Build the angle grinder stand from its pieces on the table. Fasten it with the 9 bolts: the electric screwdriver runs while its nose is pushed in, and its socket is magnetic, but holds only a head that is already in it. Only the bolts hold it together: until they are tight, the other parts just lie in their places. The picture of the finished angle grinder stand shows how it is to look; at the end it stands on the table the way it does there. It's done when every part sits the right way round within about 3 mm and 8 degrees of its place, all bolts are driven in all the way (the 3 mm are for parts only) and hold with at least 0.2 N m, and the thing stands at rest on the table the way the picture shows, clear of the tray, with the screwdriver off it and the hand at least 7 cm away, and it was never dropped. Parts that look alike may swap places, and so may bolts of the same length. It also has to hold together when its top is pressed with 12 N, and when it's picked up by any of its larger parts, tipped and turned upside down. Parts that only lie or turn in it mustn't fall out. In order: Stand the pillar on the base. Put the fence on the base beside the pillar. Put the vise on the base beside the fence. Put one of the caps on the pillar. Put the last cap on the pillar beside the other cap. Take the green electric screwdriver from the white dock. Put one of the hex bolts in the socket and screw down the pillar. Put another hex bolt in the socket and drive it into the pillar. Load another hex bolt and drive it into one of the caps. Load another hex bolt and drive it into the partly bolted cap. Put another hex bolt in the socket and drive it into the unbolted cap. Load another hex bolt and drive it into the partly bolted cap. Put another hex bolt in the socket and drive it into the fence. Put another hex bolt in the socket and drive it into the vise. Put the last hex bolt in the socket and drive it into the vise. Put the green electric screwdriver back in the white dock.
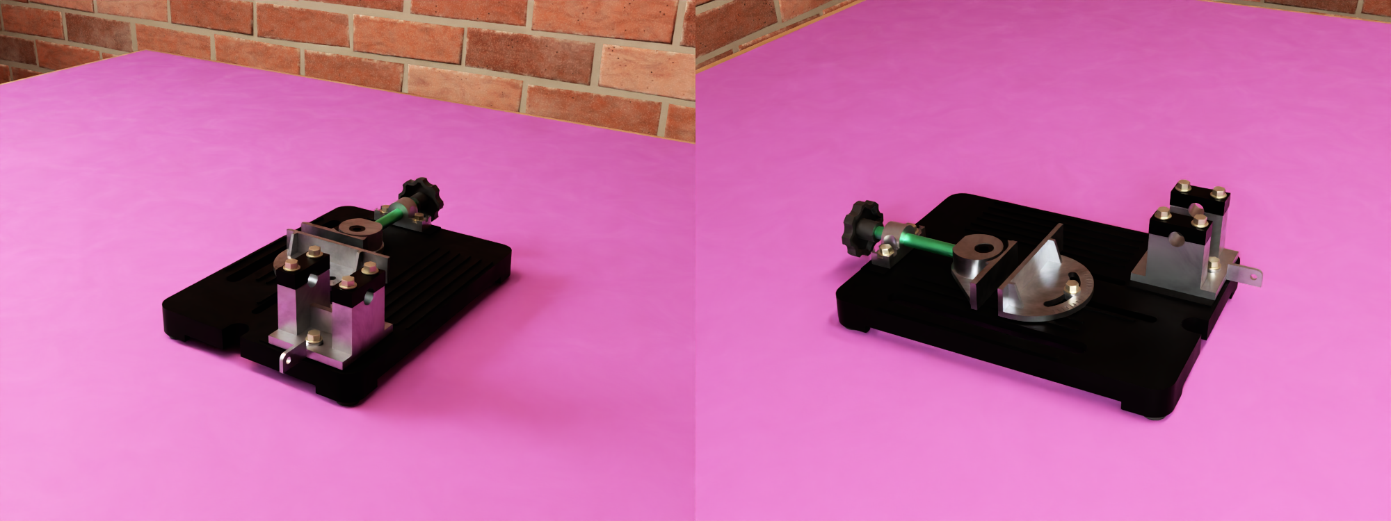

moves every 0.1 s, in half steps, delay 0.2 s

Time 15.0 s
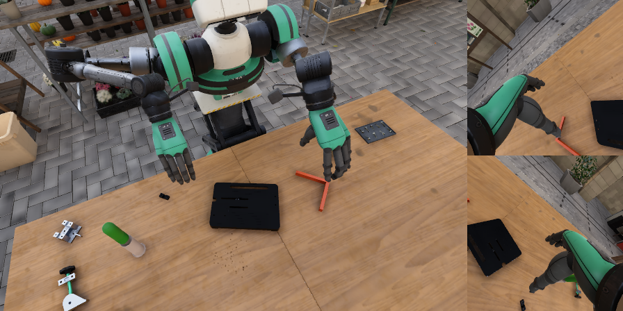C553 R458634344500600500539500408096t515488623i521606624m504606625r487607622l472604602e372592406 L545624334500600500461500592096t515512623i521394624m504394625r487393622l472396602e565635410

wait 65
R500496500 L500496500
R500486502 L500484502e492490502
R498470502 L498468504e484474505
R498454502498500500500e496466498 L498452504498500500500e482458509
R498446504e496456496 L498446504e483446513
R500440502e498440500 L500440502e481438513
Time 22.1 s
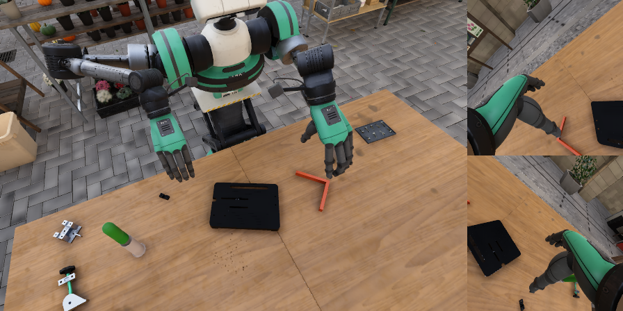C553 R458629344500600500539500408096t515488623i521606624m504606625r487607622l472604602e372589406 L545619335500600500461500592096t515512623i521394624m504394625r487393622l472396602e563632410

R500440500e500424504 L502440500e481434515
R502444498e500420504 L502446498e479436517
R502450498e500426502 L500452498e479442517
R502462500e498438498 L500464498e481454517
R500476500e498456496 L500478498500500500500e483468515
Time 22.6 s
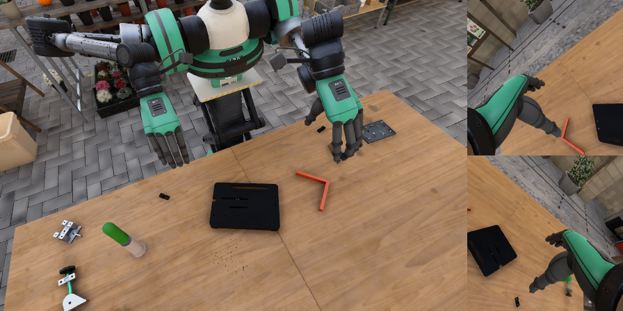C553 R458614344500600499539499408096t515488623i521606624m504606625r487607622l472604602e373573407 L545603335499600500461500592096t515512623i521394624m504394625r487393622l472396602e559617412

L500494498
hold
R500504498502500500500 L502506500
hold
hold
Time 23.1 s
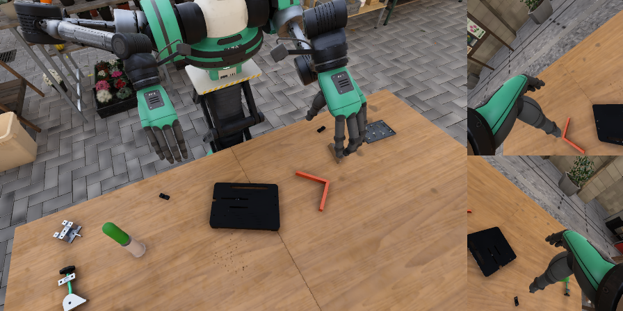C553 R458610344500600499540500408096t515488623i521606624m504606625r487607622l472604602e373564407 L545600334499600500461500592096t515512623i521394624m504394625r487393622l472396602e556611414

hold
hold
hold
hold
hold
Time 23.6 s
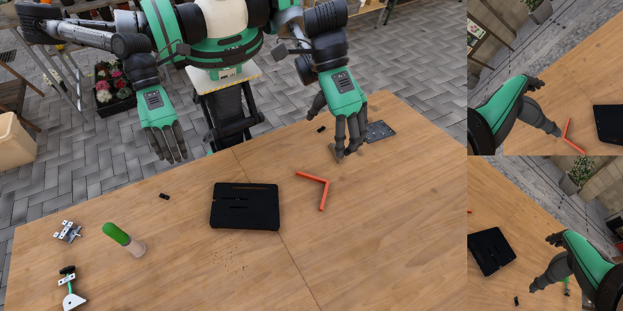C553 R458610344500600500540500408096t515488623i521606624m504606625r487607622l472604602e373564407 L545599334499600500461500592096t515512623i521394624m504394625r487393622l472396602e556611414

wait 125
Rr500498500
Ri501500500m501500500r500475500l501490505
Ri502500500m502500500r501445484l504460505
Ri502500500r502442458l507438483
Rr502463447l506449456
Rl503477457
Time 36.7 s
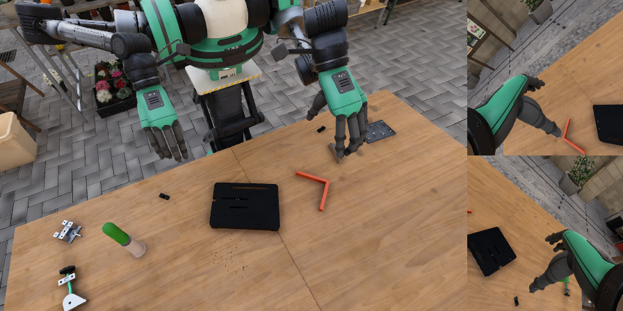C553 R458610343500600500540500408096t515488623i522605624m505606625r488577620l473589609e373564407 L545599334499600500461500592096t515512623i521394624m504394625r487393622l472396602e556611414

Rl500498477
Rr500501497l500501494
Rr500500499l501500498
Rl501500498
hold
Rl500500498
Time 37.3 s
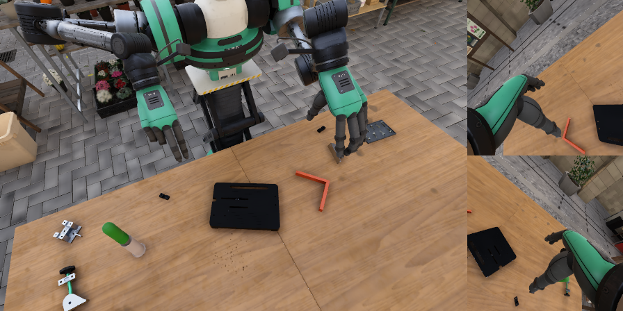C553 R458610343500600500540500408096t515488623i523606624m506606625r490540567l479538563e373564407 L545599334499600500461500592096t515512623i521394624m504394625r487393622l472396602e556611414

R498500502t500501500m500499500
R496504500
R484510499500502500500t500504501i500495501m500496500l500501499
R464520496500506502500t500506502i500496501m500499500r500500499e483524513
R445534491498510504500t500513503i500493502m500495501r500501498l500501498 Le492498502
R431546486498512506500t500524503i500489502m500490501r500500497l501500497
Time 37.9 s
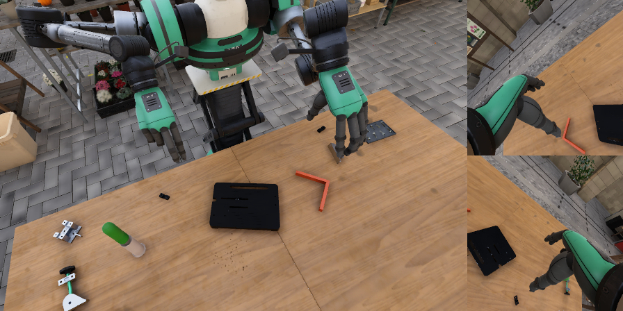C553 R454612343500600500538500407096t515491624i523602625m506603625r490540566l478539560e370568409 L545599334499600500461500592096t515512623i521394624m504394625r487393622l472396602e556610414

R423556484500512506500t501523502i500489502m500489501r500500497l501500497
R421552484500512506500t501528498i499486501m500486499r500500497
R421552484500514506500t501522496i499488500m500488499r500500497l501501498
R421554484498514506500t501514496i500490499m500488498r500500497l501501498
R419554484498514506500t499482499i501500498m501498500r500501504l500500502
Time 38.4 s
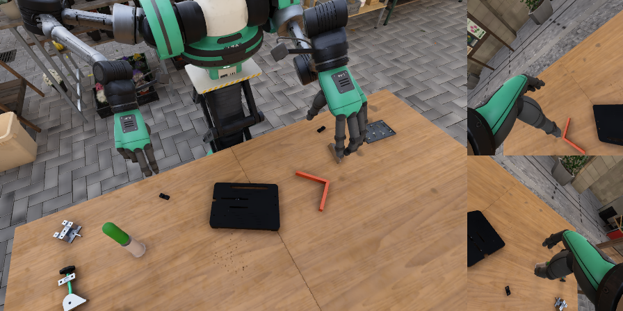C553 R436624339495600500528501404048t516524626i523586628m506588626r490540562l479539556e369561418 L545599334499600500461500592096t515512623i521394624m504394625r487393622l472396602e555610414

R419556484498514506500t499472501i501509498m501507500r500501504l500500502
R419558486500514506500t499470501i501515499m500514501
R419556486500514506500m500511500r500500502l500500502
R419554486498512506500i500506500l500499502
R419552486498512506500
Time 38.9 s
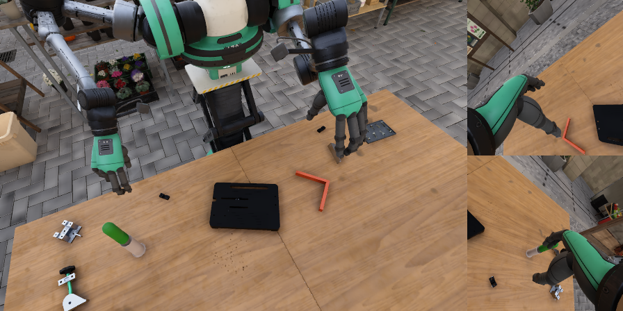C553 R414640335490600501516502401074t515503625i524592626m506592626r490541565l479540557e369557423 L545599334499600500461500592096t515512623i521394624m504394625r487393622l472396602e555610414

R421552488500514506500
R423552488500514506500
R421554486498514508500
R419558484498514506500
R415560482498514506500
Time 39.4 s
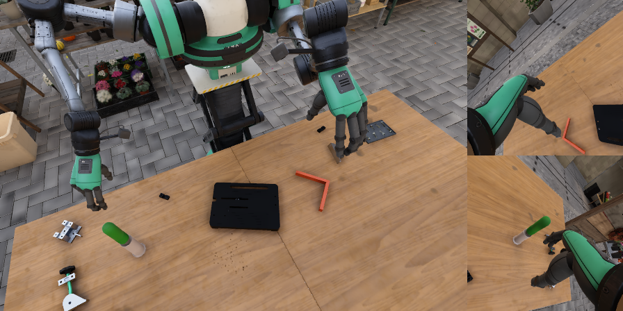C553 R390656331485599502502502400082t515498625i524595626m506596625r490541566l478539559e369561420 L545599334499600499461500592096t515512623i521394624m504394625r487393622l472396602e555610414

R415560484498512506500
R415558486500512506500
R415556488500514506500
R417554488498514506500
R419554488498514506500
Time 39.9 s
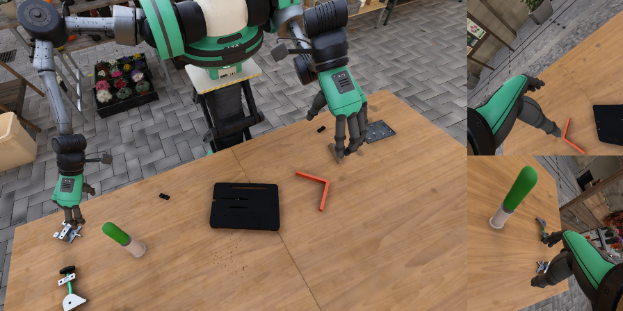C553 R370670327481598504491502400082t515498625i524595626m506596625r490541566l478539559e368568415 L545599334499600499461500592096t515512623i521394624m504394625r487393622l472396602e555610414

R419554486498512508500
R421552482498512508500
R425550480498512506500
R433544482498512504500
R449536485498510504500
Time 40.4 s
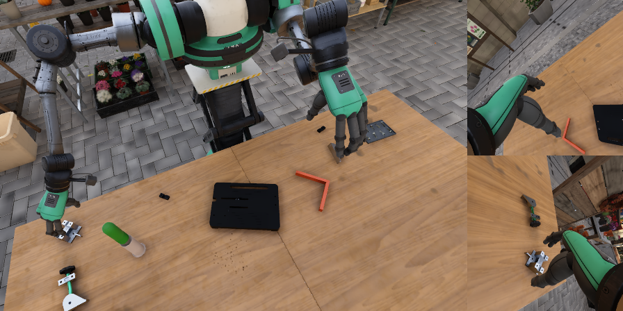C553 R348685324476597506479501402082t515498625i524595626m506596625r490541566l478539559e368580409 L545599334499600499461500592096t515512623i521394624m504394625r487393622l472396602e555610414

R471520490
R490506495498502502500
hold
hold
hold
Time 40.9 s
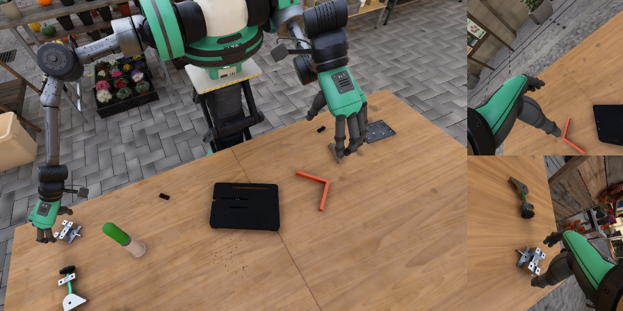C553 R338692321475596507474500403082t515498625i524595626m506596625r490541566l478539559e369590405 L545599334500600500461500592096t515512623i521394624m504394625r487393622l472396602e555610414

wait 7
R500500500
R500502500
R498504500
R496514502
R494526502500502498500
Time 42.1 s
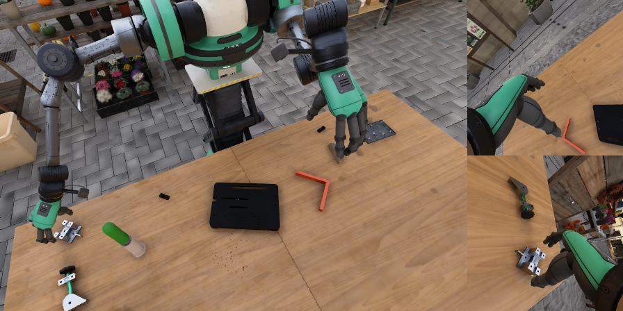C553 R338692321474596507474500404082t515498625i524595626m506596625r490541566l478539559e369591405 L545599334499600500461500592096t515512623i521394624m504394625r487393622l472396602e555610414

R492532502
R492534502
R492530500
R494524500
R498514500
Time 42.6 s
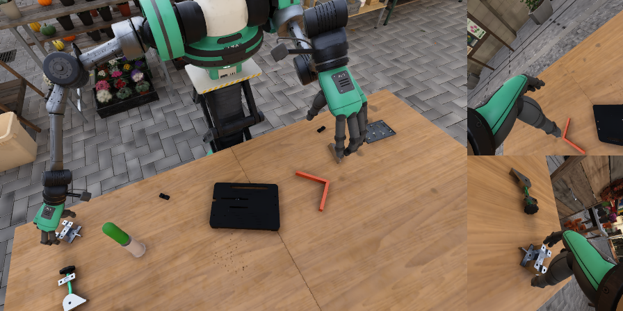C553 R337699322475597507473500404082t515498625i524595626m506596625r490541566l478539559e370596403 L545599334499600500461500592096t515512623i521394624m504394625r487393622l472396602e555610414

R498506500
R500502500
hold
hold
hold
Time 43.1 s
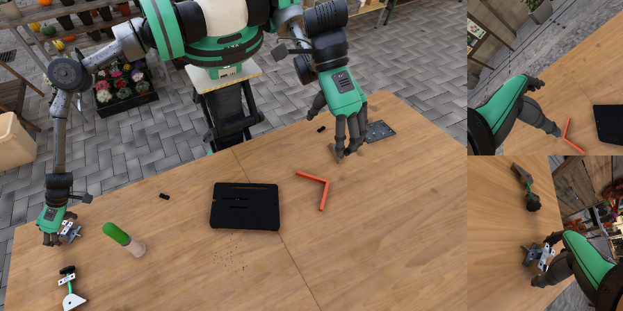C553 R336702321475597507473500404082t515498625i524595626m506596625r490541566l478539559e372600403 L545599334499600500461500592096t515512623i521394624m504394625r487393622l472396602e555610414

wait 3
Rt500503500i500496500m500495500
hold
Rt500503500i500496500m500495500
Rt500503500i500496500m500495500
Rt500503500i500496500m500495500
Rt500503500i500496500m500495500
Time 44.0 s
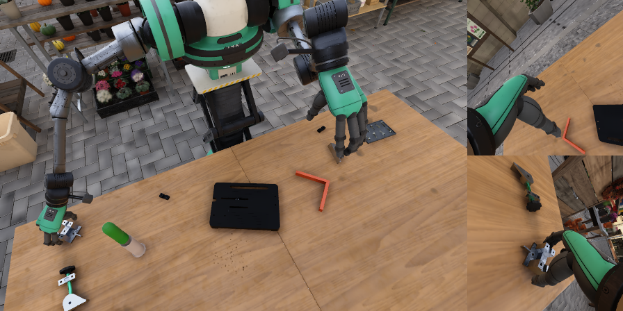C553 R336702321475597507473500404074t515501625i523591626m506590625r490541566l478539559e372600403 L545599334499600500461500592096t515512623i521394624m504394625r487393622l472396602e555610414

Rt500503500i500496500m500495500
Rt500503500i500496500m500501500
Rt500503500i500496500m500501500
Rt500503500i500495500
Rt500503500i500501500
Rt500503500
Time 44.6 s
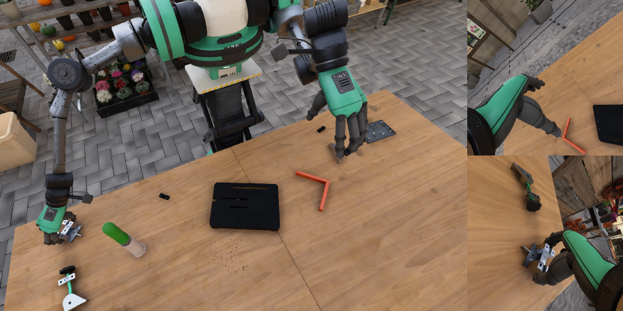C553 R336702321475597507473500404064t515507625i524584626m506587625r490541566l479539559e372600403 L545599334499600500461500592096t515512623i521394624m504394625r487393622l472396602e555610414

Rt500503500i500502500
Rt500503500
Rt500502500i500499500m500498500
Rt500513499i500493500m500493499r500500498l500500499
Rt501524497i499488499m500488498r500500497l501500497
Rt502528495i499486499m500487498r500500497
Rt502529494i499484498m499485497r500500497l501501497
Rt502528494i499483498m499484497r500500497l500500498
Rr500500497l500500498
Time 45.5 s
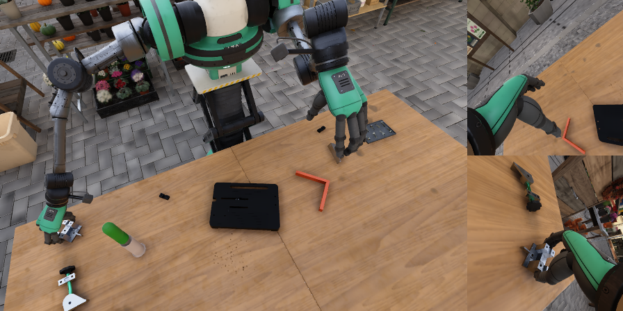C553 R336702321475597507473500404053t515514625i523582625m507583625r490541563l479539557e372600403 L545599334500600500461500592096t515512623i521394624m504394625r487393622l472396602e555610414

Rr500500497l500500498
Rr500501497l500501498
Rl500501498
Rr500501498l500501498
Rr500501498
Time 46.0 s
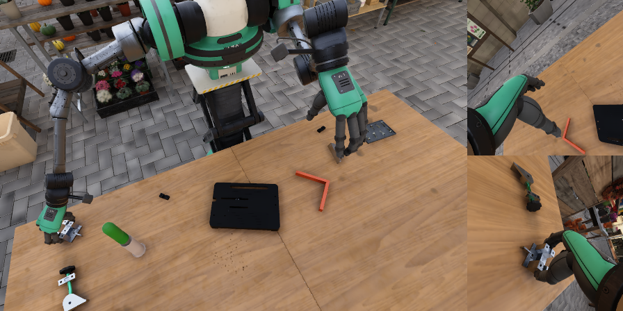C553 R336702321475597507473500404053t516514625i523581625m506582625r490541558l479540553e372600402 L545599334500600500461500592096t515512623i521394624m504394625r487393622l472396602e555610414

Rl500501499
Rr500501499
hold
hold
hold
hold
hold
hold
hold
hold
hold
hold
hold
Rt501529494
hold
Rt501529493
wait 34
Rt502529494
hold
hold
Rm500486497
hold
hold
hold
hold
hold
hold
hold
hold
hold
hold
hold
hold
hold
hold
hold
hold
hold
hold
hold
hold
hold
hold
hold
hold
Rt503529494
hold
hold
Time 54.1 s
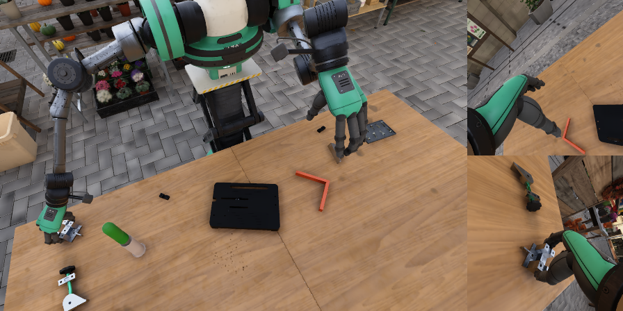C553 R336702321475597507473500404053t515514624i524581626m507581625r490543556l479541551e372600403 L545599334500600500461500592096t515512623i521394624m504394625r487393622l472396602e555610414

hold
Rt502529494
hold
R500498500 L498502500
R500496500 L496506500500504498500e510500501
R500486500 L488524499500512494500e526506509
R500476500 L482544495497520488500e537514516
R500460500 L474562495495526486500e539522522
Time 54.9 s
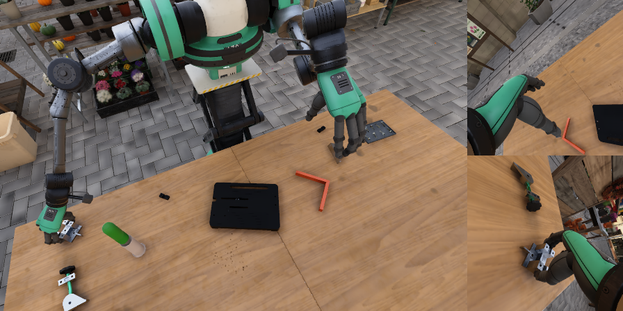C553 R336702321475597507473500404053t516514624i524581626m507581625r490543556l479541551e372600403 L544600334500600500462500592096t515512623i521394624m504394625r487393622l472396602e556611415

R500446500500502498500 L468572496495530484500e539524526
R504440502500508494500 L464578494495532482500e539520526
R508442502499516490500 L462582494495534482500e537514524
R514446497497522484500 L464582494495534484500
R518448495497526480500 L466580496495534484500
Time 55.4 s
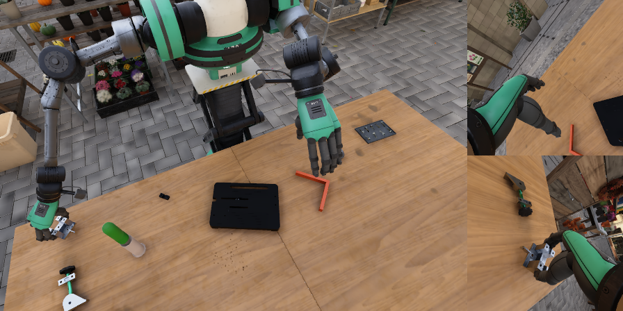C553 R336692321477597507470500404053t516514624i524581626m507581625r490543556l479541551e369591405 L538616332514599495485507599096t515512623i521394624m504394625r487393622l472396602e566615420

R520452497497530478500t501529494 L466582496495534482500
R518454497497532478500 L466580496495534482500e505526518
R522462501499530480500 L466580494495534484500
R530470506499530480500 L466582494495534484500
R539482512501532482500t502529494 L466582492495534482500
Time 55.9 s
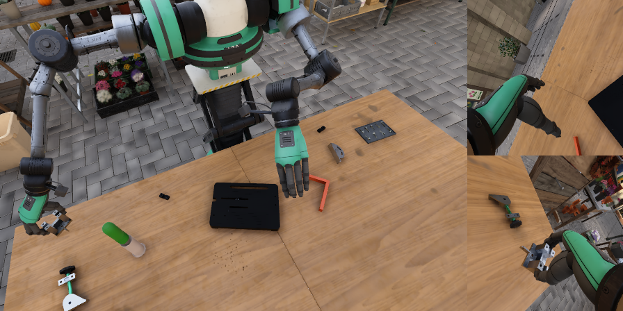C553 R341679321496600508448504415053t515514624i524581626m507581625r490543556l479541551e368582408 L528638331527595485518511598096t515512623i521394624m504394625r487393622l472396602e569622426

R543492516501534484500 L466580492495534482500
R547498518503532484500e496496508 L464578492495532482500
R547500518503532482500 L464580492493532482500
R549502517503532482500 L464580494493534484500
R547504522503532484500 L466582496495534484500
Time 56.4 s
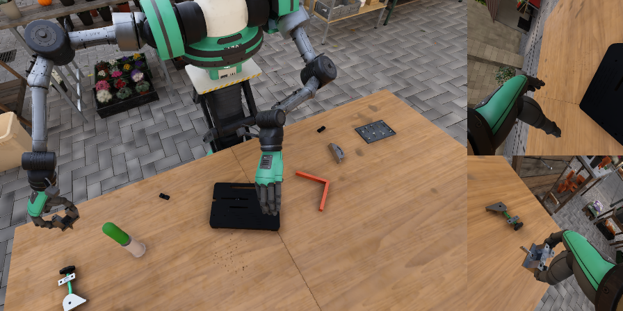C553 R352675324514599506427515434053t515514624i524581626m507581625r490543556l479541551e367578410 L519660328535589472549508587096t515512623i521394624m504394625r487393622l472396602e567628428

R549502519503532484500 L470578496495534482500
R549504519503534482500 L474576495495534482500
R549504519503534482500 L476568495495530484500
R549502521503532482500 L478556495495524488500
R551502521503532482500 L486536497498516492500
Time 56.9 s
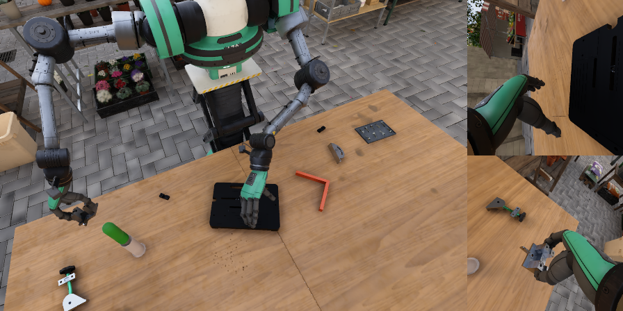C553 R366676329531595501413529459053t515514624i524581626m507581625r490543556l479541551e367577411 L511681326538581456574502567096t515512623i521394624m504394625r487393622l472396602e562631429

R551504521505532484500 L494518498498508496500
R551504521503532484500
R551506523503532482500
R549506521503532482500
R551504521503532484500
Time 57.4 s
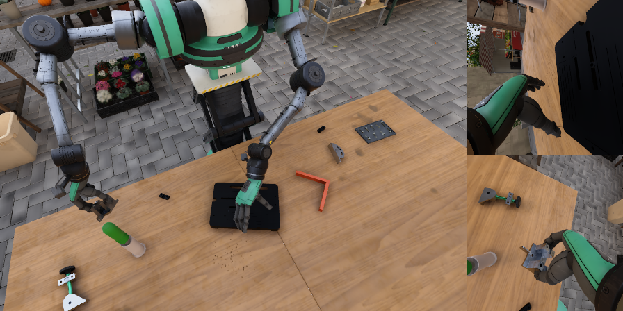C553 R380677334545589492411544487053t515514624i524581626m507581625r490543556l479541551e367576411 L507690325537578449582498557096t515512623i521394624m504394625r487393622l472396602e558632428

R555502521507532486500
R557502521509532487500t503529494
R561502519512532491500
R563502519516532493500
R567504520518532493500
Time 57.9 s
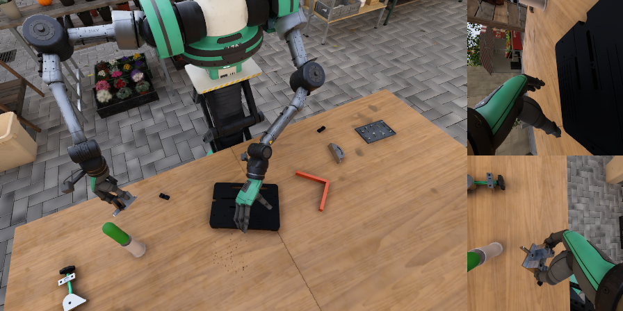C553 R394678339552583480418556516053t515514624i524581626m507581625r490543556l479541551e367576411 L507690325537578449582498557096t515512623i521394624m504394625r487393622l472396602e558632428

R569504522518532493500
R569506520516532493500
R567506520516532493500
R567504520516532493500
R567502522518532493500
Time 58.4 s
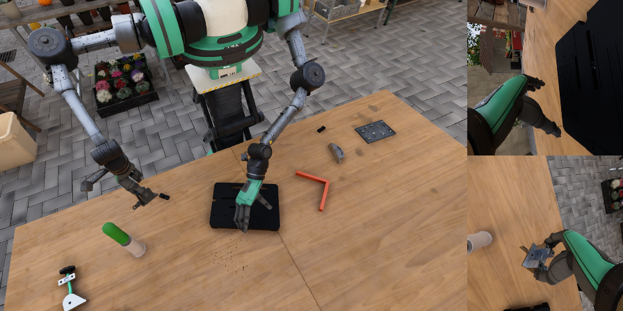C553 R412679344551583477432555548053t516514624i524581626m507581625r490543556l479541551e368583407 L507690325537578449582498557096t515512623i521394624m504394625r487393622l472396602e558632428

R567502522518532493500
R567504522516532493500
R567506520516532493500t501529493
R567506516518532493500
R566504504518532495500
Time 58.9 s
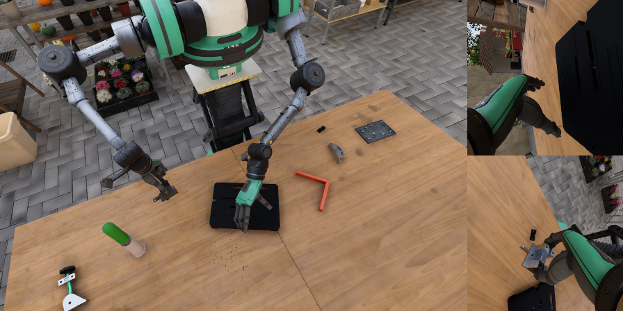C553 R430681350548584474453549574053t516514624i524581626m507581625r490543556l479541551e371593402 L507690325537578449582498557096t515512623i521394624m504394625r487393622l472396602e558632428

R568502492520530499500t501529494
R567502476522526503500
R568504464524524507500e563562447
R574506454524524509500t502529494 Le506494494
R579506448525524511500
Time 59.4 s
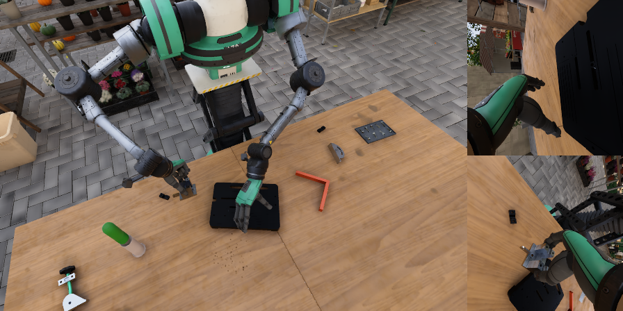C553 R448682350542588477478535591053t515514624i524581626m507581625r490543556l479541551e379607394 L507690325537578449582498557096t515512623i521394624m504394625r487393622l472396602e558632428

R575504448525524511500
R569506448525524511500
R562506455522522509500
R554510463518518507500
R535518476512512505500
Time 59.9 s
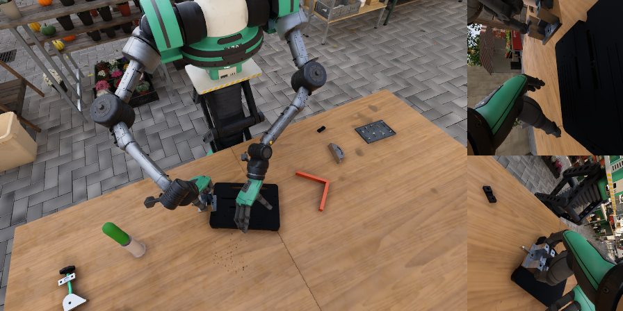C553 R467685337530595491497510599053t515514624i524581626m507581625r490543556l479541551e405619378 L507690324537578449582498557096t515512623i521394624m504394625r487393622l472396602e559631427

R517524487504506504500
R504520496500502502500
R498510500
hold
hold
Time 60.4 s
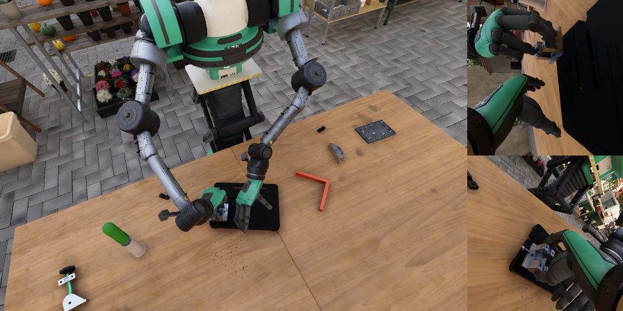C553 R475689332525597499507499600053t515514624i524581626m507581625r490543556l479541551e423621374 L507690324537578449582498557096t515512623i521394624m504394625r487393622l472396602e559631427

hold
hold
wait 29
R500502500
R502506500
R502512500
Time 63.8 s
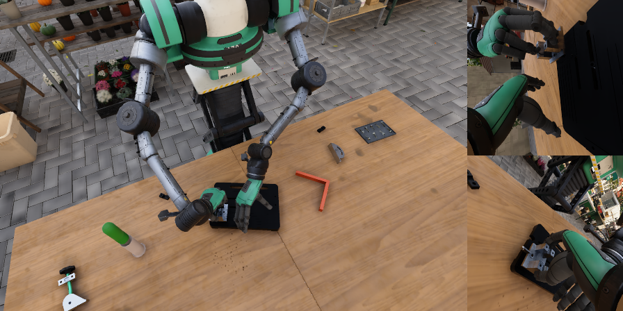C553 R475690332525597499507499600053t515514624i524581626m507581625r490543556l479541551e422622374 L507690325537578449582498557096t515512623i521394624m504394625r487393622l472396602e559631427

R500516500
R500516500500502500500t503529494
R500510500
hold
Rt502529494
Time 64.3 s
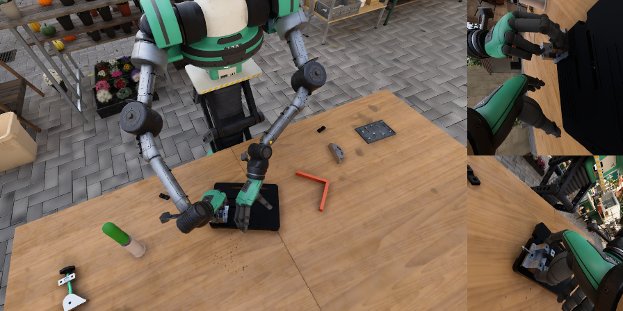C553 R475693332525597499507499600053t516514624i524581626m507581625r490543556l479541551e424623374 L507690325537578449582498557096t515512623i521394624m504394625r487393622l472396602e559631427

hold
hold
Rt501529494
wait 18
Rt501529494
R500500502
R500502502500498498500
R500504502
R500504502
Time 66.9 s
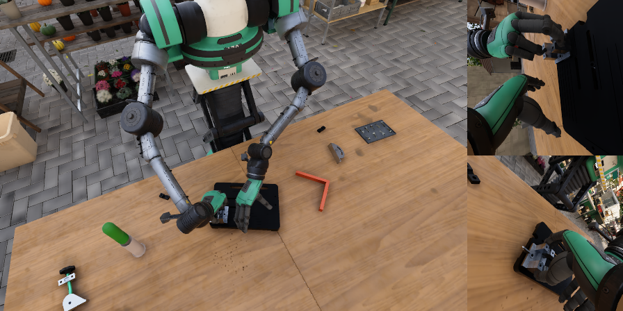C553 R475694332526597499507499600053t515514624i524581626m507581625r490543556l479541551e424623374 L507690325537578449582498557096t515512623i521394624m504394625r487393622l472396602e559631427

R500502500
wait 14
Ri499484497
hold
hold
hold
hold
Rt502530494
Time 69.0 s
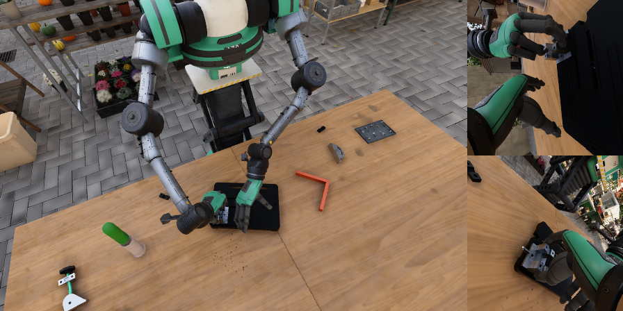C553 R475695332526596499507499600053t515513624i524580625m507581625r490543556l479541551e425623374 L507690325537578449582498557096t515512623i521394624m504394625r487393622l472396602e559631427

hold
Rt501520497i499490499m500491499
Rt500505500i500498500m500498500
Rt500499500i500501500m500501500
R500500500t500499500i500501500m500501500
R500500500t500499500i500502500m500502500
Rt500498500i500502500m500502500
Rt500493500i500506500m500507500r500499502l500499501
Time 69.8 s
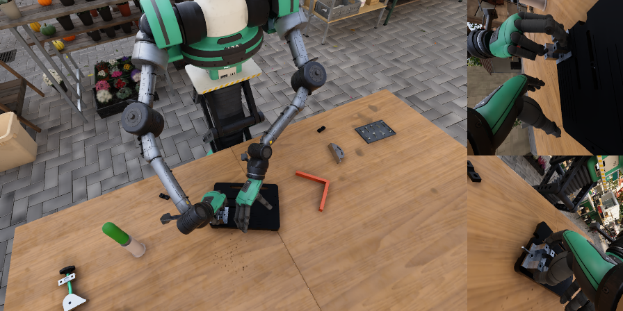C553 R475695332526596499507499600057t515510625i524582625m507583625r490543556l479541551e425623374 L507690325537578449582498557096t515512623i521394624m504394625r487393622l472396602e559631427

Rt500491500i500509500m500509500r500499505l500499504
Rt500494500i500506500m500506500r500498506l500499505
Rr500498506l500499505
Rr500499505l500499504
Rl500499503
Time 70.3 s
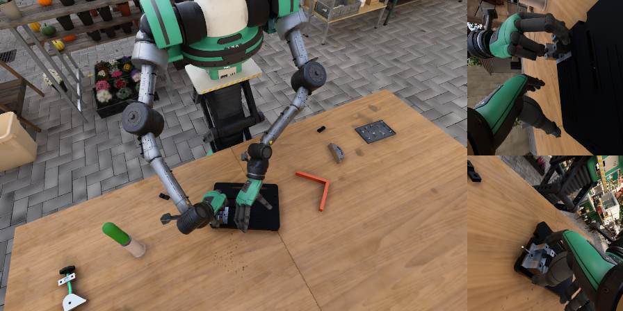C553 R475695332526596499507499600074t515502625i524591625m507591625r490541562l479540555e425623374 L507690325537578449582498557096t515512623i521394624m504394625r487393622l472396602e559631427

Rm499500500
Rl500500501
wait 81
Lm500501500
Li498500500m500515500r500508501l500501501
Li496500500m500547485r500538496l502520507
Li495500500m501555465r502563471l505552498
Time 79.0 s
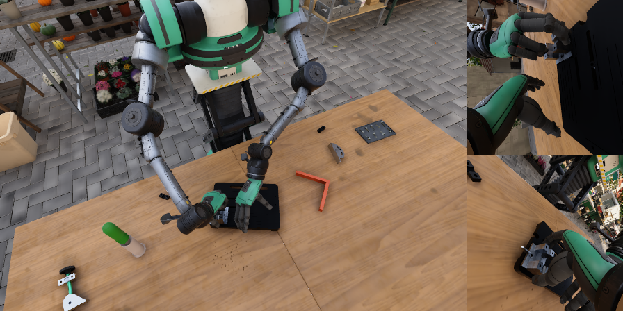C553 R475695332526596499507499600074t515502625i524591625m506591625r490540566l479539559e425623374 L507690325537578449582498557096t515512623i521394624m504395625r487393622l472396602e559631427

Lm502540454r502552450l507562471
Li498500500m502517465r502525452l505540452
Lr501504474l502512464
Ll500499483
hold
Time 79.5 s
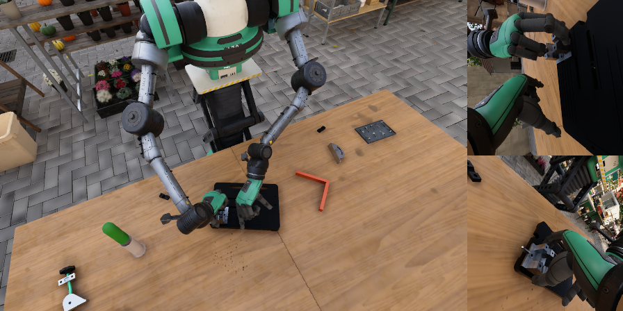C553 R475695332526596499507499600074t515502625i524591625m506591625r490540566l479539559e425623374 L507690325537578449582498557072t515512623i516395624m506456577r490460571l479463569e559631427

Lr500500499
Ll500500499
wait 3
L502500500
R500498502 L504500502502500502500
R498492502 L517500511502496506500t500499500i500501500
R496486500 L533500524505490512500
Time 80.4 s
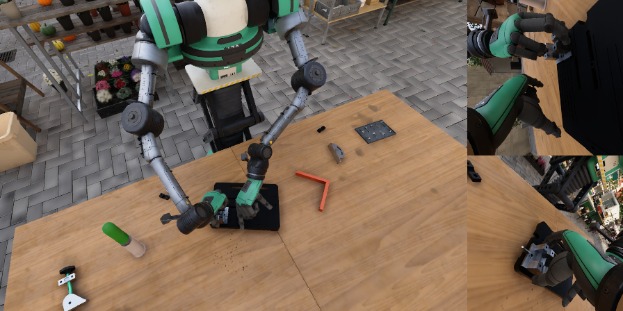C553 R475695332526596499507499600074t515502625i524591625m506591625r490540566l479539559e425623374 L508690325537578449582498557072t515512623i515394624m506457575r490460567l478461560e559631427

R494476498 L552502537507486518500
R492464498 L565500547509482524500
R492460500 L573500552511480525500
R490464503 L575502558511478525500
R492474502 L577506560511478525500
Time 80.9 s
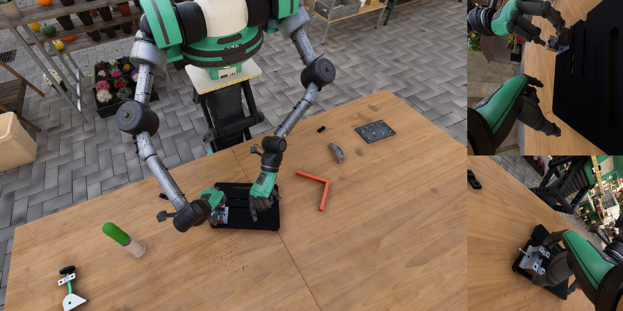C553 R474689331526596499507499600074t515502625i524591625m506591625r490540566l479539559e422622374 L519690334530586458574507567070t515511623i515396624m506457575r490460567l478461560e569634435

R496484500 L577506560511478527500
R500492500 L577504558511478527500
L577502556511478527500
L577504554511478525500
L573506552511478525500
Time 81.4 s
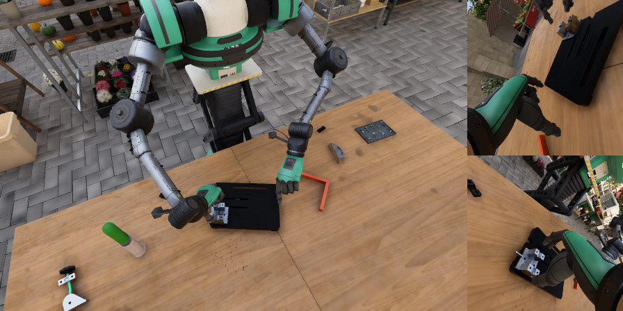C553 R472684332526596499507499600074t515502625i524591625m506591625r490540566l479539559e418620374 L541692352513595473554516582070t515511623i515395624m506457575r490460567l478461560e588633457

L573508554511478527500
L575506560511480527500e541462560
L577504562511478527500
L575502560511478525500
L573502558511478525500
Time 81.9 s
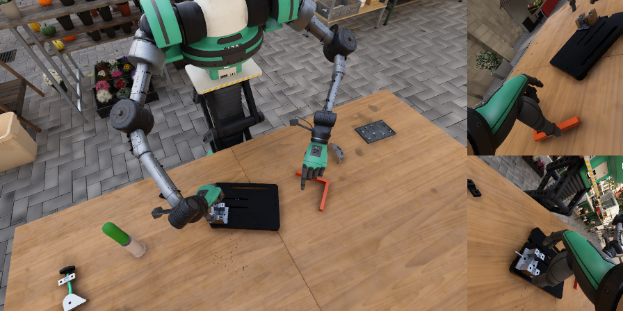C553 R472684332526596499507499600074t515502625i524591625m506591625r490540566l479539559e418620374 L559693366495598482534518592070t515511623i515395624m506457575r490460567l478461560e597628470

L577500558511480527500
L577502558511480527500
L575502556511478527500
L573504556511478527500
L577504560511478527500
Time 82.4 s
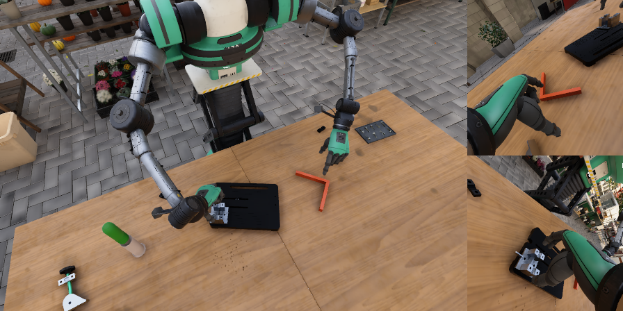C553 R472684332526596499507499600074t515502625i524591625m506591625r490540566l479539559e418620374 L578693382474596489511515598070t515511623i515395624m506457575r490460567l478461560e604616485

L577506562511478527500
L575506562511480527500
L567506557509482526500
L559504549507484522500
L542504536507488516500
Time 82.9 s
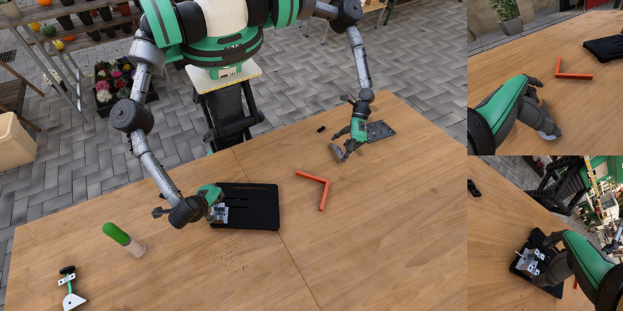C553 R472684332526596499507499600074t515502625i524591625m506591625r490540566l479539559e418620374 L598695398453588490489505599070t515511623i515395624m506457575r490460567l478461560e604611496

L523502519504492508500
L508500508
L502500502
hold
hold
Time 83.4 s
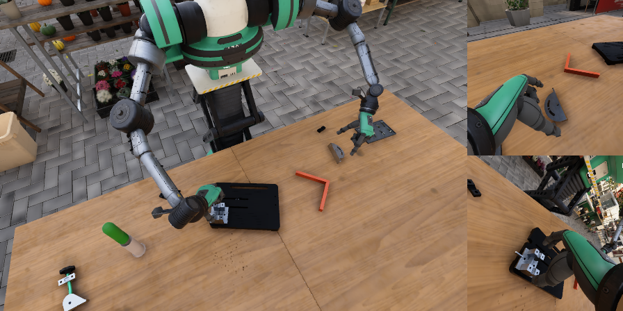C553 R472684332526596499507499600074t515502625i524591625m506591625r490540566l479539559e418620374 L606695404446584489480500598070t515511623i515395624m506457575r490460567l478461560e604610499

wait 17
L498500500
L498504498
L494510498
L486518499500502500500
L480528499
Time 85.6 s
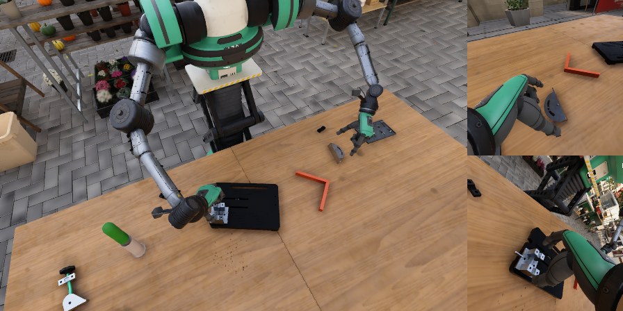C553 R472684332526596499507499600074t515502625i524591625m506591625r490540566l479539559e418620374 L605696404446584489480500598070t515511623i515395624m506457575r490460567l478461560e604610498

L478532495502502500500e497516488
L478530493
L482524495
L488520499
L494512500
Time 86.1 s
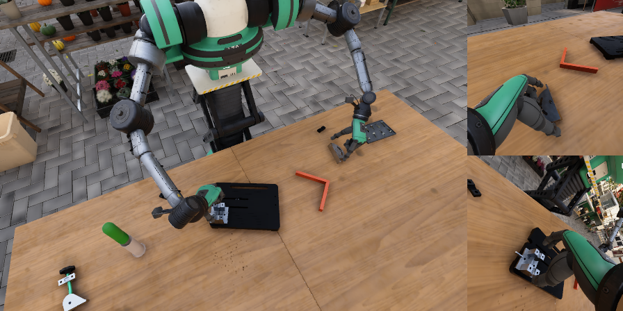C553 R472684332526596499507499600074t515502625i524591625m506591625r490540566l479539559e418620374 L600703403446584491482499598070t515511623i515395624m506457575r490460567l478461560e603615496

hold
hold
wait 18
Lt500492501i500509501
Lt500490501i500511501
Lt500491501i500509501
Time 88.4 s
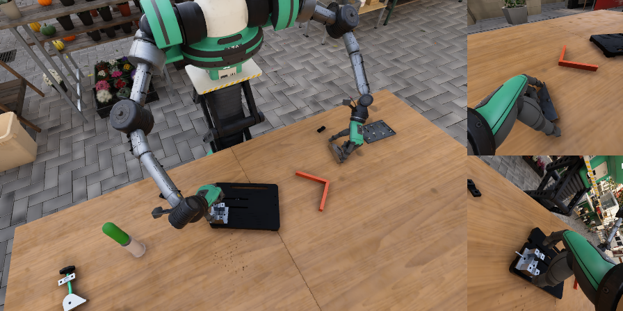C553 R472684332526596499507499600074t515502625i524591625m506591625r490540566l479539559e418620374 L599705403446584491482499598070t515511623i515395624m506457575r490460567l478461560e602617495

Lt500493500i500501500
Lt500496500
Lt500495501i500508501m500499499r500500499l501500499
Lt500492501i500514501m500500497r500500497l501500497
Lt500490501i500515501m500500497
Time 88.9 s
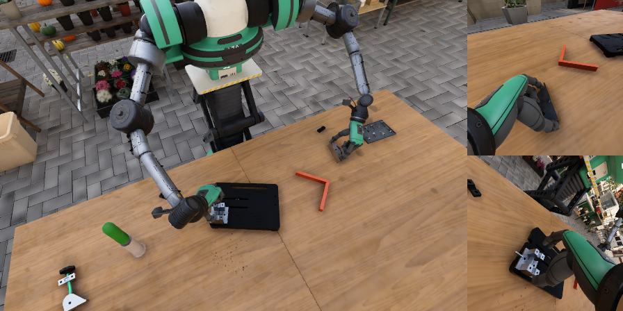C553 R472684332526596499507499600074t515502625i524591625m506591625r490540566l479539559e418620374 L599705403446584491482499598054t515500624i515404625m506457575r490460567l478461560e602617495

Lt500488501m500500497r500500497l501500497
Li501511501m500500497r500500497l501499497
Lm500500497r500500497
Lm500500497r500500497l500500498
Lt501488501m500500497r500500497l500500498
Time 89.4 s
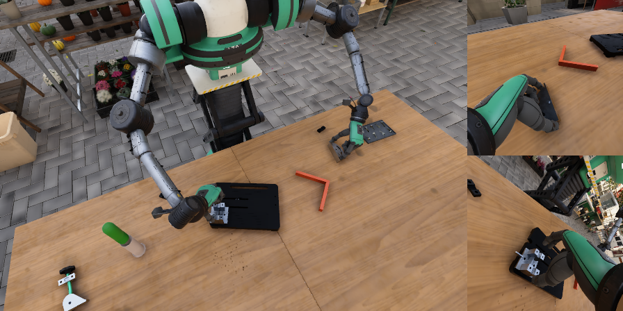C553 R472684332526596499507499600074t515502625i524591625m506591625r490540566l479539559e418620374 L599705403446584491482499598053t515500624i515408625m506457570r490460562l479460555e602617495

Lm500500497l500500498
Lm500500497r500499498l500499498
Li500512501m500500497r500499498l500499498
Lm500499498
Lr500499499l500499499
Lm500499499
Rt500501500i500499500m500499500 Lr499498499
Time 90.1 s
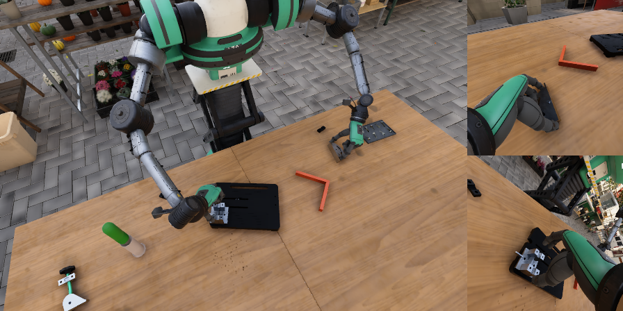C553 R472684332526596499507499600074t515502625i524591625m506591625r490540566l479539559e418620374 L599705403446584491482499598053t515500624i515408625m506456564r490460557l478459551e602617495

R500498502t500505500i499497500m500497500r500500499l500500499 L500498500
R504492502504504498500t500514500i499493500m500493499r500500497l500500498 L500492500
R510486501510512495500t501526498i499487500m500487498l500500497 L500480500
R516478503516520493500t501525497i499486499m500486498r500500497 L500466500
R520472505520524491500t502529493i499481498m500482497r500500497l501501498 L500450496
R522468505521526489500t501518495i500484498m500485498r500500497l501501498 L493442490502502506500
R522468507523528487500t501516494i500485497m500486497r500500497l500501498 L481442483505502516500
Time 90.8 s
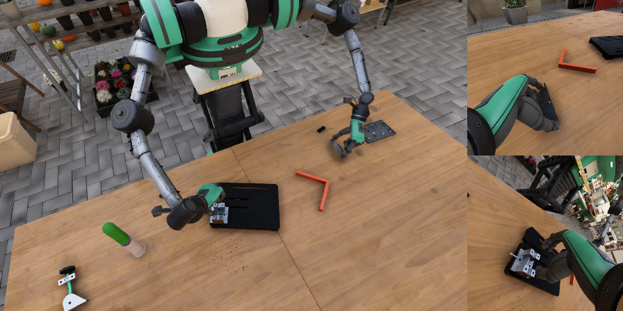C553 R475681332529596503515492599038t516526623i523578625m506578624r490540563l479539557e418620374 L599702403446584491482499598054t515500624i515408625m506455563r490458556l478458551e603614497

R522470507523528489500t500507498i500490498m500491499r500501497l500500498 L468446472507500524500
R522472505523528489500i500493499m500493500l500500498 L460452462512500529500
R524470505521528489500t499496503i500499501m500498502r500501497l500500498 L454456454514500535500
R526470505521526489500t498481507i501509503m500508504r500499507l500499506 L453458450514500537500
R526472507523528487500l500499507 L451456449512500535500e498522454
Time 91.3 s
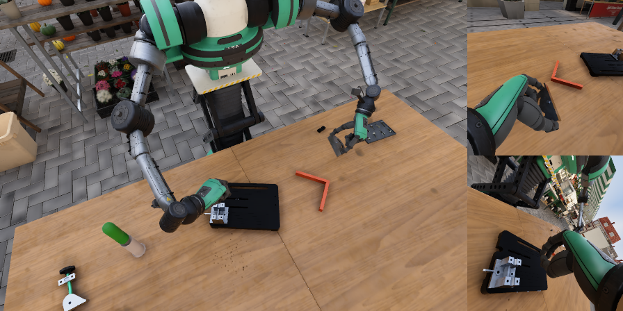C553 R481673334541590514537470588000t517547617i523558622m506559621r490541558l479540553e417622375 L593687397434575496483491598054t515500624i515408625m506455563r490458556l478458551e605610495

R526470507523528487500 L453458448512500535500
R524470507521528489500 L453458450514500535500
R524470509521528489500r500500501 L449458451514500535500
R524472509523528487500t500499500 L449456451512500535500t500488501
R526472507523526487500 L451458451512500535500
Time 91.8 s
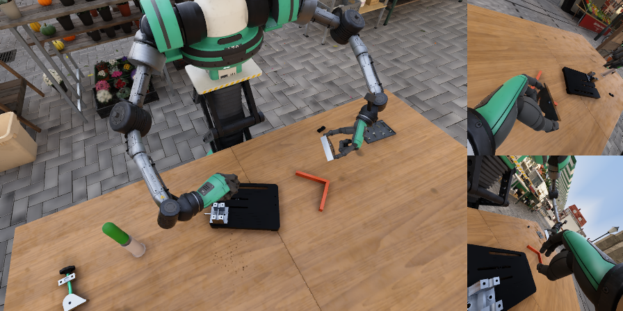C553 R489665336554582519553449568023t515528624i524566625m506566625r490540565l479539559e413625378 L579675384413548503489474596054t515500624i515408625m506455563r490458556l478458551e604617483

R526472505521526489500 L453460448514498535500
R524472507521528489500 L453458446514498535500
R524470509521528487500 L451458449512500535500e479514447
R526468509523528487500 L447458453512500535500
R526468507523528489500 L446460455512500535500
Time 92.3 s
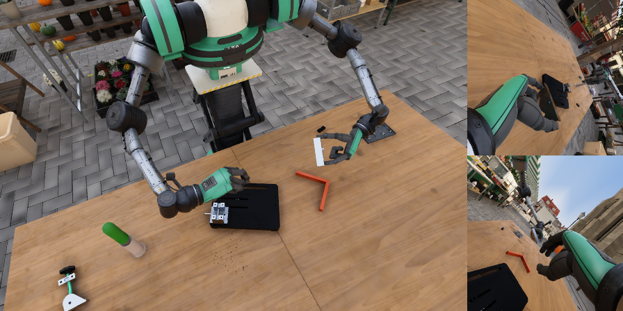C553 R496657338567572520561432541024t515527624i524566625m506566625r490540566l479539560e407629384 L566662370402516507500461592054t515500625i515408625m506455563r490458556l478458551e599623470

R526472509523528489500 L446462455514500535500e468532460
R526472509521528489500 L445460453514498535500
R527472511521528487500 L446462457514498535500e458536466
R527470511521528487500 L448460459512498535500e450538467
R525470511521528489500 L450462459512500535500
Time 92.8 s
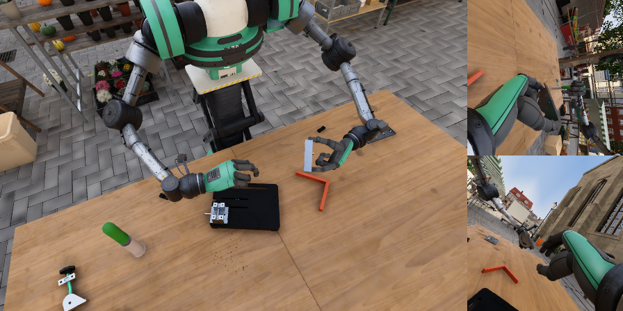C553 R504648340578561515560420509024t515527624i524566625m506566625r490540566l479539560e400632391 L551650357402482507515452587054t514500625i515408625m506455563r490458556l478458551e592629457

R525470511521528489500 L452464457512500533500e450528463
R525470511521528489500 L456468458512500529500
R526470509521528489500 L466478470509498524500
R528468508521528487500 L483482483505498514500
R531468510523528487500 L494494494
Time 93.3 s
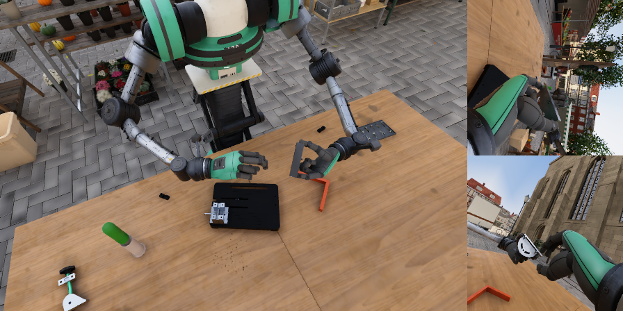C553 R511640342587550505550416478024t515527624i524566625m506566625r490540566l479539560e396635398 L539640346412452504530450581054t515500625i515408625m506455563r490458556l478458551e579637448

R529468510521528489500
R527470511519526489500
R522474509518522491500
R516482507514518493500
R510490503508510496500
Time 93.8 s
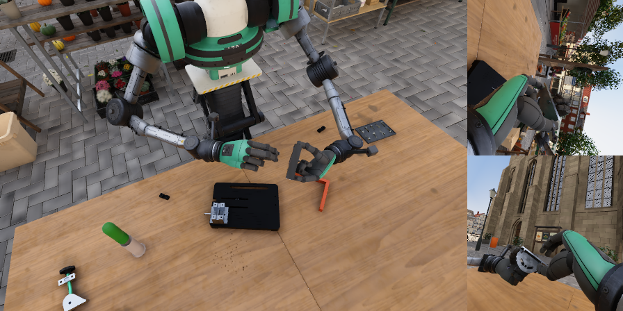C553 R519631344591541491532419451024t515527624i524566625m506566625r490540566l479539560e396639402 L536637343415447502533450580054t515500625i515408625m506455563r490458556l478458551e577638446

hold
hold
Lt501489501
hold
hold
Lt501488501
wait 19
R502500500
hold
R508502500500500498500
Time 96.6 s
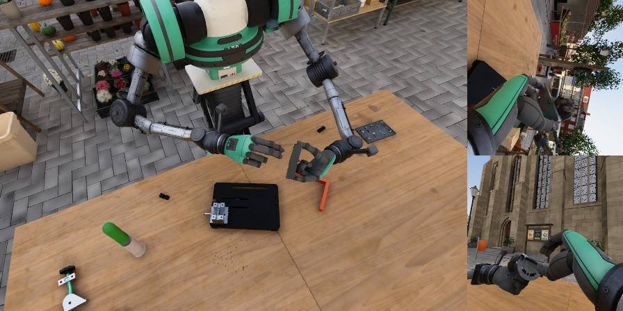C553 R521629344591538487525422443024t515527624i524566625m506566625r490540566l479539560e398641403 L536638343415447502533450580054t515500625i515408625m506455563r490458556l478458551e577638446

R518506499
R526510499498500498500
R528512497498500496500 L500498500
R528512497
R526508499
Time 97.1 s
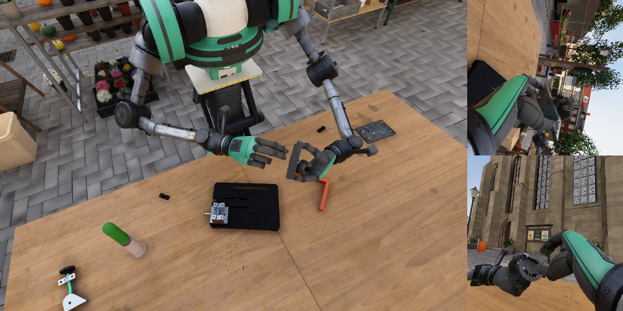C553 R525630344592537487524421443024t515527624i524566625m506566625r490540566l479539560e402644403 L536637343415447502533450580054t515500625i515408625m506455563r490458556l478458551e577638446

R520506499498500500500
R514506497
R508504498
R504500500
hold
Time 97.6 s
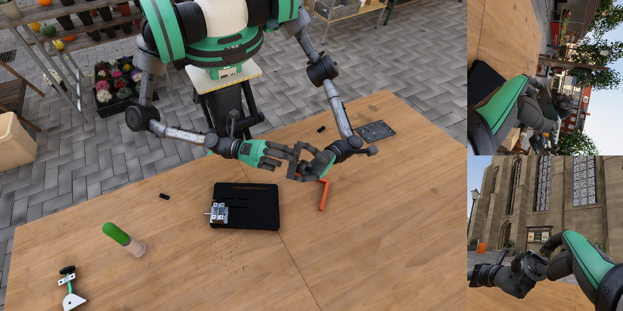C553 R531633343592536486523420444024t515527624i524566625m506566625r490540566l479539560e409648404 L536637343415447502533450580054t515500625i515408625m506455563r490458556l478458551e577638446

R500500500
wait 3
Rt500503500i500497500m500497500
Rt500505500i500495500m500496500
Rm500495500
Rt500504500i500495500m500495500
Rt500504500i500495500m500495500
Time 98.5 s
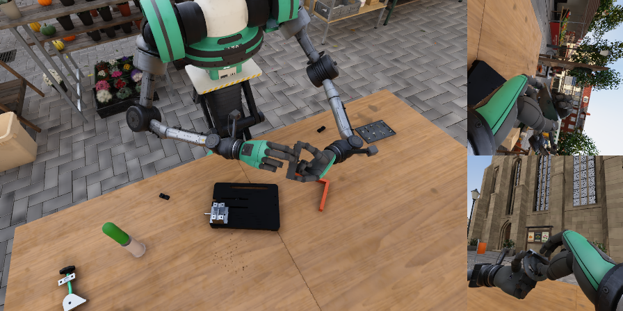C553 R532633343592536486523420444019t515530624i524564625m506564625r490540566l479539560e410648404 L536637343415447502533450580054t515500625i515408625m506455563r490458556l478458551e577638446

Rt500504500i500495500m500495500
Rt500504500i500495500m500495500
Rt500504500i500495500m500495500
Rt500504500i500494500m500495500
Rt500504500i500499500m500501500
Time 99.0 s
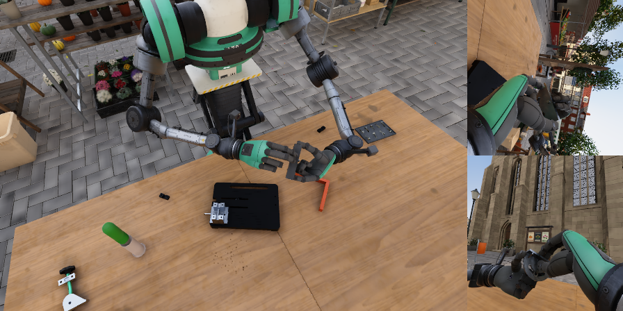C553 R532633343592536486523420444004t515537624i524556626m506556625r490540566l479539560e410648404 L536637343415447502533450580054t515500625i515408625m506455563r490458556l478458551e577638446

Rt500502499i499498499m500499499
Rt500506498i499496498m500496498r500500499l500500499 Lt502488501
Rt501509496i498493497m500493497r500500497l500500497
Rm500495498
Rt501510497m500495498r500500497l501500497
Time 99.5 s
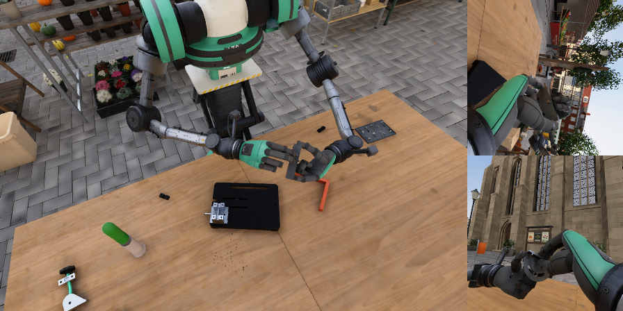C553 R532633343592536486523420444001t515539624i524554626m506554625r490540565l479539559e410648404 L536637343415447502533450580054t514500625i515408625m506455563r490458556l478458551e577638446

Rr500500497l501501498
Rl501501498 Lt501494501i500506501
Rr500500497l500500498 Lt499500500i500500501
Rl500500498 Lt500501500i500499500
Rr500501497l500500498 Lt500502500i500499500
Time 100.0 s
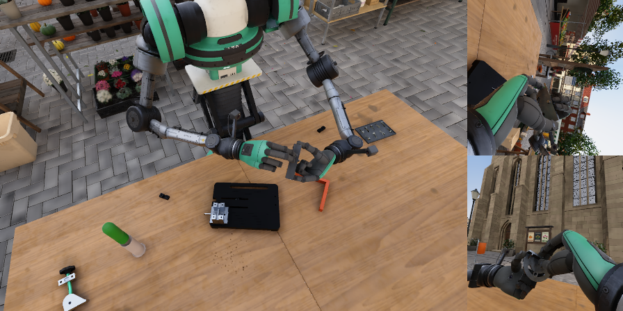C553 R532633343592536486523420444000t515539624i523554625m507554625r490540561l480540555e410648404 L536637343415447502533450580054t514500625i514407625m506455563r490458556l478458551e577638446

Rl500501498 Lt501502500i501499500
Lt501502500i501498500
Rr499501499 Lt501506500i501493500m500501504r500500503l500500502
Ri499495499l500501499 Lm500502507r500501504l500501503
Rr499501499 Lm500502507r500503504l501503504
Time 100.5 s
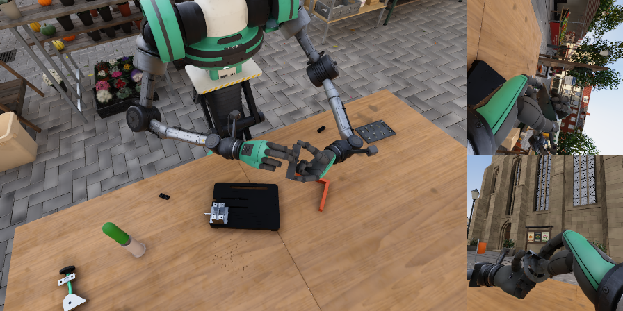C553 R532633343592536486523420444000t515539624i523553625m507554625r491541557l479541552e410648404 L536637343415447502533450580059t514503624i515404626m506455563r490458556l478458551e577637446

Ri499495498r500501499 Li500499500m500500506r500501505l501502505
Rr500502499 Lm500499504l500500503
Lm500499503r500500504l500500503
Lr500500502
Lm500500501r500500502
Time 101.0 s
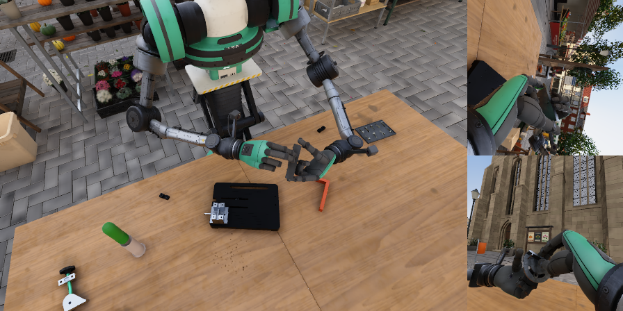C553 R532633343592536486523420444000t515539624i523553625m507554625r490543556l479542551e410648404 L536637343415447502533450580067t515509624i515398625m506457573r490459563l478460557e577638446

Rm499495497 Ll500500501
hold
hold
hold
hold
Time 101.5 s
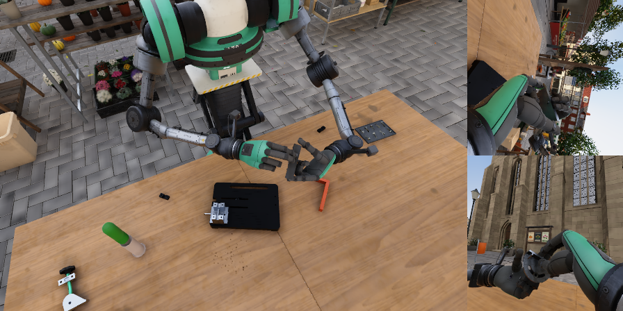C553 R532633343592536486523420444000t515539624i523553625m506553625r490543556l479542551e410648404 L536637343415447502533450580066t515509624i515398625m506456574r490460566l478461559e577638446

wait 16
Rm499495498
Ri500496499
hold
hold
hold
hold
hold
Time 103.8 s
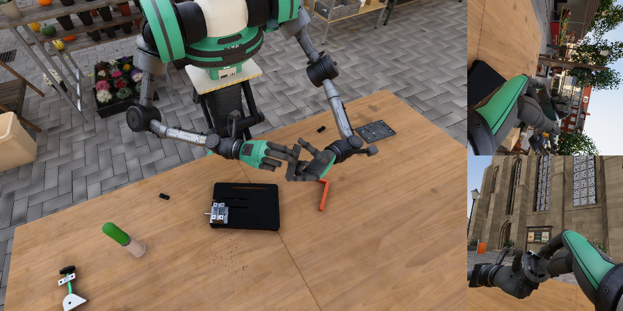C553 R532633343592536486523420444000t515539624i524553626m506554625r490543556l479542551e410648404 L536637343415447502533450580066t515509624i515398625m506456574r490459566l478461559e577638446

hold
hold
hold
hold
hold
Ri498495498
hold
hold
hold
hold
hold
hold
Rm500496498
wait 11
L500500500
L502502500
L510506499
L518510501
L526520501502502502500
L530530500504502502500
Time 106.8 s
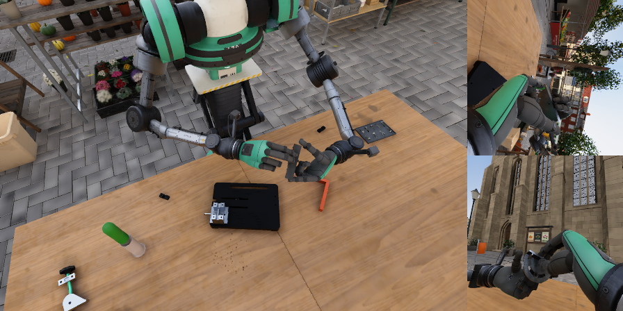C553 R532633343592536486523420444000t515539624i524553626m506554625r490543556l479542551e410648404 L538639343415447502533450580066t515509624i515398625m506456574r490459566l478461559e577637445

R498504500500504502500 L512542505510502499500
R494510502500508506500 L489552515516504499500
R486520507499514512500 L465558524522506499500
R480528509497520518500 L449560529526508499500
R478534509497524522500e470484500 L440560533528506501500
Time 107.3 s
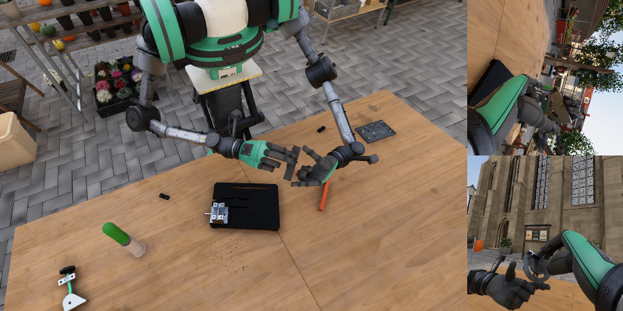C553 R531635343591539483523421443000t515539624i524553626m506554625r490543556l479542551e409648404 L540649345415447499535443574067t515509624i515398625m506456574r490459566l478461559e575638444

R476538507497524526500 L434560538530506500500
R476538505500520530500 L430560538528506499500
R478540505502516532500 L428560536528504499500
R478538503504512534500 L428556542528502499500e500516530
R478536505504508536500 L430548548528502499500
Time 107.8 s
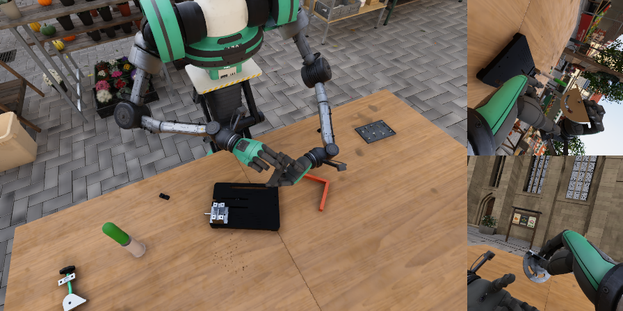C553 R524645344574558465529426439000t515539624i524553626m506554625r490543556l479542551e401643403 L523666354415448491539426555067t515509624i515398625m506456574r490459566l478461559e574643452

R478538503506504538500 L433542550526500501500
R480538501506500538500 L431538550526500501500
R480536499508496536500 L429534550528498501500
R480534501508494536500 L427530550528496501500
R480534503508490534500 L436524547524494503500
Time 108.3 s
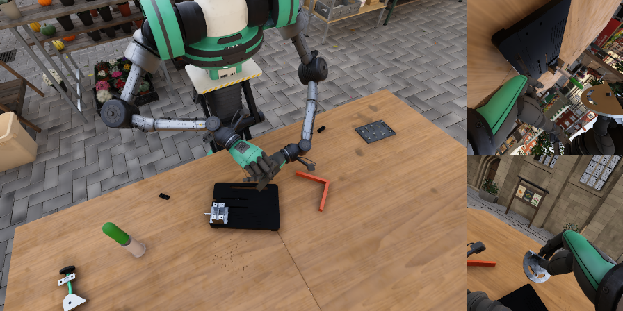C553 R518657345550579465548441435000t515539624i524553626m506554625r490543556l479542551e398633394 L504678366415452478540415535067t515509624i515398625m506456574r490459566l478461559e573648461

R480532503510484534500 L448518541520494503500e503504520
R480532503510482532500 L465512528514496501500
R480534503510480530500 L483508513
R480536503509476526500 L494504504502500500500
R480534501509474524500
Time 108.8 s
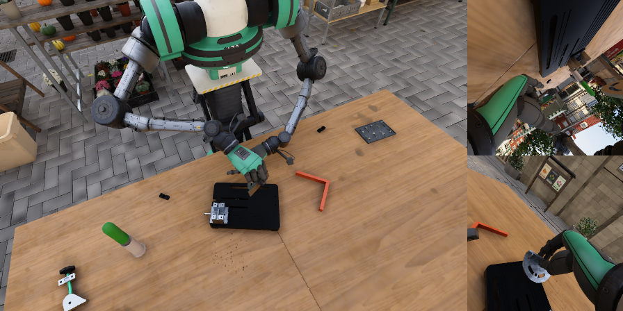C553 R511667346526593476571464439000t515539624i524553626m506554625r490543556l479542551e397624387 L490683375418455465540411520067t515509624i515398625m506456574r490459566l478461559e573649468

R480532503509472522500
R482530503511470521500
R484528503509468520500
R484528501509468516500
R482528503509466512500
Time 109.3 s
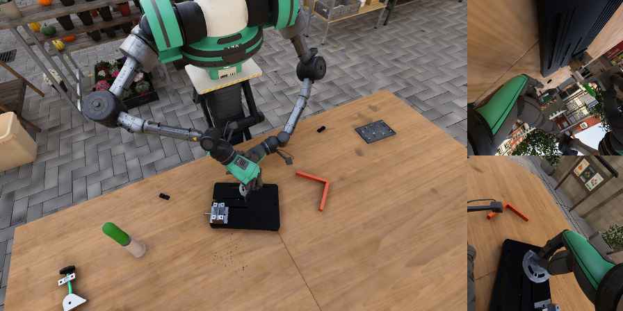C553 R505676347510599489589486457000t515539624i524553626m506554625r490543556l479542551e397617382 L490684375418455465540411520067t515509624i515398625m506456574r490459566l478461559e573650468

R480528503509466510500
R482530503508468508500
R486534505506472508500
R492536502504480504500e516504493
R496536500502488502500
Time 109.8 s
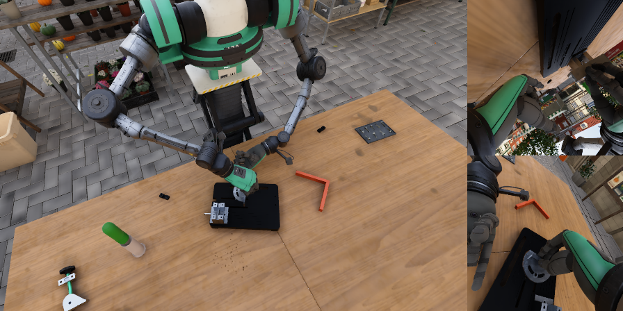C553 R500685348502600498599498485000t515539624i524553626m506554625r490543556l479542551e399613379 L490684375418455465540411520067t515509624i515398625m506456574r490459566l478461559e573650468

R498526498
R498514502
R500504500
hold
hold
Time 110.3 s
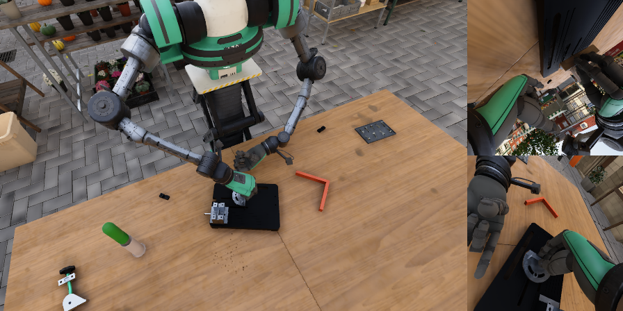C553 R499691348500600499600499493000t515539624i524553626m506554625r490543556l479542551e402615378 L490684375418455465540411520067t515509624i515398625m506456574r490459566l478461559e573649468

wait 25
R500502500
R500506500
R500514502500500498500
R500518502
R500514500500500498500
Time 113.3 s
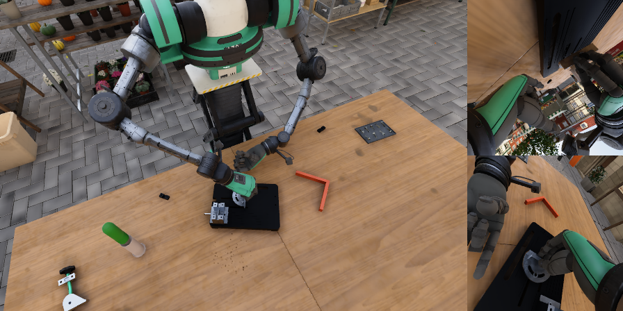C553 R500693348501600499600499493000t515539624i524553626m506554625r490543556l479542551e402616378 L490684375418455465540411520067t515509624i515398625m506456574r490459566l478461559e573649468

R498506500i499496499
hold
R500500500t500510496
Ri499495498
hold
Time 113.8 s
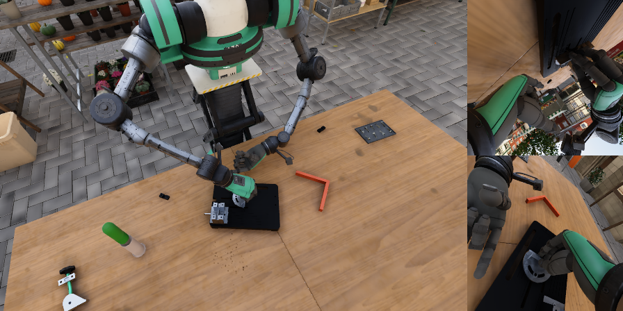C553 R499695348502600499600498493000t515539624i524554626m506554625r490543556l479542551e403617379 L490684375418455465540411520067t515509624i515398625m506456574r490459566l478461559e573649468

hold
hold
Rt501510497
hold
hold
hold
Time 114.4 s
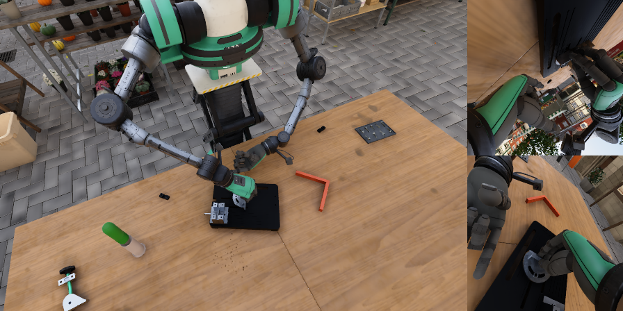C553 R500695348502600499600498493000t515539624i524553626m506554625r490543556l479542551e403617379 L490684375418455465540411520067t515509624i515398625m506456574r490459566l478461559e573649468

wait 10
R500498500500500498500
R500498498
R500500498498500496500
hold
R498500500500500498500
hold
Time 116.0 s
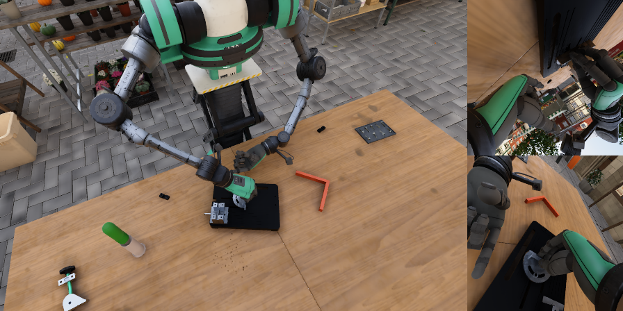C553 R500695348504600499600496493000t515539624i524553626m506554625r490543556l479542551e402617379 L490684375418455465540411520067t515509624i515398625m506456574r490459566l478461559e573649468

R500500500
hold
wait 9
Rt502510497
hold
hold
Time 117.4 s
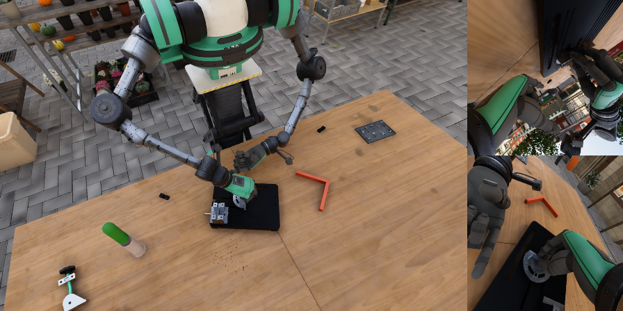C553 R500695348505600499600495493000t515539624i524553626m506554625r490543556l479542551e402617379 L490684375418455465540411520067t515509624i515398625m506456574r490459566l478461559e573649468

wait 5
Rt501509497
R500500502500502502500
R500502502
hold
R500502500
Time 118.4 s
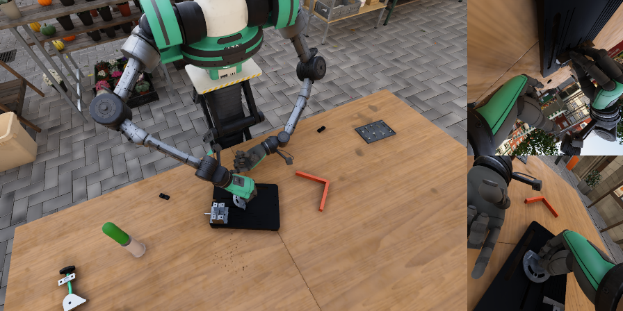C553 R499696348504600499600496492000t515539624i524553626m506554625r490543556l479542551e402617379 L490684375418455465540411520067t515509624i515398625m506456574r490459566l478461559e573649468

hold
R500502500
R500504500
R500506500
R500500500
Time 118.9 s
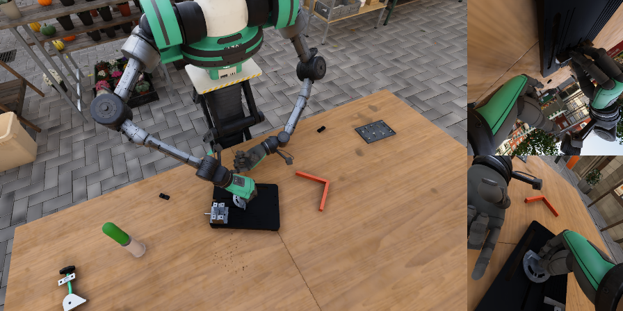C553 R500696348504600499600496492000t515539624i524553626m506554625r490543556l479542551e402617379 L490684375418455465540411520067t515509624i515398625m506456574r490459566l478461559e573649468

hold
hold
hold
hold
hold
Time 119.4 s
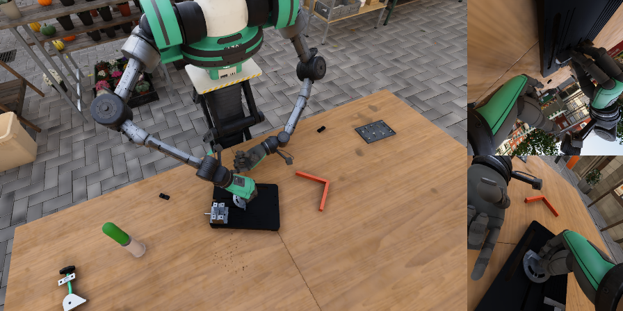C553 R500696348504600499600496492000t515539624i524553626m506554625r490543556l479542551e402618379 L490684375418455465540411520067t515509624i515398625m506456574r490459566l478461559e573649468

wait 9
Rt500509497
hold
hold
hold
Rt501509497
hold
hold
R498498500
R498496500
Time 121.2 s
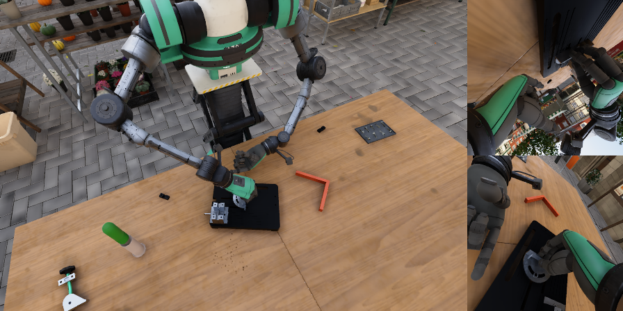C553 R500696348504600499600496492000t515539624i524553626m506554625r490543556l479542551e402618379 L490684375418455465540411520067t515509624i515398625m506456574r490459566l478461559e573649468

R498496500500498498500i499495498
R500494500500498496500
R500496500500498494500
hold
hold
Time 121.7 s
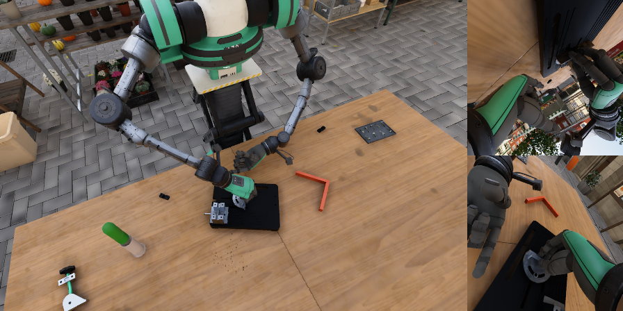C553 R499696348505600499600495493000t515539624i524553626m506554625r490543556l479542551e402617379 L490684375418455465540411520067t515509624i515398625m506456574r490459566l478461559e573649468

hold
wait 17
R500502500500500502500
R500502500500502504500
R500502500
hold
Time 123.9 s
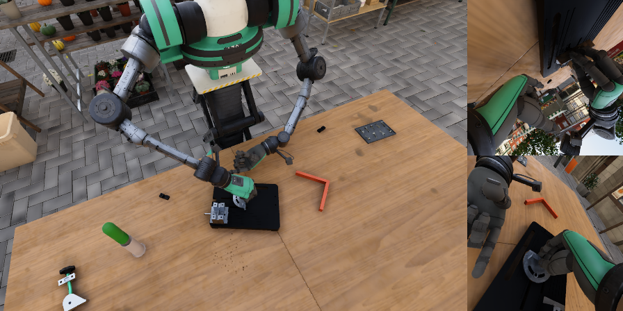C553 R499696348506600499600494494000t515539624i524553626m506554625r490543556l479542551e402618380 L490684375418455465540411520067t515509624i515398625m506456574r490459566l478461559e573649468

R500502500
R500502500
R500502500
R500502502
R500502500
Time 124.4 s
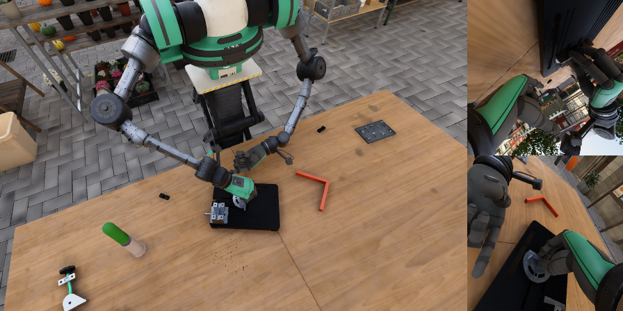C553 R499696348505600499600495493000t515539624i524553626m506554625r490543556l479542551e402618379 L490684375418455465540411520067t515509624i515398625m506456574r490459566l478461559e573649468

R500502500
hold
hold
hold
hold
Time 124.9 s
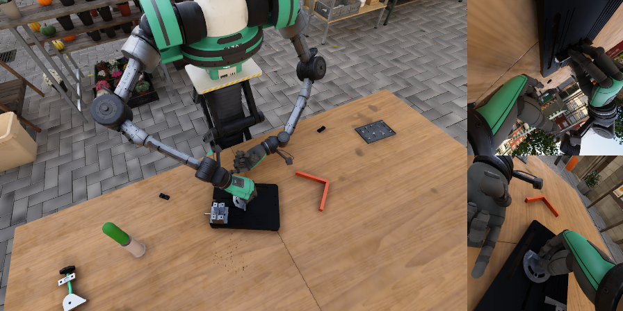C553 R499697348505600499600495493000t515539624i524553626m506554625r490543556l479542551e402618379 L490684375418455465540411520067t515509624i515398625m506456574r490459566l478461559e573649468

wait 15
Rt501508497m500496498
Rt501504499i499498499m500498499
Rt500499500i500501500m500501500
hold
Rt500499500i500502500m500502500
Rt500498500i500502500m500502500
Rt500496500i500504500m500504500
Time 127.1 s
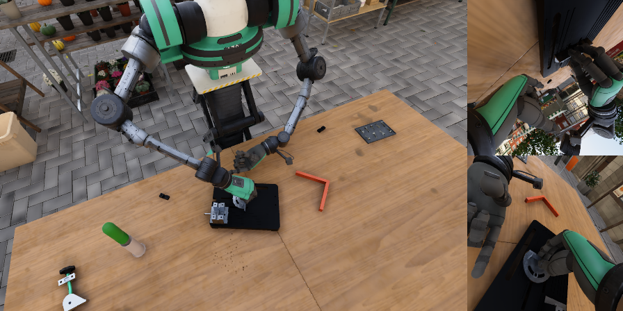C553 R499697348505600499600495493002t515537624i524555626m506555626r490543556l479542551e402618379 L490684375418455465540411520067t515509624i515398625m506456574r490459566l478461559e573649468

Rt500494500i500507500m500506500r500498504l500500503
Rt500496500r500499503l500499503
Rr500498507l501498506
Ri500501500r500499504
Rr500500504l500500503
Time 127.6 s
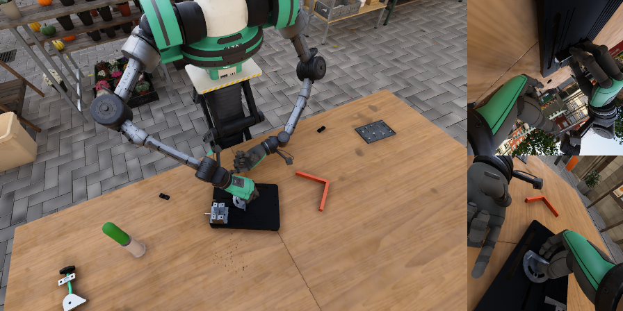C553 R499697348505600499600495493015t515532624i524562626m506561625r490542559l478541554e402618379 L490684375418455465540411520067t515509624i515398625m506456574r490459566l478461559e573649468

Rr500500502l500500502
Rr500500502
hold
Rr500499501l500499501
Rr500499501
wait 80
L500498500
R500498500 L500496500
R500490500 L500486500
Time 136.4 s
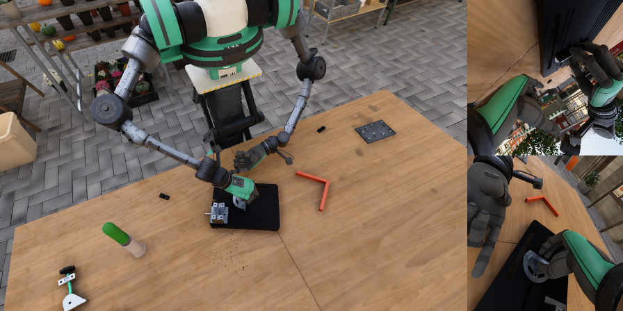C553 R499697348505600499600495493015t515532624i524562626m506562626r490540566l479539559e402618379 L490684375418455465540411520067t515509624i515398625m506456574r490459566l478461559e573649468

R500478500 L500472502
R500466498 L500464502
R502454494 L500460504
R507452482500500502500 L500466502
R516456463 L500480500
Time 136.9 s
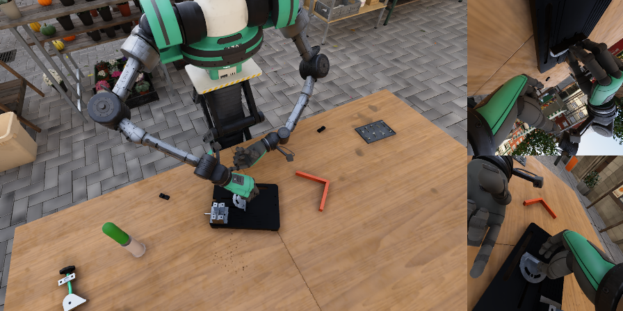C553 R499692347505600498600495493015t515532624i524562626m506562626r490540566l479539559e401616379 L490678376418455465540410520067t515509624i515398625m506456574r490459566l478461559e576648468

R523464439 L502492498
R530472422
R534476418
R536476420e565496475
R534476426
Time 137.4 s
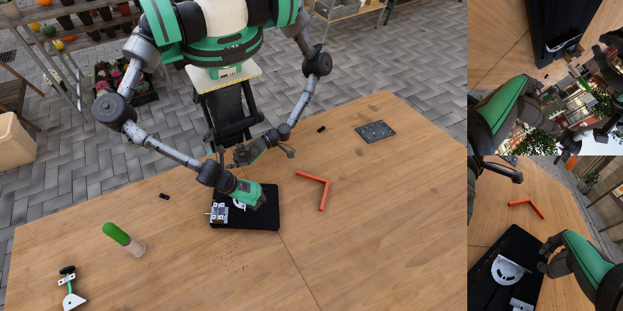C553 R505682333504600499600496493015t515532624i524562626m506562626r490540566l479539559e407615375 L490674376418455465540411520067t515509624i515398625m506456574r490459566l478461559e579646468

R529476434
R520482453
R511490475
R503496490
hold
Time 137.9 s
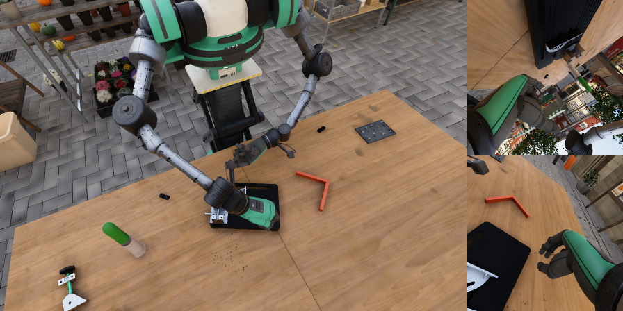C553 R512677317504600499600496493015t515532624i524562626m506562626r490540566l479539559e424614370 L490674376418455465540411520067t515509624i515398625m506456574r490459566l478461559e579646468

hold
hold
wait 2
B500498500
B500494500
B500487500
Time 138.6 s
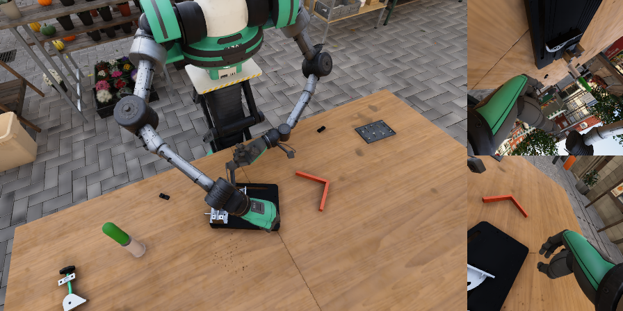C553 R513676316504600499600496493015t515532624i524562626m506562626r490540566l479539559e425614370 L490674376418455465540411520067t515509624i515398625m506456574r490459566l478461559e578646468

L496500498 B500480500
B500474500
B500468500
B500462500
B500457500
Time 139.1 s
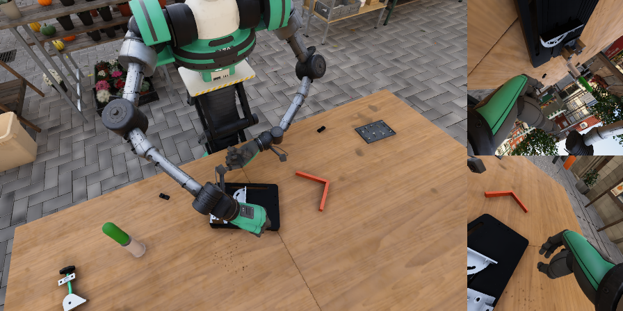C553 R504676312504600499600496493015t515532624i524562626m506562626r490540566l479539559e417614367 L481674372418455465540411520067t515509624i515398625m506456574r490459566l478461559e571646465

B500453500
B500449500
B500445500
B500442500
B500440500
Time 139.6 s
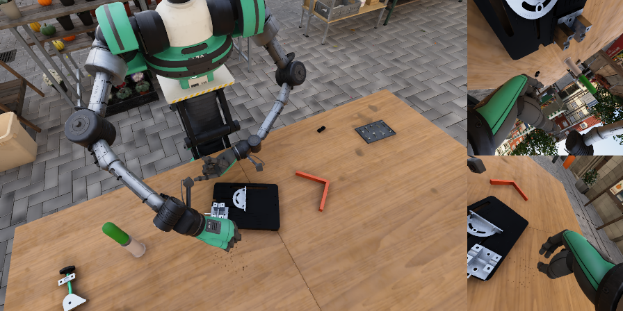C553 R481676302504600499600496493015t515532624i524562626m506562626r490540566l479539559e396614357 L458674362418455465540411520067t515509624i515398625m506456574r490459566l478461559e549646456

B500439500
B500438500
B500438500
B500439500
B500441500
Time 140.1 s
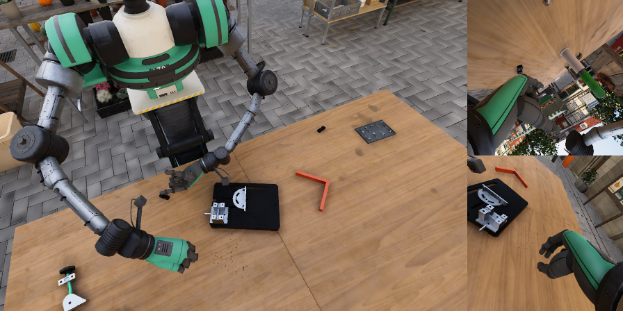C553 R451676289504600499600496493015t515532624i524562626m506562626r490540566l479539559e366614345 L428674349418455465540411520067t515509624i515398625m506456574r490459566l478461559e520646443

B500443500
B499446500
B499450500
B500455500
B500460500
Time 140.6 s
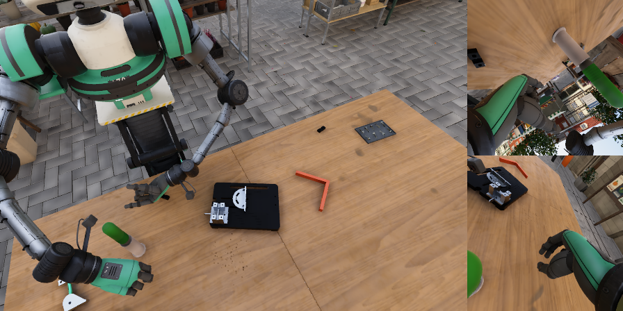C553 R422676277504600499600496493015t515532624i524562626m506562626r490540566l479539559e337614332 L400674337417455465540411520067t515509624i515398625m506456574r490459566l478461559e491646431

B500465500
B500470500
B500476500
B500483500
B500490500
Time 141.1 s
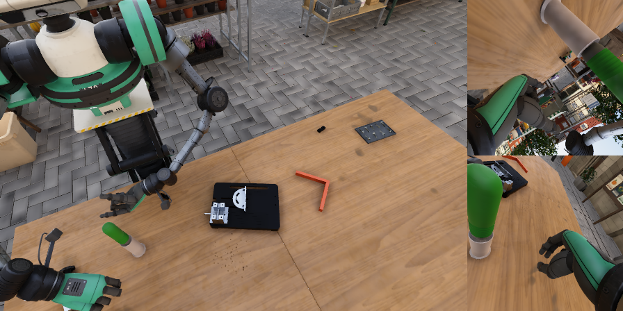C553 R405676270504600499600496493015t515532624i524562626m506562626r490540566l479539559e318614324 L382674329417455465540411520067t515509624i515398625m506456574r490459566l478461559e472646422

hold
hold
hold
hold
hold
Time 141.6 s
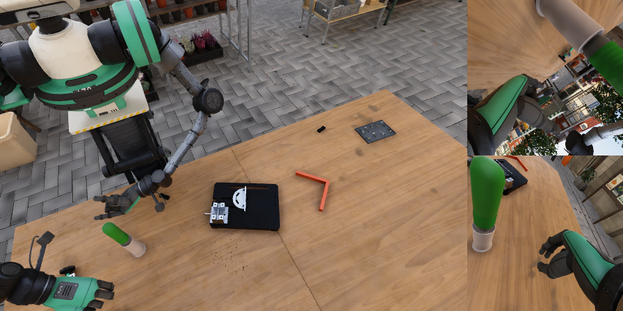C553 R402676268504600499600496493015t515532624i524562626m506562626r490540566l479539559e314614322 L379674328418455465540411520067t515509624i515398625m506456574r490459566l478461559e468646421

hold
hold
hold
hold
hold
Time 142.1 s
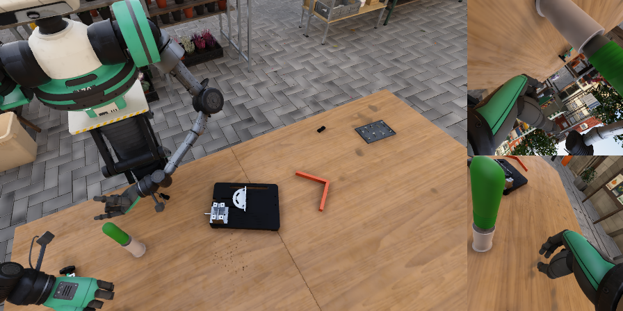C553 R402676268504600499600496493015t515532624i524562626m506562626r490540566l479539559e314614322 L379674328418455465540411520067t515509624i515398625m506456574r490459566l478461559e468646421

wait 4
Rt500499500m500501500
R498500500500502500500
R492502500500506500500t500497500i500503500m500503500
R478508507502512502500t500495500i500505500m500505500
R463512512502522504500t500498500i500503500m500502500
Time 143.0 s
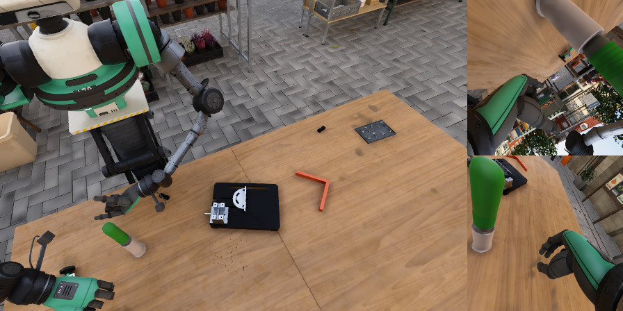C553 R401676268504600499600496492017t515531624i524562626m506563626r490540566l479539559e314614322 L379674328418455465540411520067t515509624i515398625m506456574r490459566l478461559e468646421

R449512517502530504500t500494500i500506500m500506500
R443512521504534504500t500498500i500502500m500502500
R443512521504534506500t500493500i500507500m500507500
R443514517504536506500t500498500i500501500m500502500
R443516515504536506500t500493500i500506500m500506500
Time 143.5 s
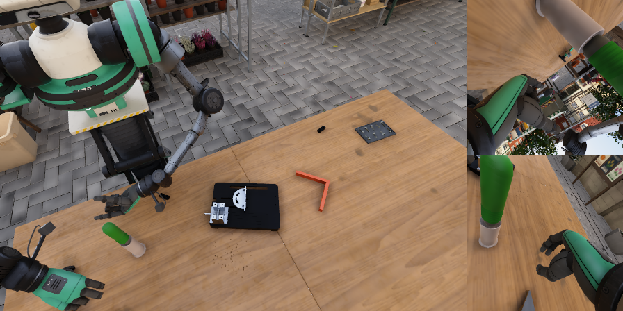C553 R389680272501600500595499468029t515525624i524569626m506569626r490540566l479539559e301612325 L379674328418455465540411520067t515509624i515398625m506456574r490459566l478461559e468646421

R441518515504536506500t500498500i500501500m500501500
R441518517504536506500t500493500i500507500m500506500
R441518519506536506500t500489500i500511500m500510500
R441516519504536506500t500488500i500511500m500512500
R441516519504536506500
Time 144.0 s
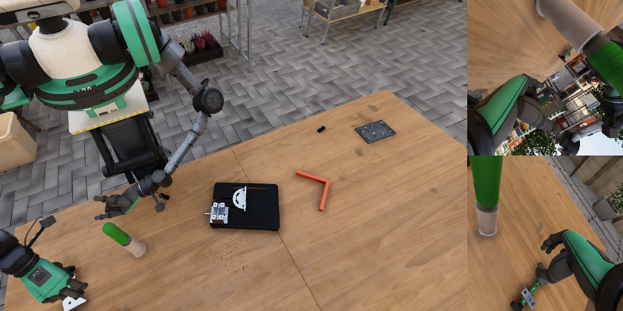C553 R374684277496600505579506439044t515517625i524577626m506576626r490540566l479539559e288610330 L379674328418455465540411520067t515509624i515398625m506456574r490459566l478461559e468646421

R443516517504536506500
R445516515504536506500
R451512513504532506500
R460510510504524504500
R476506507502514502500
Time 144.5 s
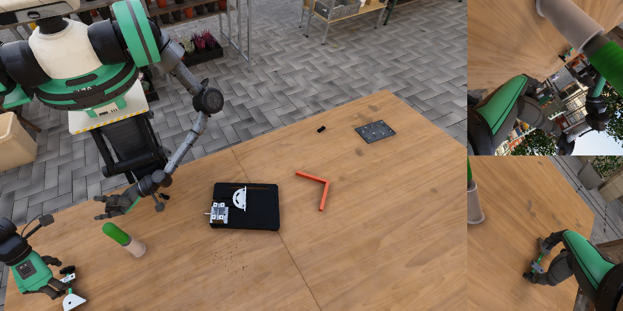C553 R358689281494599510554511417064t515507624i524585626m506586626r490540566l479539559e279609336 L379674328418455465540411520067t515509624i515398625m506456574r490459566l478461559e468646421

R490504505500506502500
hold
hold
hold
hold
hold
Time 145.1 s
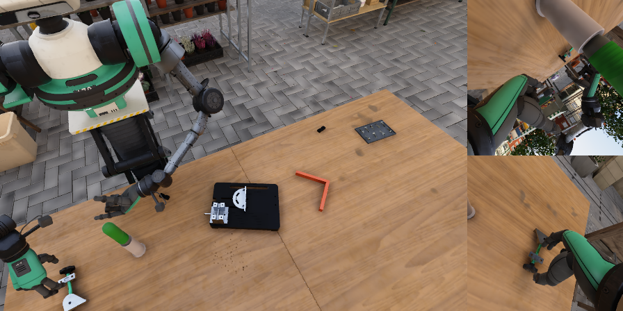C553 R353690283493599511546513412064t515507624i524585626m506586626r490540566l479539559e276608338 L379674328418455465540411520067t515509624i515398625m506456574r490459566l478461559e468646421

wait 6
R500502500
R502504502e502496496
R500514502
R498526500
R496534504
R496538508
R496532506
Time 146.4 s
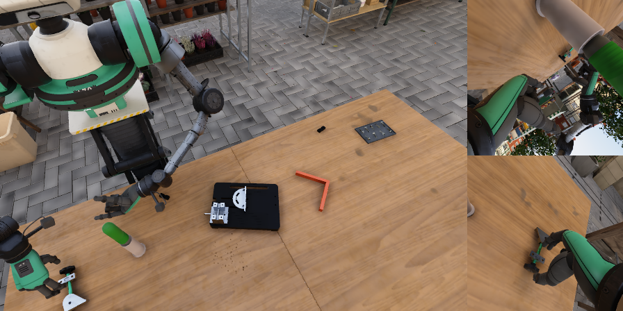C553 R353693283493599511546513412064t515507624i524586626m506586626r490540566l479539559e277608338 L379674328418455465540411520067t515509624i515398625m506456574r490459566l478461559e468646421

R498524504
R498516502
R500508502
hold
hold
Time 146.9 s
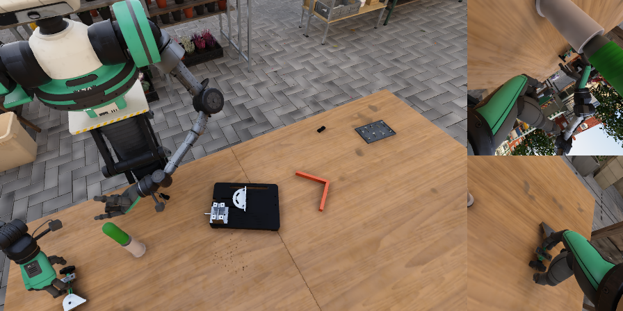C553 R353701284493599511546513412064t515507624i524586626m506586626r490540566l479539559e278611338 L379674328418455465540411520067t515509624i515398625m506456574r490459566l478461559e468646421

hold
hold
hold
R500500500m501499499
hold
hold
Rm501500500
hold
Ri499501500
hold
hold
hold
Rm501500501
Ri499501499
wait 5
Ri499500501
hold
hold
hold
Rm502501499
hold
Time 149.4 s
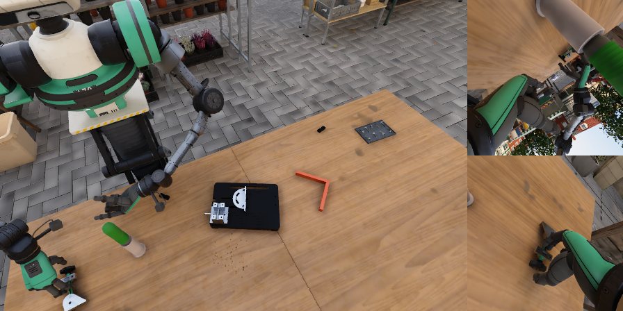C553 R353701284493599511546513412064t515507624i524587626m506586625r490540566l479539559e278612338 L379674328418455465540411520067t515509624i515398625m506456574r490459566l478461559e468646421

hold
Rt500504500i500497500m501496500
Rt500505500i500496500m500495501
hold
Rt500504500i499496500m500495500
Rt500504500i500496500m500495500
Rt500504500i500495500m500495500
Rt500504500i500495500m500495500
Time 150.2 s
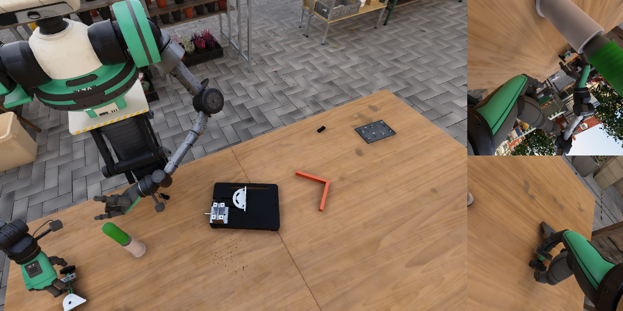C553 R353701284493599511546513412055t515513624i524583626m506581626r490540566l479539559e278612338 L379674328418455465540411520067t515509624i515398625m506456574r490459566l478461559e468646421

Rt500504500i499494500m500494500
Rt500504500i499494500m500494500
Rt500504500i499494500m500494500
Rt500499500i500493500m501494500
Ri500493500m501493499
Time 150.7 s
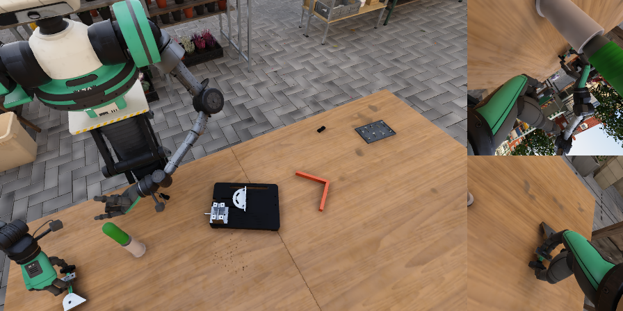C553 R353701284493599511546513412043t515517625i524576626m506575626r490540566l479539559e278612338 L379674328418455465540411520067t515509624i515398625m506456574r490459566l478461559e468646421

Ri500492500m501493499
Ri499492499m500493499
Rt500505500i499496499m500497499
Rt501516498i498493498m500495498r500500499l500501499
Rt502526495i498490497m500491496r500500497l501500497
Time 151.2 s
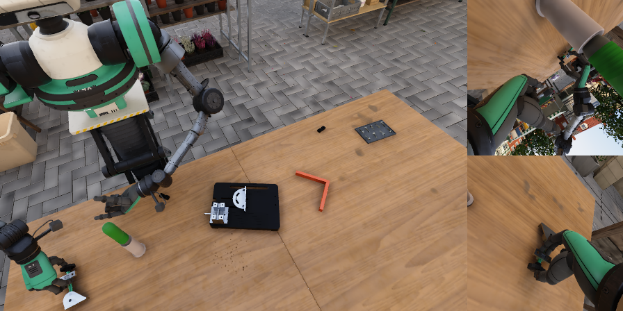C553 R353701284493599511546513412041t515513625i525569626m506569626r490540566l479539559e278612338 L379674328418455465540411520067t515509624i515398625m506456574r490459566l478461559e468646421

Rt502529493i498486496m500488495l501500497
Rt502528494r500500497l501500497
Rr500500497l500500498
Rt502526494l500500498
Rr500500497l500500498
Rl500501498
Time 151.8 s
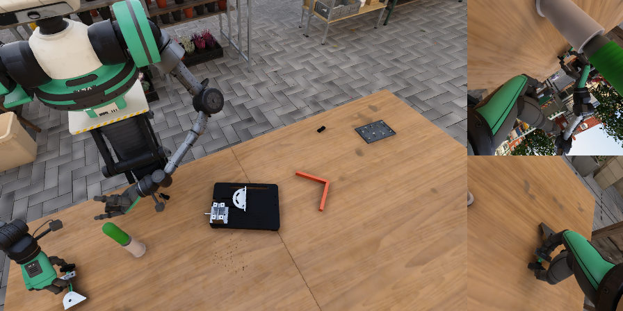C553 R352701284493599511546513412038t515516625i525569626m506569626r490540561l479539555e278612338 L379674328418455465540411520067t515509624i515398625m506456574r490459566l478461559e468646421

R500496500r500501497l500501498
R500490500l500501498
R500480502
R502462498r500501499l500501499
R502446492
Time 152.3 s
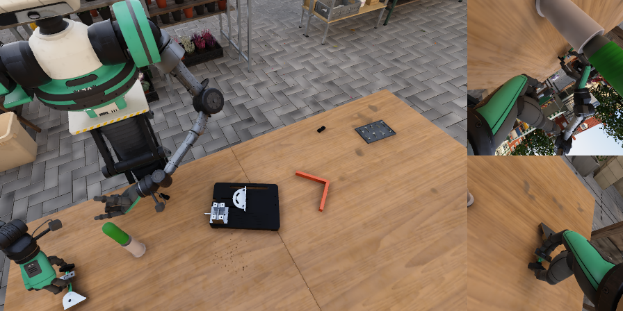C553 R353699284493599512546513412038t515516624i525569626m506569626r490541557l479540552e277611338 L379674328418455465540411520067t515509624i515398625m506456574r490459566l478461559e468646421

R507442478r500501499l500501499
R516450463r499501499
R527458440
R536466420r500501499e548502463
R539470412
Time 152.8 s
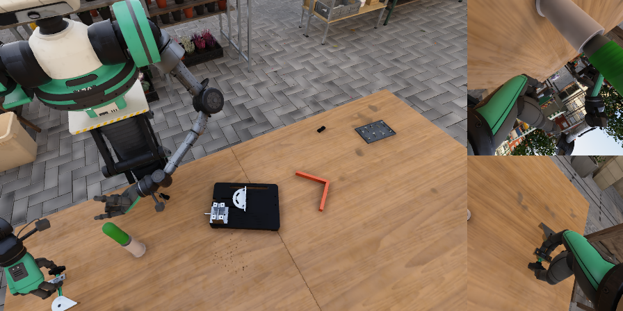C553 R355687278493599512546513412038t515516624i525569626m506569626r490542556l478542551e277608337 L379674328418455465540411520067t515509624i515398625m506456574r490459566l478461559e468646421

R541470412r500501500
R536472422
R527476434
R516482455i497486496
R507490478
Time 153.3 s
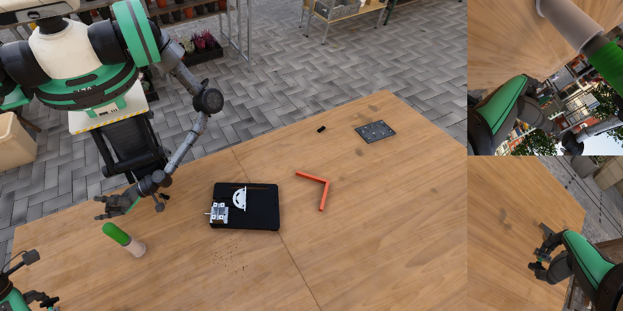C553 R365680256493599513546514412038t515516624i525569626m506569626r490543556l478542551e293609327 L379674328418455465540411520067t515509624i515398625m506456574r490459566l478461559e468646421

R502496492
hold
hold
hold
hold
hold
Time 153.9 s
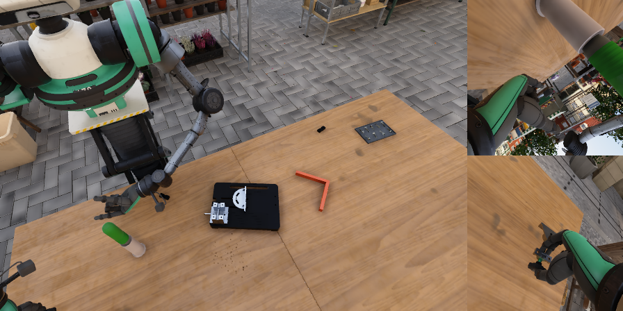C553 R366678252493599512546514412038t515516624i525569626m506569626r490543556l478542551e298610325 L379674328418455465540411520067t515509624i515398625m506456574r490459566l478461559e468646421

B500504500
B500511500
R502496502 B500518500
B500525500
B500532500
B500538500
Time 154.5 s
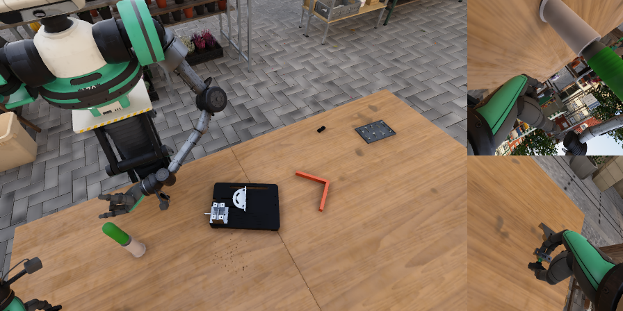C553 R371679254494599512546514412038t515516624i525569626m506569626r490543556l478542551e302610327 L384674330417456465540410520067t515509624i515398625m506456574r490459566l478461559e471646422

B500543499
B500549499
B500554500
B500558500
B500560500
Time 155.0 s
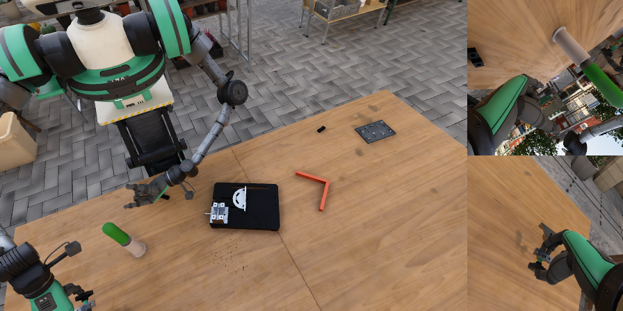C553 R392679263494599512546514412038t515516624i525569626m506569626r490543556l478542551e321610335 L404674339417456465540410520067t515509624i515398625m506456574r490459566l478461559e491646430

B500563500
R500498500 B500564500
B500565499
B500564499
B500563500
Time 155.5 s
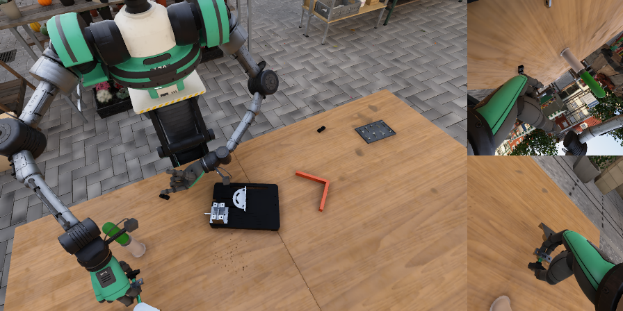C553 R422678276493599512545514412038t515516624i525569626m506569626r490543556l478542551e351610348 L435674352417455465540411520067t515509624i515398625m506456574r490459566l478461559e521646443

B500562500
B500559500
B500555499
B500551500
B500546500
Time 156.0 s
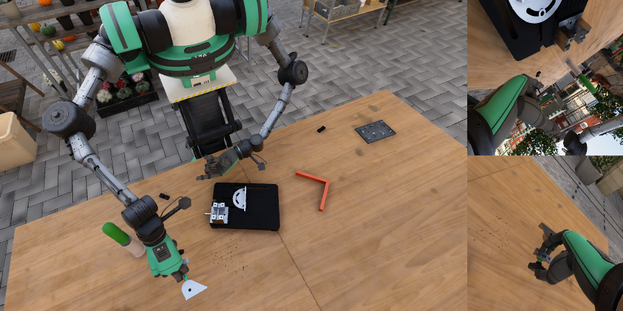C553 R453678289493599512545514412038t515516624i525569626m506569626r490543556l478542551e382610361 L466674365418455466540411520067t515509624i515398625m506456574r490459566l478461559e552646456

B500540500
B500534499
B500528500
B500521500
B500514500
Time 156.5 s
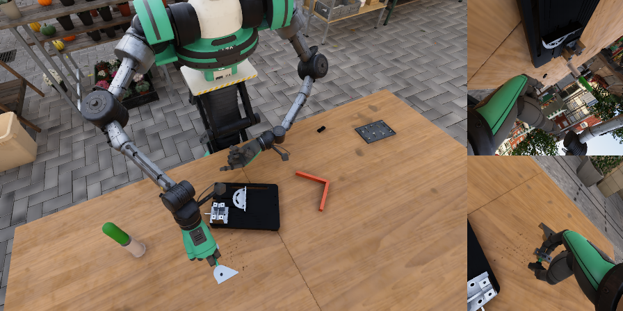C553 R473678298493599512545514412038t515516624i525569626m506569626r490543556l478542551e403610371 L486674374417455466540411520067t515509624i515398625m506456574r490459566l478461559e573646465

hold
hold
hold
hold
hold
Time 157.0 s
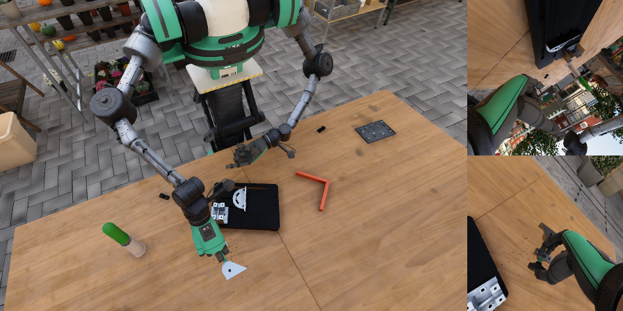C553 R477678299493599512545514412038t515516624i525569626m506569626r490543556l478542551e409610373 L490674376417455466540411520067t515509624i515398625m506456574r490459566l478461559e579646468

hold
hold
hold
hold
hold
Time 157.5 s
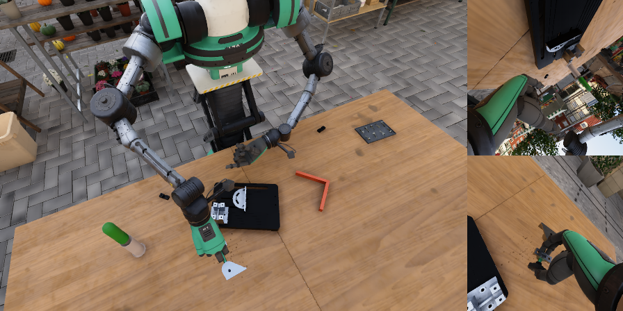C553 R477678299493599512545514412038t515516624i525569626m506569626r490543556l478542551e409610373 L490674376417455466540411520067t515509624i515398625m506456574r490459566l478461559e579646468

hold
hold
hold
Lt500503499i500496499m500499504r500500501
Lt500511495i502487494m499490522r500501511l501501504
Lt500520490i504476487m497458539r497479540l500497525
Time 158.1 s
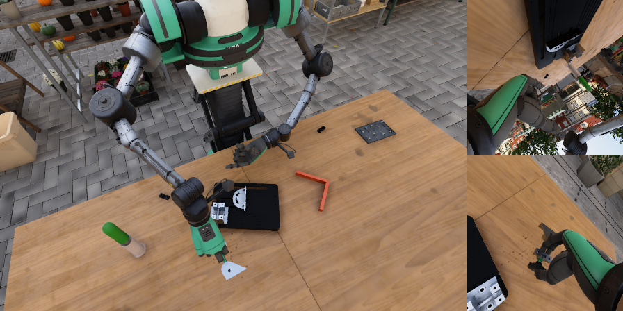C553 R477678299493599512545514412038t515516624i525569626m506569626r490543556l478542551e409610373 L490674376417455466540411520067t515509624i515398625m506456574r490459566l478461559e579646468

Lt500522486i505478485m498427531r495439546l495465545
Lt499516488i503485488m501430511r496412523l490424527
Lt500509492i502492492m499458496r500432498l490420497
Li501496495m500481493l495454483
Lt501502498r502491494l501486489
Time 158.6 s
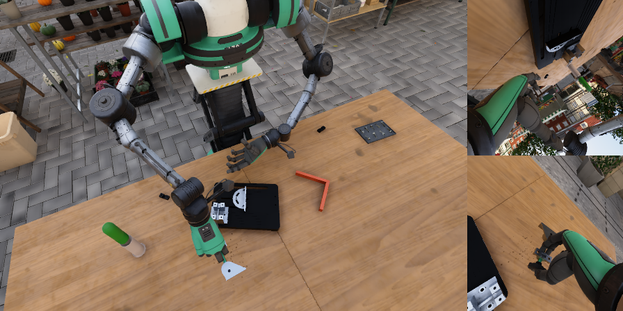C553 R477678299493599512545514412038t515516624i525569626m506569626r490543556l478542551e409610373 L490674376417455466540411520096t515532611i520374612m504389615r485403616l474426606e579646468

Lt500500499i500500499m500495498l501495494
Ll500496495
Lr500499500l499497496
hold
Lm500501500r500500501l500499499
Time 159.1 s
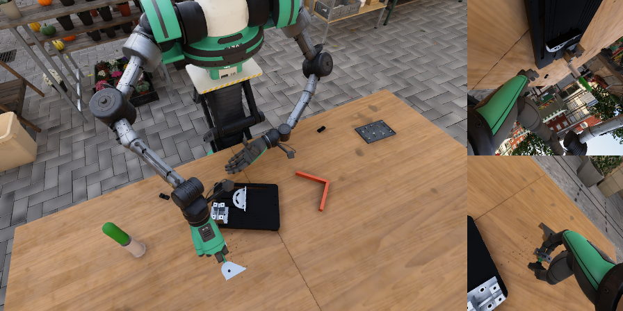C553 R477678299493599512545514412038t515516624i525569626m506569626r490543556l478542551e409610373 L490674376417455466540411520096t515536606i521370607m504370608r487370604l469376585e579646468

R502498502m500489496 L502498500
R504500504500498500500 L504496498m500501501r500501501
R515500515504492498500 L515492489502500500500t500498501i500501501r500502501l501501502
R528502529508484494500 L535486478504502500500t500495504i500503502m500501501r500502501l501502502
R542502538512478491500 L554480467508502498500t500492506i500505503m500503501
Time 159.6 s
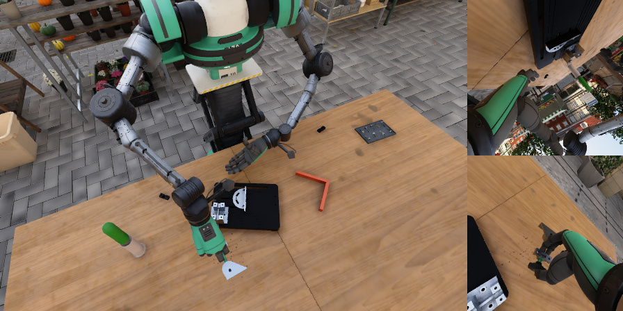C553 R478679300493599512546514413038t515516624i525569626m506569626r490543556l478542551e409610373 L491674375417455466540411519096t515536606i521370607m504370609r488370605l469375584e579646468

R550504545513472489500 L568474456512502497500t500489507i500506503m500504501r500501501
R555504547515470487500t502526494 L574468452516500495500t500491505i500505503m500503501
R553504547515470487500 L574466452518498493500t500495503m500502501
R549502547513470485500 L572464454520496491500i500501501
R547498550511470481500 L568460454522494491500t500510494i500495498m500498500l500500501
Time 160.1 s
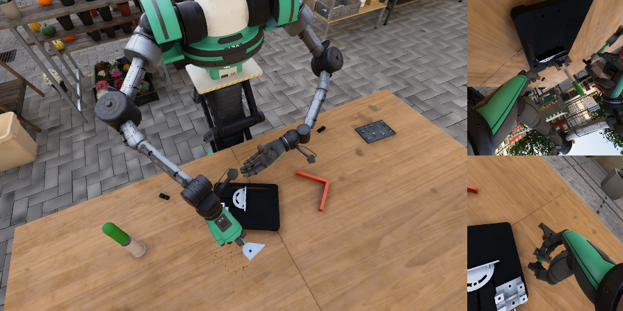C553 R490680311498597523567518428038t515516624i525569626m506569626r490543556l478542551e412612373 L507667365416462462538408510096t515524614i521378611m504374610r488372607l470377586e585639463

R545494548511470479500 L560462457520492491500e531448472
R543492548511470479500 L554470463518492491500
R538490544509472478500 L541482476514494493500
R534490544507474474500e504514506 L523492489508496496500l500500499
R532488542507476472500 L508498498
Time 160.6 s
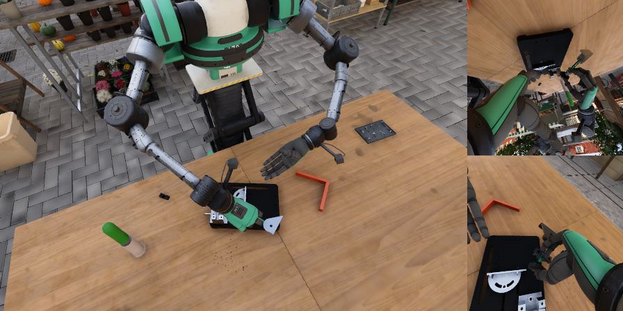C553 R502679325506594533586512451038t515516624i525569626m506569626r490543556l478542551e416617374 L523659353416476451530405495096t515533609i521373610m504373611r488372607l470377586e594626456

R530486538505476472500 Ll500499499
R526486537505476472500 Ll500501501
R524486535504478470500 Ll500501501
R520484531502482468500 Ll500499500
R513482527500484468500
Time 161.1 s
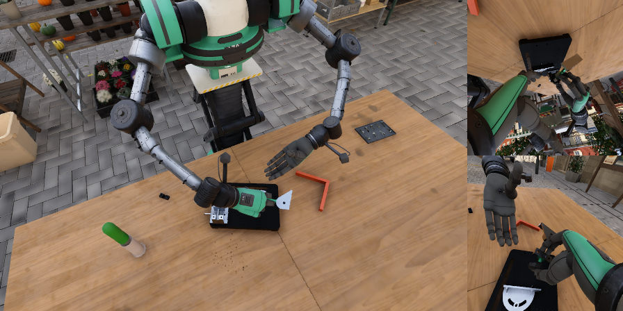C553 R511676336521589541596490473038t515516624i525569626m506569626r490543556l478542551e417622376 L525659352416478450529405493096t515533609i521373610m504373611r488372607l470378587e594624455

R511480525498484466500
R511482525498486464500
R507484524498488464500
R501484518496492464500 Ll500499499
R497484514494494464500
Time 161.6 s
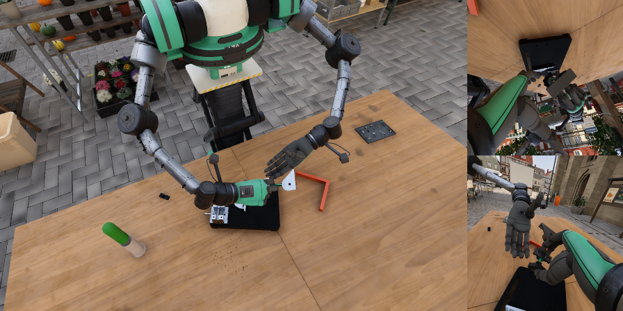C553 R516671343541580545591461487038t515516624i525569626m506569626r490543556l478542551e417629380 L525659352416478450529405493096t515533609i521373610m504373611r488372607l470378587e594624455

R495486512494496464500
R491488511494498464500e495526522
R488490509492502462500
R486492507492504464500
R484492505490506464500
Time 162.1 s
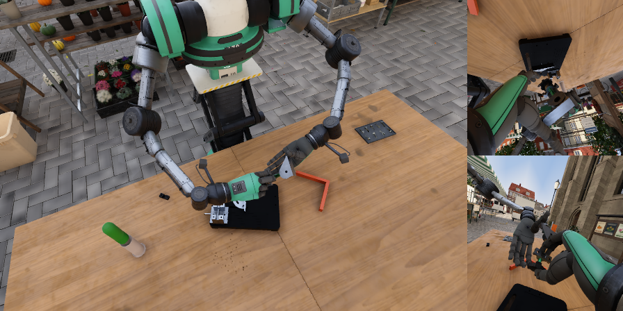C553 R515667346563565542574433493038t515516624i525569626m506569626r490543556l478542551e416636387 L525659353416478450529405493096t515533609i521373610m504373611r488372607l470377586e594624455

R480492503490508466500
R476492503490512466500e504530538
R478494503490512468500e512534541 L500500500
R482496503493510474500e520532537
R488498501495506482500
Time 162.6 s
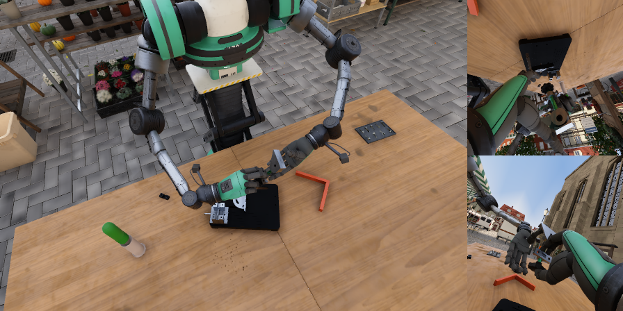C553 R511664347584545531548412496038t515516624i525569626m506569626r490543556l478542551e416644395 L525659352416478450529405493096t515533609i521373610m504373611r488372607l470377586e595624455

R494496500497502490500
R498498500
R500498500500500498500
hold
hold
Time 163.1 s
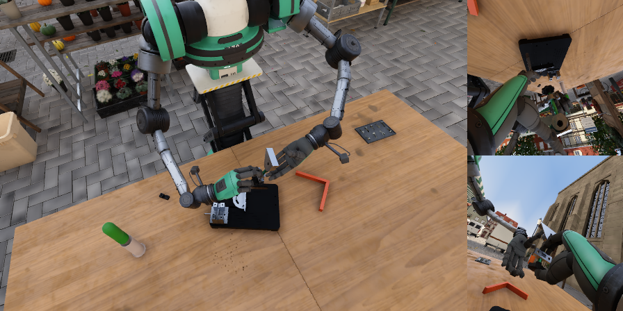C553 R509663346590536526538407497038t515516624i525569626m506569626r490543556l478542551e418648401 L525659352416478450529405493096t515533609i521373610m504373611r488372607l470377586e594624455

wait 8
Rt501526494
hold
hold
Rt502526494
hold
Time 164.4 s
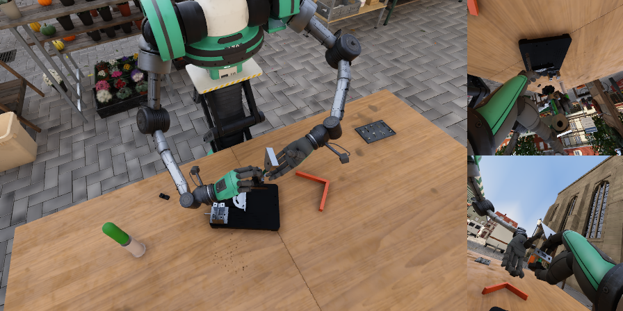C553 R509663346590535526537407497038t515516624i525569626m506569626r490543556l478542551e419648401 L525659352416478450529405493096t515533609i521373610m504373611r488372607l470377586e594624455

Ri497485496
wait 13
L498498500
L490494497500500502500
L481490491500502504500
Rt503526494 L477488487498502504500
L475486487498502502500
L477488489
Rt502526494 L479492491
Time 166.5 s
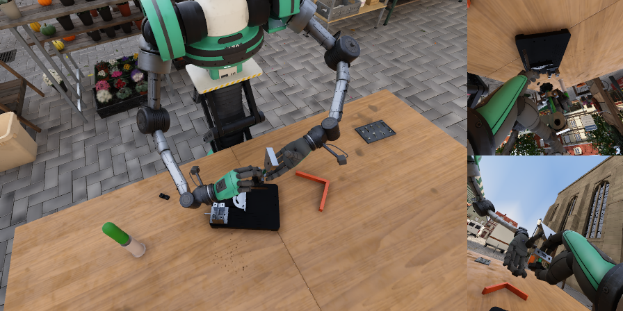C553 R509663346590535526537407497038t515516624i525569626m506569626r490543556l478542551e419648401 L522657351416476451531405493096t515533609i521373610m504373611r488372607l470377586e593625453

L484496493
L490496495
L494498496
L496498496
hold
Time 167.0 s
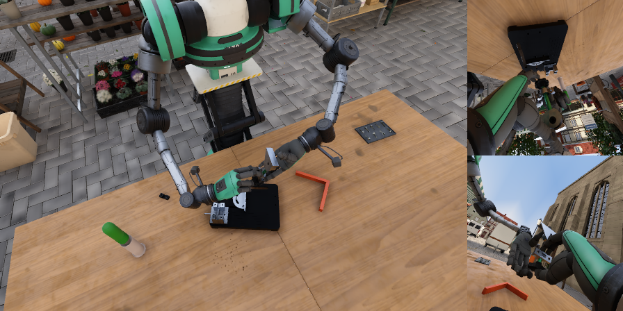C553 R509663346590535526537407497038t515516624i525569626m506569626r490543556l478542551e419648401 L517655348416476451531405493096t515533609i521373610m504373611r488372607l470377586e591625450

hold
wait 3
Lt500497504i500505504m500504504r500504504l501504505
Lt500496504r500505504
Li500505504m500505504r500505504l501505505
Lt500497502i500500499m500505504r500506504l501504504
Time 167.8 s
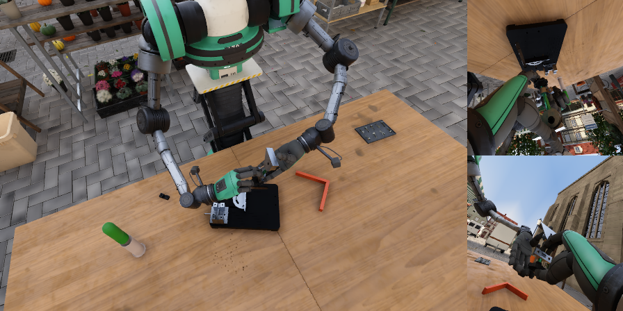C553 R509663346590535526537407497038t515516624i525569626m506569626r490543556l478542551e419648401 L517655348416476451531405493096t515532611i521375611m504375613r488374609l471379588e591625449

Li500499499m500505504r500505504l501504504
Lt500498501m500505504r500505504l501504503
Lt500498501m500500499r500505503l500505504
Rt501526494 Lt500497502r500505503l500505504
Lt500496503r500505503l500505504
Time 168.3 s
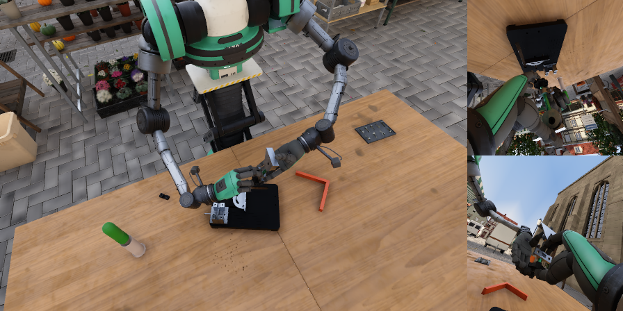C553 R509663346590535526537407497038t515516624i525569626m506569626r490543556l478542551e419648401 L517655348416476451531405493096t515527614i521375612m504379618r488382615l472386595e591625449

Lr500504503l500505504
Lt500497502r500504503l500505503
Lt500497501r500505503l500505503
Lt500497501r500506502l500504503
Lt500497501r500506501l500502501
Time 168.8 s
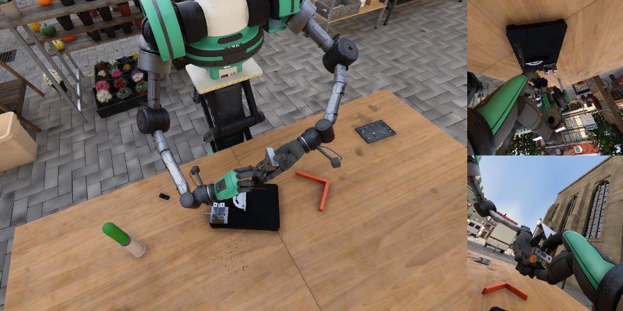C553 R509663346590535526537407497038t515516624i525569626m506569626r490543556l478542551e419648401 L517655348416476451531405493096t515522618i521375611m504378616r488389620l472394601e591625449

Lt500498501r500505500l500501501
R500500500m501490497 Lt500498501r500506500
Lt500498502r500506500
Lr500506500l500502501
Lt501500499i500502501r500482494l500488492
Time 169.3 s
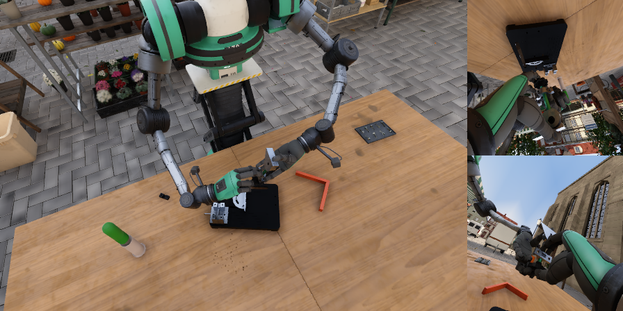C553 R509663346590535526537407497038t515516624i525569626m506569626r490543556l478542551e419648401 L517655348416476451531405493096t515519619i521375611m504378615r488399621l472397603e591625449

Lt501495501i500504502m500503501
Lt501490502i500506503m500504501
Rt501523495i497486496 Lt500491503
Rt500511499i498494499m500496499 Lt500491503i500505503m500505502l500499499
Rt500499500i500501500m500501500
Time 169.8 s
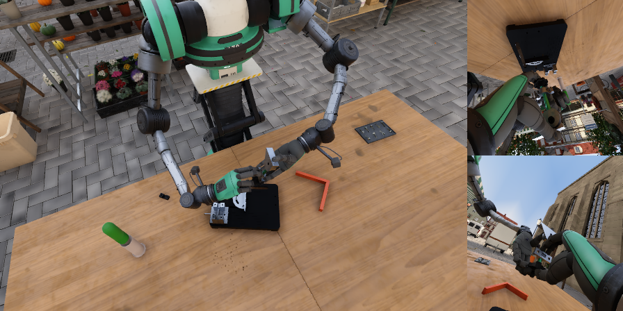C553 R509663346590535526537407497038t515516624i525569626m506569626r490543556l478542551e419648401 L517655348416476451531405493096t515517619i521376612m504378616r488383616l472387596e591625449

hold
Rt500499500i500502500m500502500 Lr500501500
Rt500499500i500502500m500502500
Rt500497500i500504500m500504500 Lt499491503
Rt500492500i500512500m500511500r500498503l500498504
Rt500494500i499510500r500498506l500499503
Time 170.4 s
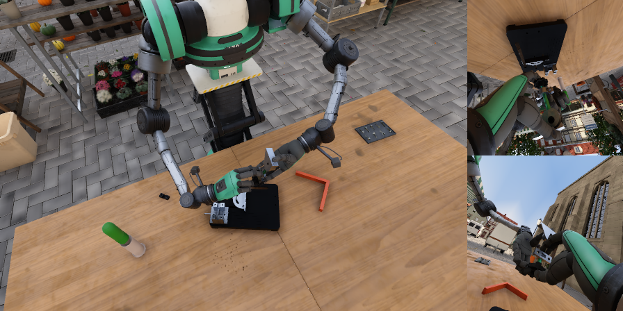C553 R509663346590535526537407497044t515513625i525572626m506572626r490543556l478542551e419648401 L517655348416476451531405493096t515517619i521376612m504378616r488383615l473388597e591625449

Rt500499500i499506499m500507499r500500505l501498506
Rt500503500m500502499r500500503l501499504
Rt500504500r500500502l500500503
Rr500500502l500500502
Ri499500500r500500502l500500502
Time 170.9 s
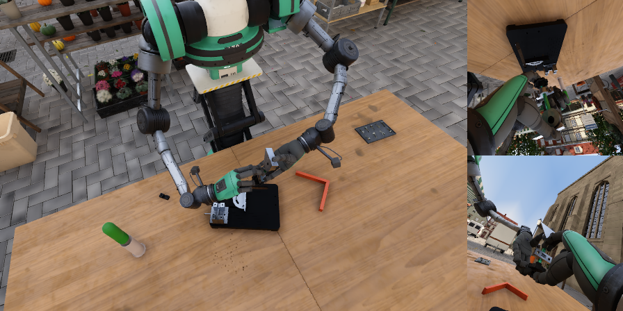C553 R509663346590535526537407497057t515510625i524582625m506582625r490541562l479539557e419648401 L517655348416476451531405493096t515517620i521376612m504378616r488383615l472388597e591625449

Rr500500502 Lt500492502
Li499506503
Rr500499501
Rr500499501
hold
Li500505503
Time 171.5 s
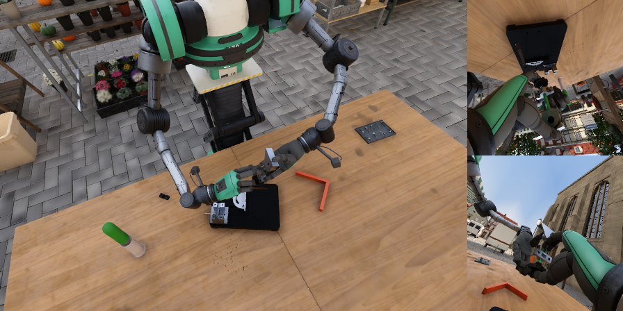C553 R509663346590535526537407497056t515511625i523582625m506582625r490541565l479539559e419648401 L517655348416476451531405493096t515517619i521376612m505378616r488383615l472388597e591625449

hold
Lt499492503
hold
Ri500500501
hold
hold
hold
hold
Ri500500499
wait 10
Ri499499500
hold
hold
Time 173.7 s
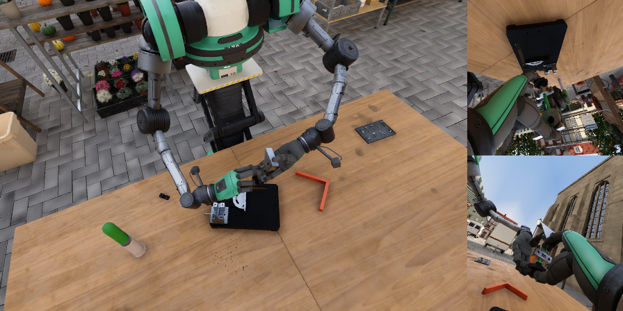C553 R509663346590535526537407497056t515511625i524582625m506582625r490540566l479539559e419648401 L517655348416476451531405493096t515517619i521376612m505378616r488383615l472388596e591625449

hold
Ri500499501
hold
hold
hold
hold
Ri500500499
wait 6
Li500505503
hold
hold
Ri500501500
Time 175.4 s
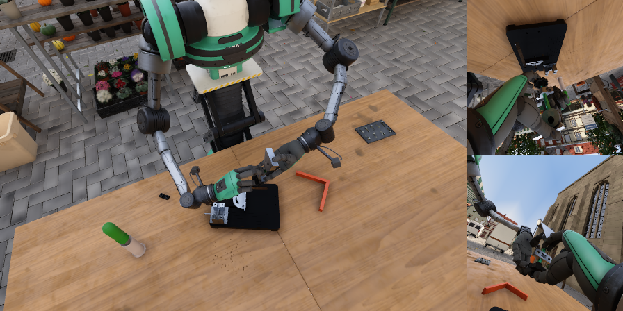C553 R509663346590535526537407497056t515511625i524582625m506582625r490540566l479539559e419648401 L517655348416476451531405493096t515517619i521376612m505378616r488383615l472388596e591625449

hold
hold
Lt499491503
hold
Ri499500501
Lm500506502
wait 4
Ri500500499 Lt500491503
hold
hold
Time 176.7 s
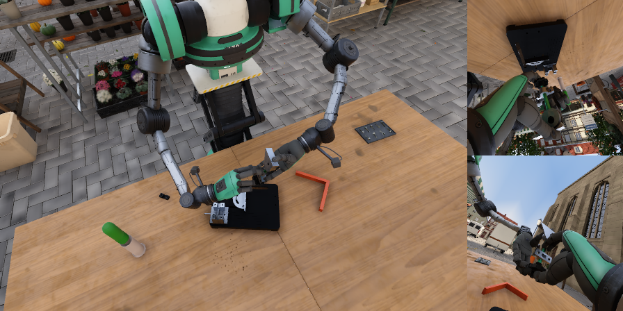C553 R509663346590535526537407497056t515511625i523582625m506582625r490540566l479539559e419648401 L517655348416476451531405493096t515517619i522376612m505378616r488383615l472388596e591625449

hold
hold
hold
Li499504502
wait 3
Li500505503
Ri500500501
hold
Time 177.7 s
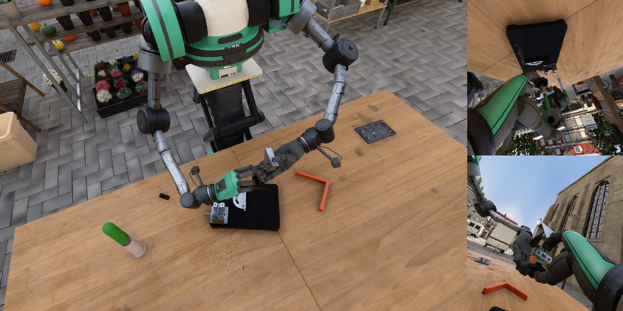C553 R509663346590535526537407497056t515511625i524582625m506582625r490540566l479539559e419648401 L517655348416476451531405493096t515516619i521376612m505378616r488383615l472388596e591625449

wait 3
Ri500500499 Lt499492503
R498500500
R494498500
R484494497
R476490495
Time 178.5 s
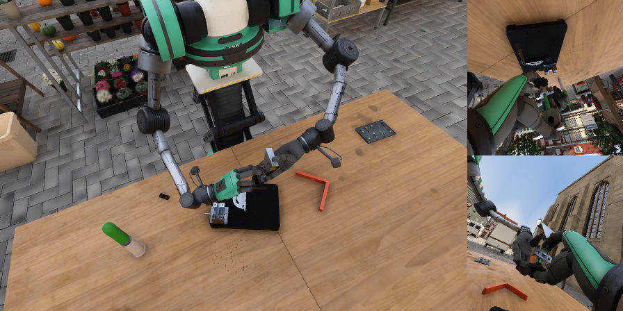C553 R508663346590535526537407497056t515511625i524582625m506582625r490540566l479539559e419648401 L517655348416476451531405493096t515517620i521376612m505378616r488383615l472388596e591625449

R466482496498500502500
R464474496494500502500
R474460501488502507500
R490448507481504511500 Lt501491503
R503440516475504513500
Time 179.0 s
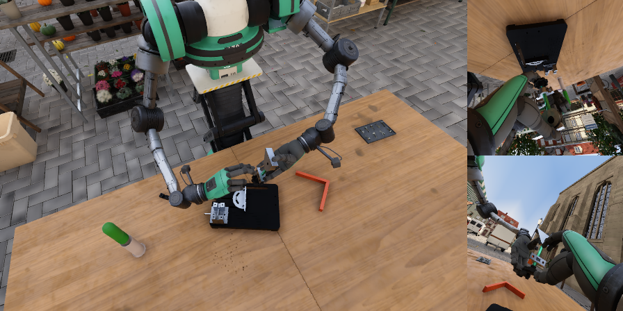C553 R501659345589538524539408500056t515511625i524582625m506582625r490540566l479539559e413647401 L517655348416476451531405493096t514517620i521376612m505378616r488383615l472388596e591625449

R509434522471506514500e452478503 L502500502
R513432521469506516500 L502502502500502494500
R513434521469506516500 L502504500499502488500
R515438521469506516500 L502506498501504480500
R517444525469506516500 L502512498500504470500t499491502
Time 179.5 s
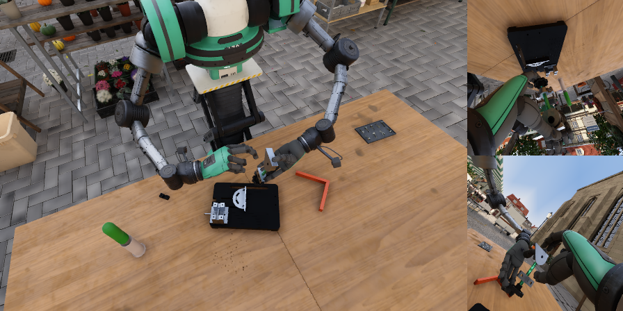C553 R502643349584554508552417520056t515511625i524582625m506582625r490540566l479539559e401642402 L517656348415478452529404493096t515517620i521376612m504378616r488383615l472388596e591625449

R524458533469504516500 L502514498500506464500
R530474544469504516500e473466487 L502516498502506464500
R537488554469506516500 L502514498502506464500t500492503
R539498558469506516500 L502514498502504462500
R539500560469506516500 L502514498500504462500
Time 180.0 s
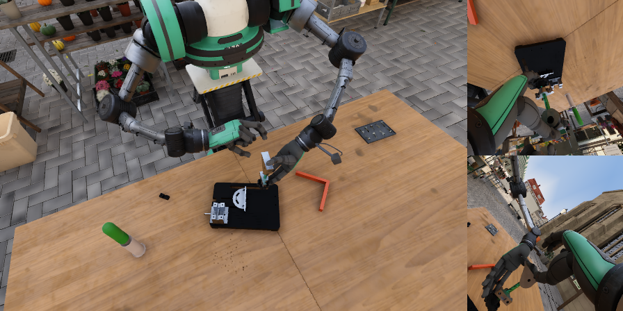C553 R508632357574566486565435539056t515511625i524582625m506582625r490540566l479539559e393633399 L517661348410504456500400492096t514516619i521376612m504378616r488383615l472388596e593617444

R541498560469506516500 L502514498500506464500
R541500558469506516500 L500516498502506464500i499504502e488462467
R539506554469504516500 L502516496502506462500
R535516548469504516500 L500516496502506462500
R526528539469506516500 L500516496502504464500t501492503
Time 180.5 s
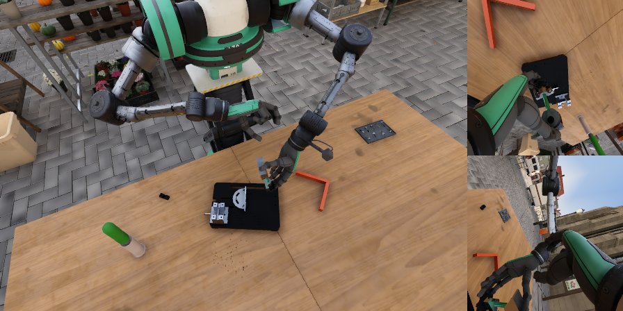C553 R519633371563568463575459551056t515511625i524582625m506582625r490540566l479539559e391626394 L518666347415534461466406492096t514516619i521376612m504378616r488383615l472388596e591607436

R517542525469508516500 L498516498500504464500
R511554515469506516500 L498516498500506462500
R509564512467506518500 L496518498502506462500
R509568512467506518500 L496518496502506464500e460478464
R509570512469506516500 L498518496502506464500t499491502
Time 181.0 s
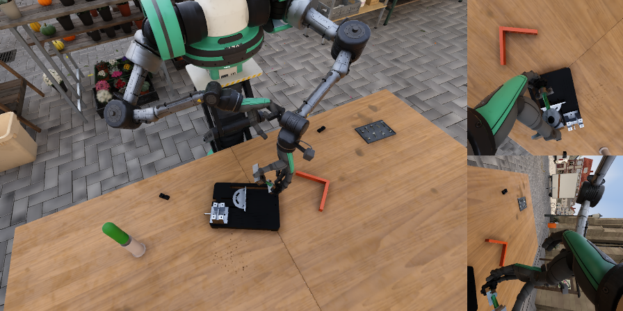C553 R524643378550563441582486555056t515511625i524582625m506582625r490540566l479539559e399635395 L518672346429562466436424494096t515517620i521376612m504378616r488383615l472388596e585600428

R509568514469506516500 L500518498500504462500
R511566517467506518500 L498518498500504462500
R511566519467506518500 L496516498500506464500t500492503
R511568517469506518500 L498516498502506464500
R511566515469506516500 L498516500502506462500t501492503e451516479
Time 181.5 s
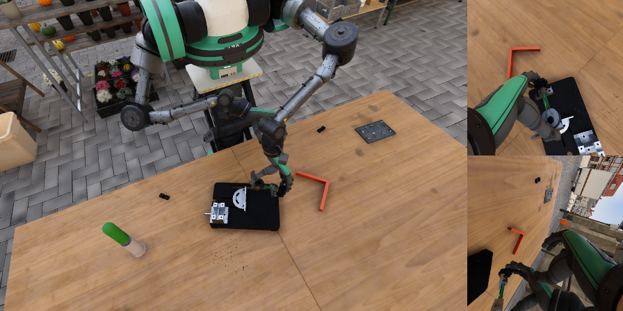C553 R526661381538549421585515550056t515511625i524582625m506582625r490540566l479539559e406645404 L519678346453583470414450497096t514516619i521376612m504378616r488383615l472388596e574597419

R509560514473504513500 L496518498500504462500e451530485
R507548512479504511500 L494520500500504464500e447536487
R504528508486502507500 L494518498500506464500e445532489
R500512504 L494520500500506464500e444536493
L496524502500504468500e448540499
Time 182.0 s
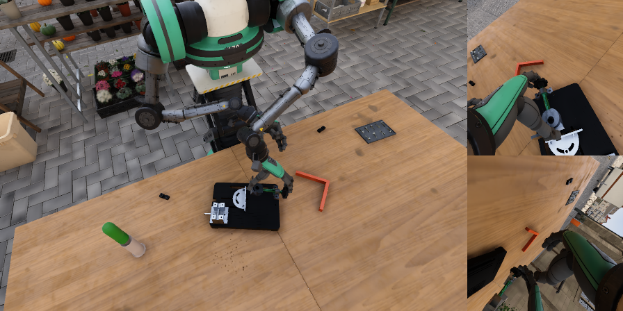C553 R528676384528532410584537540056t515511625i524582625m506582625r490540566l479539559e412653414 L519684345482595473402482501096t515516619i521376612m504378616r488383615l472388596e560601413

R500500500500500500500 L496528502501504474500e454540502
L498532500501502482500e464542506
L498530500
L500520498498500498500t500491503e490528509
L500508500
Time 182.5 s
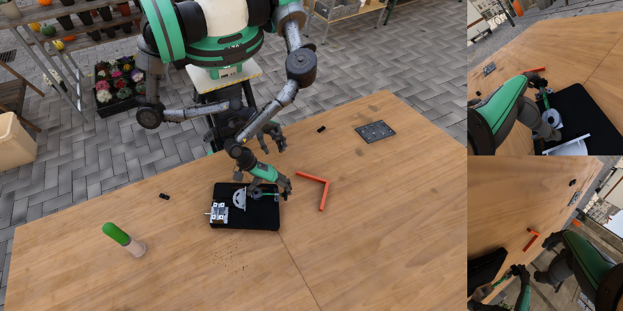C553 R528677385528531409584538539056t515511625i524582625m506582625r490540566l479539559e412653415 L519691345504597474400505505096t515516619i521376612m504378616r488383615l472388596e547612413

L502502502
L500500500500500500500
hold
hold
hold
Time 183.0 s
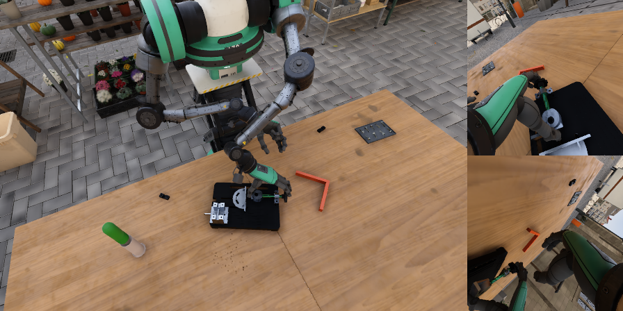C553 R528677384528531409584538539056t515511625i524582625m506582625r490540566l479539559e412653415 L519694345504596474400506505096t514516619i521376612m504378616r488383615l472388596e546615414

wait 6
Li500503502
hold
hold
hold
hold
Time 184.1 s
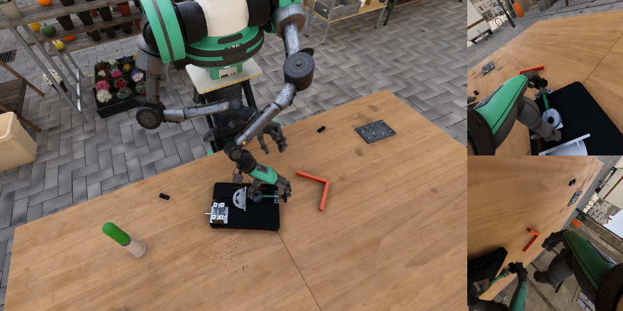C553 R528677384528531409584538539056t515511625i524582625m506582625r490540566l479539559e412653415 L519694345504596474400506505096t514516619i521376612m504378616r488383615l472388596e546615414

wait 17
Li499503501
hold
L500502502496500500500e504510504
L500506500494500500500
L500516500492502500500e503520510
L498520500490502501500
L498516500492500500500e501522510
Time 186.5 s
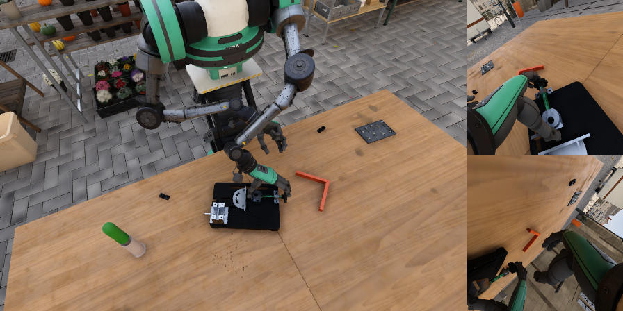C553 R528677384528531409584538539056t515511625i524582625m506582625r490540566l479539559e412653415 L519695345504596471400506505096t515516619i521376612m504378616r488383615l472388596e546618415

L500508500
L502504500
Li500503502
hold
hold
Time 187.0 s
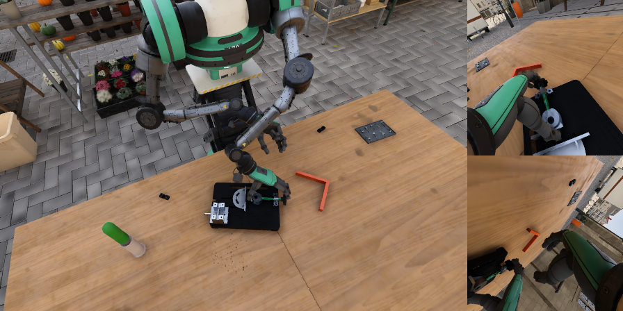C553 R528677384528531409584538539056t515511625i524582625m506582625r490540566l479539559e412654415 L519698345504594467400506505096t515516619i521376612m504378616r488383615l472388596e546621417

hold
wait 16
L500498502498500500500
L498498504e502512508
L498500504
L498502504
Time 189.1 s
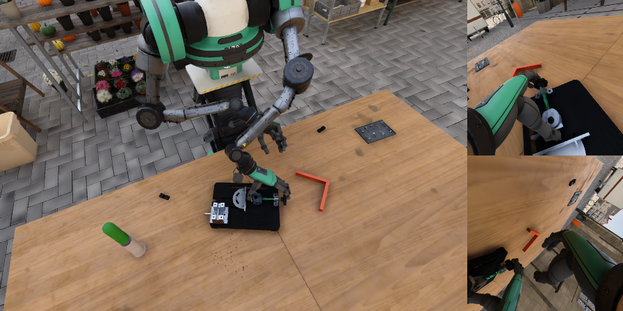C553 R528677384528531409584538539056t515511625i524582625m506582625r490540566l479539559e412654415 L519698345504594466400506505096t515516619i521376612m504378616r488383615l472388596e546621417

Le502510504
hold
hold
hold
hold
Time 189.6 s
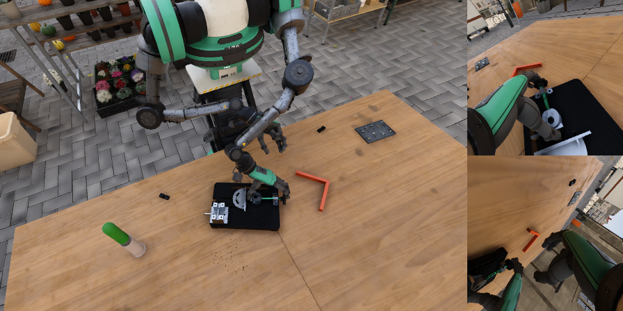C553 R528677384528531409584538539056t515511625i524582625m506582625r490540566l479539559e412654415 L519699346504594466400506505096t515516619i521376612m504378616r488383615l472388596e547624418

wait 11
Li499502501
hold
hold
hold
Li500503502
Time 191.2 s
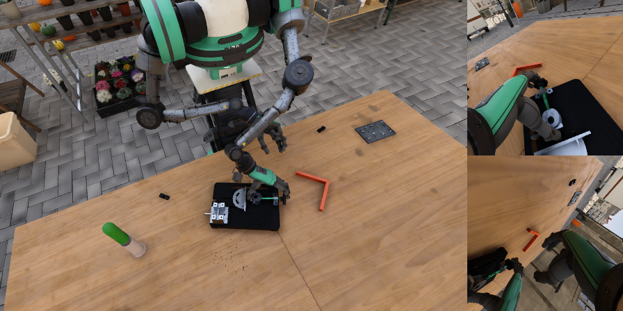C553 R528677384528531409584538539056t515511625i524582625m506582625r490540566l479539559e412654415 L519699345504594466400506505096t515516619i520376612m504378616r488383615l472388596e547624418

hold
L500500498
Le496510506
L500500498500498500500
hold
L500500500
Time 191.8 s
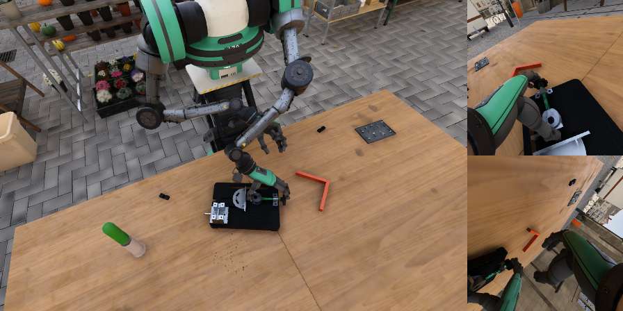C553 R528677384528531409584538539056t515511625i524582625m506582625r490540566l479539559e412653415 L519699345504594466400506505096t515516619i521376612m504378616r488383615l472388596e546625419

L500500500
hold
Li500506503m500504501
hold
hold
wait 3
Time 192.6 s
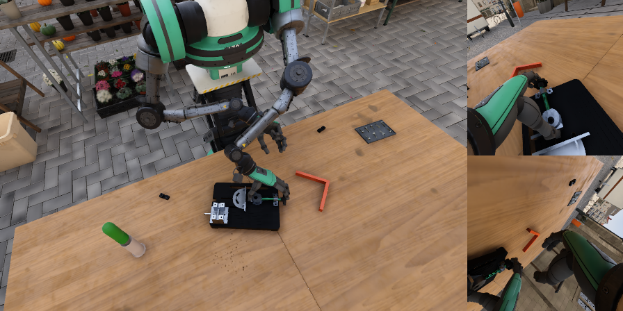C553 R528677384528531409584538539056t515511625i524582625m506582625r490540566l479539559e412653415 L519699345504594466400506504096t515513621i521378613m504380617r488383615l472388596e546625419

hold
Lm500503501
hold
Lt501495501
hold
hold
Lm500502501
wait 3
Lt500495502
Lt502496501
Lt500498501i500501501m500501500
Lt500500499i500499500m500500499l500499500
Lt500501499i500499499m500499499r500499499l500499499e502508506
L502498500t500501499i500499498m500499499r500498499l500499499
Lt502502500i500499499r500498499e502510508
L504498500t502502500
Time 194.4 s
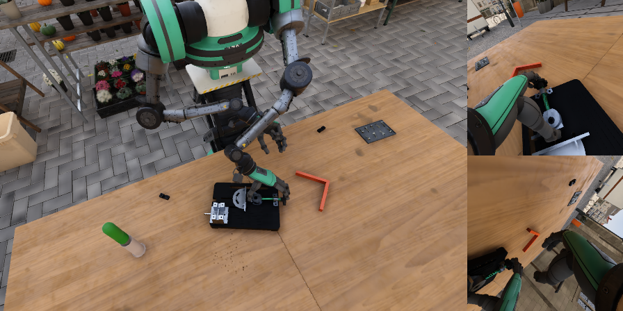C553 R528677384528531409584538539056t515511625i524582625m506582625r490540566l479539559e412653415 L519699345504594466400506504096t516514620i521378613m504380616r488383615l472387596e546626419

L504500502t498501499i500501501e504510508
L504500502t499500500i500503503m500500501
L504500500t496499500i500504503e502510508
L504494498t499498500
L502488500
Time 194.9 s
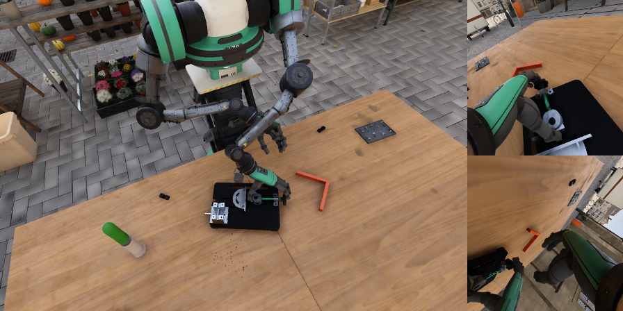C553 R528677384528531409584538539056t515511625i524582625m506582625r490540566l479539559e412653415 L520699345504594466400506504096t516517619i521379614m504379616r488381614l472386595e546628421

L500482498t501500500r500498499
L500476498t501502500i500501501l500499499
L500472500t501504499r500498499
L500474502t500506498i500499500r500499499l500496496
L500480500t500507497l500495496
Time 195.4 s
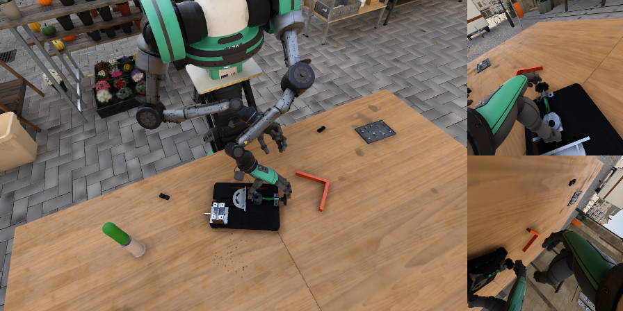C553 R528677384528531409584538539056t515511625i524582625m506582625r490540566l479539559e412653415 L520694345504594466400506504096t515518618i521381616m504379617r488380613l472386595e548628421

L500488500l499497497
Lt500503498
Lt500502499
Ll500500501
hold
hold
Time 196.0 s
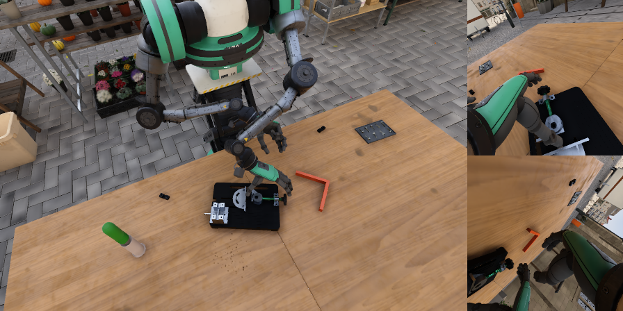C553 R528677384528531409584538539056t515511625i524582625m506582625r490540566l479539559e412653415 L520691345504594466400506504096t515526615i521380616m504379617r488379613l471382591e550627421

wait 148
Rt500497500i499505501m500492497
Rt500489501i496513502m499475486
Rt500481500i494519500m499465467
Rt500481498i494517497m500474460
Ri495509497m501487467
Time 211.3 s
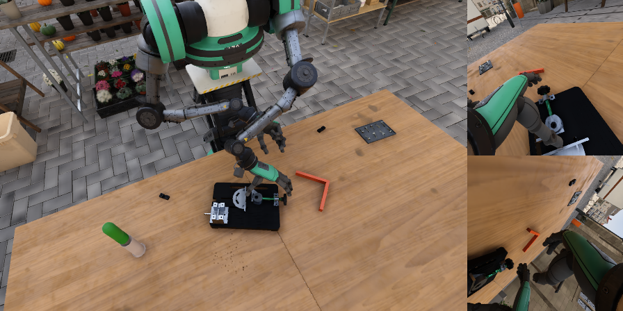C553 R528677384528531409584538539060t515504625i521593627m505564616r490540566l479539559e412653415 L520691345504594466400506504096t515527615i521380616m504379617r488379613l471382592e550627421

hold
Rm501499493
Rm500500497
Rt500502501i500498501
Rt500510502i500488502
Rt500515501i500483498
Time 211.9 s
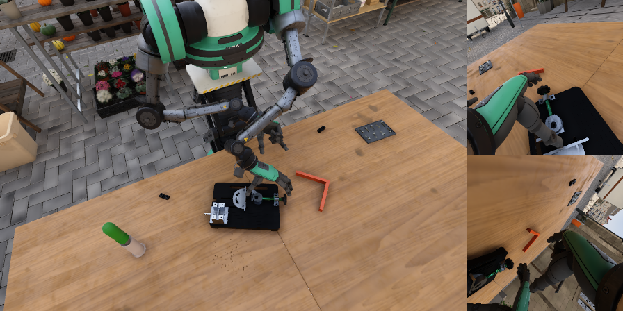C553 R528677384528531409584538539071t515488623i515605624m506544575r490540566l479539559e412653415 L520691345504594466400506504096t515527615i521380616m504379617r488379613l471382592e550627421

hold
Ri500490489
Ri501490484
Rt500500497i500496492
Rt500505493i500497493
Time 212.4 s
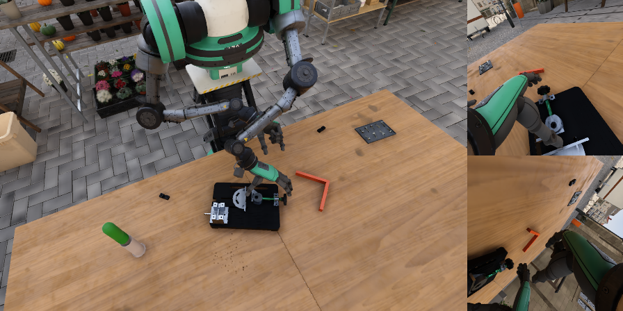C553 R528677384528531409584538539045t515504626i515586620m506544574r490540566l479539559e412653415 L520691345504594466400506504096t515527615i521380616m504379617r488379613l471382592e550627421

Rt501511485
Rt501512489i500498499
Rt500510501i501491497m500500498r500500498l500500499
Rt500514502i502485495m500500497r500500497l501500497
Rt501515497i503486494m500500497r500500497
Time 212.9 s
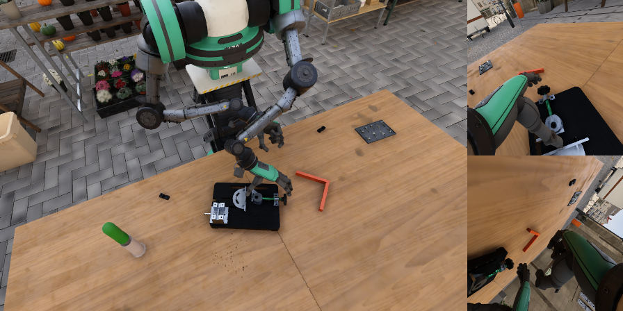C553 R528677384528531409584538539031t516515612i516578608m506544574r490540566l479539559e412653415 L520691345504594466400506504096t515527615i521380616m504379617r488379613l471382592e550627421

Rt500494493i499508502m500500502r500500502l500500502
Rt500489492m500500502r500500502l500500502
Rm500500503r500500502
Rm500500501r500500501l500500501
hold
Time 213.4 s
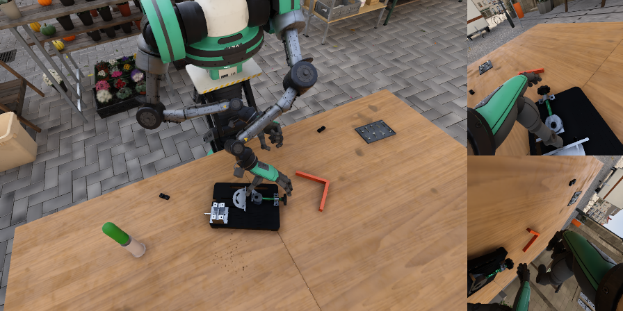C553 R528677384528531409584538539024t516520609i517574607m506544573r490540565l479539559e412653415 L520691345504594466400506504096t515527615i521380616m504379617r488379613l471382592e550627421

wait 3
L500498500
R496500498502502500500 L500496500
R488500497504504500500 L498494502
R470504492510508497500 L498490506
R451510485518512495500 L500484508
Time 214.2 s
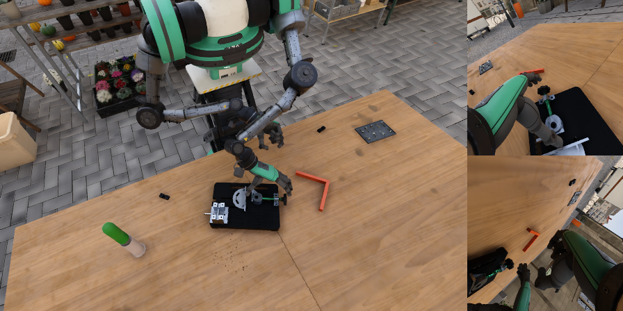C553 R528677384528532409584538539029t516516607i516577607m506544574r490540566l479539560e412653415 L520691345504594466400506504096t515527615i521380616m504379617r488379613l471382592e550627421

R431514480524518493500 L500480506
R417518476528522493500 L500480506
R415518475530522492500 L498488504
R415516475530522492500 L498494502
R415514475528522493500
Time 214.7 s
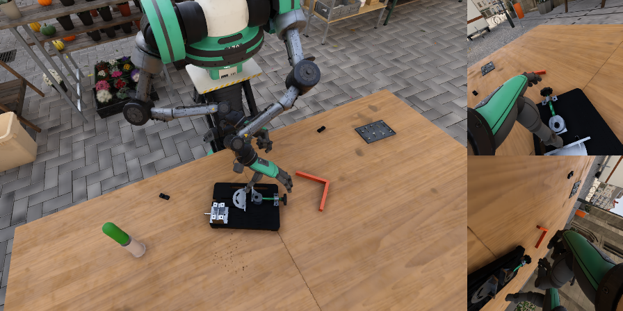C553 R513681380518546413590527534029t516516607i516577607m506544574r490540566l479539560e400648417 L520687346504594466400506504096t515527615i521380616m504379617r488379613l471382592e552626421

R413512475528522495500
R413514475530522494500
R415514477530524492500
R415514475530524492500
R417514474528522495500
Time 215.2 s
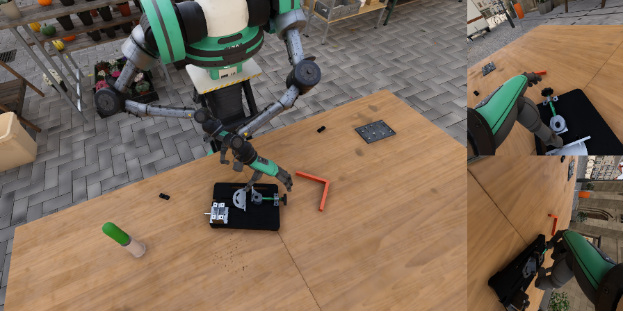C553 R489685374506568427597513520029t516516607i516577607m506544574r490540566l479539560e382633416 L520686347504594466400506504096t515527615i521380616m504379617r488379613l471382592e552626421

R417514474528522495500
R415518475530522492500
R408520473530522492500
R406520473530522492500
R410518471530522492500
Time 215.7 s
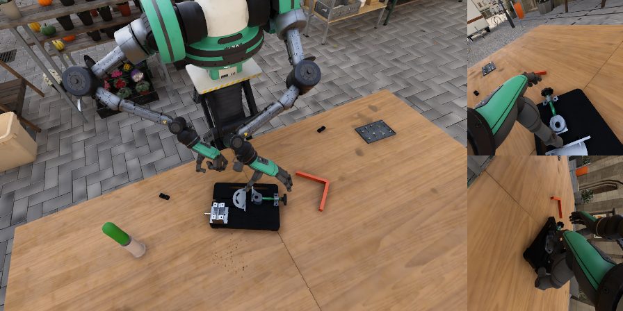C553 R466690368498585447600503502029t516516607i516577607m506544574r490540566l479539560e370609411 L520686347504594466400506504096t515527615i521380616m504379617r488379613l471382592e552626421

R412516469530522494500
R410514471530524494500
R409512475530524494500
R409514477530522492500
R413516479528522493500
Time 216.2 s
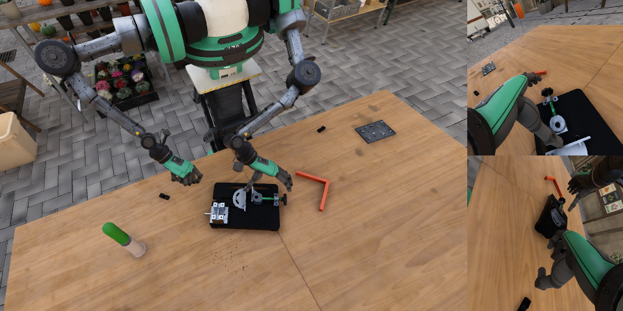C553 R442696361496596473598499482029t516516607i516577607m506544574r490540566l479539560e371585402 L520686347504594466400506504096t515527615i521380616m504379617r488379613l471382592e552626421

R425512478524520495500
R441508481520514497500
R461506488514508497500
R482504495506504500500
hold
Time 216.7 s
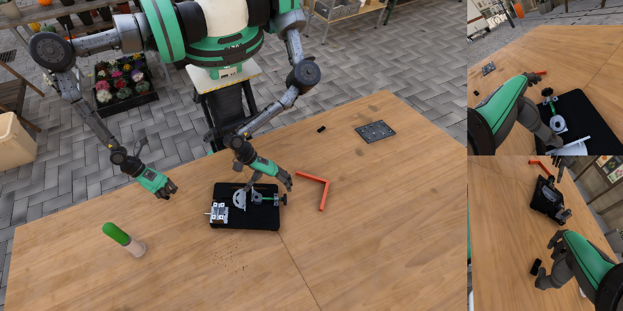C553 R421699356500600497593499464029t516516607i516577607m506544574r490540566l479539560e373580399 L519686347504594466400506504096t515527615i521380616m504379617r488379613l471382592e552626421

hold
R500500502500500500500
R500500500
hold
hold
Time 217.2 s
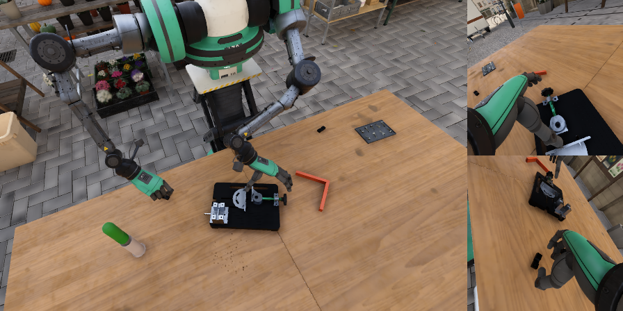C553 R418700355500600500593500463029t516516607i516577607m506544574r490540566l479539560e374580399 L520686347504594466400506504096t515527615i521380616m504379617r488379613l471382592e552626421

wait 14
R502502500
R502508500
R502522500500502500500
R502532500
R500534502 L500500500
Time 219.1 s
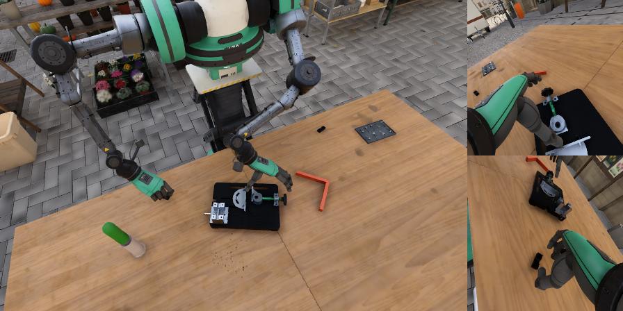C553 R419701355500600500593500462029t516516607i516577607m506544574r490540566l479539560e374581399 L520686347504594466400506504096t515527615i521380616m504379617r488379613l471382592e552626421

R500532502
R498528500500502502500e506522494
R500524500e515506477
R504516498e518498471
R502508500e519492473 Le498496502
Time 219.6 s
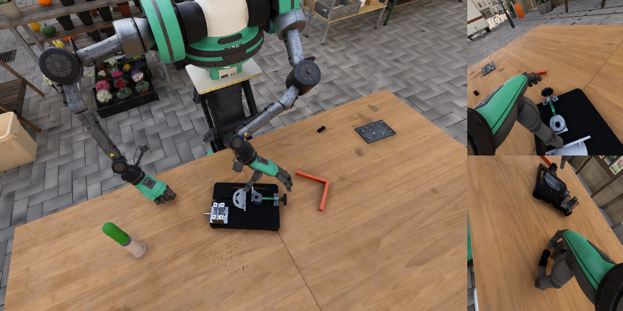C553 R419709355499600500592501461029t516516607i516577607m506544574r490540566l479539560e373590399 L519686347504594466400506504096t515527615i521380616m504379617r488379613l471382592e552626421

R500502500
Rt499499500
hold
hold
hold
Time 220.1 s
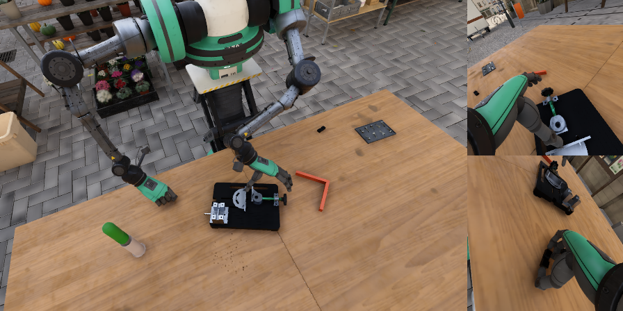C553 R419711355499600500592501461029t516517607i516578607m506544574r490540566l479539560e376589394 L520686347504594466400506504096t515527615i521380616m504379617r488379613l471382592e552626421

Ri500501501
hold
R498502500i499501501
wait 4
Rt500499500i499502501
Rt501505500i500496501
hold
R498502500500500500500i501495500
Rt501503499i501495500
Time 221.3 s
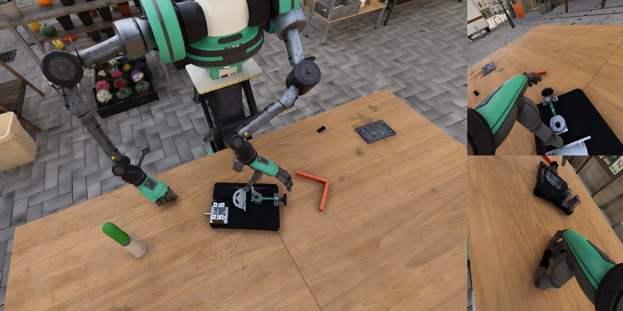C553 R419711355499600500592500461027t516518607i516576607m506544574r490540566l479539560e376589394 L520686347504594466400506504096t515527615i521380616m504379617r488379613l471382592e552626421

Ri500495500
Rt500499500i500499500
Rt499501499i500498499m500500498r500500498l500500498
Rt499503499i500497499m500500497r500500497
Rt500504499i501495499m500500497r500500497l501500497
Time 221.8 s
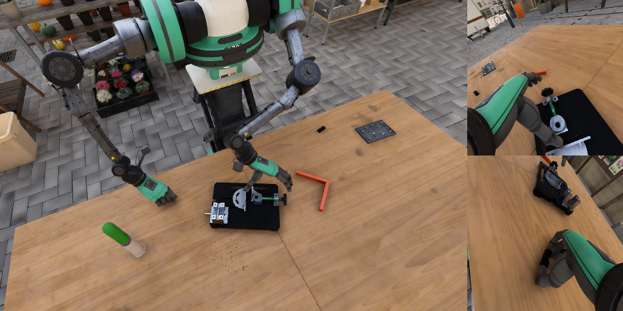C553 R419711355500600500592500461023t517520606i517573607m506544574r490540566l479539560e376589394 L520686347504594466400506504096t515527615i521380616m504379617r488379613l471382592e552626421

Rt500504500m500500497r500500497 Lt500496503i501504504m500503502r500514504l500503503
Rm500500497r500500497l501501498 Lt500491506i502510507m501508505r500551501l501524513
Rt500505499m500500497r500500497l500500498 Lt501488507i503511507m502512507r501575473l505563506
Rt501505499m500500497r500500497l500500498 Lt501490505i502510505m502511506r502560453l507573475
Rm500500497l500500498 Lt500493503m501507504l506549456
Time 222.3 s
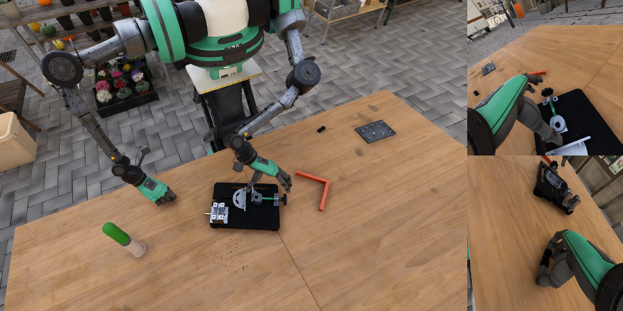C553 R419711355499600500592500461022t516521606i517572607m506544569r490540561l479540556e376589394 L520686347504594466400506504096t515521619i523386621m505384620r488416617l472399603e552626421

Rm500500497r500501497l500501498 Lt499497501r501505482
Rm500500497l500501498 Lr501501493l501500487
Rl500501498 Lr501500495l501500498
Rm500501498r499501499 Lr500499497l501500498
Rl500501499 Lr500500498l500500498
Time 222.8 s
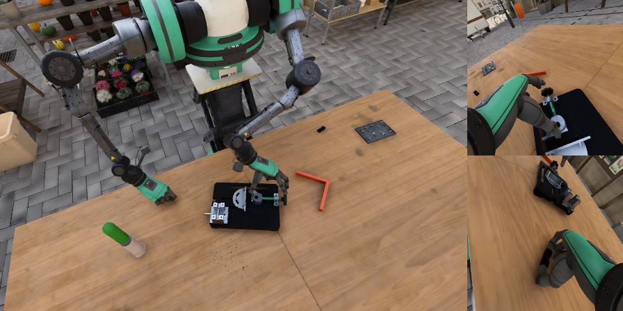C553 R419711355499600500592500461022t517521606i517572607m506544564r490541557l479541552e376589394 L520686347504594466400506504096t515513623i524394624m506394625r490460569l479462563e552626421

Rr500501499
Rr500502499 Lt500499500i500501500m500501500l500500499
R500498500 Ll500499499
R500496500 L500498500498502504500t500495502i500502501m500502500
R502488500 L504494500499506510500i500504501m500501500
R502476500i500495499 L508490502497510518500t500492503i500506502m500503501r500500499l500500499
R508464502500502496500 L512486501495514524500t500490503i500507502m500505501r500500497l501500497
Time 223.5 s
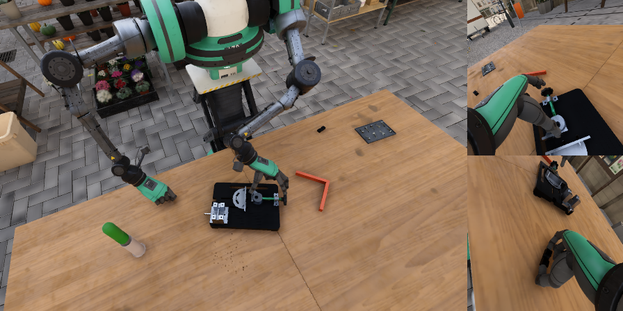C553 R419711355499600500592501461022t517521606i517572607m506545563r490543556l478542551e376589394 L519686347503594466400505505096t515511623i524395624m506395625r490460566l479461560e553626421

R516456501500504494500 L512482503495516528500t500491502
R536452500499510486500 L512480503494518530500t500492501i500504501m500504500r500500497l501500497
R556454497501514480500 L510480501494518532500t500497500m500501500r500500497l501500497
R570458496501518474500 L510482501496518532500t500496500i500503500m500502500r500500497
R576460494500520470500 L510482501496518532500t500499500i500501500m500501500r500500497l500500498e556494539
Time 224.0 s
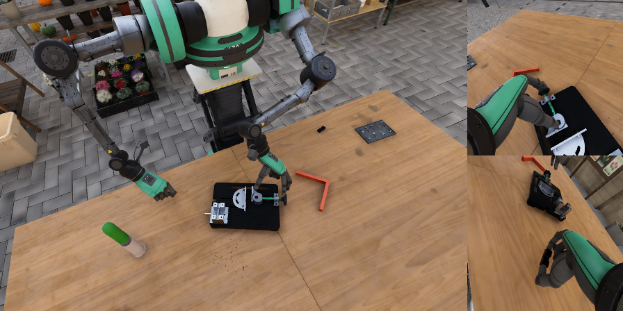C553 R423702355505600499590495458022t517521606i517572607m506545563r490543556l478542551e374583397 L521682347478590463403483518081t515498627i524404627m506400626r490460563l479461557e568627427

R580462492500520468500 L510482501494518532500t500497500i500502500m500502500r500500497l500500498
R578462492500518468500 L510482501494518532500t500499500i500501500l500500498
R578462492500516466500 L510484501494520532500t500497500i500502500m500502500r500499498l500499498
R578462494500516466500 L510484499494520532500t500497500i500502500m500502500
R578464496500514466500 L510484499494518532500m500502500l500499499
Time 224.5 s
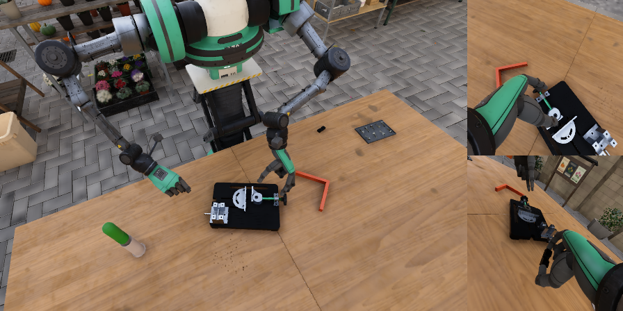C553 R444691353531595497577473443022t517521606i517572607m506545563r490543556l478542551e371588403 L522677347447577465416457534074t515493627i524407627m506403626r490460559l479461553e581626438

R580464496500512466500 L510486501496518532500t500497499i500502499m500502499r499499499l500499499
R580464496500512464500 L510486501496518532500l500499499
R578462496502512464500 L512486499494518532500t500498499i500502499m500502500r500499499l500499499e521494523
R578462496502510464500 L512486499494518532500t500496499i500504499m500505500r500498499
R580464494500508464500 L512484499494518530500t500495499i500505500m500506500
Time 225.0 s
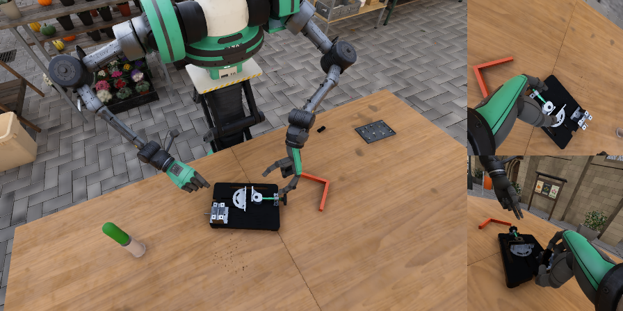C553 R467680352559581492558452434022t517521606i517572607m506545563r490543556l478542551e370603408 L524671347421555473439438550066t516489626i524410626m506406625r490459557l478459551e589626447

R580462494500506462500 L510484499494518530500t500493499i500507500m500507500
R582462496500506462500 L508484498496518532500t500492498i500508499m500508499
R580462498500504462500 L508484498496518532500t500491498i500509499m500509499
R578464498502502464500 L506484498494518532500t500491498i500508499m500509499
R580464498502500464500 L506486498494518532500t500492499i500508499m500508499
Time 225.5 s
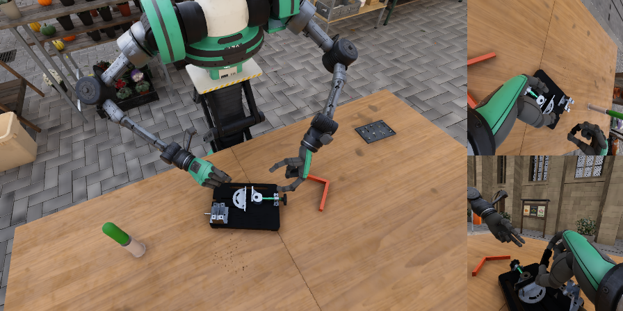C553 R489669350582557488534437430022t517521606i517572607m506545563r490543556l478542551e377624413 L526666347405529485468428561049t516481624i524419626m506415625r490457556l478458551e591627451

R582466496500500464500 L506486498494518532500t500493499i500507499m500507499
R574470496500500466500 L506486500494518532500t500495500i500506500m500505500
R560476497501500472500 L504486502494518530500t500495500i499505500m500504500
R540486496501500482500 L502486500493516528500t499510502i500497501m500501501r500502507l501502506
R520492497500500492500 L502488500495514524500t499511502m500500501
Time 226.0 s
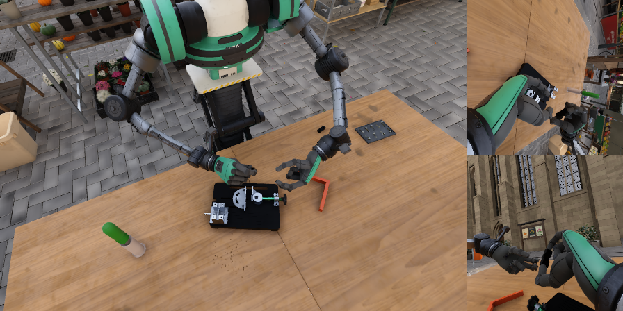C553 R511659350596527489511431429022t517521606i517572607m506545563r490543556l478542551e393641411 L528661347400499500501427568025t516469622i524431624m506427624r490457556l478458551e584633449

R506496498500500496500 L500492500499508514500i501495501
L500496500498504506500r500500502
Lr500500502l500500502
Lr500500502
Rt500504499 L500500500r500500502l500500502
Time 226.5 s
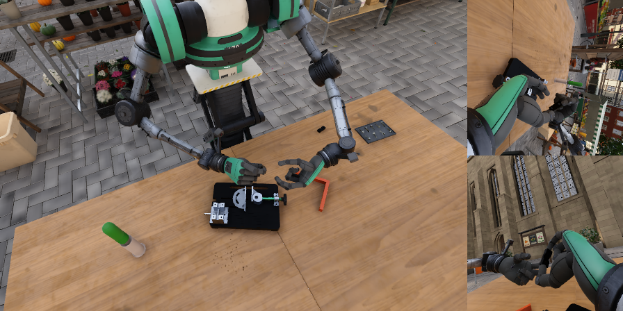C553 R517657349598518489505430429022t517521606i517572607m506545563r490543556l478542551e399645410 L528658348402482510520431570036t515478624i524428626m506428625r490459563l479460557e578635444

Lr500500502
hold
Ll500501501
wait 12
L498500502
L490498503502500500500
L478496503502502502500
L470494504502502502500
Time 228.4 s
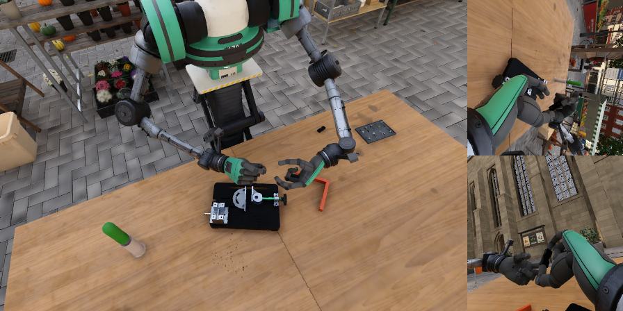C553 R517657349598518489505430429022t517521606i517572607m506545563r490543556l478542551e399645410 L528658348402482510520431570036t515479624i524428626m506428625r490459566l479461560e578635444

L468496504
L472496503502500500500
L474496503
L478496503e502496498
L482498501
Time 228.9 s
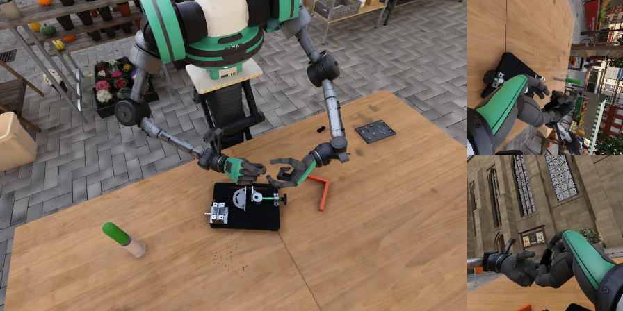C553 R517657349598518489505430429022t517521606i517572607m506545563r490543556l478542551e399645410 L521657348403480511522430568036t515479624i524428626m506428625r490459566l479461560e577637445

L490496501
L494498502
hold
hold
hold
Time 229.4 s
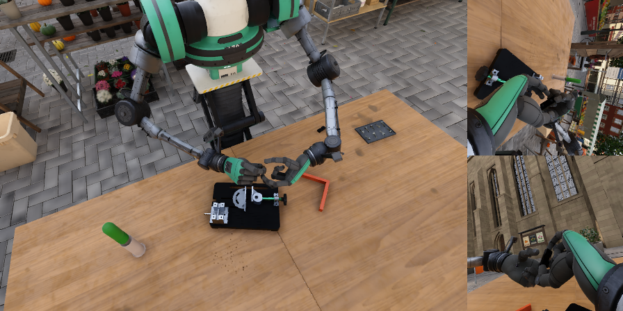C553 R517657349598518489505430429022t517521606i517572607m506545563r490543556l478542551e399645410 L517657349403480511522430568036t515479624i524428626m506428625r490459566l479461560e577636445

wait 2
Lt500497500i500503500m500502500
Lt500495500i500506500m500504500
Ri501495498 Lt500495500m500504500
Lt500495500i500506500m500504500
Lt500496500i500506500m500504500
Lt500496500i500506500m500504500
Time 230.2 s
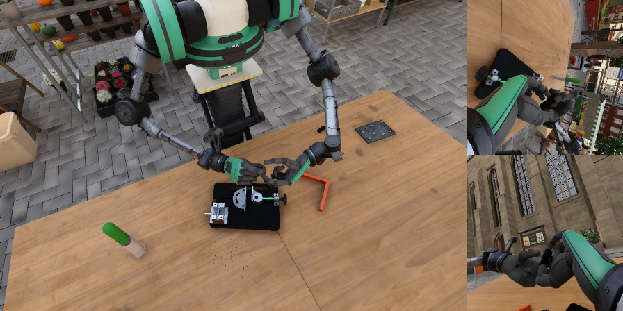C553 R517657349598518489505430429022t517521606i517572607m506545563r490543556l478542551e399645410 L517657349403480511522430568026t515474624i524433626m506432625r490459566l479461560e577636445

Lt500496500i500506500m500504500
Lt500496500i500502500m500504500
Lt500496500m500504500
Lt500495500m500504500
Lt500499500i499503499m501500500
Lt500496498i499505498m500501499r500500499l500500499
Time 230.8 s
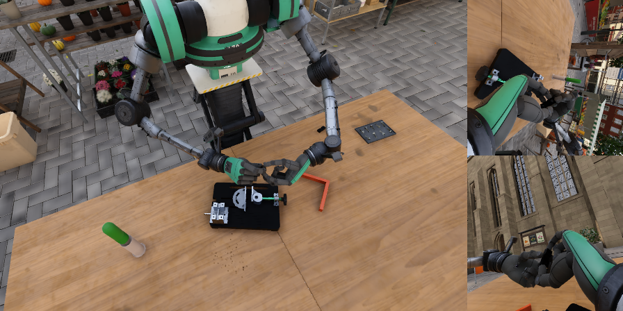C553 R517657349598518489505430429022t517521606i517572607m506545563r490543556l478542551e399645410 L517657349403480511522430568014t515468625i524439626m506439625r490459566l479461560e577636445

Lt501495498i499506499m500502499r500500497l501500497
Lt501494498m499503499
Lm500503499r500500497l501500497
Li499505498r500500497l500500498
Rt500502500i500497500 Ll500499498
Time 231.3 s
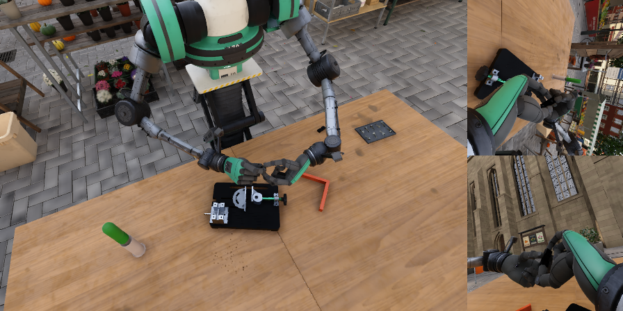C553 R517657349598518489505430429022t517521606i517572607m506545563r490543556l478542551e399645410 L517657349403480511522430568012t515467624i524440626m506439625r490459563l479461557e577636445

Rt500501500i500499500 Lr500499497
Rt500499500i500501500 Ll500499499
Rt500498500i500501500 Ll500499499
Rt500497500i500502500 Ll500499499
Rt498497500i500503500
Rt499497500i500504499
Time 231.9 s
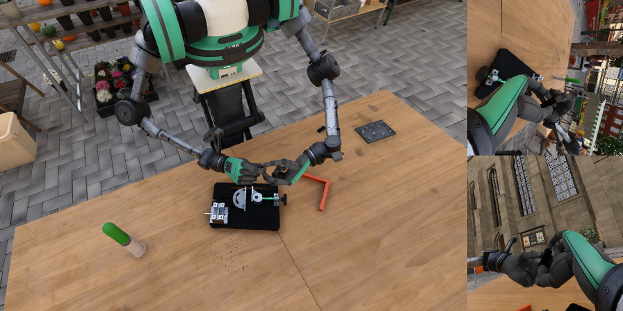C553 R517657349598518489505430429024t517520607i517573607m506545563r490543556l478542551e399645410 L517657349403480511522430568012t515467624i524440626m507439625r490458559l479460554e577636445

Ri499503500m500499504r500499502l500499501 Lt500494499
Rm500500506r500498506l500499503
Rm500500506r500499504l500499503
Rm500500506r500497504l501498505 Lt501494498i500504499
Rm500499505r500498504
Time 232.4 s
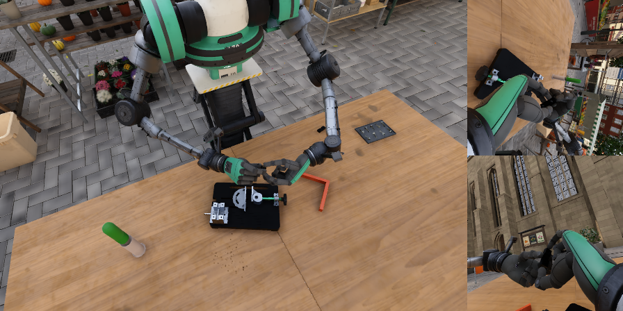C553 R517657349598518489505430429030t516516607i516577607m506544567r490542558l478541552e399645410 L517657349403480511522430568012t514467624i524441626m507439625r490458559l479459554e577636445

Rm500499504l500500503
Rl500500502
Rr500500502l500500502 Li499503499
Rr500501502 Lt502494499
hold
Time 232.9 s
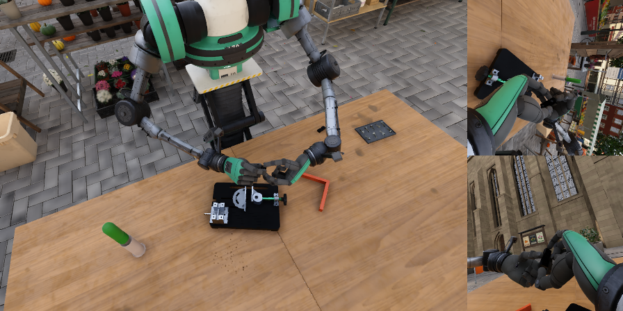C553 R517657349598518489505430429029t516516607i516578607m506543574r490539564l478539558e399645410 L517657349403480511522430568012t514467624i525441626m507439625r490458559l479459554e577636445

hold
hold
Li499504499
hold
hold
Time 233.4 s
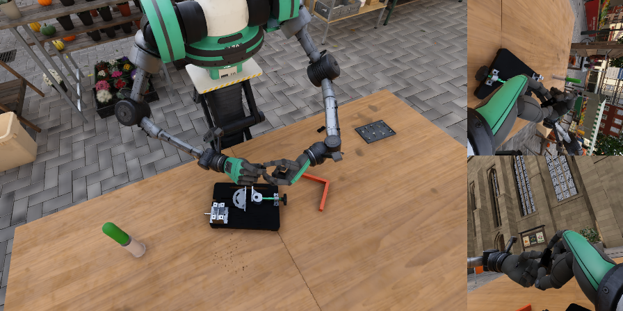C553 R517657349598518489505430429029t516516607i516578607m506543574r490540566l479539559e399645410 L517657349403480511522430568012t515467624i524440626m507439625r490458559l479459554e577636445

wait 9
Lt500494498
hold
hold
Lt501494499
hold
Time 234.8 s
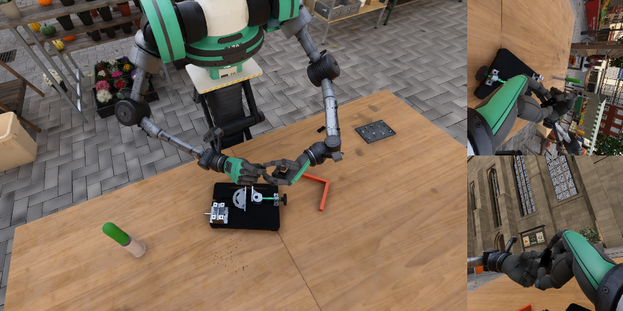C553 R517657349598518489505430429029t516516607i516578607m506543574r490540566l479539559e399645410 L517657349403480511522430568012t515467624i524441626m507439625r490458559l479459554e577636445

Li500503499
hold
hold
hold
hold
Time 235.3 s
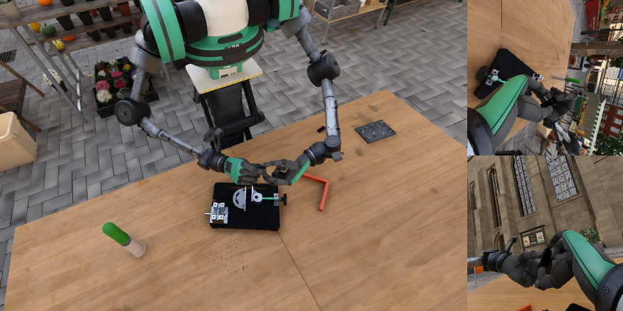C553 R517657349598518489505430429029t516516607i516578607m506543574r490540566l479539559e399645410 L517657349403480511522430568012t515467625i524441626m507439625r490458559l479459554e577636445

R496498500
R486496503
R474494503 Lt502494498
R460494504500502502500
R448496503500504506500 L498498500500502500500
R448504499503508514500 L494500498498502496500
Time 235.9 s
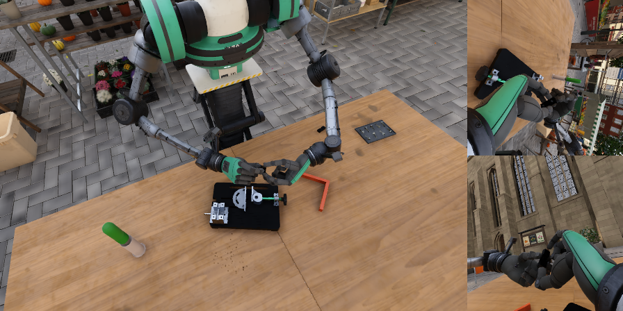C553 R514656349598518489505430429029t516516607i516578607m506543574r490540566l479539559e397643410 L517657349403480511522430568012t515467625i525440626m507439625r490458559l479459554e577636445

R454512492503514520500 L492502496493504490500
R463520490503516526500 L486504495489506481500t500494499
R469524490504518530500 L479506491487508475500
R471526488506518532500 L473506489484510471500
R467528486510516532500 L471508490482510469500t501494498
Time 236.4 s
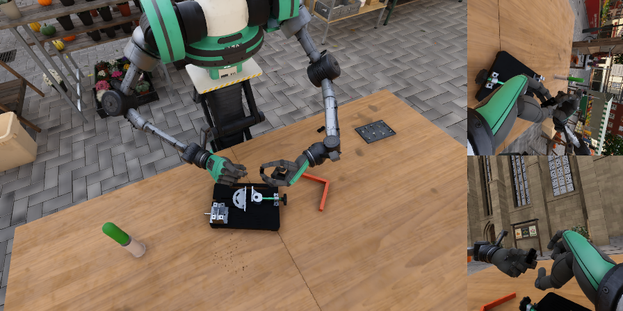C553 R501659348593532480508433427029t516516607i516578607m506543574r490540566l479539559e387639418 L515657348402488514519431570012t516467624i525440626m507439625r490458559l479459554e577635443

R465528484512514531500 L469508490482510467500
R463532482512512531500 L468512492482510467500
R459536478514510531500 L467510490482510467500
R457538476518508531500 L467510490482512467500
R452542470522504529500 L469508490482512467500
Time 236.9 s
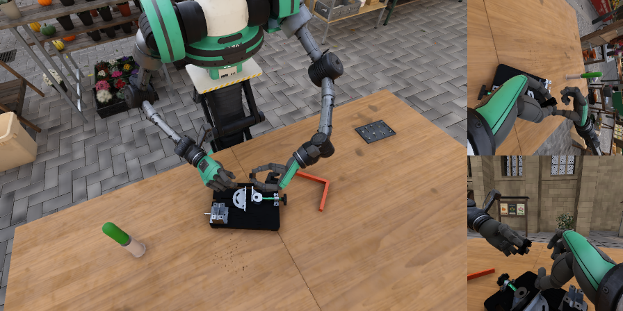C553 R492668343576559473516443420029t516516607i516578607m506543574r490540566l479539559e398650440 L508661346405519523507439579012t515467624i525440626m507439625r490458559l479459554e576630437

R448548467525500527500 L470510492482510467500
R446552465527492523500e475490445 L470508492482510467500
R442552465527486517500 L470508492482510467500
R438554463524480509500 L468508492482510469500
R434558461522476501500e466468426 L466510494484510469500e485474473
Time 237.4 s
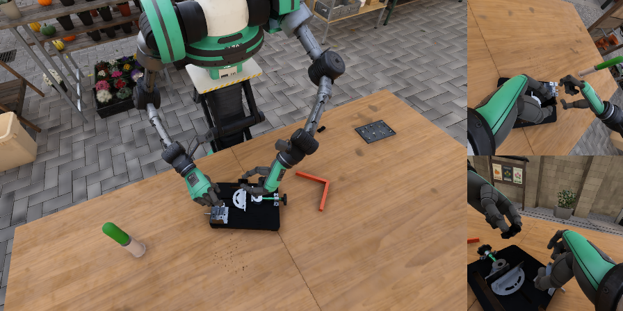C553 R478681336558580487528466410029t516516607i516578607m506543574r490540566l479539559e401653437 L500665344418551527499452588012t515467624i525440626m507439625r490458559l479459554e574625430

R432556462518476493500 L466512496484510467500
R434552467513474485500 L468510494482510467500
R442542473507476484500 L468510494482512469500
R455534480503480484500 L468510494482512469500
R471522488501488488500 L468512496482510467500m499503499
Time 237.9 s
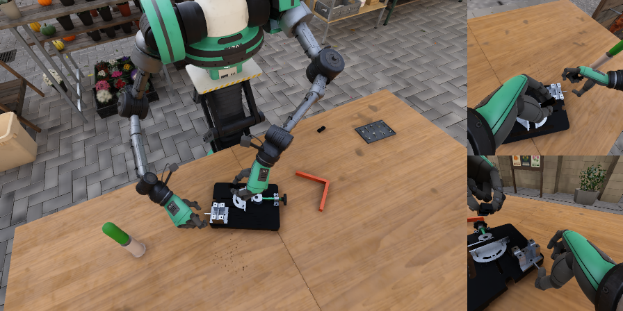C553 R461696327559580515547482414029t516516607i516578607m506543574r490540566l479539559e396647419 L492669342440576524496467594012t515467624i525440626m507439625r490458559l479459554e569619423

R488510495500494494500 L468512496482510467500
R496502498 L468512496482510467500
L470510494480510467500
L468512494482510469500
L468512496482512469500
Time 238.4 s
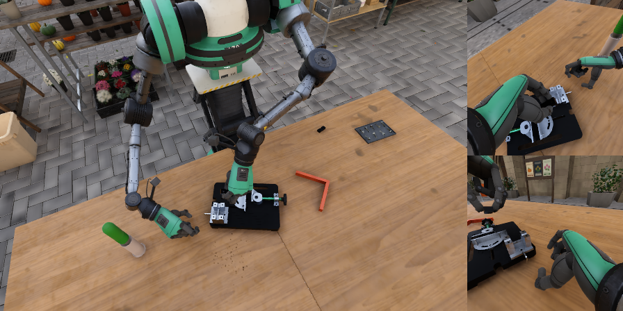C553 R455701325564573522554478419029t516516607i516578607m506543574r490540566l479539559e402647411 L484673340468593515498483599012t515467624i525440626m506439625r490458559l479459554e560615417

L470516498484510471500e450508493
L472522497485508475500e450522501
L482528497489506483500e460528506
L492530496495504490500
L498524498498500496500
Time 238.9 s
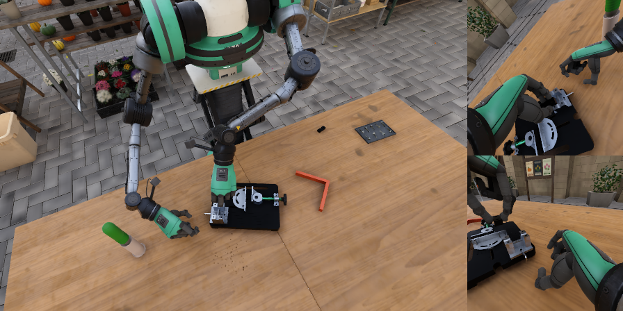C553 R454701325564574522554478419029t516516607i516578607m506543574r490540566l479539559e402647411 L477678338495600502505498600012t515467624i525440626m506439625r490458559l479459554e547615414

L500512500
L500504502
hold
L500500500
hold
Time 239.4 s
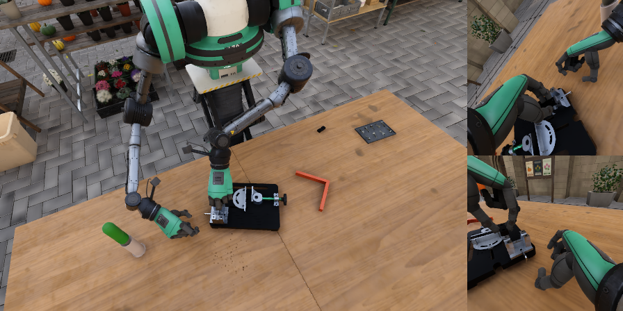C553 R454701325564574522554478419029t516516607i516578607m506543574r490540566l479539559e402647411 L476683337500600500507500600012t515467624i525440626m506439625r490458559l479459554e543618415

L500500500
Li499504499
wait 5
Lt500494499
hold
hold
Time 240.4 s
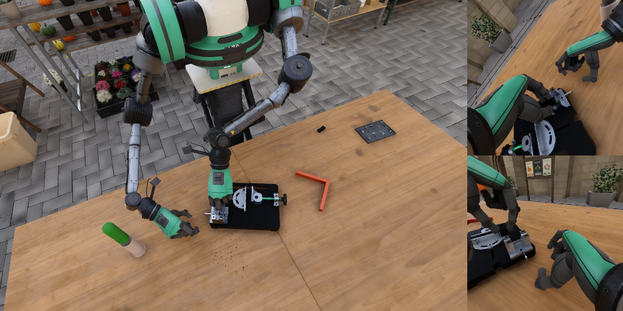C553 R454701325564574522554478419029t516516607i516578607m506543574r490540566l479539559e402647411 L476683337500600500507500600012t515467624i524440626m506439625r490458559l479459554e543618415

hold
Lt501494498
hold
hold
hold
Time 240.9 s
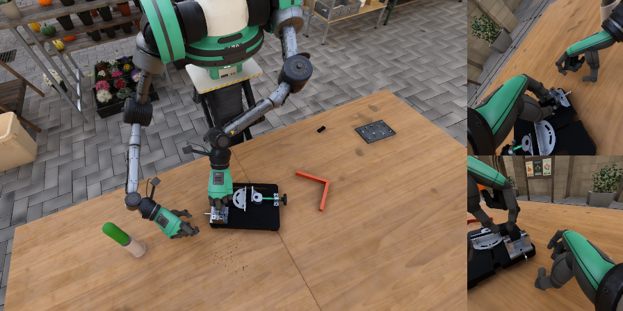C553 R454701325564574522554478419029t516516607i516578607m506543574r490540566l479539559e402647411 L476683337500600500506500600012t515467625i524441626m506440625r490458559l479459554e543618415

hold
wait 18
L500502500500502502500
L500504500502502506500
L500510498503502512500
L502516498503504516500
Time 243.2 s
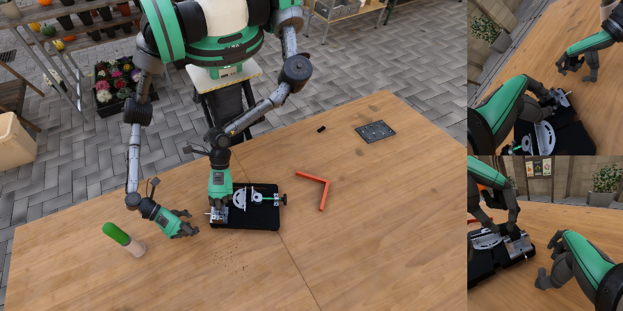C553 R454701325564574522554478419029t516516607i516578607m506543574r490540566l479539559e402647411 L476683337499600500507500600012t515467624i524441626m506440625r490458559l479459554e543618415

L502518498501504512500
L502516500500502506500
L500512502
hold
L498500500
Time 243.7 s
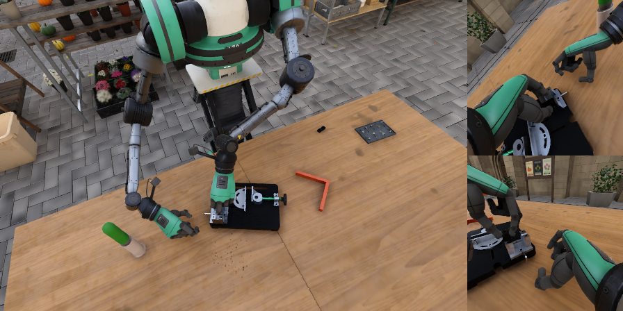C553 R454701325564574522554478419029t516516607i516578607m506543574r490540566l479539559e402647411 L476687337490599502510499600012t515467624i524441626m506440625r490458559l479459554e545621417

hold
L500500500
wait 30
L502500500500500504500
L504500500500500508500
L506502500503500514500
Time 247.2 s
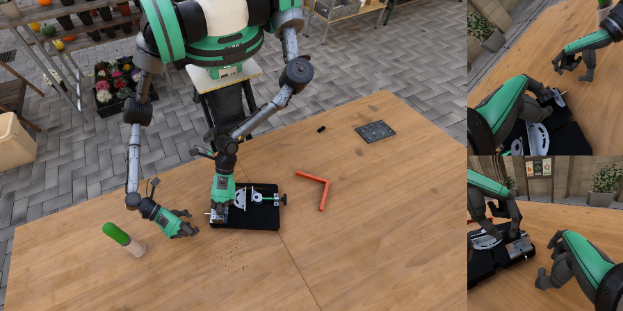C553 R454701325564574522554478419029t516516607i516578607m506543574r490540566l479539559e402647411 L476688337490599502510499600012t515467624i524441626m506440625r490458559l479459554e545622417

L506504500503500518500
L504504500503500516500
L502502500503502510500
hold
L500500500500500502500
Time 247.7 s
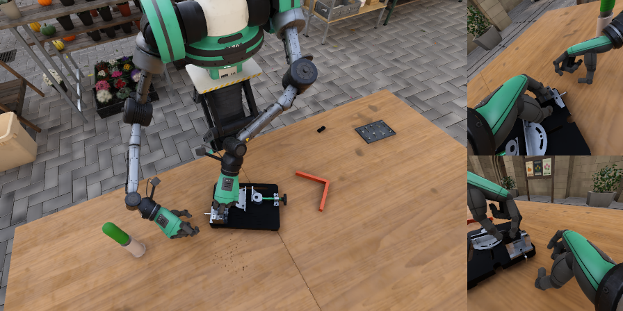C553 R454701325564574522554478419029t516516607i516578607m506543574r490540566l479539559e402647411 L476689337478598503510499600012t515467624i524441626m506440625r490458559l479459554e549624419

hold
hold
hold
hold
hold
hold
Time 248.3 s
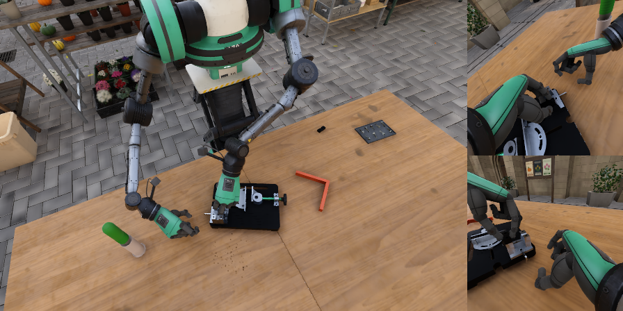C553 R454701325564574522554478419029t516516607i516578607m506543574r490540566l479539559e402647411 L476689337476597504510499599012t515467624i524441626m506440625r490458559l479459554e549624419

Lm501502499
Lt500494499
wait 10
Lt501494498
hold
hold
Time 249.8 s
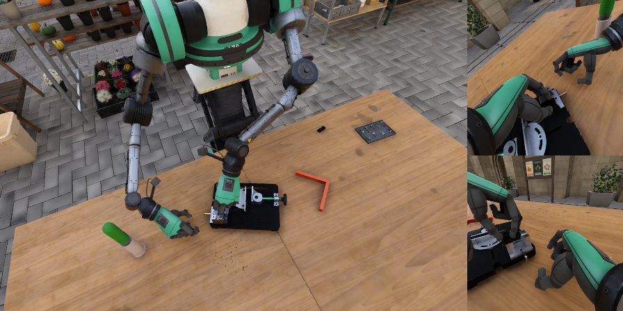C553 R454701325564574522554478419029t516516607i516578607m506543574r490540566l479539559e402647411 L476689337476597504510499599012t515467625i524441626m507440625r490458559l479459554e549624419

hold
hold
L500500500500498498500
L498500502500498496500
L498500502500498496500
L498500502500498496500
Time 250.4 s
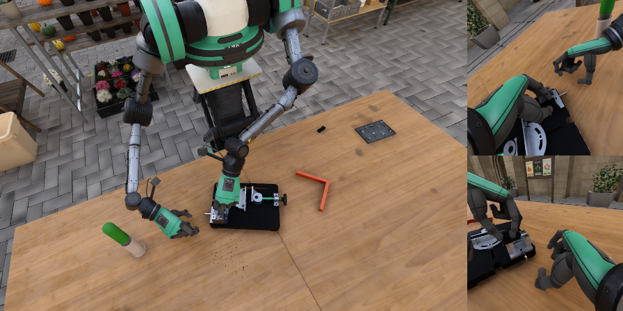C553 R454701325564574522554478419029t516516607i516578607m506543574r490540566l479539559e402647411 L476689337477597504510499600012t515467624i524441626m507440625r490458559l479459554e549624419

hold
hold
hold
hold
hold
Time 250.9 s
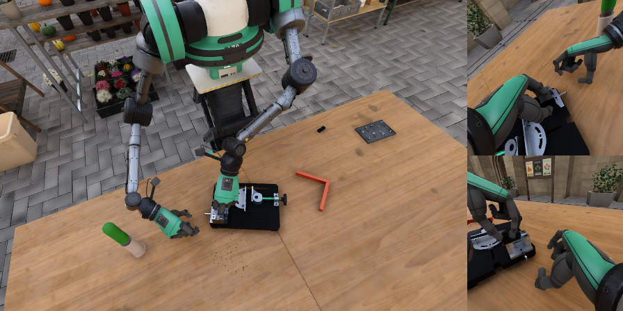C553 R454701325564574522554478419029t516516607i516578607m506543574r490540566l479539559e402647411 L476689337479598503509498600012t515467624i524441626m507440625r490458559l479459554e548624419

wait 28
Lt501497500i500502500m500501500
Lt501500500i500501500m500501500
Lt500501500i500499500m500499500
Lt500502500i500498500m500498500
Lt500502500i500497500m500497500
Lt500504500i500494500m500495500r500500501l500501501
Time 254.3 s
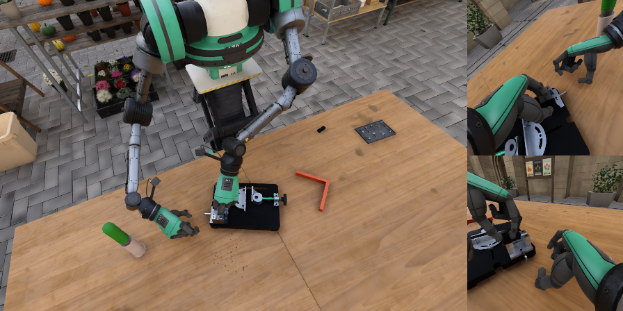C553 R454701325564574522554478419029t516516607i516578607m506543574r490540566l479539559e402647411 L476689337479598503509498600015t516469625i525440626m507439625r490458559l479459554e548624419

Lt500505500i499493499m500494500r500501504l500501503
Lr500501505l500501504
Lr500501505l500501504
hold
Lm499500500l500500502
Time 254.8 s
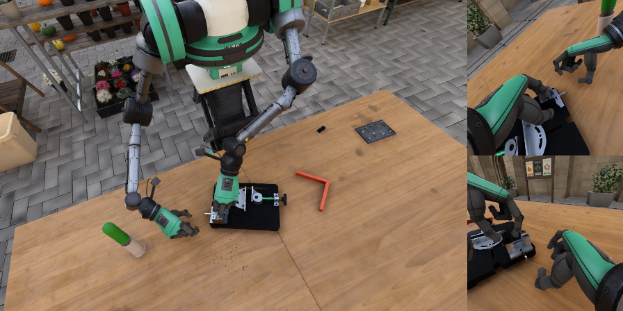C553 R454701325564574522554478419029t516516607i516578607m506543574r490540566l479539559e402647411 L476689337479598503509498600027t515474625i524432625m507432625r490459563l479460557e548624419

Lr500500501
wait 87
L500498500
L500492500
L504484500
L506474498
L508462498
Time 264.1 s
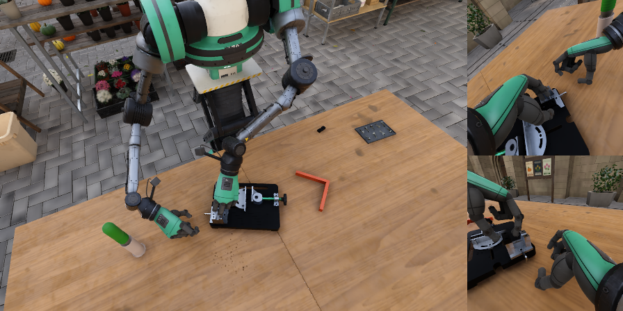C553 R454701325564574522554478419029t516516607i516578607m506543574r490540566l479539559e402647411 L476688337479598503509498600028t515474625i524431625m506432625r490460566l479461560e548623419

L508458498
L508460500
L504470500
L502484500
hold
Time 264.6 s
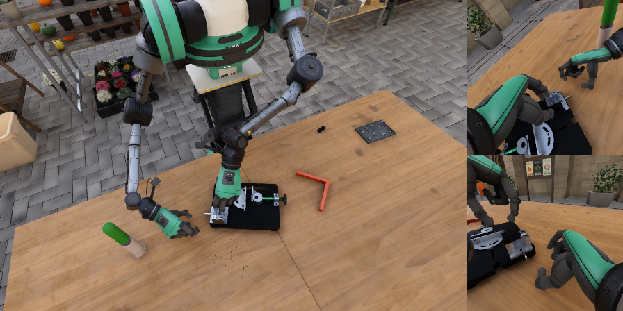C553 R454701325564574522554478419029t516516607i516578607m506543574r490540566l479539559e402647411 L478678336479598503509499600028t515474625i524431625m506432625r490460566l479461560e552620418

hold
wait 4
Lt500503500i500496501m500502499
Lt499513502i498485503m499514490
Lt499526501i495473501m499523472
Lt500529499i495473498m500522461
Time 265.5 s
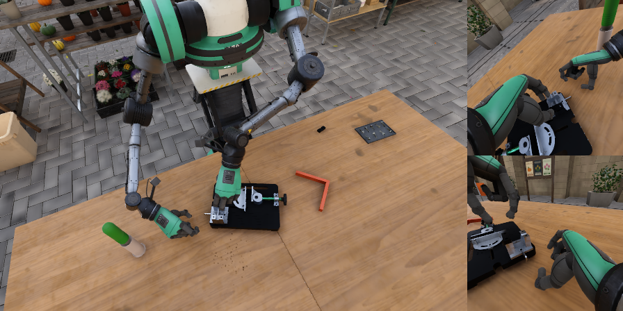C553 R454701325564574522554478419029t516516607i516578607m506543574r490540566l479539559e402647411 L478677336479598503509498600030t515476625i524429626m506433624r490460566l479461560e553620418

Lt500525497i494479496m501508465
Lt501514497i496489497m501502482
Lm501501493
Lm500500495
hold
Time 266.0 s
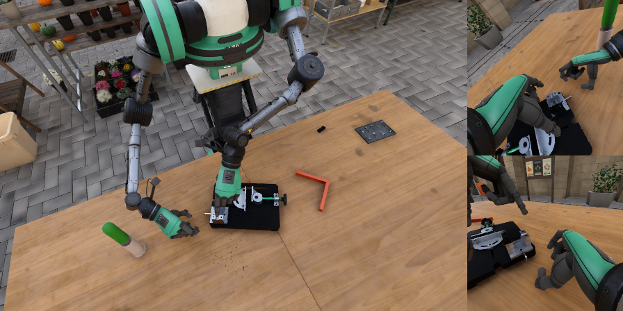C553 R454701325564574522554478419029t516516607i516578607m506543574r490540566l479539559e402647411 L478677336479598503509498600070t515511623i516395624m506456579r490460566l479461560e553620418

Lt500492501i500504501
Lt500486501i500509501
Lt500486499i500511501
Lt499488494i499513497
Lt500488487i499513489
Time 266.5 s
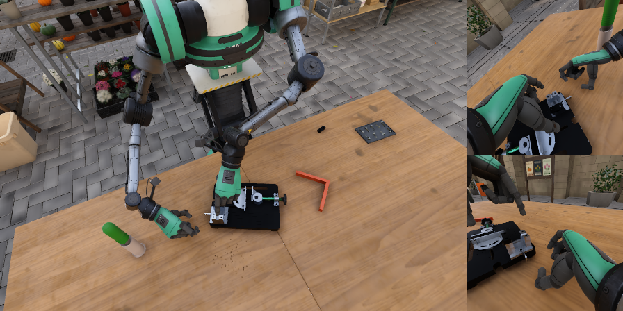C553 R454701325564574522554478419029t516516607i516578607m506543574r490540566l479539559e402647411 L478677336479598503509498600057t515501624i516402625m506456574r490460566l479461560e553620418

Lt501489485i501514483
Lt501492496i500506498
Lt500489497i501512495m500500497r500500497l500500498
Lt500484496i502517493
Lt501482493i504519488m500500497r500500497l501500497
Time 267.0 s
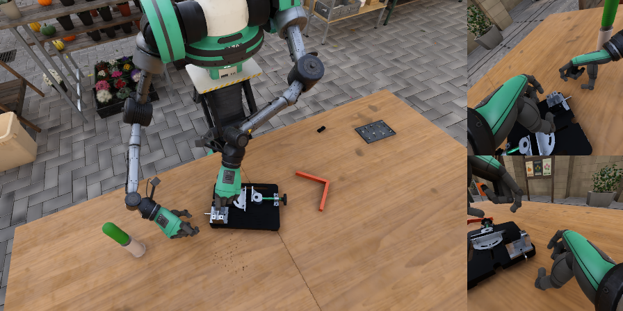C553 R454701325564574522554478419029t516516607i516578607m506543574r490540566l479539559e402647411 L478677336479598503509498600030t516483612i515421615m506456574r490460566l479461560e553620418

Lt500507498i499494498m500501503r500500502l500500502
Lt500514499i498485501m500500502r500500502l500500502
Lt500514500m500500502
Lm500500501r500500501
hold
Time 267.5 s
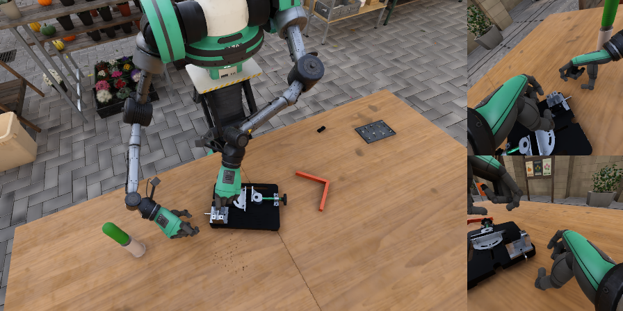C553 R454701325564574522554478419029t516516607i516578607m506543574r490540566l479539559e402647411 L478677336479598503509498600025t516481607i516425607m506456573r490460565l479461559e553620418

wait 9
L504500504500498498500
L508502508502494498500e510496499
L523506521502486500500
L540506534502478500500
L555508549502470498500
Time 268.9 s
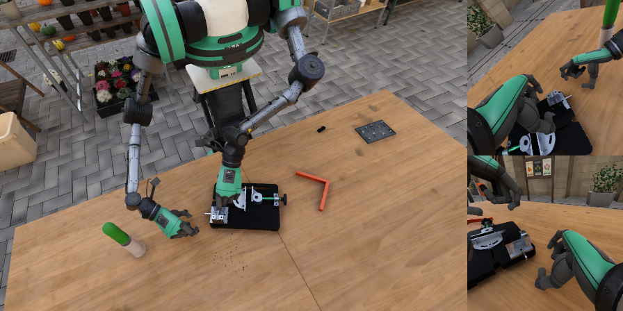C553 R454701325564574522554478419029t516516607i516578607m506543574r490540566l479539559e402647411 L479678337480598503507498600029t516484607i516422607m506457574r490460566l479461559e553620418

L561512557504464498500
L563516561506462498500e550516533
L565516561506462496500
L567516561504462496500
L569514560504462496500e542512538
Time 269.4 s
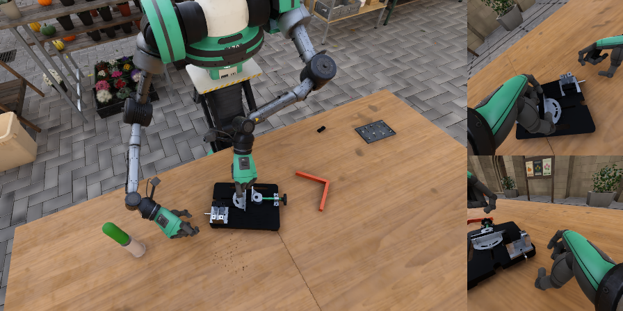C553 R454701325564574522554478419029t516516607i516578607m506543574r490540566l479539559e402647411 L493680350480598500479496598029t516484607i516422607m506457574r490460566l479461559e566624425

L571514560506462498500
L571512558506462498500
L571512562506462496500
L572510568506462496500e538506542
L572514566504462496500
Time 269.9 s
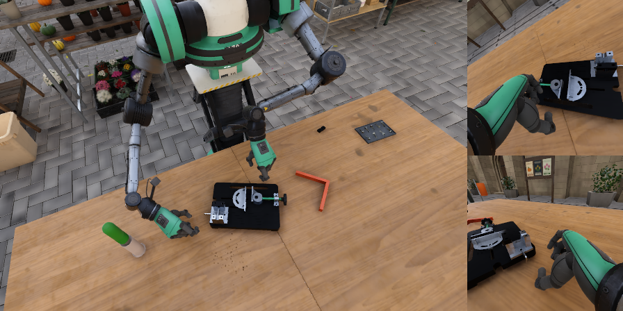C553 R454701325564574522554478419029t516516607i516578607m506543574r490540566l479539559e402647411 L512684366483599497446493584029t516484607i516422607m506457574r490460566l479461559e577628436

L569518562504462498500
L567516561506462498500
L567512561506462496500e526502541
L565510559506460496500
L561512561506460498500
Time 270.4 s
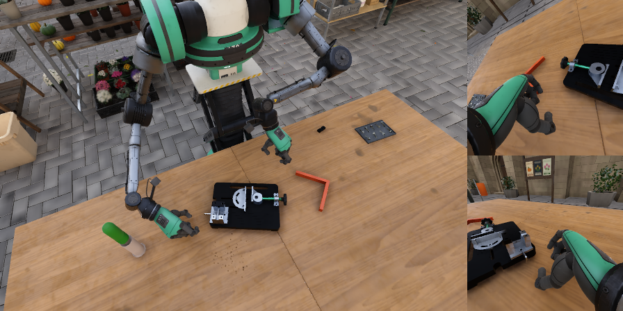C553 R454701325564574522554478419029t516516607i516578607m506543574r490540566l479539559e402647411 L530688383487599495421492560029t516484607i516422607m506457574r490460566l479461559e587630449

L561514561506462498500
L565516561504462496500e522494545
L567514557504462496500
L569514554504462498500
L569514556506462498500
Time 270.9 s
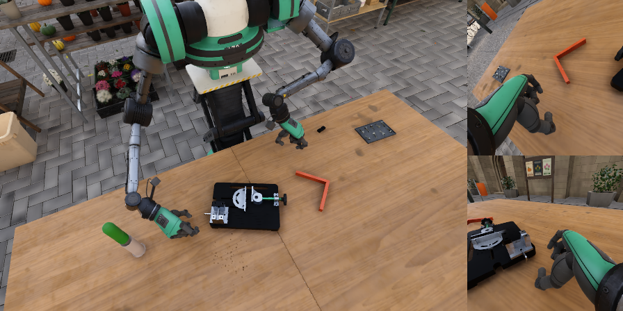C553 R454701325564574522554478419029t516516607i516578607m506543574r490540566l479539559e402647411 L548691399491600495404493528029t516484607i516422607m506457574r490460566l479461559e593630461

L567512561506462498500
L565512561504462496500e520480545
L565512559504462496500
L565510557504462498500
R500500500 L567508559504462498500
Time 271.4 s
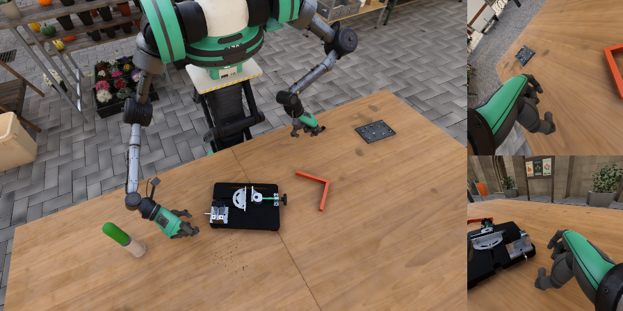C553 R454701325564574522554478419029t516516607i516578607m506543574r490540566l479539559e402647411 L566694415495600496400495493029t516484607i516422607m506457574r490460566l479461559e599626474

L567510561504462496500
L565514559504464496500
L559514551504468498500
L550512541504472498500
L529508526504482500500
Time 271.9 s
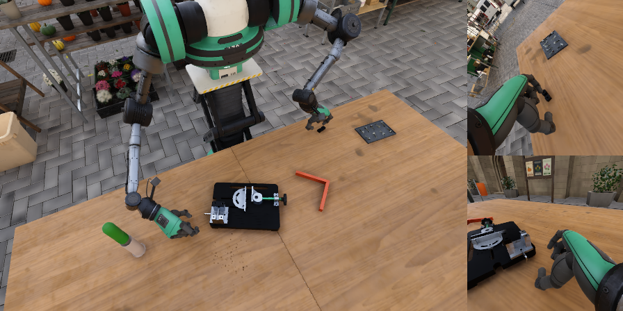C553 R454701325564574522554478419029t516516607i516578607m506543574r490540566l479539559e402647411 L584698431499600498409498459029t516484607i516422607m506457574r490460566l479461559e603619487

L513502511502492500500
hold
hold
L500500500
hold
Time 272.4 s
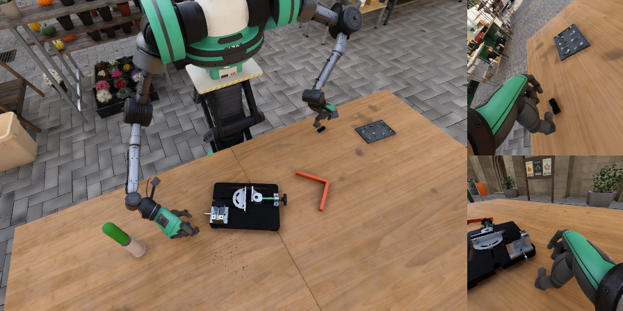C553 R454701325564574522554478419029t516516607i516578607m506543574r490540566l479539559e402647411 L591699437500600500416500446029t516484607i516422607m506457574r490460566l479461559e604616490

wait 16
L500502498
L500506498500498500500e502500492
L500518498500494500500
L500530496500490500500
L500536500500492500500
L500536500500494500500
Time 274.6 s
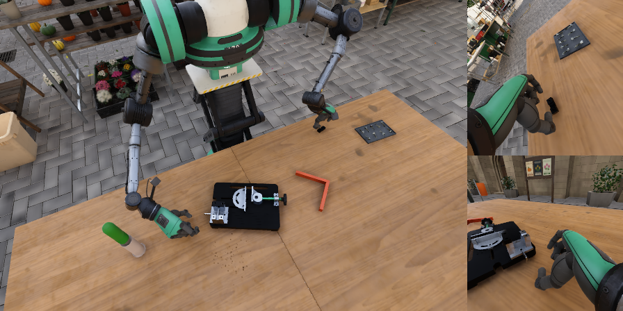C553 R454701325564574522554478419029t516516607i516578607m506543574r490540566l479539559e402647411 L591702436500600500417500444029t516484607i516422607m506457574r490460566l479461559e604617489

L500532502
L500524502
L500514502
L500506500
hold
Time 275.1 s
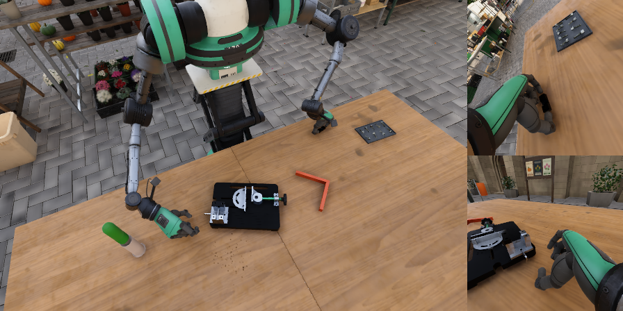C553 R454701325564574522554478419029t516516607i516578607m506543574r490540566l479539559e402647411 L591711437500600500420500440029t516484607i516422607m506457574r490460566l479461559e602621487

hold
hold
Lt499501500
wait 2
Lt500497500i500503501
Lt501495499i501505500
hold
Lt501496500i501505500
Li500505500
Lt500501500i500501500
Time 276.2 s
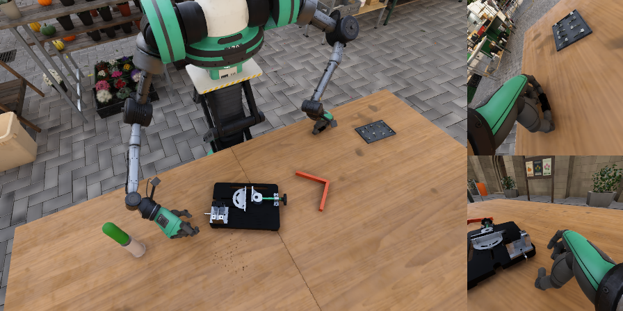C553 R454701325564574522554478419029t516516607i516578607m506543574r490540566l479539559e402647411 L591711437500600500420500441023t516479606i517427608m506457574r490460566l479461559e602622487

Lt500498499i500503499m500500498r500500498l500500498
Lt500497499m500500497r500500497
Lt500496499i501504499m500500497r500500497l501500497
Lt501495499i501505499m500500497r500500497
Lm500500497r500500497l501499498
Lt500495499m500500497r500500497l500500498
Lm500500497r500500497l500500498
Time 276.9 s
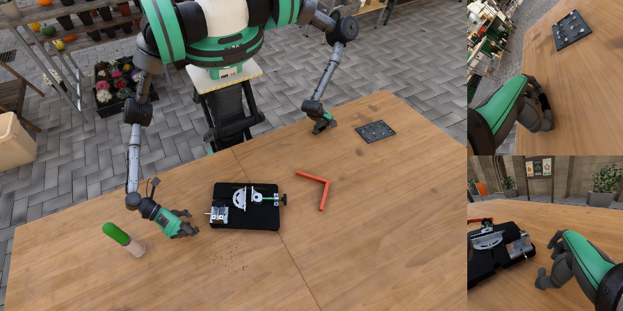C553 R454701325564574522554478419029t516516607i516578607m506543574r490540566l479539559e402647411 L591711437500600500420500441022t517479606i517428607m506457570r490460562l479461556e602622487

Lm500500497l500500498
Rt500499501i500501502m500500501 Lm500500497r500499497l500500498
Rt501496507i500506509m500501509 Lm501500497l500499498
Rt503488514i502516516m499512532
Rt499479515i504523514m499534546 Lm500499498r499499499l500499499
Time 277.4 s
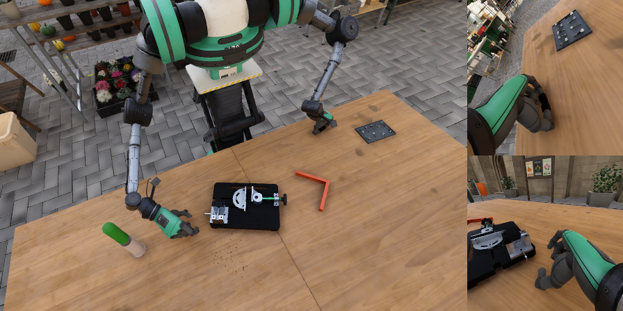C553 R454701325564574522554478419030t516516608i516579609m506543575r490540566l479539559e402647411 L591711437500600500420500441021t516479606i517428608m506456565r490459558l479460553e602622487

Rt496478509i505516507m500554538
Rt498485502i505506501m501549518 Lm500499499r499499499l500499499
Rt500493499i504504499m501530503 Lr500498499
Rm501513499
hold
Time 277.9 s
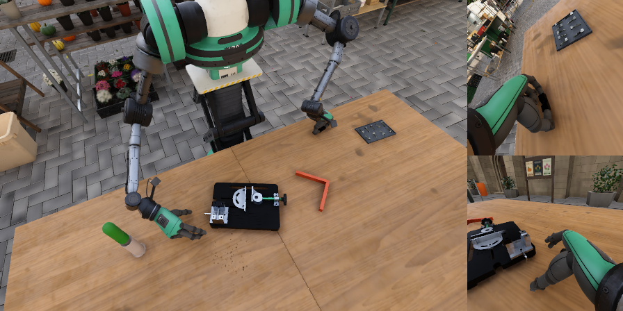C553 R454701325564574522554478419096t515490623i522602625m506599626r490540566l479539559e402647411 L591711437500600500420500441022t516479606i517428608m507455563r490458556l478458551e602622487

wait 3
Ri500499500m500499500
R500496500
R502490500502500498500t499505501i500495501m500497500 L500496498
R506470502506502498500t499507502m500498501 L498488498
R510446503510504495500t500507501i500494501m500497500 L498478498
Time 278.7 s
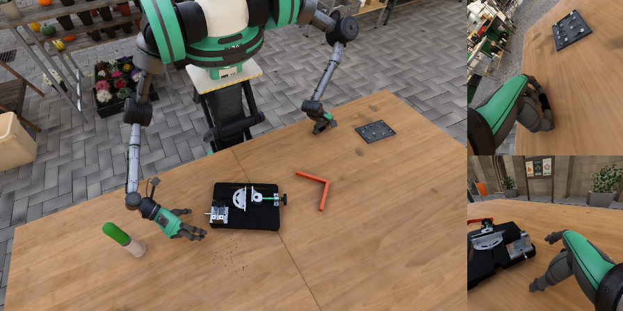C553 R454700325564574522554478419096t516488623i523605624m506606625r490540566l479539559e402647411 L591711437500600500420500441022t516479606i517428608m507455563r490457556l478458551e602622487

R514424501514504493500t500507500i500494500m500492500 L496466496498500502500
R516412501516504493500t500507500i500492500m500489500 L491456488496500506500
R514406501516504493500t500510500i501489500m500488500 L479456475493500516500
R510406503518504493500t500507500i501493500m500488500 L466458460489500525500
R512406507518504491500t500510500i500491500m500488500 L457462450486498529500
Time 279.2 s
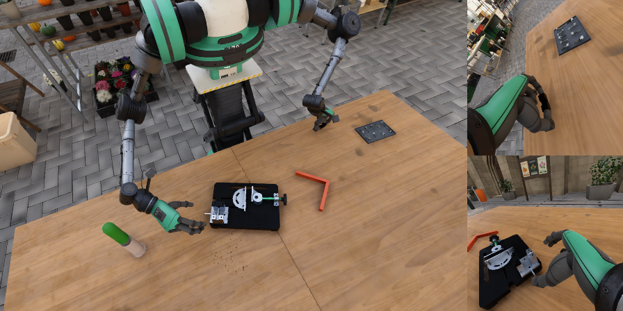C553 R458683325568568528550485415079t515500624i523593625m506595625r490540566l479539559e396645412 L589703434496600498420496441022t516479606i517428608m507455563r490457556l478458551e603619488

R517406511518504491500t500512500i500493500m500488500 L451466447484500533500
R519406511518504493500t500511500i500489500m500489500e472472493 L449468445484500535500e505488490
R519410509518504493500t500510500i500489500m500495500 L449468445484500535500
R526422509516504491500t500502500i500495500m500495500 L451470445484500535500
R537438514516504491500t500502500i500496500 L453472444484500535500
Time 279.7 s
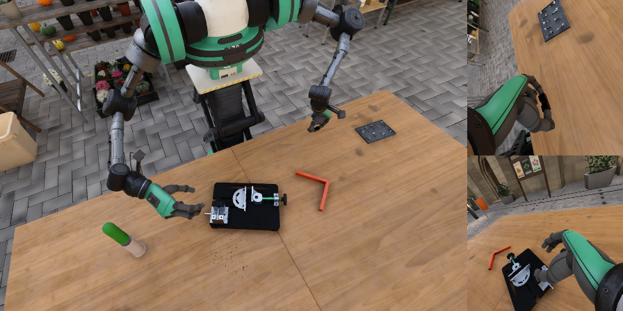C553 R462657328573559535545496411046t515516624i524579625m506576625r490540566l479539559e389638412 L576693420469594485426466443022t516479606i517428608m507455563r490457556l478458551e604616487

R555464523518504493500m500498500 L453472442484500535500
R572488530518506493500t501511498i499494499m500495498r500500498l500500499 L451470443482500535500
R584500532516506491500t501520496i499490498m500491497r500500497l501500497 L451470445482500535500
R588504533516504491500t501518496m500491498r500500497 L453470444484500535500
R586510533516504493500t499493502i501504501m500504502r500500502l500500502 L453472442484498535500
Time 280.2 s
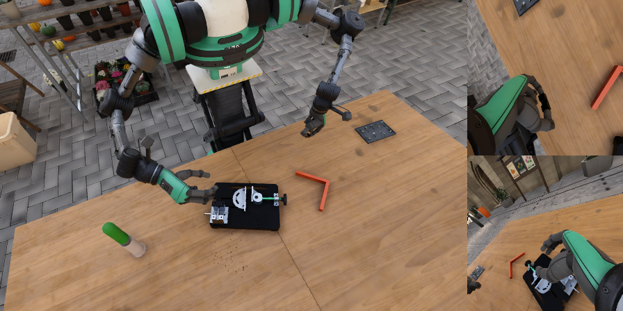C553 R476646334579548539541507409031t516525624i523570625m506570624r490540565l479539559e388636410 L561684404441576471442436450022t516479606i517428608m507455563r490457556l478458551e604617483

R582518532516506493500t499486503r500500502l500500502 L451472441484498533500
R569522526514504493500r500500502 L449472441484500533500
R553524519512504495500m500502500l500500501 L451472441482500535500
R533518510 L449474443482500535500
R514510505 L445474445484500533500t501496499
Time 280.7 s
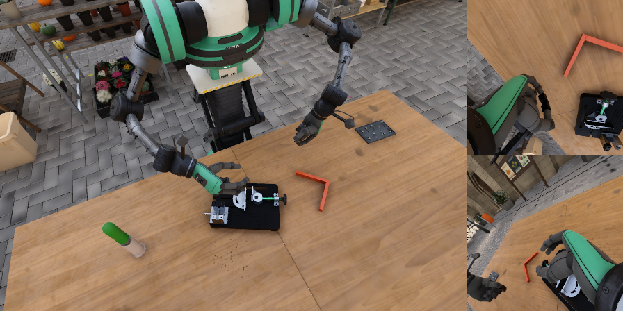C553 R498650342583537543539517409035t515522624i524572625m506572626r490540566l479539559e395642409 L547676388422549461465414461022t516478606i517428608m507455563r490457556l478458551e602622478

R504504502 L445476445484498533500
R500502502502500500500 L447476443484498535500
L445474443484500535500e470530468
R500500500500500500500 L443474441482500533500
L443476439482498533500
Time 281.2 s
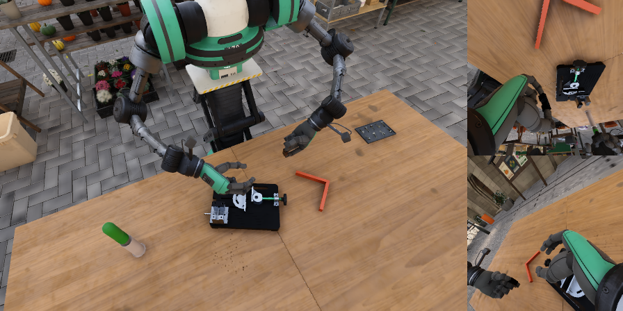C553 R501652343583535543538519410036t515522624i524572625m506572625r490540566l479539560e397643409 L533668372412516456495403475022t517479606i517428608m507455563r490457556l478458551e595631470

L445478439484498533500
L445476439484498533500
L447474441484498533500t500496499
L451476449486500529500
L460480458489500525500
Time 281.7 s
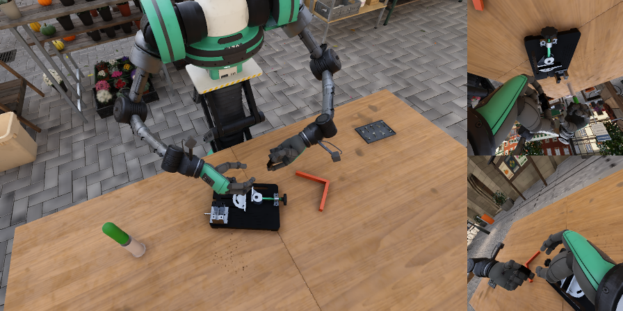C553 R501652343583535542538519409036t515522624i524572625m506572625r490540566l479539560e397643409 L518660355413481455525404491022t517479606i517428608m507455563r490457556l478458551e583640460

L475486475493498514500
L487494489496498506500
hold
L500498500
hold
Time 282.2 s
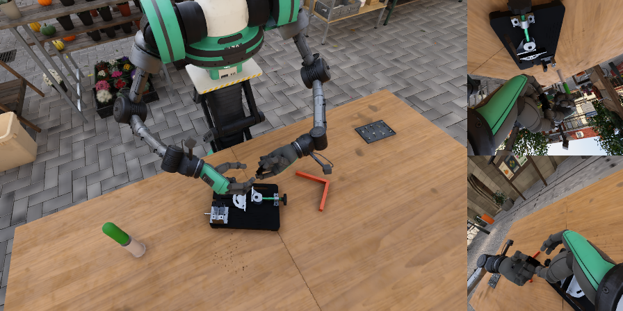C553 R501652343583535542538519409036t515522624i524572625m506572625r490540566l479539560e397643409 L511655347417465457540408498022t517479606i517428608m507455563r490457556l478458551e573644452

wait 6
Lt499496499
hold
Li501506498
Lt500496499
hold
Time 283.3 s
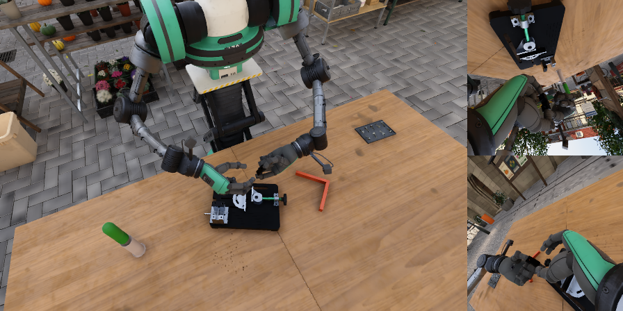C553 R501652343583535542538519409036t515522624i524572625m506572625r490540566l479539560e397643409 L511655347417465457540408498022t516478606i517428608m507455563r490457556l478458551e573644452

hold
hold
hold
Lt501496499
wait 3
R504500504 Li500505499
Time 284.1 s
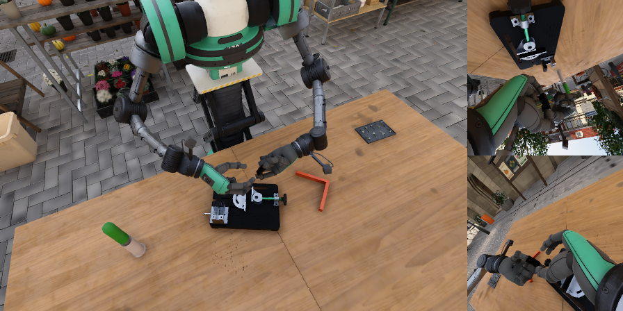C553 R501652343583535542538519409036t515522624i524572625m506572625r490540566l479539560e397643409 L511655347417465457540408498022t517479606i517428608m507455563r490457556l478458551e573644452

R512502507500500502500
R521504511500502504500
R527506513500502504500
R531508512500502504500
R529508512
R525508511
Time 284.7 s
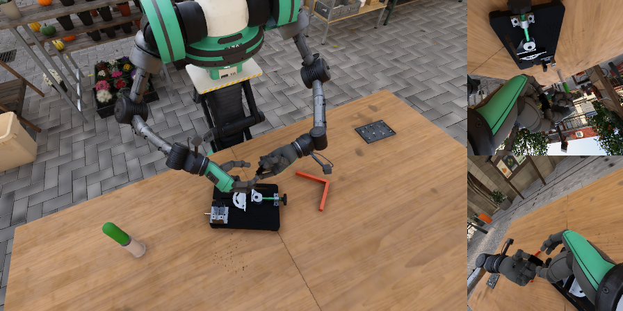C553 R505653345583537542537520409036t515522624i524572625m506572625r490540566l479539560e398644409 L511655347417465457540408498022t517479606i517428608m507455563r490457556l478458551e573644452

R519506509
R512506505
R506504504 Lt500496499
R502502502
hold
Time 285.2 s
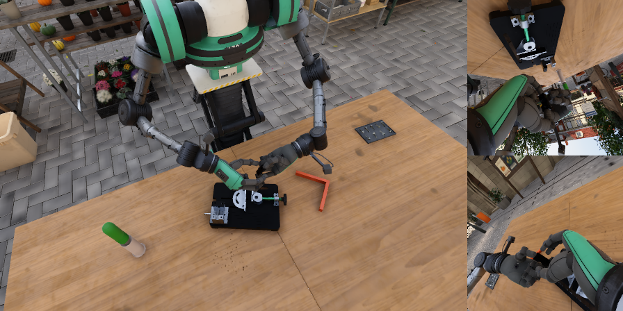C553 R511655347583538542536520409036t515522624i524572625m506572625r490540566l479539560e401645408 L511655347417465457540408498022t517479606i517428608m507455563r490457556l478458551e573644452

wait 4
Rt500506500i500495500m500495500
hold
Ri500495500m500495500
Rt500505500i500495500m500495500
Rt500504500i500495500m500495500
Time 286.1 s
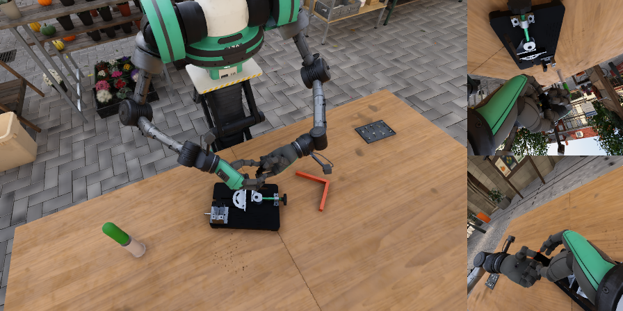C553 R511655347583538541536520409028t515526624i524568625m506569625r490540566l479539560e402646408 L511655347417465457540408498022t517479606i517428608m507455563r490457556l478458551e573644452

Rt500504500i500495500m500495500 Lt499496499
Rt500504500i500495500m500495500
Rt500504500i500495500m500495500
Rt500499500i500494500m500495500 Lt500496499
Rt500503499i499498499m500499499
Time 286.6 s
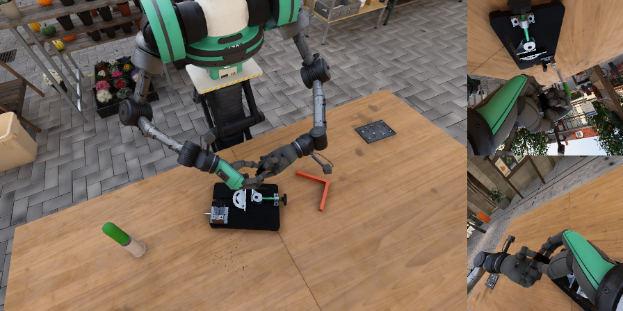C553 R511655347583538541536520409015t515531625i524561626m506561625r490540566l479539560e402646408 L511655347417465457540408498022t516478606i517428608m507455563r490457556l478458551e573644452

Rt501508498i499498499m500498499r500500498l500500498
Rr500500497 Li501506498
Ri499497499m500497499l501500497
Rr500500497
Rr500500497l500500498
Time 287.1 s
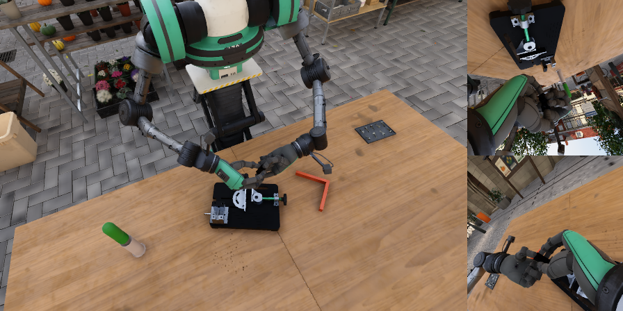C553 R511655347583538541536520409012t515533624i524560626m506560626r490540564l479539558e402646408 L511655347417465457540408498022t516478606i517428608m507455563r490457556l478458551e573644452

Rl500500498
Rt500506498r500501498
Rl500501498 Li501505499
Lt500498499i500502499
Rr500501499 Lt500501500i499500500
Ri500497499 Li500499500
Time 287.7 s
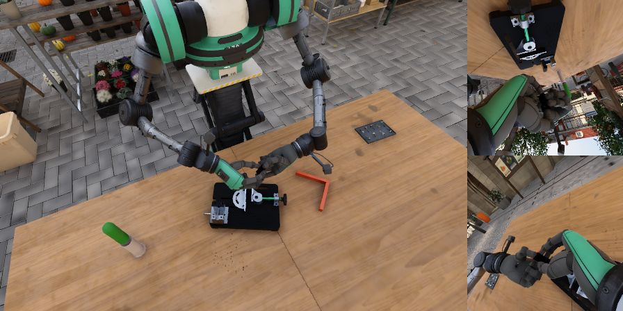C553 R511655347583538541536520409012t515533624i523559626m506560626r490541560l479540554e402646408 L511655347417465457540408498022t516478606i517428608m507455563r490457556l478458551e573644452

Lt500502500i500499500
Lt499503500i500498500
Lt499504501i500496500
Li500496500m500501505r500502504l500502504
Lt501502500m500501506l500501503
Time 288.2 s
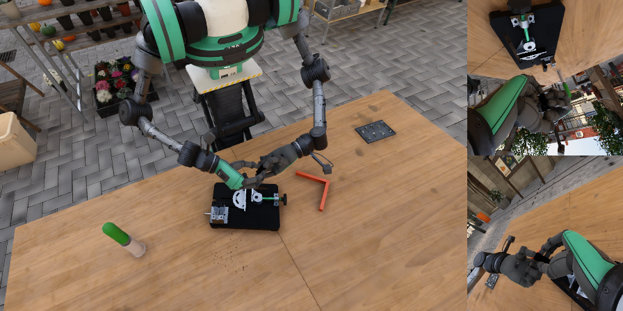C553 R511655347583538541536520409012t515533624i524559626m506560626r490542559l479540554e402646408 L511655347417465457540408498026t515481606i516425608m507455563r490457556l478458551e573644452

Rm500496498 Lm500500506r500502507l501502506
Lm499500506r500500504
Rt501506499 Lm499500505r500500504l500500503
Lm500500504l500500502
Lr500500502l500500502
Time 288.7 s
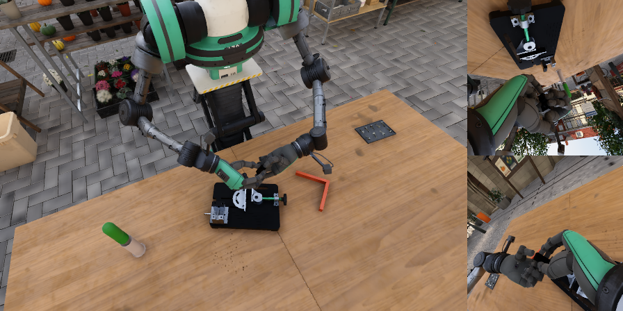C553 R511655347583538541536520409012t515532624i524559625m507560625r490542559l479540554e402646408 L511655347417465457540408498030t516484607i516422608m506456571r490459563l479461557e573644452

Rm499497499 Lm500500501
Lr500501501
Lr500501501
hold
hold
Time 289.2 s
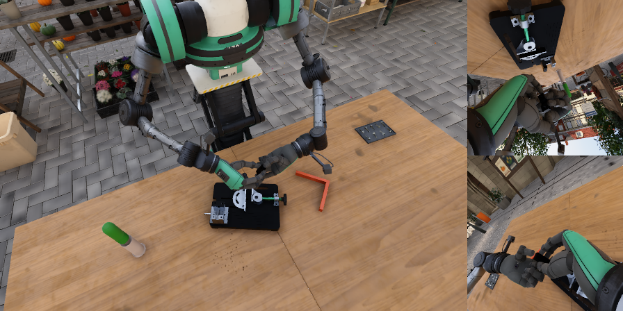C553 R511655347583538541536520409012t515532625i524559625m506560625r490542559l479540554e402646408 L511655347417465457540408498030t516484607i516422608m506456574r490460566l479461559e573644452

hold
hold
hold
hold
hold
hold
Rt500507498
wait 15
L502500502
L504502504
L512506507
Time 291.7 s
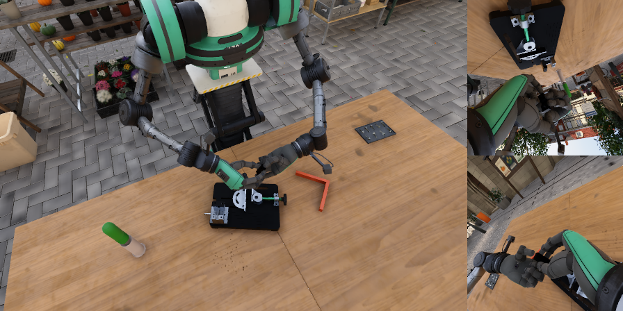C553 R511655347583538541536520409012t515532624i524559625m506560625r490542559l479540554e402646408 L511655347417465457540408498030t516484607i516422608m506456574r490460566l479461559e573644452

L523510513
L533516518498502498500
R500500500500500502500 L535522520496504494500
R496502498498500504500 L527520515493506486500
R490504495496502508500 L514514507489510479500
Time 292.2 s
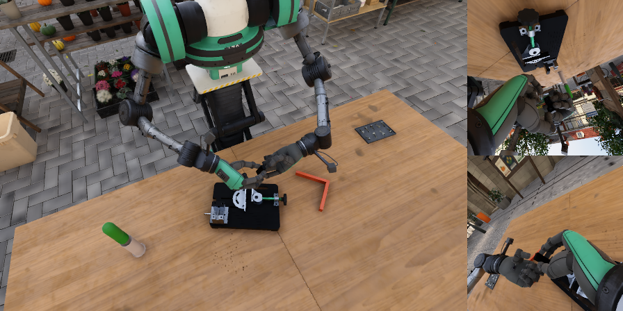C553 R511656347583538541536520409012t515532624i524559625m506560625r490542559l479540554e402646408 L516658351416466458539408499030t516484607i516422608m506456574r490460566l479461559e575644455

R479508489495504518500 L502512504485512473500
R471514484491506526500 L494512502482514471500
R467518482490508531500 L492510500482514469500
R465520482490508533500 L494510498484514469500
R465520480490508535500 L494508500484514469500
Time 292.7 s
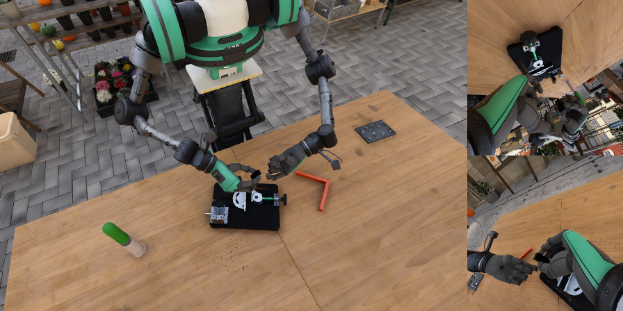C553 R506659344577552536530521407012t515532624i524559625m506560625r490542559l479540554e399643407 L518663353407480470518402508030t516484607i516422608m506456574r490460566l479461559e578642455

R465518478490508535500 L494508500482514469500
R465518478488508535500 L494510500482514469500
R465520480488508535500 L492510500482514469500
R467520482490508535500 L490512501484514469500e509482485
R467520482490508535500 L492510498484512469500
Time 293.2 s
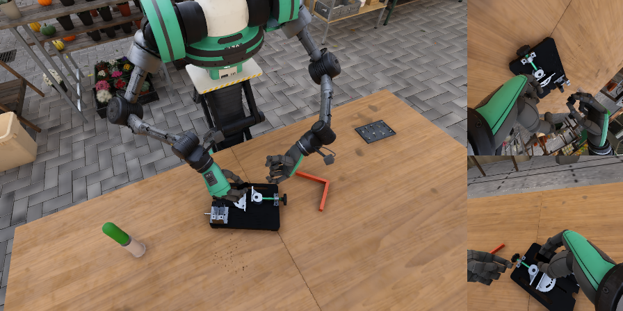C553 R496665338559577524516518403012t515532624i524559625m506560625r490542559l479540554e396639403 L516667353401505484491403523030t516484607i516422608m506456574r490460566l479461559e580638451

R465518480488508535500 L492510500482512469500
R465520480488508535500 L490508501482514471500
R467520480490508533500 L490508501482514471500
R467520478490508533500 L490510501482514469500
R469520478490508535500 L490512501482514469500
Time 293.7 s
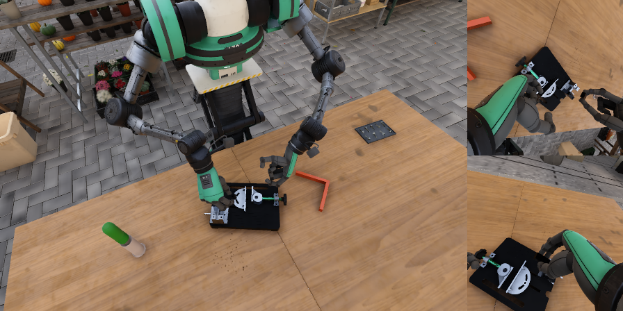C553 R485671332533594512504511401012t515532624i524559625m506560625r490542559l479540554e397636399 L514670354405531494469414540030t516484607i516422608m506456574r490460566l479461559e582635448

R471522480490508535500 L488510501484514469500
R473526483490508529500 L488510503484514469500
R477530485491506522500e510500491 L488510501482512469500
R487530491495504514500 L488510503482512469500
R494528496496502508500 L488510503482514469500
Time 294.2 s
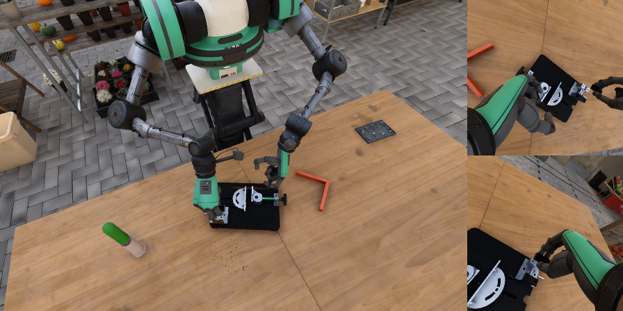C553 R476678326506600501494502400012t515532624i524559625m506560625r490542559l479540554e401636395 L511675354417556499453433558030t516484607i516422608m506456574r490460566l479461559e582632444

R498520502 L488510505482514471500
L486510505484514471500
L486510505484514469500e493492484
R500500500 L486510505482514469500
L488512505482512469500
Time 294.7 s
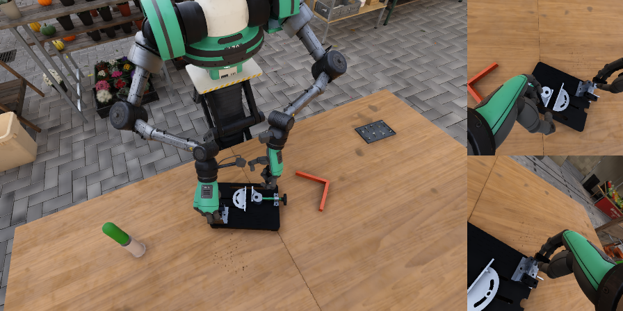C553 R475683326501600499493499400012t515532624i524559625m506560625r490542559l479540554e402637395 L509678355436577497446458573030t516484607i516422608m506456574r490460566l479461559e580631442

L488512505482512469500
L486512503482514469500
L486512503482514471500
L484514505482514471500
L486516505484514469500
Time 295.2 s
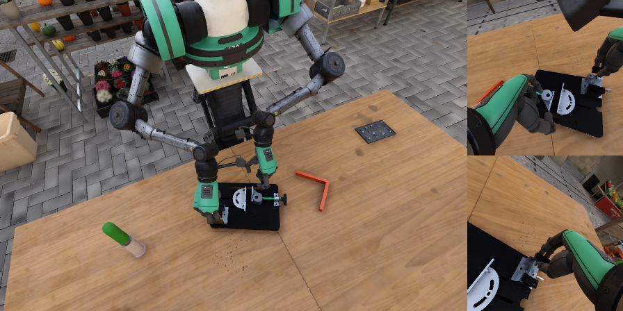C553 R475683326501600499493499400012t515532624i524559625m506560625r490542559l479540554e402637395 L506682355460591490448486584030t516484607i516422608m506456574r490460566l479461559e578631438

L486516505484514469500e483498485
L488514505482514469500
L488514503482514469500
L488516503482514471500
L488516505482512471500
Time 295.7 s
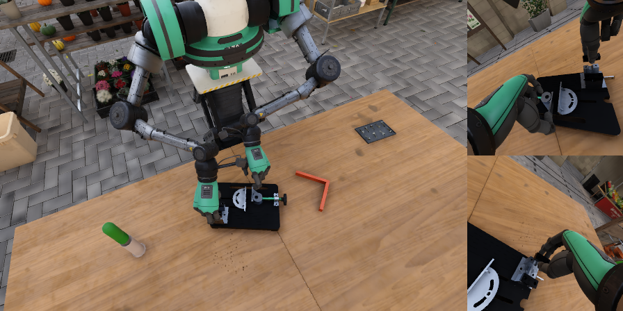C553 R475683325501600499493499400012t515532624i524559625m506560625r490542559l479540554e402637395 L504687356488597478461516591030t516484607i516422608m506456574r490460566l479461559e572631434

L488516505482512469500
L488516505482514469500e479500485
L488514505482514471500
L490514503485512475500
R500498500 L492512502489510479500
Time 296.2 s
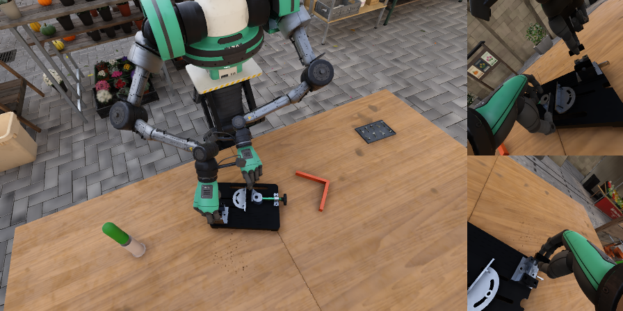C553 R475683326501600499493499400012t515532624i524559625m506560625r490542559l479540554e402637395 L502691356509593464479537590030t516484607i516422608m506456574r490460566l479461559e567632432

L496508502493506486500
L498504502
hold
L500500500500500500500
hold
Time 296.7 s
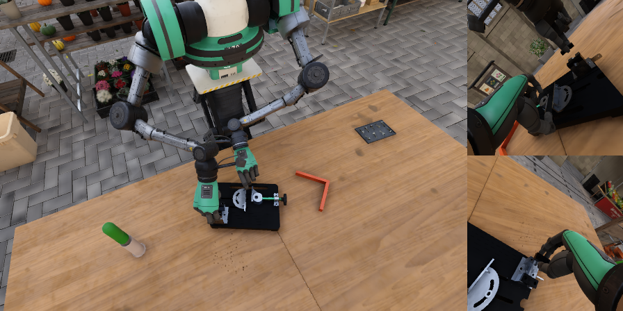C553 R475683326501600499493499400012t515532624i524559625m506560625r490542559l479540554e402637395 L501693357519588457490546588030t516484607i516422608m506456574r490460566l479461559e564633430

hold
hold
hold
Rt500506498
hold
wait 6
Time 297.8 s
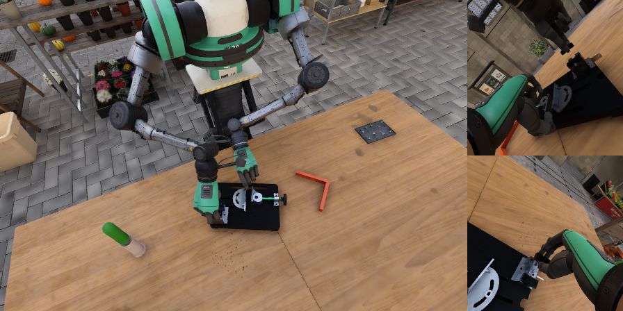C553 R475683325501600499493499400012t515532624i524559625m506560625r490542559l479540554e402637395 L501693357519588456490546588030t516484607i516422608m506456574r490460566l479461559e564633430

hold
hold
hold
hold
hold
hold
hold
Rt500506499
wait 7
R500500500
R500504500
R502510502500500502500
R502516502
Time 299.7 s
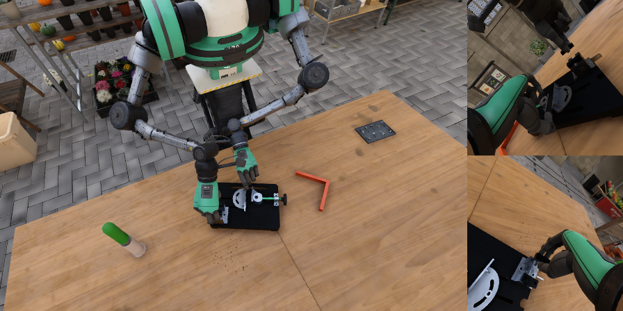C553 R475683325501600499493499400012t515532625i524559625m506560625r490542559l479540554e402637395 L501693357519588456490546588030t516484607i516422608m506456574r490460566l479461559e564633430

R502518500498502502500
R502520500498502502500
R500516500498500502500
R500510500498500502500
Rt501507498
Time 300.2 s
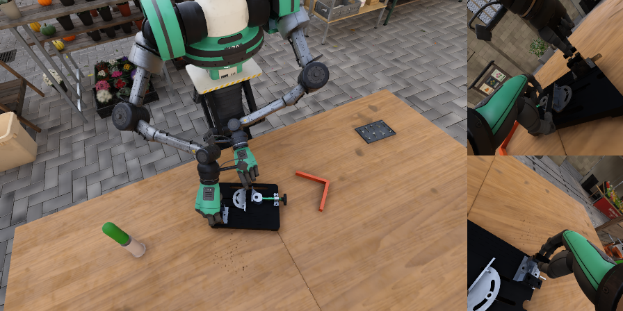C553 R475687325499600498492498400012t515532625i524559625m506560625r490542559l479540554e404639396 L501693357519588456490546588030t516484607i516422608m506456574r490460566l479461559e564633430

hold
hold
hold
hold
hold
hold
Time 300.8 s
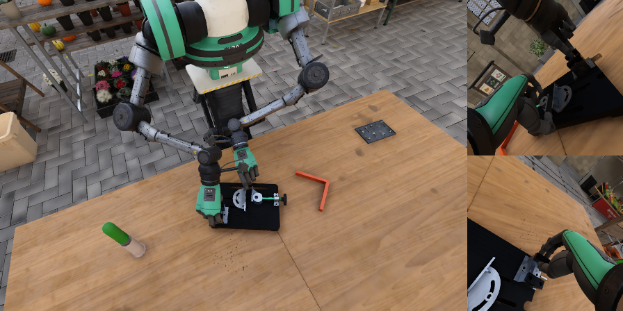C553 R475689325498600498492497400012t515533624i524559625m506560625r490542559l479540554e404639396 L501693357519588456490546588030t516484607i516422608m506456574r490460566l479461559e564633430

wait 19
R498500500
R498502500
R500504502
R500504502502502500500
hold
hold
hold
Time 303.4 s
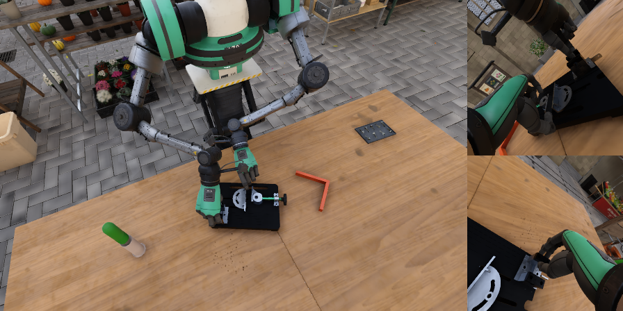C553 R475689326498600498491498400012t515533624i524559625m506560625r490542559l479540554e404639396 L501693357519588456490546588030t516484607i516422608m506456574r490460566l479461559e564633430

hold
hold
hold
hold
R500500500
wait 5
Rt500506499
hold
hold
Rt500507498
hold
hold
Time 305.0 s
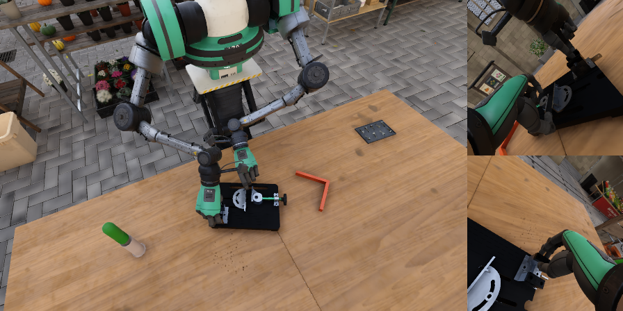C553 R475690326498600499491498400012t515532625i524559625m506560625r490542559l479540554e404639396 L501693357519588456490546588030t516484607i516422608m506456574r490460566l479461559e564633430

hold
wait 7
Rt500505499m500498499
Rt500502500i500499500m500499500
Rt500499500i500501500m500501500
Rt500499500i500502500m500501500
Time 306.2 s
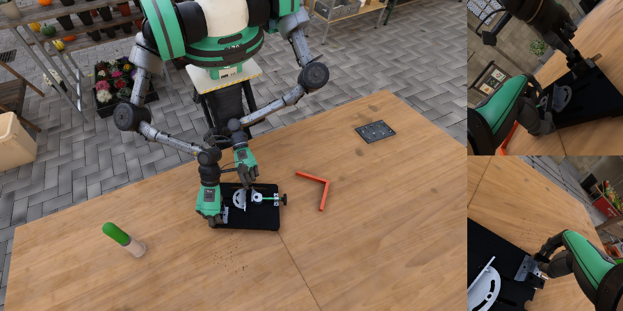C553 R475690326498600499491498400013t514532625i524559626m506560625r490542559l479540554e404639396 L501693357519588456490546588030t516484607i516422608m506456574r490460566l479461559e564633430

Rt500498500i500502500m500502500
Rt500498500i500503500m500503500
Rt500495500i500506500m500506500r500499502l500500502
Rt501496500r500499504l500499504
Rt501498500m500503500r500499505l500499504
Rr500499504l500499503
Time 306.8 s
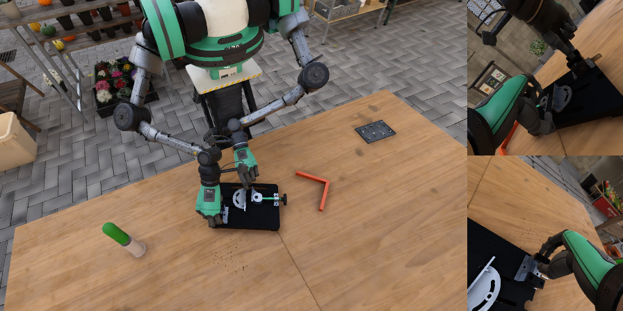C553 R475690326498600499491498400020t514529625i524564626m506564626r490542559l479540554e404639396 L501693357519588456490546588030t516484607i516422608m506456574r490460566l479461559e564633430

Rr500500503l500500502
hold
Rl500500501
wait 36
R500498500
R500490500
R500478500
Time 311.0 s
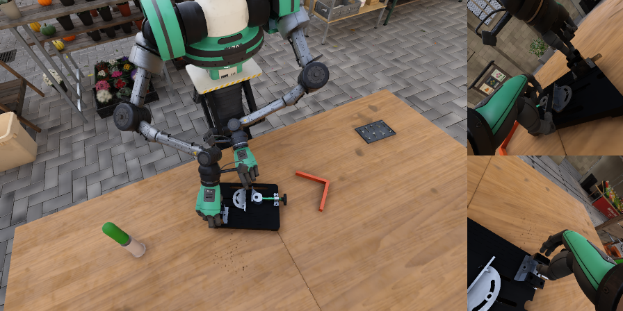C553 R475690326498600499491498400026t515527625i524567626m506567626r490541566l479539559e404639396 L501693357519588456490546588030t516484607i516422608m506456574r490460566l479461559e564633430

R498466500
R496454500500498502500
R486452497499496510500
R476460491497494518500
R465474488497494526500
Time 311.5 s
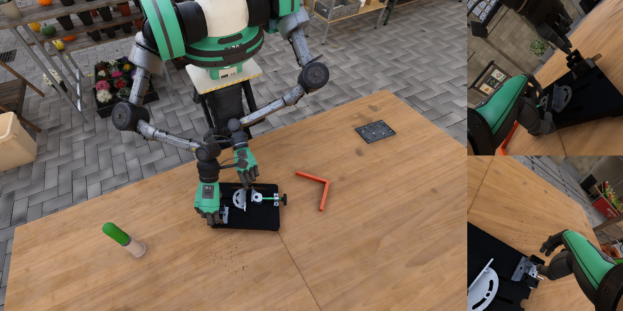C553 R474683326498600498492498400026t515527625i524567626m506567626r490541566l479539559e403638395 L501693357519588456490546588030t516484607i516422608m506456574r490460566l479461559e564633430

R457482484496492530500e491476484
R455488480496490532500
R457488480496490534500
R457490480494490534500
R457490480494490534500
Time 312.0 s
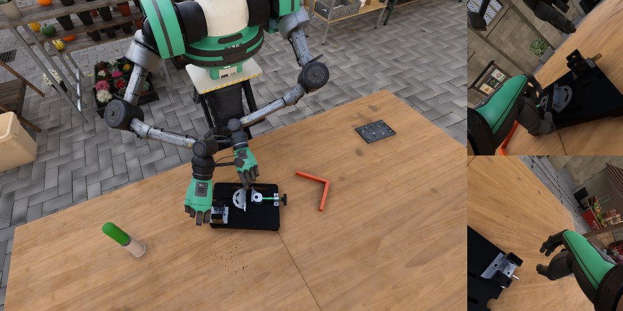C553 R464675322475597494500494400026t515527625i524567626m506567626r490541566l479539559e401632391 L501693356519588456490546588030t516484607i516422608m506456574r490460566l479461559e564633430

R455490478494490534500
R453490478496490534500
R453490478496490534500
R453490480494490534500
R455492482494490534500
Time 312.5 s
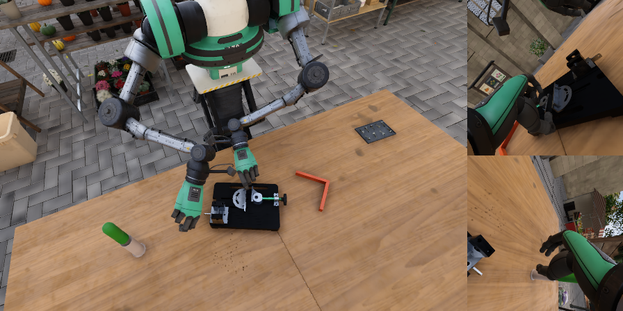C553 R451672316447583486512490401026t515527625i524567626m506567626r490541566l479539559e399629389 L501693357519588457490546588030t516484607i516422608m506456574r490460566l479461559e564633430

R455492480494490534500
R455492478494490534500
R455492480496490534500
R453490480496490534500
R453492480494490534500e484482499
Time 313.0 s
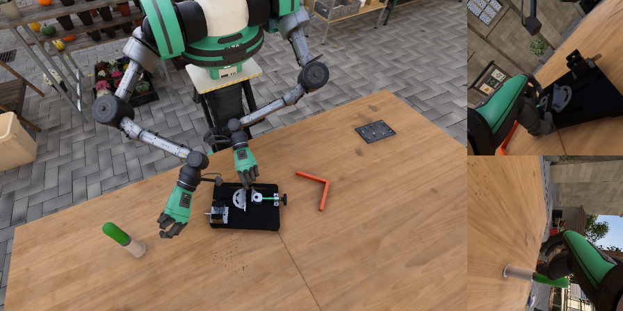C553 R438669310425562476524491403026t515527625i524567626m506567626r490541566l479539559e396625389 L501693357519588456490546588030t516484607i516422608m506456574r490460566l479461559e564633430

R451494481494490534500
R451496483494490532500
R455496486496490530500
R463498488497492526500
R474498491497494518500
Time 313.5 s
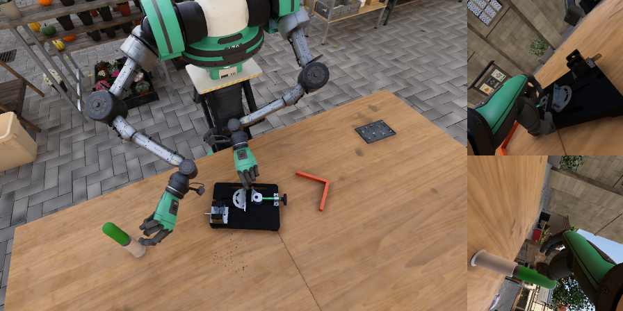C553 R424666304412534466535495406026t515527625i524567626m506567626r490541566l479539559e392622389 L501693357519588456490546588030t516484607i516422608m506456574r490460566l479461559e564633430

R488500497499496510500
hold
R498498500
hold
R500498500
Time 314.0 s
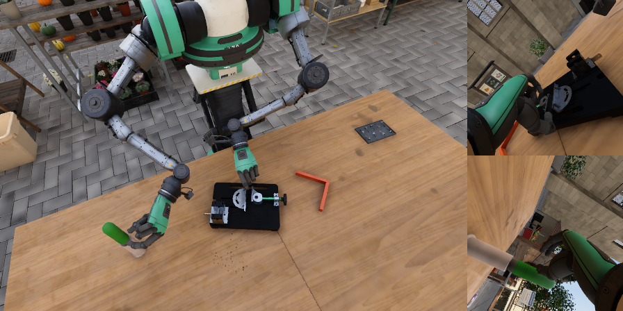C553 R419666302410520461540499408026t515527625i524567626m506567626r490541566l479539559e390620390 L501693357519588456490546588030t516484607i516422608m506456574r490460566l479461559e564633430

hold
hold
Rt515507499i501510501m501505501r500499502
Rt539524491i502533498m501528504r499498516l500499506
Rt549543476i502557486m500560496r496525548l497506528
Rt534555462i501558475m498571480r493577546l487541544
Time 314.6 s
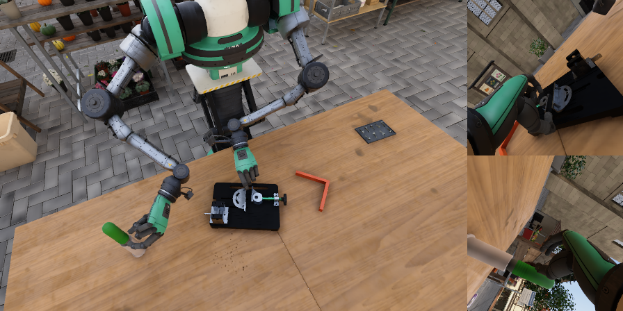C553 R418665302410520461540499408027t525530625i525573626m506571627r490540567l479539560e390620390 L501693357519588456490546588030t516484607i516422608m506456574r490460566l479461559e564633430

Rt501556457i500538477r493598516l478575523
Rt489536472i500519485r496574486l484570499
Rt490517486i500509492m499510490l496540485
Rt494505497m499507493r500510491l500515488
Ri500501498r500506494l501508493
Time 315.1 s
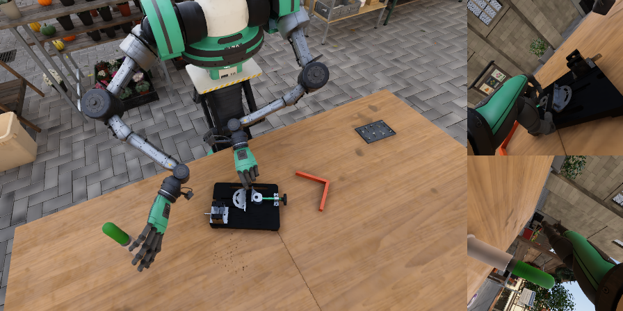C553 R418665302410520461540499408028t560601576i526641600m505647608r483637605l459612594e390620390 L501693357519588457490546588030t516484607i516422608m506456574r490460566l479461559e564633430

Rm500502498
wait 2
Rt501500500
hold
R498500500t499500500
R492502500t497501500
R480504501t496501500
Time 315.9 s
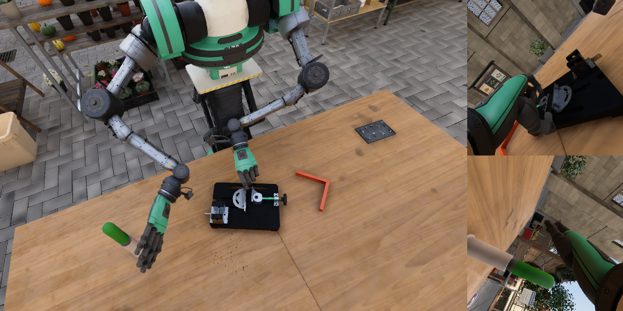C553 R418665302410520461540499408030t557603574i526643597m504653602r482645598l460623585e390620390 L501693357519588456490546588030t516484607i516422608m506456574r490460566l479461559e564633430

R466506502t499501500
R452510503
R440510503
R438510503
R440510505
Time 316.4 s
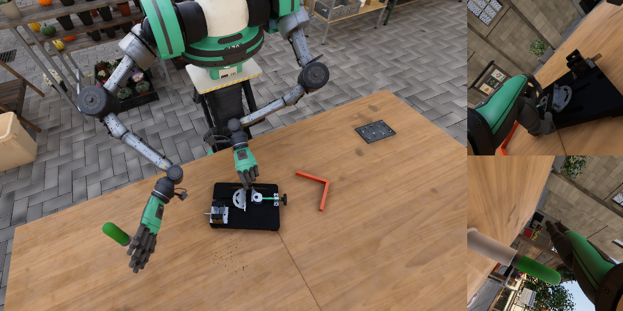C553 R411667302410520461540499408029t555604574i526643597m504653602r482645598l460623585e387618392 L501693357519588456490546588030t516484607i516422608m506456574r490460566l479461559e564633430

R452510505
R464508504
R474504503
R482502503
R488502503
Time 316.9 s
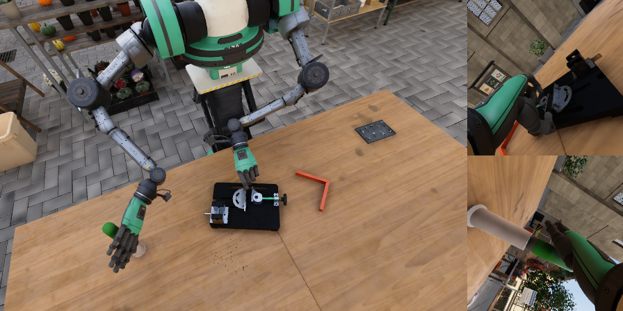C553 R397670303410520461540499408029t555604574i526643597m504653602r482645598l460623585e381613396 L501693357519588456490546588030t516484607i516422608m506456574r490460566l479461559e564633430

hold
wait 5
Ri500499501
Rt502499501i499488510m500494505r500499501
Rt505496502i498466516m500474516r501486511l501496504
Rt506495503i497448509m500451514r503461517l504477513
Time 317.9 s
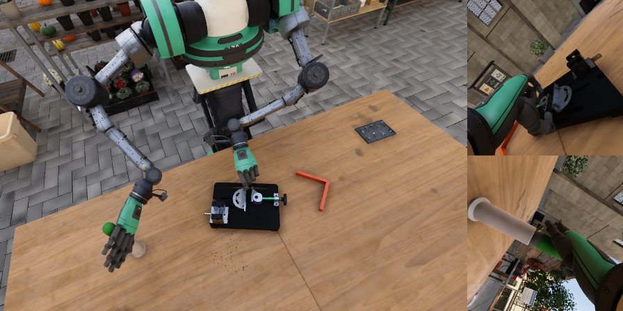C553 R395670303410520461540499408029t555604574i526643597m504653602r482645598l460623585e380612396 L501693357519588456490546588030t516484607i516422608m506456574r490460566l479461559e564633430

Rt506494504i498457498m500446505r503447508l506460510
Ri499475494m500461494r503454496l506457501
Rt502498502m500481494r501475493l504470493
Rt502498501i500495498m500493496
Rt501498501r500496498
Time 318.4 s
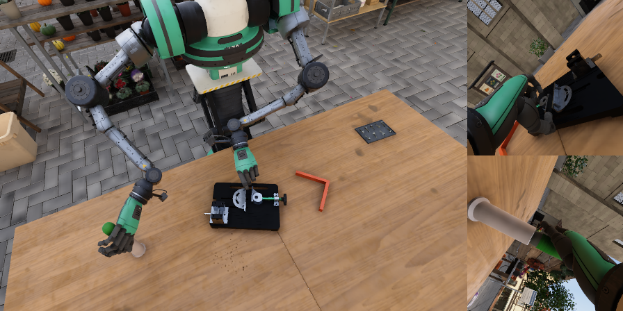C553 R395670303410520461540499408000t563598579i523585607m504592615r486589610l466583597e380612396 L501693357519588456490546588030t516484607i516422608m506456574r490460566l479461559e564633430

Ri500495497m500495498r501494497l501496498
Ri499487492m501485492r501485491l501489493
Ri499487493
Ri500488492m500487491r501488491l500502501
Ri500492494m500489490r501490490
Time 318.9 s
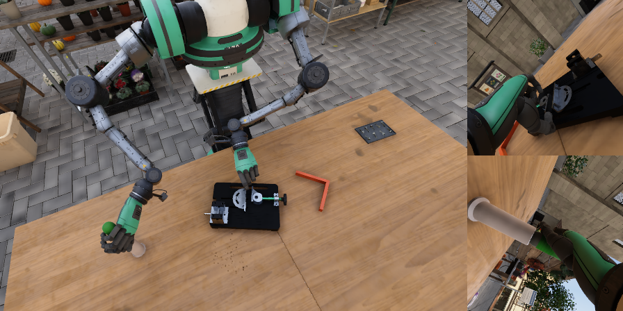C553 R395670303410520461540499408000t564596580i523575602m505578608r487573603l469564589e380612396 L501693357519588456490546588030t516484607i516422608m506456574r490460566l479461559e564633430

Ri500501501m500490490r500491490
R500500504m500492489r500492489
R500498504i500498498m500497495r500499499l500497497
Ri500497498m500499498r501499498l500496497
Ri500497497m500498498r501499498
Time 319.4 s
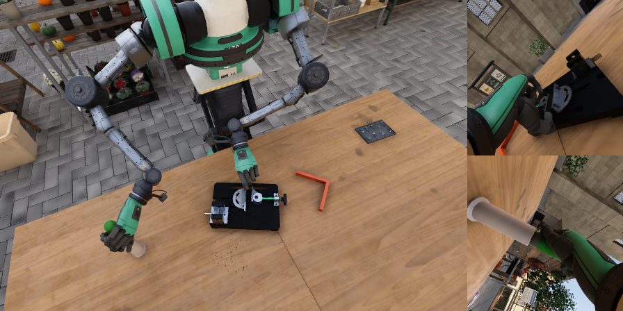C553 R394670303410521461539499408000t564596580i522567598m505560594r487556589l469566590e380612396 L501693356519588457490546588030t516484607i516422608m506456574r490460566l479461559e564633430

R502500502i500496497m500498497l501497498
Ri500496496m500497496r500498497l501497498
R502498502i500496496r500498497l501497498
R502498502i500496496m500497496r500498497l500497498
R502498500
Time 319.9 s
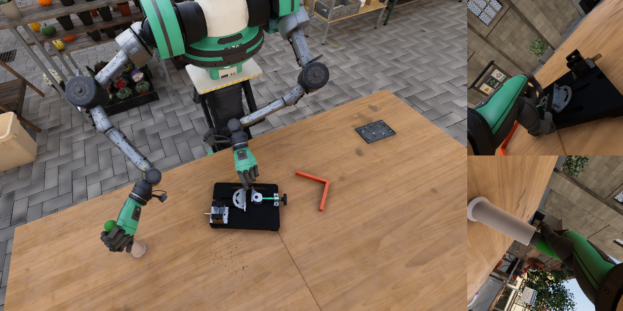C553 R394670303410521462539499408000t564596579i522564595m505559593r488555588l470561585e380612396 L501693356519588457490546588030t516484607i516422608m506456574r490460566l479461559e564633430

R502498500500500498500r499498497
Rm499498496l500499499
R502500500l500499499
R502500498502498500500i500497497r501499497
Rm499498496l500499499
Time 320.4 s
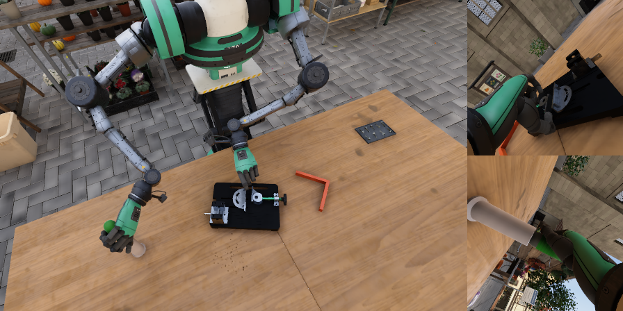C553 R394670302410521462539499408000t565596579i523562595m506557592r488553587l470558583e380612396 L501693356519588457490546588030t516484607i516422608m506456574r490460566l479461559e564633430

R502500498r500499497
R502502498500500498500r500499497l501499499
R502502498i499497497m500498496r500499497
R502502498502500498500
R502500498i499497497r500499497l500499499
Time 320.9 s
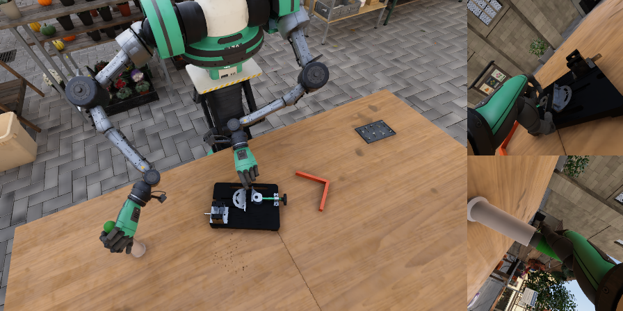C553 R394670302410522462539500408000t565596579i523560594m505555591r488552586l470557582e380612396 L501693357519588456490546588030t516484607i516422608m506456574r490460566l479461559e564633430

R502500498m500498496r500499497
R502500496i500497496r500499497l500499499
R502502496
R502502496500500498500m500498496r500499497l500499499
R502502496502500498500i500497497r500499497
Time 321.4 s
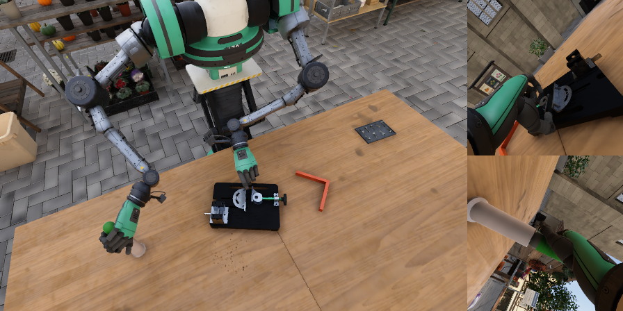C553 R394671301411523462540501408000t565596579i522558593m505554590r488551586l470556581e380612396 L501693357519588456490546588030t516484607i516422608m506456574r490460566l479461559e564633430

hold
Rm500498496r500499497l500499499
Ri500498496
Rr500499497
R502502500i501498496r500499497
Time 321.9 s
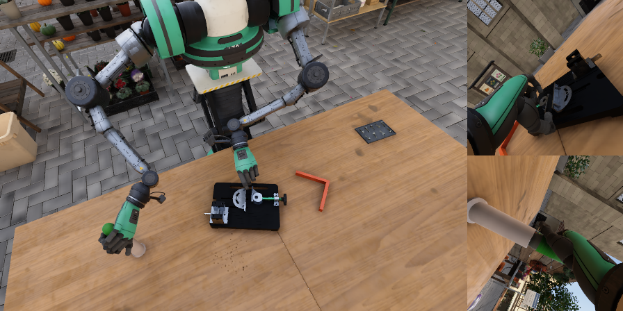C553 R394671300411524461540501408000t565596579i522556593m505552590r488549585l470555581e381612396 L501693357519588456490546588030t516484607i516422608m506456574r490460566l479461559e564633430

Rm500498496l500499499
Rr500499497
Ri499498497
Rr500499497
Rm500498496
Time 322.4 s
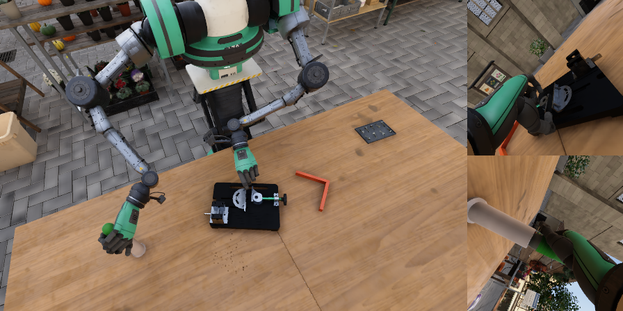C553 R394671300411524461540501408000t565596579i523556592m505551589r488549585l470554580e381612396 L501693357519588456490546588030t516484607i516422608m506456574r490460566l479461559e564633430

Ri500498497
hold
Rm500498495
hold
Ri501498497
hold
Rr500499497
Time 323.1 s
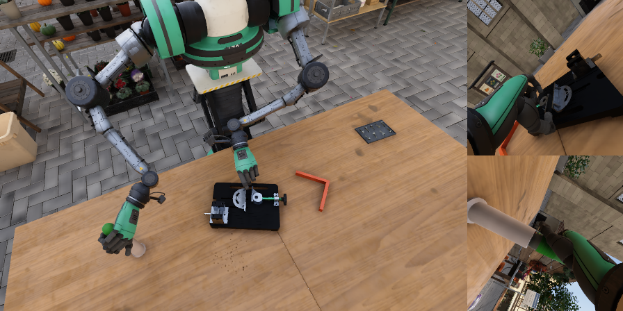C553 R394671300411524461540501408000t565596579i521555592m505550589r488548585l470554580e381612396 L501693357519588456490546588030t516484607i516422608m506456574r490460566l479461559e564633430

hold
hold
hold
Rr500499496
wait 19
Ri500498496
hold
hold
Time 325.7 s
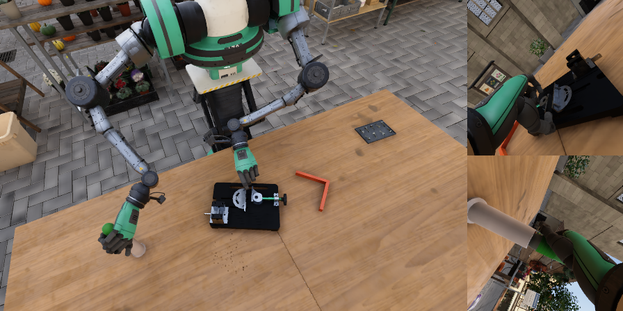C553 R394671300411524461540501408000t565596579i522555592m505550589r488548584l470554580e381612396 L501693357519588456490546588030t516484607i516422608m506456574r490460566l479461559e564633430

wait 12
R504500502
hold
R504494502
R504484502
R504472500l500499499
R502458500r500499496
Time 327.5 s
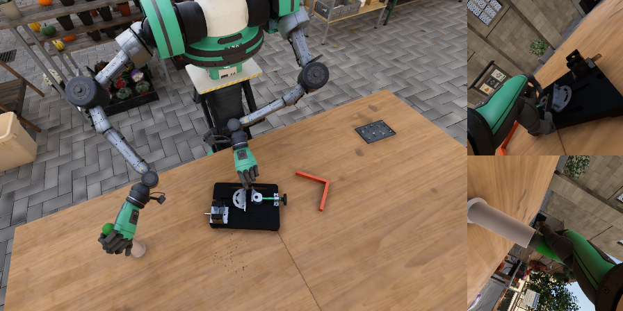C553 R394671300411524462540501408000t565596579i523555592m505550589r488548584l470554580e380612396 L501693357519588457490546588030t516484607i516422608m506456574r490460566l479461559e564633430

R500446500i499498497
R500438500l501499499
R500432500r500499496
R500428502i500498496m500499495
R500426502l500499499
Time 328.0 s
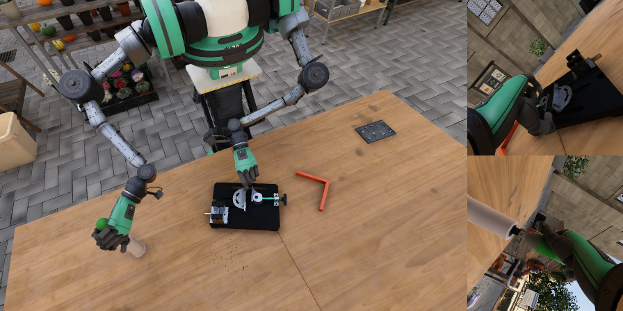C553 R394660300411524461540501408000t565596579i522554592m505549589r488547584l470553580e378607397 L501693357519588456490546588030t516484607i516422608m506456574r490460566l479461559e564633430

R500424498i500498496m500499495r500499496
R500434498
R500448498i500498496m500499495l500499499
R498468500r500499496
R500484502i500498496m500499495
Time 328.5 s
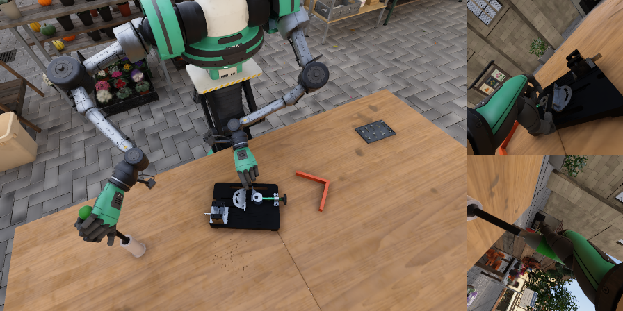C553 R394641300411524462540501408000t565596579i522553591m505549588r489546583l471552580e374598399 L501693357519588456490546588030t516484607i516422608m506456574r490460566l479461559e564633430

Rl500499499
R500496502i500498496m500499495
Rr500499496
R500498502500500498500
Ri500498496m500499495
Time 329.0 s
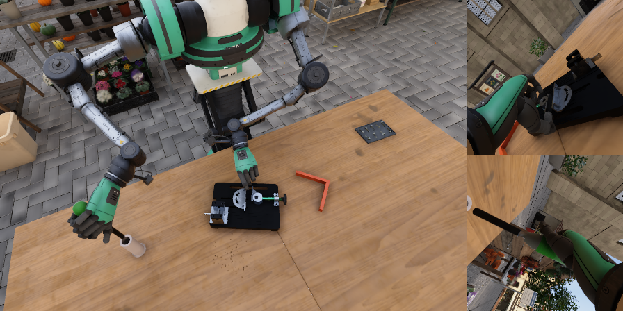C553 R394637300411524462540501408000t565596579i522553591m505548588r489545583l471551579e373596400 L501693356519588457490546588030t516484607i516422608m506456574r490460566l479461559e564633430

hold
Rl500499499
Ri500498496m500499495r500499496 B500506500
B500518500
B500531500
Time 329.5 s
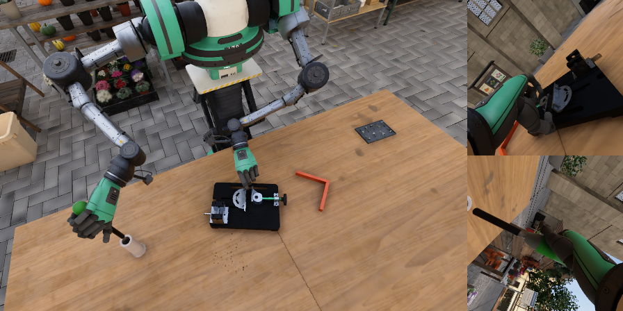C553 R394637300411524462540501408000t565596579i522552591m505548588r489544583l470551579e373596400 L501693356519588457490546588030t516484607i516422608m506456574r490460566l479461559e564633430

Ri500498496m500499495 B499542501
Rr500499495 B499550501
B500555500
B500556500
Ri500498496m500499495l501499499 B499554501
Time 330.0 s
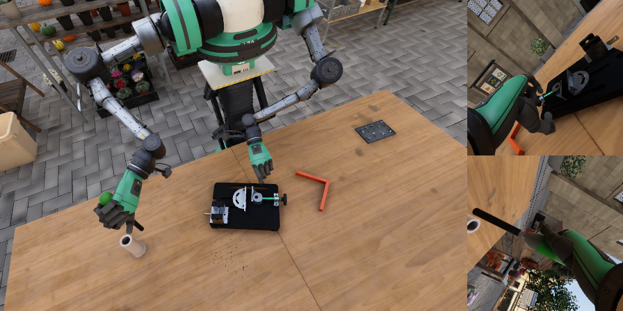C553 R410637307411524462540501408000t565596579i522552591m505547587r489544583l470550579e389596407 L517693364519588457489546588030t516484607i516422608m506456574r490460566l479461559e580633438

B499548501
B500539500
Rl500499498 B500528500
B500514500
hold
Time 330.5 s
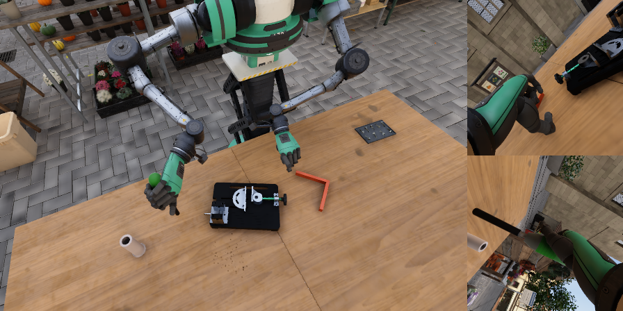C553 R437636318411523461540501408000t565596579i522551591m505546587r489543582l471549579e416596418 L544693375518588456489546588030t516484607i516422608m506456574r490460566l479461559e607633449

Rm500499495
hold
hold
hold
hold
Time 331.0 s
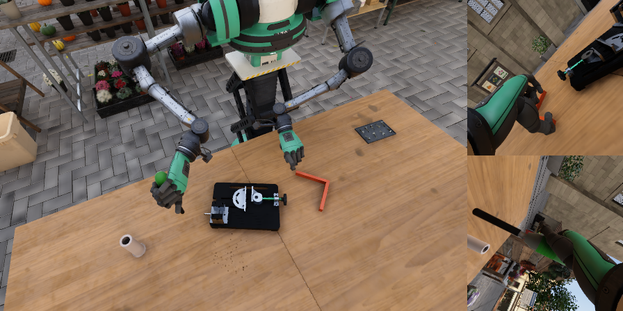C553 R437638318411524462540501408000t565596579i522551591m505546587r489543582l471549579e417596418 L544693375519588457490546588030t516484607i516422608m506456574r490460566l479461559e607633450

hold
hold
hold
hold
hold
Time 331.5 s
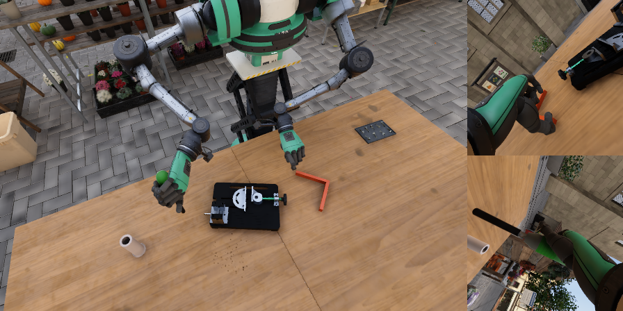C553 R438637319411524461540501408000t565596579i522551591m505546587r489543582l471549579e417596418 L545693376519588457489546588030t516484607i516422608m506456574r490460566l479461559e608633450

hold
hold
hold
hold
hold
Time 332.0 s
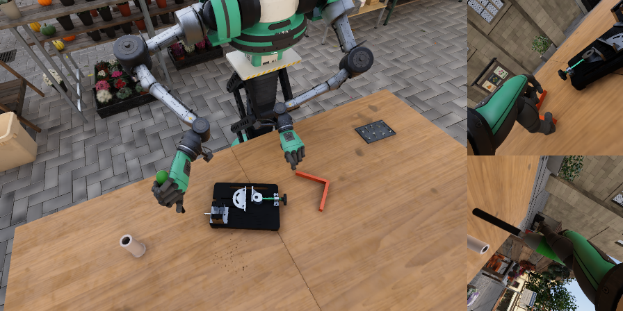C553 R438637319411524461540501408000t565596579i522551591m505546587r489543582l471549579e417596418 L545693376519588457489546588030t516484607i516422608m506456574r490460566l479461559e608633450

hold
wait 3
R504498502 L504496502
R512498503500498500500 L508494506500504500500
R532496506500492500500 L527486511498510500500
R555494513500486498500 L549478517498516500500
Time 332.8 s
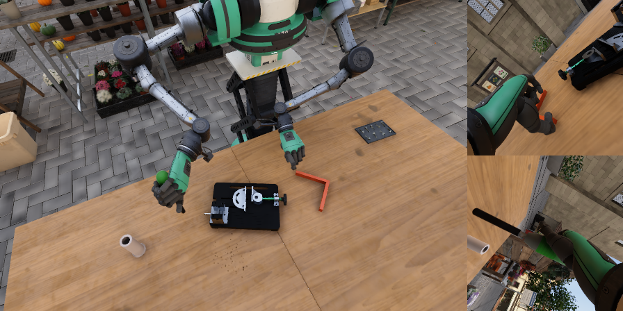C553 R439637319411524461540501408000t565596579i522551591m505546587r489543582l471549579e417596418 L545693376519588457490546588030t516484607i516422608m506456574r490460566l479461559e608633450

R575490520500480498500 L571474526498524498500e594456533
R587488525500478500500 L586474533496528498500
R594488527500476500500 L592478535498532498500e603438563
R595488525500476498500 L594486537500534496500
R595488523502476498500 L594492539500534494500e582436580
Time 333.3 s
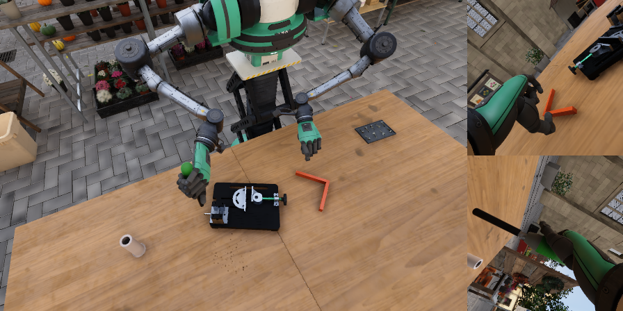C553 R457636323418524448554501416000t565596579i522551591m505546587r489543582l471549579e418598418 L561687382511587451507548587030t516484607i516422608m506456574r490460566l479461559e627625457

R599488523502476500500 L592496541500534492500
R597488523500476500500 L592496539502536492500
R595490523500476498500 L592498537503536490500e543450588
R593488521500476498500 L594500535505534490500
R589488517500476500500 L592500531505534490500
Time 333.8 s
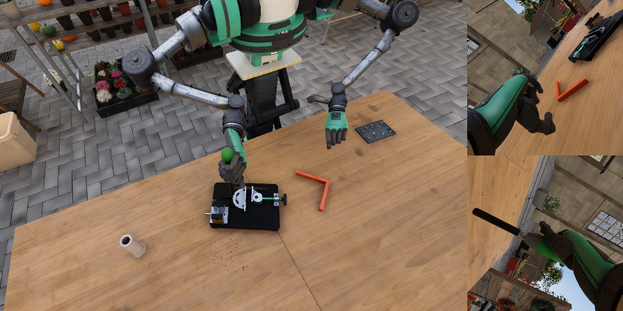C553 R483633328432524431571501430000t565596579i522551591m505546587r489543582l471549579e422605414 L585685392501586450538546580030t516484607i516422608m506456574r490460566l479461559e647609479

R569490512500482500500 L571502524506526492500
R545492510500488498500 L543502516506516494500
R532494506502490498500 L529500510506512496500
R528494507502492500500 L530502508506508494500e492534544
R528492508500492500500e511502489 L533502510506508496500e488536545
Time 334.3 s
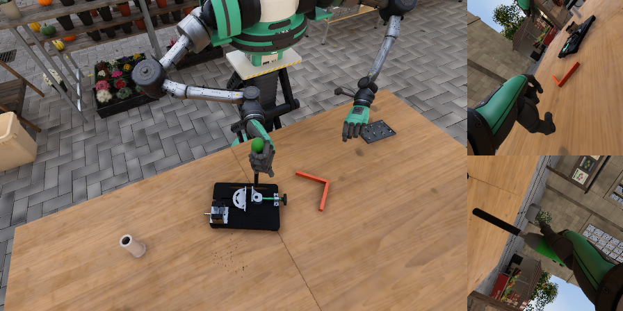C553 R502631332444524421582500443000t565596579i522551591m505546587r489543582l471549579e428612409 L602685399496589454559539571030t516484607i516422608m506456574r490460566l479461559e652604498

R533492510500492498500 L533498510504510496500
R551490513500486498500 L547494514504518496500
R575494520502480500500 L569500524510526491500
R591490523502476500500 L586502529516530491500
R595488525502476500500 L592502529518532491500
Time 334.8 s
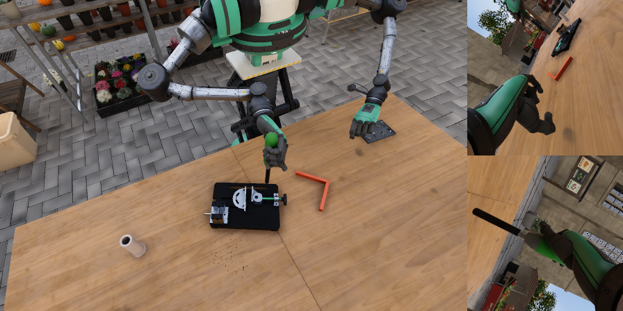C553 R513630334453524415587500451000t565596579i522551591m505546587r489543582l471549579e432614407 L613685403495591460569532564030t516484607i516422608m506456574r490460566l479461559e650611508

R595488523500476500500 L590504529520530491500
R593488519500476498500 L588506529522528491500
R593486519500474498500e551510475 L588510527526528493500
R593488521502474500500 L587516525528526495500
R585490522502478500500 L579520522526522497500
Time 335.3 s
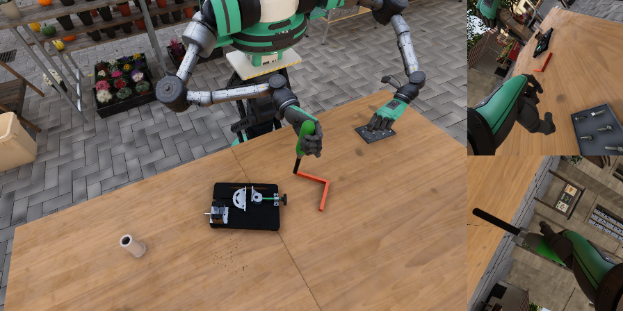C553 R539627339472524407596501471000t565596579i522551591m505546587r489543582l471549579e445621401 L637687412493597477587517547030t516484607i516422608m506456574r490460566l479461559e650610507

R573492520502480498500 L569520518524518497500
R551496513500486498500 L549514513518514497500
R526498507500492498500 L526506509
R508498504 L510502503504502496500
R502498502502498500500
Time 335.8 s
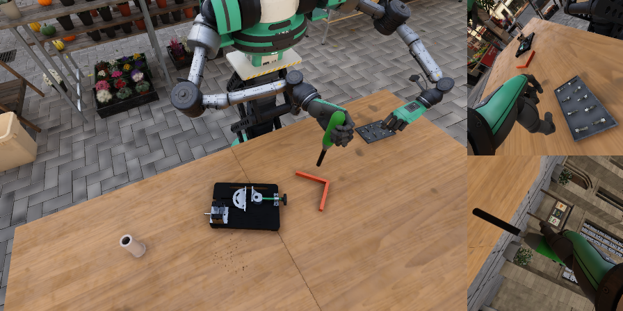C553 R559625344488524404599501487000t565596579i522551591m505546587r489543582l471549579e457624397 L654691418492600497594509533030t516484607i516422608m506456574r490460566l479461559e649614493

hold
hold
hold
R498498502
hold
hold
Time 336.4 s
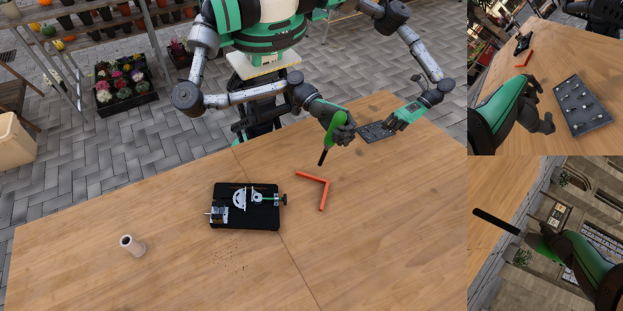C553 R560626344489524404599501489000t565596579i522551591m505546587r489543582l471549579e458624397 L655691418493600498594507533030t516484607i516422608m506456574r490460566l479461559e648614492

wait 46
L498500500500502500500t500499500i500501500
L496504502500506500500t500496500i500503500
L490508503500512498500t500495500i500504500
L486514503500520498500t500497499i500503499
L482520503502528496500t501492498i501509497m500500498r500499498l500500498
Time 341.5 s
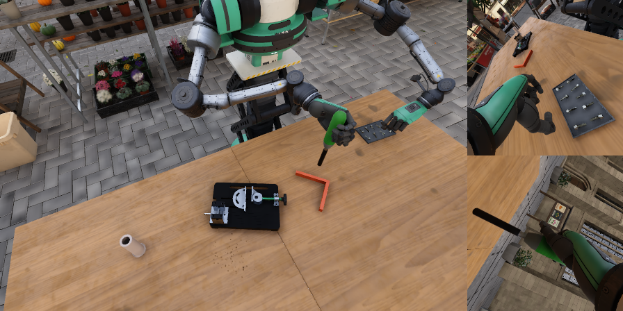C553 R560626344489524404599501489000t565596579i522551591m505546587r489543582l471549579e458624397 L654692418493600498595507531028t516483607i516423608m506456574r490460566l479461559e648615492

L480522503502532494500t501489497i502511496m500500497r500500497
L480522503500534494500t502484495i503515494m500500497r500500497l501500497
L482522503500532496500t501489497i501509497m500500497r500500497
L482520503502528496500t501490497i501509498m500500497r500500497l501499498
L486516503502522496500t501491498i501508499m500500497r500500497l500500498
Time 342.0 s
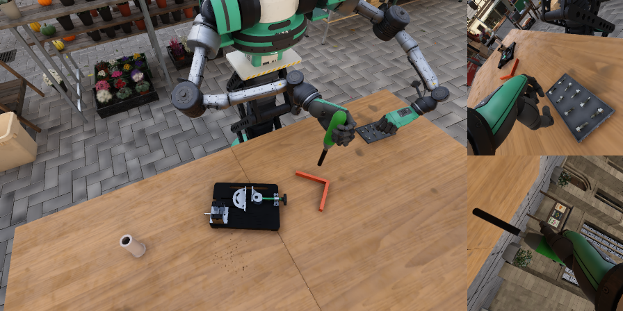C553 R560626344489524404599501489000t565596579i522551591m505546587r489543582l471549579e458624397 L650697419497600499600503506007t517469604i519437604m506456571r490460563l479461557e646617486

L492508500500514498500t501492498i501508499m500500497r500500497l500500498
L496502500t501494498i501507499m500500497l500500498
Lt499510504i498492505m500500503r500500503l500501502
L498500502t499510504
hold
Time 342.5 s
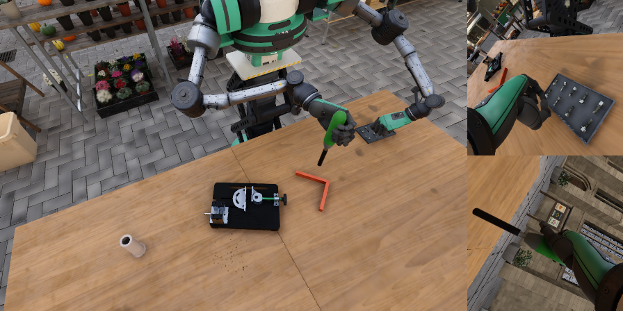C553 R560626344489524404599501489000t565596579i522551591m505546587r489543582l471549579e458624397 L647701419499600500599501489000t518458602i520446603m506456566r490460559l479460554e645619482

Lm500500502r500500502l500500502
Lm500500502r500500502
Lm500500502r500500502l500500502
Lm500500502r500500502
Lm500500502r500500502l500500502
Lm500500502
hold
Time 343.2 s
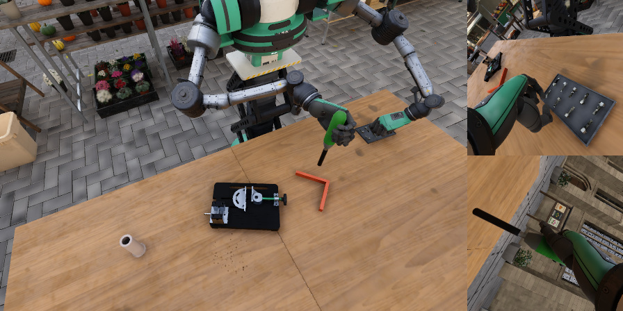C553 R560626344489524404599501489000t565596579i522551591m505546587r489543582l471549579e458624397 L647701419499600500599501489006t517468606i518438607m506457573r490460565l479461559e645619483

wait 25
L500500502
L500502502
L500506504
L500514508
L501522514500502500500
L501526516
L501528514
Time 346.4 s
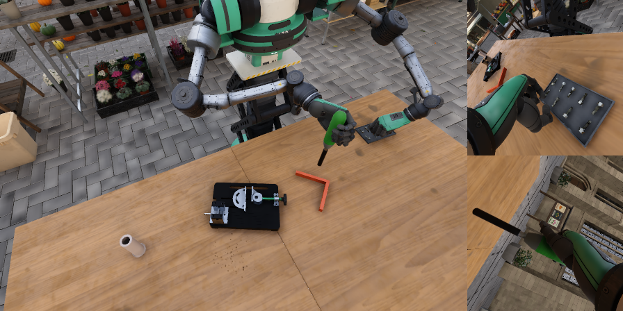C553 R560626344489524404599501489000t565596579i522551591m505546587r489543582l471549579e458624397 L647702420499600500599501489006t517468606i518438607m506457574r490460566l479461560e644619483

L501522510
L500516506
L500514502
L498512500
L498506500
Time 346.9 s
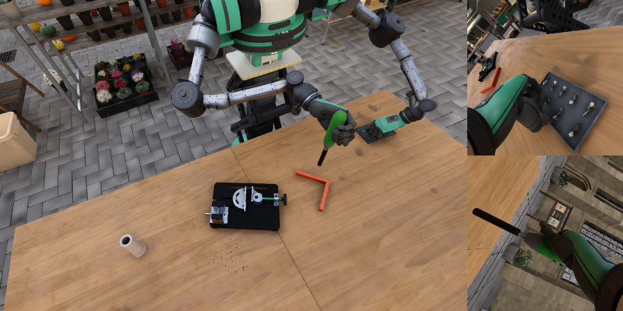C553 R560626344489524404599501489000t565596579i522551591m505546587r489543582l471549579e458624397 L647709423499600500599501489006t517468606i518438607m506457574r490460566l479461560e643621483

L500502500
Lt500497500i500502500
Lt500495500i500504500
hold
Li500504500
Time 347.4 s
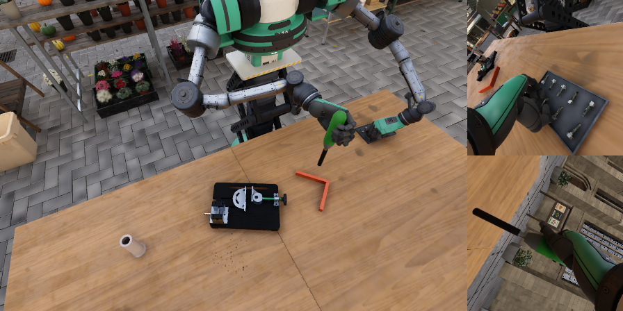C553 R560625344489524404599501489000t565596579i522551591m505546587r489543582l471549579e458624397 L647710423499600500599501489005t517467606i518438607m506457574r490460566l479461560e642622482

Li500504500
Li500504500
Lt500499500i500504500
Lt500498500i500504500
Lt500497500i500504500
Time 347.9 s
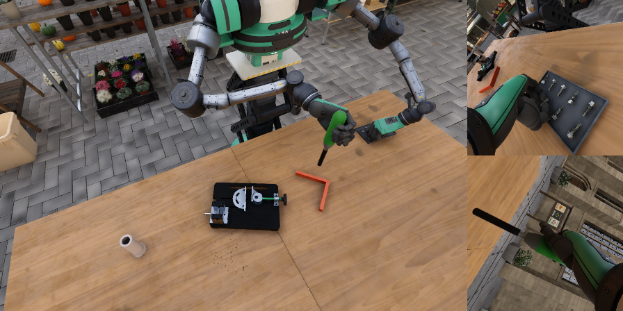C553 R560626344489524404599501489000t565596579i522551591m505546587r489543582l471549579e458624397 L647710423499600500599501489000t517463606i519444607m506457574r490460566l479461560e642622482

Lt500499499i500501500
Lt501497497i501502498m500500498r500500498l500499498
Lt501495497i501504497m500500497r500500497l501500497
Lm500500497r500500497l501500497
Li501505498m500500497r500500497l501500497
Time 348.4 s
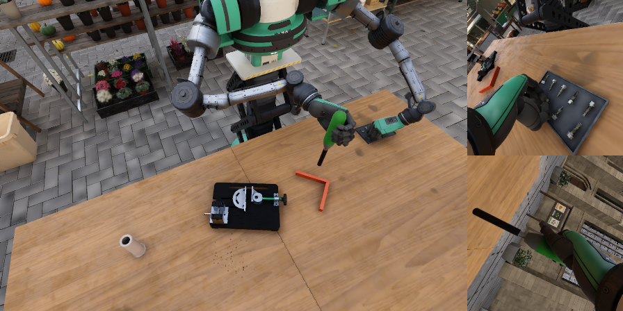C553 R559626344489524404599501489000t565596579i522551591m505546587r489543582l471549579e458624397 L647710423499600500599501489000t517462606i519446607m506457574r490460566l479461559e642622482

Lm500500497r500500497
Lm500500497r500500497l500500498
Lt501495498m500500497r500500497l500500498
Lm500500497l500500498
Lm500500497r500499497l500499498
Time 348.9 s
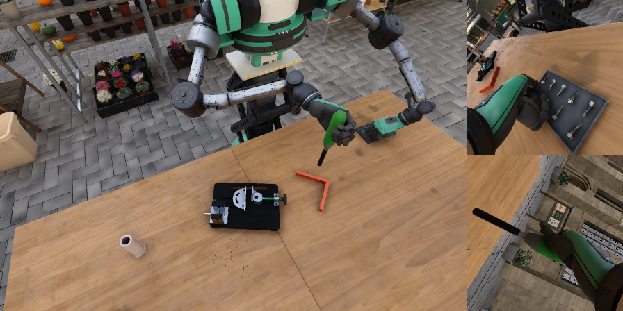C553 R560625344489524404599501489000t565596579i522551591m505546587r489543582l471549579e458624397 L647710423499600500599501489000t517461605i520447607m506457568r490460561l480461555e642622482

L500494502t501496499i500504498m500500497
L502490502m500499498l500499499
L502488500r499498499
L500488498m500499500l500499500
hold
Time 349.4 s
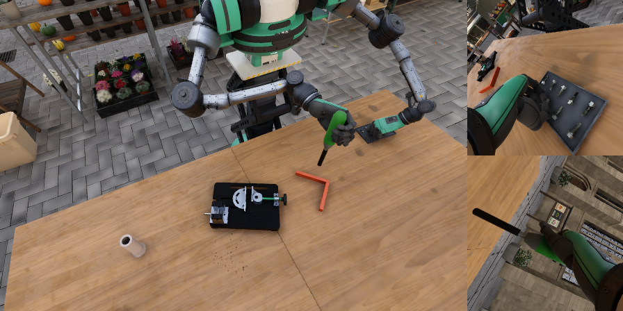C553 R560626344489524404599501489000t565596579i522551591m505546587r489543582l471549579e458624397 L647709423499600500599501489000t518461606i519447608m506456564r491459557l479460552e643622482

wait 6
Lm500500501r500500501l500500501
Lt501497498m500500503r500501502l500501502
L498494500m500501504r500501503
L498484500t501496498i501505497l501501502
L498472500m500500502r500500502
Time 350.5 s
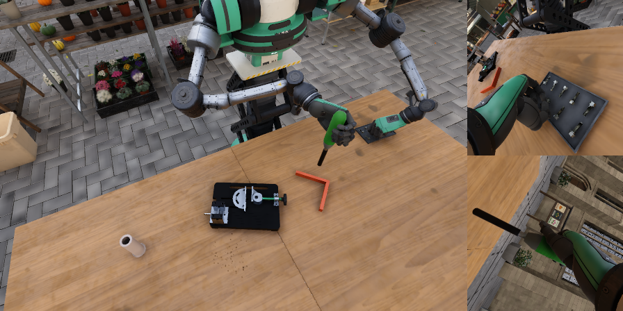C553 R560626344489524404599501489000t565596579i522551591m505546587r489543582l471549579e458624397 L647708423499600500599501489000t518461606i519447608m506456565r490458558l478459553e643621483

L492462494500496504500
L481460485501490510500t501495498i501506497l500500501
L471466474501482516500t501494497i501507496
L458476464499476520500
L452482462499474524500t501493497i501508495e493504490
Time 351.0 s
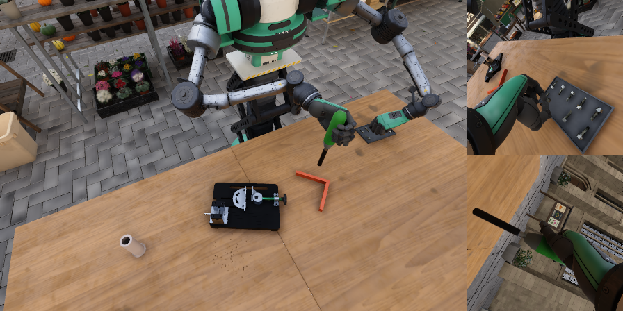C553 R560625344489524404599501489000t565596579i522551591m505546587r489543582l471549579e458624397 L645701421496600500600504492000t518461606i519447608m506456568r490459561l479460555e645619485

L452480462501474526500t501492497r500500499l500500499
L452478462503474526500t501492496m500500499
L450482463503474526500t501491496i502509494
L452484461505474526500t501491495i502510493r500500499
L452486461505474526500t501490495m500500499
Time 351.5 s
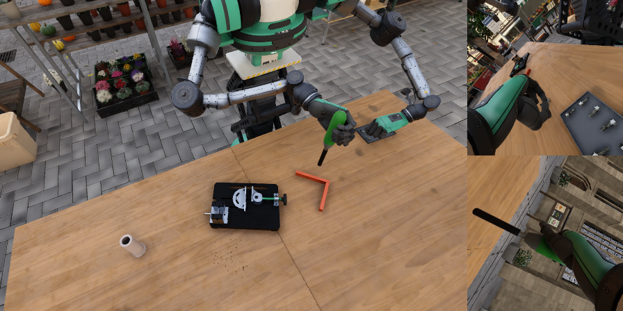C553 R560626344489524404599501489000t565596579i522551591m505546587r489543582l471549579e458623397 L632695411475597498596525515000t518460606i519447608m506456568r490459560l478460555e643620482

L452484462507474528500t501490494i502511492l500499499
L450484467507476528500t501489494m500500499r500499499
L454484464509476528500i502512491m500500499
L458482464511478527500t501488493l501500499
L460484466511478527500t502488493i503513491m500500499r500500499
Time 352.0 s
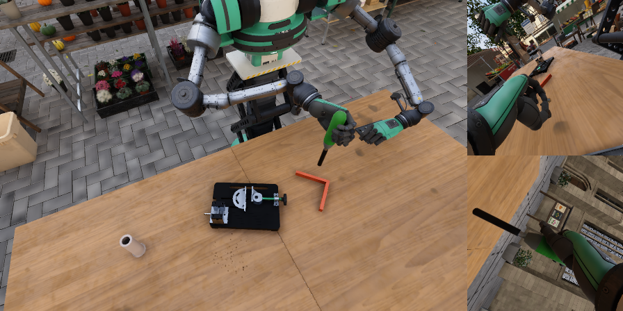C553 R560626344489524404599501489000t565596579i522551591m505546587r489543582l471549579e458623397 L618690401453588496581545538000t518460606i520447608m507456567r490458559l478459554e640625480

L458488466511478527500t502487492i503514490
L456488466513480527500m500500499r500500499l500500499
L454488468513480527500t502486492i503515489
L456488468513480527500t502485491m500499499r500499499
L460488468515482527500i503515488m500499499r500499499
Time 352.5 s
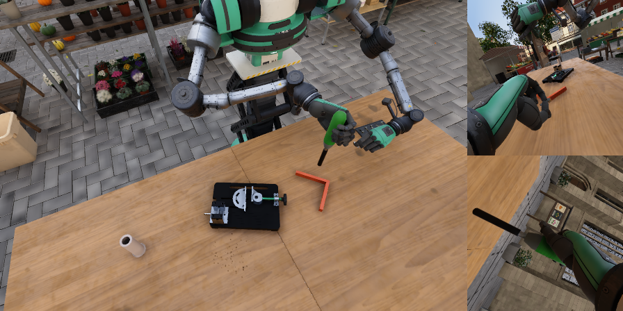C553 R560626344489524404599501489000t565596579i522551591m505546587r489543582l471549579e458623397 L605685390431572494555558560000t518460606i519447608m507456565r490458558l479459552e634631477

L460486466518482529500t502484490i503516487l500499499
L458486466518482529500m500500499r500500499
L456488468515484527500
L456490472515484527500m500500499
L458490472517484527500
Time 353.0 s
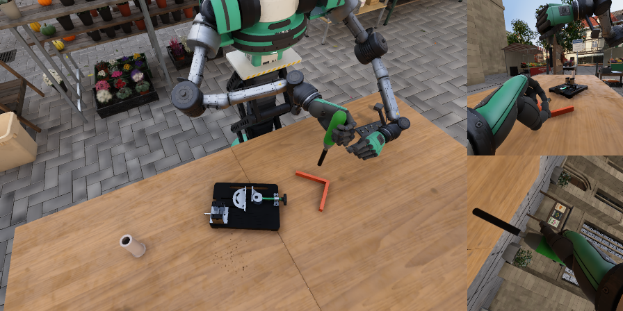C553 R560626344489524404599501489000t565596579i522551591m505546587r489543582l471549579e458623397 L595682382417555491531559575000t518460606i519447608m507455564r490457557l478458551e630635475

L460490472520486529500r500499499
L458490472520486529500
L458488470519486527500
L458486470517486527500
L458486472520488529500
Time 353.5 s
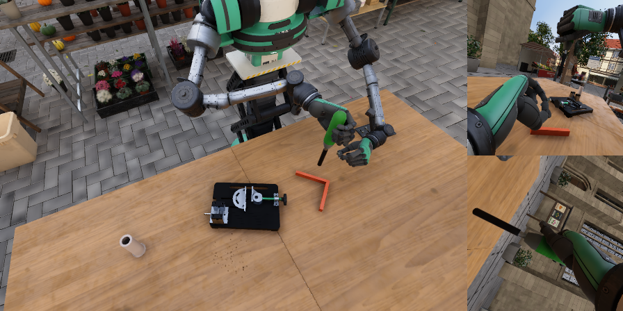C553 R560626344489524404599501489000t565596579i522551591m505546587r489543582l471549579e458623397 L583679374407533487505549587000t518460606i519447608m507455563r490457556l478458551e624640473

L459490474520488529500
L458490472520488529500
L460490472520490529500
L460488472522490529500
L458488470522490529500
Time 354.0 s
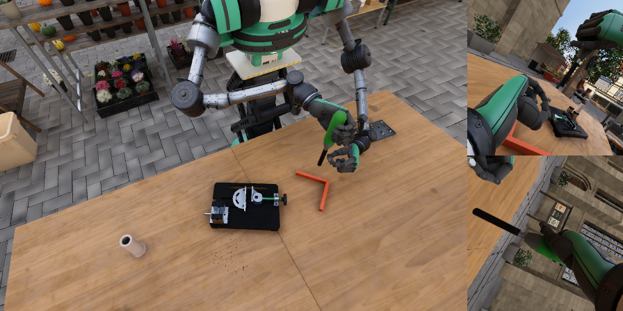C553 R560626344489524404599501489000t565596579i522551591m505546587r489543582l471549579e458623397 L572675365403511480485531594000t518460606i519447608m507455563r490456556l478458551e617644471

L460488472519490527500
L467488476517492523500
L475490481515494519500
L483494489509496512500
L492498496504498506500
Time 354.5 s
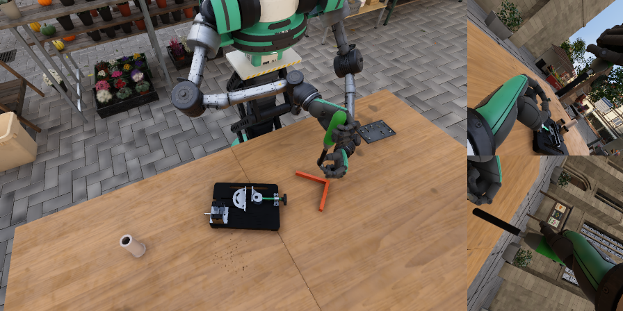C553 R560626344489524404599501489000t565596579i522551591m505546587r489543582l471549579e458623397 L562671357404490473472508596000t518460606i519447608m507455563r490456556l478458551e610646469

hold
Li504517486
hold
hold
hold
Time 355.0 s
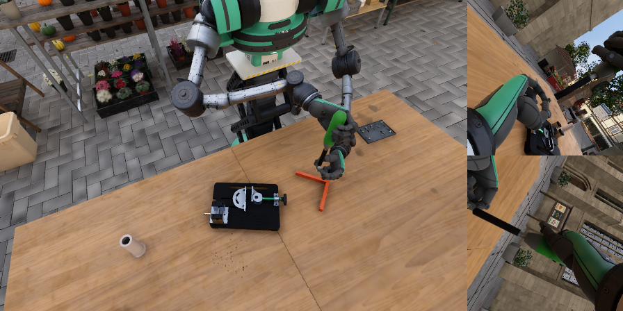C553 R560626344489524404599501489000t565596579i522551591m505546587r489543582l471549579e458623397 L560670356406485470470502595000t518460606i519447608m507455563r490456556l478458551e608647468

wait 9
Lt502484491
hold
R502500500500498500500
R504502500500494500500
R504506500502492500500 Lt502485491
R506508502502490500500
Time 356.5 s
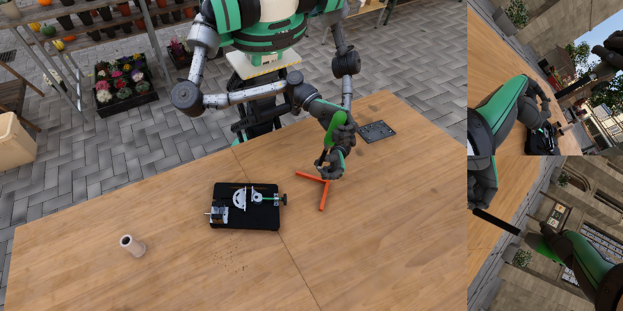C553 R560626344490524403599501490000t565596579i522551591m505546587r489543582l471549579e458623397 L560670356406485470470502595000t518460606i519447608m507455563r490456556l478458551e608647469

R506508502502490500500
R504508502502492500500 L500498500
R502504500500498500500
R500500500500504500500
R498500502502506500500
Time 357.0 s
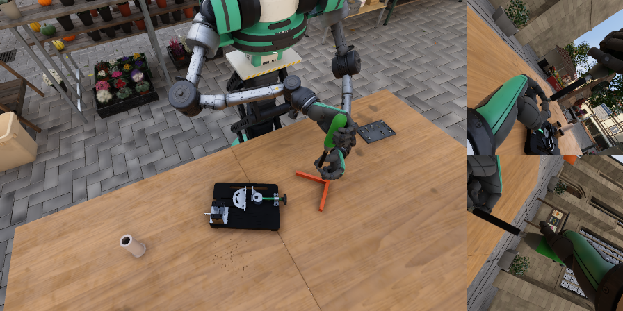C553 R562628344497524403600501497000t565596579i522551591m505546587r489543582l471549579e455623397 L560670356406485470470502595000t518460606i519447608m507455563r490456556l478458551e608647468

R498500502502508500500
R498498502500508500500
R498498502500508500500
R498500502500508500500
R498500500500508500500
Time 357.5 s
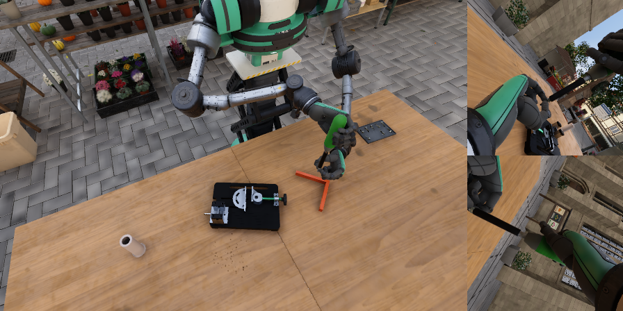C553 R561629344491524403600501491000t565596579i522551591m505546587r489543582l471549579e458624397 L560670356406485470470502595000t518460606i519447608m507455563r490456556l478458551e608647468

R496500502502508500500
R496500502502510500500i500498496
R496500502500508500500
R498500502500508500500
R496500502502510500500i500498495 Li504517485
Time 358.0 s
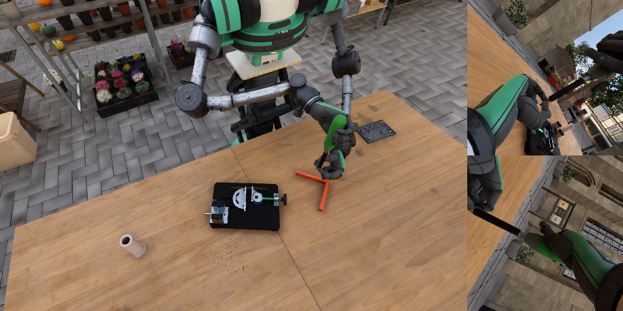C553 R560629344483524404599501483000t565596579i522551591m505546587r489543582l471549579e460626397 L560670356406485470470502595000t518460606i519447608m507455563r490456556l478458551e608647468

R494500502500514500500
R492498502500522500500
R492498502500528500500
R492500504500532502500e548510495
R492500506500532502500
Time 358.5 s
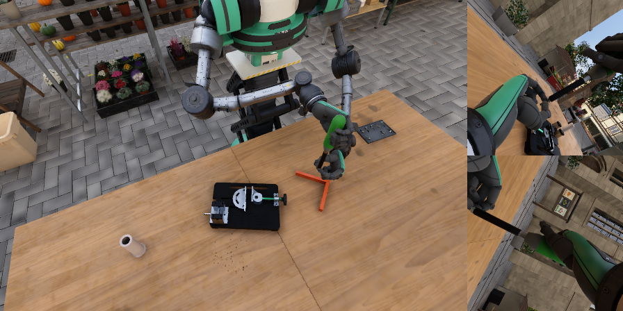C553 R558629344470524408595501469000t565596579i522550591m505546587r489543582l471549579e465628398 L560670356406485470470502595000t517460606i519447608m507455563r490456556l478458551e608647468

R490502509500532500500
R492500508500532500500
R492500508500528502500r500500495
R496500506500520502500m500499495
R500500502500500502500l500499499 Lt503485492
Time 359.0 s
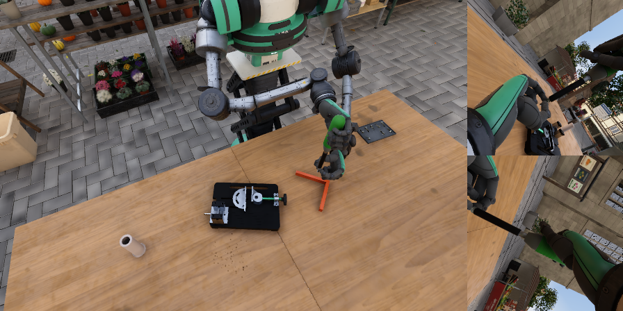C553 R555629346445524420582501443000t565596579i522550591m505546587r489543582l471549578e478631398 L560670356406485470470502595000t517460606i519447608m507455563r490456556l478458551e609647469

R504500496500478500500r500500495
R506500494500468500500
R506500494500466500500m500499495r500500495l500499498
R508498494500464500500
R510498495500464500500e442480497
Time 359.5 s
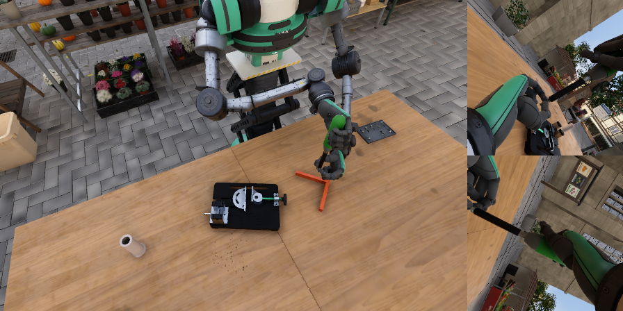C553 R556629345453524415588501452000t565596579i522550591m505545587r489542582l471548578e476631398 L560670356406485470470502595000t517460606i519447608m507455563r490456556l478458551e609647469

R510498497500464500500m500499494r500500495
R510500497500464500500
R508502498500464498500i500498495
R510500497500464498500r500500495
R512500499500464500500
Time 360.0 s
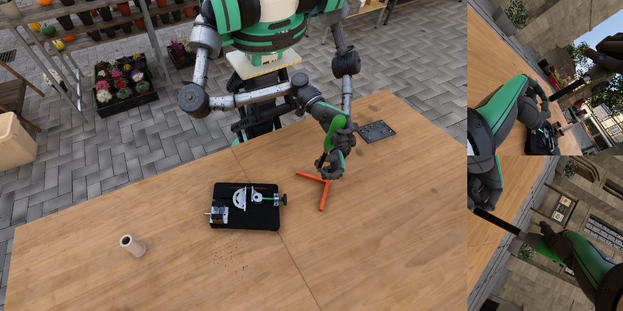C553 R560629344483524405599501483000t565596579i522550590m505545586r489542581l471548578e462626397 L560670356406485470470502595000t517460606i519447608m507455563r490456556l478458551e608647468

R512500499500464500500
R510500501500464498500r500500495
R510498501500464498500
R510496501500464498500
R510496501500464498500
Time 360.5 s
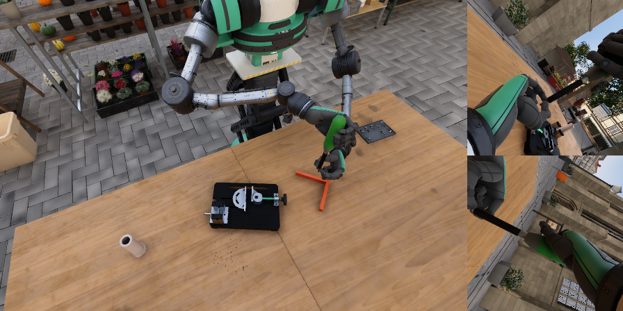C553 R564630344515525404599501515000t565596579i522549590m505545586r489541581l471547578e451620398 L560670355406485470470502595000t517460606i519447608m507455563r490456556l478458551e608647468

R508496504500466498500
R506494504500472500500i500498495
R502494500502494500500
R498496496502514500500
R494498496500526500500
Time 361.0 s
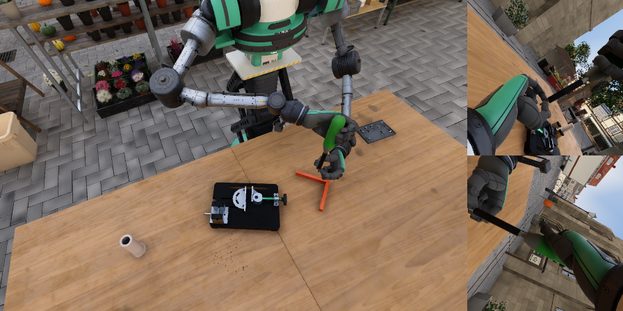C553 R567629345540524412591501542000t565596579i522549590m505545586r489541581l471547578e444612397 L560670355406485470470502595000t517460606i519447608m507455563r490456556l478458551e609647468

R492496498500530500500
R490496499500532500500
R490496499500532500500
R492496500500528500500
R494496502500520500500
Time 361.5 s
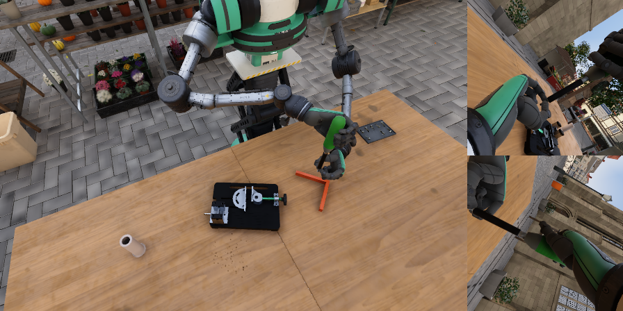C553 R564630343518525405598501518000t565596579i522549590m505545586r489541581l471547578e448619398 L560670355406485471470502595000t518460606i519447608m507455563r490456556l478458551e609647468

R496496502500512500500
hold
hold
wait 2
L500500502
hold
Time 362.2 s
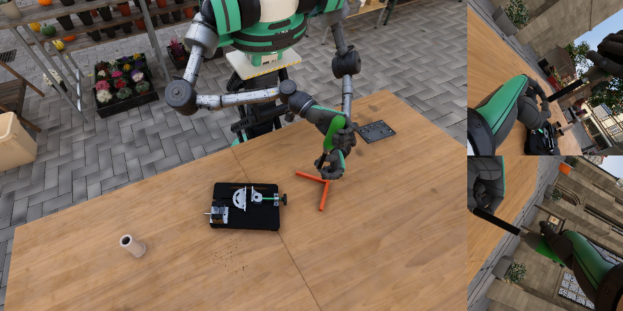C553 R562629343505524403600501506000t565596579i522549590m505545586r489541581l471547578e452623398 L560670356406485471470502595000t518460606i519447608m507455563r490456556l478458551e609647468

Li504518484
R500496500500500500500
hold
hold
R500498500
Re500494496
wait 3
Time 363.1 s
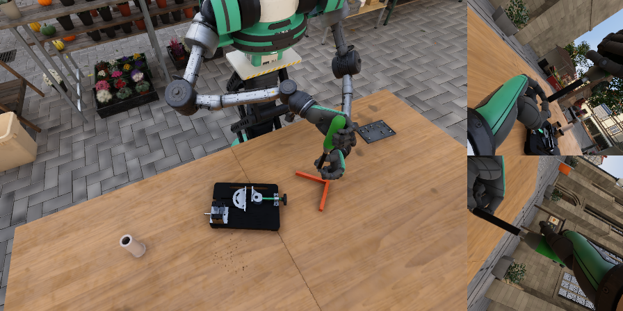C553 R562629343505524403600501506000t565596579i522549590m505545586r489541581l471547578e452622398 L560670356406485471470502595000t518460606i519447608m507455563r490456556l478458551e609647468

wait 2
Lt502490495i503513490
Lt500498499i500503498
R500498500 Lt500501500i500499500
Lt500502500i500499500
Lt500502500i500498500
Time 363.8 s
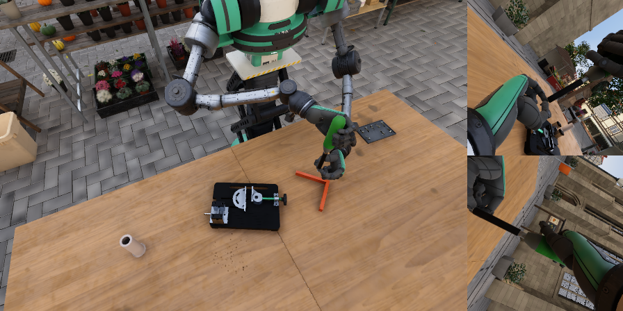C553 R562629343505524403600501506000t565596579i522549590m505545586r489541581l471547578e452622398 L560670356406485471470502595000t518460606i519447608m507455563r490456556l478458551e609647469

Lt500503500i500498500
Lt500503500i500496500
Rl500499499
hold
Li500498500m500501504r500502503l501502502
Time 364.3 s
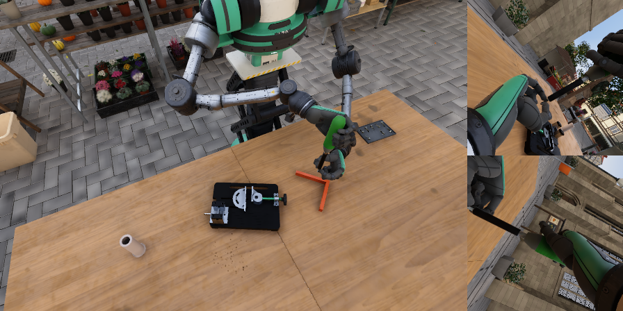C553 R562629343505524403600501506000t565596579i522549590m505545586r489541581l471547578e452622398 L560670356406485470470502595000t518464606i519442608m507455563r490456556l478458551e609647469

Rr500500495l500499498 Lt500503500i499497500m500500506r500501503l500501503
Lm500500506r500502506l500502506
Lm500500506
Lm500501505l500500502
Lr500500502l500500502
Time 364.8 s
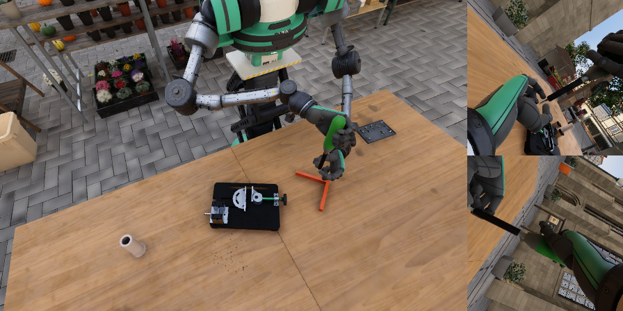C553 R562629343505524403600501506000t565596579i522549590m505544586r489541581l471547577e452622398 L560670356406485470470502595005t517467606i518438608m507455569r490459561l478460556e609647469

R500500502 L502500502r500500502
L508500504m500500501r500501503l501501502
R500498502 L518502507
R496496502 L527502511500498498500i500501499
R486498499502504500500 L533504518504494496500t500499500
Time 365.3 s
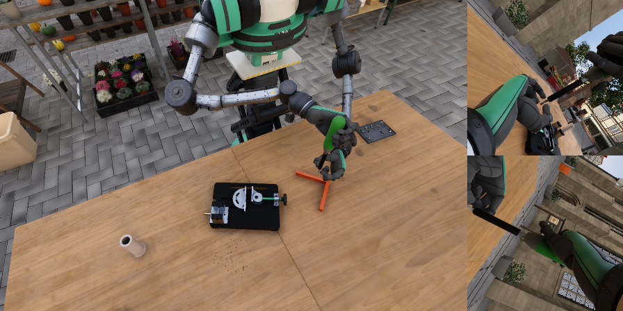C553 R562630343505524403600501506000t565596579i522549590m505544586r489541581l471547577e452622398 L561670356406485470470502595005t517468606i518438608m507457574r490460565l479461559e609647469

R470502496502510500500 L539506526508488494500
R445506491500518500500 L546512536514482491500t500497499i500503499m500500499r500500499
R423508488500526500500 L548514541515476487500t501495498i501505498m500500497r500500497l500500498
R411510485500530500500 L546514546517474485500t501494497i501506497l501500497
R407510481500532500500 L544514546519472485500t500502501i500499501m499500502r500500502l500500501
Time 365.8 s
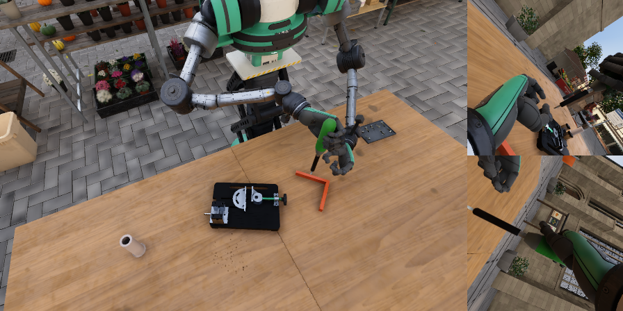C553 R553631342496524403600501496000t565596579i522549590m505544586r489541581l471547577e449622400 L572673362409494460460497591002t518466606i518440607m507457573r490460565l479461559e616648479

R407510479500534500500e465488516 L544512546519472487500m499500502r500500502l500500502
R409510479500534502500 L546512546521474487500m500500502
R407510481500532502500 L548512543521474485500m500500501r500500501
R405510481500532500500 L548512543521474485500
R405514481500534500500 L548512545523476485500
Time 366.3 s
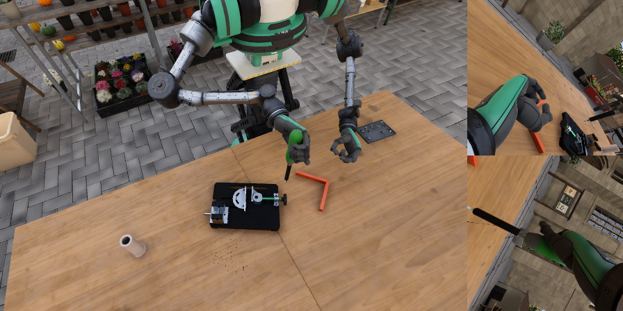C553 R528634337469524408595501468000t565596579i522549590m505544586r489541581l471547577e438620405 L585678374422515439437488577003t518466606i518441608m506457574r490460565l479461559e622648500

R407514479500534500500 L550512545523476485500e508486546
R409516477502532500500 L550514541523476487500
R409518479502532500500 L550514541523476487500
R407516479500532500500 L548514541525476487500
R407514481500532500500 L546514542525476487500e513484521
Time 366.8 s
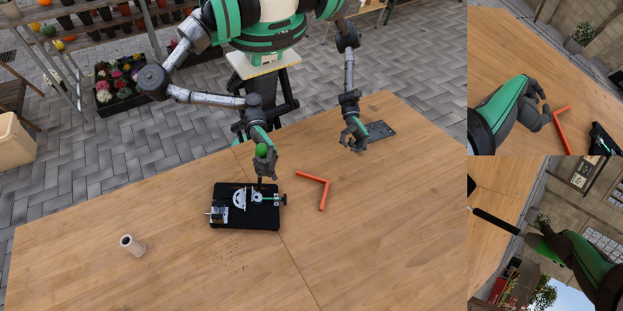C553 R502638331444524421581501442000t565596579i522549590m505544586r489541581l471547577e430616410 L599682385441540430420483558003t518466606i518440608m506457574r490460566l479461559e623646514

R409512479500532500500 L546514542527478487500
R415512480500532500500e490486503 L546514542527478487500
R427510482500528500500 L546514542527478487500
R441506487500522500500 L546516540527478487500
R464504492 L548516538529478488500
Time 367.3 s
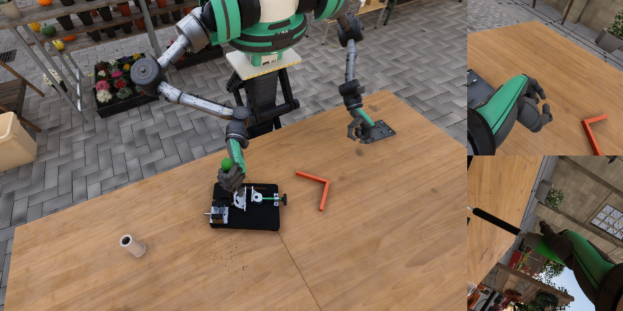C553 R477642326423523440562500421000t565596579i522549590m505544586r489541581l471547577e426612413 L612687397462563432408482535003t518466606i518440608m506457574r490460566l479461559e627641520

R486502497500506498500 L548516536529480488500
L550514537529480488500
R502498500 L552514539529478488500e509494489
L552514539532478490500
L552516537532480490500
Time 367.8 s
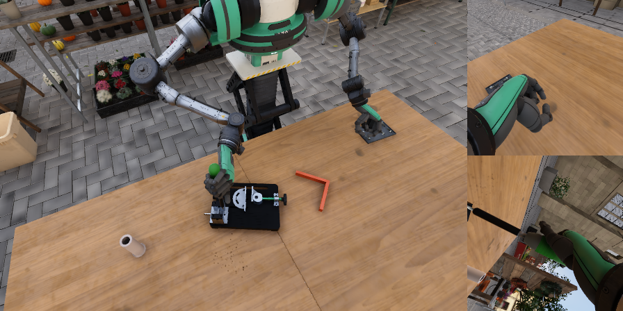C553 R470643325418523447554500416000t565596579i522549590m505544586r489541581l471547577e425611413 L625691408482582446402487512003t518466606i518440608m506457574r490460566l479461559e628640520

L552516537532480490500
L554518539532480492500
L554516537532480492500
L554516537532480492500e507500474
L554514537532480492500
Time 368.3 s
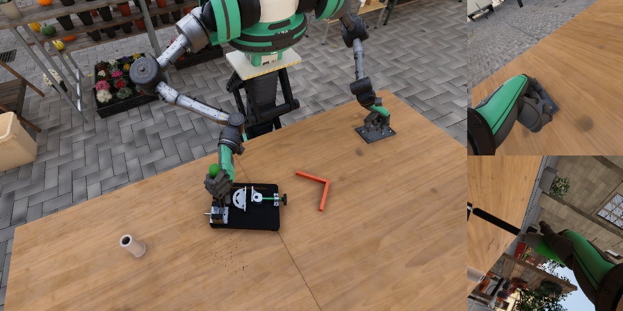C553 R470644325418523447555500416000t565596579i522549590m505544586r489541581l471547577e425611413 L640696420497595470401494491003t518466606i518440608m506457574r490460566l479461559e630639516

L554512535532480494500
L546514532528484495500
L535512526522488495500
L521508517512492497500
L510502507506496498500
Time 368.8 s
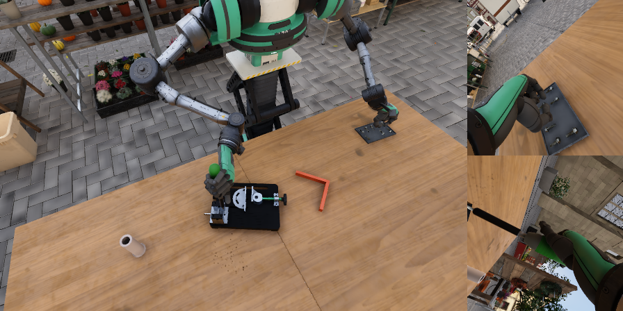C553 R470644325418523447555500416000t565596579i522549590m505544586r489541581l471547577e425611413 L654700430505600497403504475003t518466606i518440608m506457574r490460566l479461559e631640510

hold
L500500500
hold
hold
hold
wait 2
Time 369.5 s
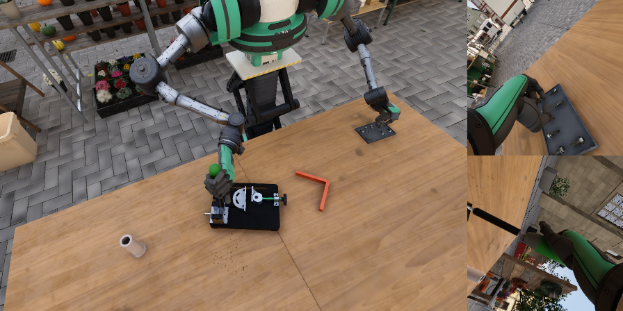C553 R470643325418523447555500416000t565596579i522549590m505544586r489541581l471547577e425611413 L656701432507600502404507472003t518466606i518440608m506457574r490460566l479461559e631640508

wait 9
R500500500
R500504500
R500514502
R500524500
R500532498
R502536498502498500500
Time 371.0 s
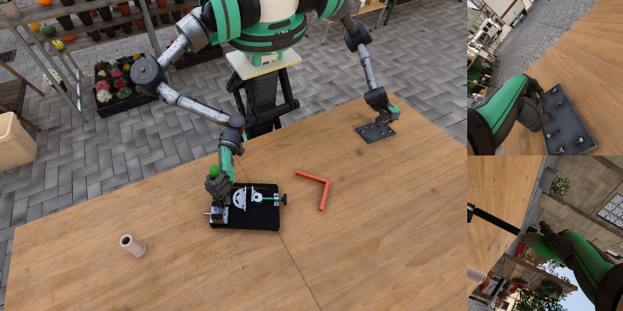C553 R470646325418523447555500416000t565596579i522549590m505544586r489541581l471547577e426612413 L656701432507600502404507472003t518466606i518440608m506457574r490460566l479461559e631640508

R502534500
R502526502502500498500
R500514502 L500500502
hold
hold
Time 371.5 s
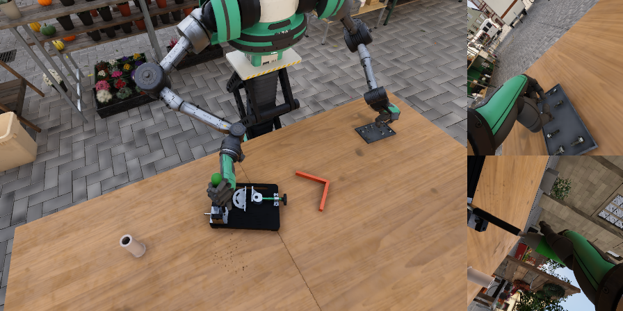C553 R470654324419523447555500416000t565596579i522549590m505544586r489541581l471547577e427616413 L656701432507600502404507472003t518466606i518440608m506457574r490460566l479461559e631640508

hold
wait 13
R502500500
R500504502
R500506502
R500506504
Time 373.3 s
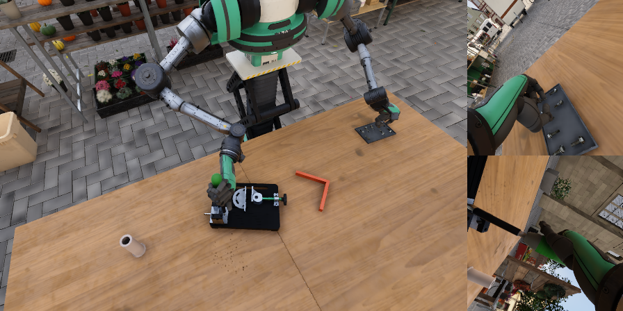C553 R470655324419524447555500416000t565596579i522549590m505544586r489541581l471547577e428616413 L656701432507600502404507472003t518466606i518440608m506457574r490460566l479461559e631640508

R500506502
hold
R500502500
R500502500
hold
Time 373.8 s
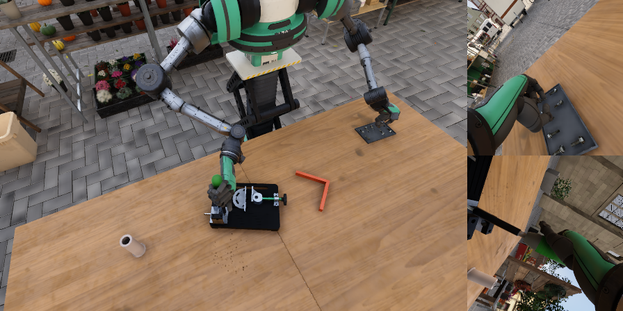C553 R470657325419524447555500416000t565596579i522549590m505544586r489541581l471547577e428617413 L656701432507600502404507472003t518466606i518440608m506457574r490460566l479461559e631640508

R498502502
R498504502
R500498500
R500498500
hold
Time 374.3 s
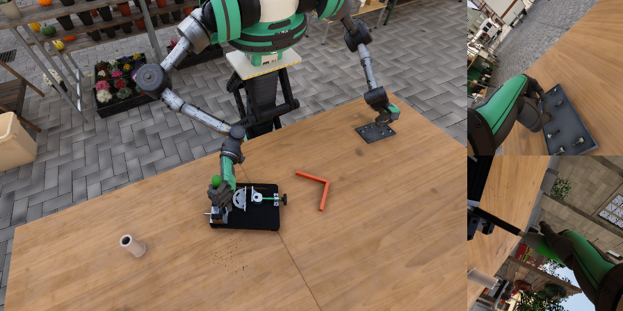C553 R470657325419524447555500416000t565596579i522549590m505544586r489541581l471547577e428617413 L656701432507600502404507472003t518466606i518440608m506457574r490460566l479461559e631640508

hold
hold
hold
hold
hold
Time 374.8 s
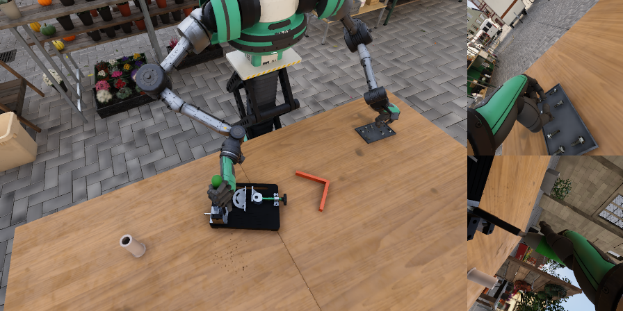C553 R470657325419524447555500416000t565596579i522549590m505544586r489541581l471547577e428617413 L656701432507600502404507472003t518466606i518440608m506457574r490460566l479461559e631640508

hold
hold
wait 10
R500496502
hold
R498496500
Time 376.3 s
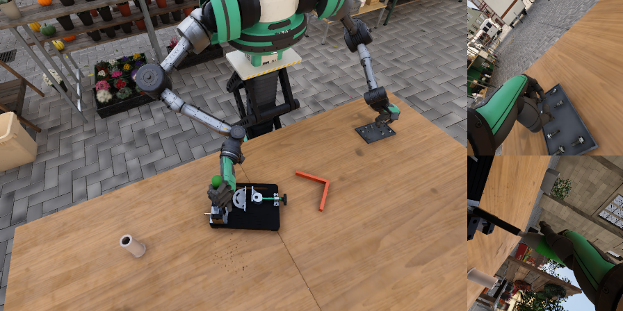C553 R470657325419524447555500416000t565596579i522549590m505544586r489541581l471547577e428617413 L656701432507600502404507472003t518466606i518440608m506457574r490460566l479461559e631640508

R498498500
R500500500
R502502502
R502502502
R500502500
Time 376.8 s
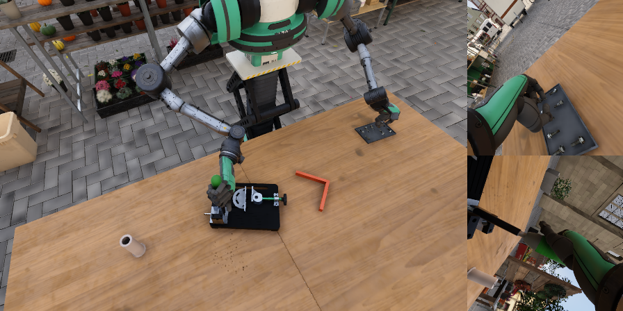C553 R470657325419524447555500416000t565596579i522549590m505544586r489541581l471547577e428617413 L656701432507600502404507472003t518466606i518440608m506457574r490460566l479461559e631640508

R500502500
R500502500
R500502500
R502502502
R502504502
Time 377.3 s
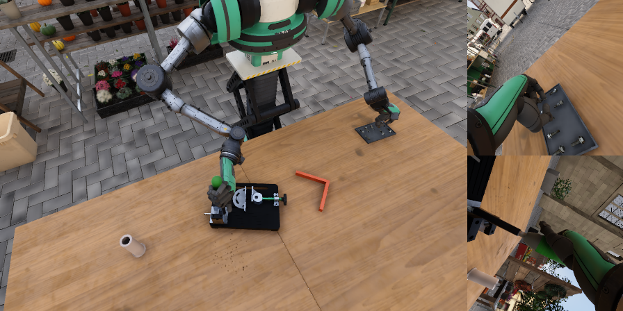C553 R470658324419523447555500416000t565596579i522549590m505544586r489541581l471547577e428617413 L656701432507600502404507472003t518466606i518440608m506457574r490460566l479461559e631640508

R500504500
R500504500
R502506502
R502508502
R500506502
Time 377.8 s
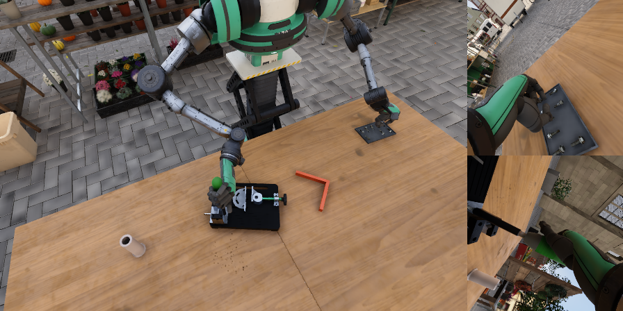C553 R470660324419524447555500416000t565596579i522549590m505544586r489541581l471547577e428618413 L656701432507600502404507472003t518466606i518440608m506457574r490460566l479461559e631640508

R500504502
hold
hold
R500498500
hold
hold
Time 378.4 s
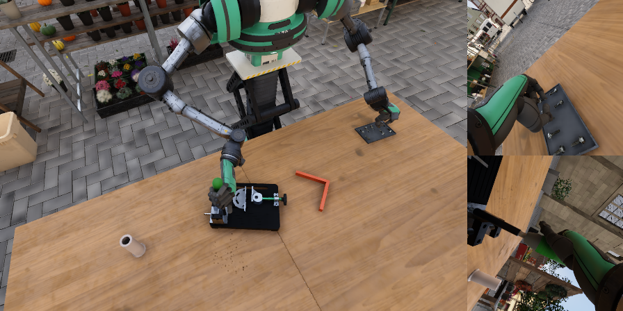C553 R470661325419524447555500416000t565596579i522549590m505544586r489541581l471546577e429619413 L656701432507600502404507472003t518466606i518440608m506457574r490460566l479461559e631640508

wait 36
R502500502 L500502500
R502504502 L500504498
R500508502 L500512494
R498512500 L501520490
R498512500 L503526488
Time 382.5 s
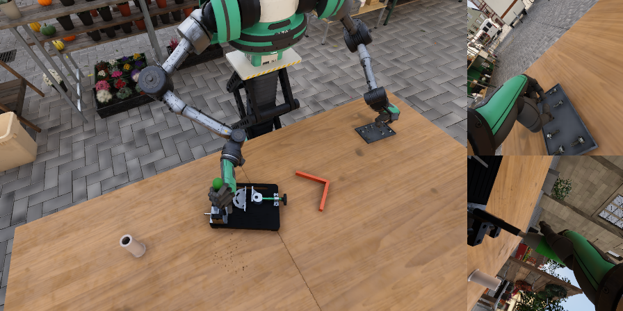C553 R470661325419523447555500416000t565596579i522549590m505544586r489541581l471546577e429619413 L656701432507600502404507472003t518466606i518440608m506457574r490460566l479461559e630641508

R500510500 L505526486500502500500
R500510502 L503524488
R500510502 L502518494
L498514498
L498512500
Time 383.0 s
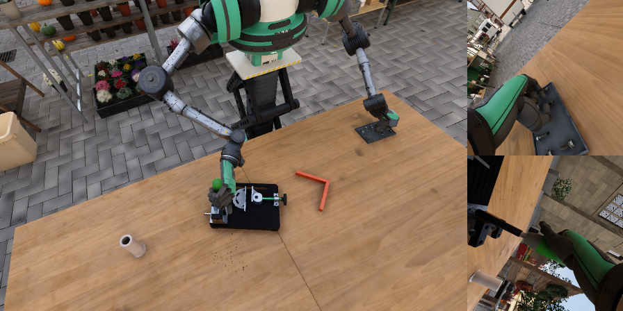C553 R470662325419524447555500416000t565596579i522549590m505544586r489541581l471546577e429619414 L657708429506600502404507473003t518466606i518440608m506457574r490460566l479461559e628643505

L500508500
L500504500
R502508500 Lt500498500i500502500
Lt500495500i500505500
Lt500496501
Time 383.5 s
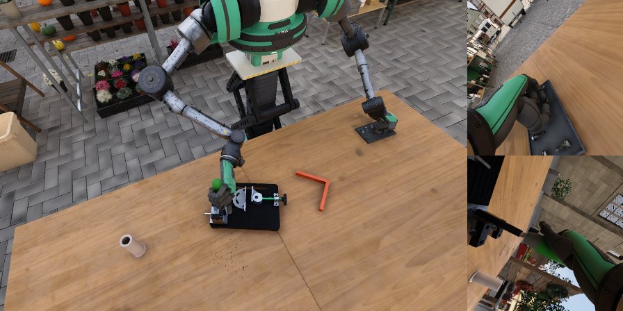C553 R470662325419524447555500416000t565596579i522549590m505544586r489541581l471546577e429619414 L656710429506600502404507473003t518466606i518440608m506457574r490460566l479461559e627644504

Li501505500
Lt500499501i501504500
R502508502 Lt500503500i500501500
R502510502 Lt500500498i500502498m500500499r500499499l500500499
Lt500497497i500503497m500500497r500500497l500500497
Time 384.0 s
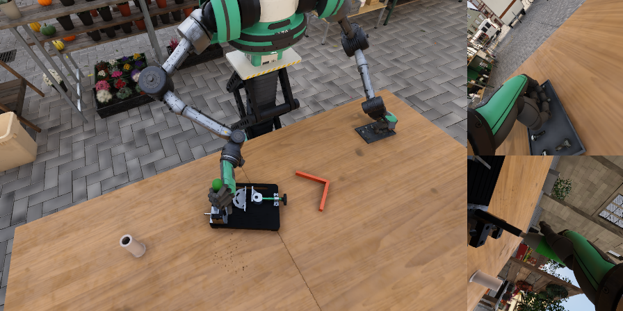C553 R470662325419524447555500416000t565596579i522549590m505544586r489541581l471546577e429619414 L656710429506600502404507473000t518462606i519446608m506457574r490460566l479461559e627644504

R500508500 Lt501496498i501504498l501500497
Lt501495499m500500497r500500497
Li501504499m500500497r500500497l501499497
R500508500 Lm500500497
Lt500495498i500505498m500500497r500500497l500500498
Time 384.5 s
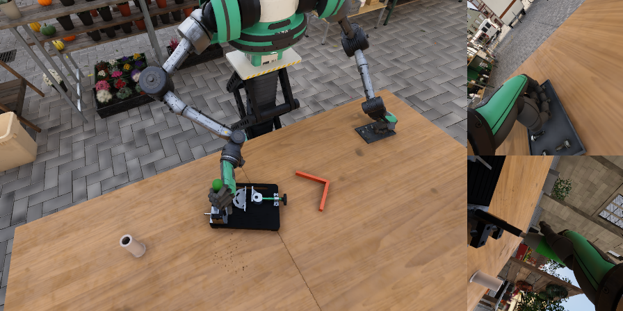C553 R470663325419524447555500416000t565596579i522549590m505544586r489541581l471546577e429619414 L656711429506600502404507473000t518462605i520447607m506457571r491460563l479461556e627644504

R500510502 Lm500500497r499500497l500500498
Lm500500497
Lt501495498m500500497r500499498l500499498
R500508500 Lm500500497r500499498
Lm500499498l500499499
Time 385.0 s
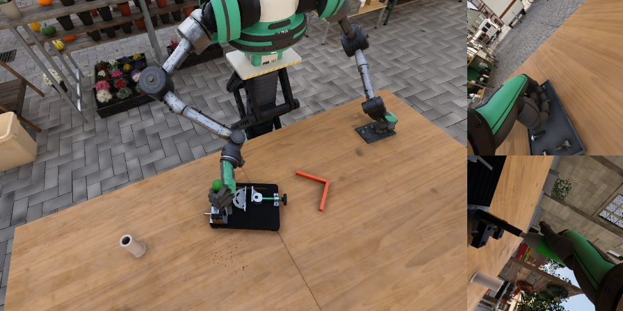C553 R470663325419524447555500416000t565596579i522549590m505544586r489541581l471546577e429619414 L656710429506600502404507473000t517461605i519447607m506457566r490460559l479460553e627644504

R502510500 Lr500499499
Lm500499499l500499499
Lr500498499
R500508500
hold
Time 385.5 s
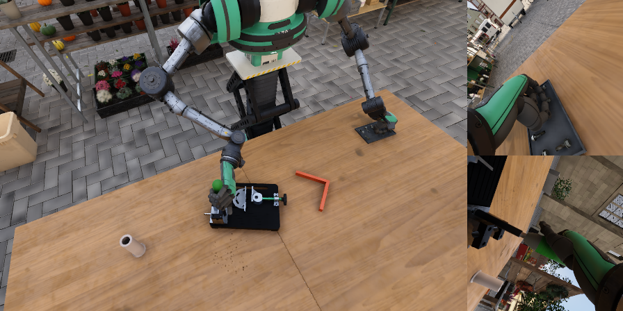C553 R470663325419524447555500416000t565596579i522549590m505544586r489541581l471546577e429620414 L656710429507600502404507473000t518461605i519447607m506456563r490459557l479459551e627644504

R500508500
hold
R500508500
hold
hold
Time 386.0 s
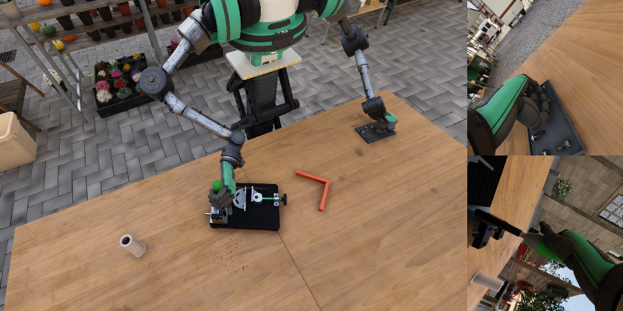C553 R470664324419524447555500416000t565596579i522549590m505544586r489541581l471546577e429620414 L656710429506600502404507473000t518461605i519447607m506455563r490457556l478458551e627644504

R500508500m500499494
hold
R500508502
Lt501496499i501504498
R500508500 Lt501497499i501503498m500500501r499500501l500500501
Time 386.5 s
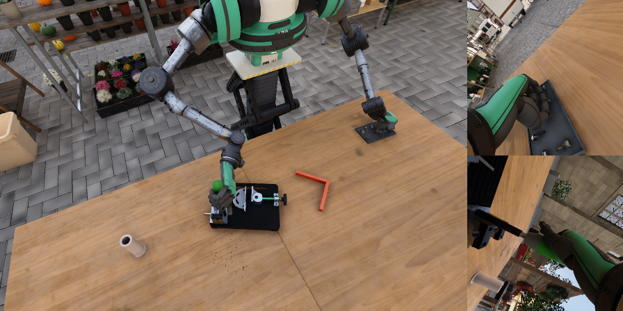C553 R470664324419524446555500417000t565596579i522549590m505544586r489541581l471547577e429620414 L657710429506600502404507473000t518461605i519447607m506455563r490457556l478458551e627644504

Lm500500502l500500502
Lr500500502
Li500504498r500500501
Lt501496498
Lt501495498i501505498r500500499l501500499
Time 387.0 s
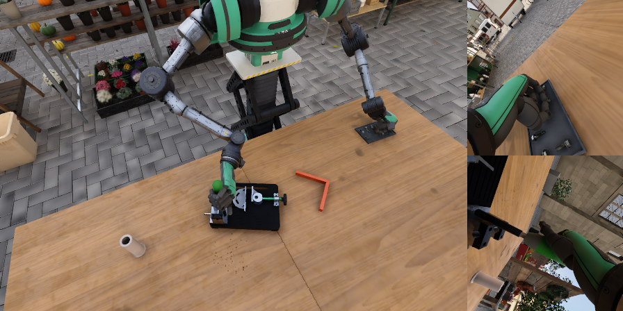C553 R470664324419524447555500416000t565596579i522549590m505544586r489541581l471547577e429620414 L656710429506600502404507473000t518462605i520447607m506455564r490457557l478458552e627644504

L500500500m500500499r500500498
L500498500l500500499
L500496500r500499499
L500490500m500500499
L500488500t501494498i501506497
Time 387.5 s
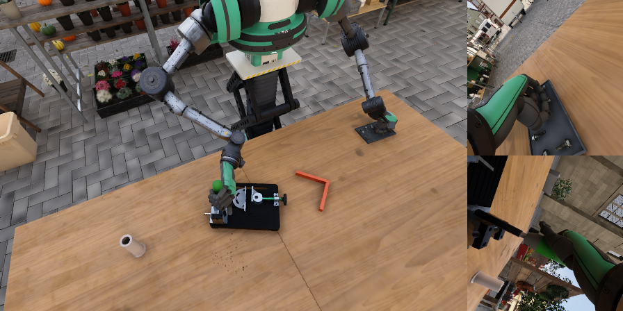C553 R470664324419524447555500416000t565596579i522549590m505544586r489541581l471547577e429620414 L656710429506600502404507473000t518461605i520447608m506455564r490458557l478458551e627644504

L500490498
hold
Li500506496
hold
hold
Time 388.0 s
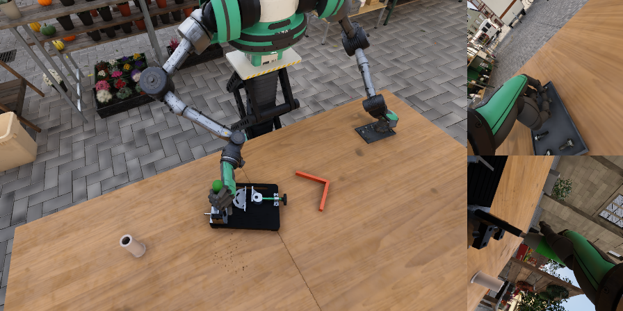C553 R470664324419524447555500416000t565596579i522549590m505544586r489541581l471547577e429620414 L657708429506600502404507473000t518461606i521447608m506455563r490457556l478458551e628643505

hold
Li500506496
hold
hold
hold
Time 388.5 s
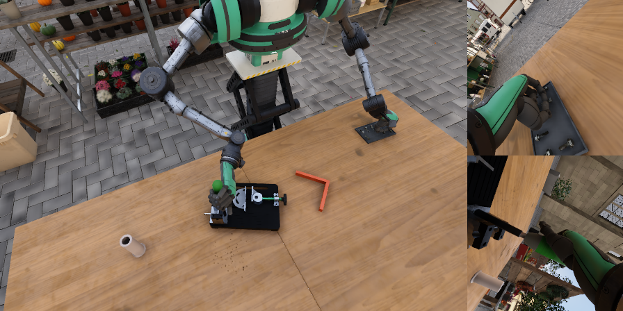C553 R470664324419524447555500416000t565596579i522549590m505544586r489541581l471547577e429620414 L657708429506600502404507473000t518461606i520447608m506455563r490457556l478458551e628643505

hold
hold
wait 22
L500498500t502489493i502511493m500500501r500501500
L500496500t503483489i503516488
R500504500 L500488498t503483488
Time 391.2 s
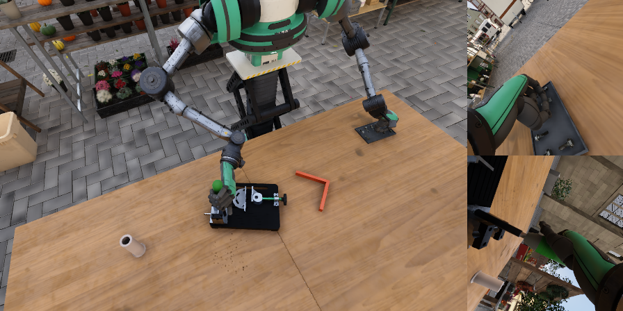C553 R470664324419524447555500416000t565596579i522549590m505544586r489541581l471547577e429620414 L657708429506600502404507473000t518461606i520447608m506455563r490457556l478458551e628643505

R500498502 L500476496t503482488i504517488r500499500
R502492502 L496466492496502502500m500500499
R502486502 L487460489492506502500r500499499
R502470502 L473464481486510505500
R504452502 L458472472478514507500e507492518
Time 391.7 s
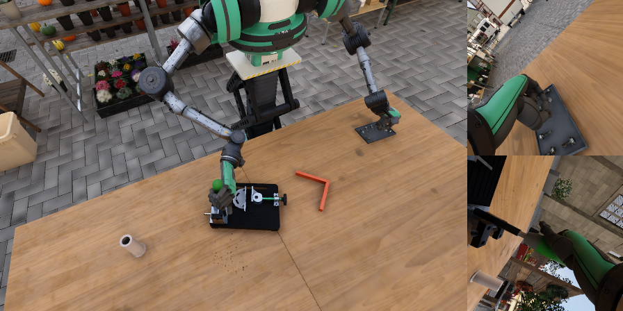C553 R470663324419524447555501417000t565596579i522549590m505544586r489541581l471546577e429619414 L656702428506600500404505474000t519461606i519448608m506455563r490457556l478458551e629642506

R506446504 L450480467474518509500
R512444503500498500500 L446484465472520509500
R528448507500490500500 L446482463471520512500
R551458513500484498500 L444482463471522512500
R573464518502480498500 L444482463469522512500
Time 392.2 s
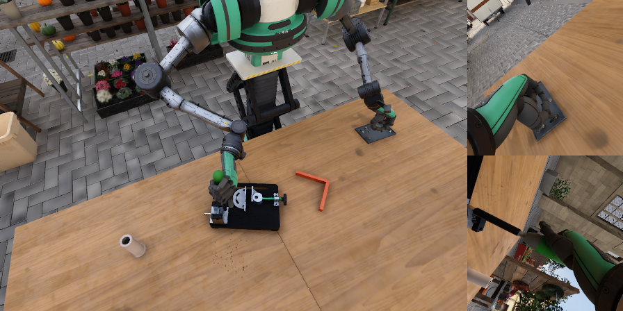C553 R472651325420523445556500417000t565596579i522549590m505544586r489541581l471546577e427616413 L643696419497598479401495489000t519461606i519448608m506455563r490457556l478458551e630641510

R589468519502476500500 L446482463469520512500e499494518
R595470521500474500500 L446482463471520514500
R593472525500472500500 L444484461471520514500
R592472527500472500500e523512483 L444486461471520514500
R591472525500472498500 L444486461471520514500
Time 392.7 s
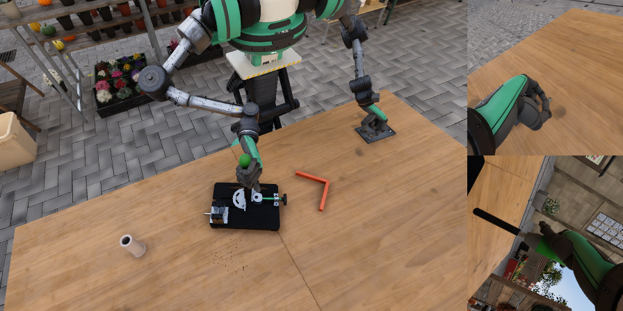C553 R494642329433523430572501431000t565596579i522549590m505544586r489541581l471546577e430617411 L628691407480587455402483511000t519461606i519448608m506455563r490457556l478458551e629640515

R591474521500474498500 L444488463471522514500
R591474519502474500500 L444486461469522514500e490504505
R591476521502472500500 L446486459471520516500
R589474521500472498500 L446486459471520516500t502482488
R591474521500472498500 L448486459473522515500
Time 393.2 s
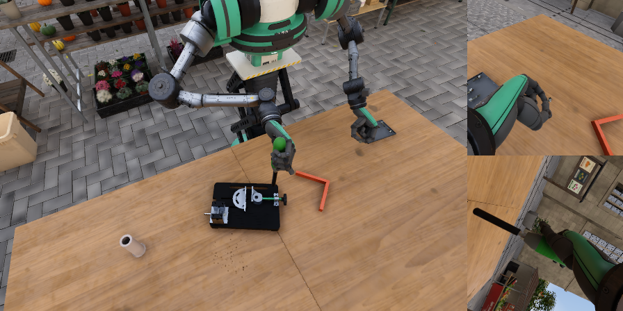C553 R519635335452523415587501451000t565596579i522549590m505544586r489541581l471546577e438622406 L612686396461569439409478534000t519461606i519448608m506455563r490457556l478458551e626643517

R595470519500472500500e545506476 L450484457473522513500
R595472521502472500500 L452484455473520513500
R591474523502472500500 L450486457473520515500
R581478524502474498500 L450486459473522515500
R569480520500478498500 L450486463475522515500
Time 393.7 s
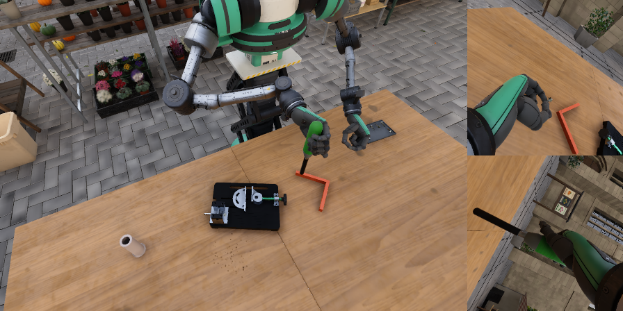C553 R545628340475523406597501474000t565596579i522549590m505544586r489540581l471546577e450625401 L597681384441546434420478556000t519461606i519448608m506455563r490457556l478458551e623646513

R549484513500486500500 L450486463475522515500
R526492509502492500500 L448488459475522515500
R510496503 L448490457475524515500
L448490459477524515500
L450490459477524515500
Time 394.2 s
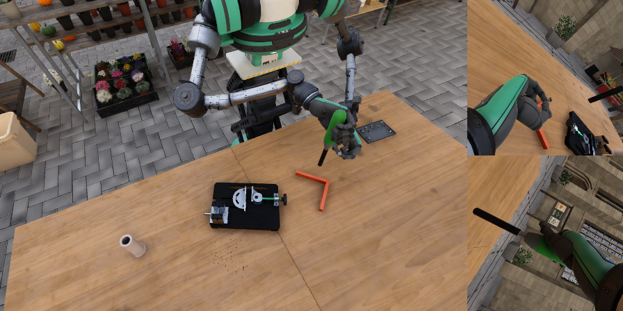C553 R560625344488523404599501488000t565596579i522549590m505544586r489540581l471546577e459626398 L583677373423521440437484576000t519461606i519448608m506455563r490457556l478458551e622647503

L448490459477524515500i504517487
L448488457477524515500e480494419
L450488455479524515500
L454488460481522513500
L460486466483518511500
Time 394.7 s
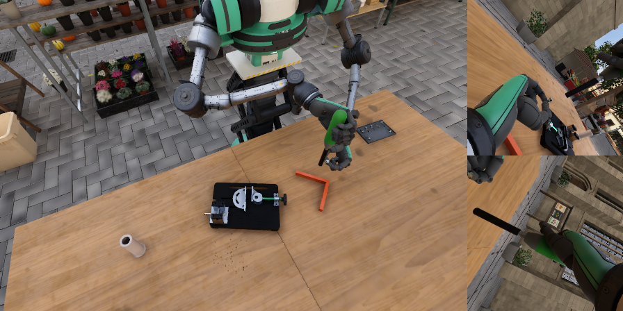C553 R560625344488523404599501488000t565596579i522549590m505544586r489540581l471546577e459626398 L568673362410497457457495590000t519461606i519448608m506455563r490457556l478458551e622645482

L471488478488514509500
L483494489494508504500
L494498496
hold
hold
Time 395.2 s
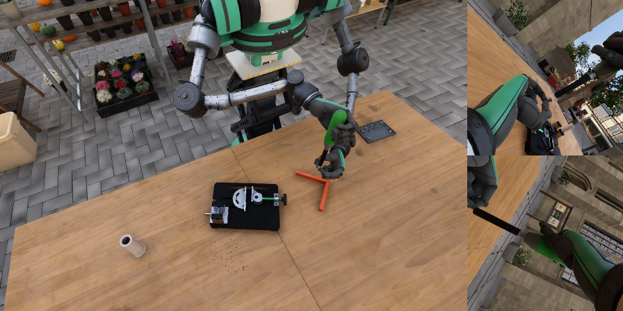C553 R560625344488524404599501488000t565596579i522549590m505544586r489540581l471546577e459626398 L560670356406485470470503595000t519461606i519448608m506455563r490457556l478458551e613643467

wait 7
Lt502483489
hold
hold
hold
hold
hold
hold
R500500502502498500500
R502502502502494500500
R502504502500492500500
R504508502500488500500
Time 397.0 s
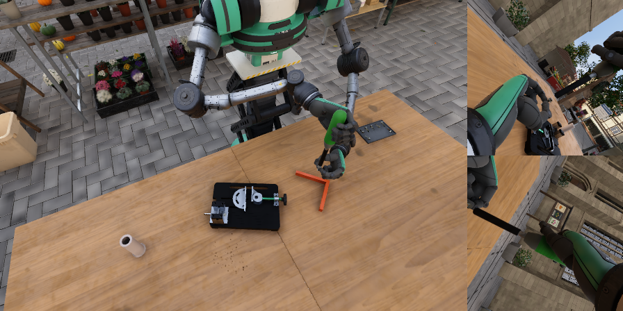C553 R560625344489524404599501489000t565596579i522549590m505544586r489540581l471546577e459625398 L560670356406486470469502595000t519461606i519448608m506455563r490457556l478458551e613643466

R504508504502490500500
R504506504502494500500
hold
R498500502500504500500
R496500500500508500500
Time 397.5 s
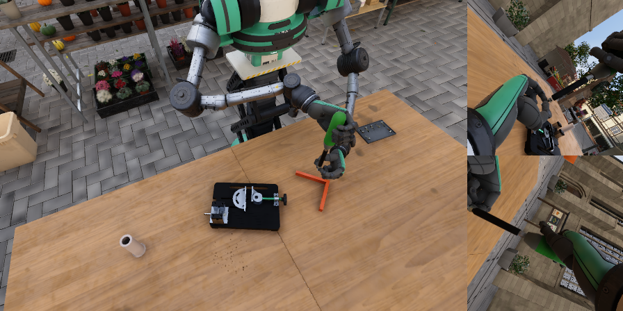C553 R561627344496524403600501497000t565596579i522549590m505544586r489540581l471546577e456625398 L560670356406486470469503595000t519461606i519448608m506455563r490457556l478458551e613643466

R498500502502508500500
R498500502502508500500
R498498502500508500500e510500495
R498498502500508500500
R498498502500508500500
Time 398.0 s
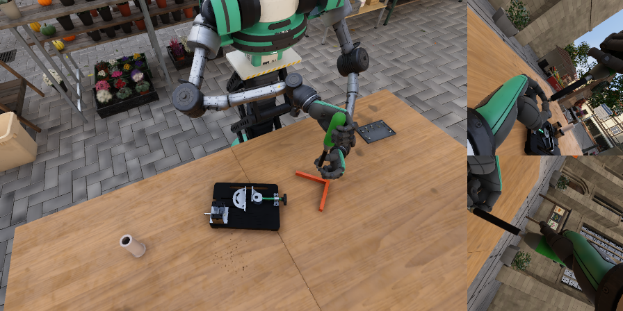C553 R561628345491524403600501491000t565596579i522549590m505544586r489540581l471546577e458626398 L560670356406486470469503595000t519461606i519448608m506455563r490457556l478458551e613643466

R498498502502508500500
R496500502502508500500
R496498502500508500500
R496498502500508500500
R496498502500512500500
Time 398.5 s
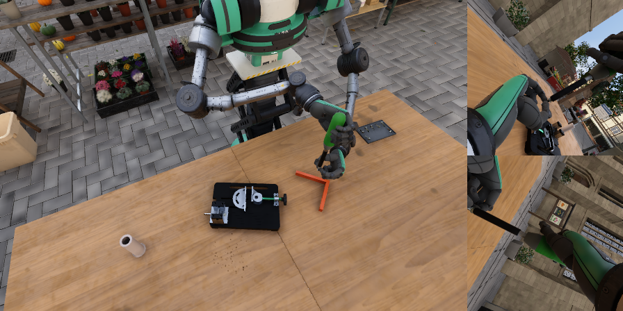C553 R560628345484524404599501484000t565596579i522549590m505544586r489540581l471546577e461627398 L560670356406486470469502595000t519461606i519448608m506455563r490457556l478458551e613643466

R494500502502516500500
R492500502502522500500
R492500504500528500500
R492500506500530500500
R492500506500532500500
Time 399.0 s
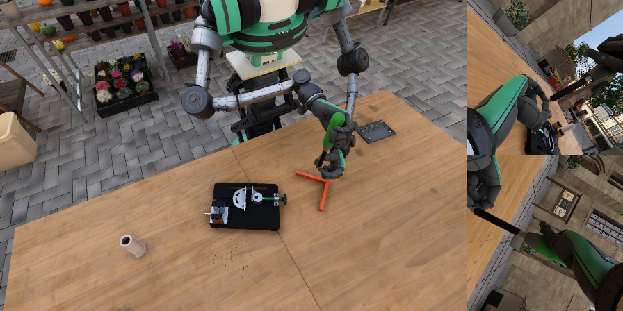C553 R558628345472524407596501471000t565596579i522549590m505544586r489540581l471546577e466629398 L560670356406486470469502595000t519461606i519448608m506455563r490457556l478458551e613643466

R492498506500532502500
R492498506500532502500
R494500504500526500500
R496500504500516500500
R500500502500500500500
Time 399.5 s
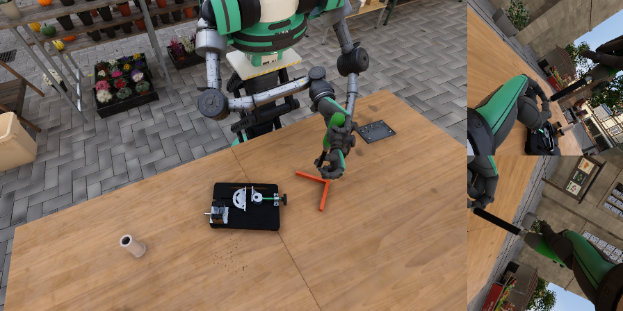C553 R554628347446524419583501445000t565596579i522549590m505544586r489540581l471546577e478632399 L560670356406486470469502595000t518461606i519448608m506455563r490457556l478458551e613643466

R504500498500480500500 Lt502483489
R506500496500468500500r500500495
R506500498500466500500e446488495
R508500498500466500500i500498495
R510500495500464500500
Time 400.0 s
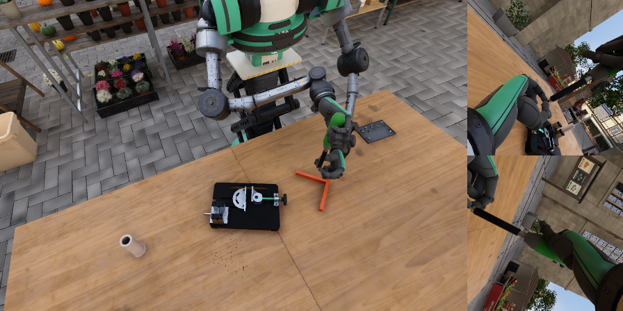C553 R555628346451524416587501450000t565596579i522549590m505544586r489540580l471546577e476632399 L560670356406486470469502595000t518461606i519448608m506455563r490457556l478458551e613643466

R510500495502464500500
R510500497500466500500
R508500500500466500500
R508500498500464500500
R508500498500464500500
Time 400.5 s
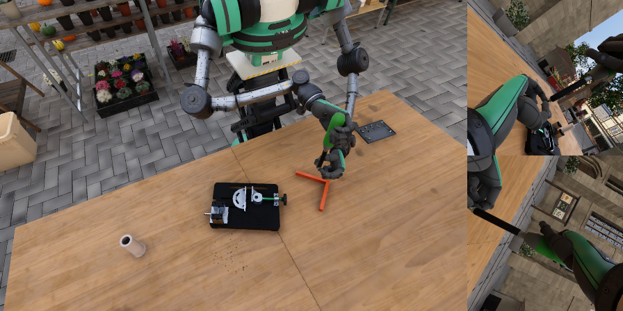C553 R559628345480524405598501479000t565596579i522548590m505544586r489540580l471546577e462628398 L560670356406485470469503595000t518461606i519448608m506455563r490457556l478458551e613643466

R508500500500466500500
R510496499500466500500
R512496501502464500500
R510494501502464500500
R510496501500464500500
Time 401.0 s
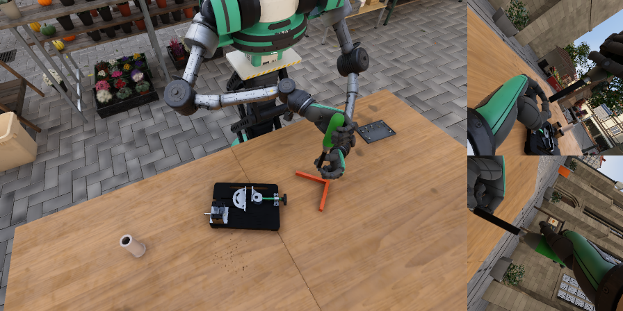C553 R563629345510523403599502511000t565596579i522548590m505544586r489540580l471546577e451622399 L560670356406485470469503595000t518461606i519448608m506455563r490457556l478458551e613643466

R510496501500466500500
R508496502502470500500
R502494500502486500500
R498494498500510500500
R494494498500524500500 L500500502
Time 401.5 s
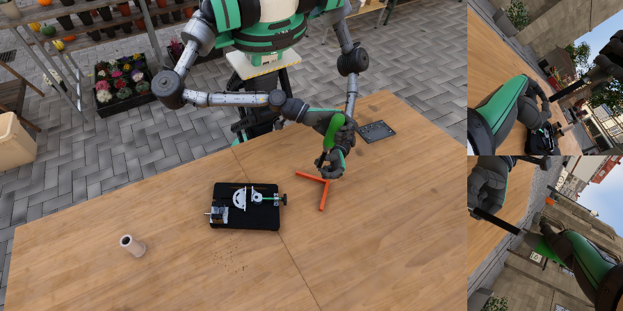C553 R567629346539524411591502540000t566596579i522548590m505544586r489540580l471546577e444613398 L560670356406485470469503595000t518461606i519448608m506455563r490457556l478458551e613643466

R492496498500530500500e518530503
R492496498500532500500
R492496498500532500500
R492496498500528500500
R492496500500522500500
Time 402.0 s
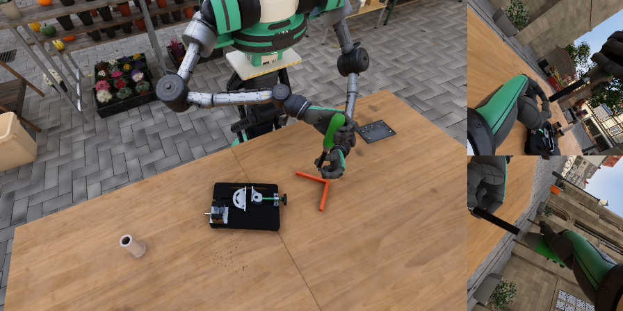C553 R564628345522524405597501523000t566596579i522548590m505544586r489540580l471546577e448619398 L560670356406486470469502595000t518461606i519448608m506455563r490457556l478458551e614643466

R494496502500514500500
hold
Li504517486
R500498500
hold
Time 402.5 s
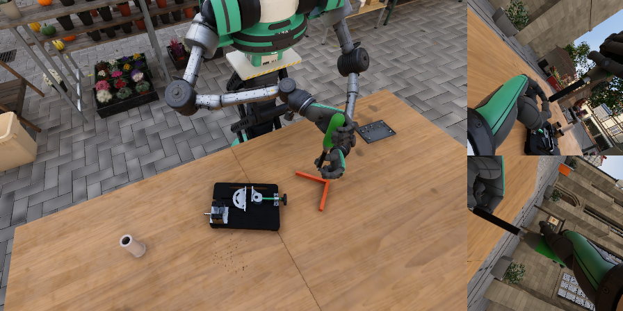C553 R562628344506524403600501506000t566596579i522548590m505544586r489540580l471546577e452623399 L560670356406486470469503595000t518461606i519448608m506455563r490457556l478458551e614643466

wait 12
R500496502 Li504516487
Lt501492495i502509494
Lt500501500i500501500
R500498500 Li500499500
Lt500502500i500498500
Lt500502500i500498500
Lt500504500i500497500
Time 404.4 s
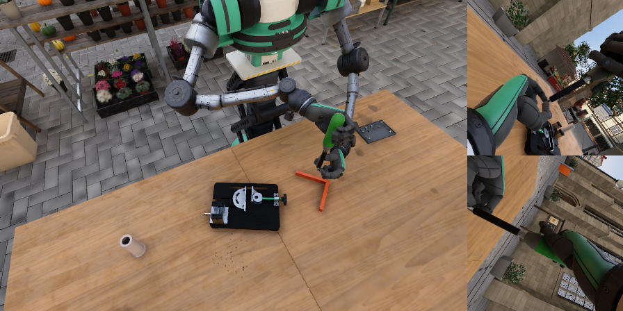C553 R562628344506523403600501506000t566596579i522548590m505544585r489540580l471546577e452623399 L560670356406486470469502595000t519462606i519447609m506455563r490457556l478458551e614643467

Li499493499m500501505r500500503l500500502
Lt499501500i499495499m500501506r500502506l500501503
Lt499500500m500500506r500502504l501503504
Lt499501500m500500506r500502505l501502505
Lt500502500i500498500m500500502r500501505l500500503
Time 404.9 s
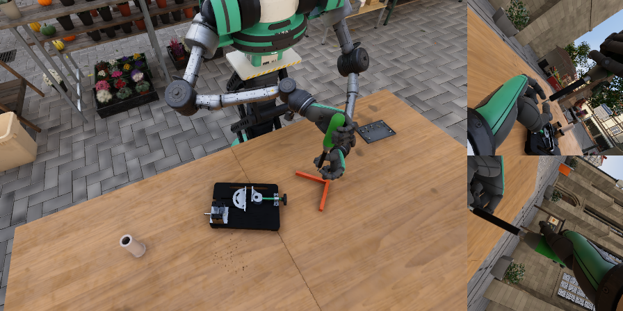C553 R562628344506523403600501506000t566596579i522548590m505544585r489540580l471546577e452623399 L560670356406486470469502595002t518465606i518440608m506457568r490458560l478459554e614644467

Lt500502500m500500502l500500503
R500500500 L502500502i500499500m500500502
L504500502
R498500502 L510500503m500500502l501500501
L518502507
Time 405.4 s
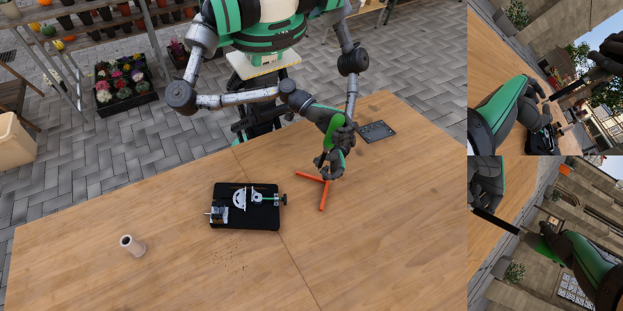C553 R562628344506523403600501506000t566596579i522548590m505544585r489540580l471546577e452623399 L561670356406486470469503595005t518467606i518438608m506457572r490459565l478461559e614643467

R494498500502502500500 L527504513502498498500i500501500
R488500499 L533506518506496496500
R468502494500506500500 L543506526512490493500t500498499i500502499
R443506485500510500500 L554508537517486489500t500496498i500504498m500500499r500500499l500500499
R423508482500512500500 L559508547521484485500t501494497i501505497m500500497r500500497l500500497
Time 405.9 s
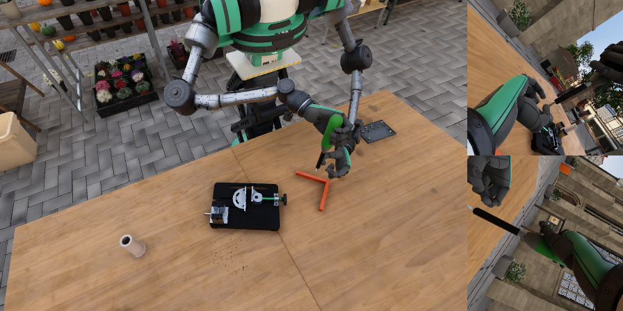C553 R560629344505524403600501505000t566596579i522548590m505544585r489540580l471546577e451623399 L567671359406489467467500594005t518468606i518439608m506457574r490459566l479461559e618643470

R411512483502514500500 L557512551525482483500i501504498m500500497
R409514481502514500500 L555514551525480483500t500502502i500498502m500500502r500500502l500500502
R411518477500514500500 L553514549525480483500m500500502r500500502l500500502
R413518475500516500500 L555512547525480483500i499497502m500500502r500500502
R411518475500516500500e451462527 L556512545525480483500m500500501l500500501
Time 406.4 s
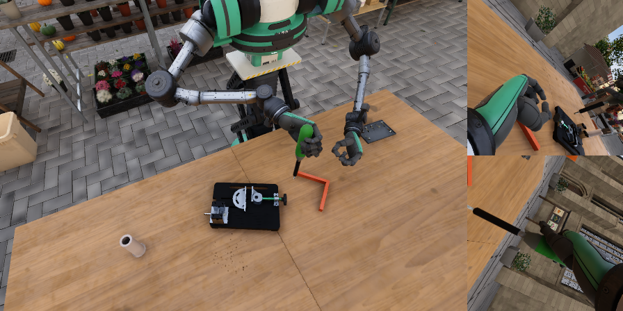C553 R538632339494524403600501494000t566596579i522548590m505544585r489540580l471546577e437619406 L583676371413511452450486586000t518464605i519442607m507457573r490460565l479461558e631640489

R409514479500516502500 L557512547525480485500
R405510483502516502500 L557512549525480485500
R405506485502516500500 L557512547525482483500e516472543
R407506483500516500500 L555514547525482483500
R411506479500514500500 L554514543525480483500
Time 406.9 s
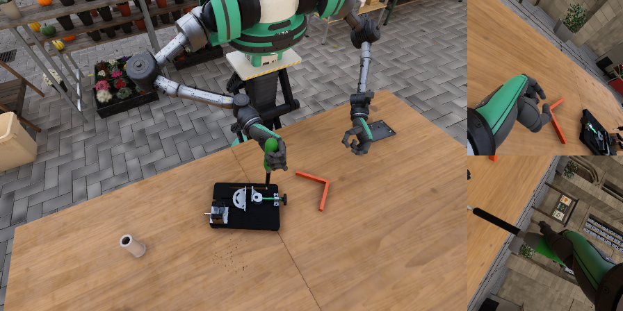C553 R513637333480524405598501480000t566596579i522548590m505544585r489540580l471546577e423608414 L598680384427536442433476570003t518466607i518440608m507457574r490460566l479461560e636636506

R411508477502514500500 L554514541527480483500e517470521
R411510477502516500500 L554510541527480483500
R411516477500516500500 L554510543525480483500
R411518477500516500500 L554512545525480483500
R413518479502516500500 L556514541525480483500
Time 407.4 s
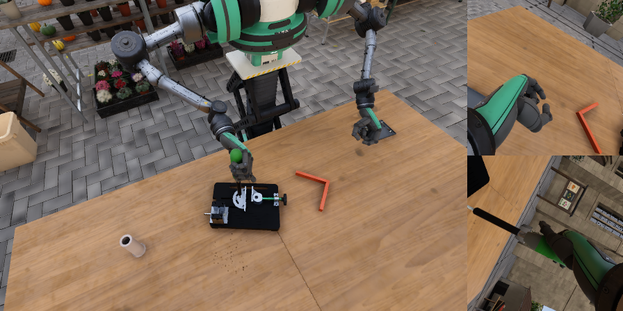C553 R488639327468524408594501467000t566596579i522548590m505544585r489540580l471546577e415594421 L613684396445561443418474550003t518466607i518440608m507457574r490460566l479461560e640627514

R423520482502514500500 L556518539527480483500
R435524485500510500500 L556518541527480485500e510484497
R455530490500508500500 L556518541527480483500
R476538495 L556518541527480483500
R490540501 L554516541525480483500
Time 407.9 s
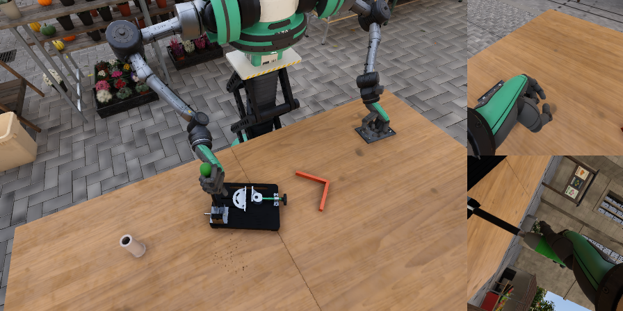C553 R467646322458523413590501456000t566596579i522548590m505544585r489540580l471546577e413588424 L629689407466581452407478528003t518466607i518440608m507457574r490460566l479461560e643622517

R496536502 L556516539525480483500
R498524502 L556516539527478483500
R500512500 L554516537527478483500
R500504498 L552514537527480483500
L554516537527480483500e499510480
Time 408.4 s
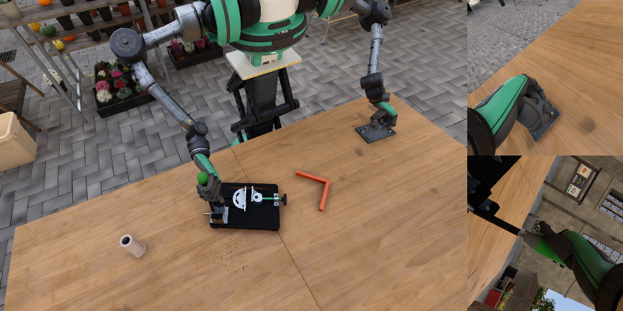C553 R465655321456523413589501455000t566596579i522548590m505544585r489540580l471546577e414593423 L645694419488594469401489505003t518466607i518440608m507457574r490460566l479461560e644621515

L556518539527480483500
L554516541525480483500
L548514539523482483500
L540514534521484485500
L527510525515488489500
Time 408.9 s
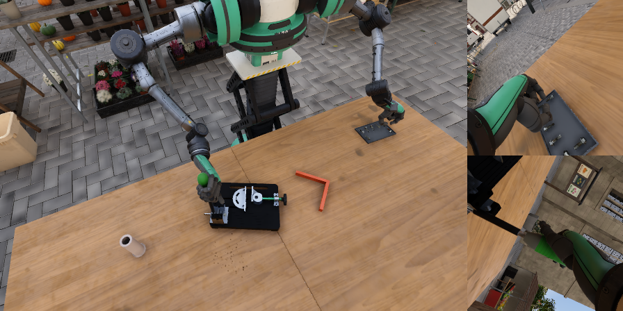C553 R465655321456523413589501455000t566596579i522548590m505544585r489540580l471546577e414593422 L660699431507599492401506486003t518466607i518440608m507457574r490460566l479461560e643624511

L515506513
L506504506504498498500
hold
L500500502500500500500
hold
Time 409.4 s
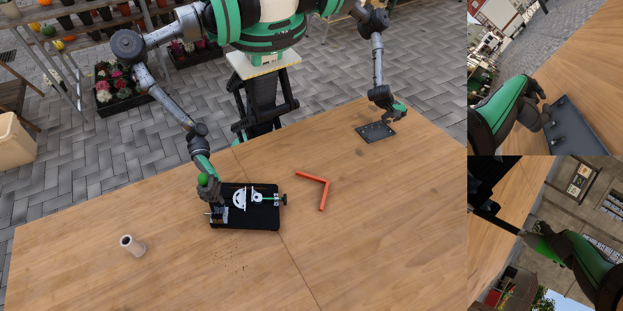C553 R465655321456523413589501455000t566596579i522548590m505544585r489540580l471546577e414593422 L665701435513599503403514480003t518466607i518440608m507457574r490460566l479461560e642627509

hold
hold
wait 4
Re498506506
Re496510508 Le502498498
Re497512512 Le498494496
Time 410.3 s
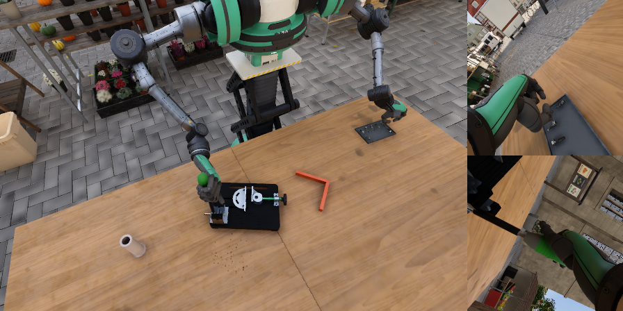C553 R465655321456523413589501455000t566596579i522548590m505544585r489540580l471546577e414593422 L665701436513599503403514481003t518466607i518440608m507457574r490460566l479461560e642627509

Re495514516 Le494488498
Re495532522 Le490496499
Re492550538 L500498500e488492499
Re491582555 Le488494499
Re494614574 Le488494499
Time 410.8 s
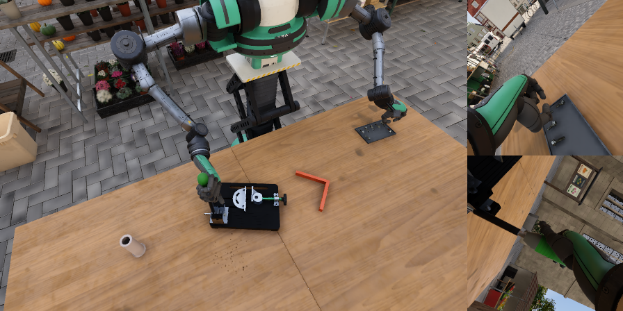C553 R465655321456523413589501455000t566596579i522548590m505544585r489540580l471546577e414594423 L665701436513599503403514481003t518466607i518440608m507457574r490460566l479461560e643627509

Re497646594 Le490494499
Re504676612 Le490492499
Re513704629 Le490492499
Re524732645 Le488494499
Re536756656 Le488494499
Re549780670 Le488494499
Re562800681 Le490494499
Re576820690 Le490494499
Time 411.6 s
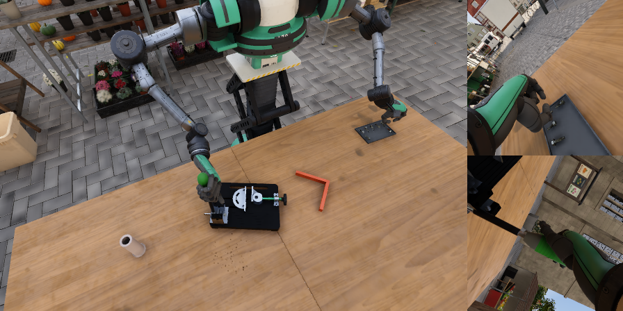C553 R465655321456523413589501455000t566596579i522548590m505544585r489540580l471546577e414594423 L665701435513599503403514481003t518466607i518440608m507457574r490460566l479461560e643627509

Re587834696 Le490492499
Re589836698 Le490492499
Re589836698 Le488494499
Re589836698 Le488494501
Re589836698 Le488494499
Re589836698 Le490494499
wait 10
R500498502
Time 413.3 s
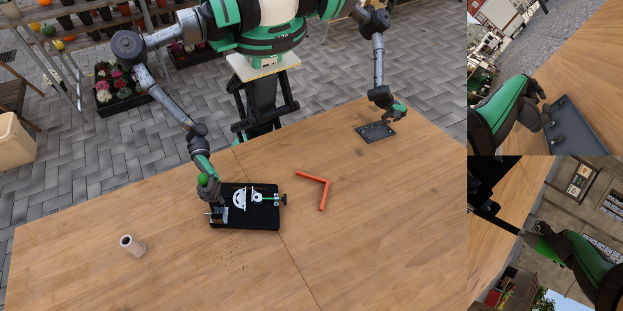C553 R465655321456523413589501455000t566596579i522548590m505544585r489540580l471546577e414594423 L665701435513599503403514481003t518466607i518440608m507457574r490460566l479461560e643627509

R500500502
R498502502
R498504502
R498506502
R500506502
R500504502
R500502502
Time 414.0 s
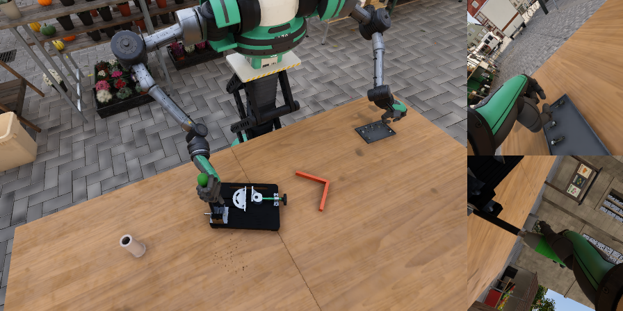C553 R465656321456523413589501455000t566596579i522548590m505544585r489540580l471546577e414595423 L665701435513599503403514481003t518466607i518440608m507457574r490460566l479461560e643627509

R500502502
R500502500
R500502500
R500502500
R500502502
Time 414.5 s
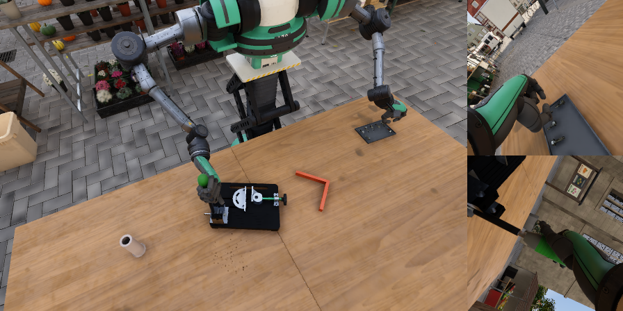C553 R465657321456523413589501455000t566596579i522548590m505544585r489540580l471546577e414595422 L665701435513599503403514481003t518466607i518440608m507457574r490460566l479461560e643627509

R500504502
R500504502
R500504500
R500506500
R500506500
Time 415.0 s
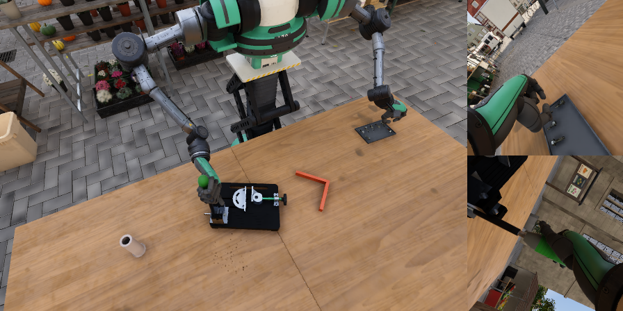C553 R465659321456523413589501455000t566596579i522548590m505544585r489540580l471546577e415595422 L665701435513599503403514481003t518466607i518440608m507457574r490460566l479461560e643627509

R500506500
R500504500
R500502502
R500500502
hold
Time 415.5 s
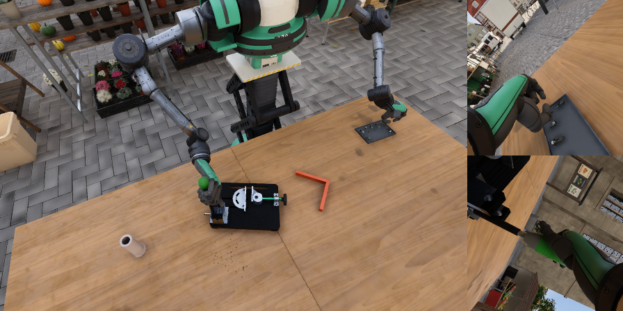C553 R465661321456523413589501455000t566596579i522548590m505544585r489540580l471546577e415596421 L665701435513599503403514481003t518466607i518440608m507457574r490460566l479461560e643627509

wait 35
R500502500 L500502500
R498504500 L502506498
R498508500 L500514492
R498510498 L499520486
R500510498 L499524484
R500510500 L501524486
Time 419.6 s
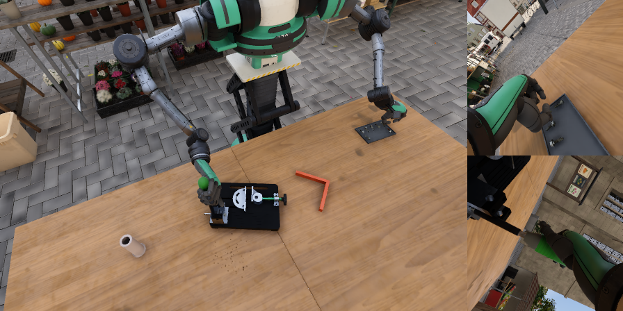C553 R464661321456524413589501455000t566596579i522548590m505544585r489540580l471546577e415596420 L665702435513599503403513481003t518466607i518440608m507457574r490460566l479461560e643628508

L501522490
L504518496
R498508500 L502514498
L500512500
R500508502
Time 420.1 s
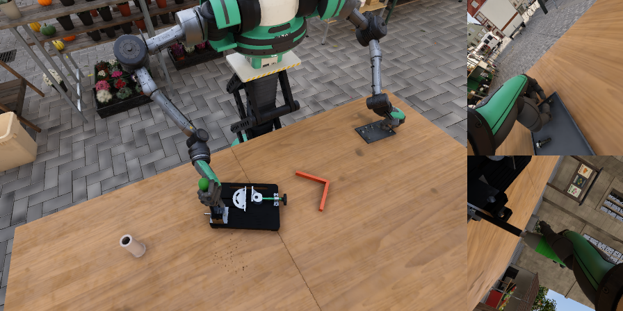C553 R465662321457524413590501455000t566596579i522548590m505544585r489540580l471546577e416596420 L666709432513599503403514481003t518466607i518440608m507457574r490460566l479461560e640633505

hold
Lt500496500i500502501
R500508500l500499499 Lt500495500i501504501
hold
Li500504501
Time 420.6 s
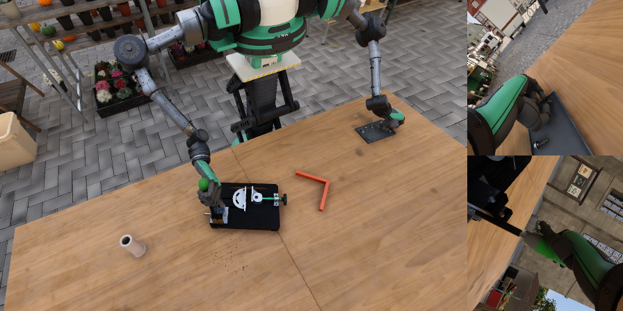C553 R464662321457524413590501455000t566596579i522548590m505544585r489540580l471546577e416596420 L666710432514599503403514480002t518465607i518440607m507457574r490460566l479461560e640633505

Rl500499498 L498504498i500504501
Rr499500495 Lt500498500i500504500
Lt500500499i500501500
R500508500 Lt500497497i500502498m500500499r500500499l500500499
Rr500500495 Lt501495496i501504497m500500497r500500497l501500497
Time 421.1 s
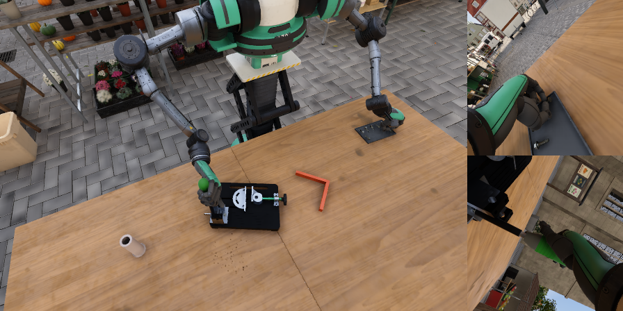C553 R464662321457524413590501455000t566596579i522548590m505544585r489540580l471545577e416596420 L666710432514599502403514480000t518462607i519446608m507457574r490460566l479461560e640633505

R500508500
Lt501494497i501505498m500500497r500500497l501499497
Lm500500497r500500497l500500497
Ri500498495 Lm500500497
R500508500 Lm500500497r500500497l500500498
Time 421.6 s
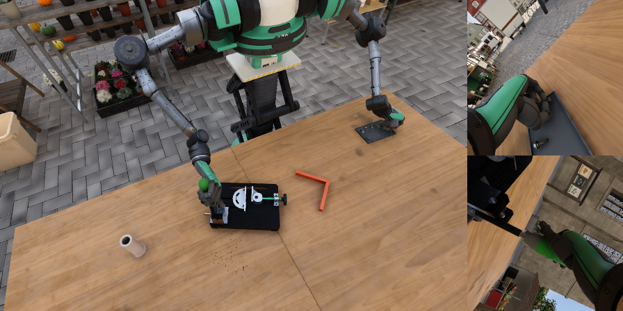C553 R465663321457524413590501456000t565596579i522548590m505544585r489539580l471545577e416596420 L666710432514599503403514480000t518462606i519446607m507457571r490460563l479461557e640633505

Lm500500497l500499498
R500508502m500499495r500500495 Lm500500497r500499497l500499498
Lm500500497l500499498
hold
Rm500499494 Lm500499498r499499499l500499499
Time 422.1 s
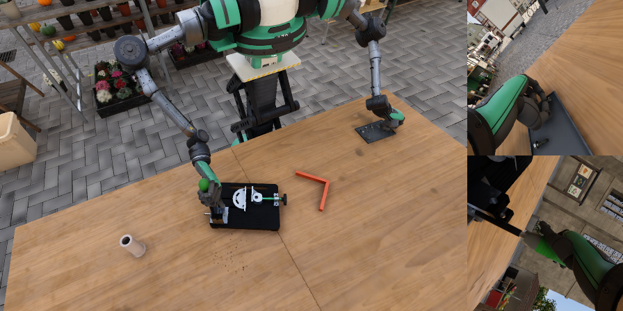C553 R465663321457524413590501456000t565596579i521547589m505544585r489539579l471545577e416597419 L666710432514599503403514480000t518461606i519446607m507457566r491459558l479460553e640633505

hold
Lm500499499r499499499l500499499
R500508500 Lr500499499
Rr500500495
R500508502
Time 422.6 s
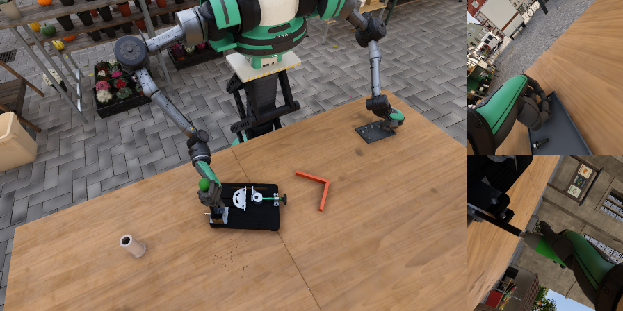C553 R465663321457524413590501455000t565596579i521547589m505543585r489539579l471545576e416597419 L666710432514599503403514480000t518461606i519446607m507456563r490458557l478459551e640633505

hold
R500508500
hold
R500508500
hold
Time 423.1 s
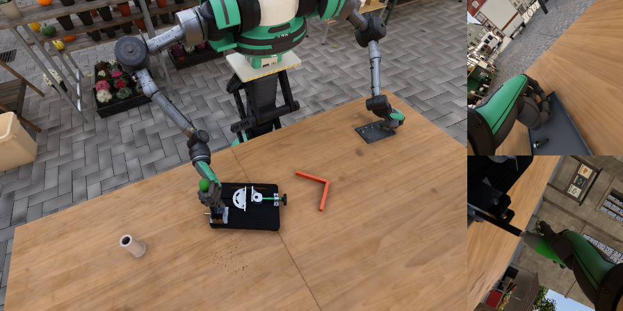C553 R465663321457524413590501455000t565596579i521547589m505543585r489539579l471545576e416597419 L666710432514599503403514480000t518461606i519446607m507455563r490457556l478458551e640633505

R498508502
hold
R500508502
hold
hold
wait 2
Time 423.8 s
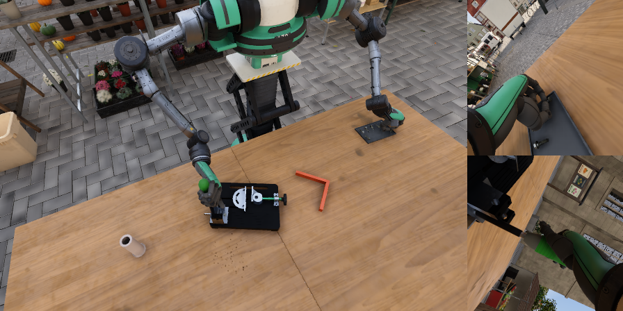C553 R465664321457524413589501455000t565596579i521547590m505543585r489538579l471545576e416597419 L666710432514599503403514480000t518461606i519446607m507455563r490457556l478458551e640633505

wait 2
L498502500
L498498500
L500494500
L500490498t500494496
L500488498
L500490500
hold
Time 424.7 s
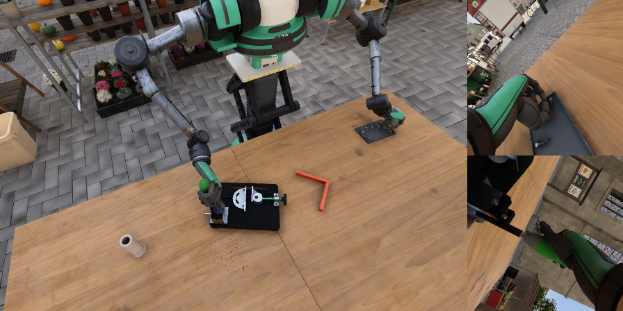C553 R465664321457524413589501455000t565596579i521547590m505543585r489538579l471545576e416597419 L666709432513599503403514481000t518462606i519446607m507455563r490457556l478458551e640633505

hold
hold
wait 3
Li501504499
hold
hold
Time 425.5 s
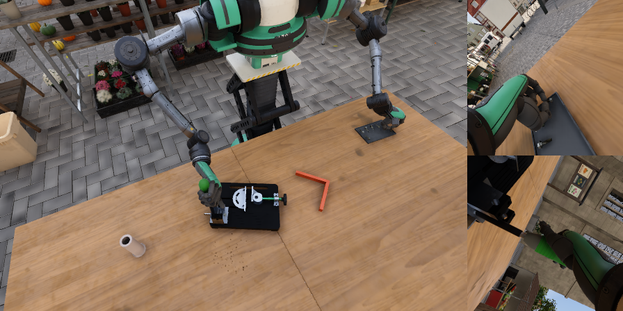C553 R465664321457524413589501455000t565596579i521547590m505543585r489538579l471545576e416597419 L666708432513599503403514481000t518462606i519446607m507455563r490457556l478458551e641632505

Lt500496499i500504498
Lt501496499i500504498
hold
Li501505497
Lt501496498
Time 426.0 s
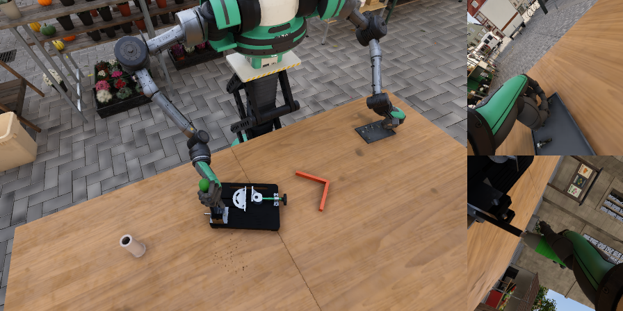C553 R465664321457524413589501455000t565596579i521547590m505543585r489538579l471545576e416597419 L666708432513599503403514481000t517458605i519448607m507455563r490457556l478458551e641632505

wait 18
Lt501495498i501506497
L500498498t502489494i502511493m500500501r500500501l500500501
R500500500502500500500 L500500500t503485491i504515490
hold
L500500500t502484490i503515489m500500499r500499499
Lt503484490l501500499
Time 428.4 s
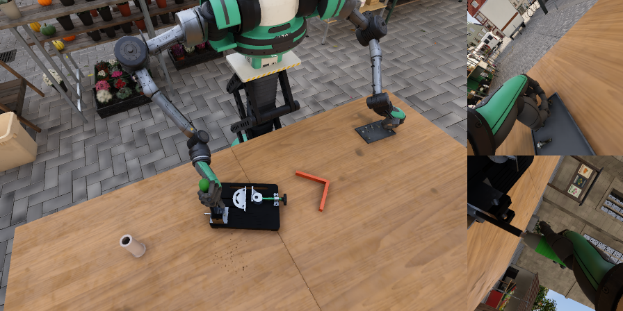C553 R465663321457525413589501455000t565596579i521547590m505543585r489538579l471545576e416597419 L666708432513599503403514481000t518458605i519448607m507455564r490458557l478458551e641632505

hold
Lt503484489i504516488
hold
Lt503486492i503514491m500499499r499499499l500500499
Lt503484490i504515489r499500499
L500494500t503485491i503514490m499500500r499500500l500500501
L500488500t502492495i502508494m500501504r500502503
L498480502t501501499i500499498m500501508r501503507l501502505
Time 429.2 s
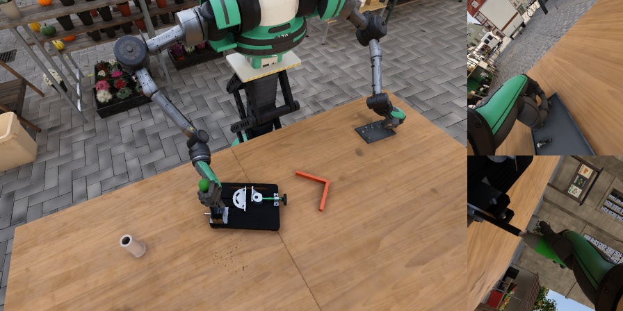C553 R465663321457525413589501455000t565596579i521547590m505543585r489538579l471545576e416597419 L666708432513599503403514481000t517458606i519448608m507455562r490457555l478458550e641632505

L498474502t500510502i499491500m500501511r500501507l501502505
L500472500t500505501i499495500r500501504
L500474498t500508501i499493501r500500502
L500480498r500500502l500500502
L500488498r500500502
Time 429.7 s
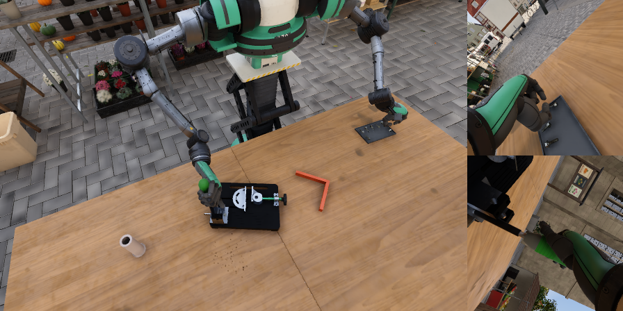C553 R465663321457525413589501455000t565596579i521547590m505543585r489538579l471545576e416597419 L666702432513599503403514481000t517464606i518442607m506456573r490459563l479460556e642630507

Lr500500502l500500502
Ll500500502
Lr500501501
hold
Ll500501501
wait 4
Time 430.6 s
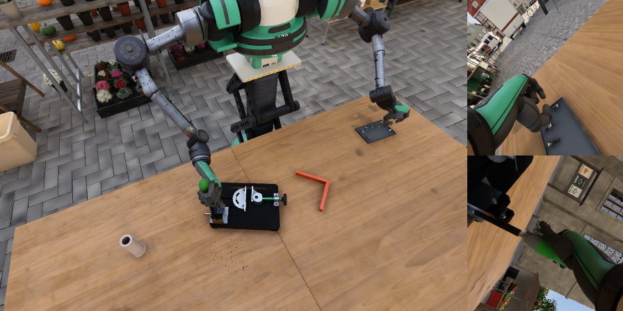C553 R465663321457525413589501455000t565596579i521547590m505543585r489538579l471545576e416597419 L666700432513599503403514481005t518468606i518439608m506456574r490460566l478461560e643629507

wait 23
R500504500
L496500500
R500500502 L488500497500498502500t500499500i500501500
R498496502498500500500 L472502492498496506500t500497499i500503499m500500499r500499499l501500498
R498486502 L453502486497492510500t501495498i501505498m500500497r500500497l501500497
R498470502498500500500 L431502486497490514500t500495498i501505498r500500497
R500452500 L421500484497488516500t500501501i500499501m500500502r500500502l500500501
R500448504 L421502484495488516500m500500502r500500502e483524477
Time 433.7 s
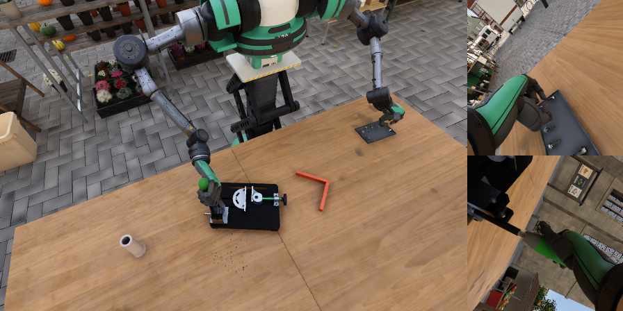C553 R464662321457524413590501455000t566596579i521547590m505543585r489538579l471545576e416596420 L658700430508600502403508476000t518464605i519442607m506456572r490460564l479461558e641631506

R508448508 L429506484495488516500m500500502r500500502
R531452510500498500500 L441506485497490514500m500500501r500500501
R555460513 L457504488499494510500
R575468516500496500500 L476502493
R587472517 L490502499500498502500
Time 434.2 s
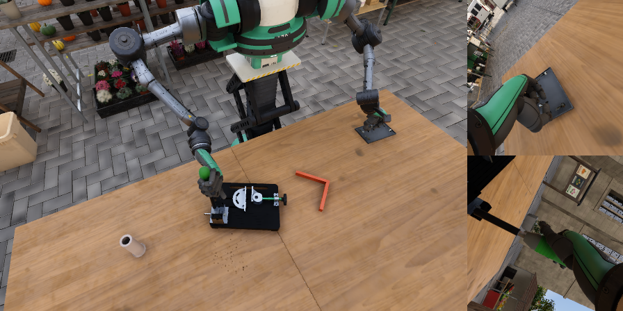C553 R469649323457523413590501456000t566596579i521547590m505543585r489538579l471545576e413593425 L639701426494600498406494467003t518466606i518440608m506457574r490460566l479461559e636638500

R593472521500496500500
R593472525502494500500
R591472525502494498500
R589472525500494498500
R591474525500494500500e541510450
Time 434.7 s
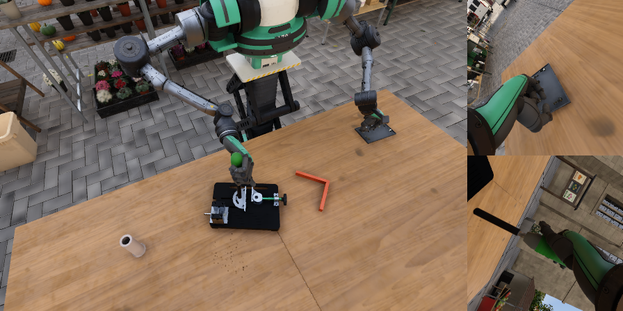C553 R492642328461523411592501460000t566596579i521547590m505543585r489538579l471545576e418596417 L636701425493600498406493465003t518466606i518440608m506457574r490460566l479461559e635640499

R593476525
R595476525502496500500
R595478525502494498500
R593476523500494498500e563508449
R591476523500494500500
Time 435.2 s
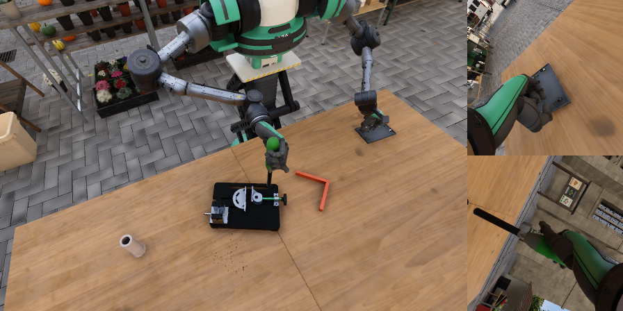C553 R517636334465523409593501464000t566596579i521547589m505543585r489538579l471545576e430599403 L636701425493600498406493466003t518466606i518440608m506457574r490460566l479461559e635640499

R587476523502494500500
R585474523502494500500 L500498500
R587474523
R583476522500496500500e577498470
R573478518500494498500
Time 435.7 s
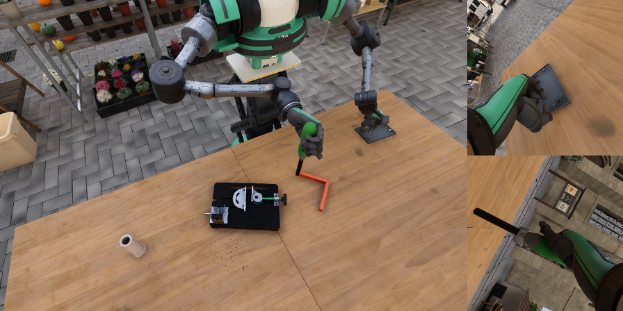C553 R541630340469523408595501469000t566596579i521547589m505543585r489538579l471545576e448602391 L636701425493600498406493466003t518466606i518440608m506457574r490460566l479461559e635640499

R557482515
R533492510
R514496505502498500500
hold
hold
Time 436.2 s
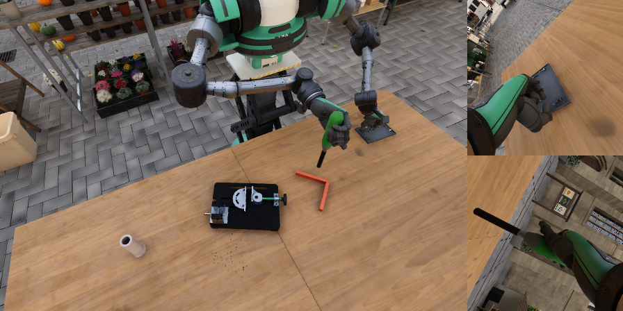C553 R556626344472523407596501471000t566596579i521547589m505543585r489538579l471545576e463602386 L637701425493600498406493466003t518466606i518440608m506457574r490460566l479461559e635640499

hold
R500498502
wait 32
L500502500
L500506498
L500512492
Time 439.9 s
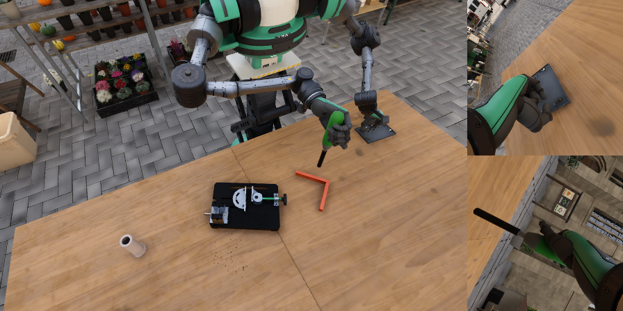C553 R557626344472524407596501472000t566596579i521547589m505543585r489538579l471545576e464602386 L636701425493600498406493466003t518466606i518440608m506457574r490460566l479461559e635640499

L503518488500502500500
L505522486
L505524488498502500500
L502522492
L502518498
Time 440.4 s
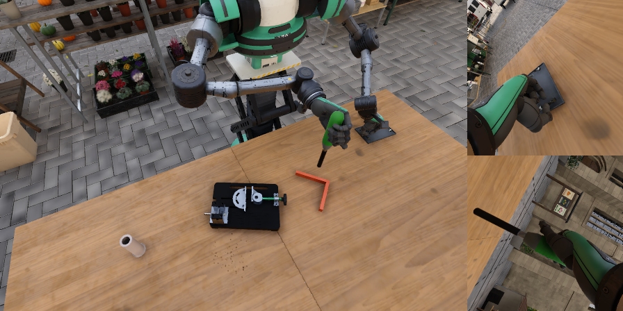C553 R557626344472524407596501472000t566596579i521547589m505543585r489538579l471545576e464602386 L637706422493600498406493466003t518466606i518440608m506457574r490460566l479461559e634641497

L500514500
L498512500
L500508500
hold
hold
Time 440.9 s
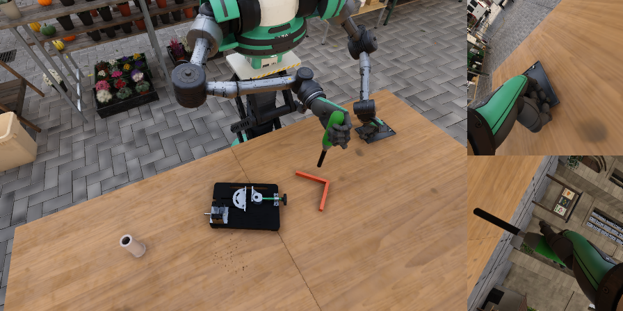C553 R557626344472524407596501472000t566596579i521547589m505543585r489538579l471545576e464602386 L637710421493600497406492467002t517466605i518440608m506457574r490460566l479461559e632642496

Lt500498501i500503500
Lt500496501i500505500
hold
Li500505500
Lt500499501i500504501
Lt500503500i500500499
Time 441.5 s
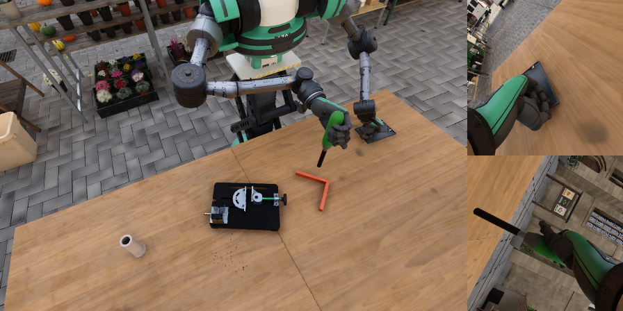C553 R557626344472524407596501472000t566596579i521547589m505543585r489538579l471545576e464602386 L638710421493600497406492467000t517462606i519445608m507457574r490460566l479461559e632642496

Lt500500498i500501498m500500499r500500499l500500499
Lt501499498i501502498m500500497r500500497l500500498
Lt500498500l501500497
Li500503500m500500497r500500497
Lt500497499i500503499m500500497r500500497l501499497
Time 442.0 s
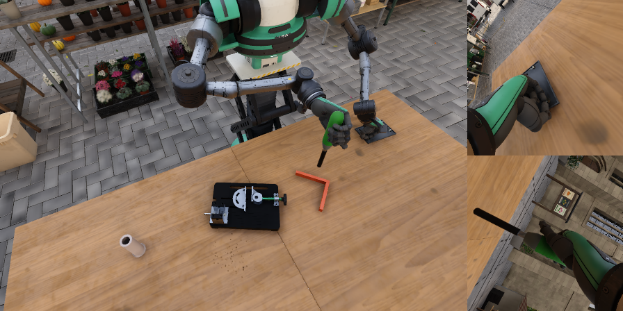C553 R557626344472524407596501472000t566596579i521547589m505543585r489538579l471545576e464602386 L638710422493600497406492467000t518462605i519446606m507456572r490460564l479461558e632642496

Lt501496499i501504499m500500497r500500497
Lt501495498i501505498m500500497r500500497l500500498
Lm500500497r500499497l500500498
L498504500m500500497
Lm500500497r500499498l500499498
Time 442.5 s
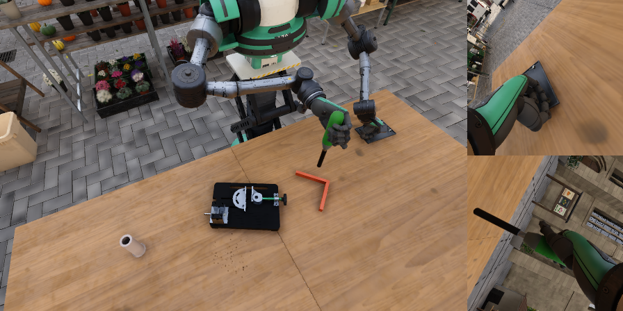C553 R557626344472524407596501472000t566596579i521547589m505543585r489538579l471545576e464602386 L638710421493600497406492467000t518462605i519447607m507456568r490460560l479461554e632642496

L498502502m500500497r500499498
L498500502m500499498l500499499
L498496502r499499499l500499499
L498490502m500499499r499499499
L500488500i501505497
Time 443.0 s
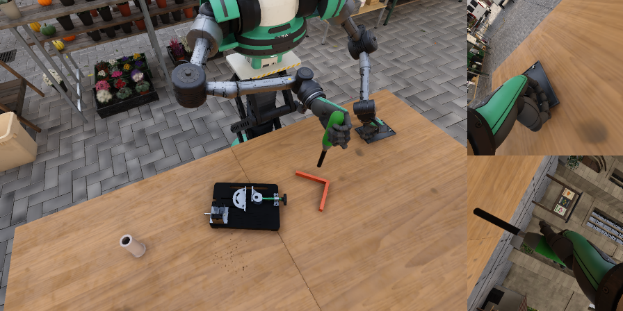C553 R557626344472524407596501472000t566596579i521547589m505543585r489538579l471545576e464602386 L638710422493600497406492467000t518462605i519447607m507456563r490459557l479459552e632642496

L500490500t501495498i501506497r500499499
hold
L500496500
hold
hold
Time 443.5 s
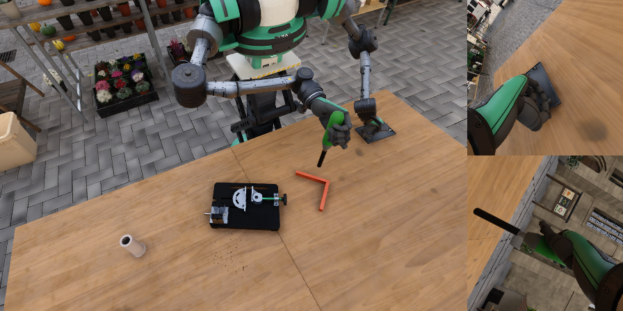C553 R557626344472524407596501472000t566596579i521547589m505543585r489538579l471545576e464602386 L637708422493600498406492467000t518462606i519447608m507455563r490457556l478459551e633642497

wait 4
Lt501494497i501506496
Lt501488494i502511493m500500501r500500501l500500501
L500496500t503483490i504516488
L500488500
L500478500t503483489i504517487r500499499l500500499
L496468498496502500500m500500499
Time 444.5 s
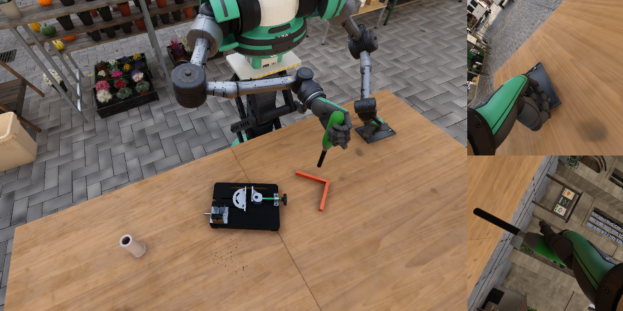C553 R557626344472524407596501472000t566596579i521547589m505543585r489538579l471545576e464602386 L637708421493600498406492467000t518461606i519447608m507455563r490458557l478459552e633642496

L492460492492506502500e514484507
L479464485486510507500
L467472474479512511500
L458480468473516511500
L454482466471518512500
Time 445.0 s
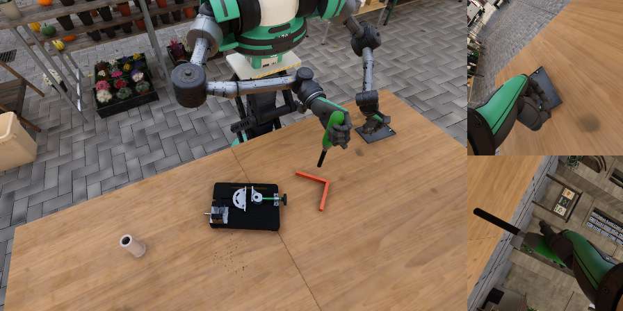C553 R557626344472523407596501472000t566596579i521547589m505543585r489538579l471545576e464602386 L635700419490599492405489471000t518461606i519447608m507455562r490457556l478459551e635639498

L454484466471518514500
L454482464471518514500t502483490
L454482464471518514500e505494516
L456482466471516512500
L458484468471516512500
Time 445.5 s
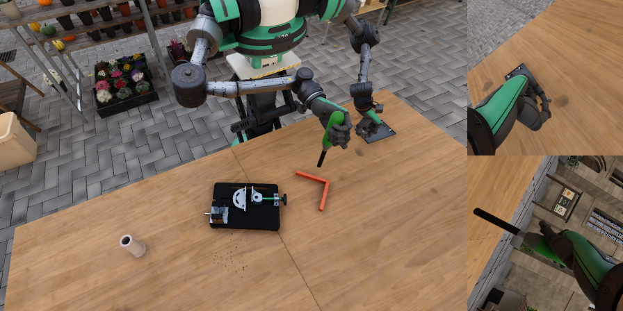C553 R557626344472524407596501472000t566596579i521547589m505543585r489538579l471545576e464602386 L623695409476592470404473492000t518461606i519447608m507455562r490457556l478459551e635639503

L458484468471518512500
L456484468471518514500
L456484468469518514500
L458484468469518512500
L460484466471518512500
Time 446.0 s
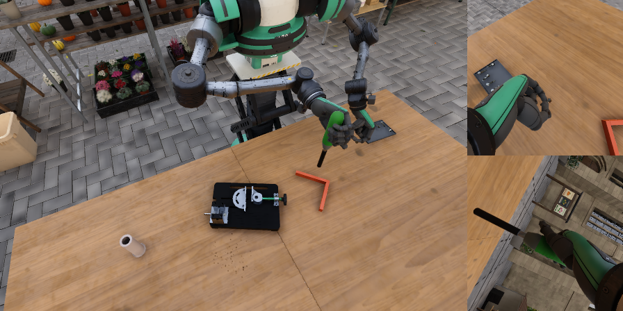C553 R557626344472524407596501472000t566596579i521547589m505543585r489538579l471545576e464602386 L611690399461578452408463515000t518460606i519447608m507455562r490457556l478459551e635639506

L458486464471518512500e494506500
L456486460471518512500
L456486460471520512500
L456484460471520512500
L458486462471518512500
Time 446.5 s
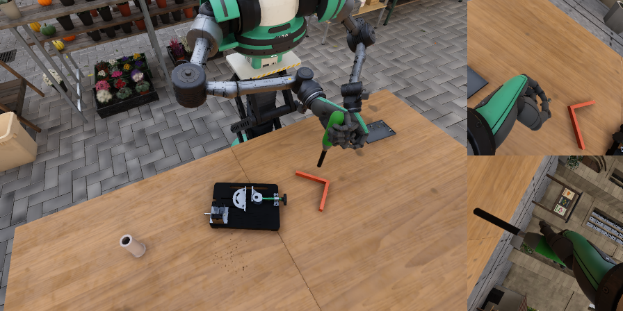C553 R557626344472524407596501472000t566596579i521547589m505543585r489538579l471545576e464602386 L598685389444558441417461540000t518460606i519447608m507455562r490457556l478459551e633641507

L458486464471518514500
L456488464471518514500
L456488462473520511500
L458486462473520511500
L460484462471520512500
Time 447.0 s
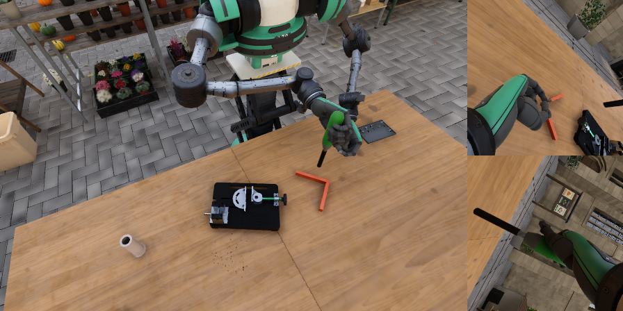C553 R557626344472524407596501472000t566596579i521547589m505543585r489538579l471545576e464602386 L586680379428534440431467564000t518460606i519447608m507455562r490457556l478459551e629646504

L458486462471520512500
L454488460473520511500
L456488460473520511500
L458486458473520511500
L458484458473520511500
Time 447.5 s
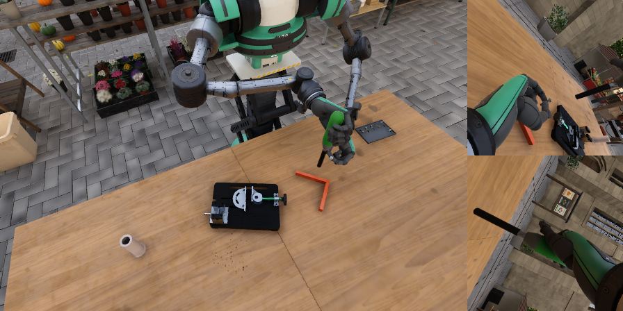C553 R557626344472524407596501472000t566596579i521547589m505543585r489538579l471545576e464602386 L574675368415511448447480583000t518460606i519447608m507455562r490457556l478459551e627647491

L456484460475520511500e464500428
L460486462477518511500
L466488468480516509500
L479492479486510505500
L489498491494504502500
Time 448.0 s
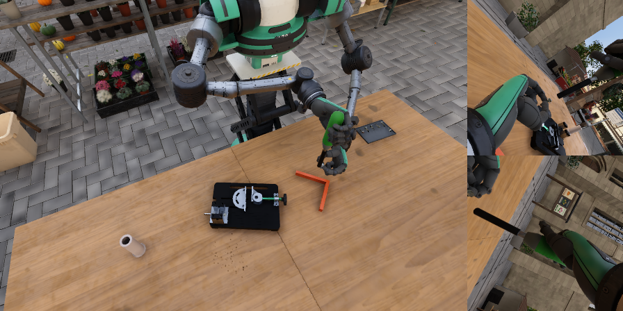C553 R557626344472524407596501472000t566596579i521547589m505543585r489538579l471545576e464602386 L563671358407490465465497594000t518460606i519447608m507455562r490457556l478459551e619646472

L498498498
L500498500500500500500
hold
hold
hold
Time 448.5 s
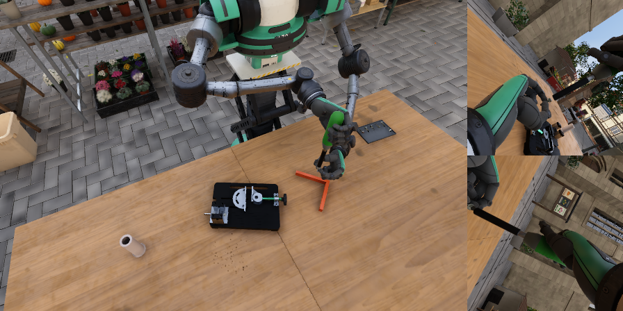C553 R557626344472524407596501472000t566596579i521547589m505543585r489538579l471545576e464602386 L560670355406486470469503595000t518460606i519447608m507455562r490457556l478459551e615645466

Li504518486
hold
hold
hold
hold
hold
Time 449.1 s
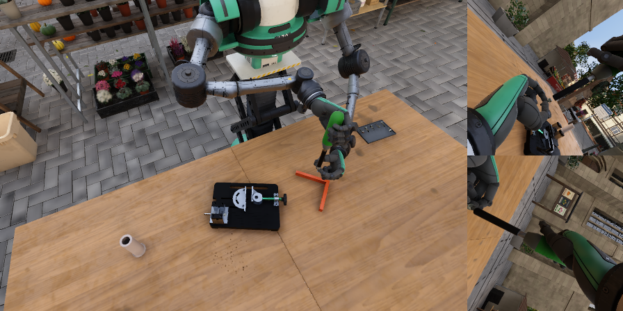C553 R557626344472524407596501472000t566596579i521547589m505543585r489538579l471545576e464602386 L560670355406486470469503595000t518461606i519447608m507455562r490457556l478459551e615645466

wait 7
R502500502500496500500
R506502502500492500500
R506504502502488500500
R506504502502488500500
hold
R500502500500500500500
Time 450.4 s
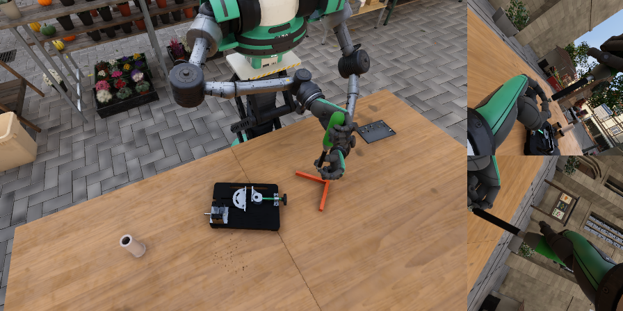C553 R558627344478524405598501478000t566596579i521547589m505543585r489538579l471545576e462602386 L560670355406486470469503595000t518461606i519447608m507455562r490457556l478459551e615645466

R500500502500506500500
R498500502502508498500
R498500502502508498500
R496500502500508500500
R498498502500508500500
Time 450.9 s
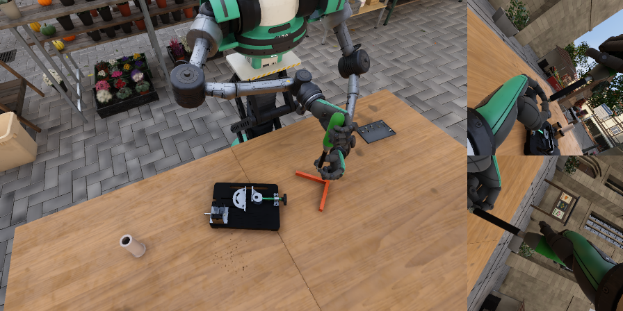C553 R558627344476524406597500476000t566596579i521547589m505543585r489538579l471545576e463603386 L560670355406486470469503595000t518461606i519447608m507455562r490457556l478459551e615645466

R498500502502510500500
R498500502502510500500
R498500502500508500500
R496500500500508500500
R494500500500508500500
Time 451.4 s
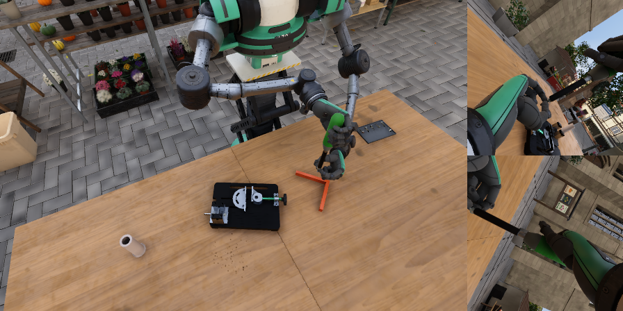C553 R557628345469524408595501468000t566596579i521547589m505543585r489538579l471545576e466604386 L560670355406486470469502595000t518461606i519447608m507455562r490457556l478459551e615646466

R496500502500510500500
R496500502500514500500e520498497 Lt503484490
R494500504500522500500
R494498506500528500500
R494498506500532500500r500500495
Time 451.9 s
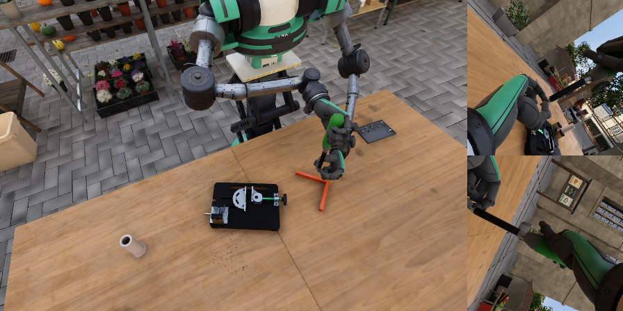C553 R555628345457524413590500456000t566596579i521547589m505543585r489538579l471545576e472604385 L560670355406486470469503595000t517461606i519447608m507455562r490457556l478459551e615645466

R494498504500532500500
R492498506500532500500
R490500509500532500500r500500494
R493500510500530500500
R496500508500520500500
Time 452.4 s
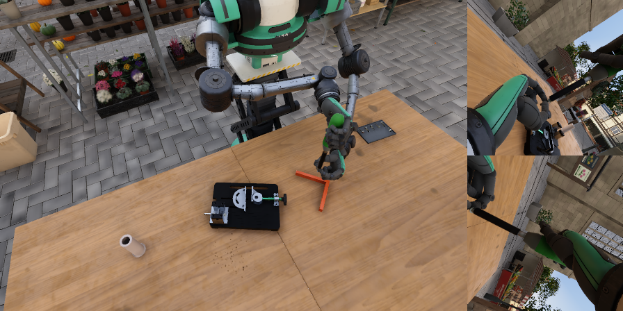C553 R553628347436524427575501434000t566596579i521547589m505543585r489538579l471545576e481607385 L560670355406486470469503595000t517461606i519447608m507455562r490457556l478459551e615645466

R502500502500498500500
R504500496500478500500e470488494
R506498494500468500500
R508496494500464500500
R508496494500464500500
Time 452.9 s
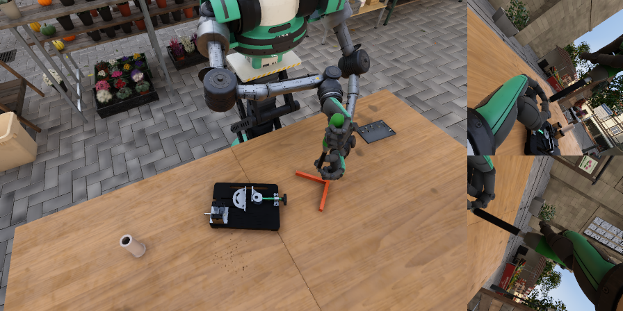C553 R553628347435524428574501433000t566596579i521547589m505543585r489538579l471545576e484607385 L560670355406486470469503595000t517461606i519447608m507455562r490457556l478459551e615645466

R508498496500464500500i500498495
R510498495500464498500
R510500495500464498500
R508500496500464500500e448486505
R508502496500466500500
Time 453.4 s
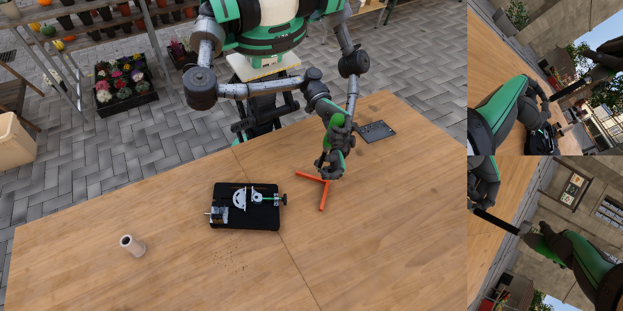C553 R556628345462524411592501461000t566596579i521546589m505543584r489538578l471545576e471605385 L560670355406486470469503595000t517461606i519447608m507455562r490457556l478459551e615646466

R510502497500466500500
R512498497500464500500i500498495
R510500499500464500500l500499499e453486515
R508500500500464498500 Li504518485
R506500500500464498500
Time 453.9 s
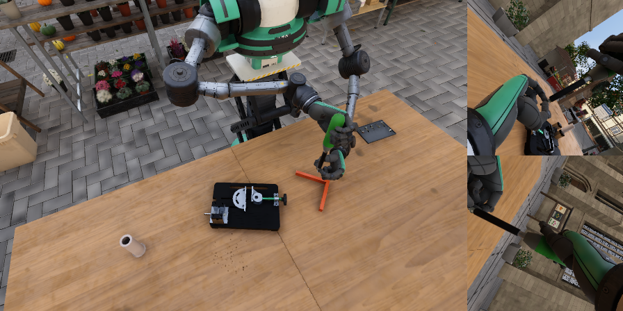C553 R561628344492524403600502493000t566596579i521546589m505542584r489537578l471545576e458602387 L560670355406486470469502595000t517461606i519447608m507455562r490457556l478459551e615646466

R506502500500466500500i500499494l500499498
R508500500500468500500
R508500500500474498500
R502500500498496498500
R496500500498518500500e516502493
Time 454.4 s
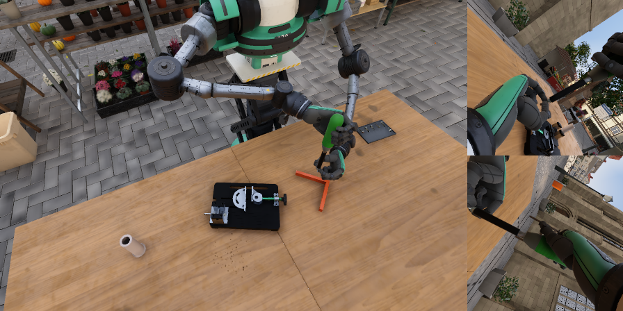C553 R564628344522524406597502523000t566596579i521546589m505542584r489537578l471544576e447599391 L560670355406486470469503595000t517461606i519447608m507455562r490457556l478459551e615646466

R494498500500528500500
R492498498500532498500
R490500501498532498500
R490500503498532498500
R492500502498526500500
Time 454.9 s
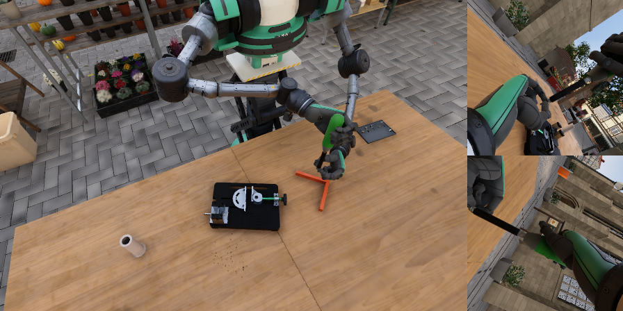C553 R562628344505524403600501506000t566596579i521546589m505542584r489537578l471544576e451599390 L560670355406486470469503595000t517461606i519447608m507455562r490457556l478459551e615645466

R494498502498520500500
hold
hold
hold
hold
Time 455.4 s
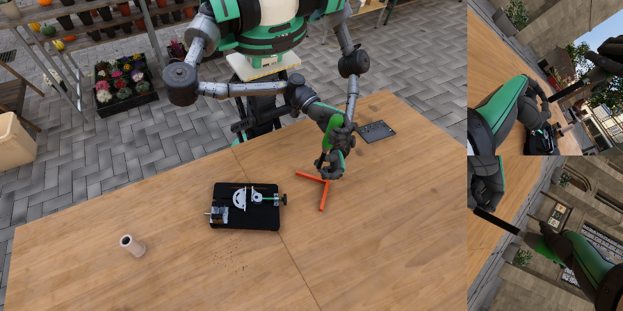C553 R559628344489523403599501489000t566595579i521546589m505542584r489537578l471544576e457602388 L560670355406486470469503595000t518461606i519447608m507455562r490457556l478459551e615645466

hold
L500500502
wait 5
Lt503484491
hold
hold
hold
hold
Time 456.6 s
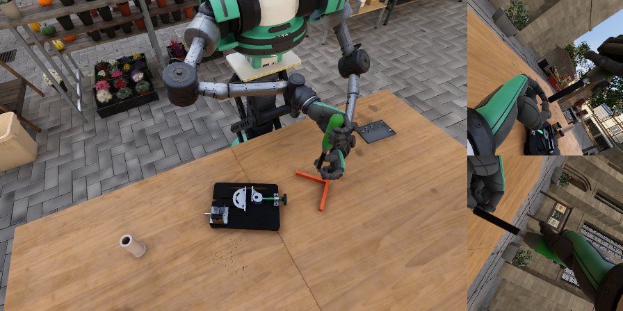C553 R559628344489523403599501489000t566595579i521546589m505542584r489537578l471544576e457602388 L560670355406486470469503595000t518461606i519447608m507455562r490457556l478459551e615645466

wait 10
Lt502489494i503513490
Lt501497499i501503498
Lt500501500i500499500
Lt500502500
Lt499503500i499498500
Lt500503500i500497500
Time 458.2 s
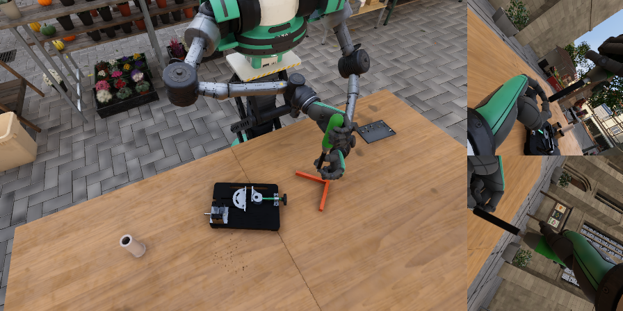C553 R559628344489523403599501489000t566595579i521546589m505542584r489537578l471544576e457602388 L560670355406486470469502595000t518461606i519446608m507455562r490457556l478459551e615645466

Lt500504500i500494500m500501503r500501502l500501501
Lt500502500i500494499m500501507r500500504l501502505
Li499497499m500501508r500501504l501501504
Lm500500506r500503504
Lt499502500i499499500m499500505r500503504l501501504
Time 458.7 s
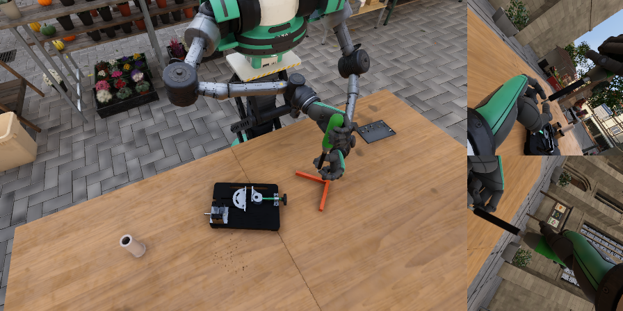C553 R559628344489523403599501489000t566595579i521546589m505542584r489537578l471544576e457602388 L560670355406486470469503595003t518466606i519440608m507456567r490457559l478460554e615645466

R500500502 Lt500502500m499500502r500501504
L500500500m500500502r500499503l500500504
L502500502r500500502l500500502
R500498500 L506502504r500500502
L517504509m500500501
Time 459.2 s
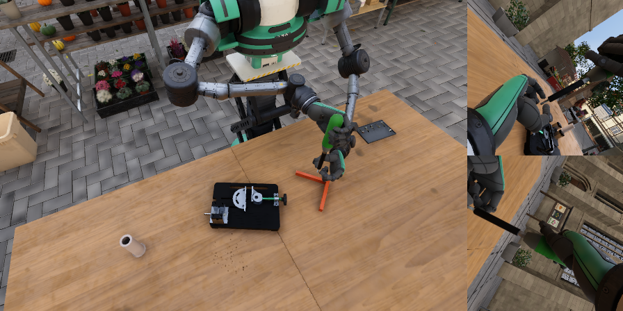C553 R559628344489523403599501489000t566595579i521546589m505542584r489537578l471544576e457602388 L560670355406486470469503595005t518467606i518438608m506457573r490459565l479461559e615645466

R496498500502502500500e500492498 L527506515502500498500t500503500i500498500
R484500499502506500500 L539506524506498494500
R468502498502510500500 L550510535509494489500t500504500i500497500
R444506493502518500500 L557510547515490483500i500497500
R421508490500524500500 L559512557521488477500
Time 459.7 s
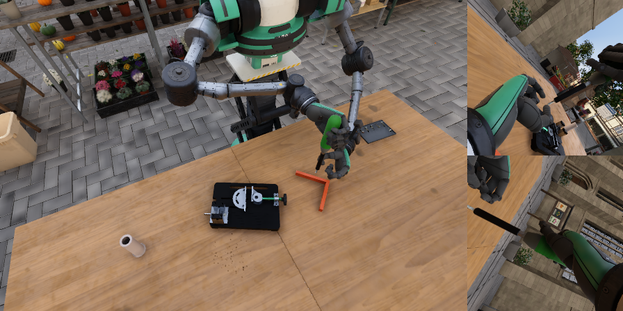C553 R557629343486523404599501486000t566596579i521546589m505542584r489537578l471544576e457601387 L567672359406490468468501595008t518470606i518436608m506457574r490460566l479461560e619645470

R407508491500528500500 L561514563525488475500
R403510491502530500500e459496518 L562516565525488475500
R403510489502532500500 L561516563523488475500
R405510489500532500500 L563518561523488475500
R405510489500532500500 L563516559525488475500
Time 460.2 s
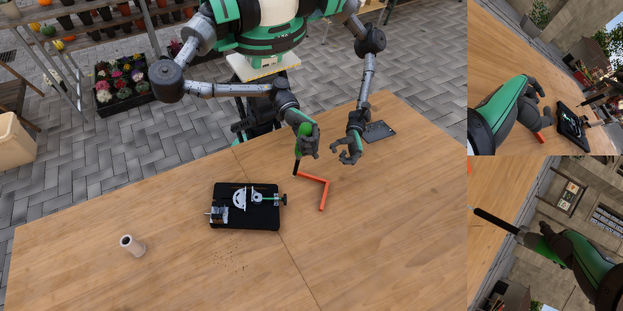C553 R534632341464524410593501464000t566596579i521546589m505542584r489537578l471544576e447602392 L583677374411517458456490589012t518472606i518434608m506457574r490460566l479461560e636637489

R405512489502532500500 L563518559525486475500
R405510487502532500500e467492522 L563516559525486475500
R405508487500532500500 L561516559525488475500
R405508487500532500500 L561516557525488475500
R405512487502530500500 L559518557525488475500
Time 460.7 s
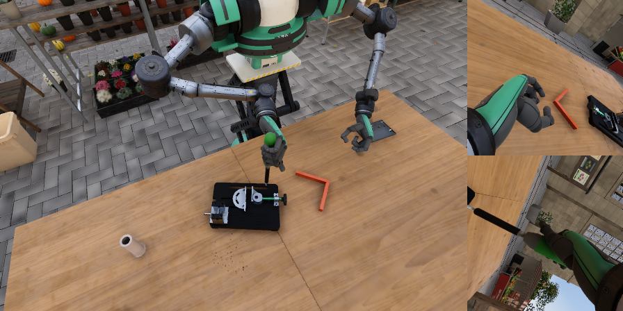C553 R507635338440524423579501439000t566596579i521546589m505542584r489537578l471544576e436602398 L601683390424547455442482579012t518472606i518434608m506457574r490460566l479461560e646624504

R405512485502530500500 L559520553523488473500
R405514485500530500500 L561520549525488473500
R405514487500530500500 L561522549525486475500
R407514489502530500500e481488519 L561520551525486475500
R413516489502528500500 L563518553525488475500
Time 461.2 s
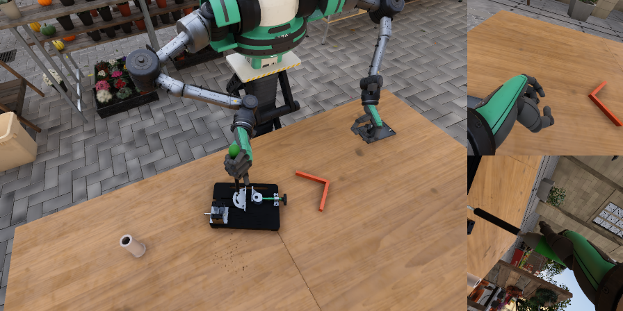C553 R481639334421524443559501419000t566596579i521546589m505542584r489537578l471544576e428600405 L618689405444573461428481567012t518472606i518434608m506457574r490460566l479461560e650612512

R425516490500524500500 L563518553525488473500
R450520495500518500500 L561518555525486473500
R472518497500510498500 L559518557525486475500
R490510501 L557518559525486475500
R498502502 L557518559525486475500
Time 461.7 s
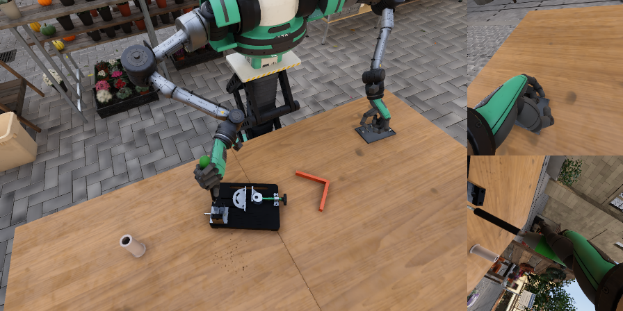C553 R461644333411523461541502409000t566596579i521546589m505542584r489537578l471544576e424599409 L635695420468591474417486553012t518472606i518434608m506457574r490460566l479461560e650606517

L557518557525488475500
L557518555525488475500
L553514549523488477500
L542510540517490481500
L525508525509494487500
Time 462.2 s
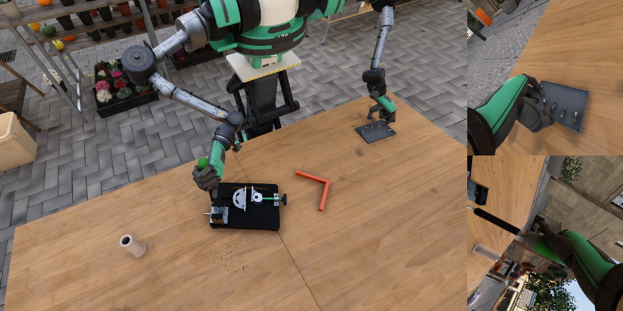C553 R461645333411524461540501408000t566596579i521546589m505542584r489537578l471544576e424599409 L651700436492599493409495541012t518472606i518434608m506457574r490460566l479461560e650604519

L511504513
L502502504502500498500
L500500500502500500500
hold
hold
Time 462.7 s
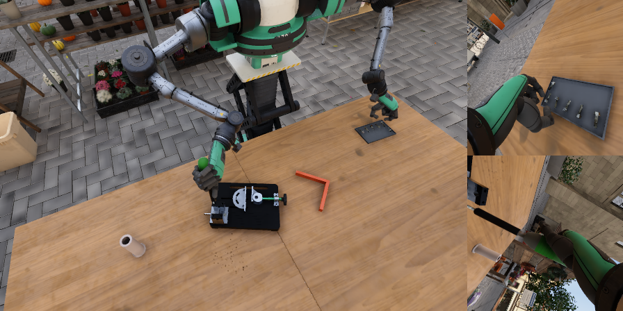C553 R461645333411524461540501408000t566596579i521546589m505542584r489537578l471544576e424599409 L656701441500600500407500537012t518472606i518434608m506457574r490460566l479461560e650604519

hold
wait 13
R502500502
hold
R504500504
R504500504
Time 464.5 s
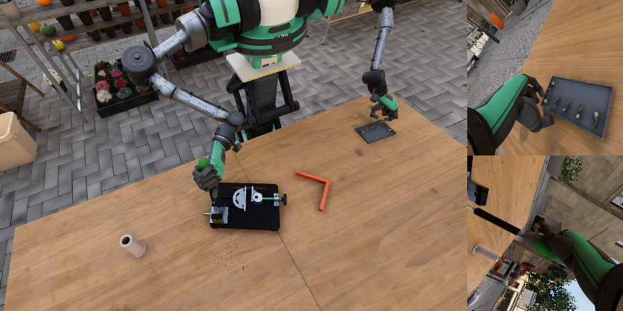C553 R461645333411524461540501408000t566596579i521546589m505542584r489537578l471544576e424599409 L656701441499600500407499537012t518472606i518434608m506457574r490460566l479461560e650605519

R504502504
R502504502
hold
R502502500
R502502500
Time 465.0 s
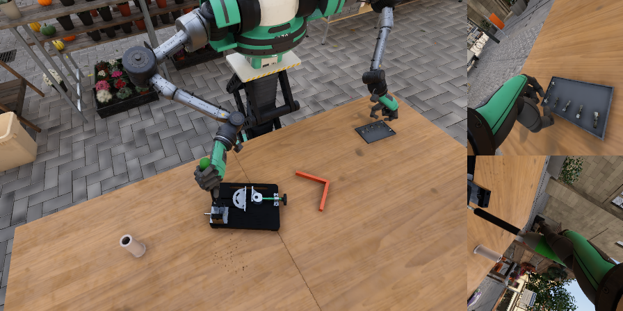C553 R462646333411524461540501408000t566596579i521546589m505542584r489537578l471544576e425600408 L656701441499600500407499537012t518472606i518434608m506457574r490460566l479461560e650605519

R502502502
R500502502
R500502502
R500502500
R500502500
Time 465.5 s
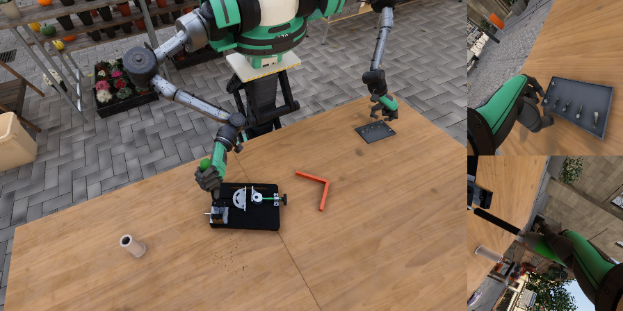C553 R462647333411524461540501408000t566596579i521546589m505542584r489537578l471544576e425600408 L656701441499600500407499537012t518472606i518434608m506457574r490460566l479461560e650605519

R500502502
R500504502
R500504502
R500504500
R500504500
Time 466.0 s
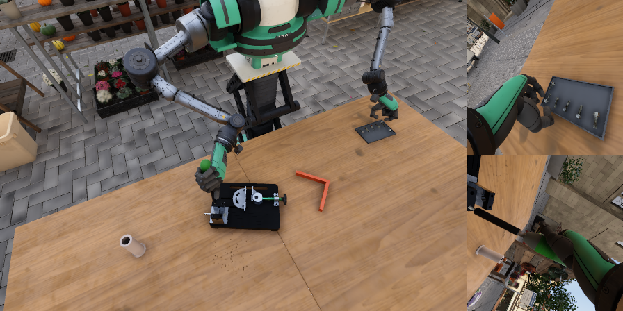C553 R462648333411524461540501408000t566596579i521546589m505542584r489537578l471544576e425601408 L656701441499600500407499537012t518472606i518434608m506457574r490460566l479461560e650605519

R500506500
R500504500
R502504502
R500498500
hold
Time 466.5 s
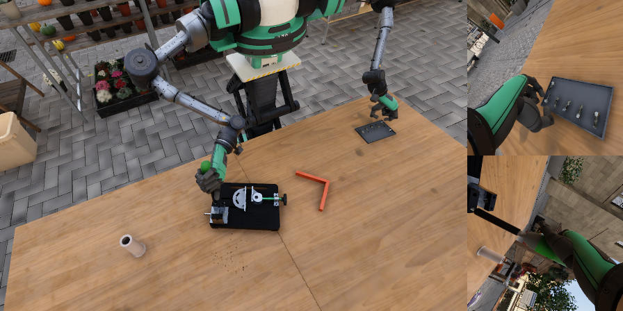C553 R462650333411524461540501408000t566596579i521546589m505542584r489537578l471544576e425601408 L656701441499600500407499537012t518472606i518434608m506457574r490460566l479461560e650604519

hold
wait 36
R500500502
R500502502 L500500500
R498504500 L498502498500500498500
R498508500 L496506496
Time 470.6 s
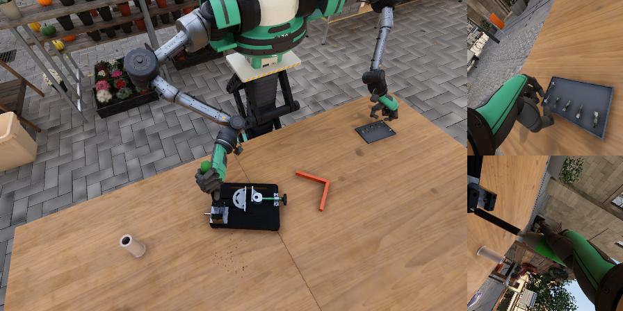C553 R462650333411524461540501408000t566596579i521546589m505542584r489537578l471543575e425601408 L656701441499600500407499537012t518472606i518434608m506457574r490460566l479461560e650605519

R496508500 L496508494498500498500
L498508494498500496500
R498506498 L498508496
L498508496500502498500
R500506498 L498508494498502496500
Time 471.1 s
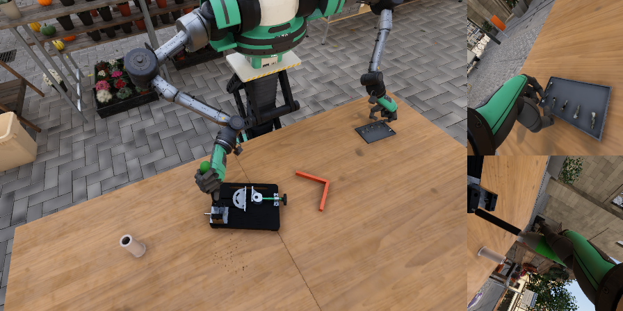C553 R461650333411525461540501408000t566596579i521546589m505542584r489537578l471543575e425601408 L656703440501600499407502537012t518472606i518434608m506457574r490460566l479461560e650607518

R502508498 L496510494
R502508500 L496510494500500496500
L498510494
R500506502 L498510494498500498500
L500508496
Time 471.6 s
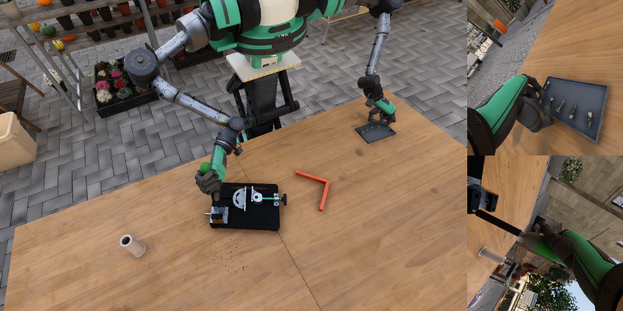C553 R461651333411525461540501408000t566596579i521546589m505542584r489537578l471543575e425601408 L655705439504600498408505538012t518472606i518434608m506457574r490460566l479461560e650609516

R500506504 L500508498500502498500
L500510500
R500508502 L500512502500500500500
L502510500
R500508502 L502508498
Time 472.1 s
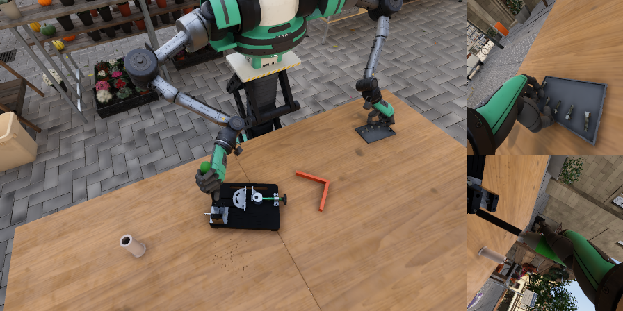C553 R461651333411524461540501408000t566596579i521546589m505542584r489537578l471543575e425601408 L655708438506600498408506539012t518472606i518434608m506457574r490460566l479461560e649612515

R500508500 L500508498
L498508500
hold
R500506498 L500508500t500499501i500502500
R502506498 Lt500496501i500505500
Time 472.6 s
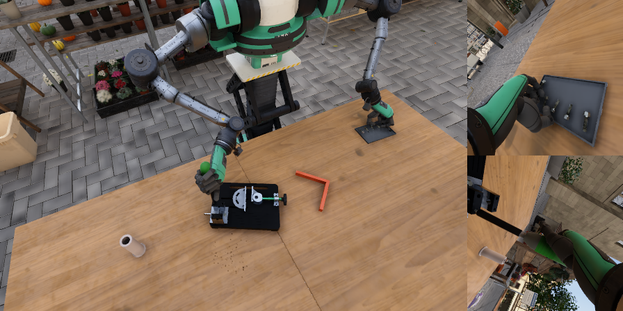C553 R461651333411525461540501408000t565596579i521546589m505542584r489537578l471543575e426601408 L655710438505600497408506538011t517471606i518434608m506457574r490460566l479461560e649613515

Li500505500
Li501505500
R502506500 L502508502i501505500
Lt501498500i501505500
Lt500497500i500505500
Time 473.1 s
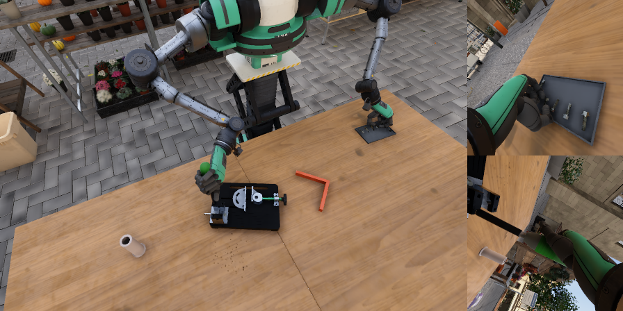C553 R461652333411525461540501408000t565596579i521546589m505542584r489537578l471543575e426602408 L655710438505600497408506539006t517469606i518439608m506457574r490460566l479461560e649613515

Lt500496500i500505500
Li500505500
Lt500496500
R502506500 Lt500496500
Lt500500499i500501499
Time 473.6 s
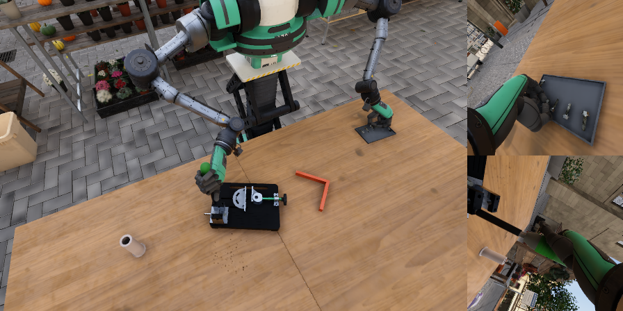C553 R461652333411525461540501408000t565596579i521546589m505542584r489537578l471543575e426602408 L655710438505600497408506538000t518465606i519447608m506457574r490460566l479461560e649613515

R502506498 Lt501498499i501503498m500500499r500500499l500500499
Lt501496498i501506497m500500497r500500497l501500497
R500506500 Lt501495498i501506497
Lt501494497m500500497r500500497l501499497
Li501505497m500500497r500500497l501500497
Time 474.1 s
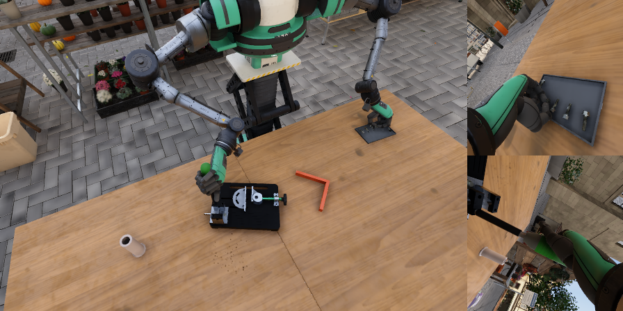C553 R461652333411525461540501408000t566596579i521546589m505542584r489537578l471544575e426602407 L655710438505600497408506538000t518464606i519449607m507457573r490460565l479461558e649613515

R502506500 Lm500500497r500500497
Lm500500497r500500497l500500498
R500506500 Lm500500497r500500497l500500498
R500508500 Lm500500497
Lm500500497r500499498l500499498
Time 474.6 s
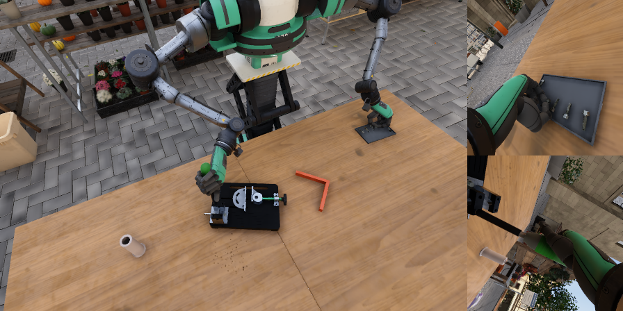C553 R461652333411525461540501408000t566596579i521546589m505542584r489537578l471543575e426602407 L655710438505600497408506539000t518463605i519449607m507457568r490460560l480461554e649613515

Lm500500497
Lm500499498r499499498
Rm500499494r500500494 Lr499499499l500499499
R502508500 Lm500499499
Lr500498499l500499500
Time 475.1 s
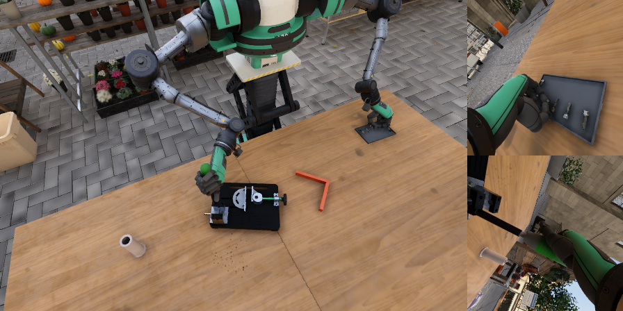C553 R461652333411525461541501409000t566595579i521546589m505543584r489537578l471544576e426602408 L655710438505600497408506539000t518463605i519449607m507456563r490459557l479460552e649613515

Ll500499500
hold
hold
hold
hold
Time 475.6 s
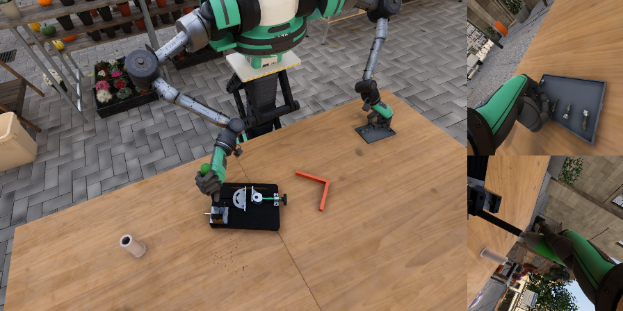C553 R461653333411525461540501408000t566595579i521546589m505542584r489537578l471544575e426602407 L655710438505600497408506539000t518463605i519449607m507455563r490457556l478458551e649613515

hold
hold
hold
L500502500
L500498500
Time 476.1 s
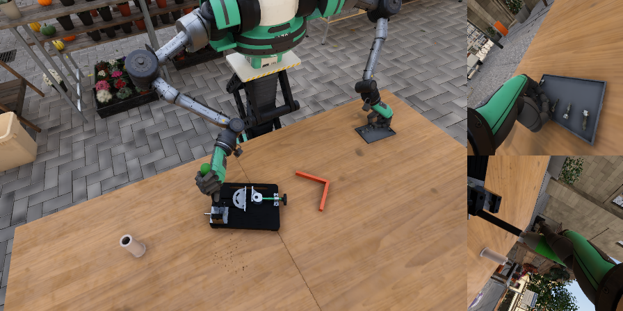C553 R461653333411525461540501408000t566595579i521546589m505542584r489537578l471544575e426602407 L655710438505600497408506539000t518463605i519449607m507455563r490457556l478458551e649613515

L500496500
L500492498t500495499
L500490498
L500488500i501505497m500500501
L502492500t501497499i501504498r500500501l500500501
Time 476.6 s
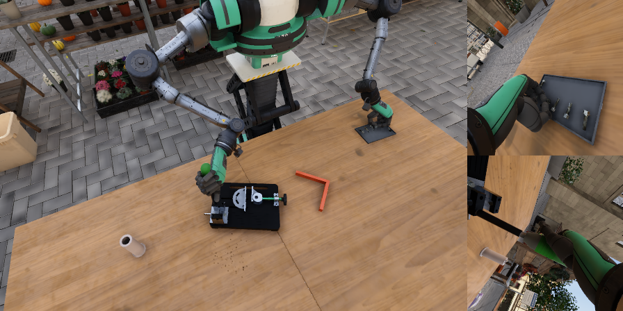C553 R461653333411525461540501408000t566595579i521546589m505542584r489537578l471544575e426602407 L655710438506600497408506538000t518463605i519449607m507455563r490457556l478458551e649613515

L502496498m500500502r500501502l501501502
Lm500501503r500501502
hold
Lt500496498i500505497m500500501
Lm500499499
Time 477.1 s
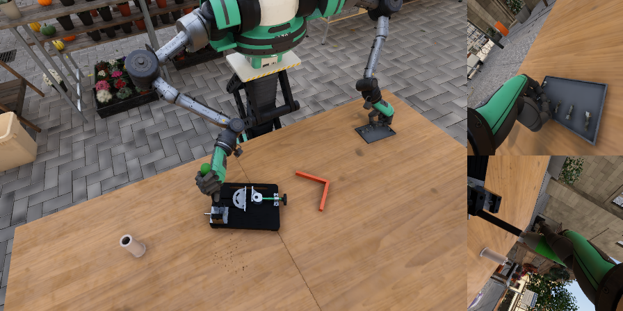C553 R461653333411525461540501408000t566595579i521546589m505542584r489537578l471544575e426602407 L655708438506600497408506538000t518463606i520449608m507456565r490458558l479459553e649611515

Lr500499499l500500499
Lt501495497i502506496m500500498r500499498l500499499
Lm500500498
Li501506496l500499499
hold
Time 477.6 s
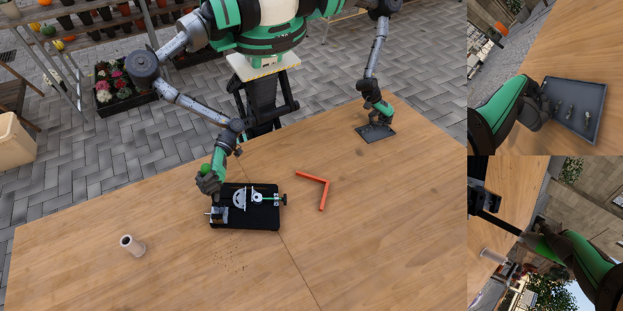C553 R461653333411525461540501408000t566595579i521546589m505542584r489537578l471544575e426602407 L655708438506600497408506538000t518463606i520449608m507455565r490457557l479459552e649612515

hold
hold
hold
hold
hold
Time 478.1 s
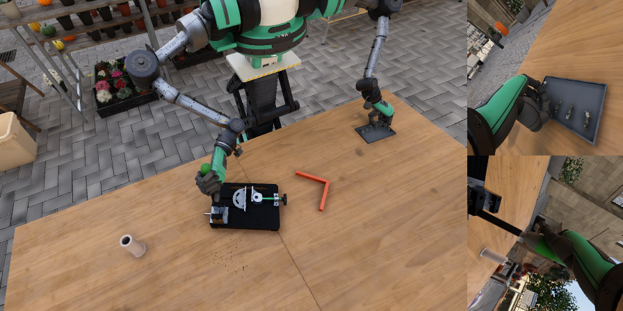C553 R461653333411525461540501408000t566595579i521546589m505542584r489537578l471544575e426602407 L655708438506600497408506538000t518463606i521450608m507455563r490457556l478458551e649612515

hold
hold
hold
hold
hold
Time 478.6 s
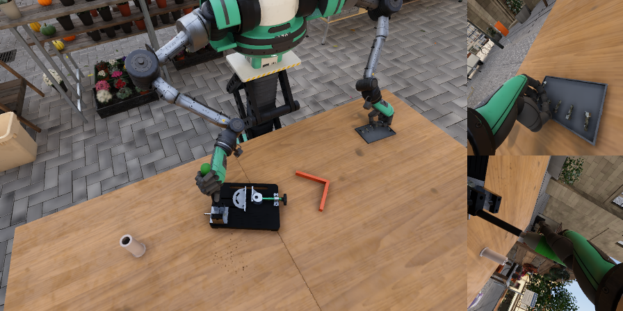C553 R461653333411525461540501408000t566595579i521546589m505542584r489537578l471544575e426602407 L655708438506600497408506538000t518463606i521450608m507455563r490457556l478458551e649612515

hold
hold
hold
hold
hold
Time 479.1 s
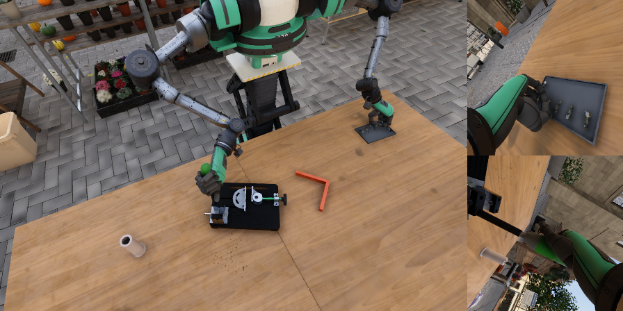C553 R461653333411525461540501408000t566595579i521546589m505542584r489537578l471544575e426602407 L655708438506600497408506538000t518463606i521450608m507455563r490457556l478458551e649612515

hold
Lt502494498
hold
hold
Lt501494497
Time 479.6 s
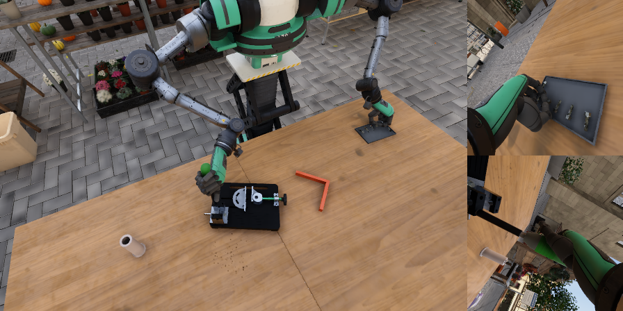C553 R461653333411525461540501408000t566595579i521546589m505542584r489537578l471544575e426602407 L655708438506600497408506538000t518463606i521450608m507455563r490457556l478458551e649612515

hold
hold
hold
L500498498t502490494i501510493m500500501
L498496498t502484490i502515489l500501501
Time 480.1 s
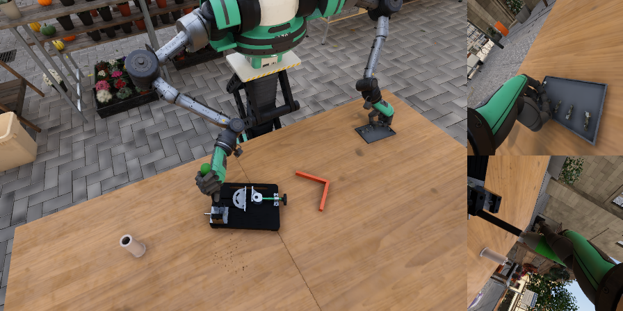C553 R461653333411525461540501408000t566595579i521546589m505542584r489537578l471544575e426602407 L655708438506600497408506538000t518463606i521449608m507455563r490457556l478458551e649612515

R502502502 L500490498t503483489i503516488
R502498502 L502482498m500500499l501500500
R502494500 L496472494502502502500l500500499
R504488500 L485462489504504508500t502483489
R508480500 L475462475507508514500i504515488
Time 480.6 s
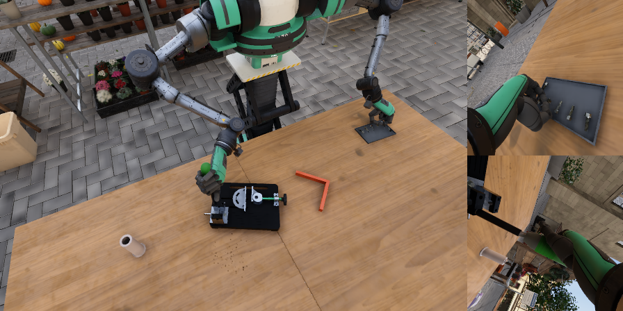C553 R461652333411524461540501408000t566596579i521546589m505542584r489537578l471544575e426602408 L655706438506600497408506538000t519463606i519450608m507455564r490457557l478459552e649610516

R512468501 L464468460509512522500
R526466507500494498500 L455474450513514527500
R545470510500488498500 L451480447514516529500
R565472511500482500500 L451482447512518531500l501499500
R581476510500478500500 L453484450510518532500
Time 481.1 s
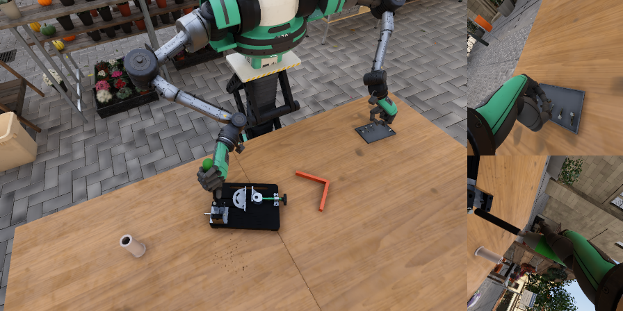C553 R464647334412524460542501409000t566595579i521546589m505542584r489537578l471543575e426601407 L647697430491599505412490546000t519463606i519450608m507455563r490457556l478459551e650609513

R589478511500476500500 L453484452506518532500
R591478513500476498500e529502472 L450486457502520532500
R591476515502476498500 L450486457498520534500e498508468
R593478515502476500500 L452490457498518534500
R593478513500476500500 L456486454496516532500
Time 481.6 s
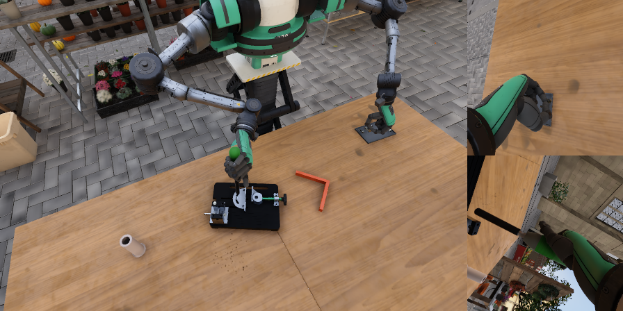C553 R486641336421524443559501419000t566595579i521546589m505542584r489537578l471543575e431602402 L632693417465592516428463558000t519463606i519450608m507455563r490457556l478458551e650614504

R593484511500474500500 L454488456494516532500
R593480511500474498500 L454484456490516531500
R593476515502476498500 L452484457488514531500
R591476517502476498500 L452486459486514531500
R589480515502474498500e543496478 L450488461486514533500
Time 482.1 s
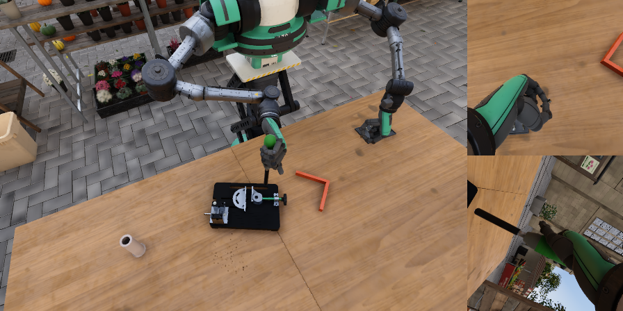C553 R511635339436524427576501435000t566595579i521546589m505542584r489537578l471543575e441604395 L619689405442579519452448571000t519463606i519450608m507455563r490457556l478458551e648618496

R585480514500474500500 L452486461484512531500
R585478516500476500500 L452486459482508531500
R587478513502476498500 L454484458480506531500
R589476509502474498500 L452486461478504529500
R580478506500476500500e539488486 L452488462478504529500
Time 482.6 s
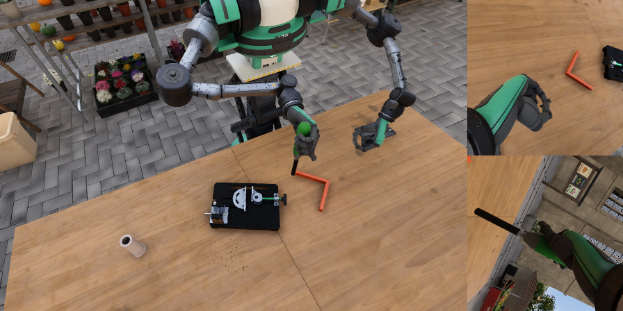C553 R536630342454524415588502453000t566595579i521546589m505542584r489537578l471543575e454604389 L605684393423562517477448582000t519463606i519450608m507455563r490457556l478458551e644626489

R567480508500480500500 L452490462476504529500
R546486508502486498500 L452492462476500529500
R524492505502492498500 L452492461475496527500
L450488461475494527500
L450486461475492527500e457538484
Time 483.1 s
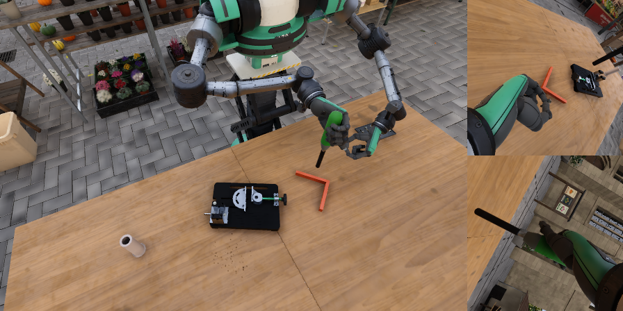C553 R556625344470524408595502470000t566595579i521546589m505542584r489537578l471543575e464603386 L592681382409542509492463593000t519463606i519450608m507455563r490457556l478458551e636636484

L448486463475490527500
L448486463475490525500
L446486463475486525500
L446486463477482525500
R500498502 L444488461479480525500
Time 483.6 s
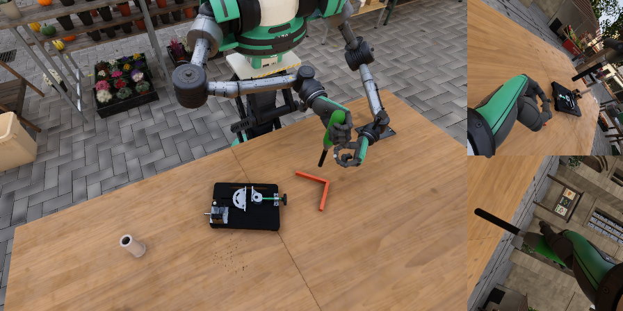C553 R557625344472524407596502472000t566595579i521546589m505542584r489537578l471543575e464602386 L578676371402519495492484598000t519463606i519450608m507455563r490457556l478458551e623646479

L442486459481478525500t501483489
L446488461483478523500
L452490466485480519500
L465490474489486515500
L481494485494492508500
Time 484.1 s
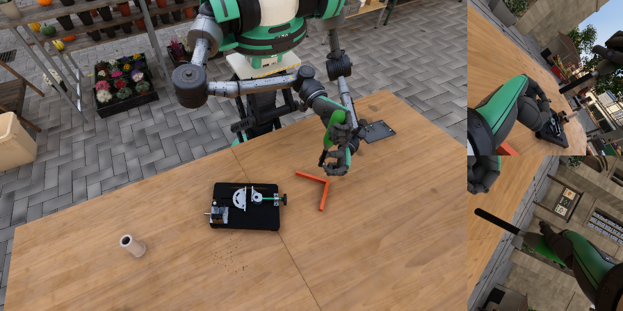C553 R557625344472524407596502471000t566595579i521546589m505542584r489537578l471543575e464603386 L564672359403494477477499597000t519463606i519450608m507455563r490457556l478458551e603656475

L494496494
L500498498498498500500
hold
hold
hold
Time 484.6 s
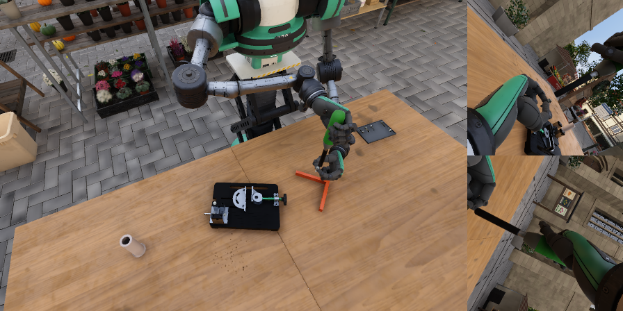C553 R557625344472524407596502471000t566595579i521546589m505542584r489537578l471543575e464603386 L559671355406486470470503595000t519463606i519450608m507455563r490457556l478458551e594657473

hold
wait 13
R500500502502498500500
R500502502502496500500
R500506502502494500500
R500508502500490500500
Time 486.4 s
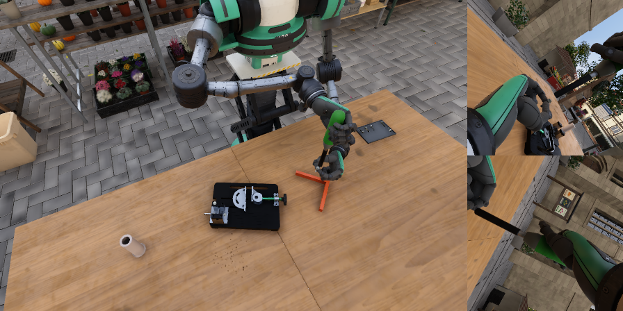C553 R557625344473525407596502472000t566595579i521546589m505542584r489537578l471543575e464603386 L559671355406486470469503595000t519463606i519450608m507455563r490457556l478458551e594657473

R500510504500490500500
R502510504502490500500
R502510502 L500498502
R500506502500500500500
R500502502500504500500
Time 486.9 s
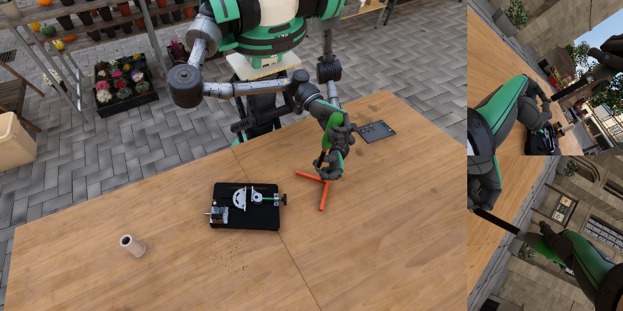C553 R558628345480525405598502480000t566595579i521546589m505542584r489537578l471543575e461603387 L559671355406486470469503595000t519463606i519450608m507455563r490457556l478458551e594657473

R500500500500506500500
R498500500502508500500
R496500500502510500500
R496498502500510500500 Lt501483489
R498498502500508500500
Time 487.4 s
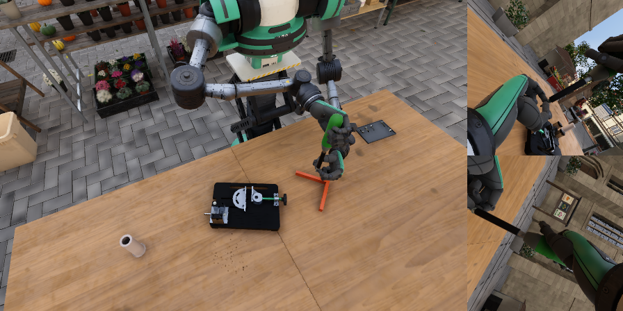C553 R558629345476525406597502475000t566595579i521546589m505542584r489537578l471543575e462604386 L559671355406486470469503595000t518463606i519450608m507455563r490457556l478458551e594657473

R498498502500508498500
R498500502500508498500 Li504516488
R498500502500508500500
R496500502500508500500
R496500502500510500500
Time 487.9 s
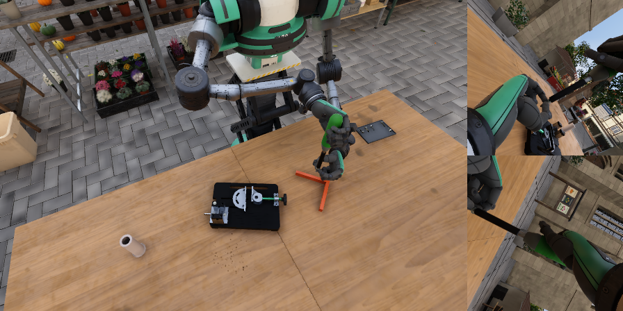C553 R557629345469525408595502468000t566595579i521546589m505542584r489537578l471543575e465605386 L559671355406486470469503595000t518463606i519450608m507455563r490457556l478458551e594657473

R496500504500512500500
R494500504500516500500e524500497
R492500504500524500500
R490500505500530500500
R492500506500532500500 L500498500
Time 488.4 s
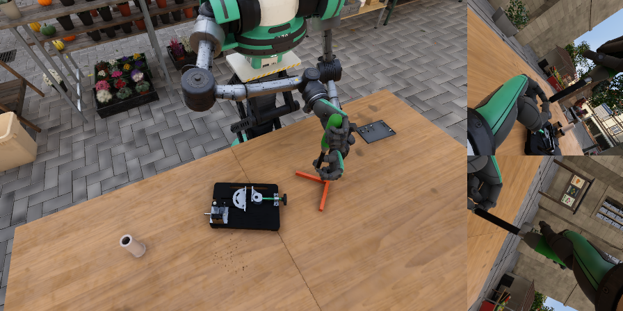C553 R555629346458525413590502457000t566596579i521546589m505542584r489537578l471543575e469606385 L559671355406486470470503595000t518462606i519450608m507455563r490457556l478458551e594657473

R492500506500532500500
R492500506500532500500
R492500508500530500500
R494498508500526500500
hold
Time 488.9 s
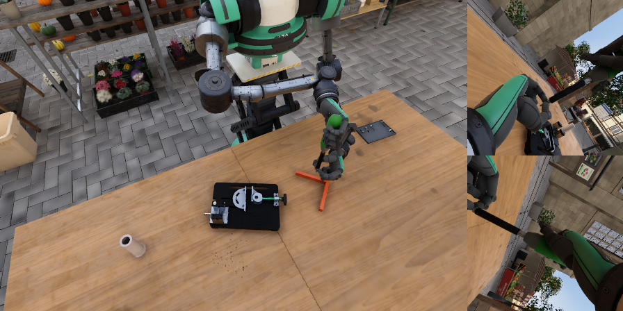C553 R551629348433526430572502431000t566596579i521546589m505542584r489537578l471543575e483609386 L559671355406486470469503595000t517462606i519450608m507455563r490457556l478458551e594657473

R502500500500492500500
R504500496500476500500
R506498494500468500500e456486494
R510498493500464500500 Li504516487
R510498495500464500500
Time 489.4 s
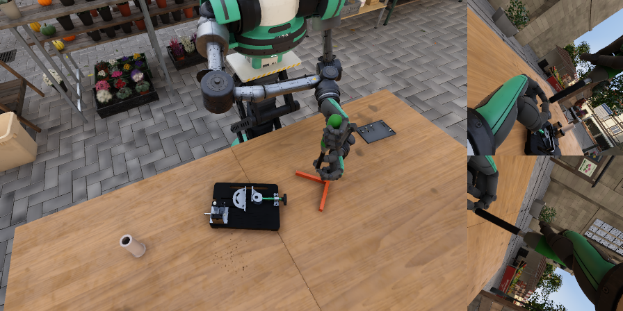C553 R552629348437526427576502435000t566596579i521546589m505542584r489537578l471543575e482609386 L559671355406486470469503595000t517462606i519450608m507455563r490457556l478458551e594657473

R510496495500464500500
R510498493500464500500
R510500493500466498500
R510500495500466498500e450484507
R510498497500464500500
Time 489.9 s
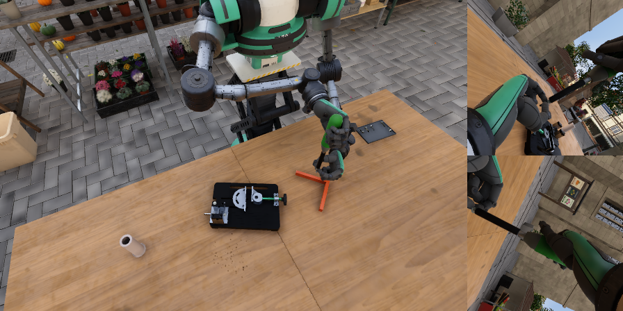C553 R556629345464525410593503463000t566595579i521546589m505542584r489537578l471543575e469606385 L559671355406486470469503595000t517462606i519450608m507455563r490457556l478458551e594657473

R510498499500464500500
R508500500500464500500
R508500498500464500500
R510500497500466500500
R510500499500466500500i500498495
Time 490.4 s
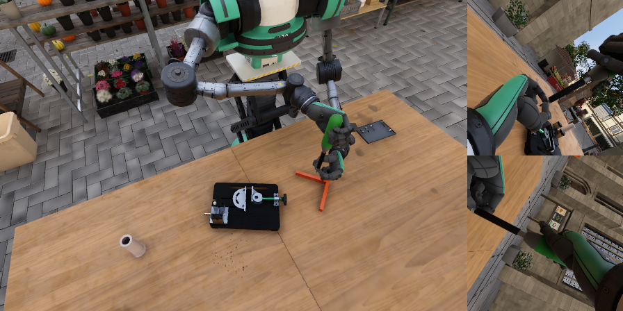C553 R560629344494525403600503495000t566596579i521546589m505542584r489537578l471543575e456602388 L559671355406486470469503595000t517462606i519450608m507455563r490457556l478458551e594657473

R510500501500466500500
R508500502500468498500e471486512
R504500502500478498500
R498500500500500500500
R494500498500520500500
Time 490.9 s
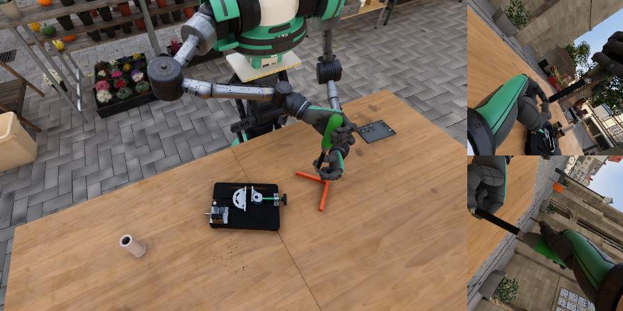C553 R564629345523525406597503524000t566595579i521546589m505542584r489537578l471543575e447599391 L559671355406486470469503595000t517462606i519450608m507455563r490457556l478458551e594657473

R492500498500528500500
R490498501500530500500
R490500501498532500500
R492500502498530500500 Lt503483489
R494500502500526500500
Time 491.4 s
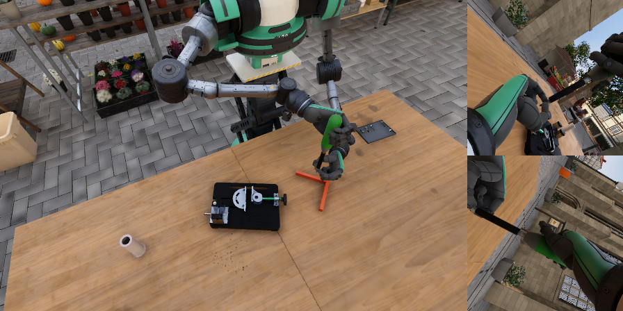C553 R561629344505525403600502505000t566596579i521546589m505542584r489537578l471543575e450600390 L559671355406486470469503595000t517462606i519450608m507455563r490457556l478458551e594657473

R494498500500518500500
hold
hold
hold
hold
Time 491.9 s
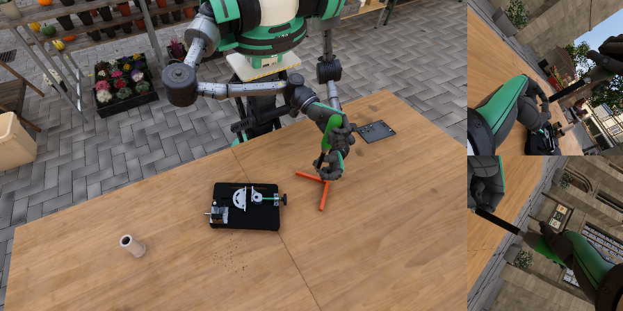C553 R559629344489525404599502489000t566596579i521546589m505542584r489537578l471543575e456603388 L559671355406486470469503595000t517462606i519450608m507455563r490457556l478458551e594657473

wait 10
R498500502500504500500
R498500502500512500500
R496500502500520500500
R494498502500528500500e540504490
R490498505500532500500 Lt504483489
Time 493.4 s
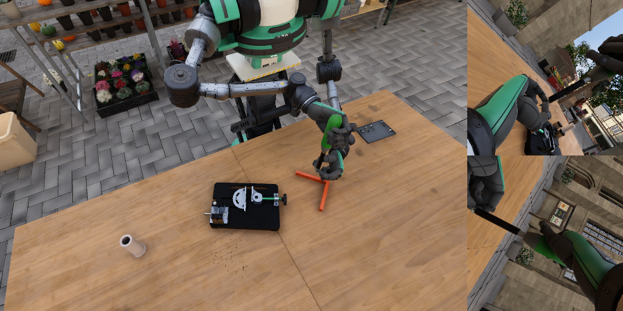C553 R558629344484525405599502484000t566596579i521546589m505542584r489537578l471543575e458603387 L559671355406486470469503595000t517462606i519450608m507455563r490457556l478458551e594657473

R490498505500534500500
R490500505500534500500
R490500507500534500500
R490500509500534500500
R490500509500534500500
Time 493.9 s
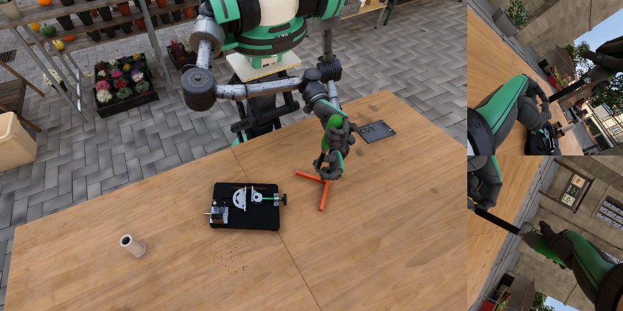C553 R555629345457525413590502456000t566596579i521546589m505542584r489537578l471543575e469606385 L559671355406486470469503595000t517462606i519450608m507455563r490457556l478458551e594657473

R493500510500534500500
R493498510500534500500
R495498510500528500500e542502502
R496498508500520500500
R500498502500502500500
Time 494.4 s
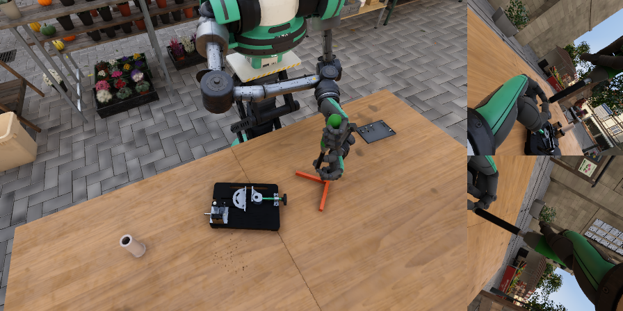C553 R551629348433526431572502431000t566596579i521546589m505542584r489537578l471543575e482609386 L559671355406486470469503595000t517462606i519450608m507455563r490457556l478458551e594657473

R504498496500482500500
R506498492500470500500
R508496492500466498500
R508496494500466498500
R508498496500464500500
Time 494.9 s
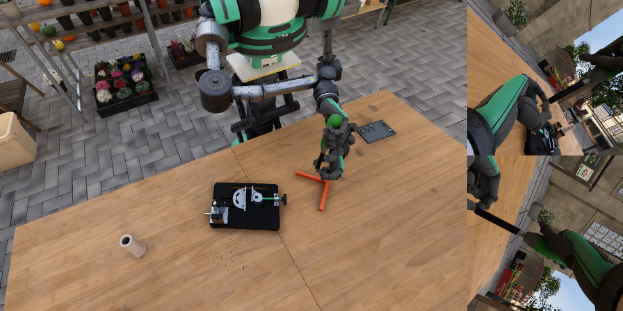C553 R552629347439525425578502438000t566595579i521546589m505542584r489537578l471543575e481608385 L559670355406486470469503595000t518462606i519450608m507455563r490457556l478458551e594657473

R508498496500464500500e448484501
R508498496502466498500
R510498495502466498500
R510498495500466500500
R510498497500464500500
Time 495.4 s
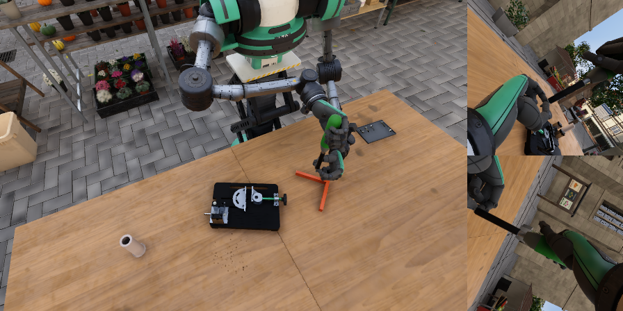C553 R556630345466525409594502465000t566595579i521546589m505542584r489537578l471543575e468605385 L559671355406486470469503595000t518462606i519450608m507455563r490457556l478458551e594657473

R510496497500464498500
R508496498500466498500e455482512
R508496500500466498500
R510496499500464500500
R510498499502464500500
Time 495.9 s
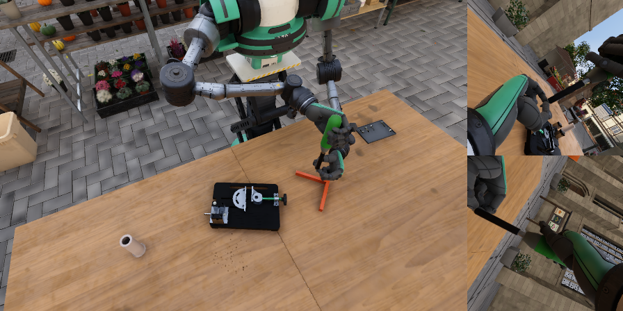C553 R560629344496524403600503497000t566595579i521546588m505542584r489537578l471543575e455602388 L559670355406486470469503595000t519462606i519450608m507455563r490457556l478458551e594657473

R508496500502468500500 Lt502483489
R508496500500472498500
hold
R498498500502506500500
R496496498502522500500
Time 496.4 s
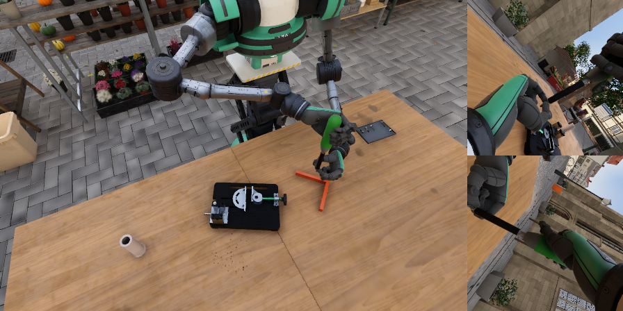C553 R563629345524524406597503525000t566595579i521546588m505542584r489537578l471543575e446600391 L559670355406486470469503595000t519462606i519450608m507455563r490457556l478458551e594657473

R494496500500530500500
R492496500500532500500
R492498498500532498500e535506486
R492498498500530498500
R494496500500524500500
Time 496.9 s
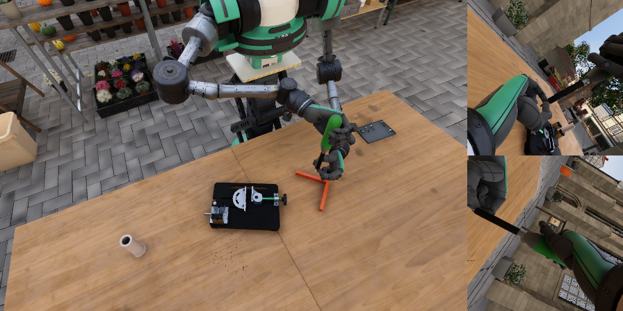C553 R561629344503525403600503504000t566595579i521546588m505542584r489537578l471543575e451601390 L559670355406486470470503595000t519462606i519450608m507455563r490457556l478458551e594657473

R496496500500516500500
hold
hold
hold
hold
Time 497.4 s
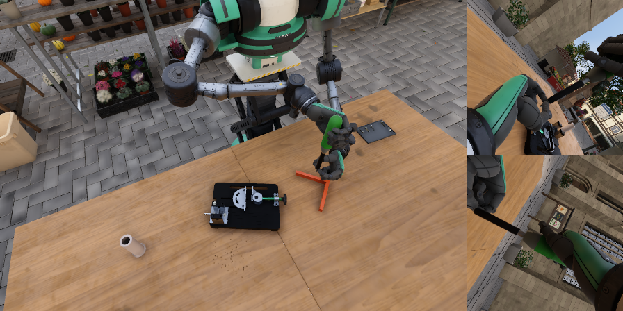C553 R559630344489525404599503489000t566595579i521545588m505542584r489537578l471543575e457602388 L559670355406486470470503595000t519462606i519450608m507455563r490457556l478458551e594657473

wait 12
R498498502 Lt500490495i502510493
Lt500499500i500501500
R500498502 Lt500501500i500499500
Lt500502500
Lt500503500i500498500
Lt500503500i499497500
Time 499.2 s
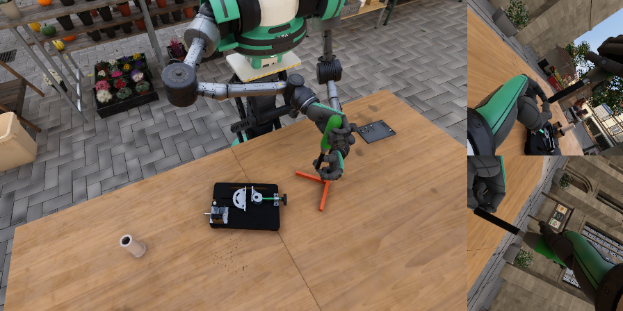C553 R559629344489524404599503489000t566595579i521545588m505542584r489537578l471543575e457602388 L559671355406486470470503595000t519463606i519448608m507455563r490457556l478458551e594657473

Lt500505501i499491500m500501504r500502502l500501501
Lt499502500i498491499m500501506r500501504l501502505
Lt499499500i499494499m500500506r500501503l500502504
Li500499500m499500506r500501506l501502504
Lt500501500i500499500m499500505r500501505l500502503
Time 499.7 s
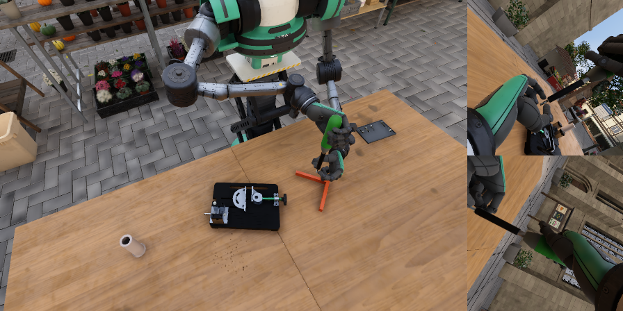C553 R559629344489524404599502489000t566595579i521546588m505542584r489537578l471543575e457603388 L559671355406486470470503595005t518467607i518439608m507456568r490458559l479460554e594657473

R500500502 Li500500501m500500502r500501505
L502500502i500500499m500500502l500500502
L504500502i500501500
L510502503m500500502
L520502505l500500501
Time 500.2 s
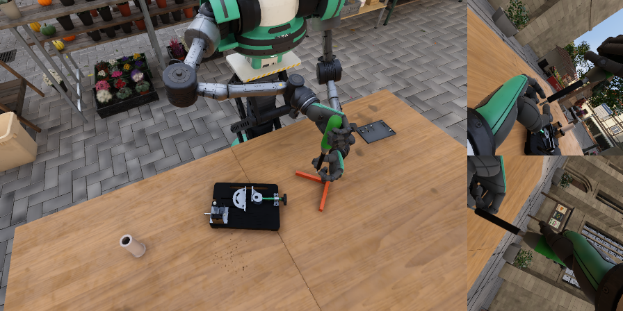C553 R559630344489524404599502489000t566595579i521546588m505542584r489537578l471543575e457603388 L559671355406486470469503595005t518468606i518438608m506457573r490460566l479462558e594657473

R496498500502502500500 L531506510500502498500t500498499i500502499e522494503
R488500499502504500500 L541508518496504492500t500499500i500501500
R472502497500508500500 L547510526491508484500i500501499
R448504495500516500500 L552514535489512479500t500497499i501503499m500500498r500500499l500499499
R427504490502524500500 L552514541487516473500t500495498i501505498m500500497r500500497l501500497
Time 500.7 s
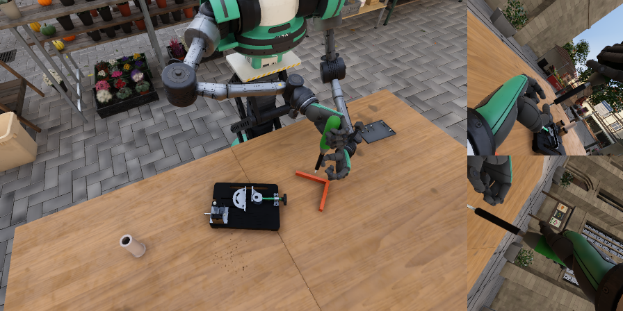C553 R557630344487524404599502487000t566595579i521546588m505542584r489537578l471543575e456603388 L567672358405489472472506596004t518467606i518439608m506457574r490460566l479461559e598656474

R417506486502530500500 L552516543484518471500m500500497l501499497
R411510487500532500500e467498514 L554514543484518471500t499502501i499498501m500500502r500500501l500500502
R411510487500532500500 L556512543484518471500t500503502m500500502l500500502
R409508487502532500500 L558510545484520469500m500500502e548476503
R407506489502532500500 L559510547484520469500m500500501l500500501
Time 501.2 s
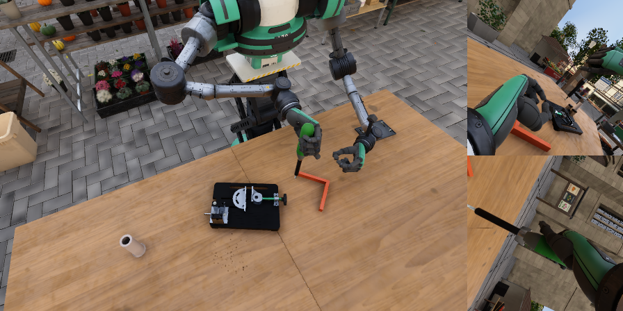C553 R536633341465524410593502464000t566595579i521546588m505542584r489537578l471543575e448603391 L581677370402512486489523597000t518464605i518442607m506457573r490460565l479461558e609654476

R407506489500534500500 L557510547484518471500
R407506489500534500500 L553512547484518471500
R409504489502532500500 L554512545484518471500
R411506487502532500500 L554514545484518469500
R411508485502532500500e477490515 L552516545484518469500
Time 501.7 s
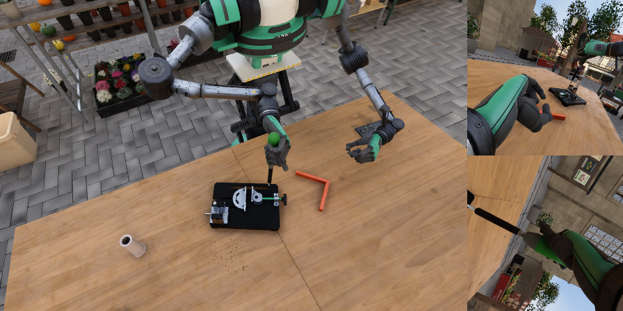C553 R510635338440525424579502439000t566595579i521546588m505542584r489537578l471543575e438603397 L596681382408538499514537592003t518466607i518440608m507457574r490460566l479461559e620649479

R411512485500532500500 L551516547484518471500e533478512
R411512483500532500500 L551516547484518471500
R409510485502532500500 L552512545484518471500
R413514489502530500500 L553518549486520471500
R423512488500528500500 L555518551486518469500
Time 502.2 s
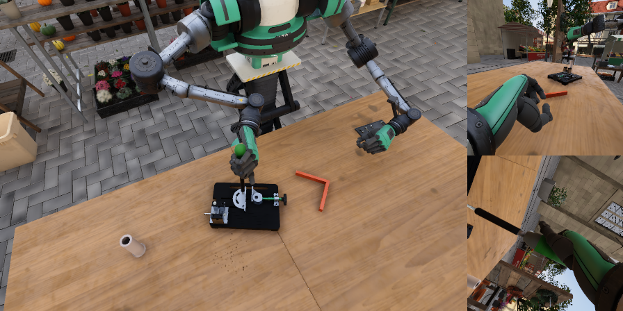C553 R485638334421525444558503419000t566595579i521546588m505542584r489537578l471543575e431600402 L611687395422563505539542582003t518466607i518440608m507457574r490460566l479461559e628643483

R439514491500522500500 L553520551484518469500
R462518496500514500500 L551518547484518471500
R480518499500508500500 L551514547484518471500
R494510498 L549514549484518471500
R500504500502500498500 L549516549484518471500
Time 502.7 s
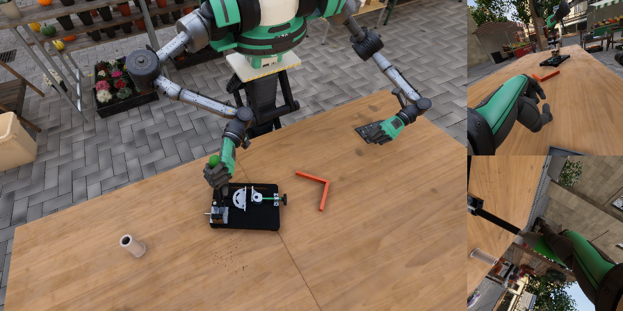C553 R468643332411524461541503409000t566595579i521546588m505542584r489537578l471543575e428601405 L626692408444583506563538568003t518466607i518440608m507457574r490460566l479461559e634639489

L553516549486518471500
R500498502500500498500 L553516549486518469500
L551518549484518469500e520476541
L549518547485516473500
L544514542487514477500
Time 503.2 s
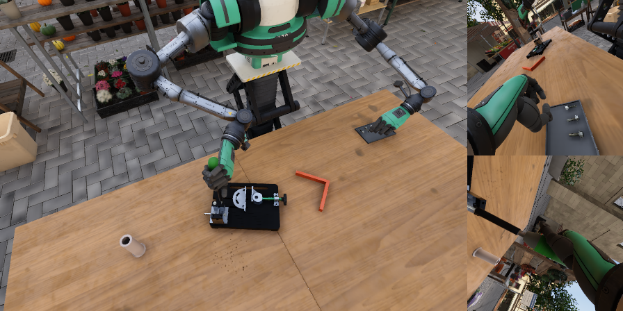C553 R468644332411525462540503408000t566595579i521546588m505542584r489537578l471543575e428601405 L640697421471596500582525551003t518466607i518440608m507457574r490460566l479461559e639635499

L534510532491512482500
L519506519495506488500
L506502508
L500502504
L500500502
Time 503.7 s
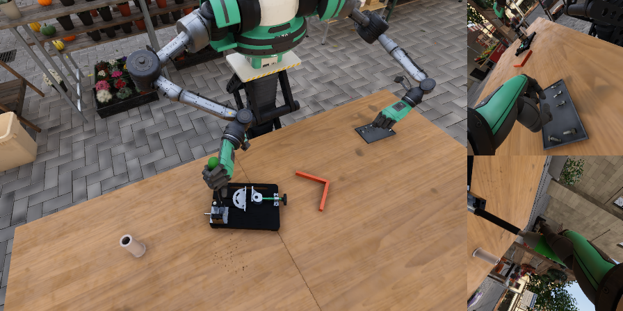C553 R468644332411525462540503408000t566595579i521546588m505542584r489537578l471543575e428601405 L650701429487599494590514541003t518466607i518440608m507457574r490460566l479461559e642630507

hold
L500498500500502500500
L500500500
L500500500500500500500
hold
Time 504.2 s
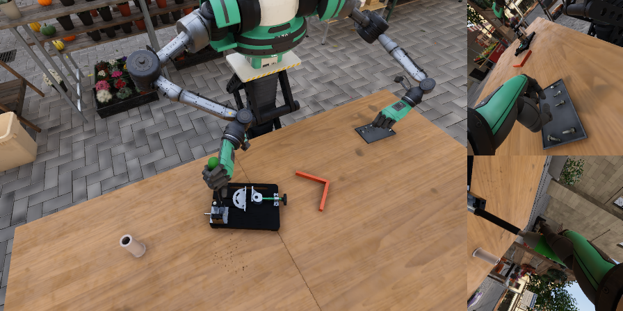C553 R468644332411525462540503408000t566595579i521546588m505542584r489537578l471543575e428601405 L650701430487599494590514540003t518466607i518440608m507457574r490460566l479461559e642630507

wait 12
R502500500
R502502500
R502502500
R500502502
R500504502
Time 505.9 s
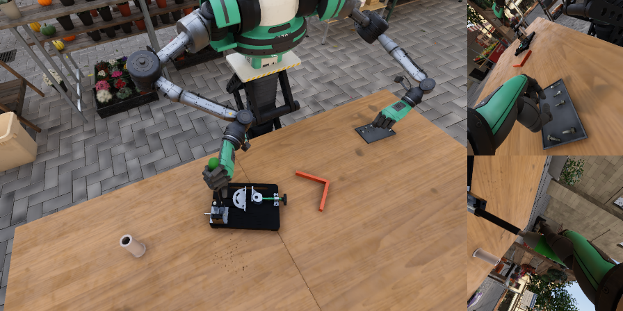C553 R468644332411525462540503408000t566595579i521546588m505542584r489537578l471543575e428601405 L650701430487599494590514540003t518466607i518440608m507457574r490460566l479461559e642630507

R500504502
R500504500
R500502500
R500502502
R500502502
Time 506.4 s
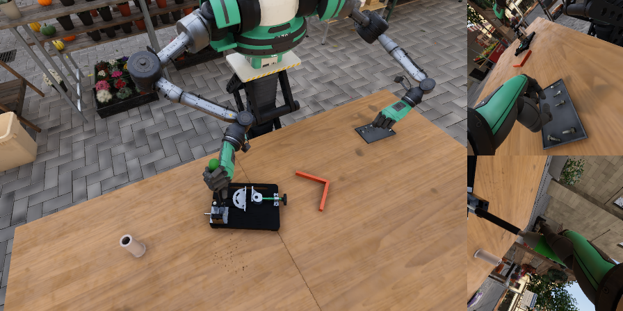C553 R468646332411525462540503408000t566595579i521546588m505542584r489537578l471543575e428602405 L650701429487599494590514540003t518466607i518440608m507457574r490460566l479461559e642630507

R500502502
R502504502
R502504502
R500504500
R500504500
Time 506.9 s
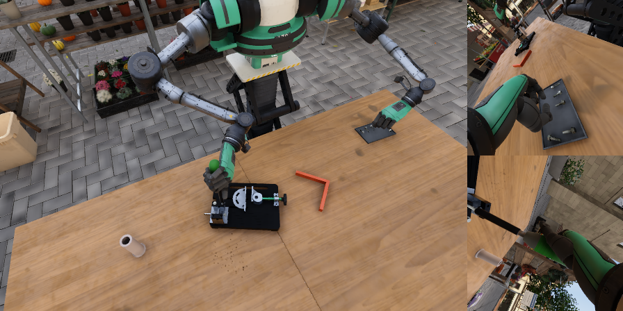C553 R468647332411525462540503409000t566595579i521546588m505542584r489537578l471543575e429602405 L650701430487599494590514540003t518466607i518440608m507457574r490460566l479461559e642630507

hold
R500502502
R500504502
R500504502
R500504500
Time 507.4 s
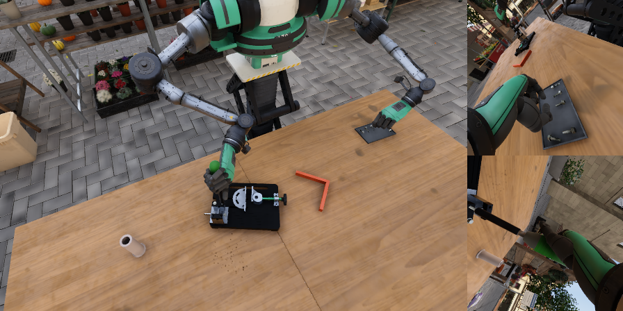C553 R468648332411525462540503408000t566595579i521546588m505542584r489537578l471543575e429603404 L650701430487599494590514540003t518466607i518440608m507457574r490460566l479461559e642630507

R500504500
R500504502
R500502502
R500498500
hold
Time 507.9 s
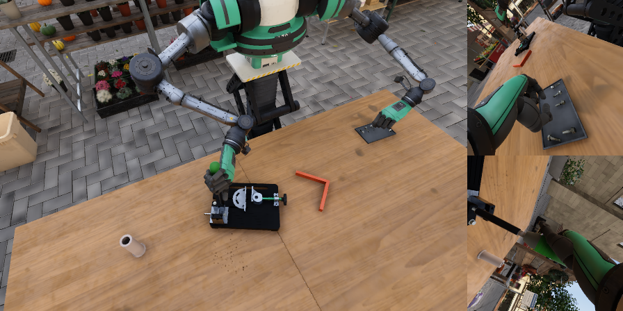C553 R468650333411525462540503408000t566595579i521546588m505542584r489537578l471543575e429603404 L650701430487599494590514540003t518466607i518440608m507457574r490460566l479461559e642630507

hold
hold
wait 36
R500502500 L500502502
R500506500 L498506506
R500510500 L497514510
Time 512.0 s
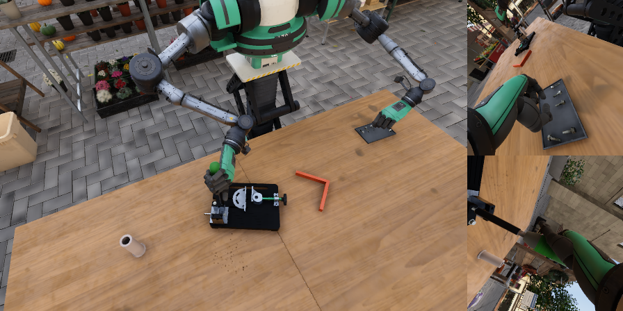C553 R468650332411525462540503408000t566595579i521546588m505542584r489537578l471543575e429603404 L650701430487599494590514540003t518466607i518440608m507457574r490460566l479461559e642630507

R500510500 L495522512500502500500
R500510500 L495526512
L495526510
R498508500 L496522506
L498516502
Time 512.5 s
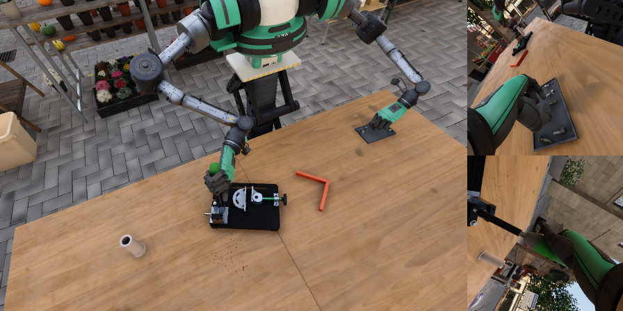C553 R468651332411526462540503408000t566595579i521545588m505542584r489537578l471543575e429603404 L649706433487599494591514540003t518466607i518440608m507457574r490460566l479461559e641631508

R500508500 L498512498
R500508500 L498510498
hold
R500508500 L500504500
Lt499498500i500502500
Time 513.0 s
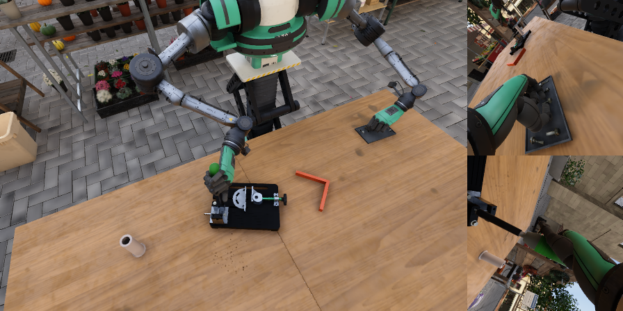C553 R468651332411526462540503409000t566595579i521545588m505542584r489537578l471543575e429603404 L648710433487599494591515540002t518466606i518440608m507457574r490460566l479461559e640633507

Lt500495500i501505500
R500508502 Lt500496500
Li500505500
Li500505500
Lt500503500i500501499
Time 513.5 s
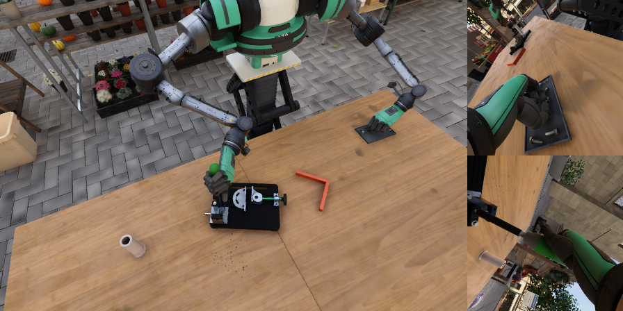C553 R468651332411526462540503409000t566595579i521545588m505542584r489537578l471543575e429603404 L648710433487599494591514540000t518461606i519444608m507457574r490460566l479461559e640633507

Lt500500499i500502498m500500499r500500499l500500499
Li501502498m500500497r500500497l500500497
Lt501497499i501503499
Lt501496499i501504499m500500497r500500497l501500497
Li500504498m500500497r500500497l501499498
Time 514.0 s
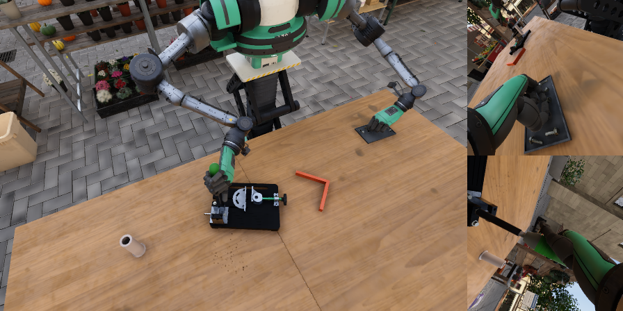C553 R468651332411526462540503409000t566595579i521545588m505542584r489537578l471543575e429604404 L648710433487599494591514540000t518462605i519447607m507457572r490460563l478461557e640633507

Lt500495498i500505497m500500497l501499498
Li501506497m500500497r500500497l500499498
R500508502 Lm500500497l500500498
Lt501495498m500500497r500499497l500500498
R500508500 Lm500500497l500499498
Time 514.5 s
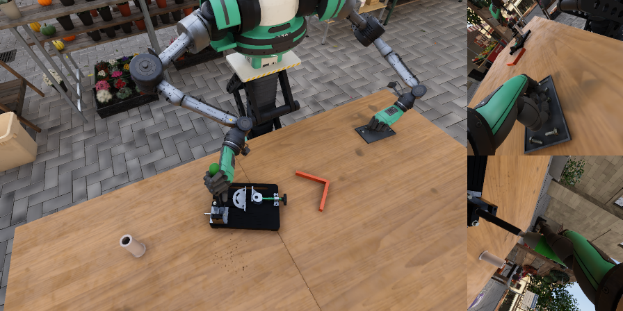C553 R468651332411526462540503409000t566595579i521545588m505542584r489537578l471543575e429604404 L648710433487599494591514540000t518462605i519447608m507457568r491460560l479460554e640633507

hold
R502508500 Lm500499498r499499499l500499499
Ll500499499
Lm500499499r499499499
R502508502 Lr500499499
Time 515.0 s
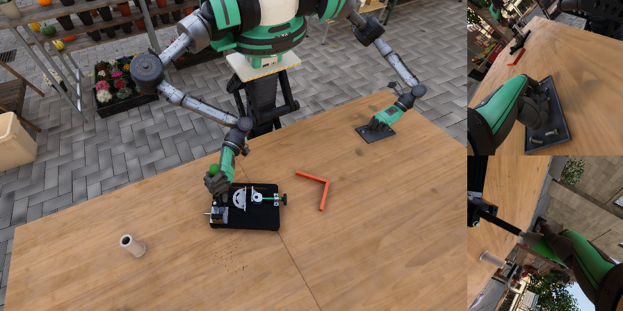C553 R468652332411526462540503409000t566595579i521545588m505542584r489537578l471543575e429604404 L648710433487599494591514540000t518461605i519447608m507456564r490459557l479459552e640633507

Lr500498499
hold
R500508500
hold
hold
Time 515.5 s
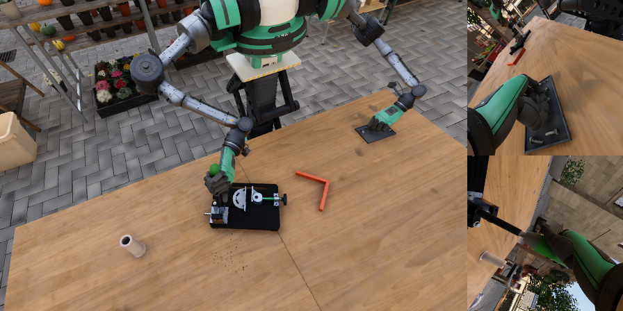C553 R468652332411525462540503409000t566595579i521545588m505542584r489537578l471543575e430604404 L648710433487599494591514540000t518461605i519447608m507455563r490457556l478458551e639633507

hold
hold
hold
R502508502
Ri500498494r500500494
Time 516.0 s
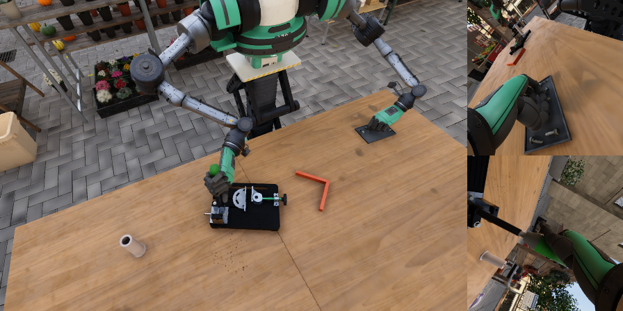C553 R468652332411526462540503409000t566595579i521546589m505543584r489537578l471544575e430604404 L648710433487599494591514540000t518461605i519447608m507455563r490457556l478458551e640633507

R502508502
hold
R502510502
hold
hold
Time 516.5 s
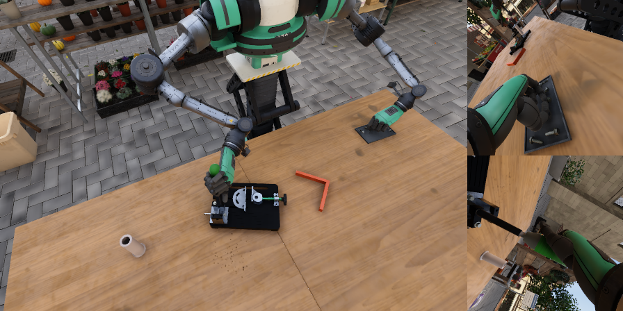C553 R468652332411526462540503409000t566595579i521546589m505542584r489537578l471544575e430604404 L648710433487599494591514540000t518461605i519447608m507455563r490457556l478458551e640633507

hold
hold
hold
hold
hold
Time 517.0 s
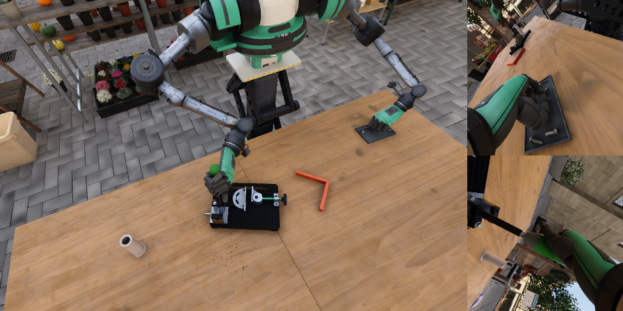C553 R468653333411526462540503408000t566595579i521546589m505542584r489537578l471543575e430604404 L648710433487599494591514540000t518461605i519447608m507455563r490457556l478458551e639633507

hold
hold
L500496500
L500494500
L500490500
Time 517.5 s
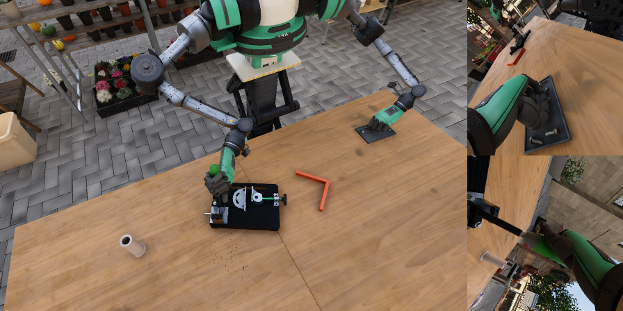C553 R468653333411526462540503408000t566595579i521546589m505542584r489537578l471543575e430604404 L648710433487599494591514540000t518461605i519447608m507455563r490457556l478458551e639633507

L500488498
L500490498
L500494498
hold
hold
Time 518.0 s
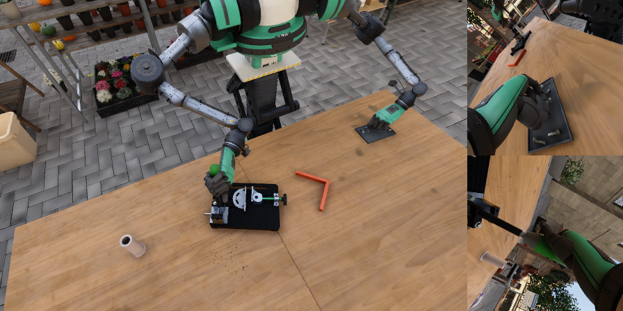C553 R468653333411525462540503408000t566595579i521546589m505542584r489537578l471543575e430604404 L648708433487599494591514540000t518461606i519447608m507455563r490457556l478458551e640632508

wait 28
Lt501494497i501506496
L500498500t502489494i502511492m500500501r500501501l500501501
R500506500 L500496500t503483490i503516488
R500502500 L502490500
R502498500 L500482498m500500499r500499499l500500499
R502492502 L496470492502498502500i504517488
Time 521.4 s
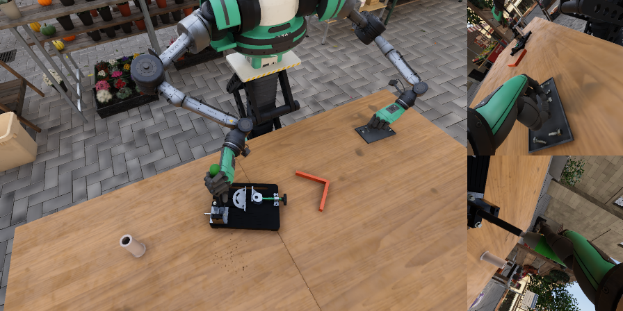C553 R468653332411526462540503408000t566595579i521546589m505542584r489537578l471543575e430604404 L648707433487599494591514540000t518461606i519448608m507455564r490458557l478459552e640632509

R502486502 L489462487504496508500
R508474502498498500500 L477462475507492514500t503483489l501499500
R516462501500496498500 L464470464511488521500
R538462506500490498500 L454476456513486525500
R563466511500484498500 L450480455513484527500
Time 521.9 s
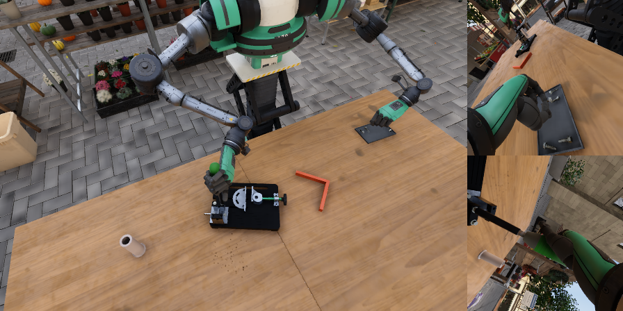C553 R468649332411525461541503409000t566595579i521546589m505542584r489537578l471543575e429603404 L645699430482598496589518543000t518461606i519448608m507455563r490457556l478459551e641630509

R581472514500478500500 L449480451514484529500t502483489
R589478513500474500500 L451480449516482529500
R593478515500474500500e531500476 L449480449516482529500e486514463
R593474515500474498500 L447482453514484529500
R591474515500472498500 L448484455513484527500
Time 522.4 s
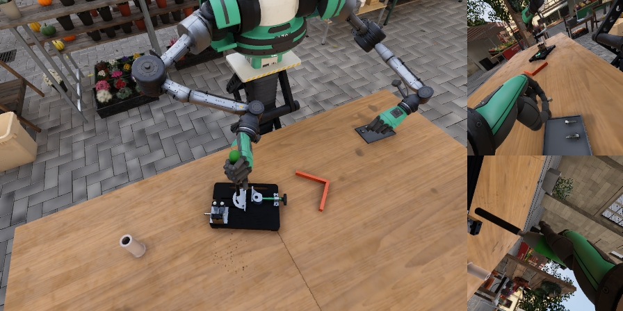C553 R485642335419525447555503417000t566595579i521546589m505542584r489537578l471543575e433604401 L631693418457590504575532558000t518461606i519448608m507455563r490457556l478458551e638636498

R589478515500472500500 L446484455513482527500
R589476515500474500500 L445482453514482529500
R591476515502474498500e539498476 L445482451516482529500
R591476515502472498500 L447484451515482527500
R591478515500472500500 L447484453513482527500
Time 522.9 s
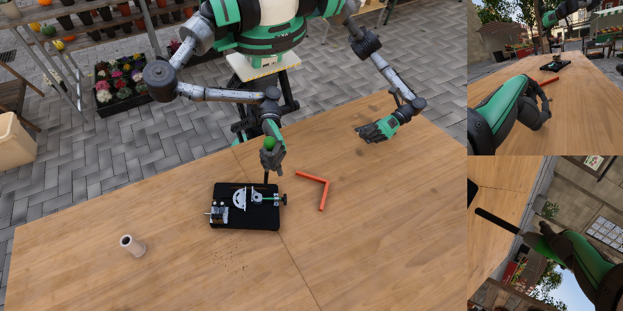C553 R511635338434524429574503432000t566595579i521546589m505542584r489537578l471543575e442605395 L616688405434575507554541573000t518461606i519448608m507455563r490457556l478458551e633641490

R591478515500472498500 L448484455514484529500
R593476513500474498500e545494480 L448486455514484529500
R593478513502474500500 L446486455513482527500
R593480515502472500500 L444486455515482527500e475516489
R583482514500474498500 L444488455516482529500
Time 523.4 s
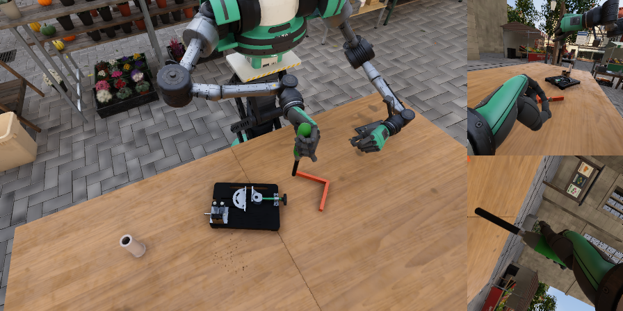C553 R536630341453525415588502453000t566595579i521546588m505542584r489537578l471543575e454604389 L601683392416553505531541586000t518461606i519448608m507455563r490457556l478458551e625646484

R569484510500480498500 L445490453514482529500
R544488508502486498500 L446488455513482527500
R522492505502492498500 L448484455515482527500
R506496504 L448482455516482529500
R500498502500498500500 L445482453514482529500
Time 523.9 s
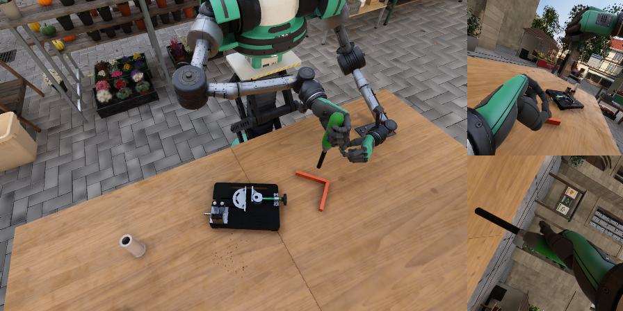C553 R557626344471525408596503471000t566595579i521546588m505542584r489537578l471543575e464604386 L587679379404529496506533594000t518461606i519448608m507455563r490457556l478458551e617651480

L443484453513482527500
R498498500 L443486453515482527500
L443486453515482527500e459510484
R500498502502500500500 L443488453513484527500
R500498502 L450488459513486525500
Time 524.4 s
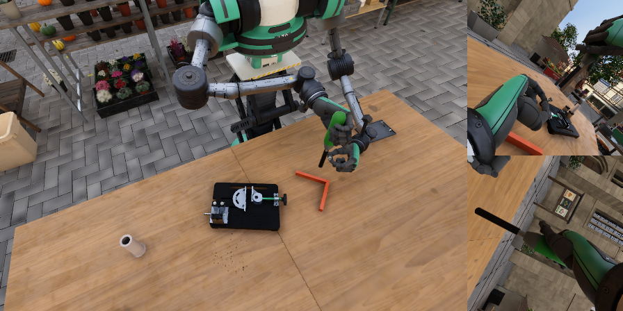C553 R558626344473525407596503472000t566595579i521546588m505542584r489537578l471543575e464604386 L572674365402504483484519597000t518461606i519448608m507455563r490457556l478458551e605655476

L456488468511486521500
L471490480507490514500
L485494491
L498498496502498502500
hold
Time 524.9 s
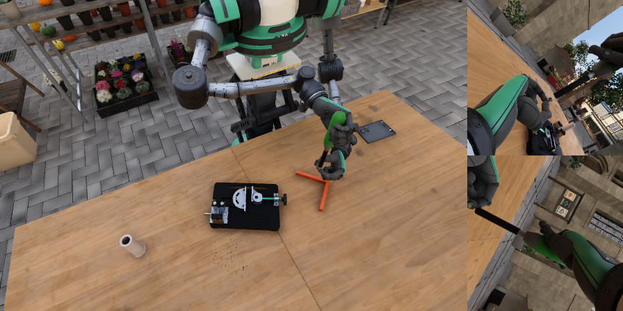C553 R558626344472525407596503472000t566595579i521546588m505542584r489537578l471543575e464604386 L560670355405486471470504595000t518461606i519448608m507455563r490457556l478458551e595656472

hold
hold
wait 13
R500500500500498500500
R500502500500494500500
R500504498502488500500
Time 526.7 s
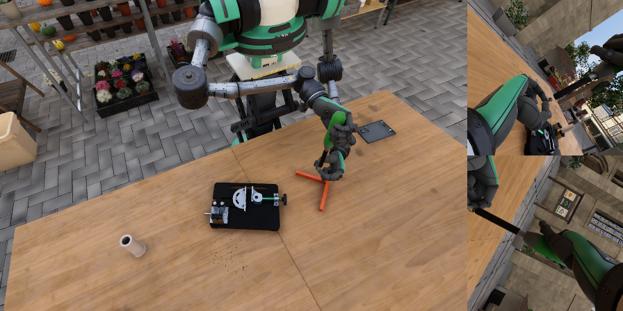C553 R558626344472525407596503472000t566595579i521546588m505542584r489537578l471543575e464604386 L560670354406486470469502595000t518461606i519448608m507455563r490457556l478458551e594656472

R500504498502486500500
R498502500
R498500502500500500500
R498500502500506500500e506496498
R498500502502508500500
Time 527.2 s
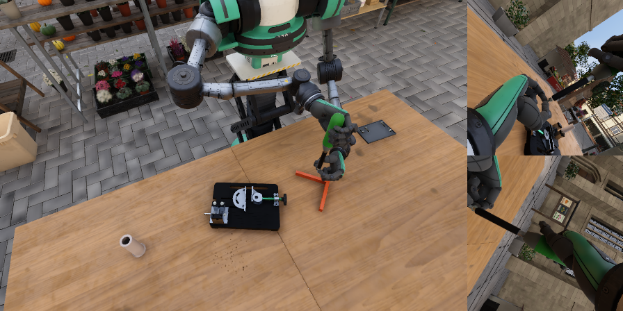C553 R558627343480525405598503480000t566595579i521546588m505542584r489537578l471543575e460604387 L560670354406486470469502595000t518461606i519448608m507455563r490457556l478458551e594656472

R496498502502508500500
R496498502502508498500
R496498502500508498500
R498498502500508500500
R496500502502508500500
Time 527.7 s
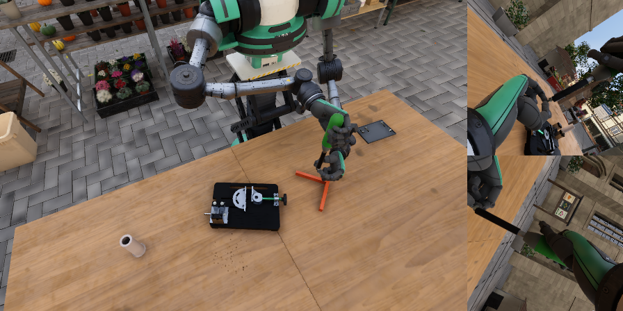C553 R557627344474525407597503474000t566595579i521546588m505542584r489537578l471543575e462604387 L560670354406486470469502595000t518461606i519448608m507455563r490457556l478458551e594656472

R496498502502508500500
R496498502500508500500
R498500502500508500500
R498502502502510500500
R496500502502514500500
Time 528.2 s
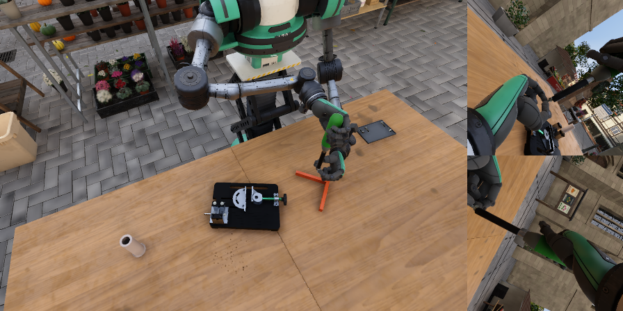C553 R556627344467525409594503467000t566595579i521546588m505542584r489537578l471543575e465605386 L560670354406486470469502595000t518461606i519448608m507455563r490457556l478458551e594656472

R496500502500520500500 Lt502483489
R494498502500526500500
R494498506500530500500
R494498508500532500500e550504497
R494500508500534500500 Li504517487
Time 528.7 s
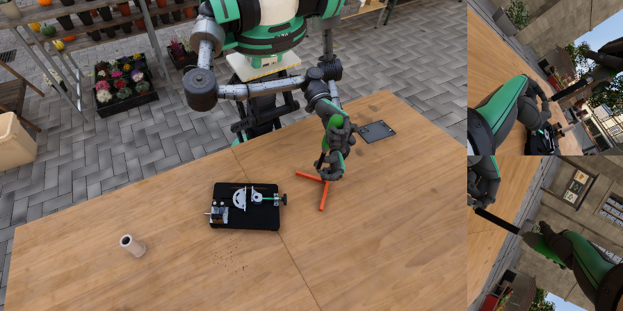C553 R554628344454525415588503453000t566595579i521546588m505542584r489537578l471543575e472606385 L560670354406486470469502595000t518461606i519448608m507455563r490457556l478458551e594656472

R492498506500534500500
R494498508502528500500
R494500508500522500500
R498500504500506500500
R502500498500484500500
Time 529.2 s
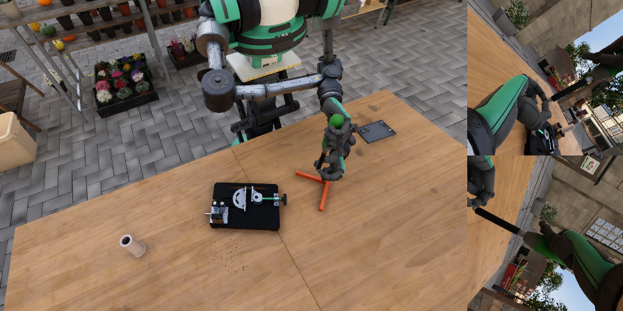C553 R551628347431526432571503430000t566595579i521546588m505542584r489537578l471543575e484608386 L560670354406485470469502595000t518461606i519448608m507455563r490457556l478458551e594656472

R504498496500470500500 Lt502483489
R506498494500466500500
R508498494500464500500e448486497
R508498496500464500500
R508498496500464500500
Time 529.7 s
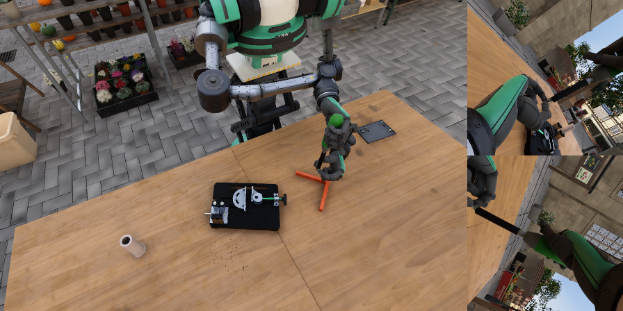C553 R553628346441526423580503440000t566596579i521545588m505542584r489537578l471543575e479608385 L560670354406485470469502595000t518461606i519448608m507455563r490457556l478458551e594656472

R508496496500464500500
R508498496500466500500
R508498496500466500500
R510498497500464498500e448484511
R510498497500464498500
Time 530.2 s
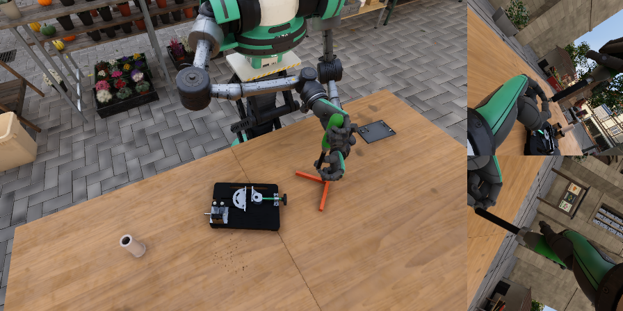C553 R556627344468525408595503468000t566596579i521545588m505542584r489537578l471543575e465605386 L560670354406486470469502595000t518461606i519448608m507455563r490457556l478458551e594656472

R510498497500464500500
R508498500500464500500
R508498500502464500500
R510498499502464500500
R510498499500466500500
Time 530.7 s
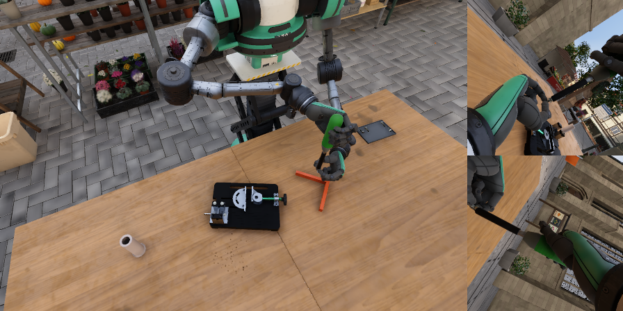C553 R560627343499525403600503500000t566596579i521545588m505542584r489537578l471543575e452602389 L560670354406486470469502595000t518461606i519448608m507455563r490457556l478458551e594656472

R510498501500470500500
R504498500500488500500
R496498498500510500500
R494498500502524500500e520502491
R492498500502530500500 L500498502
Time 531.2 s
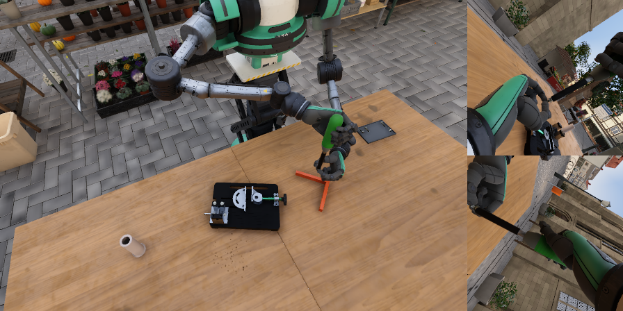C553 R563627343524525406597504525000t566596579i521545588m505542584r489537578l471543575e446599392 L560670354406486470469502595000t518461606i519448608m507455563r490457556l478458551e594656472

R490498503500532500500
R490500503500532500500
R492500502500528500500
R494498500500522500500
R496498502500514500500
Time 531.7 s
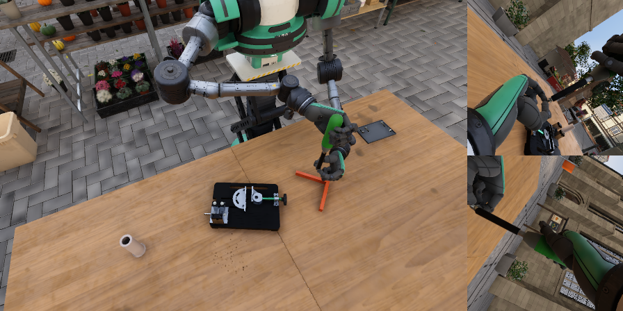C553 R560627343499525403600503500000t566596579i521545588m505542584r489536578l471543575e452602389 L560670354406486470469502595000t518461606i519448608m507455563r490457556l478458551e594656472

hold
hold
hold
hold
hold
hold
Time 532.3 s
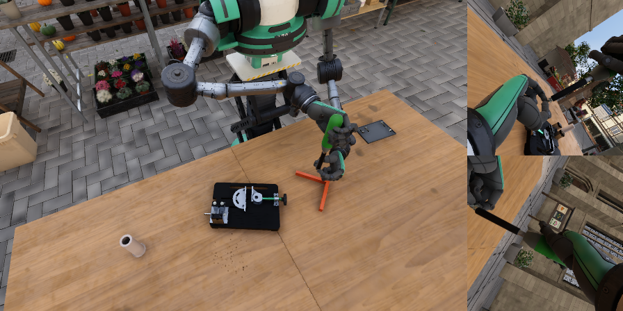C553 R559627343489525404599503489000t566596579i521545588m505542584r489536577l471543575e456603388 L560670354406486470469502595000t518461606i519448608m507455563r490457556l478458551e594656472

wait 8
R500496500
R498494500500504500500
R498490500500510500500
R498492502502518500500e528496491
R498494502502524500500
R500494502500520500500
R500494502500512500500
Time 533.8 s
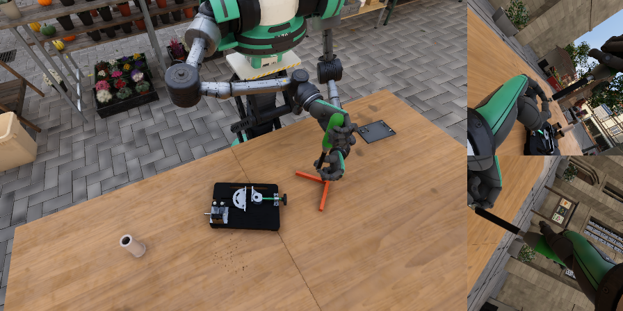C553 R558626343480525405598503480000t566595579i521545588m505542584r489536577l471543575e459603387 L559670354406486470469502595000t518461606i519448608m507455563r490457556l478458551e594656472

hold
hold
hold
hold
hold
hold
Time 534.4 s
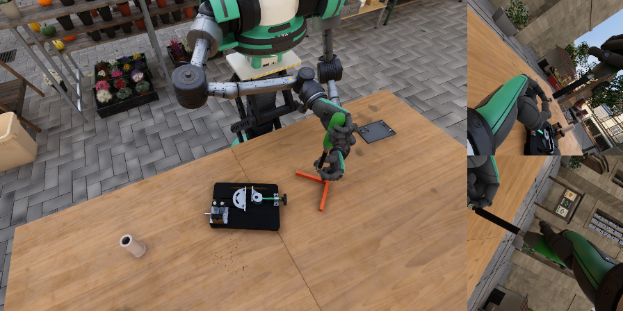C553 R557626343472525407596503472000t566595579i521545588m505542584r489537577l471543575e464603386 L560670354406486470469502595000t518461606i519448608m507455563r490457556l478458551e594656472

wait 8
R498498502502504500500
R496500504502508500500
R494502506502512500500
R494502506500514500500
R496502504500508500500
R500502502502500500500
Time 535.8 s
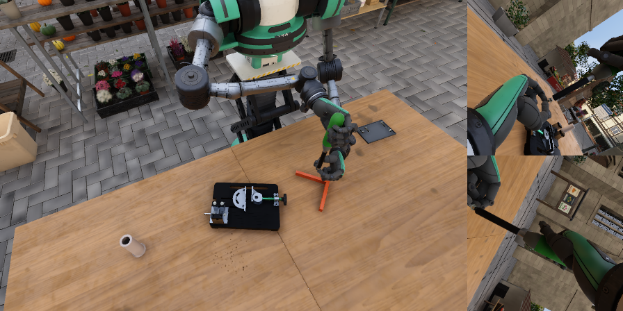C553 R556626344466525409594503466000t566595579i521545588m505542584r489536577l471543575e466604386 L560670354406486470469502595000t518461606i519448608m507455563r490457556l478458551e594656472

R500500502502494500500
R502498502500492500500
R502498502500492500500
R504498500500492500500
R504500500502492498500
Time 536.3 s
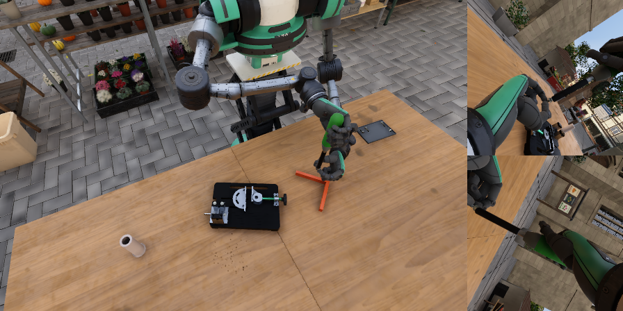C553 R556627344468525409595504468000t566595579i521545588m505542584r489536577l471543575e466604386 L560670354406486470469502595000t518461606i519448608m507455563r490457556l478458551e594656472

R502500500502490498500
R502500500500490500500
R502498502500492500500
R502498502502492500500
R502498500502492500500
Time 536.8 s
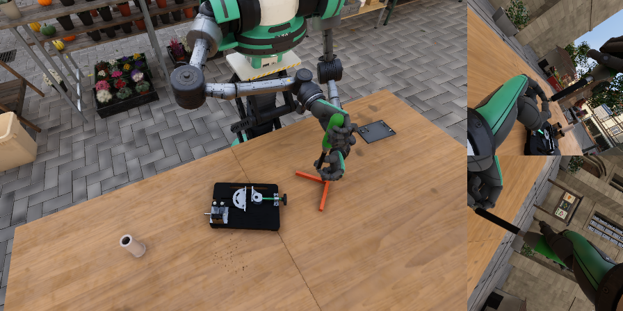C553 R557627344475525406597503476000t566595579i521545588m505542584r489536577l471543575e462604387 L560670354406486470469502595000t518461606i519448608m507455563r490457556l478458551e594656472

R502500500500490500500
R502500502500488500500
R504500500502480500500
R508498500502472500500e466484508
R510498501500468500500
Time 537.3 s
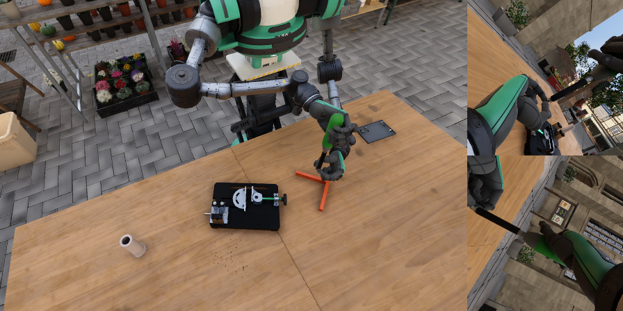C553 R559628344485525404599504485000t566596579i521545588m505542584r489536577l471543575e459604387 L560670354406486470469502595000t518461606i519448608m507455563r490457556l478458551e594656472

R510500501500468500500
R510500501502466500500
R508502502502466500500
R506500502500470500500
R504500502500478500500
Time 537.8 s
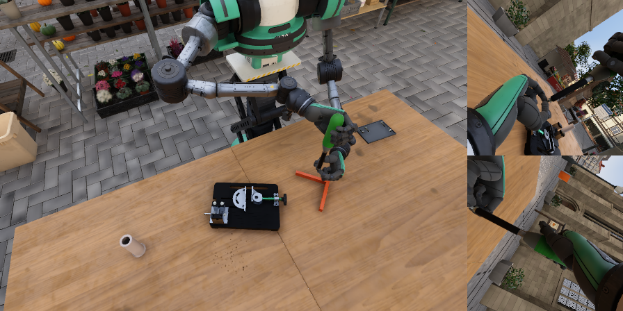C553 R562628344513525404599504514000t566596579i521545588m505542584r489536577l471543575e450601390 L560670354406486470469502595000t518461606i519448608m507455563r490457556l478458551e594657472

R500500500502498500500
R496500498502518500500
R492498500500530500500
R490498503500534500500e533506486
R490498503500536500500
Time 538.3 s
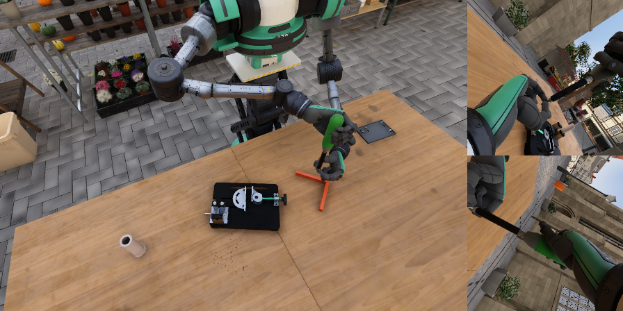C553 R563628343516525405598504517000t566596579i521545588m505542584r489536577l471543575e447600391 L560670354406486470469502595000t517461606i519448608m507455563r490457556l478458551e594657472

R490500501500536500500
R490500503500538500500
R488500505500538500500
R488498505500536500500
R488498505500536500500
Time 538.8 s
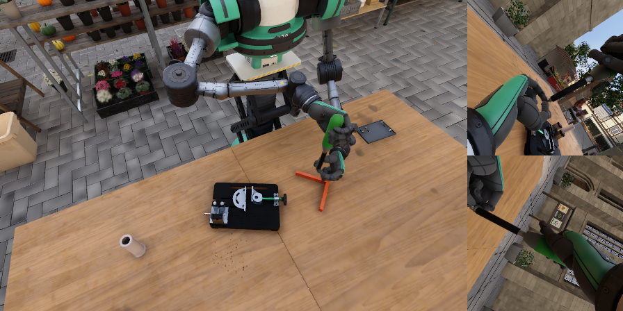C553 R559628344484526405599503485000t566596579i521545588m505542584r489536577l471543575e457603388 L560670354406486470469502595000t517461606i519448608m507455563r490457556l478458551e594657472

R490496505500536500500
R490496505500536500500e556504493
R492494504500536500500
R492494506500536500500
R490496509502536502500
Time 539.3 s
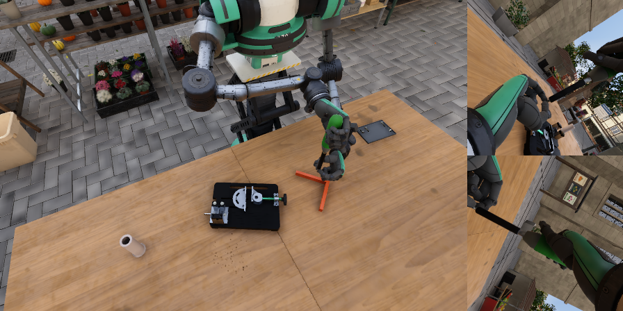C553 R554628345455525415589503454000t566596579i521545588m505542584r489536577l471543575e470606385 L559670354406486470469502595000t518461606i519448608m507455563r490457556l478458551e594657472

R490496509502536500500
R492496508500534500500
R496496508500528500500
R500496504502508500500
R502496500502486500500
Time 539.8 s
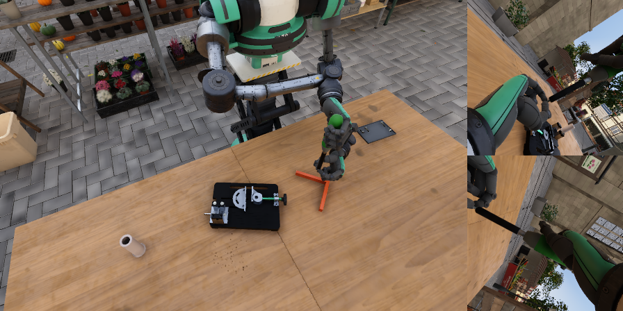C553 R551628347430525433570503428000t566596578i521545588m505542584r489536577l471543575e484608386 L559670354406486470470503595000t518461606i519448608m507455563r490457556l478458551e594656472

R502496496500472500500
R504496494500468500500e454486494
R506498494502468500500
R508498494502468500500
R508498496502472500500
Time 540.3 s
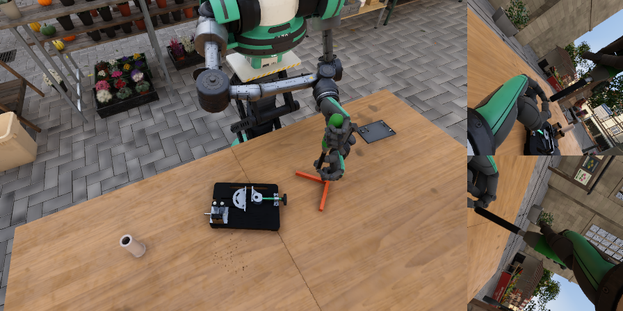C553 R553628346442525423580503440000t566596578i521545588m505542583r489536577l471543575e480607385 L559670354406486470469502595000t518461606i519448608m507455563r490457556l478458551e594656472

R506498498502478500500
hold
R500498500500496500500
hold
hold
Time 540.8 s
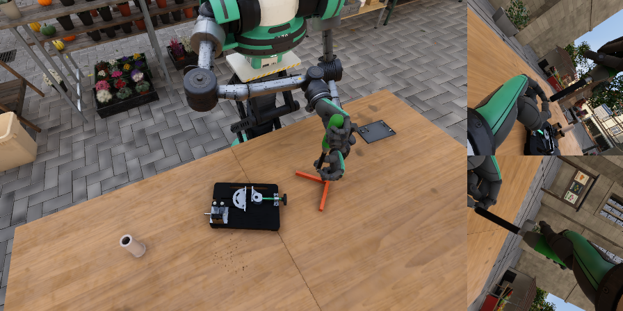C553 R555628345456525414590503456000t566596578i521545588m505542583r489536577l471543575e471606385 L559670354406486470469502595000t518461606i519448608m507455563r490457556l478458551e595657472

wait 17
Lt502484490i504516488
Lt501492496i502508495
Lt500501500i500501500
Li500499500
Lt500502500i500498500
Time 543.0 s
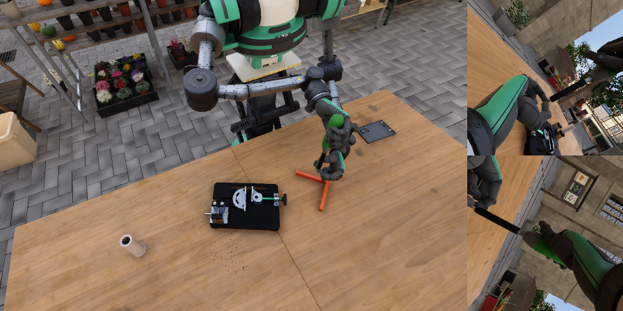C553 R555628345456525414590503456000t566596578i521545588m505542583r489536577l471543575e471606385 L560670354406486470469502595000t518461606i519448608m507455563r490457556l478458551e594657472

Lt500502500i500497500
Lt500504500i500497500
Li499495500m500501505r500500503l500501501
R500500502 Lt500501500i499496499m500501506r500502506l501502505
Lm500500506r500501504l500502504
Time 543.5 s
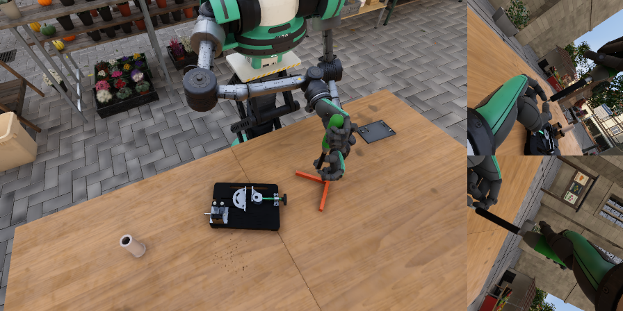C553 R555628344456525414590504456000t566596578i521545588m505542583r489536577l471543575e471606385 L560670354406486470469502595000t518465606i519444609m507455563r490457556l478458551e594657472

Lm500500503r500502505l500501506
Lt500502500i500498500m500500502r500501504l500501504
L500500500m500500502r500502503l501501504
Lr500500502
Lm499500504r500500502l500500501
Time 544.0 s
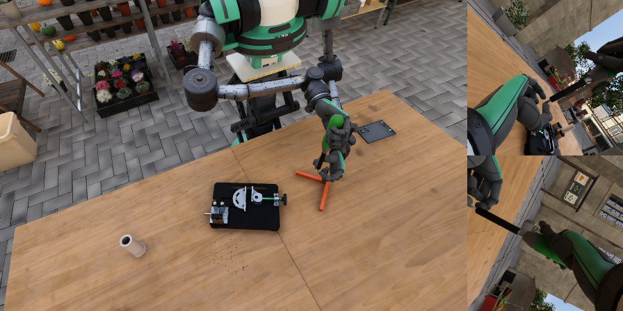C553 R555628345456525414590504456000t566596578i521545588m505542583r489536577l471543575e471606385 L560670354406486470469502595003t518466606i518440608m507456570r490459564l479461558e594657472

L500498502
L504500504
L512502505
L520502507
R490500501502502498500 L529504512500502496500t500503500i499497500
R476502497502506498500 L535508522499502490500t500502500i500499500
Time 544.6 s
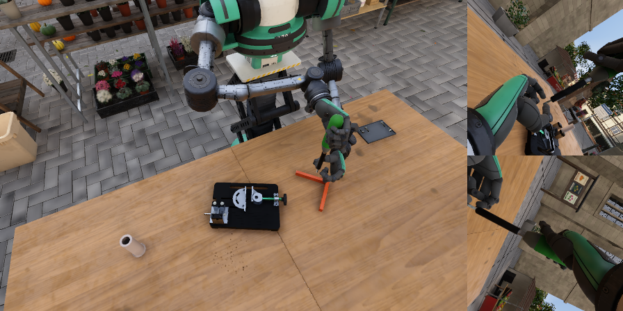C553 R555628345456525414590504456000t566596578i521545588m505542583r489536577l471543575e471606385 L561671355406486470469502595005t518467606i518438608m506457574r490460566l479461560e595657472

R453504490500514500500 L544510532499506482500t499506502i499495500
R431508484500522500500e466498506 L552510539497508474500t500504501i500497500e560490529
R413512477500526500500 L558512545496510468500t499505501i499495500
R406514473502528500500 L557514549498512466500t500503499
R404514473502528500500 L555514553498512464500
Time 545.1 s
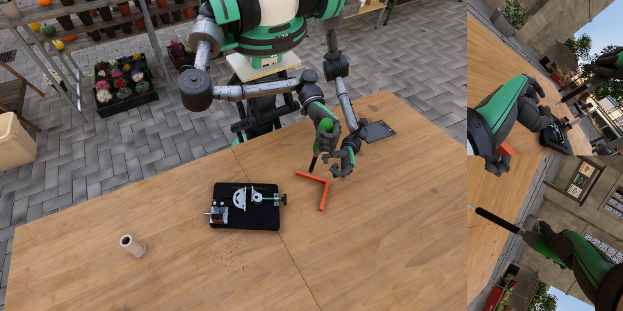C553 R545629343449525418585503448000t566596578i521545588m505542583r489536577l471543575e466606386 L571673362404497473473507596012t517472608i518434608m506456574r490460566l479461560e604656478

R405512475500528500500e455494512 L557516553496512464500
R405512477500528500500 L559518553496512466500
R405510477502528500500 L557516553498512466500
R407508477502528500500 L557514551498512464500
R405508479500528500500 L559516551498512464500
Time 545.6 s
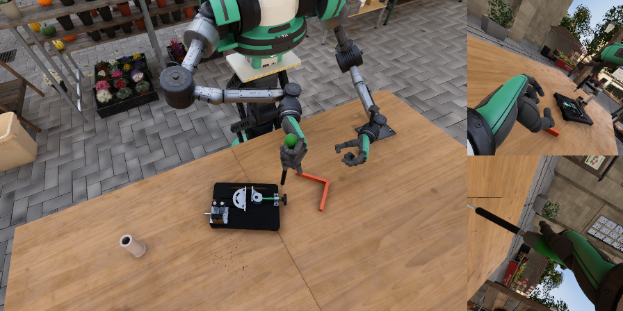C553 R519634336430525434569503428000t566596578i521545588m505542583r489536577l471543575e453606390 L587679376406528483487516598016t517475607i517431608m506456574r490460566l479461560e620651488

R405510479500528500500e465490518 L557516549498512464500e542468528
R407508477500528500500 L553516547498512464500
R404508473500528500500 L553516547496512466500
R402510471502528500500 L555518551496512466500
R404514469502528500500 L555516553498512464500
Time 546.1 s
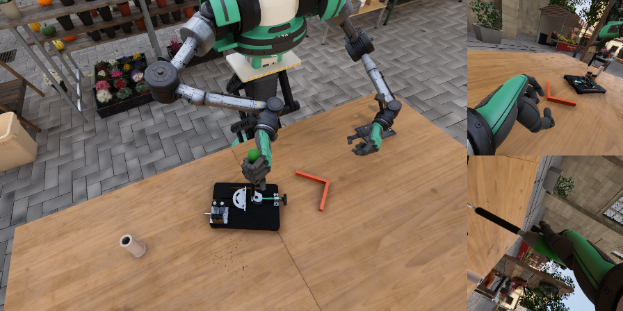C553 R492636330415525454548504413000t566596578i521545588m505542583r489536577l471543575e442604395 L602684389419558491503519598016t517475607i517431608m506456574r490460566l479461560e631644497

R412516467500526498500 L551514553498512464500
R433518476500518498500 L549514553498512464500e530460536
R457520488500512500500 L549518555498512466500
R478516497 L551520555498512466500
R494508500 L551520555498512464500
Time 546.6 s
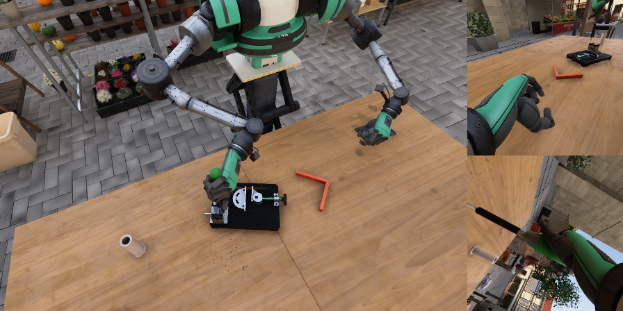C553 R468641323406525475527504404000t566596578i521545588m505542583r489536577l471543575e436604399 L617690404442581497520517597016t517475607i517431608m506456574r490460566l479461560e638635507

R500502502 L553518553498512464500
R502500502 L553518551498512466500
R502500502500500498500 L553520549498510466500
L551522547498510464500
L546520544498510466500
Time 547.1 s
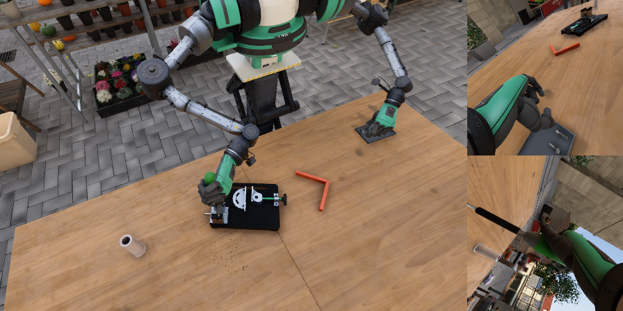C553 R466644323406524478524504403000t566596578i521545588m505542583r489536577l471543575e436605399 L632696418471596500535510593016t517475607i517431608m506456574r490460566l479461560e643625517

L542514538499510472500
L529508526499508480500
L517504515499504490500
L508502506
hold
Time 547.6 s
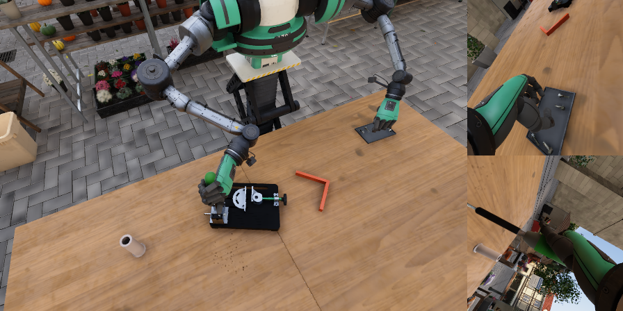C553 R466644323406525478524504403000t566596578i521545588m505542583r489536577l471543575e436605399 L644700429498600500544501590016t517475607i517431608m506456574r490460566l479461560e646615523

L500500502500500500500
hold
hold
hold
hold
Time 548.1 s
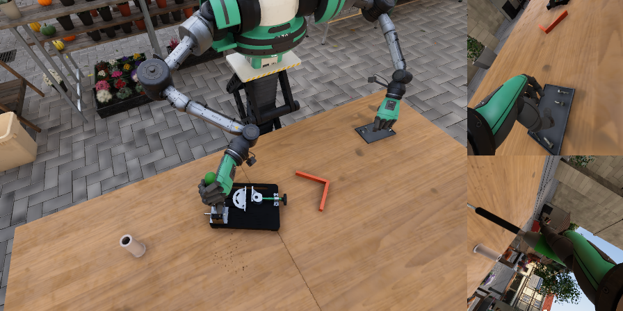C553 R466644323406525478524504403000t566596578i521545588m505542583r489536577l471543575e436605399 L645701429500600500544500590016t517475607i517431608m506456574r490460566l479461560e646615523

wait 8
R500498502
R500500504
R502504506
R502506506
R502506506e502496498
R502504504
R502502500
hold
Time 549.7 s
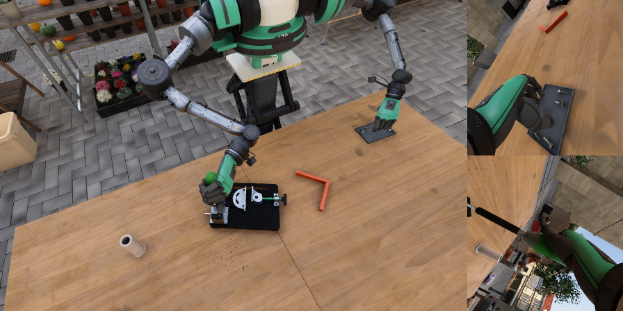C553 R466645324406525478524504403000t566596578i521545588m505542583r489536577l471543575e436605399 L645701429500600500544500590016t517475607i517431608m506456574r490460566l479461560e646615523

R500500500
R502502500
R500504500
R500498500
hold
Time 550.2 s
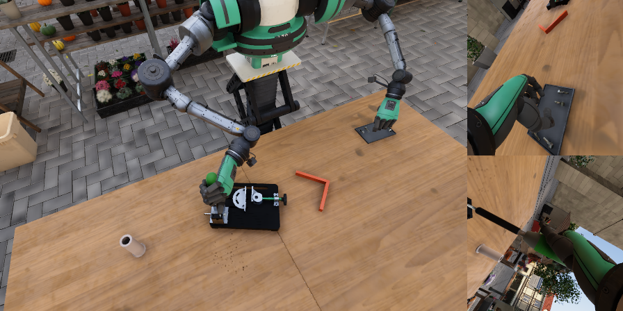C553 R466646323406525478524504403000t566596579i521545588m505542583r489536577l471543575e437605399 L645701429500600500544500590016t517475607i517431608m506456574r490460566l479461560e646615523

R500498500
hold
hold
hold
hold
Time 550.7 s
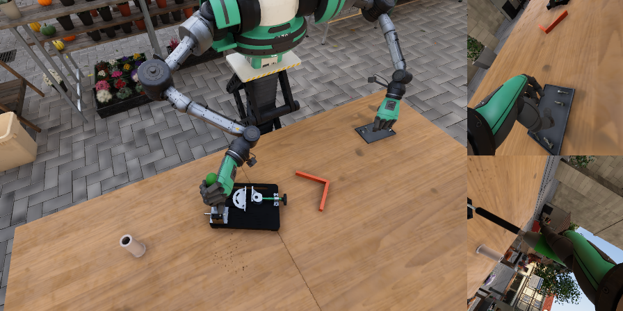C553 R466646323406525478524504403000t566596579i521545588m505542583r489536577l471543575e437605399 L645701429500600500544500590016t517475607i517431608m506456574r490460566l479461560e646615523

hold
hold
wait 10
R500500502
R500502502
R500502502
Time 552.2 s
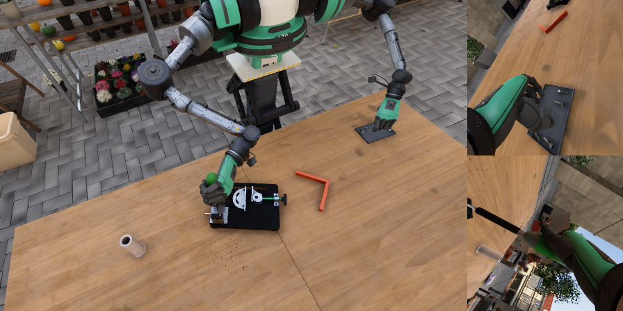C553 R466646323406525478524504403000t566596579i521545588m505542583r489536577l471543575e437605399 L645701429500600500544500590016t517475607i517431608m506456574r490460566l479461560e646615523

R500502500
R500504500
R502504500
R502502502
R502502502
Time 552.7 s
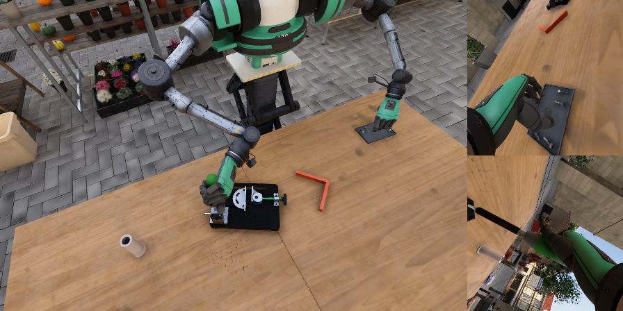C553 R466647324406525478524504403000t566596579i521545588m505542583r489536577l471543575e437605399 L645701429500600500544500590016t517475607i517431608m506456574r490460566l479461560e646615523

R500504502
R500506502
R500506502
R500504500
R500502500
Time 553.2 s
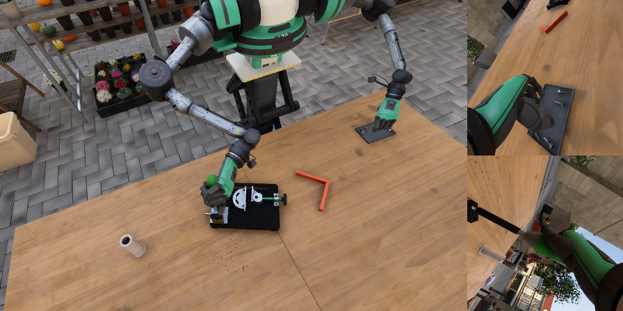C553 R466649324406525478524504403000t566596579i521545588m505542583r489536577l471543575e437606399 L645701429500600500544500590016t517475607i517431608m506456574r490460566l479461560e646615523

hold
R500502500
hold
R500498500
hold
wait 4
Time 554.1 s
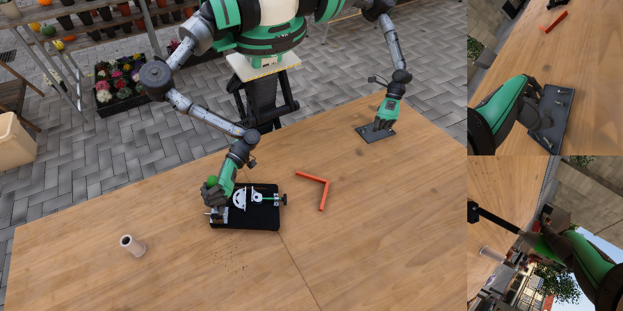C553 R466649324406525478524504403000t566596579i521545588m505542583r489536577l471543575e437606399 L645701429500600500544500590016t517475607i517431608m506456574r490460566l479461560e646615523

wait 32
R500500502
R500502500
R500506500 L500500502
R498508500 L498504502
R496510500 L496506502
L494510502
L494510500
R498506500 L494508500500498500500
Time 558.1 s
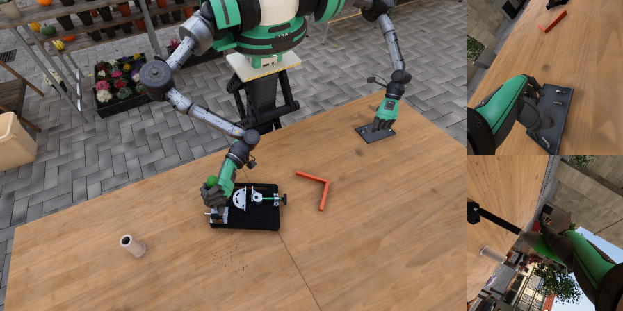C553 R466650324406526477524504403000t566596579i521545588m505542583r489536577l471543575e437607399 L645702430500600500544500590016t517475607i517431608m506456574r490460566l479461560e646615523

L496508500
R500500498500500498500 L500500498500500500500
R500502498500500500500
hold
L500498500
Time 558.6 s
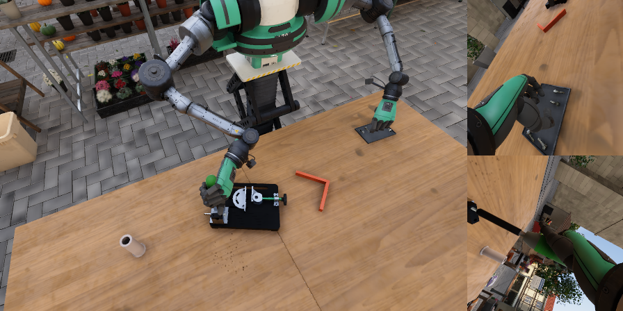C553 R466649324406527477524503403000t566595579i521545588m505542584r489536577l471544575e437606399 L644703430499600500544501590016t517475607i517431608m506456574r490460566l479461560e645616523

hold
hold
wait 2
L500500500
R500500500
R500496500
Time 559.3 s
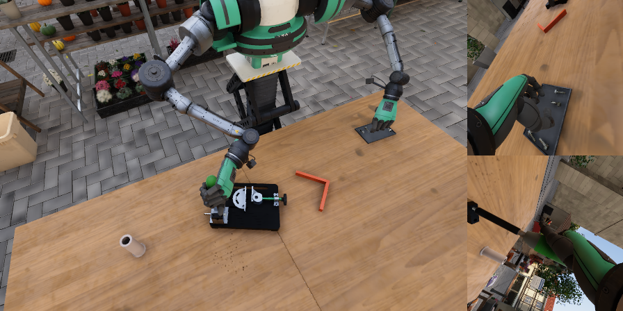C553 R466650324406527477525504403000t566596579i521545588m505542584r489536577l471543575e437606399 L644703430499600500544500590016t517475607i517431608m506456574r490460566l479461560e645616523

R498492500
R498490500
hold
hold
hold
hold
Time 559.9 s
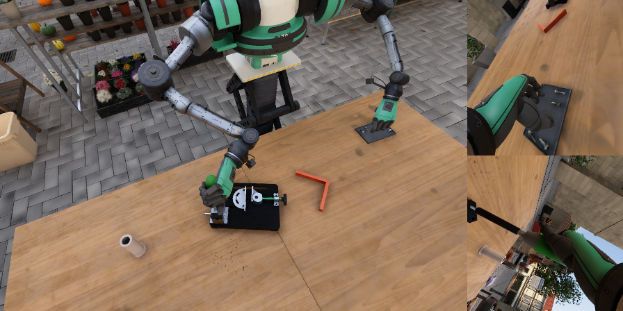C553 R466649323406526477524504403000t566596579i521545588m505542584r489536577l471543575e436606399 L644703430499600500544500590016t517475607i517431608m506456574r490460566l479461560e645616523

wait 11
R502496500
hold
R502496500
R502496500
R500496498
R500500498
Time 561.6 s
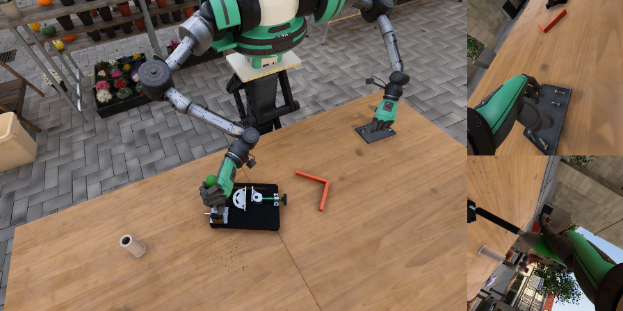C553 R466648323406526477524504403000t566596579i521545588m505542584r489536577l471543575e437606399 L644703430499600500544500590016t517475607i517431608m506456574r490460566l479461560e645616523

R500504500
R502506502
R502504502
R500502500
R498502500
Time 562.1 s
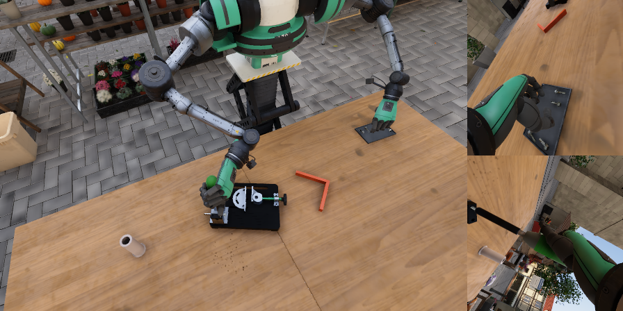C553 R466649323406526477524504403000t566596579i521545588m505542584r489536577l471543575e437606399 L644703430499600500544500590016t517475607i517431608m506456574r490460566l479461560e645616523

hold
hold
R500500500
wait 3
R500502502
R498504502
R498508502
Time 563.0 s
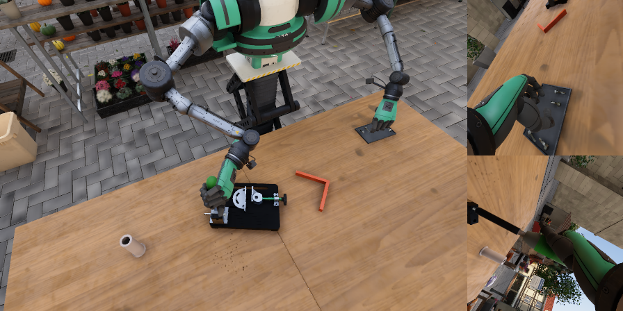C553 R466650323406526477524504403000t566596579i521545588m505542584r489536577l471543575e437607399 L644703430499600500544500590016t517475607i517431608m506456574r490460566l479461560e645616523

R498510500
hold
hold
R498506498
hold
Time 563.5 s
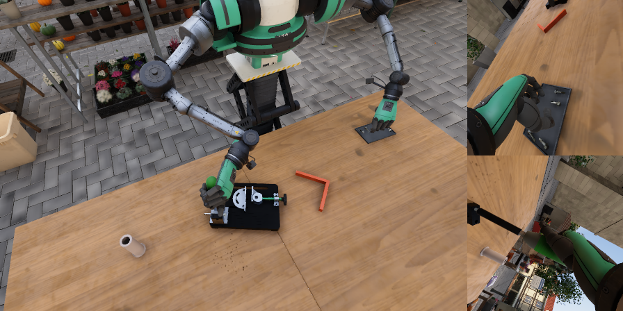C553 R466651323406527477524503403000t566596579i521545588m505542584r489536577l471543575e437607399 L644703430499600500544501590016t517475607i517431608m506456574r490460566l479461560e645616523

hold
hold
R500506500
hold
R502506502
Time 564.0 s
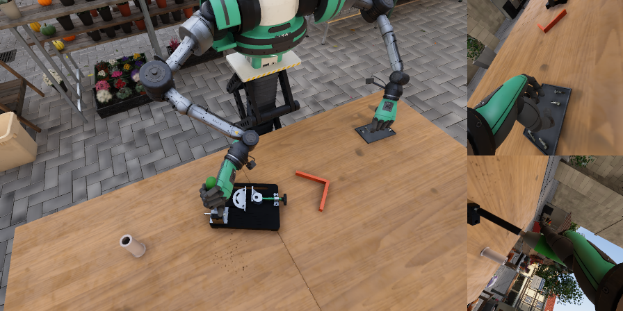C553 R466651323406527477524503403000t566596579i521545588m505542584r489536577l471543575e437607399 L644703430499600500544501590016t517475607i517431608m506456574r490460566l479461560e645616523

hold
R500508502
hold
R498506502
R496506500
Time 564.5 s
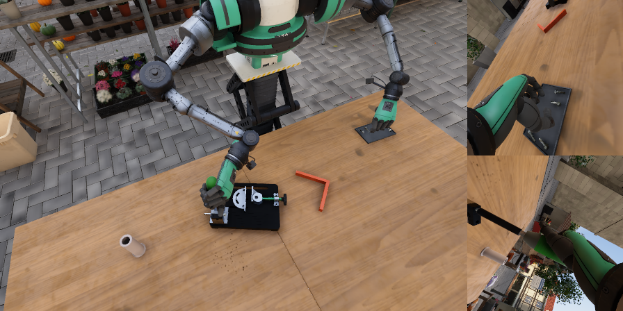C553 R466651323406527477524503403000t565596579i521545588m505542584r489536577l471543575e437607399 L644703430499600500544501590016t517475607i517431608m506456574r490460566l479461560e645616523

hold
R498508498
hold
R500508498
hold
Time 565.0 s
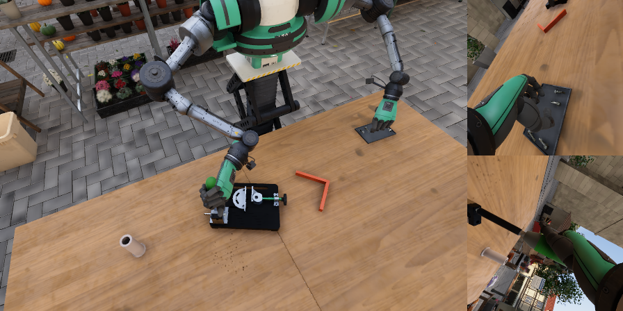C553 R465651323406527477524503403000t565596579i521545588m505542584r489536577l471543575e437607399 L644703430499600500544501590016t517475607i517431608m506456574r490460566l479461560e645616523

R500508498
hold
R500508500
hold
hold
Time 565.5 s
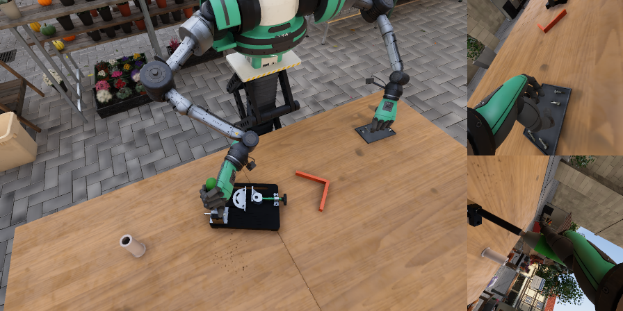C553 R466652323406527477524504403000t566596579i521545588m505542584r489536577l471543575e437607399 L644703430499600500544501590016t517475607i517431608m506456574r490460566l479461560e645616523

hold
R498508500
hold
R498506502
R500506502
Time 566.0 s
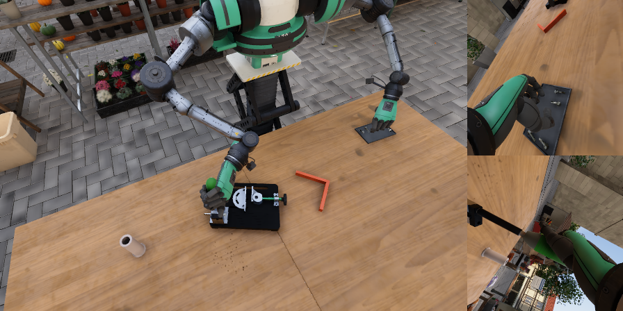C553 R466652323406527477525503403000t566596579i521545588m505542584r489536577l471543575e437607399 L644703430499600500544501590016t517475607i517431608m506456574r490460566l479461560e645616523

hold
hold
R500508500
hold
hold
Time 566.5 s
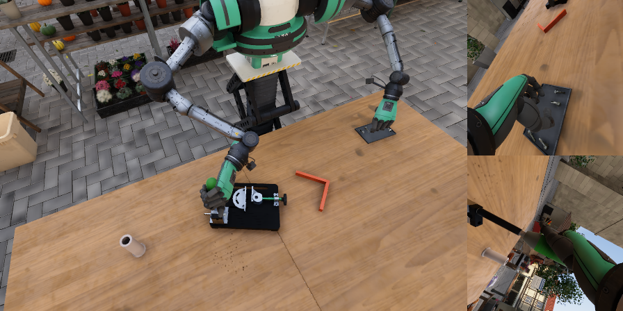C553 R466652323406527477524503403000t565596579i521545588m505542584r489536577l471543575e437607399 L644703430499600500544501590016t517475607i517431608m506456574r490460566l479461560e645616523

R500508500
hold
hold
hold
R500508502r500500494
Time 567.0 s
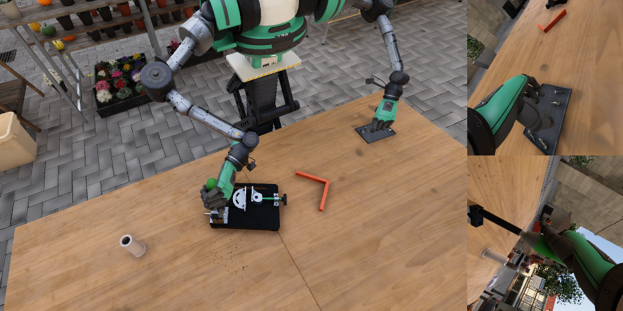C553 R466652323406527477524503403000t565596579i521545588m505542584r489536577l471543575e437608399 L644703430499600500544501590016t517475607i517431608m506456574r490460566l479461560e645616523

hold
hold
hold
hold
hold
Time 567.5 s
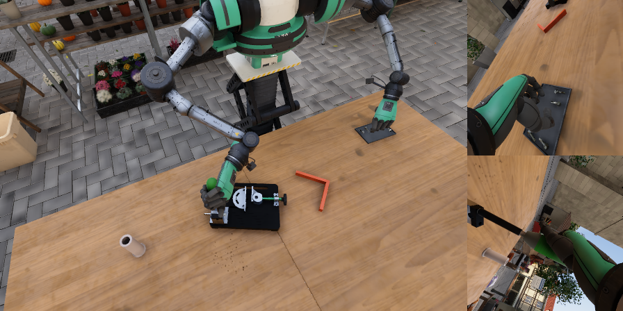C553 R466653323406527477524503403000t565596579i521545588m505542584r489536577l471543575e437608399 L644703430499600500544501590016t517475607i517431608m506456574r490460566l479461560e645616523

hold
hold
hold
hold
hold
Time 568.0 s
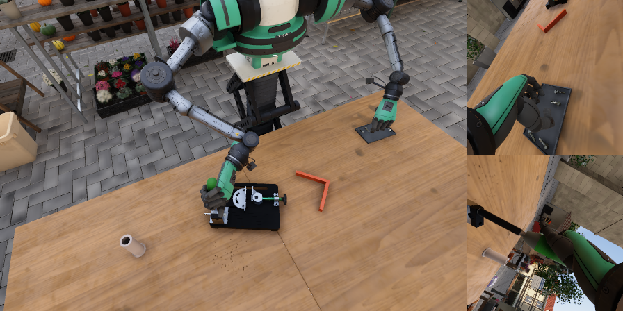C553 R466653323406527477524503403000t565596579i521545588m505542584r489536577l471543575e437608399 L644703430499600500544501590016t517475607i517431608m506456574r490460566l479461560e645616523

hold
hold
hold
hold
hold
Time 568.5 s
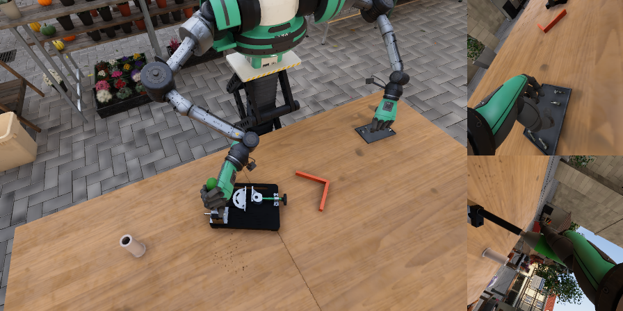C553 R466653323406527477524503403000t565596579i521545588m505542584r489536577l471543575e437608399 L644703430499600500544501590016t517475607i517431608m506456574r490460566l479461560e645616523

hold
hold
hold
hold
hold
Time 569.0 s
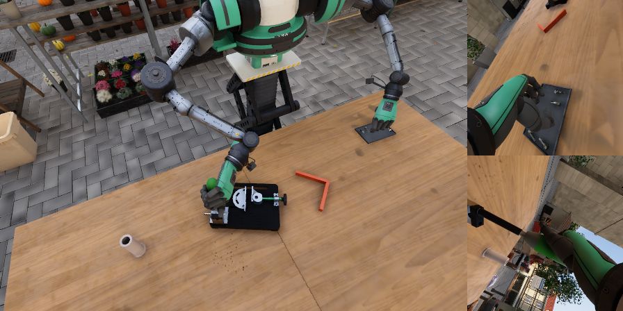C553 R466653323406527477524503403000t565596579i521545588m505542584r489536577l471543575e437608399 L644703430499600500544501590016t517475607i517431608m506456574r490460566l479461560e645616523

hold
hold
hold
hold
hold
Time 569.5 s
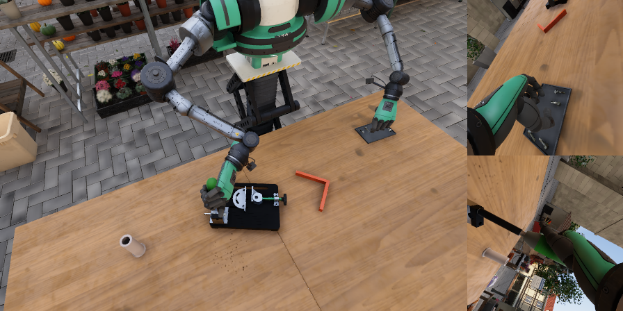C553 R466653323406527477524503403000t565596579i521545588m505542584r489536577l471543575e437608399 L644703430499600500544501590016t517475607i517431608m506456574r490460566l479461560e645616523

hold
hold
hold
hold
hold
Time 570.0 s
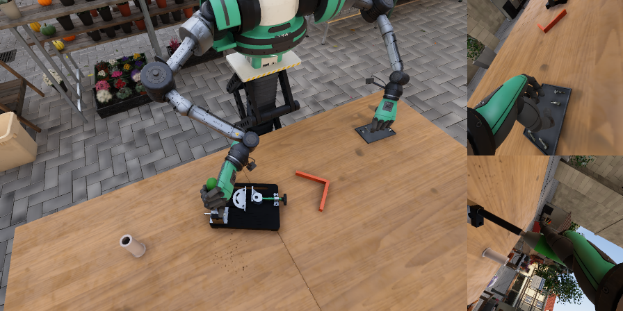C553 R466653323406527477524503403000t565596579i521545588m505542584r489536577l471543575e437608399 L644703430499600500544501590016t517475607i517431608m506456574r490460566l479461560e645616523

hold
hold
hold
hold
hold
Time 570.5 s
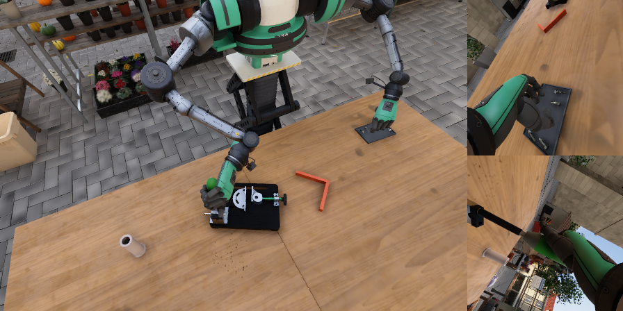C553 R466653323406527477524503403000t565596579i521545588m505542584r489536577l471543575e437608399 L644703430499600500544501590016t517475607i517431608m506456574r490460566l479461560e645616523

hold
hold
hold
hold
hold
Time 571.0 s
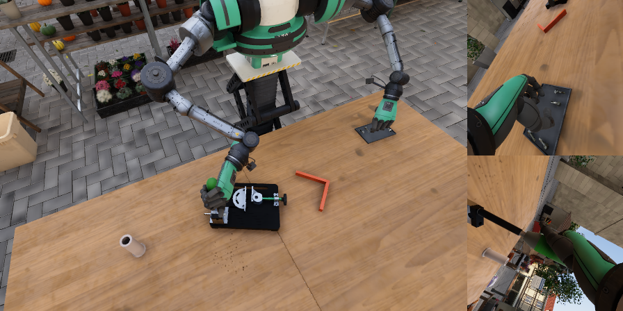C553 R466653323406527477524503403000t565596579i521545588m505542584r489536577l471543575e437608399 L644703430499600500544501590016t517475607i517431608m506456574r490460566l479461560e645616523

hold
hold
hold
hold
hold
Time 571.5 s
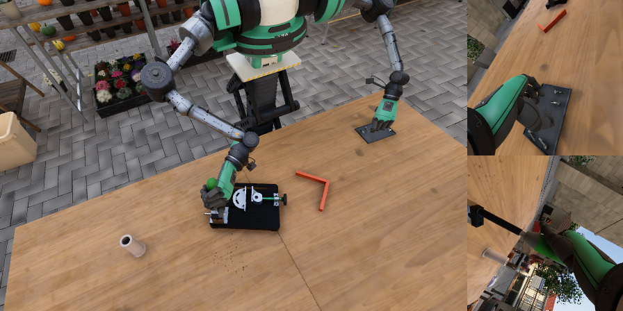C553 R466653323406527477524503403000t565596579i521545588m505542584r489536577l471543575e437608399 L644703430499600500544501590016t517475607i517431608m506456574r490460566l479461560e645616523

hold
hold
hold
hold
hold
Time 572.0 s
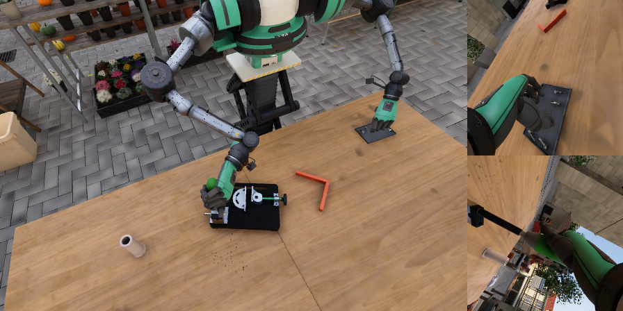C553 R466653323406527477524503403000t565596579i521545588m505542584r489536577l471543575e437608399 L644703430499600500544501590016t517475607i517431608m506456574r490460566l479461560e645616523

hold
hold
hold
hold
hold
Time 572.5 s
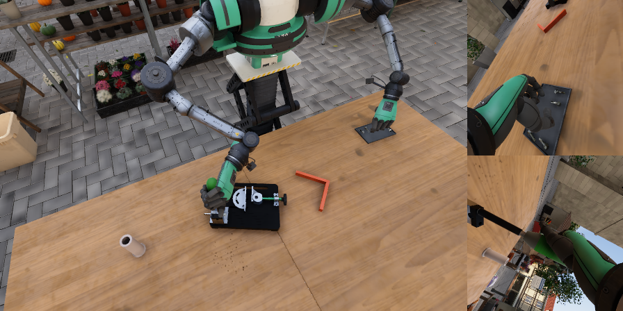C553 R466653323406527477524503403000t565596579i521545588m505542584r489536577l471543575e437608399 L644703430499600500544501590016t517475607i517431608m506456574r490460566l479461560e645616523

Lt500498500i500502500
Lt500495500i501506500
hold
Li501506500
Lt500498500i500506500
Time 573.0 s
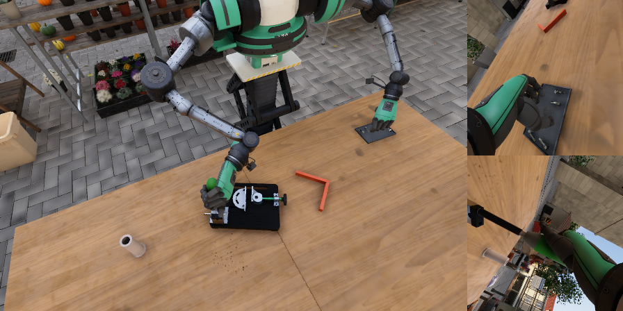C553 R466653323406527477524503403000t565596579i521545588m505542584r489536577l471543575e437608399 L644703430499600500544501590012t517472607i518435608m506456574r490460566l479461560e645616523

Li500506500
Lt500498500i500506500
Lt500497499i501506499
Lt500496500i501506499
Lt500496500i501505499
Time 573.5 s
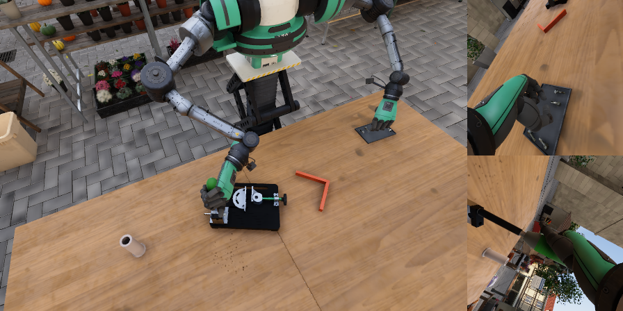C553 R466653323406527477524503403000t565596579i521545588m505542584r489536577l471543575e437608399 L644703430499600500544501590004t517469607i518443609m506457574r490460566l479461560e645616523

Lt500496500
Lt500497500
R500506500 Lt500499500i499494500
R502502500 L500498498t500502500i499493500
R502498500 L502496498t500499500i499496500
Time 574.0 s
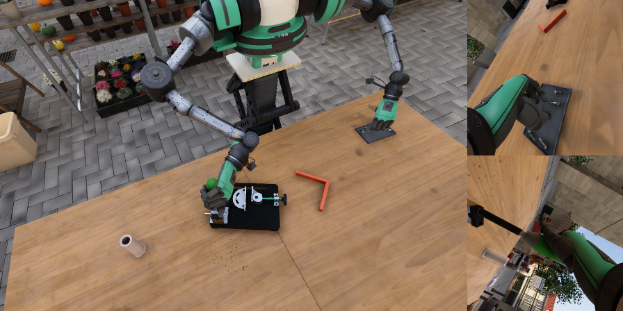C553 R466653323406527477524503403000t565596579i521545588m505542584r489536577l471543575e437608399 L644703430499600500544501590000t517463607i519448608m506457574r490460566l479461560e645616523

R502492500 L504494496t500505500i499494500
R504484500 L504494496500498500500t500504500i499498500
R508474502500498500500 L502494498t500507501i499494500
R516460503500494500500 L502496500t500504500i500498500
R537458512500488500500 L502498502t500506500i499493500
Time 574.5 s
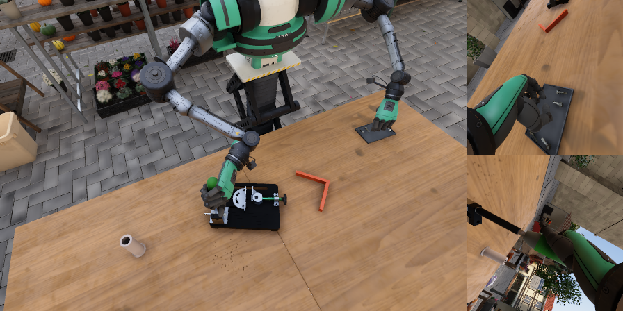C553 R466651323406526477525504403000t566596579i521545588m505542584r489536577l471543575e437607399 L645702429499600500543500590004t517467607i518440608m506456574r490460566l479461560e646615523

R563462519500480500500 L500498502t500506500i499494500
R583468524500472498500e511492489 Lt500504500
R591472523500470498500
R593476525500468500500 Li500499500
R596478527500468500500
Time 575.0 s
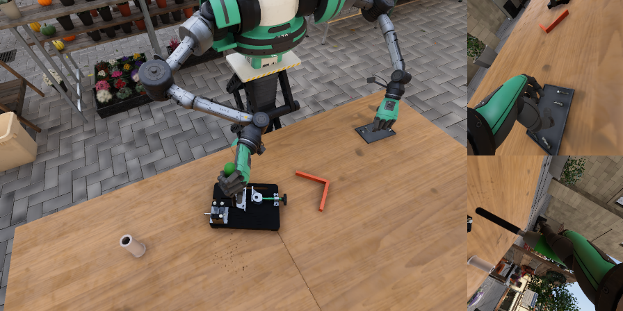C553 R481641327412526461541504409000t566596579i521545588m505542584r489536577l471543575e438605398 L645701429499600500543500590016t517475607i517432608m506456574r490460566l479461560e646615523

R596480527500468498500
R593480525502470498500e527498485
R591478525502470500500
R589478523500468498500
R591480523500468498500
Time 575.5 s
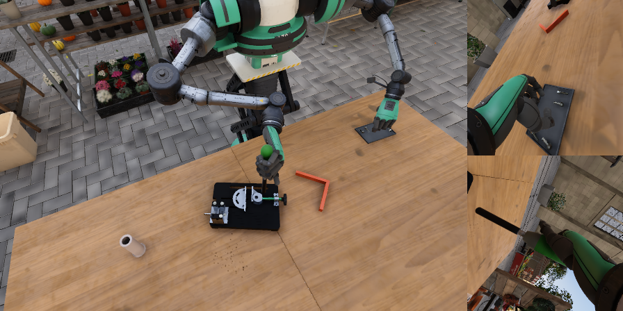C553 R507636332426526437566504425000t566596579i521545588m505542584r489536577l471543575e444606394 L645701429499600500543501590016t517475607i517431608m506456574r490460566l479461560e646615523

R593478523500468498500e535496482
R593480525500468498500
R594480527500468500500
R591478525502468500500
R587478523502468498500e533490488
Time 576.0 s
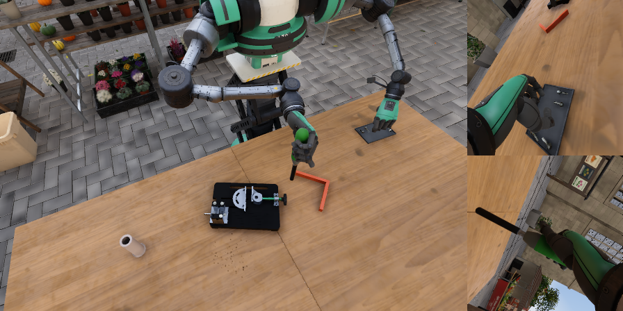C553 R536630339450525417586503449000t566596579i521545588m505542584r489536577l471543575e455606389 L645701429499600500543500590016t517475607i517431608m506456574r490460566l479461560e646615523

R577480520500470498500
R565482519500474498500
R543488514502484498500
R522492507502492500500
hold
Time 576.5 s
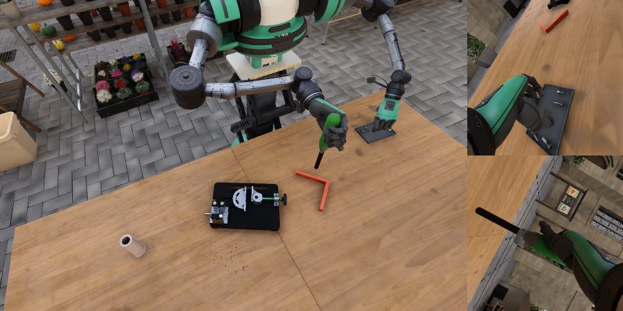C553 R555626343470526408595503470000t566596579i521545588m505542584r489536577l471543575e462604387 L645701429499600500543500590016t517475607i517431608m506456574r490460566l479461560e646615523

hold
hold
hold
hold
hold
hold
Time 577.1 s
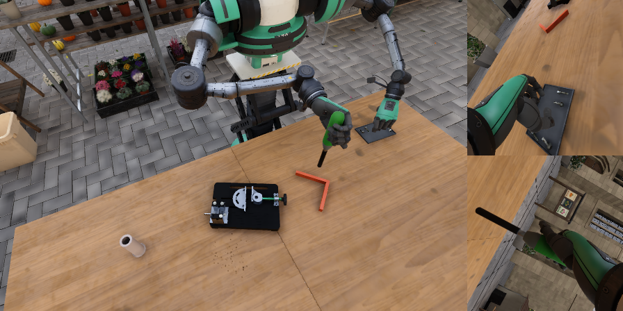C553 R557625344472526408596504472000t566596579i521545588m505542584r489536577l471543575e463604386 L645701429499600500543500590016t517475607i517431608m506456574r490460566l479461560e646615523

R500498502
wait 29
L500502502
L496508502
L492516504
L488524507
L486528507
L488524505
L492520504
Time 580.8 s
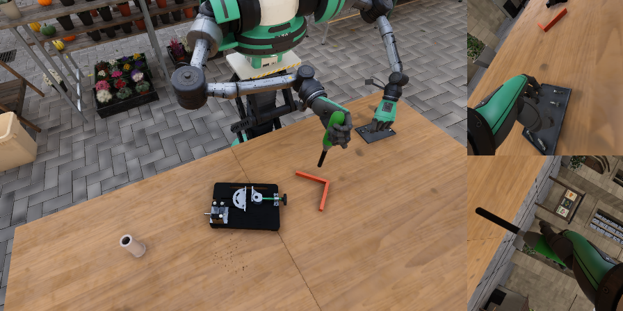C553 R557625344472526408596504472000t566596579i521545588m505542584r489536577l471543575e463604386 L643706430499600500543500590016t517475607i517431608m506456574r490460566l479461560e644618523

L496516504
L500514502
L502510500
L500506500
L500506500
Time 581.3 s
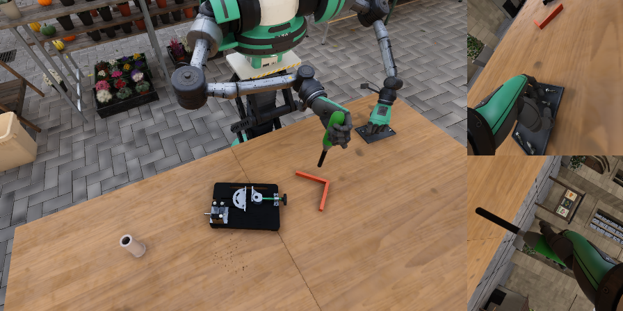C553 R557625344472526408596504472000t566596579i521545588m505542584r489536577l471543575e463604386 L642710431499600500543500590016t517475607i517431608m506456574r490460566l479461560e643620523

hold
hold
Lt500495500i500504501
hold
Li500504501
Li500504500
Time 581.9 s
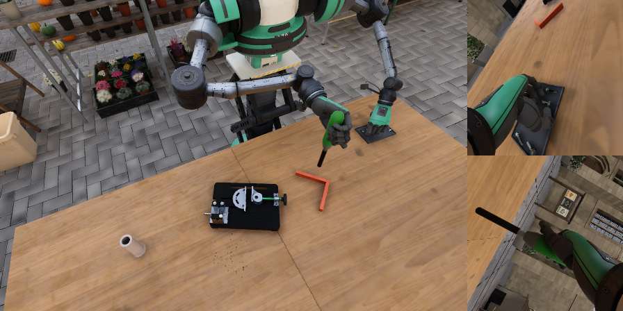C553 R557625344472526408596503472000t566596579i521545588m505542584r489536577l471543575e463604386 L642710431500600500543500590014t517473606i517433607m506456574r490460566l479461560e643621523

Li500504500
L500506504t500498501i500504501
Lt500497501i500504501
Li500504501
Lt500497500i500504500
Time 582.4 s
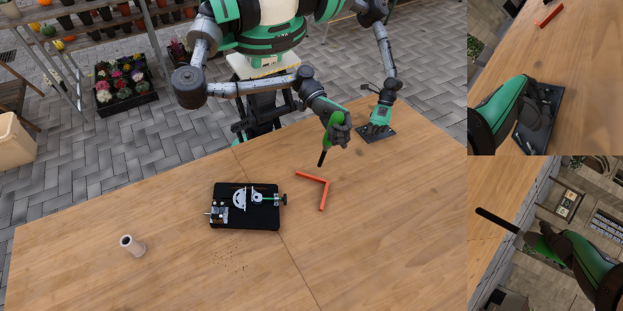C553 R557625344472526408596503472000t566596579i521545588m505542584r489536577l471543575e463604386 L642710431499600499543501590007t517469606i518438607m506457574r490460566l479461560e643621523

Lt500497500i500505501
Lt500497500
Lt500497500i500504501
Lt500497500i500505500
Lt500497500
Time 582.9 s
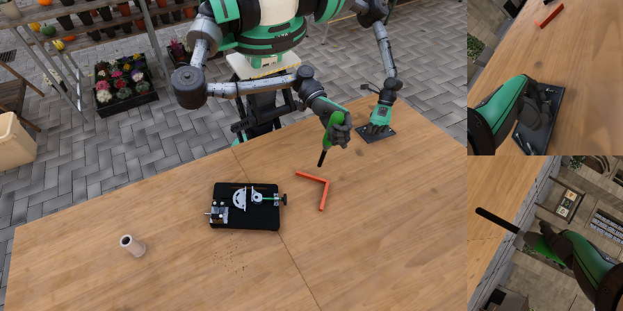C553 R557625344472526408596503472000t566596579i521545588m505542584r489536577l471543575e463604386 L642710430499600499543501590000t517465606i519444608m506457574r490460566l479461560e643621523

Lt500497500i500504500
Lt500501499i500501500
Lt501499498i501502498m500500498r500500498l500500499
Lt501496497i501505497m500500497r500500497l501500497
Lm500500497
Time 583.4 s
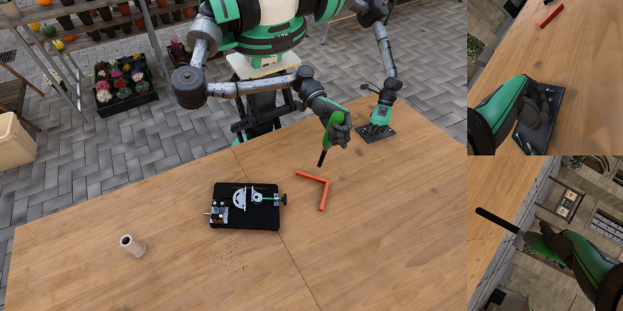C553 R557625344472526408596503472000t566596579i521545588m505542584r489536577l471543575e463604386 L642710430499600499543501590000t517463606i519446607m506457574r490460566l479461560e643621523

Lm500500497r500500497l501499497
Lm500500497r500500497l501500497
Lm500500497r500500497l500500498
Lm500500497r500500497l500500498
Lm500500497l500500498
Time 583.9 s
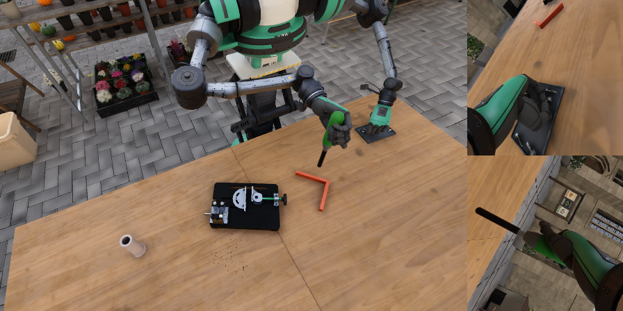C553 R557625344472526408596503472000t566596579i521545588m505542584r489536577l471543575e463604386 L642711431499600499543501590000t518462605i519447606m506456569r490460561l479461555e643621523

Lm500500497r500499497l500499498
Lm500500497l500499498
L500500504
L500494504m500499498r499499499l500499499
L500490502t500495498i501505498r499499499
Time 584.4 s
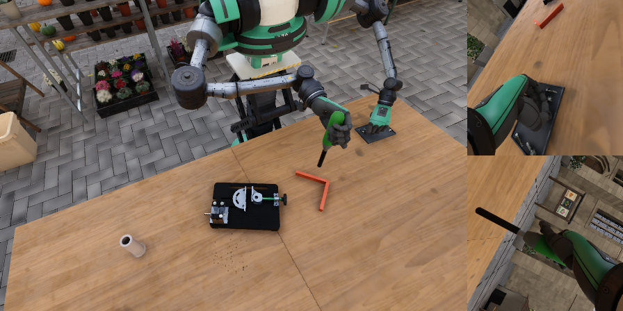C553 R557625344472526408596503472000t566596579i521545588m505542584r489536577l471543575e463604386 L642711431499600499543501590000t518462605i519447606m506456564r490459557l479460552e643621523

L500486500l500499499
L498490500r500499499
hold
hold
Li501505497
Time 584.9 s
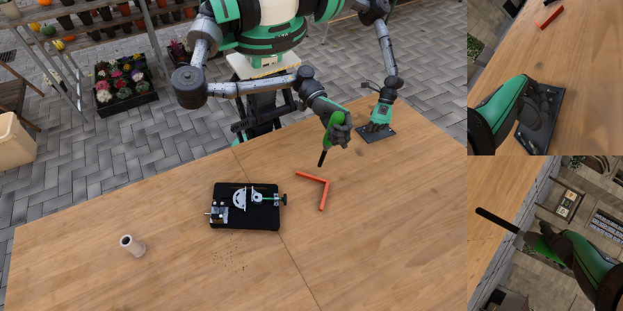C553 R557625344472526408596504472000t566596579i521545588m505542584r489536577l471543575e463604386 L642708431499600500543500590000t518462605i519448607m506455563r490458556l478458551e644619523

hold
hold
Lt501495498i501506497
L500498500t501489495i502511493m500500501r500500501l500500501
L500496500t502484491i503515489
L500488500t502484490i503515488
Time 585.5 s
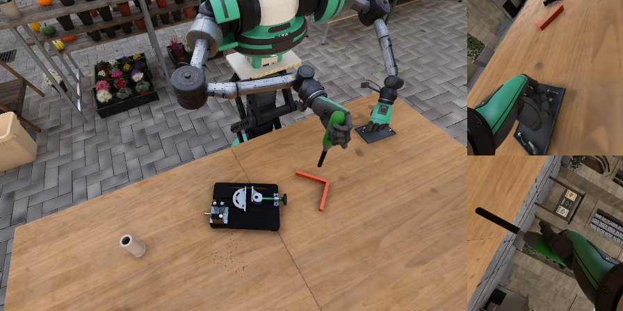C553 R557625344472526408596504472000t566596579i521545588m505542584r489536577l471543575e463604386 L642709431499600500543500590000t518462605i520448607m506455563r490457556l478458551e644619523

L496480500t503483490i504517488m500500499r500499499
L492470492500500504500t502483490l500500499
L487462485501498510500
L474460469501494518500
L460468456503492526500i504517487
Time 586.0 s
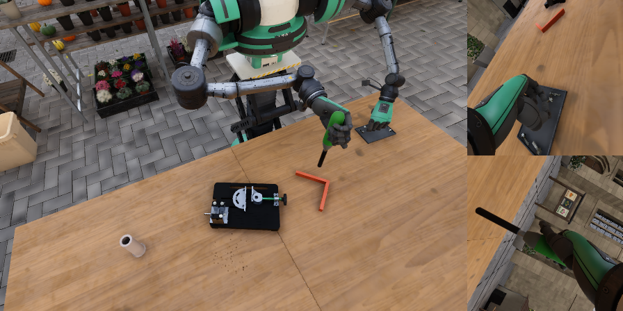C553 R557625344472526408596504472000t566596579i521545588m505542584r489536577l471543575e463604386 L641705430498600500543501590000t518461606i519448608m506455563r490457556l478458551e645617524

L449476449504490532500
L447480445502488536500
L447480445502488536500
L445478447502490536500
L445478449502488536500
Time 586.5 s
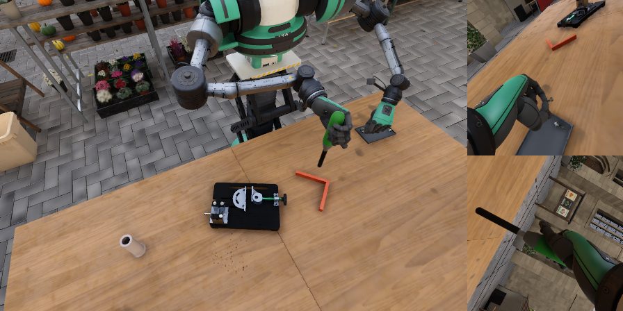C553 R557625344472526408596504472000t566596579i521545588m505542584r489536577l471543575e463604386 L630696419474597501534509593000t518461606i519448608m506455563r490457556l478458551e643625518

L445478449502488536500
L445480447500488536500
L447480447500488536500e480532463
L445482449502488536500i504517486
L445480447502490534500
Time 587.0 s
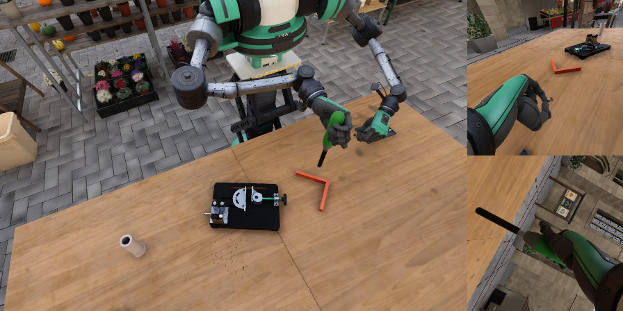C553 R557625344472526408596504472000t566596579i521545588m505542584r489536577l471543575e463604386 L614690404443582498520517597000t518461606i519448608m506455563r490457556l478458551e637636508

L445482449502490534500
L445482449502488536500
L443482449502488536500
L443482447502488534500
L441480449502488534500
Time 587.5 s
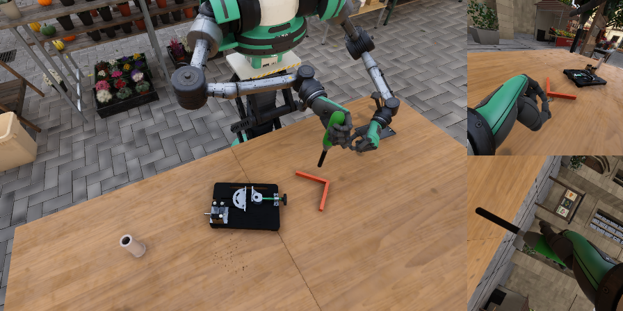C553 R557625344472526408596504472000t566596579i521545588m505542584r489536577l471543575e463604386 L598685390420559492505519598000t518461606i519448608m506455563r490457556l478458551e630645498

L439480451502488536500
L439480453502488536500
L439484451502488536500
L441482447502488534500e450518463
L441480445502488534500
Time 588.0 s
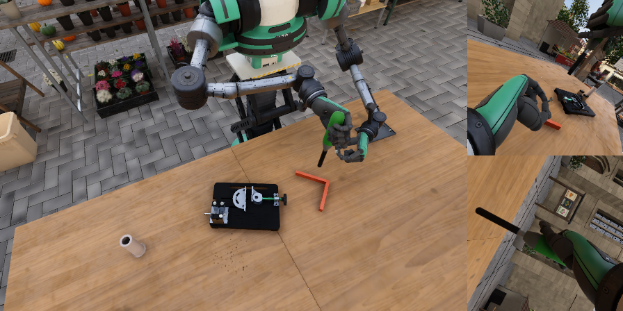C553 R557625344472526408596504472000t566596579i521545588m505542584r489536577l471543575e463604386 L582679375406530484489516598000t518461606i519448608m506455563r490457556l478458551e618652488

L443480445502488536500
L441482449502488536500
L446486455502490530500t502483490
L454490460503490526500
L471492474503492518500
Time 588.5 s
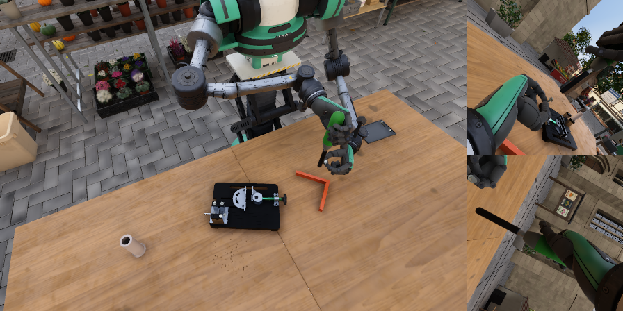C553 R557625344472526408596504472000t566596579i521545588m505542584r489536577l471543575e463604386 L567673360403499475475508596000t518461606i519448608m506455563r490457556l478458551e602656477

L483496487500496508500
hold
L500498500
hold
hold
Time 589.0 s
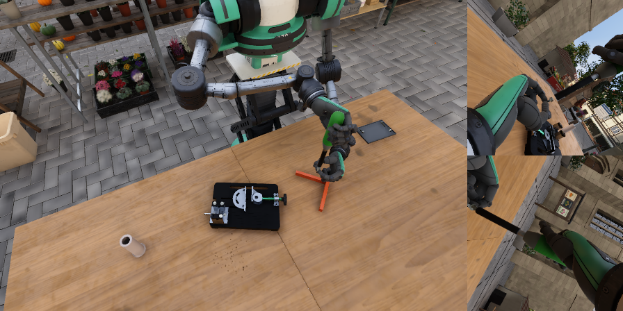C553 R557625344472526408596504472000t566596579i521545588m505542584r489536577l471543575e463604386 L559671354406486470469503595000t517461606i519448608m506455563r490457556l478458551e593656471

hold
Li504517485
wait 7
Lt502484491
hold
hold
hold
R502500500502496500500
R504502500502492500500
R504504500500488500500
R504504500500486500500
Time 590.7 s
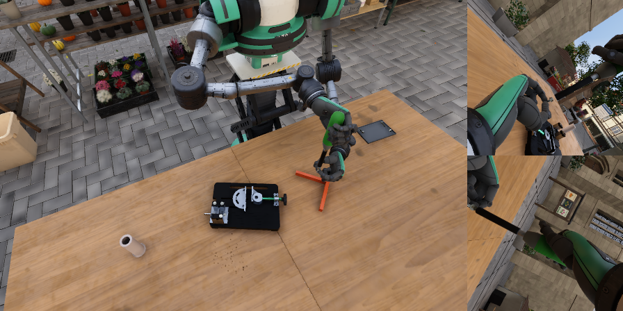C553 R557626344473526407596504473000t566596579i521545588m505542584r489536577l471543575e463604386 L560671354406486470469503595000t518461606i519448608m506455563r490457556l478458551e593656471

R502504498
hold
R500500500502504500500
R498498502502506500500
R498498502500508498500
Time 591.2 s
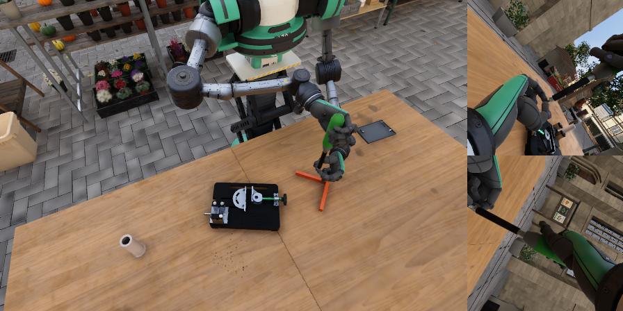C553 R558627343480526405598504481000t566596579i521545588m505542584r489536577l471543575e460604387 L559671354406486470469503595000t518461606i519448608m506455563r490457556l478458551e593656471

R496498502500508498500
R496500502502510500500
R496500502502510500500
R498498502500508500500
R498498502500508500500e512496497
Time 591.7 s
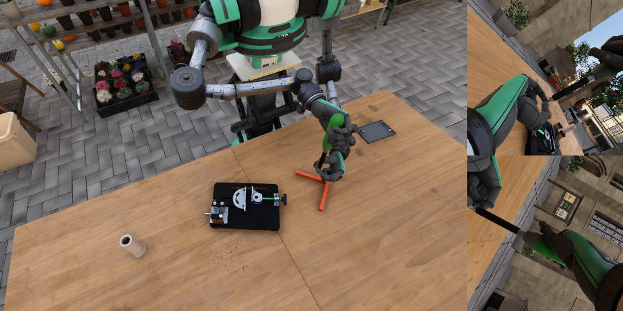C553 R557627343474526407596504474000t566596579i521545588m505542584r489536577l471543575e463605387 L559671354406486470469503595000t518461606i519448608m506455563r490457556l478458551e593656471

R498500502500508500500
R498500502502508500500
R496500502502510500500
R496498500500510500500 Li504518484
R494500502500516500500
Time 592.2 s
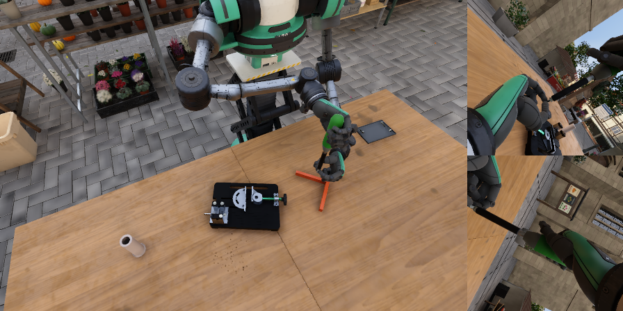C553 R556628344467526409594504466000t566596579i521545588m505542584r489536577l471543575e466605386 L560671354406486470469503595000t517461606i519448608m506455563r490457556l478458551e593656471

R492500504502526500500
R492500506502532500500 Lt503484491
R492500508500532500500
R492500508500532502500
R493498510500534502500
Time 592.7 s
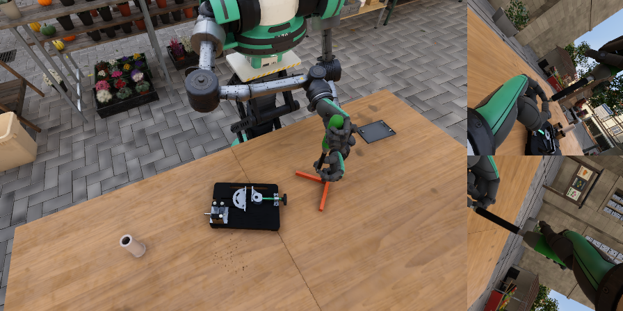C553 R554628345450527417586504449000t566596579i521545588m505542584r489536577l471543575e474607386 L559671354406486470469503595000t517461606i519448608m506455563r490457556l478458551e593656471

R493498510500532500500
R494500508500526500500e538500502
R498500504500508500500
R502496498500486500500
R504494494502470500500
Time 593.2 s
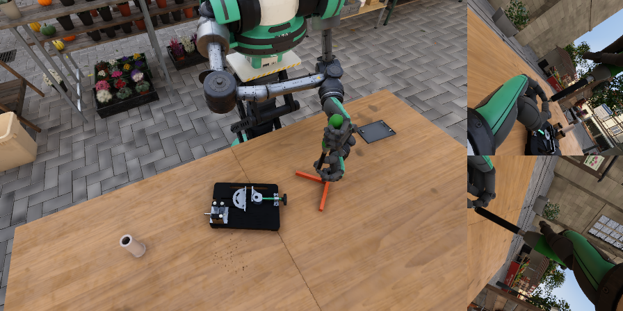C553 R551628347429527435568504427000t566596578i521545588m505542584r489536577l471543575e485609386 L559671354406486470469503595000t517461606i519448608m506455563r490457556l478458551e593656471

R506496492502466500500
R508496494500464500500
R510494493500464500500
R508494494502464500500
R508494494502462498500e442482503
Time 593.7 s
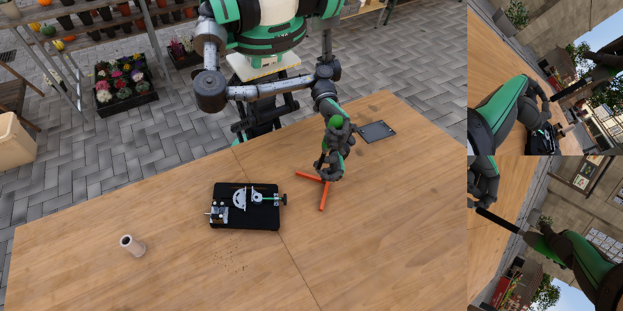C553 R553628345445526420583504444000t566596578i521545588m505542584r489536577l471543575e476608386 L559671354406486470469503595000t518462606i519449608m506455563r490457556l478458551e593656471

R508494496500462498500
R510496497500462500500
R512494497502462500500
R512494497502464498500 Lt502484491
R512494499500464498500
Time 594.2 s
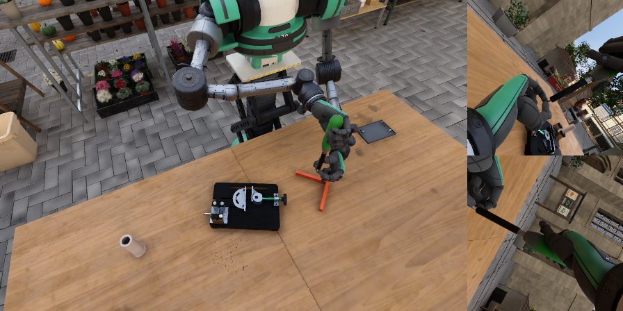C553 R557628343474526407597504474000t566596578i521545588m505542584r489536577l471543575e462605387 L559671354406486470469503595000t518462606i519449608m506455563r490457556l478458551e593657471

R510494499500462500500
R510494499502462500500
R508496502502462498500e461480514
R508496502500464498500
R508496502500468500500
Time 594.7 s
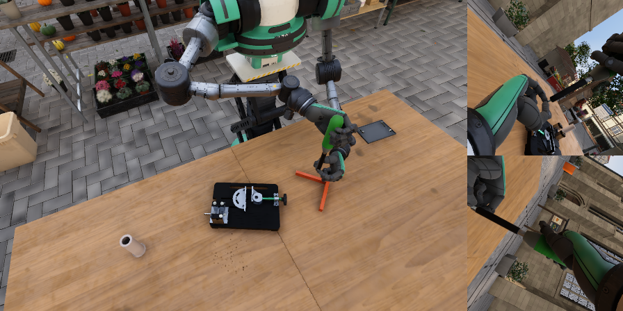C553 R561628343505526404600504507000t566596578i521545588m505542583r489536577l471543575e451602390 L559671354406486470469503595000t518462606i519449608m506455563r490457556l478458551e593657471

R504494500502488500500
R498494500502510500500
R494496500502524500500
R492496500502530500500
R492496502500532500500
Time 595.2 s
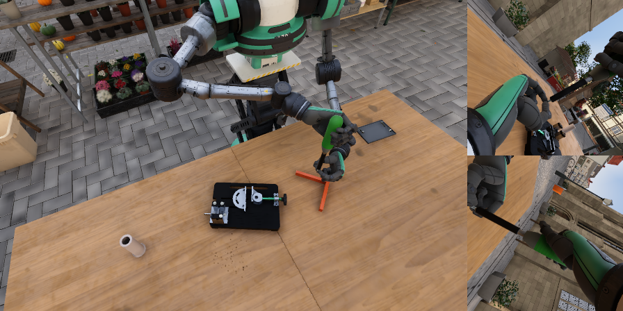C553 R563628343520525405597504522000t566596578i521545588m505542583r489536577l471543575e447600392 L559671354406486470469503595000t518462606i519449608m506455563r490457556l478458551e593657471

R490496503500532500500
R492498502502528500500 Lt502484492
R494496502502522500500
R498496504
R500496502502504500500
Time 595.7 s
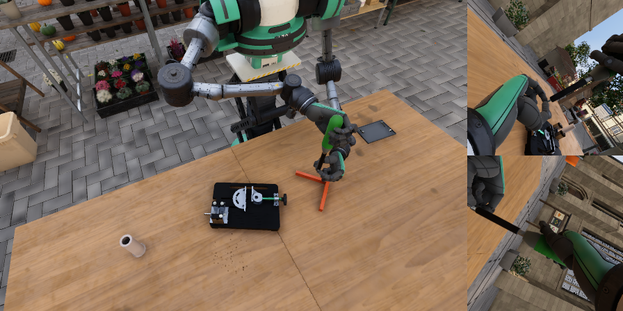C553 R560628343494526404600503495000t566596578i521545588m505542583r489536577l471543575e454604389 L559671354406486470469503595000t518462606i519448608m506455563r490457556l478458551e593657471

Li504518483
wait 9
Lt502485492
R498498502 Lt502486493i504517485
Lt501494497i502508494
R500498500 Lt500501500i500500501
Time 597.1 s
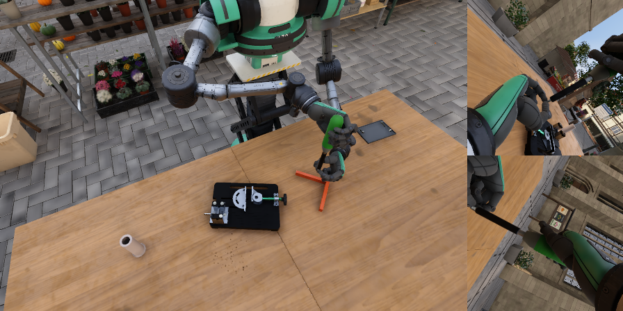C553 R559628343489526404599504490000t566596578i521545588m505542583r489536577l471543575e456604388 L560671354406486470469503595000t518462606i519448608m506455563r490457556l478458551e593657471

Li500499500
Lt500502500i500498500
Lt500502500i500497500
Lt500504500i500496500
Li500494500m500501505r500502503l501502504
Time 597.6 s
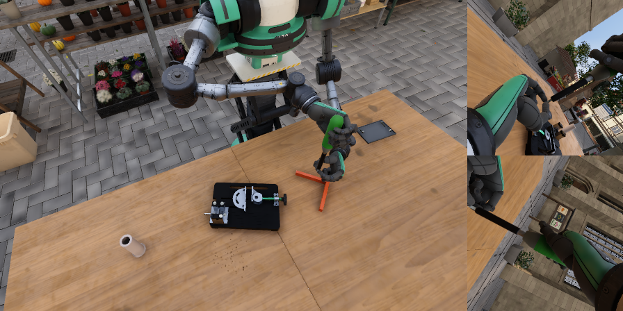C553 R559628343489526404599504490000t566596578i521545588m505542583r489536577l471543575e456604388 L560671354406486470469503595000t518463607i519447608m506455563r490457556l478458551e593657471

Lt499501500i499495500m500502507l500501503
Lm500501509r500502507l501502506
Lm500500506r500500504l500500503
Lt500502500i500498500m500499504r500500503l500500503
R498500502 Li500498499r500500502l500500502
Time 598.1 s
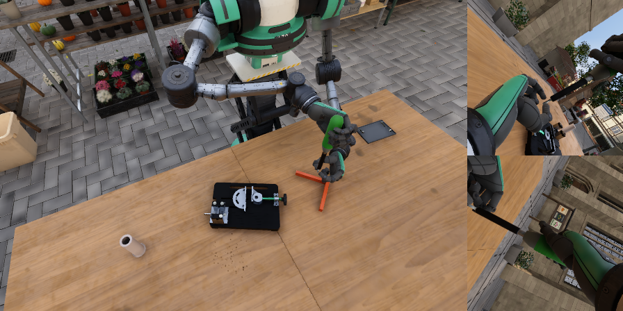C553 R559628343489526404599503490000t566596578i521545588m505542583r489536577l471543575e456604388 L559671354406486470469503595002t517466607i518440609m506457571r490459561l478460556e593657471

Li500499499
Lm500500501r500500502
L502500502r500500502l501500501
L504500504r500501502
R500496500 L512500505
L521502509t500499500i500501500
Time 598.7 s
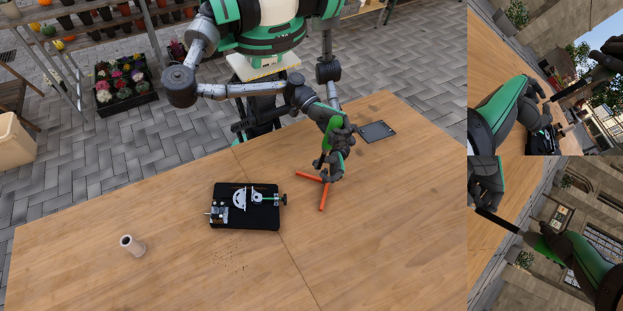C553 R559628343489526404599504490000t566596578i521545588m505542583r489536577l471543575e456604388 L560671354406486470469503595005t517468607i518438608m506457574r490459565l478461559e593657471

R490498501500504500500 L531504514498502498500t500498499i500502499r500500499
R476502499500510500500e492496502 L541508520496506494500t501495498i501504498m500500497r500500497l500500498
R452504495500518500500 L550510527493512486500t501494497i501505497
R429504488502526500500 L554512537491516478500t501495498i501504498m500500497r500500497l500500497e550486505
R413508483502532500500 L556512541487518475500t500503502i499497502m500500499r500500499l501500500
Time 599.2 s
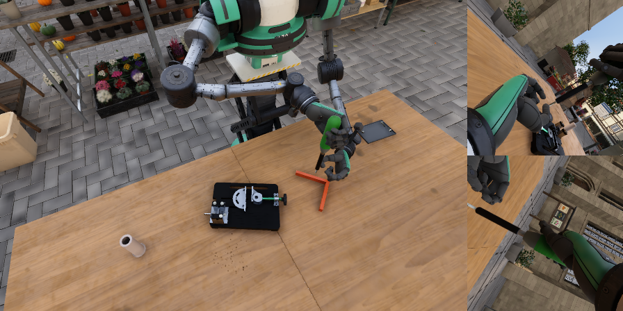C553 R556629343486526404599504486000t566596578i521545588m505542583r489536577l471543575e455604389 L566672357405487472471505596002t518466606i518440607m506457573r490460565l479460559e596656473

R405508481500536500500 L558512541485520473500i499497503m500500502r500500502l500500502
R403510479500536500500 L558512541487520473500t499504502i499497502r500500502l500500502
R405512477502536500500e469494514 L558514543487522473500m500500502r500500502l500500502
R407514477502536502500 L556512541485522473500m500500502r500500502
R407514479502536502500 L554510539485522473500
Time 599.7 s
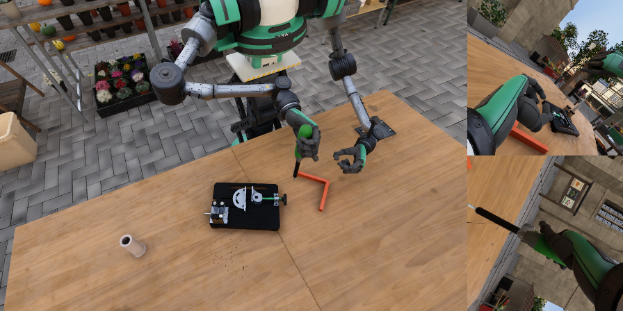C553 R533631338460526412591503460000t566596578i521545588m505542583r489536577l471543575e446605393 L581676368401508488489520597002t518466607i518440608m506457572r490460564l479460558e609652474

R405514479500536500500 L552512541486520471500
R401512479500536500500 L550514543486520471500
R401510481502536500500e475492517 L552514543487522473500e536470494
R403508479502536500500 L554512541487522473500
R407508477500536500500 L556510541485520473500
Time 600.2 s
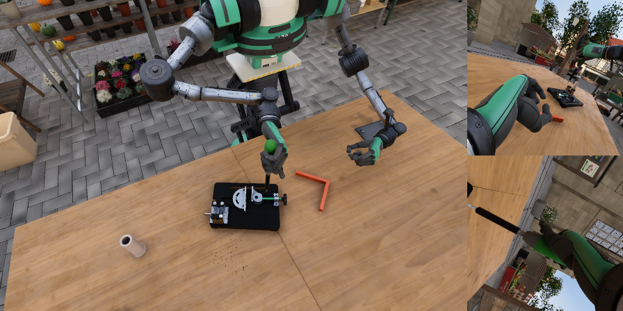C553 R506635333434526429574504433000t566596578i521545588m505542583r489536577l471543575e438604397 L596681380406533503515532594003t517466607i518440608m506457574r490460566l479460559e618647473

R411512477500536500500 L554512543485522473500
R409510477500536500500 L552514543486522471500
R405508477500534500500 L550514543486520471500
R407508477500532500500e486490509 L548514545487520473500
R411510481502532498500 L550512545487522473500
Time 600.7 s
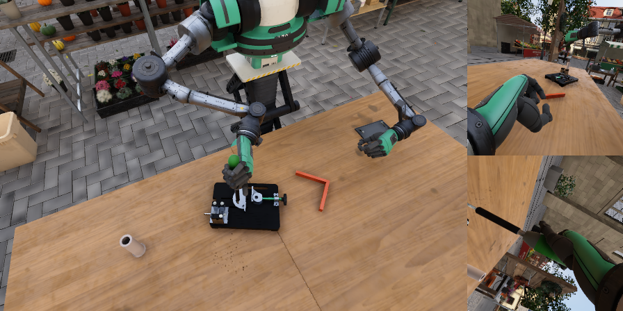C553 R480638327415526455548504412000t566596578i521545588m505542583r489536577l471543575e433603401 L611685392419557514541537584003t517466607i518440608m506457574r490460566l479460559e626640472

R431514486500524498500 L554512545487522473500
R456520492500514500500 L554510543487520473500
R480518499500506500500 L554512545487520473500
R496508502 L555512547484522471500
R502502502 L553512549484522471500e526480531
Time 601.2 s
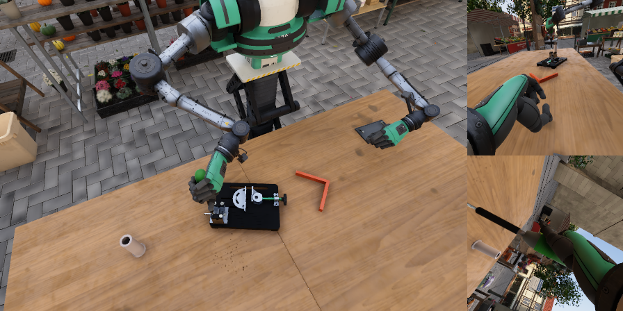C553 R459642323406526477525504403000t566596578i521545588m505542583r489536577l471543575e431602403 L625690404440578519564533569003t517466607i518440608m506457574r490460566l479460559e633637477

R502500502500500498500 L551514547487520473500
L550514545487520473500
L550516545487520473500
L551516547487520473500
R500496500 L551520549487520473500
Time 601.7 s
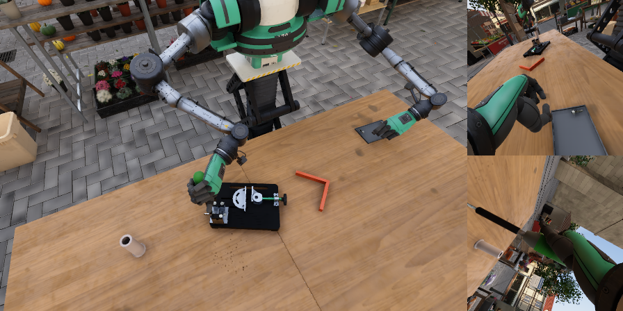C553 R458644323406526478524504403000t566596578i521545588m505542583r489536577l471543575e431602403 L640694416467593516583521551003t517466607i518440608m506457574r490460566l479460559e639632486

L553518549487520473500
L553514549487520473500
L548512545487518475500
L542510538489516479500
L529508524493512484500
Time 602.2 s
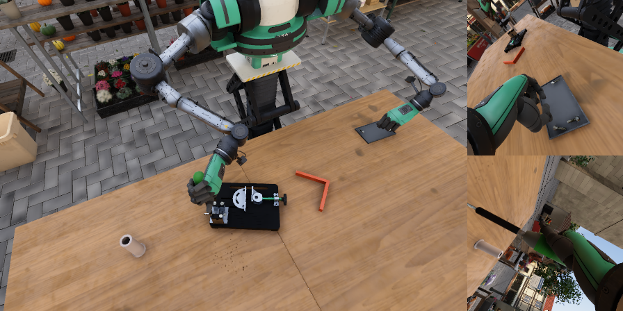C553 R458644323406526478524504403000t566596578i521545588m505542583r489536577l471543575e431602403 L655699429494600508594503533003t517466607i518440608m506457574r490460566l479460559e643629498

L515504511496506492500
hold
hold
hold
hold
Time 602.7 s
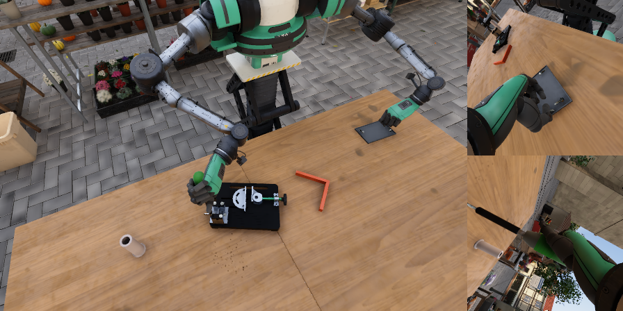C553 R458644323406526478524504403000t566596578i521545588m505542583r489536577l471543575e431602403 L662701434507600501597493525003t517466607i518440608m506457574r490460566l479460559e644626503

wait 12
R502500502
R504502504
R504506504
R504506504
R504504504
R502502502
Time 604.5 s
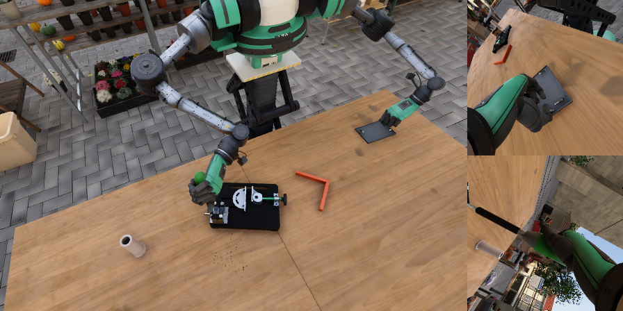C553 R459645324406526478524504403000t566596578i521545588m505542583r489536577l471543575e431603402 L662701434506600501597493525003t517466607i518440608m506457574r490460566l479460559e644626503

hold
R500500500
R502502500
R502502500
R502502500
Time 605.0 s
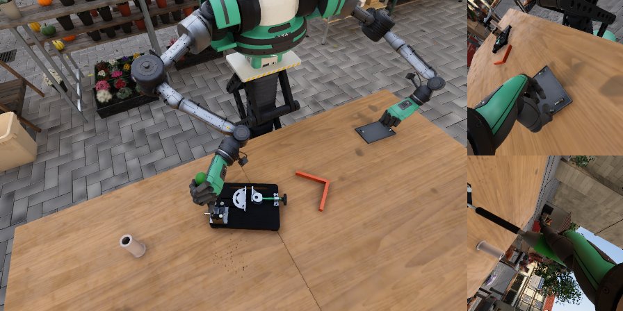C553 R459646324406526478524504403000t566596578i521545588m505542583r489536577l471543575e432603402 L662701434507600501597493525003t517466607i518440608m506457574r490460566l479460559e644626503

R502502500
R500502502
R500502502
R500504502
R500504502
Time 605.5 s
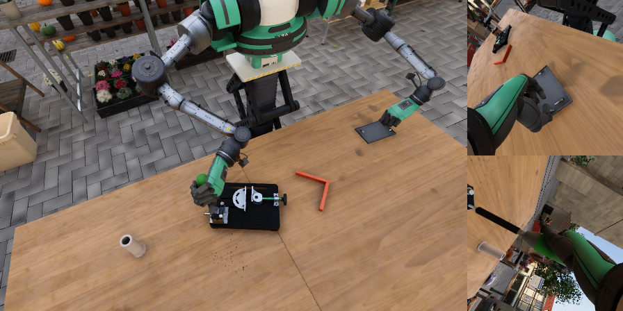C553 R460647324406526478524504403000t566596578i521545588m505542583r489536577l471543575e432604402 L662701434506600501597493525003t517466607i518440608m506457574r490460566l479460559e644626503

R500504502
R500504502
R500506502
R500508502
R502506500
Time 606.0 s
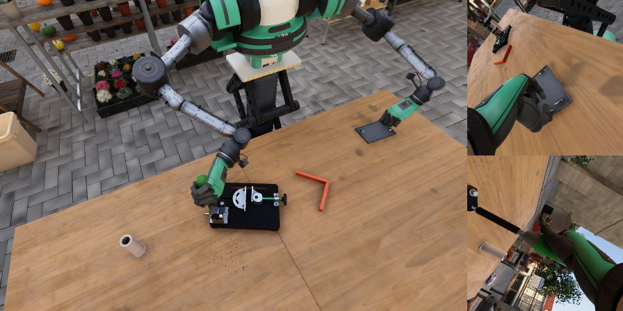C553 R460649324406526478524504403000t566596578i521545588m505542583r489536577l471543575e432604402 L662701434506600501597493525003t517466607i518440608m506457574r490460566l479460559e644626503

R500498500
hold
R500498500
hold
hold
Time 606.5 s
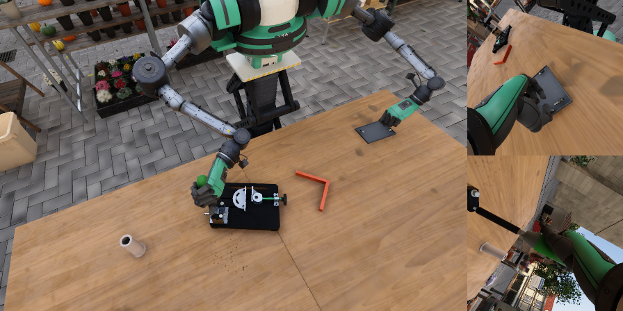C553 R459649324406526478524504403000t566596578i521545588m505542583r489536577l471543575e433605402 L662701434506600501597493525003t517466607i518440608m506457574r490460566l479460559e644626503

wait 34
R500500500 L500502502
R500502500 L498504504
R500506500 L498512508500502500500
R500510500 L499522512
R500512500 L499528514500504500500
R500510500 L499528512
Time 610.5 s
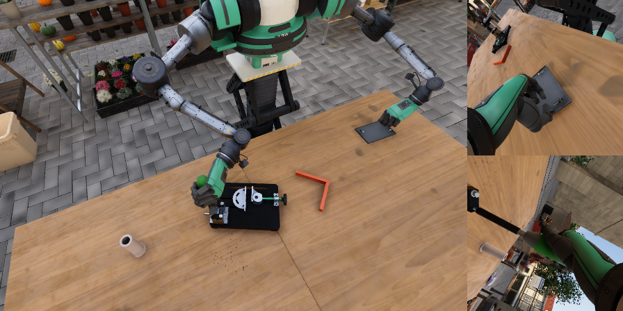C553 R460650324406526478524504403000t566596579i521545588m505542583r489536577l471543575e433605402 L662702435507600501597493524003t517466607i518440608m506457574r490460566l479460559e644626503

L498524506
R500508500 L498518502
L498514500
L498512500
R500508500 L498510500
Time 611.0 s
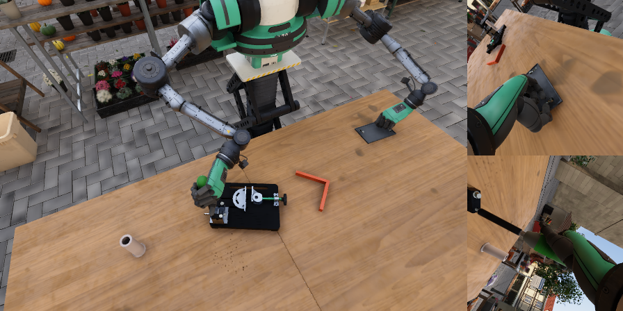C553 R459650324406526478524504403000t566596579i521545588m505542583r489536577l471543575e433605402 L662709438507600501597493522003t517466607i518440608m506457574r490460566l479460559e643629503

hold
Lt500496501i500504501
hold
R502508500 Li500504501
Rr500501494 L502508500t500498500i500504501
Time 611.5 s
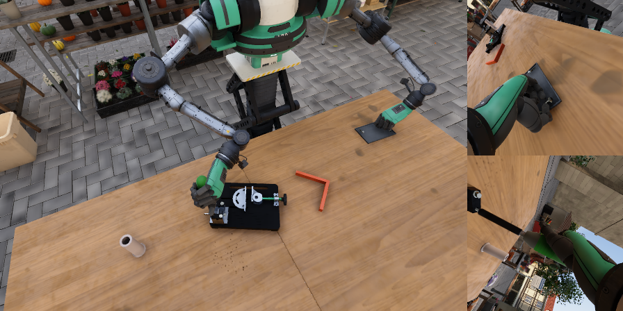C553 R459651324406527478524504403000t565596579i521545588m505542583r489536577l471543575e433605402 L662710438507600501597493523002t517465606i518441607m506457574r490460566l479460559e643629503

R502510500 Li500504501
Lt500501500i500504501
R504510500 Lt500501499i500499500r500500499
Lt501498498i500501499m500500498r500500498l500500498
Lm500500497r500500497
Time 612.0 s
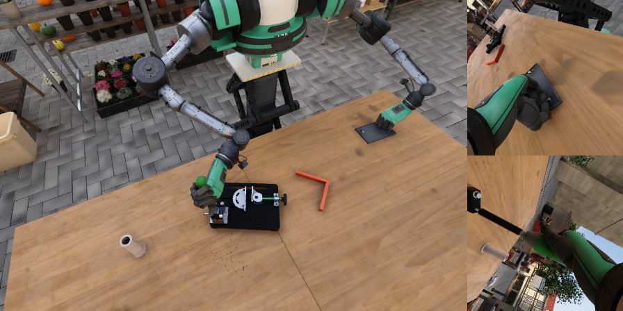C553 R459651324406527477524503403000t565596579i521545588m505542583r489536577l471543575e433605402 L661710437506600501597494523000t517463607i519446607m506457574r490460566l479460559e642629503

R502508500 Lt501497499i500502500m500500497r500500497l500500497
Li500503500m500500497r500500497
L502502502t501496499m500500497r500500497l500500498
R502508500 L502498502i501504499m500500497r500500497l500499498
L502492500t501495498m500500497r500500497l501499498
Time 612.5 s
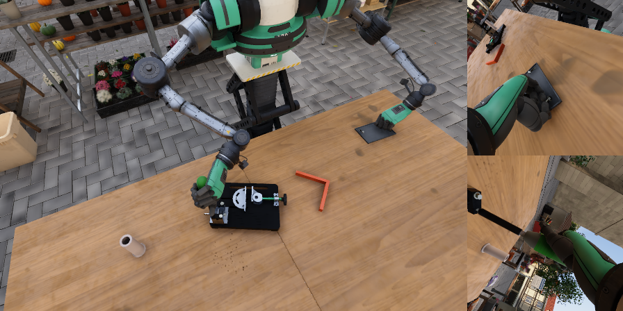C553 R459651324406527478524503403000t565596579i521545588m505542583r489536577l471543575e433605402 L661710437506600501597494522000t518462605i519446606m507457570r490460562l479460556e642629503

L500488500t501494497i501505498m500500497l501499498
R500508500 L500490500m500500497r500499498l500499498
R500510500 L500494498m500500497l500500498
Lt500495498m500499498r499499498l500500498
Li501505497m500499498l500499498
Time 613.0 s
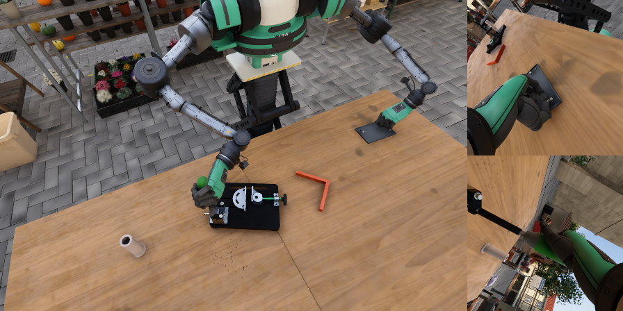C553 R459651324406527478524504403000t565596579i521545588m505542583r489536577l471543575e433605402 L662709438507600501597493523000t518461606i519447607m507457566r491460559l479459553e643628504

R500510502 Lm500499499r499499499
Lm500499499r500498499
hold
R500510500
hold
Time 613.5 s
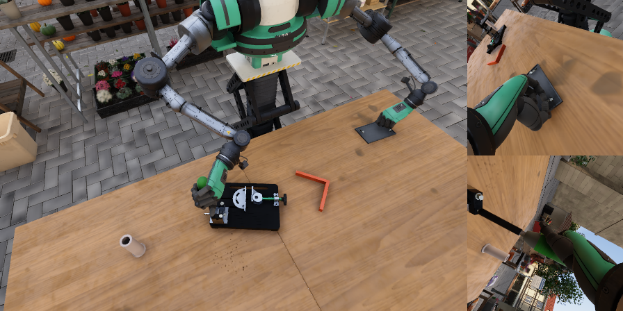C553 R459652324406527478524504403000t565596579i521545588m505542583r489536577l471543575e433605402 L662708438507600501597493523000t518461606i520447608m507455563r490458556l478458551e643628504

hold
R500510500
Lt500496498
Li500506496
hold
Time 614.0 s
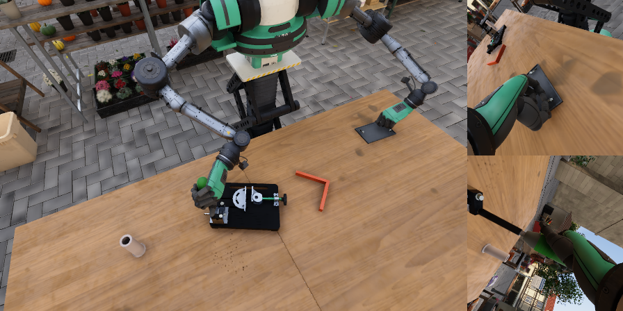C553 R459652324406527478524504403000t565596579i521545588m505542583r489536577l471543575e433605402 L662708438507600501597493523000t518461606i520447608m507455563r490457556l478458551e643628504

Li501506496
hold
R500508502
hold
hold
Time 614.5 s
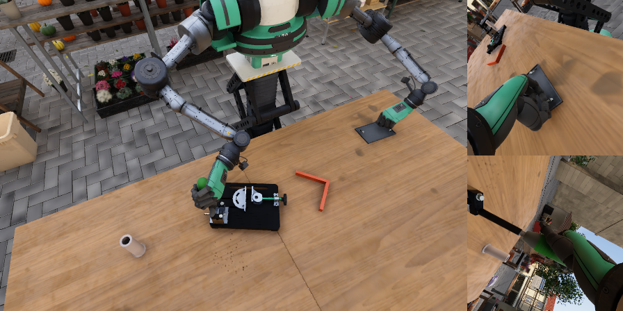C553 R459652324406527478524504403000t565596579i521545588m505542583r489536577l471543575e433606402 L662708438507600501597493523000t518461606i519447608m507455563r490457556l478458551e643628504

hold
hold
hold
R502510502
hold
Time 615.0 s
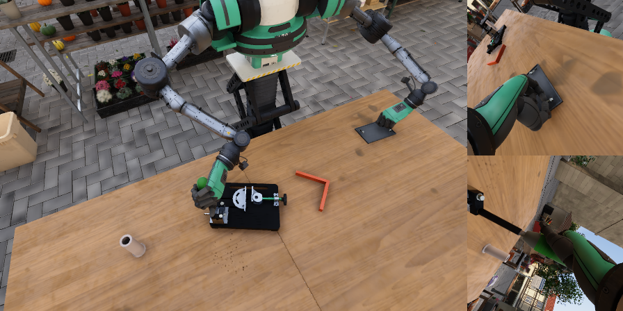C553 R459652324406527478524504403000t565596579i521545588m505542583r489536577l471543575e433606402 L662708438507600501597493523000t518461606i519447608m507455563r490457556l478458551e643628504

hold
R500508500
R500510500 Lt500496499
hold
hold
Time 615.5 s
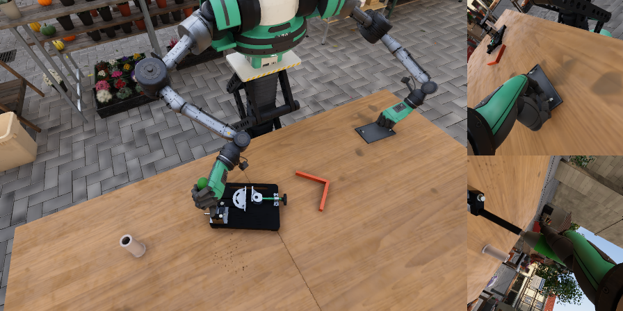C553 R459652324406527477525504403000t565596579i521545588m505542584r489536577l471544575e433606402 L662708438507600501597493523000t518461606i519447608m507455563r490457556l478458551e643628504

hold
hold
hold
hold
hold
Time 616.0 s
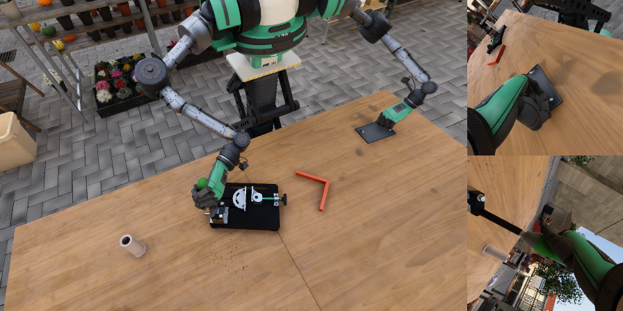C553 R459653324406527478524504403000t565596579i521545588m505542583r489536577l471543575e433606402 L662708438507600501597493523000t518461606i519447608m507455563r490457556l478458551e643628504

Li501507495
hold
Lt500497499
hold
hold
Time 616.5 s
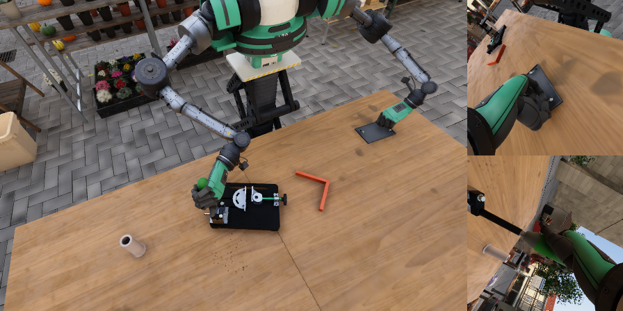C553 R459653324406527478524504403000t565596579i521545588m505542583r489536577l471543575e433606402 L662708438507600501597493523000t518461606i519447608m507455563r490457556l478458551e643628504

hold
hold
hold
hold
hold
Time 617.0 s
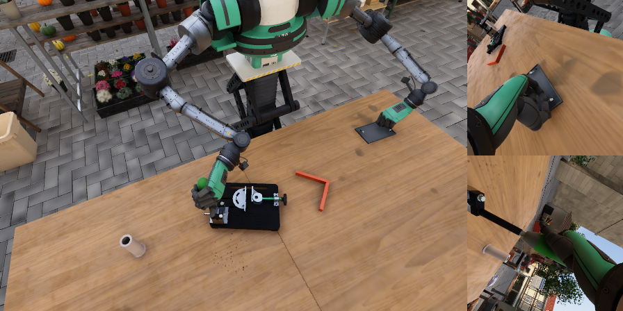C553 R459653324406527478524504403000t565596579i521545588m505542583r489536577l471543575e433606402 L662708438507600501597493523000t518461606i519447608m507455563r490457556l478458551e643628504

hold
hold
hold
hold
Li502507495
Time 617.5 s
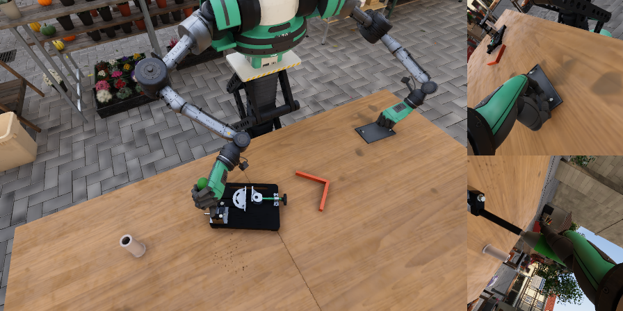C553 R459653324406527478524504403000t565596579i521545588m505542583r489536577l471543575e433606402 L662708438507600501597493523000t518461606i519447607m507455563r490457556l478458551e643628504

hold
hold
hold
hold
hold
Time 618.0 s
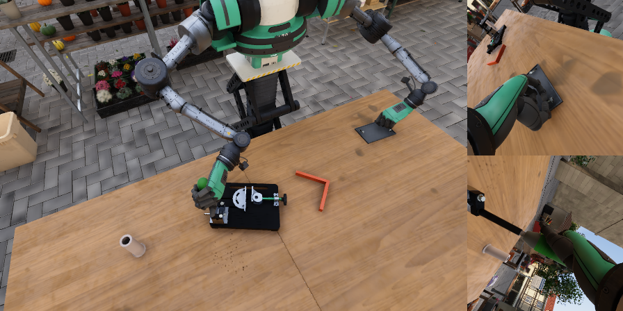C553 R459653324406527478524504403000t565596579i521545588m505542583r489536577l471543575e433606402 L662708438507600501597493523000t518462606i521448607m507455563r490457556l478458551e643628504

hold
Lt501494497i499503500
hold
Lt501493497
Lt502492496i501506497l500500501
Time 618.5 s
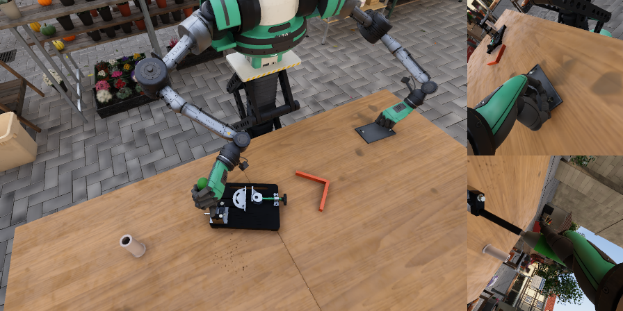C553 R459653324406527478524504403000t565596579i521545588m505542583r489536577l471543575e433606402 L662708438507600501597493523000t517461606i521450606m507455563r490457556l478458551e643628504

L500498500t502487492i502511493m500500501r500500501l500501501
R500500498500500500500 L500500498t503482488i503515489
Li502515489r500499500
hold
R502504500500500500500 Lm500500499l500499499
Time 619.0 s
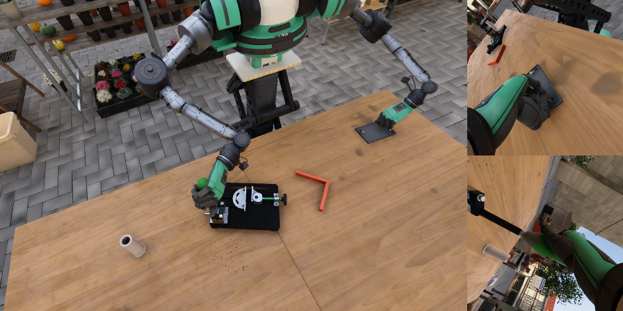C553 R459652324406527478524504403000t565596579i521545588m505542583r489536577l471543575e433606402 L662708438507600501597493523000t517459606i520450607m507455563r490458557l478459552e643628504

hold
hold
Lt504482488r500500499
L500498500t504486491i503512491m500500499
Lt504483489i503515489
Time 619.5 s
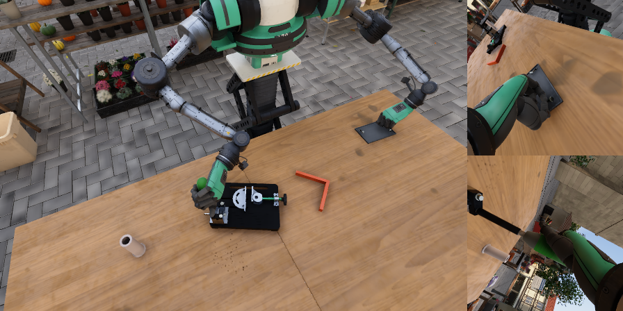C553 R459652324407527477525504403000t566596579i521545588m505542584r489536577l471544575e433605402 L662708438507600501597493523000t516459606i520450607m507455563r490457556l478458551e643628503

L500492500t504485491i503512491m500500501r500500501l500501501
L498482500t502491495i501507495m500502504r500502503l500500503
L500474500t501502500i499495500m500501507r500501505l501502507
L500470502t501506501i499491501m500503509r500502505l501502507
L502470500t501505500i498494501m500501507
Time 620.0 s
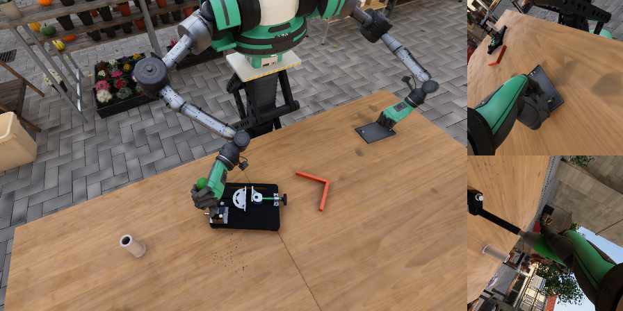C553 R459652324406527478524504403000t566596579i521545588m505542584r489536577l471544575e433605402 L662706438507600501597493522000t517459606i520450607m507456564r490457557l478459552e643628504

L502474498t500507501i498493501m500499505r500500502l501501503
L500482496t500505500r500500502
L500492498
Lr500500502
Lr500500502
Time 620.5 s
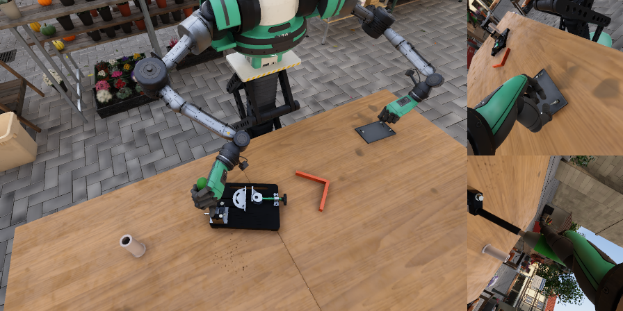C553 R459652324406527478524504403000t566596579i521545588m505542584r489536577l471544575e433605402 L662700437507600501597493522004t517467607i518440608m507457574r490459563l479461559e645625507

hold
Lr500501501
hold
L500498500
hold
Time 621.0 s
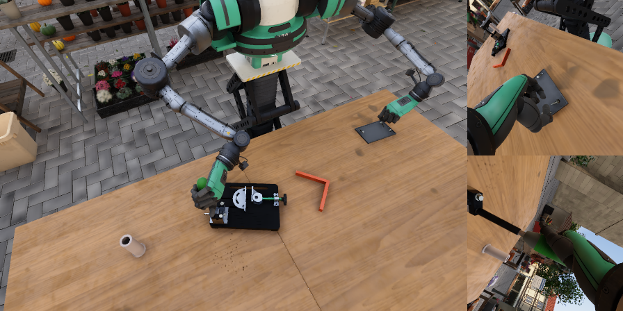C553 R459652324406527478524504403000t566596579i521545588m505542584r489536577l471544575e433606402 L662699437507600501597493522006t518468606i518438608m507456574r490459565l479461560e645625507

hold
hold
hold
hold
hold
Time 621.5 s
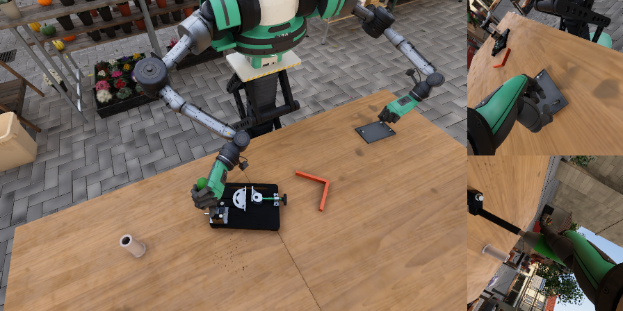C553 R459652324406527478524504403000t566596579i521545588m505542584r489536577l471544575e433606402 L662699438507600501597493522006t518468606i518438608m507456574r490460566l479461560e645624507

hold
hold
hold
hold
hold
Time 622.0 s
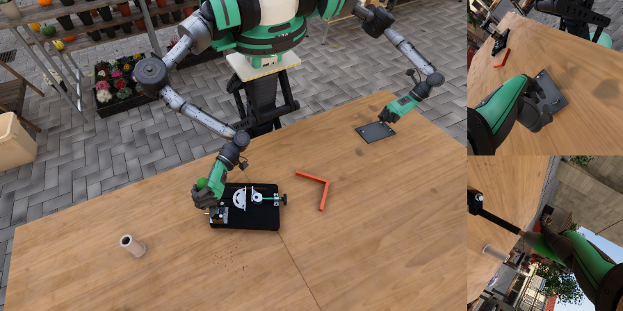C553 R459652324406527478524504403000t566596579i521545588m505542584r489536577l471544575e433606402 L662699438507600501597493522006t518468606i518438608m507456574r490460566l479461560e645624507

hold
hold
hold
hold
hold
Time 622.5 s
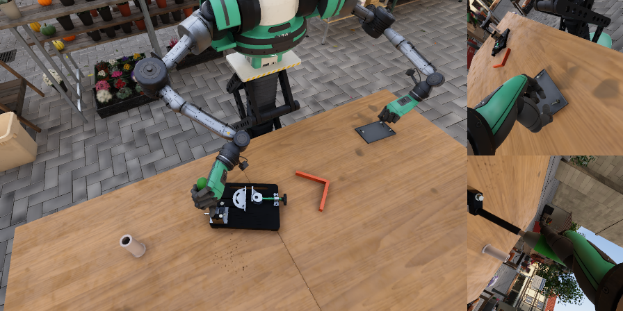C553 R459652324406527478524504403000t566596579i521545588m505542584r489536577l471544575e433606402 L662699438507600501597493522006t518468606i518438608m507456574r490460566l479461560e645624507

hold
hold
hold
hold
hold
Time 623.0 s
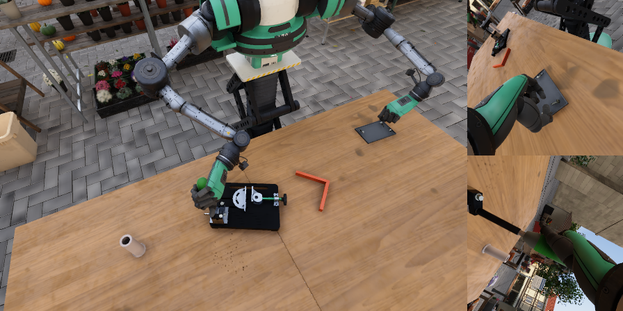C553 R459652324406527478524504403000t566596579i521545588m505542584r489536577l471544575e433606402 L662699438507600501597493522006t518468606i518438608m507456574r490460566l479461560e645624507

hold
hold
hold
hold
hold
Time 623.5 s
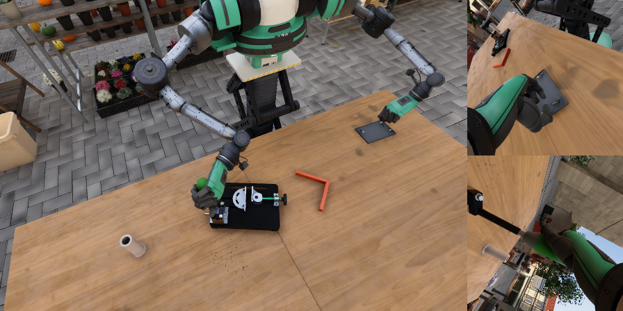C553 R459652324406527478524504403000t566596579i521545588m505542584r489536577l471544575e433606402 L662699438507600501597493522006t518468606i518438608m507456574r490460566l479461560e645624507

Lt500499500
R502504502 L500500498500502500500
R502500502 L500502498500506502500i500502499
R504496504500500502500 L498502496500514504500t500497499i501504498m500500498r500500499l500500498
R508488504 L496504492500522504500t500499500i500501500m499500500r500500501l499500500
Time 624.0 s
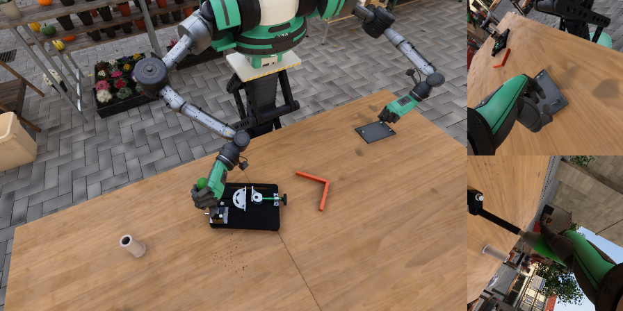C553 R459652324406527478524504403000t566596579i521545588m505542584r489536577l471544575e433606402 L662699437507600501597493522005t518467606i518438608m507456574r490460566l479461560e645624507

R510476503 L495508490500528506500r500500501l500500501
R522464507500496500500 L498508492500530506500m500500501l500500501
R541464514500488500500 L498506492498526506500
R561470519500480498500 L498504496500520504500
R579478522500476498500 L498502498500512502500
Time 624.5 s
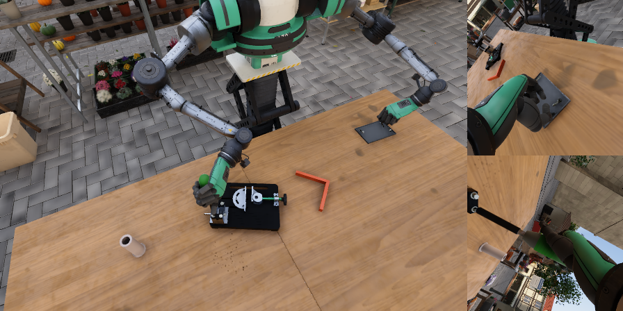C553 R462648324406525477525504403000t566596579i521545588m505542584r489536577l471543575e433605401 L661701435502600500600498502003t518466606i518440608m506456574r490460566l479461560e644627499

R589480523500472500500 L500502500
R591476523500470500500e519498485
R593472523500470498500
R593474523502472498500
R591478523502472500500
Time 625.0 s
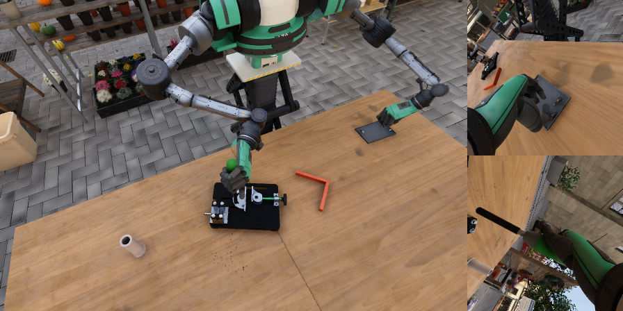C553 R483641329414525455547504412000t566596579i521545588m505542584r489536577l471543575e436605399 L660702435500600500600500492003t518466606i518440608m506456574r490460566l479461560e643628495

R593478521500470500500
R595478521500470498500e533500480
R595478523500470498500
R593478523500470500500
R591480523500470500500
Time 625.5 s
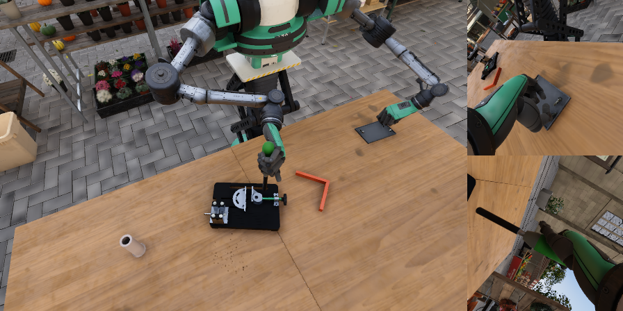C553 R509635334429526434569504428000t566596579i521545588m505542584r489536577l471543575e444606394 L660702435500600500600500492003t518466606i518440608m506456574r490460566l479461560e643628495

R591480521502470498500e537496482
R591480521502470498500
R591478521500470498500
R591478523500470498500
R585480522502472500500e539492488
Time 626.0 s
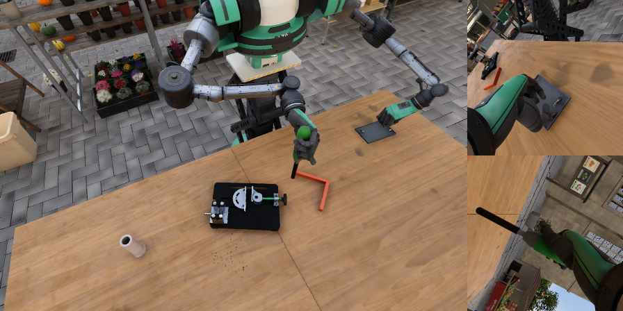C553 R535630339450526417586504449000t566596578i521545588m505542584r489536577l471543575e454606389 L660702435500600500600500492003t518466606i518440608m506456574r490460566l479461560e643628495

R573484518502476500500
R555486511500482498500
R530494508500488498500
R510494503
hold
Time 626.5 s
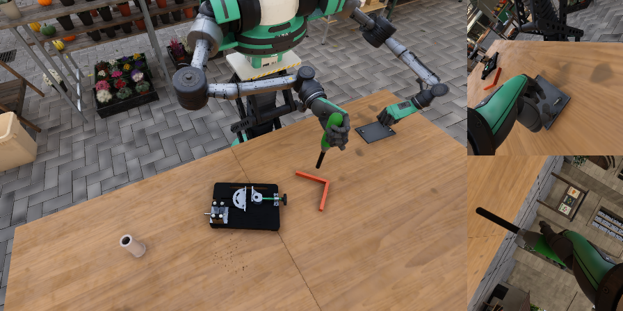C553 R556626344470525408595504470000t566596578i521545588m505542584r489536577l471543575e464605386 L661702435500600500600500492003t518466606i518440608m506456574r490460566l479461560e643628495

hold
R500498500502500500500
hold
hold
hold
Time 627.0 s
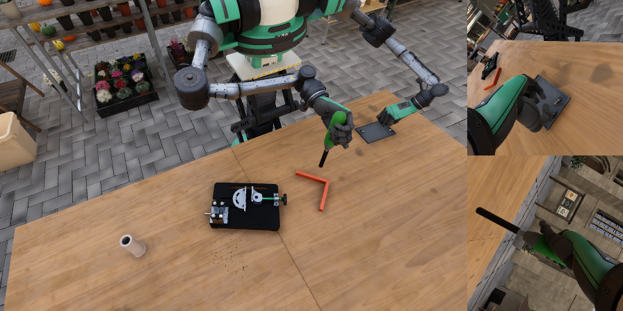C553 R558626344472525408596504472000t566596578i521545588m505542584r489536577l471543575e465605386 L660702435500600500600500492003t518466606i518440608m506456574r490460566l479461560e643628495

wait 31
L500502502
L498506506
L499514510500502500500
L501522514
L501528516500502500500
L503526514
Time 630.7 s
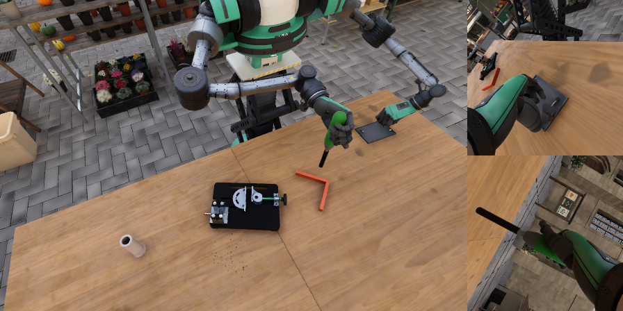C553 R558626344472526408596504472000t566596578i521545588m505542584r489536577l471543575e465605386 L660704436500600500600500491003t518466606i518440608m506456574r490460566l479461560e643628495

L500520508
L500516502
L498514500
L500510500
hold
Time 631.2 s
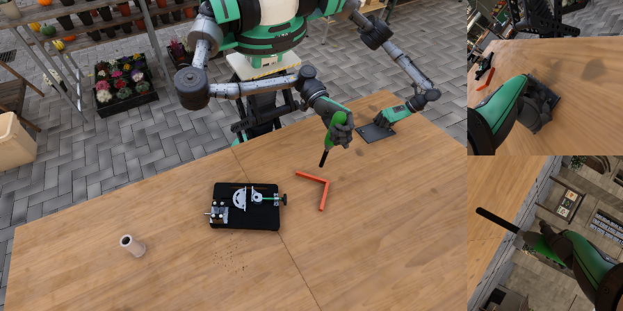C553 R558626344472526408596504472000t566596578i521545588m505542584r489536577l471543575e465605386 L661710438500600500600500491003t518466606i518440608m506456574r490460566l479461560e641630494

L500508502t500502501
Lt500501502i500501500
Lt500497501i501505500
hold
Lt500497501i500505500
Li500504500
L500506502t500504501i500500501
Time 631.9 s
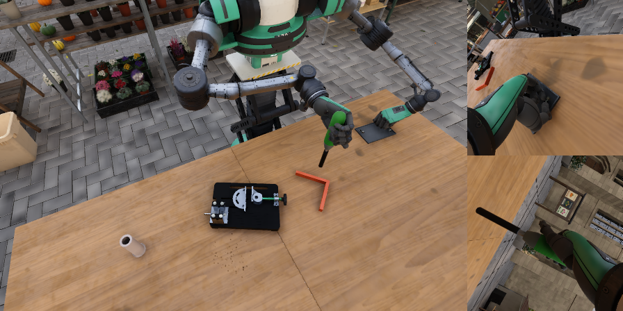C553 R558626344472526408596504472000t566596578i521545588m505542584r489536577l471543575e465605386 L661710438500600500600500491000t517463605i519444607m506456574r490460566l479461560e641631494

Lt500501499i500501499r500500499l500500499
Lt501499499i501502499m500500497r500500497l500500498
Li500502499l501500497
Lm500500497r500500497
Lt501498500i500502500m500500497r500500497l501499498
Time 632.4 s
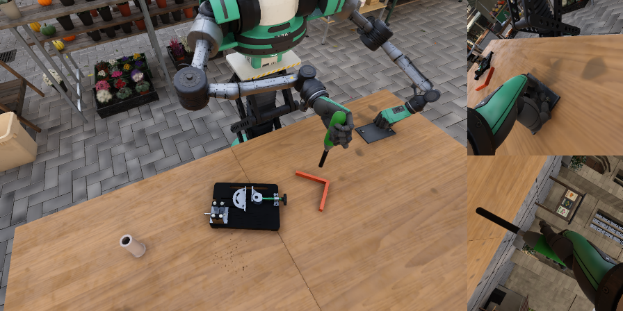C553 R558626344472526408596504472000t566596578i521545588m505542584r489536577l471543575e465605386 L660711438500600500600500491000t517462605i519446606m507456573r490460565l479461559e641631493

L500502502m500500497l500499498
L500500500t501497499i501503499m500500497r500500497l500500498
L500496500t501495498i501504498m500500497l500500498
L500490500i501505498m500500497r500500497l500499498
L500488500m500500497l500499498
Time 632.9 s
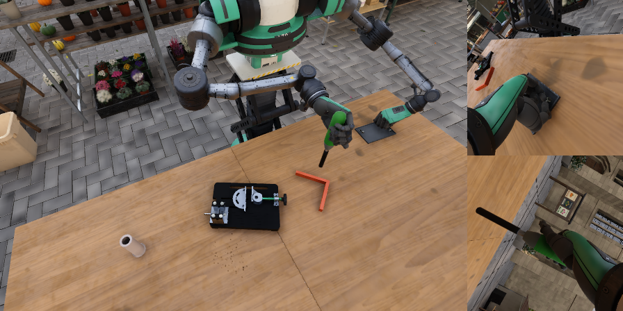C553 R558626344472526408596504472000t566596578i521545588m505542584r489536577l471543575e465605386 L661710438500600500600500490000t518462605i519447607m507456568r491460561l479460555e641631494

R498498502 L500490500r499499498l500499498
Lm500499498l500499498
Lr500499499
Lr500499499l500499499
hold
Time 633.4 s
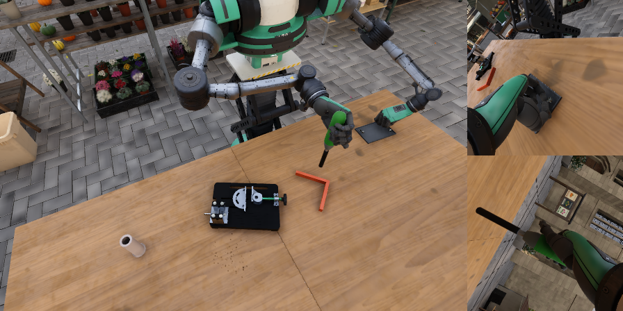C553 R558626344472526408596504472000t566596578i521545588m505542584r489536577l471543575e465605386 L661708438500600500600500491000t518461605i520447607m507456564r490459557l479459552e642630494

Lr500499499
Lr500499499
hold
L498498502t501491496i501509495r500499500
L498496502t502488494i502511493m500500501r500500501l500501501
L500490502t502487493i502512492
L500480502t502486492i502513491
L496470498502500502500i503514491
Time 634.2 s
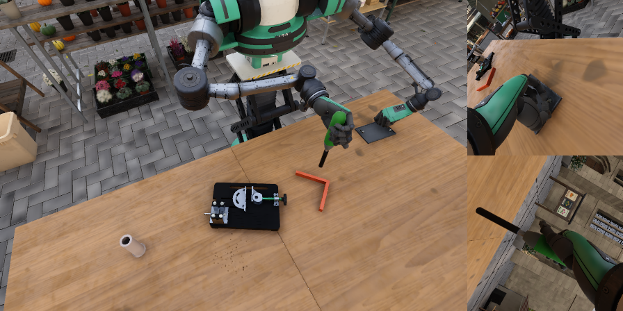C553 R558626344472526408596504472000t566596578i521545588m505542584r489536577l471543575e465605386 L660708438500600500600500491000t518461605i520447608m507455563r490457556l478458551e642630495

L488462493504496506500i503514490
L477462481507490510500t502485491i503515490
L464468468513486515500i503515489
L456476456517482521500t502484490i503516488
L449484451519478523500m500500499r499499499l501499499
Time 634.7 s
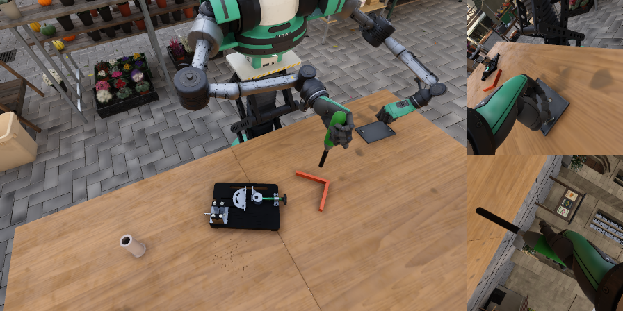C553 R558626344472525408596504472000t566596578i521545588m505542584r489536577l471543575e465605386 L658700436496600502600504494000t518460605i519447608m507455564r490458557l478459552e643628496

L447486451519478523500i504517487
L447484453517478525500
L448482455517478525500
L448486455519478523500
L448488455519478523500
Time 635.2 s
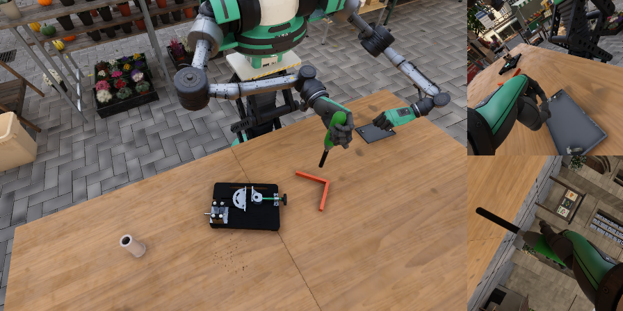C553 R558626344472526408596504472000t566596578i521545588m505542584r489536577l471543575e465605386 L644695424473595516596524515000t517460605i519447608m507455563r490457556l478458551e638632482

L450488459519478523500
L452488459519478523500
L452486457517478523500
L450484455517478523500
L449484453517478523500
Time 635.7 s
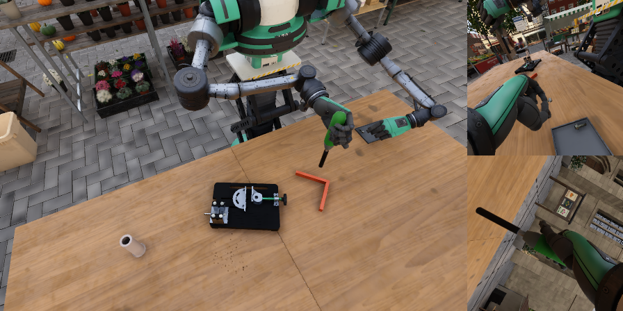C553 R558626344472526408596504472000t566596578i521545588m505542584r489536577l471543575e465605386 L629691412449583524583539539000t517460605i519447608m507455563r490457556l478458551e631633470

L447484453519478523500
L448484457519478523500
L448486459517478523500e484516499
L446488459517478525500
L446488459519478525500
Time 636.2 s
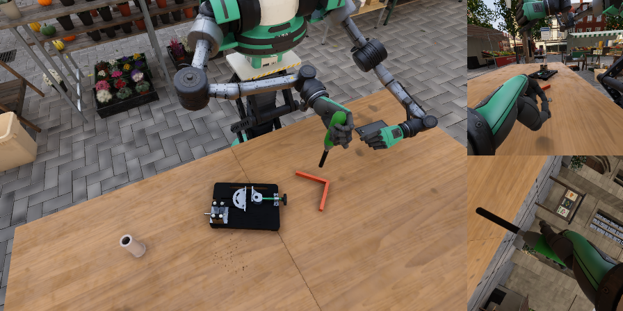C553 R558626344472526408596504472000t566596578i521545588m505542584r489536577l471543575e465605386 L615686400428565525563547562000t517460605i519447608m507455563r490457556l478458551e624635462

L446488459519476523500
L446488457519476523500
L446486455517478523500
L446486455517478523500
L444486459519476523500
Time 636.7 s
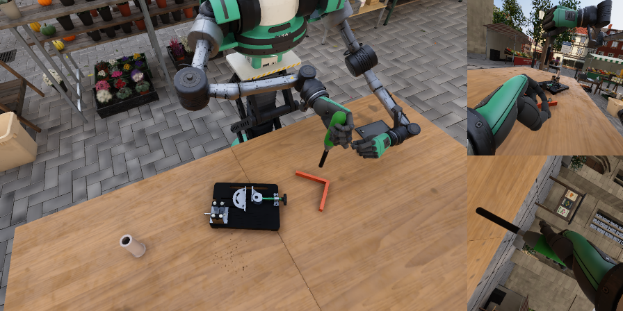C553 R558626344472526408596504472000t566596578i521545588m505542584r489536577l471543575e465605386 L600682388411542518538545581000t517460605i519447608m507455563r490457556l478458551e619641464

L444484461519476523500
L446484461517476525500e473528523
L446486459517478525500
L444490459519478523500i504517486
L442490461519476523500
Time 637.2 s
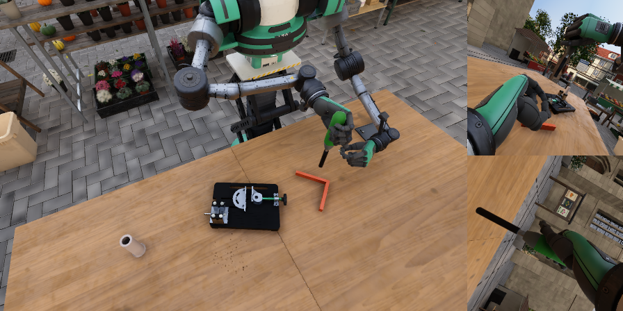C553 R558626344472526408596504472000t566596578i521545588m505542584r489536577l471543575e465605386 L585677376402519504511536593000t517460605i519447608m507455563r490457556l478458551e611649468

L442488463519476523500
L444486461519478523500
L442484459519478523500
L446484461517478521500
L454486466515480519500
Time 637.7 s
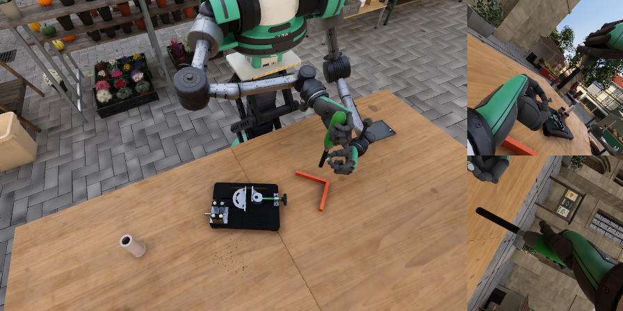C553 R558626344472526408596504472000t566596578i521545588m505542584r489536577l471543575e465605386 L570673364401498486486518597000t517460605i519447608m507455563r490457556l478458551e600654472

L467490474511486513500
L479496485506492508500
L492498494
hold
hold
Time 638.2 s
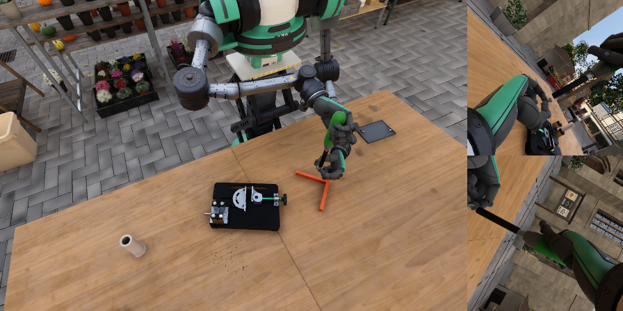C553 R558626344472526408596504472000t566596578i521545588m505542584r489536577l471543575e465605386 L560670355405486471470503595000t517460605i519447608m507455563r490457556l478458551e591657472

Lt503484491
hold
hold
L500500500
hold
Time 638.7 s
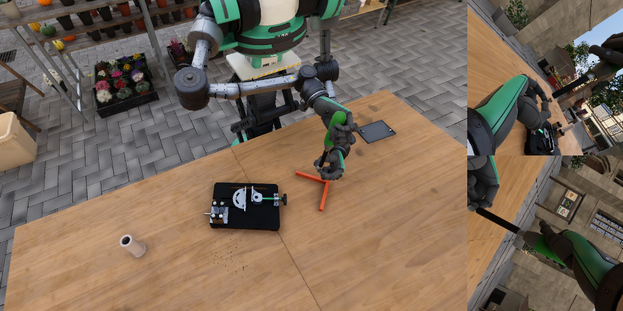C553 R558626344472526408596504472000t566596578i521545588m505542584r489536577l471543575e465605386 L560670355406486470470503595000t517460606i519447608m507455563r490457556l478458551e591657473

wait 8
R500498502502498500500
R498500502502494500500
R496502502500490500500
R496506502500488500500 Li504518485
R498506502502488500500
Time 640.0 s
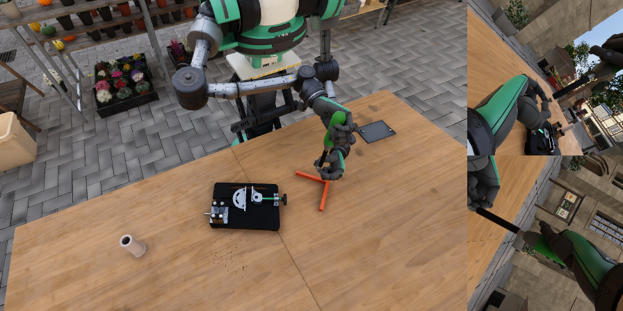C553 R558626344474526407597504475000t566596578i521545588m505542584r489536577l471543575e464605387 L560670355406486470470503595000t517460606i519447608m507455563r490457556l478458551e591657472

R496502500502496500500
R496500500500504500500 L500498502
R498500502500508500500
R498500502502508500500
R498500502502508500500
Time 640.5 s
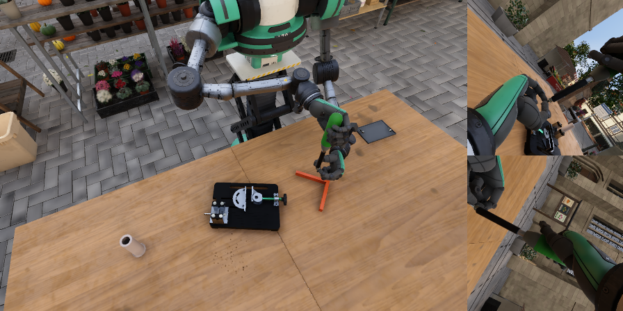C553 R557627344478525406597505478000t566596578i521545588m505542584r489536577l471543575e460605387 L560670355406486470470503595000t517460606i519447608m507455563r490457556l478458551e591657472

R496500502500508500500
R496498502500508500500
R496498504500508500500
R496500504500508500500
R496500502500508500500
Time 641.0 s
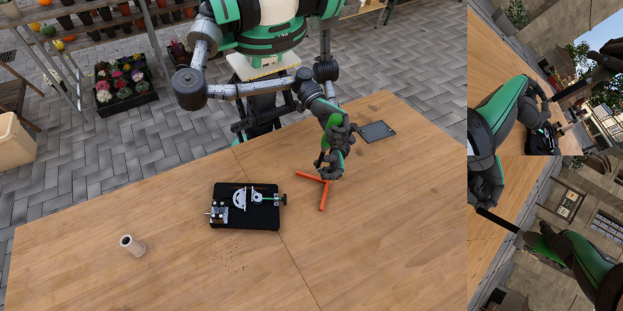C553 R556627345471526408596505471000t566596578i521545588m505542584r489536577l471543575e463606387 L560670355406486470470503595000t517460606i519447608m507455563r490457556l478458551e591657473

R496500502502508500500e512496495 Lt503485491
R496500502502510500500
R496500502500512500500
R496498502500516500500
R494500504500524500500
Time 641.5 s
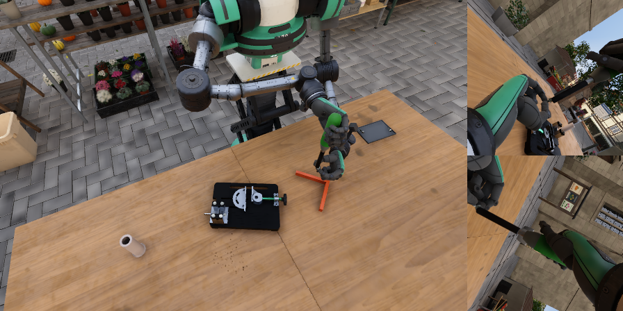C553 R555628345463526411593504463000t566596578i521545588m505542583r489536577l471543575e466606386 L560670355406486470470503595000t517460606i519447608m507455563r490457556l478458551e591658473

R492498506500530500500
R492498506500532500500
R492498506500532500500
R492500508500532500500
R495500510500530500500
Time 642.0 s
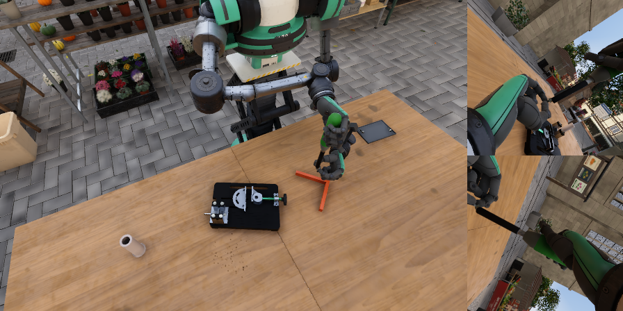C553 R552628347443527422581504442000t566596578i521545588m505542583r489536577l471543575e475608386 L560670355406486470470503595000t517460606i519447608m507455563r490457556l478458551e591658473

R496500508500524502500
R496500504500514502500
R500502500500494500500
R504500496500476500500e466490498
R506500492500466500500
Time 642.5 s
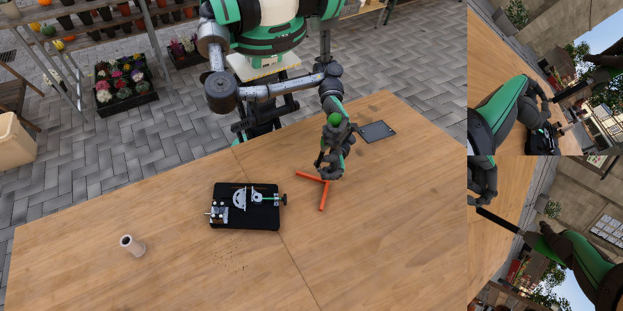C553 R550628349429527435568504427000t566596578i521545588m505542583r489536577l471543575e485610386 L560670355406486470470503595000t517460606i519447608m507455563r490457556l478458551e591658473

R508498492498464500500 Lt503485492
R508502492500464500500
R508500492500466500500
R508500496500466500500
R508500498498464500500e448486505
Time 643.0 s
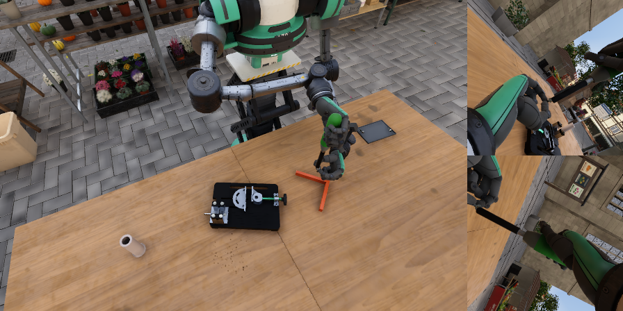C553 R553628346452527416587504451000t566596578i521545588m505542583r489536577l471543575e473608386 L560670355406486470470503595000t517460606i519447608m507455563r490457556l478458551e591657472

R508500498498464500500
R508500496500466500500
R510502495500466500500 Li504518484
R510502497500464500500
R510500499500464500500
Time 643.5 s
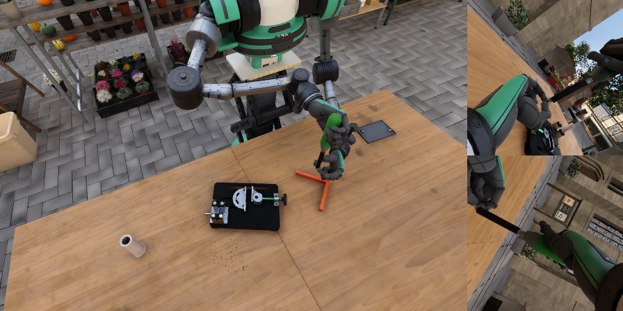C553 R557628344480526406598504481000t565596578i521545588m505542583r489536577l471543575e460605387 L560670355406486470470503595000t517460606i519447608m507455563r490457556l478458551e591657473

R510500499498466500500
R510500499498466500500e465482512
R510498499500464500500
R508498500500468500500
R506498500500476500500
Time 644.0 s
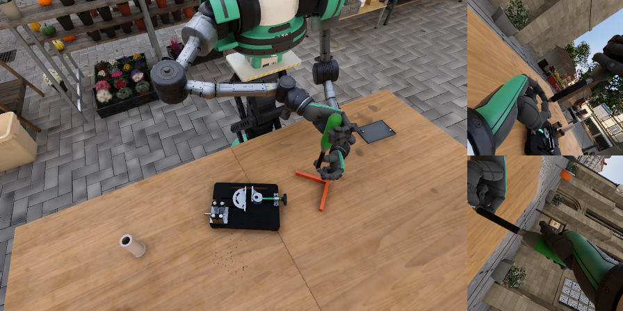C553 R561628344511526404599504513000t565596578i521545588m505542583r489536577l471543575e449602391 L560670355406486470470503595000t517460606i519447608m507455563r490457556l478458551e591657473

R500498500500496500500
R496498500500516500500
R494500500498528500500
R492500500498532500500
R488500499500532500500
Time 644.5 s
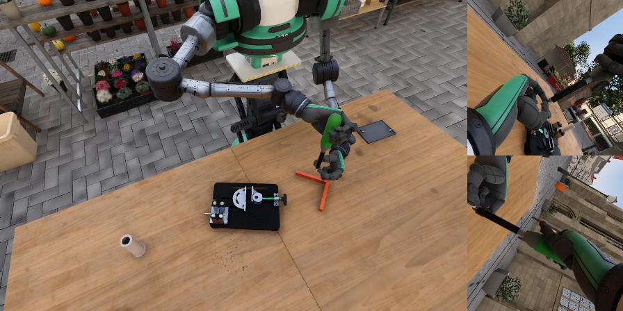C553 R562628344516526405598504518000t565596578i521545588m505542583r489536577l471543575e446600392 L559670355406486470470503595000t517460606i519447608m507455563r490457556l478458551e591657473

R488500499500530500500
R492500500500526500500
R496500502500520500500
hold
hold
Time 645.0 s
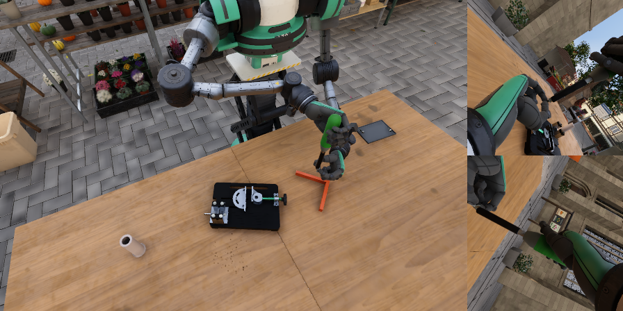C553 R558628344491527404600504492000t565596578i521545588m505542583r489536577l471543575e454604389 L560670355406486471470503595000t517460606i519447608m507455563r490457556l478458551e591657473

hold
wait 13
R500498502
R500494502498504502500
R498492504498508502500
R500492504500516500500
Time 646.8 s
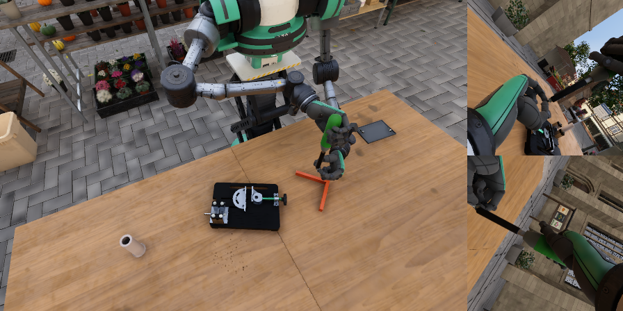C553 R558628344489527404599504489000t565596578i521545588m505542583r489536577l471543575e455604389 L560670355406486471470503595000t517460606i519447608m507455563r490457556l478458551e591657473

R500494502500522500500e538500490
R500496502500522500500
R500494502500514500500
R500496502502506500500
hold
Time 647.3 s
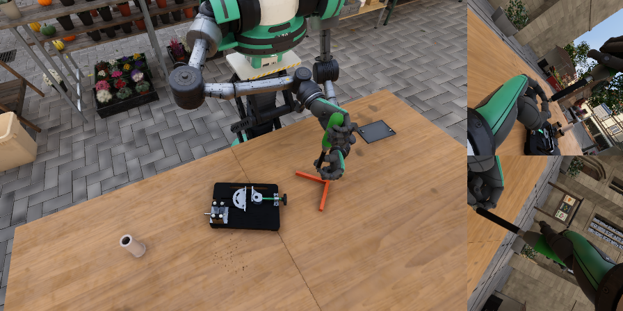C553 R557627344475526407597505475000t566596578i521545588m505542583r489536577l471543575e462605387 L560670355406486471470503595000t517460606i519447608m507455563r490457556l478458551e591657472

hold
Li504518483
hold
hold
Lt503485493
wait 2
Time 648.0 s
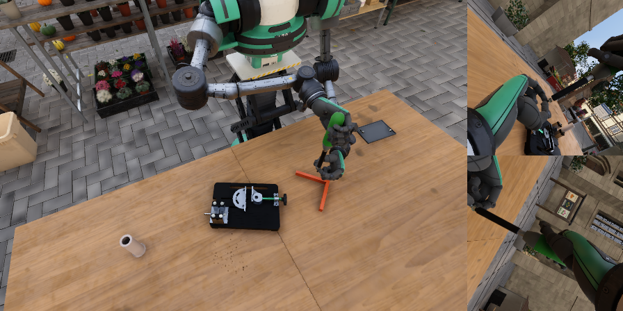C553 R557627344472526408596505473000t566596578i521545588m505542583r489536577l471543575e464605387 L560670355406486470470503595000t517460606i519447608m507455563r490457556l478458551e591657472

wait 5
R498498502500504500500
R494500502500508500500
R494500504502512500500
R494500504502514500500 Lt503486493
hold
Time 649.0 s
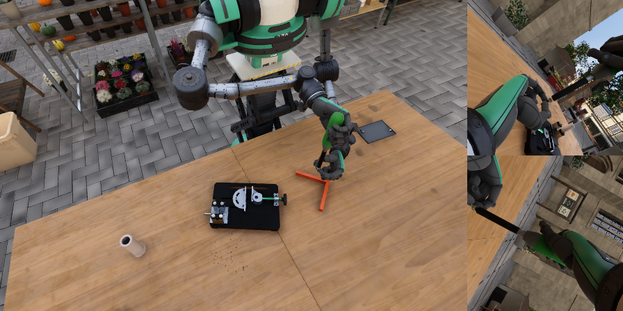C553 R556627345470526408595505470000t566596578i521545588m505542583r489536577l471543575e464605386 L560670355406486470470503595000t517460606i519447608m507455563r490457556l478458551e591657473

R500500502500500500500
R502498502500494500500
R502500500500492500500
R502500500502492498500
R500500500502492498500
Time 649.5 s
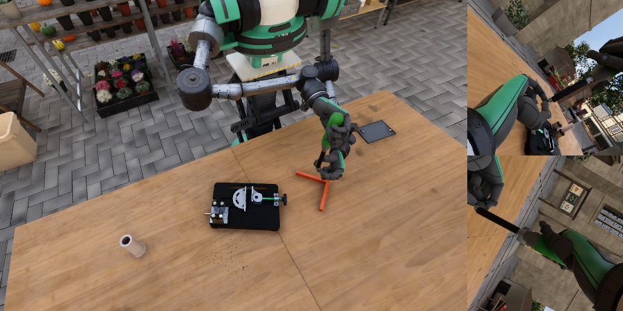C553 R556627345466526410594505466000t566596578i521545588m505542583r489536577l471543575e466606386 L560670355406486470470503595000t517460606i519447608m507455563r490457556l478458551e591657473

R500498500500492500500
R502500500500492500500
R502500500502492500500
R502500500502492500500
R502500500500492500500
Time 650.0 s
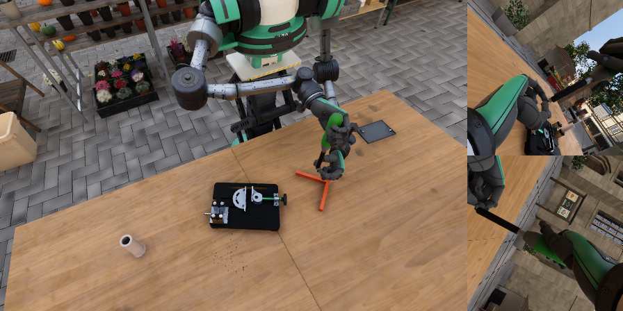C553 R556627345473526407596505473000t566596578i521545588m505542583r489536577l471543575e463605387 L560670355406486470470503595000t517460606i519447608m507455563r490457556l478458551e591657473

R502500500500490500500
R502500500500490500500
R502498500500488500500
R504498500502482500500
R508500500502474500500
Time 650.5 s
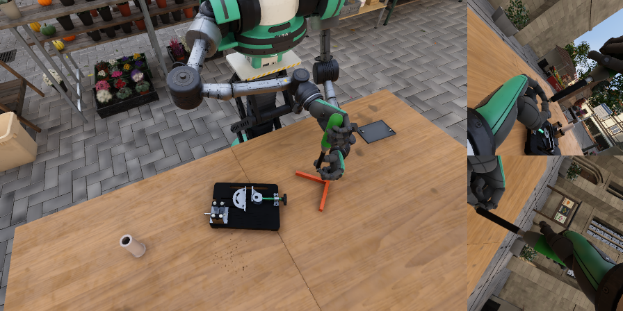C553 R558628344480526405598505481000t566596578i521545588m505542583r489536577l471543575e460605388 L560670355406486470470503595000t517460606i519447608m507455563r490457556l478458551e591657473

R510500499500468500500e462484510
R510500499500466498500
R508500502500466498500
R508500502500468500500
R508500502500472500500
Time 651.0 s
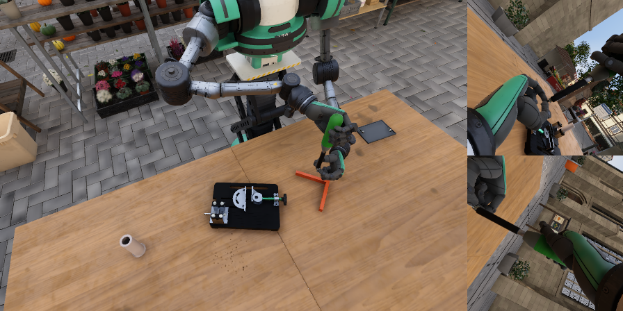C553 R561628344503526404600505505000t566596578i521545588m505542583r489536577l471543575e451602390 L560670355406486470470503595000t517460606i519447608m507455563r490457556l478458551e591657473

R506500502500476500500 L500498500
R500500500500494500500
R494500498500516500500
R492498500500530500500
R488496503502534502500 Lt503486493
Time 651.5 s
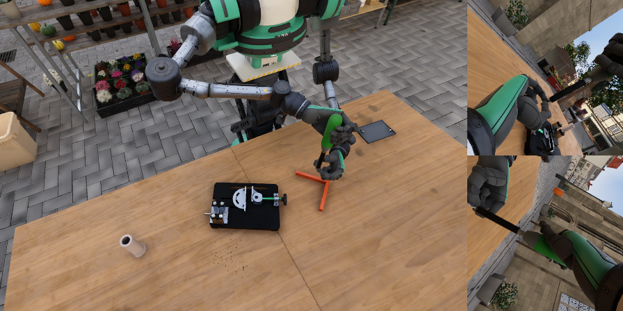C553 R563628344523526406597505525000t565596578i521545588m505542583r489536577l471543575e446601392 L559670355406486471470503595000t518460606i519447608m507455563r490457556l478458551e591657472

R488494505500536502500e535504484
R490494503500536500500
R490496501500536500500
R490496501502536502500
R490496503502536502500 Li505519482
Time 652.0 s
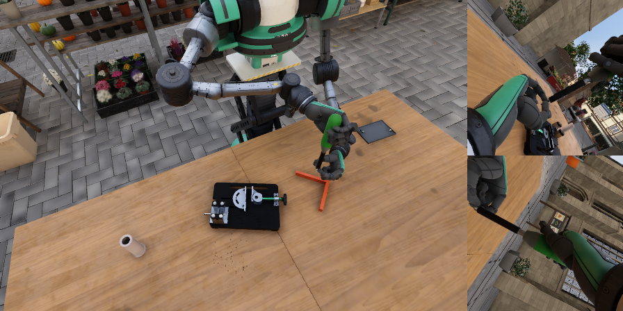C553 R559628344494526404600504495000t565596578i521545588m505542583r489536577l471543575e454604389 L559670355405486471470503595000t518460606i519447608m507455563r490457556l478458551e591657473

R490496505500534502500
R490496505500534502500
R490496505502536500500 Li505518483
R492498506502536500500
R492498506500536502500e556502495
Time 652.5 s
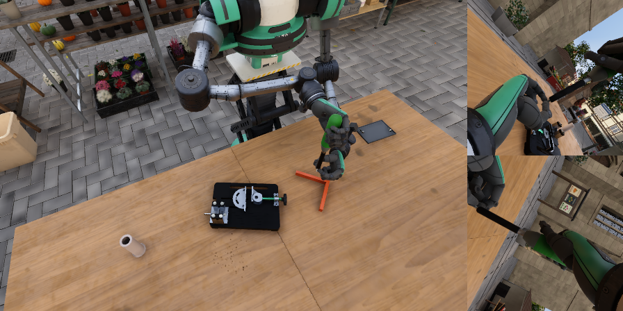C553 R555628345464526410593504464000t566596578i521545588m505542583r489536577l471543575e466607386 L559670355405486471470503595000t519461606i519447608m507455563r490457556l478458551e591657473

R492498508500534502500
R492496508500534502500
R492498508500534500500
R495498510500530500500 Lt501486493
R496498506502512502500
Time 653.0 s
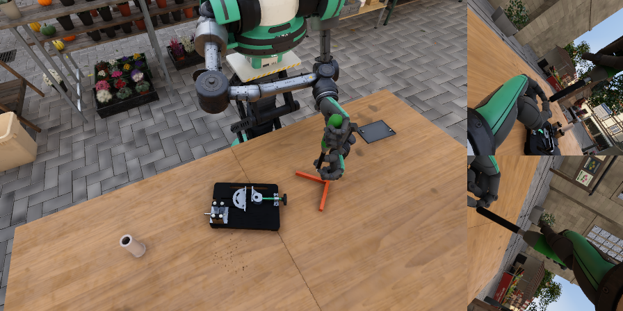C553 R552628347435526429574505433000t566596578i521545588m505542583r489536577l471543575e483609386 L559670355405486471470503595000t519461606i519447608m507455563r490457556l478458551e591657473

R502498500502490502500
R504498496500476500500
R504498496500470500500
R506498496502468500500
R506500496502466500500
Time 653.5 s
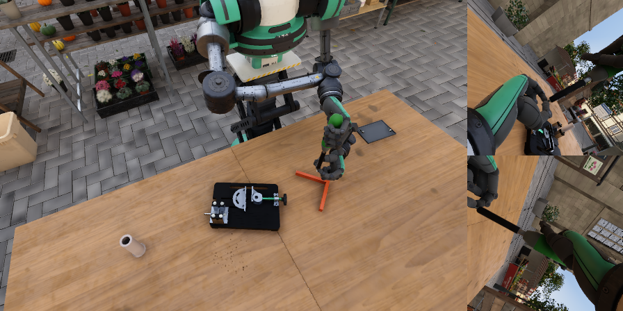C553 R552628347436526428575504434000t565596578i521545588m505542583r489536577l471543575e480609386 L559670355406486470470503595000t519461606i519448608m507455563r490457556l478458551e591657473

R506500496500470500500e454486500 Lt500485492
R504498498500476500500
R504496500502486500500
hold
R500498500
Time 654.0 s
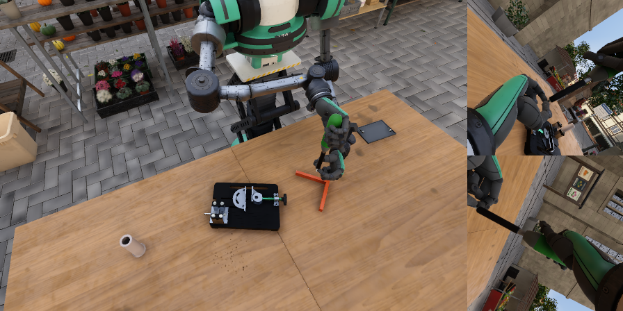C553 R554628346454526415588504453000t565596578i521545588m505542583r489536577l471543575e472607386 L560670355406486470470503595000t519461607i519448608m507455563r490457556l478458551e591657472

hold
R500498502500498500500
hold
hold
hold
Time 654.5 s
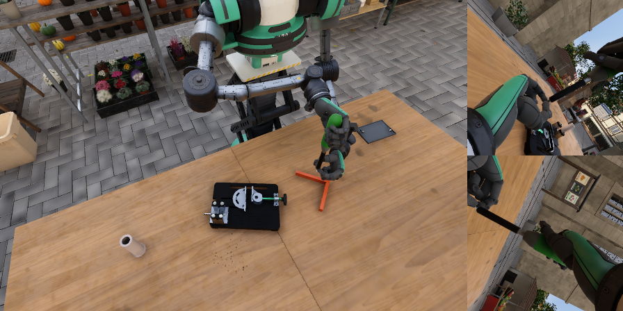C553 R554628345456526414590504456000t565596578i521545588m505542583r489536577l471543575e470607386 L559670355406486470470503595000t519461607i519448608m507455563r490457556l478458551e591657473

hold
hold
R500498500502500502500
hold
Lt500485492
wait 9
Lt499485492
Lt500491496i503511491
Lt500499499i500501499
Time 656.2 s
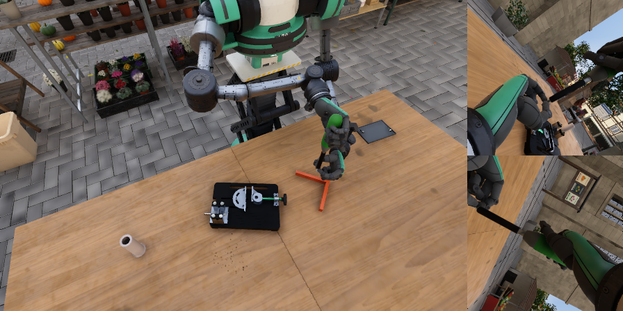C553 R554628345456526414589505456000t565596578i521545588m505542583r489536577l471543575e471607386 L559670355406486470470503595000t519461607i519448608m507455563r490457556l478458551e591657472

Lt500501500i500499500
Lt500502500i500498500
Lt500503500i500498500
Lt500503500i499496500m500500501
Lt499503500i499495500m500501505r500500503l500500503
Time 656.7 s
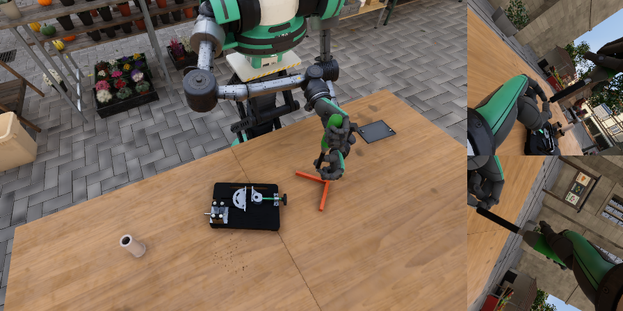C553 R554628345456526414590505456000t566596578i521545588m505542583r489536577l471543575e471607386 L560670355406486470470503595000t519462607i519446608m507455563r490457556l478458551e591657472

Lm500500506r500502506l500501504
Lm500500506r500501504l501502506
Lm500500502r500502505l500501503
Lt500502500i500498500m500500502
Lm499500502r500501503l500500502
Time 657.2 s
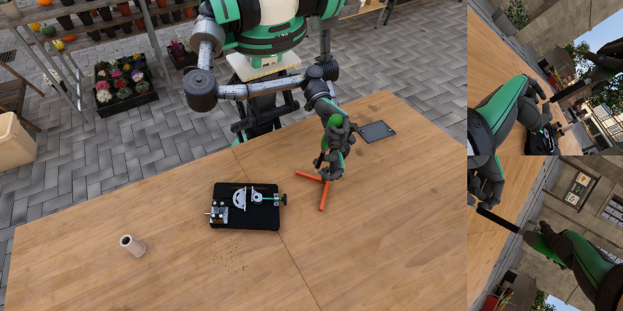C553 R554628345456526414590505456000t566596578i521545588m505542583r489536577l471543575e471607386 L560670355406486470470503595003t518466607i518441608m507456570r490458561l479460556e591657472

Lr500500502
Lm500500502r500500502
L500500502m500500502l500501501
R498498502500500498500 L504500502
L510502503
L516502507m500501501l501500501
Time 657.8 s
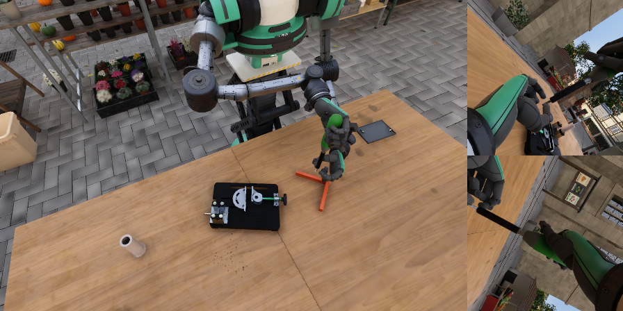C553 R554628345456526414590505456000t566596578i521545588m505542583r489536577l471543575e471607386 L560670355406486470470503595005t518468607i518439608m506456573r490460566l478460559e591657473

R496500500 L525504513502498498500t500499500e521504517
R486504499502504500500 L535504520506496496500
R466510498502508500500 L546508528512492491500i500501500
R440516497500512500500 L556510537517488487500
R420522496500516500500 L560510545521484483500
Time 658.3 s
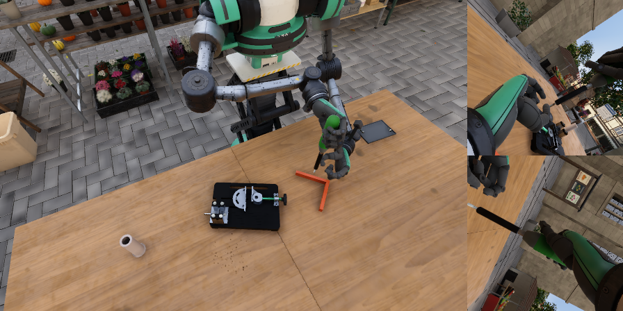C553 R552629345455526415589505454000t566596578i521545588m505542583r489536577l471543575e469607386 L567672358406489468468500595004t518467607i518439608m506457574r490460566l479461560e595658476

R410526497502518500500e443500515 L561512553523482481500
R406526497502520500500 L559514555523482479500
R404526495500520500500 L559514555525482479500e613444560
R414524495500518500500 L551512547523484481500
R436518495502514500500 L540508536515488487500
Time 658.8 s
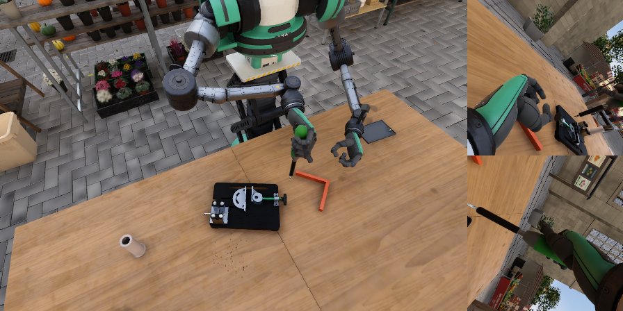C553 R529636344442526423581505441000t566596578i521545588m505542583r489536577l471543575e455608390 L583676371412513454452488587004t518467607i518439608m506457574r490460566l479461560e613656496

R456516496502512500500 L525500527510494493500e517484527
R462512494500510500500 L529504524510494493500e461534548
R458512494500510500500 L538514528513490489500
R438518495502514500500 L548514536517486485500
R422526494502518500500e461490522 L556512541523482481500
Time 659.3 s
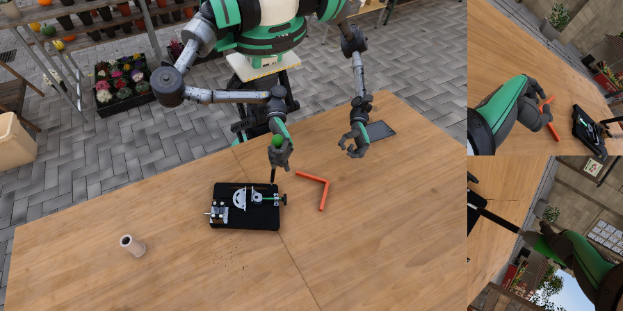C553 R513641343434526430574505433000t566596578i521545588m505542583r489536577l471543575e445608394 L593679380419529449443483580004t518467607i518439608m506457574r490460566l479461560e627646505

R412530495500520500500 L560514545525480479500
R412528495500520500500 L558514545525482479500
R418530494502518500500 L558516545525482479500
R428530494502516500500 L558518545525482479500
R448528497500512500500 L561518547525482479500
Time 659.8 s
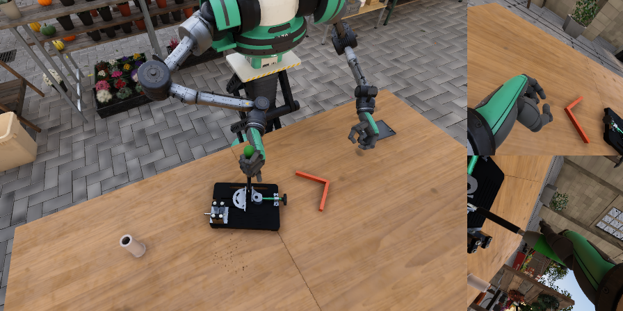C553 R491648341423526442562506421000t566596578i521545588m505542583r489536577l471543575e435607400 L608684391435553446428479566004t518467607i518439608m506457574r490460566l479461560e621649518

R468524502500506498500 L563516547527482479500
R486518503 L560516545527482479500
R496508502 L558518545525482479500
R500502502 L557520547525482479500
L556518545527482479500
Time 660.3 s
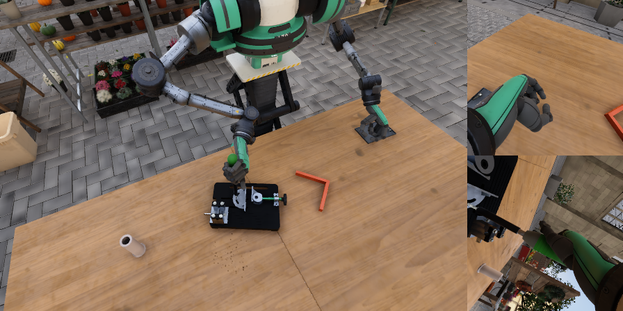C553 R481655341419526447556506417000t566596578i521545588m505542583r489536577l471543575e430607405 L625689403456576451414481547004t518467607i518439608m506457574r490460566l479461560e619648524

L556516545527482479500e508492502
L559514547525482479500
L559518547527482479500
L558520545527482479500
L556518543527482479500
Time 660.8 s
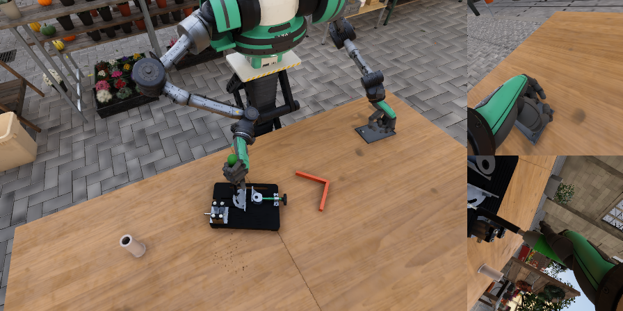C553 R481655341419526447556506417000t566596578i521545588m505542583r489536577l471543575e430607405 L642694417480592465404490528004t518467607i518439608m506457574r490460566l479461560e620646526

L554520543527482479500e511498489
L552520543525482479500
L552522543525482479500
L548518541523484481500
L542512534519488485500
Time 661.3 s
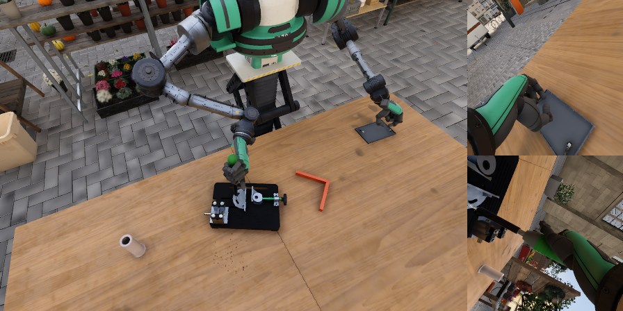C553 R481655341419526447556506417000t566596578i521545588m505542583r489536577l471543575e430607405 L658700429503599487401505510004t518467607i518439608m506457574r490460566l479461560e622646524

L527506521512492491500
L513502509506496496500
hold
L500498500
L500498500
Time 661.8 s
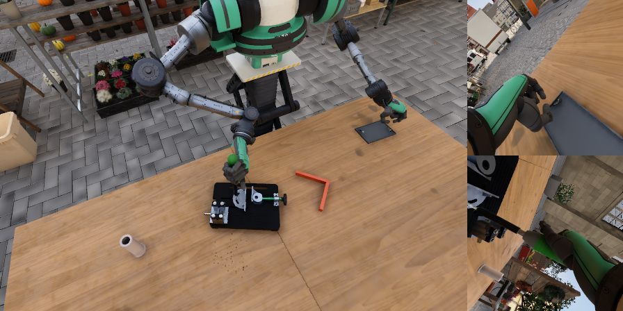C553 R481655341419526447556506417000t566596578i521545588m505542583r489536577l471543575e430607405 L666702436513599499401513503004t518467607i518439608m506457574r490460566l479461560e623646522

hold
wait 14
R500500502
R498502502
R498504502
R498504502
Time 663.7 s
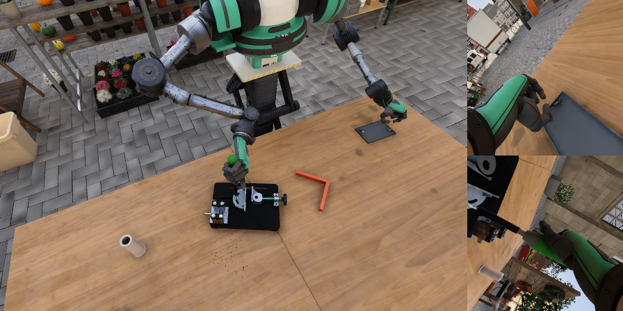C553 R481656341419526447556506417000t566596578i521545588m505542583r489536577l471543575e430607405 L666702436513599499401513503004t518467607i518439608m506457574r490460566l479461560e623646522

hold
R500502502
R500504502
hold
R500502500
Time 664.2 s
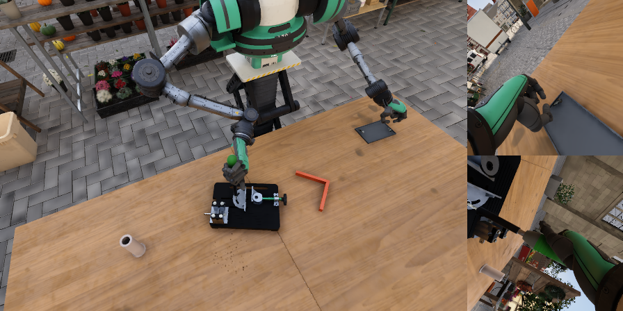C553 R480657342419526447556506417000t566596578i521545588m505542583r489536577l471543575e430607405 L666702436513599499401513503004t518467607i518439608m506457574r490460566l479461560e623646522

R500504500
R500498500
R498498500
R498500500
hold
hold
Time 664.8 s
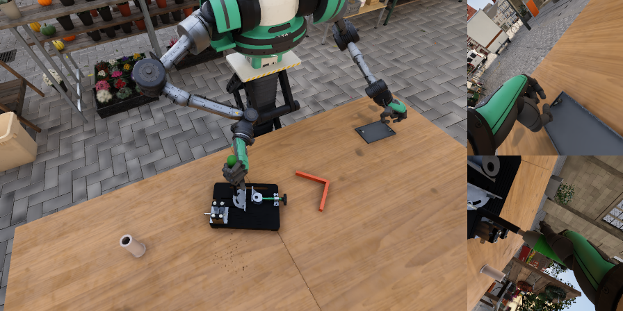C553 R480657342419526447556506417000t566596578i521545588m505542583r489536577l471543575e430607405 L666702436513599499401513503004t518467607i518439608m506457574r490460566l479461560e623646522

hold
hold
hold
hold
hold
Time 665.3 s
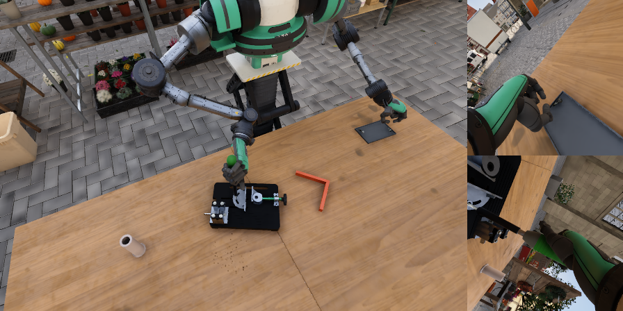C553 R480657342419527447556506417000t566596578i521545588m505542583r489536577l471543575e430607405 L666702436513599499401513503004t518467607i518439608m506457574r490460566l479461560e623646522

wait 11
R500496502
R500496500
hold
R502498498
R502500500
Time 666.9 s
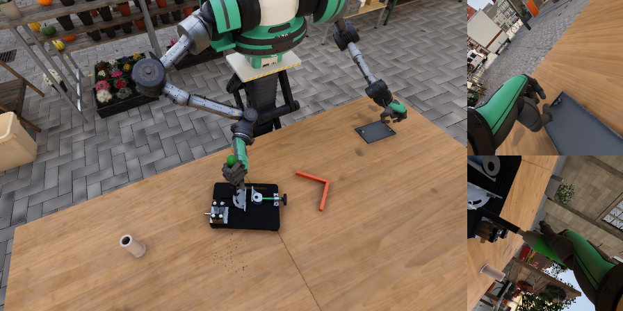C553 R480657342419526447556506417000t566596578i521545588m505542583r489536577l471543575e430607405 L666702436513599499401513503004t518467607i518439608m506457574r490460566l479461560e623646522

R500502502
R500504502
hold
R500498500
hold
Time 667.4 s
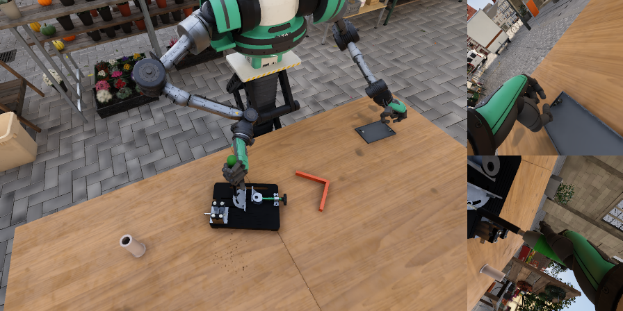C553 R480657342419526447556506417000t566596578i521545588m505542583r489535577l471543575e430607405 L666702436513599499401513503004t518467607i518439608m506457574r490460566l479461560e623646522

hold
hold
hold
hold
hold
hold
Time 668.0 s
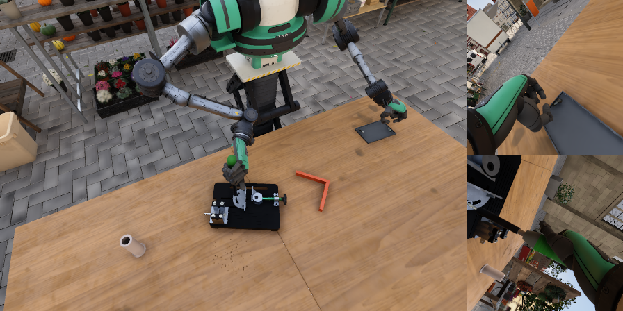C553 R480657342419526447556506417000t566596578i521545588m505542583r489535577l471543575e430607405 L666702436513599499401513503004t518467607i518439608m506457574r490460566l479461560e623646522

hold
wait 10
R500496500
hold
R502496498
hold
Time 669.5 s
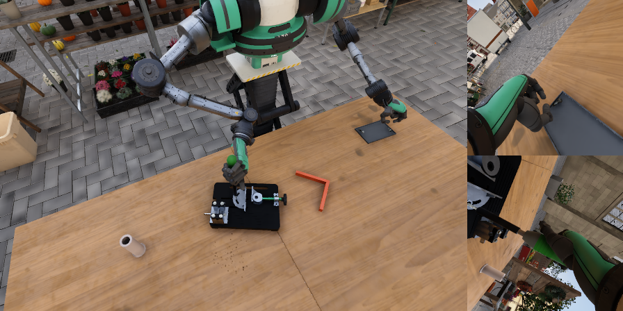C553 R480657342419526447556506417000t566596578i521545588m505542583r489535577l471543575e430607405 L666702436513599499401513503004t518467607i518439608m506457574r490460566l479461560e623646522

R504498500
R502502500
hold
R500502500
R500502500
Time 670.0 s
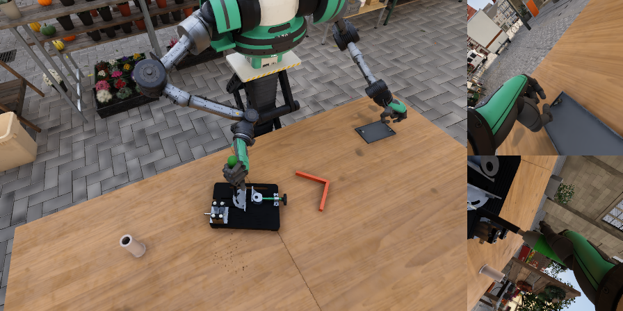C553 R481657341419526447556506417000t566596578i521545588m505542583r489536577l471543575e430608405 L666702436513599499401513503004t518467607i518439608m506457574r490460566l479461560e623646522

R500504500
R502504502
R502504502
R500506502
R500506500
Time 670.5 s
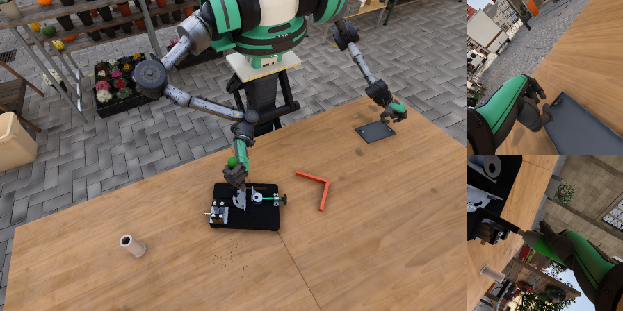C553 R481658341419526447556506417000t566596578i521545588m505542583r489535577l471543575e431608404 L666702436513599499401513503004t518467607i518439608m506457574r490460566l479461560e623646522

R500506500
R500506500
R500498500
hold
hold
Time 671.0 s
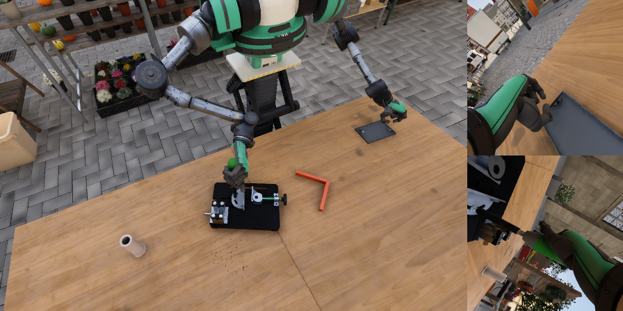C553 R480660341419526447556506417000t566596579i521545588m505542583r489535577l471543575e431609404 L666702436513599499401513503004t518467607i518439608m506457574r490460566l479461560e623646522

R502496502
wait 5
R502500502
R502502502
R502504500
R500504500
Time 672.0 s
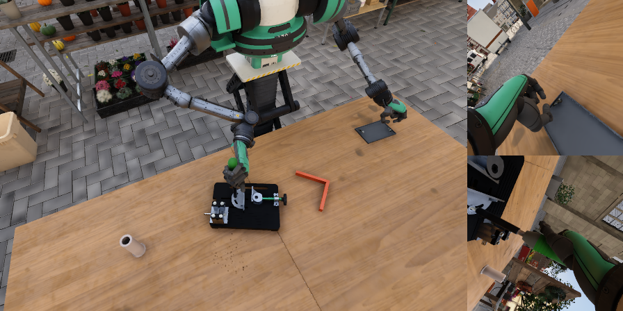C553 R481659341419526447556506417000t566596579i521545588m505542583r489535577l471543575e431609404 L666702436513599499401513503004t518467607i518439608m506457574r490460566l479461560e623646522

R500504500
R500504500
hold
hold
hold
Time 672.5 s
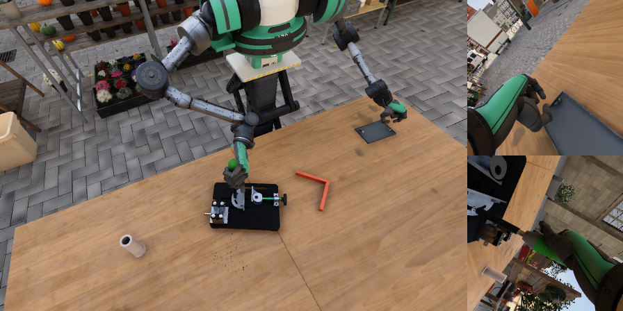C553 R480661341419525447556506417000t566596579i521545588m505542583r489535577l471543575e431609404 L666702436513599499401513503004t518467607i518439608m506457574r490460566l479461560e623646522

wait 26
R500500502
R500502502
R500504502
R500504502
R500502500
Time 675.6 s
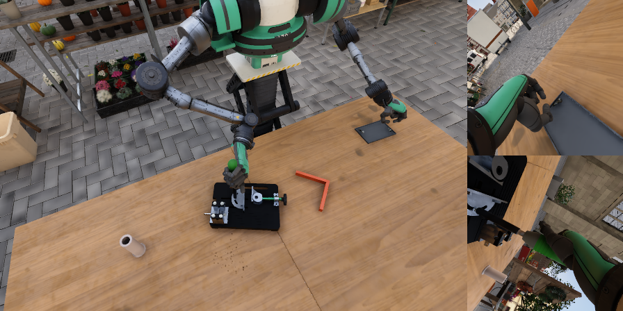C553 R480661341419526447556506417000t566596579i521545588m505542583r489535577l471543575e431609404 L666702436513599499401513503004t518467607i518439608m506457574r490460566l479461560e623646522

hold
R500500500
R502500500
hold
R504500502
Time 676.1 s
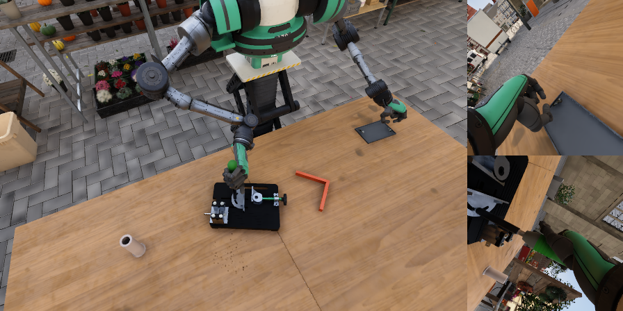C553 R480662341419526447556506417000t566596579i521545588m505542583r489535577l471543575e431610404 L666702436513599499401513503004t518467607i518439608m506457574r490460566l479461560e623646522

hold
R504500502
hold
R502500504
hold
R500502502
hold
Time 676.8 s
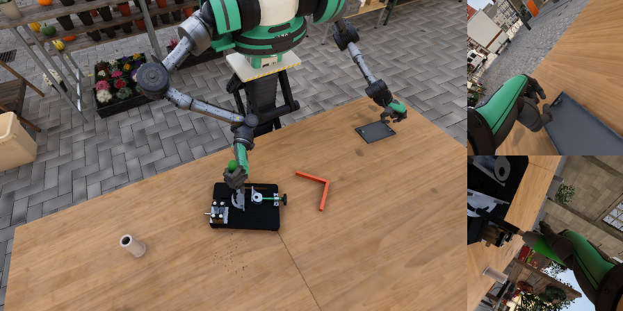C553 R480662341419525447556506417000t566596579i521545588m505542583r489535576l471543575e432610404 L666702436513599499401513503004t518467607i518439608m506457574r490460566l479461560e623646522

R500502502
R500502500
R500504500
R502504498
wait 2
R502504500
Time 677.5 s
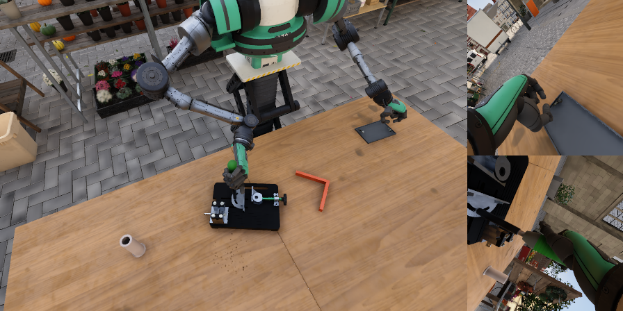C553 R480663341419526447556506417000t566596579i521545588m505542583r489535576l471543575e432610404 L666702436513599499401513503004t518467607i518439608m506457574r490460566l479461560e623646522

hold
hold
R500504502
hold
R502506502
hold
R502506502
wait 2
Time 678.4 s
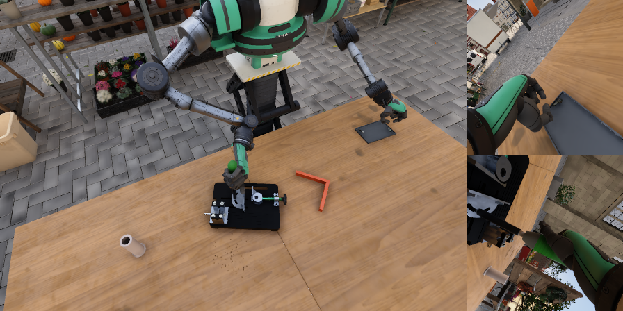C553 R480663341419526447556506418000t566595579i521545588m505542583r489535577l471543575e432610404 L666702436513599499401513503004t518467607i518439608m506457574r490460566l479461560e623646522

hold
hold
R502506500
hold
hold
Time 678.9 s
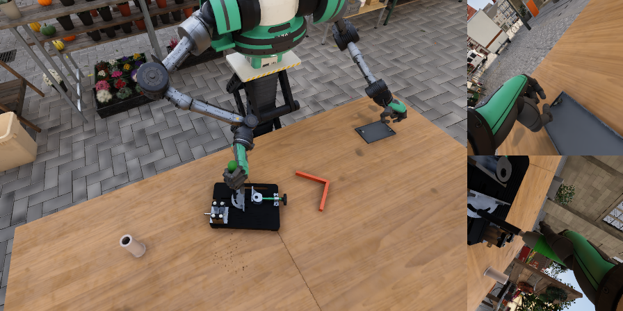C553 R480663341419526447556506418000t566595579i521545588m505542583r489535577l471543575e432610404 L666702436513599499401513503004t518467607i518439608m506457574r490460566l479461560e623646522

R502508502
hold
hold
hold
R502508500
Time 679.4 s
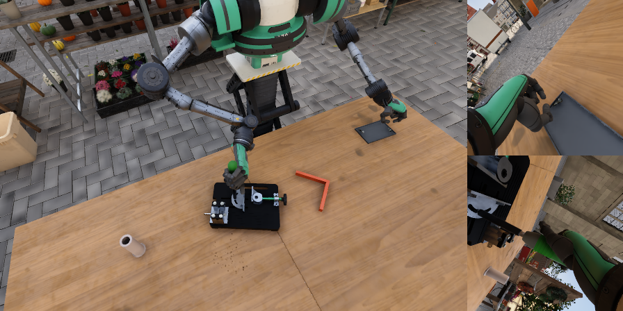C553 R480664341419526447556506418000t566595579i521545588m505542583r489535577l471543575e432610404 L666702436513599499401513503004t518467607i518439608m506457574r490460566l479461560e623646522

hold
hold
R500500498
hold
hold
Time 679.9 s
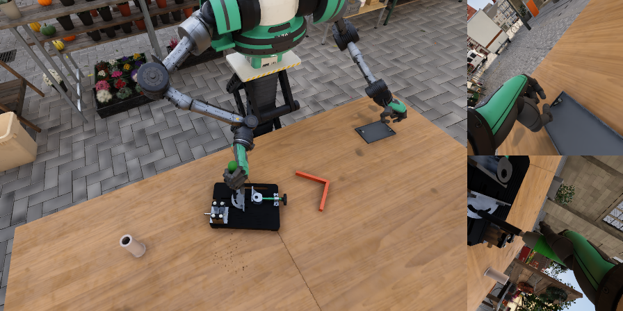C553 R480664341419526447556506418000t566595579i521545588m505542583r489535577l471543575e432610404 L666702436513599499401513503004t518467607i518439608m506457574r490460566l479461560e623646522

hold
hold
hold
hold
hold
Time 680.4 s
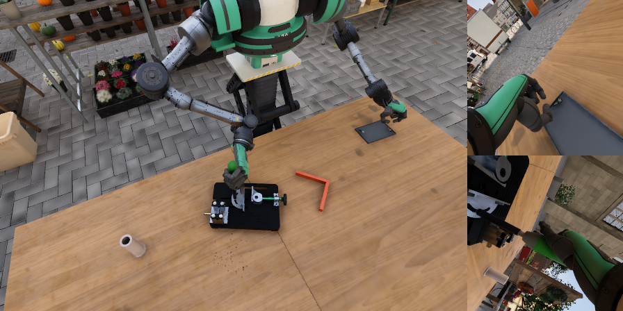C553 R480663341419526447556506418000t566595579i521545588m505542583r489535577l471543575e431610404 L666702436513599499401513503004t518467607i518439608m506457574r490460566l479461560e623646522

hold
hold
R502508500
R500510500
hold
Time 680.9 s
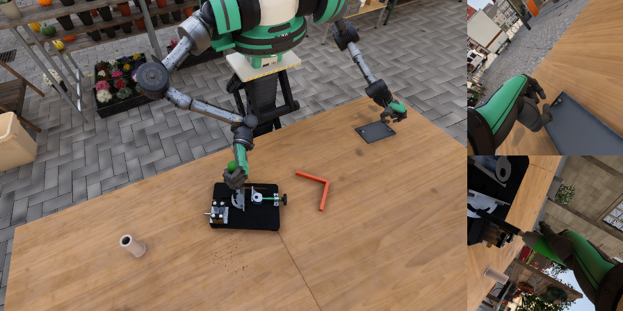C553 R480663341419526447556506418000t566595579i521545588m505542583r489535577l471543575e431610404 L666702436513599499401513503004t518467607i518439608m506457574r490460566l479461560e623646522

R500508502
hold
hold
R502508500
hold
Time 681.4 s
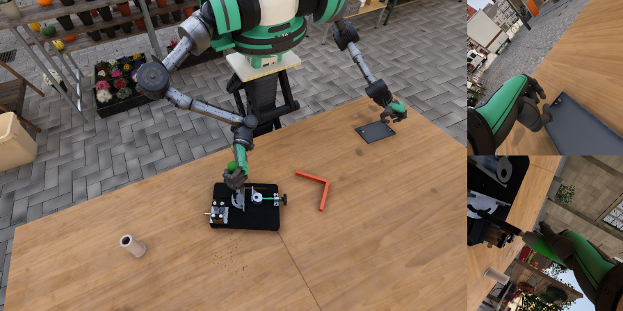C553 R480664341420526447556506418000t566595579i521545588m505542583r489535577l471543575e432610404 L666702436513599499401513503004t518467607i518439608m506457574r490460566l479461560e623646522

hold
R502510500
hold
Rr500501494
hold
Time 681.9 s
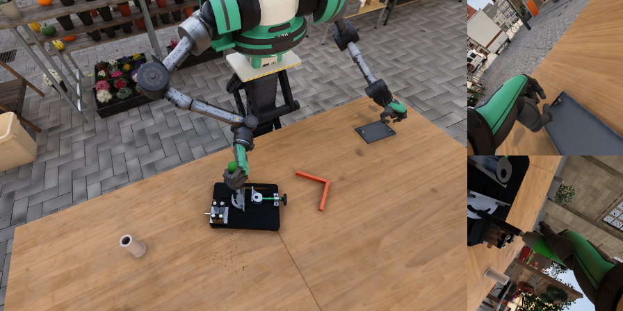C553 R480664341420526447556506418000t566595579i521545588m505542583r489535577l471543575e432610404 L666702436513599499401513503004t518467607i518439608m506457574r490460566l479461560e623646522

hold
hold
hold
hold
hold
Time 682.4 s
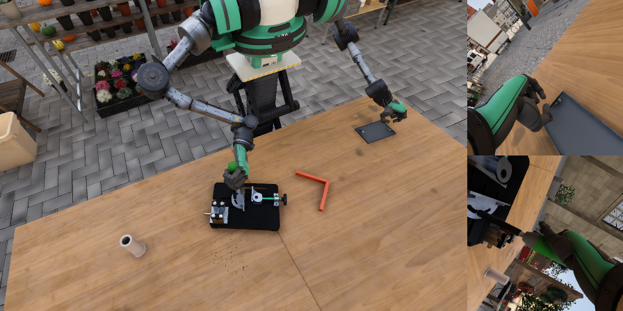C553 R480664341420526447557506418000t566595579i521545588m505542583r489535576l471543575e432610404 L666702436513599499401513503004t518467607i518439608m506457574r490460566l479461560e623646522

hold
R502512502
hold
R502512500
hold
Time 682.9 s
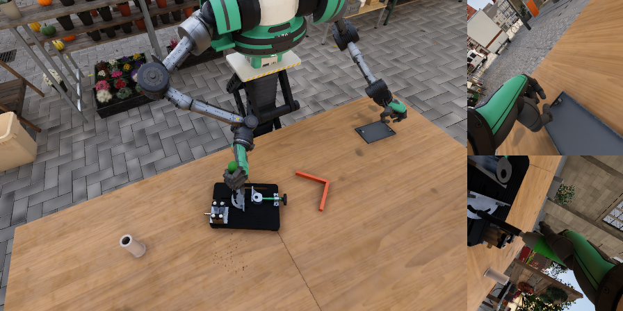C553 R480664341420526447556506418000t566595579i521545588m505542583r489535576l471543575e432610404 L666702436513599499401513503004t518467607i518439608m506457574r490460566l479461560e623646522

R502514500
hold
hold
hold
hold
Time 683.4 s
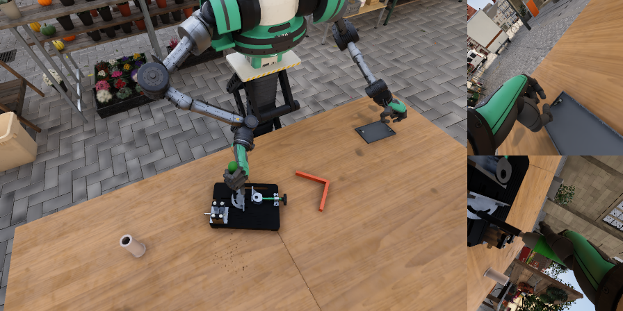C553 R480664341420526447557506418000t566595579i521545588m505542583r489535576l471543575e432610404 L666702436513599499401513503004t518467607i518439608m506457574r490460566l479461560e623646522

hold
R500514500
hold
hold
hold
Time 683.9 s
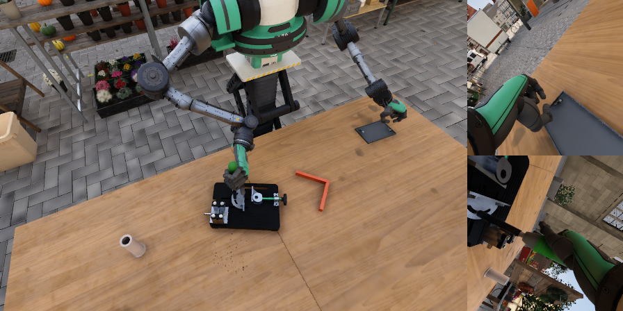C553 R480664341420527447557506418000t566595579i521545588m505542583r489535576l471543575e432610404 L666702436513599499401513503004t518467607i518439608m506457574r490460566l479461560e623646522

hold
R500514502
hold
hold
hold
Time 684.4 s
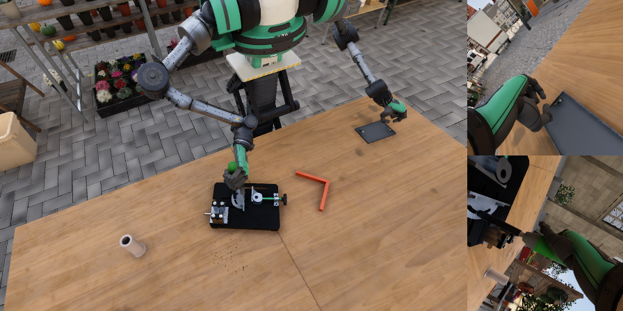C553 R480664341420527447557506418000t566595579i521545588m505542583r489535576l471543575e432610404 L666702436513599499401513503004t518467607i518439608m506457574r490460566l479461560e623646522

hold
hold
R500516500
hold
hold
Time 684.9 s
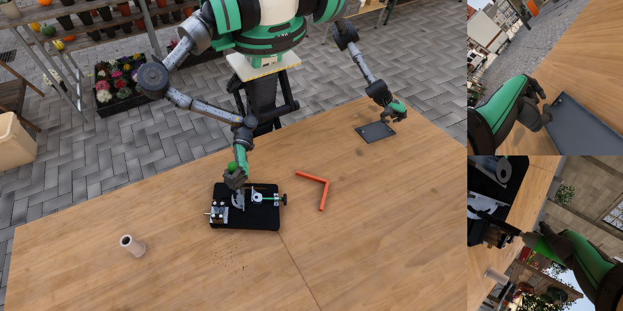C553 R480664341420527447557506418000t566595579i521545588m505542583r489535576l471543575e432610404 L666702436513599499401513503004t518467607i518439608m506457574r490460566l479461560e623646522

R502518502
hold
R500518500
hold
hold
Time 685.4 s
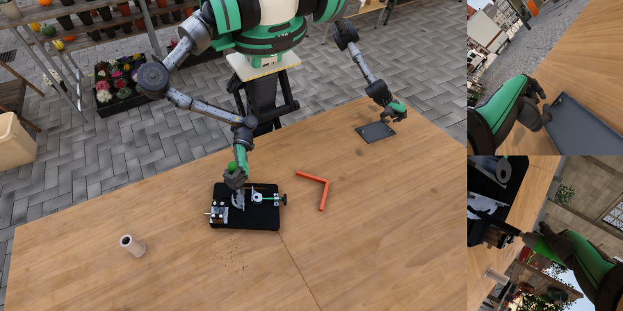C553 R480664341420527447557506418000t565595579i521545588m505542583r489535577l471543575e432610404 L666702436513599499401513503004t518467607i518439608m506457574r490460566l479461560e623646522

hold
hold
hold
hold
R500518502
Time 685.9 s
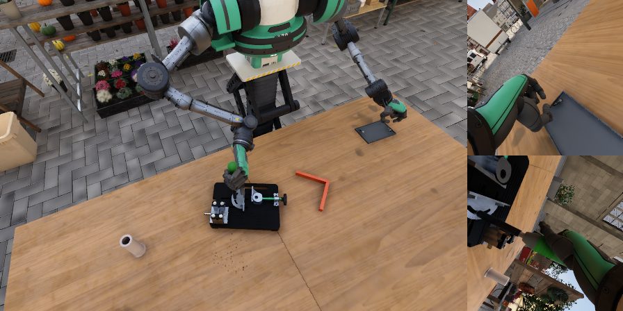C553 R480664341420527447557506418000t565595579i521545588m505542583r489535577l471543575e432610404 L666702436513599499401513503004t518467607i518439608m506457574r490460566l479461560e623646522

hold
hold
R502520502
hold
hold
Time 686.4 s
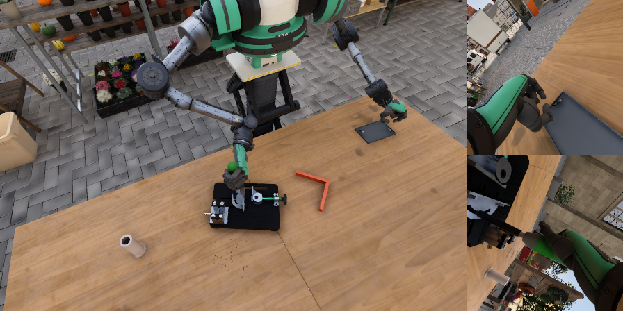C553 R480664341420527447557506418000t565595579i521545588m505542583r489535577l471543575e432610404 L666702436513599499401513503004t518467607i518439608m506457574r490460566l479461560e623646522

hold
hold
hold
hold
hold
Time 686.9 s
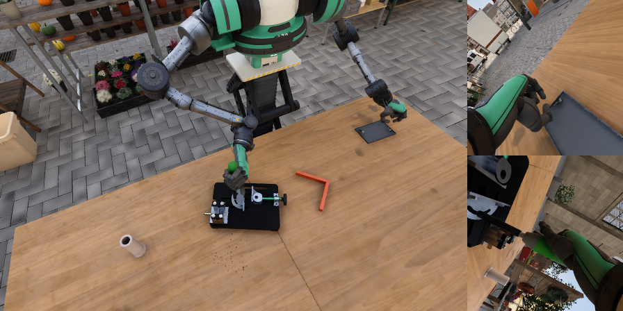C553 R480664341420527447557505418000t565595579i521545588m505542583r489535577l471543575e432610404 L666702436513599499401513503004t518467607i518439608m506457574r490460566l479461560e623646522

hold
hold
hold
hold
hold
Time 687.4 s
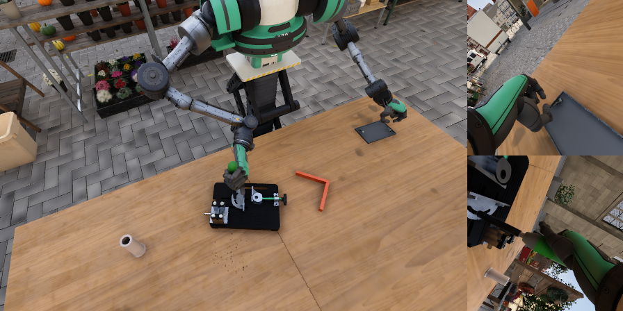C553 R480664341420527447557505418000t565595579i521545588m505542583r489535577l471543575e432610404 L666702436513599499401513503004t518467607i518439608m506457574r490460566l479461560e623646522

hold
hold
hold
hold
hold
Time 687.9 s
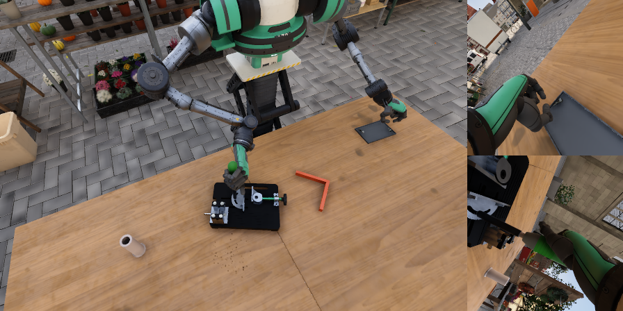C553 R480664341420527447557505418000t565595579i521545588m505542583r489535577l471543575e432610404 L666702436513599499401513503004t518467607i518439608m506457574r490460566l479461560e623646522

hold
hold
hold
hold
hold
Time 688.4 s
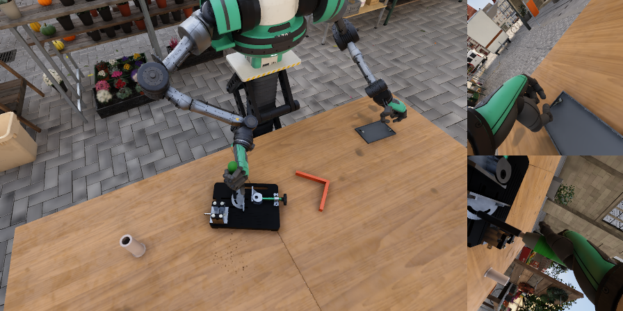C553 R480664341420527447557505418000t565595579i521545588m505542583r489535577l471543575e432610404 L666702436513599499401513503004t518467607i518439608m506457574r490460566l479461560e623646522

hold
hold
hold
hold
hold
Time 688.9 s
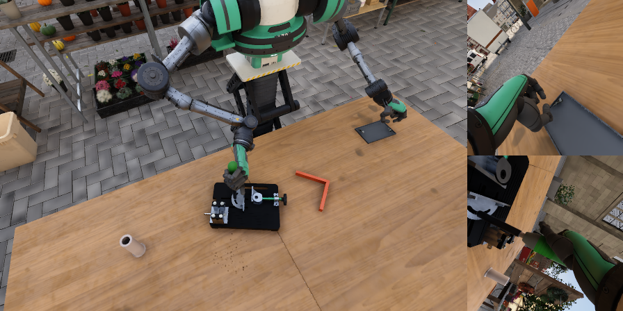C553 R480664341420527447557505418000t565595579i521545588m505542583r489535577l471543575e432610404 L666702436513599499401513503004t518467607i518439608m506457574r490460566l479461560e623646522

hold
hold
hold
hold
hold
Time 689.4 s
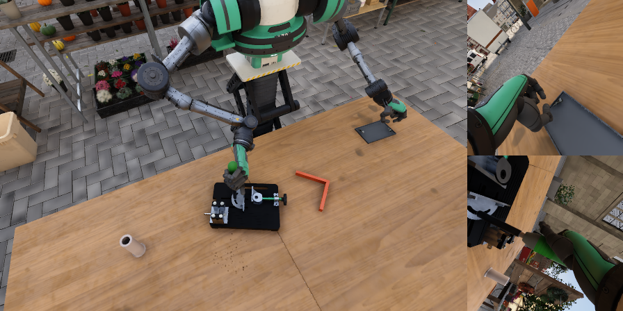C553 R480664341420527447557505418000t565595579i521545588m505542583r489535577l471543575e432610404 L666702436513599499401513503004t518467607i518439608m506457574r490460566l479461560e623646522

hold
hold
hold
hold
hold
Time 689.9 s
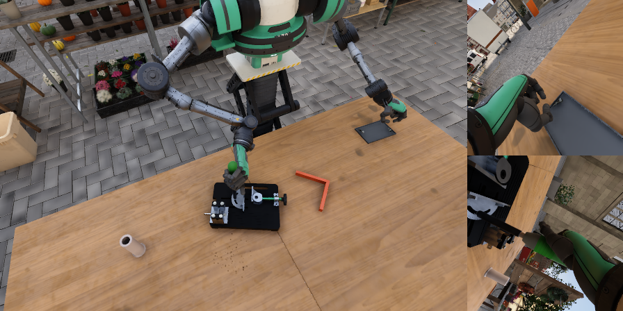C553 R480664341420527447557505418000t565595579i521545588m505542583r489535577l471543575e432610404 L666702436513599499401513503004t518467607i518439608m506457574r490460566l479461560e623646522

hold
hold
hold
hold
hold
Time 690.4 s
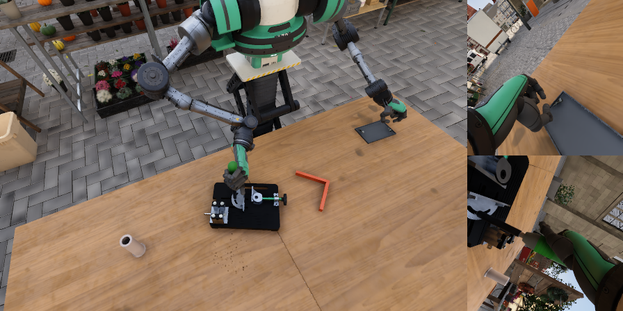C553 R480664341420527447557505418000t565595579i521545588m505542583r489535577l471543575e432610404 L666702436513599499401513503004t518467607i518439608m506457574r490460566l479461560e623646522

hold
hold
hold
hold
hold
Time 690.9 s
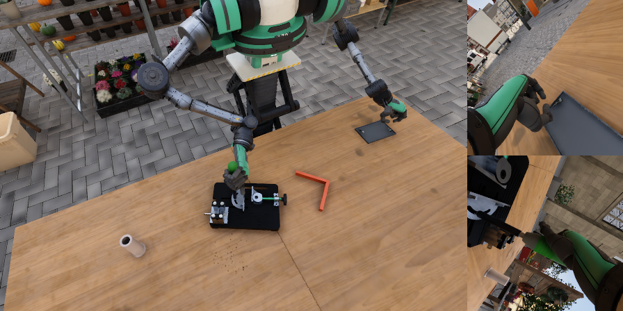C553 R480664341420527447557505418000t565595579i521545588m505542583r489535577l471543575e432610404 L666702436513599499401513503004t518467607i518439608m506457574r490460566l479461560e623646522

hold
hold
hold
hold
hold
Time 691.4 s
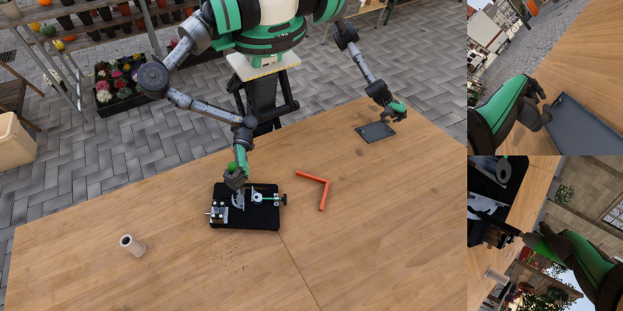C553 R480664341420527447557505418000t565595579i521545588m505542583r489535577l471543575e432610404 L666702436513599499401513503004t518467607i518439608m506457574r490460566l479461560e623646522

hold
hold
hold
R500518502
R500514502
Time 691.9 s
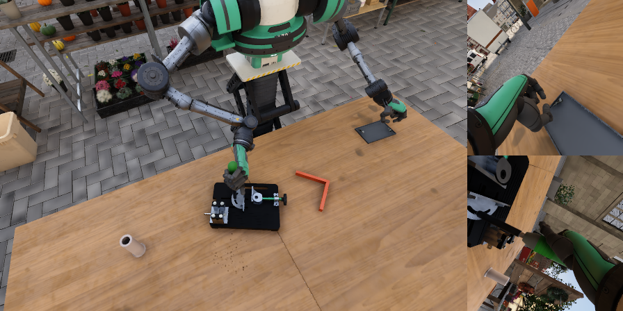C553 R480664341420527447557505418000t565595579i521545588m505542583r489535577l471543575e432610404 L666702436513599499401513503004t518467607i518439608m506457574r490460566l479461560e623646522

R500510502
R500506500
R500500500
R500496502
R500496502
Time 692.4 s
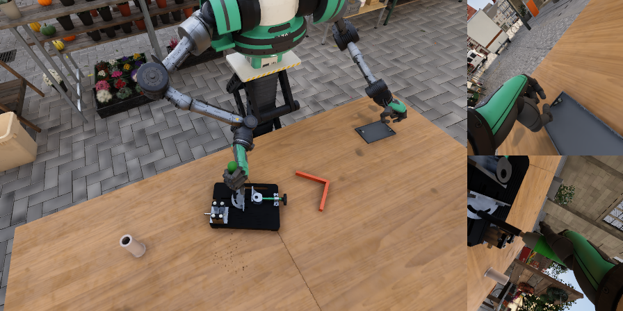C553 R480664341420527447557506418000t565595579i521545588m505542583r489535577l471543575e431610405 L666702436513599499401513503004t518467607i518439608m506457574r490460566l479461560e623646522

R500496502
hold
hold
R500500500
hold
hold
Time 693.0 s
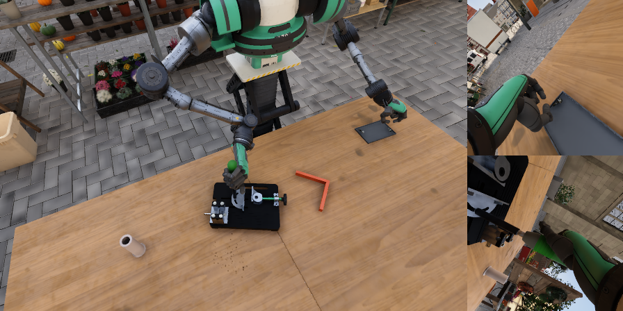C553 R480663341419526447556506418000t565596579i521545588m505542583r489535577l471543575e431610405 L666702436513599499401513503004t518467607i518439608m506457574r490460566l479461560e623646522

hold
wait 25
R498498500
R498496500
R498494500
R498490500
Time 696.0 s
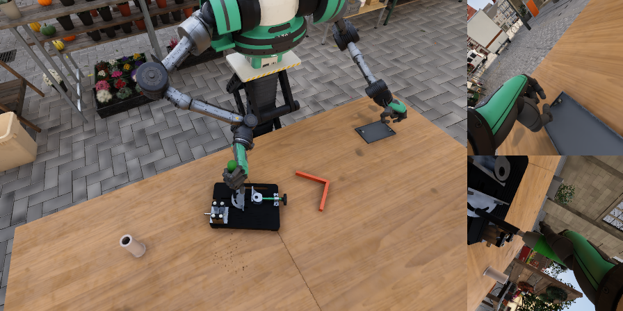C553 R480663341419526447556506418000t565596579i521545588m505542583r489535577l471543575e431610405 L666702436513599499401513503004t518467607i518439608m506457574r490460566l479461560e623646522

R500486500
R500486500
R500488500
R500490500
R500490502
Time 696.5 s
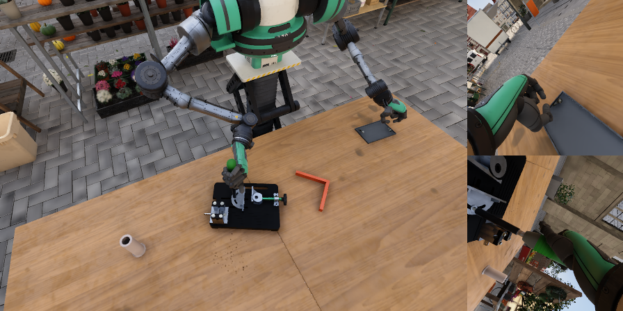C553 R480661341419526447556506417000t565596579i521545588m505542583r489535577l471543575e430609405 L666702436513599499401513503004t518467607i518439608m506457574r490460566l479461560e623646522

R500490502
R500492500
hold
hold
hold
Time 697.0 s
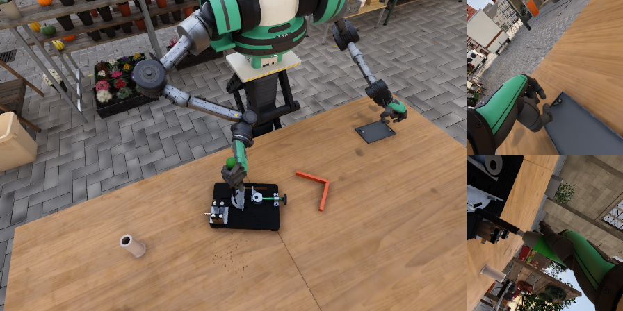C553 R479659341419526447556506417000t565596579i521545588m505542583r489535577l471543575e430608405 L666702436513599499401513503004t518467607i518439608m506457574r490460566l479461560e623646522

hold
hold
R500498502
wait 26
R502498500
R504498500
R506498500
R506498500
R506496500
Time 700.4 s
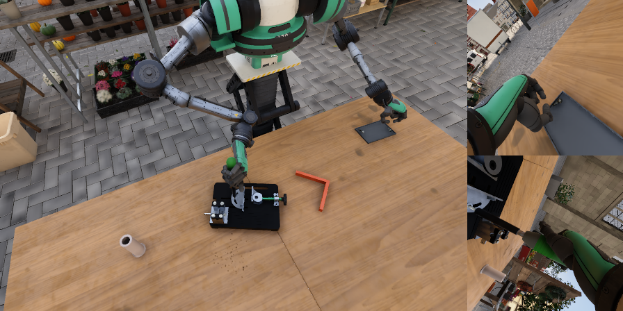C553 R480659341419526447556506417000t565596579i521545588m505542583r489535577l471543575e430608405 L666702436513599499401513503004t518467607i518439608m506457574r490460566l479461560e623646522

R506496502
R506496502
R506496502
R506496500
hold
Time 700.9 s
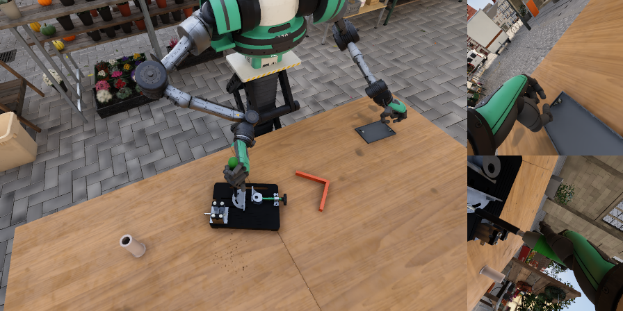C553 R481658341419526447556506417000t565596579i521545588m505542583r489535577l471543575e431609405 L666702436513599499401513503004t518467607i518439608m506457574r490460566l479461560e623646522

hold
R500498502
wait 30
R502498500
R502500500
hold
R500502500
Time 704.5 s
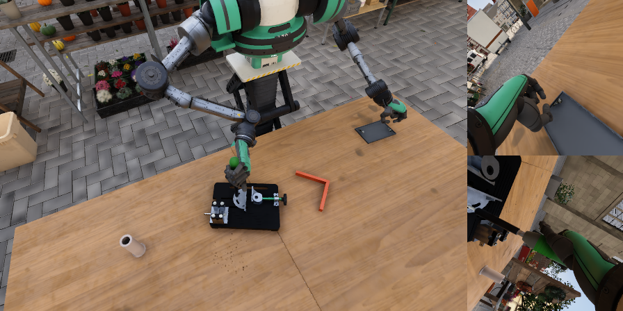C553 R482658341419526447556506417000t565596579i521545588m505542583r489535577l471543575e431609404 L666702436513599499401513503004t518467607i518439608m506457574r490460566l479461560e623646522

R500502500
R502504502
R502504502
R500504500
R500504500
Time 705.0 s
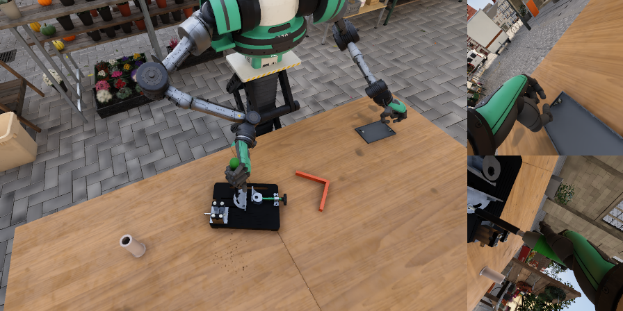C553 R482659341419526447556506417000t565596579i521545588m505542583r489535577l471543575e432610404 L666702436513599499401513503004t518467607i518439608m506457574r490460566l479461560e623646522

R500506502
R502506502
R500504500
hold
R500498500
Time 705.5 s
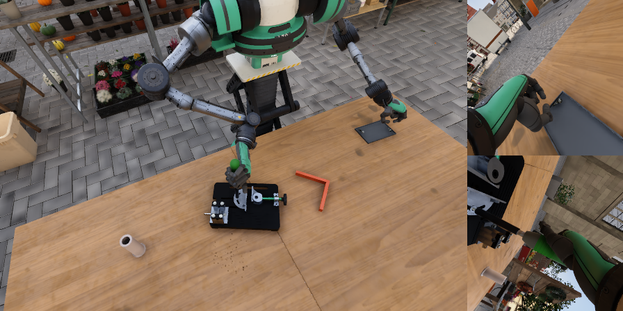C553 R482661341419526447556506417000t565596579i521545588m505542583r489535576l471543575e432611404 L666702436513599499401513503004t518467607i518439608m506457574r490460566l479461560e623646522

hold
hold
hold
hold
hold
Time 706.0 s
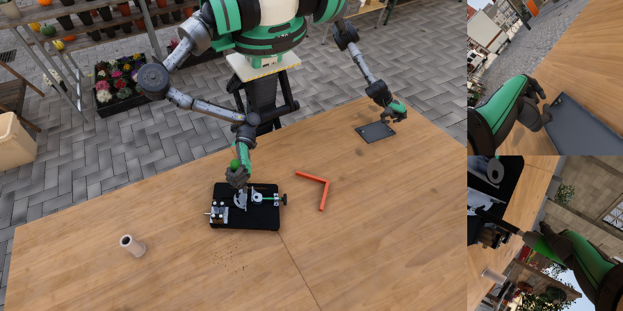C553 R482661340419526447556506417000t565596579i521545588m505542583r489535576l471543575e432610404 L666702436513599499401513503004t518467607i518439608m506457574r490460566l479461560e623646522

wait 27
R500496502
R498494502
R498494500
hold
R498498500
hold
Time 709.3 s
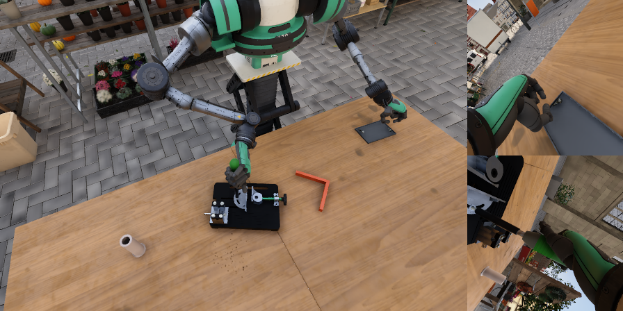C553 R482660340419526447556506417000t565596579i521545588m505542583r489535576l471543575e432610404 L666702436513599499401513503004t518467607i518439608m506457574r490460566l479461560e623646522

R498500500
R500502500
hold
hold
R500500500
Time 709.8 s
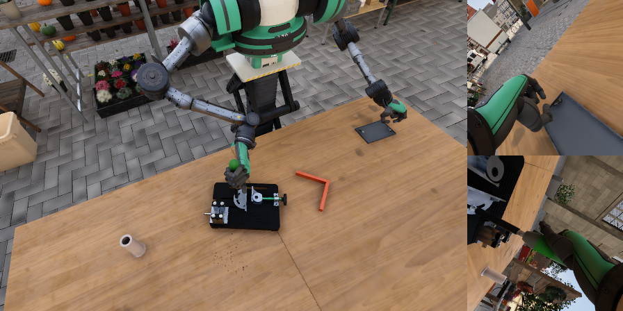C553 R482661340419526447556506417000t565596579i521545588m505542583r489535576l471543575e432610404 L666702436513599499401513503004t518467607i518439608m506457574r490460566l479461560e623646522

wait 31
R500502500
R498504500
hold
R498506500
R498506498
R498506498
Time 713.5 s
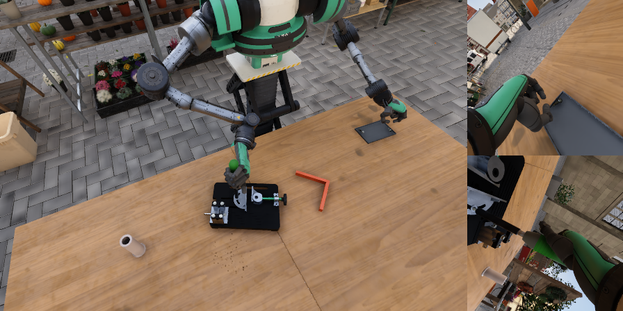C553 R481661340419527447556506417000t565596579i521545588m505542583r489535576l471543575e432610404 L666702436513599499401513503004t518467607i518439608m506457574r490460566l479461560e623646522

hold
hold
R498504498
R500504500
R500506500
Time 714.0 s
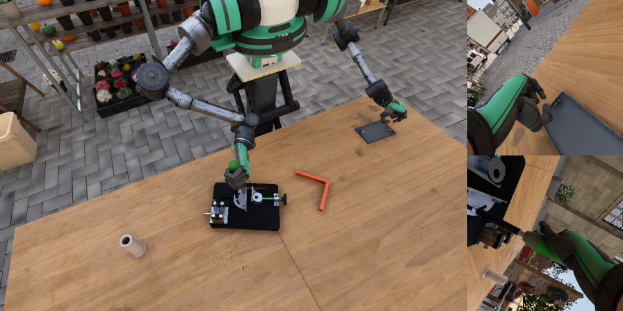C553 R481662340420527447556506418000t565596579i521545588m505542583r489535576l471543575e432610404 L666702436513599499401513503004t518467607i518439608m506457574r490460566l479461560e623646522

R500506500
R500506502
hold
hold
R498506502
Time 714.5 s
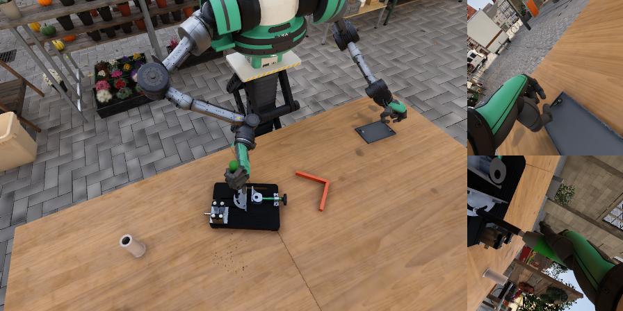C553 R482662340420527447556506418000t565596579i521545588m505542583r489535576l471543575e432611404 L666702436513599499401513503004t518467607i518439608m506457574r490460566l479461560e623646522

hold
R496504500
hold
R498506498
hold
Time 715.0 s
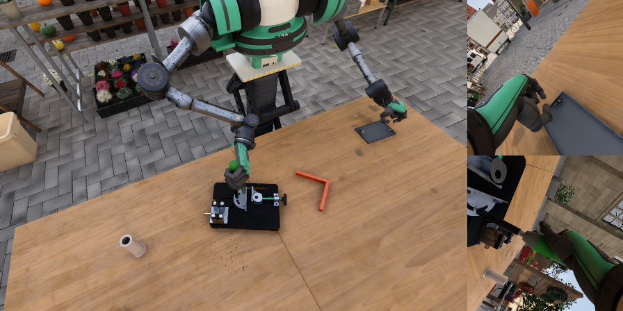C553 R481662340420527447556506418000t565596579i521545588m505542583r489535576l471543575e432611404 L666702436513599499401513503004t518467607i518439608m506457574r490460566l479461560e623646522

R498506498
hold
R500506498
hold
hold
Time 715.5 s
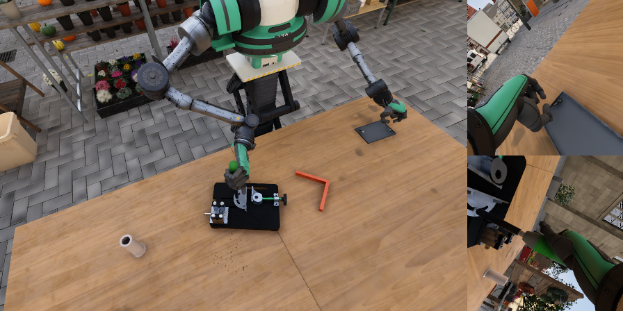C553 R481662340420527447556506418000t565596579i521545588m505542583r489535576l471543575e432611404 L666702436513599499401513503004t518467607i518439608m506457574r490460566l479461560e623646522

R498506500
hold
R498506500
R498506500
R498508500
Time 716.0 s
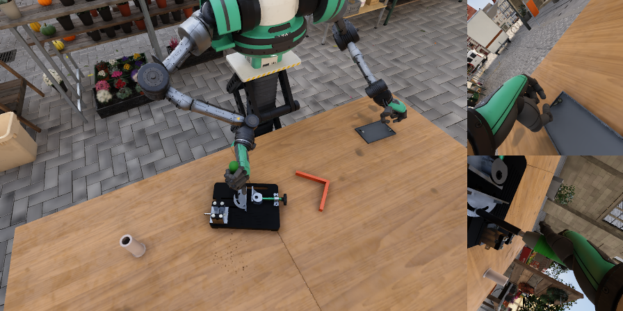C553 R481663340420527447556506418000t565596579i521545588m505542583r489535576l471543575e432611404 L666702436513599499401513503004t518467607i518439608m506457574r490460566l479461560e623646522

hold
hold
R498508500
hold
hold
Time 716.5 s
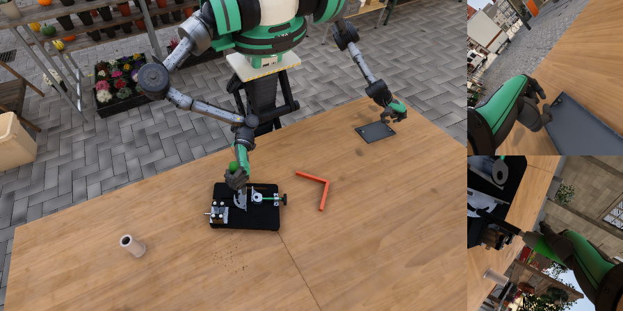C553 R481663340420527447556506418000t565596579i521545588m505542583r489535576l471543575e432611404 L666702436513599499401513503004t518467607i518439608m506457574r490460566l479461560e623646522

R500506498
hold
R500508500
R500508500
hold
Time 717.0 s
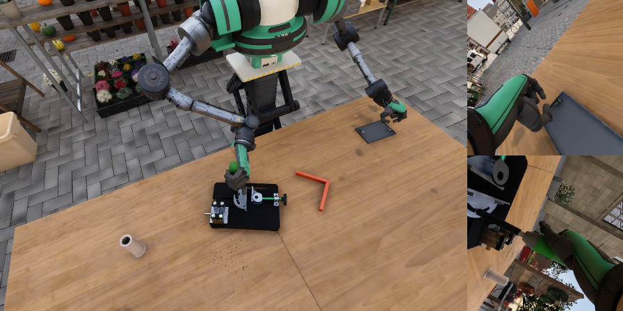C553 R481663340420527447556506418000t565596579i521545588m505542583r489535576l471543575e432611404 L666702436513599499401513503004t518467607i518439608m506457574r490460566l479461560e623646522

hold
R500508500
hold
Rm500499495
hold
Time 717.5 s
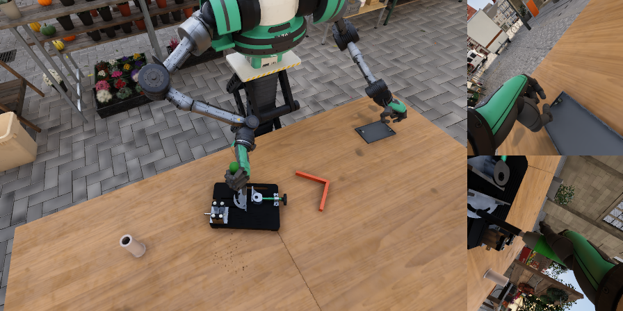C553 R482664340420527447557506418000t565596579i521545588m505542583r489535577l471544575e432611404 L666702436513599499401513503004t518467607i518439608m506457574r490460566l479461560e623646522

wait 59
R500506500 L496500498500498500500
R500504500 L488500499500496502500
R500500500 L468498498498488506500
R500494500 L448500497499480510500
R500490502 L430502498499474512500
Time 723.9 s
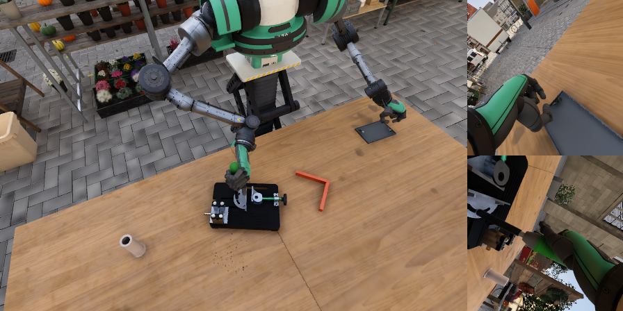C553 R482664340420527447556506418000t565596579i521545588m505542583r489535577l471544575e432611404 L665702436513599499401513502004t518467607i518439608m506457574r490460566l479461560e622647521

R502482500 L418500498499470514500
R508468500498500500500 L416496500499468516500
R520456503498496498500 L420492500497468516500e460526472
R544454506500490498500 L428494498499472514500
R566456506500484500500 L440496495499478512500
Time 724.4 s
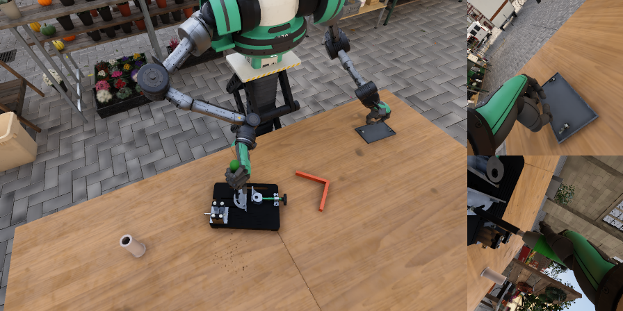C553 R482660340419526447556506418000t566596579i521545588m505542583r489535577l471543575e432610404 L646702435501600499402501478004t518467607i518439608m506457574r490460566l479461560e612654516

R583460508500480500500 L462498496498486508500
R589462507500476498500e531500476 L482500497500494504500
R589460507500476498500
R588458505500476498500
R588460503500476498500
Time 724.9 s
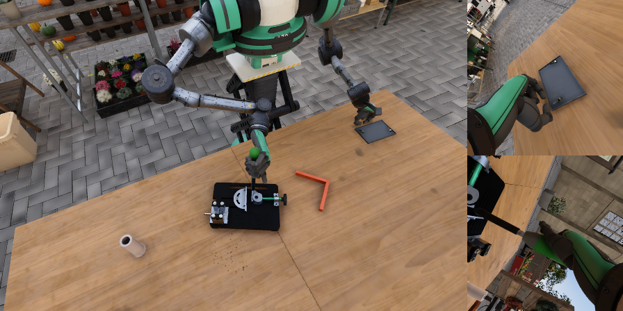C553 R500649341429526435568505427000t566596579i521545588m505542583r489535577l471543575e437611400 L632701434493600497408492462004t518467607i518439608m506457574r490460566l479461560e605658511

R586462501500476498500
R584462504500474500500e537492478
R585460508502474500500
R587456511502476498500 L500500502
R589456511500476498500
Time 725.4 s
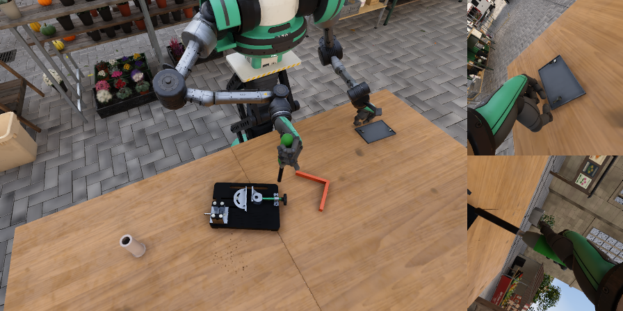C553 R524639342445526421583505444000t566596579i521545588m505542583r489535577l471543575e447611394 L632701434493600497408492462004t518467607i518439608m506457574r490460566l479461560e605658511

R591460509500474498500e545490480
R586462505500476498500
R572468504502480498500
R556472505502482498500
R532482504
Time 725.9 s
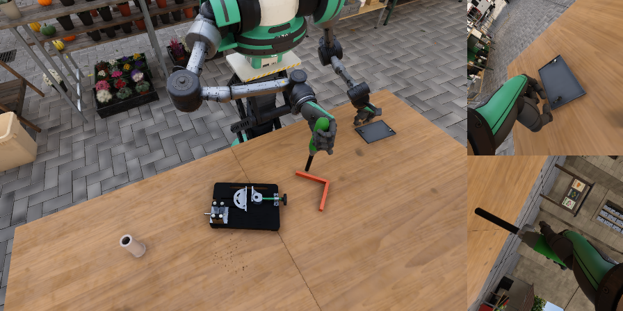C553 R549628343464526410593505464000t566596579i521545588m505542583r489535577l471543575e460609388 L632701434493600497408492462004t518467607i518439608m506457574r490460566l479461560e605658511

R514490501500494500500
hold
hold
hold
hold
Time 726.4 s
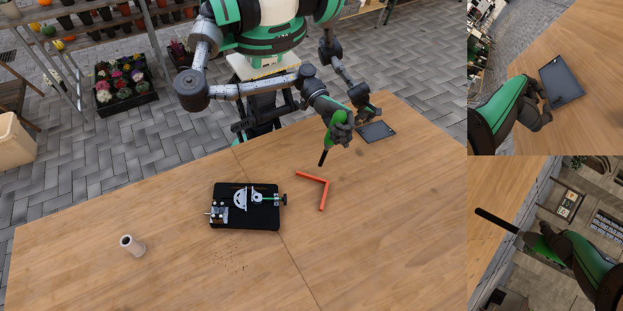C553 R558624344472526408596505472000t566596579i521545588m505542583r489535577l471543575e464608387 L632701434493600497408492462004t518467607i518439608m506457574r490460566l479461560e605658511

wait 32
L500500500
L502504498
L504510494
L505518490
L505526488500502500500
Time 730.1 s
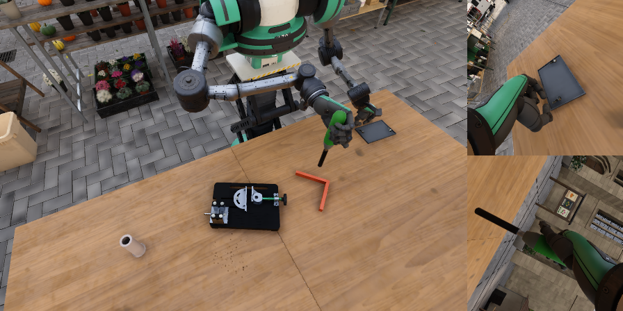C553 R557624344472526408596504472000t566596579i521545588m505542583r489535577l471543575e464608387 L632701434493600497408492462004t518467607i518439608m506457574r490460566l479461560e605658511

L503528488
L502526492
L502520496
L502516500
L502514502
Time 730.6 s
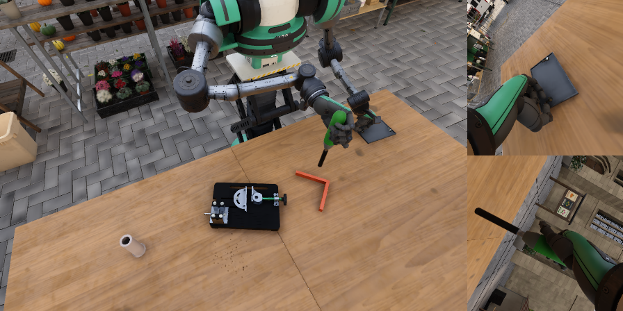C553 R558625344472526408596504472000t566596579i521545588m505542583r489535577l471543575e464608387 L633708431493600497408492462004t518467607i518439608m506457574r490460566l479461560e605659508

L500510502
L500510502i500502500
R502500500502500500500 Lt500496501i501505500
hold
Li500505500
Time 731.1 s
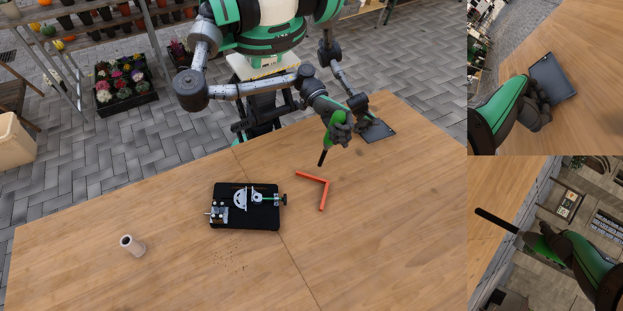C553 R557624344472526408596504472000t566596579i521545588m505542583r489535577l471543575e464608387 L634710431493600497408492462003t518467605i518440608m506457574r490460566l479461560e604659508

Li500505500
hold
Lt500498501i500503500
Lt500502501i500501499
Lt501499500i501503498m500499499r500500498l500500498
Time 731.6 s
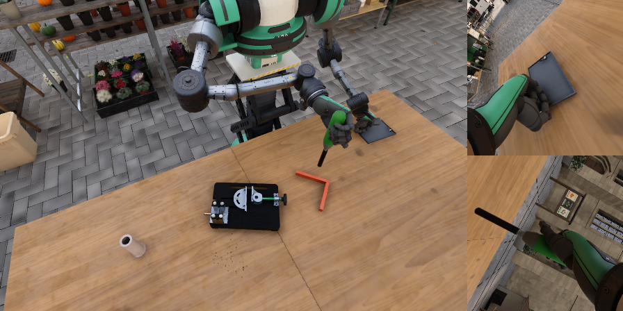C553 R557625344472526408596505472000t566596579i521545588m505542583r489535577l471543575e464608387 L634710431493600497408492463000t517463605i519447608m506457574r490460566l479461560e604659508

Lt501497499i501505497m500500497r500500497
Lt501496499m500500497l500500497
L500506504t501495499i501506497m500500497r500500497
L500502504m500500497r500500497l501499498
L500498504m500500497l501499498
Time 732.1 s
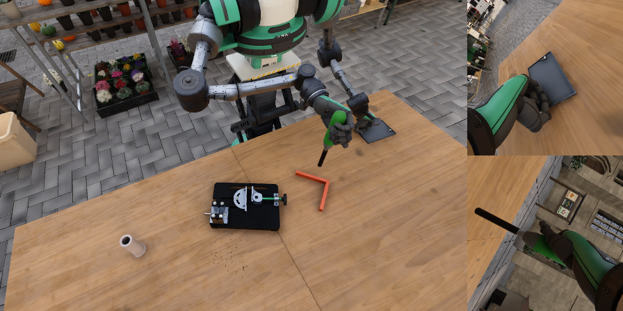C553 R557625344472526408596505472000t566596579i521545588m505542583r489535577l471543575e464608387 L634710431493600497408492463000t517463604i519448607m506457571r490460563l479461557e604659508

L500492504m500500497r500500497l501499498
L500488502m500500497l500500498
L500488500m500500497r500499497l500500498
L500492500m500500497r500499497l500500498
Ll500499498
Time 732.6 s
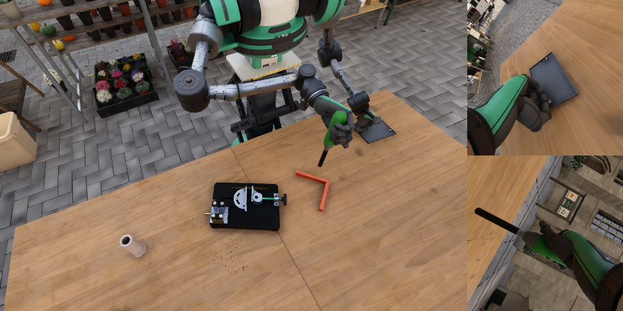C553 R558625344472526408596505472000t566596579i521545588m505542583r489535577l471543575e464608387 L634709431493600497408492462000t518463606i519448608m506457566r490460559l479460554e604659509

Lm500499498r500499498
Ll500499499
Lm500499499r500499499
Lr500498499
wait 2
Lt500493497i501507496
L500498500t501488493i502512492m500500501r500501501
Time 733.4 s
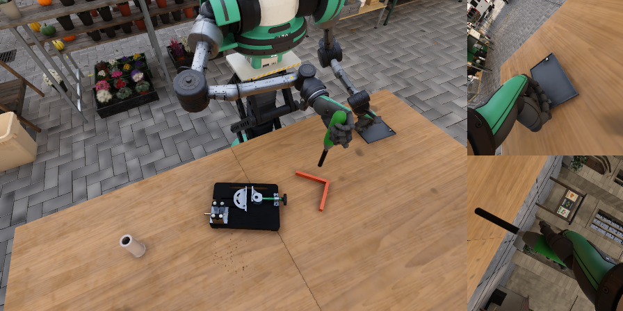C553 R558625344472526408596505472000t566596579i521545588m505542583r489535577l471543575e464608387 L634708431493600497408492462000t518463606i519448608m506455563r490457556l478458551e604659509

L500496500t502485491i503514490
L500488500t502483490i503516489e508496502
L498478500498502500500i503516488
L495466490496504502500t502482489i503517488
L493460480492506502500m500500499r499499499
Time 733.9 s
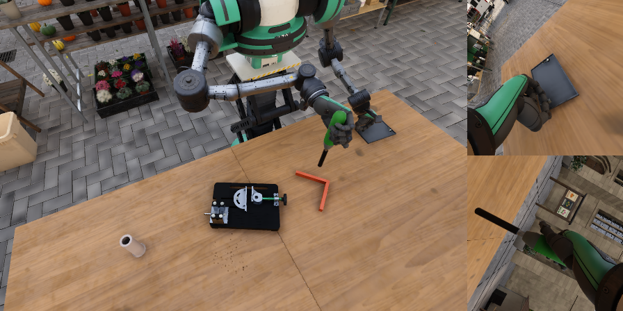C553 R558625344472526408596505472000t566596579i521545588m505542583r489535577l471543575e464608387 L634706431493600497408492463000t518462606i520449608m506455564r490458557l478458551e605659509

L490464464484510507500
L487474451478514509500i504517487
L483482443475518511500
L479486443471520512500
L481488441471520512500
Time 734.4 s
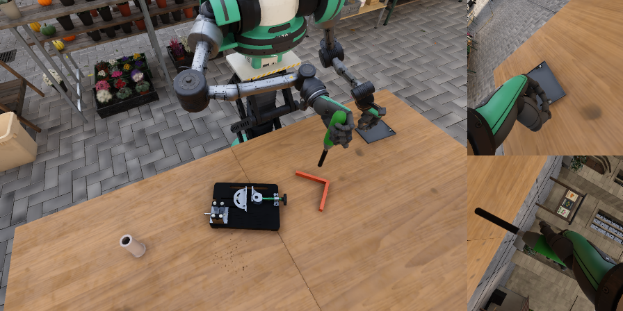C553 R558625344472526408596505472000t566596579i521545588m505542583r489535577l471543575e464608387 L631698422487598485405483473000t517462606i519449608m506455563r490457556l478458551e606659507

L483488439471518514500t503482488e502500496
L483490439471518514500
L481490441469520512500
L475486441469520512500
L471482443471520514500
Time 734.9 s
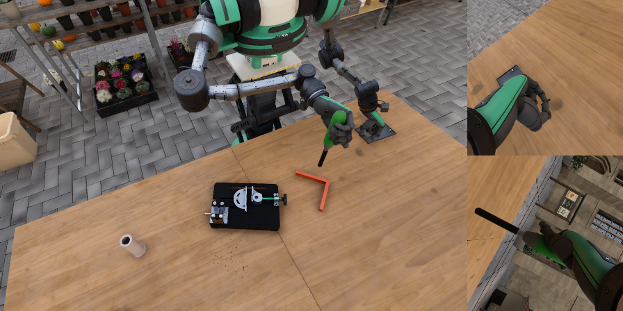C553 R558625344472526408596505472000t566596579i521545588m505542583r489535577l471543575e464608387 L625695405471589464405468497000t518462606i519449608m506455563r489457556l478458551e605659506

L467482446471520514500
L465484446469518512500
L463488448469518512500
L463488448471520514500
L463488446471520514500e505498488
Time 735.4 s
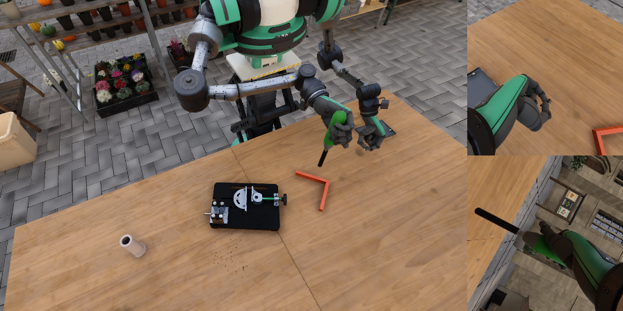C553 R558625344472526408596505472000t566596579i521545588m505542583r489535577l471543575e464608387 L617690389454572448411460523000t518462606i519449608m506455563r489457556l478458551e604660504

L465486444469520512500
L463486448469518512500
L458486454471518514500
L450486459471520514500
L446486463471520512500
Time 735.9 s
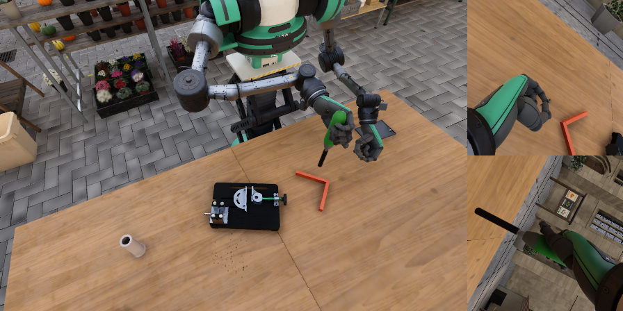C553 R558625344472526408596505472000t566596579i521545588m505542583r489535577l471543575e464608387 L606685374437551441422461549000t518462606i519449608m506455563r489457556l478458551e604660500

L442484463471520512500
L442484461471520514500
L444484461471520514500
L446484463471518514500
L446484467471518514500
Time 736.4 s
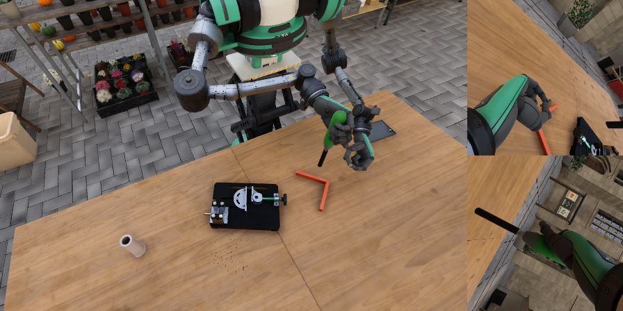C553 R558625344472526408596505472000t566596579i521545588m505542583r489535577l471543575e464608387 L591680363422527444438469572000t518462606i519449608m506455563r489457556l478458551e606659494

L444486471471520512500
L439486479471520512500
L433484488471518512500i504516488
L430484494471518512500
L432482496473518511500
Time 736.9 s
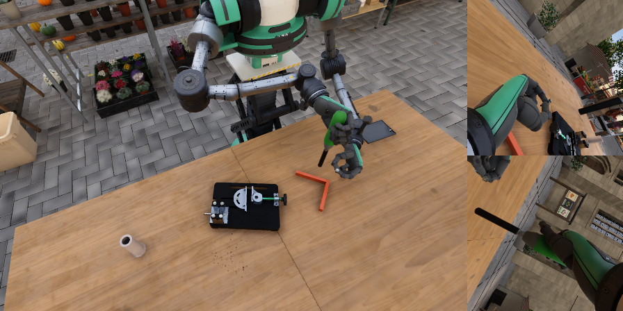C553 R558625344472526408596505472000t566596579i521545588m505542583r489535577l471543575e464608387 L576675356411504455455484588000t518462606i519449608m506455563r489457556l478458551e601658483

L442484497475516511500
L452490497478514509500e472490465
L470494498486510505500
L488496501
L498498502e508498500
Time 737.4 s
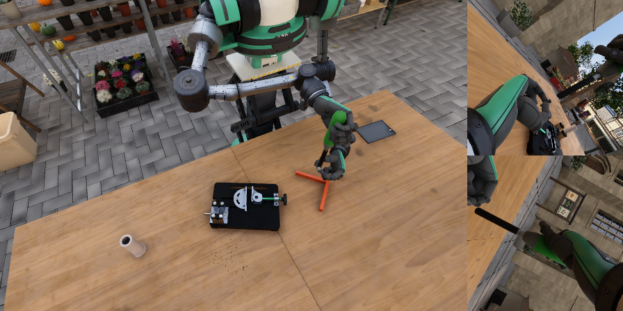C553 R557625344472526408596505472000t566596579i521545588m505542583r489535577l471543575e464608387 L560671355406486469469502595000t518462606i519449608m506455563r489457556l478458551e587658473

L500500502500500500500
hold
hold
L498498500t503482487
hold
hold
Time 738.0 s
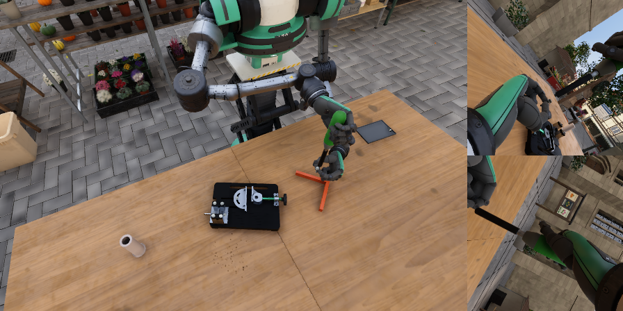C553 R558625344472526408596505472000t566596579i521545588m505542583r489535577l471543575e464608387 L559671355406486470469503595000t518462606i519449608m506455563r489457556l478458551e588657472

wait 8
R500500502
R500502502502496500500
R500506500502494500500
R500508500500492498500
R500512502500492498500
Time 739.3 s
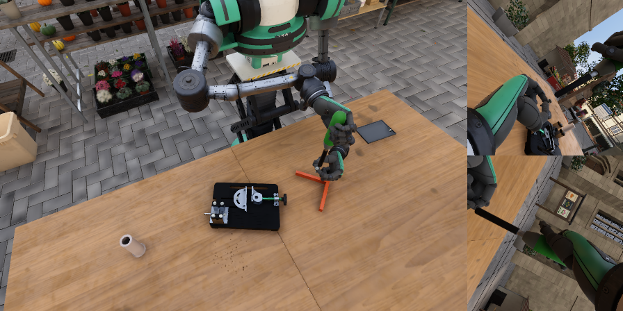C553 R558625344473527408596505473000t566596579i521545588m505542583r489535577l471543575e464608387 L559671355406486470469503595000t518462606i519449608m506455563r489457556l478458551e588657472

R500512502500490500500
R500510502502492500500
R498508500502496500500
R498504500502500500500
R498500502500504500500
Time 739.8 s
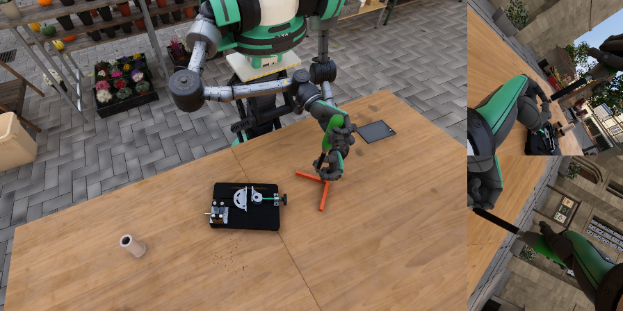C553 R558629344480527406598504481000t566596579i521545588m505542583r489535577l471543575e460609388 L559671355406486470469503595000t518462606i519449608m506455563r489457556l478458551e588657472

R498500502500508500500
R496500502500508500500
R496500502500508500500 L500496500
R498498502500508500500
R498498502500508500500
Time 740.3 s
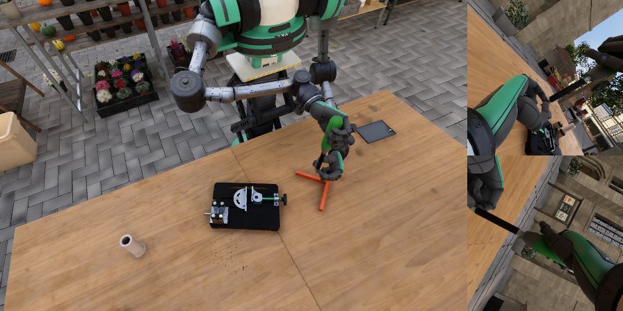C553 R557629344476527407597504476000t565596579i521545588m505542583r489535577l471543575e461609388 L559671355406486470469503595000t518462606i519449609m506455563r489457556l478458551e588657472

R498500502500508500500
R498502500500510500500e514498495
R496500500500510500500
R496500502500508500500 Li504516488
R496500502500508500500
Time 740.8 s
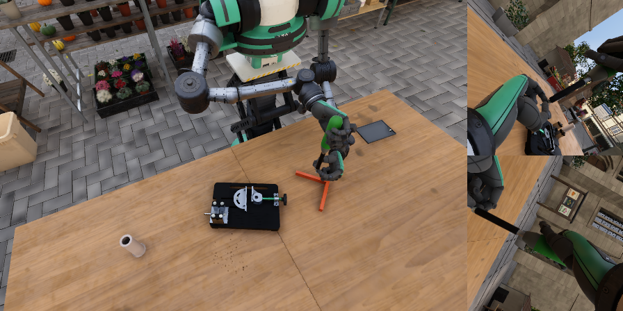C553 R556629344469527409595504469000t565596579i521545588m505542583r489535577l471543575e464610387 L559671355406486470469503595000t517462606i519449609m506455563r489457556l478458551e588657472

R496500502498510500500
R494502502498516500500
R494502504500522500500
R494500504500528500500 Lt503482487
R494500506498530500500
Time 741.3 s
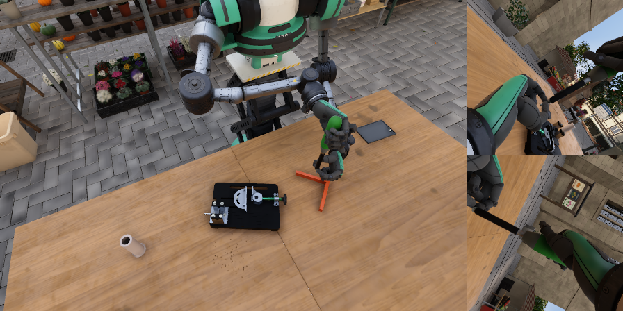C553 R555629344460527412592504460000t565596579i521545588m505542583r489535577l471543575e468610387 L559671355406486470469503595000t517462606i519449609m506455563r489457556l478458551e588657472

R492498508498532500500
R492498508498532500500
R494500508500532500500
R496500506500528500500 Li504517487
R498500506498518500500
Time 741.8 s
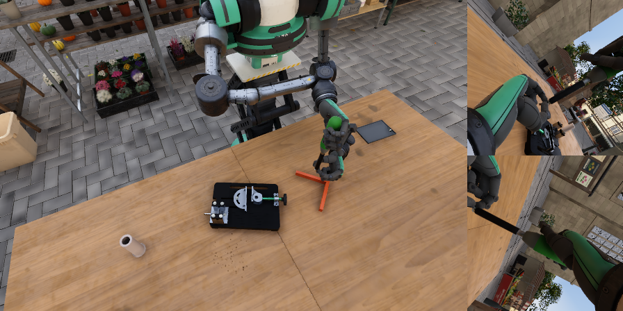C553 R551630347436527428576505435000t565596579i521545588m505542583r489535577l471543575e482613387 L559671355406486470469503595000t516461606i519448609m506455563r489457556l478458551e588657472

R500498502498500500500
R502498498500482500500
R504498494500470498500e456488494
R504500492500466498500
R506500492500466498500
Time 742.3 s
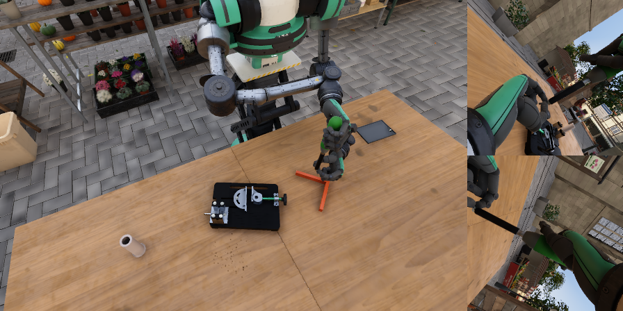C553 R551630347433526431573505431000t565596579i521545588m505542583r489535576l471543575e483614387 L559671355406486470470503595000t516461605i519448609m506455563r489457556l478458551e588657472

R508498494500466500500
R510498493500466500500
R510498493500466498500 L500498502
R510498493500464498500
R510498495498464498500
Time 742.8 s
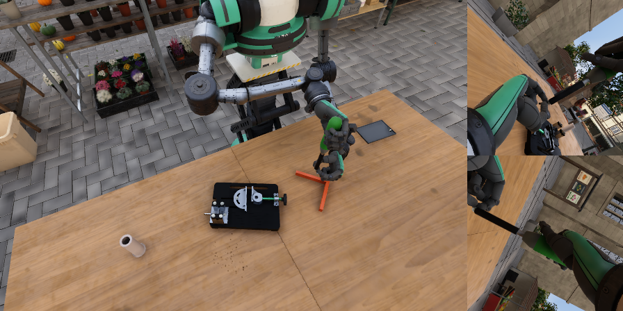C553 R555630344460527412592505460000t566596579i521545588m505542583r489535576l471543575e467610387 L559671355406486470469503595000t516461605i519448609m506455563r489457556l478458551e588658472

R510496497498466498500e452482509 Lt505483489
R508498498500466500500 Lt504485492i505519484
R510496499500464500500 Li504516487
R500498502500502500500 L500498500t504484491
Lt503486492i503513490
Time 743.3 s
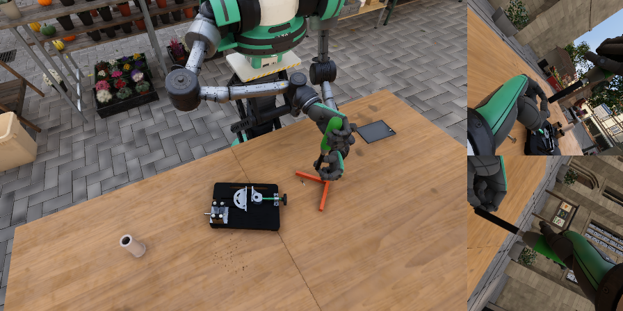C553 R559630343490527404599505491000t566596579i521545588m505542583r489535576l471543575e454607390 L559671355406486470470503595000t517459604i520451607m506455563r489457556l478458551e588657472

R500496502 Lt503485491i503513489
Lm500500501
hold
L498500502t504485491i503514489
hold
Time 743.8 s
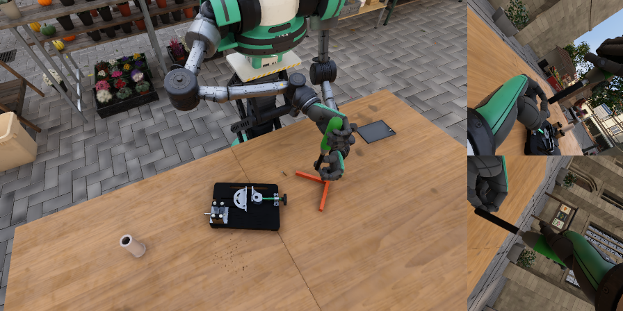C553 R558630343486527405599505487000t566596579i521545588m505542583r489535576l471543575e457608389 L559671355406486470470503595000t516459605i520451607m506455563r489457556l478458551e588657472

hold
hold
L504498502t503488494i502511492m500499499l500500499e510498501
L510498503t504486492i503513490
L518500505t503488493i502511491m500500501r500500501l500500501
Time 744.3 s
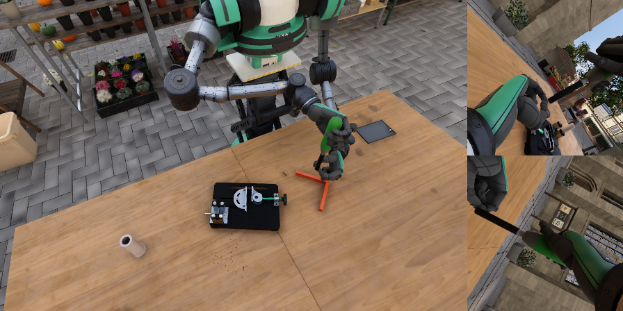C553 R558630343486527405599505487000t566596579i521545588m505542583r489535576l471543575e457608389 L559671355406486470469503595000t516459605i520451607m506455563r489457556l478458551e588657472

L524504509t502492497i501506495r500502504l501502503
R500496500 L526504509t501503501i499494500m500503507r500502508l501503505
L522502507t501506502i498491500m500500508r500502508l501502507
L516502503i498494500m500500506
L508502504t501507501i499493500m500500502r500501503
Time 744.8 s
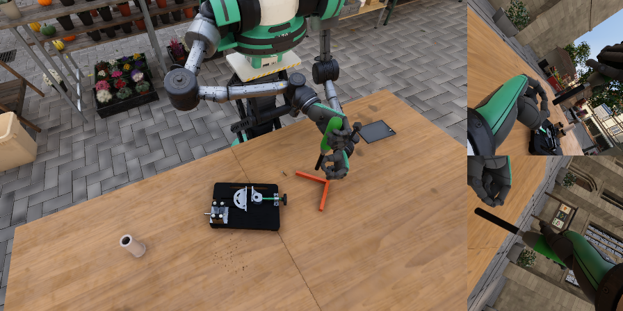C553 R558629343486527405599505487000t566596579i521545588m505542583r489535576l471543575e457608389 L565671357406486470469503595000t517459605i520447608m506457567r490459562l478461555e591657473

Lt500505500m500500502l500500502
Lm500500502l500500501
Lm500500502
Lm500500502
hold
hold
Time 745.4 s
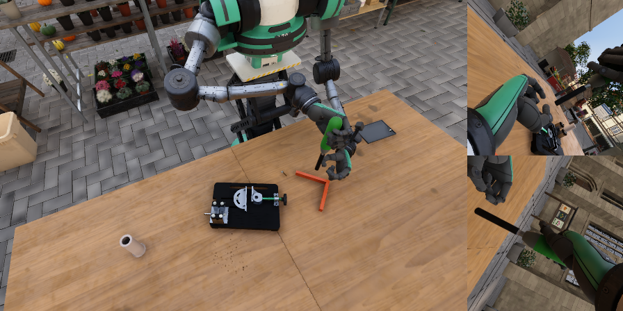C553 R558629343486527405599505487000t566596579i521545588m505542583r489535576l471543575e457608389 L566672357406486470469503595005t517468606i518438608m507456574r490460566l479461560e592657474

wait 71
R500496502
R500488502
R500480500
R498478500 L506498504
R498478502 L512498505
R500482502 L521500509
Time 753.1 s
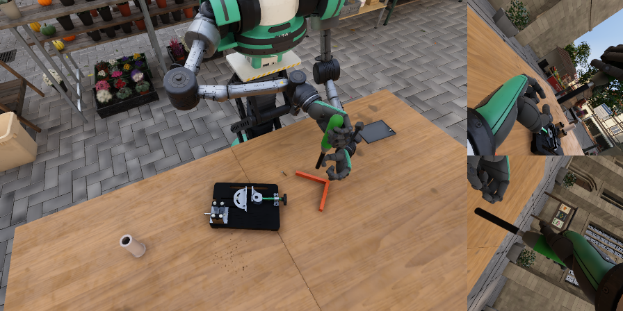C553 R558627343486527405599505487000t566596579i521545588m505542583r489535576l471543575e457607389 L566672357406486470469503595006t517468606i518438608m507456574r490460566l479461560e592657474

L527502511500500498500t500499500i500501500
R500496502 L525506511498504492500t500498499i500502499
L513510511497508484500t500496498i500504498m500500498r500499498l500500498
L497512510495510476500t501494497i501506497m500500497r500500497l501500497
L488514509494512470500t501495498m500500497
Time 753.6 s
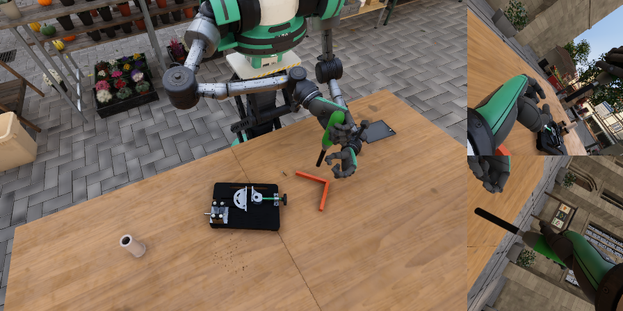C553 R558624343486527405599505487000t566596579i521545588m505542583r489535576l471543575e457606389 L572673360405489472471505596004t517466606i518439607m507456574r490460566l479461560e595657475

L482516509494514466500t500503502i500498502m500500502r500500502l500500502
L482516509494514466500i499496503m500500502r500500502l500500502
L480514509492514464500
L478512509492514464500m500500501r500500501l500500501
L478514509494514466500
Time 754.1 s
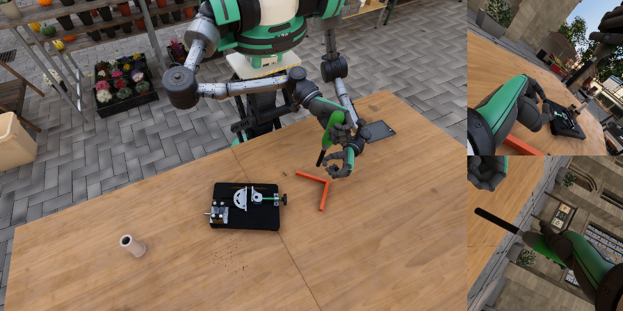C553 R558624343486527405599505487000t566596579i521545588m505542583r489535576l471543575e457606389 L568678362403516483486516598002t518466606i518441608m507456573r490460565l479461559e600656474

L476514509494514466500e524492497
L478514509494514464500
L479514511492514464500
L479514511492516466500
L477518511494516466500
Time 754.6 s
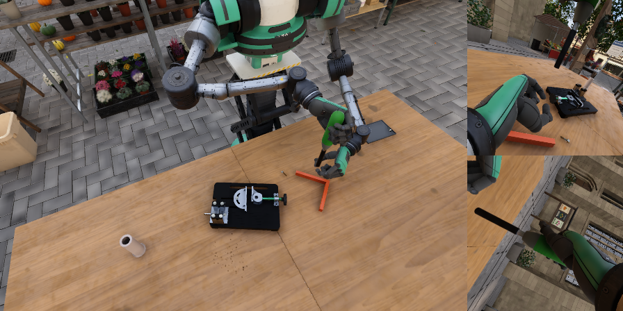C553 R558624343486527405599505487000t566596579i521545588m505542583r489535576l471543575e457606389 L562683365411546494505523597003t518467606i518440608m507456574r490460566l479461560e605654473

L477518511494514464500
L476516509494514464500
L474514509494514466500
L474516509494514466500
L474516509492514466500
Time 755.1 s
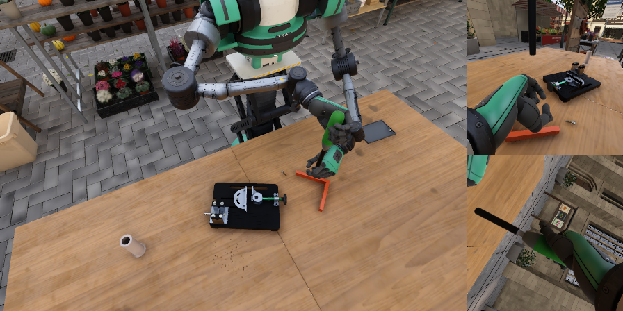C553 R558624343486527405599505487000t566596579i521545588m505542583r489535576l471543575e457606389 L556689368430572501526524594003t518467606i518440608m507456574r490460566l479461560e609651472

L474516509492514464500
L475516511494514464500
L475516511494514466500
L474516509492514466500
L473516511494514466500
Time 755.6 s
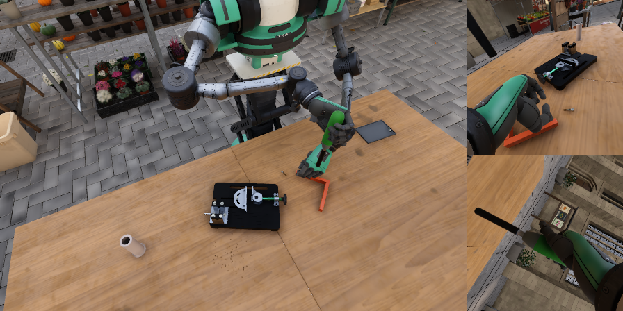C553 R558624343486527405599505487000t566596579i521545588m505542583r489535576l471543575e457606389 L551695371457590504545517588003t518467606i518440608m507456574r490460566l479461560e610649468

L473516511494514464500
L475518513494514464500
L477516511494514468500
L480514509495512474500
L486512507495508482500
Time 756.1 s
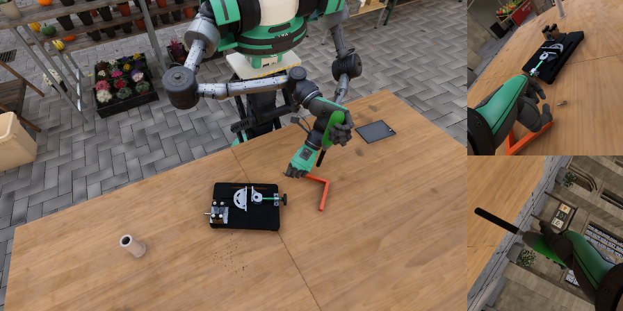C553 R558624343486527405599505487000t566596579i521545588m505542583r489535576l471543575e457606389 L545700374488599503560505580003t518467606i518440608m507456574r490460566l479461560e608648464

L492506504497504490500
hold
L498500502
hold
hold
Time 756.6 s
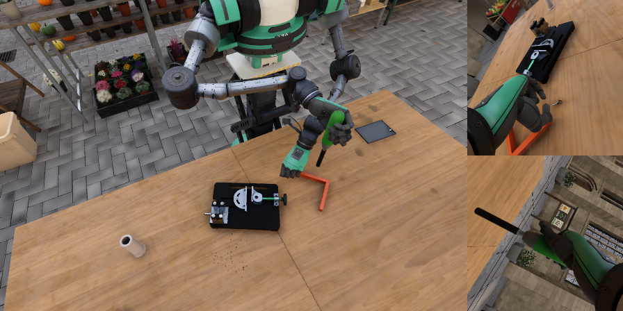C553 R558624343486527405599505487000t566596579i521545588m505542583r489535576l471543575e457606389 L543702375499600500564500577003t518467606i518440608m507456574r490460566l479461560e606647462

hold
hold
hold
hold
L500498500
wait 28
L500502502500502500500
L498506502500508500500
L494514502500518500500
L488522505500524500500
R500498500 L486526509500526500500
L488526509500524500500
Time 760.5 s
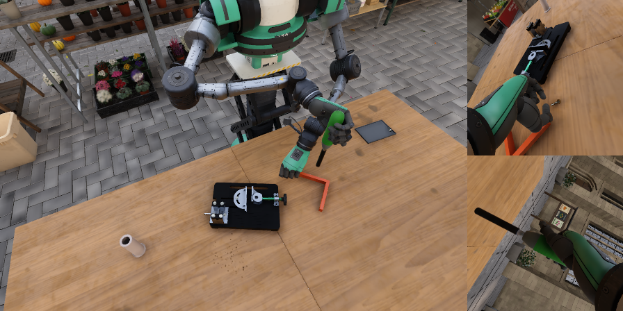C553 R558624343486527405599505487000t566596579i521545588m505542583r489535576l471543575e457606389 L542704375499600501569500572003t518467606i518440608m507456574r490460566l479461560e605647461

L492522504500516500500
L496518502500508500500
L500514502
L502510502
L502506502
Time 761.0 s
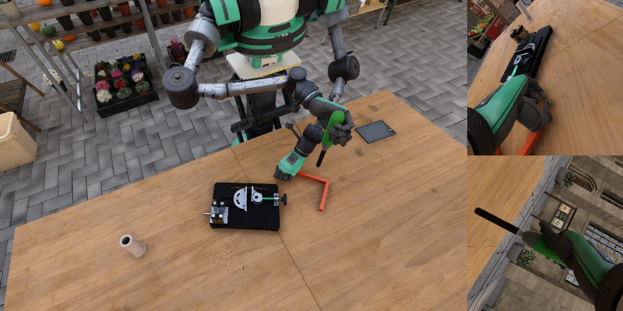C553 R558624343486527405599505487000t566596579i521545588m505542583r489535576l471543575e457606389 L539710376500600501580500560003t518467606i518440608m507456574r490460566l479461560e603646459

hold
L502504502500500500500
Lt500496500i500504501
Lt500495500
Li501505500
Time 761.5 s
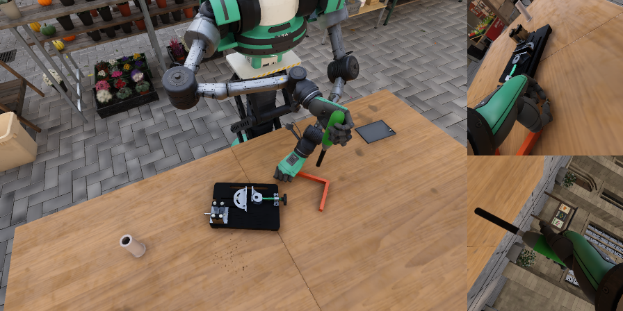C553 R558624343486527405599505487000t566596579i521545588m505542583r489535576l471543575e457606389 L539711376499600500581500559003t518467606i518440607m507456574r490460566l479461560e602646459

Li501505500
Lt500499500i501505500
Lt500503500i499500500
Lt500500498i500501499m500500499r500500499l500500499
Lt501496497i501503498m500500497r500500497l501500497
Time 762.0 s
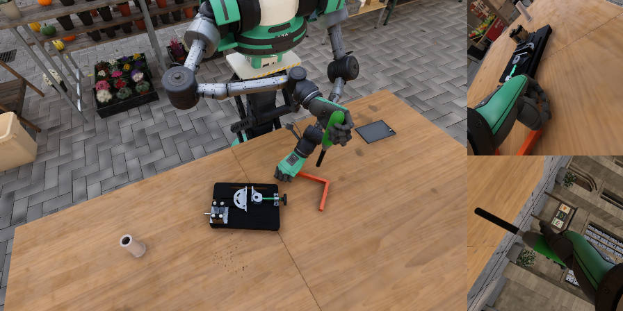C553 R558624343486527405599505487000t566596579i521545588m505542583r489535576l471543575e457606389 L539711376499600500581501559000t518462607i519446608m507456574r490460566l479461560e602646459

Li501504498
Lt501495498i501505498m500500497r500500497l501499497
L502502502m500500497r500500497l501500497
L502498502m500500497l500500498
L502494502m500500497r500500497l500500498
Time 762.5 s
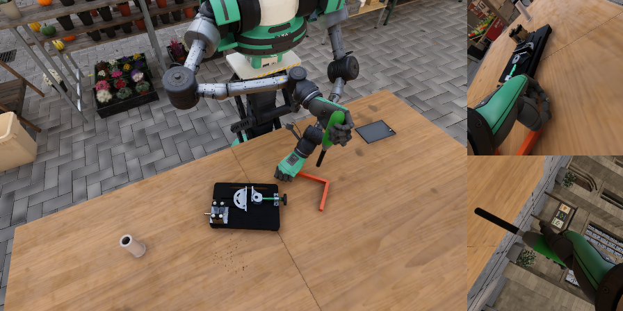C553 R558624343486527405599505487000t566596579i521545588m505542583r489535576l471543575e457606389 L540711376499600500581500559000t518462605i520447606m507456571r490460563l479461557e602646459

L502490502i500505498m500500497l500500498
L500488500t500495498m500500497r500499497l500499498
Lm500500497l500499498
Li501505497m500500497r500499498
Li501506497m500499498r500499498l500499499
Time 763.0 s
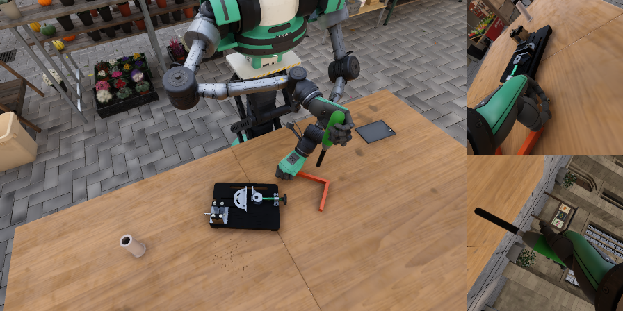C553 R558624343486527405599505487000t566596579i521545588m505542583r489535576l471543575e457606389 L540710376499600501581500559000t518462605i519448607m507456566r490460559l479460553e603646459

Ll500499499
Lm500499499r500499499
Lr500498499l500499499
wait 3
Lt501495498
hold
Li501506496
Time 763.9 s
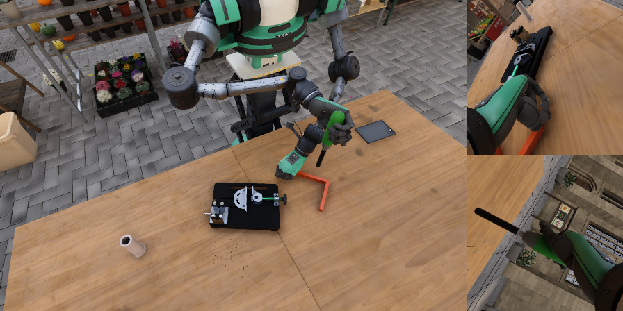C553 R558624343486527405599505487000t566596579i521545588m505542583r489535576l471543575e457606389 L540710376499600501581500559000t518462605i519448608m507455563r490457556l478458551e603646459

hold
hold
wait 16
R500498502502502500500 Lt501492497i502509494m500500501r500500501l501500501
Lt502487493i503514489l501501501
R500498502500504498500 L500494500t502483491i504516487
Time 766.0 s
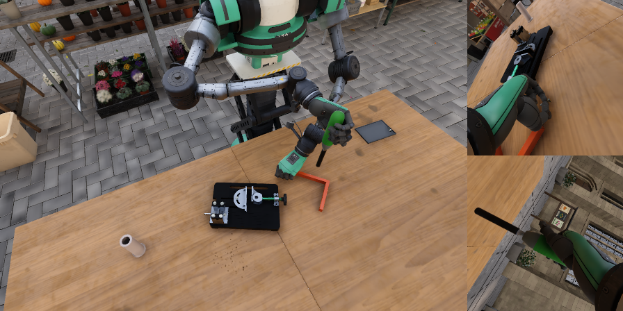C553 R558624343486527405599505487000t566596579i521545588m505542583r489535576l471543575e457606389 L540710376499600501581500559000t518462606i519448608m507455563r490457556l478458551e603646459

R498498504500510498500 L500482502
R498498506502516498500 L502470500t502483490i504517486m500500499r500500499
R500498506500518498500 L504462498502498506500l500499499
R498500504500516500500 L508458494505494512500
R498500502500510500500 L512464491507488522500e518494505
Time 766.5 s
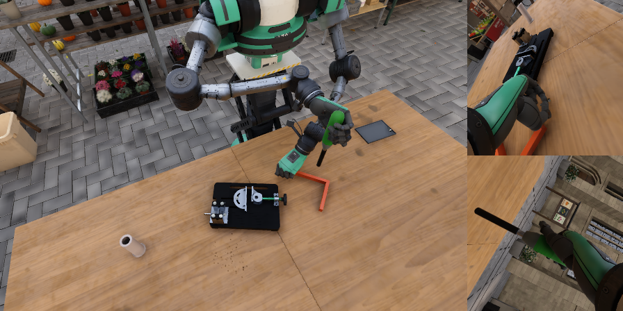C553 R558624344480527406598504480000t566596579i521545588m505542583r489535576l471543575e460607388 L540706376499600500580500559000t518461606i519448608m507455563r490457557l479459552e604646459

R500498502500506500500 L513472489509486528500
L515478487510484532500
L517482487510482532500
L519482487510482532500
L517482485510484534500
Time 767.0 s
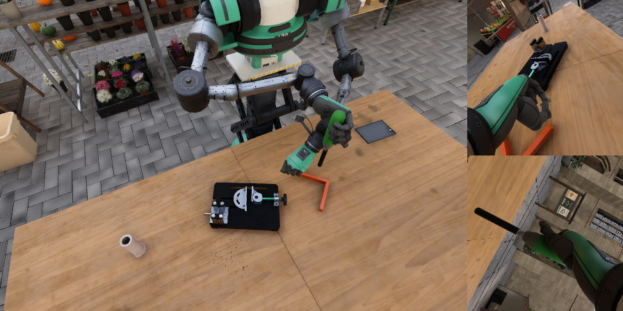C553 R557625344472526408596504472000t566596579i521545588m505542583r489535576l471543575e464608387 L542697374479598506573512568000t518461606i519448608m507455563r490457556l478458551e608645460

L515484485510484534500
L515482485510484534500
L515482487510482532500
L515482487510482532500
L515482487512484533500
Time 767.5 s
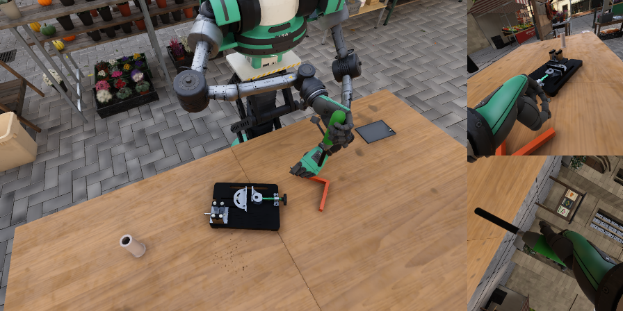C553 R557625344472526408596504472000t566596579i521545588m505542583r489535576l471543575e464608387 L546692370449586509555525580000t518461606i519448608m507455563r490457556l478458551e607647463

L515482485510484534500
L515484485510482532500
L515486487510482532500
L515482487510484532500
L515480489510484534500
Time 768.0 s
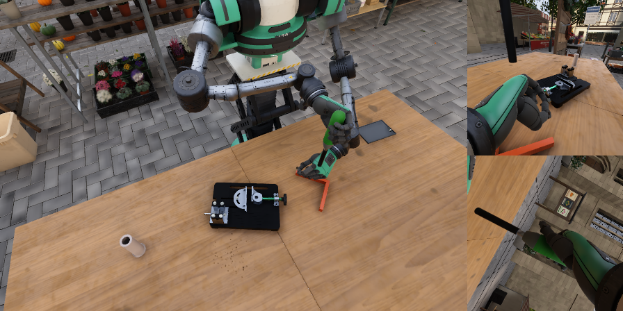C553 R557625344472526408596504472000t566596579i521545588m505542583r489535576l471543575e464608387 L549687366425566506533530589000t518461606i519448608m507455563r490457556l478458551e604650465

L513480487510484534500
L513484489512482531500
L513484489512482531500
L515482489510482534500t502484491
L513484489510484534500
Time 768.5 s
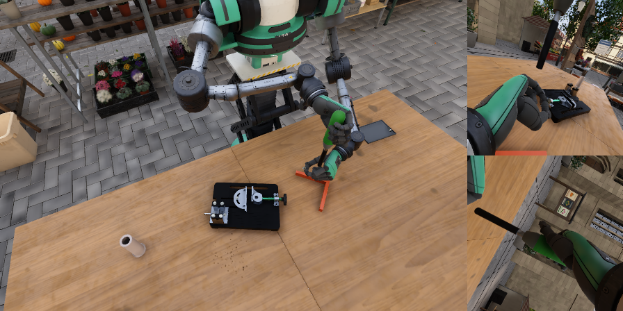C553 R557625344472526408596504472000t566596579i521545588m505542583r489535576l471543575e464608387 L553681362409540498510528596000t518461606i519448608m507455563r490457556l478458551e600652467

L511484489510484532500
L511484489510482532500t503484491
L511484489510482534500
L509482489510484534500
L509484489510484532500
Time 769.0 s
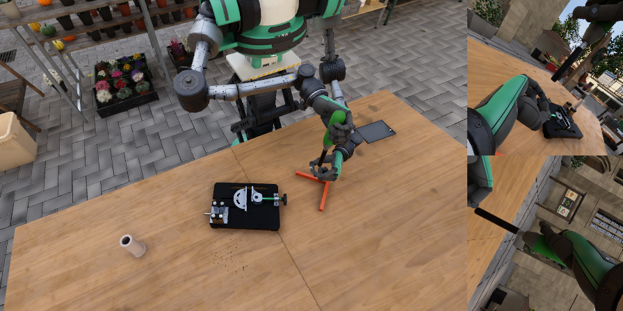C553 R557625344472526408596504472000t566596579i521545588m505542583r489535576l471543575e464608387 L556676358402512485487518598000t518461606i519448608m507455563r490457556l478458551e595655469

L507486490509486528500
L506490494507488522500
L502492496503492512500
L500496500502496506500
hold
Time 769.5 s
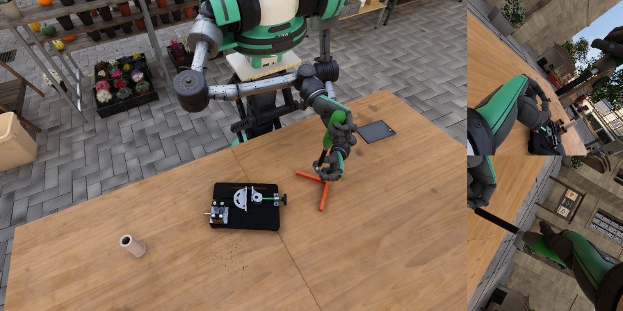C553 R557625344472526408596504472000t566596579i521545588m505542583r489535576l471543575e464608387 L559671355405488472471504596000t518461606i519448608m507455563r490457556l478458551e589657471

Li504518485
L500498500
hold
hold
hold
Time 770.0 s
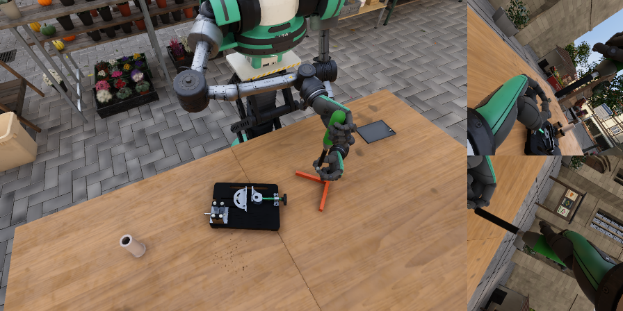C553 R557625344472526408596504472000t566596579i521545588m505542583r489535576l471543575e464608387 L559671355406486470469502595000t518461606i519448608m507455563r490457556l478458551e589657472

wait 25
Li504518484
hold
hold
hold
Lt502484492
hold
hold
hold
hold
R500502502502496498500
R500506502502494498500
R500508500500492500500e486494501
R502510500500490500500
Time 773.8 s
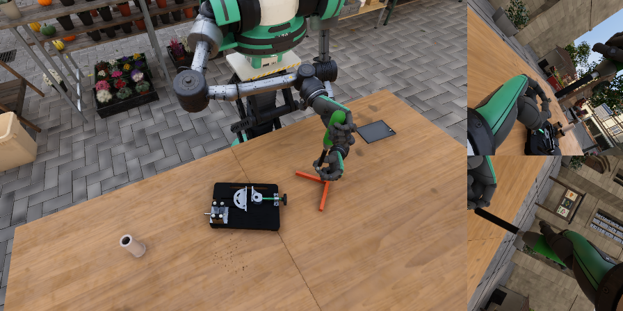C553 R557625344473527408596504473000t566596579i521545588m505542583r489535576l471543575e463608387 L559671355406486470469503595000t518461606i519448608m507455563r490457556l478458551e589657472

R502510500502488500500
R502510500502492500500
R500504500502500500500
R500500500500504500500
R498498500500506500500
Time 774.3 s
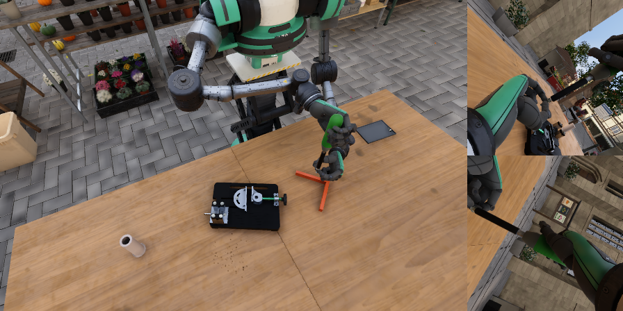C553 R558628344480527406598504480000t566596579i521545588m505542583r489535576l471543575e460608388 L559671355406486470469503595000t518461606i519448608m507455563r490457556l478458551e589657472

R498500502502508500500
R498498502502510500500
R498498502500508500500
R498498502500508498500
R498500500502508500500
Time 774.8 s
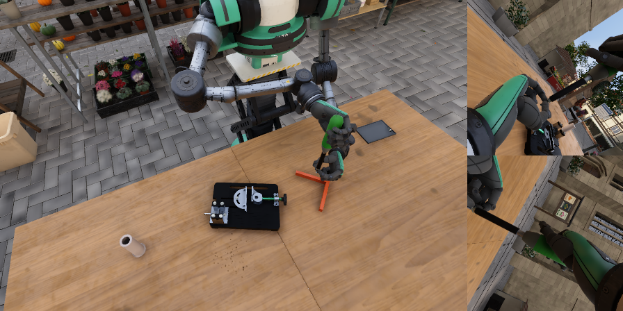C553 R557628344474527407597504474000t566596579i521545588m505542583r489535576l471543575e462609388 L559671355406486470469503595000t518461606i519448608m507455563r490457556l478458551e589657472

R498498500502508500500
R496498502500508500500
R496500504500508500500
R496500502500510500500
R496498502502512500500 Lt503485492
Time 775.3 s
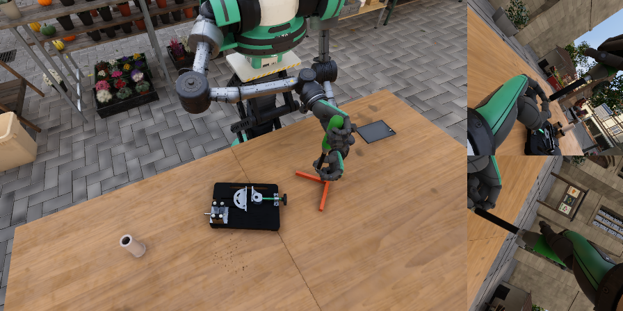C553 R556628344468527409595503468000t566596579i521545588m505542583r489535576l471543575e465609387 L559671355406486470469503595000t518461606i519448608m507455563r490457556l478458551e589657472

R496498504502516500500
R494500504500522500500
R494498506500528500500
R492498508500532500500
R492498508500534500500
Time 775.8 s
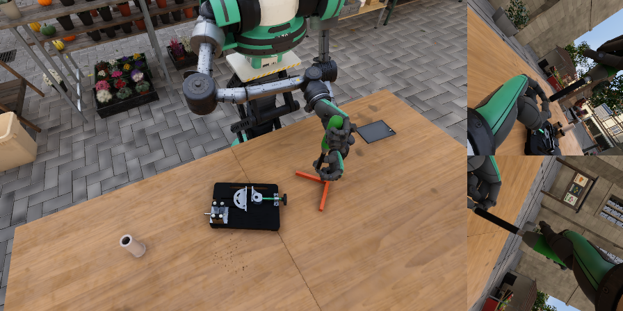C553 R555629345456527414589504455000t566596579i521545588m505542583r489535576l471543575e471611387 L559671355406486470469503595000t518461606i519448608m507455563r490457556l478458551e589657472

R494500508500532500500e550502501
R494500508500530500500
R494500508500526500500
R496500506500516500500
R502498500500496500500
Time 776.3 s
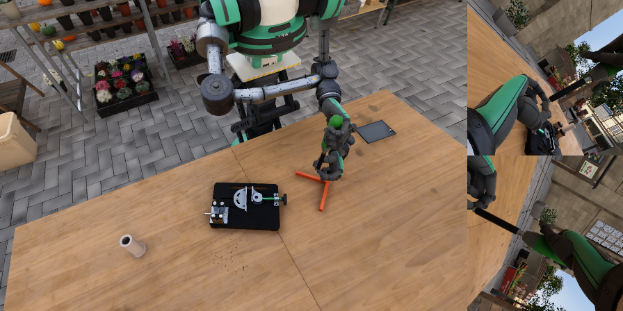C553 R552629347433527431573503431000t566596579i521545588m505542583r489535576l471543575e483612387 L559671355406486470469503595000t518461606i519448608m507455563r490457556l478458551e589657472

R504498494500476500500
R504498494500466500500
R504498494500464500500
R504498494500466500500
R506500494502466500500
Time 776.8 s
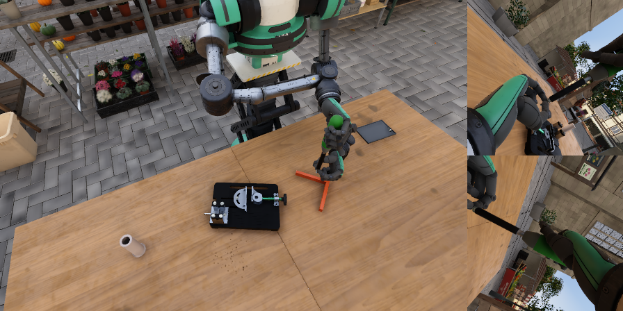C553 R552629346439527426578504437000t565596579i521545588m505542583r489535576l471543575e480612387 L559671355406486470469503595000t518461606i519448608m507455563r490457556l478458551e589657472

R510500493502464500500e446484501
R510500493500464500500
R510500495500464500500
R510500497500464500500
R510498499500464498500
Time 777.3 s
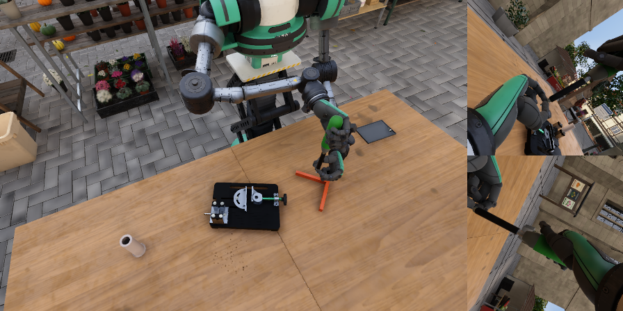C553 R556629344465527410593504465000t565596579i521545588m505542583r489535576l471543575e466610387 L559671355406486470469503595000t518461606i519448608m507455563r490457556l478458551e589657472

R512496499500464498500
R512496497500464500500 Li504518483
R512496497502464500500 Lt502485492
R510496499502464498500i500499495e461478512
R508496500500464498500
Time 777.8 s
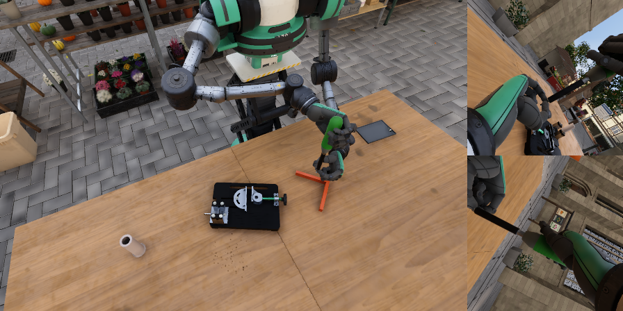C553 R560629343495526404600504496000t566596579i521545588m505542583r489535576l471543575e454607390 L559671355406486470469503595000t518461606i519448608m507455563r490457556l478458551e589657472

R508494502500468498500
R506496502502476500500
R500494500502498500500
R494496500500518500500
R492496500500528500500
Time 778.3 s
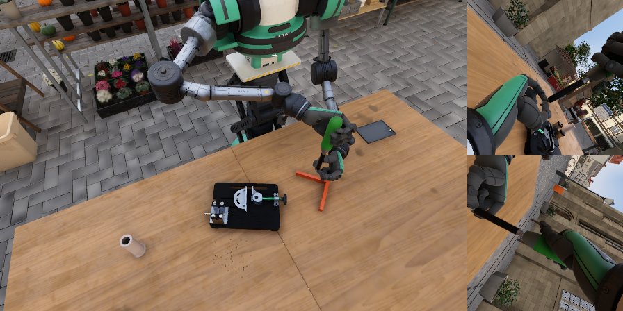C553 R563629344523527406597504525000t566596579i521545588m505542583r489535576l471543575e446603392 L559671355406486470469503595000t518461606i519448608m507455563r490457556l478458551e589657472

R492496500502530500500
R490496501502532500500
R490496503500530500500
R492496502500526500500
R494496502500518500500
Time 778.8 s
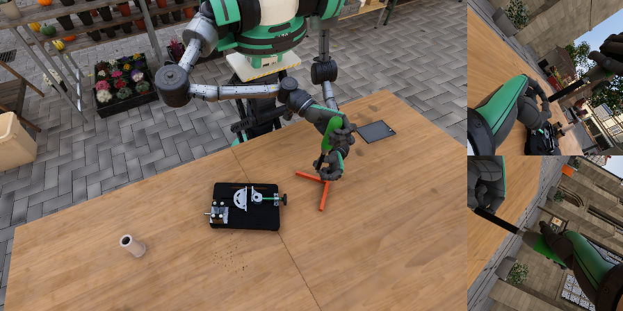C553 R560629343501527404600504502000t566596579i521545588m505542583r489535576l471543575e452606391 L559671355406486470469503595000t518461606i519448608m507455563r490457556l478458551e589657472

R498496502502510500500
hold
hold
hold
Lt502485493
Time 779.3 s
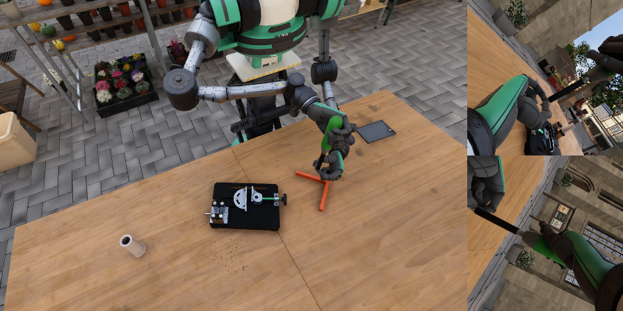C553 R559629343488527404599504489000t566595579i521545588m505542583r489535576l471543575e456608389 L559671355406486470470503595000t518461606i519448608m507455563r490457556l478458551e589657472

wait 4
Li505519482
hold
Lt501486493i504518485
R498498502 Lt500493497i502510493
Lt500500499i501500500
R500498502 Lt500501500i500499500
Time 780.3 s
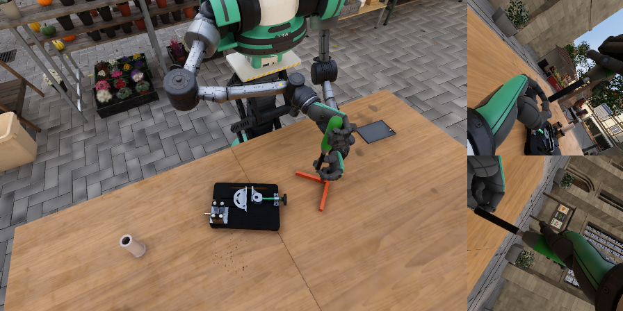C553 R559629343488526404599504489000t566595579i521545588m505542583r489535576l471543575e456608389 L559671355406486470470503595000t518461606i519448608m507455562r490457556l478458551e589657472

Lt500502500i500498500
Lt500502500i500498500
Lt500504500i499496500
hold
Lt500501500i499496500m500501503r500501502l500501502
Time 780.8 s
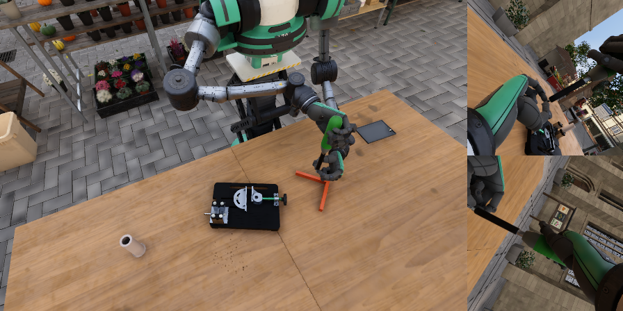C553 R559629343488527404599504489000t566595579i521545588m505542583r489535576l471543575e456608389 L559671355406486470469503595000t519463607i520446608m507455562r490457556l478458551e589657472

Lt499500500m500501506r500501504l500501503
Lt499499500i500499500l501502506
Lt499503500i499497500m499500506r500502506l500501504
R500500502 Lm499500506r500501505
Lm500500502r500501505l500500502
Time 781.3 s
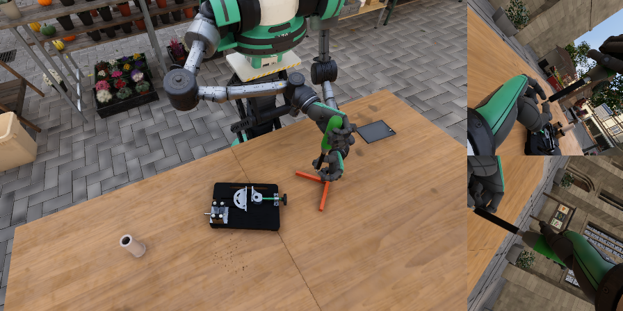C553 R559629343488527404599503489000t566596579i521545588m505542583r489535576l471543575e456608389 L559671355406486470469503595001t518465606i518441608m507456568r490458559l478459554e589657472

Lm500500502r500500502
Li500500499m500500502r500500502l500500502
L504500502
L510500503l501501502e512500503
R498498500 L518502507t500499500l501501501
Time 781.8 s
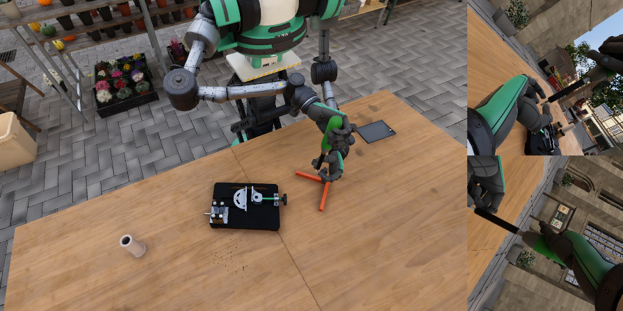C553 R559629344488527404599504489000t566596579i521545588m505542583r489535576l471543575e456608389 L559671355406486470469503595006t517468606i518438608m506456573r490460565l478460558e589657472

R494500500e496494500 L529504514502498498500t500498499i500502499r500500499
R488504499500504500500 L535506520506496496500t501496498i501504498m500500498r500500497l500500498
R470516496500508500500 L546508530512492491500t501494497i501506497m500500497l500500497
R448530493502514500500 L556510539517488485500t501493497i501506497m500500497r500500497l501500497
R431540490502518500500 L563512549521484481500i500504499m500500497r500500497l501499497
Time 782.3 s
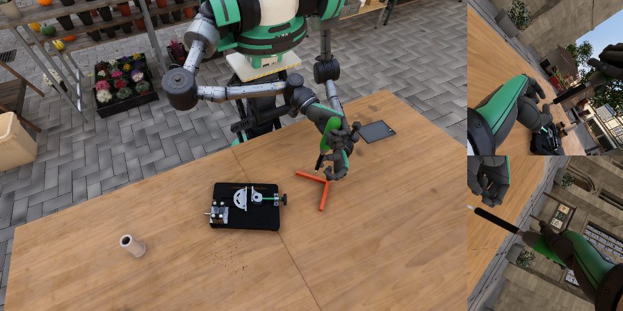C553 R557630343487527404599503487000t566596579i521545588m505542583r489535576l471543575e455608389 L565672357406488468468501595003t518466606i518440607m506456573r490460565l479461559e593658476

R425542488500522500500 L563512553523482479500t499505503i499496503m500500502r500500502l500500502
R423544486500524500500e469506518 L561514555523482479500m500500502r500500502l500501502e594472575
R421546486500524500500 L559512555523484481500l500501503
R431544488500520500500 L555510549521484483500t500502501m500500502r499500502l500500502
R447536491502516500500 L546508540519486485500e588438529
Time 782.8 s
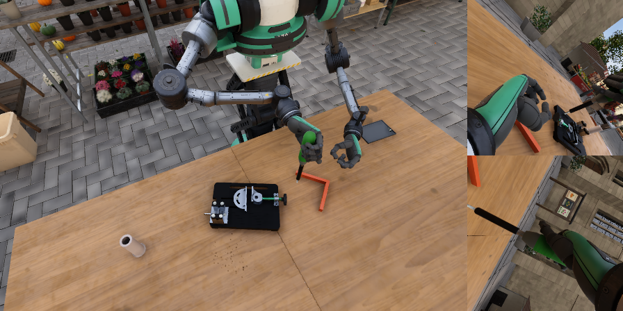C553 R539640340471527408596503471000t566596579i521545588m505542583r489535576l471543575e447610394 L581676369412512455454490588001t518464606i518441607m506457572r491460564l479461558e611656496

R458530492502514500500 L538506532515490487500m500500502
R464530494500512500500 L538506532515490487500
R474530497500508500500 L548510539521486483500
R486522501 L558514545525482479500
R494510502502502500500 L565514549525480479500
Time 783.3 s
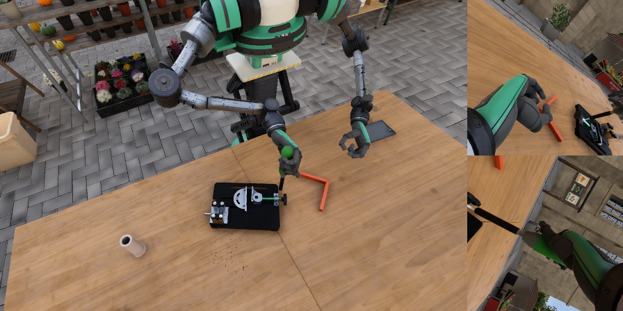C553 R524651337458526413590503457000t566596579i521545588m505542583r489535576l471543575e441612398 L594680380420532449442483580003t518466607i518439608m506457574r490460566l479461560e628646507

R498504502 L565514549525480479500
L561514551525482479500
L559516551525482479500
L561516551525482479500
L563516551525482479500
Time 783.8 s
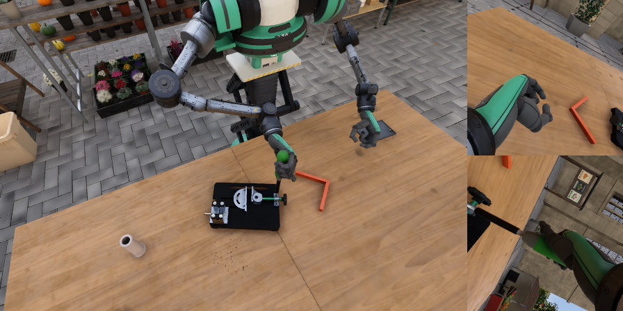C553 R522654337456527414589504455000t566596579i521545588m505542583r489535576l471543575e441614398 L610684393438558447426480564003t518466607i518439608m506457574r490460566l479461560e622647520

L563518549527482479500
L561520547527482479500
L558520545525482479500
L558520545525482477500
L561520547527482477500e508492504
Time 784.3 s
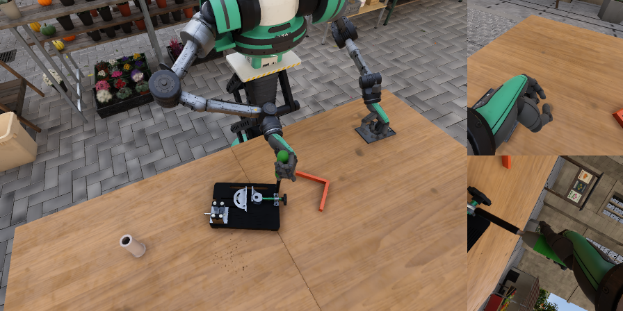C553 R522654337456527414589504456000t566596579i521545588m505542583r489535576l471543575e441614398 L627689406460579454413483546003t518466607i518439608m506457574r490460566l479461560e622645526

L559518549527482479500
L557520547527482479500
L555522547527482479500
R500498500 L554518545527482479500
L556516545525482479500e509498489
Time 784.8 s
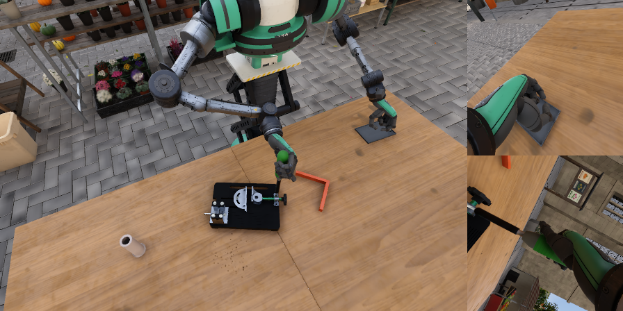C553 R522654337456527414589504456000t566596579i521545588m505542583r489535576l471543575e441614398 L644695419484594469404493528003t518466607i518439608m506457574r490460566l479461560e623643527

L556518545525480479500
L554516541525482481500
L546512536521486483500
L535510526515490487500
L521506515510494491500
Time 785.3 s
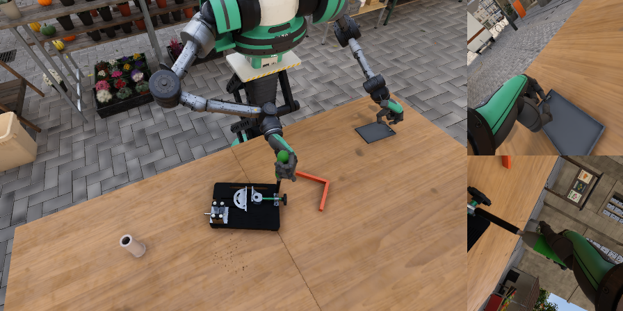C553 R522654337456527414589504456000t566596579i521545588m505542583r489535576l471543575e441614398 L660700432506599491401507511003t518466607i518439608m506457574r490460566l479461560e625643524

L508502506504496496500
L502500502
hold
hold
hold
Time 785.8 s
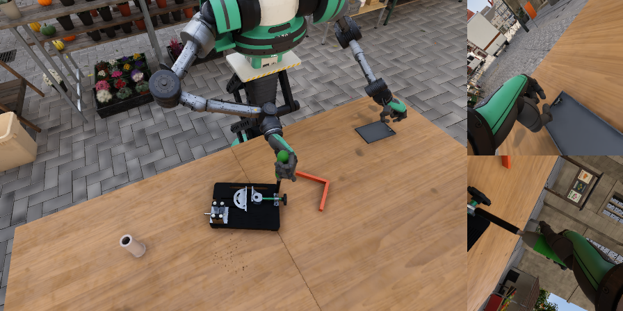C553 R522654337456527414589504456000t566596579i521545588m505542583r489535576l471543575e441614398 L665701436513599499401513506003t518466607i518439608m506457574r490460566l479461560e625644523

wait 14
R500500502
R500504504
R500508506
R500508506
R498506504
hold
R500500500
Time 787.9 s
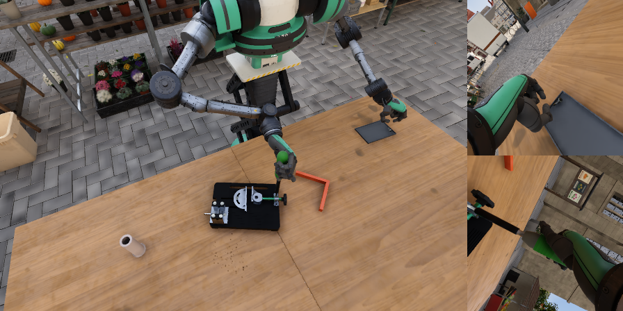C553 R522656338456527414589504456000t566596579i521545588m505542583r489535576l471543575e441614398 L665701436513599499401513506003t518466607i518439608m506457574r490460566l479461560e625644523

R502502500
hold
R500502500
R498502500e502494498
hold
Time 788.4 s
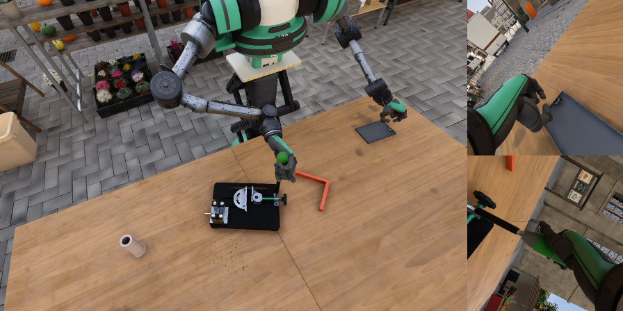C553 R522657338456527414589504455000t566596579i521545588m505542583r489535576l471543575e442615399 L665701436513599499401513506003t518466607i518439608m506457574r490460566l479461560e625644523

R496500502
R496502502
R498504502
R500504500
R500504500
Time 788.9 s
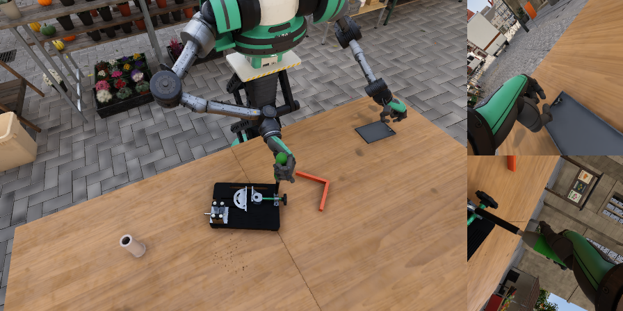C553 R522658338456527414589504456000t566596579i521545588m505542583r489535576l471543575e441614399 L665701436513599499401513506003t518466607i518439608m506457574r490460566l479461560e625644523

R498506500
R498506500
R500506500
R500504500
R500504502
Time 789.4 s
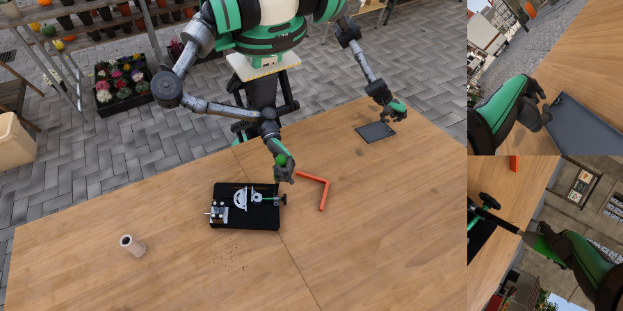C553 R522660338456527414589503455000t566596579i521545588m505542583r489535576l471543575e442615399 L665701436513599499401513506003t518466607i518439608m506457574r490460566l479461560e625644523

hold
hold
hold
R500500500
R500498500
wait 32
R500498500500500500500
R500496502
R500492502
R498488502
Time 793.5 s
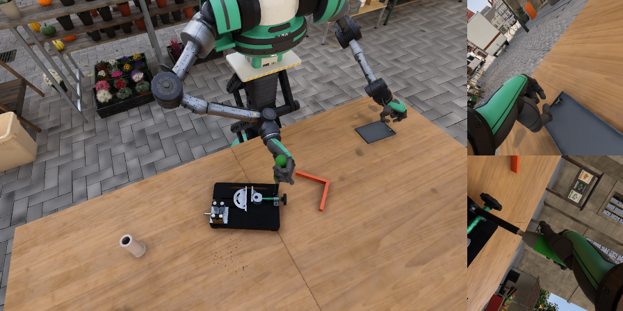C553 R522660338456527414589504455000t565596579i521545588m505542583r489535576l471543575e442615399 L665701436513599499401513506003t518466607i518439608m506457574r490460566l479461560e625644523

R498486502
R500488502
R500490500
R498494500
R496496500
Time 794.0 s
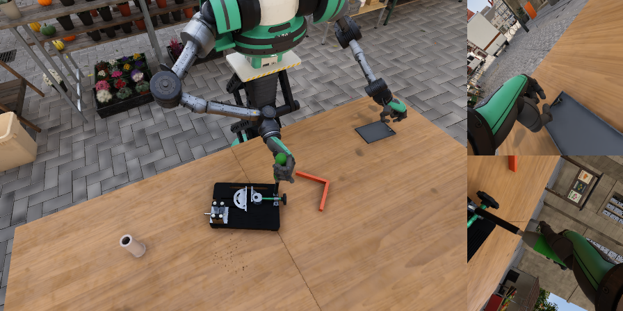C553 R521658338456526414589504456000t565596579i521545588m505542583r489535576l471543575e441615399 L665701436513599499401513506003t518466607i518439608m506457574r490460566l479461560e625644523

R496498500
hold
R500498500
R502500500
R502502500
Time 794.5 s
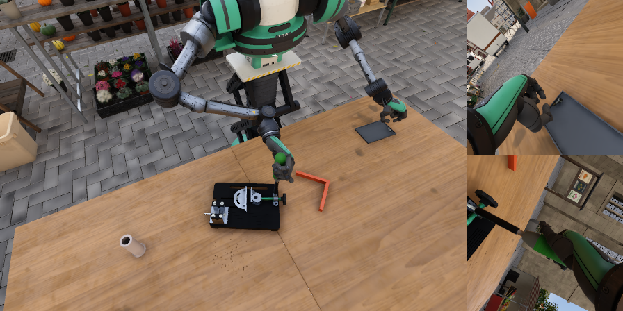C553 R521658338456527414589503455000t565596579i521545588m505542583r489535576l471543575e441614399 L665701436513599499401513506003t518466607i518439608m506457574r490460566l479461560e625644523

R502504500
R500504500
R500504500
R500504502
R502504502
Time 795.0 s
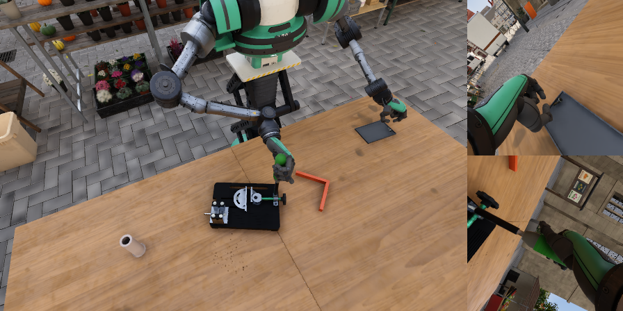C553 R521659338456527414589504455000t566596579i521545588m505542583r489535576l471543575e441615399 L665701436513599499401513506003t518466607i518439608m506457574r490460566l479461560e625644523

R502504500
R500504500
R500504502
R500502500
R500502500
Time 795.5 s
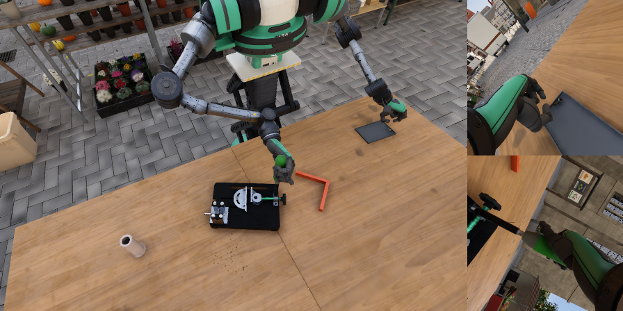C553 R521660338456527414589504455000t566596579i521545588m505542583r489535576l471543575e442615399 L665701436513599499401513506003t518466607i518439608m506457574r490460566l479461560e625644523

hold
hold
R500498500
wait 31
R498500500
R498502500
R498504500
R496506500
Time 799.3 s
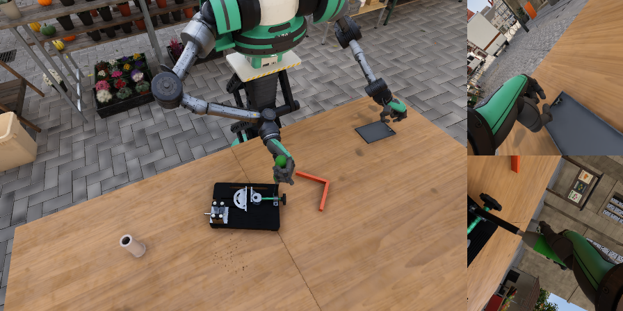C553 R521661338456527414590504456000t566596579i521545588m505542583r489535576l471543575e442616399 L665701436513599499401513506003t518466607i518439608m506457574r490460566l479461560e625644523

R496508498
hold
R498506498
hold
R498506498
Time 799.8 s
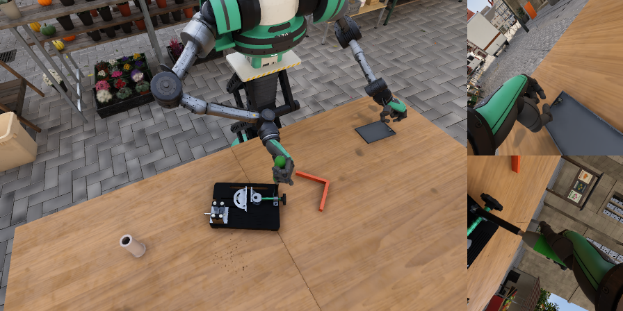C553 R521661338456527414590503456000t565596579i521545588m505542583r489535576l471543575e441616399 L665701436513599499401513506003t518466607i518439608m506457574r490460566l479461560e625644523

hold
R500508500
hold
R500508502
R498508502
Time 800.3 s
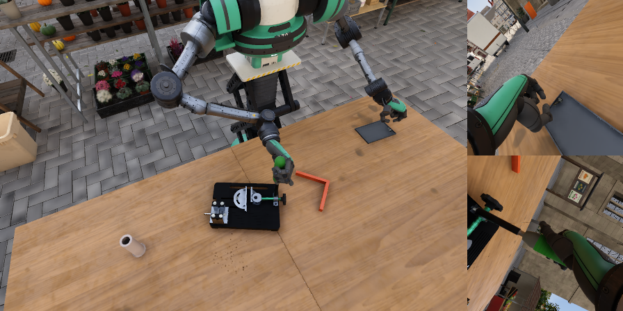C553 R521661338457528414590503456000t565596579i521545588m505542583r489535576l471543575e442616399 L665701436513599499401513506003t518466607i518439608m506457574r490460566l479461560e625644523

R498508502
R496508502
hold
R496508500
hold
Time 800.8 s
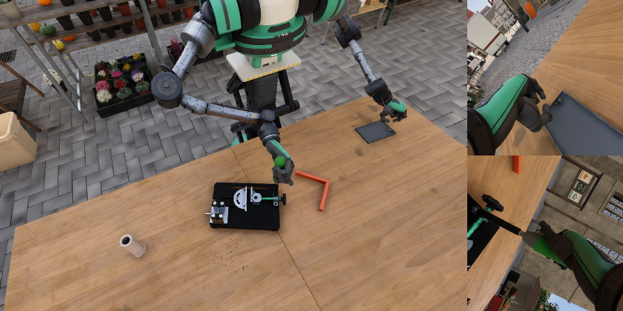C553 R521662338457527414590503456000t565596579i521545588m505542583r489535576l471543575e442616399 L665701436513599499401513506003t518466607i518439608m506457574r490460566l479461560e625644523

R496510498
hold
R498508498
hold
R500508500
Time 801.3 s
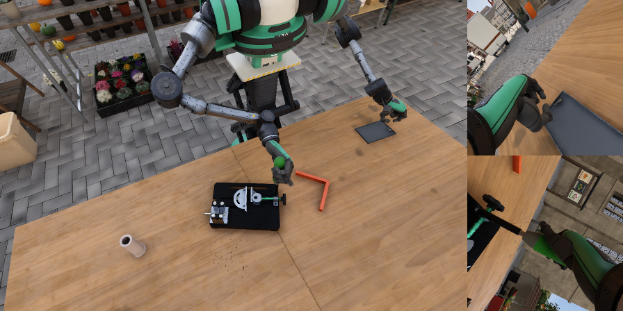C553 R521662338457528414590503456000t565596579i521545588m505542583r489535576l471543575e441616399 L665701436513599499401513506003t518466607i518439608m506457574r490460566l479461560e625644523

R498508502
R498508502
R498508500
hold
R498508498
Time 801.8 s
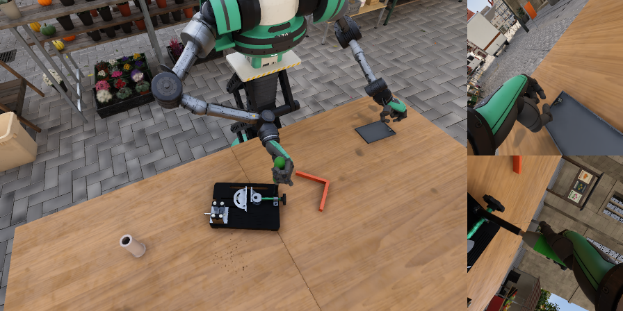C553 R521662338457528414590503456000t565596579i521545588m505542583r489535576l471543575e442616399 L665701436513599499401513506003t518466607i518439608m506457574r490460566l479461560e625644523

hold
hold
R498508500
hold
R498508500
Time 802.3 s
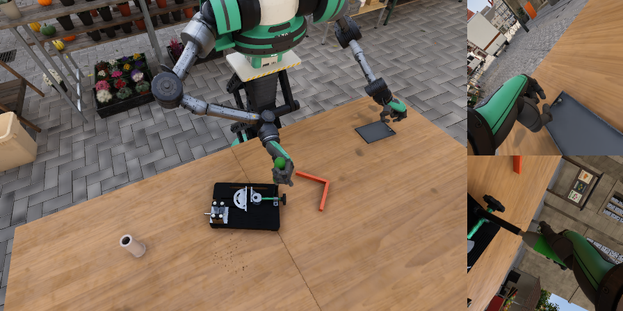C553 R521663338457528414590503456000t565596579i521545588m505542583r489535576l471543575e442616399 L665701436513599499401513506003t518466607i518439608m506457574r490460566l479461560e625644523

R498508500
R498510500
hold
R500508502
R500508502
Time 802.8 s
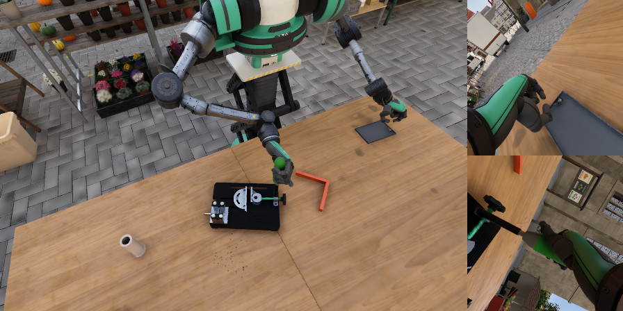C553 R521663338457528414590503456000t565596579i521545588m505542583r489535576l471543575e442616399 L665701436513599499401513506003t518466607i518439608m506457574r490460566l479461560e625644523

R498510502
hold
hold
hold
hold
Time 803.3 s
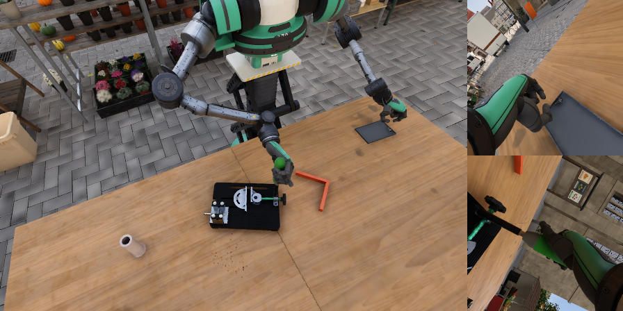C553 R521663338457527414590503456000t565596579i521545588m505542583r489535576l471543575e442617399 L665701436513599499401513506003t518466607i518439608m506457574r490460566l479461560e625644523

Rm500499495
R498508500
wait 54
L500500498
L500498496500500502500t500502500i500498500
R498504500 L500498494500500508500
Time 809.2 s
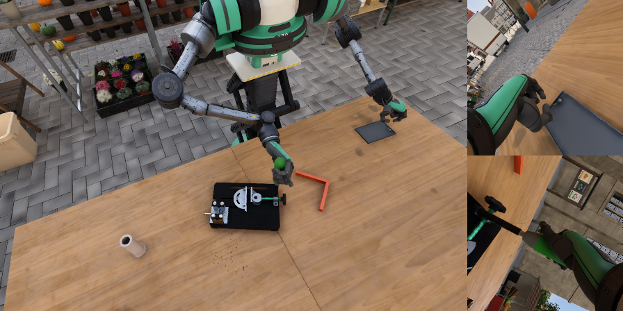C553 R521663338456528414590503456000t565596579i521545588m505542583r489535576l471543575e442617399 L665701436513599499401513506003t518466607i518439608m506457574r490460566l479461560e625644523

R500502502 L499496490501500514500
R500498502 L499496490501498516500t500502500i500498500
R500494500 L499498490501498516500t500502500
R500488500 L500498492501500512500
R502478502 L500496496
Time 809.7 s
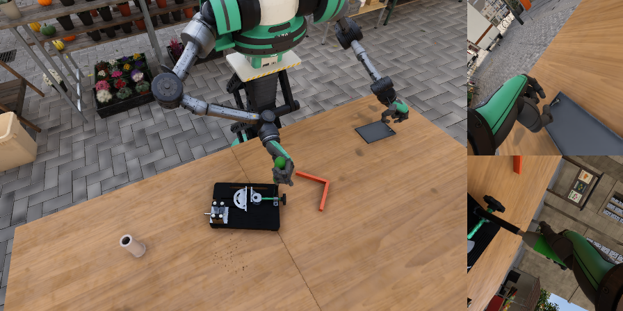C553 R521662338456527414590503456000t565596579i521545588m505542583r489535576l471543575e442616399 L665701434503600499400503505007t518469607i518437608m506457574r490460566l479461560e626644521

R502468502
R500470502
R500480500
R500490500
hold
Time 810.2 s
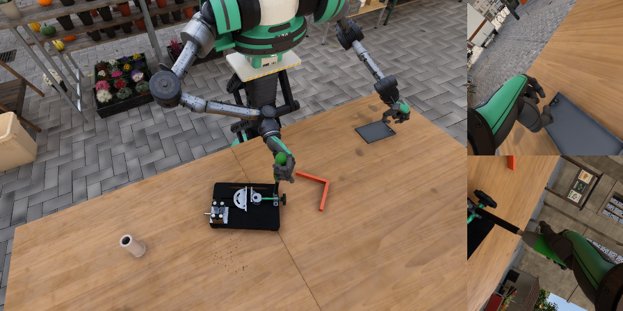C553 R521657338456526414589504455000t565596579i521545588m505542583r489535576l471543575e441615399 L665700433500600499400500506009t518470607i518436608m506457574r490460566l479461560e626644520

hold
hold
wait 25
L500502500
L500506498
L500512494
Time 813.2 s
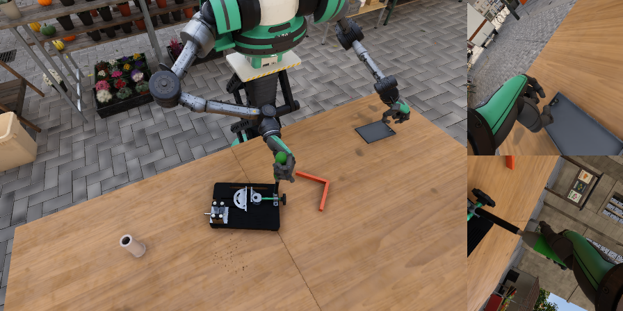C553 R521656338456526414589504455000t565596579i521545588m505542583r489535576l471543575e441614399 L665700433500600499400500506009t518470607i518436608m506457574r490460566l479461560e626644520

L499524488
L501532486
L499528490
L498520494500500500500
L498514498
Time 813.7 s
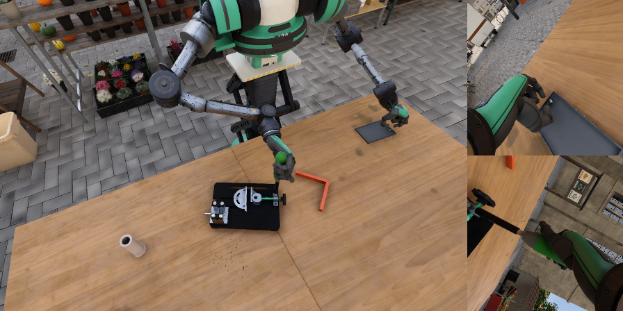C553 R521656338456527414589504455000t565596579i521545588m505542583r489535576l471543575e441614399 L665705431500600500400500506009t518470607i518436608m506457574r490460566l479461560e625646517

L500512500
L500508500
L500504500
hold
Li499500500
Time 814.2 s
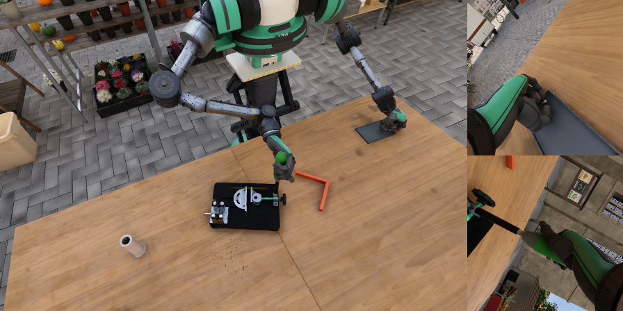C553 R521656338456526414589504455000t565596579i521545588m505542583r489535576l471543575e441614399 L665709430500600500400500506009t518470607i518436608m506457574r490460566l479461560e624647515

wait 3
Lt500495500i501505500
hold
hold
Lt500498500i500505500
Li500505500
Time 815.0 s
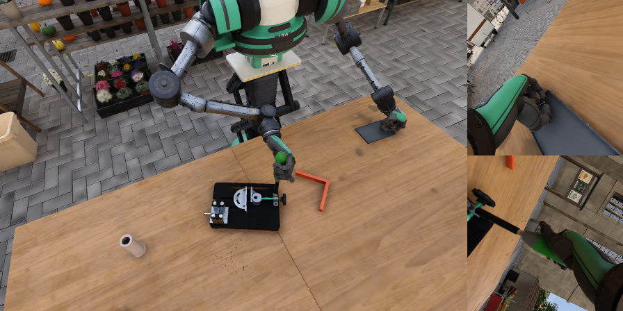C553 R521656338456527414589504455000t565596579i521545588m505542583r489535576l471543575e441614399 L665709430500600500400500506003t518466607i518440608m506457574r490460566l479461560e624647515

Lt500503500i499500500
Lt500500499i500501499m500500499r500500499l500500499
Lt500499498m500500497r500500497l500500498
Lt500498499i500502499l501500497
Lt500498499i500502499m500500497r500500497
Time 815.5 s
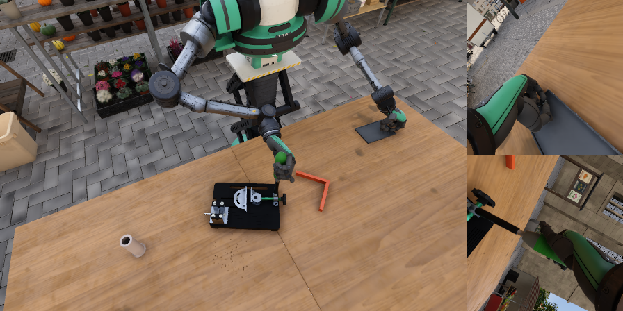C553 R521656338456526414589504455000t565596579i521545588m505542583r489535576l471543575e441614399 L665709430500600500400500506001t518466606i518443608m506457574r490460565l478461559e623647515

Lm500500497r500499498l501499498
Lr500499498
Lm500500498l500499499
Ll500500499
Li500502499
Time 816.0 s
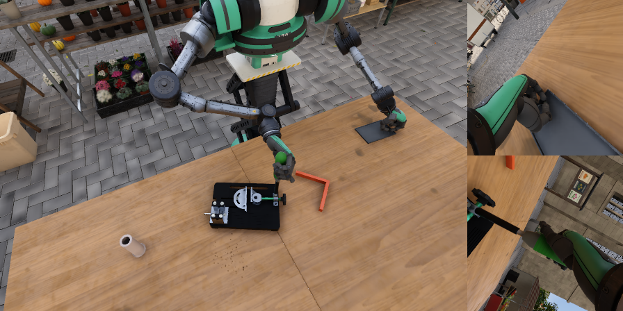C553 R521656338456526414589504455000t565596579i521545588m505542583r489535576l471543575e441614399 L665709430500600500400500506000t517466606i519444607m507457569r490459562l479460556e624647515

L500498500
L496498500
L492498500
L488500501
L486498501
L486498501
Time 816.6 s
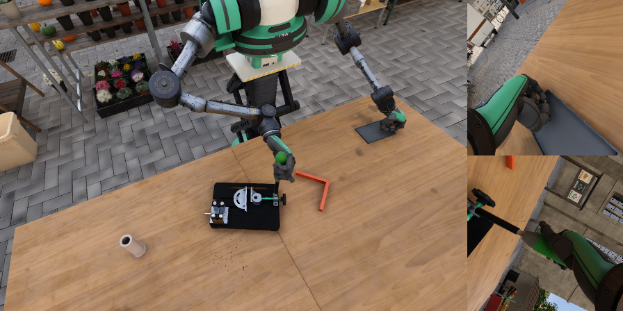C553 R521656338456526414589504455000t565596579i521545588m505542583r489535576l471543575e441614399 L664709430500600500400500506000t517465606i519444607m507456568r490459561l479460555e623647515

L486498501
L486500501
L488500501
L488498501
L486498501
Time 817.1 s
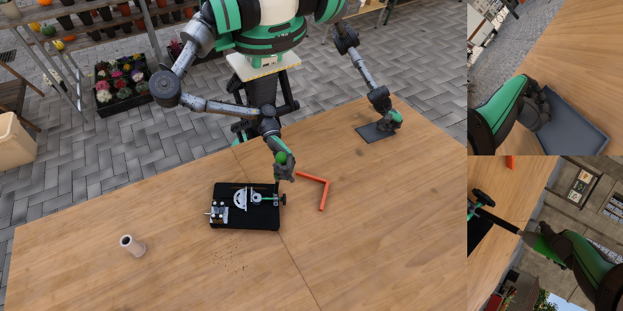C553 R521656338456526414589504455000t565596579i521545588m505542583r489535576l471543575e441614399 L660709430500600500400500506000t517465606i519444607m507457568r490459561l479460555e622648516

L484500501
L484500501
L488500501
L494500500
L498500500
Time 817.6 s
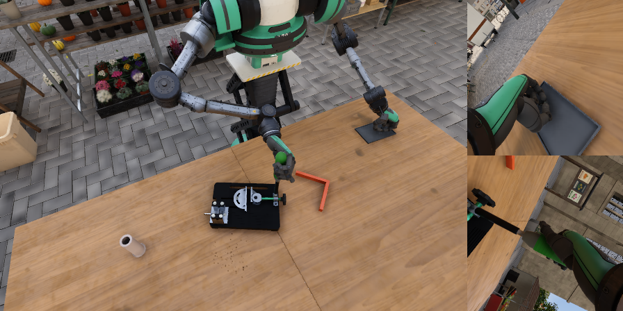C553 R521656338456526414589504455000t565596579i521545588m505542583r489535576l471543575e441614399 L656709430500600500400500506000t517465606i519444607m507457568r490459561l479460555e621649516

hold
hold
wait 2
Lt500499500i500501500
hold
Lt500501500i500499500
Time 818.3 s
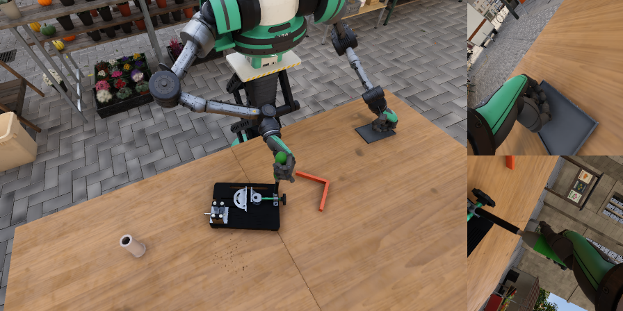C553 R521656338456527414589504455000t565596579i521545588m505542583r489535576l471543575e441614399 L656709430499600500400500506000t517465606i519444607m507457568r490459561l479460555e621649516

Lt500502500i500498500
Lt500503501i500497500
Lt500505500i499494500m500500502r500500502l500500501
Lt500503500i499494500m500500504l500501502
Lm500500504r500501503l501501503
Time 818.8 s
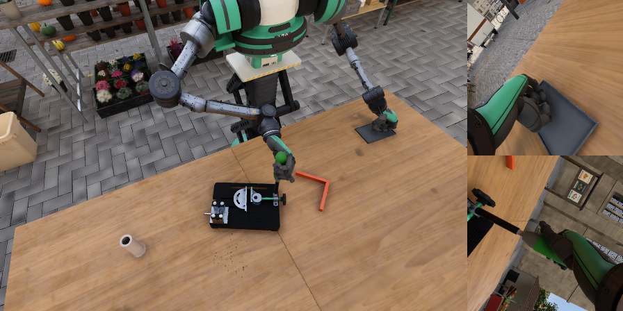C553 R521656338456527414589504455000t565596579i521545588m505542583r489535576l471543575e441614399 L656709430500600500400500506006t517469607i518440607m507457569r490459561l478460555e621649516

Lr500500502
Lm500500502r500500502l500500502
Lr500500502
Ll500500501
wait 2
L498498500
Le506496500
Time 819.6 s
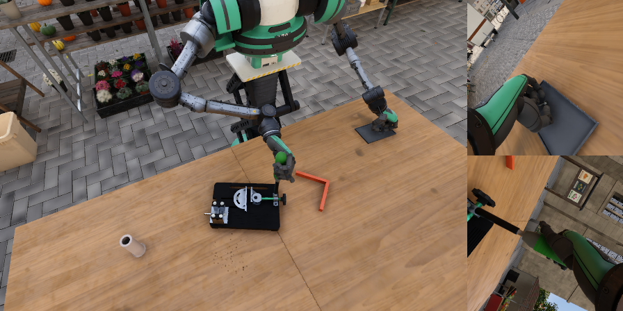C553 R521656338456526414589504455000t565596579i521545588m505542583r489535576l471543575e441614399 L656709430500600500400500506009t517471606i518436608m507457574r490460566l478461559e621649516

L498492500
L500486502
L500478506
L501470510
L501468512
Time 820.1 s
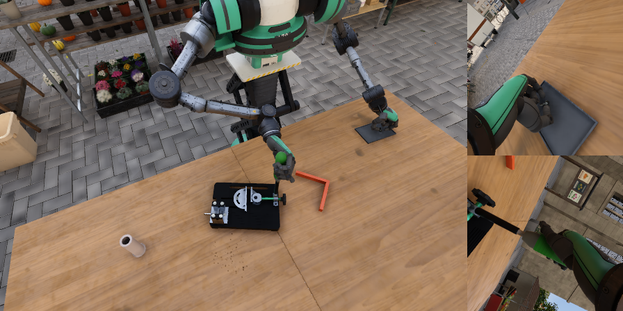C553 R521656338456526414589504455000t565596579i521545588m505542583r489535576l471543575e441614399 L655707430500600500400500506009t517471606i518436608m507457574r490460566l479461559e622648517

L503472514
L501480512
L500490508
L500494504
L500498502
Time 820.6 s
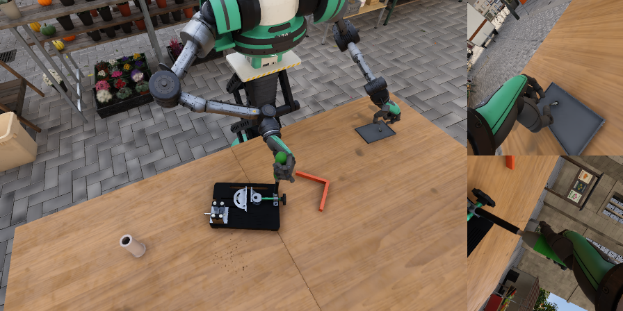C553 R521656338456526414589504455000t565596579i521545588m505542583r489535576l471543575e441614399 L655700433500600499400500506009t517471606i518436608m507457574r490460566l479461559e623646520

hold
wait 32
R500496502 Lt500499500i500501500
R504494502
R512486501500498500500 L502500502500506500500t500498500
R528470505500496500500 L504502504500514500500t500497499i500503499r500500499
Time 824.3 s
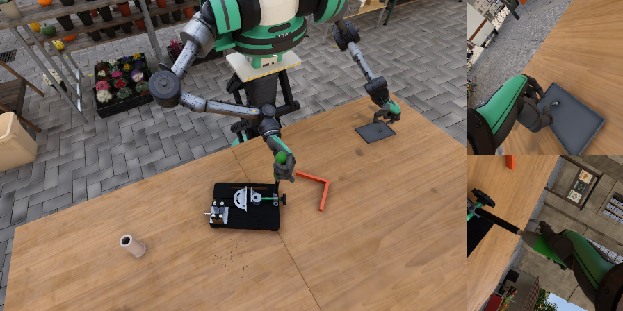C553 R521656338456527414589504455000t565596579i521545588m505542583r489535576l471543575e441614399 L655700433500600500400500506009t517470606i518436608m507457574r490460566l479461559e623646521

R546454508502494498500 L506502506500520500500t501493497i501507497m500500497r500500497l500499498
R559442511502492498500e529488478 L506502508500526500500t501488495i502511495l501500497
R565436513502490500500 L506502508500528500500t501487494i502512494m500500497r500500497l501499497
R569430514502488500500 L506500508500526500500t501492497i501507497m500500497r500500497l501499498
R571430514502488500500 L504500508500520500500t499507504i498493505m500500502r500500502l500500502
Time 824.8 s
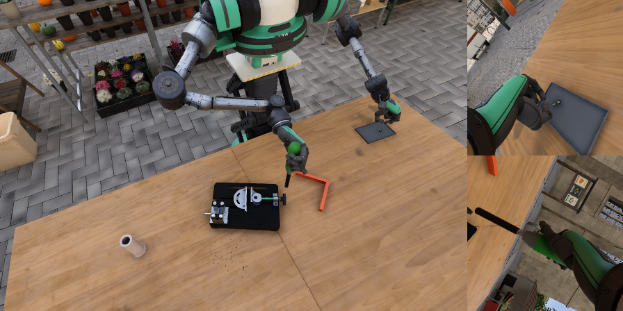C553 R532646339461527412592503460000t565596579i521545588m505542583r489535576l471543575e445613396 L657701435500600500403500522000t518460603i519445604m507457571r490460563l479461557e625642525

R571430516500490500500 L502500504498512500500m499499503r500500502l500500502
R567436514500490498500e551484475 L500500502
R559446511500492498500 Lm500500502r500500502l500500502e506494502
R544460508502494500500
R526474505502496500500
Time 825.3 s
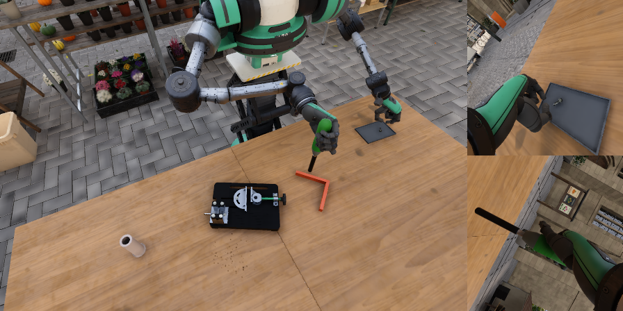C553 R551629343469527409595503469000t565596579i521545588m505542583r489535576l471543575e457610390 L657701436500600500406500534002t517465606i518440608m506456573r490460564l479460558e628638529

R512488503 Lm500500501l500501500
R504494502500498498500
hold
L500498500
hold
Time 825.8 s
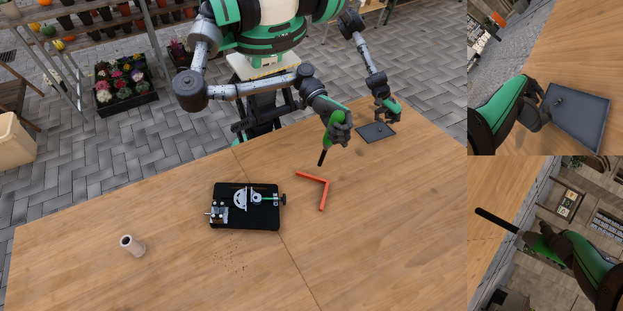C553 R556624344472527408596503472000t565596579i521545588m505542583r489535576l471543575e463608388 L657701436500600500406500534003t517466606i518440608m506457574r490460566l478461559e629637529

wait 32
L498502500
L498506498
L498514494
L497520488
L495526488
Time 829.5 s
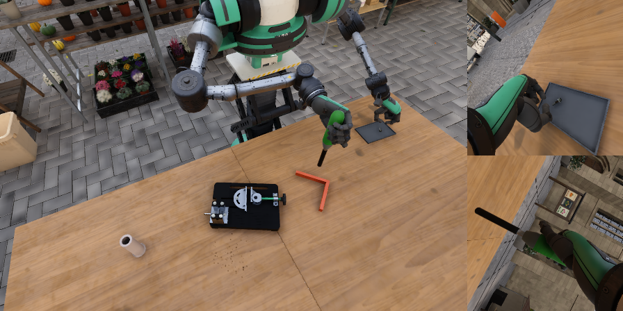C553 R556624344472527408596503472000t565596579i521545588m505542583r489535576l471543575e463608388 L657702435500600499406500534003t517466606i518440608m506457574r490460566l478461559e628637529

L495528488500502500500
L498526492
L498522496
L498516500
L500512502
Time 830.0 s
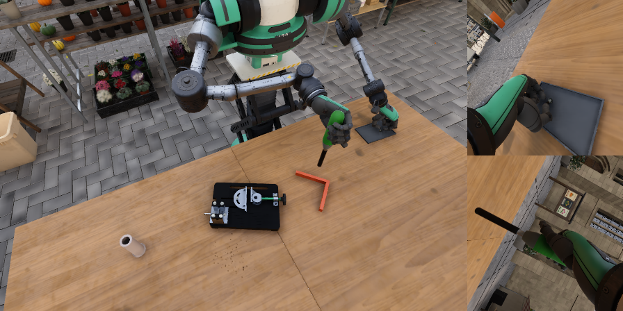C553 R556624344472527408596503472000t565596579i521545588m505542583r489535576l471543575e463609388 L656709432500600500406500535003t517466606i518440608m506457574r490460566l478461559e626641525

hold
R500500502 L498506502i500499501
Lt500498500i500502501
Lt500496500i500504501
hold
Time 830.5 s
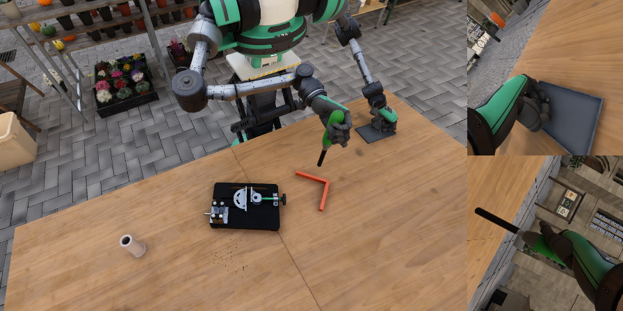C553 R556624344472527408596503472000t565596579i521545588m505542583r489535576l471543575e463609388 L656710432500600499406500535002t517466606i518440607m506457574r490460566l478461559e625642525

Lt500497500i500504500
L496508502i500504500
Lt500498500i500504501
Lt500502499i500500501
L496508502502500502500t501499498i500501499m500500498r500500499l501499499
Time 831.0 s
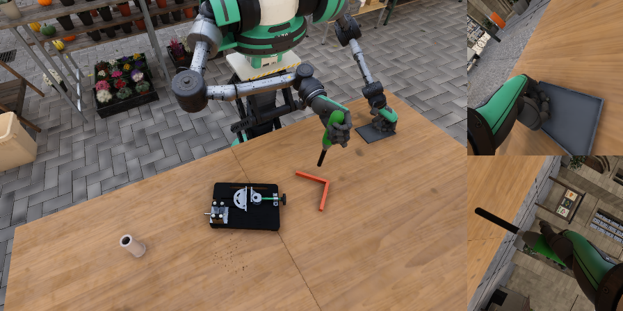C553 R556624344472527408596503472000t565596579i521545588m505542583r489535576l471543575e463609388 L657710432500600499406501535000t517462606i519445607m506457574r490460566l478461559e625642525

Lt501496497i501503498m500500497r500500497l501499497
Lm500500497
L498504502i501504499m500500497r500500497l501500497
L496500502m500500497r500500497
L496496502i500504499m500500497l500500498
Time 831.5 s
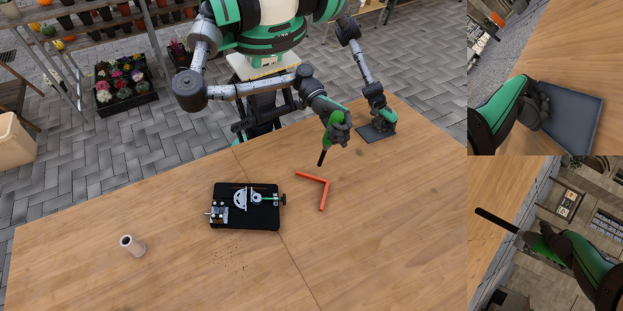C553 R556624344472527408596503472000t565596579i521545588m505542583r489535576l471543575e463609388 L656711432500600500406500535000t518461605i519446606m507456571r490460563l479460557e625643525

L498492502t501496499m500500497r500500497l500500498
L500488502m500500497l500500498
Lt501495498i501504498m500500497r500499497l500499498
Li501505498m500500497l500499498
Lm500500497
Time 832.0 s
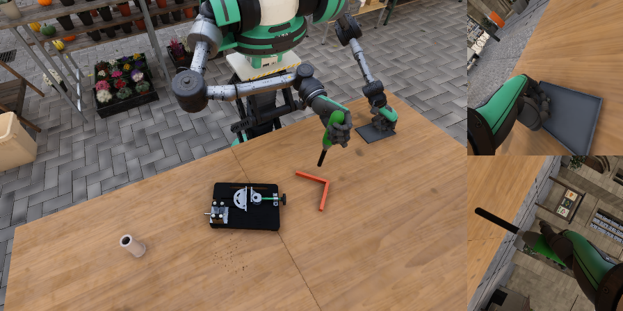C553 R556624344472527408596503472000t565596579i521545588m505542583r489535576l471543575e463609388 L656709433499600500406500535000t518461605i519447607m507456566r490460559l479460553e626642525

Lm500499498r499499499l500499499
hold
Li501505497r500499499l500499499
Lr500499499
L500498500t500495498i501506496r500498499
Lt501489495i502511493m500500501r500499501l500500501
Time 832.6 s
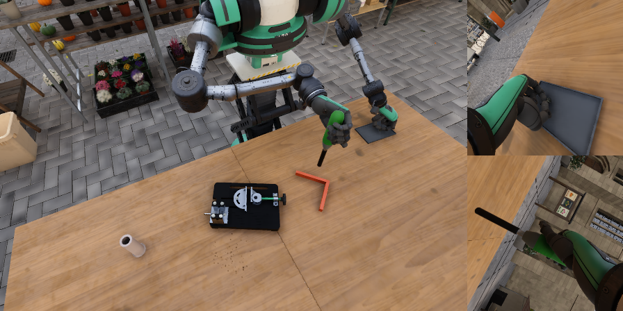C553 R556624344472527408596503472000t565596579i521545588m505542583r489535576l471543575e463609388 L656709433499600500406499535000t518461605i519447607m507455563r490458557l478458551e626642525

L500496500t502484491i503516489r500500501
L500488502
L500478502t503484490i504517488m500500499r500500499l501500500
L494468496496502502500
L486460493494502506500l500500499
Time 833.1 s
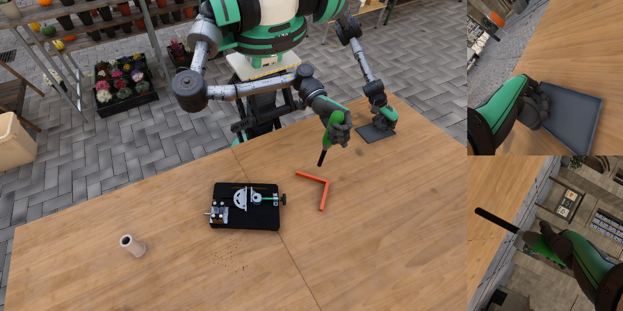C553 R556624344472527408596503472000t565596579i521545588m505542583r489535576l471543575e463609388 L656708433499600500406499535000t518460606i519447608m507455564r490458557l478458552e626642525

L469460480489506513500e508488506
L456468464483510517500
L446474455479512521500
L439476451477514525500
L437478451477514525500
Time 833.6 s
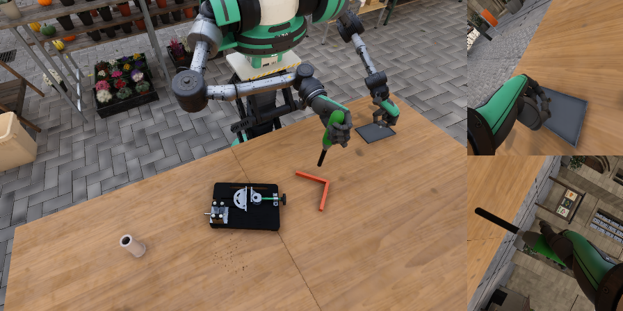C553 R556624344472527408596503472000t565596579i521545588m505542583r489535576l471543575e463608388 L650699428491599492408495539000t518460606i519447608m507455563r490458556l478458551e628639527

L439480453475512525500
L441480453475514525500e494508496
L443480453475514525500i504516487
L443480451475514525500
L441482451475512525500
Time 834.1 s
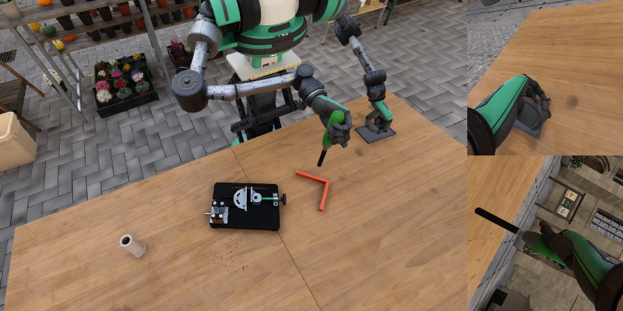C553 R556624344472527408596503472000t565596579i521545588m505542583r489535576l471543575e463609388 L633693414467591474416485552000t518460606i519447608m507455563r490458556l478458551e625642526

L439484451475512523500
L437484451475514523500
L435482451475514525500t503484490
L437482453477514525500
L437482453477512525500e496512470
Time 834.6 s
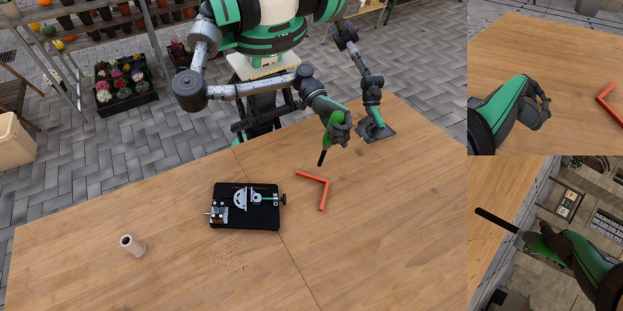C553 R556624344472527408596503472000t565596579i521545588m505542583r489535576l471543575e463609388 L616688400445574461427481566000t518460606i519447608m507455563r490458556l478458551e622646521

L437484451475512525500
L437486449475514525500i504517487
L439486447475514523500
L437486447475512523500t503484491
L435488447477512525500
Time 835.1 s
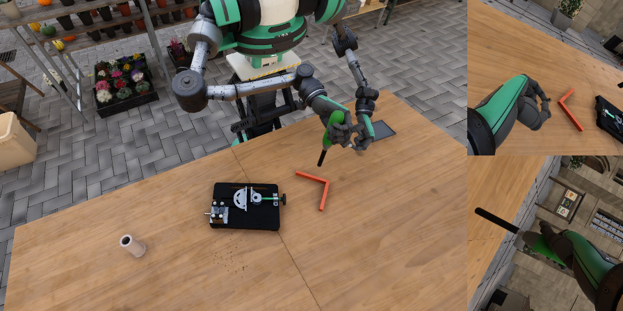C553 R556624344472527408596503472000t565596579i521545588m505542583r489535576l471543575e463609388 L598682387425549455441481578000t518460606i519447608m507455563r490458556l478458551e621650512

L437488449477514525500
L443484451477514523500
L441482451475512523500i504517486
L435482451475512525500
L433486449477512525500
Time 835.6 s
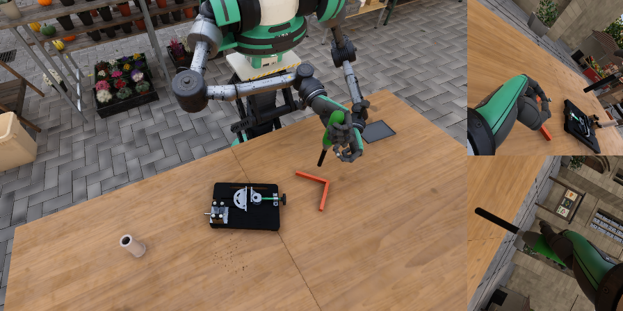C553 R556624344472527408596503472000t565596579i521545588m505542583r489535576l471543575e463609388 L582677372412521458455487588000t518460606i519447608m507455563r490458556l478458551e615655498

L437486449477512523500
L442488455479512519500
L450488465483510517500
L465488478489506511500
L481492487494502506500
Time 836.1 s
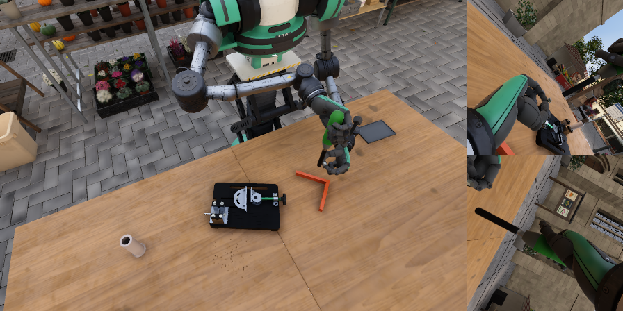C553 R556624344472527408596503472000t565596579i521545588m505542583r489535576l471543575e463609388 L565673359406493467467499594000t518460606i519447608m507455563r490458556l478458551e593659479

L494496494
hold
hold
hold
hold
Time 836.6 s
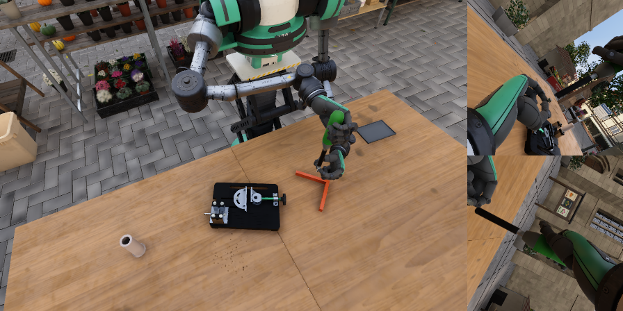C553 R556624344472527408596503472000t565596579i521545588m505542583r489535576l471543575e463609388 L560671356406485470470502595000t518460606i519447608m507455563r490458556l478458551e588657473

hold
hold
hold
hold
hold
hold
hold
hold
hold
Li504517485
hold
hold
Lt502485491
hold
hold
hold
hold
hold
Lt502485492
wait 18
Li504517484
R502500502
R504504502
R504506504
R504506506
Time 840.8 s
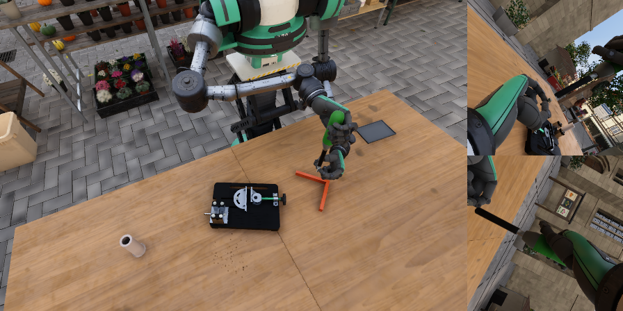C553 R557625344472527408596503472000t565596579i521545588m505542583r489535576l471543575e463609388 L560671356406486470470502595000t518460606i519447608m507455563r490458556l478458551e588658473

R504506508
R504506506
hold
hold
Lt503485493
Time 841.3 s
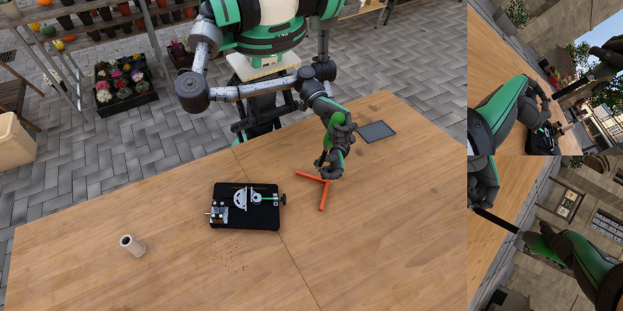C553 R558627345472527408596503472000t565596579i521545588m505542583r489535576l471543575e464610388 L560671356406486470470502595000t518460606i519447608m507455563r490458556l478458551e588658473

hold
hold
Li504518484
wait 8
Lt503486493
hold
R502500502502496500500
R504502504502490500500
R502502504500488500500
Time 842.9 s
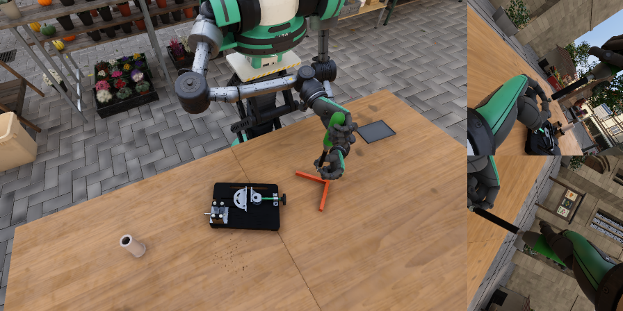C553 R558627345472527408596503472000t565596579i521545588m505542583r489535576l471543575e464610388 L560671356406486470470502595000t518460606i519448608m507455563r490458556l478458551e588658473

R500502502500490500500
hold
R498500500502502500500
R498500500502508500500
R498500502502508500500
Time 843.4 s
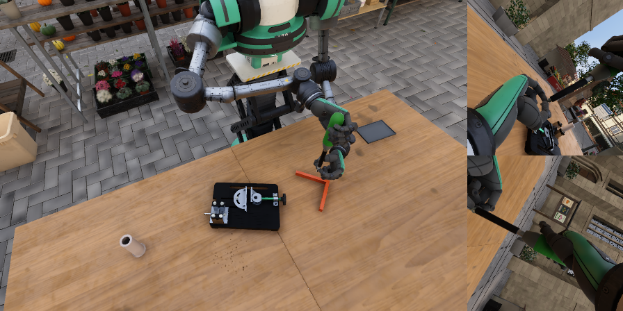C553 R559628345479527406598504479000t566596579i521545588m505542583r489535576l471543575e461610388 L560671356406486470470502595000t518460606i519448608m507455563r490458556l478458551e588658473

R498500502500508500500 Li504518483
R496498502500508500500
R496500502500508500500
R496500502502508500500
R498500502502508500500
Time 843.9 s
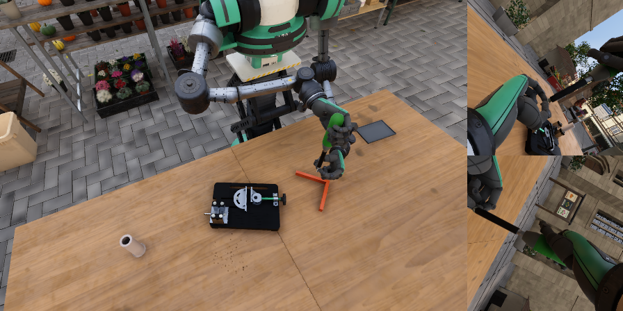C553 R558628345472527408596504472000t565596579i521545588m505542583r489535576l471543575e464611388 L560671356406486470470502595000t518460606i519448608m507455563r490458556l478458551e588658473

R498498502500508500500
R498498502500508500500
R496500502500510500500
R494500504500514500500
R494500506500518500500
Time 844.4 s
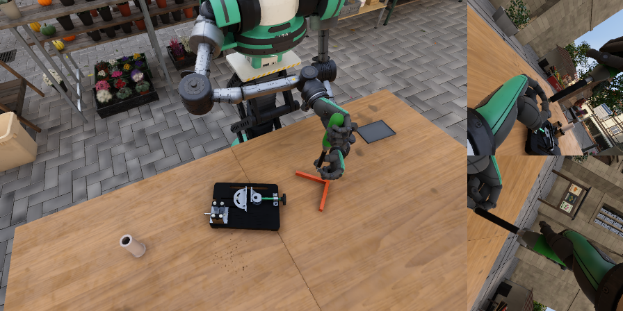C553 R557628346465527410594504465000t565596579i521545588m505542583r489535576l471543575e467611388 L560671356406486470470502595000t518460606i519448608m507455563r490458556l478458551e588658473

R494500504502524500500
R494500504502528500500e544502496
R494500506500532500500
R492500506500532500500
R492500508500532502500
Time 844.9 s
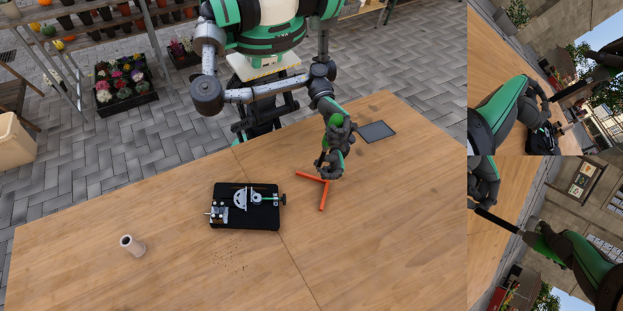C553 R554628347448528419584504447000t565596579i521545588m505542583r489535576l471543575e474613387 L560671356406486470470502595000t518460606i519448608m507455563r490458556l478458551e588658473

R494500508500530502500
R496500506500522500500
R498500502500512500500
R500500498500494500500 L498496500
R504500494500476500500
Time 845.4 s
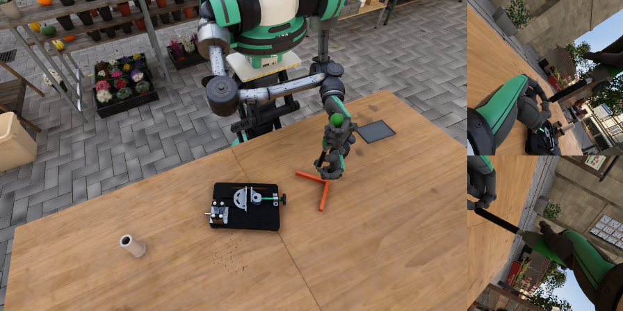C553 R552628349430528435569504427000t565596579i521545588m505542583r489535576l471543575e486614388 L560671356406486470470502595000t518460606i519448608m507455563r490458556l478458551e588658473

R506500494498468500500
R506500494498466500500
R506500494500464500500
R508500494500464500500e444484499
R508498496498464500500 Lt502487494
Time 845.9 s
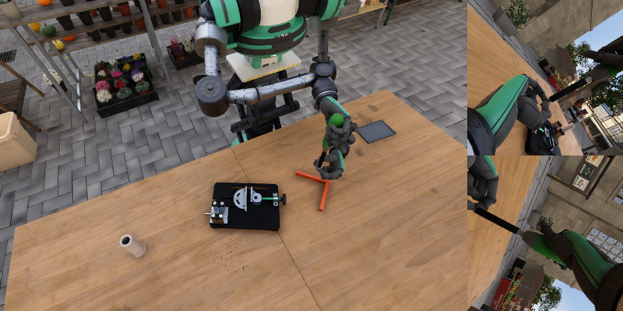C553 R554628347446528420583504445000t565596579i521545588m505541583r489535576l471543575e478614387 L560671356406486470470502595000t518460606i519448608m507455563r490458556l478458551e588658473

R510500497498466500500 Lt502490496i504515486
R510502497500466500500 Lt501493498i503513489m500500501r500500501l501500501
R510500497500464500500 Lt501495498i502509492m500500502r500500502l501501502
R508498498500464500500 Lt500497499i501506495m500500504r500501503l501501503
R508498498500464500500 Lt500498499i501504497m500501504r500501503l501501503
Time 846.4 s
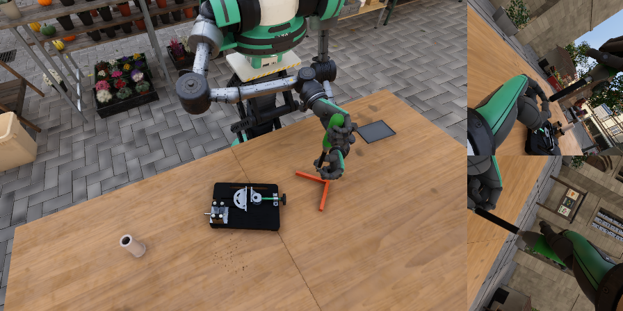C553 R558628345474528408596504474000t565596579i521545588m505541583r489535576l471543575e465611388 L560671356406486470470502595000t518460606i519447608m507455563r490458557l478458551e588658473

R508498498498464500500 Lm500501504r500501503l500501503
R508498500498466498500 Li501505496m500500503
R508498500500466498500e461478512 Lt501496499i501506496
R510496501500464500500 Lt501496498
R510494501500468500500 Lt501495498i501507495
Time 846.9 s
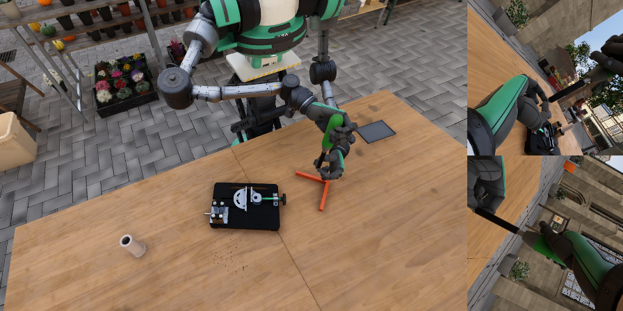C553 R561629345504527404600504505000t565596579i521545588m505541583r489535576l471543575e452608391 L560671356406486470470502595000t517461606i519447608m507456569r490459561l478460555e588658473

R508498502500474498500 Lt501494498i502507495
R502496500500492498500 Lt501494497i502508494m500500499
R496496498502514500500 Lt501493497l501500499
R494498498502526500500 Li500509493r500500499
R492500500500530500500 Lt501492496i499510493
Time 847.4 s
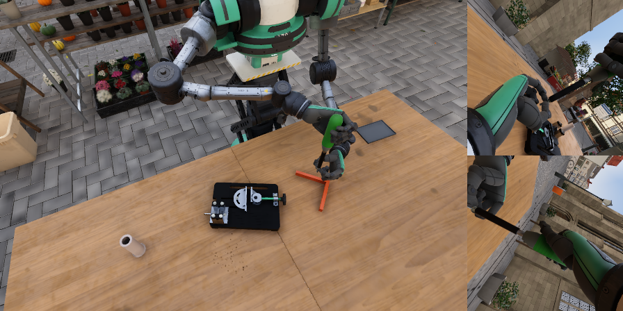C553 R564628345522527406597503523000t566596579i521545588m505541583r489535576l471543575e446604393 L560671356406486470470502595000t518461606i521447608m507456569r490459561l478460556e588657473

R490500503500532500500 Lm500500499
R490496503500532500500 Lt502491495i500511492
R492498502500528500500 Lt502490495m500500499r500499499l500499499
R494500502500520502500 Li501512491m500500499
R498500502500512500500 Lt502489494r499499499
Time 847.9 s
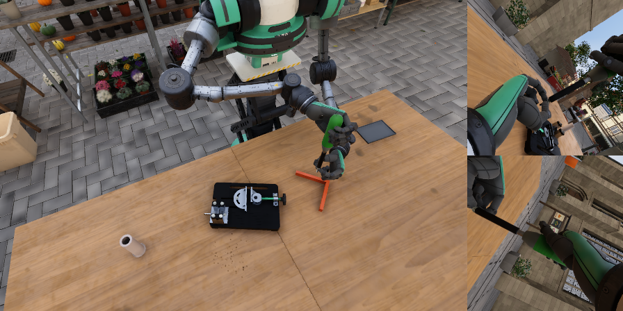C553 R560628344495527404600503496000t566596579i521545588m505541583r489535576l471543575e453608391 L560670356406486470470502595000t517461606i520447608m507456567r490459560l479460555e588657473

R500498502 Li503513490m500500499r499500499l500500499
Lt503488494
Lt503487493i503514489m500500499r500500499
Lm500500499
Lt503486492i504515488r500499499l500500499
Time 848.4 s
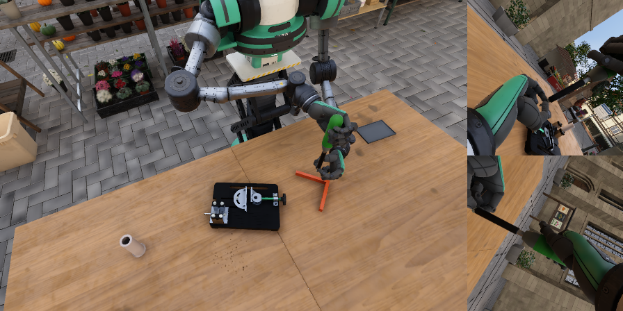C553 R559629345488527404599503489000t566596579i521545588m505541583r489535576l471543575e457609390 L560671356406486470470502595000t518461606i519447608m507456566r490458559l479459553e588657473

Lm500499499
Li504516487m500499499r500499499l500499499
Lt503485491m500500499r500500499
Lt503484491m500500499
Lt503484490i504517486r500500499l500500499
Lm500500499
hold
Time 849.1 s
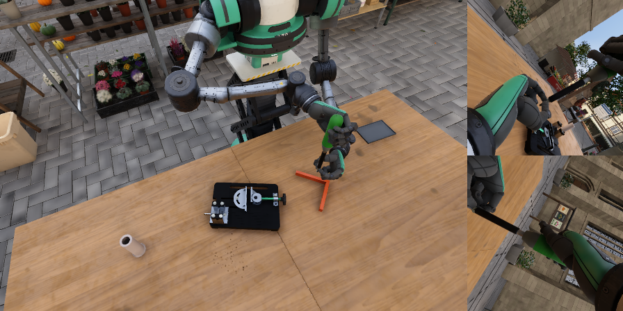C553 R559629345488527404599503489000t566596579i521545588m505541583r489535576l471543575e457609390 L560671356406486470470502595000t518460606i519447608m507455564r490457557l478458552e588657473

Lr500499499
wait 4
Lt503484491
hold
Lt503486492i504515488
Lt501494497i501507495
Lt500501500i501500500
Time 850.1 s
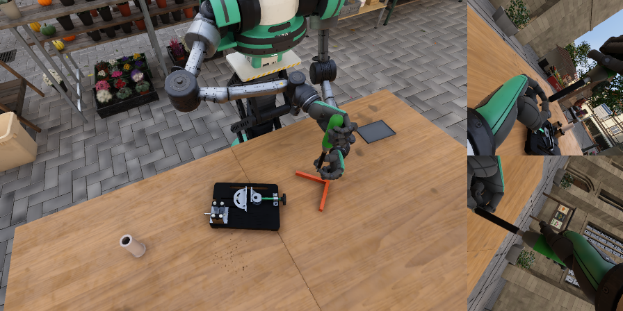C553 R559629345488527404599503489000t566596579i521545588m505541583r489535576l471543575e457609390 L560671356406486470470502595000t518460606i519447608m507455563r490457556l478458551e588657473

Li500499500
L500500502t500502500i500498500
Lt500503500i499497500
Lt500504500i499496500
Li499496500m500500501r500501501l500500501
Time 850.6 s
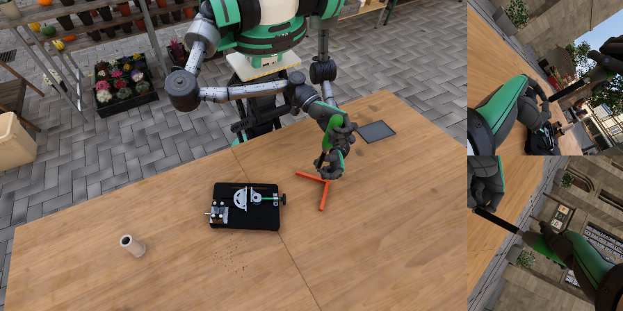C553 R559629345488527404599504489000t566596579i521545588m505541583r489535576l471543575e457609390 L560671356406486470470502595000t518462606i519445608m507455563r490457556l478458551e588657473

Lt500501500i500497500m500501505r500502503l501501504
Lm499500506r500504505l500501503
Lt500501500i500499500m499500506r500502506l501502505
Lt500503500i500498500m500500506l500500503
R498500502 Lm500500502r500500502l500500503
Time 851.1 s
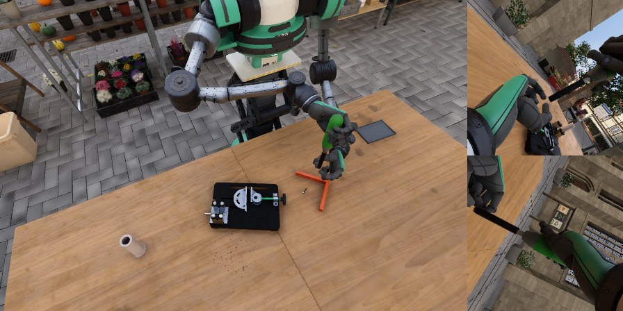C553 R559629344488527404599503489000t566596579i521545588m505541583r489535576l471543575e457610390 L560671356406486470470502595002t517465606i518440608m506456568r490460560l478460554e588657473

Lm500500502r500500502l500500502
Lm500500502r500500502
L502498500m500500502r500500502
L504498500r500500502l501500501
L512500503
L522502507
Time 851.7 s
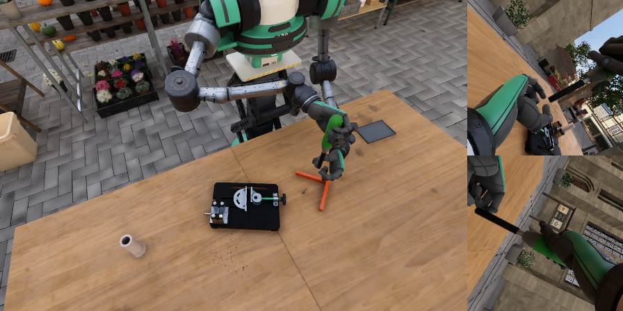C553 R559629345488527404599503489000t566596579i521545588m505541583r489535576l471543575e457610390 L560671356406486470470502595006t517468606i518439608m506456574r490460565l478460558e588657473

R498494500 L535494512l500501501
R492488496502498500500 L543482520
R473478489502496500500e468476504 L551462525
R453468482500496500500 L556442529e552504541
R432472472500494500500 L558432529
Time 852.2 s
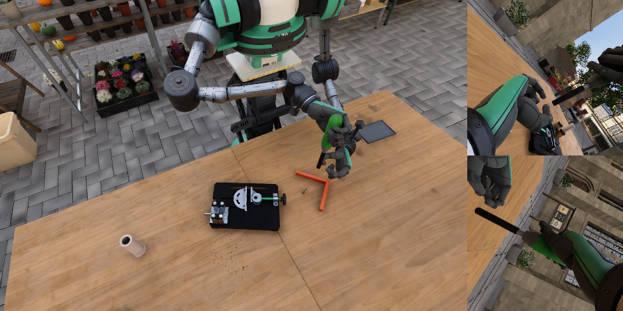C553 R559628344489527404599503489000t566596579i521545588m505541583r489535576l471543575e456609390 L567669358406486470470502595006t517468606i518439608m506456574r490460566l479461560e592658476

R420480464502492500500 L560426529
R418500460502492500500 L557436525e552490529
R424512460502492500500 L549446521
R436534465502492500500 L533464514
R449552475500492500500 L516482507
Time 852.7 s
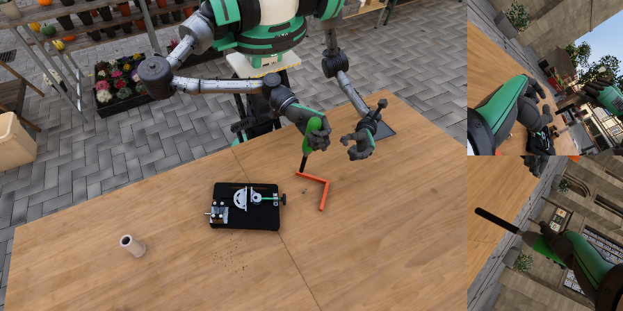C553 R539624335495527404600504496000t566596579i521545588m505541583r489535576l471543575e434601400 L584651366406486470469502595006t517468606i518439608m506456574r490460566l479461560e608656487

R463570484500492500500 L506494502
R475580487500494500500
R481584491502494500500
R486578493502494500500
R488562495500494500500
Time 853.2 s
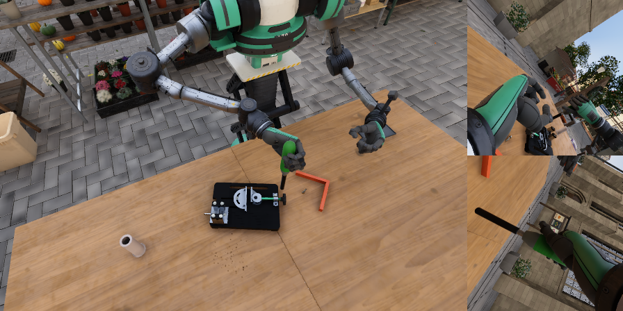C553 R529639329501526404600504502000t566596579i521545588m505541583r489535576l471543575e428603405 L587648368406486470470502595006t517468606i518439608m506456574r490460566l479461560e609656488

R494544496
R498524500e504504498
R500508502502500500500
hold
hold
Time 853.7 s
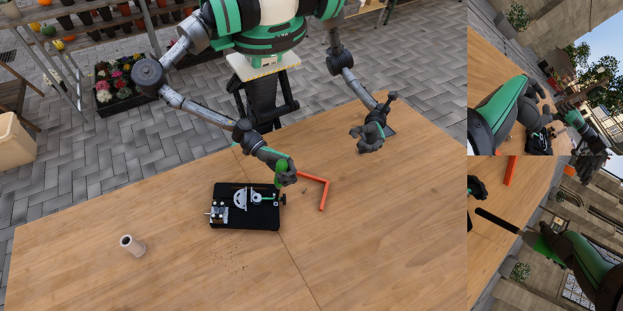C553 R527654328505526404600504506000t566596579i521545588m505541583r489535576l471543575e429609406 L587648367406486470470502595006t517468606i518439608m506456574r490460566l479461560e609656487

hold
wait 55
R498500500 Lt500499500
R496500498 L500500500500500498500
R488498497 L498504500502498496500i500501499
R469496490 L494512500505498488500t500498499i500503498m500500499r500500499l500500499
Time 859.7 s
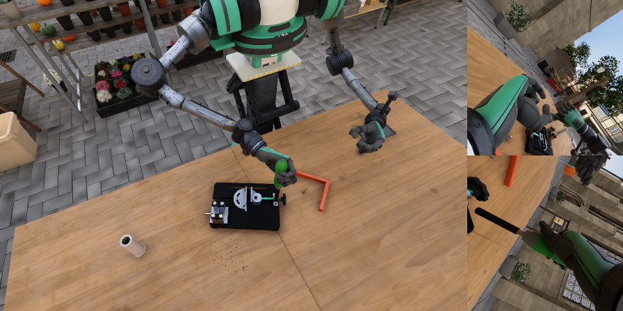C553 R527654328505527404600504506000t566596579i521545588m505541583r489535576l471543575e429608406 L587648367406486470470502595005t517468606i518439608m506456574r490460566l479461560e609656487

R453496484 L488520499511496479500t501495498i501505498m500500497r500500497l501500497
R445498479 L484528497515494473500i501505498
R447500479 L482532497516494469500t500501501i500499501m500500502r500500501l500500501
R463500484 L484534495518494467500i499497502m500500502r500500502l500500502
R483500491 L484534495518494467500m500500502
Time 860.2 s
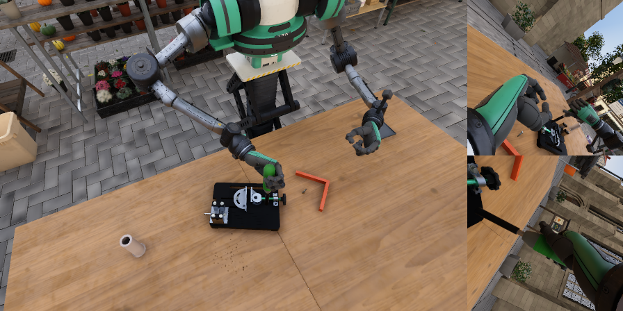C553 R516654324505527404600504506000t566596579i521545587m505541583r489535576l471543575e425606410 L584654367406504467467499594000t518463605i519443606m506456571r490460564l479461557e614654489

R496498496 L482536497516494469500m500500501
L480534499516494467500
L478534497518494467500
L478536493518494467500
L478536491518494467500e485508477
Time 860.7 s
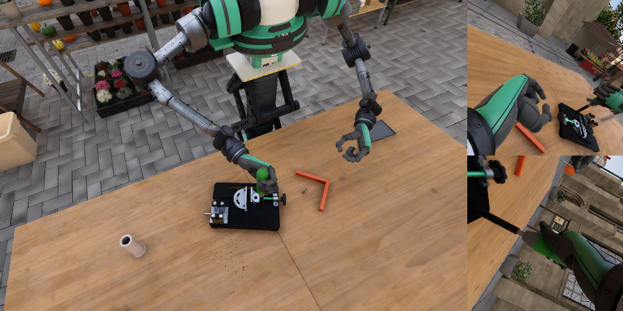C553 R513654322505527404600504506000t566596579i521545587m505541583r489535576l471543575e423605411 L579664365414537465461495592003t518466606i518440608m506456574r490460566l479461559e625647489

L480536493516492467500
L480534493516492467500
R500498502 L479534491518494467500
L478534493518494465500
L476538495518494465500
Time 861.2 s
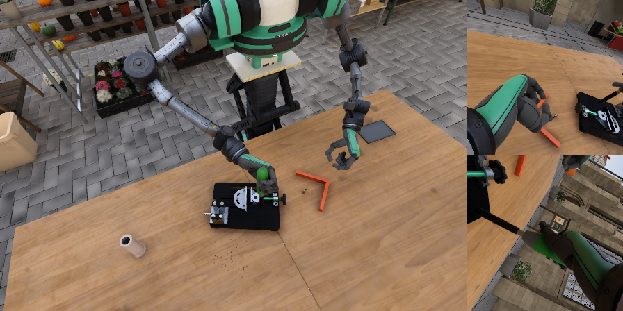C553 R513654322505527404600504506000t566596579i521545587m505541583r489535576l471543575e423605411 L574675364431565469454492588003t518466606i518440608m506456574r490460566l479461559e621649483

L476538495516492467500
L476538493516494467500
L474538493518494467500
L474536493518494467500
L476534493518494467500
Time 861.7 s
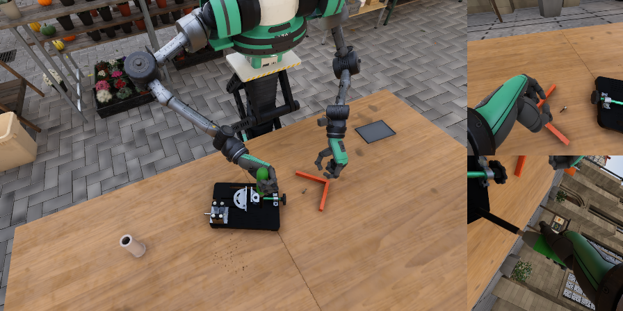C553 R513654322505527404600504506000t566596579i521545587m505541583r489535576l471543575e423605411 L569687362456587479447493584003t518466606i518440608m506456574r490460566l479461559e611651473

L478532493516494467500
L478534493516494467500e453484450
L478536493516494467500
L480532493514494471500
L484526497513494477500e462478460
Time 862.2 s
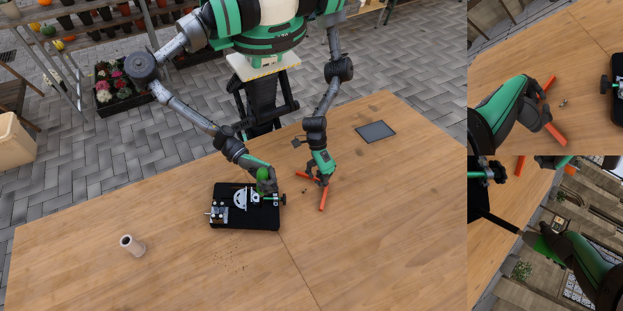C553 R513654322505527404600504506000t566596579i521545587m505541583r489535576l471543575e423605411 L563697360485599493441497580003t518466606i518440608m506456574r490460566l479461559e599649461

L490514499507498488500
L498506498502500494500e497486484
hold
hold
hold
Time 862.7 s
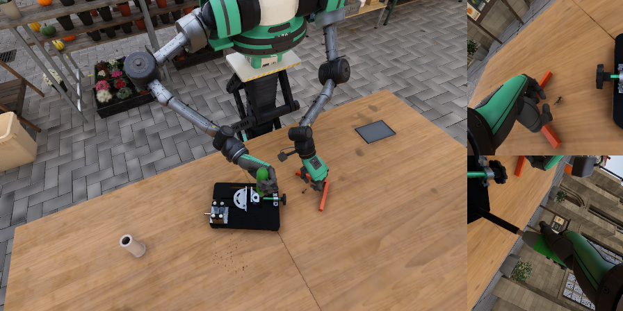C553 R513654322505527404600504506000t566596579i521545587m505541583r489535576l471543575e423605411 L561702360500600500438500579003t518466606i518440608m506456574r490460566l479461559e592643452

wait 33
L498500500
L496504500e502494492
L494512496e499488484
L494522492e493484480
L487526491e485482479
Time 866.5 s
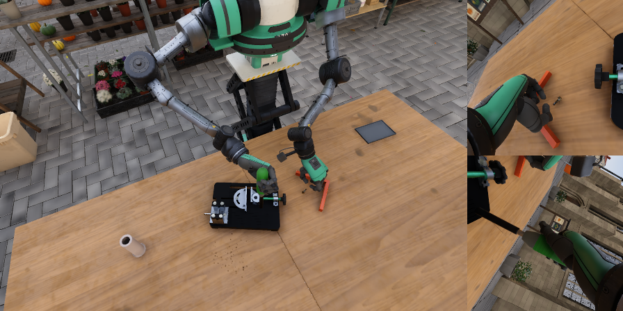C553 R513654322505527404600504506000t566596579i521545587m505541583r489535576l471543575e423605411 L561703360499600500438500579003t518466606i518440608m506456574r490460566l479461559e592643451

L487528491502498500500e483482479
L492522492
L496518496500500500500e491492490
L498512500
L500512500e498492494
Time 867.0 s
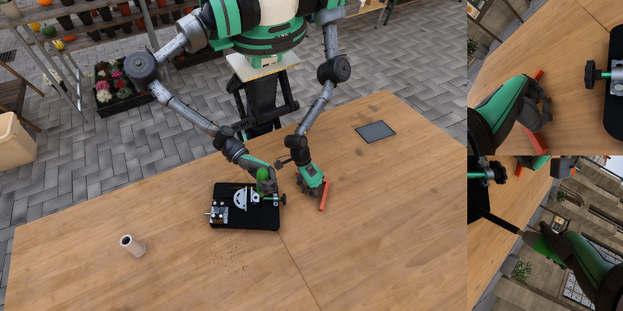C553 R513654322505527404600504506000t566596579i521545587m505541583r489535576l471543575e423605411 L558710357499600501437499578003t518466606i518440608m506456574r490460566l479461559e588639446

L500510500
Le500492494
Lt500498500i500500501
Lt500495500i500504501
hold
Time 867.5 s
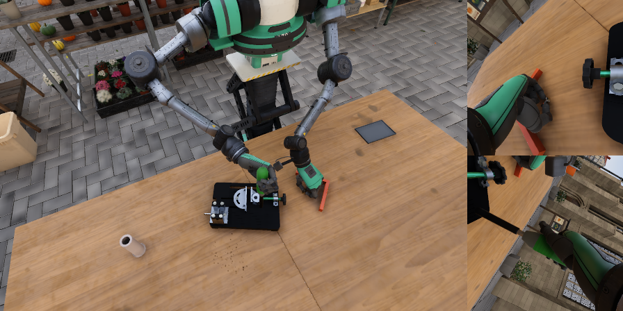C553 R513654322505527404600504506000t566596579i521545587m505541583r489535576l471543575e423605411 L558711357500600500437500578003t518466606i518441607m506456574r490460566l479461559e588637444

hold
Li500504501
hold
Lt500502500i500500501
Lt500500499i500501500m500500499
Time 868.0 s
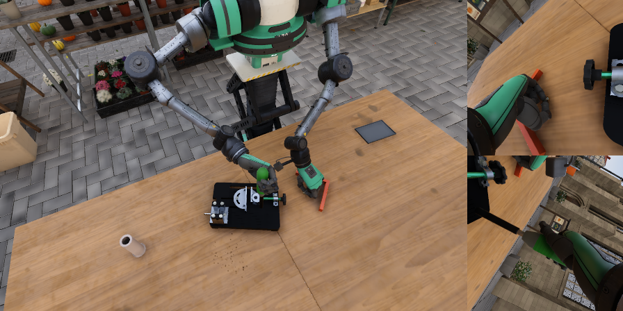C553 R513654322505527404600504506000t566596579i521545587m505541583r489535576l471543575e423605411 L558711356500600500437500578000t518462606i519444607m506456574r490460566l479461559e588637444

Lt501497497i501503498m500500497r500500497l500500498
Lt501495497i501505498l501500497
Lm500500497r500500497
L498502504m500500497r500500497l501499497
L498498504t500497499m500500497r500500497e506494496
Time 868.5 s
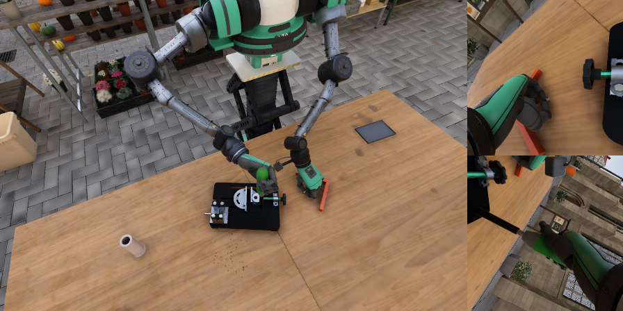C553 R513654322505527404600504506000t566596579i521545587m505541583r489535576l471543575e423605411 L558711356499600500437500578000t518461605i519445606m507456572r490460563l479461557e588637444

L500494504m500500497r500500497l500500498
L500488502t500496499i500504499m500500497r500500497l500500498e512490493
L500490502m500500497l500500498
Lt501495498i501505498m500500497r500499498l500499498
Lm500500497
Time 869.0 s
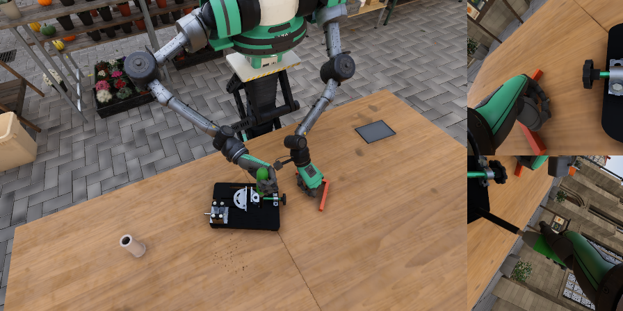C553 R513654322505527404600504506000t566596579i521545587m505541583r489535576l471543575e423605411 L558710357499600500437499578000t518461605i519446607m507456567r490460559l479460554e590635443

Lm500499498l500499499
Lm500499498r499499499l500499499
Li501505497
Lr500499499l500499499
Lr500498499
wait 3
Lt501493497i502508495m500500501l500500501
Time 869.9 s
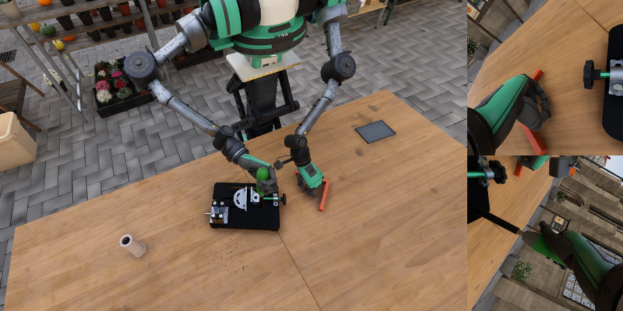C553 R513654322505527404600504506000t566596579i521545587m505541583r489535576l471543575e423605411 L558710357499600501438499578000t518460605i519446607m507455562r490457556l478458551e590635443

R504496502 L500498500t502487493i503513491r500500501
R512490505500502500500 L502494500t502484490i502516488
R529480516500506500500 L502482502l501500500
R548468528500512500500 L502472504498500502500t503484490r500500499
R562458535502514500500 L504462502496500506500
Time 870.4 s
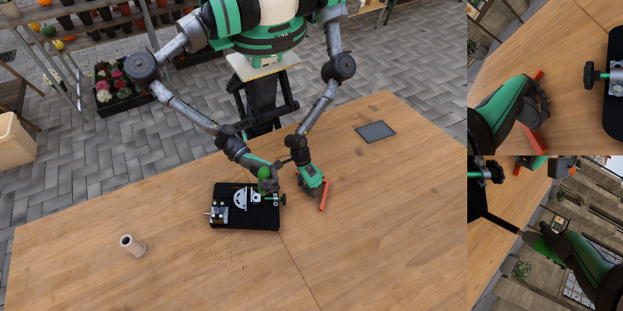C553 R515653323504526404600504505000t566596579i521545587m505541583r489535576l471543575e424605411 L558709357499600501438499578000t517460605i519447607m507455563r490457557l478458552e590635443

R570450538502516502500 L504458502495502510500m500500499
R574448538502518502500e546508458 L504464500491504519500
R576450538502518500500 L504474502487504525500t504484491
R580448538500516500500 L506478502484504529500e558506529
R582446542500516500500 L506478502482504533500
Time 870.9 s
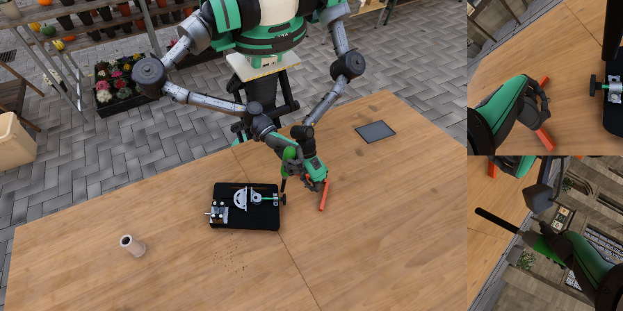C553 R531642332490527404600504491000t566596579i521545587m505541583r489535576l471543575e431607403 L558700357489599495439498579000t517460605i519447607m507455562r490457556l478458551e599635445

R582446540500518500500 L506476502484506533500
R578448538502518500500 L506478504484506533500
R566456533502514500500e588504467 L506480502482504533500
R547466524500510500500 L504480502482504533500
R525478515500506500500 L502478502482504531500
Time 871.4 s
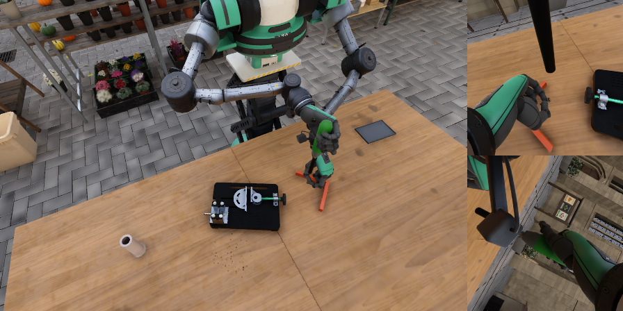C553 R552628342476527407597504476000t566596579i521545587m505541583r489535576l471543575e454612391 L559693357461590481444493583000t517459605i519447607m507455562r490457556l478458551e613637454

R508488508500504498500 L502480502484504531500
R502494502 L504480500484504533500
L506482498482506533500i504517487
L504482500482506533500e517504525
R500498502 L502482502482504531500
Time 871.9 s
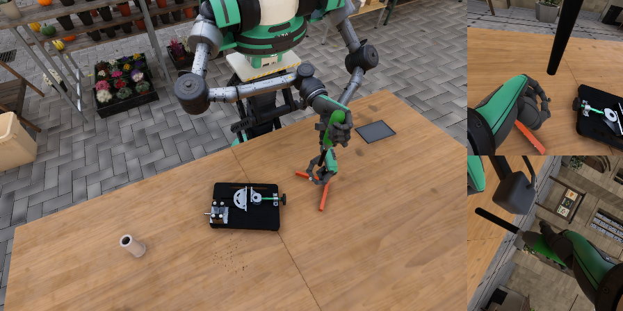C553 R557624344472527408596504471000t566596579i521545587m505541583r489535576l471543575e464612388 L559687356436570469449491586000t517459605i519447607m507455562r490457556l478458551e620640464

L502484502484504531500
L502484500484506531500
L504482498482506531500
L504482500482506531500
L504482500482506531500
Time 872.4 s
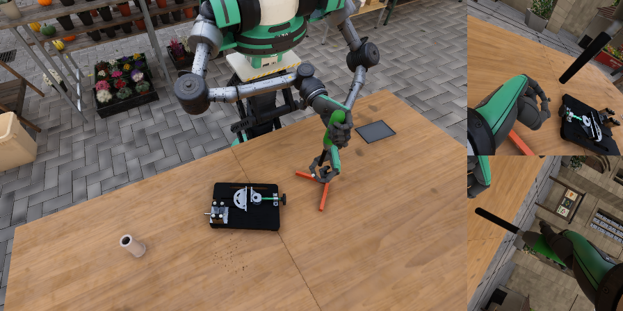C553 R557624344472527408596503472000t566596579i521545587m505541583r489535576l471543575e464612388 L559682356418544464456492590000t517459605i519447607m507455562r490457556l478458551e623641469

L502482500482506531500
L500482500484506531500
L502480500482508531500
L502480498482508529500
L502480498481508527500
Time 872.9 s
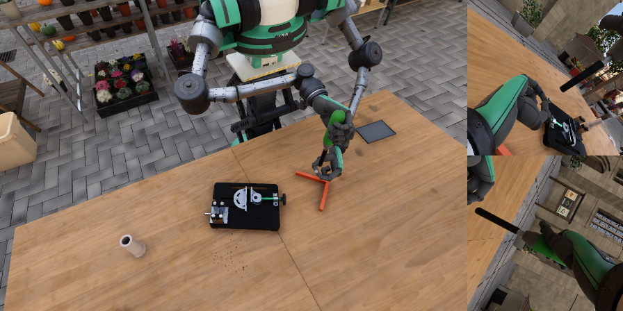C553 R557624344472527408596504472000t566596579i521545587m505541583r489535576l471543575e463612388 L559676355408512464463496593000t517459605i519447607m507455562r490457556l478458551e624639468

L500484498483508525500
L500490498487506521500
L498494500493504512500
hold
hold
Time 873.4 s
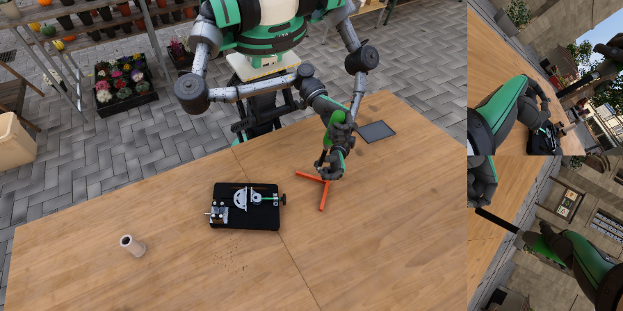C553 R557624344472527408596504472000t566596579i521545587m505541583r489535576l471543575e463612388 L560671355406487470469502595000t517459605i519447607m507455562r490457556l478458551e619639462

L500498500
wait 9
Lt505485492
hold
hold
Lt504484491
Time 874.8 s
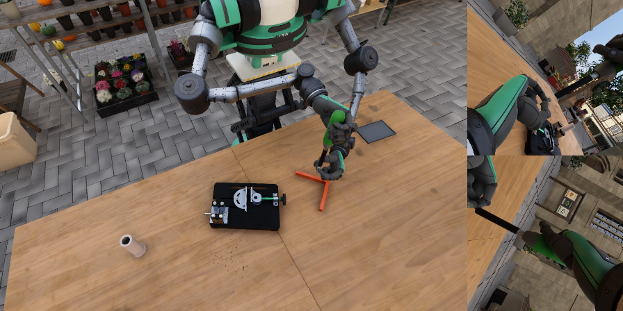C553 R557624344472527408596504472000t566596579i521545587m505541583r489535576l471543575e463612388 L560671355406486470470502595000t517460606i519447608m507455562r490457556l478458551e618639461

hold
hold
hold
Li504517486
hold
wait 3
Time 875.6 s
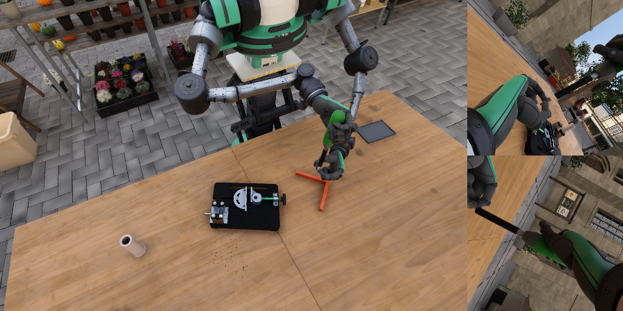C553 R557624344472527408596504472000t566596579i521545587m505541583r489535576l471543575e463612388 L560671355406486470470502595000t518460606i519447608m507455562r490457556l478458551e618639461

hold
hold
hold
hold
Lt503485491
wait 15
R500500500 L500498502
R500502500 Lt503485492
R500506502 L500498502500500498500
R500506502 L500500502502500496500
R502506500 L500498502502500496500
L500498502502500496500
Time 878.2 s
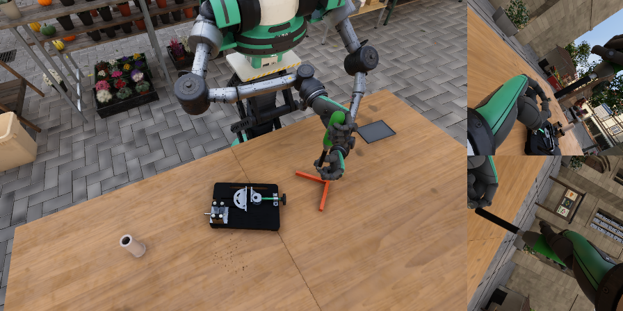C553 R557625344472527408596504472000t566596579i521545587m505541583r489535576l471543575e463612389 L560671355406486470470502595000t518460606i519447608m507455562r490457556l478458551e619639462

hold
R500498502
hold
hold
Li504517485
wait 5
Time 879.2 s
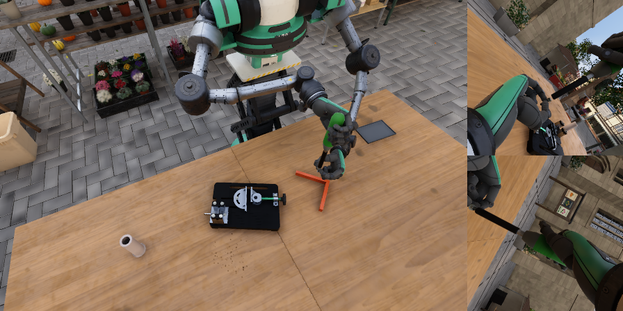C553 R557626344472527408596504472000t566596579i521545587m505541583r489535576l471543575e464613389 L560671355405489470470502595000t518460606i519447608m507455562r490457556l478458551e620639462

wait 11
R500500502502494500500
R502500502502490500500
R502502502500488500500
R502502502500488500500
R500502502502494500500
R498500502502504500500
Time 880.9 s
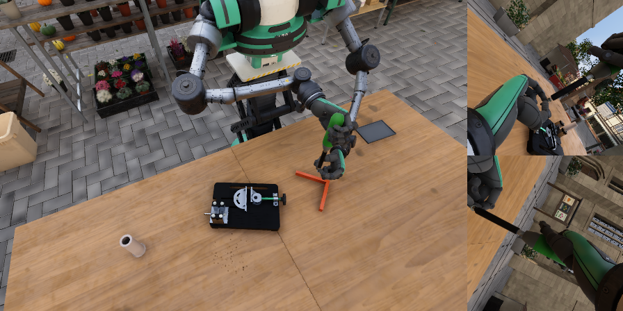C553 R558627344478527406598504478000t566596579i521545587m505541583r489535576l471543575e461612389 L560671355405489470470502595000t518460606i519447608m507455562r490457556l478458551e620639462

R498500502500508500500
R498500502500508500500
R498500502502508500500
R498498502502508500500
R496498502500508500500
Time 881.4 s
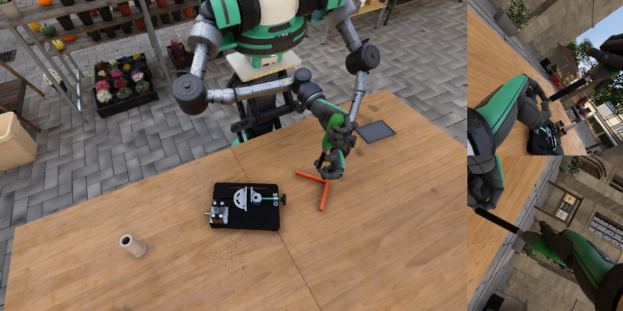C553 R557628344475527407597504475000t566596579i521545587m505541583r489535576l471543575e462613389 L560671355405489470470502595000t518460606i519447608m507455562r490457556l478458551e620639462

R496500502500508498500
R496500502502508498500
R496498500502508500500m500500495
R496498500500508500500
R496498502500510500500
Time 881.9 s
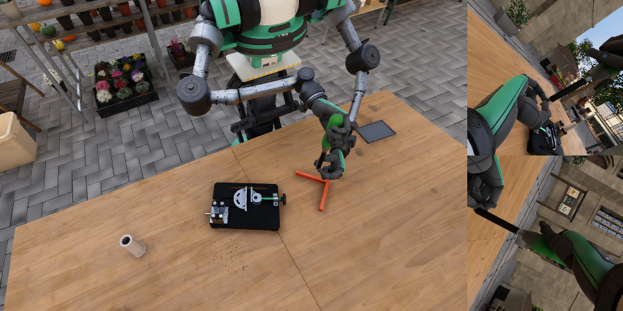C553 R556628345468527409595504468000t566596579i521545587m505541583r489535576l471543575e464614389 L560671355405489470470502595000t518460606i519447608m507455562r490457556l478458551e620639462

R496498504502512500500
R496498504502516500500e524498495
R494498504500522500500 Lt503486493
R494498506500528500500
R492498508502532500500
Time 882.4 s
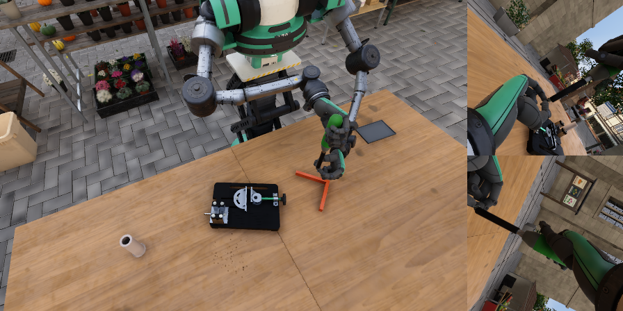C553 R555628345458527414590504457000t566596579i521545587m505541582r489535576l471543575e469614388 L560671355405489470470502595000t518460606i519447608m507455562r490457556l478458551e620639462

R492498508502534500500
R492498508500534500500
R495500510500532500500
R496500508500524500500
R498500506500514500500
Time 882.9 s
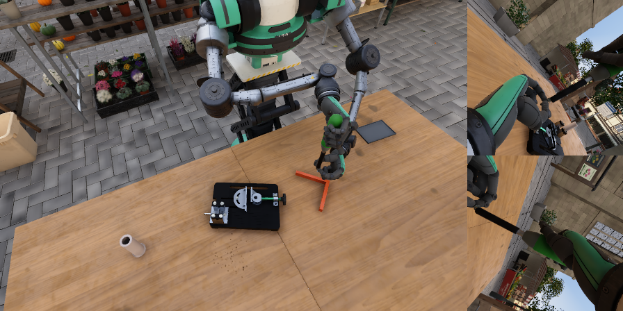C553 R552628348434527430574504433000t566596579i521545587m505541582r489535576l471543575e481616388 L560671355405489470470502595000t518460606i519447608m507455562r490457556l478458551e620639462

R500500500500494500500 Li504517484
R504500496500476500500
R506500494500468500500
R508500494500466500500
R508500494500464500500e446486497
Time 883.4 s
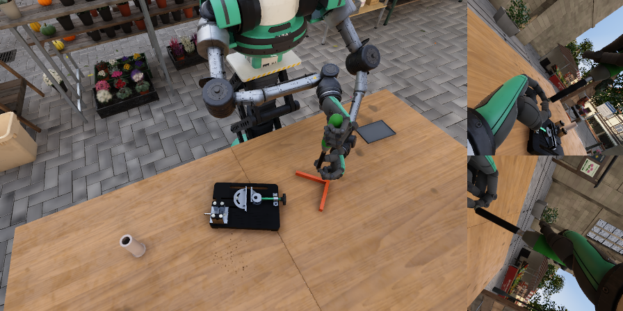C553 R552628348436527428575504435000t566596579i521545587m505541582r489535576l471543575e483617389 L560671355405489470470502595000t518460606i519447607m507455562r490457556l478458551e620639462

R508498494500464500500i500499495
R508498496500466500500
R510498495500466500500
R510498495500464500500
R508498496500464500500
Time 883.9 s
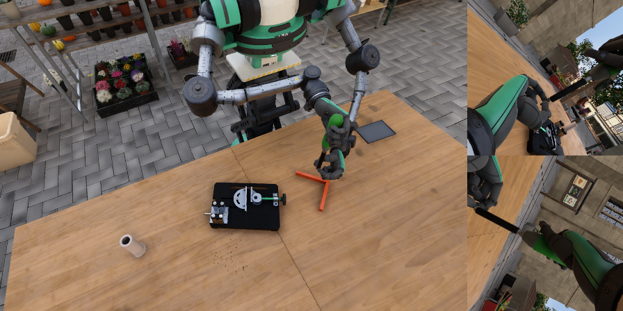C553 R556628345462527412592504461000t565596579i521545587m505541582r489535576l471543575e469614388 L560671355405489470470502595000t518460606i519447607m507455562r490457556l478458551e620639462

R508500498500464500500
R508500500500464500500
R510500499500466498500
R510500499500466498500e458478510
R510500499500464500500
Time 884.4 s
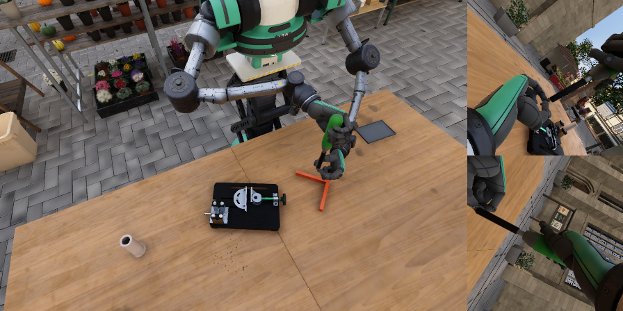C553 R559628344492527404600504493000t565596579i521545587m505541582r489535576l471543575e456611390 L560671355405489470470502595000t518460606i519447607m507455562r490457556l478458551e620639462

R510500497500464500500
R508500500500468500500
R506498500500474500500
R502496500500494500500 Lt503487494
R496496500500516500500 Lt502490496i503515487m500500501
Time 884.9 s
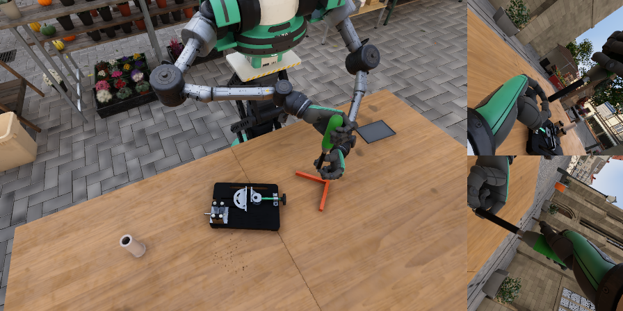C553 R563628344521527406597504523000t565596579i521545587m505541582r489535576l471543575e447606393 L560670355405489470470502595000t518460606i519447608m507455562r490457556l478458551e620639462

R492496500502528500500
R492496500502530500500 L500500502t502489495i504515486r500500501
R490496501500532500500 Lm500500501
R490496503500530500500 Lt502488495i504516486
R492496504502526502500
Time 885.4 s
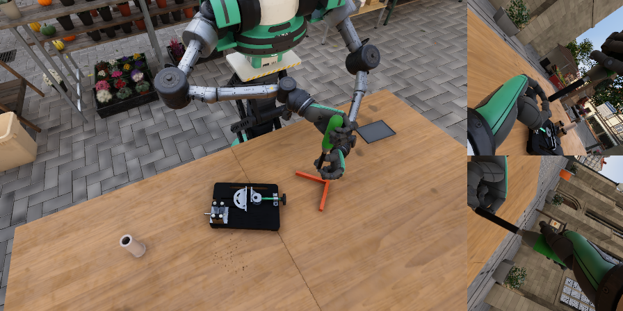C553 R561628344505527404600504507000t566596579i521545587m505541582r489535576l471543575e450608392 L560670355405489470470502595000t519460606i519447607m507455563r490457557l478458551e620639462

R494498504502520502500
R496498504 Lt501487494i504517485r500500499
R498498502500504500500 Li505517484
Lt501486493m500500499
hold
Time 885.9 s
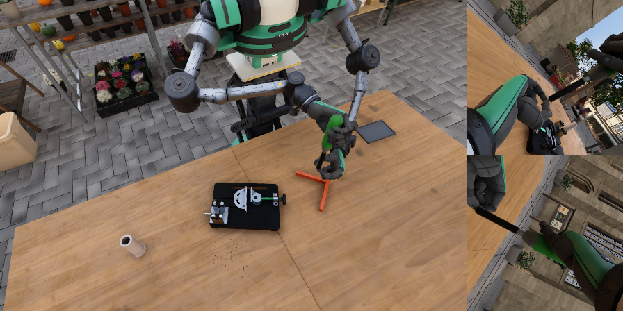C553 R559628344489526404599504489000t566596579i521545587m505541582r489535576l471543575e456611391 L560671356405489470470502595000t520460606i519447608m507455564r490458557l479458551e620639462

Li505518483r499499499
R500498502
hold
hold
hold
hold
hold
Lt500486493
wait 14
Lt499486493
hold
hold
hold
Li505518482
hold
hold
hold
hold
hold
Lt499492496i503512490
Lt500499500i501502499
R500498500 Lt500501500i500499500
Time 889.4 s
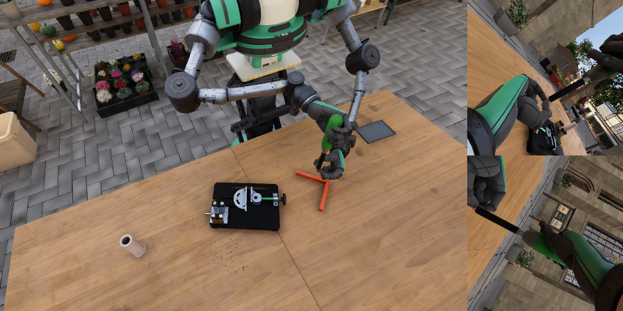C553 R559628344488526404599504489000t566596579i521545587m505541582r489535576l471543575e456612391 L560671355405489470470502595000t519460606i519447608m507455563r490457556l478458551e620639462

Lt500502500i500498500
R500496500502500500500 Lt500503500i499498500
Lt500503500i499497500
Lt499503500i499496500m500501504r500501502l500501501
Lm500501506r500502506l501502505
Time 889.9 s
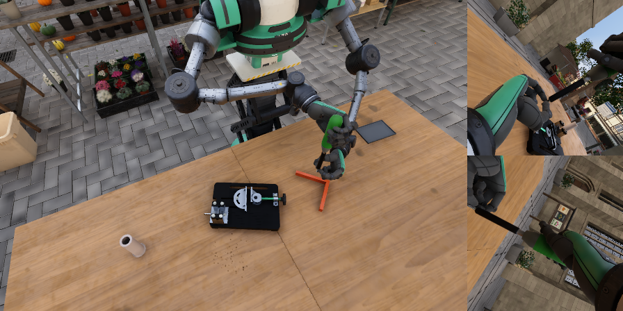C553 R559628344488527404599504489000t566596579i521545587m505541582r489535576l471543575e456612390 L560671355405489470470502595000t519462607i519445608m507455563r490457556l478458551e620639462

Lt499501500m500500506r500501504l500501503
Lt499501500m500500503r501503504l501502504
Lt499503500i500497500m500500502r501502504l501502503
Lm500500502
R498500502 Li500498500r500500502l500500502
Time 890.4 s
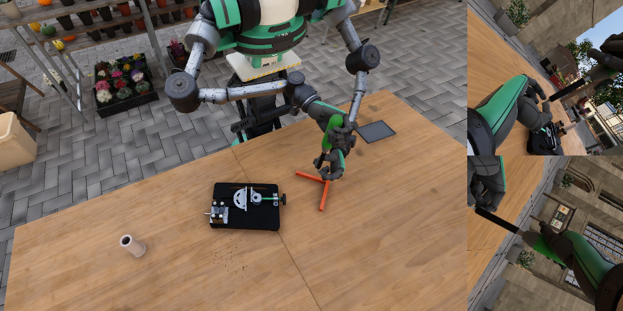C553 R559628344488527404599504489000t566596579i521545587m505541582r489535576l471543575e456612390 L560671355405489470470502595001t518465607i518441608m507456569r490459561l479460555e620639462

Lm499500504r499499501
Lr499499501
L502500502r500499501l500500501
R500498502 L506498504m500500501r500500501
L514500505
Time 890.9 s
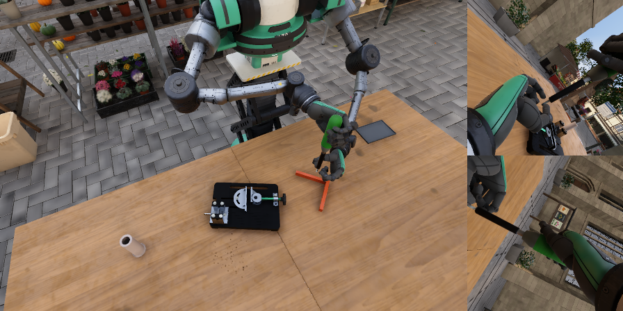C553 R559628344488527404599504489000t566596579i521545587m505541582r489535576l471543575e456612391 L560671355405489470470502595005t518467606i518438608m506456573r490460565l479461559e620639462

R498500500 L522498507
R492504496500498500500 L530496508
R478512491500496500500 L537488512
R457526482502494500500e449490517 L545474518500500502500
R438538473502492500500 L549458521
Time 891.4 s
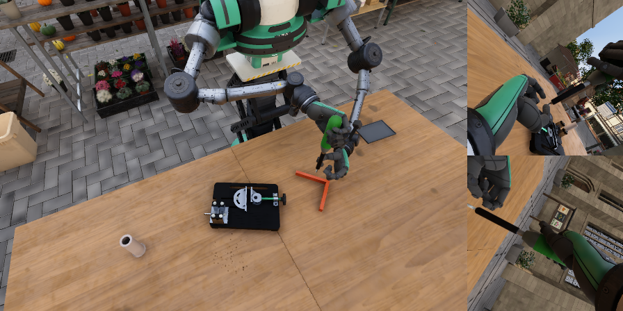C553 R558629344489526404599504489000t566596579i521545587m505541582r489535576l471543575e455612391 L564670357405489470470502595005t518468607i518438608m506457574r490460566l479461559e622637464

R426544466500490500500 L551448523
R422548464500488500500 L551442523
R426552464502488500500 L551440525
R432552466502488500500 L547442524
R436548467502490500500 L541452520
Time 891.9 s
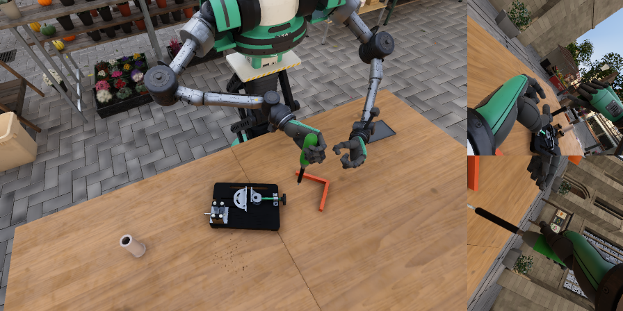C553 R542639336496526404600504497000t566596579i521545587m505541582r489535576l471543575e438609399 L577659362405489470469501595005t518468607i518438608m506457574r490460566l479461559e635631472

R444540473500492500500 L531464516500502498500
R463534484500494500500 L519478511
R480526493 L508490506
R492514496
R498506500
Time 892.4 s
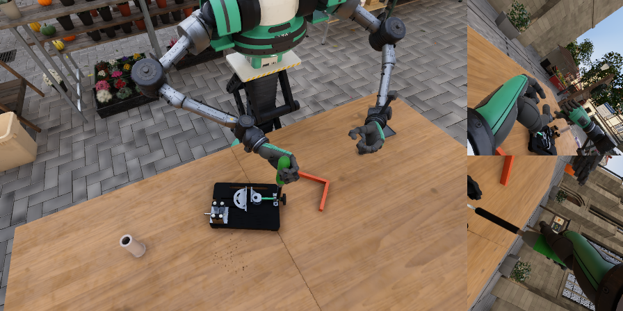C553 R528652328505526404600504506000t566596579i521545587m505541582r489535576l471543575e429609407 L587648367405490470470501595005t518468607i518438608m506457574r490460566l479461559e643623479

R500500500
hold
hold
hold
hold
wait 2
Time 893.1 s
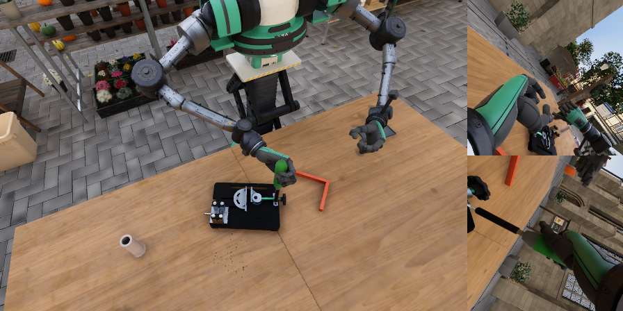C553 R526654328505526404600504506000t566596579i521545587m505541582r489535576l471543575e429610407 L587648367405490470470502595005t518468607i518438608m506457574r490460566l479461559e643622479

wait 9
R500500502
R500502502e502494496
R502504504
R502506502
R500508502
R500504502
R500502502
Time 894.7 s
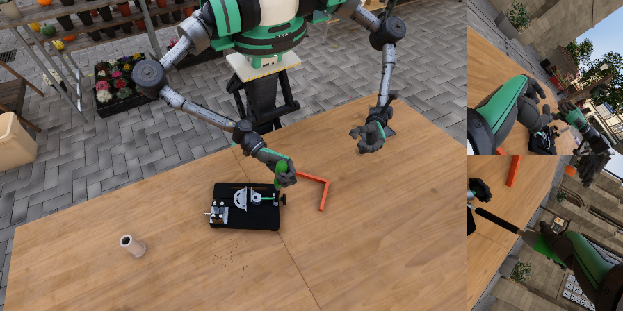C553 R527656328505526404600504506000t566596579i521545587m505541582r489535576l471543575e429609406 L587648367405490470470502595005t518468607i518438608m506457574r490460566l479461559e643623479

R500502502
R500502502
R500502502
R500502500
R500504502
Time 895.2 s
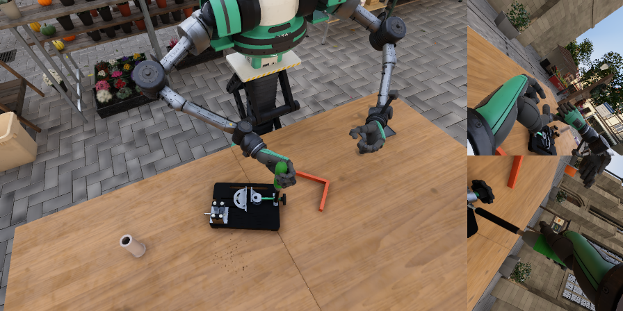C553 R527657328505526404600504506000t566596579i521545587m505541582r489535576l471543575e429610406 L587648367405490470470502595005t518468607i518438608m506457574r490460566l479461559e643622479

R502504502
R502504502
R500504500
R500506500
R500506502
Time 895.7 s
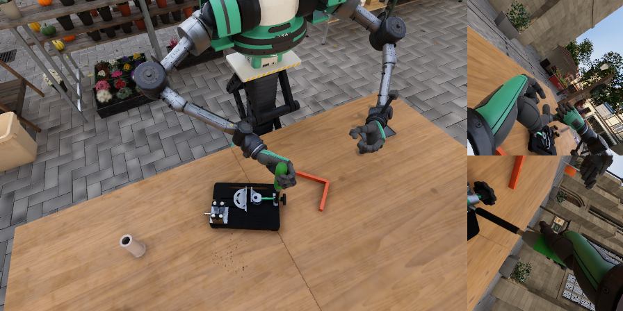C553 R527658328505526404600504506000t566596579i521545587m505541582r489535576l471543575e430611406 L587648367405490470470502595005t518468607i518438608m506457574r490460566l479461559e643622479

R500504502
R500502500
R500502500
R498502502
hold
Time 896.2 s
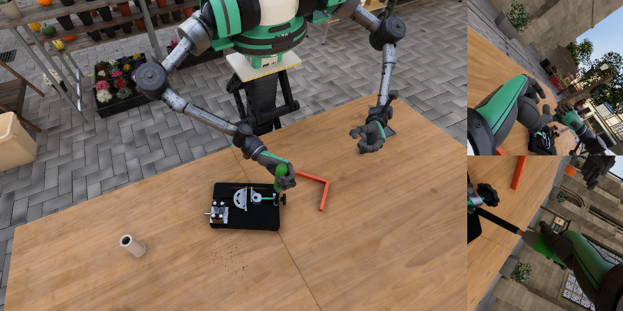C553 R527660328505526404600504506000t566596579i521545587m505541582r489535576l471543575e430612406 L587648367405490470470502595005t518468607i518438608m506457574r490460566l479461559e643622479

hold
hold
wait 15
R500498502502500500500
hold
hold
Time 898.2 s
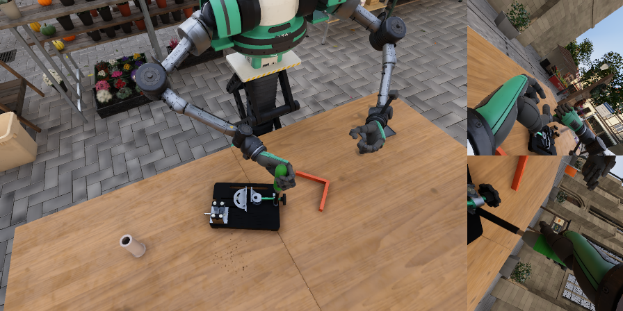C553 R527660328505526404600504506000t566596579i521545587m505541582r489535576l471543575e430612406 L587648367405490470470502595005t518468607i518438608m506457574r490460566l479461559e643622479

hold
R500498500
hold
hold
hold
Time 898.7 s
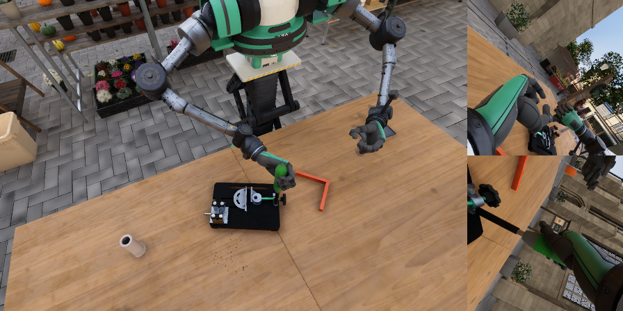C553 R527660328505527404600504506000t566596579i521545587m505541582r489535576l471543575e430612406 L587648367405490470470502595005t518468607i518438608m506457574r490460566l479461559e643622479

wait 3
R500500502
R500502502
R500504500
R500508500
R500512500
hold
R500510500
hold
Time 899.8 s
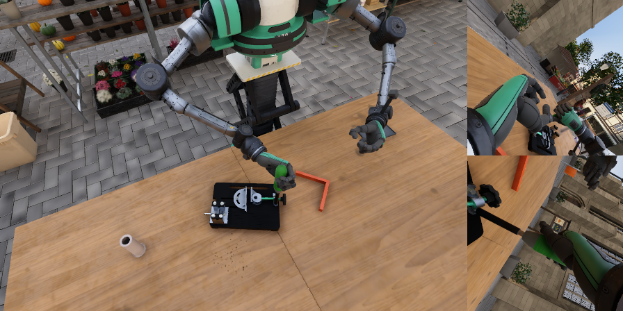C553 R527661328505527404600504506000t565596579i521545587m505541582r489535576l471543575e431612406 L587648367405490470470502595005t518468607i518438608m506457574r490460566l479461559e643622479

hold
hold
Rr500501495
hold
R498508502500500500500
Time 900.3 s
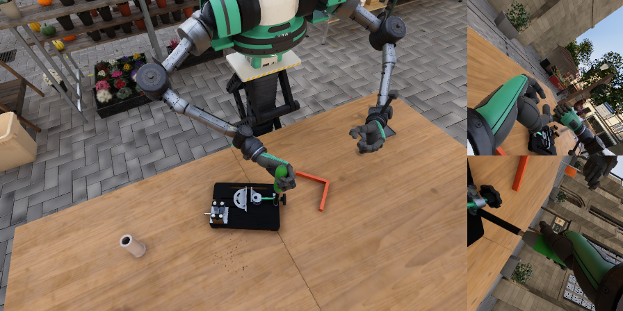C553 R527661328505527404600504506000t565596579i521544587m505541582r489535576l471543575e431613406 L587648367405490470470502595005t518468607i518438608m506457574r490460566l479461559e643623479

hold
R500510502
hold
hold
R500510500
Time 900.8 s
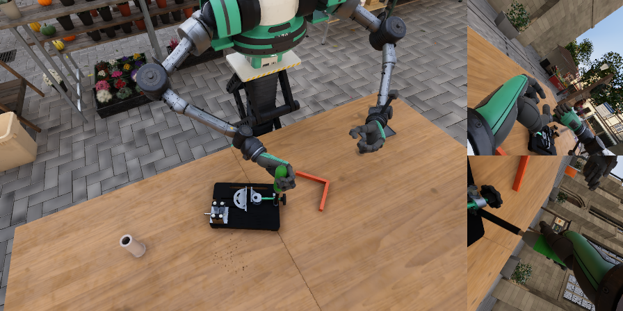C553 R527662328505527404600504507000t565596579i521544587m505541582r489535576l471543575e431613406 L587648367405490470470502595005t518468607i518438608m506457574r490460566l479461559e643623479

hold
hold
Ri500499495
hold
hold
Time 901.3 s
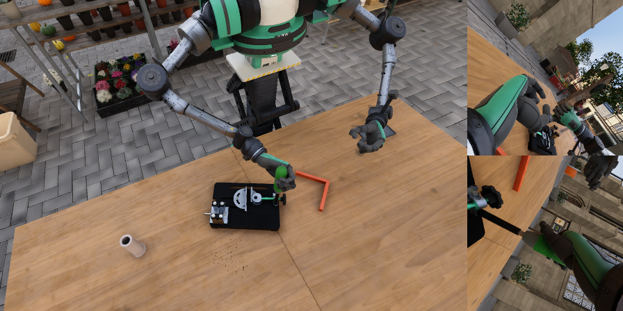C553 R527662328505527404600505507000t565596579i521544587m505541582r489535576l471543575e431613406 L587648367405490470470502595005t518468607i518438608m506457574r490460566l479461559e643622479

hold
R498508502
R498510502
hold
R500510500
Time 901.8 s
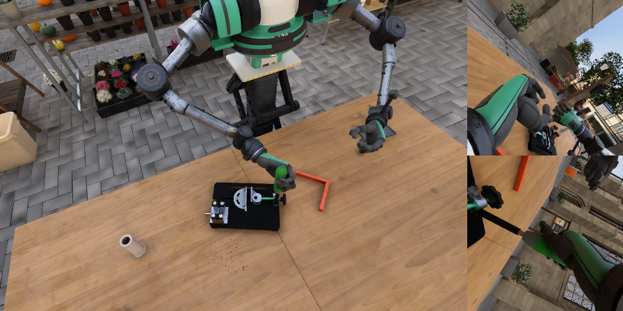C553 R527662328505527404600505507000t565596579i521544587m505541582r489535576l471543575e431613406 L587648367405490470470502595005t518468607i518438608m506457574r490460566l479461559e643622479

hold
hold
hold
hold
R500510502
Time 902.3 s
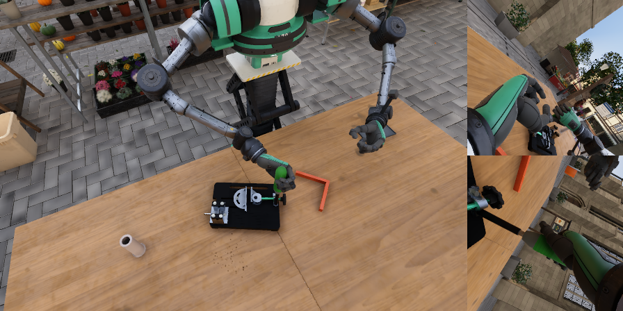C553 R527663328505527404600504506000t565596579i521544587m505541582r489535576l471543575e431613406 L587648367405490470470502595005t518468607i518438608m506457574r490460566l479461559e643622479

hold
hold
R500510502
hold
hold
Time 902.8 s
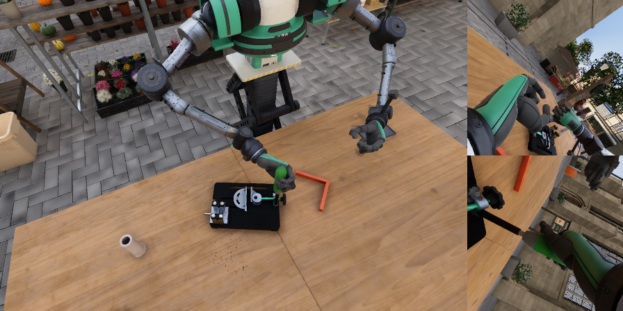C553 R527663328505527404600504506000t565596579i521544587m505541582r489535576l471543575e431613406 L587648367405490470470502595005t518468607i518438608m506457574r490460566l479461559e643622479

hold
hold
hold
Rm500499495
Rr500500494
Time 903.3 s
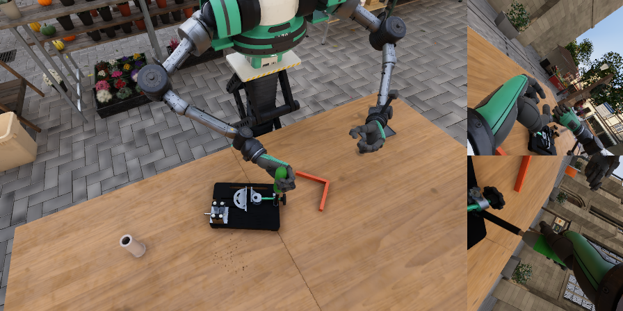C553 R527663328505527404600504506000t565596579i521545587m505541582r489535576l471543575e431613406 L587648367405490470470502595005t518468607i518438608m506457574r490460566l479461559e643622479

hold
Rl500499499
hold
hold
Rl501499498
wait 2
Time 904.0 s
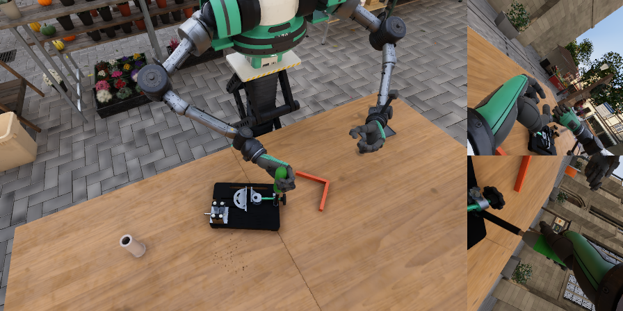C553 R527663328505527404600504506000t565596579i521544587m505541582r489535576l471543575e431613406 L587648367405490470470502595005t518468607i518438608m506457574r490460566l479461559e643622479

hold
hold
hold
hold
hold
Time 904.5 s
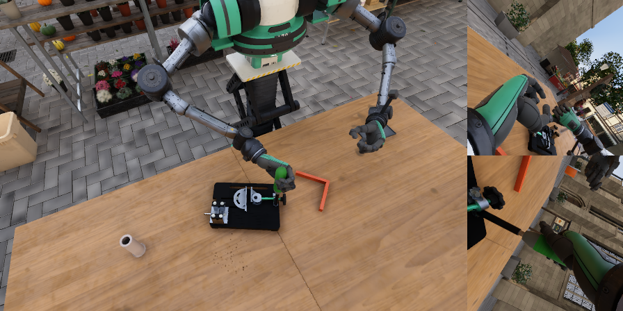C553 R527663328505527404600504506000t565596579i521544587m505541582r489535575l472542574e431613406 L587648367405490470470502595005t518468607i518438608m506457574r490460566l479461559e643622479

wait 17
R500504502
R500498502
R500492502
R498484502
R494470500500502500500
R484460499500506500500
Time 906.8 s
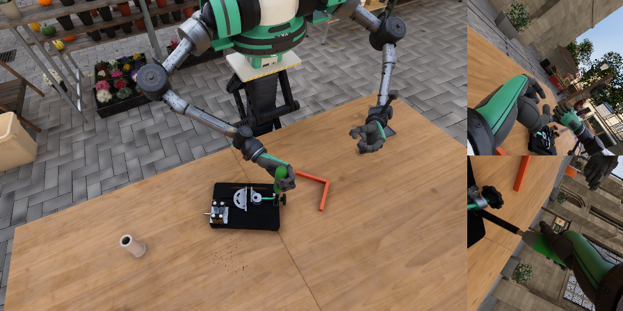C553 R527662328505527404600505507000t565596579i521544587m505541582r489535575l472542574e431613406 L587648367405490470470501595005t518468607i518438608m506457574r490460566l479461559e643623479

R460464496500514500500
R437470489500522500500 L500500502
R419476482502528500500
R411482483502530500500
R409482483500532500500
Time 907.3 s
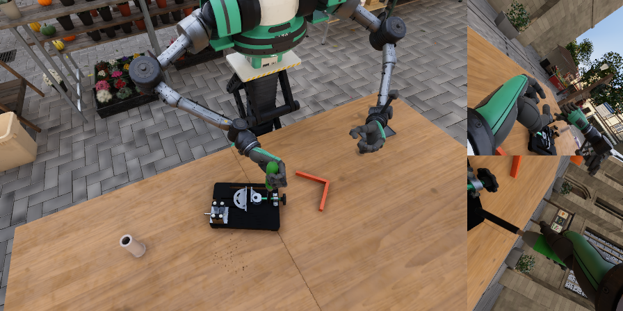C553 R514653326491527404600504492000t566596579i521544587m505541582r489535575l472542574e425606410 L587648367405490470470502595005t518468607i518438608m506457574r490460566l479461559e643622479

R409480485500534500500
R409480485502534500500
R411480485502532500500
R413480483500532500500
R415480480500534500500
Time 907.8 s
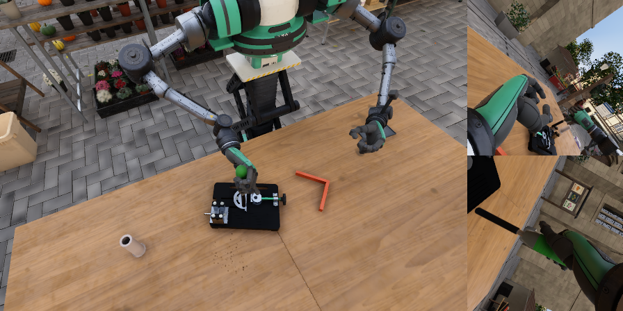C553 R491649322466527410594504466000t566596579i521544587m505541582r489535575l472542574e420601415 L587648367405490470470502595005t518468607i518438608m506457574r490460566l479461559e643622479

R415484482500534500500
R415484484500532500500
R415484484502532500500
R413480483502532500500
R413478483500532500500
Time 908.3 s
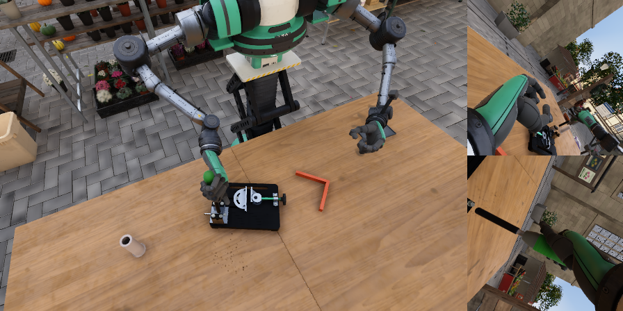C553 R467645317441527424579504439000t566596579i521544587m505541582r489535575l472542574e417596419 L587648367405490470470502595005t518468607i518438608m506457574r490460566l479461559e643622479

R413478481500534500500
R413482477502534500500
R411484475502532500500
R409482475500532500500
R409478477500532500500
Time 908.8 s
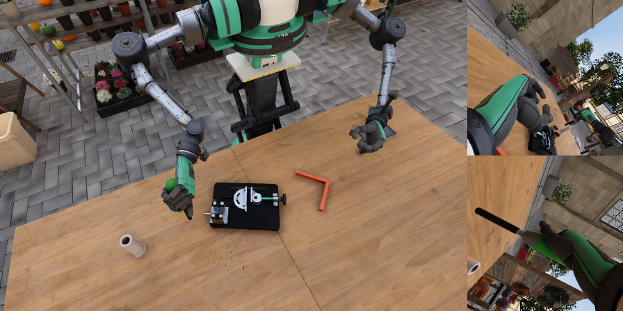C553 R442640312421527446558505418000t566596579i521544587m505541582r489535575l472542574e416595420 L587648367405490470470502595005t518468607i518438608m506457574r490460566l479461559e643622479

R411476479500532500500
R415476482500530500500
R425480484500526500500
R441484487500520498500e509500487
R466492492500512498500
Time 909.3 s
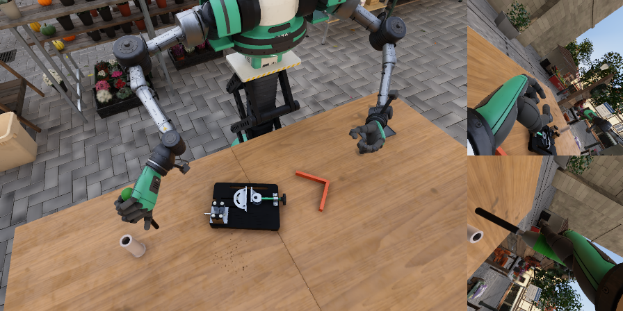C553 R417635307408527471532505405000t566596579i521544587m505541582r489535575l472542574e417596417 L587648367405490470470502595005t518468607i518438608m506457574r490460566l479461559e643622479

R484496497500506500500
R496502500500502500500
hold
hold
hold
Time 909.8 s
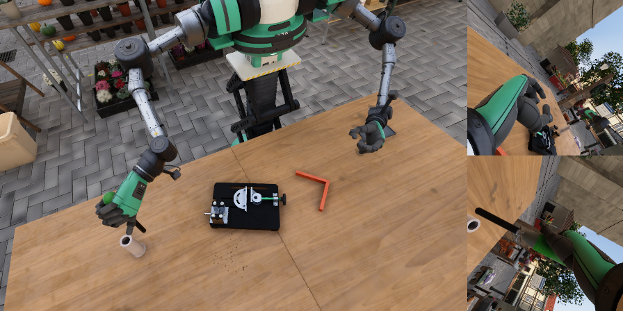C553 R410634306406527479523505403000t566596579i521544587m505541582r489535575l472542574e419596415 L587648367405490470470502595005t518468607i518438608m506457574r490460566l479461559e642622479

hold
hold
R502498502500500498500
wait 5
R498498500
R494498500
R486500497
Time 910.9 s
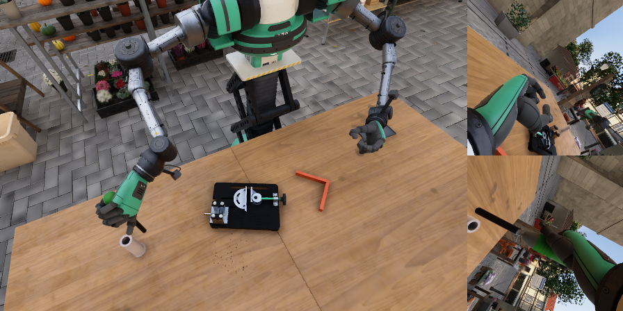C553 R410634306406527479523505403000t566596579i521544587m505541582r489535575l472542574e419596415 L587648367405490470470502595005t518468607i518438608m506457574r490460566l479461559e642622479

R472504493
R458506492
R443506491
R443508489
R451516491
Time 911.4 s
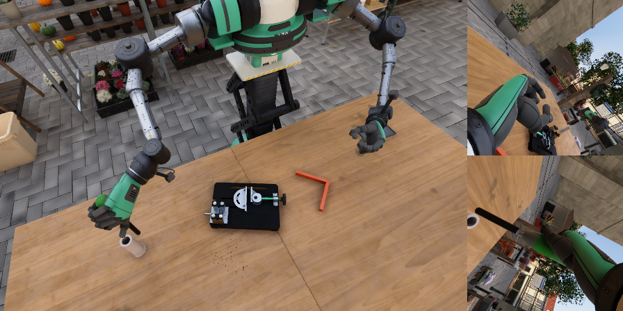C553 R404635304406527479523505403000t566596579i521544587m505541582r489535575l472542574e419596415 L587648367405490470470502595005t518468607i518438608m506457574r490460566l479461559e642622479

R468532494
R484546497
R496556498
R500560500
R500560502
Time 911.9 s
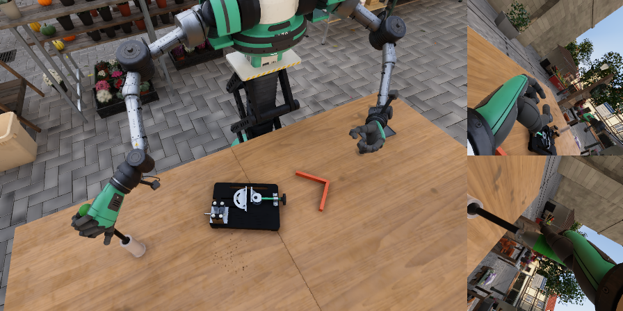C553 R393643302406527479523505403000t566596579i521544587m505541582r489535575l472542574e420599414 L587648367405490470470502595005t518468607i518438608m506457574r490460566l479461559e642622479

R500560502
R502554502
R502544500
R502532500
R502522500
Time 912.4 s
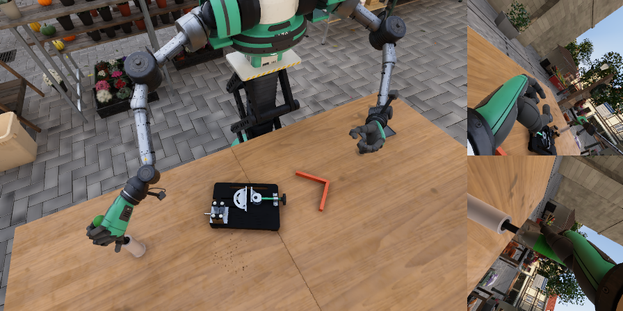C553 R393659302406527479523505403000t566596579i521544587m505541582r489535575l472542574e424606411 L587648367405490470470502595005t518468607i518438608m506457574r490460566l479461559e642622479

R502512500
R502506500
hold
R500498502
hold
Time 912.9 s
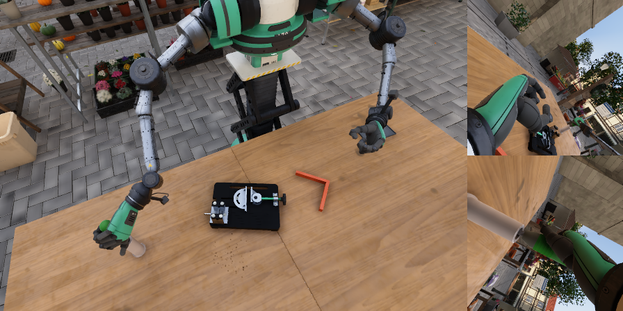C553 R393665301406527479523505403000t566596579i521544587m505541582r489535575l472542574e427610410 L587648367405490470470502595005t518468607i518438608m506457574r490460566l479461559e642622479

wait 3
R500500500
R500502500
R500506502
R500508502
R500510500
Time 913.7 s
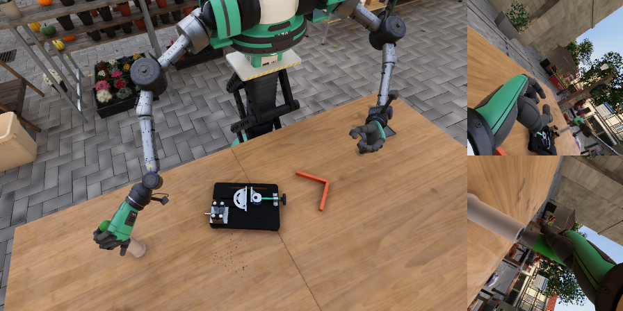C553 R393666301406527479523505403000t566596579i521544587m505541582r489535575l472542574e427610410 L587648367405490470470502595005t518468607i518438608m506457574r490460566l479461559e642622479

R500508500
R500506502
R502504502
R502502502
hold
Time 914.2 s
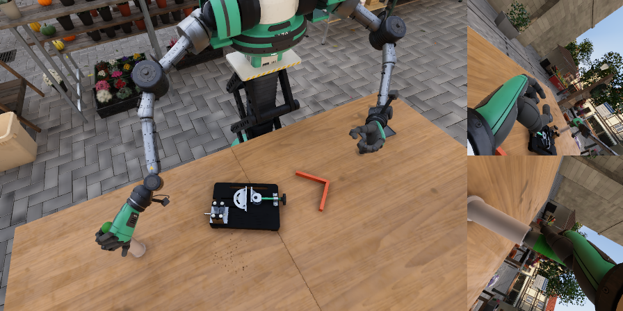C553 R393669301406527479524505403000t566596579i521544587m505541582r489535575l472542574e428612409 L587648367405490470470502595005t518468607i518438608m506457574r490460566l479461559e642622479

hold
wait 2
Ri500501498m500501499r500502499l500501501
Ri501512509m500513515r499513515l499507507
Ri502526513m500529525r498532526l497520514
R500500500i502531514m500539525r499536524l497520513
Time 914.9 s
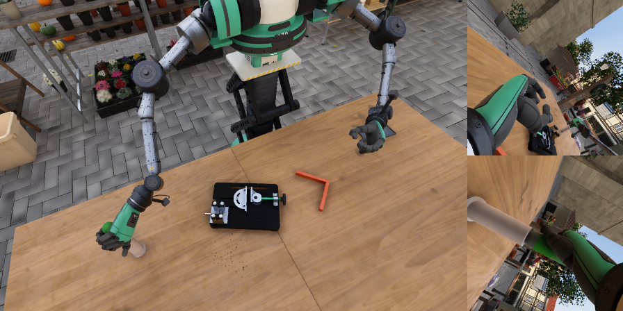C553 R393669302406527478524505403000t566596579i521545588m505541583r489536577l472543576e428612409 L587648367405490470470502595005t518468607i518438608m506457574r490460566l479461559e642622479

Ri501523508m500526513r499528512l497518508
Ri500512504m500512504r499514505
Rm500507501r499507503
hold
hold
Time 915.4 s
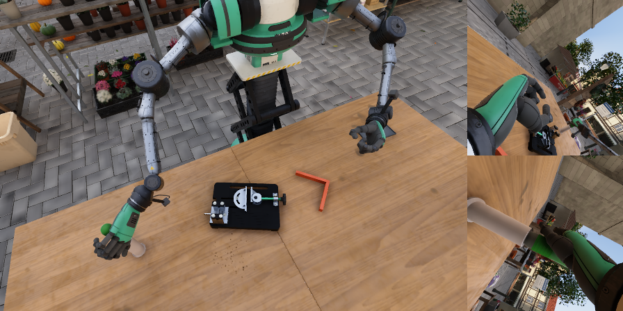C553 R393669301406528478524505403000t565595580i523579604m505579611r487575605l468568591e428612409 L587648367405490470470502595005t518468607i518438608m506457574r490460566l479461559e642622479

Rm500501500r500501500
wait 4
Rt499501499i500505502m500502501
Rt496503499i501527509m500518508r500508505l500503502
Rt496504497i503548503m500543507r498529509l498516508
Rt495505497i503550491m500552497r497548503l496533508
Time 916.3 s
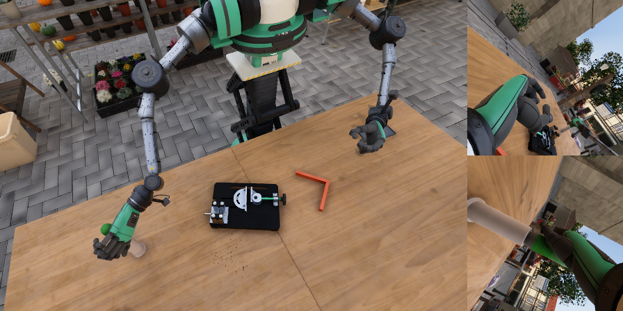C553 R393669302406528479524505403000t564596579i523584607m505586612r487579606l468568591e428612409 L587648367405490470470502595005t518468607i518438608m506457574r490460566l479461559e642622479

Rt494506496i502533485m500546483r496552488l493544495
Ri501515489m500525485r498535483l495533489
Ri501506494m500512490
Rt498501500r500505494l499506495
Rl499504496
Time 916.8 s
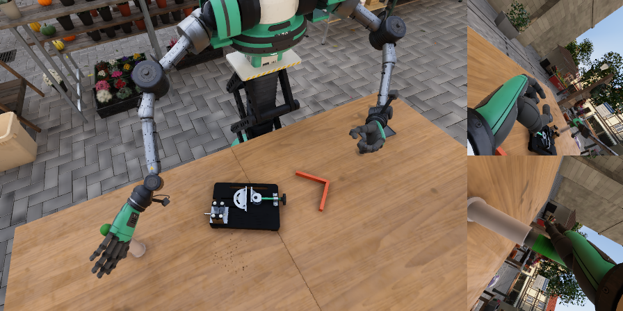C553 R393669302406527479524505403028t557603575i526642599m505651605r483642601l461617590e428612409 L587648367405490470470502595005t518468607i518438608m506457574r490460566l479461559e642622479

Rt499500500
R502500500
R504498500l500501499
R510496497
R518494497
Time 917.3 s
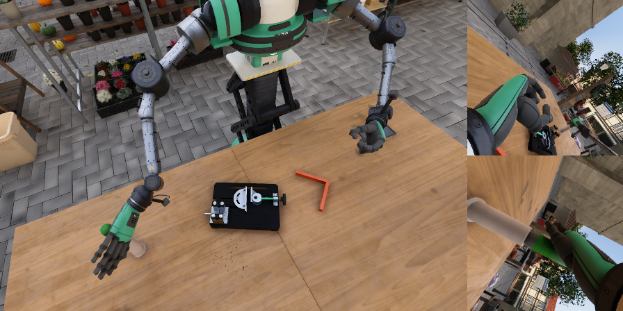C553 R393669302406528479524505403029t555604575i527643597m505653602r483644597l460622586e428612409 L587648367405490470470502595005t518468607i518438608m506457574r490460566l479461559e642622479

R532492492
R541490488
R549488483
R551486483e515500485
R547486487
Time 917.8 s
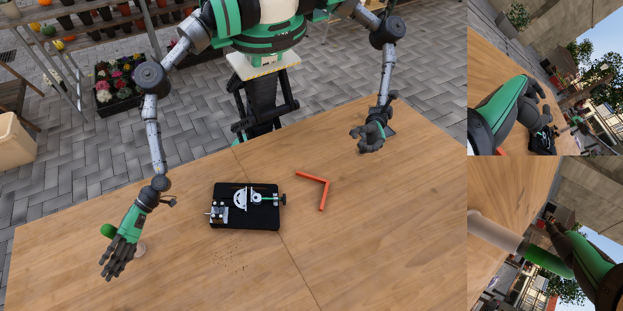C553 R401667299406528479524505403029t555604574i527643597m505653602r483645597l460623585e429612408 L587648367405490470470502595005t518468607i518438608m506457574r490460566l479461559e642622479

R538490492
R522494497
R510498497
hold
hold
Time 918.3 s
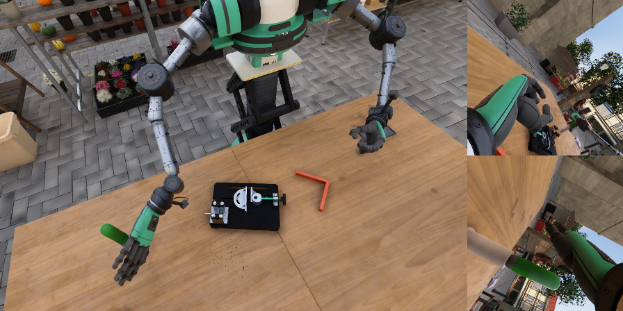C553 R410665297406528479523505403029t555604574i527643597m505653602r483645597l460623585e432612405 L587648367405490470470502595005t518468607i518438608m506457574r490460566l479461559e642622479

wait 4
R500498500
R502494500
R502486500
R500474500
R498464500
R498460500
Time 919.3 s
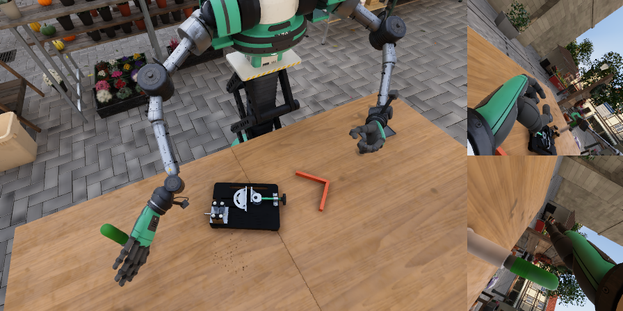C553 R411664297406528478524505403029t555604574i527643597m505653602r483645597l460623585e432612405 L587648367405490470470502595005t518468607i518438608m506457574r490460566l479461559e642622479

R500466500
R500480500
R502492500
hold
hold
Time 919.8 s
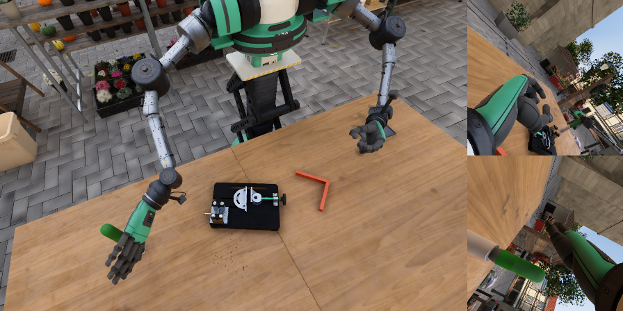C553 R411656297406528479524505403029t555604574i527643597m505653602r483645597l460623585e429609406 L587648367405490470470502595005t518468607i518438608m506457574r490460566l479461559e642622479

hold
hold
hold
hold
hold
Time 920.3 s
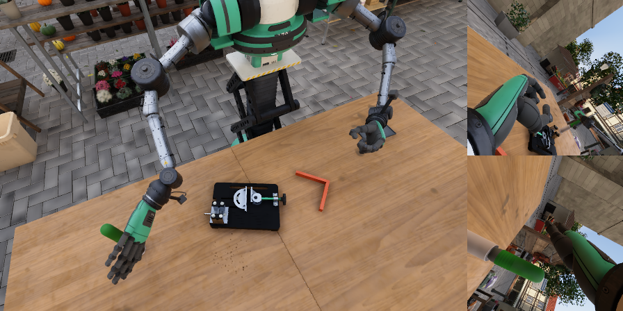C553 R411655297406528479524505403029t555604574i527643597m505653602r483645597l460623585e429609406 L587648367405490470470502595005t518468607i518438608m506457574r490460566l479461559e642622479

hold
hold
hold
hold
hold
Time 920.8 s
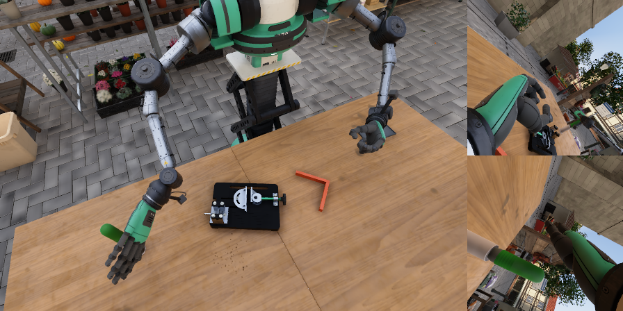C553 R411655297406528479524505403029t555604574i527643597m505653602r483645597l460623585e429609406 L587648367405490470470502595005t518468607i518438608m506457574r490460566l479461559e642622479

done
